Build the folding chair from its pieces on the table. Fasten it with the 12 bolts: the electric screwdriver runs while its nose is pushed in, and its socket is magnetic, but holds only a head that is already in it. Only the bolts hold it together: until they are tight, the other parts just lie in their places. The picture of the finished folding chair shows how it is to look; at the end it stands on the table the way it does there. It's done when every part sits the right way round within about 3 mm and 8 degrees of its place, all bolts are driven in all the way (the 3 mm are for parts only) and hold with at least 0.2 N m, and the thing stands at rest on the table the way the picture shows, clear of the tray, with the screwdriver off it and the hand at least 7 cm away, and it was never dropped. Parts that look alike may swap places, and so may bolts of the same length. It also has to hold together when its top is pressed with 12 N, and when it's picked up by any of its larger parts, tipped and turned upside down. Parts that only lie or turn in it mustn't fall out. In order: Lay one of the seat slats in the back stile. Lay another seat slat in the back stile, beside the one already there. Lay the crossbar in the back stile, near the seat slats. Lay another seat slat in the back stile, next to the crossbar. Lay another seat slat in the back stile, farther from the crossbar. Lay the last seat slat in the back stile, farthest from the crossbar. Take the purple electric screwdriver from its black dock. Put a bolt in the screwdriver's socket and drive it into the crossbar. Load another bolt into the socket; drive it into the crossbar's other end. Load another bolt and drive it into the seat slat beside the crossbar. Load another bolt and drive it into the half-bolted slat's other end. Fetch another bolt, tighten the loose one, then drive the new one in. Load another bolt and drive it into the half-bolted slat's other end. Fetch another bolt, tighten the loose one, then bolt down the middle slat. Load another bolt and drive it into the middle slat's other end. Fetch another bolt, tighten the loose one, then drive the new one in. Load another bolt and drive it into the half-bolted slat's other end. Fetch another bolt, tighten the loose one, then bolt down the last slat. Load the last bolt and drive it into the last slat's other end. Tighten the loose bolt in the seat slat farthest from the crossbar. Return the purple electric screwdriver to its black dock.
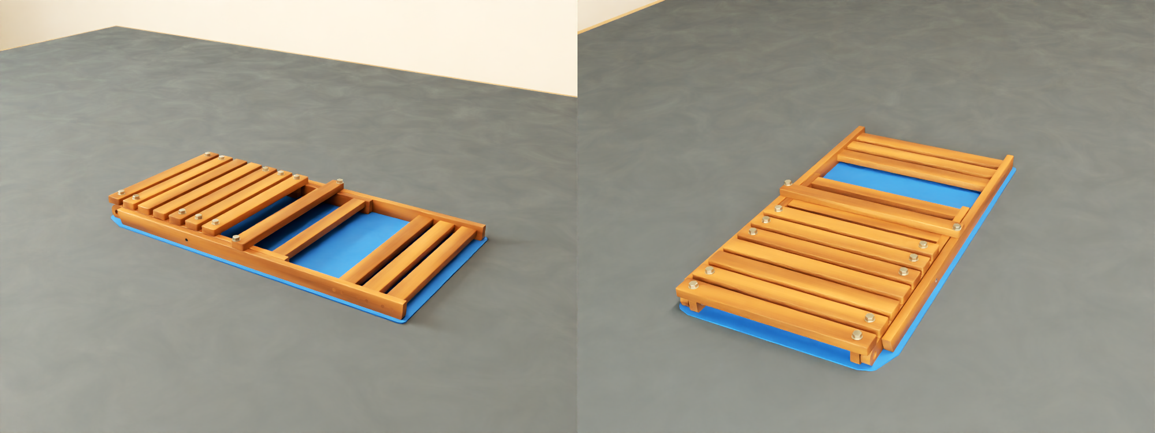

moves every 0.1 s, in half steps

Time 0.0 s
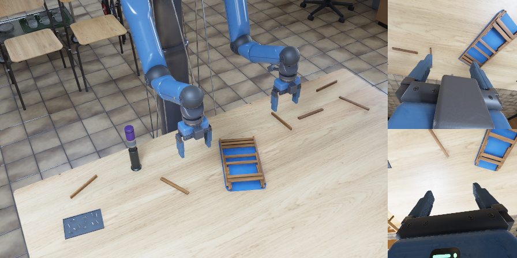C541 R489762520500600500588500547094e455728587 L580774596501600500412500453094e540739661

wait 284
L500500500500500500460
L504504505500496500460
L509508514500488500460
L518518530500478500500
L527530547500468500500
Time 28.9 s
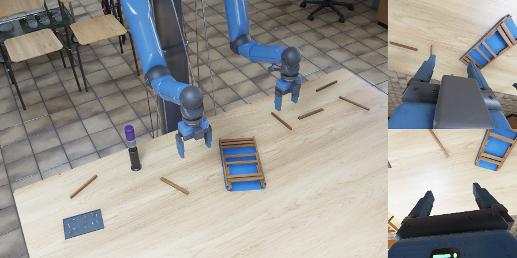C541 R489762520500600500588500547094e455728587 L583778601500600500418500442073e539739663

L535540560500456500466
L542544568500446500500
L545550570500444500500
L544554572501442498500
L544554572501442498500
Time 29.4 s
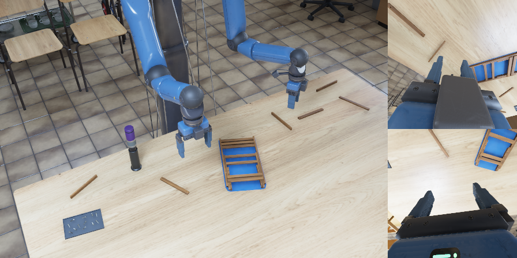C541 R489762520500600500588500547094e455728587 L595791620500600500458500409046e536741673

L543554573501444498500
L543552573501442498500
L544550572501442498500
L544548572500444500500
L544546572500444500500
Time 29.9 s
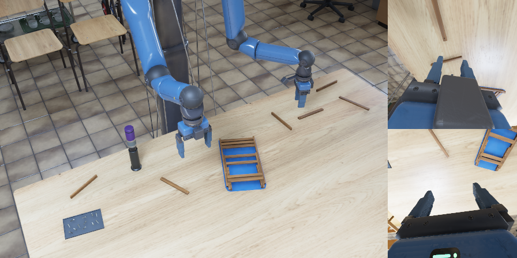C541 R489762520500600500588500547094e455728587 L607806640500600500512500401046e536741676

L540542564501448498500
L534538555501456498500
L525528540501466498500
L516518529501478498500
L508508516501490498500
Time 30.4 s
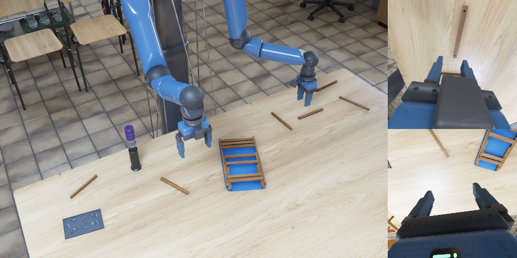C541 R489762520500600500588500547094e455728587 L614814652500600500544500410046e539741677

L504502505
hold
L498500499500500500500
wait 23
L502500501500500500482
L506504502
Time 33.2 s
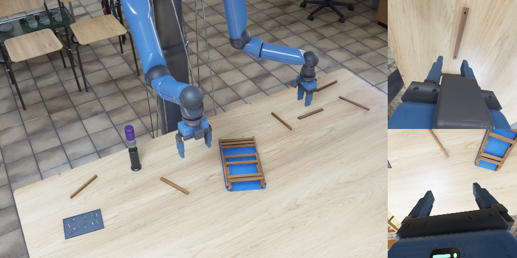C541 R489762520500600500588500547094e455728587 L615814652501600500545500410046e540741677

L512510504
L520518507
L531524508
L543532512
L549540514498498499500
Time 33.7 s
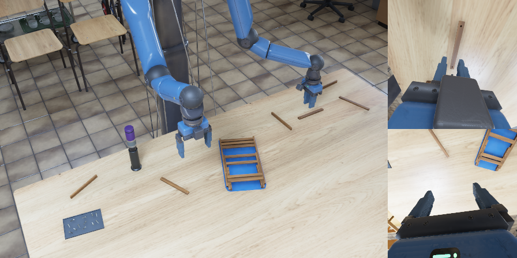C541 R489762520500600500588500547094e455728587 L623822655500600500545500411028e548739675

L545542513
L536538512
L526534509501500498500
L518530506
L509524504
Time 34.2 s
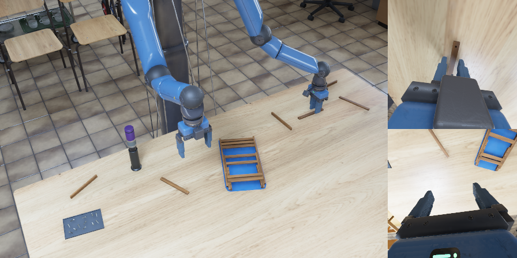C541 R489762520500600500588500547094e455728587 L631832657501600500545500411028e561735673

L503518502
L500512500
L500506500
hold
hold
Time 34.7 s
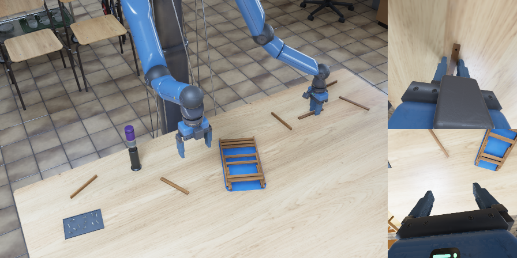C541 R489762520500600500588500547094e455728587 L631834657501600500545500411028e564734672

L500500500500498500472
hold
hold
hold
hold
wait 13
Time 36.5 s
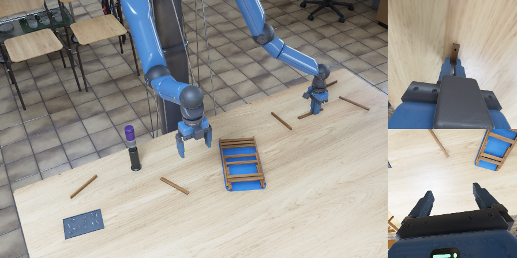C541 R489762520500600500588500547094e455728587 L631834657501600500546500411013e564734672

R502502504501500498460 L498496499
R505508514505498494460 L498488499
R513520527509494487460 L498478499500502500500
R523532544518490479460 L495468494497504500500
R531540560525488469468 L483458483493506502500
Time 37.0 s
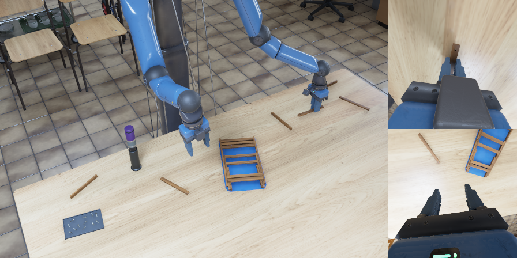C541 R493767527513599511584483551051e453730590 L630829656501600498544498410013e560736673

R538544577530488460500 L471452469486510505500
R542538588533490452500 L456452455481516509500
R544526596536492447500 L441454442476522509500
R543512601539496444500 L432458433472526512500
R540496601540500438500 L429460431471528513500
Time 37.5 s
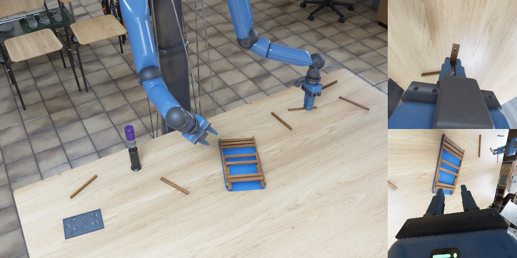C541 R505775553553573543560432542040e445736601 L616816641491597479527482405013e548739675

R535478595541504433500 L430460429469528512500
R524462582542510432500 L429458428469528512500
R514452565540514435500 L426456429468528514500
R507450548535516442500 L426454428468528514500
R503456530529514454500 L429454428466528512500
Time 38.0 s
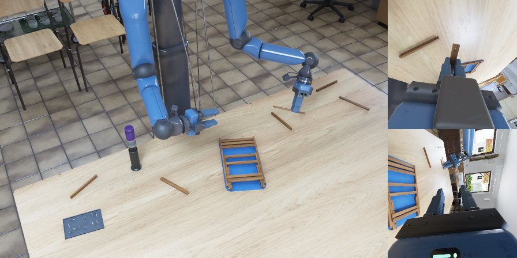C541 R510764571585514551511401508040e437741616 L596804622472586457506457410013e540741676

R500470517521510468500 L426454431466528512500
R498482506511506481500 L426454431466528512500
R499494502505504494500 L426454431466526512500
R500498500 L426454431468526514500
L426452431466526512500
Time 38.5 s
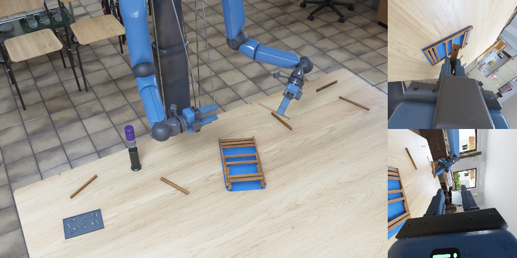C541 R510760573588500547500400500040e436741619 L577793605453568444492434426013e536741676

L430450434465526514500
L430452436465526514500
L429452438465524514500
L426450439465524514500
L427450437464522516500
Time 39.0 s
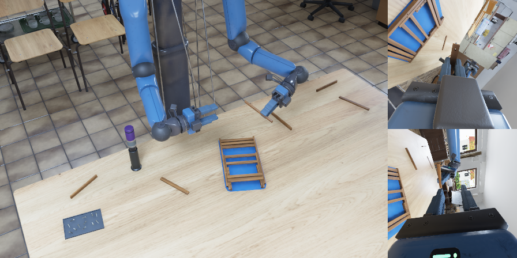C541 R510760573588500547500400500040e436741619 L557779587432542440486412454013e537741673

L427450437465522517500
L427450437465522517500
L431450435464520516500
L438454440467518515500
L445460447472514514500
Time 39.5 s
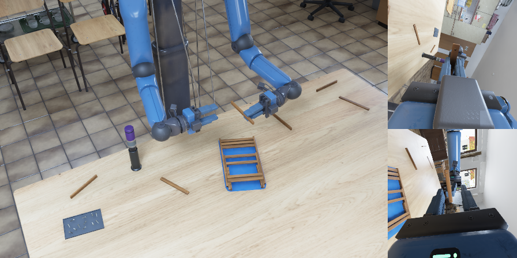C541 R510760573588500547500400500040e436741619 L538766570416513447494401487013e541739663

L456468458478510513500
L470478473484508508500
L483486485492504504500
hold
hold
hold
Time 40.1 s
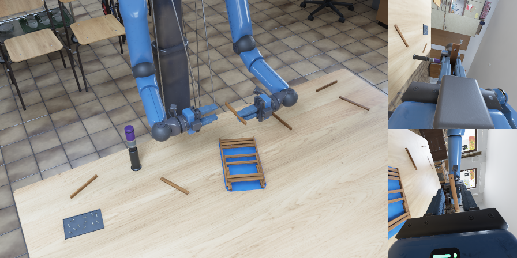C541 R510760573588500547500400500040e436741619 L530761563413500452500400499013e542737657

hold
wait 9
R500500500500500500486
R506500499
R511498498
R522498497501498498500
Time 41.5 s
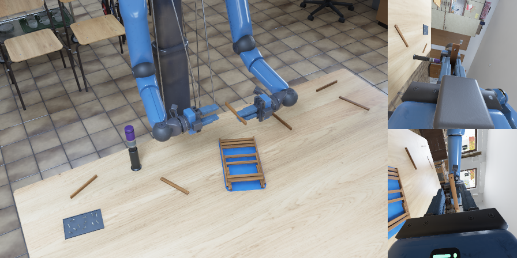C541 R511760572588500548500400500032e436741619 L530761563413500451500400499013e542737657

R532498494
R539500494502500501500
R544502495
R540500500
R534498505500500500500
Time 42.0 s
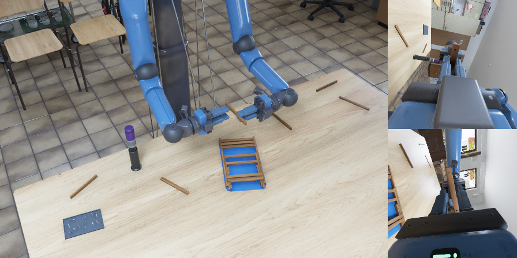C541 R520761571588499548500400499026e440740614 L530761563413500451500400499013e542737657

R525500506
R517500507
R511500505
hold
R502500501
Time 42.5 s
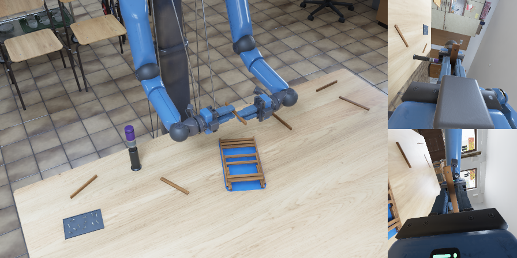C541 R526761573588499548500400499026e441740614 L530761563413500451500400499013e542737657

R502500501500500500473
hold
hold
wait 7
L500500500498500499517
hold
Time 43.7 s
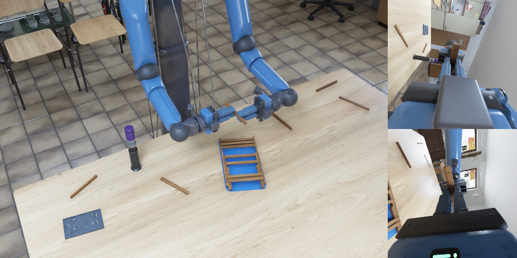C541 R526761573588499548500400499013e441740614 L530761563413500452500400500013e542737657

hold
L500500500500500500500
hold
hold
hold
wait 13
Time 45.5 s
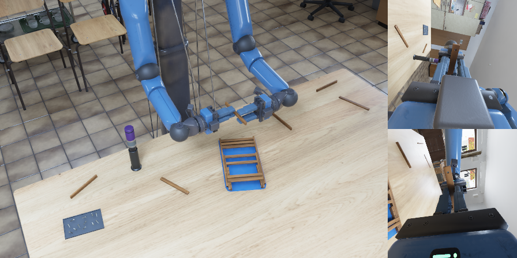C541 R526761573588499548500400499013e441740614 L530761563413500452500400500030e542737657

R496500499 L503500502
R491500496 L510500507
R483504490498498503500 L519500514
R478508486494498508500 L531502522501500498500
R480522483484494518500 L542512531506500492500
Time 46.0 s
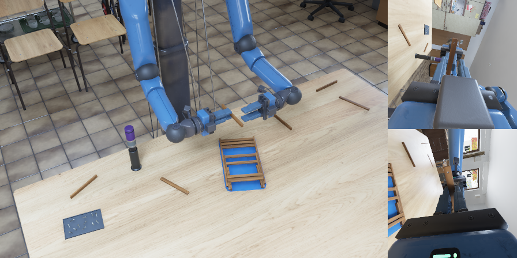C541 R522762570587505549504400503013e440740613 L536761567413502451499400499030e543738658

R486538482474488528500 L550522539510500483500
R494554481460482540500 L555534547517500473500
R501568481449478549500 L556546556523498465500
R504572481442474552500 L557554561527498460500
R501570481438472551500 L557558564530496455500
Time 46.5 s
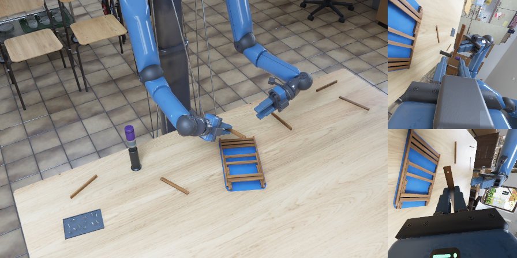C541 R522780565563560550538421548013e445738606 L552773582420537454469407479030e544739664

R501568478434470546500 L559562565531496454500
R502564474434466543500 L562562565531494454500
R501562471433464540500 L564562564533494452500
R504560471433462538500 L566560566533494452500
R505556469434458533500 L568558567533492452500
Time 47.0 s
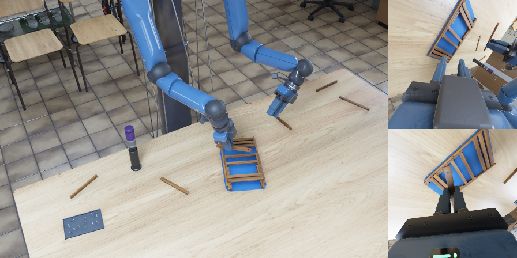C541 R523797557520597511531483593013e454736607 L569790600448579468437439452030e540740670

R506552468433458530500 L568556570533492452500
R506548472438460527500 L567554571533490452500
R506540475446464523500 L567552571533490452500
R504528481460472518500 L560546564529492457500
R503518490475482511500 L551538555526492464500
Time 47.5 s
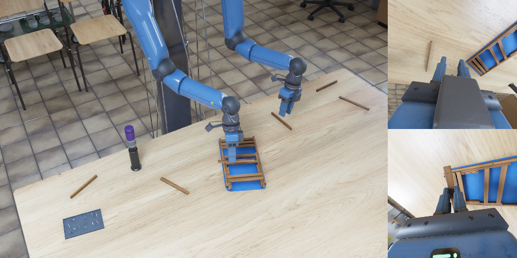C541 R524808550502594467498533594013e458737613 L587804619488599491426485435030e534741675

R502510494486490505500 L538526540520494473500
L524518525513496479500
L512510514
L504502505502500497500
hold
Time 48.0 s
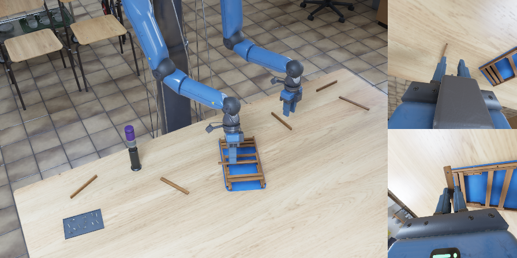C541 R525808550502593463495537593013e458737614 L592807624500600499427500432030e532741677

hold
hold
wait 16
R500502500
R503506502
R506512505
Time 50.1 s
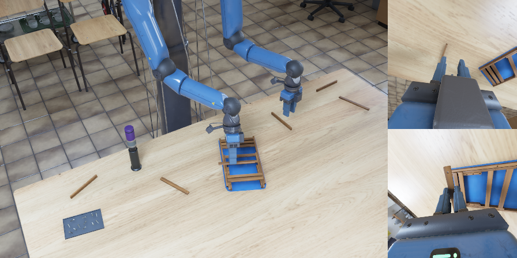C541 R525810550502593464495536593013e458737614 L592807624500600499426500432030e532741677

R513522509
R519532514
R525540516498498499500
R527548517
R523548517
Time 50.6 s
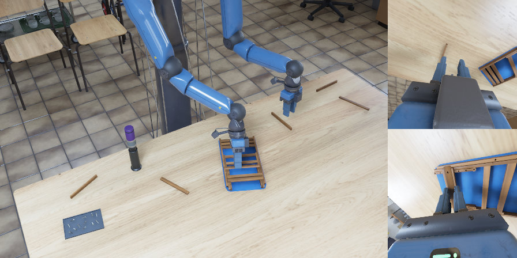C541 R531821554502593463494537593013e465734612 L592807624500600499426500432030e532741677

R518542513
R511532508
R506522505500498500500
R502514504
R500508503
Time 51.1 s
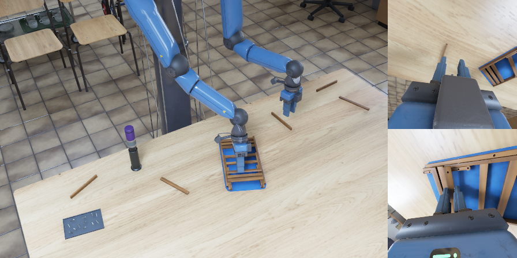C541 R533828556502593463493537593013e472731609 L592807624500600499426500432030e532741677

R500504500
hold
hold
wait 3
R500502500
R500504500
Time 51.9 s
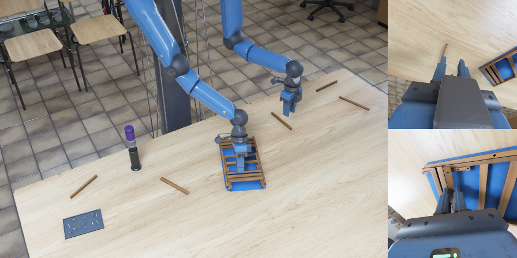C541 R533829556502593463493537593013e473730609 L592807624500600499426500432030e532741677

hold
R500502500
R500504500
R500504500
R500504500
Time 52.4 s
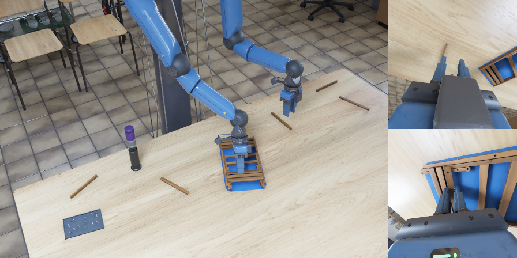C541 R533829555502593463493537593013e474729608 L592807624500600499426500432030e532741677

R500506500
R500508500
R500500500
hold
hold
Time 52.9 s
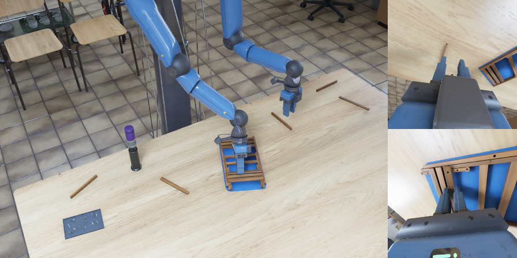C541 R533829556502593463493537593013e473730608 L592807624500600499426500432030e532742677

hold
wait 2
R501500498500500500514
R501500498500500500508
hold
hold
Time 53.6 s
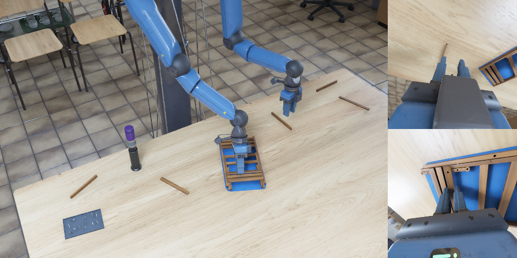C541 R533829556502593463493537593017e474729608 L592807624500600499426500432030e532741677

hold
hold
hold
hold
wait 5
R499496502
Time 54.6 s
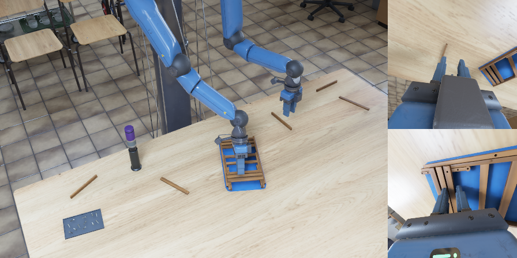C541 R533829555502593463493537593021e474729608 L592807624500600499426500432030e532741677

R497492500
R494482501
R490470503500500500531
R486456502
R480446503
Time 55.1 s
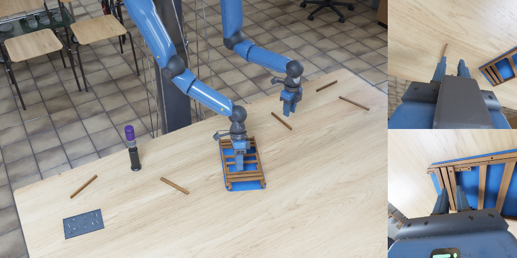C541 R532823556503593463493537593021e466734612 L592807624500600499426500432030e532741677

R478448503
R478454503
R483466503
R490478500500502500500
R496488499
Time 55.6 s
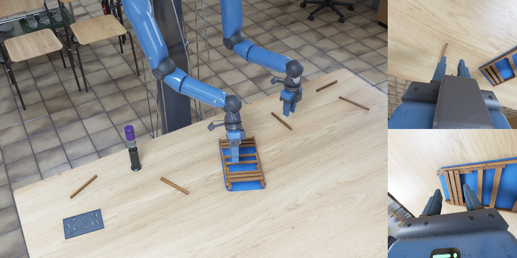C541 R527812557503593463493537593052e457737616 L592807624500600499426500432030e532741677

hold
hold
hold
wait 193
R498500499500500500494
R494500498500508497500
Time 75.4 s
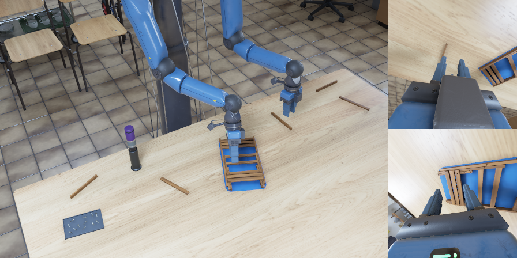C541 R526811556502593463495537593052e457738616 L592807624500600499426500432030e532741677

R490502497502520494500
R483502493505536489500
R474500488506552485500
R465500487507566480500
R461502486507574478500
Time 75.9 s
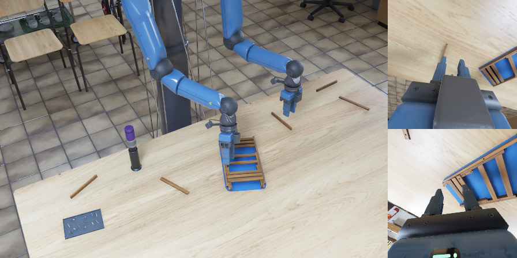C541 R520811554499595467543530585046e455738616 L592807624500600499426500432030e532741677

R459504485505578479500
R460504483505580479500
R460502483505580479500
R461502486507582480500
R461504486506582482500
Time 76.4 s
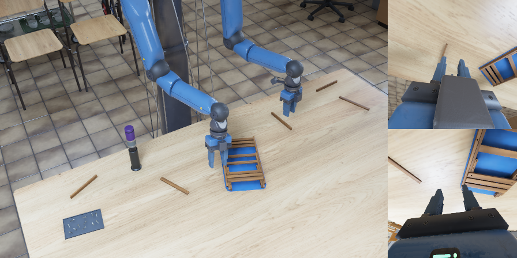C541 R508812550495597475595512530046e451739615 L592807624500600499426500432030e532741677

R461504486505580484500
R461502486505580484500
R461502486505582484500
R459502485503582485500
R459502485502582487500
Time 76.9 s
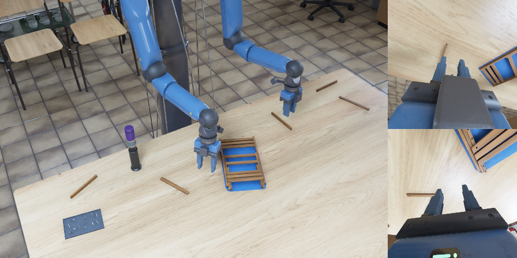C541 R497813545494598484589498454046e448739613 L592807624500600499426500432030e532741677

R462502484504582488500
R462502484504582488500
R462500484504582488500
R463502486503582490500
R462502484504582491500
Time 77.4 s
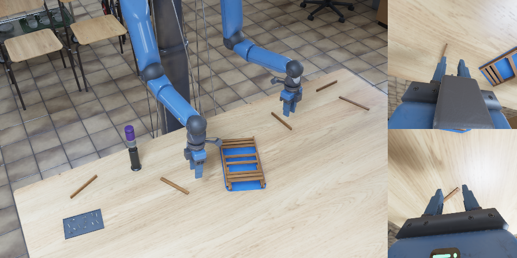C541 R487814541495600492528494404046e446739611 L592807624500600499426500432030e532741677

R462502484506582492500
R462502484505582494500
R463502486505580494500
R465502487505572494500
R471500489504560495500
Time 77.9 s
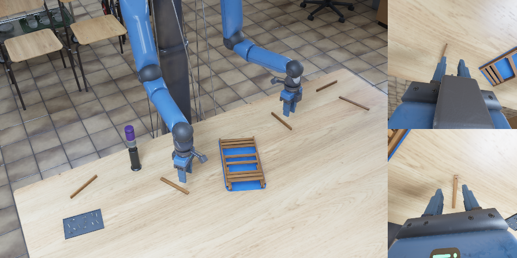C541 R477815537499600500456499410046e444739608 L592807623500600499426500432030e532741677

R481500491502542497500
R489500495501526498500
R495500496502512501500
hold
R500498500500500500500
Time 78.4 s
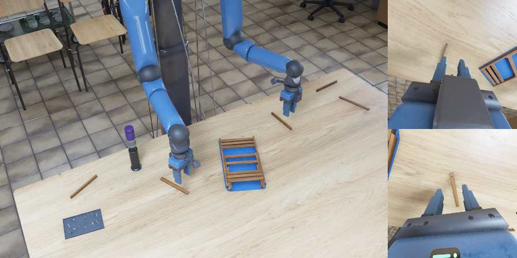C541 R475815536500600501441501419046e443738607 L592807624500600499426500432030e532741677

hold
R500500500
hold
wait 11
R499500502500500500482
R496504502
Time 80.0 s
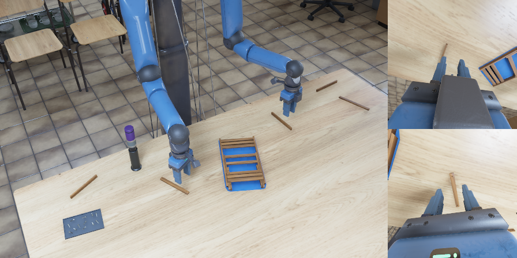C541 R475815536500600501441501419046e443738607 L592807624500600499426500432030e532741677

R492512504
R489524509
R485536514
R479546515
R479550515497502500500
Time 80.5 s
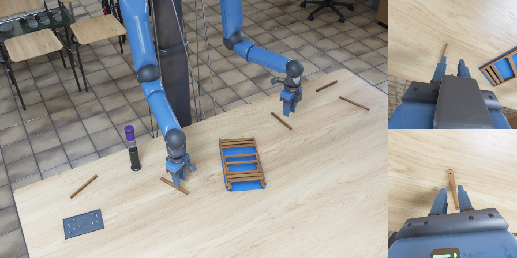C541 R470824539500600501441501419028e442739608 L592807624500600499426500432030e532741677

R482548514
R487542511
R494530505
R498520503
R499512502
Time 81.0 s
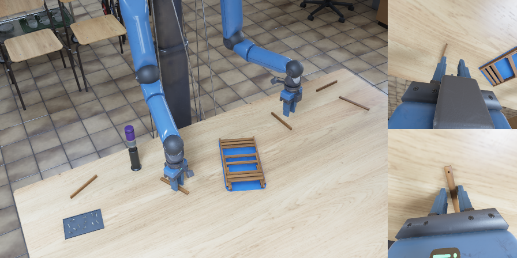C541 R468833541500600500440500420028e442739608 L592807624500600499426500432030e532741677

R498506499
hold
R500500500
R501500498500500500472
hold
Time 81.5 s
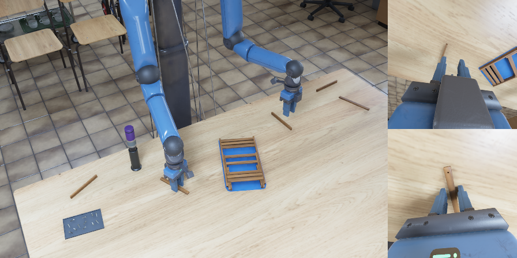C541 R468834541500600500440500420028e442738607 L592807624500600499426500432030e532741677

hold
hold
hold
hold
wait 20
R499496502
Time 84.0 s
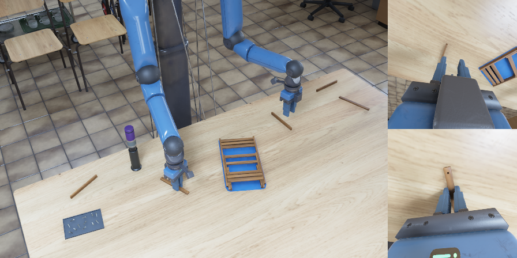C541 R468834541500600500440500420013e442738607 L592807624500600499426500432030e532741677

R499488502
R500478500500496500500
R503470502500490500500
R510466503499478502500
R519468504498462503500
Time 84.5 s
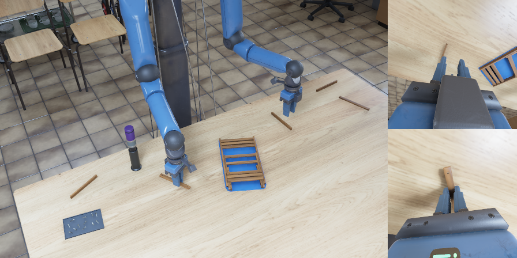C541 R470827541499600499451499413013e441739610 L592807624500600499426500432030e532741677

R527474507496446505500
R536480509496430505500
R543484509495420506500
R545486510495416506500
R545486510495416506500
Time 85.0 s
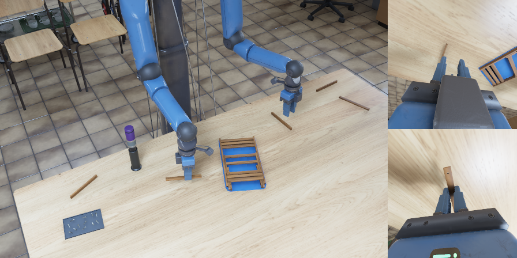C541 R480822544496600493521494402013e443740613 L592807624500600500426500432030e532741677

R546488509496418509500
R546488509495418511500
R545486510497416510500
R542486511497416510500
R545486510496418512500
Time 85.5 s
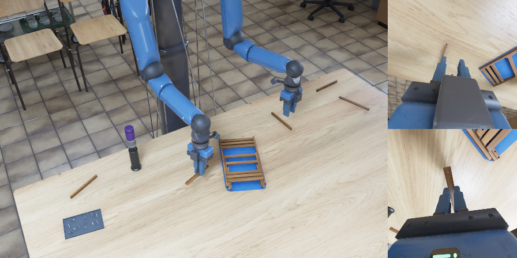C541 R493818546495599485585496448013e445740614 L592807624500600500426500432030e532741677

R545486510495418514500
R545488510497416515500
R545488510497418515500
R545486510495418516500
R546486511494418518500
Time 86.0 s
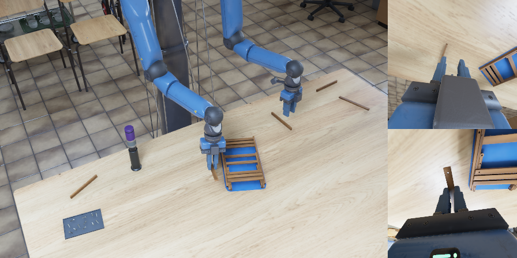C541 R505815549496597476596510525013e449739615 L592807624500600500426500432030e532741677

R546486511494418518500
R543486512496418519500
R545486510495418521500
R546486511492418521500
R546488511492420521500
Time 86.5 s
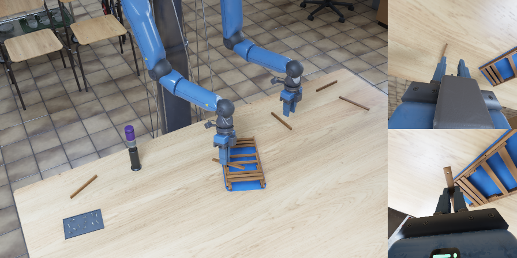C541 R518811552499595468547529584013e454738615 L592807624500600500426500432030e532741677

R543488509492424521500
R539488508493432520500
R530490507495446516500
R519494504497464510500
R510496503498480506500
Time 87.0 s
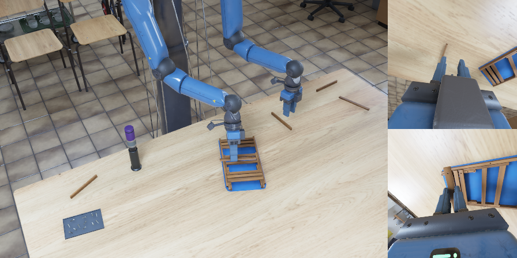C541 R526809554502593464495536593013e457737615 L592807624500600499426500432030e532741677

R504498501
hold
hold
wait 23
R502504501
R505510504
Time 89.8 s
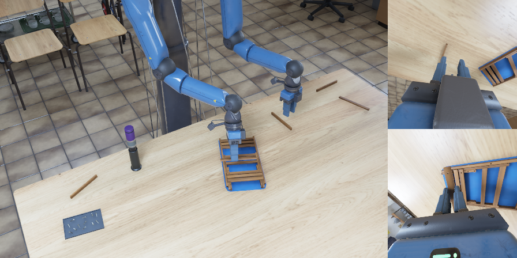C541 R527809554502593464494536593013e458737615 L592807624500600499426500432030e532741677

R509520509
R512530514498498499500
R517540517
R519548521
R516548519
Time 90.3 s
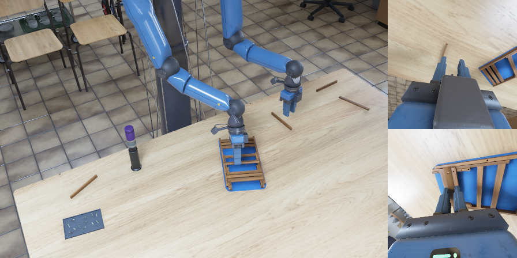C541 R530819558502593463493537593013e463735614 L592807624500600499426500432030e532741677

R512544514
R507534510
R505524506
R502516504
R502510501
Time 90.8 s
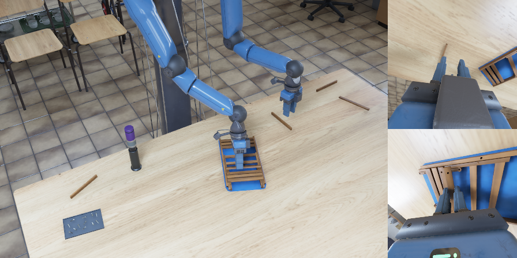C541 R533827560503593463493537593013e469733612 L592807624500600499426500432030e532741677

hold
hold
R500500500
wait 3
R500500500
R499502502
R499504502
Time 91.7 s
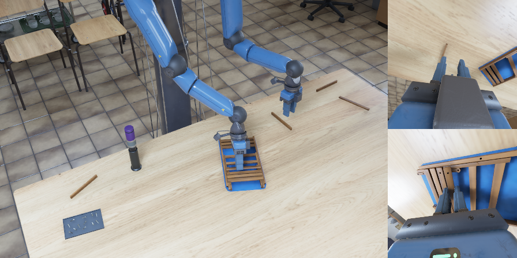C541 R533829560503593463493537593013e469732612 L592807624500600499426500432030e532741677

R500504500
R500504500
R498504499
R500504500
R500504500
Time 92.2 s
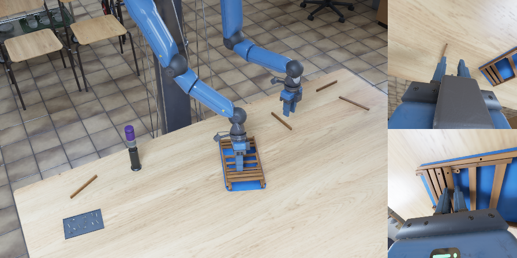C541 R533830560503593463493537593013e470732611 L592807624500600499426500432030e532741677

R500504500
hold
R500500500
hold
hold
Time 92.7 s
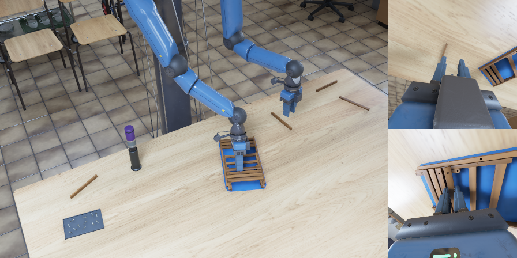C541 R533830560503593463493537593013e470732611 L592807623500600500426500432030e532742677

hold
hold
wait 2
R500500500500500500515
R499500502500500500507
hold
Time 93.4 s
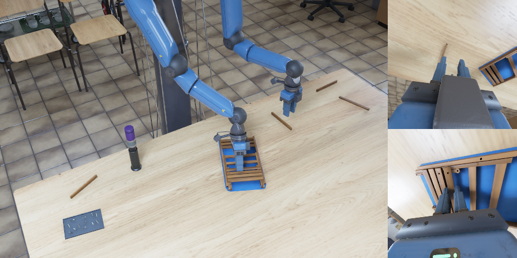C541 R533830560503593463493537593021e470732612 L592807624500600499426500432030e532741677

R500500500
hold
hold
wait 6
R500498500
R500494500
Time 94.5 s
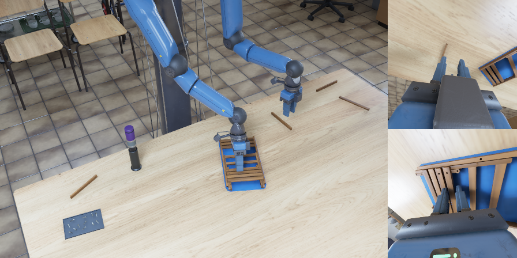C541 R533830560503593463493537593020e470732611 L592807624500600499426500432030e532741677

R497486500
R494476501
R490464503500500500531
R483452503
R478446503
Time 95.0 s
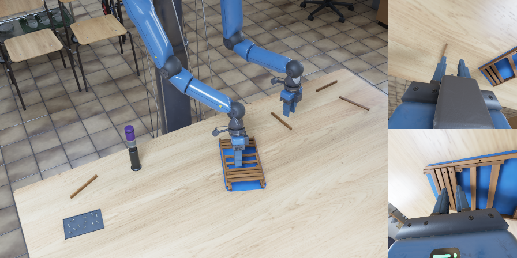C541 R531822561503593463493537593020e462736615 L592807624500600499426500432030e532741677

R478448503
R480458503
R487472501499500502500
R493484500
hold
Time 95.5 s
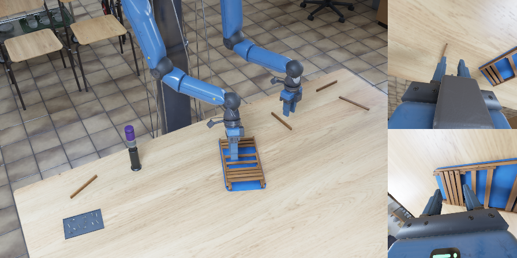C541 R526812561503593463493538592051e455738618 L592807624500600499426500432030e532741677

hold
hold
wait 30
R500496500 L500496500
R501486498500502500500 L500486500
R503474500 L499476502
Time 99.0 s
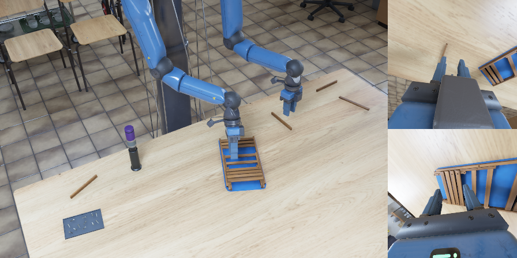C541 R526810561502593463494538592051e455738618 L592806623500600499426500432030e532742677

R503458500498504499500 L499468502
R501450498498506499500 L499464502
R502446497500508500500 L500466500
R502452494500508500500 L500476500
R502464494
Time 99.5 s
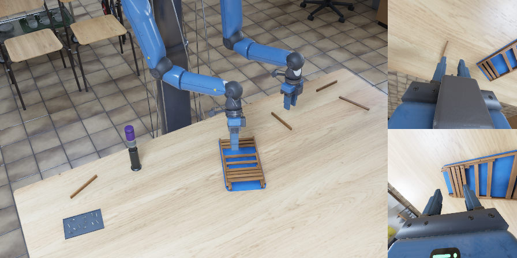C541 R527797561501592462499538592051e455738619 L592797624500600499426500432030e532742677

R502478497500502500500 L500498500
hold
hold
R500500500
hold
hold
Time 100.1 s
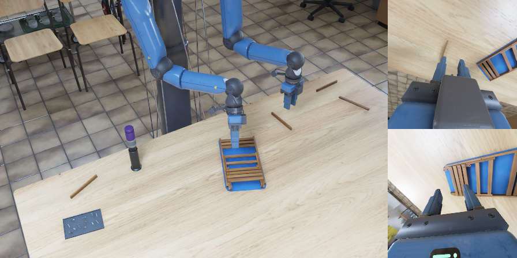C541 R527795560501592462500538592051e455738618 L592797624500600499426500432030e532742677

B500503500
B500512500
B499525500
B499535500
B499540500
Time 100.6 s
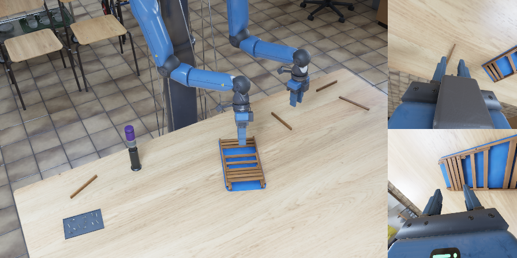C541 R537795565501593462500538593051e464738623 L601797629501600500426500432030e540742682

B499540500
B498536500
B499527499
B500514499
hold
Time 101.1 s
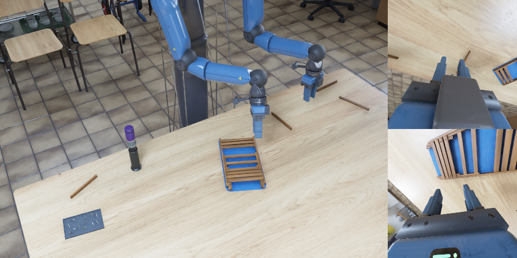C541 R551794574500592462500538592051e478738632 L616798637500600499426499432030e555742690

R492500494
hold
hold
hold
hold
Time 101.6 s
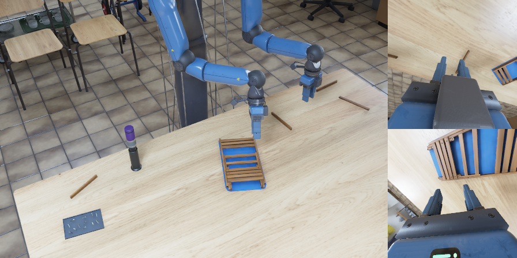C541 R550795573501592462500538592051e478738631 L615797637500600499426500432030e555742690

hold
hold
hold
hold
hold
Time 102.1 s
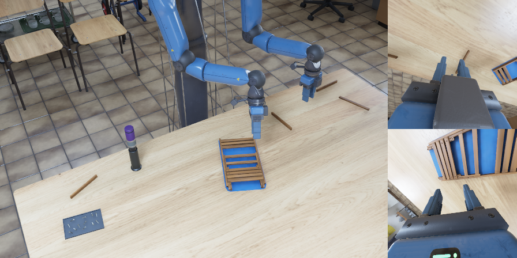C541 R550795573501592462500538592051e478738631 L614797636500600500426500432030e555742690

R502504501 L502506501
R502516501e500518500 L502518501e500518500
R500532500e500536500 L500532500e500536500
R498546499e500550500 L498544499e500550500
R498554499e500556500 L498552499e500556500
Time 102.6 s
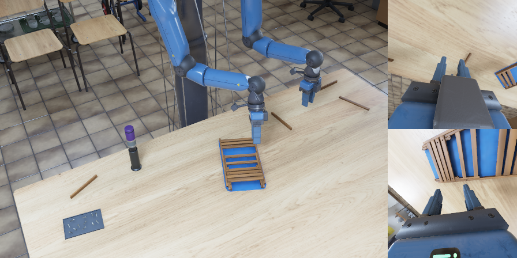C541 R550803573501592462500538592051e478745631 L614806636500600499426500432030e555748690

R500556500e500562500 L500556500e500562500
R502554501e500564500 L500554503e500564500
R502546501e500564500 L502546501e500564500
R500534500e500556500 L500534500e500556500
R500518500e500540500 L498518499e500540500
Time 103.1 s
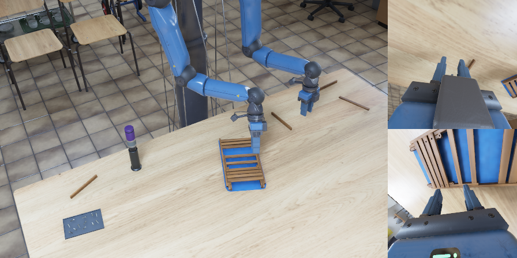C541 R550816573501592462500538592051e478757631 L615818637500600499426500432030e555760690

hold
hold
hold
hold
hold
hold
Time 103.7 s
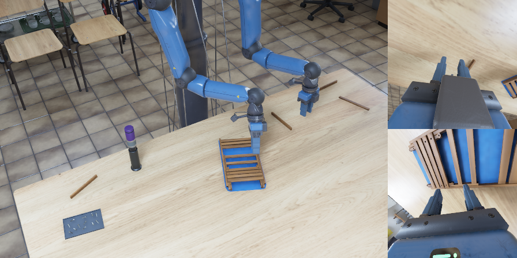C541 R550816573501592462500538592051e478760631 L614818637500600499426500432030e555763690

hold
hold
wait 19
L505500504500500500516
L513498509
L527496520
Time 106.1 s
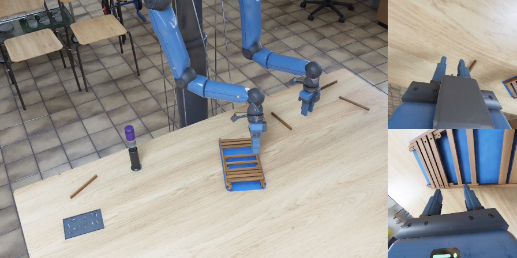C541 R550816573501592462500538592051e478760631 L616818637500600499426500432030e555763690

L542494533500498500500
L557490544
L568490552500498500500
L573490556501496498500
L576488558501496498500
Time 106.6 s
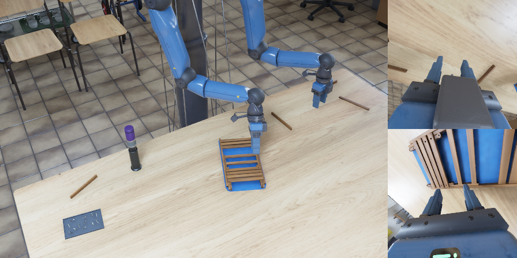C541 R550816573501592462500538592051e478760631 L634816651500600499428500430046e561762688

L578488557
L578488557501498498500
L578488557501496498500
L576488558
L575488557501496498500
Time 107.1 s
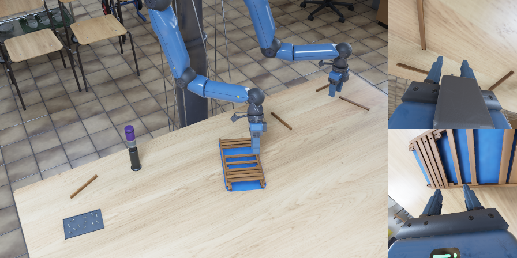C541 R550816573501592462500538592051e478760631 L656813668501600499430500429046e576759687

L575490557
L569492555500498500500
L559494548500498500500
L544494535501498498500
L531494522
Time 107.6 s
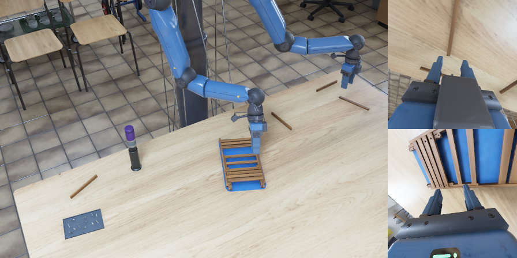C541 R550816573501592462500538592051e478760631 L672811680501600500431500427046e591754689

L516496512
L506496505
hold
hold
hold
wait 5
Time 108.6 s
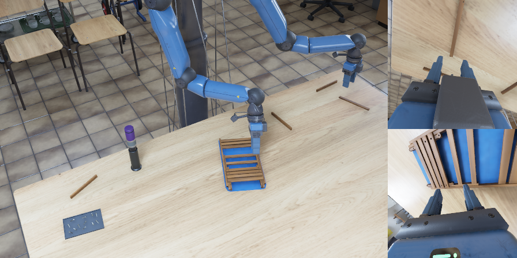C541 R550816573501592462500538592051e478760631 L673811681501600500431501427046e593753689

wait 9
L500502500500500500482
L501508498
L502514497
L505528494
L510544493
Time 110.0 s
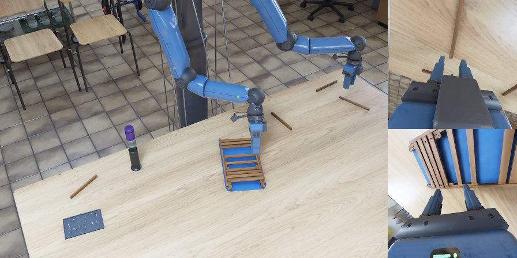C541 R550816573501592462500538592051e478760631 L674814680501600500431501427031e594752689

L513556489
L513560489
L509556491
L506548495
L502536497
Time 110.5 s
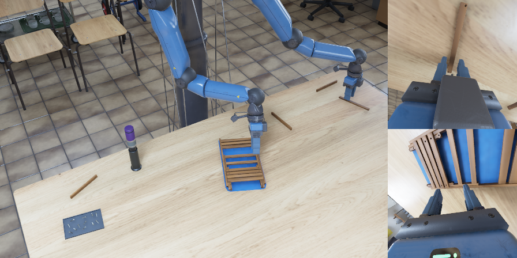C541 R550816573501592462500538592051e478760631 L677830678501600500431500427028e600748687

L501524498
L500514500
L500506500
hold
L500500500
L500500500500500500472
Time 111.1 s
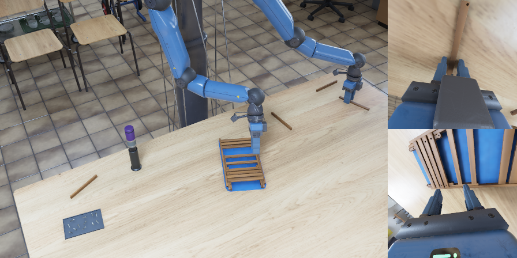C541 R550816573501592462500538592051e478760631 L677834678501600500431501427028e602747687

hold
hold
hold
hold
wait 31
R496498499500502500500 L500496500
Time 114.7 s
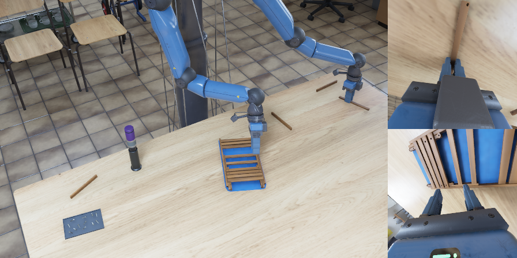C541 R550816573501592462500538592051e478760631 L677834678501600500431501427012e602747687

R487498498501506498500 L500490500
R471498496504514498500 L497482498
R450496493507522498500 L489470492502504501500
R433496491508530496500 L480464483500510500500
R419494486511538495500 L464464468500518500500
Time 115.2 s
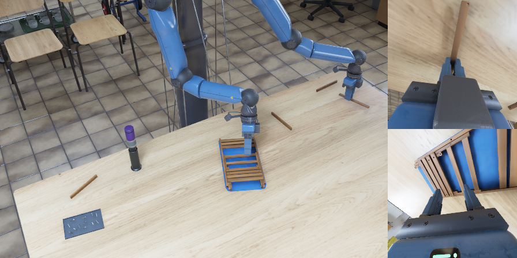C541 R540815571497594466516534593051e473761632 L675828676501600500429501430012e597750687

R410494484512544494500 L449470455500526500500
R406492483512546494500 L436480441500532500500
R405490485512546494500 L428488433500538503500
R403488487510544493500 L425490430500540503500
R403490487510544493500 L425490430499540502500
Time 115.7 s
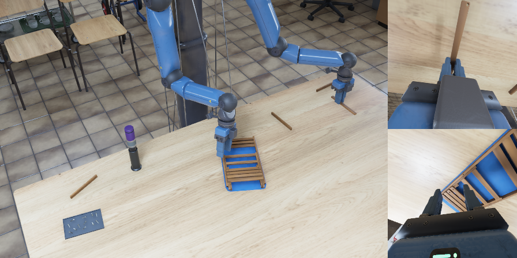C541 R514813567492598480556521580051e462763636 L657822660501600501411501455012e581757683

R405492485510544493500 L422492431498540499500
R406492483510544493500 L420494429500542500500
R409492483510544493500 L425494430499542502500
R411490480510542493500 L427492430499540502500
R411490480508542493500 L427492430499540502500
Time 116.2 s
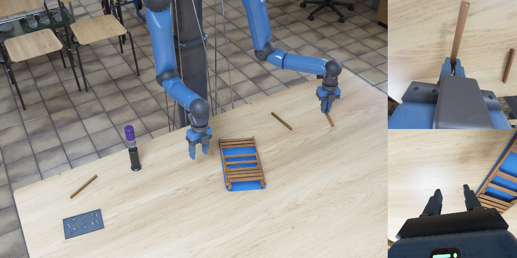C541 R488810563495600493585508551051e458763639 L636820640501600500400501493012e568761682

R415490480508540493500 L425494430499540502500
R427492484508534493500 L423492429500540500500
R442494488505526496500 L423490429500540500500
R461496492504518498500 L422488431499540502500
R478496496501510498500 L423490432499540502500
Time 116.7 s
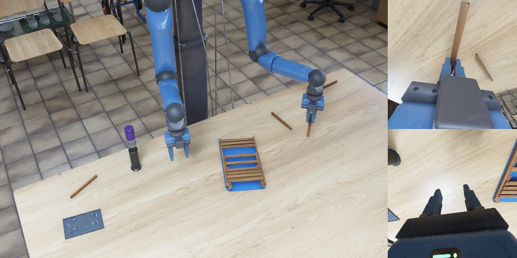C541 R470808559500600500597500525051e457763636 L614818620501600500405501532012e562762681

R491498499500504500500 L425492433499540502500
L426490431499540502500
R500500500 L425490430499540502500
L423492429499540502500
L425492430499540502500
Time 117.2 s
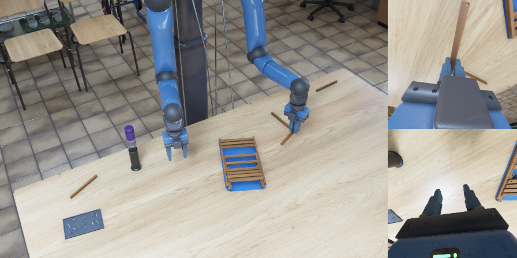C541 R469808558500600500597500523051e457763636 L593815601501600500424501565012e560761674

L426492431500540500500
L426492431500540500500
L425490430499540502500
L426486431499540502500
L426486429499540502500
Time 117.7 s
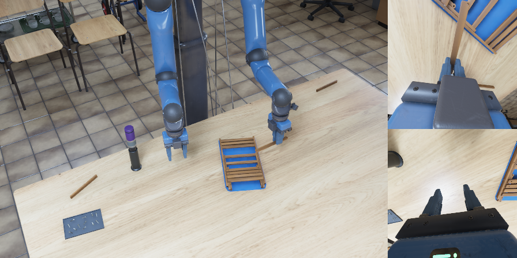C541 R469808558500600500597500523051e457763636 L572813582501600500455501589012e557757660

L424486427499540502500
L427488430500538500500
L435490440500534500500
L447492454499528502500
L464494468499520502500
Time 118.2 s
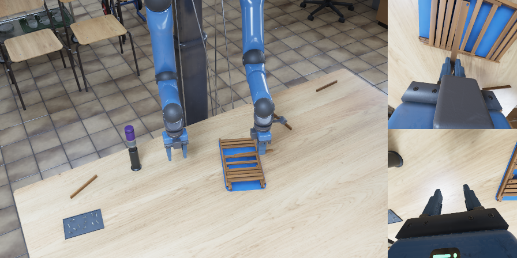C541 R469808558500600500597500523051e457763636 L553810564500600500488500599012e552749644

L479496482499510502500
hold
L498500499498502499500
hold
L499498502500500500500
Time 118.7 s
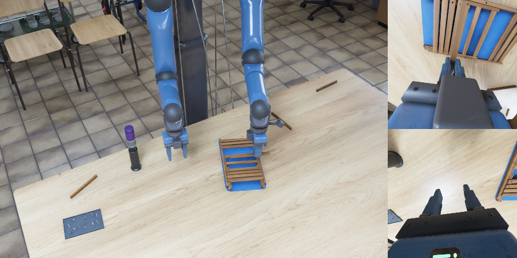C541 R469808559500600500597500523051e457763636 L551810562500600499493501600012e551747642

hold
L502500501
hold
hold
hold
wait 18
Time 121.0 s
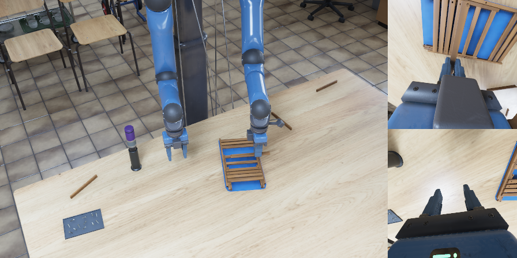C541 R469808558500600500597500523051e457763636 L551810562500600499493501600012e551747642

L498502503
L497506508
L494516515
L488524523
L482534531
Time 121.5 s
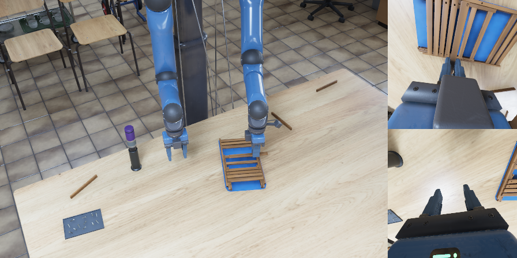C541 R469808558500600500597500523051e457763636 L549814566500600499493501600012e550749645

L478540536
L478544536
L482544531
L487538525
L493530517
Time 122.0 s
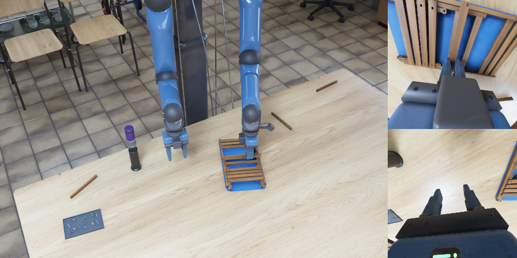C541 R469808558500600500597500523051e457763636 L544826575500600499493501600012e549754653

L497518508
L498512503
L499506502
hold
hold
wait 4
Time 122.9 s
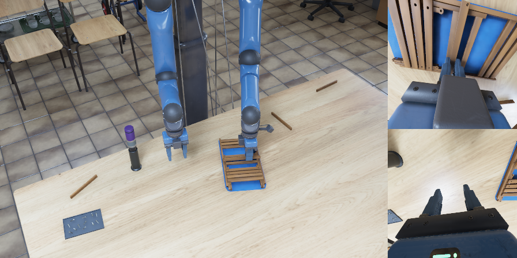C541 R469808558500600500597500523051e457763636 L544828575500600499493501600012e549754654

L500502500
L497504500
L497504500
hold
L500504500
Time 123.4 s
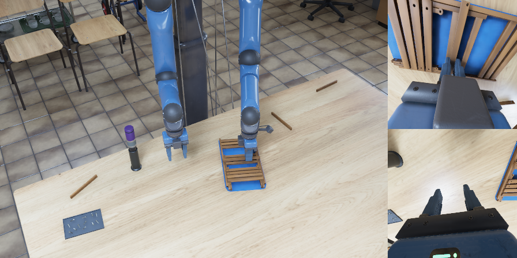C541 R469808558500600500597500523051e457763636 L543829575500600499493501600012e548754653

L500506500
L500504500
L500504500
L500504500
L500504500
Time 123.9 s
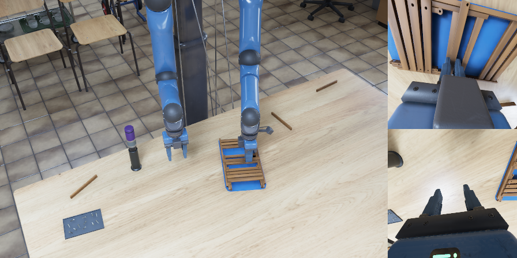C541 R469808558500600500597500523051e457763636 L543830575500600499493501600012e548754653

L499504502
L499506502
hold
L500500500500500500500
hold
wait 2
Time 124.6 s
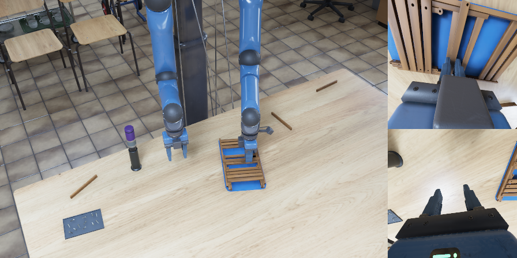C541 R469808558500600500597500523051e457763636 L543830575500600499493501600012e548754653

hold
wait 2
L500500503
hold
L502502501
L502502501501500498500
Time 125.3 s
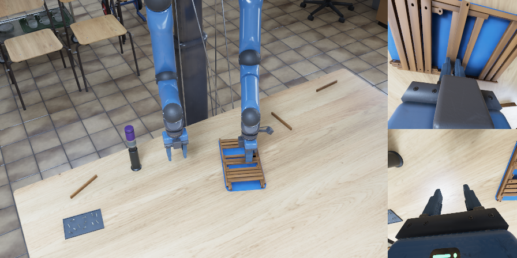C541 R469808558500600500597500523051e457763636 L543830575500600499493501600012e549754653

L503502502
hold
L502502504
L499504504
hold
L496502505
hold
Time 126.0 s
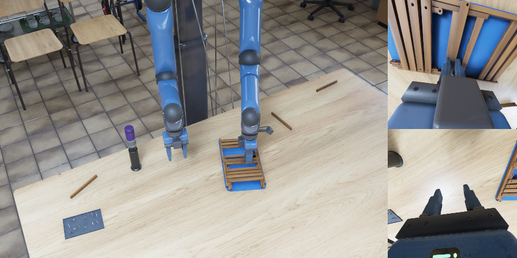C541 R469808558500600500597500523051e457763636 L543830575500600499493501600012e549754653

L496502502
hold
L497502500
L500502500
hold
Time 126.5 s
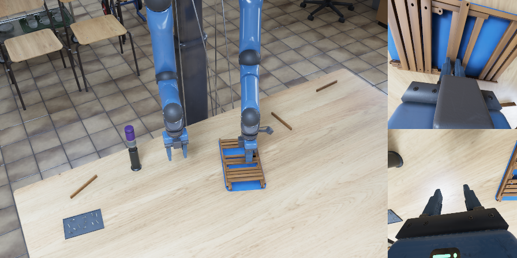C541 R469808559500600500597500523051e457763636 L543830575500600499493501600012e548754653

hold
hold
L499502502
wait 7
L499502502500500500514
L499502502500500500507
hold
hold
hold
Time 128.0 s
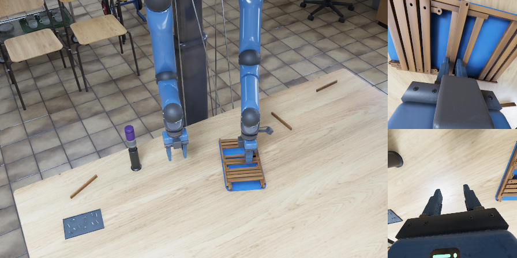C541 R469808558500600500597500523051e457763636 L543831575500600499493501600019e548754653

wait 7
L500498500
L502494501
L504486501
L504476501500500500533
L512462501
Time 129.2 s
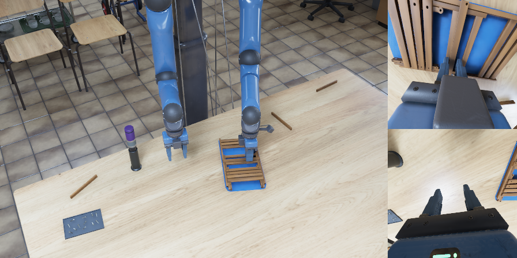C541 R469808558500600500597500523051e457763636 L544828575500600499493501600019e549754654

L518448503
L519444501
L517448500
L514458501
L512472501
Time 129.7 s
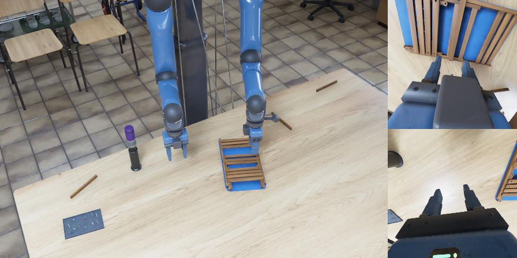C541 R469808558500600500597500523051e457763636 L548814576500600499493501600052e550755656

L507486500
hold
hold
hold
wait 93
L504498505500500500494
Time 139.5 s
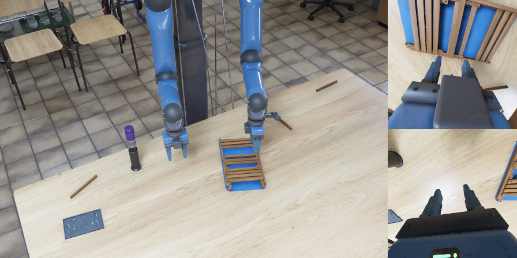C541 R469808558500600500597500523051e457763636 L549812576500600499493501600052e551755656

L511498515
L525500530500498500500
L539504545500494500504
L549504558500492500500
L558502570501492498500
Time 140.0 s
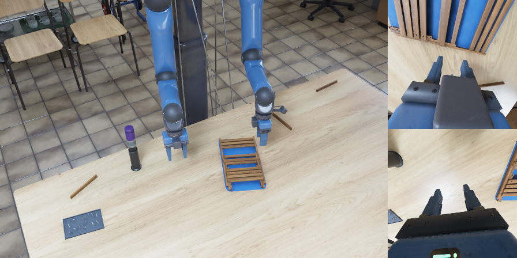C541 R469808558500600500597500523051e457763636 L558813585500600499489501599046e553759665

L563500576501492498500
L565500577500492500500
L565502577500492500500
L565502580501492498500
L566502580501492498500
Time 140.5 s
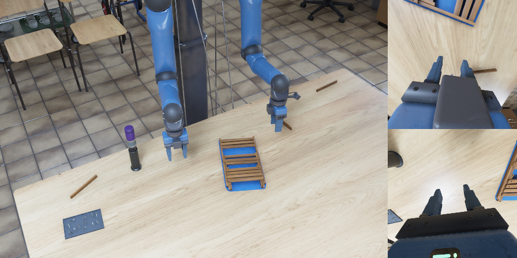C541 R469808558500600500597500523051e457763636 L578813609500600499481501598046e554763684

L566502580501492498500
L564502579501492498500
L564502579500492500500
L565502577500492500500
L566502575501492498500
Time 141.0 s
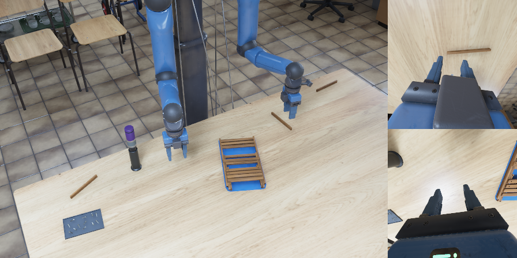C541 R469808559500600500597500523051e457763636 L595813631500600499473501596046e550763696

L566500575501492498500
L566500575501492498500
L568502577503492500500
L569500575501490498500
L569500578501490498500
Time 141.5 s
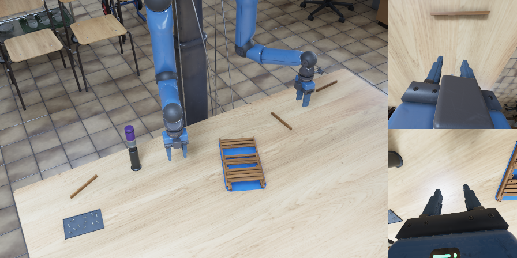C541 R469808558500600500597500523051e457763636 L614813653500600499465501594046e547763696

L570500581501492498500
L569500582501492498500
L567500581504492498500
L567500581504492498500
L568500579501492498500
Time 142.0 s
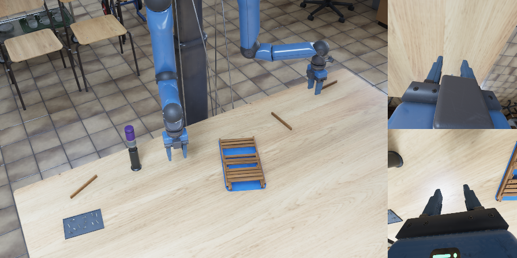C541 R469808558500600500597500523051e457763636 L632814675500600500458500591046e553763693

L568500579501492498500
L567500581501492498500
L567500581501492498500
L568498579503492500500
L569496578502492501500
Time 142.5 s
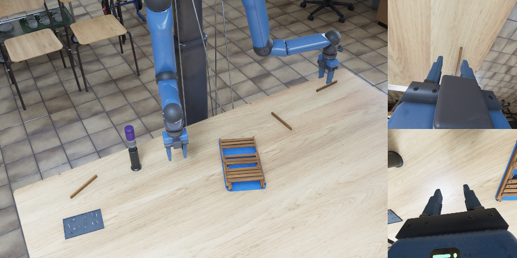C541 R469808558500600500597500523051e457763636 L650814698500600500451500587046e568761694

L568498577500490500500
L561498572501492498500
L554498564501494498500
L542498551501494498500
L528500533
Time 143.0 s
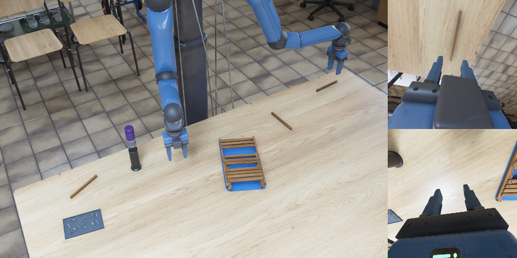C541 R469808559500600500597500523051e457763636 L665813715501600500445500583046e585756699

L516500519
hold
hold
hold
hold
hold
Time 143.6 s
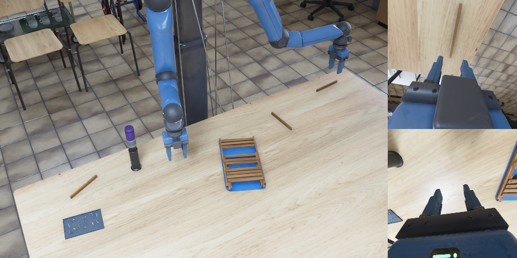C541 R469808559500600500597500523051e457763636 L666813716501600500445500583046e587755700

hold
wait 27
L500500500500498500476
L497504498
L490510493
L482518487
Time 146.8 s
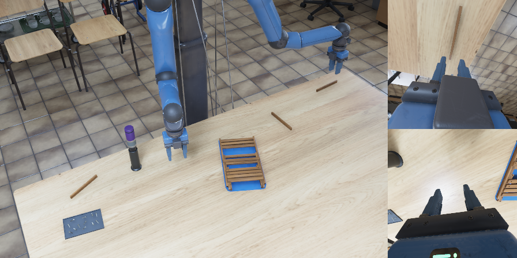C541 R469808559500600500597500523051e457763636 L665815715501600500444500583025e586756700

L474524481
L466530475500502500500
L460534471
L460538473
L468540476
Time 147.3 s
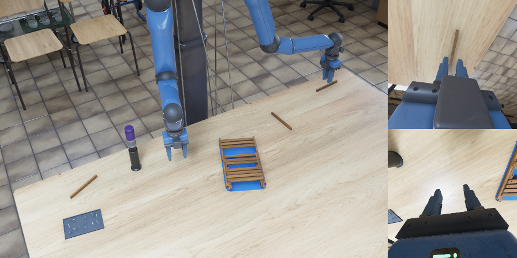C541 R469808558500600500597500523051e457763636 L656823709501600500445500583022e576759697

L476538482
L484534488
L490526493
L497520498
L500514500
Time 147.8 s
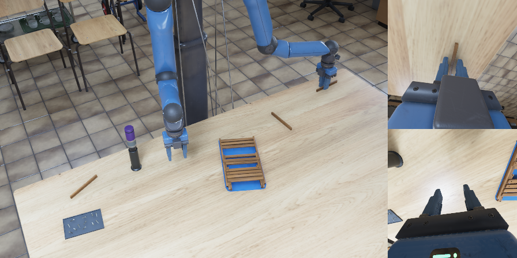C541 R469808558500600500597500523051e457763636 L652833706501600500445500583022e573760696

L500506500
L500502500
L500500500500500500478
hold
hold
hold
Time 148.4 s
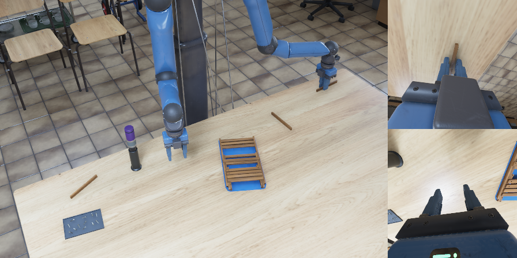C541 R469808558500600500597500523051e457763636 L652833706501600500445500583011e573760696

hold
hold
hold
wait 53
R502500501500500500488
R509498504500500497500 L499494502
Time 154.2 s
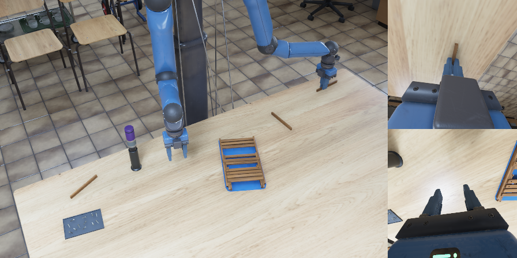C541 R469808559500600500597500523051e457763636 L652833706501600500445500583005e573760696

R521496508501498496500 L498486499
R539492514500496493500 L495476494499498502500
R556490518499494487500 L489468485496496502500
R577484524500492483500 L476466468492492501500
R590480529501490481500 L465468450489486502500
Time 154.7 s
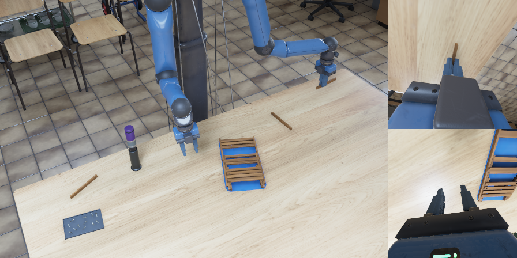C541 R485805564511599500595489528039e457763639 L648825701500600496441503581005e569761695

R595478532503490480500 L455474433486480502500
R594478534505490479500 L446484418482478504500
R594480534507490480500 L439488414481476509500
R597480533507490480500 L440488412482474511500
R598478532507490480500 L442488410481474513500
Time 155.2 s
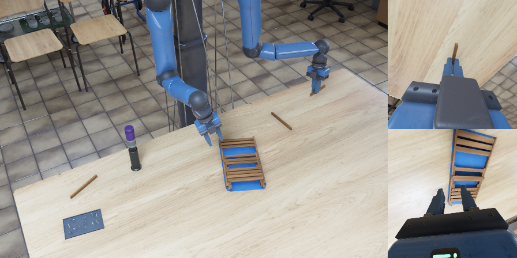C541 R511799573528596507589471536039e458763638 L633821678497598480424510564005e556763693

R598478532510490480500 L441488408481476516500
R594478534511488481500 L441488408481476519500
R591480534513488482500 L441488408483476520500
R581482532512490484500 L440488409485476524500
R566484526509492487500 L437488410488476526500
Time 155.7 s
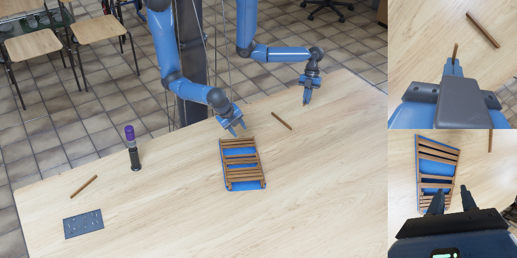C541 R535794582541589520579455541039e464762632 L616817652485592464410502543005e548763694

R546488519507494490500 L437486410490478527500
R529492511505496494500 L437486410489478529500
R515496506 L436488411492478531500
R504498501501500498500 L432488413495478534500
L432488413497480535500
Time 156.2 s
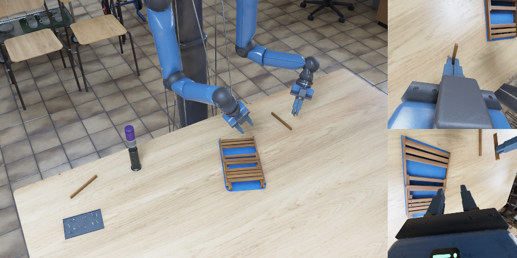C541 R541793584544587524576450541039e466762630 L598814628469583454406478524005e547763695

L434488415500480534500
R500500500 L436486414503482537500
L438484415505482538500
L438484415509482539500
L436486411511484540500
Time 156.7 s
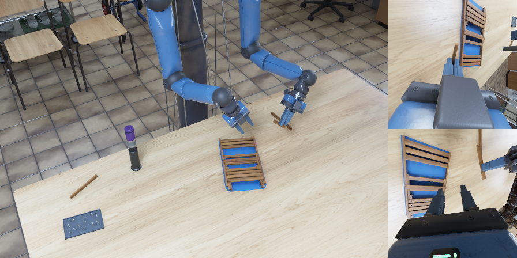C541 R541793584544587524576450541039e466762630 L580810604450571451417445506005e553763691

L435486413512486541500
L435484413515486541500
L436484414519488539500
L439484414522490538500
L443486422521490535500
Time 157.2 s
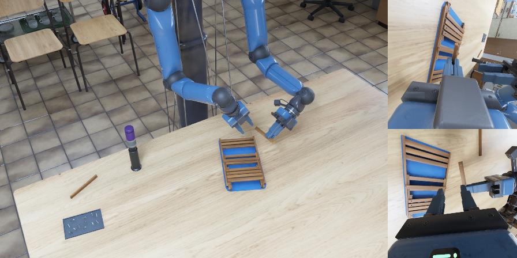C541 R541793584544587524576450541039e466762630 L562806580431557456443419486005e562761676

L452488433518492530500
L465492452514494522500
L478494469509496514500
L491496486505498506500
L498498496
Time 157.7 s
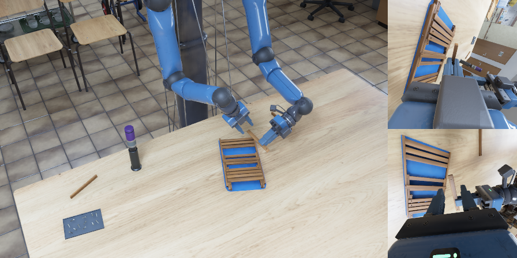C541 R541793584544587524576450541039e466762630 L555805571424550458456414476005e565757665

hold
hold
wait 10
R501502498500500500487
R505506496
R510510493
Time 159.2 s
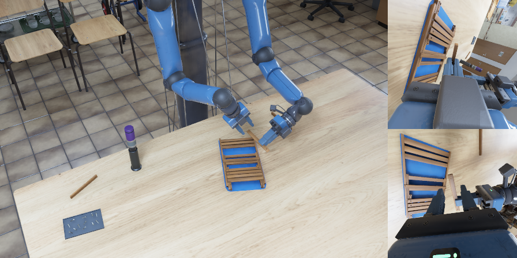C541 R541794584544587524576450541039e466762630 L555805571424550458456414476005e565758665

R518516489
R523524485500498500500
R525530483
R523528485
R520524493
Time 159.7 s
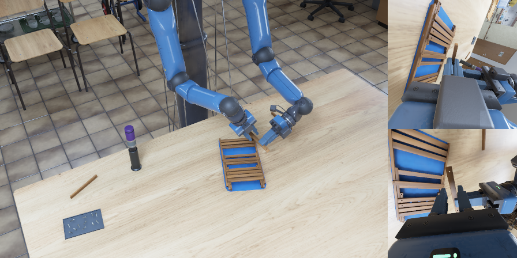C541 R548801579544587525576450542026e470760626 L555805571424550458456414476005e565758665

R516520499
R509516504
R506510505
R503508502
R502504501
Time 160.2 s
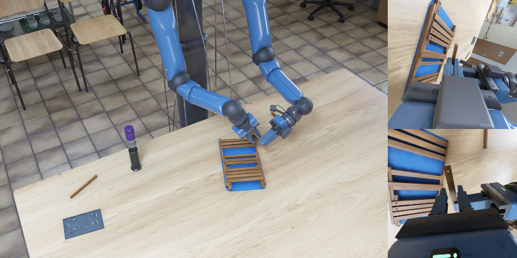C541 R550804580544587524576450542026e471760625 L555805571424550458456414476005e565758665

hold
R499500502501498498473
hold
R500498500500500500500
hold
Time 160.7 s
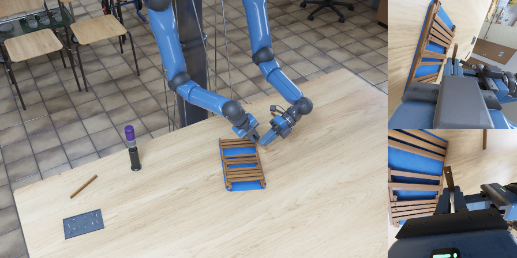C541 R550805580544586525575449542014e471760625 L555805571424550458456414476005e565758665

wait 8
L500500500500500500525
hold
hold
hold
hold
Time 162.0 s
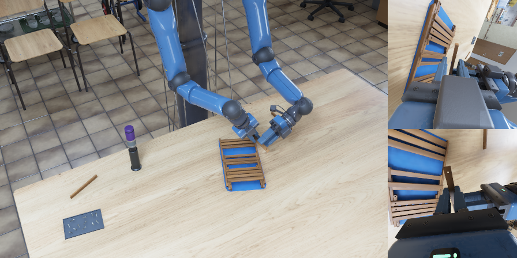C541 R550805580544586525575450542014e471760625 L555805571424550458456414476030e565757665

hold
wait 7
L502498501
R498496499 L506494505
R495490496 L515490511
R489482492496498502500 L526486519
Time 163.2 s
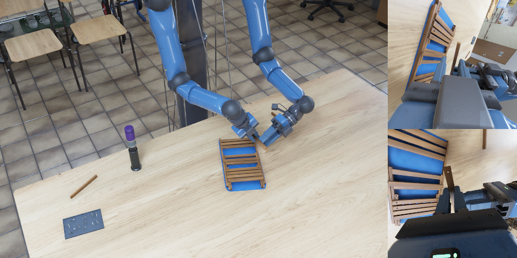C541 R549803580544586525575450542014e471760625 L557803573424550458456414476030e565758666

R482480487490492503500 L537484527501500496500
R474484481481482506500 L549486541505500489500
R468494476469472509500 L558490552509500481500
R463506473458462514500 L563500563512498474500
R459516468451452519500 L566510573515496466500
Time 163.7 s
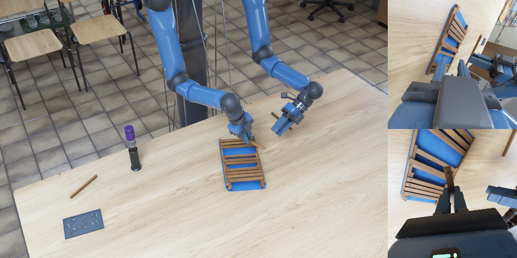C541 R541802573531595509564472572014e470761626 L573801586435565461443424469030e565760673

R457518464448446524500 L567514578519496464500
R460518463448444527500 L570514581522494464500
R460520463452442532500 L570514581523492462500
R462518465456444533500 L570514581524492463500
R465514470463450530500 L570514583525490466500
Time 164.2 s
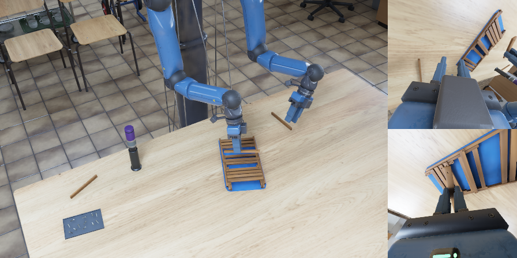C541 R530807563509597476516522596014e468762631 L592805609464590474425456452030e561762682

R472510474468458526500 L571512586526488464500
R481506481479472519500 L571510586528486466500
R491504489488484513500 L569510582526484467500
R496502495494492505500 L560508574524486470500
L550506561522488476500
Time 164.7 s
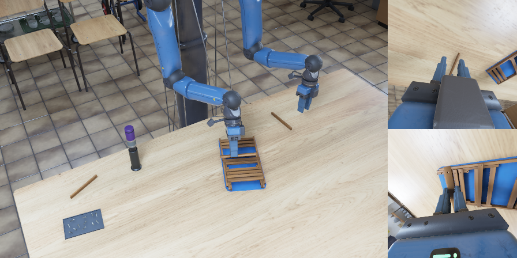C541 R526808559502593463494537593014e465762634 L609807629492599491424488436030e556763688

R498500499500500500500 L535504543516490485500
L522502528510494490500
R500500500 L511502513
hold
L500500500
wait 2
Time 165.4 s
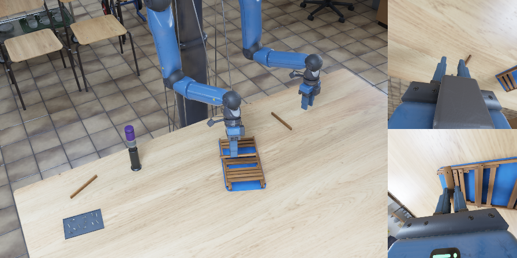C541 R526809559502593463494537593014e465762634 L614808636500600499427500432030e556763689

hold
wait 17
R502504501
R504510505
R509520509
R513530512
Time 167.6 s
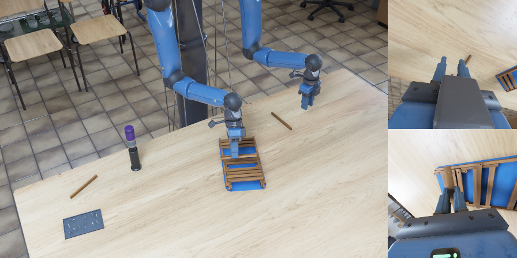C541 R528812561502593463494537593014e466762634 L614808636500600499427500432030e556763689

R517540515
R520548517
R518548516
R517544515
R510536510
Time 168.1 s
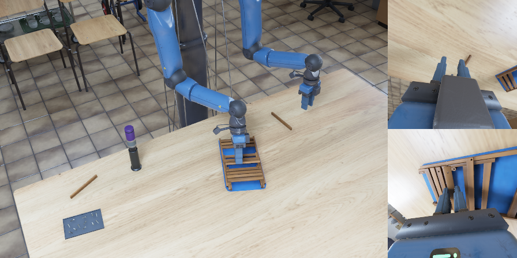C541 R532825564502593463494537593014e467762634 L614808636500600499427500432030e556763689

R504528505
R500518503
R499508502
R499504502
hold
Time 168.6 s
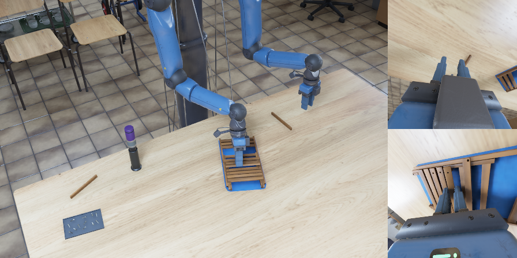C541 R533828565502593463494537593014e467762634 L614808636500600499427500432030e556763689

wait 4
R500500500
R500502500
R498504499
R498504499
R500504500
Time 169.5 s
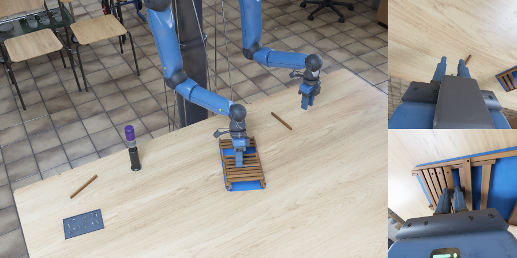C541 R532829565502593463494537593014e468762634 L614808636500600499427500432030e556763689

hold
R500504500
R500506500
R500500500500500500500
hold
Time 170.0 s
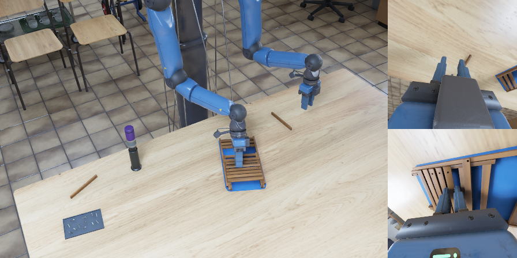C541 R532829565502593463494537593014e468762634 L614808636500600499427500432030e556763689

R500500500
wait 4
R500500500500500500515
R500500500500500500507
hold
hold
hold
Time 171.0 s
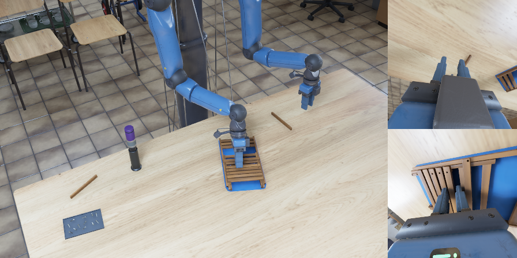C541 R532829565502593463494537593021e468762634 L614808636500600499427500432030e556763689

hold
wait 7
R500496500
R499490502
R494480501
R493468500500500500531
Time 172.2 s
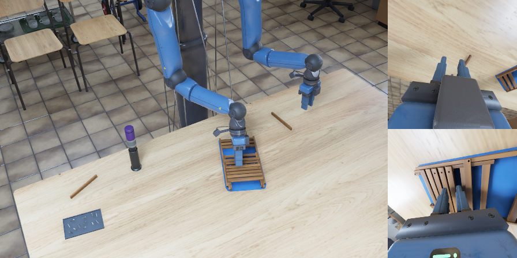C541 R532826565502593463494537593021e467762634 L614808636500600499427500432030e556763689

R487456501
R483446503
R479446505
R479454505500500500500
R486466502
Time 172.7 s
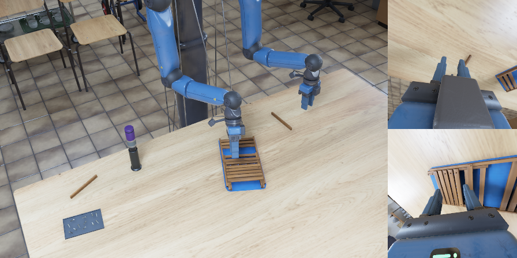C541 R527813566503593463494537593052e463763637 L614808636500600499427500432030e556763689

R492478501
R497490500
hold
hold
hold
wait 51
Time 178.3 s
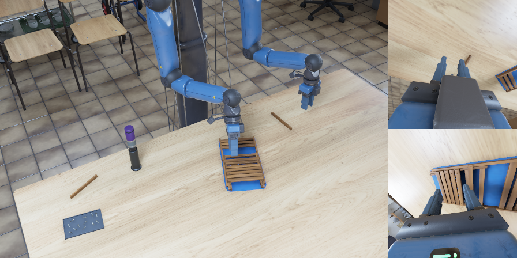C541 R526811566502593463494537593052e462763637 L614808636500600499427500432030e556763689

B500501502
B501508513
B501519531
B501529546
B502535555
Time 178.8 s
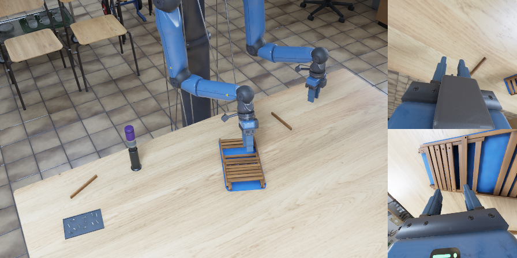C541 R547811574507593464484537592052e473763638 L627808653501600500434500424030e562763698

B502536558
B501533554
B501525542
B501514524
hold
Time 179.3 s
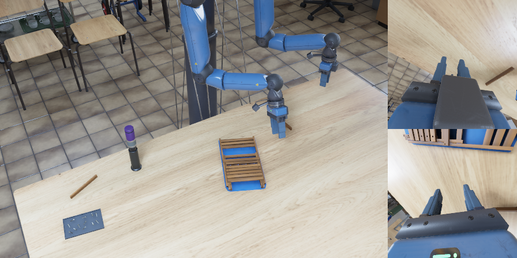C541 R577811591511593464470537588052e496763642 L643808681500600499447499415030e573763716

hold
hold
hold
hold
hold
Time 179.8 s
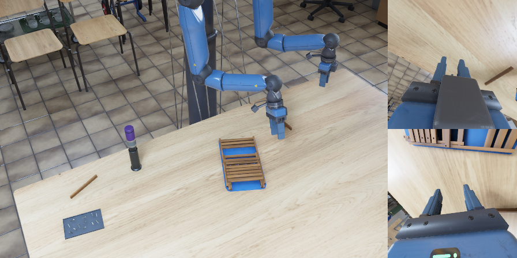C541 R576811589512593465470537588052e495763642 L643808679501600499447500415030e572763716

hold
hold
hold
hold
hold
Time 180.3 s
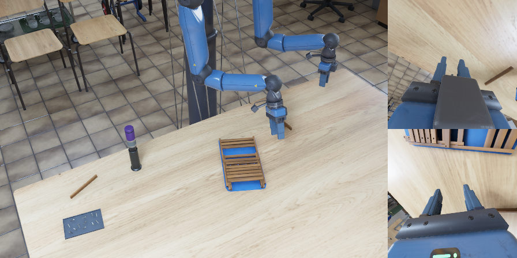C541 R575811589512593465470537588052e496763642 L642808679501600499447500415030e572763716

hold
hold
hold
hold
hold
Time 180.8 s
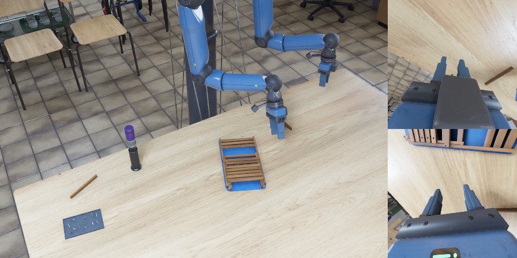C541 R576811590512593465470537588052e496763642 L643808680501600499447500415030e572763716

hold
hold
hold
hold
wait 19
L499500498500500500516
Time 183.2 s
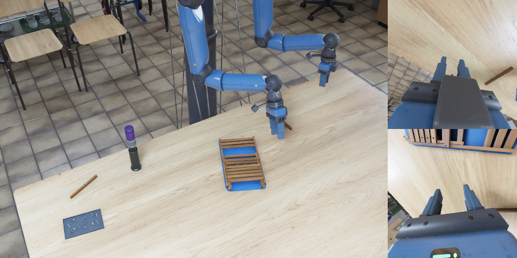C541 R576811590512593465470537588052e496763642 L643808680501600499447500415030e572763716

L492500496500502500500
L480502491500504500500
L461504483500508500500
L443504474500512500500
L424506467500516500500
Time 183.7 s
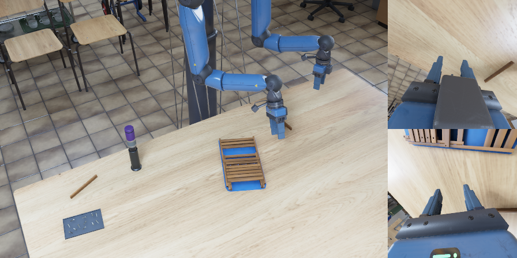C541 R576811590512593465470537588052e496763642 L634809676501600500442500419046e568763718

L412508461500520500500
L408508459500520500500
L409508458498520501500
L409508458498520501500
L409506455498520501500
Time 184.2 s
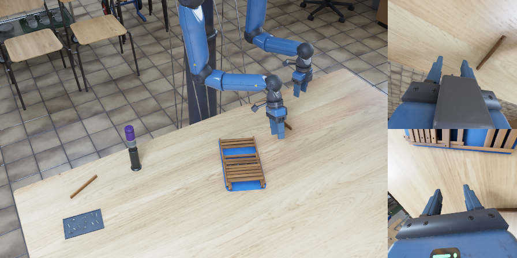C541 R576811590512593465470537588052e496763642 L609811664501600500427501431046e560763727

L408508454498520501500
L408512454501520502500
L418510459501518502500
L431506466498514501500
L450502476498510501500
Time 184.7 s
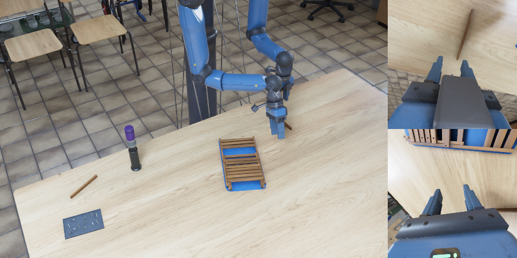C541 R576811590512593465470537588052e496763642 L586814653501600500416501445046e564762729

L470502486498508501500
L487500493
hold
hold
L500500500
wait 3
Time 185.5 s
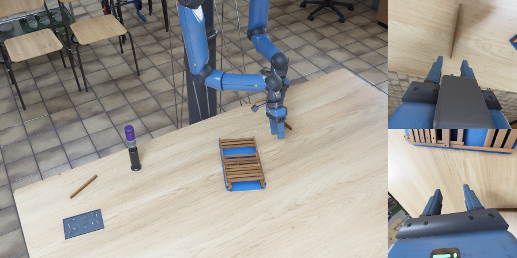C541 R576811590512593465470537588052e496763642 L582814651501600499415500448046e565763729

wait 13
L502502499500500500476
L503506495
L508510488
L514518479
L519526469
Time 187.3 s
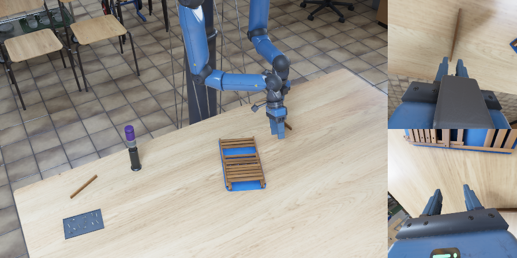C541 R576811590512593465470537588052e496763642 L583816649501600499415500448023e565763726

L523534461
L526538456500500500500
L527538460
L523534468
L515532477500500500500
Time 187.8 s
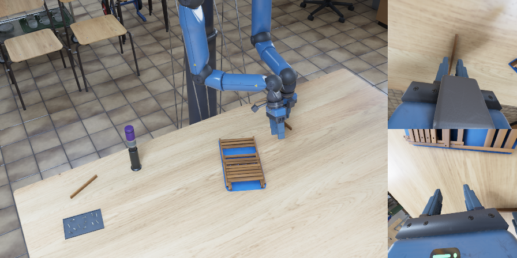C541 R576811590512593465470537588052e496763642 L590827638500600500415500448022e568763714

L508528488
L503522495
L499516498
L498512501
L500506500
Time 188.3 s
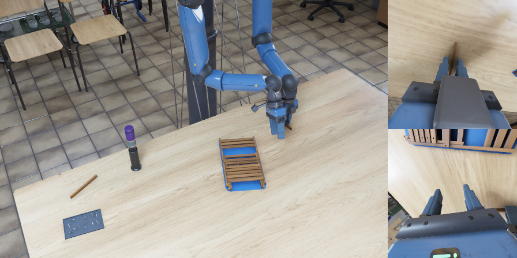C541 R576811590512593465470537588052e496763642 L591833636500600500414500448022e569763712

hold
L500500500
L500500500500500500478
hold
hold
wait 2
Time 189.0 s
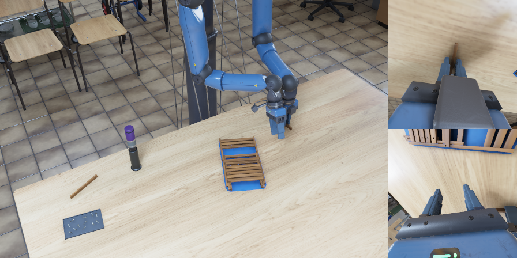C541 R576811590512593465470537588052e496763642 L591833636500600500414500448009e569763712

hold
hold
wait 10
R501498502502502499488 L500496500
R502494506506508495500 L500490500
R504490512514518491500 L500480500500500503500
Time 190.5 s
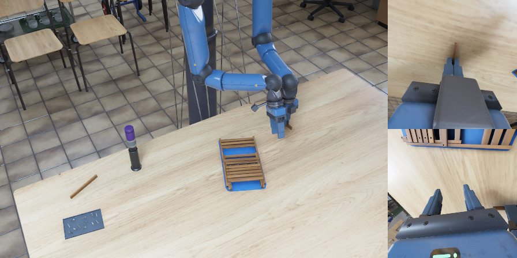C541 R576810591513594468475535590048e496763642 L592832636500600500414500448005e569763712

R507486518524528488500 L501470494498500507500
R510480525533540484500 L502460483494498515500
R514474533540550480500 L506454467487498529500
R516470536546554481500 L512452449480496542500
R517468537550554482500 L517454432472492554500
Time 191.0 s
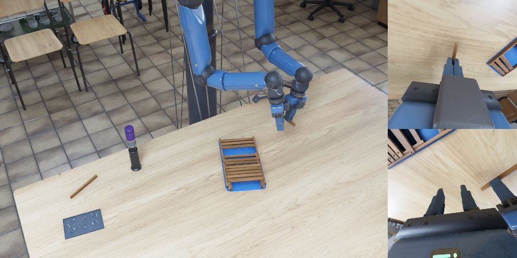C541 R579803599521598496521500598040e499762640 L593820627474596487420471448005e572762707

R517468540553554486500 L521454421464490560500
R519466539555554489500 L526450417457484561500
R517464537553550493500 L527450422454480555500
R513468536546540496500 L524456431458480544500
R510476528537530498500 L518466449467482532500
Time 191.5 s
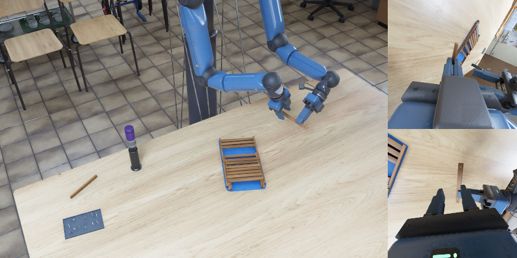C541 R584795609533590528558457569040e501762637 L600807606439560449455420460005e585758697

R507484518526520500500 L512476467476486522500
R503490510514512499500 L505486481486492511500
R501494504 L501492492
L499498498498500501500
R500500500500500500500
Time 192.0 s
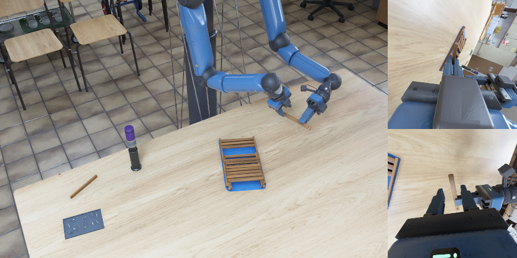C541 R585793611536587534563450559040e500762636 L602805602437550441463413466005e587758696

hold
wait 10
R501500502500500500487
R506504501
R510508497
R516514495
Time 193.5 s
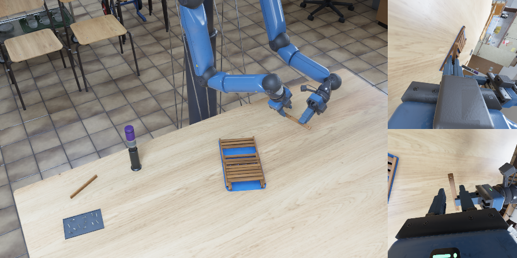C541 R586794611536587534563450559027e501762636 L601805602437550441463413466005e587758696

R523520494
R528526493
R526530494
R523526497
R517522502
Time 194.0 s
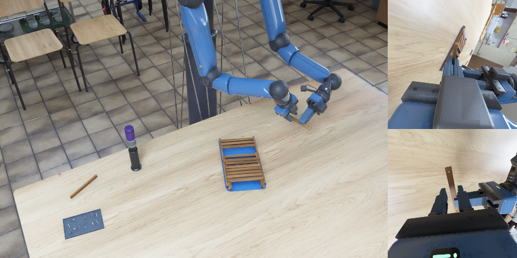C541 R593801609536587534563450559027e506761634 L602805602437550441463413466005e587758696

R511518504
R505512503
R503508503
R501506502
hold
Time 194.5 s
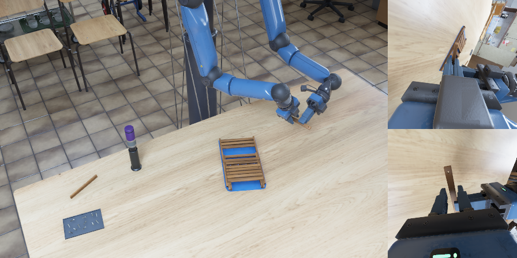C541 R595805610536587534563450559027e506760633 L601805602437550441463413466005e587758696

R500500500
R500498500500500500473
hold
hold
hold
hold
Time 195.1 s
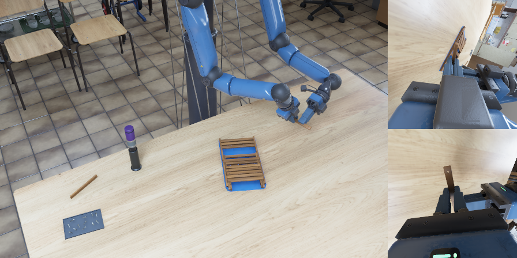C541 R595804610536587534563450559013e506760633 L601805602437550441463413466005e587758696

hold
R500500500
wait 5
L501498502500500500525
hold
hold
hold
hold
L500500500
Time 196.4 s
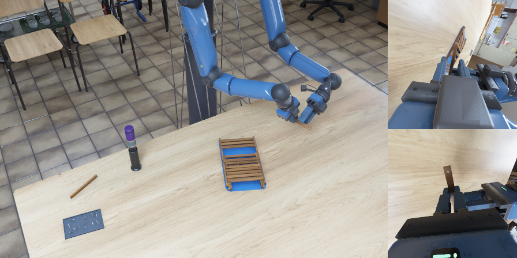C541 R595805610536587534563450559013e507760633 L602805603437550441463413466030e587758696

hold
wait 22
L501498502
R497494500 L505496506
R495488497501502502500 L510492512
R490482490503504503500 L520484522502500499500
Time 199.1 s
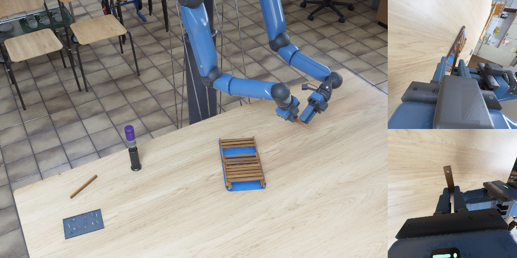C541 R594803609536587534564450558013e506760633 L603803605437550441463414466030e587758696

R485478481502510506500 L529480533503500497500
R476482471504522512500 L536486548508500491500
R466488458510534518500 L543492563512498483500
R457498444513548526500 L545500577518498478500
R451506434514560533500 L545508587524496473500
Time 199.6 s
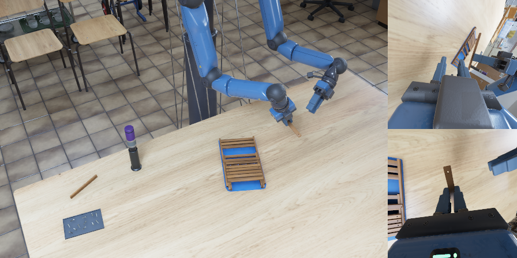C541 R585800598531590531587460530013e506760631 L615801621446565446452424455030e586760703

R449512431515566537500 L547514593527496470500
R446514430515570537500 L547516599529494469500
R447514432513570536500 L547516599532492469500
R447514432513570536500 L545514597533490471500
R447512432512570537500 L547512596534490472500
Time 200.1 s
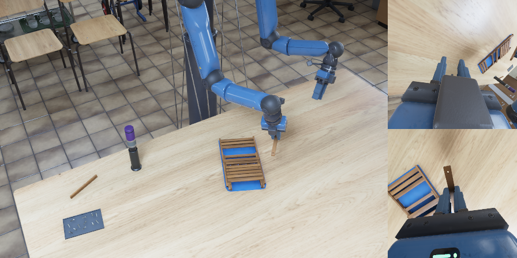C541 R570804578518594527592493462013e507758624 L628805648472590466439456434030e579762711

R447512432511570535500 L547514599534488472500
R447512432509572534500 L548512600534486475500
R447512432508572535500 L545510600534484475500
R446512433508570535500 L539508589531484478500
R448512436508568535500 L532506574527486483500
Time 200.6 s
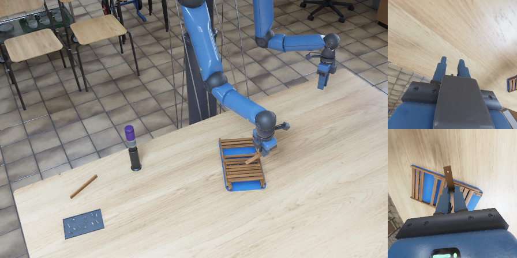C541 R557807561506596528551521417013e510754612 L639807672495599490443488419030e573763716

R456512446507560531500 L523504551520490489500
R466510455503548526500 L515504531512494493500
R475506469501534517500 L507502515
R486502483500520510500
R494500492499510506500
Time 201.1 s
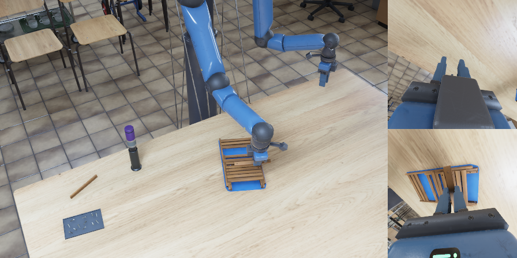C541 R548809550498595531507531405013e511749602 L643808680501600499447500415030e572763716

hold
hold
hold
hold
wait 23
R497504497
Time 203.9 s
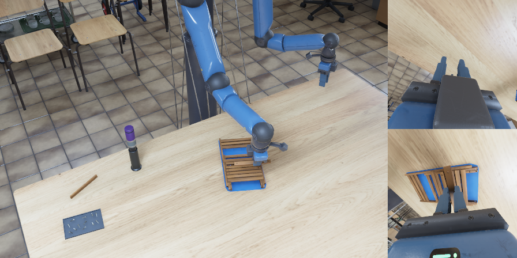C541 R548810550498595531507531405013e511749602 L642808680501600499447500415030e572763716

R495512494
R490522488
R486532480
R483540475
R481546474
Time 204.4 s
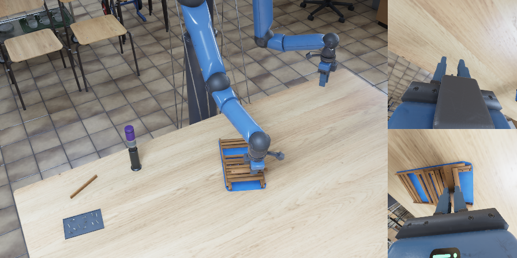C541 R545818546498595532507532405013e512746598 L642808680501600499447500415030e572763716

R483546475499500498500
R486540480
R490532488
R492524493
R496514498
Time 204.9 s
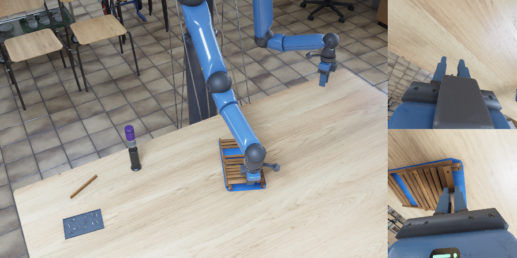C541 R542828542498595531507531405013e513740591 L642808680501600499447500415030e572763716

R499506498
hold
hold
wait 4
R500502503
hold
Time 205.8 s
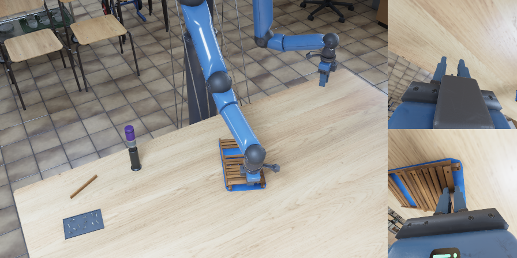C541 R542829542498595531507531405013e513740590 L642808680501600499447500415030e572763716

R501502502
R500502500
R500504500
R499504498
R499504498
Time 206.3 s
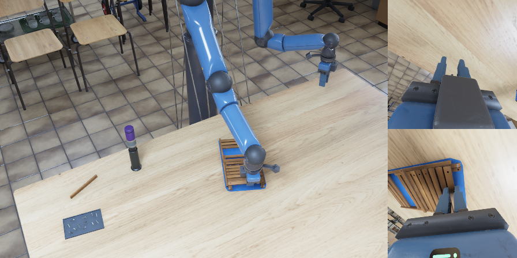C541 R542829542498595531507531405013e513739589 L642808680501600499447500415030e572763716

R500506497
hold
R500500500
hold
hold
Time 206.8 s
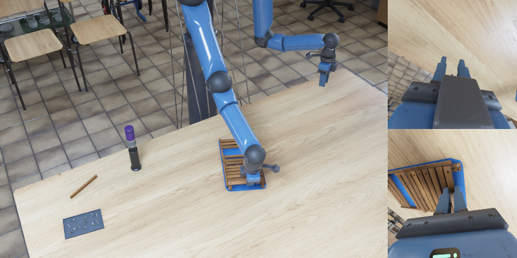C541 R542829542498595531507531405013e513740590 L642808680501600500447500415030e572763716

hold
hold
hold
R502500499500500500514
R502500499500500500508
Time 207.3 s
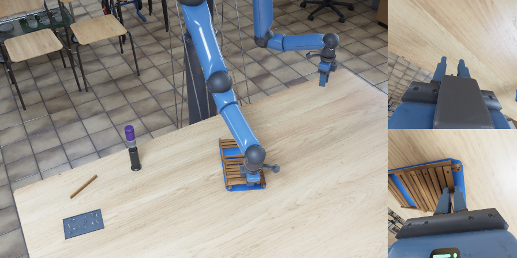C541 R542829542498595531507531405013e513739590 L642808680501600499447500415030e572763716

hold
hold
hold
hold
hold
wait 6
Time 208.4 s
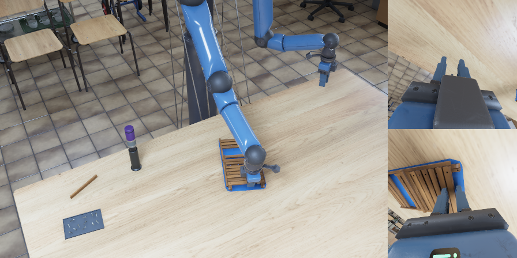C541 R542829542498595531507531405021e513739589 L643808680501600499447500415030e572763716

R498496501
R498492501
R501482502
R507470502500500500531
R514458499
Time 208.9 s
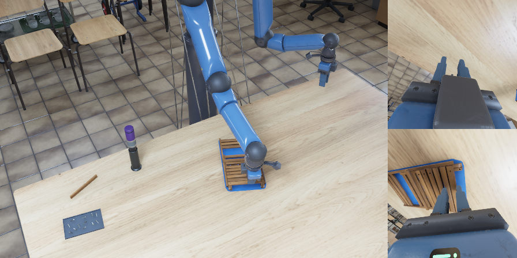C541 R543824542498595531507531405021e512742592 L642808680501600500447500415030e572763716

R517448496
R519446498
R519450498
R514464499
R508478501
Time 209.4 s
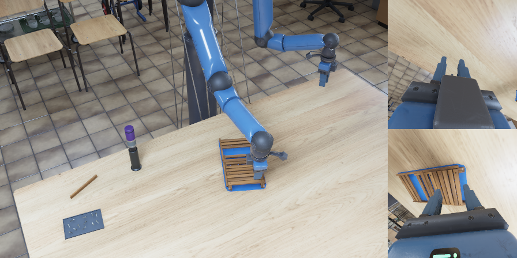C541 R547812541498595531507531405052e513743594 L643808680501600499447500415030e572763716

R504490502
hold
hold
hold
hold
hold
hold
hold
hold
hold
hold
R500498500
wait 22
R500494500 L500494500
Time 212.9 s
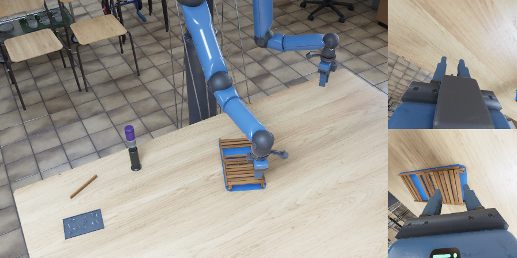C541 R548811541498595531507531405052e514743594 L642808680501600499447500415030e572763716

R500484500e500482497 L500484500e500484500
R500480500 L500480500
R500488500500500500500e500482497 L498488501e500486500
hold
L500500500
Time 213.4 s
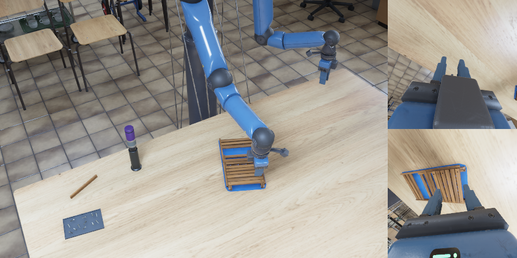C541 R548808541498595531507531405052e514739594 L642805680501600499447500415030e572760716

hold
hold
hold
hold
B499495496
B498487489
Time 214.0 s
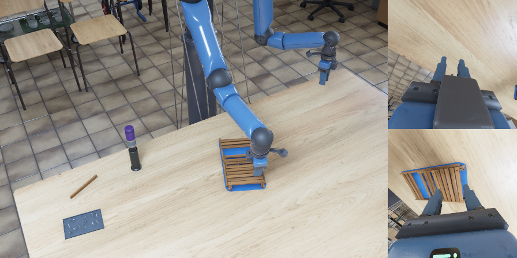C541 R546808540498595531506531405052e513739593 L642806678500600499446500416030e571760716

B496478482
B494470476
B492462470
B491457465
B490453461
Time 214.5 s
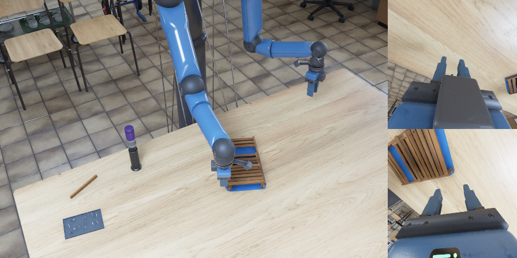C541 R510808527502595531495531405052e486739585 L621805654501600499437500422030e557760701

B489451459
B489449458
B489450459
B490453461
B490457464
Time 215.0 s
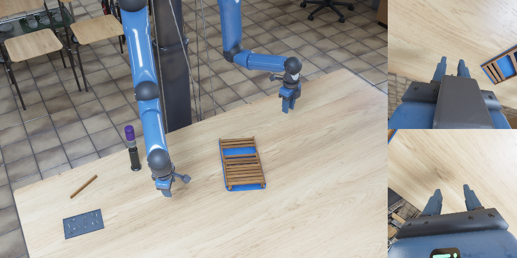C541 R459808517507595531481531407052e444739577 L588805624501600499426500433030e533760680

B492463469
B494470475
B496478482
B497486489
B499494494
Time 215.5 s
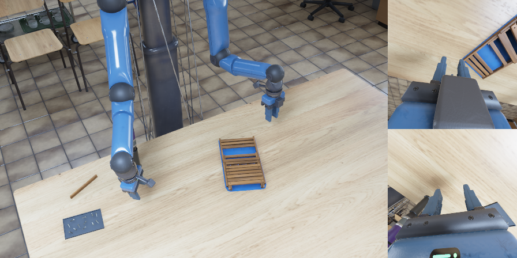C541 R434808515509595530474531409052e421739576 L571805613501600499421500439030e518760671

B502492493
B506482485
B509469475
B512458466
B514449459
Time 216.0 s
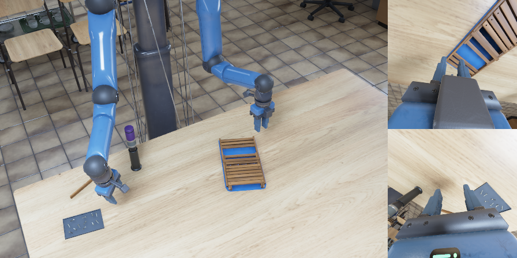C541 R409808508511595529465531411052e403739571 L554805593500600499416499446030e507760658

B515443454
B514441451
B514441451
B514444453
B513450458
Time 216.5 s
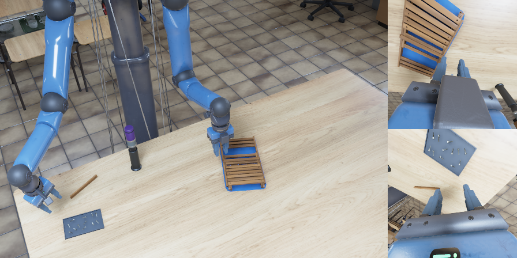C541 R351808501517595526450531419052e358739563 L509805558501600499407500462030e476760631

B511458464
B509467472
B507478482
B503491492
hold
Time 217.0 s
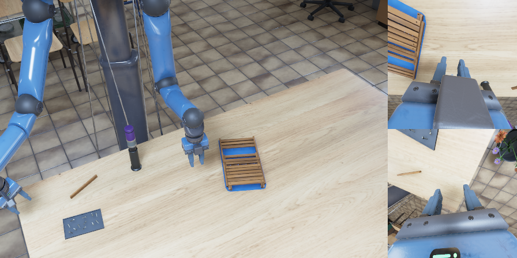C541 R327809501519595525444532423052e336739563 L489805546501600499405501469030e459760619

hold
hold
hold
hold
hold
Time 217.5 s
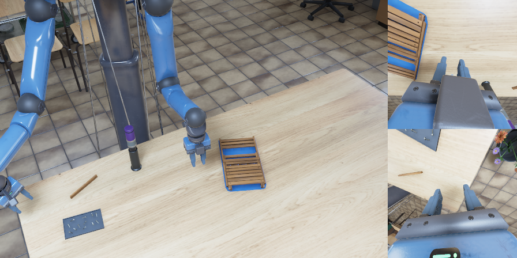C541 R328808501519595525444531423052e336739563 L490805546500600499405500469030e460760619

hold
hold
hold
hold
hold
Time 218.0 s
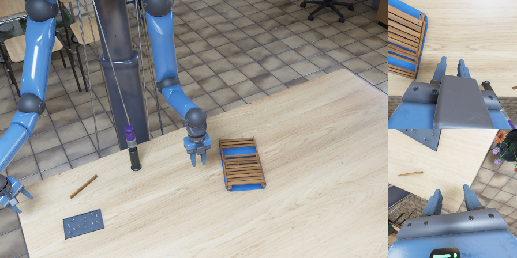C541 R329808501519595525444531423052e336739563 L490805546500600499405500469030e460760619

hold
hold
hold
hold
hold
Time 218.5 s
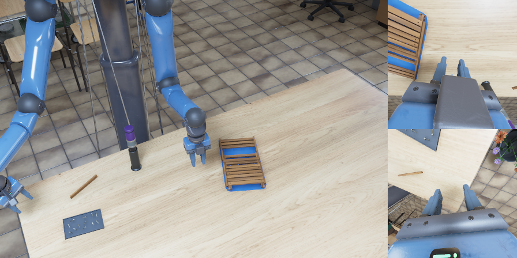C541 R328808501519595525444531423052e336739563 L490805546500600499405500469030e460760619

hold
hold
hold
hold
hold
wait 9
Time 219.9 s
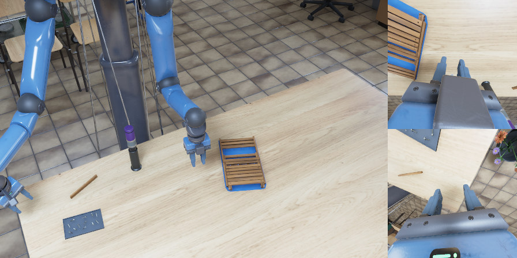C541 R328808501519595525444531423052e336739563 L490805546500600499405500469030e460760619

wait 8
R500500500500500500494
R505500505498496500500
R512502512496490499500
R523504529494478499504
R535504543492466499500
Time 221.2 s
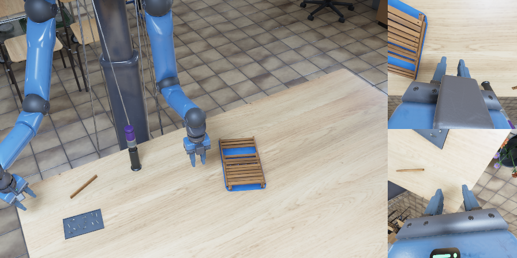C541 R332809505516596524454529416046e338743568 L490805546500600499405500469030e460760619

R546506556490456500500
R557508566488448500500
R564508571486442497500
R566506570486440497500
R567506568488440498500
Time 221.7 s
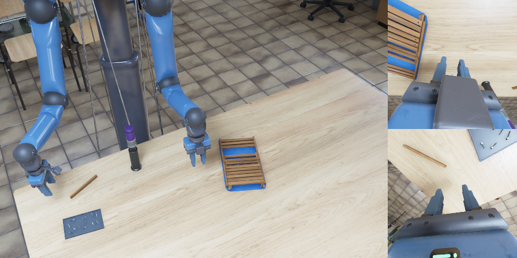C541 R349810524506598517504516401046e348756591 L490805546500600499405500469030e460760619

R565508567488442498500
R565508567488442498500
R567508568488442498500
R567508568490442498500
R564508569490442498500
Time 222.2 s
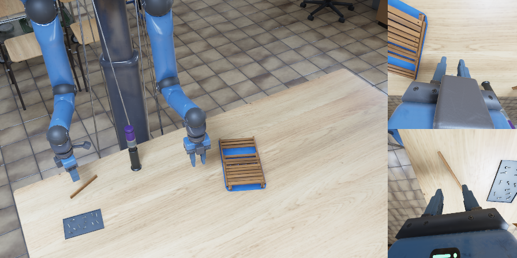C541 R365812541501600508553506415046e351760614 L490805546500600499405500469030e460760619

R557506564490448498500
R551504552490456498500
R538504538494466499500
R522502525498478500500
R512500510498490498500
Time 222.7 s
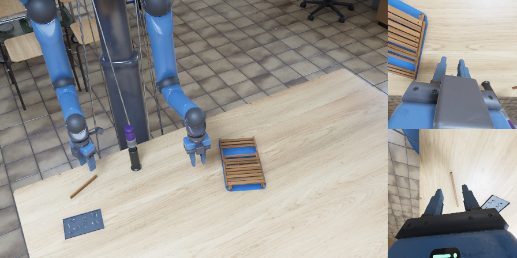C541 R377813554499600500581501441046e347760627 L490805546500600499405500469030e460760619

hold
hold
hold
hold
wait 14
R500502500500500500476
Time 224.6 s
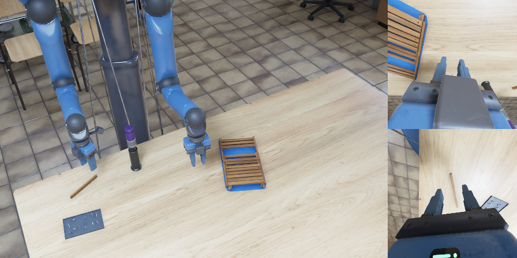C541 R377813554500600500581500441046e346760627 L490805546500600499405500469030e460760619

R498508500
R494516497
R491528492
R490540486
R491548484
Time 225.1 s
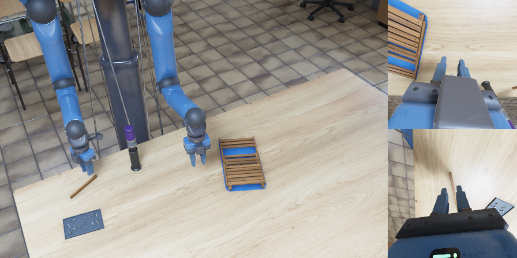C541 R376821552500600501581500441022e347760626 L490805546500600499405500469030e460760619

R489550484
R490546488
R493538493
R499528496
R500518498
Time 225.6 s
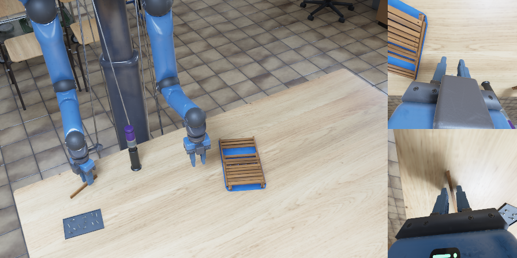C541 R374832549500600501581500441022e348760624 L490805546500600499405500469030e460760619

R500512500
R500506500
R500502500
R500500500500500502478
hold
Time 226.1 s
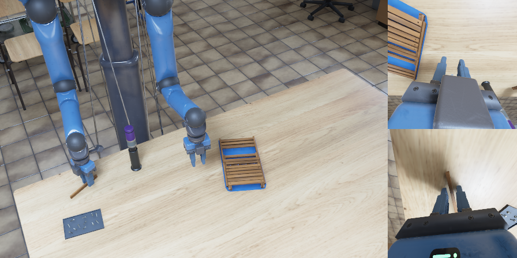C541 R374833549500600500581501441022e348760623 L490805546500600499405500469030e460760619

hold
hold
hold
hold
hold
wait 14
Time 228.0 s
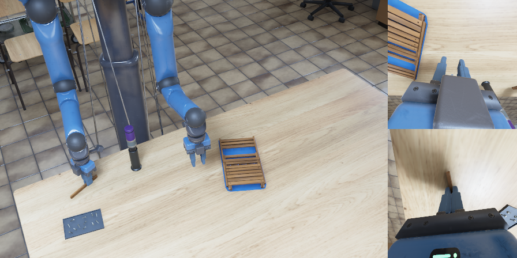C541 R374833549499600500581501441005e348760623 L490805546500600499405500469030e460760619

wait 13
L498500500500500500510
R500492502 L488498498498500502500
R500482502 L472494495495500503500
R502472498503504496500 L453490491493500505500
R507464493505512495500 L433488487492500509500
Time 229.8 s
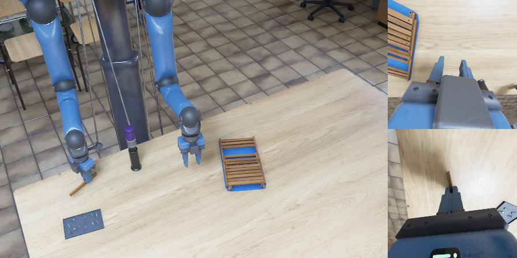C541 R374829549501600501579500439005e348760624 L482804545497600495405496469040e459760621

R515462485508526491500 L414486484490500512500
R523464476513540486500 L404482482487502516500
R535468468522554480500 L400480481488502518500
R542472461527564477500 L398480481490500519500
R544474460530570479500 L397480483492500519500
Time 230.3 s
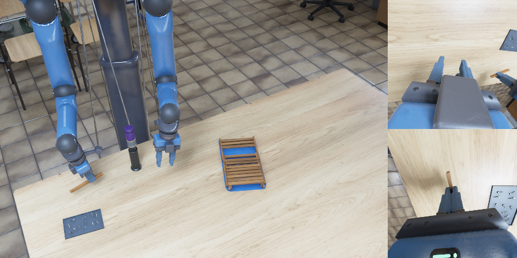C541 R383820541521597514542504410005e352760612 L455799540483597485407479471040e457760625

R546474460534570480500 L397478483492500521500
R544472460536568480500 L397476483494502521500
R540472461540568481500 L398476481498502522500
R542474461544566484500 L398478481499502524500
R542474459546564484500 L401480483499502524500
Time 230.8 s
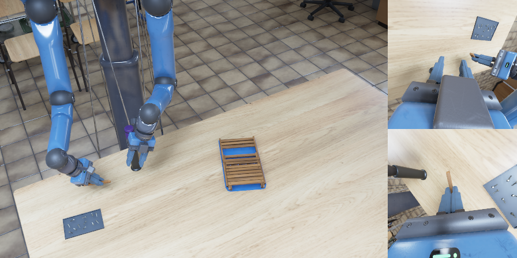C541 R394813531547584526489535407005e354756594 L429793535465592482412462473040e457760622

R543472457550562485500 L414482484500502520500
R543470457552560485500 L429484487501502516500
R541470457553556488500 L451488491502500513500
R538472458555552488500 L471492494502500509500
R535474464551546489500 L486496497
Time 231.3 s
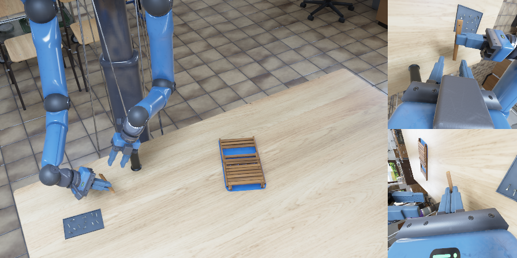C541 R407805518575559530454579459005e354750578 L412790532453587484417450473040e456760617

R530478469543538490500
R522484480528526491500
R514492488517514495500
R505496495508506500500
hold
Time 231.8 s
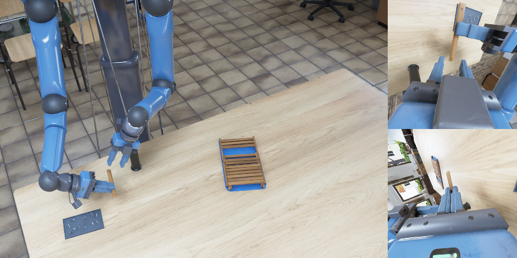C541 R411802513582550527453587485005e355747573 L412789532453587484418450473040e456760617

R500500502
hold
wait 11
L500500500500500500487
L499504496
L498510489
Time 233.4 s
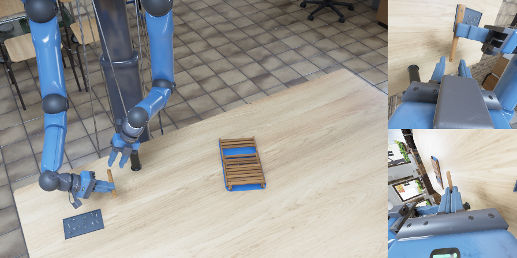C541 R411802514582550527453587484005e355747573 L412790531453587484418450473028e456760616

L496516481
L492522476
L491526474
L490530476498500502500
L488528479
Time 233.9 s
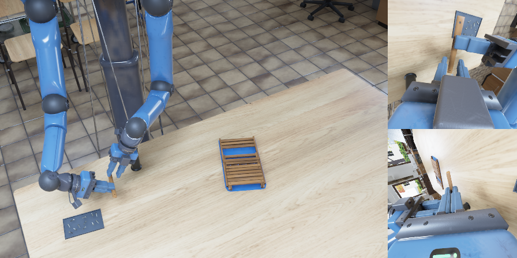C541 R411802513582550527453587484005e355747573 L409798525452586484418449474027e455759612

L488522486
L491518494
L492514499
L496510499
L498506500
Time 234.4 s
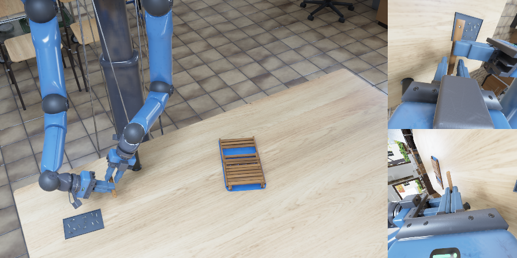C541 R411802514582550527453587484005e355747573 L407802523452586483418449474027e454759610

hold
hold
L500498502500500500473
hold
L500500500
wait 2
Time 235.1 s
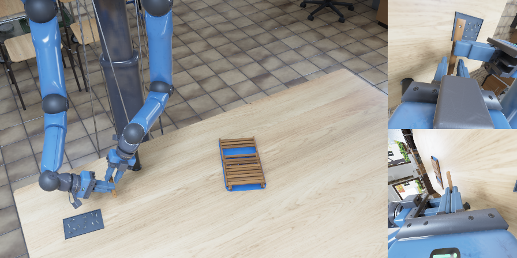C541 R411802514582550527453587484005e355747573 L407802523452586483418449474026e454759610

hold
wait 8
R500500500500500500525
hold
hold
hold
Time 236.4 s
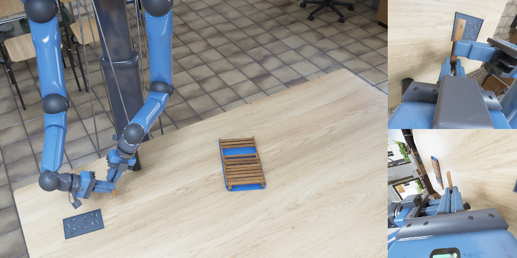C541 R411802513582550527453587484005e355747573 L407802523452586483418449473014e454759610

hold
hold
hold
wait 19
R496496499 L504496503
R488492498 L506490503
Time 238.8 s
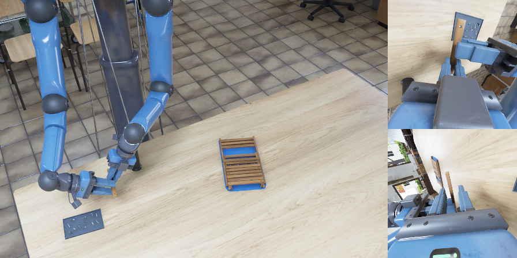C541 R410801513582550527453587484030e355747573 L407801523452586483418449474014e454759610

R474486495498498500500 L513484505500498498500
R462478495494496499500 L525478507503496496500
R450480497482490501500 L543480510505490495500
R438488503469482504500 L563488512508484491500
R435496510454472506500 L583498514510478488500
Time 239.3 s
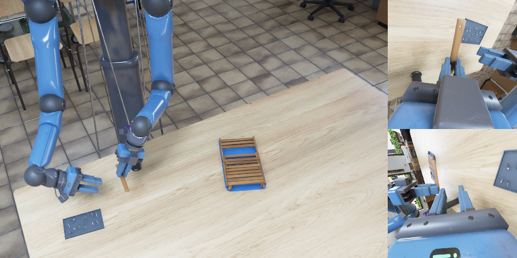C541 R397797513579556526454581463030e351749576 L419797526458589483419455463014e455759613

R433506518440462507500 L599508515515472487500
R432512524433454508500 L607514514517468485500
R430512527435448510500 L609516515517466483500
R426512527437446512500 L609516517517466483500
R422512526438442515500 L611514517517466483500
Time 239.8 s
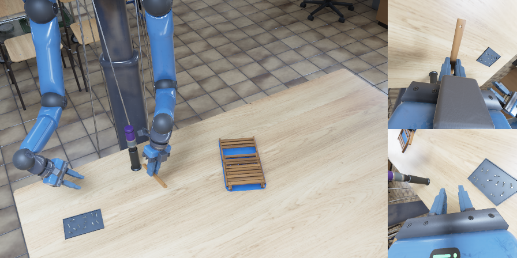C541 R377800520562576517481536409030e347754588 L449801530476596488430474434014e458759615

R419514527442438517500 L611512517519466483500
R419514529447436520500 L609514517519466483500
R421512530451434521500 L609512517519466485500
R421512530455430522500 L609510517519466485500
R419512529461426525500 L609512517521466486500
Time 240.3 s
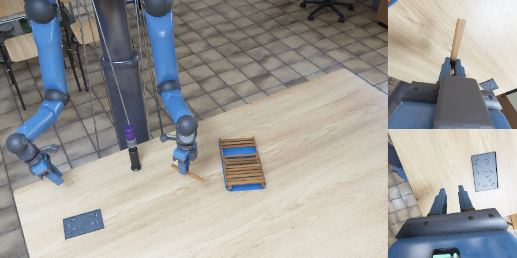C541 R355804528538592508540491409030e346758600 L479804535491600500453496412014e461759611

R417510531466426528500 L609514517521466488500
R415510529472424529500 L608514519521466488500
R414512526478422530500 L608512523521466488500
R418510525482428529500 L606510522521466488500
R428508525489436526500 L604508522521466488500
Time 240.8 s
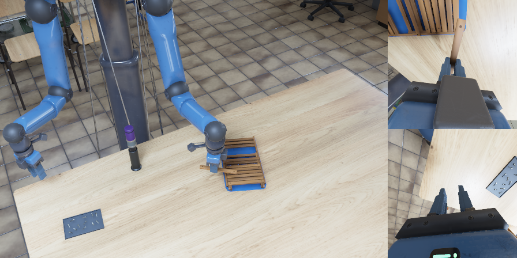C541 R332806535509600501591492459030e347759610 L509808541498598518485518403014e470756601

R445506520494452521500 L596506520520468490500
R465506514497468514500 L586504516518472491500
R482502507499484508500 L565504510514480492500
R493500503 L544504506507488493500
L522502504503494496500
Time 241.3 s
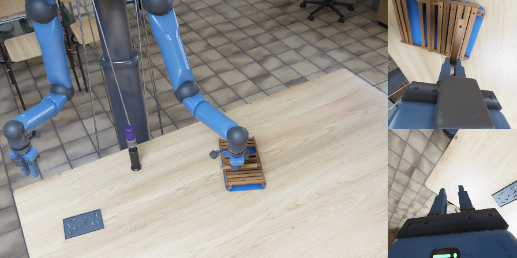C541 R325807538500600500598500479030e348760614 L527809544499595530506530405014e481751592

hold
L500498500
hold
hold
hold
R500500500
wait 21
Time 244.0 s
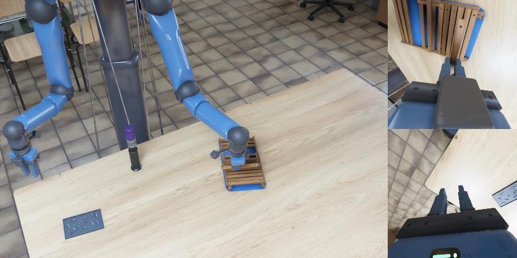C541 R325807538500600500598500479030e348760614 L527809544499595530506530405014e481750592

L502504498
L505512495
L510520490500498500500
L515530485
L520542481
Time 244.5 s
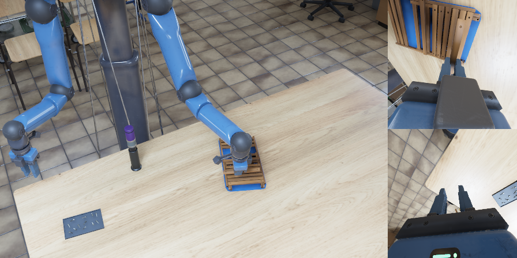C541 R325807538500600500598500479030e348760614 L530815542498595530507530405014e484748588

L523550478500500500500
L520550479
L517544483
L512534490
L505524495
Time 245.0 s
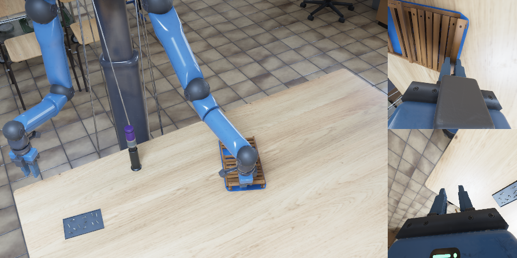C541 R325807538500600500598500479030e348760614 L534827537498595531507531405014e491740579

L502516498
L500506500
L500502502
hold
L500500500
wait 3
L500500500
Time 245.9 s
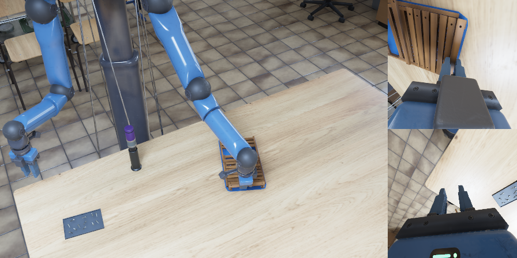C541 R325807538500600500598500479030e348760614 L534829537498595530507530405014e492738577

L498502498
L498502498
L500504500
L500504500
L500504500
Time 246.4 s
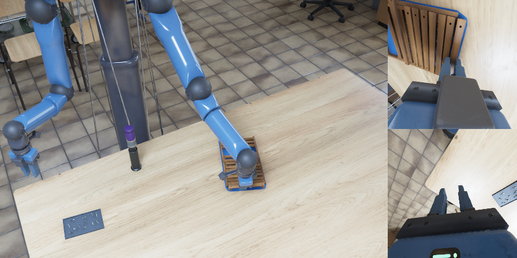C541 R325807538500600500598500479030e348760614 L534830537498595530507530405014e493737576

L500504500
L500504500
hold
L500506500
hold
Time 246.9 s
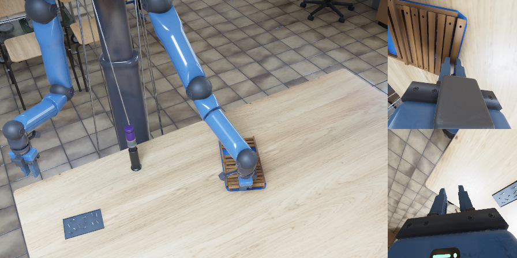C541 R325807538500600500598500479030e348760614 L534830537498595530507530405014e494736575

L500500500
hold
hold
hold
hold
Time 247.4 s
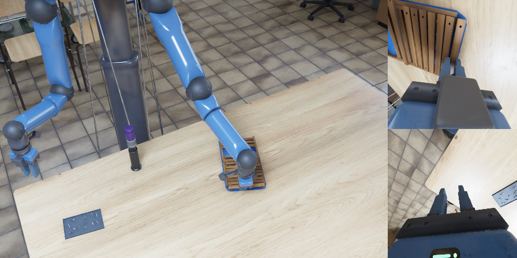C541 R325807538500600500598500479030e348760614 L534830537498595530507530405014e493737576

hold
hold
L498500500500500500514
L498500500500500500508
hold
L500500502
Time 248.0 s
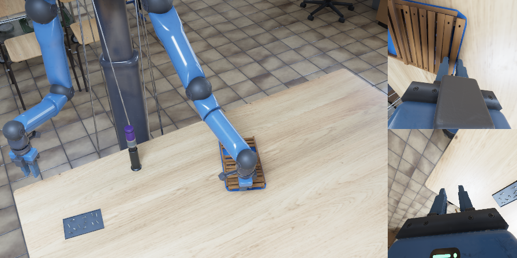C541 R325807538500600500598500479030e348760614 L534830537498595530507530405022e493737576

hold
hold
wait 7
L500496500
L500488500
L496478499
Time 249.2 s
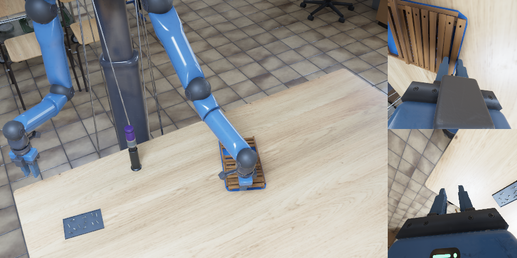C541 R325807538500600500598500479030e348760614 L534828537498595530507530405022e492738577

L492468499500500500531
L484456497
L481446494
L478446496
L480452496
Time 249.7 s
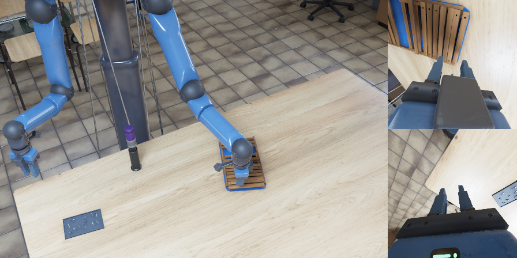C541 R325807538500600500598500479030e348760614 L529815536499595530507530405051e486744582

L486466497
L492480499
L496492501502500500500
L498496500
hold
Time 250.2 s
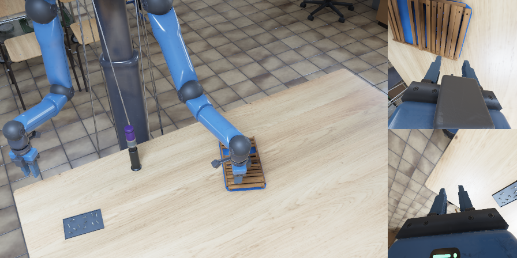C541 R325807538500600500598500479030e348760614 L528811535499595531507531405053e485745583

hold
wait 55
R500498500 L500498500
R500488500e500488500 L500488500e500488500
R500472500e500472500 L500472500e500472500
R500458500e500456500 L500458502e500456500
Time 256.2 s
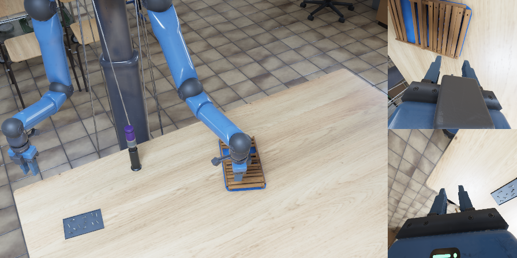C541 R325803538500600500598500479030e348757614 L528807535499595531507531405053e485742583

R500450502e500446500 L500450502e500446500
R500444502e500440500 L500444502e500440500
R500444502e500436502 L500444500e500436500
R500448500e500436502 L500450500e500436500
R500460498e500442502 L500460500e500442500
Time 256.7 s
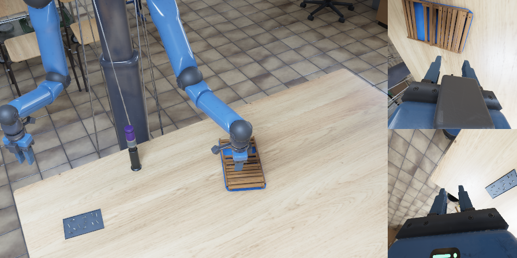C541 R325788538500600500598500479030e348744613 L528793535498595531507531405053e485730583

R500474500e502454502 L500474502e500454500
L500488502
hold
R500500500
hold
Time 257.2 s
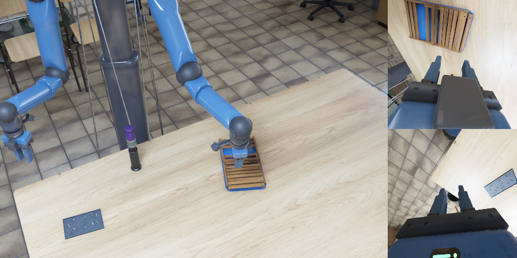C541 R325786538500600500598500479030e348739614 L528790535499595531507531405053e485724583

hold
hold
B498500502
B490502512
B477504527
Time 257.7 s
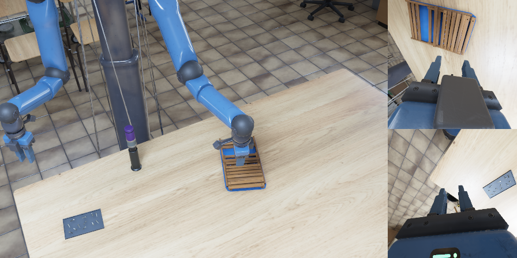C541 R328787538500600501598500481030e349739615 L531791541498595531509531405053e486724586

B463505541
B452505553
B445506562
B441507567
B440507568
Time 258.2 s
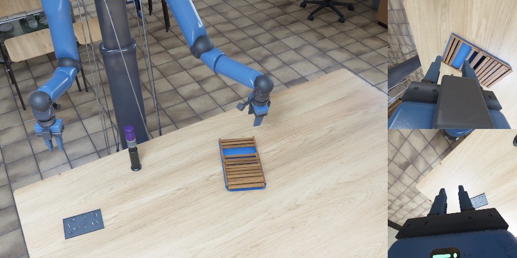C541 R354785554500600500600500504030e356739631 L551790603491595529530531410053e496724632

B443505565
B450505558
B459505549
B470504535
B483502520
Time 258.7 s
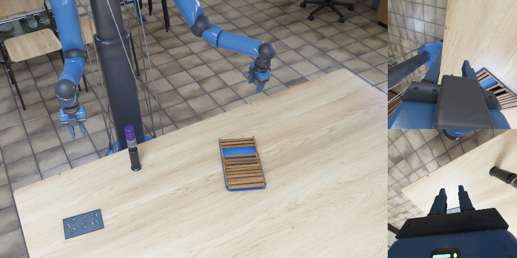C541 R371785571500600500598500522030e360739647 L556790654486595526546530417053e497724676

hold
hold
hold
hold
hold
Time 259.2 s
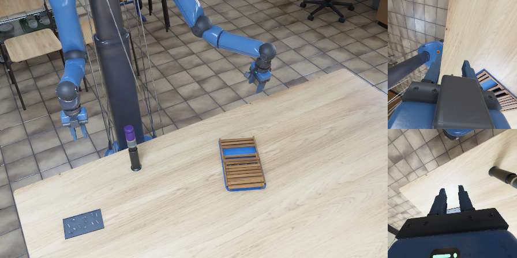C541 R372786569500600501597500522030e360739648 L556790653486595527547531417053e497724679

hold
L499498504
hold
hold
hold
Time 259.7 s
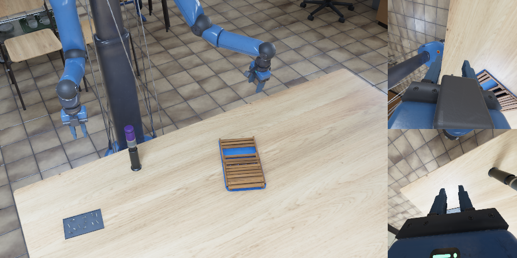C541 R371786570500600500597500522030e360739648 L556790654486595527547531417053e497724679

hold
hold
hold
hold
hold
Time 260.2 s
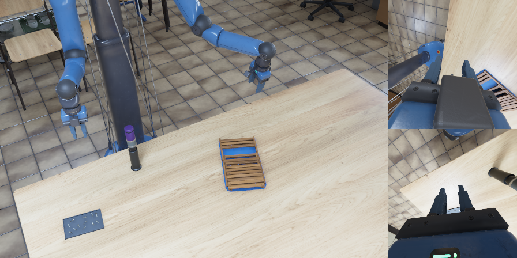C541 R371786570500600500597500522030e360739648 L556790654486595527547531417053e497724679

hold
hold
hold
hold
hold
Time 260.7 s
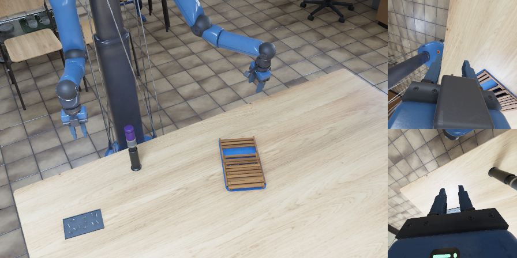C541 R371786570500600500597500522030e360739648 L556790654486595527547531417053e497724679

hold
hold
hold
hold
hold
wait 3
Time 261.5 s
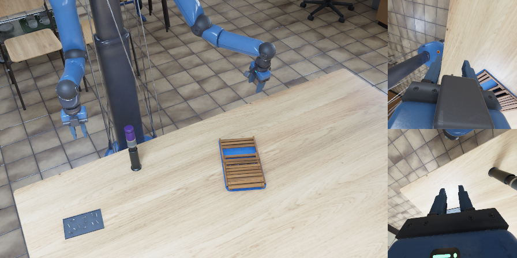C541 R371786570500600500597500522030e360739648 L556790654486595527547531417053e497724679

hold
L500500500500500500514
L497498493500502500500
L493498483499508502500
L486494465497516500500
L477492446494524501500
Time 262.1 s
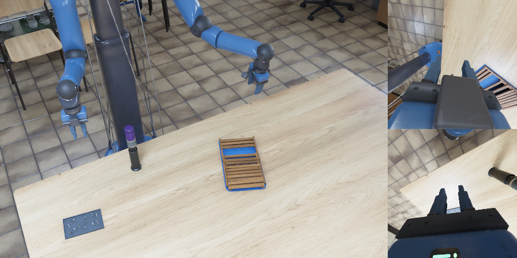C541 R371786570500600500597500522030e360739648 L554789648488596527539529413053e496724677

L467488429493532503500
L459486416493538503500
L453484412493540503500
L449482414493540503500
L446482418492540504500
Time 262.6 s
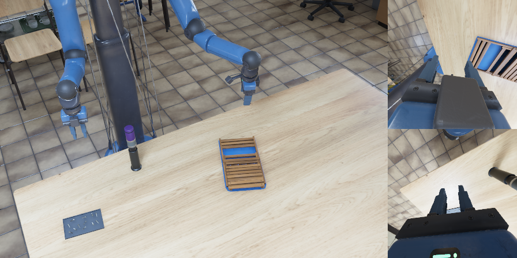C541 R371786570500600500597500522030e360739648 L541785625495597524504524403067e490724669

L443484422492540504500
L440486422492540504500
L433488422495540504500
L429488424495540504500
L426488429494540505500
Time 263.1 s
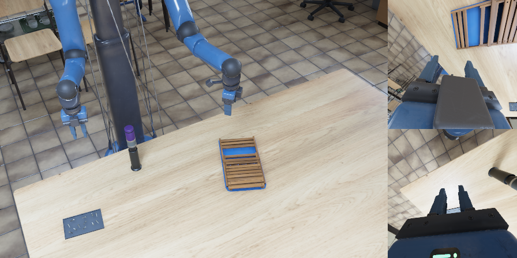C541 R371786570500600500597500522030e360739648 L525782605500598520469519407067e482722660

L424486435494540505500
L421484442493540503500
L418484446493540503500
L414484448494540505500
L412484451495538506500
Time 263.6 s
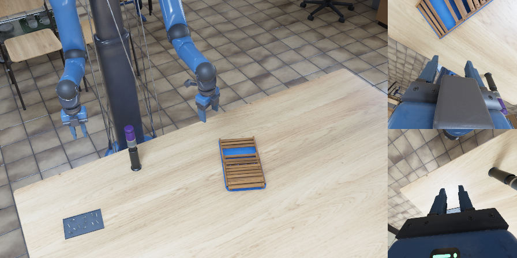C541 R371786570500600500597500522030e360739648 L500778587503599513432512428067e473722655

L410486454495538504500
L409486459495538504500
L408484463495540504500
L406482466495540504500
L404484469496538505500
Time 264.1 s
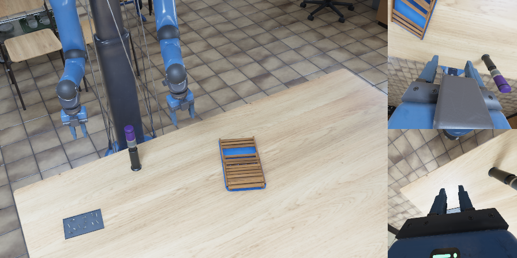C541 R371786570500600500597500522030e360739648 L474773576504600508410507458067e462721651

L402484476496538505500
L401484480496538505500
L399484483495538504500
L395482488495538504500
L395482495496538505500
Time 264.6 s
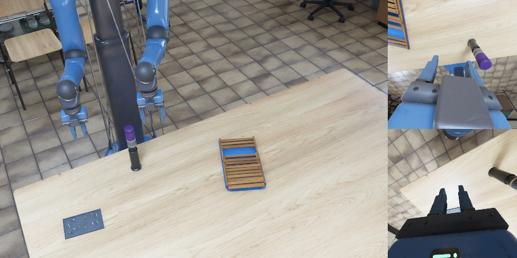C541 R371786570500600500597500522030e360739648 L448769571503600503401503490067e451720649

L397484499496538505500
L406488501496534505500
L418490504498530503500
L439492505498524503500
L459494505499516502500
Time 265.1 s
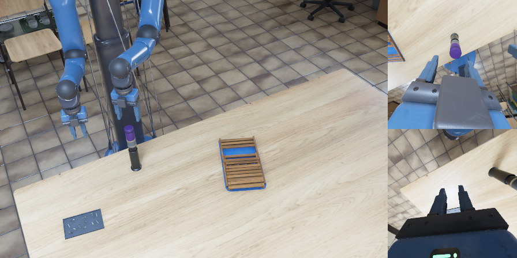C541 R371786570500600500597500522030e360739648 L423766572500600500402500522067e441719649

L478496504499508502500
hold
hold
hold
hold
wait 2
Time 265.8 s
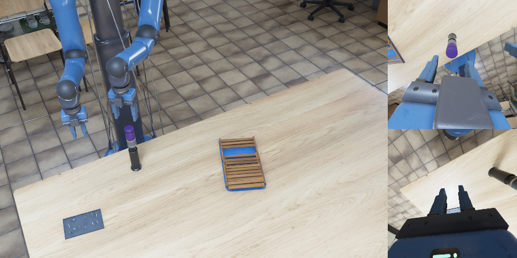C541 R371786570500600500597500522030e360739648 L421766572500600499403500524067e440719649

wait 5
L500500500500500500490
L500504500
L500512500
L500526500
L501542498
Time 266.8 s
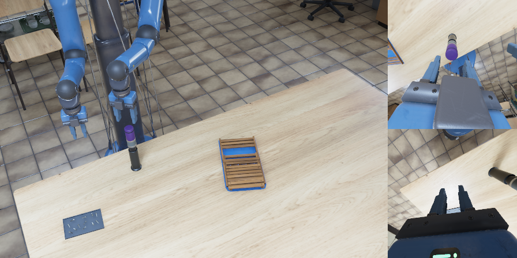C541 R371786570500600500597500522030e360739648 L421770572500600499403500524057e440719649

L501556498
L501566498
L503568500
L503566502
L502556501
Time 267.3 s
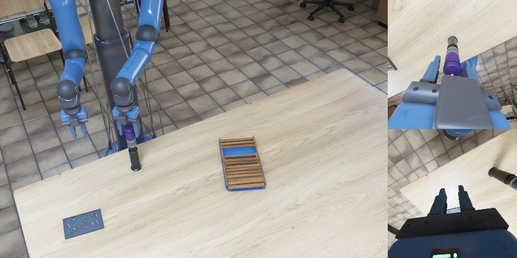C541 R371786570500600500597500522030e360739648 L422788572500600500403500524057e441719649

L501542498
L501528498
L500514500
L500506500
hold
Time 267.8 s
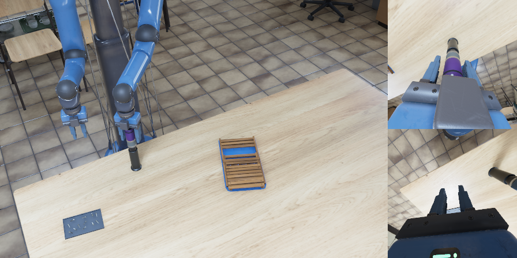C541 R371786570500600500597500522030e360739648 L422794572500600499403500524057e440718648

hold
L499498502500500500460
L499500502500500500460
L500500500500500500460
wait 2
L500500500500500500460
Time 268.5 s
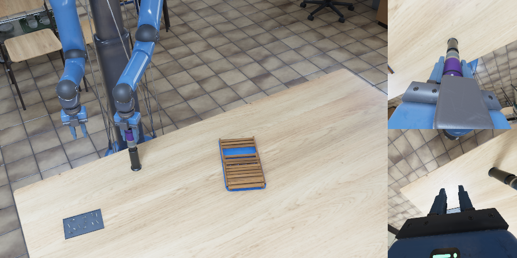C541 R371786570500600500597500522030e360739648 L422794572500600499403500524038e440718648

L502500501500500500490
L502500501500500500490
L502500501501500498490
hold
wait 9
L502498501
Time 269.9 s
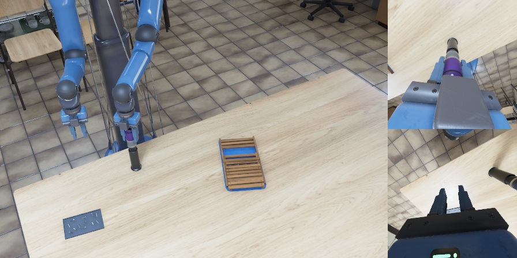C541 R371786570500600500597500522030e360739648 L422794572500600499403500524038e440718648

L502494501
L500488503
L500478503
L499466502
L497456500
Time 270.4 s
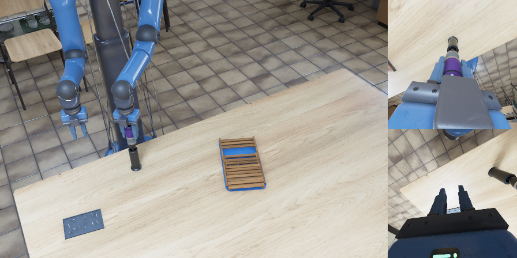C541 R371786570500600500597500522030e360739648 L422789572500600500403500524038e441719649

L496448499
L497440498
L498434499
L500430500
L500432500
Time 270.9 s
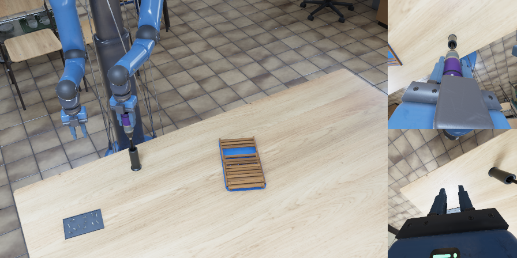C541 R371786569500600500597500522030e360739648 L421772572500600500403500524038e441719649

L501442498
L500452500
L500466500
L500478500
L500488500
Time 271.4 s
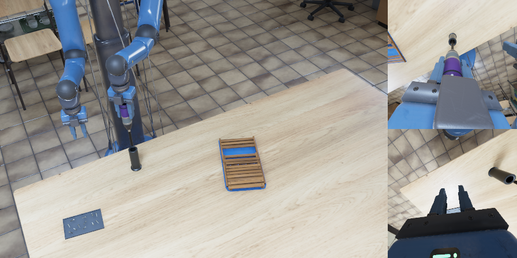C541 R371786570500600500597500522030e360739648 L421762572500600500403500524038e440718648

hold
hold
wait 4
L500492497
L497486490
L494482481
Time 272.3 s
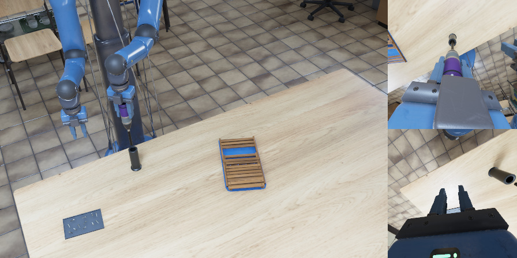C541 R371786570500600500597500522030e360739648 L421761570500600500403500524038e440717647

L492482474
L489490465
L489500457
L491512461497500500500
L494522471
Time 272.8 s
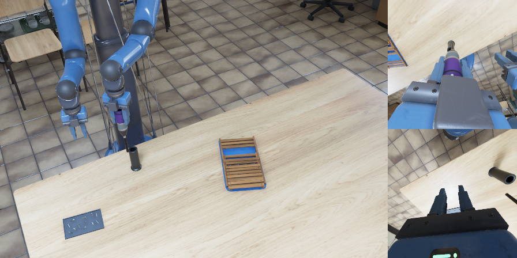C541 R371786569500600500597500522030e360739648 L418762560500600499403500524038e438708638

L497522480
L500516490
L501508496
hold
L499496502500500500500
L499496502
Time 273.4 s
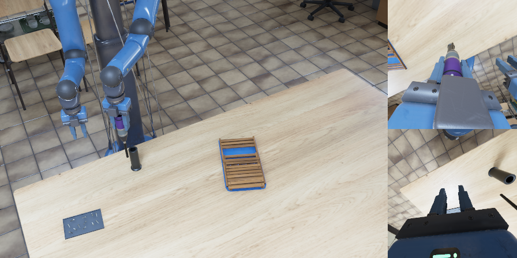C541 R371786570500600500597500522030e360739648 L418765558500600499403500524038e437705636

hold
hold
hold
B502500501
B506499503
B511499505
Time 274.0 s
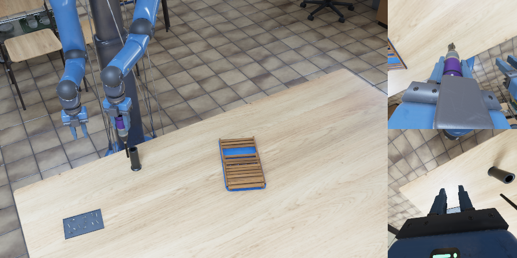C541 R372786568500600500597500523030e360739647 L419765557500600499403500523038e438705635

B516498507
B521497508
B524497510
B527497512
B530497513
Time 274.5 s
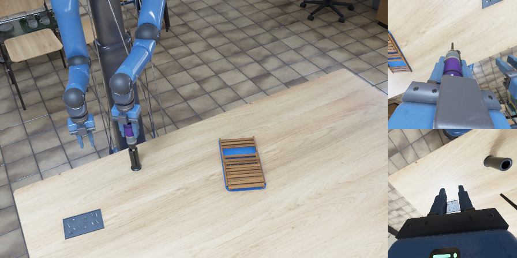C541 R382786555500600500596500527030e367739634 L430766545500600499402500520038e444705625

B532496513
B533496514
B535496515
B536496515
B535496515
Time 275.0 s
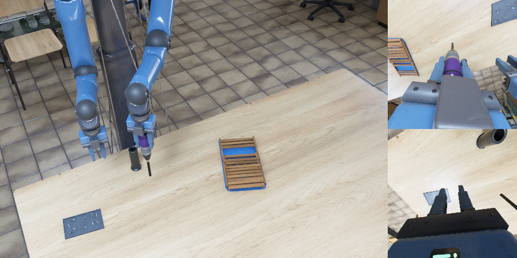C541 R398786536500600500595500532030e377739615 L446765529500600499401500514038e456705610

B533496514
B532496513
B530497513
B527497512
B523497510
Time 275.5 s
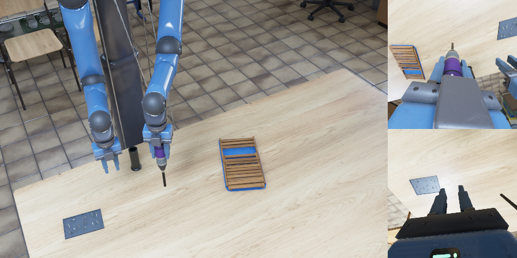C541 R412786521500600500593500537030e388739598 L460766516500600499400500509038e467705597

B520498508
B516498507
B511498505
B506499503
hold
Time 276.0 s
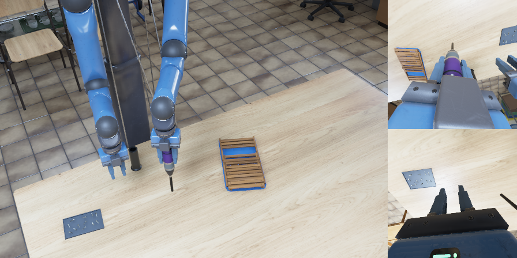C541 R418786515500600500592500539030e393739591 L466766511500600499400500507038e472705592

hold
hold
hold
hold
hold
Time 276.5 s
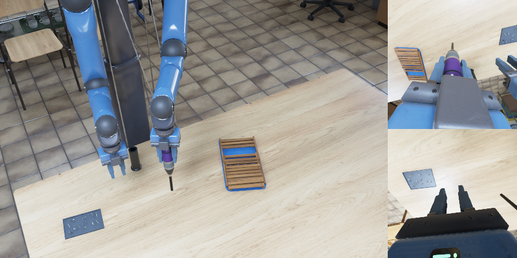C541 R418786515500600500592500539030e393739591 L466765512500600499400500507038e472705592

hold
hold
hold
hold
hold
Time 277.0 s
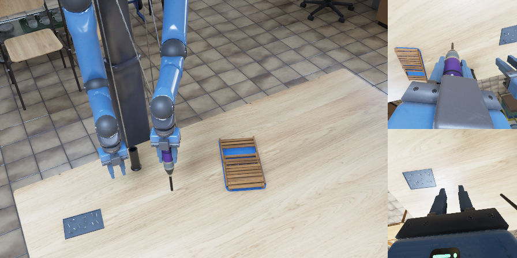C541 R418786516500600500592500539030e393739591 L466765512500600499400500507038e472705592

R500504500 L500502500
R500516500e500516500 L500514500e500516500
R500530500e500534500 L500528500e500534500
R499538501e500544500 L500536503e500544500
R500536500e500540500 L500532500e500540500
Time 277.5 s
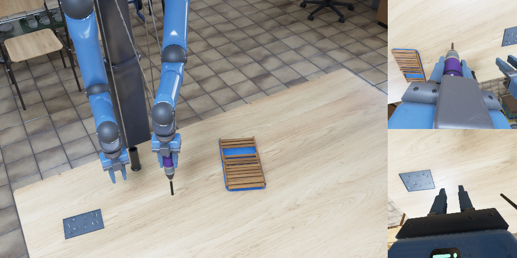C541 R418793515500600500592500539030e393745591 L466773512500600499400500507038e472711592

R501524501 L500522500
hold
hold
hold
R499500501
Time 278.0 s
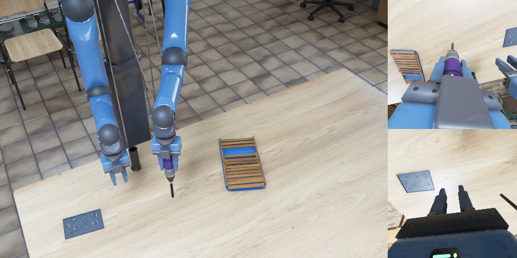C541 R418795515500600500592500539030e393747591 L466775512500600499400500507038e472714592

hold
hold
hold
hold
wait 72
R499500501500500500479
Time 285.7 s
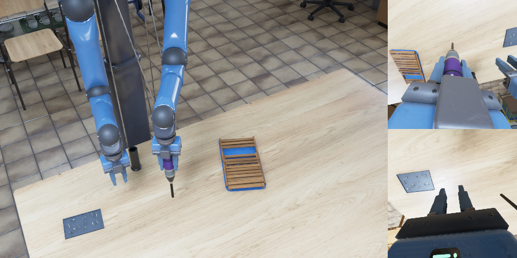C541 R418795515500600500592500539030e393747591 L466775512500600499400500507038e472714592

R494502500499506501500
R489506497499514501500
R479514496497528506500
R469524491494542508500
R456534487491556508500
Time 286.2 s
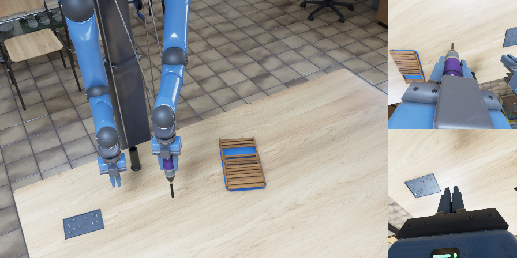C541 R413799514496600498598504518008e393747592 L466775512500600499400500507038e472714592

R446538485489568511500
R442542484487574513500
R439544484484574513500
R438544482483574511500
R438544482481574513500
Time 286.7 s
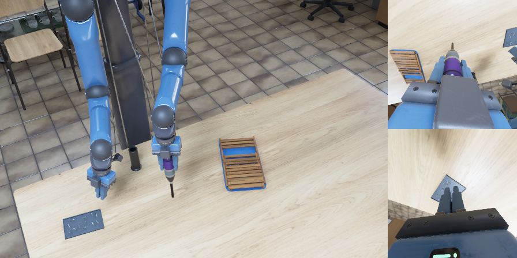C541 R397811509482598494586513451008e392747591 L466775512500600499400500507038e472714592

R438546479479574512500
R437546481477572511500
R441540485477564511500
R452534488479554510500
R465526493483540505500
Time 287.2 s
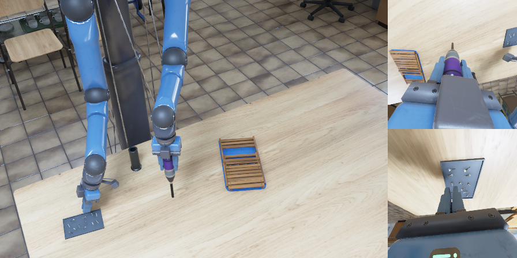C541 R381823505466594491537505407008e392747587 L466775512500600499400500507038e472714592

R476516495489526503500
R489506497494512503500
R497500500499504501500
hold
hold
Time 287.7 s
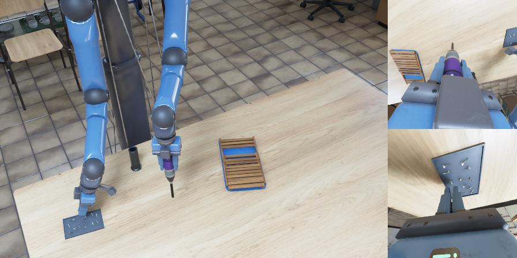C541 R378826504464593491525501403008e392747585 L466775512500600499400500507038e472714592

hold
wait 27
R497502500
R494506500
R492510500
R490516498e500506497
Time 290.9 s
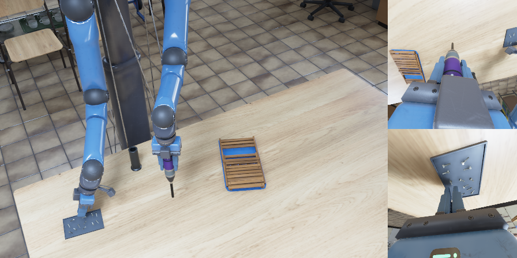C541 R377828504464593491526501403008e392747585 L466775512500600499400500507038e472714592

R490520498
R489520500
R492516500
R497512500
R500508500
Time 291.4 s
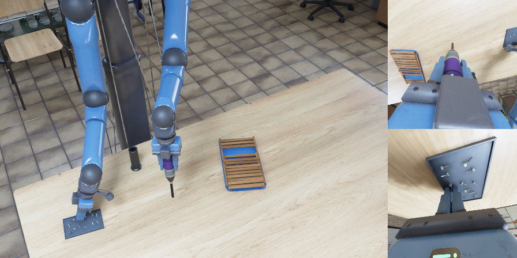C541 R375832503464593491525501403008e392747583 L466775512500600499400500507038e472715592

R501504501
R500504503
hold
hold
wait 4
R501502501500502500492
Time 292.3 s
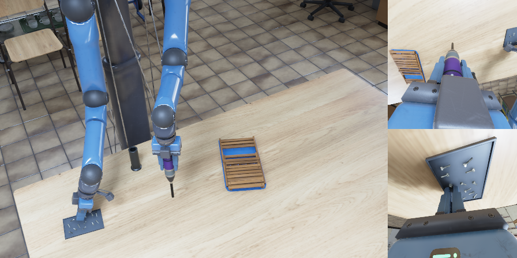C541 R375832503464593491525500403008e392747582 L466775512500600499400500507038e472715592

hold
R499502501
hold
R500502503
hold
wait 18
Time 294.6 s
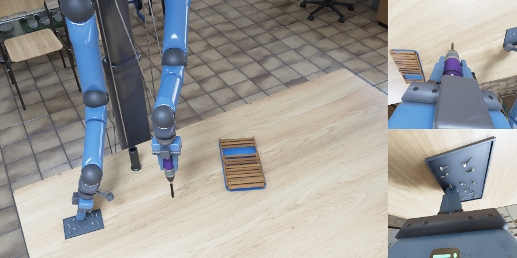C541 R375832503463593491525500403001e392747582 L466775512500600499400500507038e472715592

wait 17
L501498501
R500496503 L508500506503498506500
R500490503 L517502512504494513500
R506480503499502496500 L531504520507490524500
R516474504497506491500 L546508527511486534500
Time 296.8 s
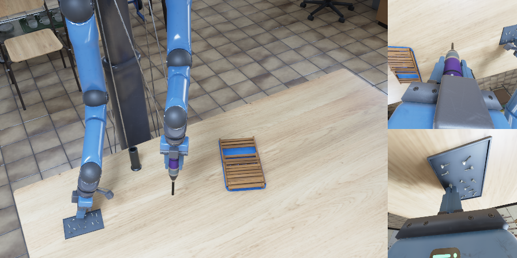C541 R375830503466593491523499403001e392748584 L471776515486599503401486501038e476716593

R534474509496514482500 L560510536509480544500
R555478513495524472500 L567512540508476551500
R576484518495534460500 L572514539506472555500
R593490524496542450500 L575512536502470557500
R602494527499548445500 L573512535496468557500
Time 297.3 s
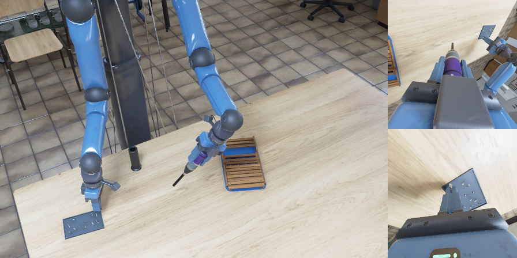C541 R395825508497600492491492401001e392748590 L490781525439579498423440477038e497719599

R607494530504552443500 L572508533492464552500
R607494530508554442500 L565504529491466545500
R604492530512554444500 L555502525491472537500
R603492528519554445500 L538502516494480525500
R602494524523554444500 L524500507496486516500
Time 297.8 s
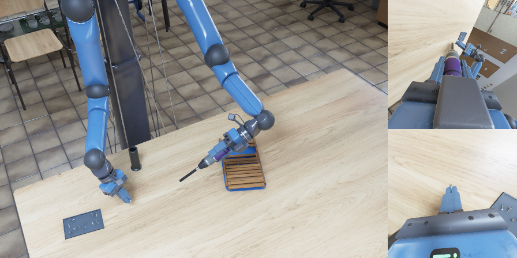C541 R425823516544590493445520419001e391749596 L505782531419552474457416466038e512721608

R602494521528552445500 L510498502497494508500
R597490520529550449500
R583488517529544455500 L500498500
R566490516526536464500
R547494513519526473500
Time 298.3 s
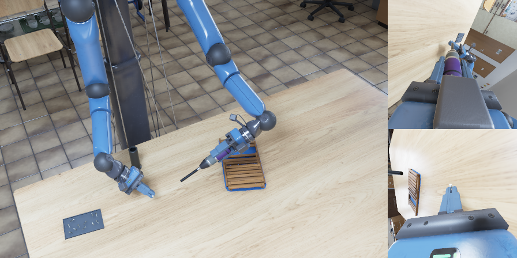C541 R446821520571569490436559452001e391748599 L506783531418551472459415466038e513720608

R530496507512516483500
R514498503506508492500
hold
hold
hold
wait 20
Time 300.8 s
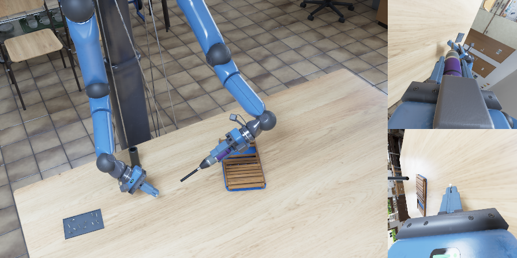C541 R450820521576564488437567460001e391748599 L506783531418551472459415466038e513720608

R501498501500498500500 L500496503501500499500
R508498506494492500500 L497496506506502494500
R517500509487484501500 L491498508511504486500
R528500512480474503500 L486498514520506472500
R538498516473464504500 L483494520527504459500
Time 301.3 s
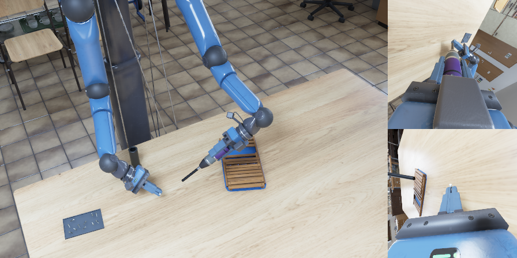C541 R454820522576564491442562447001e391749598 L505783533425563480448425460038e508725610

R546500519467456504500 L483492520529498449500
R552500522463450502500 L481490521528492445500
R558500525459444501500 L483490520525486445500
R563502528456440501500 L487490518518480446500
R565502529456440498500 L490490515510480456500
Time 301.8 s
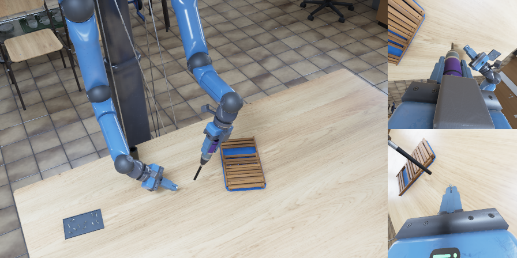C541 R469821529576565505478533408001e394748591 L500781538468595494426471439038e493734616

R563502528456442495500 L493492510505484470500
R559504523462448495500 L496496504503490483500
R552510519472460497500
R544516513482474498500
R534518509490486498500
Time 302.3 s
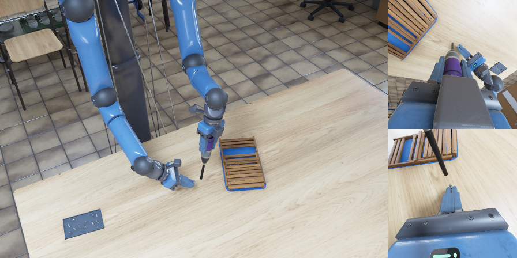C541 R485824535573566517521502402001e401747583 L499780540483598495428484433038e489736618

R521514504496494499500
R511510503
R506504503
hold
R500500500
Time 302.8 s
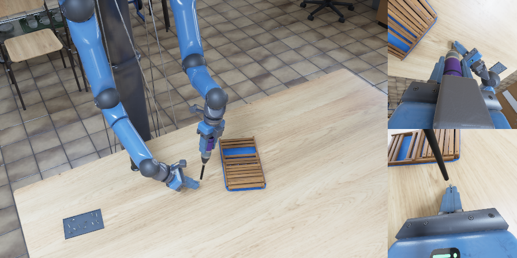C541 R488826536573566518523500403001e404746580 L499780540483598495428484433038e489736618

hold
hold
hold
hold
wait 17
R500498503
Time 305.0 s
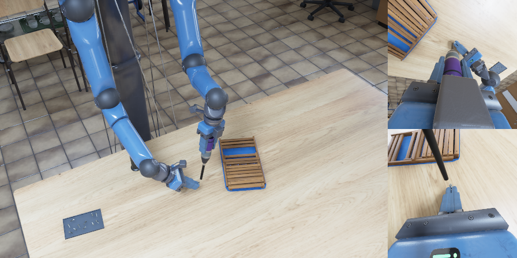C541 R488826535573566518523501403001e404746580 L499780540483598495428484433038e489736618

R501496504 L499496501499502499500
R504496504
R507496507 L499496501500502500500
R506496509
R503496506
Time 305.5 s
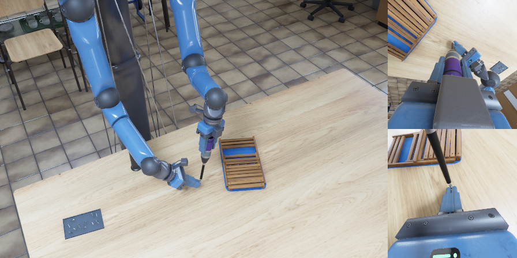C541 R490826537573566518523501403001e404746581 L499780540483598495427484434038e488736618

R501494504
hold
hold
hold
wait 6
R500496500
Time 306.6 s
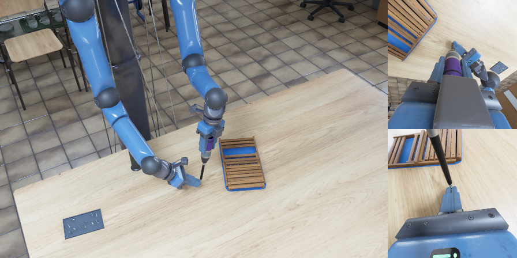C541 R490825537573566518523501403001e403746581 L499780540483598495427484434038e489736618

R500494500
R501492501
hold
R500494503
hold
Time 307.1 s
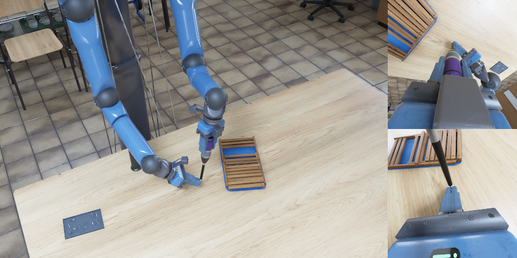C541 R490824537573566518523501403001e403747582 L499780540483598495427484434038e489736618

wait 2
R501498501 L500500500
hold
R503496500
R501496499
hold
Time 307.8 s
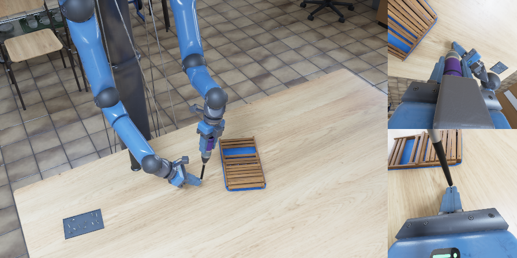C541 R490824537573566518523501403001e403747582 L499780539484599495427484434038e489736618

R499496499
hold
R499496501
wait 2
R500494500
hold
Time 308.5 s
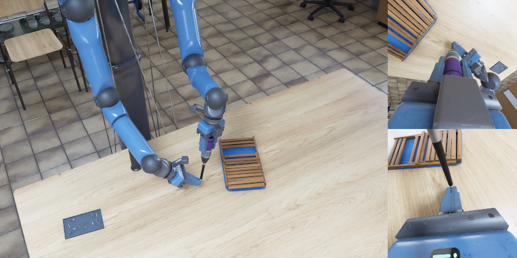C541 R490823537573566518523501403001e403747582 L499779539483598495427484434038e489736618

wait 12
R500496500
hold
R501496499
hold
R501498499
R500498500
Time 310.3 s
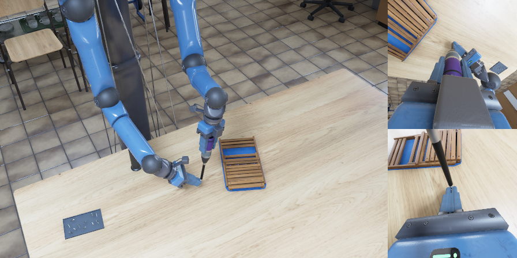C541 R491823537573566518523501403001e403746581 L500779539484598494427484434038e489736618

hold
R497496503
R497498503
hold
R500498500
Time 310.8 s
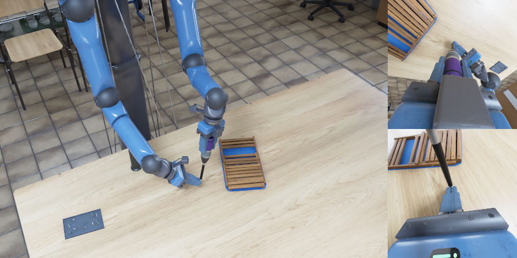C541 R490824537573566518523501403001e403747582 L499780540483598495427484434038e489736618

R501498499
hold
hold
R497496500
hold
hold
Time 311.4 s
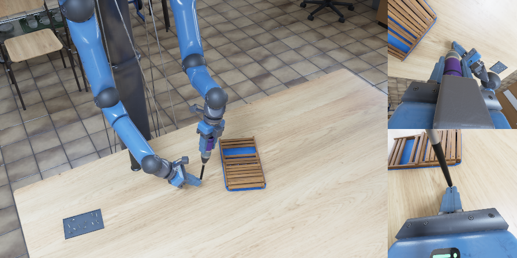C541 R490823537573566518523501403001e403747582 L499780539483598494427484434038e489736618

R501496501
hold
R499496501
R499496501
hold
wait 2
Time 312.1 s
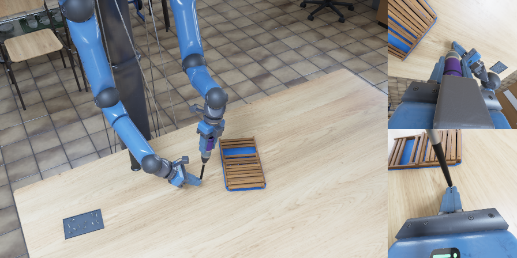C541 R491823537573566518523501403001e403747582 L499780540483598495427484434038e489736618

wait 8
L499500501499504499500
L499500501499508499500
L499500501499510499500
L499500501499510499500
L500498500500506500500
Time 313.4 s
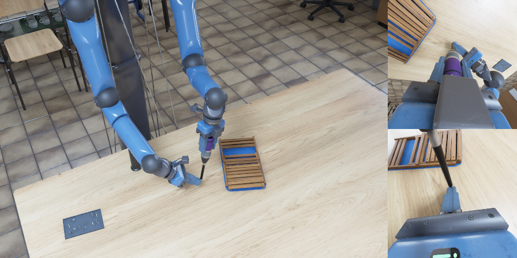C541 R491823537573566518523500403000e403747582 L499780540484599495422484439038e488736619

hold
hold
L499498501
hold
hold
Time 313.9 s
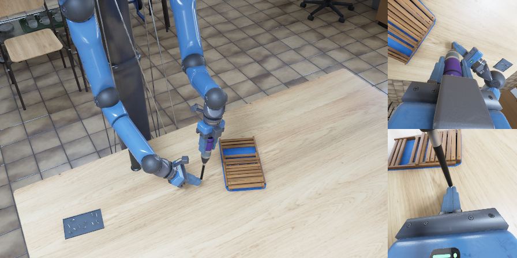C541 R491823537573566518523501403000e403747582 L499780540484599495422484440038e488736619

hold
hold
hold
hold
R500500500
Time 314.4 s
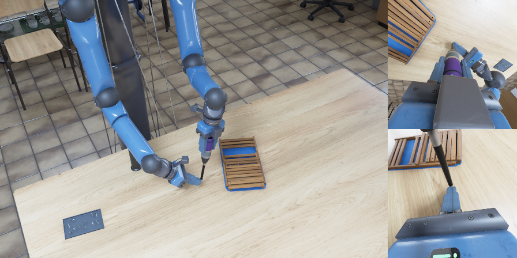C541 R491823537573566518523501403000e403747582 L499780540484599495422484440038e488736619

R500502500500500500514 L499496501500502503500
hold
hold
R500498503
hold
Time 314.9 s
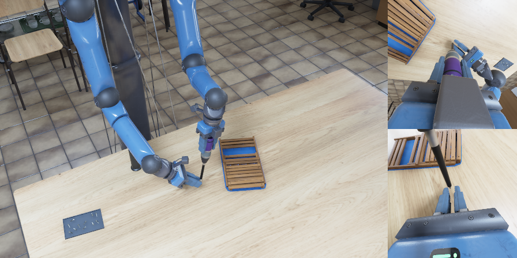C541 R491823537573566518523501403014e403747582 L499780540483598495421484440038e489736618

hold
hold
R496498499
R490496498
R486496497
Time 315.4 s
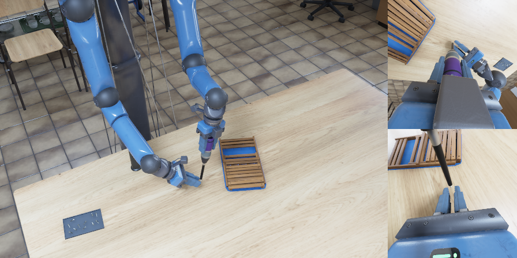C541 R489823537573566518523501403014e403747582 L499780540483598495421483440038e489736618

R483494497
R486494497
R487494498
hold
R497498500
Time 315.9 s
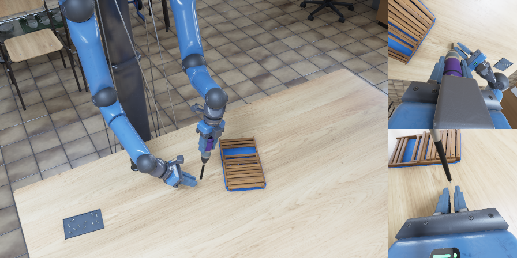C541 R486822536573566518523501403014e401747584 L499780540483598495421483440038e489736618

hold
hold
hold
hold
hold
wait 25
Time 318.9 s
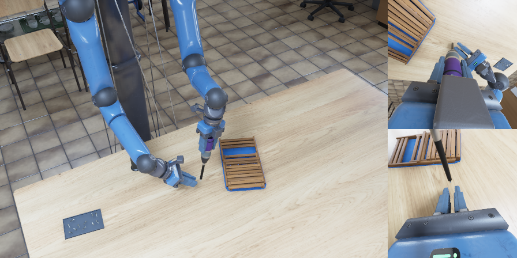C541 R486822536573566518523501403014e401747584 L499780540483598495421483440038e489736618

hold
hold
hold
hold
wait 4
R496500499497498500500 L503498503
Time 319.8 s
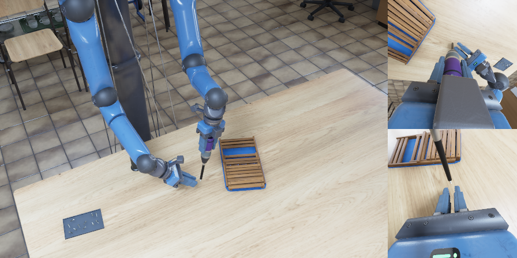C541 R486822536573566518523500403014e401747584 L499780540483598495421483440038e489736618

R483500494492496500500 L511498509499500499500
R468500490483492500495 L527498516499502496500
R449498482472486500500 L542498526500502494500
R431500475460480502500 L558500536500504494500
R414504472453476504504 L570500543499506493500
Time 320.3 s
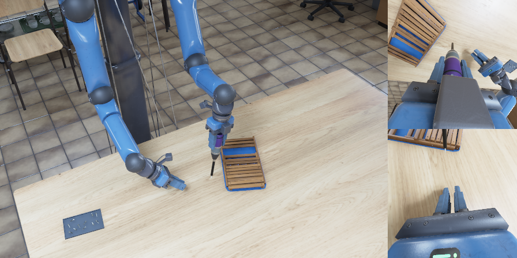C541 R473822531571570509536476410008e396748589 L511781546487599495419486443038e491738622

R404506468450474506500 L577502548499506493500
R403504463450472509500 L580506550500506492500
R403502461452470511500 L580506550502504490500
R401502462452470514500 L580506550502504490500
R401504462453470515500 L580504550503506492500
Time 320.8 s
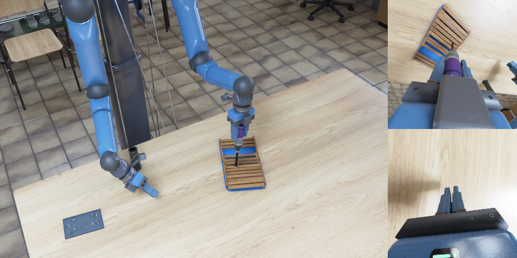C541 R448823522565576495558447439008e391749597 L531783559494600495416493446038e495740629

R401506465456468518500 L579500549503506492500
R403506463459466521500 L573498546503506492500
R403506463460466522500 L563498539503504494500
R401504462462466524500 L548498529503504497500
R399504462464466526500 L532498522501502496500
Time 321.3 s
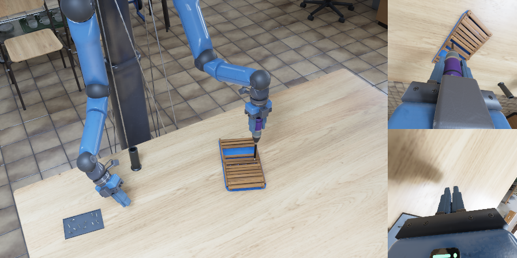C541 R418824511552583481583445488008e391749598 L551783571500600498413499451038e501740632

R397502463467466526500 L518498513
R399500465469466528500 L506496506501500499500
R400500466473464529500 L500496500
R399500465476464529500
R399500465477464531500
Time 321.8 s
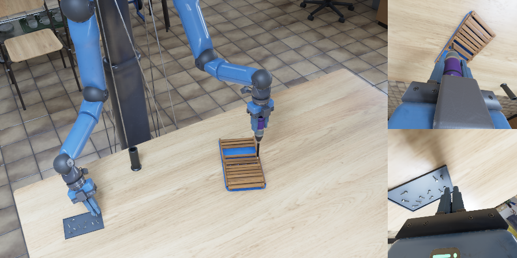C541 R391824501538588473590470530008e390748591 L552783572501600499413501451038e501740633

R400502466480462531500
R406502469483464531500
R417502472487468527500
R435502477491476523500
R455500482496484516500
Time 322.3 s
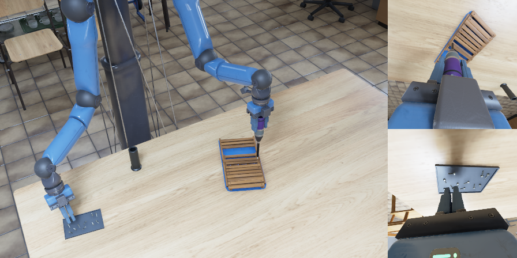C541 R369825494525592470581497558008e385747582 L552783572501600499413501451038e501740633

R475500491497490508500
hold
R499500501
hold
hold
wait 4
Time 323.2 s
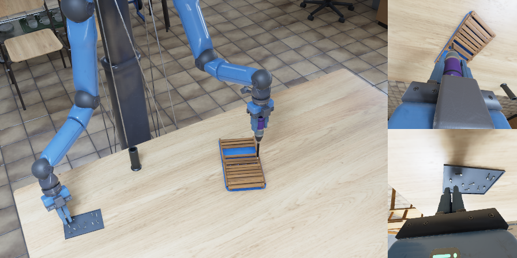C541 R367825493523593470580499561008e384747580 L552783572501600499413501451038e501740633

hold
hold
hold
hold
hold
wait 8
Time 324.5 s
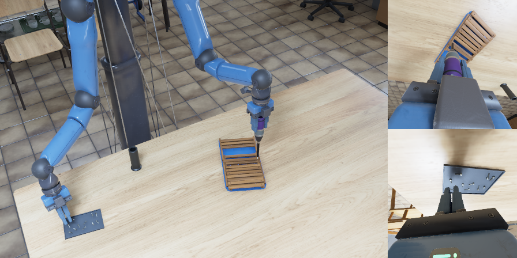C541 R367825493523593470580499561008e384747580 L552783572501600499413501451038e501740633

hold
hold
hold
hold
hold
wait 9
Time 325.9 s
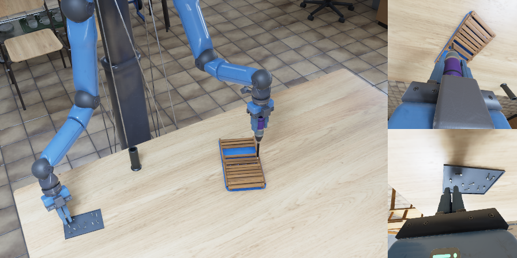C541 R367825493523593470580499561008e384747580 L552783572501600499413501451038e501740633

hold
hold
hold
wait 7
R499504499 L500498503
R501512496500502500500 L504498504
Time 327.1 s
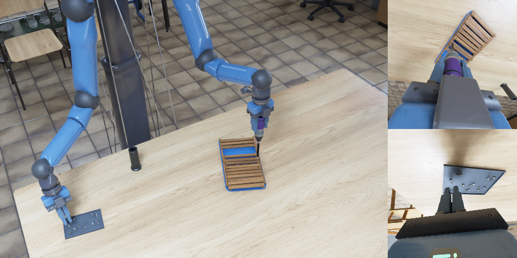C541 R367826493523593470580499560008e384747580 L552784572501600499413501451038e501740633

R504518493 L507500510
R506522492499504501500 L510502513
R504522493 L508504514
R503520497 L506504511
R501514499 L503502506
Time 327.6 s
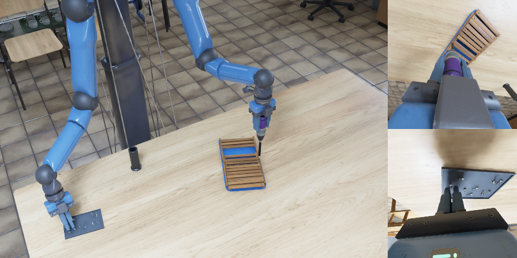C541 R368832491522593469581500559008e383746577 L554785575501600499413500451038e501740634

R500508500 L500502503
L499502501
L500502500
L500500500
L500500500
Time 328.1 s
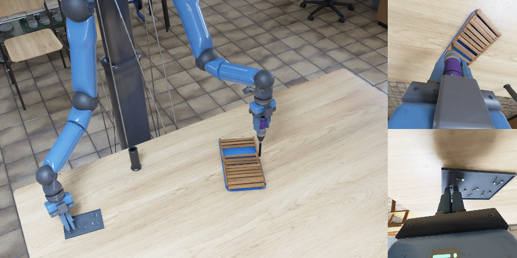C541 R368832491522593469581500559008e383746577 L555786575501600499413501451038e501740635

L497500500
L497502500
hold
L499500501
hold
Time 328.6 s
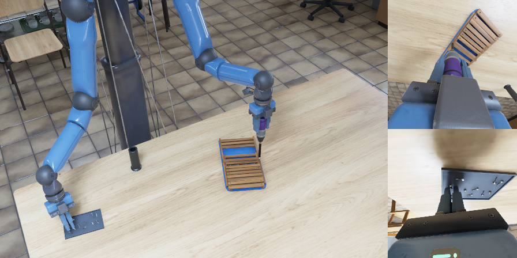C541 R368832491522593469581500559008e383746577 L555787576501600499413501451038e501741635

hold
hold
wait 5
R499502501 L500498500
R499502501500500500492
L499500499
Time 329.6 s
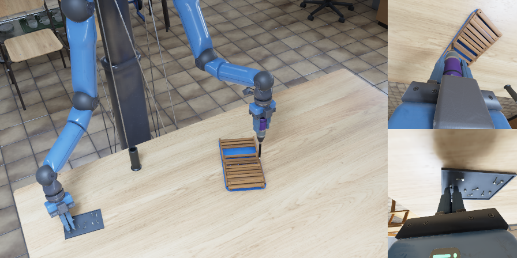C541 R368832491522593469581500559008e383746577 L555788576501600499413500451038e501741635

R499500501 L499500499
L499500499
hold
L499498501
hold
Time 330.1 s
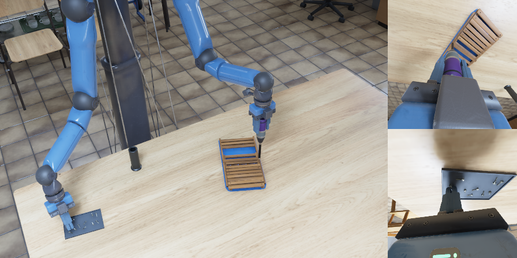C541 R368832491522593469581500559001e383746577 L555788575501600499413501451038e501741635

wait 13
L499498501
L499500501
hold
hold
hold
hold
hold
hold
hold
hold
hold
hold
hold
hold
L500500500
hold
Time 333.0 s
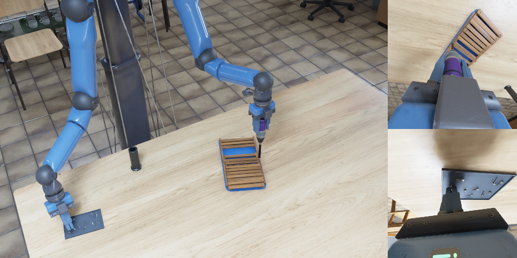C541 R368832491522593469581500559001e383746577 L554788575502600499413501451038e501741635

L503498500
L501498501
L500498503
L499498504
L497498503
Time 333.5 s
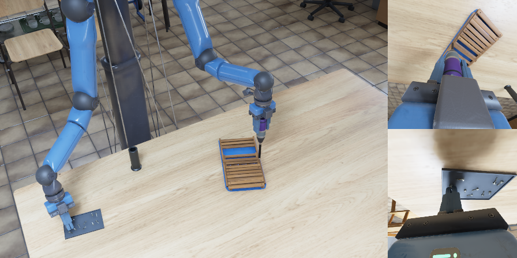C541 R368832491522593469581500559001e383746577 L555788576501600498413500451038e501741635

L496498501
hold
L499498499
L499498496
L500498497
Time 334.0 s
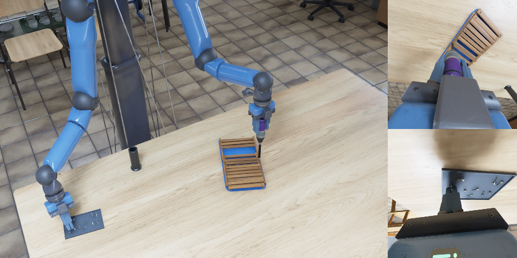C541 R368832491522593469581500559001e383746577 L554788575502600499413501451038e501741635

L501498499
hold
L500498500
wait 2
L499498501
hold
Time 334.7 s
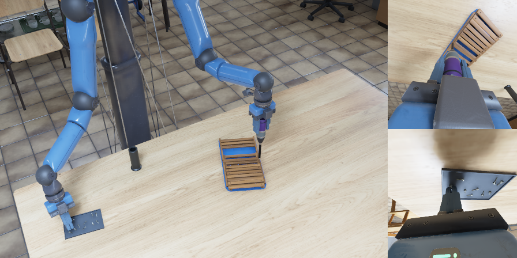C541 R368832491522593469581500559001e383746577 L555788575501600499413501451038e501741635

hold
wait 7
R500496500 L500500500
R500488500
R504478501501502499500 L501502501
R511468503501504499500 L501506501
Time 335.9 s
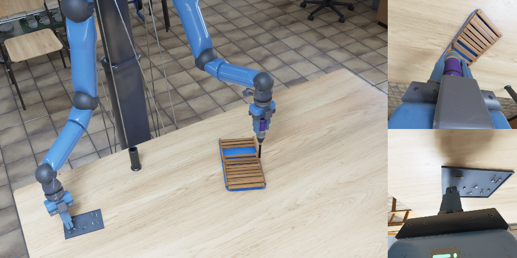C541 R368830491522593469581500558001e384746578 L555788575501600499413501451038e501741635

R531470509503510494500 L501508501
R555478516503518489500
R577488525504526484500 L499506501
R592494534506532480500
R597496537507532479500 L500508500
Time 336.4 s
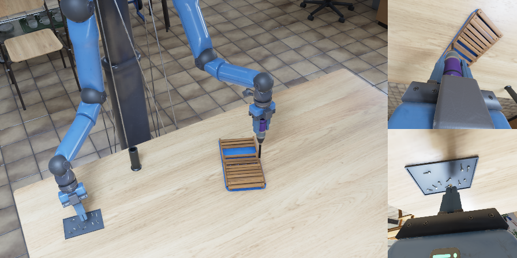C541 R385825497526591469591488540001e389748590 L555789575501600499413501451038e501741635

R597494534509532477500
R597494531510534476500
R600496531512534475500
R601496532512532475500
R601496535513532476500 L500506503
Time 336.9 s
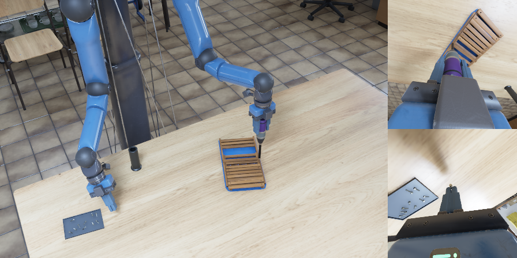C541 R412823506535588468594466508001e391748602 L555789575501600499413501451038e501741635

R600494534516532476500
R597494531517530475500 L499506501
R597494531519530473500
R597496531520530475500
R596496532521530476500
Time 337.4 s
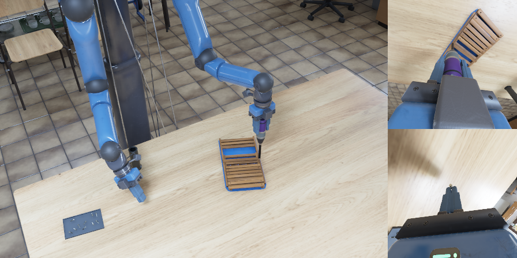C541 R439822516545584471581448473001e388748605 L555789575501600499413501451038e501741635

R599496535523530475500
R599496538526530475500 L499506501
R599496538527528476500
R599496535529528478500
R601496532529528478500
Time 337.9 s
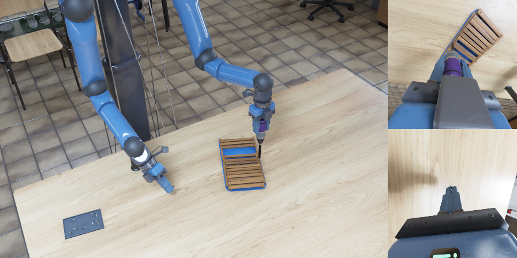C541 R465821526555580476556444440001e388748601 L554790575502600499413501451038e501741635

R600496534530528479500
R599496535533528479500
R600496537534526481500
R600494537536526482500 L500502500
R600494537537526483500 L500500500
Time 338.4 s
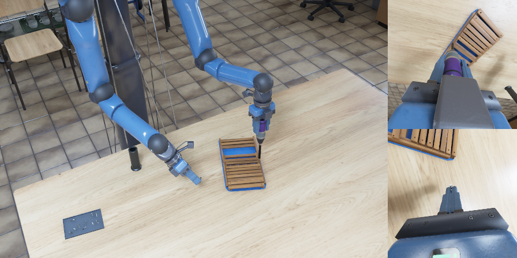C541 R493820536564576485527459413001e397748592 L554790575502600499413501451038e501741635

R597496537538526485500 L500498500
R596496535538524485500
R594494536540524486500
R584500532535522491500 L499498501
R566510525527516493500
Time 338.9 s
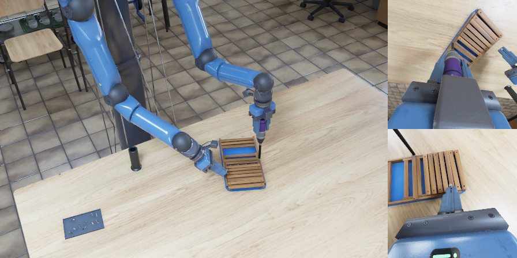C541 R518820546570571495502492400001e413745584 L555789575501600499413501451038e501741635

R542520515517510495500
R520526506509504497500
R504524501
R500520500
R499514499
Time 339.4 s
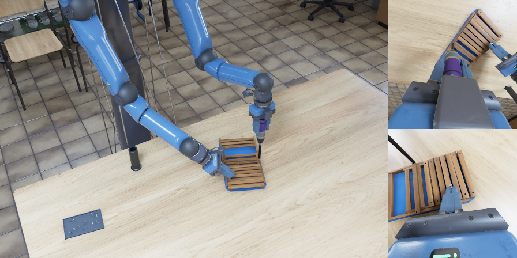C541 R524826548572570498497501400001e423741580 L555789575501600499413501451038e501741635

R500506500
hold
hold
hold
hold
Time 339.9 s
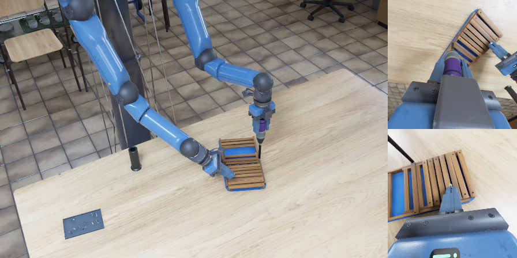C541 R525827548572569498497500400001e423741580 L554789575502600499413501451038e501741635

hold
hold
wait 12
L500500500
L500502500
L499504501
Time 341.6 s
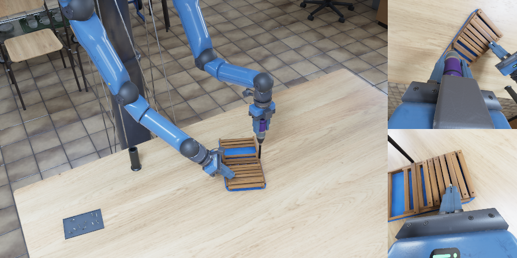C541 R525827548572569498497500400001e423741580 L554789575502600499413501451038e501741635

L499508501
L501510501
L501508501
hold
L499506501
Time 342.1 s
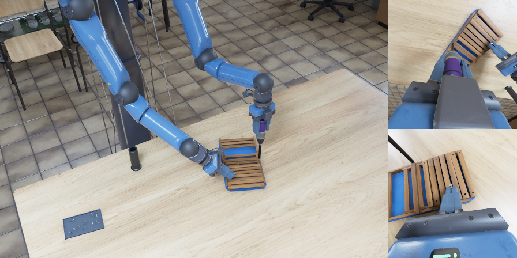C541 R525827548572569498497500400001e423741580 L555790575501600499413500451038e501741635

hold
hold
hold
hold
L499506501
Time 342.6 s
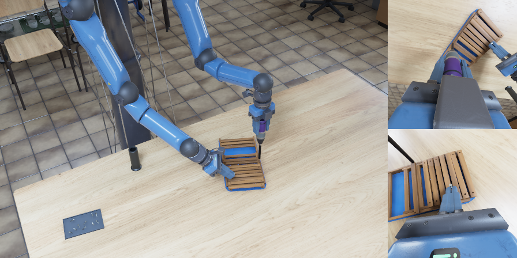C541 R525827548572569498497500400001e423741580 L554790575502600499413501451038e501741635

hold
hold
L500506500
hold
hold
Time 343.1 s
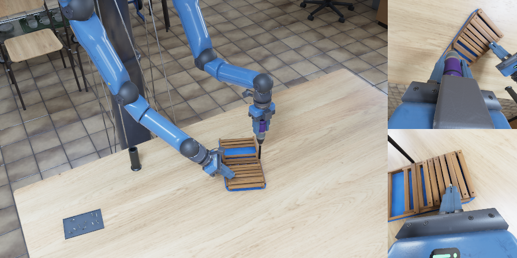C541 R525827548572569498497500400001e423741580 L554790575502600499413501451038e501741635

hold
hold
L500506500
hold
hold
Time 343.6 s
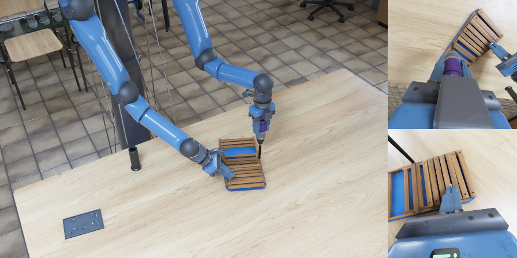C541 R525827548572569498497500400001e423741580 L555790575502600499413501451038e501741635

hold
hold
L499504501
L499502501
L500498500
L500496500
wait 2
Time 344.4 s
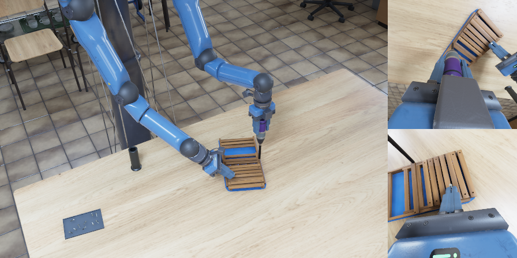C541 R525827548572569498497500400001e423741580 L555790575502600499413501451038e501741635

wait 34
L500498500
L500496500
L500492500
L499486499
L496480496
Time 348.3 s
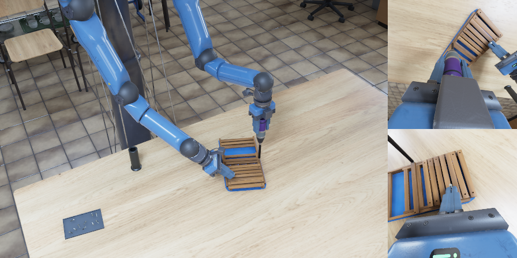C541 R525827548572569498497500400001e423741580 L554788575501600499413501451038e501741635

L492480491
L492482491
L493486493
L496492496
hold
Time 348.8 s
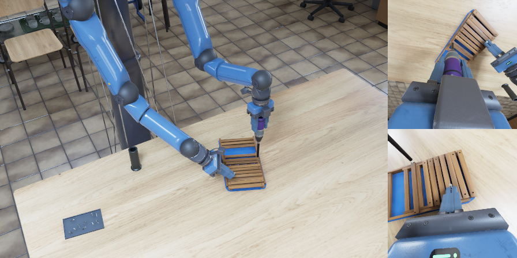C541 R525827548572569498497500400001e423741580 L552785573501600499413501451038e501740634

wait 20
L499496499
R497500500 L490496493
R497494500 L479494487499500501500
R494482497 L465492478497500503500
R486474494501498501500 L451492470497498506500
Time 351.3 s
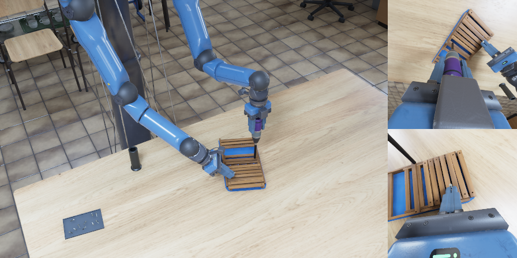C541 R524825548572570498497500400001e421742581 L548785570500600498413499451038e499741633

R466476491500496503500 L433490460497498506500
R451478484500494503500 L421490451497496506500
R434488478501490504500 L416488448497496508500
R421496474503486503500 L416488448497498508500
R411502472503484500500 L416488448497498508500
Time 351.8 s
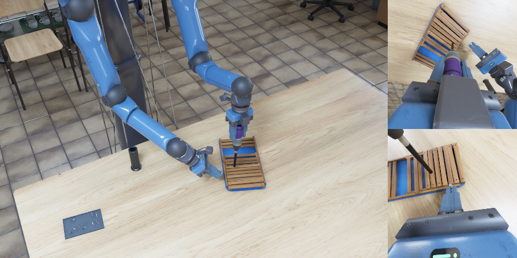C541 R509821543569572505505501400001e409746583 L527783557494600495415492448038e494740629

R410502471501482496500 L417488450498496510500
R414504472500482494500 L419488448500496508500
R425506475500484492500 L421488451500498508500
R445512481500488492500 L431490458500498508500
R469514485499492493500 L445492467500498506500
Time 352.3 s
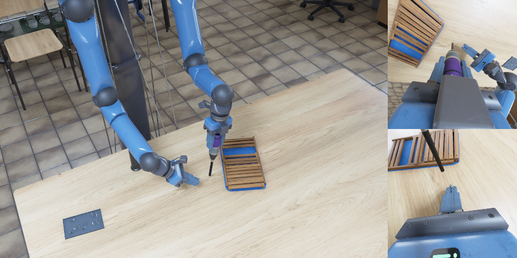C541 R488822536572567516520501402001e401747583 L505780544486599495417486446038e490738621

R493516493 L461492477499498504500
R507516501500498500500 L476494487
R510512504500498500500 L490496496
R508508503 L497496500501500501500
R504504501
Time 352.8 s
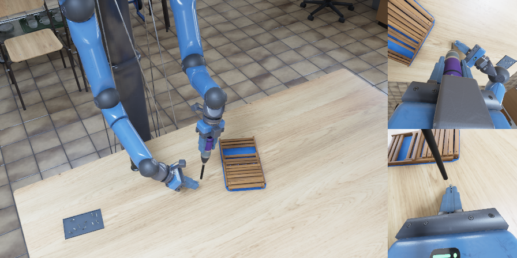C541 R488826535573566518523500403001e404746580 L499780540484599495418484445038e488736619

hold
hold
hold
hold
hold
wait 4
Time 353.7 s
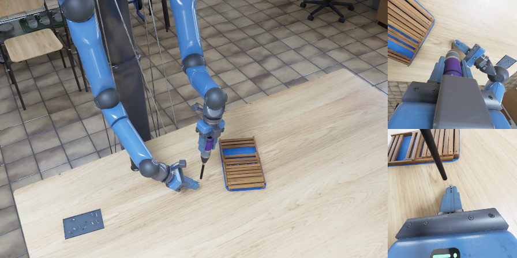C541 R488826535573566518523500403001e404746580 L499780540484599495418484445038e488736618

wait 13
R501498504
R504496507
R507494510
R508490514
R507490510
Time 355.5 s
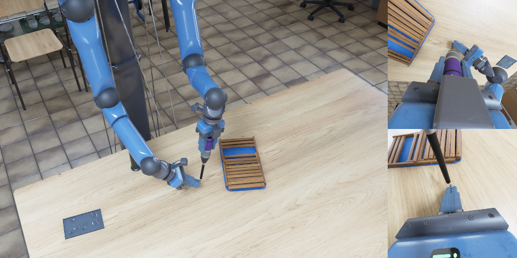C541 R490825537573566518523500403001e403746582 L499780540484599495418484445038e488736618

R504488504
R501490501
R499494501
R499496501
hold
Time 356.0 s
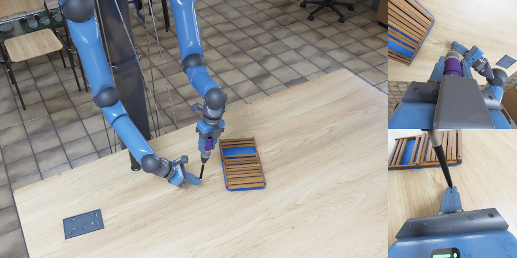C541 R490823538573566518523500403001e403747583 L499780540483598495418483445038e488736618

L501496501499500499500
R501500501
hold
R501500501
R500500500
hold
R497500500
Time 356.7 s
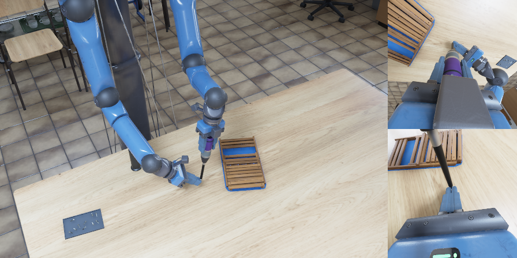C541 R491823538573566518523500403001e403747582 L499780540484599495418484445038e488736619

R497498500
R499498501
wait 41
R500500503500500500514
R500500503500500500512
hold
hold
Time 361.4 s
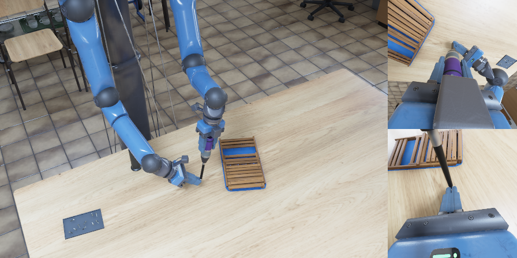C541 R490823538573566518523500403007e403747583 L499780540484599495418484445038e488736619

hold
hold
R497498500
R492494497
R477492494497500503495 L501498504
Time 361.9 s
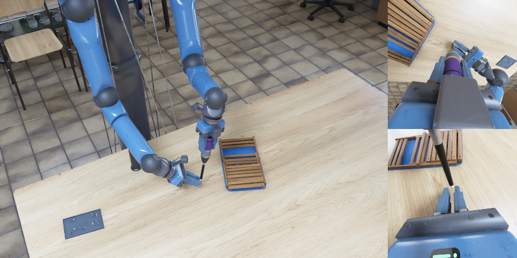C541 R490823538573566518523501403013e402747583 L499780540484599495418484445038e488737619

R458490488491500506500 L507498516500500497500
R437492481487498510500 L515500533500502494500
R418496476483496514500 L523504553501504493500
R407500471480496520500 L532504570502506490500
R401508468477496522500 L536502585503506486500
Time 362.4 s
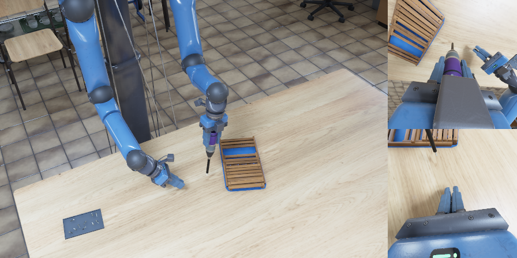C541 R471821532565576510526490404007e395748591 L505781551490599496416489447038e487741628

R400510466477496525500 L537502590503506486500
R399508465478496527500 L536506582503504489500
R396506465480496528500 L528506565504504490500
R394506463480496528500 L519504543503504492500
R393508465481498529500 L511502523
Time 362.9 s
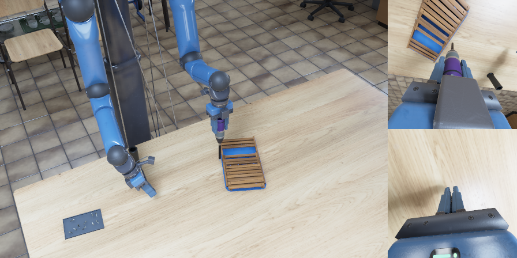C541 R443823522545589495533478408007e391749598 L513783570500600498413500451038e484746643

R392506466484498532500 L503500509
R390504468487496532500
R393502468487496532500
R394504469488498534500
R394504469491498534500
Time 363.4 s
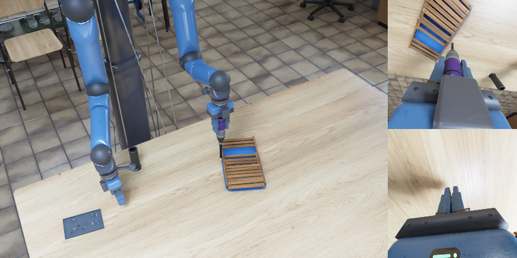C541 R413825514517597484542478412007e391748600 L513783571501600499413500451038e484746643

R393504468494498534500
R389504466495498535500
R389504466497498537500
R390504468498500535500
R397502469501500533500
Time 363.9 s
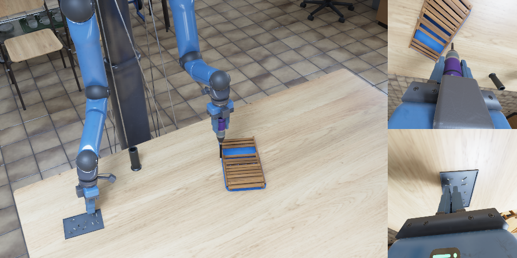C541 R383826505486597480549489413007e391748594 L513783571501600499413500451038e484746643

R410498473501500530500
R429498482501500524500
R452498488503500517500
R472498491501500510500
hold
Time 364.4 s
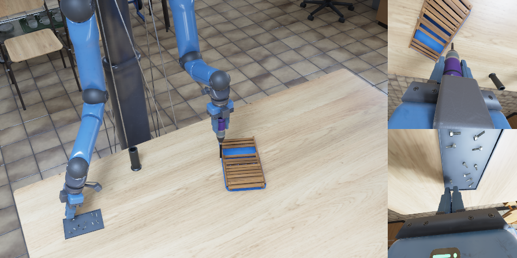C541 R366826500469593482550500413007e390748587 L513783571501600499413500451038e484746643

hold
hold
hold
hold
hold
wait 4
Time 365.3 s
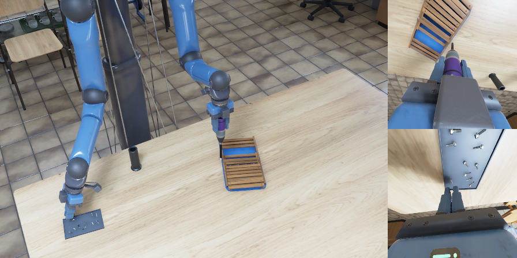C541 R366826500468593482550500413007e390748587 L513783571501600499413500451038e484746643

hold
hold
hold
hold
hold
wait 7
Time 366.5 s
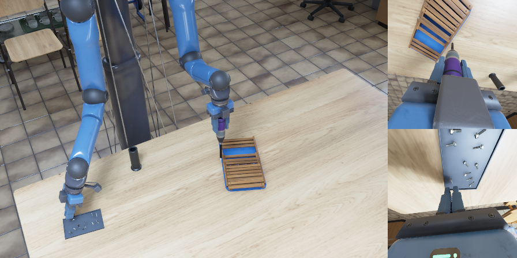C541 R366826500468593482550500413007e390748587 L513783571501600499413500451038e484746643

hold
hold
hold
hold
hold
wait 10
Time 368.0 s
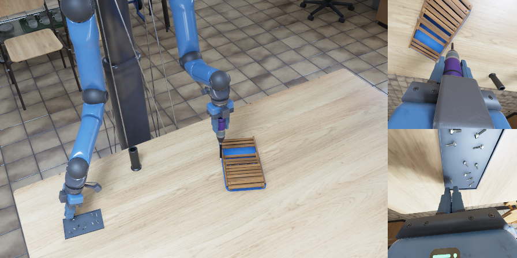C541 R366826500468593482550500413007e390748587 L513783571501600499413500451038e484746643

hold
hold
hold
hold
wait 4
R496506499 L501498504
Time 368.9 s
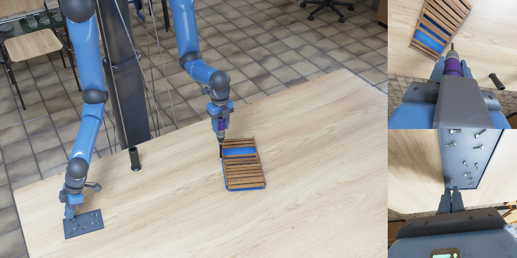C541 R366826500468593482550500413007e390748587 L513783571501600499413500451038e484746643

R493512496499502501500 L506500509
R490520496 L508504511
R493522496500502500500 L511506511
R496520499500502500500 L510506510
R497516500 L507504507
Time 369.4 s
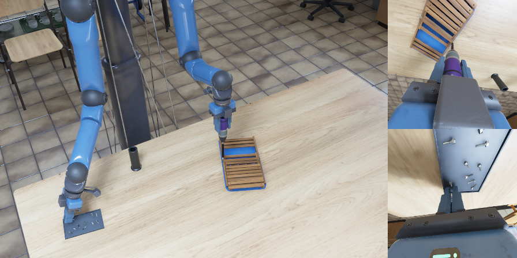C541 R364831499467593482548500412007e390748584 L516785574501600498413500451038e484747645

R500512500 L503504506
R500506500 L500502503
L499502501
L499502499
hold
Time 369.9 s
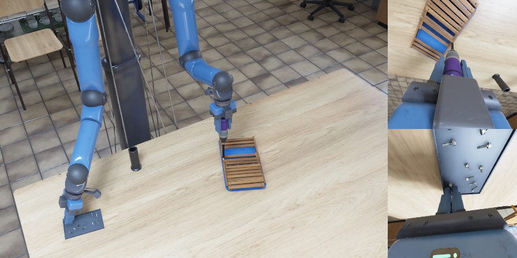C541 R364832499467593482548500412007e390748583 L516786575501600499413500451038e484747646

L500500497
hold
L500502500
hold
hold
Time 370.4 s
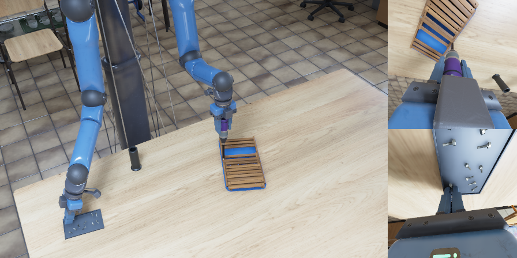C541 R364832499467593482548500412007e390747583 L516787575501600498413500451038e484747646

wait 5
L500500500
L500498500
L500496500
L500494500
L499492499
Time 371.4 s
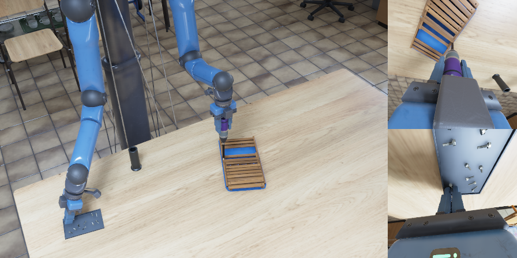C541 R364832499467593482548500412007e390748583 L516786575501600498413500451038e484747646

hold
hold
L499500499
hold
L499502499
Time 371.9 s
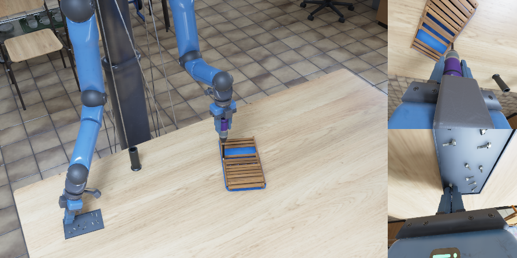C541 R364832499467593482548500412007e390748583 L516786575501600499413500451038e484747646

L499502499
hold
L500500500
hold
hold
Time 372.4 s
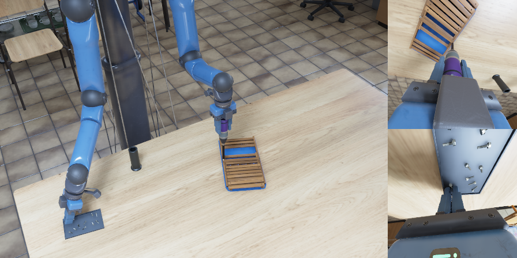C541 R364832499467593482548500412007e390748583 L516787575501600498413500451038e484747646

L499496499501500499500
hold
hold
hold
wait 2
L499498501
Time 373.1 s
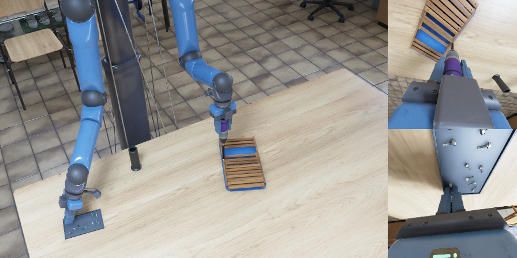C541 R364832499467593482548500412007e390748583 L516787574501600499413500451038e484747646

R500504500
R500504500500500500493 L499500501
R500502500 L500502500
hold
L500500500
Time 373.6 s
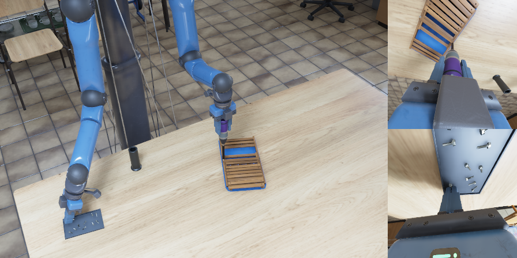C541 R364832499467593482548500412002e390748583 L516788574501600499413500451038e484747646

L500500500
L500500500
hold
L500498500
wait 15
L500498500
L501500499
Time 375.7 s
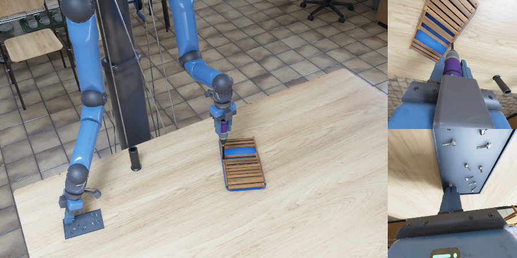C541 R364832499467593482548500412001e390748583 L516788574501600499413500451038e484747646

hold
hold
L501500501
L501500504
L500498503
L499498501
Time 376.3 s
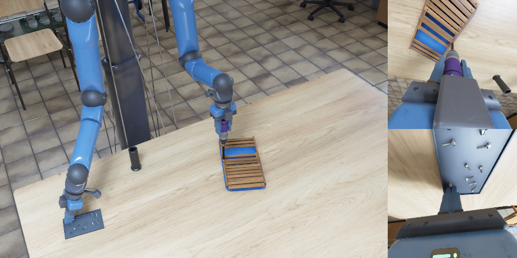C541 R364832499467593482548500412001e390748583 L516788575500600498413499451038e484747647

L497498500
hold
L497498500
L499500499
hold
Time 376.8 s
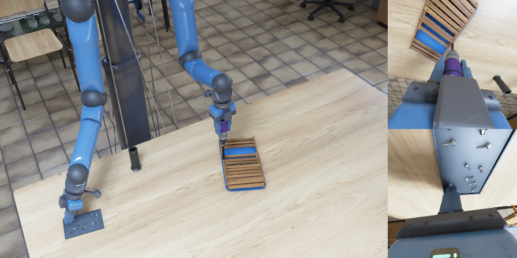C541 R364832499467593482548500412001e390748583 L516788574501600498413500451038e484747646

L501500499
hold
L501498501
hold
L499500501
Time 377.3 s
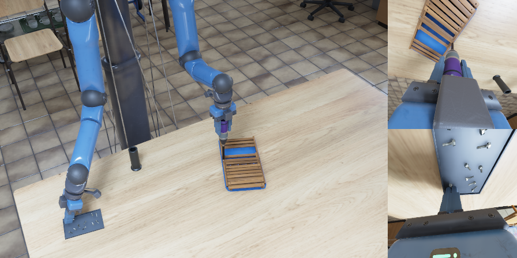C541 R364832499467593482548500412001e390748583 L516788574501600498413500451038e484747646

hold
hold
hold
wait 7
R500498500
R500490500 L500502500
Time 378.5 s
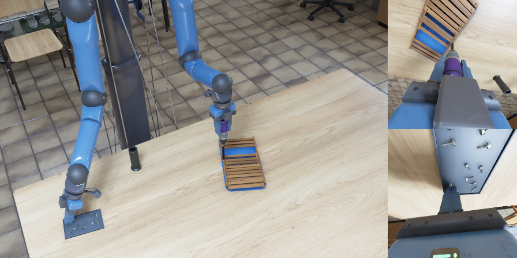C541 R364832499467593482548500412001e390748583 L516788574501600498413500451038e484747647

R504478501 L500504500
R514468506500498497500 L500506500
R535468510497498491500 L501508501
R562478515495498486500 L501508501
R585488521495496480500
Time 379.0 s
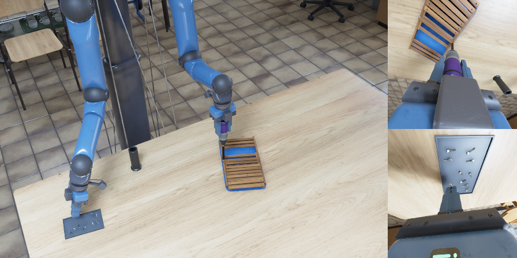C541 R374825502475594479549494413001e391748590 L516789574501600499413500451038e484747646

R597494525493496476500
R606496528493496473500 L500506500
R611498531496496473500
R613498532498498472500
R613498532499498470500
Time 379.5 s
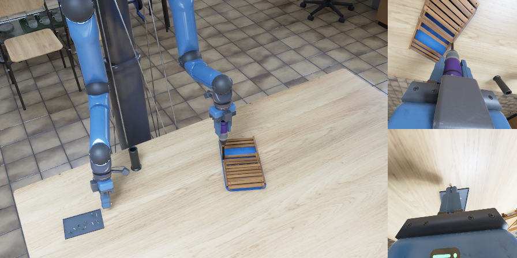C541 R404824510499597474548478415001e391748601 L516789574501600499413500451038e484747646

R611498531500498472500
R610500530502498473500
R610500530505498473500 L501506501
R607498532506500472500
R606496531507500473500
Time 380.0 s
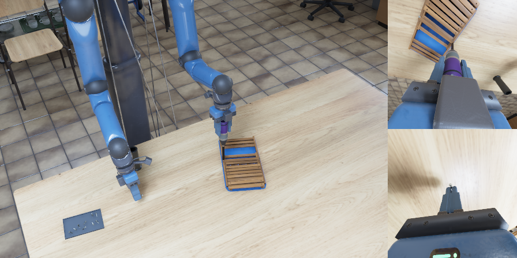C541 R433823519523595477542469415001e388748603 L516790574501600499413500451038e484747646

R606496531509500475500
R607496532509500475500
R609494534512502475500
R610494532513502476500
R610494530514502478500
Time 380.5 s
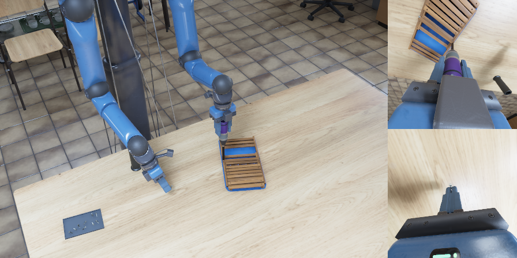C541 R463822528543589486535470411001e390749598 L516790574501600499413500451038e484747646

R609496531517502478500
R607496532517502478500
R606496534519502479500
R603494534519502482500
R601492535520502483500 L501502501
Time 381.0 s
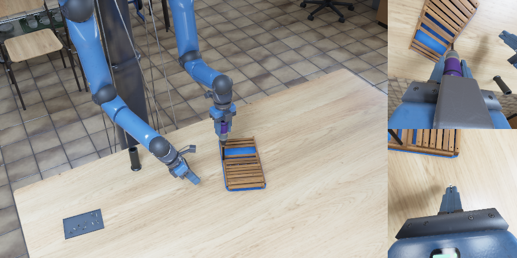C541 R492821537558581499528479406001e400748589 L516790574501600499413500451038e484747646

R606494537523504483500
R607494535524504485500 L501500501
R606494534523504486500 L501498501
R594500528520502489500 L501498501
R579508524517502492500
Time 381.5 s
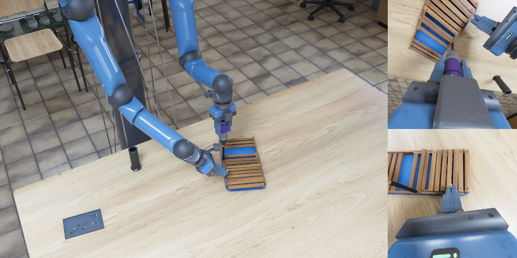C541 R519821547568572514524496403001e417743579 L516789574501600499413500451038e484747646

R554516518513502493500 L500498500
R528526509507502496500
R508526503
R500520500
R499514499
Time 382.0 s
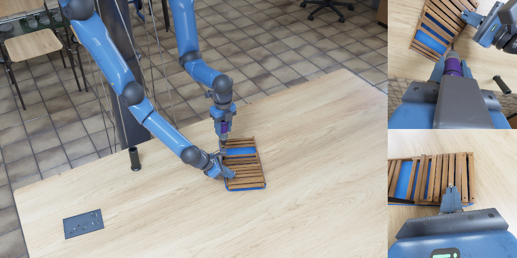C541 R525826548570569516523500403001e430736573 L516789574501600499413500451038e484747646

R499508499
L501498501
R497506500
hold
hold
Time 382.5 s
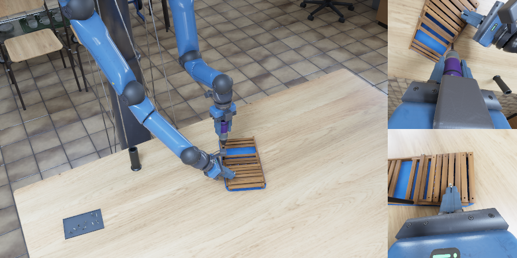C541 R525827548570569516523500403001e431736572 L516789575501600498413500451038e484747647

hold
hold
hold
R497506500500500503500
hold
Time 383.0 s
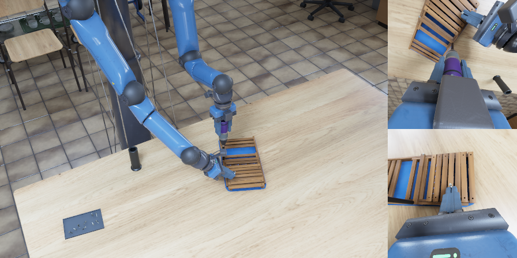C541 R525827548570569517523500403001e431736572 L516789575501600498413500451038e484747646

hold
hold
hold
hold
hold
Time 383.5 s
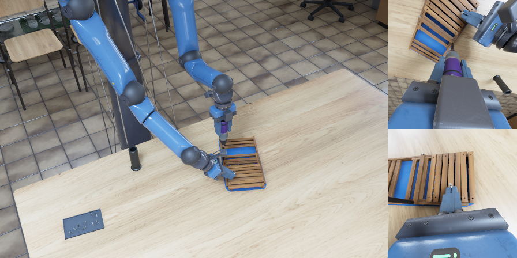C541 R525827548570569517523500403001e431735572 L516789575501600498413500451038e484747646

hold
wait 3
L500500500
L500502500
L500506500
L501508501
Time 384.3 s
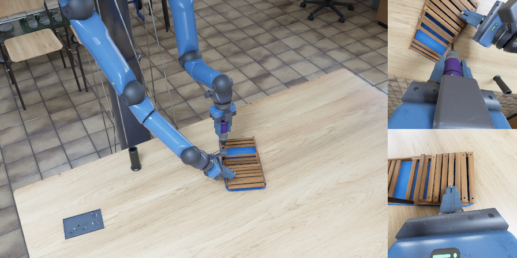C541 R525827548570569517523500403001e431735571 L516790574501600498413500451038e484747646

L501508501
hold
L500506500
hold
hold
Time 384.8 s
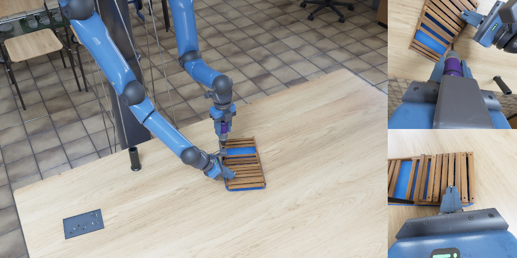C541 R525827548570569517523500403001e431735571 L516790574501600498413500451038e484747646

L501506501
hold
hold
L500506500
hold
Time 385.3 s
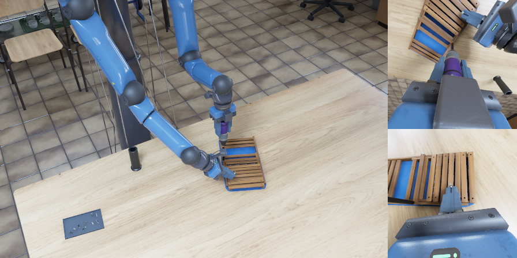C541 R525827548570569517523500403001e431735571 L516790574501600498413500451038e484747647

L500508500
hold
hold
hold
L500506503
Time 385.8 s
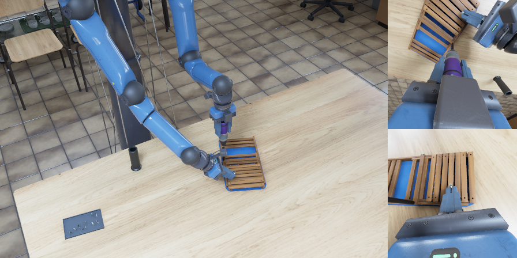C541 R525827548570569517523500403001e431735571 L516790574501600499413500450038e484747646

hold
hold
L500508500
hold
hold
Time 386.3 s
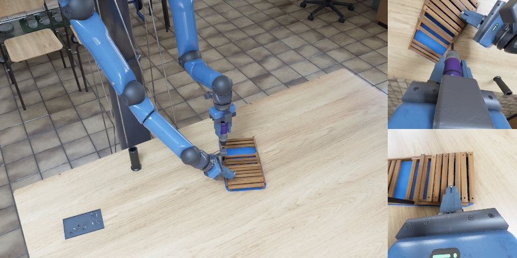C541 R525827548570569516523500403001e431735571 L516791574501600498413500451038e484747647

hold
hold
L500504500
hold
L500500500
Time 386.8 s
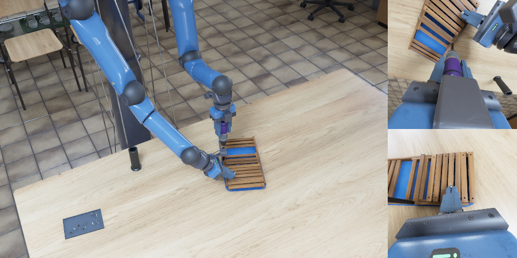C541 R525827548570569517523500403001e431735571 L516790574501600499413500451038e484747646

L499498501
hold
hold
L500500500
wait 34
L501498501
L500496500
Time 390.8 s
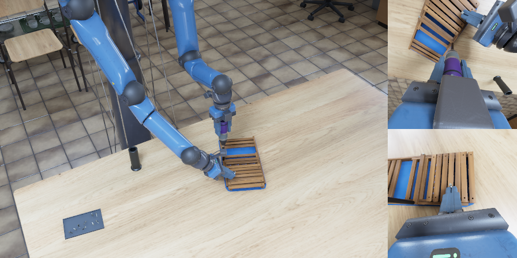C541 R525827548570569517523500403001e431735572 L516790575501600498413500451038e483747647

L499490499
L497484497
L494478494
L493480490
L492484491
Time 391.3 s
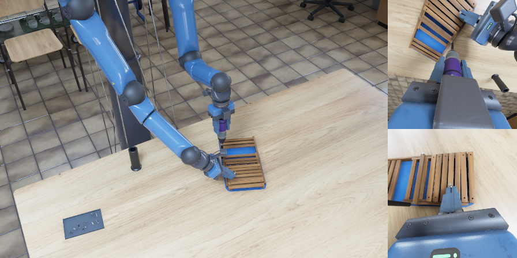C541 R525827548570569517523500403001e431735572 L514786573501600499413501451038e484747645

L493488493
hold
L500496497
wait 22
R497504500
R499500501
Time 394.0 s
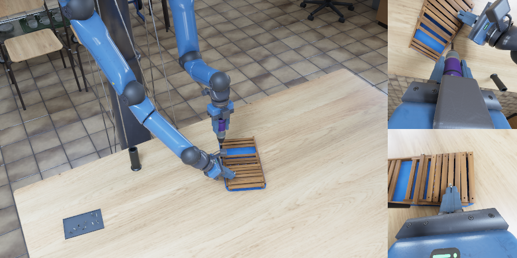C541 R525827548570569517523500403001e431736572 L514785573501600499413500451038e484746644

R496492501
R490480498
R479472493
R459474490
R442480487501500499500 L497496497500502500500
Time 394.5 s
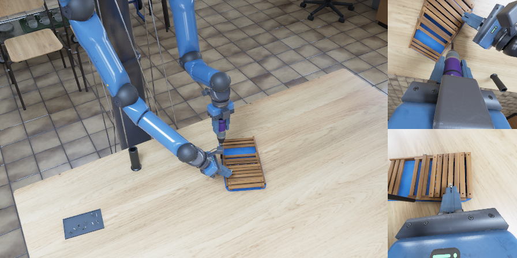C541 R521822547569570516523500403001e421741576 L514785572501600499413500451038e484746644

R427490479 L493496487499506501500
R417500475500500497500 L485494470499514504500
R411504472500500497500 L477490450497522508500
R408504472501500496500 L471488430496530510500
R413506474 L464484415493538513500
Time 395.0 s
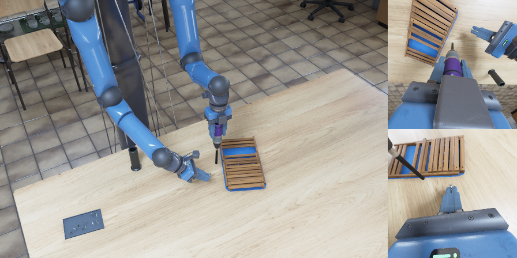C541 R497821540571568517523500403001e405746582 L509784562495600497406495466038e486744636

R425512478500500497500 L460480408493540513500
R451514484500500497500 L463480416494536511500
R475518491 L468484433493530510500
R496518499 L478488454494520508500
R508514503 L488492476496510504500
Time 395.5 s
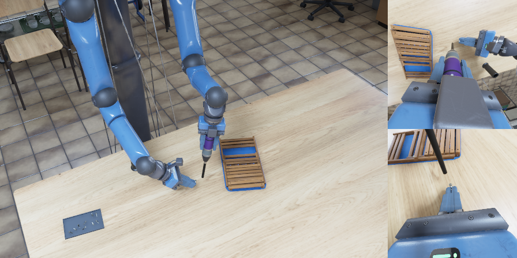C541 R485825536573567517523500403001e401747583 L500780541484599495401484497038e488737620

R511510503 L496494493499504501500
R508508503
hold
L500496500
hold
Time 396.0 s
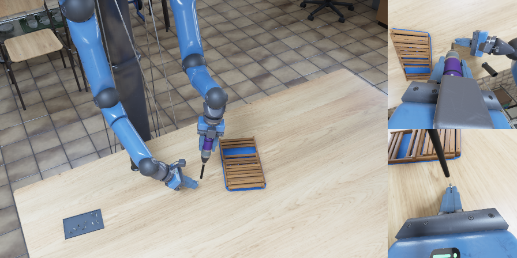C541 R487827537572567517523500403001e403747581 L499780540483598495401483499038e489736619

hold
hold
hold
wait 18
R501498501
R506496503
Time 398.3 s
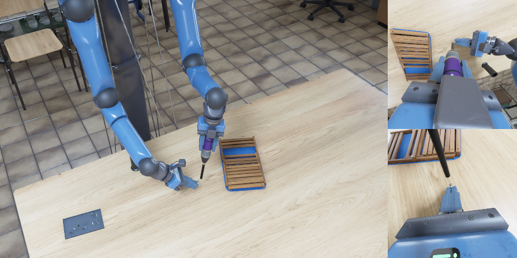C541 R487827537572567517523500403001e403747581 L499780540483598495401483499038e489736619

R510494504
R513490504
R513488504
R508488503
R503490503
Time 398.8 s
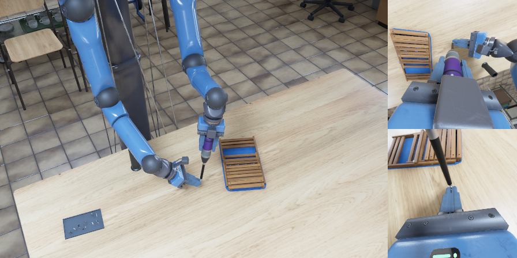C541 R490824538572567517523500403001e403747582 L499780540483598495401483499038e489736619

R500492503
R499494501
R499496501
hold
R500500503
R503500503
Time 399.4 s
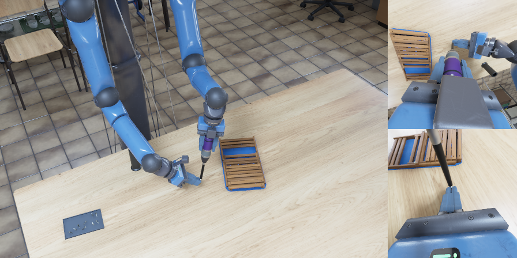C541 R490823538572567517523500403001e403747583 L499780540483598495402483499038e489736618

hold
hold
R499498499
hold
hold
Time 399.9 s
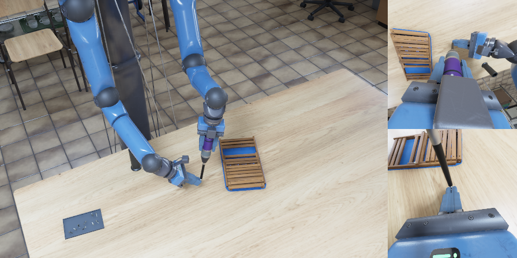C541 R491823538572567517523500403001e403747583 L499780540483598495401483499038e489736618

hold
R499498501
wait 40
R500500500500500497515
R500500500500500497512
R500500500500500500500
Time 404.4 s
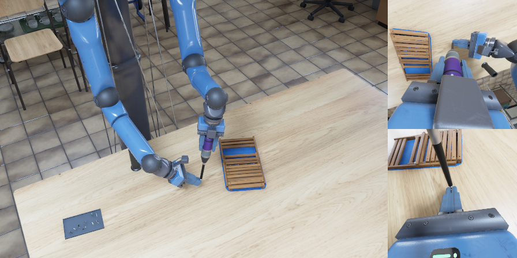C541 R490823538573566517523500403007e403747582 L499780540483598495401483499038e489736619

hold
R499498501
R492494500
R482492496500500503495 L501498501
R463492488500502506500 L508498506499498499500
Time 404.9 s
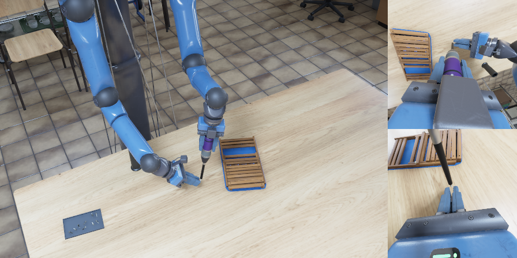C541 R489823537572567517523500403007e402747583 L500780540483598495401483499038e489736619

R447492480500504511500 L522498512500494497500
R430494471501506518500 L541500522501488496500
R416498465503508523500 L558502530503482494500
R409502464501512527500 L574506539503478494500
R404508462501514530500 L586506542503476492500
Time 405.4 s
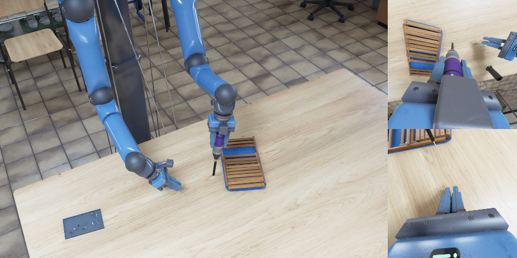C541 R468822529561578513515505401007e396748587 L513781547488599495402487485038e492738623

R400510461502514531500 L591506545504474490500
R399508459502514531500 L590504544504474490500
R394508458504514533500 L589502545504474490500
R393506456504516533500 L586502545506474492500
R396504456504518533500 L576500538504478493500
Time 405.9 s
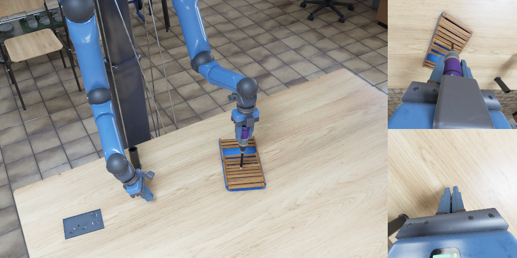C541 R440824518537592509499510400007e395748586 L538783559497600497408497461038e498739628

R396502456504518533500 L563498530503482494500
R396504456505518534500 L544498522501488496500
R399504456505520534500 L527498513501492496500
R397504458505520534500 L511498506
R394502461505520534500
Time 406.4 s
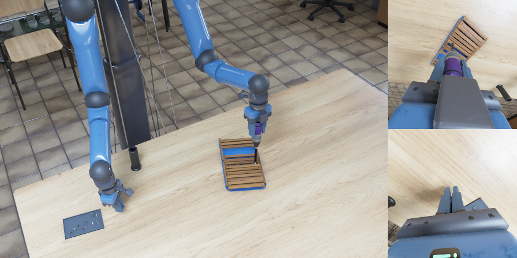C541 R412825506509599509477511403007e394746577 L549783564501600499413501451038e502738628

R396502462505522534500
R397500463505522534500
R399500462505522534500
R400500461504522533500
R411498466504520530500
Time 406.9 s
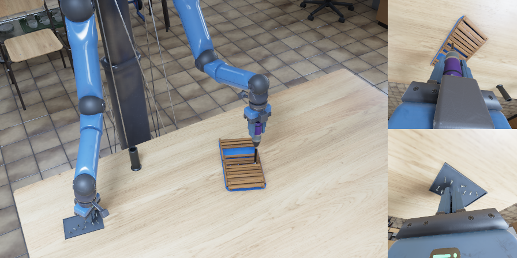C541 R384826496482597516455506411007e392742562 L549783564501600499413501451038e501738628

R427498474504516524500
R449498482503512517500
R468498490501508513500
R484498498
hold
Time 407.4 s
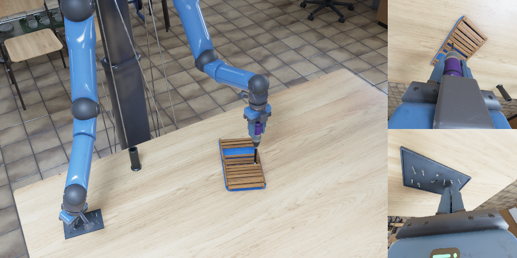C541 R371826491469593521445501416007e390737552 L549784564501600499413501451038e501738628

R500498500
hold
hold
R499500501
hold
hold
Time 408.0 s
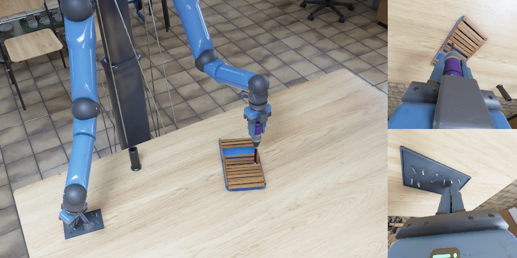C541 R371826491469593521445501416007e390737552 L549784564501600499413501451038e501738628

hold
hold
hold
hold
hold
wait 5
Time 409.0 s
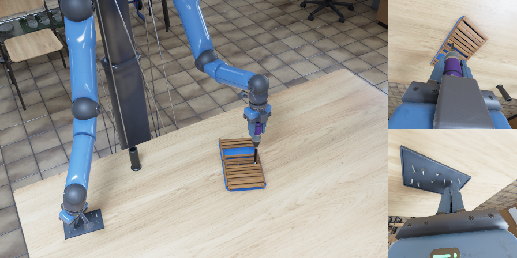C541 R371826491469593521445501416007e390737552 L549784564501600499413501451038e501738628

hold
hold
hold
hold
hold
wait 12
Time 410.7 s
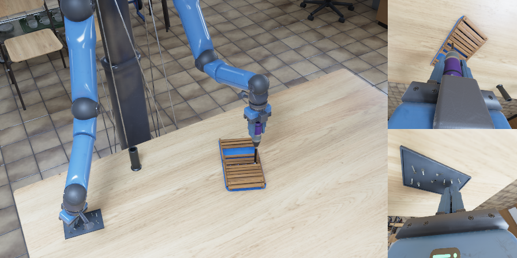C541 R371826491469593521445501416007e390737552 L549784564501600499413501451038e501738628

hold
hold
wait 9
R499502501 L501496501
R497506503500502500500 L503498503
R493512504500504500500 L504500504
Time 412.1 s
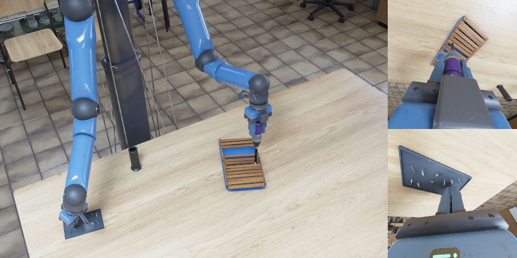C541 R371827492469593521444501417007e390737551 L549784565501600499413501451038e502738628

R491520506500506500500 L508504509
R491524506500508500500 L511506509
R494522503 L508506506
R497518503 L506502503
R500512503 L503500503
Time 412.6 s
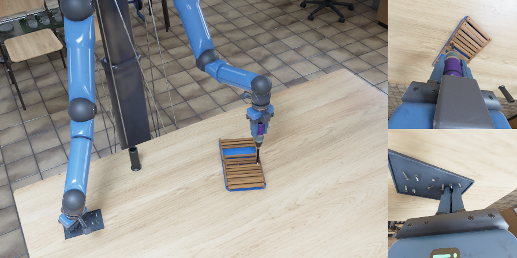C541 R369832493470593522441501419007e389734547 L552786566501600499413501451038e502738629

R501506501 L500500503
R500506500500500500500 L499502501
hold
L500500497
L500502497
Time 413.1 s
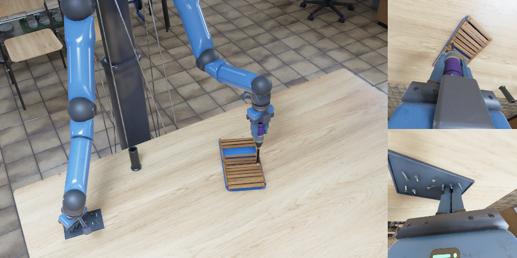C541 R369832493470593522441500419007e389733545 L552787566501600499413501451038e502738629

hold
hold
L499502499
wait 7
L499500499
L499498499
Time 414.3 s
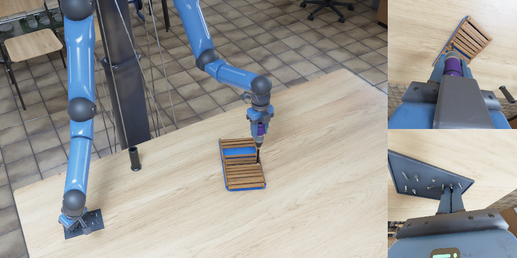C541 R369832493470593522441500419007e389733545 L552787567502600499413501451038e502738629

L500494497
hold
hold
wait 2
L499500499
hold
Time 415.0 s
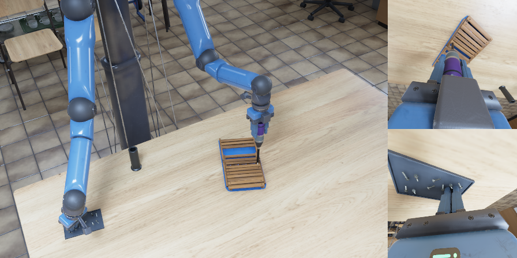C541 R369832493470593523441500419007e389733545 L552786566501600499413501451038e502738629

L499502499
hold
L500502497
hold
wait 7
L499500499
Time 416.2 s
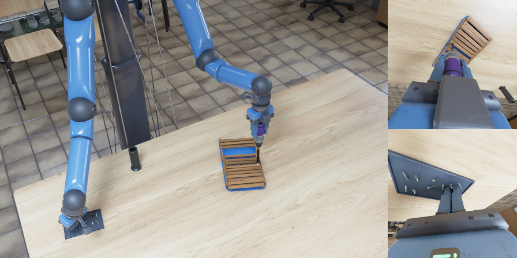C541 R369832493470593522441500419007e389733545 L552787566501600499413501451038e502738629

L499498499
L499494496
hold
L500494497
hold
L500498497
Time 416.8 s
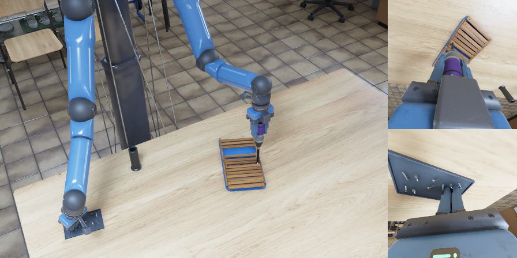C541 R369832493470593523441500419007e389733545 L552786566501600499413501451038e502738629

L500500497
L499502499
L499502499
L499502499
hold
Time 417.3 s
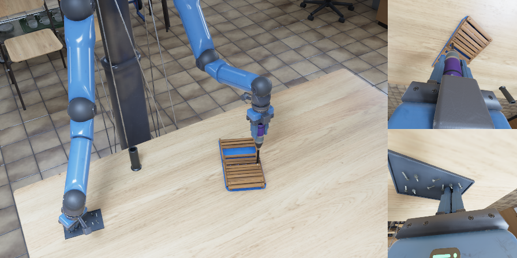C541 R369832493470593523441500419007e389733545 L552787566501600499413501451038e502738629

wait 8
R500504500 L499498499
R500504500500500500493 L499500499
hold
R500502500 L499500501
L499500501
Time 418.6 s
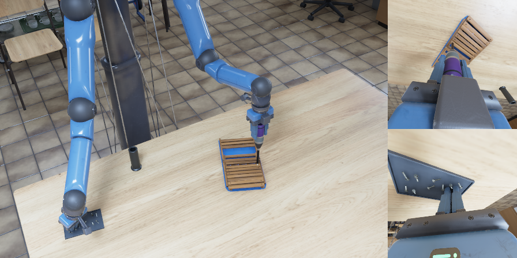C541 R369832493470593523441500419007e389733546 L552788566501600499413501451038e502738629

L499500501
L500500500
L500500500
L499498499
hold
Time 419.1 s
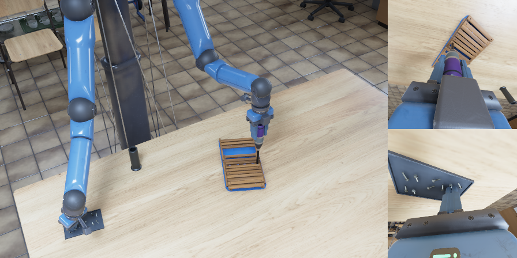C541 R369832493470593522441500419001e389733546 L551788566501600499413501451038e502738629

hold
hold
hold
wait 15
R499496501 L499500499
R500488503 L499502499
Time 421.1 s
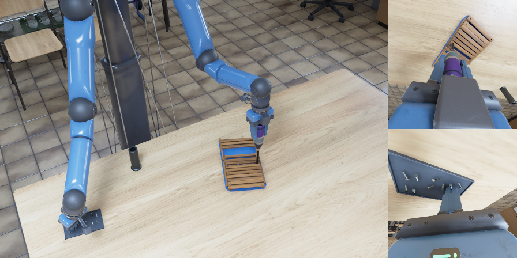C541 R369832493470593522441500419001e389733546 L551788566502600500413501451038e502738629

R507476501499498499500 L500504500
R517468506497496497500 L500508500
R541470513493492493500
R566480522490488487500 L499506501
R586490528489486486500 L499508501
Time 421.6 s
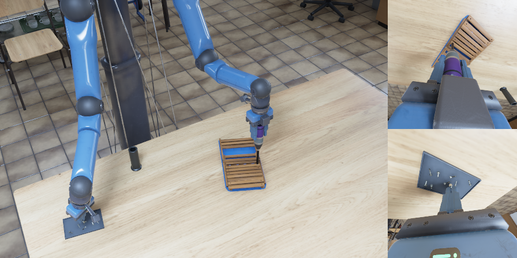C541 R380825496475596514447499415001e392741561 L551789566502600500413502451038e502738629

R599496532486482483500
R603498534486482480500
R603500534488482479500 L500506500
R603500537488484479500
R604500538486484477500 L500508500
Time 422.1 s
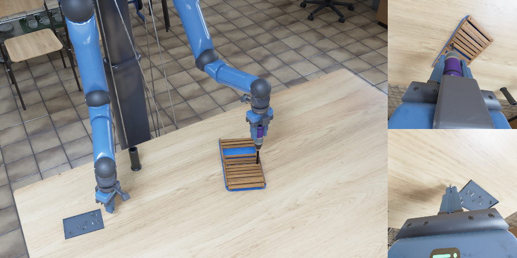C541 R405824505490599500460496408001e395747581 L551789566502600500413501451038e502738629

R604498538488484476500
R606498537489484477500
R606496537492486477500
R606496537492486477500
R607494532490486476500
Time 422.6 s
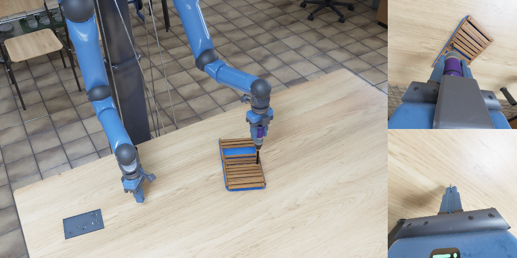C541 R437823516513599489474493404001e394748592 L551789566502600500413501451038e502738629

R607494532493488476500
R607494532495488474500
R608496534495488474500
R607496535496488476500
R604496535497488477500
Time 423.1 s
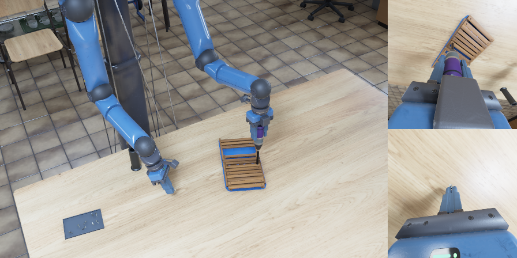C541 R466822525536593487483493402001e394748593 L551790566502600500413501451038e502738629

R606494537499490476500
R608494537499490476500
R607494538499490476500
R606492539502492476500
R603492539503492477500 L499504501
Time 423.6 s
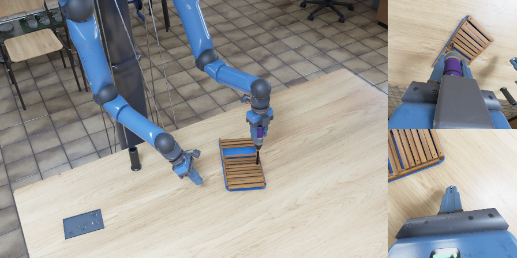C541 R494820536555583490490495401001e401748589 L551790566502600500413501451038e502738629

R603494539502492479500
R604494538503492477500 L499502501
R604496538504492479500 L499500501
R589502534504494482500 L499500501
R566512528503496486500
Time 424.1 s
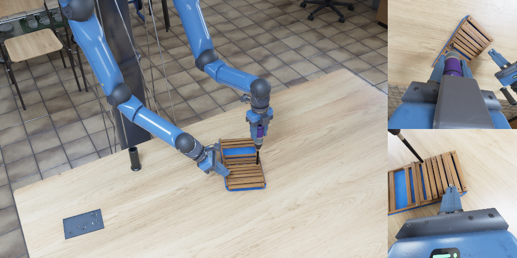C541 R520821546570571497496499400001e415744583 L551789566502600499413501451038e502739630

R539522517503498492500
R520528509 L499500501
R506526503
R500520500
R500512500
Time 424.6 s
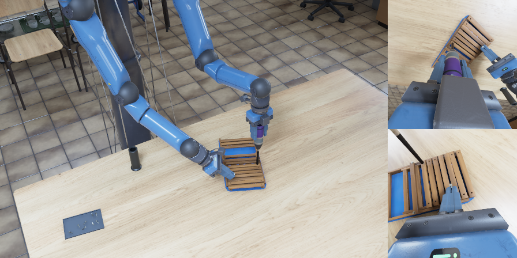C541 R525827547572569498497500400001e423741580 L551789567502600499413501451038e502739630

R500506500
hold
hold
hold
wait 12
L501498499
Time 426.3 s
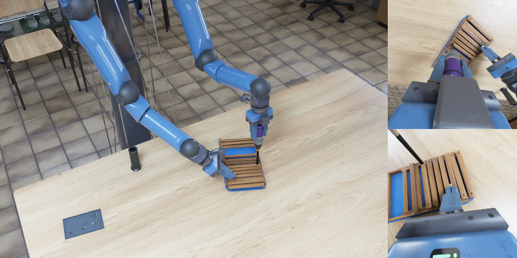C541 R525827547572569498497500400001e424741579 L551789567502600499413501451038e502739630

L500494497
L497488497
L496482496
L493480493
L493482490
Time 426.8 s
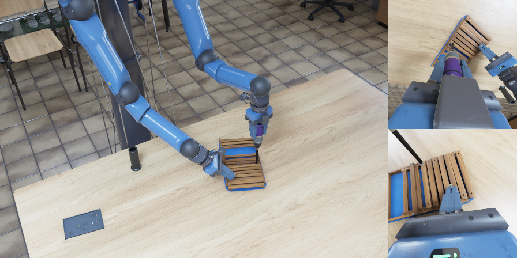C541 R525827547572569498497500400001e424741579 L550787566501600499413501451038e502738629

L492488491
L494492494
hold
L499496499
hold
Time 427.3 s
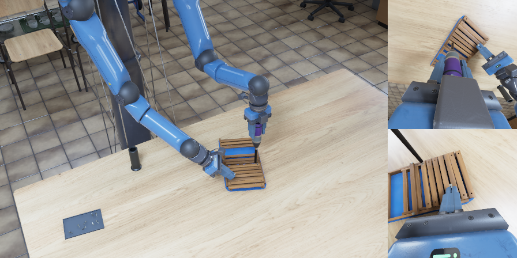C541 R525827547572569498497500400001e424741579 L549785565501600499413501451038e501738629

hold
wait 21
L499498499
R497500503 L490496496499502501500
R496494501 L478496488500506503500
R492482500 L458492477499512504500
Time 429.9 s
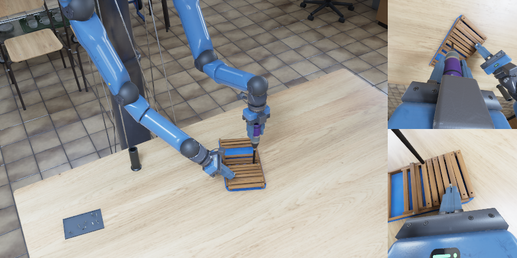C541 R525826547572570498497500400001e423741580 L547785563500600499412500453038e501738628

R483474497500498500500 L438488468497516506500
R465476493500494503500 L423488464496520507500
R445480487501492504500 L413488459494524508500
R428490481501488504500 L409488458494524508500
R417498475501486501500 L407488456497524508500
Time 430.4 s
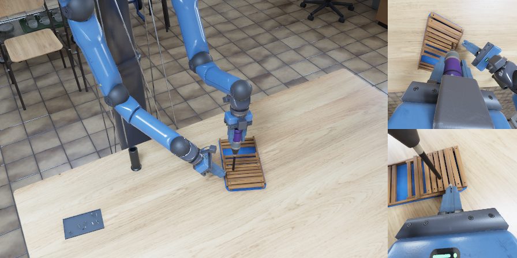C541 R513821544569572503503501400001e411745583 L525783553493600495404492472038e495739626

R410500473501484499500 L409488455497524508500
R407502473501484496500 L413488457496524510500
R414504475500484494500 L423488461497522508500
R425506478501484493500 L437488467497518506500
R448510484500488492500 L456490478497512506500
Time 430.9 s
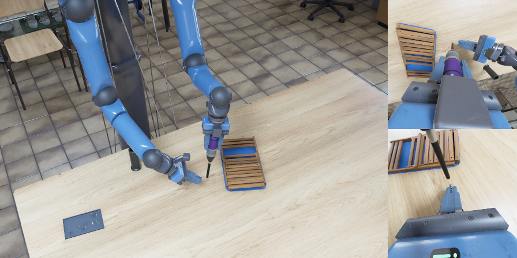C541 R489821537572568514518501402001e401747585 L503780541485599495401485493038e489737619

R470516493499492493500 L473494490499506504500
R493518499 L489496494
R507516501500498500500
R511512503
R508508503
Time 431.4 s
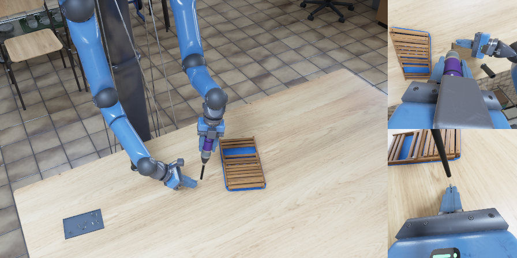C541 R487826536573566517523500403001e402747582 L499780539483598495402483495038e489736618

L500496503500502500500
hold
L499498501
hold
hold
hold
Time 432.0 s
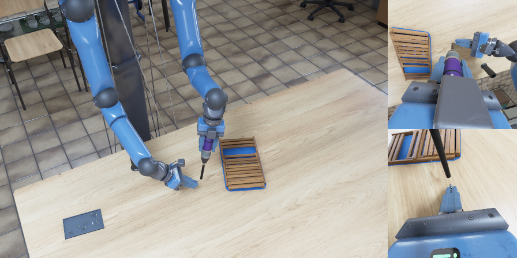C541 R487826537573566517522500403001e402747582 L499780540483598495402483496038e489736618

L500496500
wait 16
R501498501
R506496503
R511494503
R514492503
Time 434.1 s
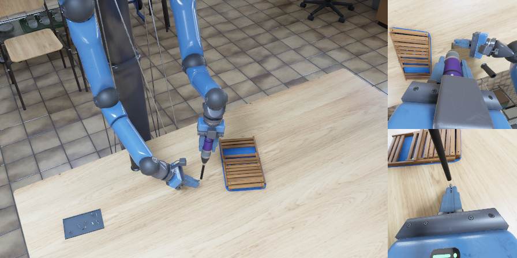C541 R489825537573566517522500403001e403747582 L499780539483598495402483496038e489736618

R513490504
R508490503
R503490503
R501492501
R500494500
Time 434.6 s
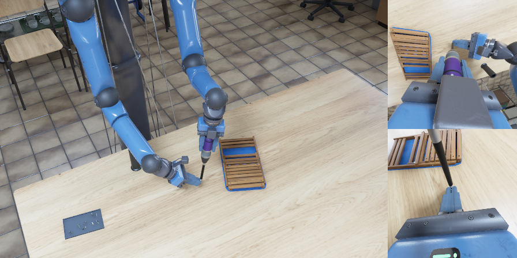C541 R490824537573566517522500403001e403747582 L499780539483598495401483496038e489736618

R499496501
hold
R501498501
hold
R503498500
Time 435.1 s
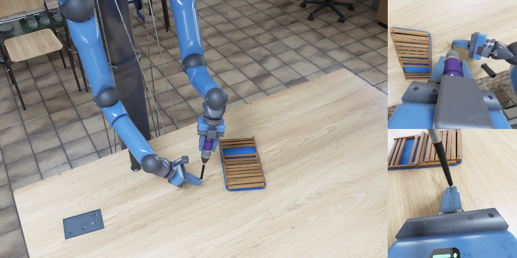C541 R490824538573566517522500403001e403747582 L499780539483599496401483496038e489736618

hold
R500498497
R499498499
R497498500
hold
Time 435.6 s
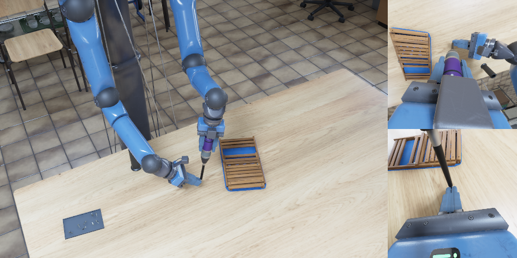C541 R491823537573566517522500403001e403747582 L499780539483598495402483496038e489736618

R499498501
R500498503
hold
hold
R500498500
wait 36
R501500501500500500515
R501500501500500500512
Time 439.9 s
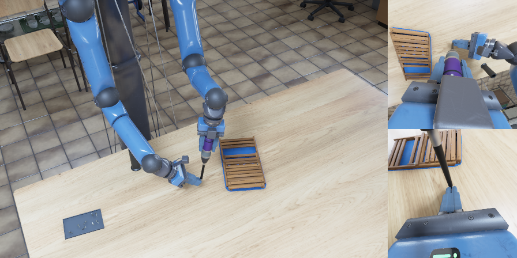C541 R491823537573566517522500403001e403747582 L499780539483599495401483496038e489736618

hold
hold
R497498500
R493496499499498499500
R484494496497498500495 L501496501500498500500
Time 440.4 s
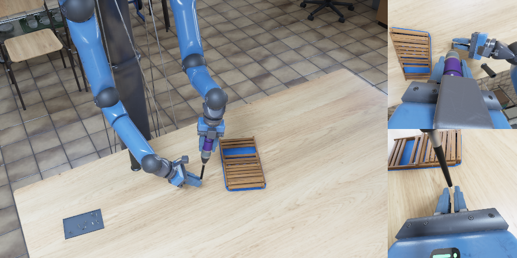C541 R490823537573566517523500403013e403747582 L499780540483598495402483496038e489736618

R468492490489494500500 L506498506500496500500
R451492484480486500500 L513500516500492497500
R435492477469478500500 L524502530503482494500
R421496471458472499500 L535504544506474492500
R413498465450466501500 L545508557506466489500
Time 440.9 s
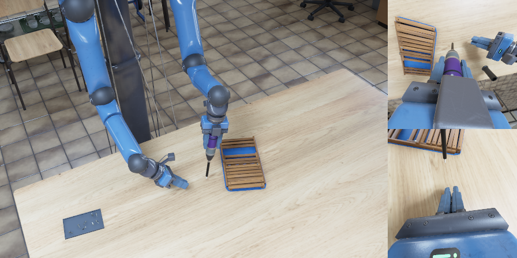C541 R475821532571569512538477410007e396748588 L505781545488599496402487483038e489739623

R409500461446462505500 L553510566506462486500
R406502458445460506500 L552508561506464486500
R406504458448458506500 L542506551506468489500
R404508456450456509500 L528504537504478493500
R406510455450456512500 L517500523501486496500
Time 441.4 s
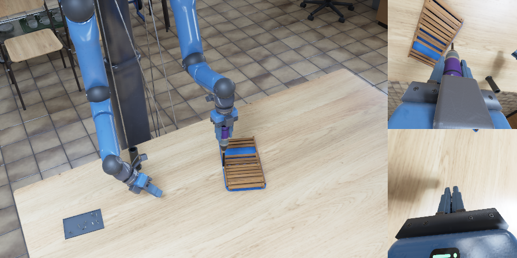C541 R449822520565576502567444452007e393748591 L517784560499600498411499453038e488743633

R407508454452456514500 L508498511
R409506458455454514500
R407504459456454515500
R406504461457454516500
R406504461460452517500
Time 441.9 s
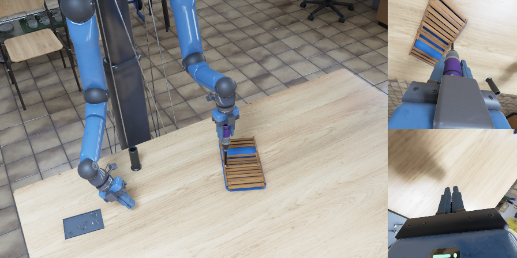C541 R424824509556582494583445511007e391748588 L518784562500600498413500451038e488743634

R406506461462450518500
R404506459464450518500
R403504458467450518500
R402504456469450519500
R402504456470448521500
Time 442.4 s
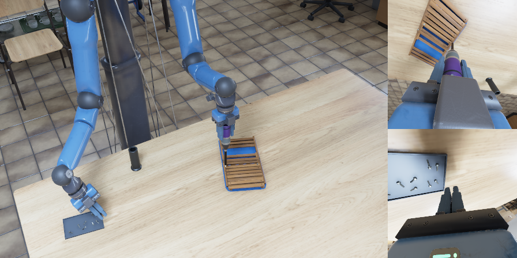C541 R397825497547588489571470564007e387746577 L518784562500600498413500451038e488743634

R406502458473448521500
R409502461476450518500
R418500465480456517500
R432498471483462514500
R454498481489472511500
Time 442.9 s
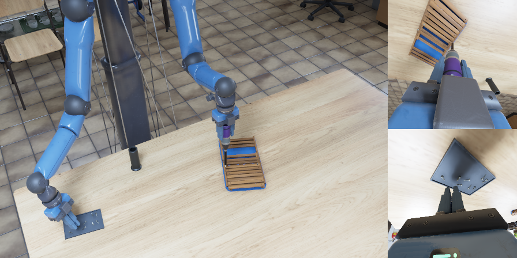C541 R374826487538592489538496593007e378741563 L518784562500600498413500451038e488743634

R472500488493484507500
R487500496
R496498499499498501500
hold
hold
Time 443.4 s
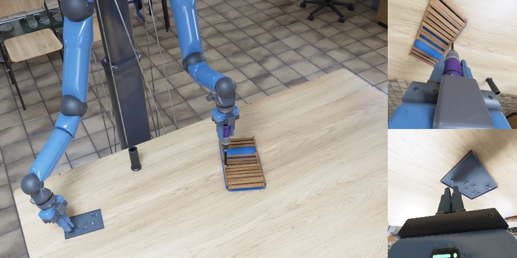C541 R370826486536593488530500595007e377740561 L518784562500600498413500451038e488743634

hold
hold
hold
hold
hold
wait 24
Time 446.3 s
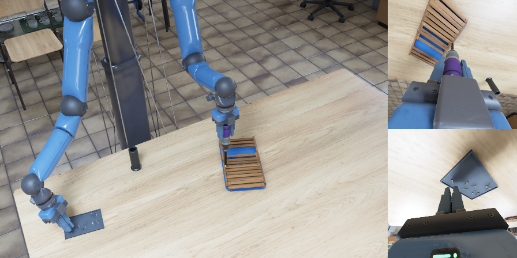C541 R370826486536593488530500595007e377740561 L518784562500600498413500451038e488743634

hold
hold
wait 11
R503504500 L501498501
R506510500 L504498504
R508516500 L507500510
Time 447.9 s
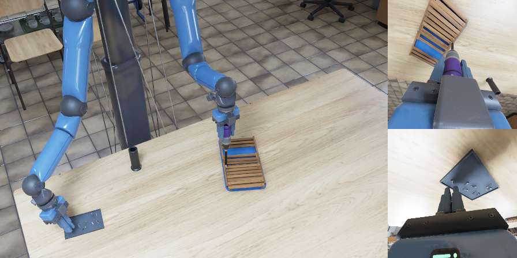C541 R371827485536593488530500595007e377740560 L519784562500600498413500451038e488743635

R511522500501502499500 L510504513
R508522500 L510504510
R504518501 L506504509
R503514500 L503504506
R500508500
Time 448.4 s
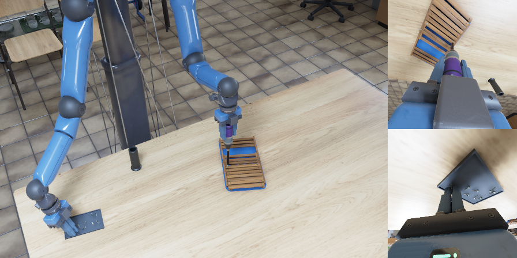C541 R373832485536592488531500595007e376738557 L521786564500600498413500451038e488744636

R499504501 L500500500
L500500500
L500500500
L500500500
L499500499
L499502499
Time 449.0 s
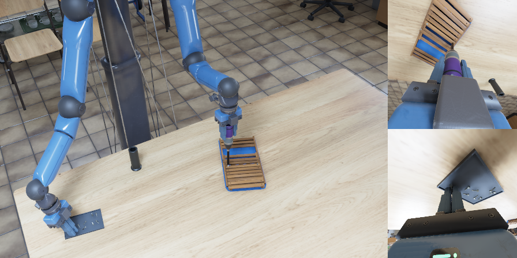C541 R373832485536592488531500595007e376738557 L521786565500600498413499451038e488744637

hold
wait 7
L500500500
L500498500
L499496499
L499494499
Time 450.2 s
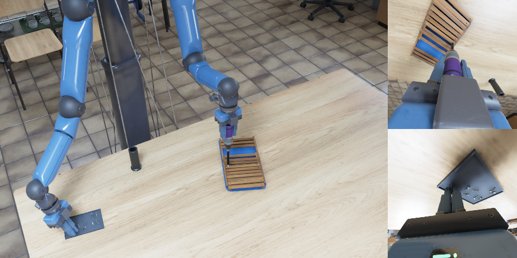C541 R373832485536592488531500595007e376738557 L521786565500600498413499451038e488744637

hold
hold
hold
L499498499
L499500499
L499502499
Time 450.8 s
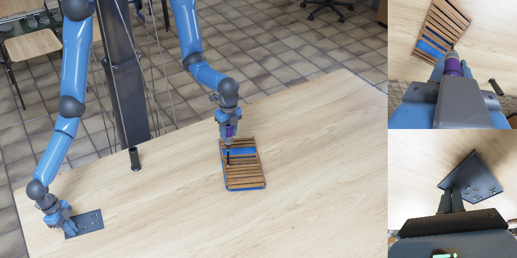C541 R373832485536592488531500595007e376738557 L521786565500600498413500451038e488744637

hold
L499498499
L499498499
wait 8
R499502501500500500493 L500498500
L500500500
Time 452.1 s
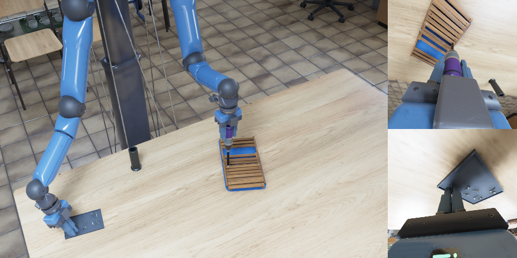C541 R373832485536592488531500595007e376738557 L521787564500600498413500451038e488744637

L500502500
L500502500
hold
L499500501
L497500500
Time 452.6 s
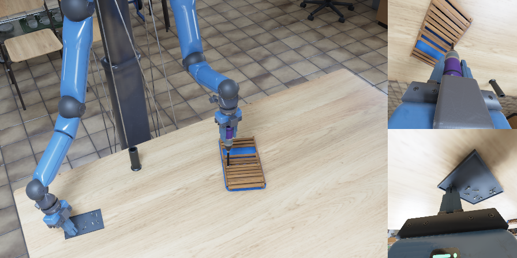C541 R373832485536592488531500595001e376738557 L521788565500600498413500451038e488744637

L497500500
hold
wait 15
R499500501 L500500500
R499494501
R500484503 L500502500
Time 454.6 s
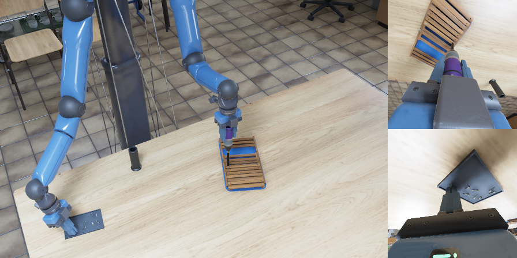C541 R373831485536592488531500595001e376738557 L521788564501600499413500451038e488744637

R507472504501502499500 L500506500
R518466507504508499500 L500508500
R542472515507518496500 L500508500
R565480523510526490500 L500508500
R582488532513534487500
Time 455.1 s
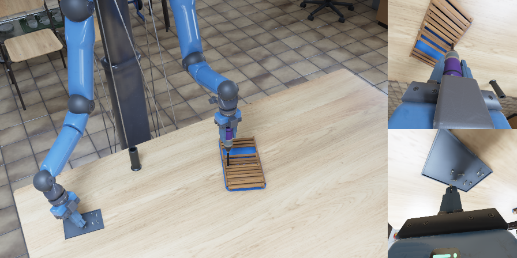C541 R383824490539591488546492589001e382743567 L521789564501600499413500451038e488744637

R591494539516538487500 L501506501
R597496539517540486500
R599496535517540486500
R599496535520540486500
R599498538521540485500
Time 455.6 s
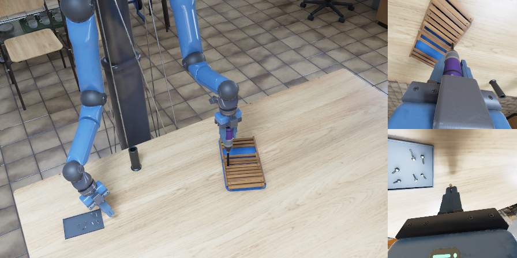C541 R410823500545589488573472562001e390747582 L521789565500600498413500451038e488744637

R597498539521538485500
R596496538523538486500
R594496536524538485500 L499506501
R594496536526538483500
R594496536527538485500
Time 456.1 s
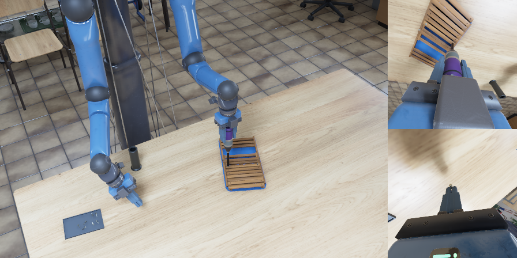C541 R437822511552585490584451523001e392748591 L521790565501600498413500451038e488744637

R594496536528538486500
R596496538531538486500
R596496541531536486500
R596496538533536488500
R594498536536536488500 L500504500
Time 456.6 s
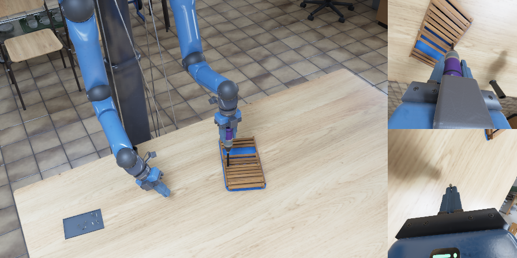C541 R463821522559581496578442477001e393748592 L521790565501600498413500451038e488744637

R596496535536536488500
R594494536535534491500
R593494538537534492500
R594494539540534492500
R594494539541534493500 L501502501
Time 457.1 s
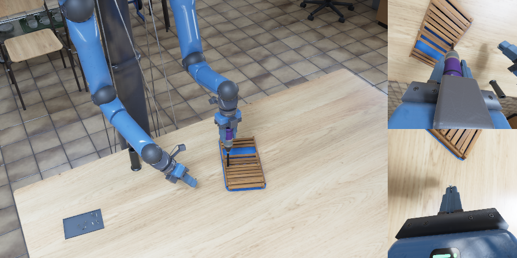C541 R489820533564576503559453434001e399748587 L521790565501600499413500451038e488744637

R596494538541534493500 L500500500
R596496538542532495500 L500500500
R596496538542532498500 L500498500
R596494538544532499500
R587496538541528499500
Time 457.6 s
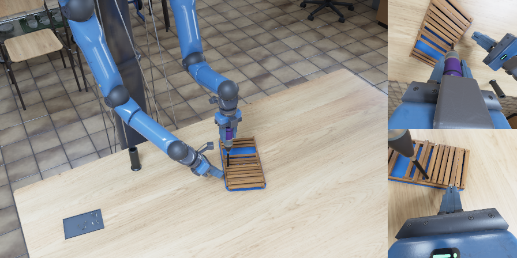C541 R515819544569571513533486407001e414744580 L521789564500600499413500451038e488744637

R569506531533522502500
R548518520523516500500
R527526510513510499500
R508530503
R500524500
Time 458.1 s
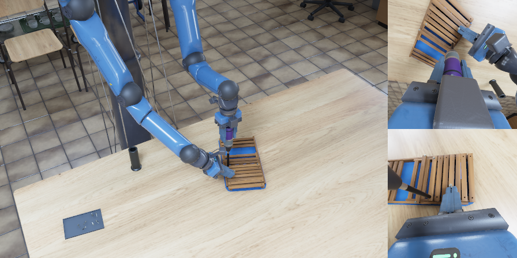C541 R524825548570569516523500403001e427738574 L521789565500600499413500451038e488744637

R500516500
R501508499
R500506500501500501500
hold
hold
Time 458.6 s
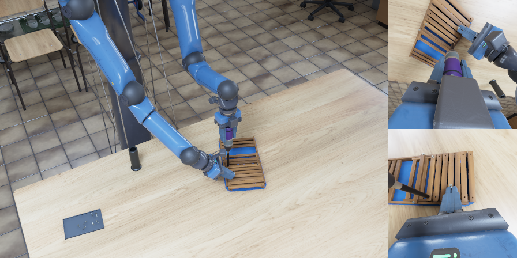C541 R525827548570569517523501403001e431736572 L521789565501600498413500451038e488744637

hold
R499504501499500501500
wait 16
L500500500
L500504500
L500506500
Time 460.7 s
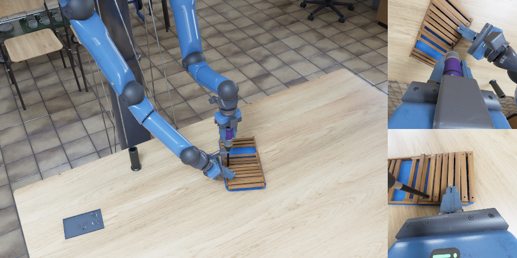C541 R525827548570569516522500403001e430736572 L521789565501600498413500451038e488744637

L500508500
L500508500
hold
hold
L500506500
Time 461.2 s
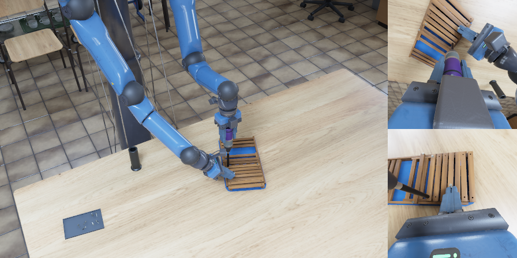C541 R525827548570569516522500403001e430736572 L521790565501600498413500451038e488744637

hold
L500506500
hold
L500506500
hold
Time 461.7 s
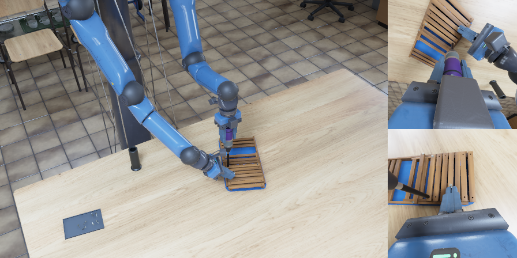C541 R525827548570569516522500403001e430736572 L521790565501600498413500451038e488744637

L500506500
L500508500
hold
hold
hold
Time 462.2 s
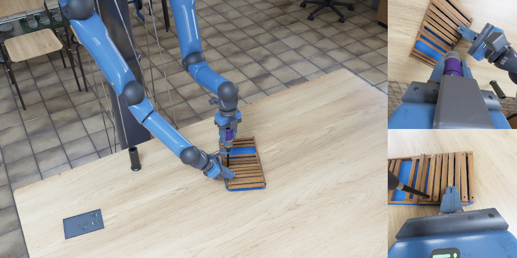C541 R525827548570569516522500403001e430736572 L521790564501600499413500451038e488744637

hold
L500504500500500500500
hold
hold
hold
L500504500
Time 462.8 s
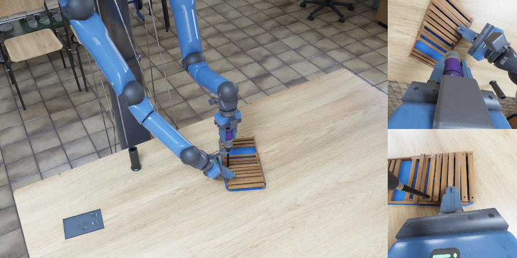C541 R525827548570569516522500403001e430736572 L521790564501600499413500451038e488744637

L500500500
L500496500
hold
L500498500
hold
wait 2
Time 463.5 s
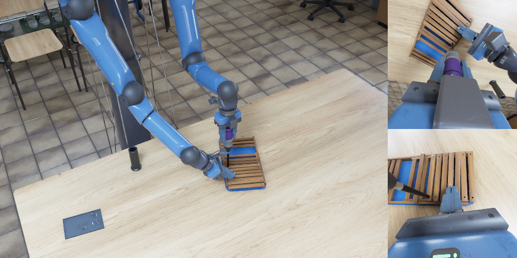C541 R525827548570569516522500403001e430736572 L520790565501600498413500451038e488744637

hold
hold
hold
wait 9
L500496500
L501492499
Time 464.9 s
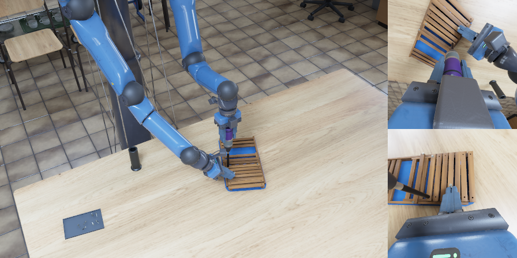C541 R525827548570569516522500403001e430736572 L520790565501600498413500451038e488744637

L504486499
L514482500
L525484500
L541490502
L557494501
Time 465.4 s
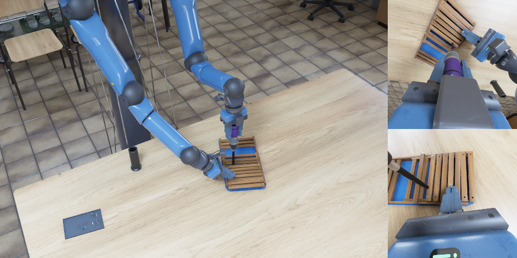C541 R525827548570569516522500403001e430736572 L528787565501600499413500451038e490743635

L569496499
L575498502
L572498502
L561498499
L544496499
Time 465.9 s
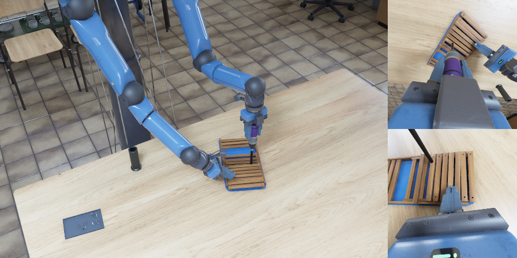C541 R525827548570569516522500403001e430736572 L546787565500600499413500451038e499739630

L530496499
L517496500
hold
hold
hold
L500498500
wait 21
L504500501
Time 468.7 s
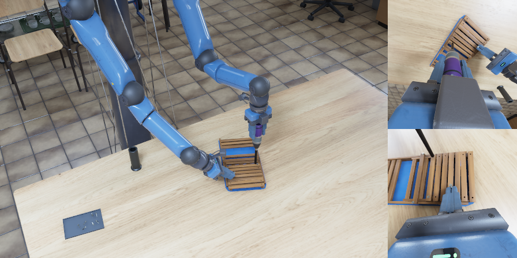C541 R525827548570569516522500403001e430736572 L549787565501600499413500451038e502738629

L507502504
L510502507
L511504509
L507504504
L503502500
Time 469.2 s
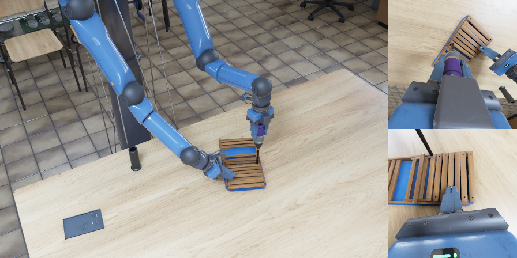C541 R525827548570569516522500403001e430736572 L552788567501600499413500451038e502738630

L500502500
L499504499
L499506499
L499506499
L500508500
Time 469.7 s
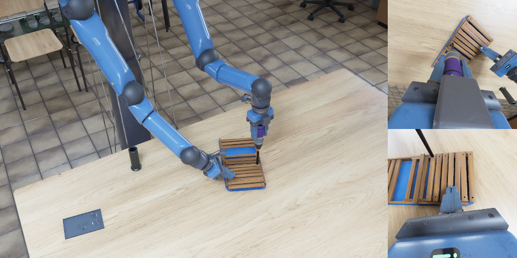C541 R525827548570569516522500403001e430736572 L552789566501600499413501451038e502738629

L500506500
hold
hold
hold
hold
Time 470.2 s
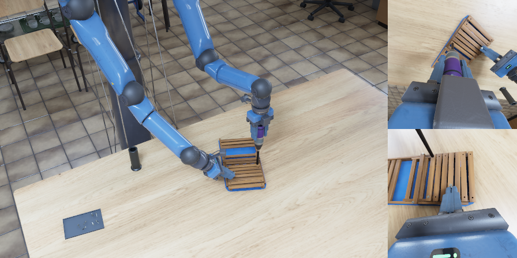C541 R525827548570569516522500403001e430736572 L552790566501600499413500451038e502738629

hold
hold
hold
L500502500
hold
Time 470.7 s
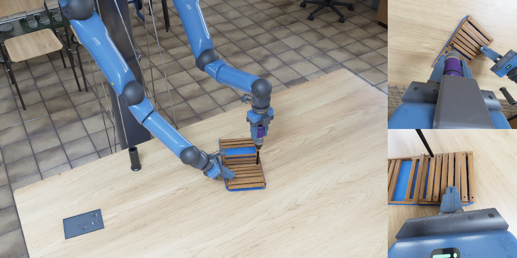C541 R525827548570569516522500403001e430736572 L552789566501600499413500451038e502738629

hold
L500502500
L500498500
hold
hold
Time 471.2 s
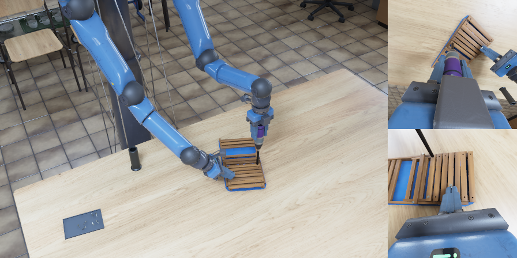C541 R525827548570569516522500403001e430736572 L552789567501600499413500451038e502738630

hold
hold
hold
hold
hold
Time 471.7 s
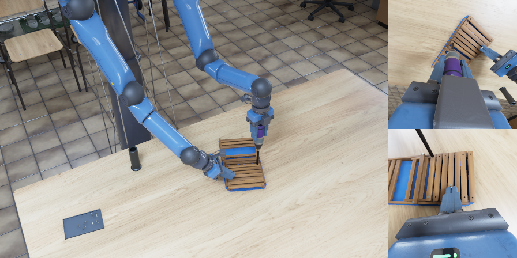C541 R525827548570569516522500403001e430736572 L552789567501600499413500451038e502738630

hold
hold
hold
hold
hold
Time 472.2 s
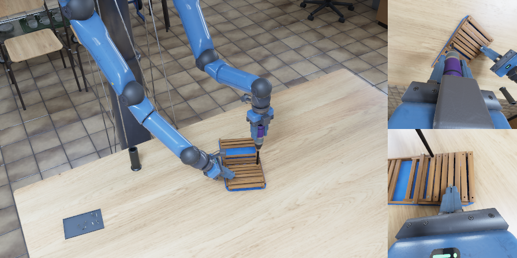C541 R525827548570569516522500403001e430736572 L552789567501600499413500451038e502738630

hold
hold
hold
hold
hold
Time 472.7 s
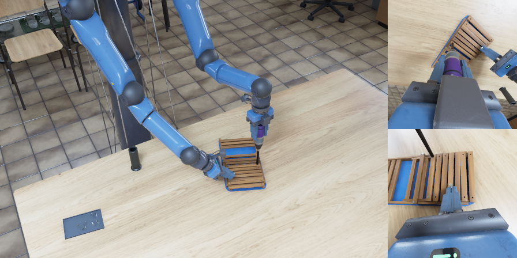C541 R525827548570569516522500403000e430736572 L552789567501600499413500451038e502738630

hold
hold
hold
hold
hold
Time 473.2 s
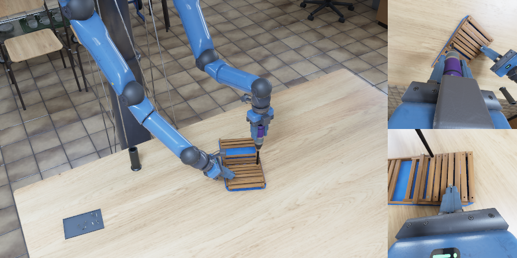C541 R525827548570569516522500403001e430736572 L552789567501600499413500451038e502738630

hold
hold
hold
hold
L500502500
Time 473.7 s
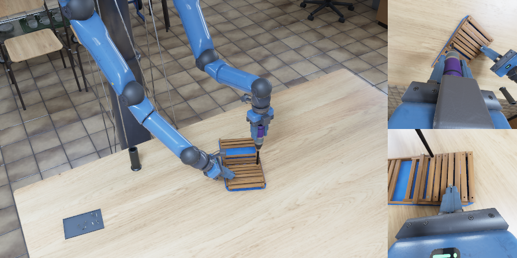C541 R525827548570569516522500403001e430736572 L552789567501600499413500451038e502738630

L499506499
L499508499
L501508499
L501508499
L500508500
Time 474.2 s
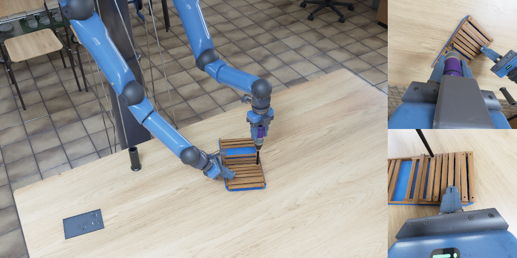C541 R525827548570569516522500403001e430736572 L552790566501600499413500451038e502738629

hold
hold
hold
hold
hold
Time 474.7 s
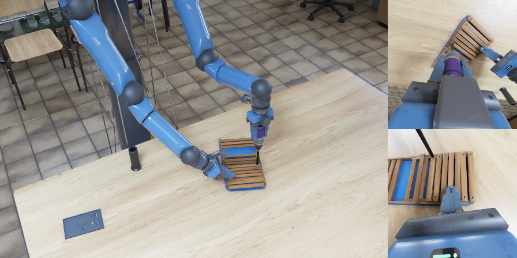C541 R525827548570569516522500403001e430736572 L552790566501600499413500451038e502738629

hold
L500508500
hold
hold
hold
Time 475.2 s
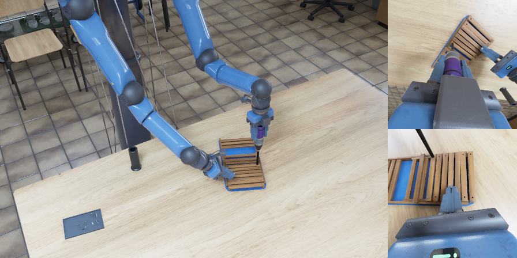C541 R525827548570569516522500403001e430736572 L552790567501600499413500451038e502738630

hold
hold
hold
hold
hold
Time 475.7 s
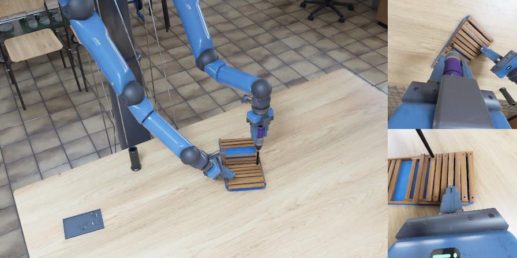C541 R525827548570569516522500403001e430736572 L552790567501600499413500451038e502738630

hold
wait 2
L500504500
L500500500
L500498500
L499500499
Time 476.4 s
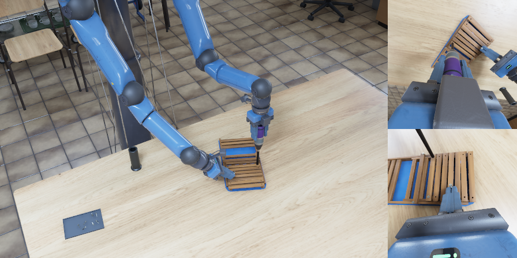C541 R525827548570569516522500403001e430736572 L552790567501600499413500451038e502738630

L499500499
hold
hold
hold
hold
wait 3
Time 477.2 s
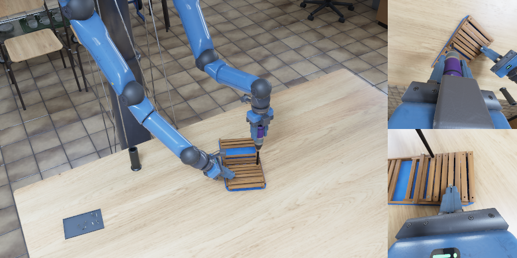C541 R525827548570569516522500403001e430736572 L552790567501600499413501451038e502738630

hold
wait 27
L500498500
L500496500
L499492499
L497486497
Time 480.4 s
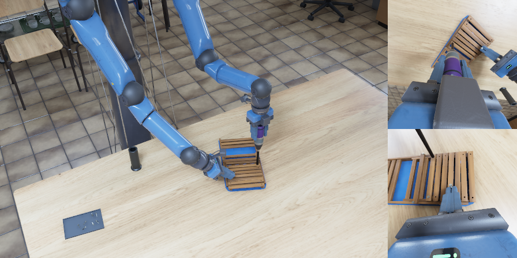C541 R525827548570569516522500403001e430736572 L551790567501600499413501451038e502739630

L494478494
L492478491
L492484491
L492488494
hold
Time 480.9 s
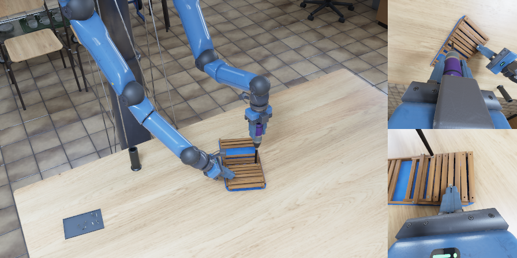C541 R525827548570569516522500403001e430736572 L549785565501600499413500451038e502738629

hold
hold
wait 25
L499496499
R499500501 L490496493500496500500
R497494500 L479494487500494503500
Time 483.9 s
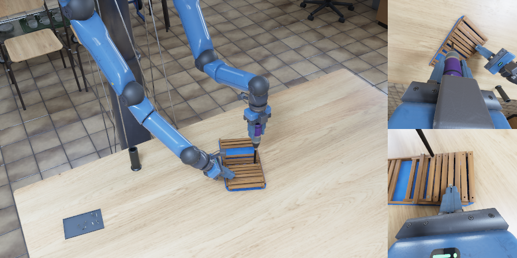C541 R525827548570570516522500403001e430736572 L548785564500600499414500449038e501738629

R494482497 L459492478499490504500
R486472494 L440488470497484506500
R469474491 L420488464499478507500
R451478487501500499500 L410488459497474508500
R431488478 L409490455498474510500
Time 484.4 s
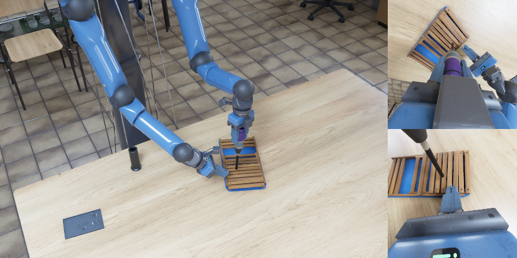C541 R518821546570570516522500403001e419742577 L531783555495600496424494436038e496739626

R418498474501500499500 L409490452500474511500
R411502469500500497500 L410488454501474510500
R411504466501500496500 L414488458501476510500
R416506468 L423488464501478510500
R424508471500500497500 L432488471503482509500
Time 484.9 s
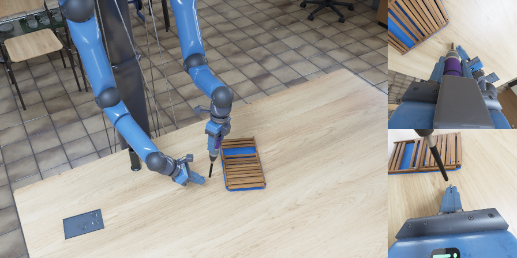C541 R492821536572567517522501403001e405746581 L505781542486599495443488418038e490737621

R447512480500500497500 L452490480503488506500
R470516487500500497500 L473492487501492504500
R494518494 L489494494
R508518500
R514514503
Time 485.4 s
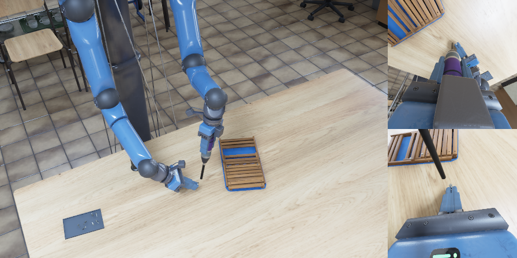C541 R488826534573566517523501403001e404746580 L499780540484599496448488416038e489736618

R510508504
R504502501
hold
hold
L500498500
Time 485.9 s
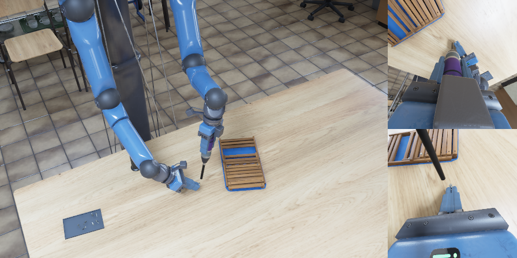C541 R489827534573566517522500403001e405746579 L499780540484599496448488416038e489736618

hold
hold
hold
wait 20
R501496504
R504494510
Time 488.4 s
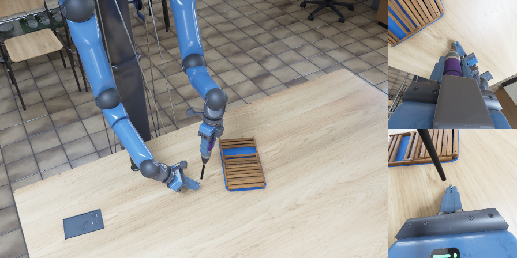C541 R489826535573566517522500403001e405746579 L499780540484599496448488416038e489736618

R505492514
R508490514
R506490511
R501488507
hold
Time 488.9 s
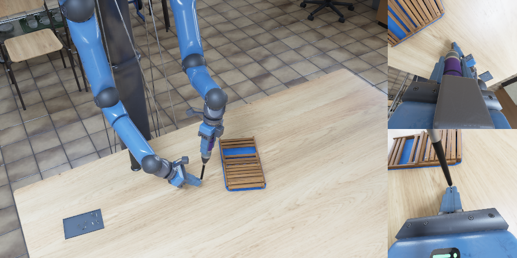C541 R490824538573566517522500403001e403747582 L499780540484599496448488416038e489736618

R501494501
hold
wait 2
R501496501
hold
R503496500
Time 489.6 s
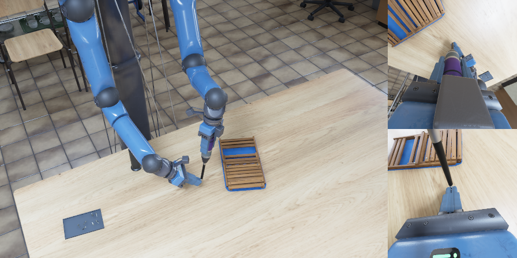C541 R491824538573567517522501403001e403747582 L500780540484599496448488416038e489736618

hold
R500496497
L499498501499500501500
R497498500
hold
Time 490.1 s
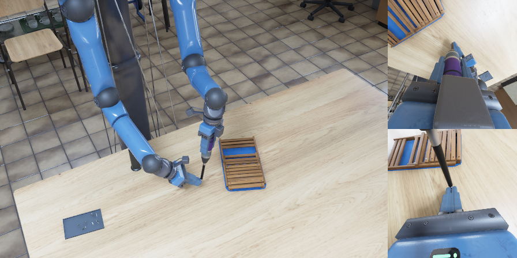C541 R491823537573566517523500403001e403747582 L499780540484599495448487416038e488736618

L500498500
R500498503
hold
hold
R499498501
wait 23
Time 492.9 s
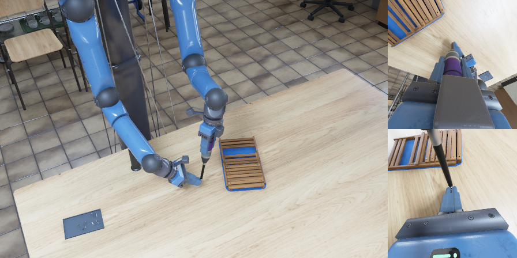C541 R491823538573566517522501403001e403747582 L499780540483599496448488416038e489736618

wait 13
R500500500500500500515
R500500500500500500512
hold
hold
R497498503
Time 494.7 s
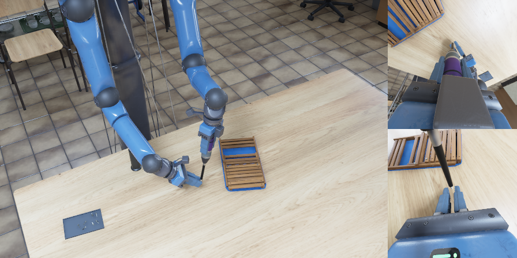C541 R491823538573566517522501403013e403747582 L499780540484599495448487416038e489736618

R492494500
R480492494496498501495 L501496501
R462492487490496504500 L510496504499502499500
R442494478486496508500 L523498509497506497500
R424498468479494512500 L542500517499512496500
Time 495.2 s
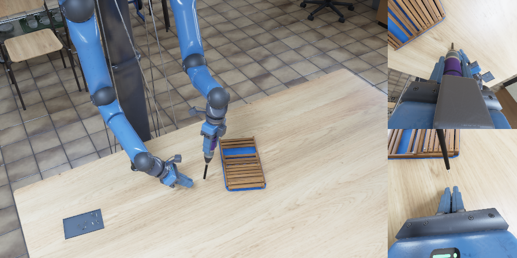C541 R480822534569571513525493403007e399748586 L503780541485599495445487418038e489736619

R413502459473492518500 L561500525499516493500
R404504456469490522500 L576502529497520491500
R400504455469488525500 L586502534496524490500
R399506454470488527500 L591504539499526490500
R396506454471488528500 L594504542500528489500
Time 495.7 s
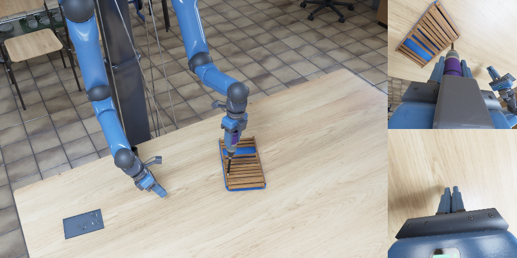C541 R453823521552586497539473412007e393748593 L526782550493600496427492432038e495737623

R394508455474488531500 L594502542500528489500
R393508456476488532500 L590502538502524490500
R394504455477486534500 L577502531503522492500
R396502453478486535500 L563502525501518493500
R396504454481488535500 L541500516501512496500
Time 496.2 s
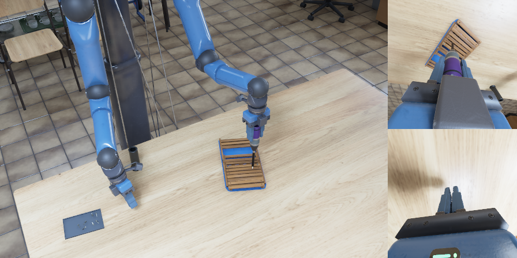C541 R424825509525595482558470424007e392749595 L548783559500600498414499449038e502736625

R396504453484488535500 L524498510501508496500
R396502456487488538500 L510496504
R396500459488488539500 L500496500500500500500
R394500461491488539500 L499496499
R397500461494488537500
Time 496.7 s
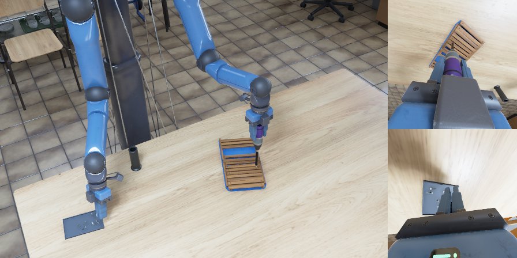C541 R396825498495596473574486434007e392748591 L550783560501600499413500451038e503736625

R407500462497490534500
R423500469498494530500
R447498477498496521500
R469500485498496513500
R487498493
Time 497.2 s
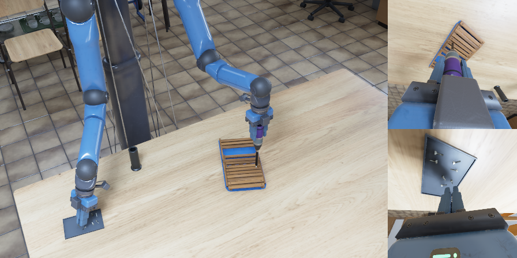C541 R380825491478593471579500439007e392748585 L550783560501600499413500451038e503736625

hold
hold
hold
hold
hold
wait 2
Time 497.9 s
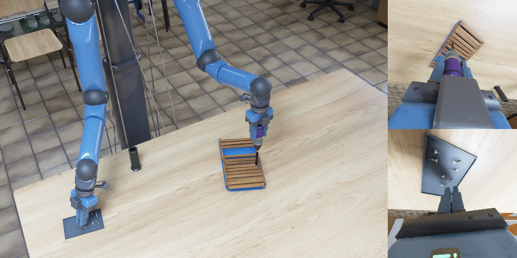C541 R380825491477593471579500439007e392748585 L550783560501600499413500451038e503736625

hold
hold
hold
hold
hold
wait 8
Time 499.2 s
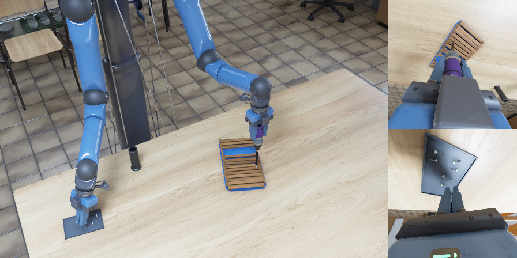C541 R380825491477593471579500439007e391748585 L550783560501600499413500451038e503736625

hold
hold
hold
hold
hold
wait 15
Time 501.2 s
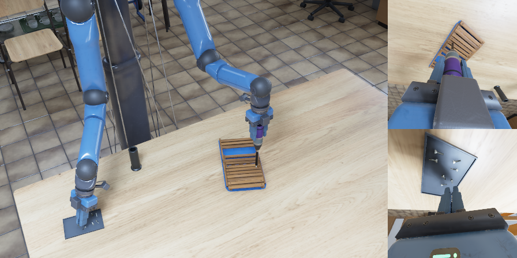C541 R380825491477593471579500439007e391748585 L550783560501600499413500451038e503736625

hold
hold
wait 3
R499504499
R496510496500502500500 L503498503
R494514491499504501500 L506502506
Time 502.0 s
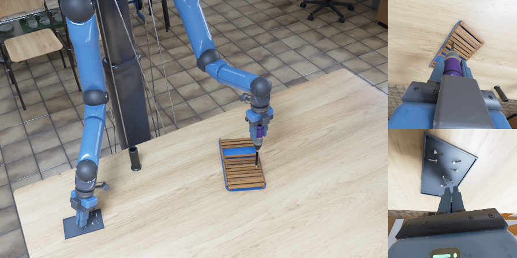C541 R380827490477593471579500438007e392748584 L550784560501600499413500451038e503736625

R494522489499504501500 L510504510
R496524490500504500500 L510504510
R496520496 L508504506
R497514497 L504504504
R500510500 L500502503
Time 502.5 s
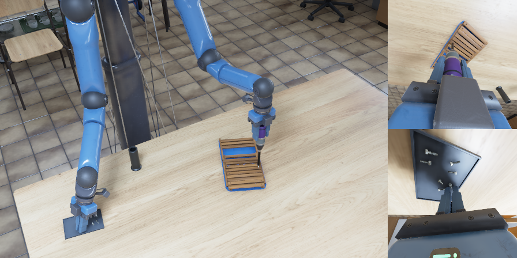C541 R379832488476593472577500436007e392747579 L552786562501600499413500451038e504736626

R499506501 L499500501
L499500499
L499500499
L499500499
L499500499
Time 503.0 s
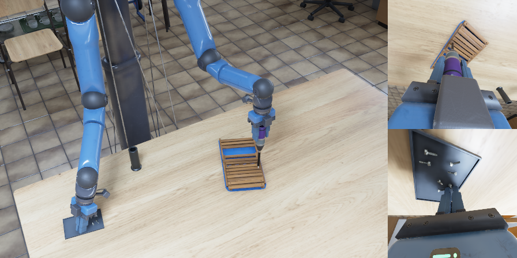C541 R379832488476593471577500436007e392747579 L552787562501600499413500451038e504736626

L499500499
hold
hold
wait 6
L500498500
R499502501
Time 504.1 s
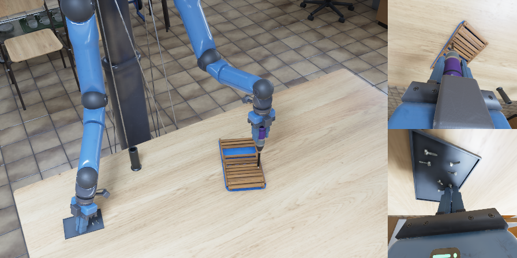C541 R379832488476593471577500436007e392747579 L552787562501600499413500451038e504736626

R499502501500500500493 L500498500
L499500501
hold
L497500500
L497500500
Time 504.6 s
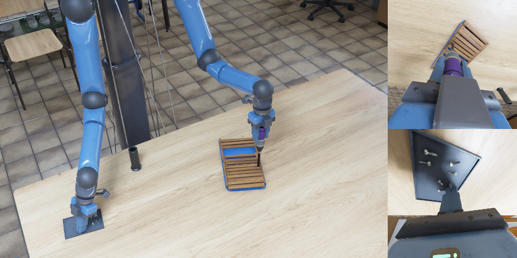C541 R379832488476593471577500436001e392747579 L552788562501600499413500451038e504736626

L497500500
L499500499
hold
hold
L499500501
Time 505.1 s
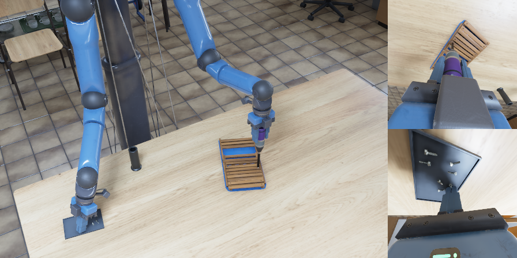C541 R379832488476593471577500436001e392747579 L552788562501600499413500451038e504736626

hold
hold
hold
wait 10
R500496503
R500488503
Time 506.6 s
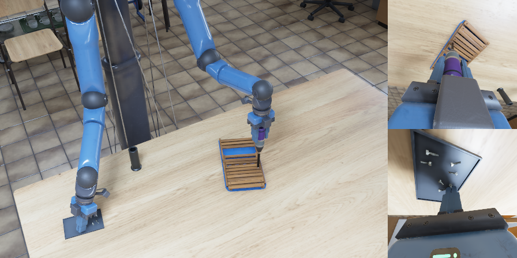C541 R379832489476593471577500436001e392747579 L552788562501600499413500451038e504737626

R504478501 L499504499
R511468506499502499500 L500506500
R530468510497502491500 L500506500
R555478519493504484500 L500506500
R577486525492506480500 L500506500
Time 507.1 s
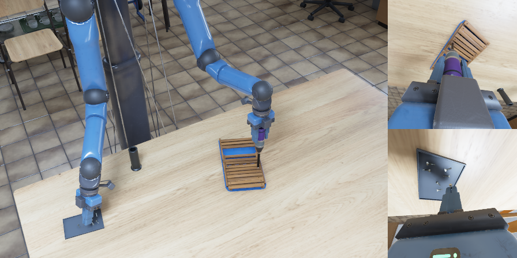C541 R388825492483593468575492434001e392748586 L552789562501600499413500451038e504736626

R592492534492506474500 L500506500
R599496535493508470500 L500506500
R601498538495508472500 L500506500
R601498538496508470500
R600498537498508469500
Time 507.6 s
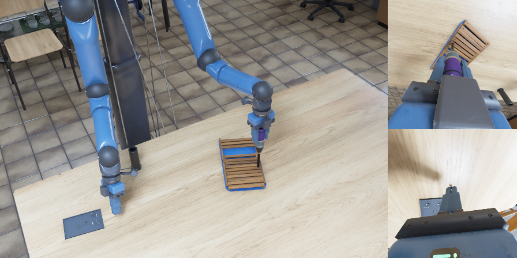C541 R415824502505593464564469430001e391749597 L552789562501600499413500451038e504736626

R601500538500508469500
R601500538503510469500
R601500538505510470500
R601498538507510470500 L500506500
R601498538510510470500
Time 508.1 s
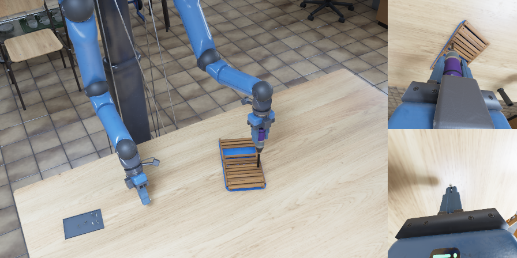C541 R443823513526590466547457423001e389748600 L552789562501600499413500451038e504736626

R600496537510510470500
R597494537512510472500
R597494537513510473500
R599496538516510473500
R600496539519512473500
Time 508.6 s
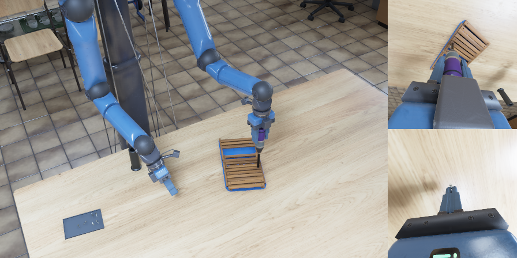C541 R469822524545585473527458413001e391749597 L552790562501600499413500451038e504736626

R600494539520512475500
R600494542521510476500
R598494544521510476500
R597496542523510478500
R598496544526512481500
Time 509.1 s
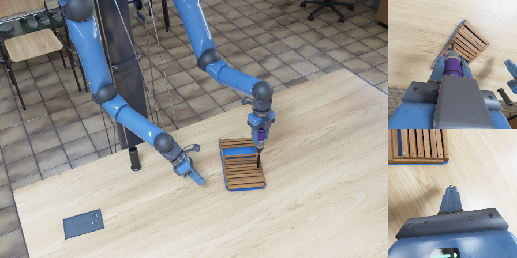C541 R496821536560578484510473404001e399748590 L552790562501600499413500451038e504736626

R598494544527512482500 L500502500
R597494542527510482500 L500500500
R596494538527510482500 L500498500
R582500532524510488500 L500498500
R563512525520506492500 L500498500
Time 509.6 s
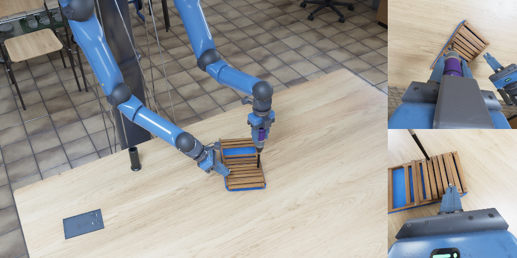C541 R521821546570571496498497400001e415745584 L552789562501600499413500451038e504736626

R539522515513504493500
R516526504
R501524501
R499518499
R499512499
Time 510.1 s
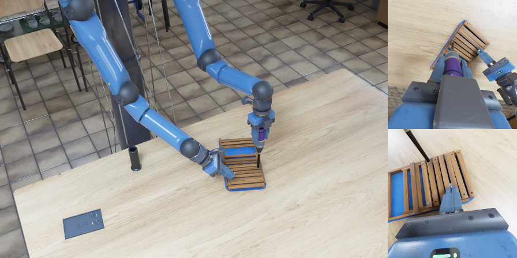C541 R525827547572570498497500400001e423741580 L552789562501600499413500451038e504736626

R501508499
R499508501
hold
hold
hold
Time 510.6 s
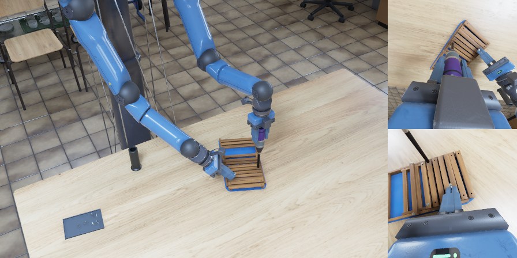C541 R525827547572569498497500400001e424741579 L552789562501600499413500451038e504736626

hold
hold
hold
hold
hold
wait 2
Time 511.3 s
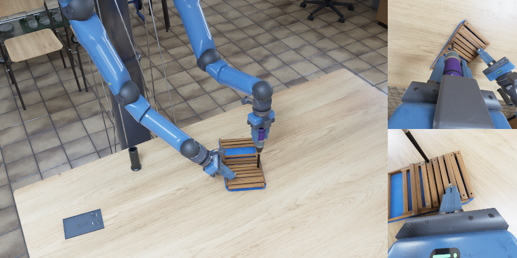C541 R525827547572569498497500400001e424741579 L552789562501600499413500451038e504736626

hold
hold
hold
L500496500
L500494500
L501490499
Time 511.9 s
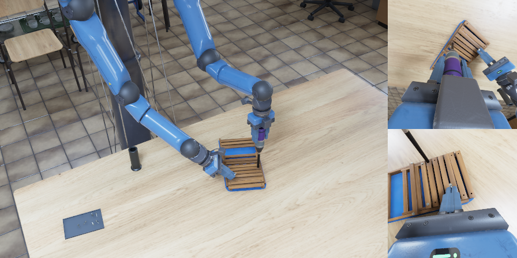C541 R525827547572569498497500400001e424741579 L552789562501600498413500451038e504737626

L500486497
L494484494
L490484493
L492484491
L492488491
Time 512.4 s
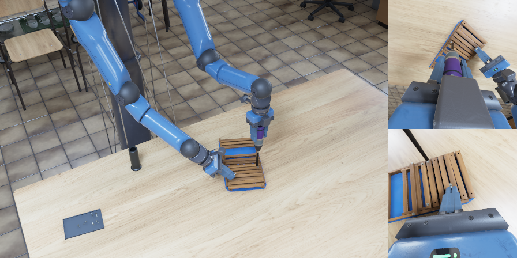C541 R525827547572569498497500400001e424741579 L550786561501600499413500451038e503736625

hold
L500496497
hold
hold
hold
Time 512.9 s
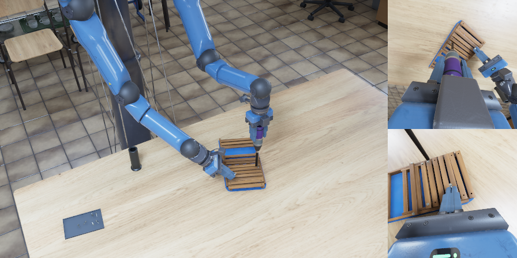C541 R525827547572569498497500400001e424741579 L550785560501600498413500451038e503736625

L500498500
hold
hold
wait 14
R497504503 L494498497
R496498501 L485496493499498501500
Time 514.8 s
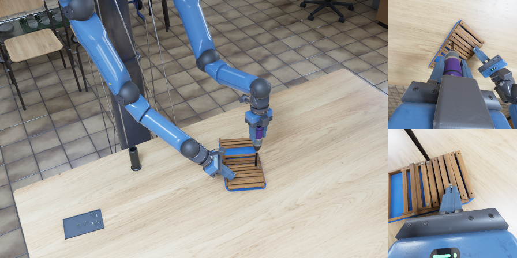C541 R525827547572570498497500400001e424741579 L549785560501600498413500451038e503736625

R492488500 L465494487499494504500
R487476498501498501500 L445490481497494506500
R473472493500496503500 L425488475497492506500
R458478485500494503500 L411488469497490508500
R438488479501490504500 L407488465498490510500
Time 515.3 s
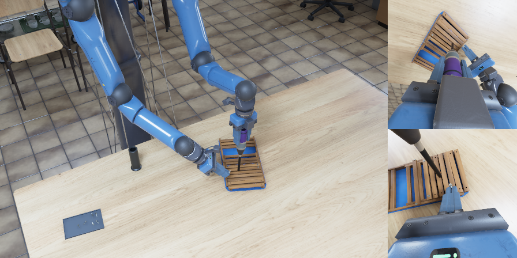C541 R517821545570571501501501400001e416744582 L530783553494600496417493444038e497738625

R424496474501486504500 L407486462498490510500
R415502471503484500500 L407486462500488508500
R413506471503484497500 L408488464501488510500
R414506472500484494500 L418488468501492510500
R418504474499484493500 L430490474500494508500
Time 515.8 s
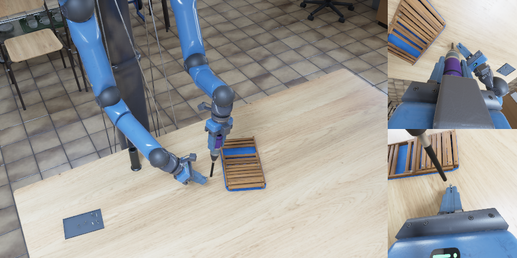C541 R494822537570570512516502401001e404747583 L506780542486599495424487436038e491737620

R438506479500486492500 L448492481500494506500
R462514487500490492500 L466494488500496506500
R486516491499494496500 L483496494500498503500
R503518497
R510514502500498500500 L500496500
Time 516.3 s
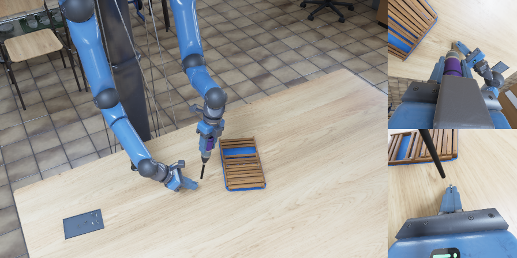C541 R487826534573566517523500403001e403746580 L499780540484599495426485434038e488736619

R510508504 L500496500
R506504503
hold
hold
hold
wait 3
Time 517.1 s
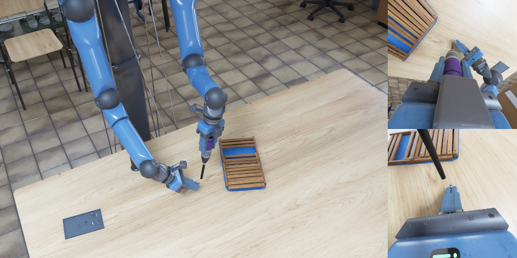C541 R488827534573566518523500403001e405746579 L499780540484599495426485434038e488736619

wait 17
R501496504
R503494509
R507492513
R510490513
R508490511
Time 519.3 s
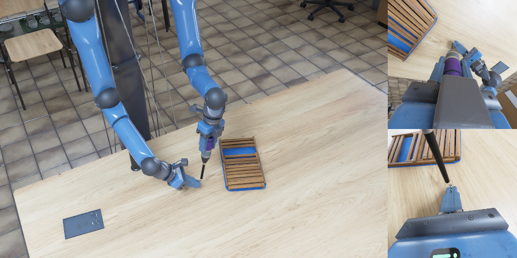C541 R490825536573566518523500403001e404746581 L499780540484599495426485434038e488736619

R504488507
R501490504
R500494503
hold
R500496500
hold
R501496501
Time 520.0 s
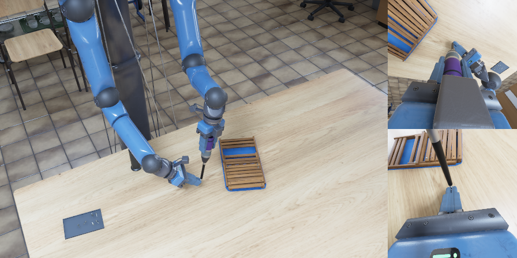C541 R490824538573567518523501403001e403747582 L499779540484599495426485434038e488736618

hold
hold
R501498499
hold
R499498499
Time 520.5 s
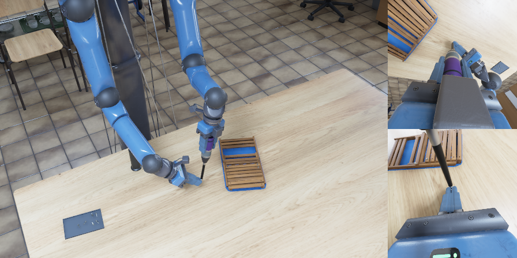C541 R491823538573566518523500403001e403747582 L499780540484599495426485434038e488736619

R497498500
hold
hold
R500498503
hold
hold
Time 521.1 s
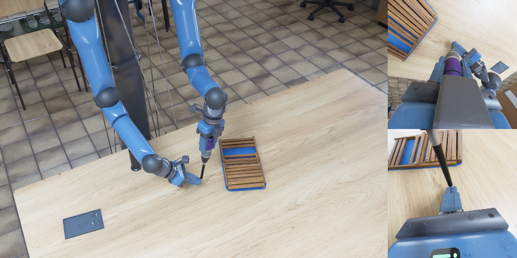C541 R491823538573566518523500403001e403747582 L499780540484599495426485434038e488736619

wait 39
R499500501500500500515
R499500501500500500512
hold
hold
hold
hold
R497498500
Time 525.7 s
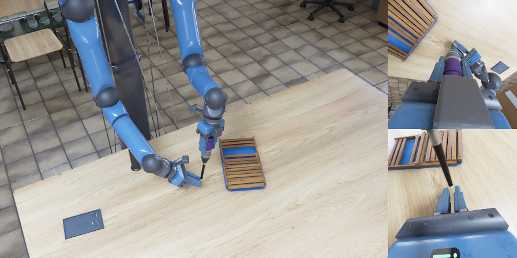C541 R491823538573566518523501403013e403747582 L499780540484599495426485434038e488736619

R492496497
R477492494494498500495 L503498503
R459490487484494498500 L507498507499502499500
R441492479473488501500 L517500517499506496500
R427494471463480502500 L529502527500510492500
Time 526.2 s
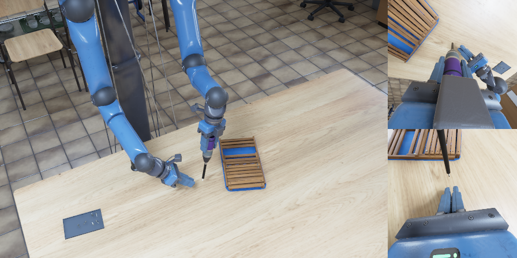C541 R482822535572568514528489405007e398748587 L501780542485599495424485436038e489737620

R416498465455476502500 L542504540502512490500
R410504462449472505500 L555506550502516487500
R407506462448470509500 L555508553502518484500
R404504462449468514500 L546506547503516486500
R403504461450468515500 L535506536502512490500
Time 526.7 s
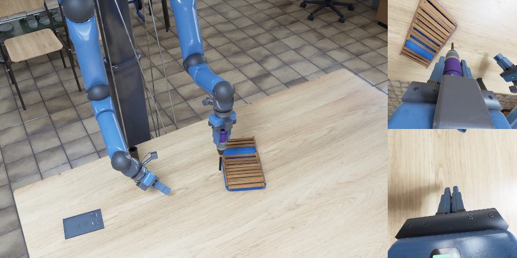C541 R457822524566575498553452430007e392749595 L515783554497600498415496448038e489741628

R404506459452466516500 L522504523501508493500
R404508459455466519500 L513500513
R401508459456466521500
R399506459459464524500
R400504461461464526500 L500496500
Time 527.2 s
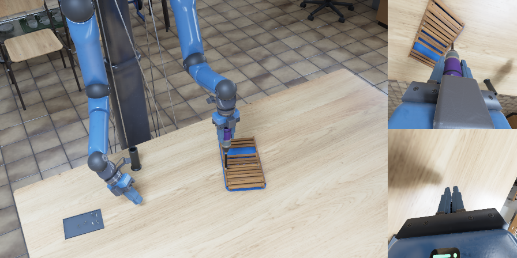C541 R430824513555582484578443476007e391749598 L518784558500600499413500451038e489742631

R401504462463464528500
R401504462467464529500
R401502459469462531500
R400502461471462531500
R400502461476462532500
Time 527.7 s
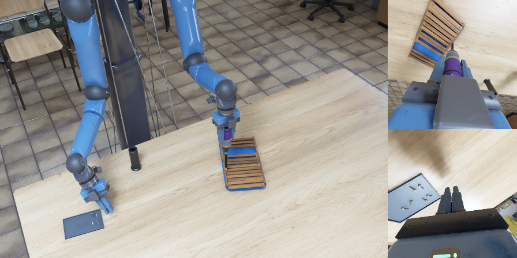C541 R403825503540588474591465522007e391748593 L518783558500600499413499451038e489742631

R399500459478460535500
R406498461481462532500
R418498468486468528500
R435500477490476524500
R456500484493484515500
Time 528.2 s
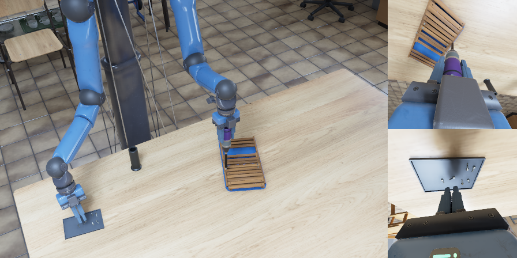C541 R379825494524592470584495554007e388748585 L518783557500600499413500451038e489742631

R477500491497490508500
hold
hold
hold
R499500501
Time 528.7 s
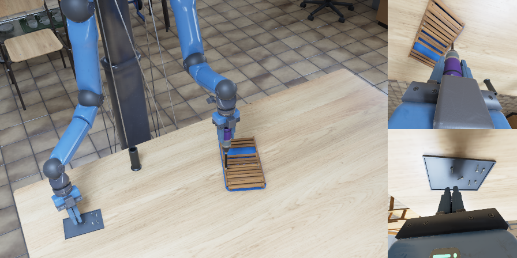C541 R377825492522593470582499558007e387747583 L518783557500600499413500451038e489742631

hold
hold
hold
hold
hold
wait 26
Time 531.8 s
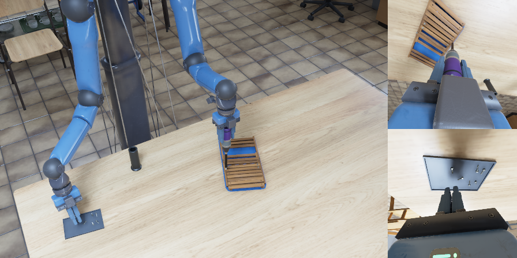C541 R376825492522593470582499558007e387747583 L518783557500600499413500451038e489742631

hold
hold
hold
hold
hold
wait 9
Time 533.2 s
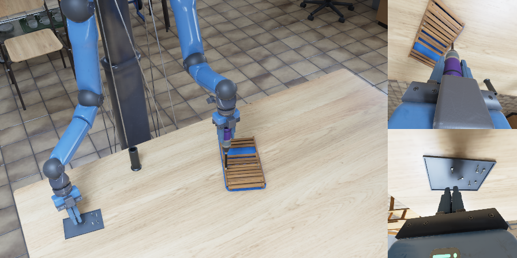C541 R376825492522593470582499558007e387747583 L518783557500600499413500451038e489742631

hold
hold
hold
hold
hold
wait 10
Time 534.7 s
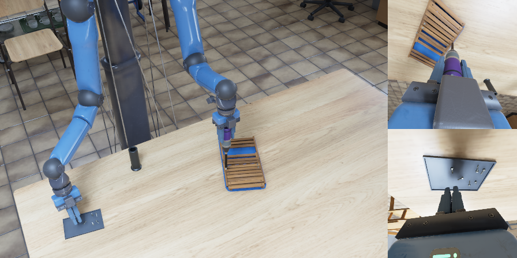C541 R376825492522593470582499558007e387747583 L518783557500600499413500451038e489742631

hold
hold
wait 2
R499500504500502500500
R496500510500504500500
R493500518499506501500
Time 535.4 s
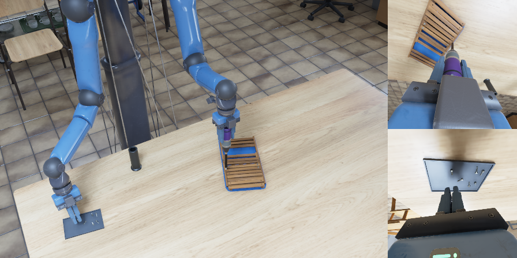C541 R376825494521593469583499556007e387748584 L518783557500600499413500451038e489742631

R491500523499508501500
R491500525500508500500
R490498521499508499500
R493500515499506499500
R496500507
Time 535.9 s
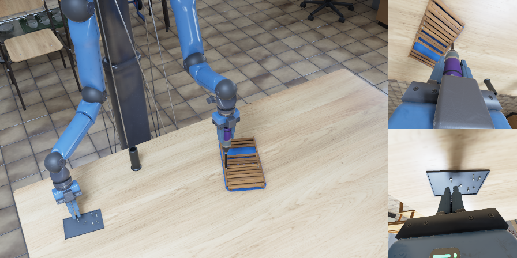C541 R374825499520592467586500550007e389748590 L518783558500600499413499451038e489742631

hold
hold
hold
hold
hold
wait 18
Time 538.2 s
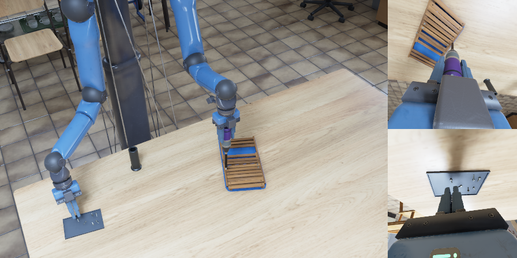C541 R374825499520592467586500550007e389748590 L518783557500600499413500451038e489742631

hold
hold
hold
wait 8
R501504499501502501500 L501498501
R503510497 L504500504
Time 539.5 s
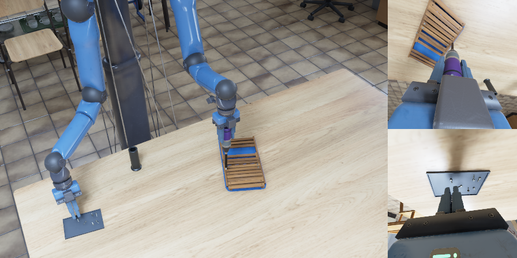C541 R374826499519593468587500550007e389748590 L518783558500600499413500451038e489742631

R504518493 L508502509
R506526492 L513504510
R504524493500502500500 L511504509
R501518499 L506504506
R500512500 L503502503
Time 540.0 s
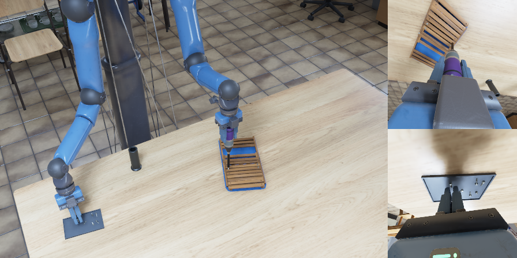C541 R375832498518593468587500549007e388748587 L521785560500600499413499451038e490742632

R500508500 L501500501
L500500500
L499500499
R500504500 L499500499
L499502499
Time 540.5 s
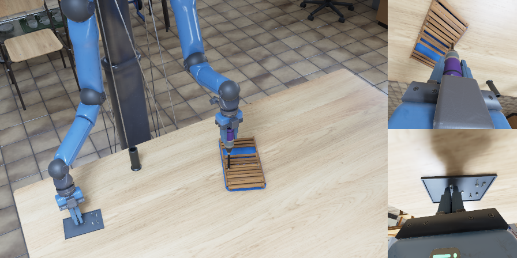C541 R375832497518593468587500549007e388748587 L521786560500600499413499451038e490742632

hold
L499500499
hold
hold
hold
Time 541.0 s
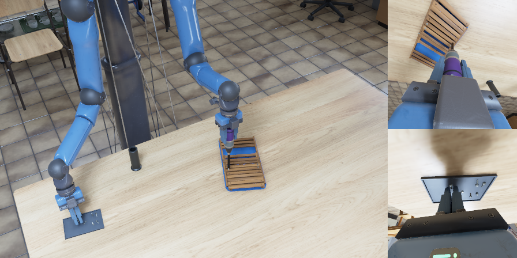C541 R375832497518593468587500549007e388748587 L521787560500600499413500451038e490742632

hold
hold
hold
hold
hold
hold
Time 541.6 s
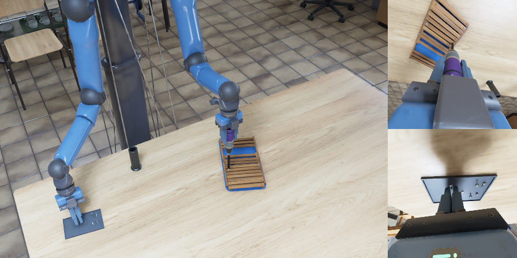C541 R375832497518593468587500549007e388748587 L521787560500600499413499451038e490742632

R499504501500500500493 L499500499
hold
L499500501
R499502501 L499500501
hold
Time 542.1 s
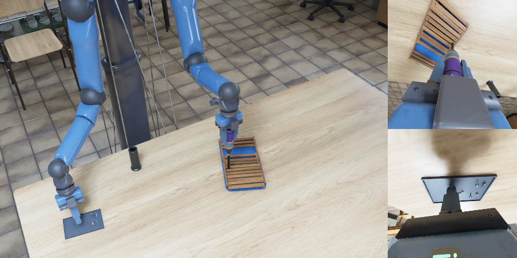C541 R375832498518593468587500549000e388748587 L521788560500600499413499451038e490742633

L500500500
L500500500
hold
L499498501
L499500501
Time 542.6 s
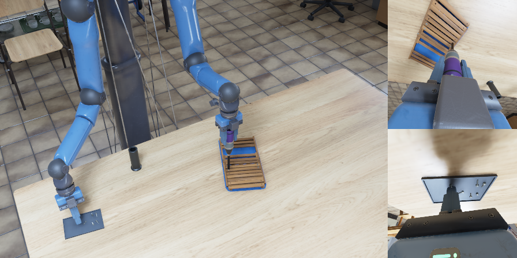C541 R375832498518593468587500549000e388748587 L521788560500600499413499451038e490743633

hold
R500502500
hold
hold
hold
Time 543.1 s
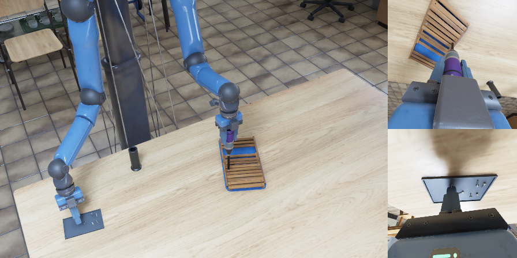C541 R375832498518593468587500549000e388748587 L521788560500600499413499451038e490743633

hold
hold
hold
hold
hold
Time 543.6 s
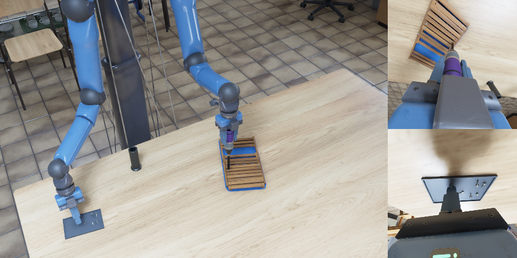C541 R375832498518593468587500549000e388748587 L521788560500600499413499451038e489743633

hold
hold
hold
hold
hold
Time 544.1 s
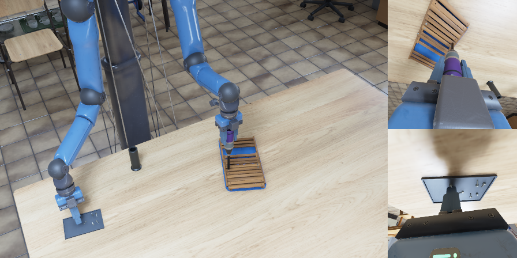C541 R375832498518593468587500549000e388748587 L521788560500600499413499451038e490743633

R500498500
R499490501 L500500500
R504476499499500499500 L500504500
R514468497500502497500 L500506500
R537472492500504492500 L500508500
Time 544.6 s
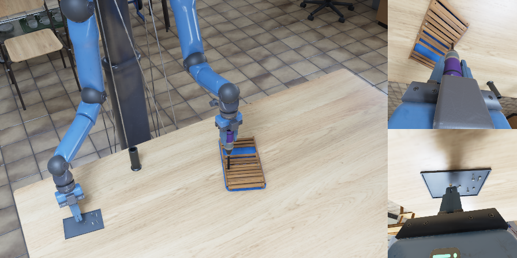C541 R377827497519593467588498548001e389748589 L521789560500600499413500451038e490742633

R564480485502508484500 L501508501
R587490480503512480500
R601498477504514479500 L500506500
R606500483506514477500
R608500490506514475500 L500506500
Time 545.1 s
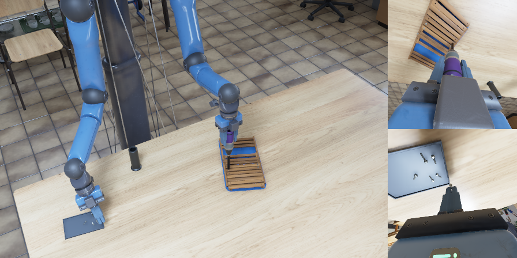C541 R403826493533589468591480536001e390748587 L521789560500600499413500451038e490743633

R609500497509514475500 L500506500
R609498500512514475500
R606496505513512476500 L500506500
R603496508514512475500
R602498518516514476500
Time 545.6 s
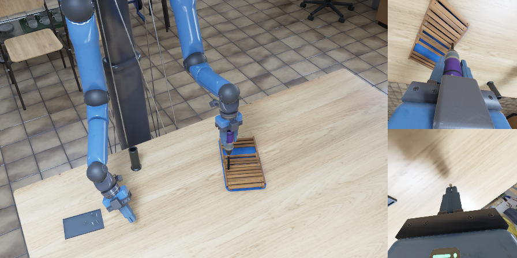C541 R432825494548583473587456520001e393748584 L521789560500600499413500451038e490742633

R600498528519514479500
R599498532521512479500
R599496535521512479500
R599496541523512480500
R597500545526512481500
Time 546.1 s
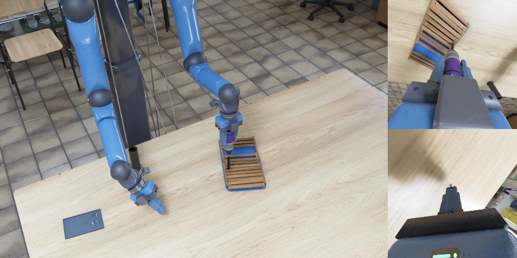C541 R459825504560578483579439499001e396747583 L521789560500600499413500451038e490742633

R594500551526512481500
R591498553526512483500
R588496559528512486500
R586494565531512486500
R580494570531512486500
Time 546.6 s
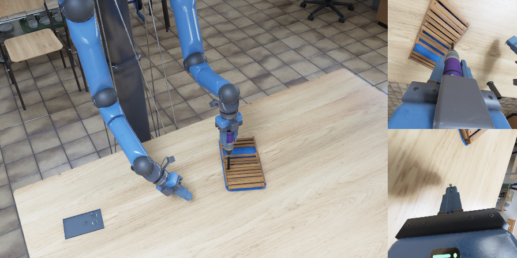C541 R484824520570572496568432472001e401747582 L521789560500600499413500451038e490742633

R573496574531510489500
R568498579533510490500
R568498581534512492500 L500502500
R567496583534510495500 L500500500
R565494584535510496500 L500498500
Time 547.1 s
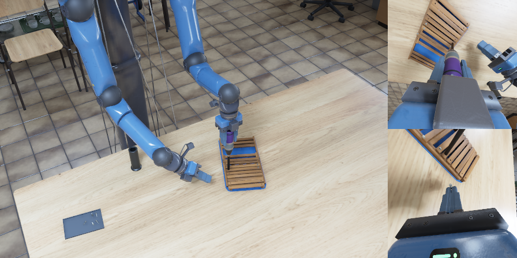C541 R503823543574566510560441445001e406746583 L521789560500600499413500451038e490743633

R560494590537510498500
R553494594535510499500 L500498500
R547496597537510500500
R541498597538510502500
R537496598537508503500
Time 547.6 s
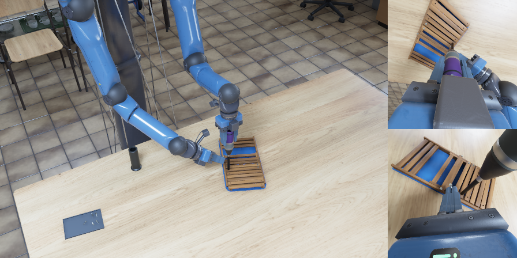C541 R517822569576561525553465423001e410746586 L521789560500600499413500451038e490743633

R534494601537508506500
R530496602535508507500
R523500601537508509500
R516508588531508509500
R512516567524506507500
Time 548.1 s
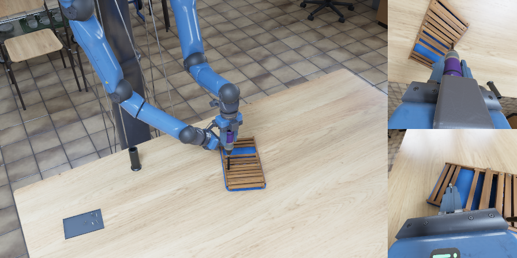C541 R524823595573557538548496413001e415745590 L521789560500600499413500451038e490743633

R508524540516504504500
R503530517
R501528504
R500520500
R500512500
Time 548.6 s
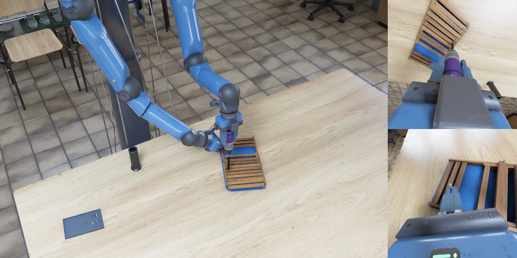C541 R525829599574555539547500412001e424742589 L521789560500600499413500451038e490743633

R497508500
R497510500
hold
R497510500500500503500
hold
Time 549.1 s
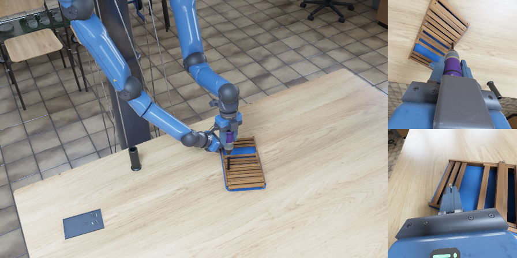C541 R525829599574554540547501412001e426741588 L521789560501600499413500451038e489743633

hold
hold
hold
hold
hold
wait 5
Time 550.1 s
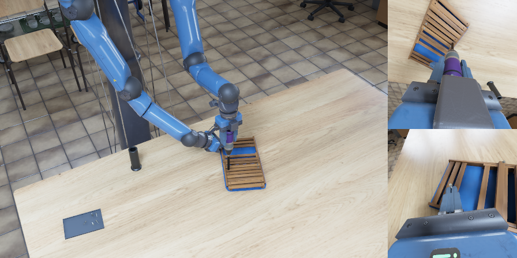C541 R525829599574554540547501412001e426741588 L521789560501600499413500451038e489743633

hold
hold
hold
hold
hold
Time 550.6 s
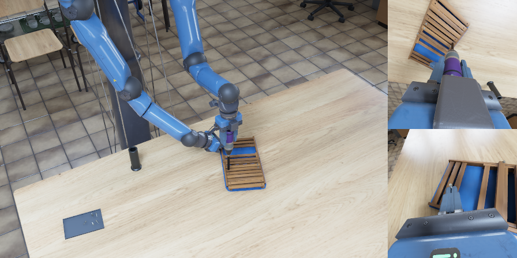C541 R525829599574554540547501412001e426741588 L521789560501600499413500451038e489743633

L500500500
L500504500
L501506499
L501508499
L501508499
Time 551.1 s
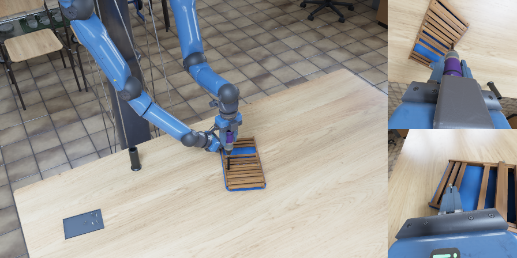C541 R525829599574554540547500412001e426741588 L521790560501600499413500451038e490742633

L501508499
hold
hold
hold
L500508500
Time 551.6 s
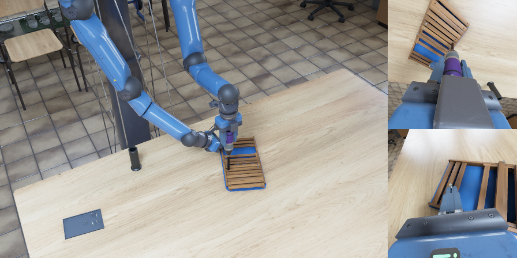C541 R525829599574554540547500412001e426741588 L521790560501600499413500451038e490742632

hold
hold
hold
L503508500
hold
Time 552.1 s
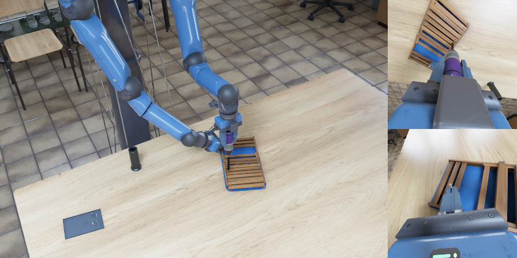C541 R525829599574554540547500412001e426741588 L521790560501600499413500451038e489743633

hold
hold
hold
hold
hold
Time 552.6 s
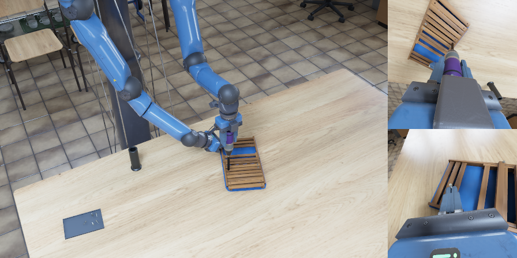C541 R525829599574554540547500412001e426741588 L521790560501600499413500451038e490743633

L500506500
hold
hold
hold
hold
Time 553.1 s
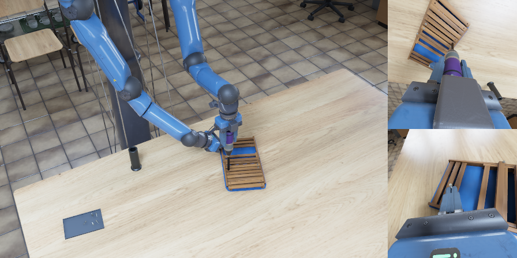C541 R525829599574554540547500412001e426741588 L521790560501600499413500451038e489743633

L501504501
L501500501
L503498500
hold
L501498499
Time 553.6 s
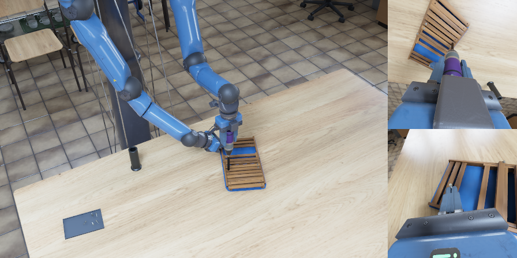C541 R525829599574554540547501412001e426741588 L521790560500600499413500451038e489743633

hold
hold
hold
hold
hold
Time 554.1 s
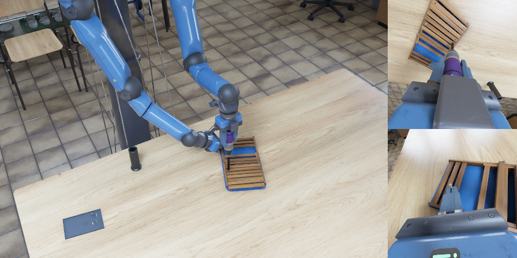C541 R525829599574554540547501412001e426741588 L521790560501600499413500451038e489743633

hold
hold
hold
hold
hold
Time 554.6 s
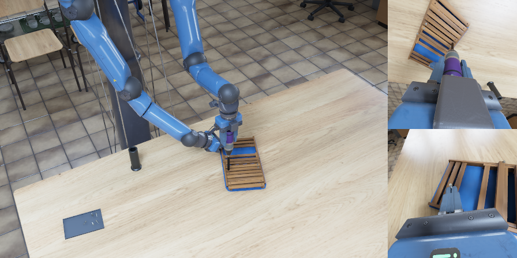C541 R525829599574554540547501412001e426741588 L521790560501600499413500451038e489743633

hold
hold
hold
hold
hold
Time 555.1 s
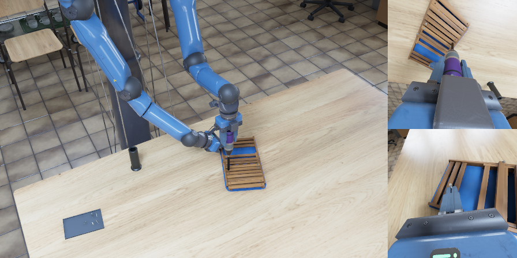C541 R525829599574554540547501412001e426741588 L521790560500600499413500451038e489743633

L500496500
L503492500
L506488500
L517484500
L530484499
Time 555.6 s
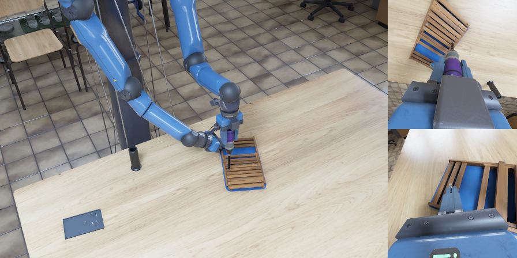C541 R525829599574554540547501412001e426741588 L522788560500600499413500451038e490742632

L547488499
L561492502
L569494502
L576494501
L572496502
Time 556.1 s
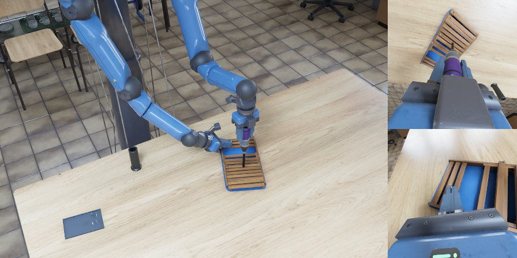C541 R525829599574554540547501412001e426741588 L539786560500600499413499451038e498739628

L561498502
L544500499
L530500496
L517498497
hold
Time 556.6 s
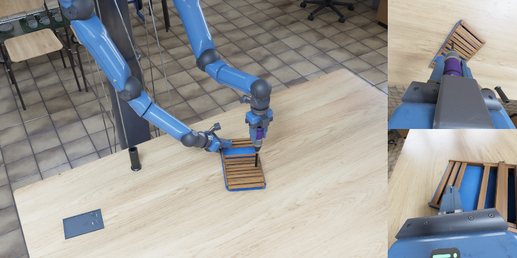C541 R525829599574554540547501412001e426741588 L550786560500600499413500451038e504736625

hold
hold
hold
hold
hold
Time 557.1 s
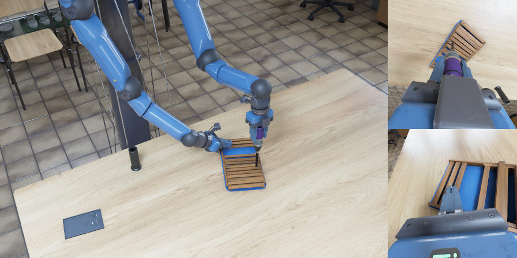C541 R525829599574554540547501412001e426741588 L550786560500600499413500451038e504736625

hold
hold
hold
hold
hold
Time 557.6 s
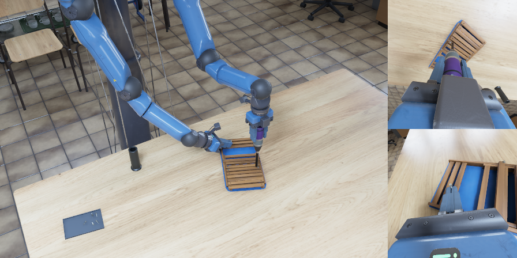C541 R525829599574554540547501412001e426741588 L550786560500600499413500451038e504736625

hold
hold
hold
hold
hold
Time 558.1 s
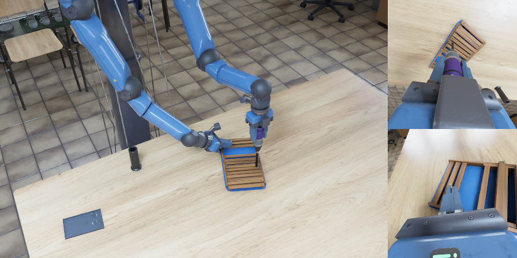C541 R525829599574554540547501412001e426741588 L550786560500600499413500451038e504736625

hold
hold
hold
hold
hold
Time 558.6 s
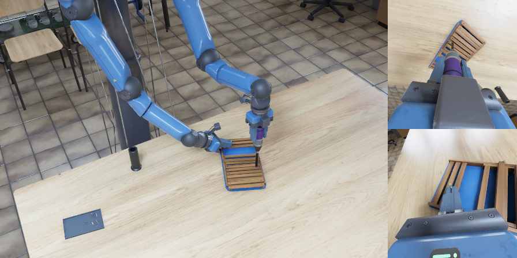C541 R525829599574554540547501412001e426741588 L550786560500600499413500451038e504736625

hold
hold
hold
hold
hold
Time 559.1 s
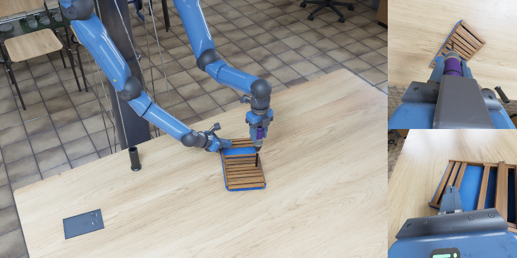C541 R525829599574554540547501412001e426741588 L550786560500600499413500451038e504736625

L504500501
L507502504
L508504506
L510506507
L508506506
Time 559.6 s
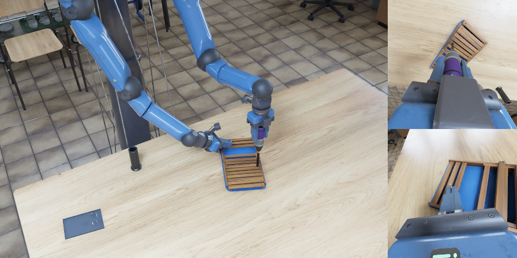C541 R525829599574554540547501412001e426741588 L552787562500600499413500451038e504736626

L506506503
L501504501
L500504500
L500504497
L501506499
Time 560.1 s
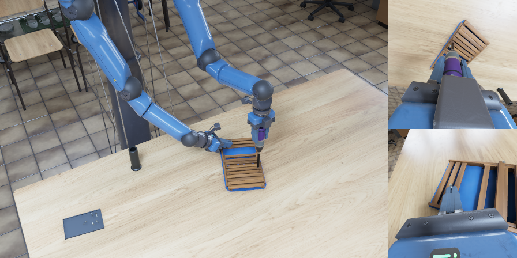C541 R525829599574554540547501412001e426741588 L552789562501600499413500451038e504736626

L501508499
L503508500
hold
hold
L500506500
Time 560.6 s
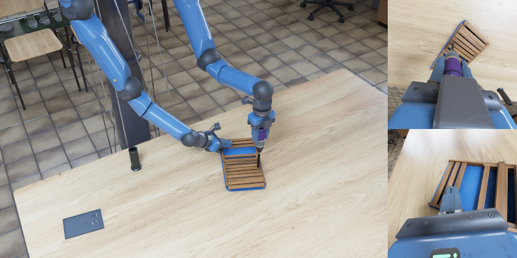C541 R525829599574554540547500412001e426741588 L552789562501600499413500451038e504736626

hold
L499506499
hold
hold
L501504501
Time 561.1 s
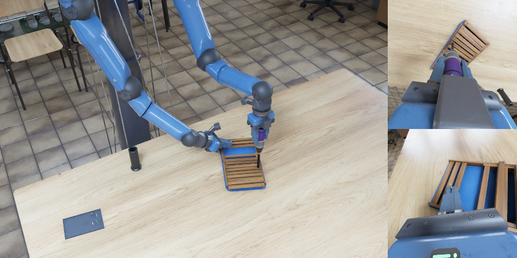C541 R525829599574554540547500412001e426741588 L552789562501600499413500451038e504736626

hold
hold
L500502500
L500500500
L500500500
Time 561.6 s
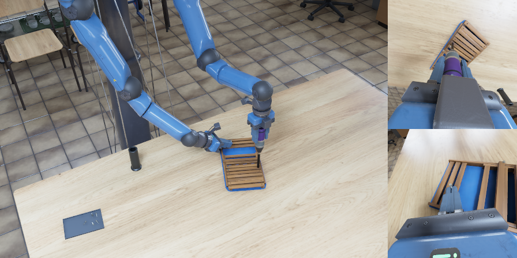C541 R525829599574554540547501412001e426741588 L552789562501600499413500451038e504736626

L501500499
hold
hold
hold
hold
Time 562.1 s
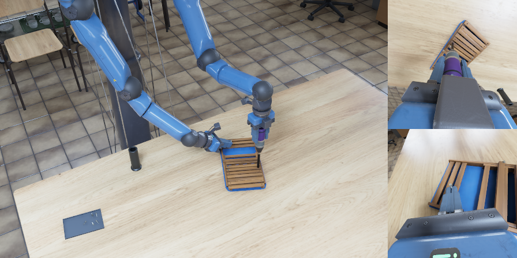C541 R525829599574554540547501412001e426741588 L552789562501600499413500451038e504736626

hold
hold
hold
hold
hold
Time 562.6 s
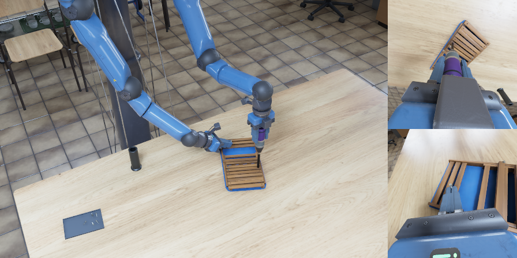C541 R525829599574554540547501412001e426741588 L552789562501600499413500451038e504736626

hold
hold
hold
hold
hold
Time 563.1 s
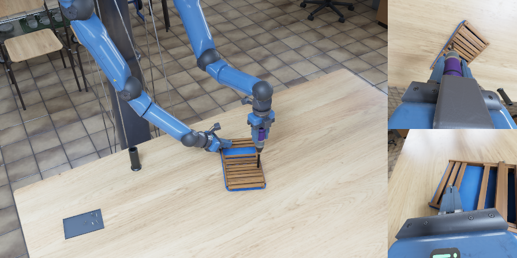C541 R525829599574554540547501412001e426741588 L552789562501600499413500451038e504736626

hold
hold
hold
hold
hold
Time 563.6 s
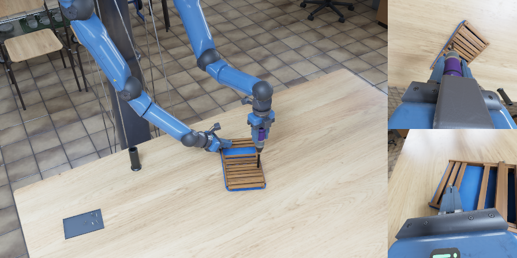C541 R525829599574554540547501412001e426741588 L552789562501600499413500451038e504736626

hold
hold
hold
hold
hold
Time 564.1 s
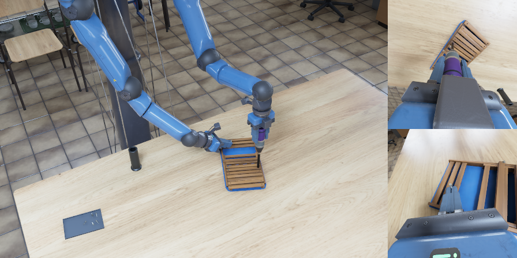C541 R525829599574554540547501412001e426741588 L552789562501600499413500451038e504736626

L500504500
L500506500
L501510499
hold
hold
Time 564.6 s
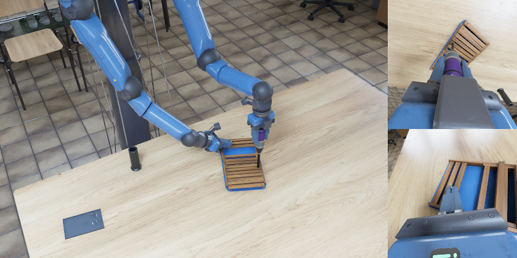C541 R525829599574554540547500412001e426741588 L552790562501600499413500451038e504736626

hold
L501508501
hold
hold
hold
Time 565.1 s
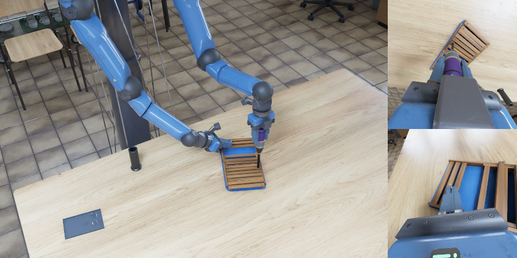C541 R525829599574554540547500412001e426741588 L552790562501600499413500451038e504736626

L501508499
hold
hold
hold
hold
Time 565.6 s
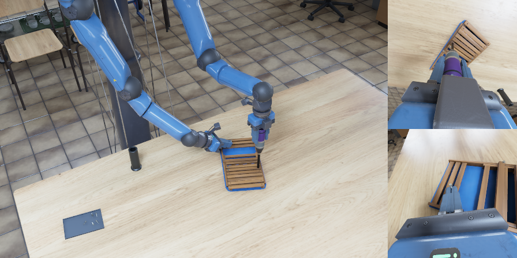C541 R525829599574554540547500412001e426741588 L552790562501600499413500451038e504736626

hold
L503508500
hold
L500506500
hold
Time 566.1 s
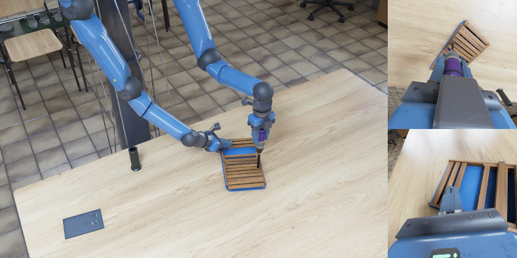C541 R525829599574554540547500412001e426741588 L552790562501600499413500450038e504736626

hold
hold
L501506499
L501502499
L500498500
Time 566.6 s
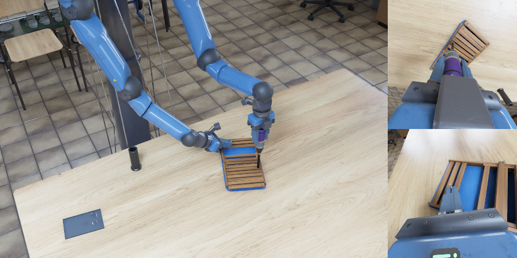C541 R525829599574554540547500412001e426741588 L552790562501600499413500451038e504736626

L501498501
hold
L500498500
L500498500
hold
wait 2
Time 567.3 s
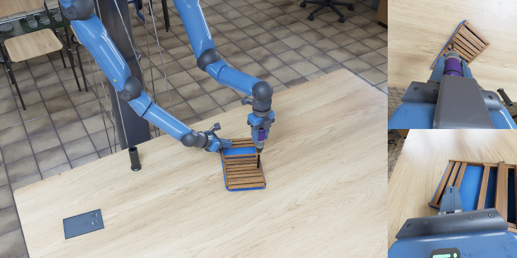C541 R525829599574554540547501412001e426741588 L552790562501600498413500451038e504737626

hold
hold
hold
hold
hold
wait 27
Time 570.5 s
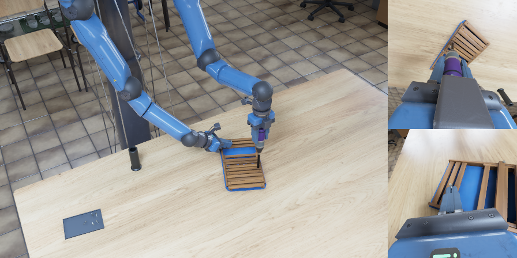C541 R525829599574554540547501412001e426741588 L552790562501600499413500451038e504736626

hold
hold
hold
hold
hold
hold
hold
hold
hold
hold
hold
hold
hold
hold
hold
hold
hold
hold
hold
hold
hold
hold
hold
hold
hold
hold
hold
hold
hold
hold
L500498500501500501500
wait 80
L500496500
L500494500
L499488499
L497482497
L494480494
L492482491
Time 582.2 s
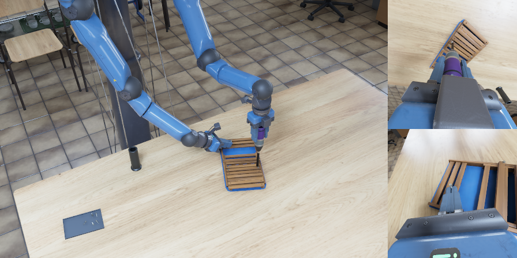C541 R525829599574554540547501412001e426741588 L551787562500600499413500451038e504736626

L494486491
L496492493
hold
hold
hold
hold
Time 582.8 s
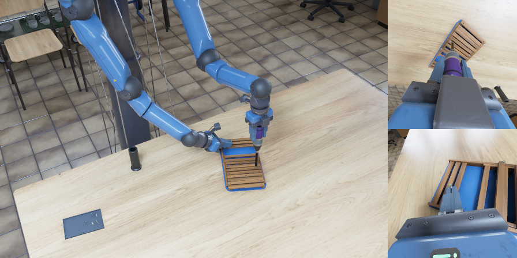C541 R525829599574554540547501412001e426741588 L550785560500600499413500451038e503736625

hold
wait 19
R497504500 L493496496500498500500
R496496499 L480494491499496501500
R492486494 L462494484499492504500
R489472486 L444492477499486504500
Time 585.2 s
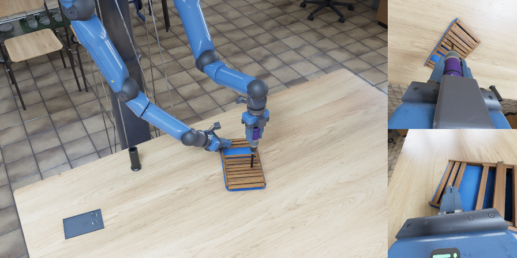C541 R524827598573556540547501412001e422743589 L544785557498600498416498446038e502737625

R476470470500504500500 L425490472497482506500
R465472453499506501500 L413490468497478508500
R454482436497508500500 L407490462498476510500
R449492422497508500500 L406488461498478510500
R444500412497510503500 L409488461500478511500
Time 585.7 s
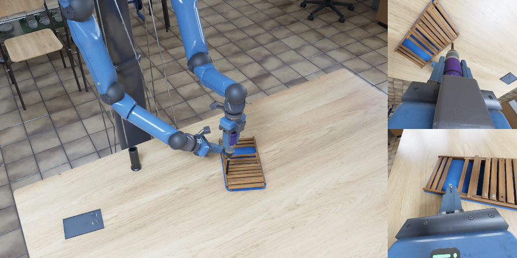C541 R513822581575557534542500409001e407747590 L519782548491599495429490430038e494738623

R443500407499510504500 L411488464501478510500
R443502407497510506500 L421488468503480509500
R445504409497510506500 L430490474503482509500
R446502410497512506500 L449490482501488507500
R445498409497512506500 L469492488500492506500
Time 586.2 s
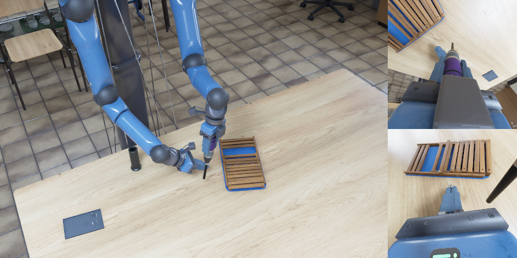C541 R497822555575561525532500405001e401748588 L501780540484599496442487419038e489736619

R446498410499512507500 L486494494
R450502415499510507500 L496496499
R461506426499508507500
R477510442500508506500
R495514463500506503500
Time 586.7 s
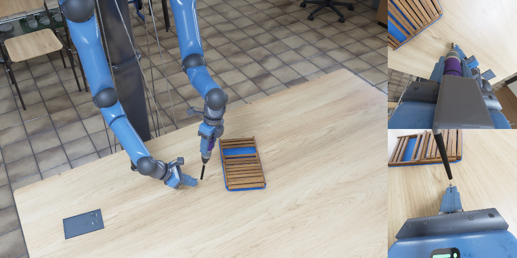C541 R487824535573565519524501403001e402747582 L499780539483599495443487419038e489736618

R507516485499504501500
R513514499
R511512503
R507506501
hold
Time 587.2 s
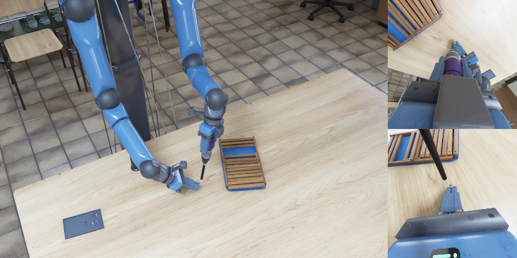C541 R489827535573566518523501403001e405746579 L500780540483599495443487419038e489736618

hold
hold
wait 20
R501496504
R503494509
R506492511
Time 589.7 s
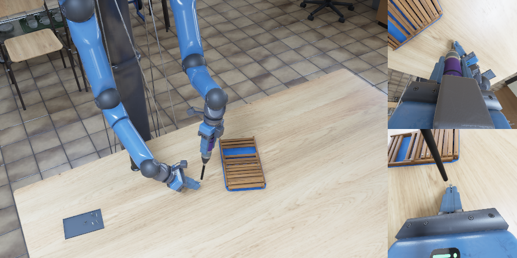C541 R489826535573566517523501403001e404746579 L500780539483599495443487419038e489736618

R508490511
R506490509
R501490507
R500492503
R500494500
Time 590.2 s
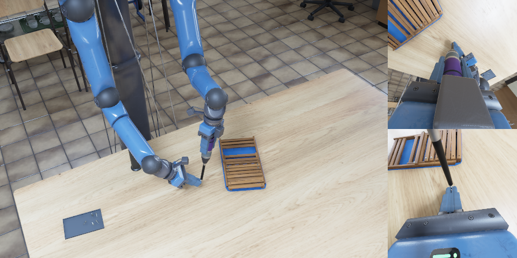C541 R491824537573566518523501403001e403746582 L500780540483598495443487419038e489736618

hold
R500496500
R501496501
hold
R501496501
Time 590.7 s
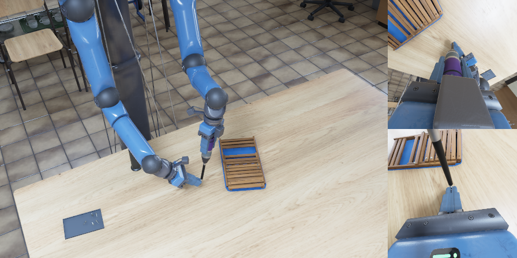C541 R491824537573566517523501403001e403747582 L500780540484599495443487419038e489736618

R503496500
R501496499
hold
L499500501500500500500
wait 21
R501496499
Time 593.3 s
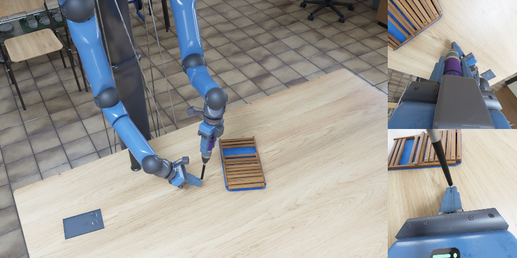C541 R491824537573566518523501403001e404746581 L500780539484599495443487419038e489736618

hold
hold
R496500501
hold
hold
R500500503
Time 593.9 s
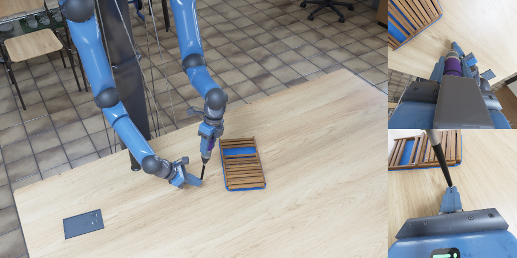C541 R491824537573566518523501403001e404746581 L500780539484598495443486419038e489736618

hold
hold
R499498499
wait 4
R499498501
hold
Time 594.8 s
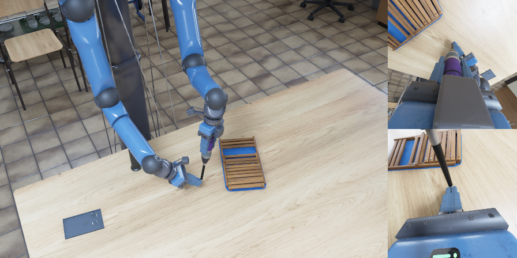C541 R491824537573566518523501403001e404746581 L500780539483598495443486419038e489736618

L500498500501500499500
hold
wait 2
L500498503
hold
hold
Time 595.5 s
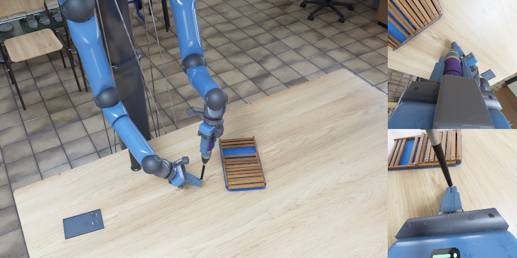C541 R491824537573566518523501403001e404746581 L500780539484599495443487419038e489736618

hold
R500498500
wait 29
R499498501500500500514
R500500500500500500512
hold
hold
R499498501
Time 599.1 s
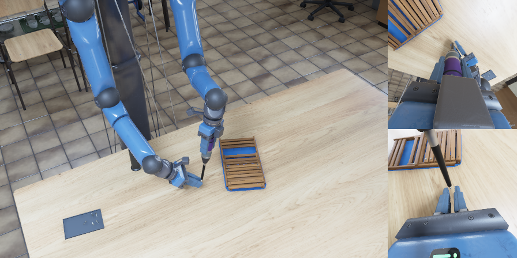C541 R491824537573566518523501403013e404746581 L500780540484599496443487419038e489736618

hold
hold
R494498500
R489496497500500500495
R473494493494498503500 L504496501
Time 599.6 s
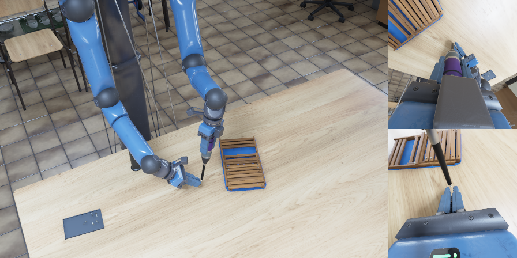C541 R489823536573566517523500403007e403747582 L500780540484599496443487419038e488736618

R455492485489496506500 L514498503499504499500
R434494478480494508500 L531498509497508497500
R417498469472490514500 L549500516497512494500
R406502464466488519500 L568500523499516493500
R400502463464486521500 L580500528497520491500
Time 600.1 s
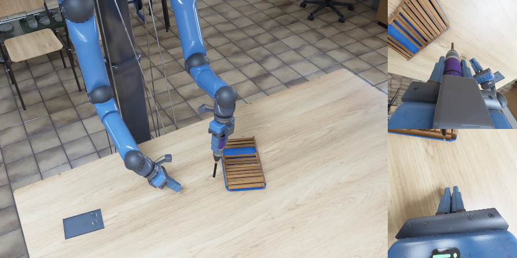C541 R468822529563577505532480408007e395748590 L513781544488599496434489426038e492736620

R397504463464486524500 L590502529499522490500
R397506461466486525500 L596504529500522489500
R394508461469484528500 L597502528500524489500
R396510462470484529500 L594502528502524490500
R397508463473484532500 L586502525503522492500
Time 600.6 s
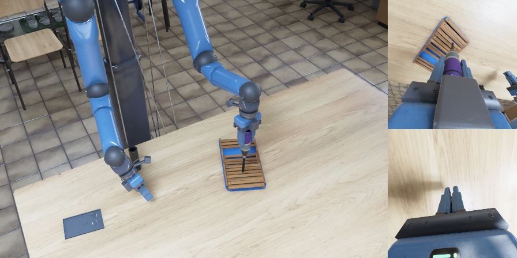C541 R439824518543589488552464422007e391749598 L539783552497600498418496443038e500735621

R396504462474484534500 L573500521503518492500
R394502461476484535500 L552498513501514493500
R394502461480484537500 L532498510501510496500
R393502462483484537500 L515498507
R392502461484484538500 L506496503
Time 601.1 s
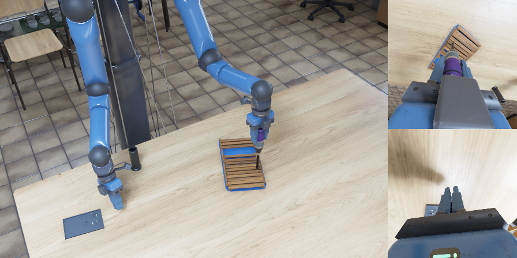C541 R410825508516595474574471439007e391748600 L550783555501600499413500451038e505733621

R393502462488484539500
R396500462492484541500
R404500465492486538500
R414502466494488534500
R432502477498490527500
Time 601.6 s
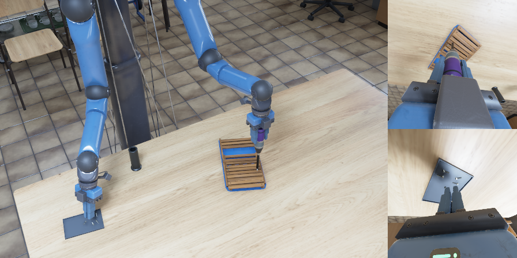C541 R384826498488594468587495451007e391749595 L550783555501600499413500451038e505733621

R454500484498494518500
R475500491498498510500
hold
hold
R500498500
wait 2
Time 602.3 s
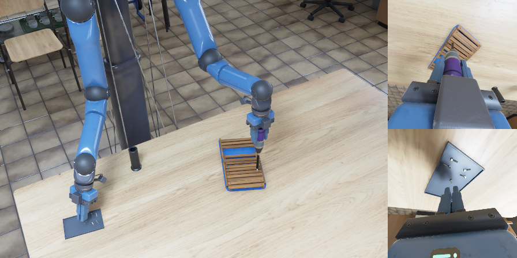C541 R380826496482593467588500453007e391748592 L550783555501600499413500451038e505733621

hold
hold
hold
hold
hold
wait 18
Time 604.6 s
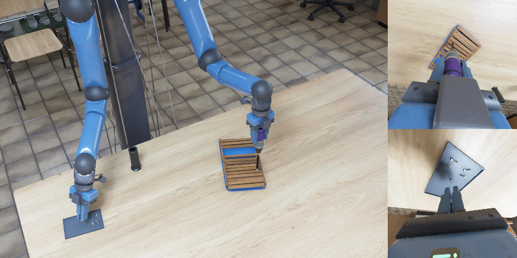C541 R380826496482593467588500453007e391748592 L550783555501600499413500451038e505733621

hold
hold
hold
hold
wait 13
R499502499 L500498503
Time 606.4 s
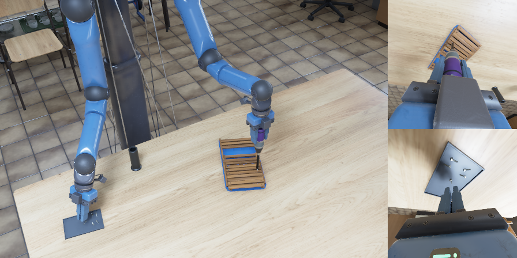C541 R380826496482593467588500453007e391748592 L550783555501600499413500451038e505733621

R496508496 L501500504
R496516493500502500500 L506502506
R494522491 L508504509
R494524491500502500500 L510506510
R496520496 L507506507
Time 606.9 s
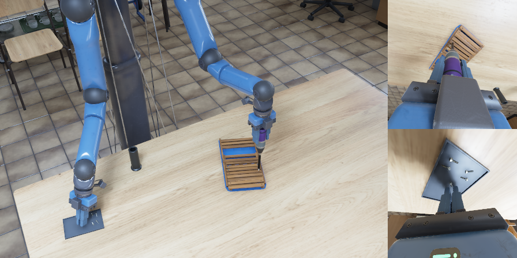C541 R379831494482593468587500452007e391748589 L552785556501600499413500451038e506733622

R499512499 L503504506
R499508501 L500502503
R499506501 L500500503
L499500501
hold
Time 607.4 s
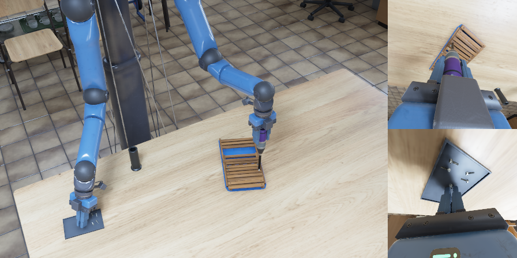C541 R378832494482593467587500451007e391748587 L552786557501600499413500451038e506734622

L499500499
L499500499
L499502499
hold
hold
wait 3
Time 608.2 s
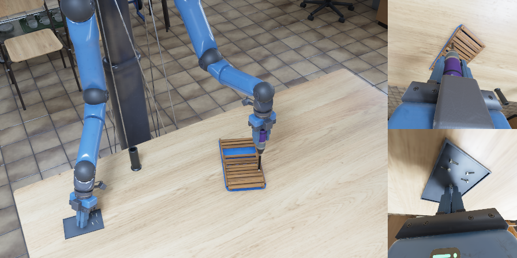C541 R378832494482593467587500451007e391748587 L552787557501600500413501451038e506734622

hold
hold
hold
hold
L499500499
L499496499
L500494497
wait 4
L500498500
L500500500
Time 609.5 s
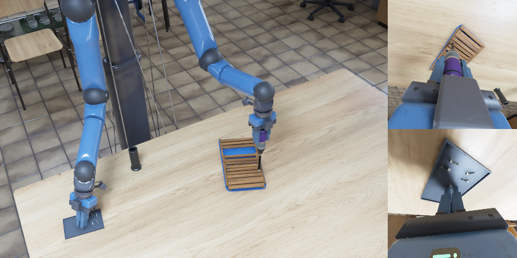C541 R378832494482593467587500451007e391748587 L552786557501600499413500451038e506734622

L500502500
hold
L499498499
hold
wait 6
L497498500
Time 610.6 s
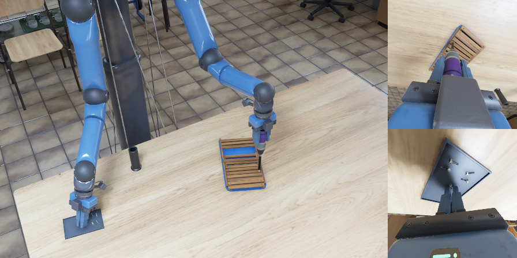C541 R378832494482593467587500451007e391748587 L552787557501600499413500451038e506734622

R499502501500502500493 L497500500
L499500501
L499500501
hold
L499500501
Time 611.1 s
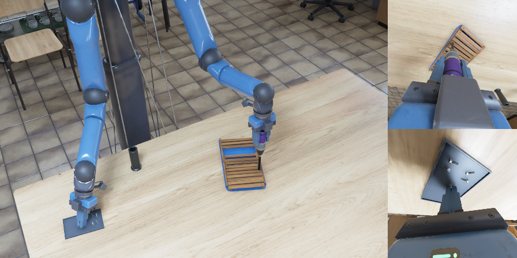C541 R378832494481593467587500451001e391748587 L552788557501600499413500451038e505734622

hold
hold
L500498500
L501500499
hold
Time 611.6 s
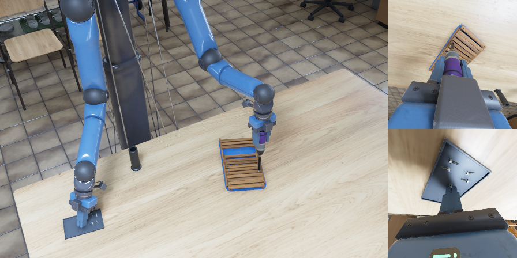C541 R378832494482593467587500451001e391748587 L552788557501600500413500451038e506734622

L499498499
hold
hold
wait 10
R500500503
R501494501 L500500500
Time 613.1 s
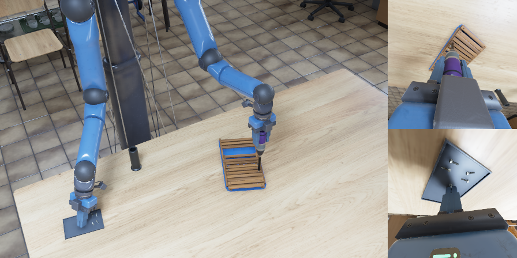C541 R378832494481593468587500451001e391748588 L552788557501600500413501451038e506734622

R503486500 L500502500
R508476503500500497500 L500504500
R518468507499502496500 L500506500
R542472515494504489500 L500508500
R570482523492508480500
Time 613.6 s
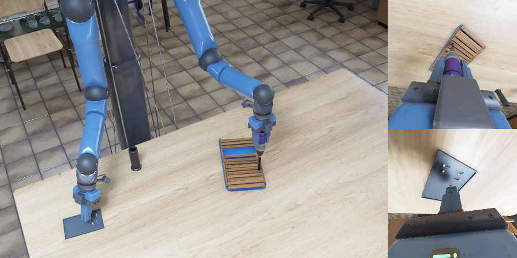C541 R385826497487593465585493448001e391748593 L552789557501600500413501451038e506733622

R590490529492510474500 L500506500
R601496532493510470500
R604498532495512469500 L500506500
R606498534498512469500
R606498534500512466500
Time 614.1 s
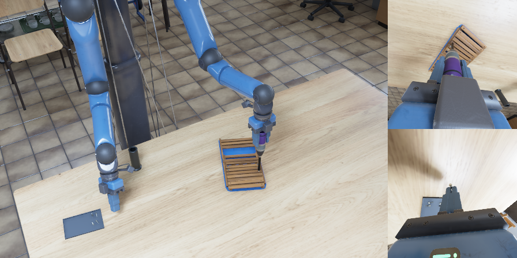C541 R410825505505592461575471441001e390748603 L552789557501600500413501451038e506733622

R606498534503512466500
R604498535505512468500
R604500538506514469500
R604500538509514469500
R606498537510512468500 L500506500
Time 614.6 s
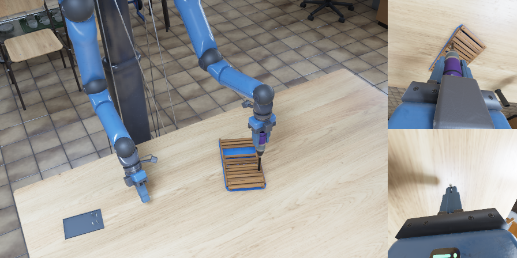C541 R442824516529588464553453429001e387748604 L552789557501600500413501451038e506734622

R607494538513512468500
R606492539517514469500
R606494539519514471500
R607494538520514472500
R606492537522514473500
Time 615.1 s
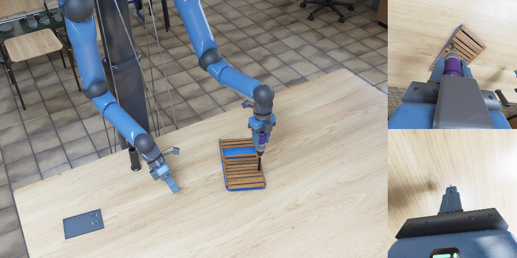C541 R471822527548583472530455416001e389748599 L552789557501600500413501451038e506734622

R606490534523514475500
R606492537526512475500
R606494539527512476500
R606494539529514478500
R604492538531514481500
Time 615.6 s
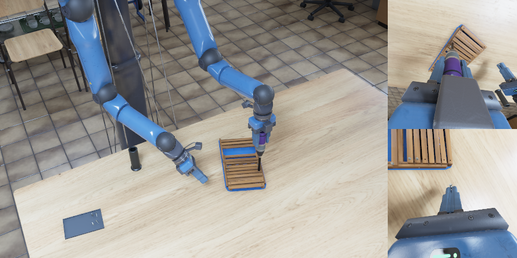C541 R500821538563576485510473404001e400748590 L552789557501600500413501451038e506734622

R606494539533514482500
R606496539531512483500 L500502500
R592504534528510486500 L500500500
R572514525523508489500 L500500500
R545522515516506493500 L500500500
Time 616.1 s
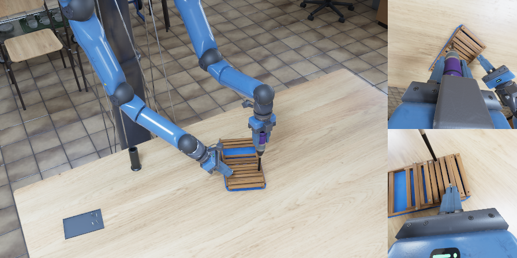C541 R524822547571570497498498400001e418743582 L552789557501600500413500451038e506734622

R518528504
R503524500
R499516499 L499500499
R500510500
R500508500
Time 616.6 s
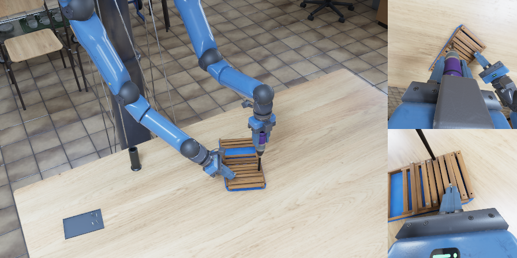C541 R525827547572569498497500400001e424741579 L552789557501600500413501451038e506734622

L500500500
R499508501501500501500
hold
hold
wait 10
L501498499
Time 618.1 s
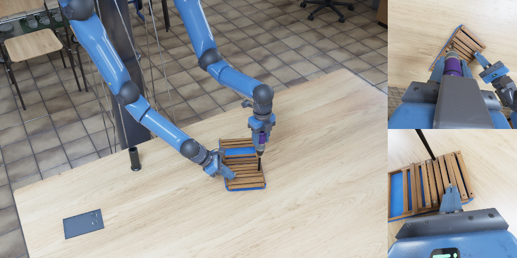C541 R525827547572569498497500400001e424740579 L552789557501600499413501451038e505734622

L501496499
L499492499
L497486497
L494482494
L492482491
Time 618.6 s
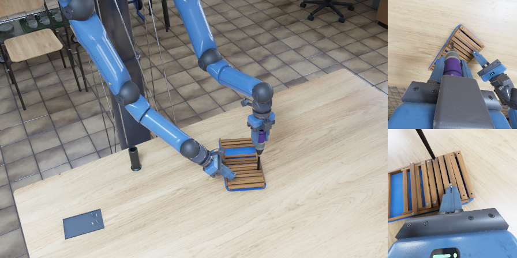C541 R525827547572569498497500400001e424740579 L551787556501600499413500451038e505734622

L492486491
L493490493
hold
hold
L501498499
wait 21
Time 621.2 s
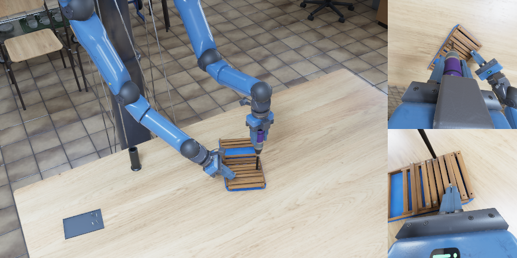C541 R525827547572569498497500400001e424740579 L550785555501600499413500451038e505733621

R499504501 L494496497
R497498503 L483496494499496501500
R493488501 L465494490499492504500
R489476497 L446492485497488506500
R473472493500496503500 L427488479497482506500
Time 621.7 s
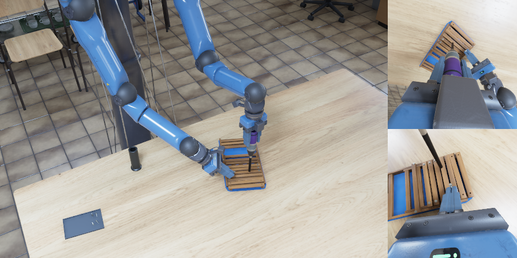C541 R523823547571570499498500400001e421742581 L541784552498600498417497444038e502735621

R456476487500492503500 L413488476499478507500
R438484479500490503500 L404490473498478510500
R421494474501488504500 L404490471500478511500
R411502469501486501500 L407488471500478511500
R413504468503484497500 L410488471500478511500
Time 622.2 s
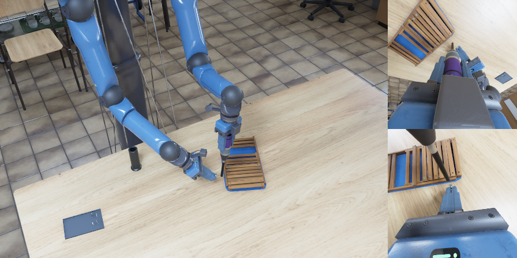C541 R503821540569572507509501400001e408746583 L515782544489599496432489428038e493736620

R417506469503482494500 L418488476501480510500
R421508474500484492500 L431488481503484509500
R438510479499486493500 L449490485501488507500
R462514487499490493500 L466494491501492504500
R487516493499494496500 L483496497
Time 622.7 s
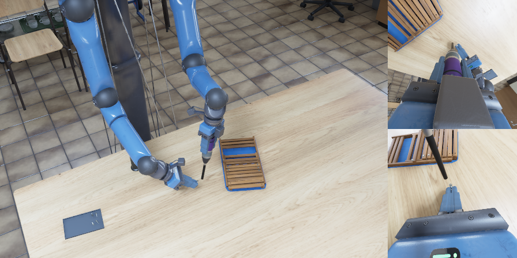C541 R487824534573566517522500402001e402747582 L500780540484599496442487420038e489736618

R504518499
R511514500500498500500 L501496501499500501500
R510510504
R506506503
hold
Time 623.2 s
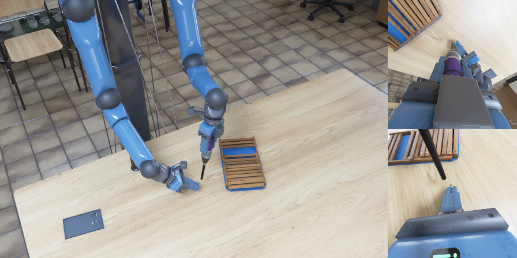C541 R489827534573566518523500403001e405746578 L500780540483598495442486420038e489736618

hold
hold
L500498500
hold
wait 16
R500498503
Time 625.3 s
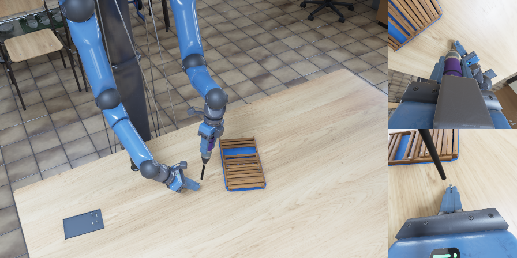C541 R489827534573566517523500403001e405746578 L500780540483598495442486420038e489736618

R503498506
R506496509
R508492511
R507490513
R506490509
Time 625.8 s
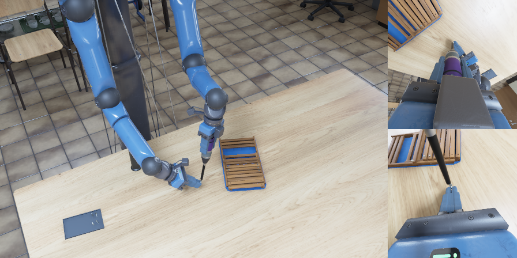C541 R491825537573566517523500403001e404746580 L500780540483598495442486420038e489736618

R503490506
R500492503
R499494501
hold
hold
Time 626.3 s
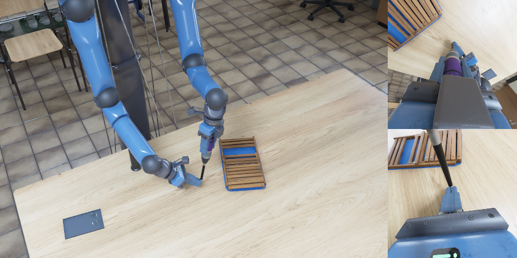C541 R491824537573566518523500403001e403746582 L499780540483598495442486420038e489736618

R500500503
hold
R501500501
hold
R500498500
R499498499
hold
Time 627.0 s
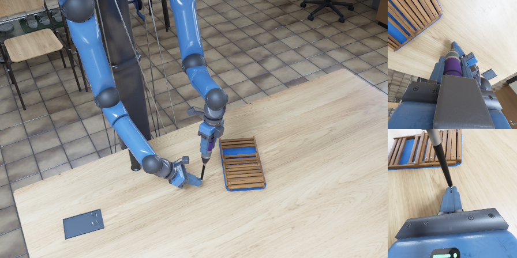C541 R491824537573566517523500403001e404746582 L500780540483598495442486420038e489736618

hold
hold
R499498501
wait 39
R500498500500500500514
R501500501500500500512
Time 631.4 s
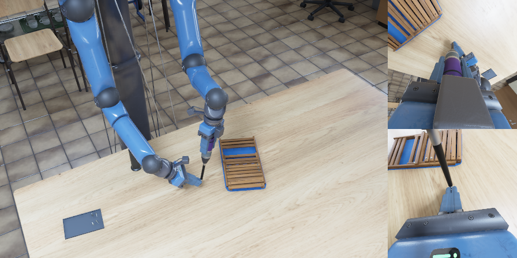C541 R491824537573566517523500403001e403746582 L500780540483598495442486420038e489736618

hold
R499500501
hold
R494498500
R487494498499500499495
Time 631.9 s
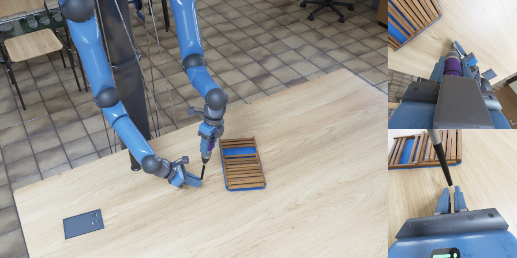C541 R490824537573566517523500403007e403747582 L500780540483598495442486420038e489736618

R473490493490494498500 L506496503500504497500
R455490485479488501500 L515498510499510496500
R435494474465480501500 L531502523500520492500
R418498465452470502500 L548506535500532486500
R406502461442462506500 L557508542499538484500
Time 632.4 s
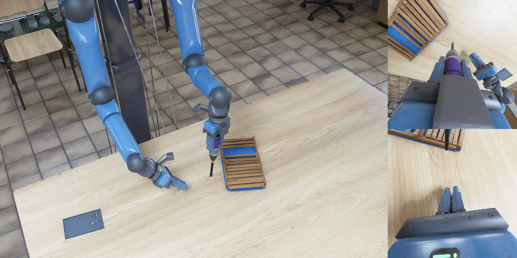C541 R473822530570571509541471414007e397748588 L508782545491600497426492433038e489737621

R401506459438458508500 L562508546500540483500
R400506461438454511500 L552504539502532484500
R400502461438454513500 L534502526502522490500
R399502459440452519500 L518502513501512496500
R397506458443452522500 L507500504
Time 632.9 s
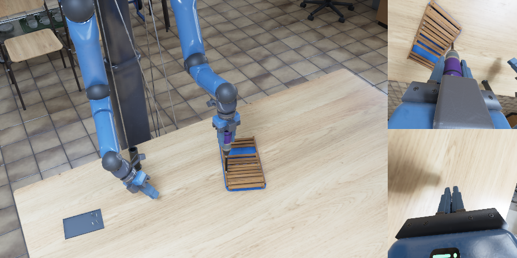C541 R446823519560580493575442468007e392749595 L519783553500600499413500451038e490740626

R396506456447450523500
R396506456450448526500
R397506455453448529500
R399508456456448532500
R399508456460446533500
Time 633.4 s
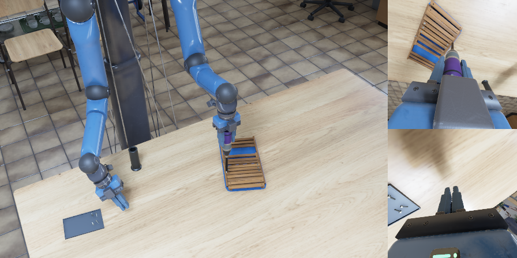C541 R417825507545588481587463533007e391749595 L519784553500600499413500451038e490740626

R397506458464446535500
R404504462470450535500
R417504469476456532500
R437502475483466525500
R458500483488476517500 L499496501500502500500
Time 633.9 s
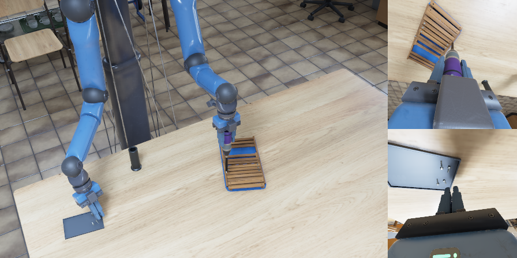C541 R396826498530592475571496571007e390748589 L519783553500600499413500451038e490740626

R476498490493488510500
R490498496499496504500
hold
hold
hold
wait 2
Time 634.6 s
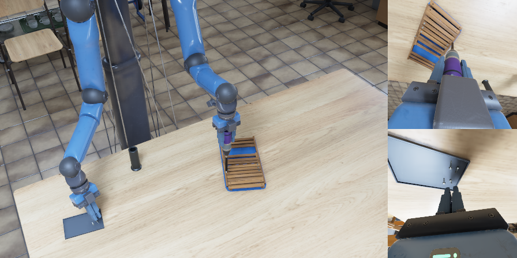C541 R394826497528593475568499573007e390748588 L518783553500600500413500451038e490740626

hold
hold
hold
hold
hold
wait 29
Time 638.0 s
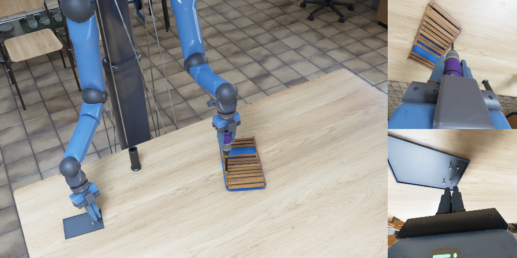C541 R394826497528593475568499573007e390748588 L518783553500600499413500451038e490740626

hold
hold
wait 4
R501502499 L503498503
R503508497500498500500 L507500504
R504512496 L510502507
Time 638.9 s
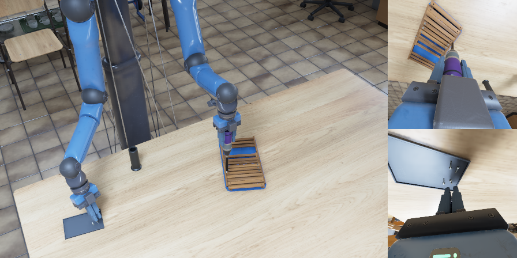C541 R394827497528593475568499574007e390748587 L519784553500600499413500451038e491740626

R507516496 L511504509
R506516497497498500500 L510504507
R503514497 L507504504
R499510499500500500500 L503502503
R499506499 L499502501
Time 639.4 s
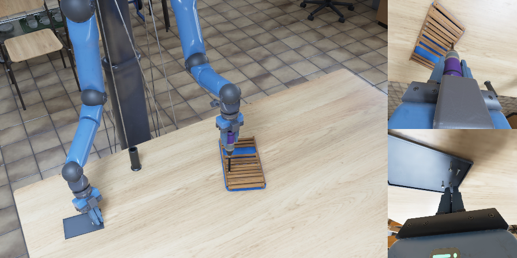C541 R395831496528593475567500574007e389748585 L522786555500600500413500451038e491740627

R499506499
R500506500 L500500500
R500506503 L500500500499500499500
R501504501 L500502500
R500502500
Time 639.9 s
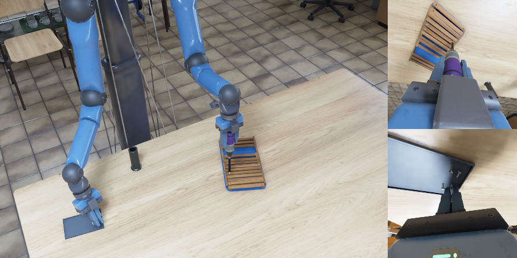C541 R395832496528593475567500574007e389748584 L521786554501600499413500451038e491740628

hold
R499504501 L500502500
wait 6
L500500500
L500498500
L500498500
L500494500
L500492500
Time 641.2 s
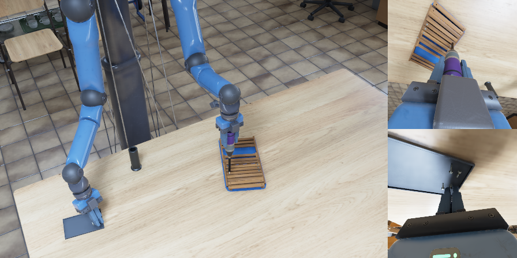C541 R395832496528593475567500574007e389748584 L522786555501600499413500451038e491741628

L499492499
hold
L499498499
L499500499
L499502499
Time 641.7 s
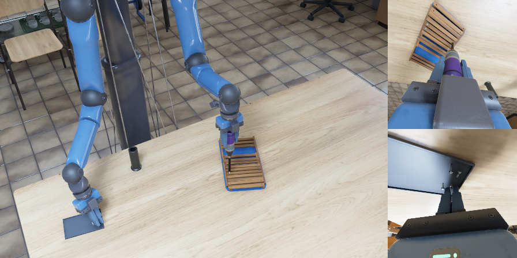C541 R395832496528593475567500574007e389748584 L521786555501600499413500451038e491740628

L499502499
L499500501
L499502501
hold
hold
hold
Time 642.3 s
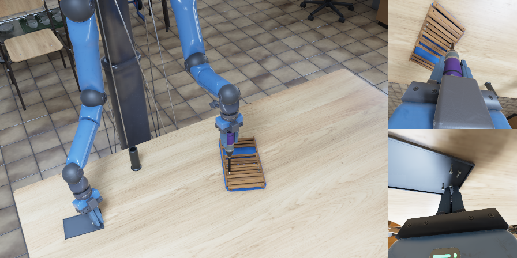C541 R395832496528592475567500574007e389748584 L521787555501600499413500451038e491741628

hold
hold
hold
hold
L500500500
L500498500
L500496500
L499494499
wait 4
L499500499
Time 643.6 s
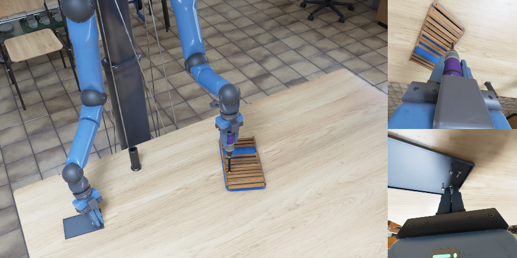C541 R395832496528593475567500574007e389748584 L521786555501600499413500451038e491740628

hold
L499500499
L500500500
hold
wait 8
L499498499
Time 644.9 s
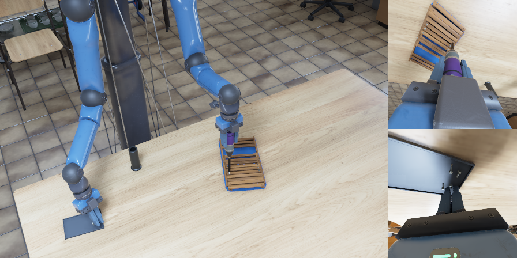C541 R395832496528592475567500574007e389748584 L521787555501600499413500451038e491740628

L499496499
L499494499
hold
L500494500
L500496500
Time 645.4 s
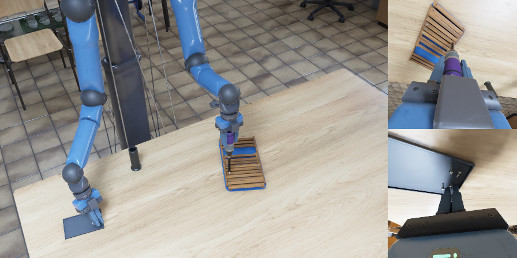C541 R395832496528593475567500574007e389748584 L521786554501600499413500451038e491740628

L500498500
L500500500
L499502501
hold
hold
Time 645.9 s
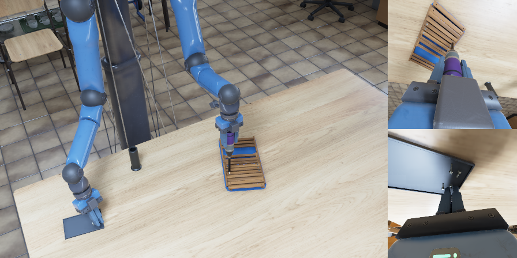C541 R395832496528593475567500574007e389748584 L521787555501600499413500451038e491741628

L500500500
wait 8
L499498499
L497492497
L496488496
L494484494
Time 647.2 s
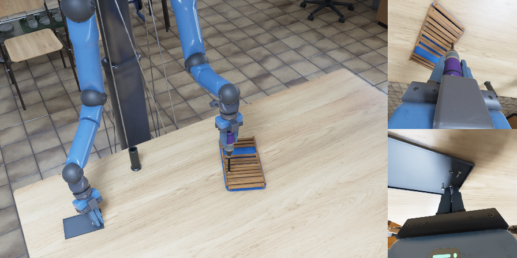C541 R395832496528593475567500574007e389748584 L521785554501600499413500451038e491740628

L490484493
L487486493
L487490493
L494494494500498500500
hold
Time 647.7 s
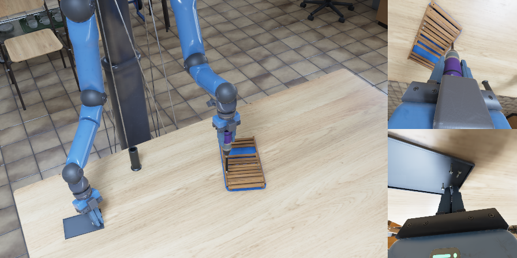C541 R395832496528593475567500574007e389748584 L519783553501600499413500451038e490740626

L500498500500500500500
hold
hold
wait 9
L501498501
L506500503
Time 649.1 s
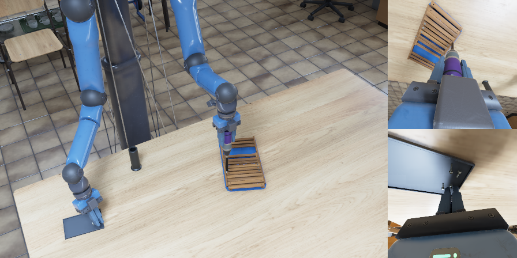C541 R395832496528593475567500574007e389748584 L519784553501600499413500451038e490740626

L510502507
L508504509
L507506504
L504504501
L501502501
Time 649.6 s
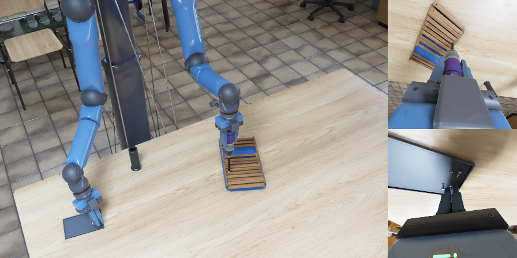C541 R395832496528593475567500574007e389748584 L521785554501600499413500451038e491740628

L499502501
hold
L499500499
L499502499
hold
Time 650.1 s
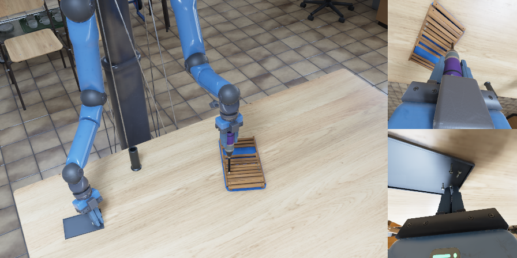C541 R395832496528593475567500574007e389748584 L521786554501600499413500451038e491740628

hold
L499500499
hold
hold
hold
L500500500
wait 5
L500498500
L500496500
L500494500
L499492499
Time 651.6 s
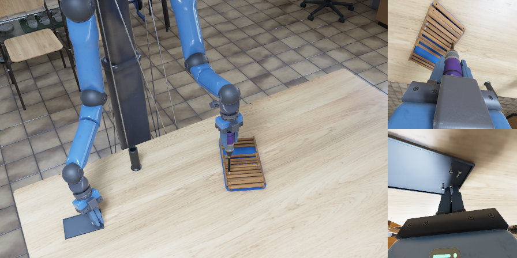C541 R395832496528593475567500574007e389748584 L521786555501600499413500451038e491740628

L499494499
hold
L500500500
L500502500
hold
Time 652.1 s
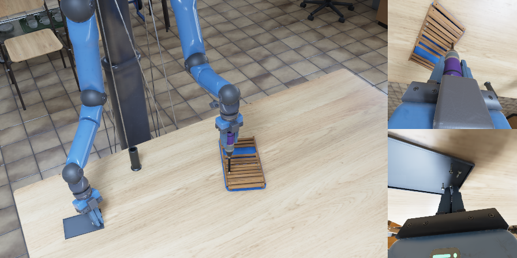C541 R395832496528593475567500574007e389748584 L521787554501600499413500451038e491740628

L499500501
L500502500
hold
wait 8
L500498500
hold
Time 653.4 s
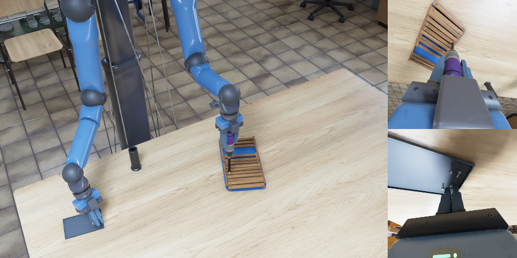C541 R395832496528592475567500574007e389748584 L521787555501600499413500451038e491741628

L499494499
hold
hold
hold
hold
L499500499
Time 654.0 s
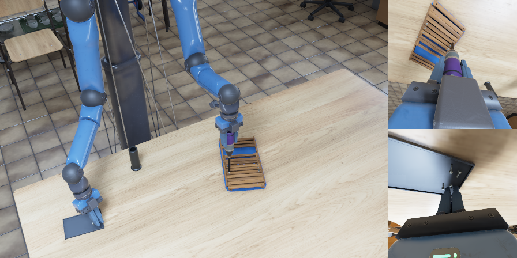C541 R395832496528593475567500574007e389748584 L521786555501600499413500451038e491740628

L499502499
L500500500
L500502500
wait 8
L500500500
L500498500
L501496499
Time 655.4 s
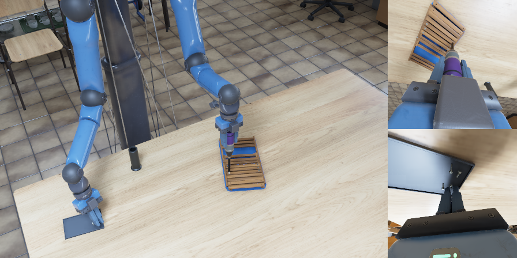C541 R395832496528592475567500574007e389748584 L521787555501600499413500451038e491741628

L501494499
hold
hold
hold
L497498500
L497500500
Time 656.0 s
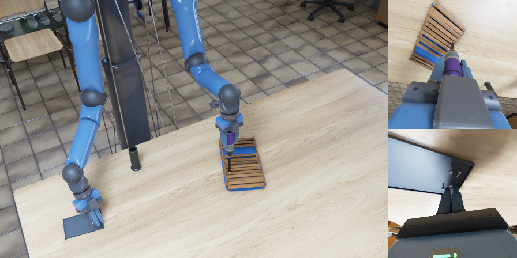C541 R395832496528593475567500574007e389748584 L521786555501600499413500451038e491740628

hold
L500500500
L500500500
hold
hold
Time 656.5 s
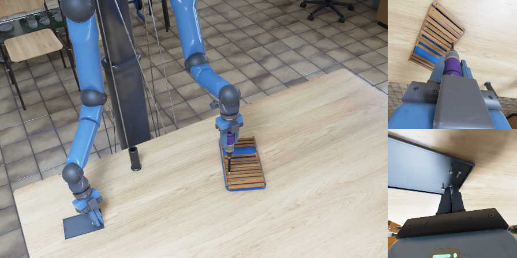C541 R395832496528593475567500574007e389748584 L521787555501600499413500451038e491740628

hold
hold
hold
hold
hold
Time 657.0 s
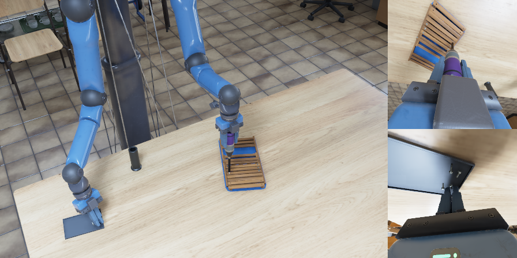C541 R395832496528593475567500574007e389748584 L521787555501600499413500451038e491740628

hold
R500502500
R500502500500500500493 L497500500
L499500501
R499500501
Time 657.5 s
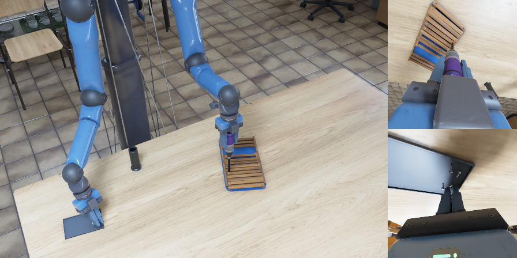C541 R395832496528593475567500574002e389748584 L521787555501600499413500451038e491741628

L500500500
hold
L499500501
L500500503
hold
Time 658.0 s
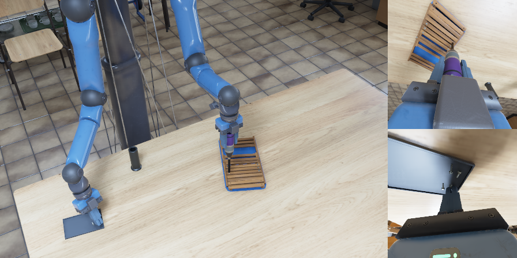C541 R395832496528593475567500574001e389748584 L521788555501600499413500451038e491741628

L500498500
hold
L500498500
hold
hold
hold
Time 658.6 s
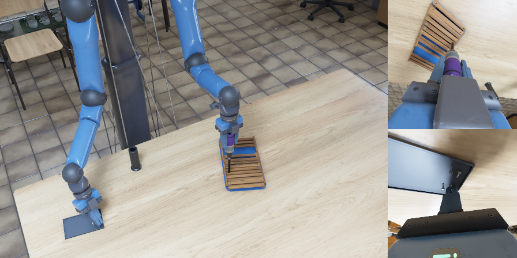C541 R395832496528593475567500574001e389748584 L521788555501600499413500451038e491741628

hold
hold
hold
hold
hold
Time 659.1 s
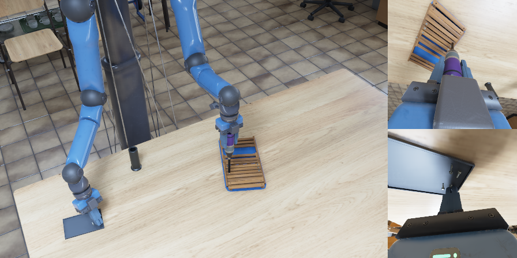C541 R395832496528593475567500574001e389748584 L521788555501600499413500451038e491741628

hold
hold
hold
hold
L499498499
hold
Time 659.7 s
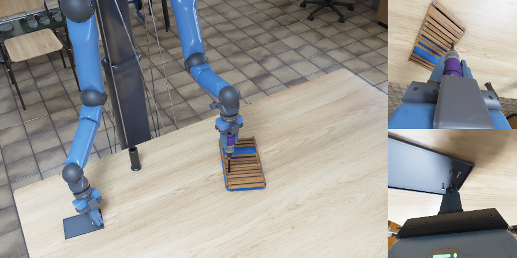C541 R395832496528593475567500574001e389748584 L521788555501600499413500451038e491741628

hold
L499500499
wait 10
L500500500
hold
hold
hold
hold
hold
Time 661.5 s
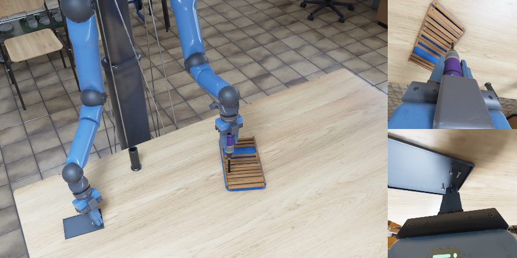C541 R395832496528593475567500574001e389748584 L521788555501600499413500451038e491741628

L500500503
hold
L500500503
hold
hold
L500500500
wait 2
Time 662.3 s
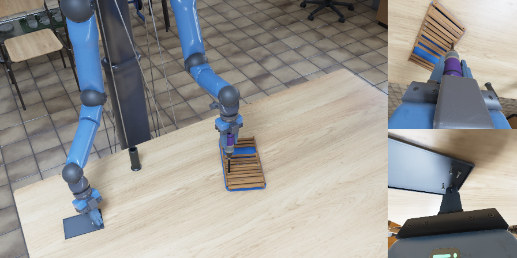C541 R395832496528593475567500574001e389748584 L521788555501600499413500451038e491741629

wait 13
L499500501
L500500503
hold
hold
hold
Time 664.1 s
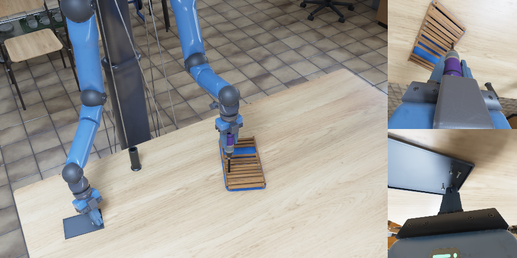C541 R395832496528593475567500574001e389748584 L521788555501600499413500451038e490741629

L497498500
hold
L500498500
hold
hold
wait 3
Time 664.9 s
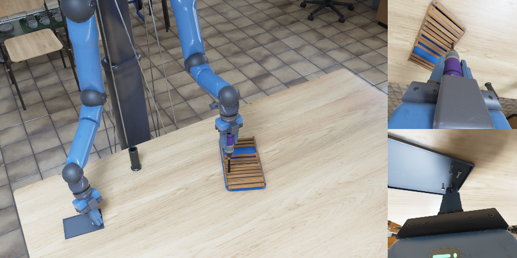C541 R395832496528593475567500574001e389748584 L521788555501600499413500451038e490741629

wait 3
R500498500
R500492500 L499500501
R503480500 L499502501
R508470506500502497500 L500506500
R524468516503508492500 L500508500
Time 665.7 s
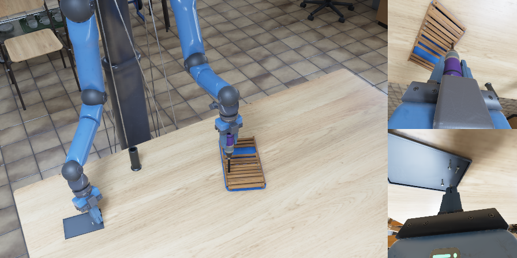C541 R396828497529592475567499574001e390748586 L521789555501600499413500451038e490741629

R546476527506516486500 L500508500
R566486539509522480500
R580492545510526476500
R588496551512528472500
R591496556514530472500
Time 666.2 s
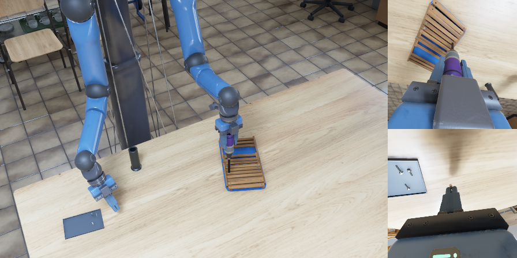C541 R414824508540588475580480557001e391748598 L521789555501600499413500451038e491741628

R590496558517530472500 L500506500
R588496553522528471500
R588496553524528471500
R588496556526528472500
R588496556527528473500 L500506500
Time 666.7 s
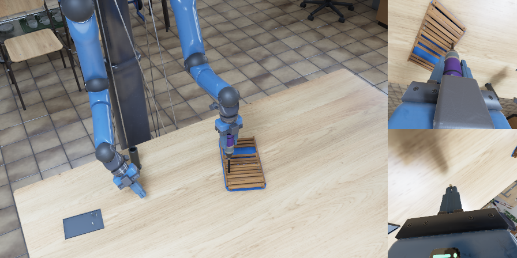C541 R439823523555581479583450526001e388748608 L521789555501600499413500451038e491741628

R588496556531528475500
R590498558533526476500
R591498559536526476500 L500506500
R591496556537526478500
R590496555540526481500
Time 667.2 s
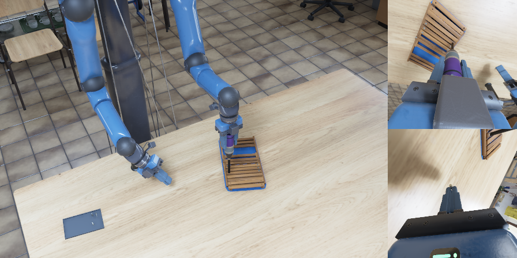C541 R463823539567573487572432485001e384748608 L521789555501600499413500451038e491741628

R588496556541526482500
R588496556543524484500
R588496556545524484500
R587496558545524486500
R587494558547522491500
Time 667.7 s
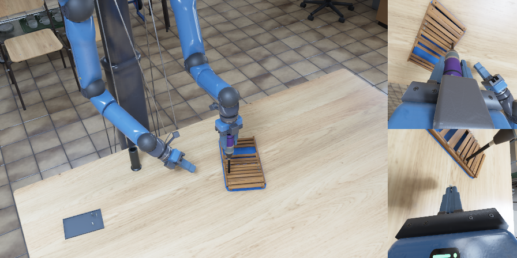C541 R487822555575566499553438442001e386748600 L521790555501600499413501451038e491741628

R586494559548522492500
R584496558550522494500
R586498559551522495500 L500502500
R586498559551522498500 L500500500
R584498558550522499500 L500498500
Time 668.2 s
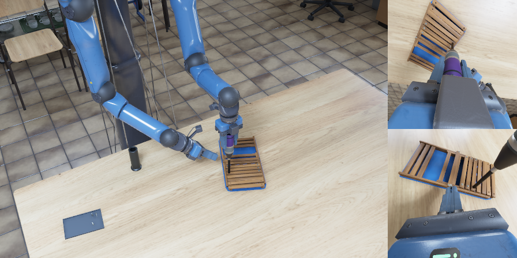C541 R511821572580559512534472410001e399748593 L521789555501600499413501451038e491741628

R579502552545518501500 L500498500
R562510540537514503500
R541518527525510503500 L500498500
R521526513513506502500
R507526504
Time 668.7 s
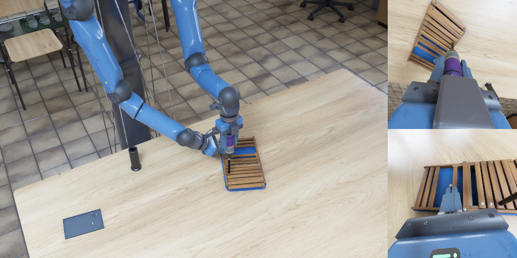C541 R525824582581556519523500403001e416745589 L521789555501600499413500451038e491741628

R503520500
R500514500
R500508500
R499506499
hold
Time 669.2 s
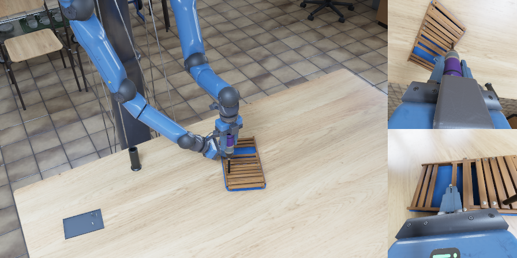C541 R526828582581556519523500403001e420743588 L521789555501600499413500451038e491741628

hold
hold
hold
hold
hold
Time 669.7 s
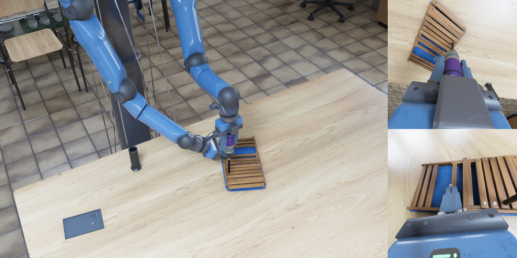C541 R526828582581555519523500403001e420743588 L521789555501600499413500451038e491741628

hold
hold
hold
hold
hold
hold
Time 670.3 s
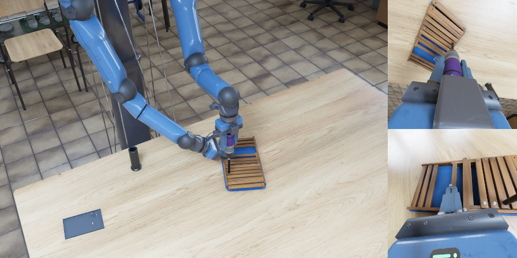C541 R526828582581555519523500403001e420743588 L521789555501600499413500451038e491741628

hold
hold
hold
hold
hold
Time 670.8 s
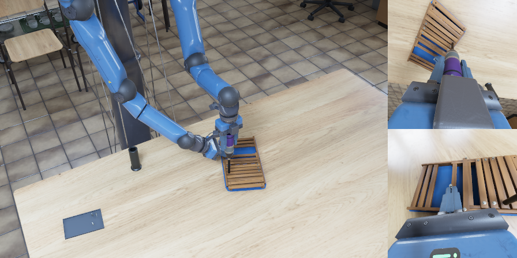C541 R526828582581555519523500403001e420743588 L521789555501600499413500451038e491741628

hold
L500500500
L500502500
L500506500
L500508500
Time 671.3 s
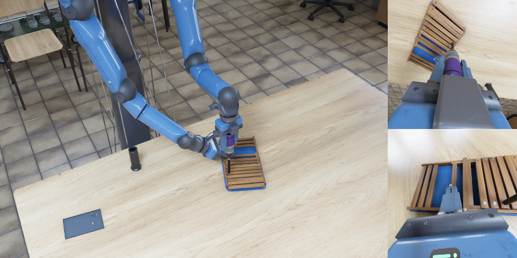C541 R526828582581555519523500403001e420743588 L521789555501600499413500451038e491741628

L500508500
L500508500
hold
hold
hold
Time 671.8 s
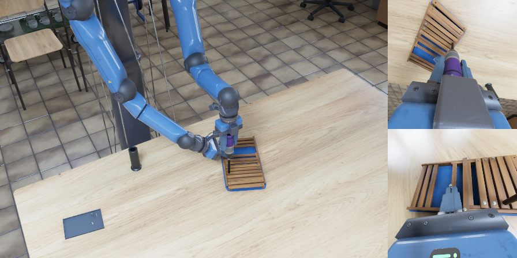C541 R526828582581555519523500403001e420743588 L521790555501600499413501451038e490741629

L500506500
hold
hold
L500506500
hold
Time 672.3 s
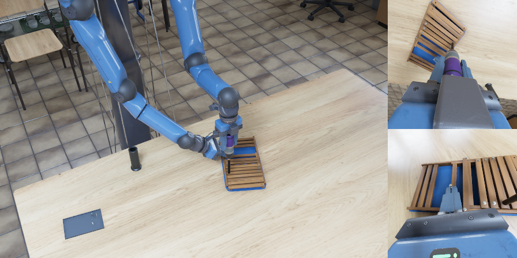C541 R526828582581555519523500403001e420743588 L521790555501600499413501451038e490741629

hold
L501506499
hold
L500506500
hold
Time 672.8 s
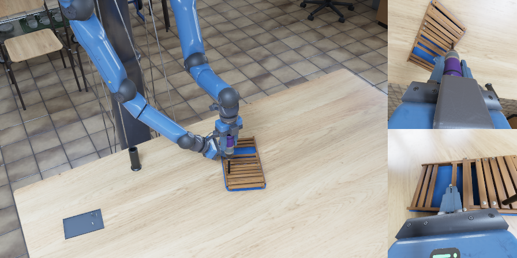C541 R526828582581555519523500403001e420743588 L521790555501600499413501451038e491741628

hold
L500506500
hold
hold
hold
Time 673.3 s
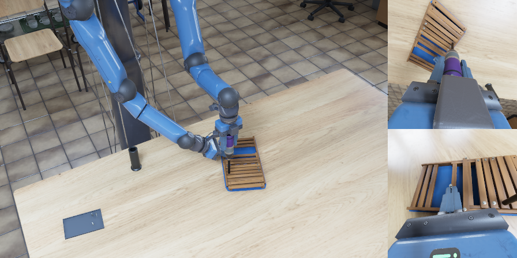C541 R526828582581555519523500403001e420743588 L521790555501600499413501451038e490741629

hold
L500504500
L500500500
L500496500
hold
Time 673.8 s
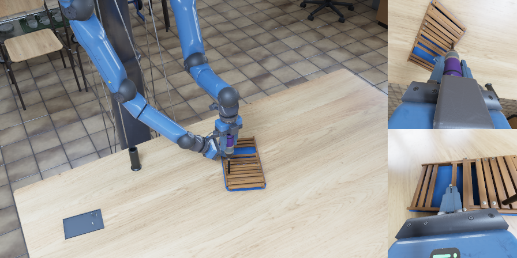C541 R526828582581555519523500403001e420743588 L521790555501600499413501451038e490741629

L501498499
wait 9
L500498500
hold
hold
hold
hold
hold
hold
L500496500
L500494500
L503490500
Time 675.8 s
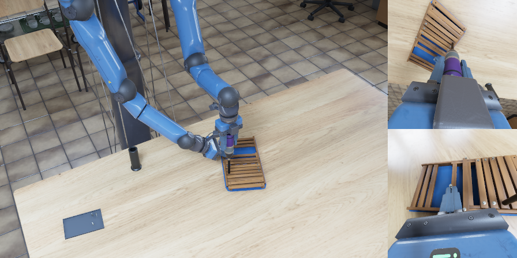C541 R526828582581555519523500403001e420744588 L521790555501600499413500451038e490741629

L511484500
L524482499
L540488498
L555492499
L568494501
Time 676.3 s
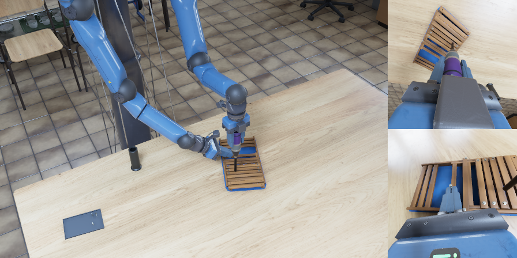C541 R526828582581555519523500403001e420743588 L530787555501600499413500451038e494739626

L574496501
L572494499
L562496501
L550498499
L534498500
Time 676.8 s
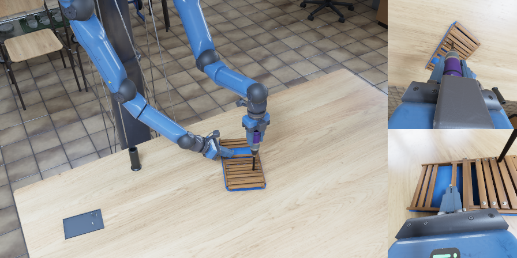C541 R526828582581555519523500403001e420743588 L547787555501600499413500451038e503734622

L520496500
L508496500
hold
hold
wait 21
L503498500
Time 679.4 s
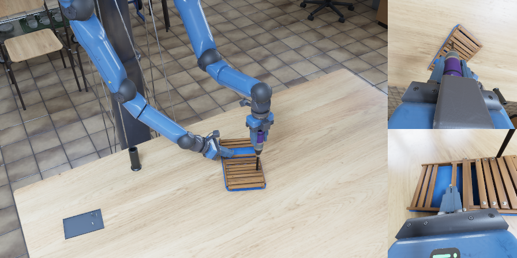C541 R526828582581555519523500403001e420743588 L550786555501600499413500451038e505734621

L507500504
L510502507
L510506510
L507506507
L503504503
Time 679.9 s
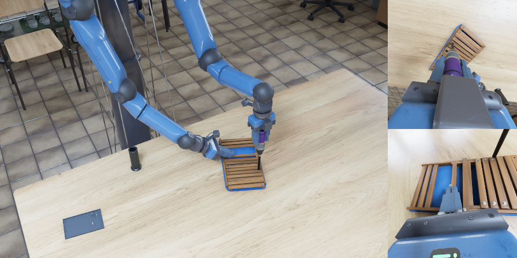C541 R526828582581555519523500403001e420743588 L552788557501600499413500451038e505734622

L500502500
L500502500
L501502499
L501506499
L501508499
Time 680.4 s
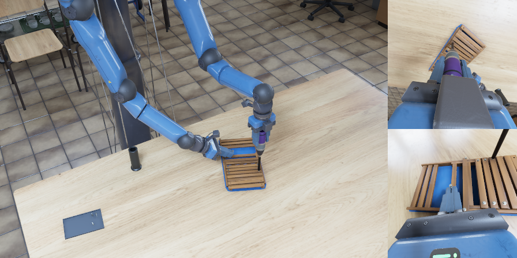C541 R526828582581555519523500403001e420743588 L552789557501600499413500451038e505734622

L501508499
L503508500
L501508501
hold
L499504501
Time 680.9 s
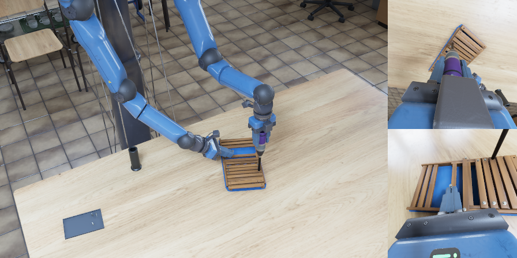C541 R526828582581555519523500403001e420743588 L552789557501600499413500451038e506734622

hold
L499504499
hold
L500504500
hold
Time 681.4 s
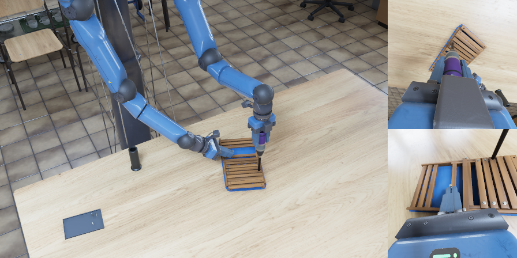C541 R526828582581555519523500403001e420743588 L552789557501600499413501451038e505734622

hold
L500502500
L500500500
L500500500
L500500500
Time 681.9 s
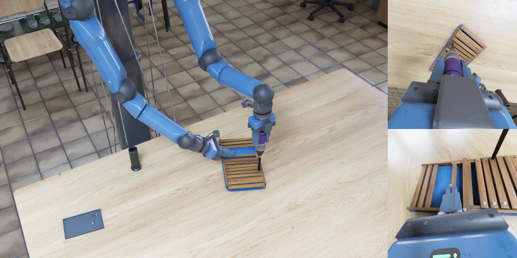C541 R526828582581555519523500403001e420743588 L552789557501600499413501451038e505734622

hold
hold
hold
hold
hold
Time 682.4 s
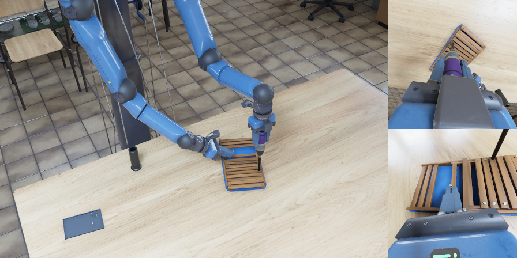C541 R526828582581555519523500403001e420743588 L552789557501600499413501451038e505734622

hold
hold
hold
hold
hold
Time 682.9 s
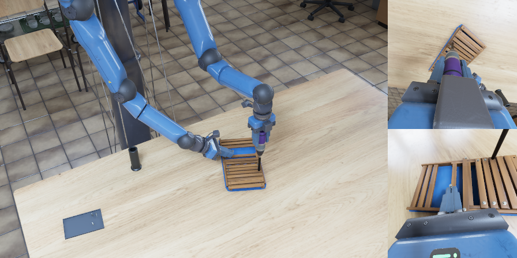C541 R526828582581555519523500403001e420743588 L552789557501600499413501451038e505734622

hold
hold
hold
hold
hold
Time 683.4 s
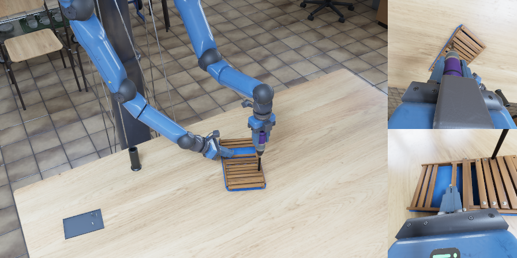C541 R526828582581555519523500403001e420743588 L552789557501600499413501451038e505734622

hold
hold
hold
hold
hold
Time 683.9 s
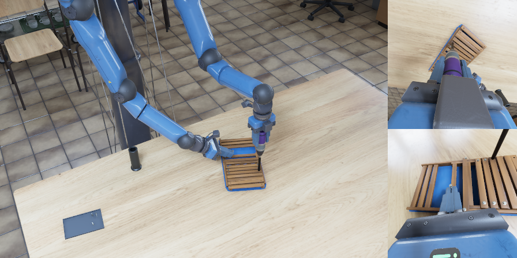C541 R526828582581555519523500403001e420743588 L552789557501600499413501451038e505734622

hold
hold
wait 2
L500502500
L500504500
L500508500
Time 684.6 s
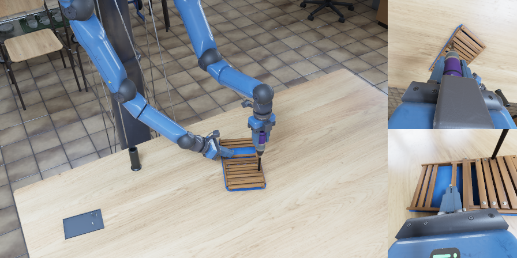C541 R526828582581555519523500403001e420743588 L552789557501600499413501451038e505734622

L499510499
hold
L500506500
hold
hold
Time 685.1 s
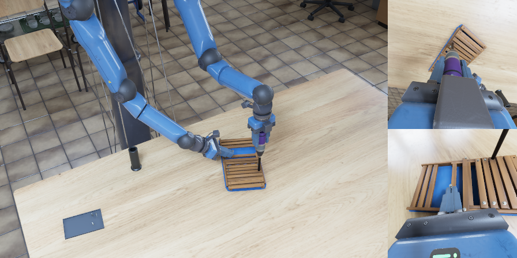C541 R526828582581555519523500403001e420743588 L552790557501600499413501451038e505734622

hold
L500506500
hold
L500506500
hold
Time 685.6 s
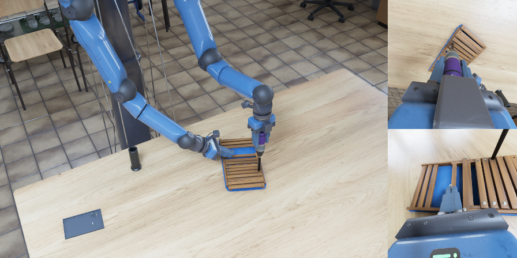C541 R526828582581555519523500403001e420743588 L552790557501600499413501451038e505734622

L500506500
hold
L500508500
hold
hold
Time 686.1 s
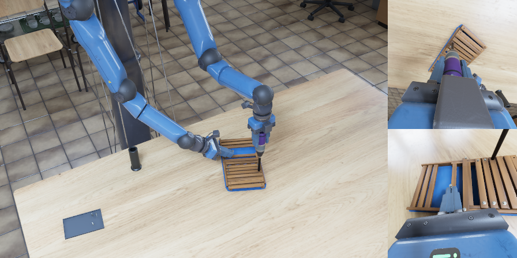C541 R526828582581555519523500403001e420743588 L552790557501600499413501451038e505734622

hold
hold
L500508500
hold
hold
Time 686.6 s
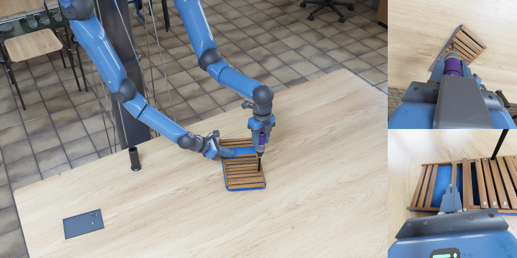C541 R526828582581555519523500403001e420743588 L552790557501600499413501451038e505734622

hold
hold
hold
hold
hold
L499504499
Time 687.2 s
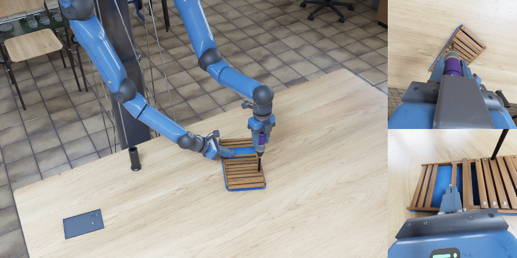C541 R526828582581555519523500403001e420743588 L552790557501600499413501451038e505734622

L499502499
L500498500
L500498500
L500498500
hold
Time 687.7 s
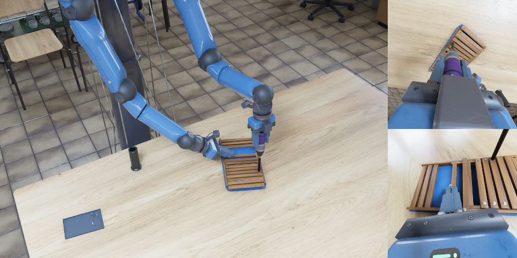C541 R526828582581555519523500403001e420743588 L552790557501600499413501451038e505734622

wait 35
L500496500
L500494500
L499488499
L496482496
L493480493
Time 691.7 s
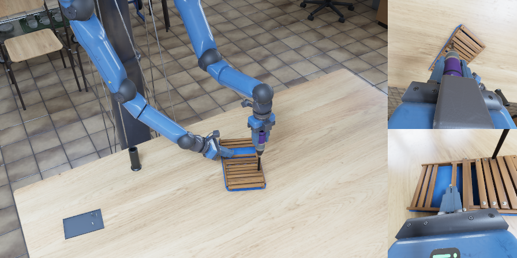C541 R526828582581555519523500403001e420743588 L552788557501600499413500451038e505734622

L492482491
L492486491
L494490494
L497492497
hold
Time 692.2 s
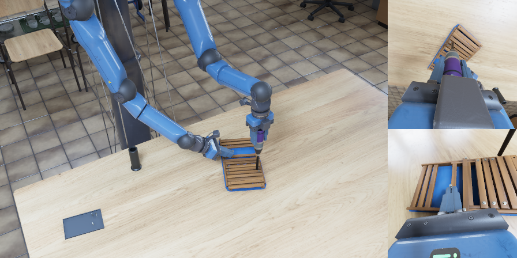C541 R526828582581555519523500403001e420743588 L550785555501600499413500451038e505734621

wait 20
L501498499
hold
R499504501 L496498499
R499498501 L486496497499502501500
R497488497 L472494491499506501500
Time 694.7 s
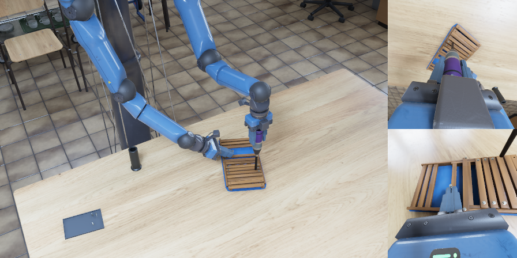C541 R526828582581556519523500403001e419744588 L549785555501600499413500451038e504734621

R492474491 L452492485499512504500
R480470480 L432490479497516506500
R466472463499500501500 L418488474496518507500
R451480447497500503500 L408488472496518510500
R437490433497500503500 L406490472496520510500
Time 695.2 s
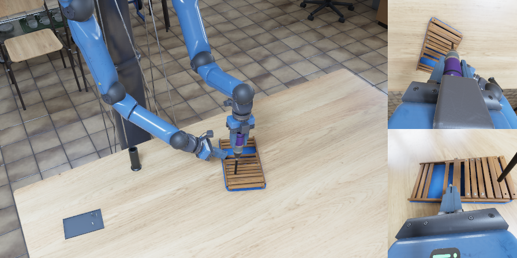C541 R517821572579558518523499403001e408747589 L527783548493600496406492467038e497736621

R430496426499500504500 L406488472497522508500
R430496423497500506500 L407488473497522508500
R430498423497500506500 L414488475497520508500
R427500423499500507500 L425490478497516508500
R426500424499500507500 L441490482499512507500
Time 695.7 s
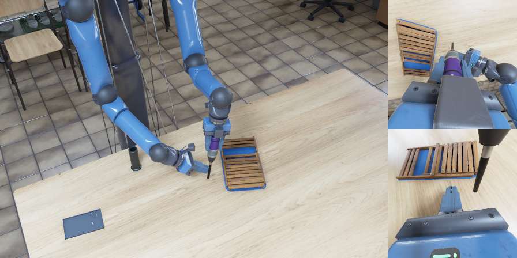C541 R497821550576562518523499403001e400748589 L504781541485599496402485485038e490736619

R429500427499500507500 L462492490499508504500
R441504434499500507500 L480494494499506501500
R462510450500500506500 L493496499
R482516467501500504500
R500518483
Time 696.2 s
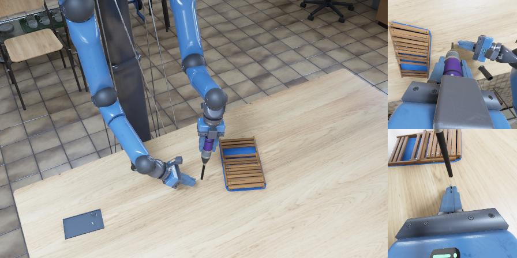C541 R485823536573566518523501403001e400747584 L500780539484599496402484488038e489736618

R511518494
R513512502
R507508504
hold
hold
R500498500
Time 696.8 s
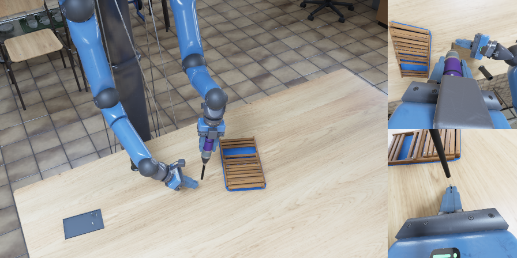C541 R487826536573566518523500403001e403746581 L500780539484599496402484488038e489736618

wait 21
R501500501
R506498503
R511496503
R514494503
R514492506
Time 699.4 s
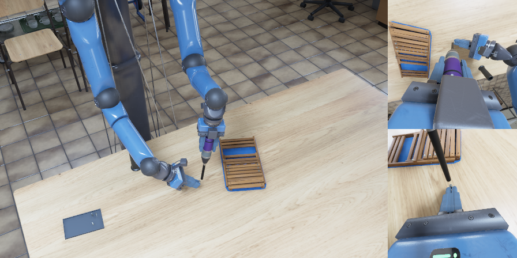C541 R490825537573566518523500403001e404746580 L500780539484599496402484488038e489736618

R510490504
R506490503
R501492501
hold
R499496501
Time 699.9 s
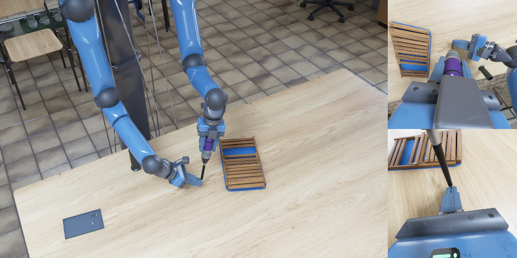C541 R491824537573566518523500403001e404746581 L500780539484599496402483488038e489736618

hold
R500498503
R500500503 L500496500500500500500
R501500501 L500496500
R501500499
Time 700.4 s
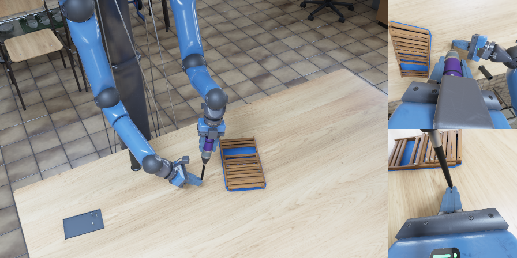C541 R491823537573566518523500403001e404746582 L500780540484599496402483488038e489736618

hold
R499498499
hold
R497498500
hold
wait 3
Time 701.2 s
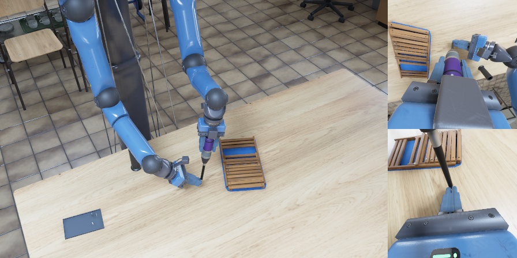C541 R491823537573566518523500403001e404746581 L500780539483598495402483488038e489736618

R501498501
hold
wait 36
R499500501500500500514
R499500501500500500512
hold
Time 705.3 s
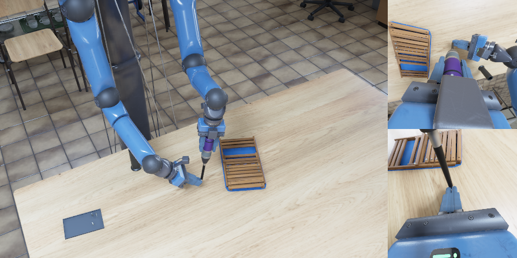C541 R491823537573566518523500403006e404746581 L500780539484599496402483488038e489736618

R500500500
hold
hold
R499498501
R493496499
R483492497500502503495 L501496501
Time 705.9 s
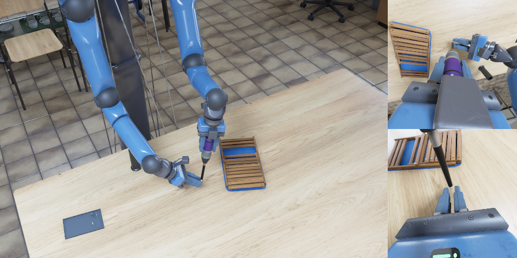C541 R491823537573566518523500403013e403746582 L500780539484599496402483488038e489736618

R466490491501504507500 L510498502500498500500
R446490482506506511500 L521498502501494499500
R427494474510510519500 L538498502501490496500
R416500468510514524500 L557498501500486494500
R408504466512516530500 L574502501501484493500
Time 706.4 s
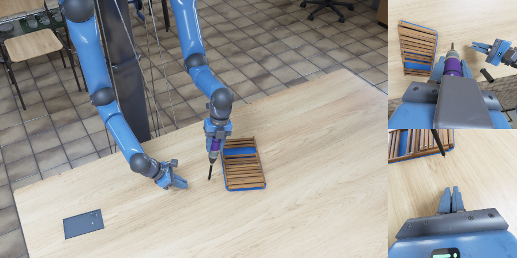C541 R474821531565575516515509401007e398748585 L508780540486599495403486481038e492735617

R406504464514518534500 L588506501503480492500
R404506462514522534500 L598506503503478492500
R401510462512524536500 L600504505503478492500
R401508462514524537500 L598502505503480492500
R403506463514526537500 L592500505504480490500
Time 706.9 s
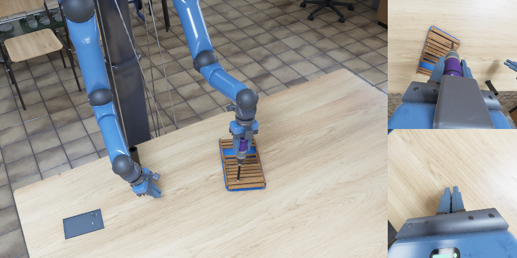C541 R448823521541590516489522403007e396747583 L535783540495600497408494462038e502730613

R401506462514528537500 L579500504504482493500
R400506461512530538500 L564500499503486494500
R400504458511530540500 L542500498501492496500
R401504459511530540500 L527498499501494496500
R400504461511532540500 L511498500
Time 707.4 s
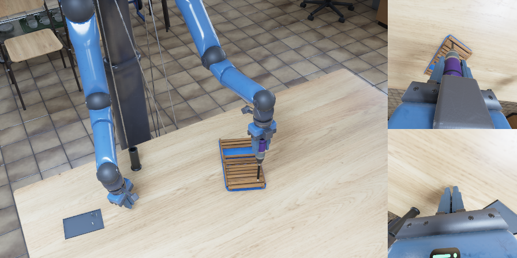C541 R421825510513597520454523414007e396745574 L550784541500600500413500451038e509724609

R397504461509534538500
R399500462508534540500
R404498465508534540500
R417498469507530535500
R432498474504524530500 L500496500
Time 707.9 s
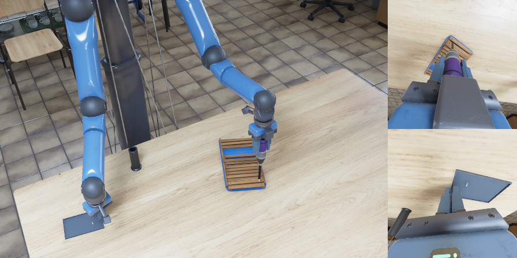C541 R397825501488595527426510434007e395740558 L551784541500600500413500451038e509724609

R452498482504516521500
R470498490501510513500
hold
R497498500500502503500
hold
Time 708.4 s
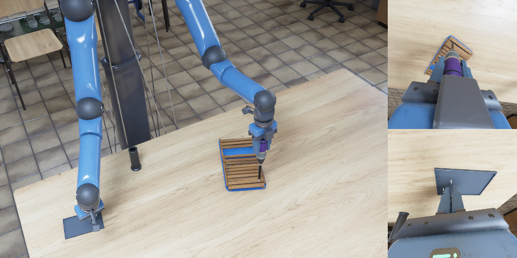C541 R388825497478592531418500443007e395736551 L551784541500600500413500451038e509724609

hold
hold
hold
R499500501
hold
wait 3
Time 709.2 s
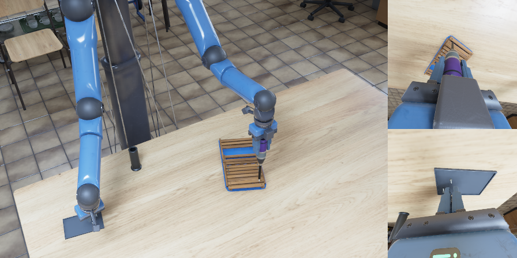C541 R388825497478592531418500443007e395736551 L551784541500600500413500451038e509724609

hold
hold
hold
hold
hold
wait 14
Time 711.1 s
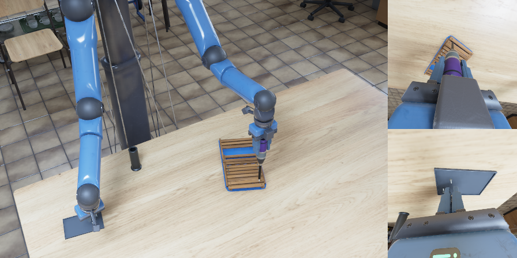C541 R388825497478592531418500443007e395736551 L551784541500600500413500451038e509724609

hold
hold
hold
hold
hold
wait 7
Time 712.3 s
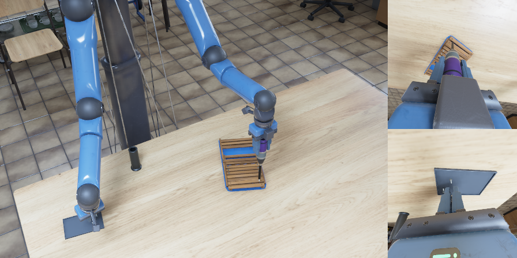C541 R388825497478592531418500443007e395736551 L551784541500600500413500451038e509724609

hold
hold
hold
hold
hold
R499502501 L500496503
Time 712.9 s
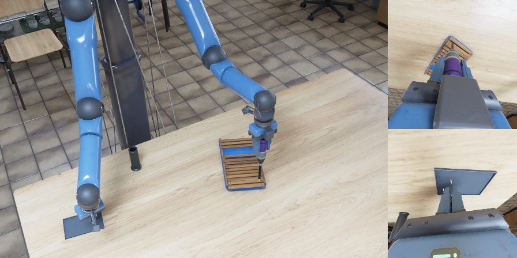C541 R388825497478592531418500443007e395736551 L551784541500600500413500451038e509724609

R496508504500504500500 L503498506
R496516507499506499500 L506500509
R496524510499508499500 L508502511
R496526510499508499500 L510504513
R497522508 L507504510
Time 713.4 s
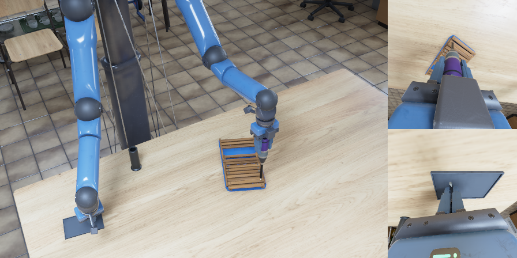C541 R387830499481593532415500448007e394735549 L553785543500600500413500451038e510724610

R499516504500502500500 L503502506
R499510501 L500502503
L500502500
L500502500
L499500499
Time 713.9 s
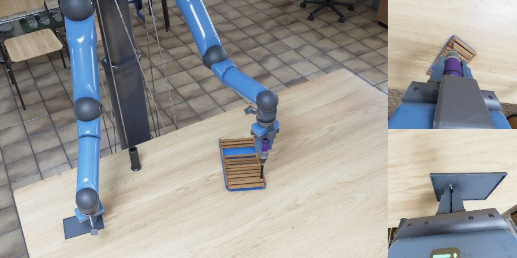C541 R387832500481593532414500449007e394734548 L553787544500600499413500451038e510725611

L497500500
L499500499
hold
hold
hold
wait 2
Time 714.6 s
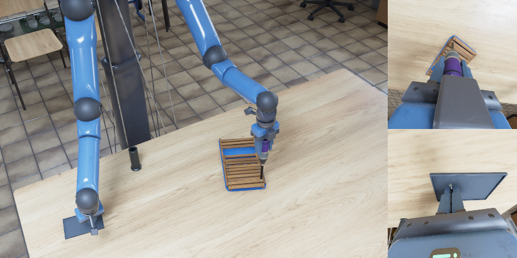C541 R387832500481593532414500449007e394734548 L553787544500600500413500451038e510725611

hold
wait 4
R499504501500500500493 L497498500
R499502501 L499500499
hold
L499498496
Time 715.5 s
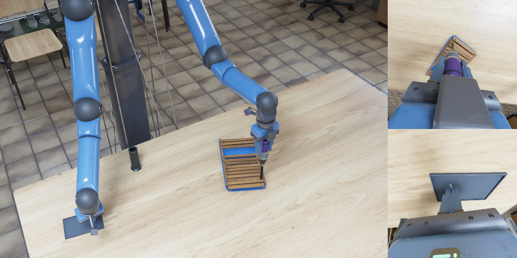C541 R386832500481593532414500449002e394734548 L553788543500600500413500451038e510724611

hold
L500498497
L500498497
L500498497
L499500499
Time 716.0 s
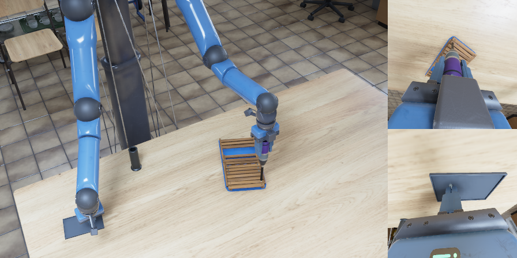C541 R386832499481593532414500449001e394734548 L553788542500600500413500451038e510724610

hold
L499500501
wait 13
L500500500
hold
L501498501
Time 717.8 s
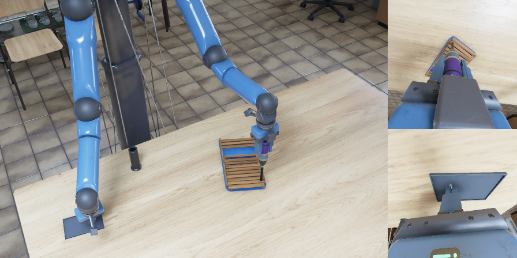C541 R386832499481593532414500449001e394734548 L553788543500600499413500451038e510724610

hold
L503498500
hold
L500498500
hold
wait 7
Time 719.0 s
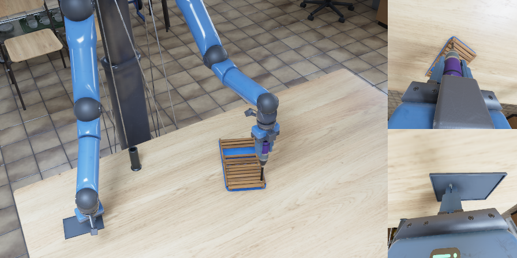C541 R386832499481593532414500449001e394734548 L554788543500600499413500451038e510724610

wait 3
R500498503
R500490503 L500500500
R503480503500498500500 L500502500
R510470504499496499500 L499506501
R528470512496492493500 L499508501
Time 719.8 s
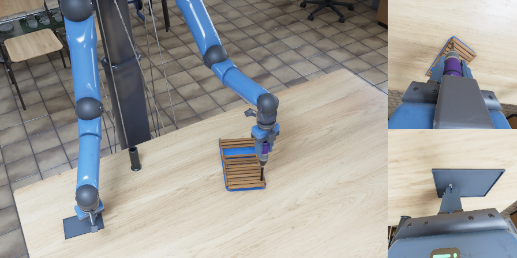C541 R387828500481593531415500447001e394738553 L553789543500600500413500451038e511723610

R555478519492486489500 L499508501
R576488524487480484500 L500508500
R590492527485476481500 L500508500
R599496529485474479500
R600498531485474476500
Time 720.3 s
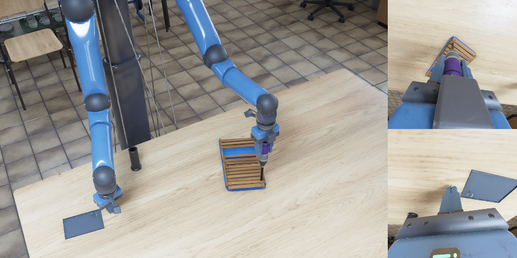C541 R408824507491598517427505431001e397745572 L553789543500600500413500451038e511723609

R600500531485476476500
R600502531485476476500
R601500532486476477500
R603498534486478477500
R603498534486478474500
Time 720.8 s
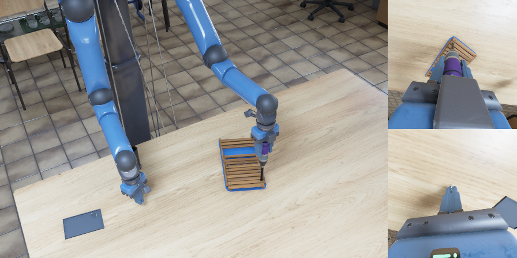C541 R436824516509600502446507416001e397748585 L553789543500600500413500451038e511723609

R603496534486478474500 L500506500
R601496535488480476500
R604496532489480477500
R606496534490480476500
R606494537490482476500
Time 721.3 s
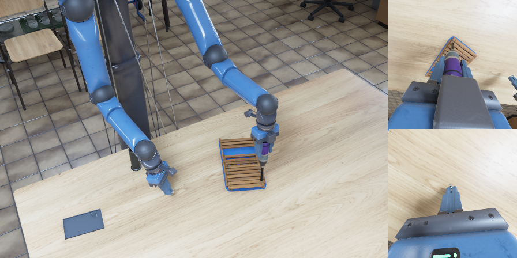C541 R464823525531595495466506406001e397748589 L553789543500600500413500451038e511723609

R604494538490482476500 L500506500
R603492537490482476500
R603490534492484474500
R603494534493484476500
R601496535493484476500
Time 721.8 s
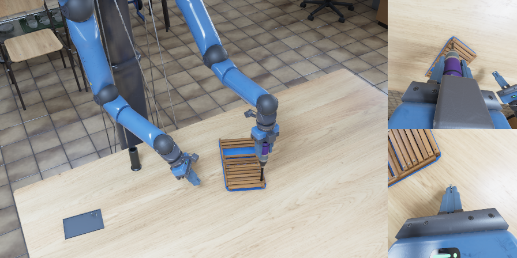C541 R492821535552585494482504402001e402747587 L553789543500600500413500451038e511723609

R604494535493486476500
R603494537495488477500
R601494538496488479500 L500502500
R587500535496490482500
R565512526496492484500 L500500500
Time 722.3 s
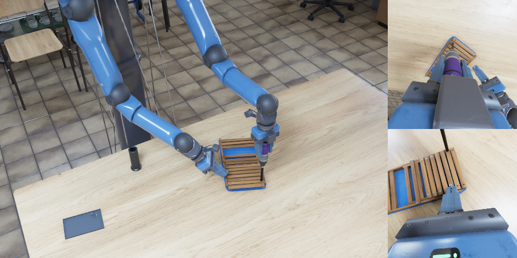C541 R519820545568573497495501400001e415744583 L553789543500600500413500451038e511723609

R541524516
R520528509499498496500
R506526503 L500500500
R500520500
R500512497
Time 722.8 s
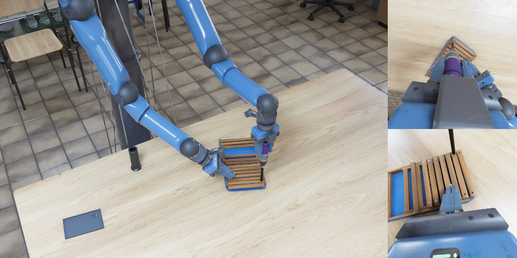C541 R525827548572569498497500400001e423741580 L554789543500600500413500451038e511723609

R499510499
hold
hold
hold
hold
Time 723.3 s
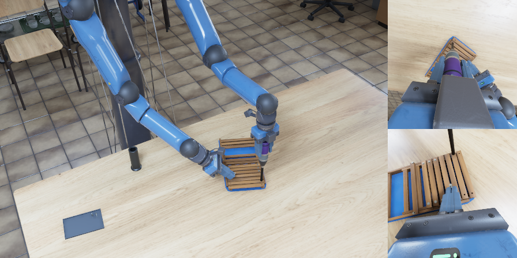C541 R525827548573569498497500400001e424741579 L553789543500600499413500451038e510723610

hold
hold
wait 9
L501498499
L500494497
L500490497
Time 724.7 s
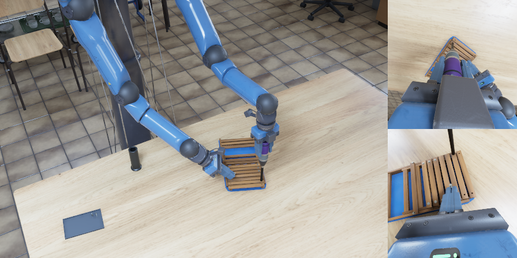C541 R525827548573569498497500400001e424741579 L553789543501600499413500451038e510724610

L497484494
L494480491
L490484490
L492488491
L496492493
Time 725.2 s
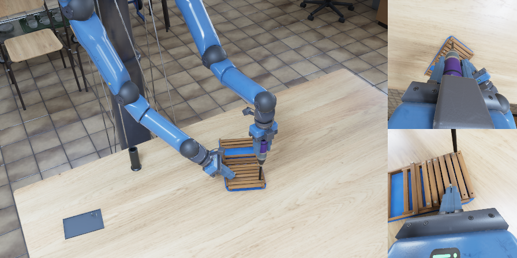C541 R525827548573569498497500400001e424741579 L551785541500600500413500451038e510723609

L499494496
hold
hold
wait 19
L499498499
R497504500 L490498498499504501500
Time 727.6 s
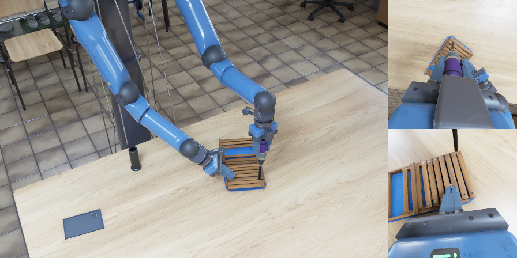C541 R525827548573569498497500400001e424741579 L551785541500600499413500451038e509723609

R496498501 L477498500499506501500
R492486500 L459494501499510504500
R483474497501498501500 L441488499497516506500
R468472493500496503500 L422488500497522506500
R449478488500492503500 L408488500496526507500
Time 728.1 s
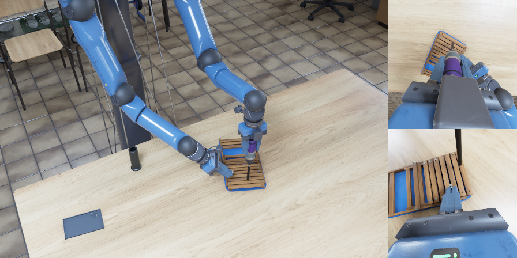C541 R521823547571570499499500400001e417744582 L538784540496600497407496463038e503729612

R429490482501488504500 L404486502494528508500
R415498476503486503500 L402486500496528510500
R410502473501484499500 L405488497497528508500
R408502475500484497500 L407490496497528508500
R411502478500484494500 L418492499497524508500
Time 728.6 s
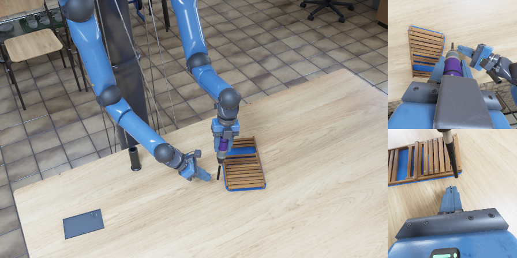C541 R498821540570571509512501401001e403747585 L511781540488599496401487489038e492735617

R421504482501484493500 L434492501496520507500
R444510485500488492500 L453492501497514506500
R469516491499492493500 L470494501500510503500
R493518496500494497500 L487496501
R507518499
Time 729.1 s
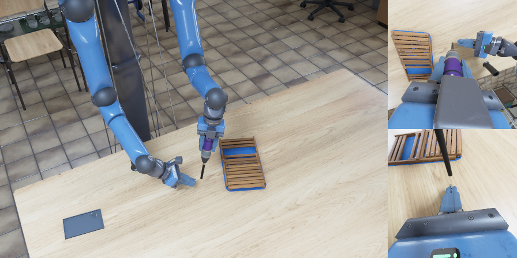C541 R485824537573566516522500402001e401747584 L499780540484599496401484502038e489736618

R513514502 L500498500499500501500
R511508503
hold
R499500501499500499500
hold
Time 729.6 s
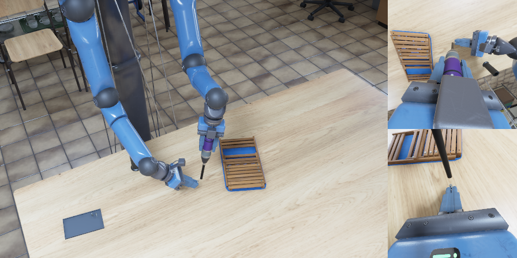C541 R487826537573566517523500403001e402747582 L499780540483598495401483502038e489736618

hold
hold
hold
hold
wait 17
R504498501
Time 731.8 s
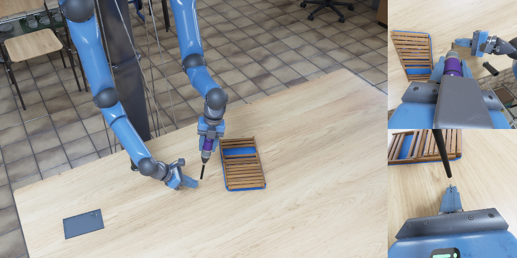C541 R487826537574566517523500403001e402747582 L499780540483598495401483502038e489736618

R510494502
R513490502
R513488502
R510490502
R504490501
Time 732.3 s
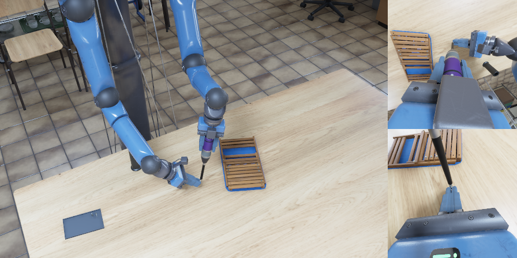C541 R490824537573566517523500403001e403747582 L499780540483598495401483502038e489736618

R501490501
hold
R501496501
hold
hold
R501496501
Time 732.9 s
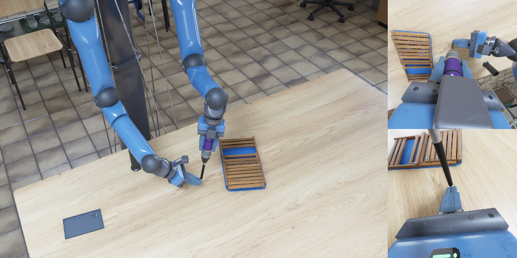C541 R491823538573566517523500403001e403747582 L500780540483598496401483502038e489736618

hold
R503498500
R501498499
R499498499
hold
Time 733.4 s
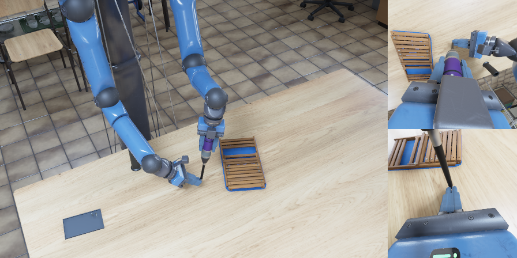C541 R491823537574566517523500403001e403747582 L499780540483598495401483502038e489736618

R497498500
hold
R499498501 L501496501
hold
L501498501501500499500
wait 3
R499498501
hold
hold
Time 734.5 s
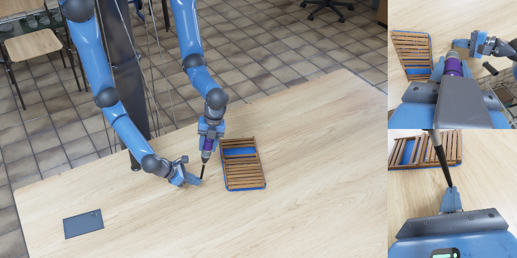C541 R491823538573566517523500403001e403747582 L500780540482598496402483502038e489736618

L500496500
hold
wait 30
R500500500500500500514
R500500500500500500512
hold
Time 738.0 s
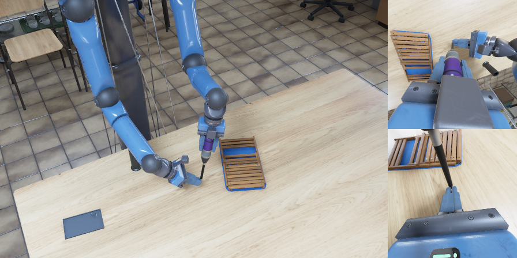C541 R491823537573566517523500403006e403747582 L500780540483598496401483501038e489736618

hold
hold
R494496500
R487494498501500501495
R472492494503502506500 L506498500501494499500
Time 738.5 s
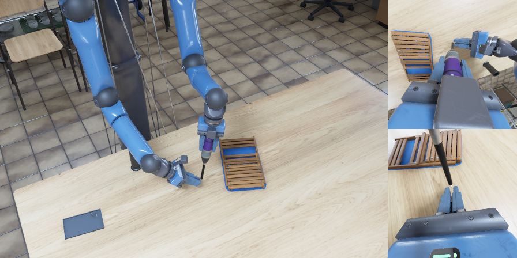C541 R489823537573566517523500403007e402747583 L500780540483599496401483502038e489736618

R455490488504504510500 L517500500501486496500
R437492484508508517500 L535504499503474492500
R421496479512510524500 L554508498507460487500
R410502476515514530500 L565508495507452485500
R403506472517518534500 L567508497507450485500
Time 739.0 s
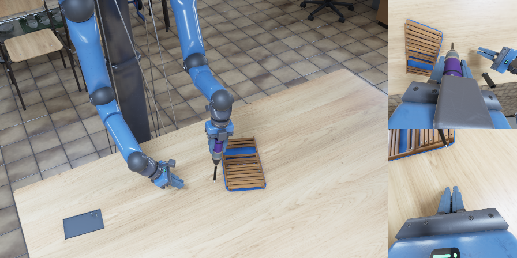C541 R471821532561577518513513402007e397748586 L511782539494600497404493472038e491734616

R400510469517520537500 L554504498506460489500
R396508468518522538500 L534502500503474492500
R397504469516524540500 L516500502501486493500
R398502473515524541500
R398504473516526543500 L500496500500500500500
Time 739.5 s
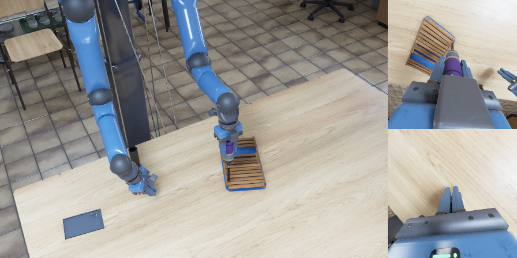C541 R445823525538590521488527405007e396748584 L520784539501600500413501451038e493733614

R399506471516528543500 L500496500
R399506471515530541500
R399504471514532543500
R398502473512532544500
R398500473511532545500
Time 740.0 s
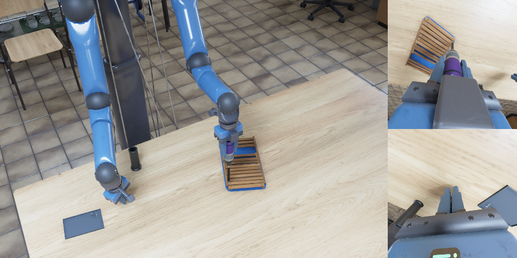C541 R415825516505596529447527420007e396746574 L520783539501600500413501451038e493733614

R397500475512534547500
R400500478511534545500
R410500479509530541500
R424500482507526535500
R446500485504518527500
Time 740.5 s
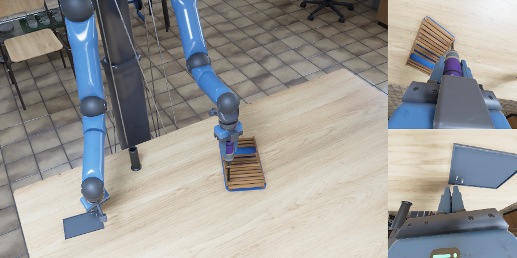C541 R389825510479589541419507443007e395741560 L520783539501600500413501451038e493733614

R466498491501512518500
R482498496501506510500
hold
hold
hold
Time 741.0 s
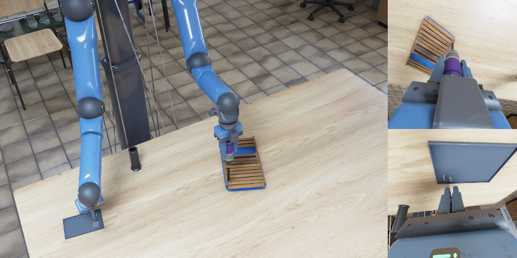C541 R385825509474586543415501447007e394738555 L520783539501600500413501451038e493733614

hold
hold
hold
hold
hold
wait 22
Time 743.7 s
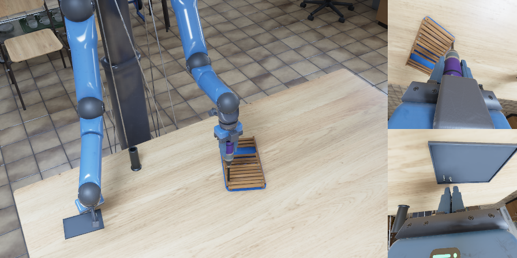C541 R385825509474586543415501447007e394738555 L520783539501600500413501451038e493733614

hold
hold
hold
hold
hold
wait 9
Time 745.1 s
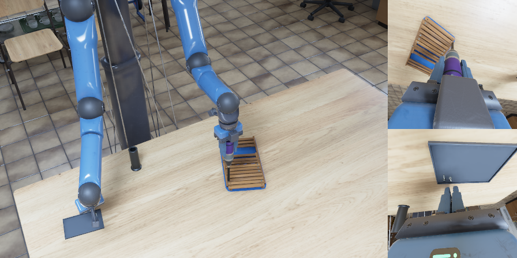C541 R385825509474586543415501447007e394738555 L520783539501600500413501451038e493733614

hold
hold
R500502503
R499506504500502500500 L503500503
R496512507500504500500 L506502506
R494516508497504500500 L507504510
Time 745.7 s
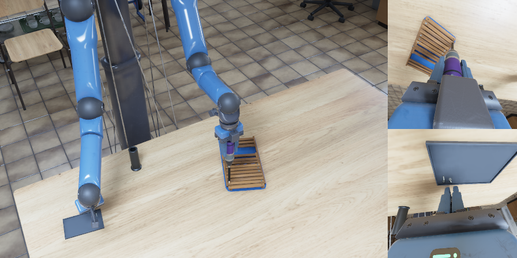C541 R384827510475586544414501449007e394738555 L521784539501600500413501451038e493733614

R494518508497504500500 L508504509
R496514504 L507504507
R499510501 L503502506
R500508500 L500502503
R500508500
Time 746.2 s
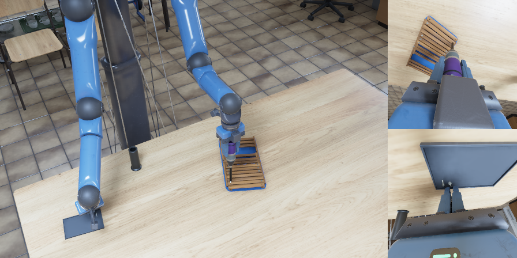C541 R383831511475587543413500450007e394738554 L522786541501600500413501451038e494734616

R500506500 L500500500
R499504501 L500502500
R499504501
R500504503 L499500501
R501502501
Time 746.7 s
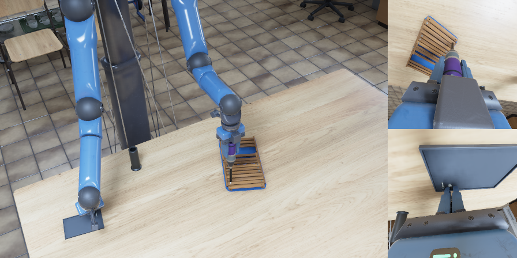C541 R383832511475587543413500450007e394737552 L522787541501600500413501451038e494734616

hold
R500502500 L500498500
hold
hold
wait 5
L499498499
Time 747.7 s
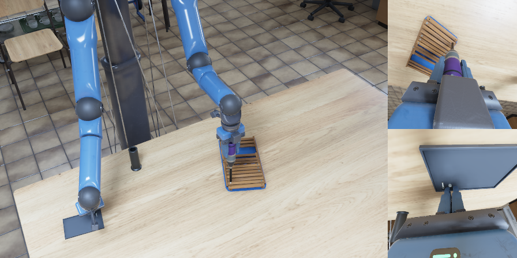C541 R383832511475587543413500450007e394737552 L522787541501600500413501451038e494734616

R500502500500500500493 L499500499
L499500499
L499500499
hold
L500500500
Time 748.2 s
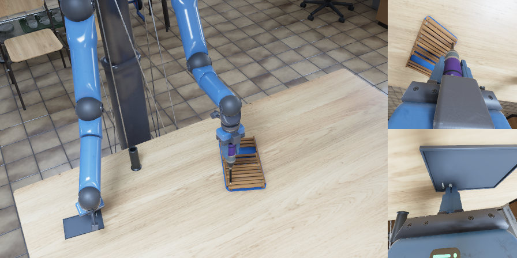C541 R384832511475587543413500450002e394737552 L522788541501600500413501451038e494733615

L500500500
hold
L500498500
L499500499
hold
hold
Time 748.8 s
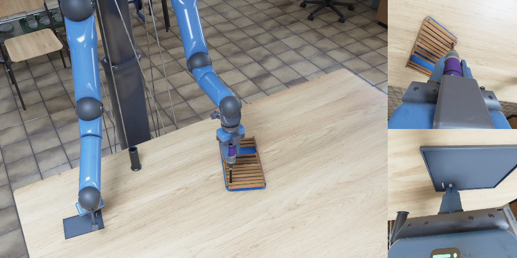C541 R384832511475587543413500450001e394737552 L522788540501600500413501451038e494733615

hold
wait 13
R500498503 L500500500
R500490503
R503480503 L500504500
R510470504499498496500 L500506500
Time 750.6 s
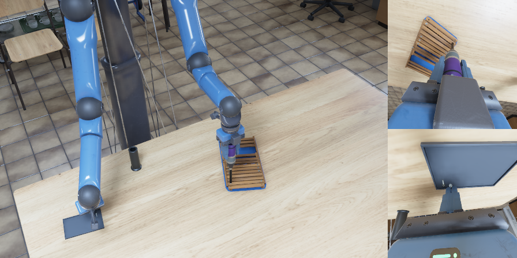C541 R384830511475587543413500450001e394738555 L522789540501600500413501451038e494733615

R527470513497490491500 L500508500
R551480523496482484500
R572490533493474479500 L500506500
R586496539492470474500
R593500544492468472500 L501506501
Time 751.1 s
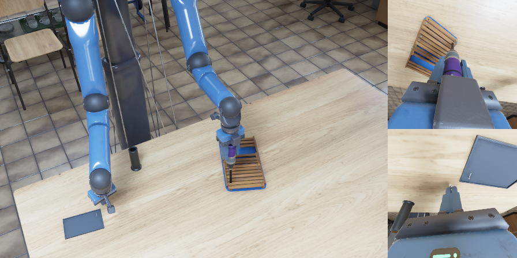C541 R399825518482592534425510434001e396745573 L522789540501600500413501451038e494733615

R597500545490468470500
R598500546490468470500
R598500549493468470500 L500506500
R598500549493470470500
R597500548493470470500 L500506500
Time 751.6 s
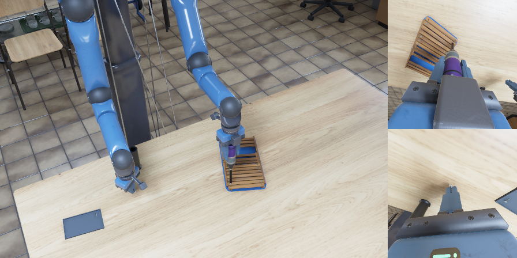C541 R425825531499597523453520414001e395748589 L522789540501600500413501451038e494733615

R597502548493470470500
R598504546493472470500
R600502545493472470500
R600496545493472470500
R598494546495474472500
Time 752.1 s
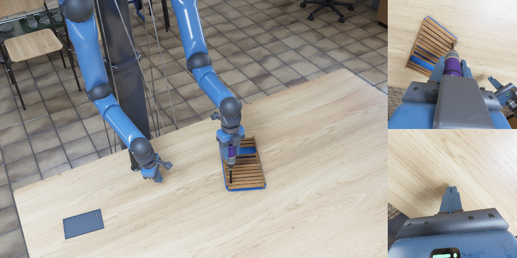C541 R452825544520596518484522404001e393748594 L522789540501600500413501451038e494733615

R600496548495474472500
R600496548495474472500
R598494549496476473500
R598492549496478473500
R597494548496478473500
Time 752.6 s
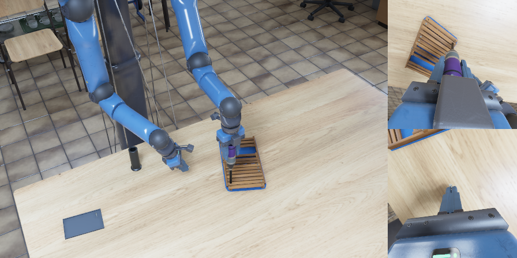C541 R479823558538590521512517402001e396748593 L522790540501600500413501451038e494733615

R596494546496478473500
R594494548499480473500
R594494551499480473500
R593494552497480475500 L500502500
R593494552497482477500 L500500500
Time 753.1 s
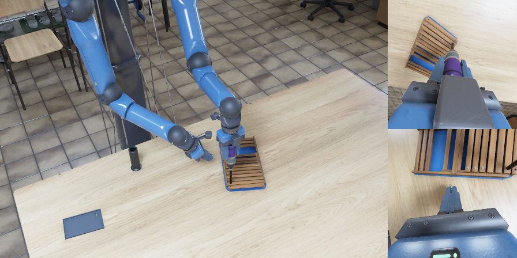C541 R502822570553580527533510406001e406747589 L522790540501600500413501451038e494733615

R594496551499484476500 L500498500
R584502543499486479500
R566514530499490484500 L500498500
R545522520500492489500
R521528510
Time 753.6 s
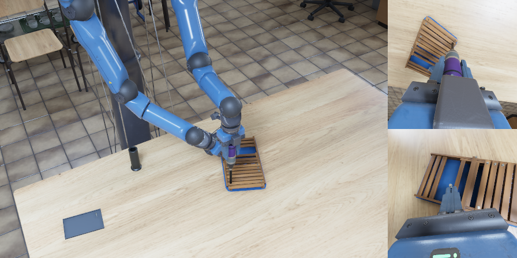C541 R525824582563570534547501412001e423742585 L522789540501600500413501451038e494733615

R506526503499500499500
R500518500
R500512500
R501508499
R500508500500500500500
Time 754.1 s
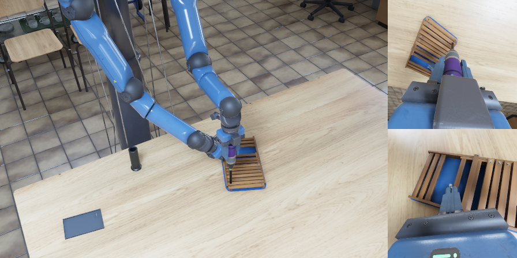C541 R526828582564569534547500412001e428740583 L522789540501600500413501451038e494733615

hold
hold
hold
hold
hold
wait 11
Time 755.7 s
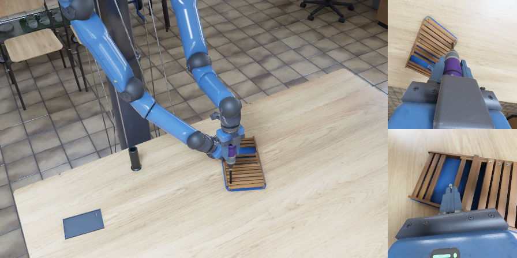C541 R526828582564569534547500412001e429739583 L522789540501600500413501451038e494733615

hold
hold
L501502499
L501504499
L500506500
L500510500
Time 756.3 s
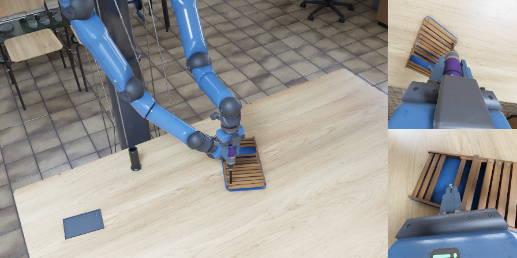C541 R526828582564569534547500412001e429739583 L522790540501600500413501451038e494733615

hold
L501508501
hold
hold
hold
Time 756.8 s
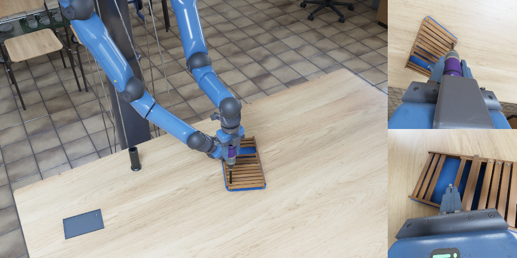C541 R526828582564569534547500412001e429739583 L522790540501600500413501451038e494733615

L503508500
hold
hold
L500508500
hold
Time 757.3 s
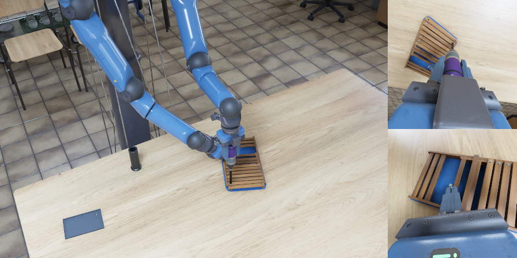C541 R526828582564569534547500412001e429739583 L522790540501600500413501451038e494733615

hold
hold
hold
hold
hold
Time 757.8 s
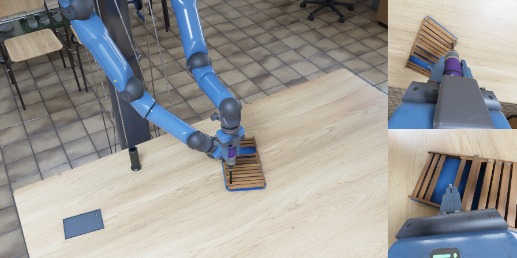C541 R526828582564569534547500412001e429739583 L522790540501600500413501451038e494733615

hold
hold
hold
hold
L500504500
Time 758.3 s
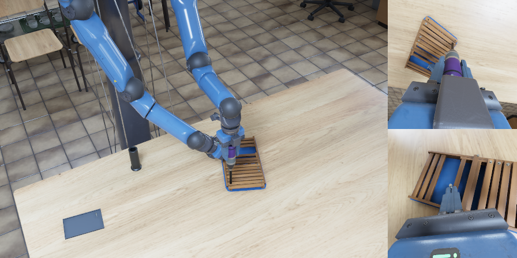C541 R526828582564569534547500412001e429739583 L522790540501600500413501451038e494733615

L500500500
L500498500
L500498500
hold
hold
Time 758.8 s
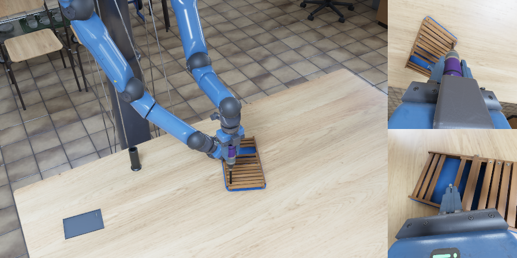C541 R526828582564569534547500412001e429740583 L522790540502600500413501451038e494733615

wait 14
L501494499
L503490500
L508484500
L523482500
L537486500
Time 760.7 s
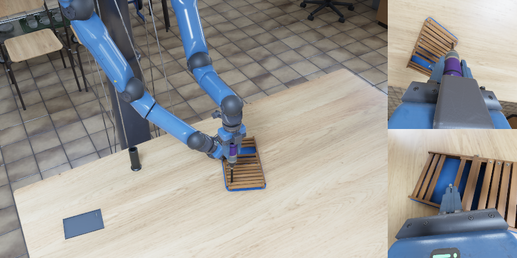C541 R526828582564569534547500412001e429739583 L524787540501600500413501451038e495733615

L554490501
L565494501
L571496501
L571496498
L565496498
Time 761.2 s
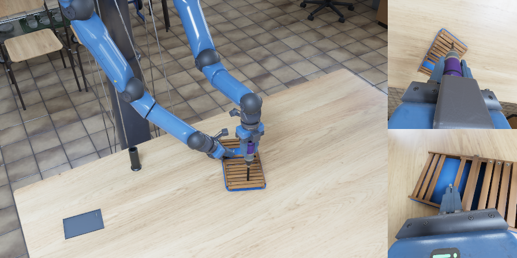C541 R526828582564569534547500412001e429739583 L541786541501600500413501451038e504728611

L555496499
L538498499
L523498497
L510498499
hold
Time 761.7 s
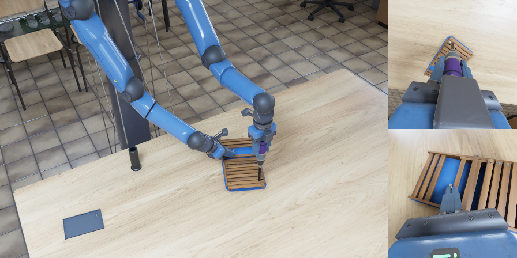C541 R526828582564569534547500412001e429739583 L551786540501600500413501451038e509723609

hold
hold
hold
L501498499
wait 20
L501498501
L507500504
L510504507
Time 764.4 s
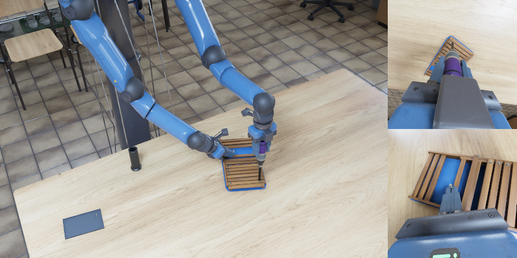C541 R526828582564569534547500412001e429739583 L551786541501600500413501451038e509723609

L511504509
L511506509
L507504504
L503504500
L501504499
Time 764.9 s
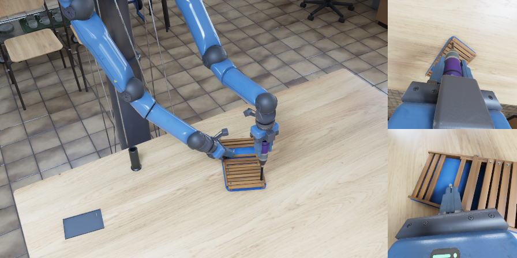C541 R526828582564569534547500412001e429739583 L553788542501600500413501451038e510724610

L500504500
L501504501
L500506500
L501506499
hold
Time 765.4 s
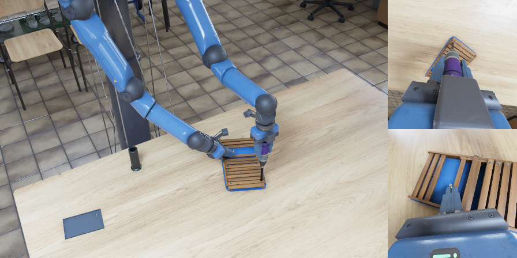C541 R526828582564569534547500412001e429739583 L553789542501600500413501451038e510723609

L501506501
hold
L499506501
hold
L499506499
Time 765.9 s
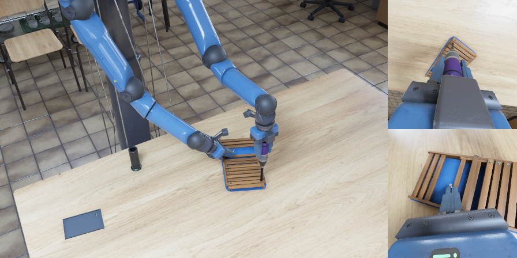C541 R526828582564569534547500412001e429739583 L553789543502600500413501451038e510724610

L501506499
hold
L500504500
hold
L500504500
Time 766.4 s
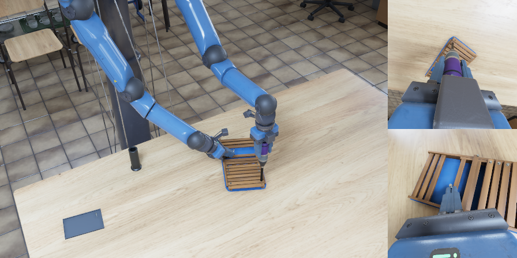C541 R526828582564569534547500412001e429739583 L553789542502600500413502451038e510723609

L501502499
L501500499
L501500499
hold
hold
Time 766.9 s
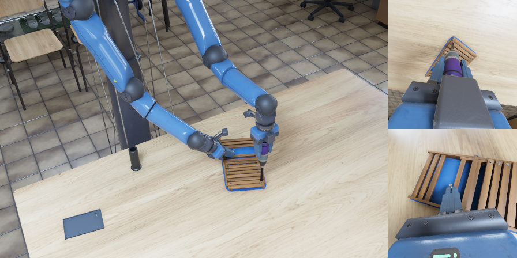C541 R526828582564569534547500412001e429739583 L553789542501600500413501451038e510723609

hold
hold
hold
hold
hold
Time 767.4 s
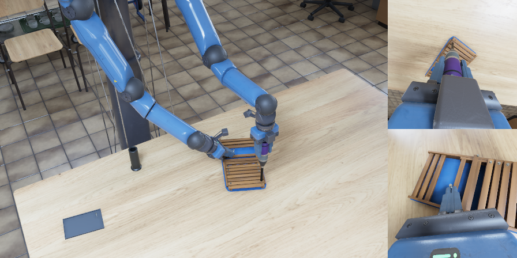C541 R526828582564569534547500412001e429739583 L553789542501600500413501451038e510723609

hold
hold
hold
hold
hold
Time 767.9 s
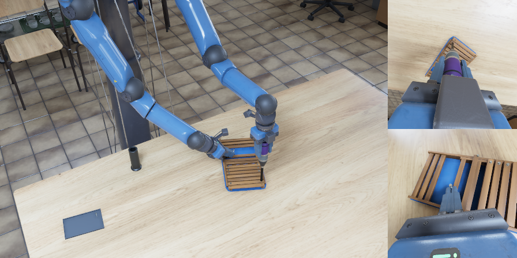C541 R526828582564569534547500412001e429739583 L553789542501600500413501451038e510723609

hold
hold
hold
hold
hold
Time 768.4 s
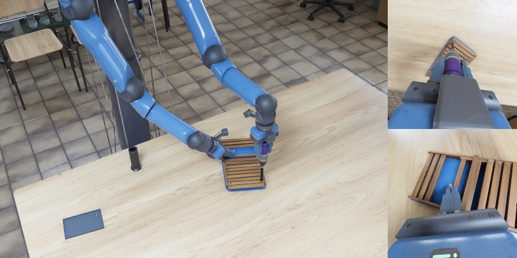C541 R526828582564569534547500412001e429739583 L553789542501600500413501451038e510723609

hold
hold
hold
hold
hold
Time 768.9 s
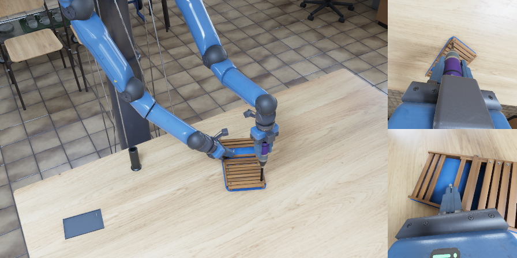C541 R526828582564569534547500412001e429739583 L553789542501600500413501451038e510723609

hold
hold
L500502500
L500506500
L500510500
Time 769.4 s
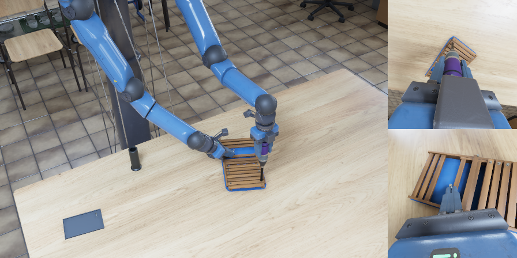C541 R526828582564569534547500412001e429739583 L553789542502600500413501451038e510723609

hold
L500508500
hold
hold
hold
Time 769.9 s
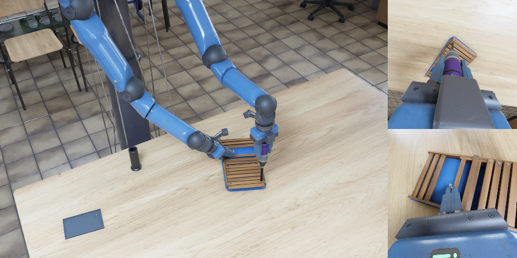C541 R526828582564569534547500412001e429739583 L553790542502600500413502451038e510723609

hold
hold
hold
L500508500
hold
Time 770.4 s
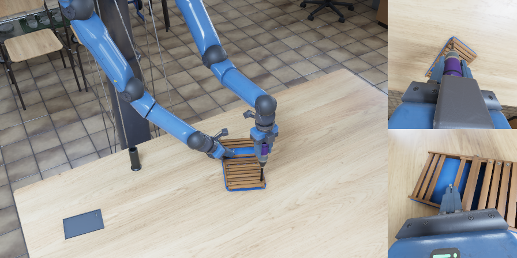C541 R526828582564569534547500412001e429739583 L553790542502600500413502451038e510723609

hold
hold
hold
hold
hold
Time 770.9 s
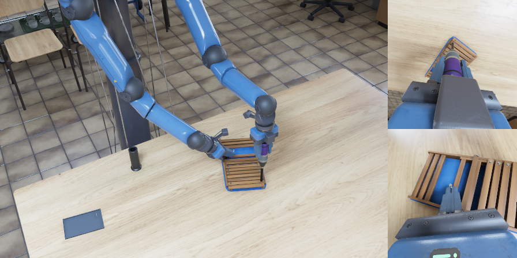C541 R526828582564569534547500412001e429739583 L553790542502600500413502451038e510723609

hold
L501508499
hold
hold
L500506500
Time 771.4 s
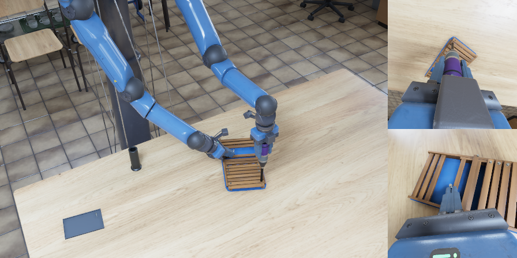C541 R526828582564569534547500412001e429739583 L553790542501600500413501450038e510723609

hold
hold
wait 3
L500504500
L500502500
L500500500
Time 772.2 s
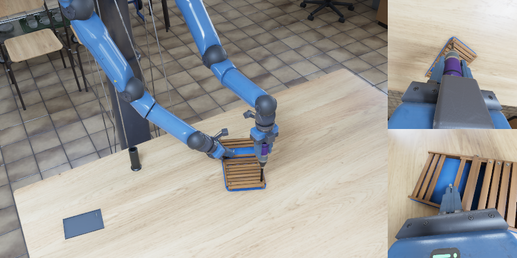C541 R526828582564569534547500412001e429739583 L553790542502600500413501451038e510723609

L500498500
hold
hold
hold
hold
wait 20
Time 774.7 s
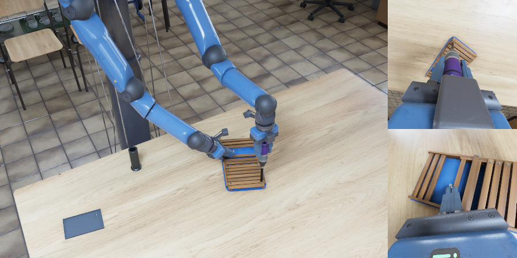C541 R526828582564569534547500412001e429739583 L553790542502600500413501451038e510724610

hold
hold
hold
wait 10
L500498500
L499494499
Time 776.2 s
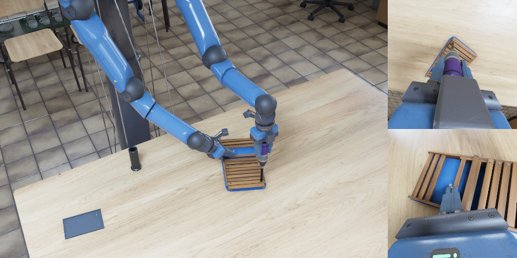C541 R526828582564569534547500412001e429739583 L553790543502600500413501451038e510724610

L499488496
L497482494
L493476493
L493482493
L494488494
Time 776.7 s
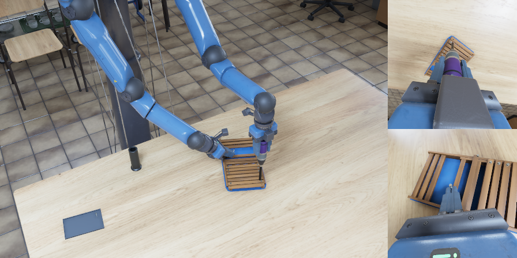C541 R526828582564569534547500412001e429739583 L551786541501600500413501451038e509723609

L494492494
L497496497
hold
hold
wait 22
R497504503
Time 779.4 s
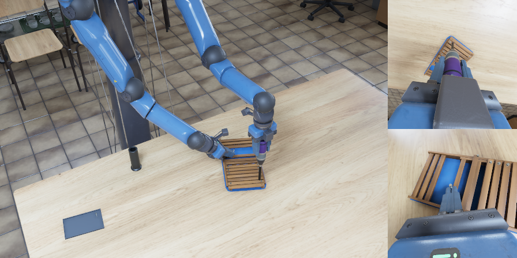C541 R526828582564569534547500412001e429739583 L551785541501600500413501451038e509723609

R496498501
R493488499
R490474490500502500500
R479470479500504500500
R464474463499506501500
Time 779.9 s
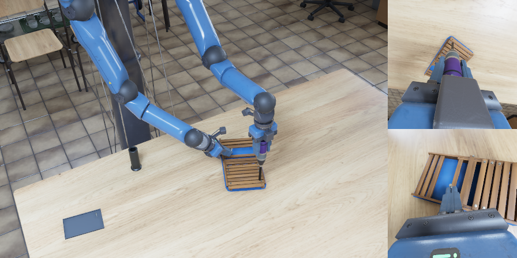C541 R523823579564570533545500411001e421743585 L551786540501600500413501451038e509723609

R451482444499508501500 L494496500
R443492430499510501500 L489496500500498500500
R436498423499512504500 L475494500499492501500
R433500420499512504500 L456490501497486506500
R432500421499512504500 L436488501499482507500
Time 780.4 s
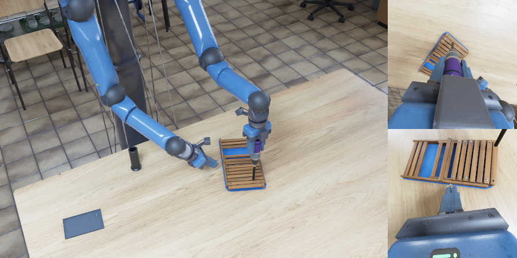C541 R508822560565572526537500407001e408746585 L545785540499600499416499446038e506726610

R430502420497512506500 L417488500497478508500
R430500420497512506500 L404488499498474510500
R432498421499512504500 L397488500500472511500
R443504433499512504500 L397490500500472511500
R462510447499510504500 L401490499500474511500
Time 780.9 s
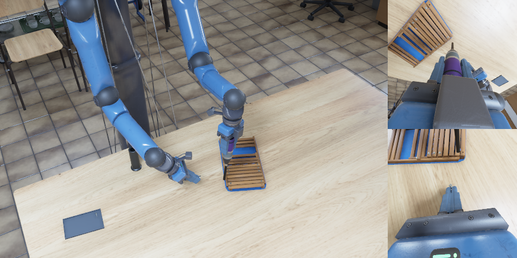C541 R488822538564575517525501403001e402747584 L516782540490599496434490425038e495733616

R483516463499506504500 L409488499501476510500
R500520480 L424488499501480510500
R506520494499502501500 L441492499503484509500
R507514501 L460496500503490506500
R507508504 L477494500500494503500
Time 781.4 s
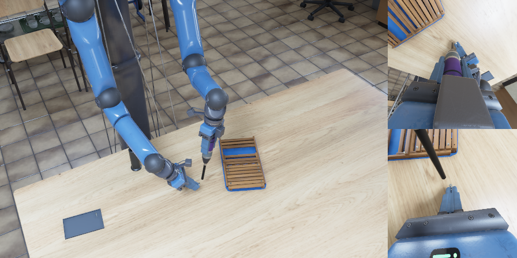C541 R488827534564576515523500403001e405746580 L500780540484599496447487416038e489736618

hold
hold
hold
L500498500
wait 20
R500498503
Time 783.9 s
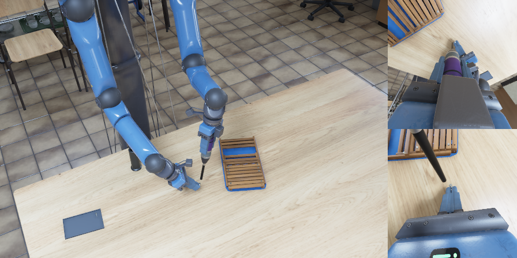C541 R489827534564576515523500403001e405746580 L499780540483598495448487416038e488736618

R501496507
R503492511
R505488514
R506488511
R501488507
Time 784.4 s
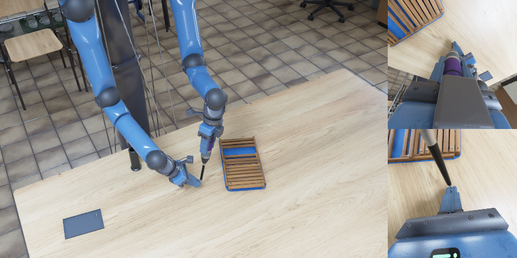C541 R490825537563576515523500403001e404747582 L499780540483598495448487416038e488736618

R500490503
R500494500
hold
R500496500
hold
R501496501
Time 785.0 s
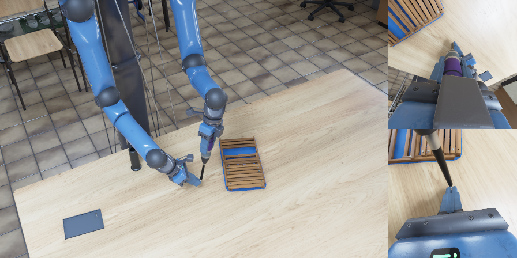C541 R490824537563576515523500403001e403747583 L499780540483598495448487416038e489736618

hold
R503496500
hold
R500498497
R499496499
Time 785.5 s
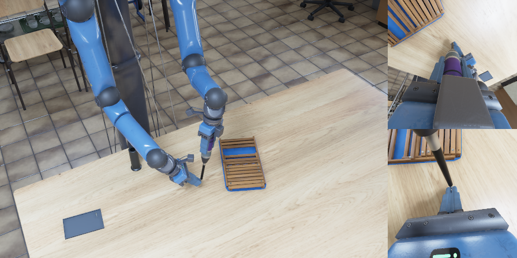C541 R490824537563576515523500403001e404747583 L499780540484599495448487416038e488736618

hold
hold
hold
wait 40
R499500501500500500515
R499500501500500500512
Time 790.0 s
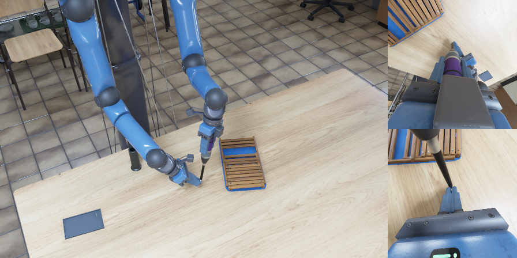C541 R490824537563576515523500403001e404747583 L499780540483598495448487416038e488736618

hold
hold
hold
R493494499
R482490496496498499495 L503496500
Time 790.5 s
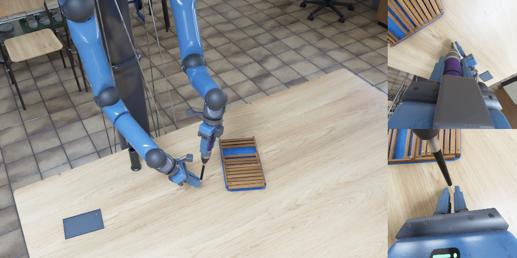C541 R489823537564576515523500403007e403747583 L499780540483598495448487416038e488736618

R463490491486492500500 L510496499500504500500
R444490485476484501500 L521496499500506497500
R422494478465478504500 L542496498497510494500
R407500473456472507500 L564498497496516493500
R400504472450466509500 L581502494497520491500
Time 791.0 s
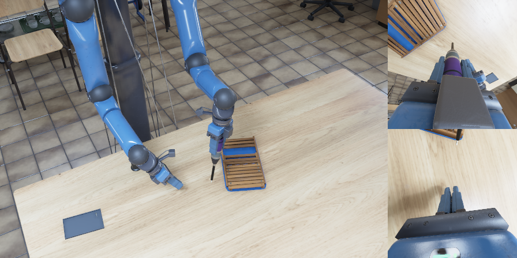C541 R469822531559580503542472414007e394748592 L511781539487599495439488422038e492735617

R397508469449462514500 L593504493499524490500
R397506466450462518500 L599504493499526490500
R396504465452460519500 L599504493500526489500
R396506465453460523500 L596502493500526489500
R394508463456460526500 L592502494502526490500
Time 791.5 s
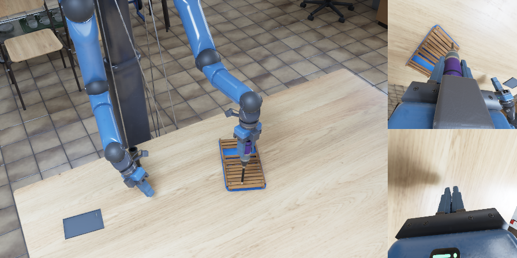C541 R440823521547587484575451455007e389748603 L538783537496600498420495440038e503727610

R393506465461458529500 L579500495503524492500
R392506466464458532500 L562500495501520493500
R393508465466458534500 L541498496500512494500
R394508466470458535500 L524496499500508497500
R393506468474456539500
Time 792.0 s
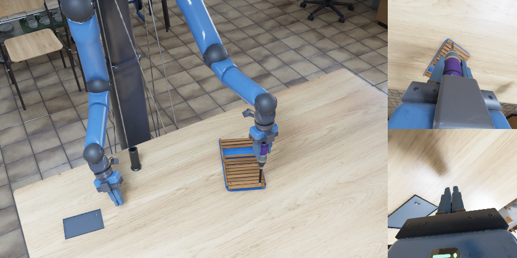C541 R411825512530591471595470504007e391748606 L551783536500600500413500451038e510719605

R396504468477458539500
R408502472483462534500
R425502478487470530500
R448502484491478523500
R468500490497486514500
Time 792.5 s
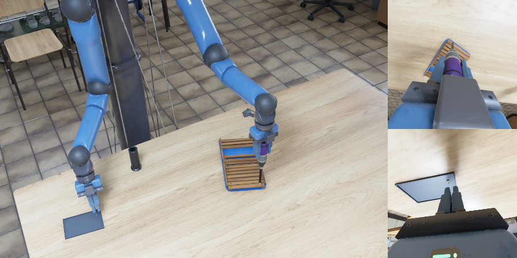C541 R391826506515593466594498535007e392748603 L551783536500600500413500451038e511719605

R484500496499494507500
hold
hold
hold
hold
L500496500
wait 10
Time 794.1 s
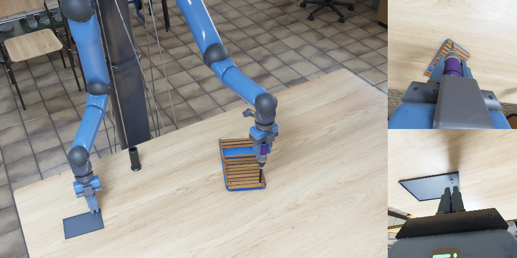C541 R390826506514593466593500536007e392748602 L551783536500600500413500451038e511719604

hold
hold
hold
hold
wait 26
R501504499 L501498504
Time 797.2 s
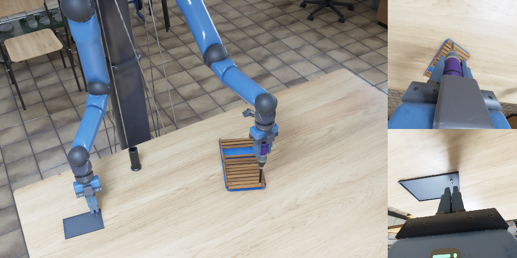C541 R390826506514593466593500536007e392748602 L551783536500600500413500451038e511719604

R501510496500502500500 L504498507
R503516492 L507502510
R504522490499502499500 L508506511
R503522492 L507508510
R501518496 L504506507
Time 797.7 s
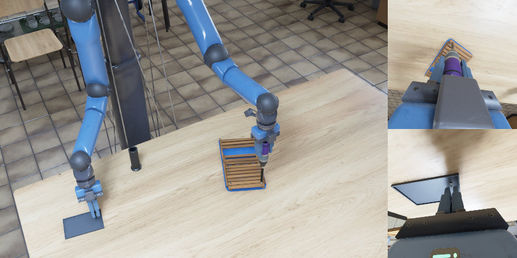C541 R391831503514593465594499535007e392749599 L553785538500600500413500451038e511720606

R500514500 L501502504
R500508500 L501500501
L500500500
L500500500
L499500499
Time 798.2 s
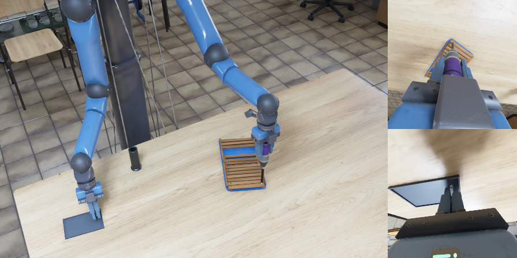C541 R391832503513593465594500535007e391748598 L553786539500600499413500451038e511720606

L499502499
hold
hold
hold
hold
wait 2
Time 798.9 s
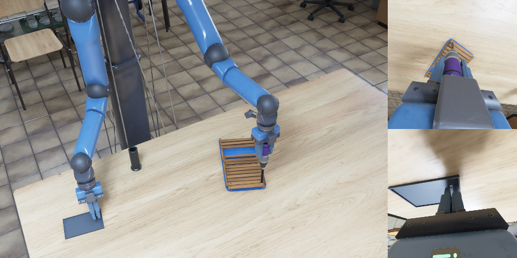C541 R391832503513593465594500535007e391749598 L553787539500600500413500451038e511720606

hold
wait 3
L499498499
R499504501500500500493 L500500500
R500502500 L501500499
L501498496
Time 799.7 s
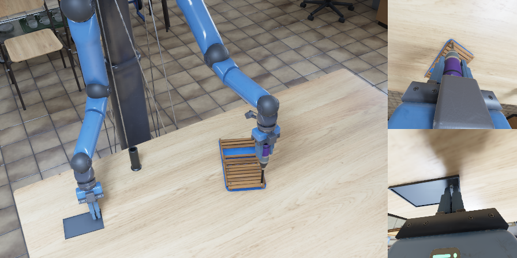C541 R391832503513593465594500535002e391749598 L553788538500600500413500451038e512720606

L501498496
hold
L500500500
L500500500
hold
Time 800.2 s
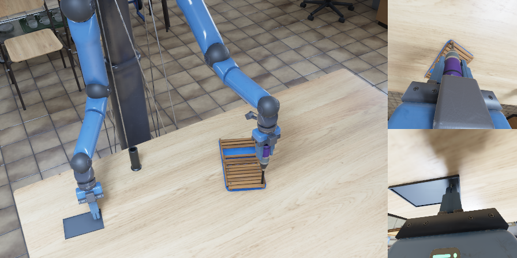C541 R391832503513593465594500535001e391749598 L554788538500600500413500451038e512719605

L500498500
hold
L500498500
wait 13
R499494501 L500500500
R500486503
R507474504500502497500 L500504500
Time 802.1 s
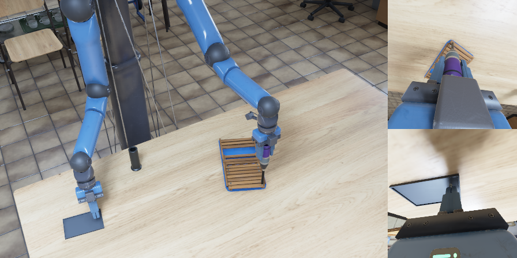C541 R391831503513593465594500535001e392749599 L554788538500600500413500451038e512719605

R518468507500506494500 L500508500
R545472515502516487500 L500508500
R573480521502524479500 L500508500
R590488527505528473500
R599490529507532468500
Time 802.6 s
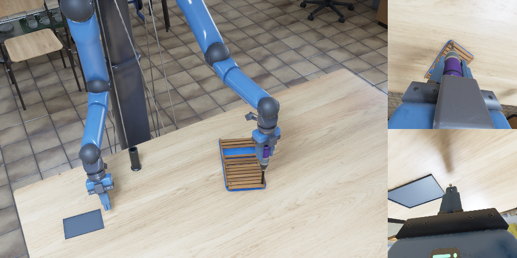C541 R406825508520591464597485518001e391748606 L554789538500600500413500451038e512718605

R604494532509534466500
R606496534512534466500
R606496534515534466500
R607496532517534466500
R607496532520532466500
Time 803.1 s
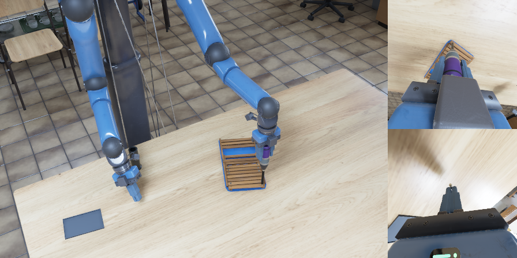C541 R434823517536587465588457482001e387748609 L554789538500600500413500451038e512718605

R606496531520532466500 L500508500
R604496530524532468500
R603494531527532468500
R604492532529530469500
R608492534530530471500
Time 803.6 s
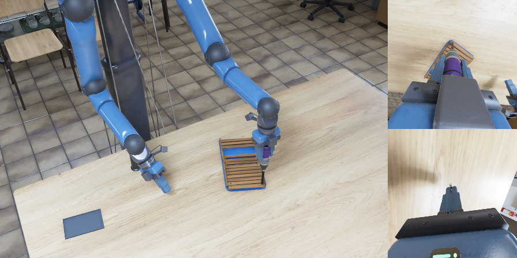C541 R463822526550581471562443447001e386748603 L554789538500600500413500451038e512718605

R610494535534530472500
R608496534536530474500
R607494532538530476500
R607492532540528478500
R606492531541528479500
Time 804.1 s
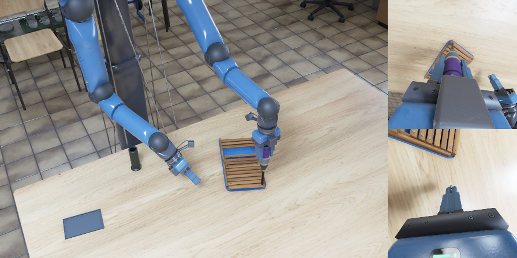C541 R492820536562576482530456415001e396748592 L554790538500600500413500451038e512718605

R603494531543528481500
R603494534544528482500
R601498535545526484500
R587506529538522488500 L499504501
R568514521531518492500 L499502501
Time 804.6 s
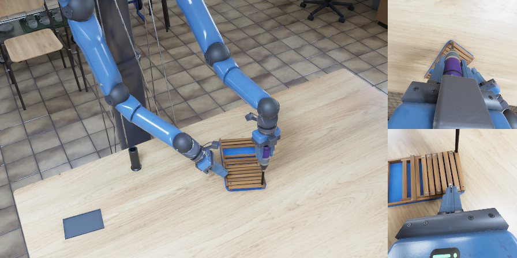C541 R519820545570571495502491400001e415744583 L554790538500600500413500451038e512718605

R539522512518510496500 L500500500
R516528504507504499500 L500498500
R504524501
R500516500
R499510501500500500500
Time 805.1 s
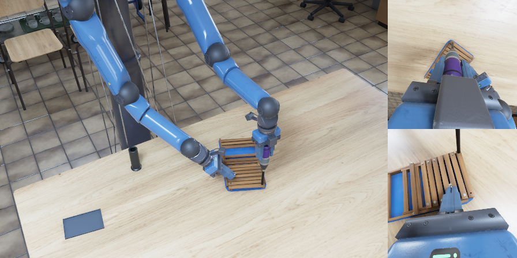C541 R525827547572570498497500400001e424741579 L554789538500600500413500451038e512718605

R499508501
hold
hold
hold
hold
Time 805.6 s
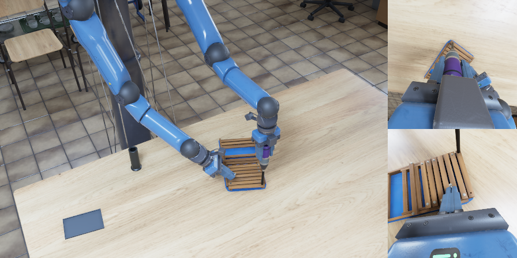C541 R525827547572569498496500400001e424740579 L554789538501600499413500451038e512719605

hold
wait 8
L501498499
L501496499
L500492500
L499486499
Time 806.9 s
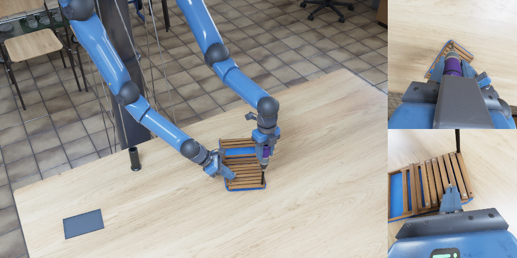C541 R525827547572569498497500400001e424741579 L554789538500600499413500451038e512719605

L496482496
L493484493
L492486491
L492490491
L494492494
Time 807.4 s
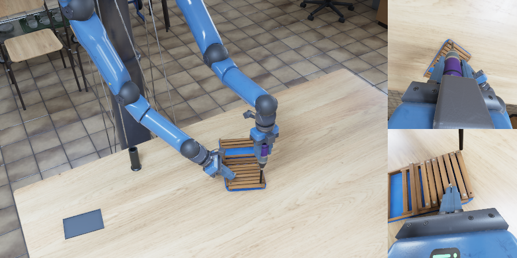C541 R525827547572569498496500400001e424740579 L552785536500600500413500451038e511719605

hold
hold
hold
hold
hold
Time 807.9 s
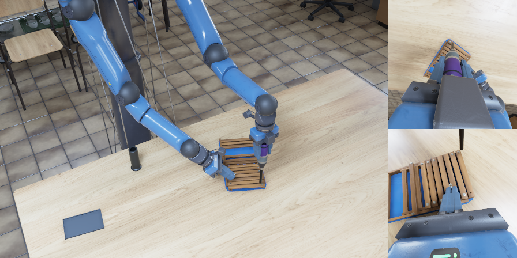C541 R525827547572569498496500400001e424740579 L551785536500600500413500451038e511719605

hold
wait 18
L499498499
R497502503 L490498498
R497494503 L479496501499498501500
R493484501 L458494505499496504500
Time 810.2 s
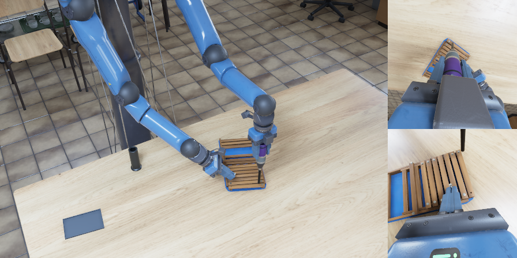C541 R525826547571570498497500400001e423741580 L549785536500600499413499451038e509721606

R484472498501498501500 L439490506497494506500
R466472494500496503500 L421488508499494507500
R448480487500492503500 L407486507497494508500
R430490479503488503500 L401488507497494508500
R418498474503486503500 L401490507498494510500
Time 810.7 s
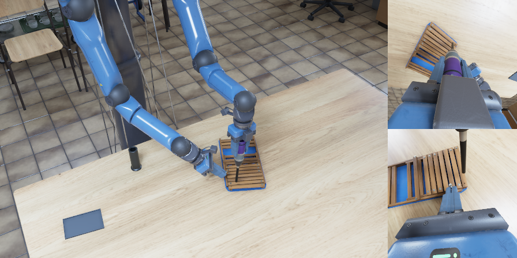C541 R513821544570572503503501400001e412745583 L527783538493600496416492446038e499730613

R411502472500484500500 L404488507500494511500
R410502471500484497500 L407488507501494510500
R414502472500484494500 L419490506500496508500
R425502475500484492500 L432490505500498508500
R446508482500488492500 L452490502
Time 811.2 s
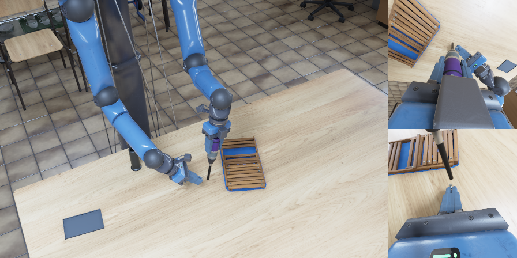C541 R490821536571569514518501402001e401747584 L503780539485599496420485442038e490735617

R470514487500492494500 L472494502500498503500
R493518493500494497500 L489498503
R508518500
R510514504 L500496500
R508506503
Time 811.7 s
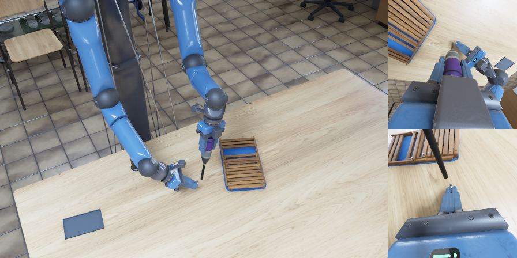C541 R488826535573566517522501403001e403746580 L500780540484599496420484442038e489736618

R504502501
hold
R499500501
hold
hold
hold
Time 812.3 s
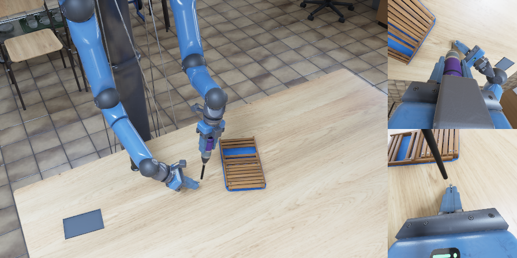C541 R488826535573566517522501403001e404746580 L499780540484599496420484442038e489736618

hold
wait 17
R504498504
R508496509
R511494511
R510492510
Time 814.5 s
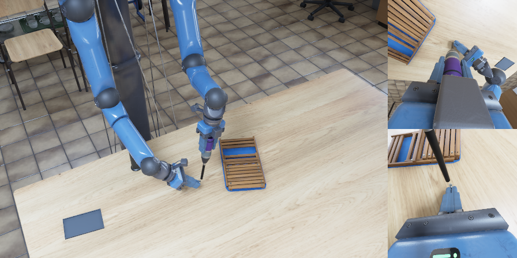C541 R490825537573567517522501403001e404746581 L499780540484599496420484442038e489736618

R507492507
R504490504
R501492501
R499494501
hold
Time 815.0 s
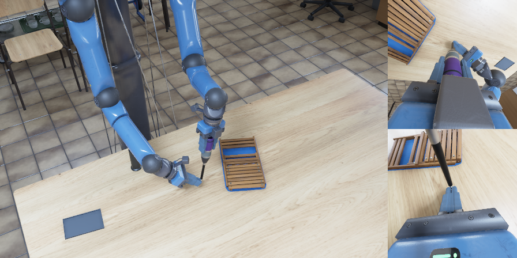C541 R491824537573567517522501403001e403747582 L499780540483599496420484442038e489736618

R499498501
hold
R501500501
hold
R500500500
hold
R499498499
hold
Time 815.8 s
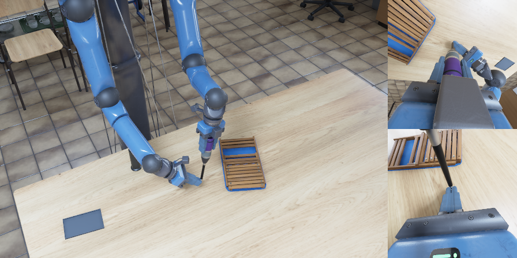C541 R491823537573566517522501403001e403747582 L499780540484599496420484442038e489736618

hold
hold
R500498503
hold
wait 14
R500500500499500499514
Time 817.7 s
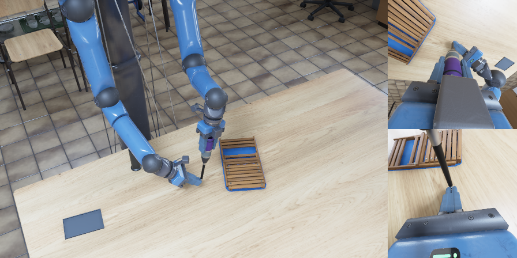C541 R491823538573567517522501403001e403747582 L499780540483599496420484442038e489736618

R500500500499500499512
hold
hold
hold
hold
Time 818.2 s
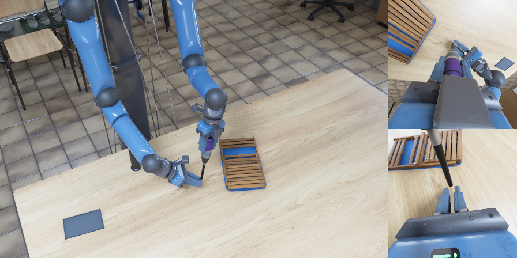C541 R491823537573566517522500403013e403747582 L499780540484599496420484442038e489736618

R496498501
R492494500
R487492498 L504498499
R484490498 L513500496500502497500
R486490500 L530502493501506493500
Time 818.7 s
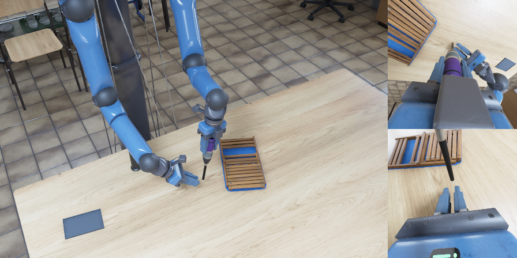C541 R488822537573566517522500403013e401747584 L502780539485599496419486443038e489736617

R493490499501500501500 L552504488502508487500
R507494504501502504500 L567508482502510484500
R527496513500506506500 L570508480502510484500
R545498526500508508500 L561508482503510486500
R563496536500512508500 L541504488502508490500
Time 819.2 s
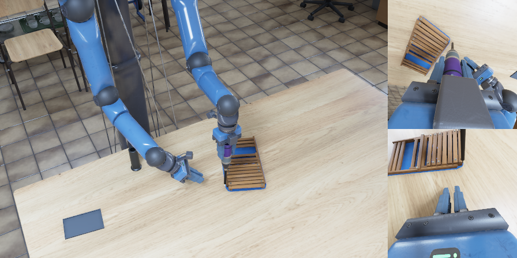C541 R495821541570570514517502402013e402747585 L518783534498600500413498450038e494730611

R577492542498516510500 L523500495500504494500
R581492546499516507500
R586490548497516503500 L500496500
R588488551499514499500
R586488548497512494500
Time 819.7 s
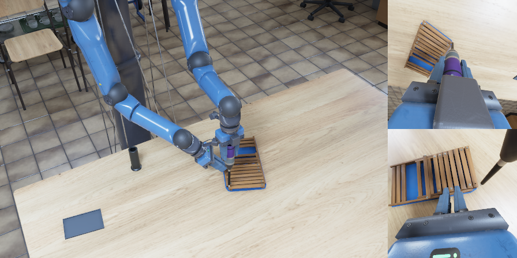C541 R516819553568573503504501400013e411746586 L520784534500600500413500451038e495729609

R574492539499510493500
R558494530500508492500
R538494522500506494500 L499496501
R521496513
R508496506500500497500
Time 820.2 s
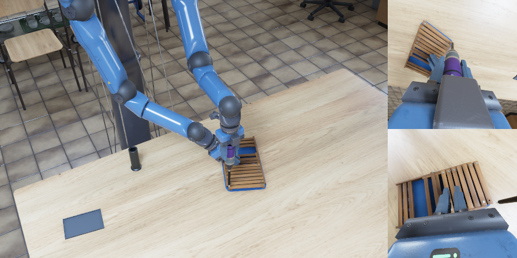C541 R531817560572570498497500400013e420743586 L520784534500600500413500451038e495729609

hold
R497500500500500500500
hold
hold
hold
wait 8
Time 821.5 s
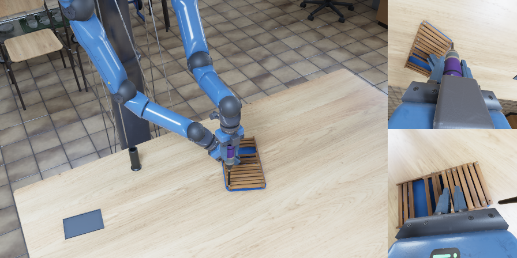C541 R531817560572569498497500400013e420743586 L520784534500600500413500451038e495729609

hold
hold
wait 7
L501498501
L504498504
L508500509
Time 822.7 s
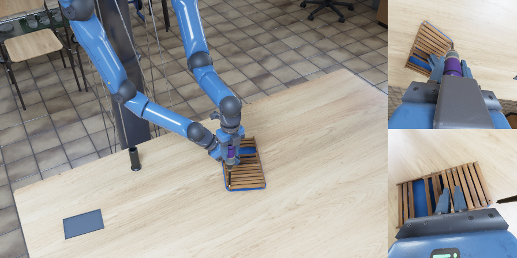C541 R531817560572569498497500400013e420743586 L521784534500600500413500451038e495729610

L511504511
L510504513
L506504509
L501504504
L500502503
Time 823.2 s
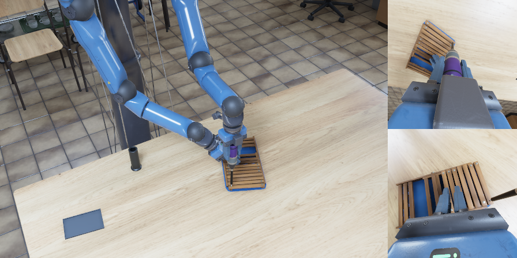C541 R531817560572569498497500400013e420743586 L523786536500600500413500451038e495730611

L499500501
L497500500
L497502500
hold
L500500500
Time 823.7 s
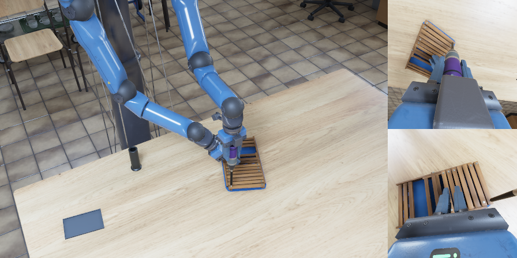C541 R531817560572569498497500400013e420743586 L523787536500600500413500451038e495731611

hold
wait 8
L499498501
hold
L499500499
hold
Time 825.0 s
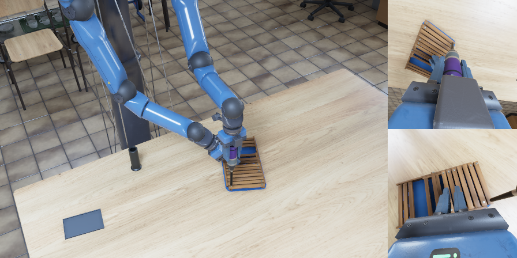C541 R531817560572569498497500400013e420743586 L523788536500600500413500451038e495730611

L500498497
L501498499
L501500499
L500500500
L500498500
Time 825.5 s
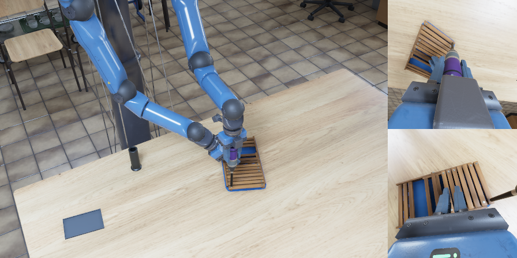C541 R531817560572569498497500400013e420743586 L523788536500600500413500451038e496730611

L500498500
L500500500
hold
hold
hold
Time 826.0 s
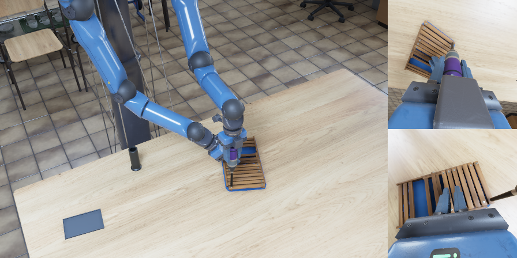C541 R531817560572569498497500400013e420743586 L523788536500600500413500451038e496730611

hold
hold
hold
hold
hold
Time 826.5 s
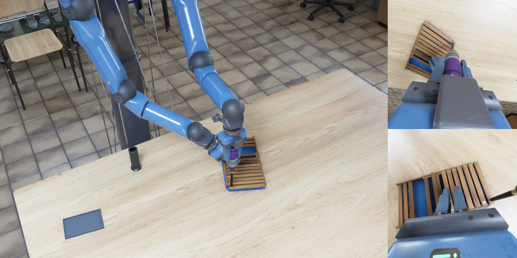C541 R531817560572569498497500400013e420743586 L523788536500600500413500451038e496730611

hold
hold
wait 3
L500500503
hold
L500500503
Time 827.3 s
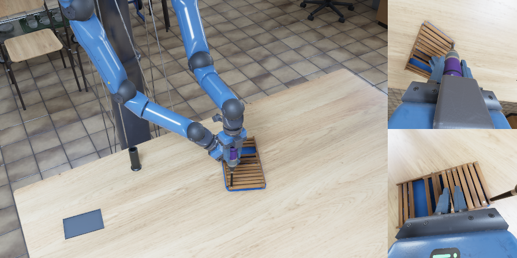C541 R531817560572569498497500400013e420743586 L523788536500600499413499451038e496730611

hold
L497500503501500499500
L499500501
hold
hold
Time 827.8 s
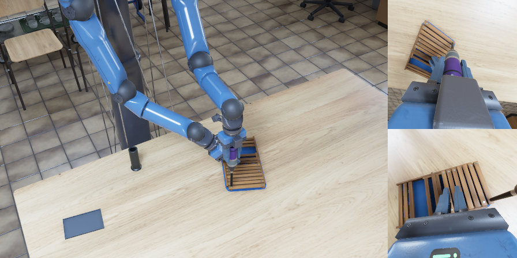C541 R531817560572569498497500400013e420743586 L523788536500600499413500451038e495730611

hold
hold
hold
hold
hold
hold
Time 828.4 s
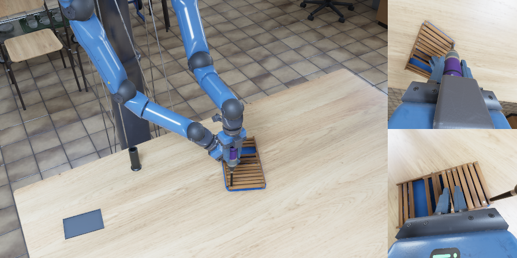C541 R531817560572569498497500400013e420743586 L523788536500600499413500451038e495730611

hold
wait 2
L500500500
hold
L500500497
hold
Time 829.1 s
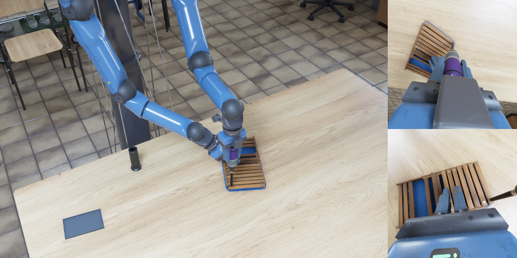C541 R531817560572569498497500400013e420743586 L523788536500600500413500451038e495730611

L500500497
hold
hold
L500498500
hold
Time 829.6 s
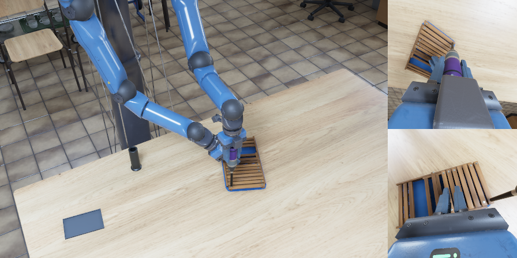C541 R531817560572569498497500400013e420743586 L523788536500600500413500451038e495730610

hold
hold
hold
hold
hold
hold
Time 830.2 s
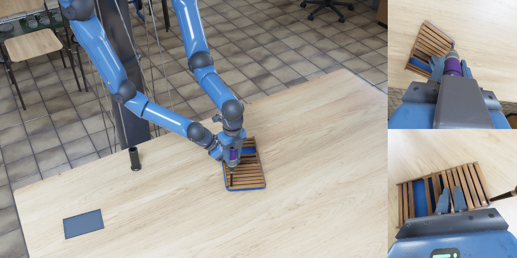C541 R531817560572569498497500400013e420743586 L523788536500600500413500451038e496730610

hold
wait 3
R500504500500500500486 L500498500
R499512499 L500500500499500499500
R499518499 L501502499
R499528499 L501506499
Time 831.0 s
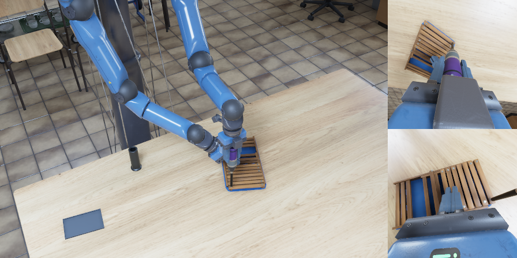C541 R531821560572569498497500400000e421743586 L523789535500600500413500451038e496730610

R500532500 L501508501
R501528499 L501508501
R500522500
R499516499 L500506500
R499512499
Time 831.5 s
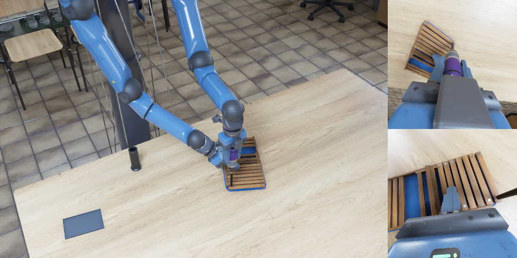C541 R531827560572569498497500400000e426741584 L523789536500600500413500451038e496730610

L500506500
R500508500 L501508501
hold
R497508500500502503500
hold
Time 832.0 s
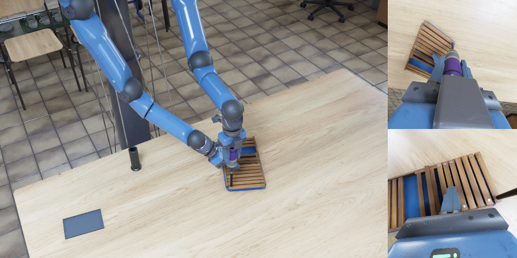C541 R531827560572569497496500400000e427740583 L523789536500600500413500451038e496730610

hold
hold
hold
hold
hold
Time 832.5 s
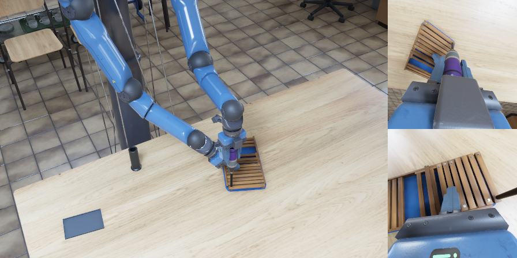C541 R531827560572569497496500400000e427740584 L523789536500600500413500451038e496730610

hold
hold
hold
hold
hold
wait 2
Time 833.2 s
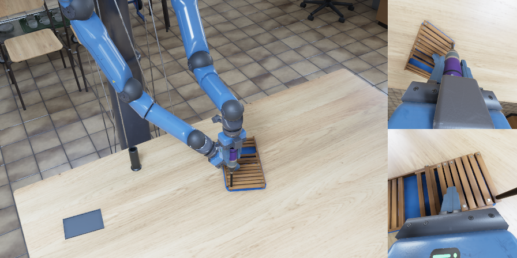C541 R531827560572569497496500400000e427740584 L523789536500600500413500451038e496730611

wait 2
L501504501
L501500501
hold
L503502500
hold
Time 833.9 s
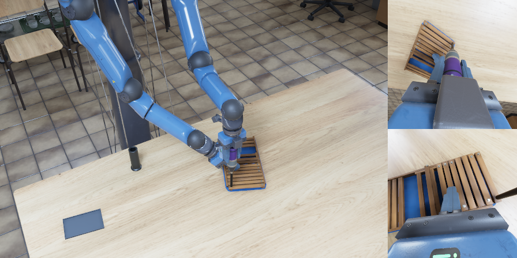C541 R531827560572569497496500400000e427740584 L523789536500600499413500451038e496730611

hold
hold
hold
hold
hold
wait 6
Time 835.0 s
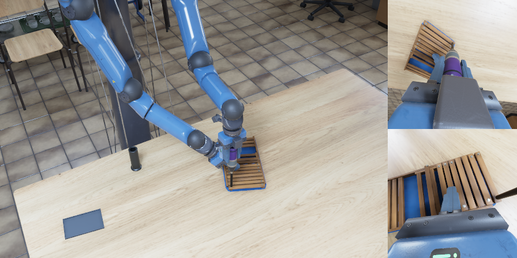C541 R531827560572569497496500400000e427740584 L523789536500600499413500451038e496730611

hold
hold
hold
L501500499
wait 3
L501502499
L501504499
L501508499
L501510499
hold
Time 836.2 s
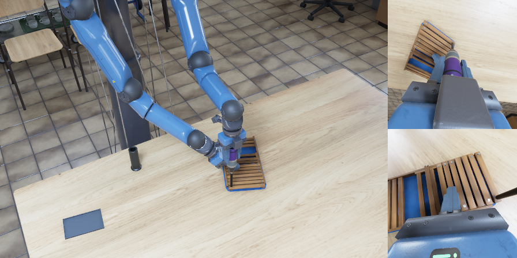C541 R531827560572569497496500400000e427740584 L523790536500600500413500451038e496730611

L501508499
hold
hold
hold
hold
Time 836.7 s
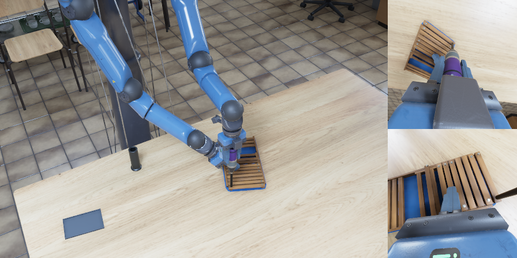C541 R531827560572569497496500400000e427740584 L523790536500600500413500451038e496730611

L500506500
hold
L500508500
hold
hold
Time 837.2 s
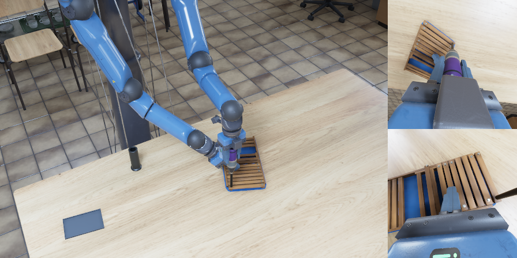C541 R531827560572569497496500400000e427740584 L522790536501600500413500451038e495730611

hold
hold
hold
hold
hold
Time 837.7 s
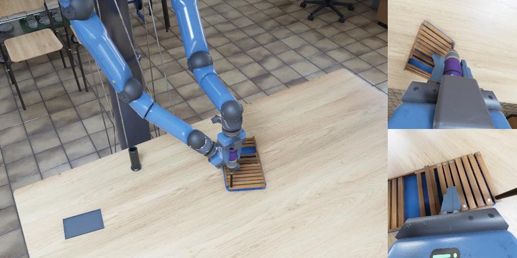C541 R531827560572569497496500400000e427740584 L522790536501600500413500451038e495730611

hold
hold
L503506500
hold
L501506499
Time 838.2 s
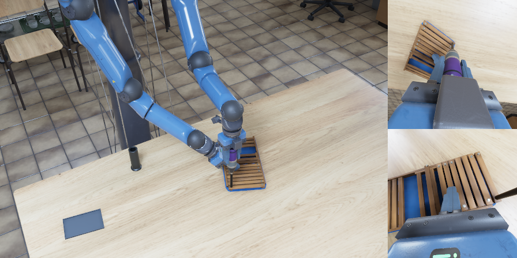C541 R531827560572569497496500400000e427740584 L523790536500600499413500451038e495730611

hold
L501506499
hold
hold
L501506499
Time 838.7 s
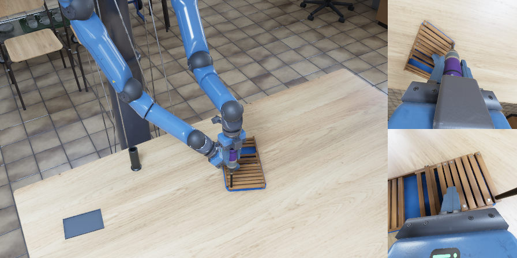C541 R531827560572569497496500400000e427740584 L523790536500600500413500451038e495730611

hold
hold
hold
L503504500
L503502500
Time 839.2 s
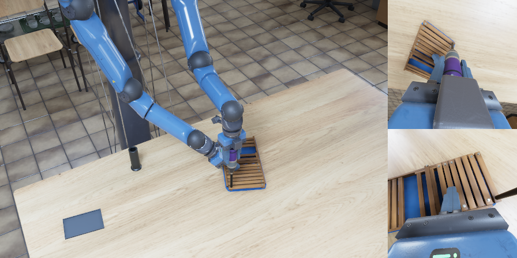C541 R531827560572569497496500400000e427740584 L523790536500600500413500451038e496730611

L500498500
L500498500
L501498499
hold
hold
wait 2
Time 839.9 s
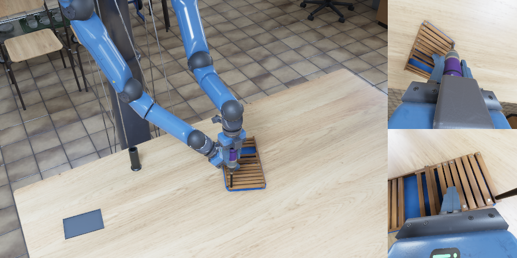C541 R531827560572569497496500400000e427740584 L523790536500600500413500451038e495730611

hold
hold
hold
hold
hold
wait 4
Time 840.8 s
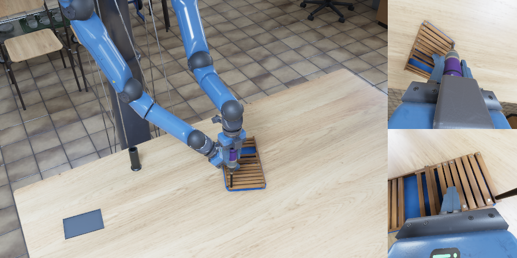C541 R531827560572569497496500400000e427740584 L523790536500600500413500451038e495730611

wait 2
L500496500
L503490500
L507486501
L520484500
L530488499
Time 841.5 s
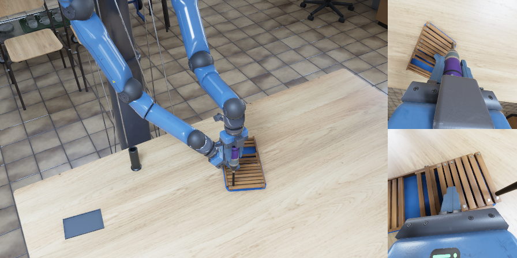C541 R531827560572569497496500400000e427740584 L524788536501600500413500451038e496730611

L545488498
L559492498
L572496499
L576498501
L568498501
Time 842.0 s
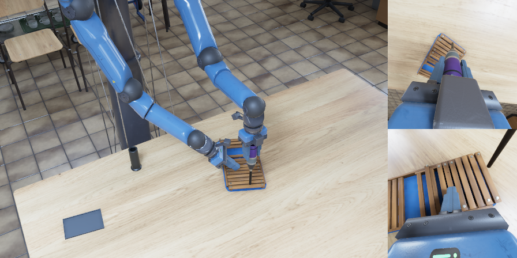C541 R531827560572569497496500400000e427740584 L543787536500600500413500451038e505724607

L557498501
L540496500
L525496500
L514498500
hold
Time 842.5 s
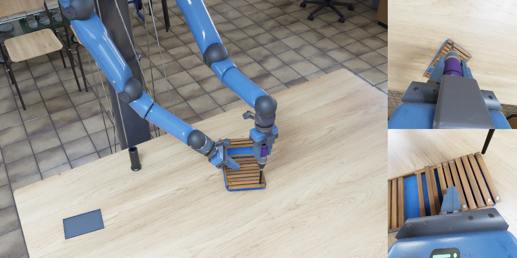C541 R531827560572569497496500400000e427740584 L551786536501600500413500451038e511719605

hold
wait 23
L503498500
L507500504
L510502507
L510506507
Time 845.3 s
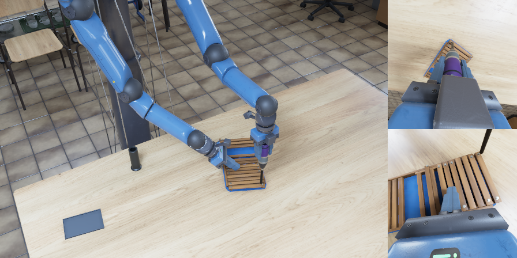C541 R531827560572569497496500400000e427740584 L553787537501600500413500451038e511719605

L507506504
L504504501
L501504499
L501504499
L501504499
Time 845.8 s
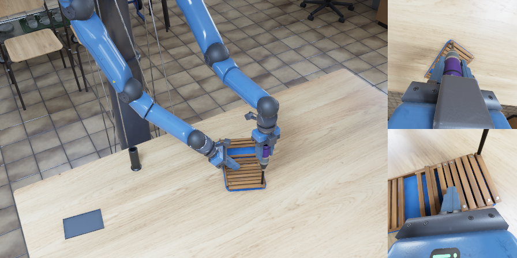C541 R531827560572569497496500400000e427740584 L554789538501600500413500451038e512719605

L501508499
L503510500
hold
hold
L500504500
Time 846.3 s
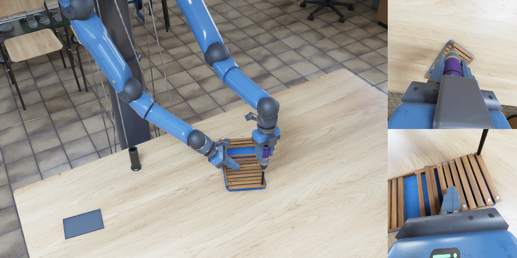C541 R531827560572569497496500400000e427740584 L554789538500600500413500451038e512718605

L499504501
L497504500
L499504499
L501506499
hold
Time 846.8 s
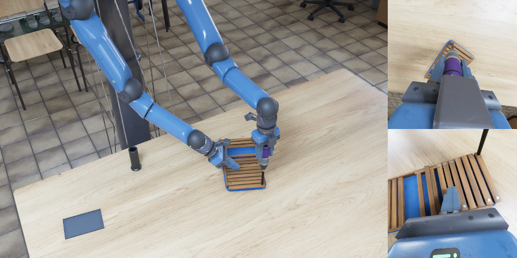C541 R531827560572569497496500400000e427740584 L554790538501600500413501451038e512718605

hold
hold
hold
L500502500
L500500500
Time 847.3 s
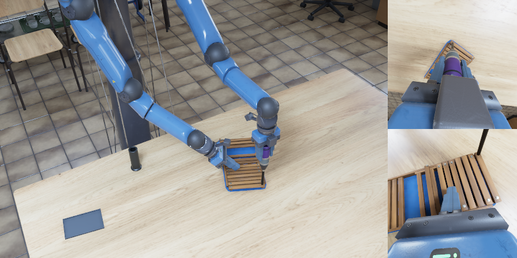C541 R531827560572569497496500400000e427740584 L554789538501600500413501451038e512718605

L500500500
hold
hold
hold
hold
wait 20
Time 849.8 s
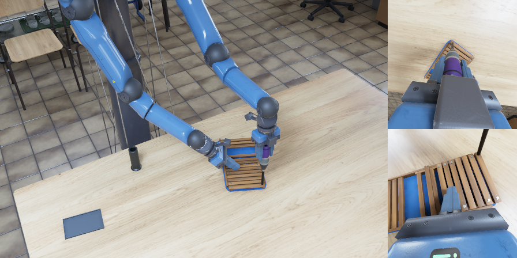C541 R531827560572569497496500400000e427740584 L554789538501600499413501451038e512719605

L501502499
L501504499
L500508500
L500510500
hold
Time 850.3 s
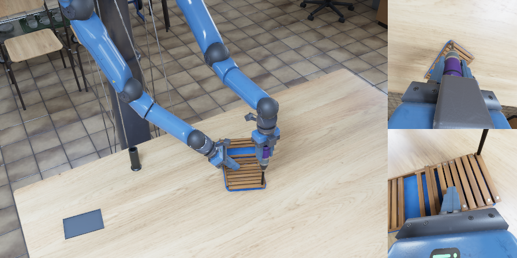C541 R531827560572569497496500400000e427740584 L554790538501600500413501451038e512718605

L501508499
hold
hold
hold
hold
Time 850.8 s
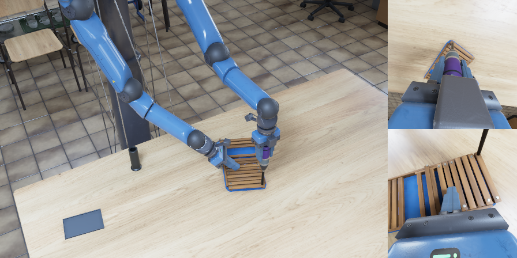C541 R531827560572569497496500400000e427740584 L554790538501600500413501451038e512718605

hold
hold
hold
hold
L500508500
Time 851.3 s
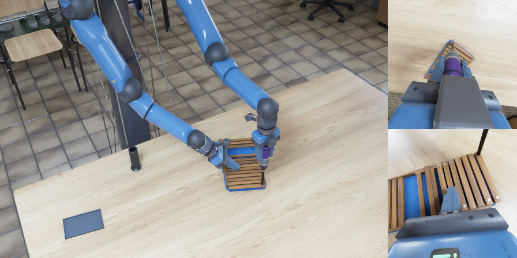C541 R531827560572569497496500400000e427740584 L554790538501600500413501451038e512718605

hold
hold
hold
hold
L501506499
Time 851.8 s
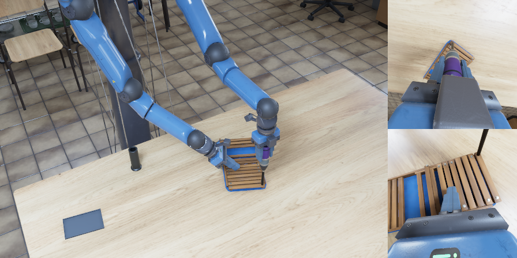C541 R531827560572569497496500400000e427740584 L554790538501600500413501450038e512718605

hold
hold
hold
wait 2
L501502499
L501498499
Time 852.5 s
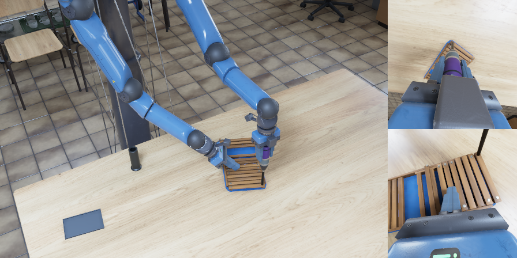C541 R531827560572569497496500400000e427740584 L554790538501600500413501451038e512718604

L500496500
hold
hold
hold
hold
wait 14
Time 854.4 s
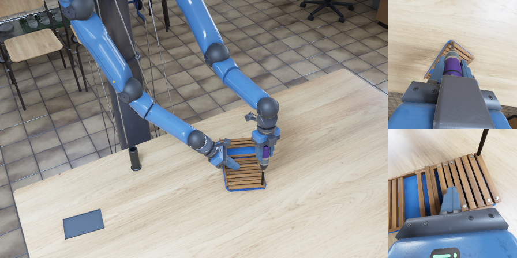C541 R531827560572569497496500400000e427740584 L554790538501600500413500451038e512719605

hold
hold
hold
hold
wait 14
L500498500
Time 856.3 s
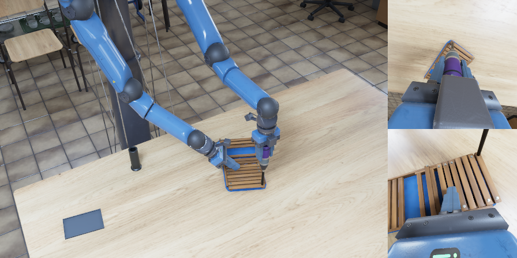C541 R531827560572569497496500400000e427740584 L554790538501600500413501451038e512719605

L500496500
L500494500
L500488500
L499480501
L496476510500498500500
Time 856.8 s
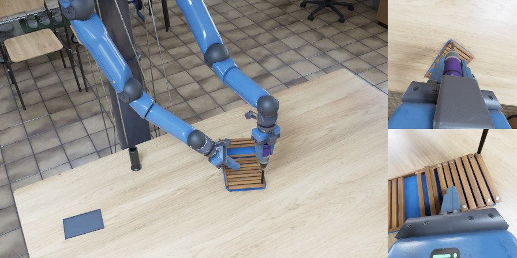C541 R531827560572569497496500400000e427740584 L553787538501600499413500451038e512719606

L491476523499498499500
R497502500 L484478544494496497500
R496496501 L475480561493494496500
R496484501499498501500 L469484575493492496500
R493470499496496501540 L466484583492490494500
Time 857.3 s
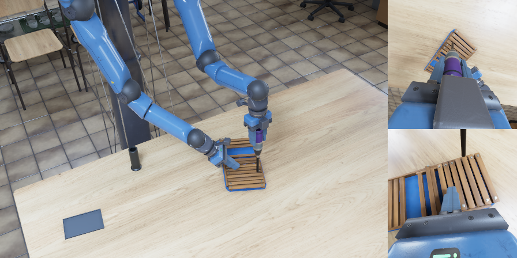C541 R530825559572570498497499400000e424741584 L548782554505600494416500446038e503734621

R475464491489490506540 L465488587490490493500
R456466484480482508540 L465490584492490494500
R437476475470474512540 L469490575493492496500
R420486467464466518540 L475490561493494496500
R411492461462462521536 L483492542496496496500
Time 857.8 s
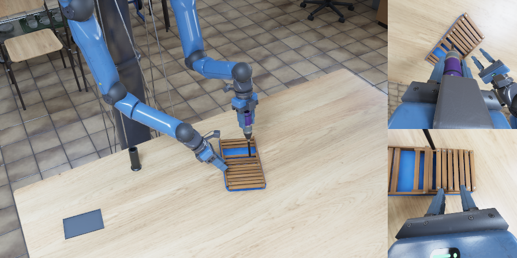C541 R514818553564577495522475406045e410746588 L539779574511598486420500440038e490745643

R407492459462458521500 L490494524499496499500
R403492461463458522500 L496496510
R400492461464458524500
R399492462469456525500
R399492462471456525500
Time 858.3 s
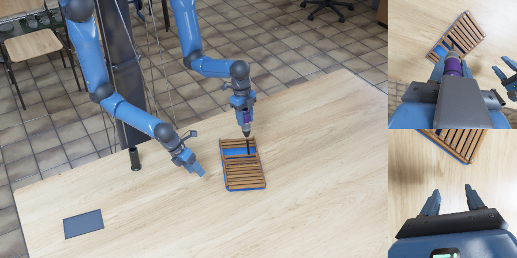C541 R486815542549587491564458435059e396748593 L539779576511598486421500439038e488746646

R400492461473456527500
R403490461477456528500
R403490461480456528500
R400492461484456527500
R399492459487456527500
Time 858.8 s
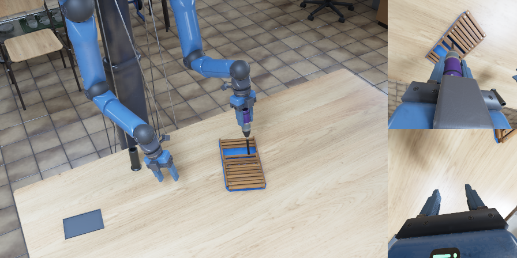C541 R462812532532594490590466472059e390749598 L539779576511598486421500439038e488746646

R397492461490456527500
R399490465493456527500
R400488466497456525500
R403488466500456525500
R408490466504458524500
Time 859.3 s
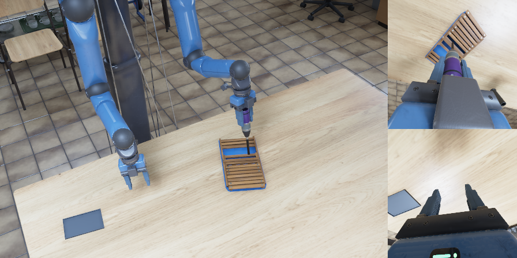C541 R431809522511599495598490518059e391749598 L539779576511598486421500439038e488746646

R418492471505464520500
R430494474504470516500
R451494481504478513500
R472494488504488507500
R486498494501494504500
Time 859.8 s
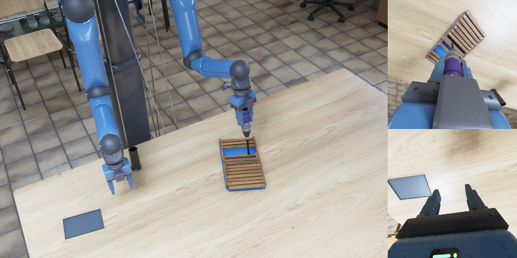C541 R418807517501600501592499538059e393748593 L538779576511598486421500439038e488746646

hold
R500500500500500500500
hold
R500498500
hold
B498500500
B491500500
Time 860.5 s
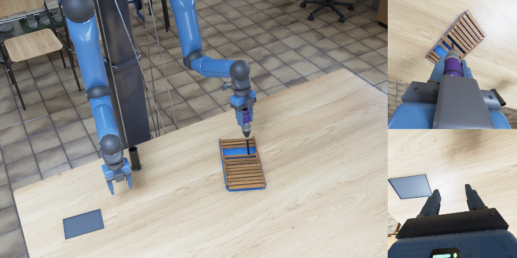C541 R417807516500600501592500539059e392748592 L538779576511598486421500439038e488746646

B479500500
L496494507499500499500 B466500500
B456499500
L491490511 B448499500
B441499500
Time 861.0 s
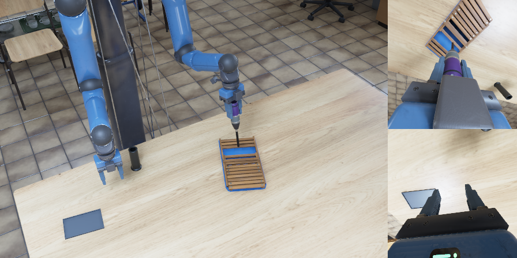C541 R407808529500600501592500539059e380748608 L529780589511598486421500439038e476746662

B438500500
B438500501
B440499501
B444499500
B450500500
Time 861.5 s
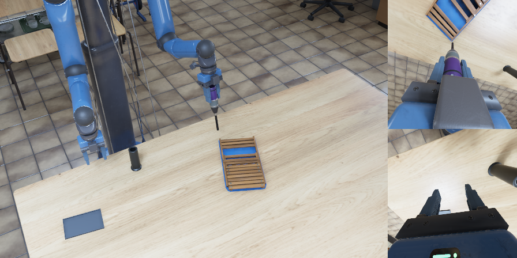C541 R384807559500600500592500539059e359748634 L505779619511598486421500439038e455746688

B458500500
B469499500
B481500500
hold
R506504494
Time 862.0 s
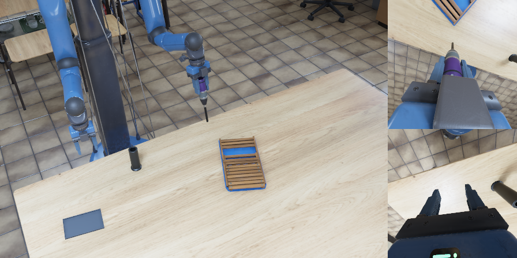C541 R374807571501600500592499539059e350748646 L496779631512598485421500439038e446746700

hold
hold
hold
hold
hold
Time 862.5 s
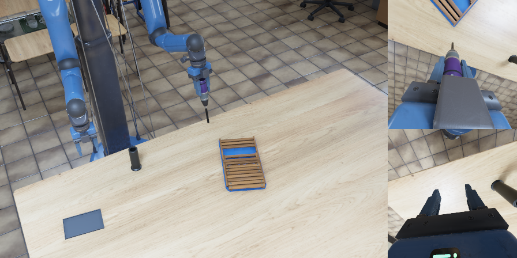C541 R375807570500600501592500539059e351748646 L496779630511598486421500439038e446746700

hold
hold
hold
hold
hold
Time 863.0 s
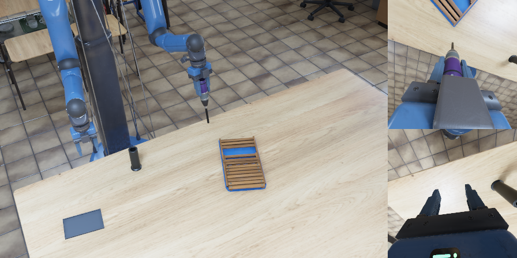C541 R376807570500600501592500539059e351748646 L497779630511598486421500439038e446746700

hold
hold
hold
hold
hold
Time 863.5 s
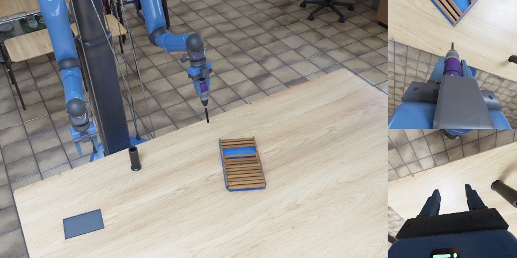C541 R375807570500600501592500539059e350748646 L496779630511598486421500439038e446746700

hold
hold
hold
hold
hold
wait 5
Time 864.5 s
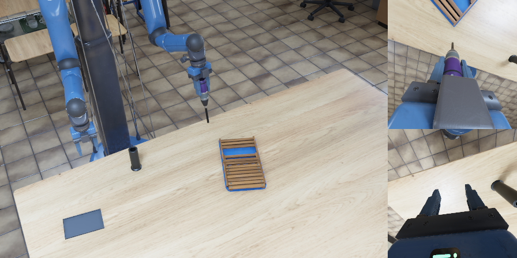C541 R375807570500600501592500539059e350748646 L496779630511598486421500439038e446746700

L493496496500502500500
L485494490500504500500
L469490477501508501500
L455486463501512501500
L443484453504516501500
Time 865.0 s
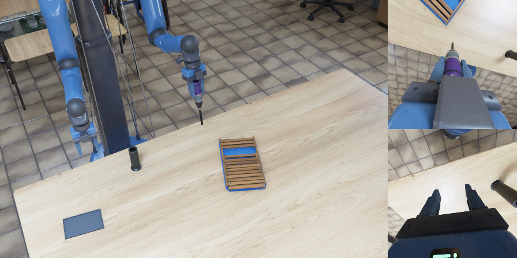C541 R375807570500600501592500539059e350748646 L489778623509599487417500445038e446746697

L431482444504520501500
L426480438503522503500
L424480437503522503500
L426482438506522503500
L426482438506522503500
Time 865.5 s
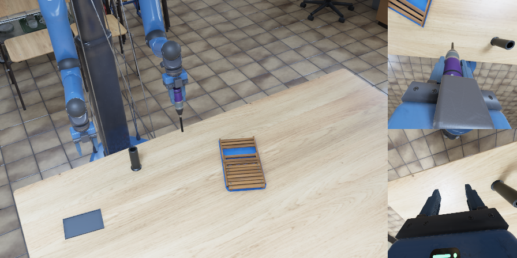C541 R375807570500600501592500539059e350748646 L468773606505599490407501463038e444743685

L424480440503522503500
L424480440503520503500
L426480438504520501500
L424478437504522501500
L424480437504522501500
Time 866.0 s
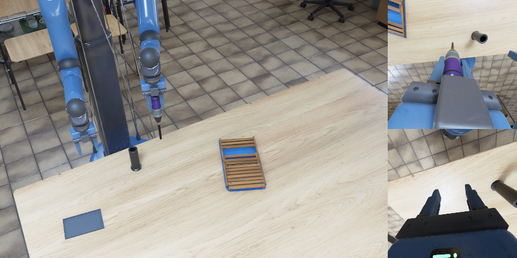C541 R375807570500600501592500539059e350748646 L447769589502600494401501483038e440735669

L424482437504522501500
L424480440504522501500
L424478442503522500500
L433478448503518500500
L443478455503516500500
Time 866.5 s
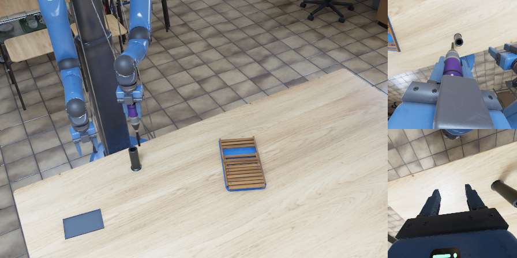C541 R375807570500600501592500539059e350748646 L429765574501600498400501501038e432723653

L459482467501512501500
L473488478501508501500
L489492489
L497494497
hold
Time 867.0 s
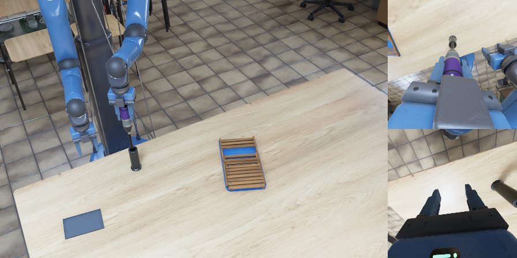C541 R375807570500600501592500539059e350748646 L422762568500600500400500508038e429716647

hold
hold
hold
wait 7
L500498503
L498500507
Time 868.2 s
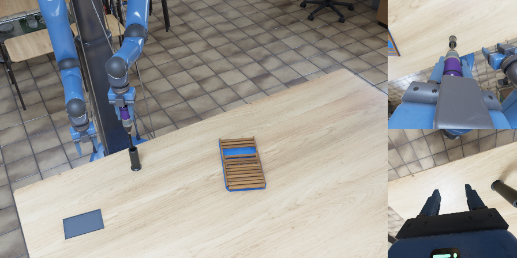C541 R375807570500600501592499539059e350748646 L422763568500600500400500508038e429717647

L500508511
L500518514
L500530514
L498540513
L498550510
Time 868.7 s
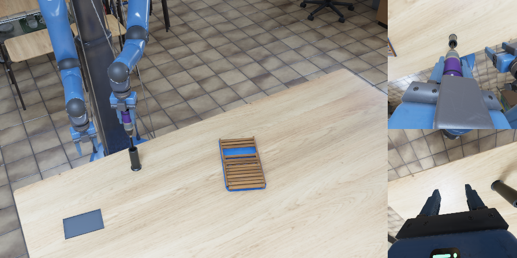C541 R375807570500600501592500539059e350748646 L422771572500600500400500508038e429721651

L500554506
L500558503
L501556501
L500546500
L500538500
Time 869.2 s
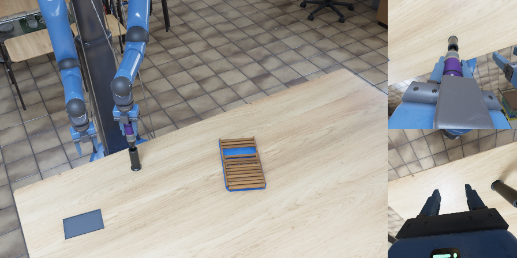C541 R375807570500600501592500539059e350748646 L422786572500600500400500508038e429721652

L499530501
L499522501
L500516500
L500512500
L500508500
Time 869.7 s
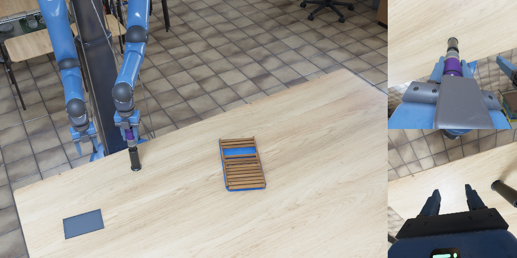C541 R375807570500600501592499539059e350748646 L422793572500600499400500508038e429721651

L500504500
L501502501
hold
L501498501
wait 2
L501500501500500500520
hold
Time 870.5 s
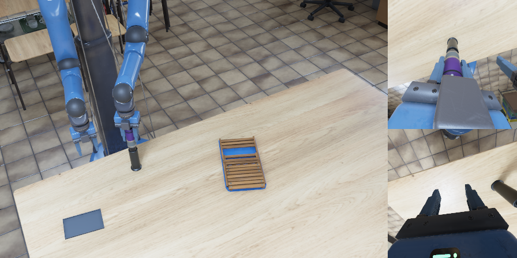C541 R375807570500600501592499539059e350748646 L422794572499600499400499508038e429720650

hold
hold
hold
hold
hold
L500492500
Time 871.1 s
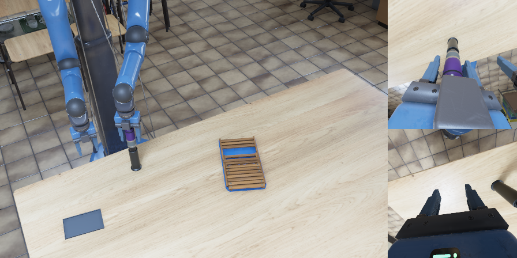C541 R375807570500600501592499539059e351748646 L422794572500600499400500508058e429720650

L500480500
L501464501
L500448503
L501436501
L501428499
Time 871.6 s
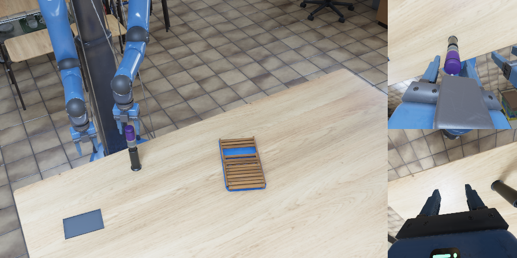C541 R375807570500600501592499539059e350748646 L422782572500600499400500508058e429722652

L501432499501500499500
L499444499
L499462501
L499476501
L499488501
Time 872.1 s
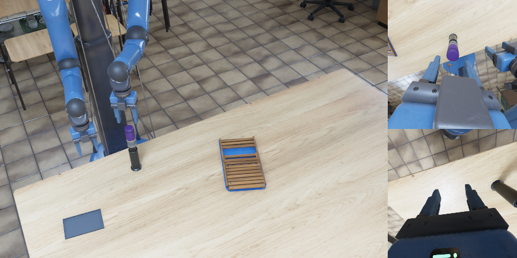C541 R375807570500600501592499539059e350748646 L422769572500600500400500508058e429721651

hold
hold
hold
hold
hold
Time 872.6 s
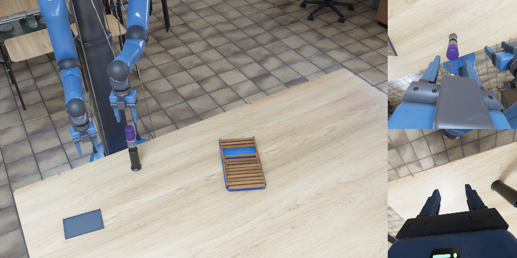C541 R375807570500600501592500539059e350748646 L422768572500600500400500508058e429721651

hold
hold
hold
hold
hold
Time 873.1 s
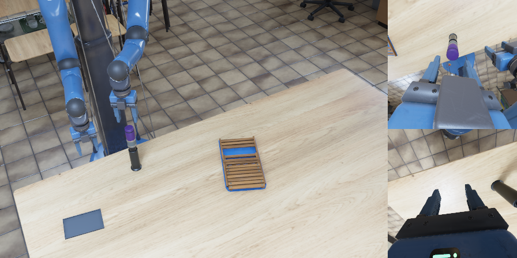C541 R375807570500600501592500539059e350748646 L422768572500600500400500508058e429721651

done
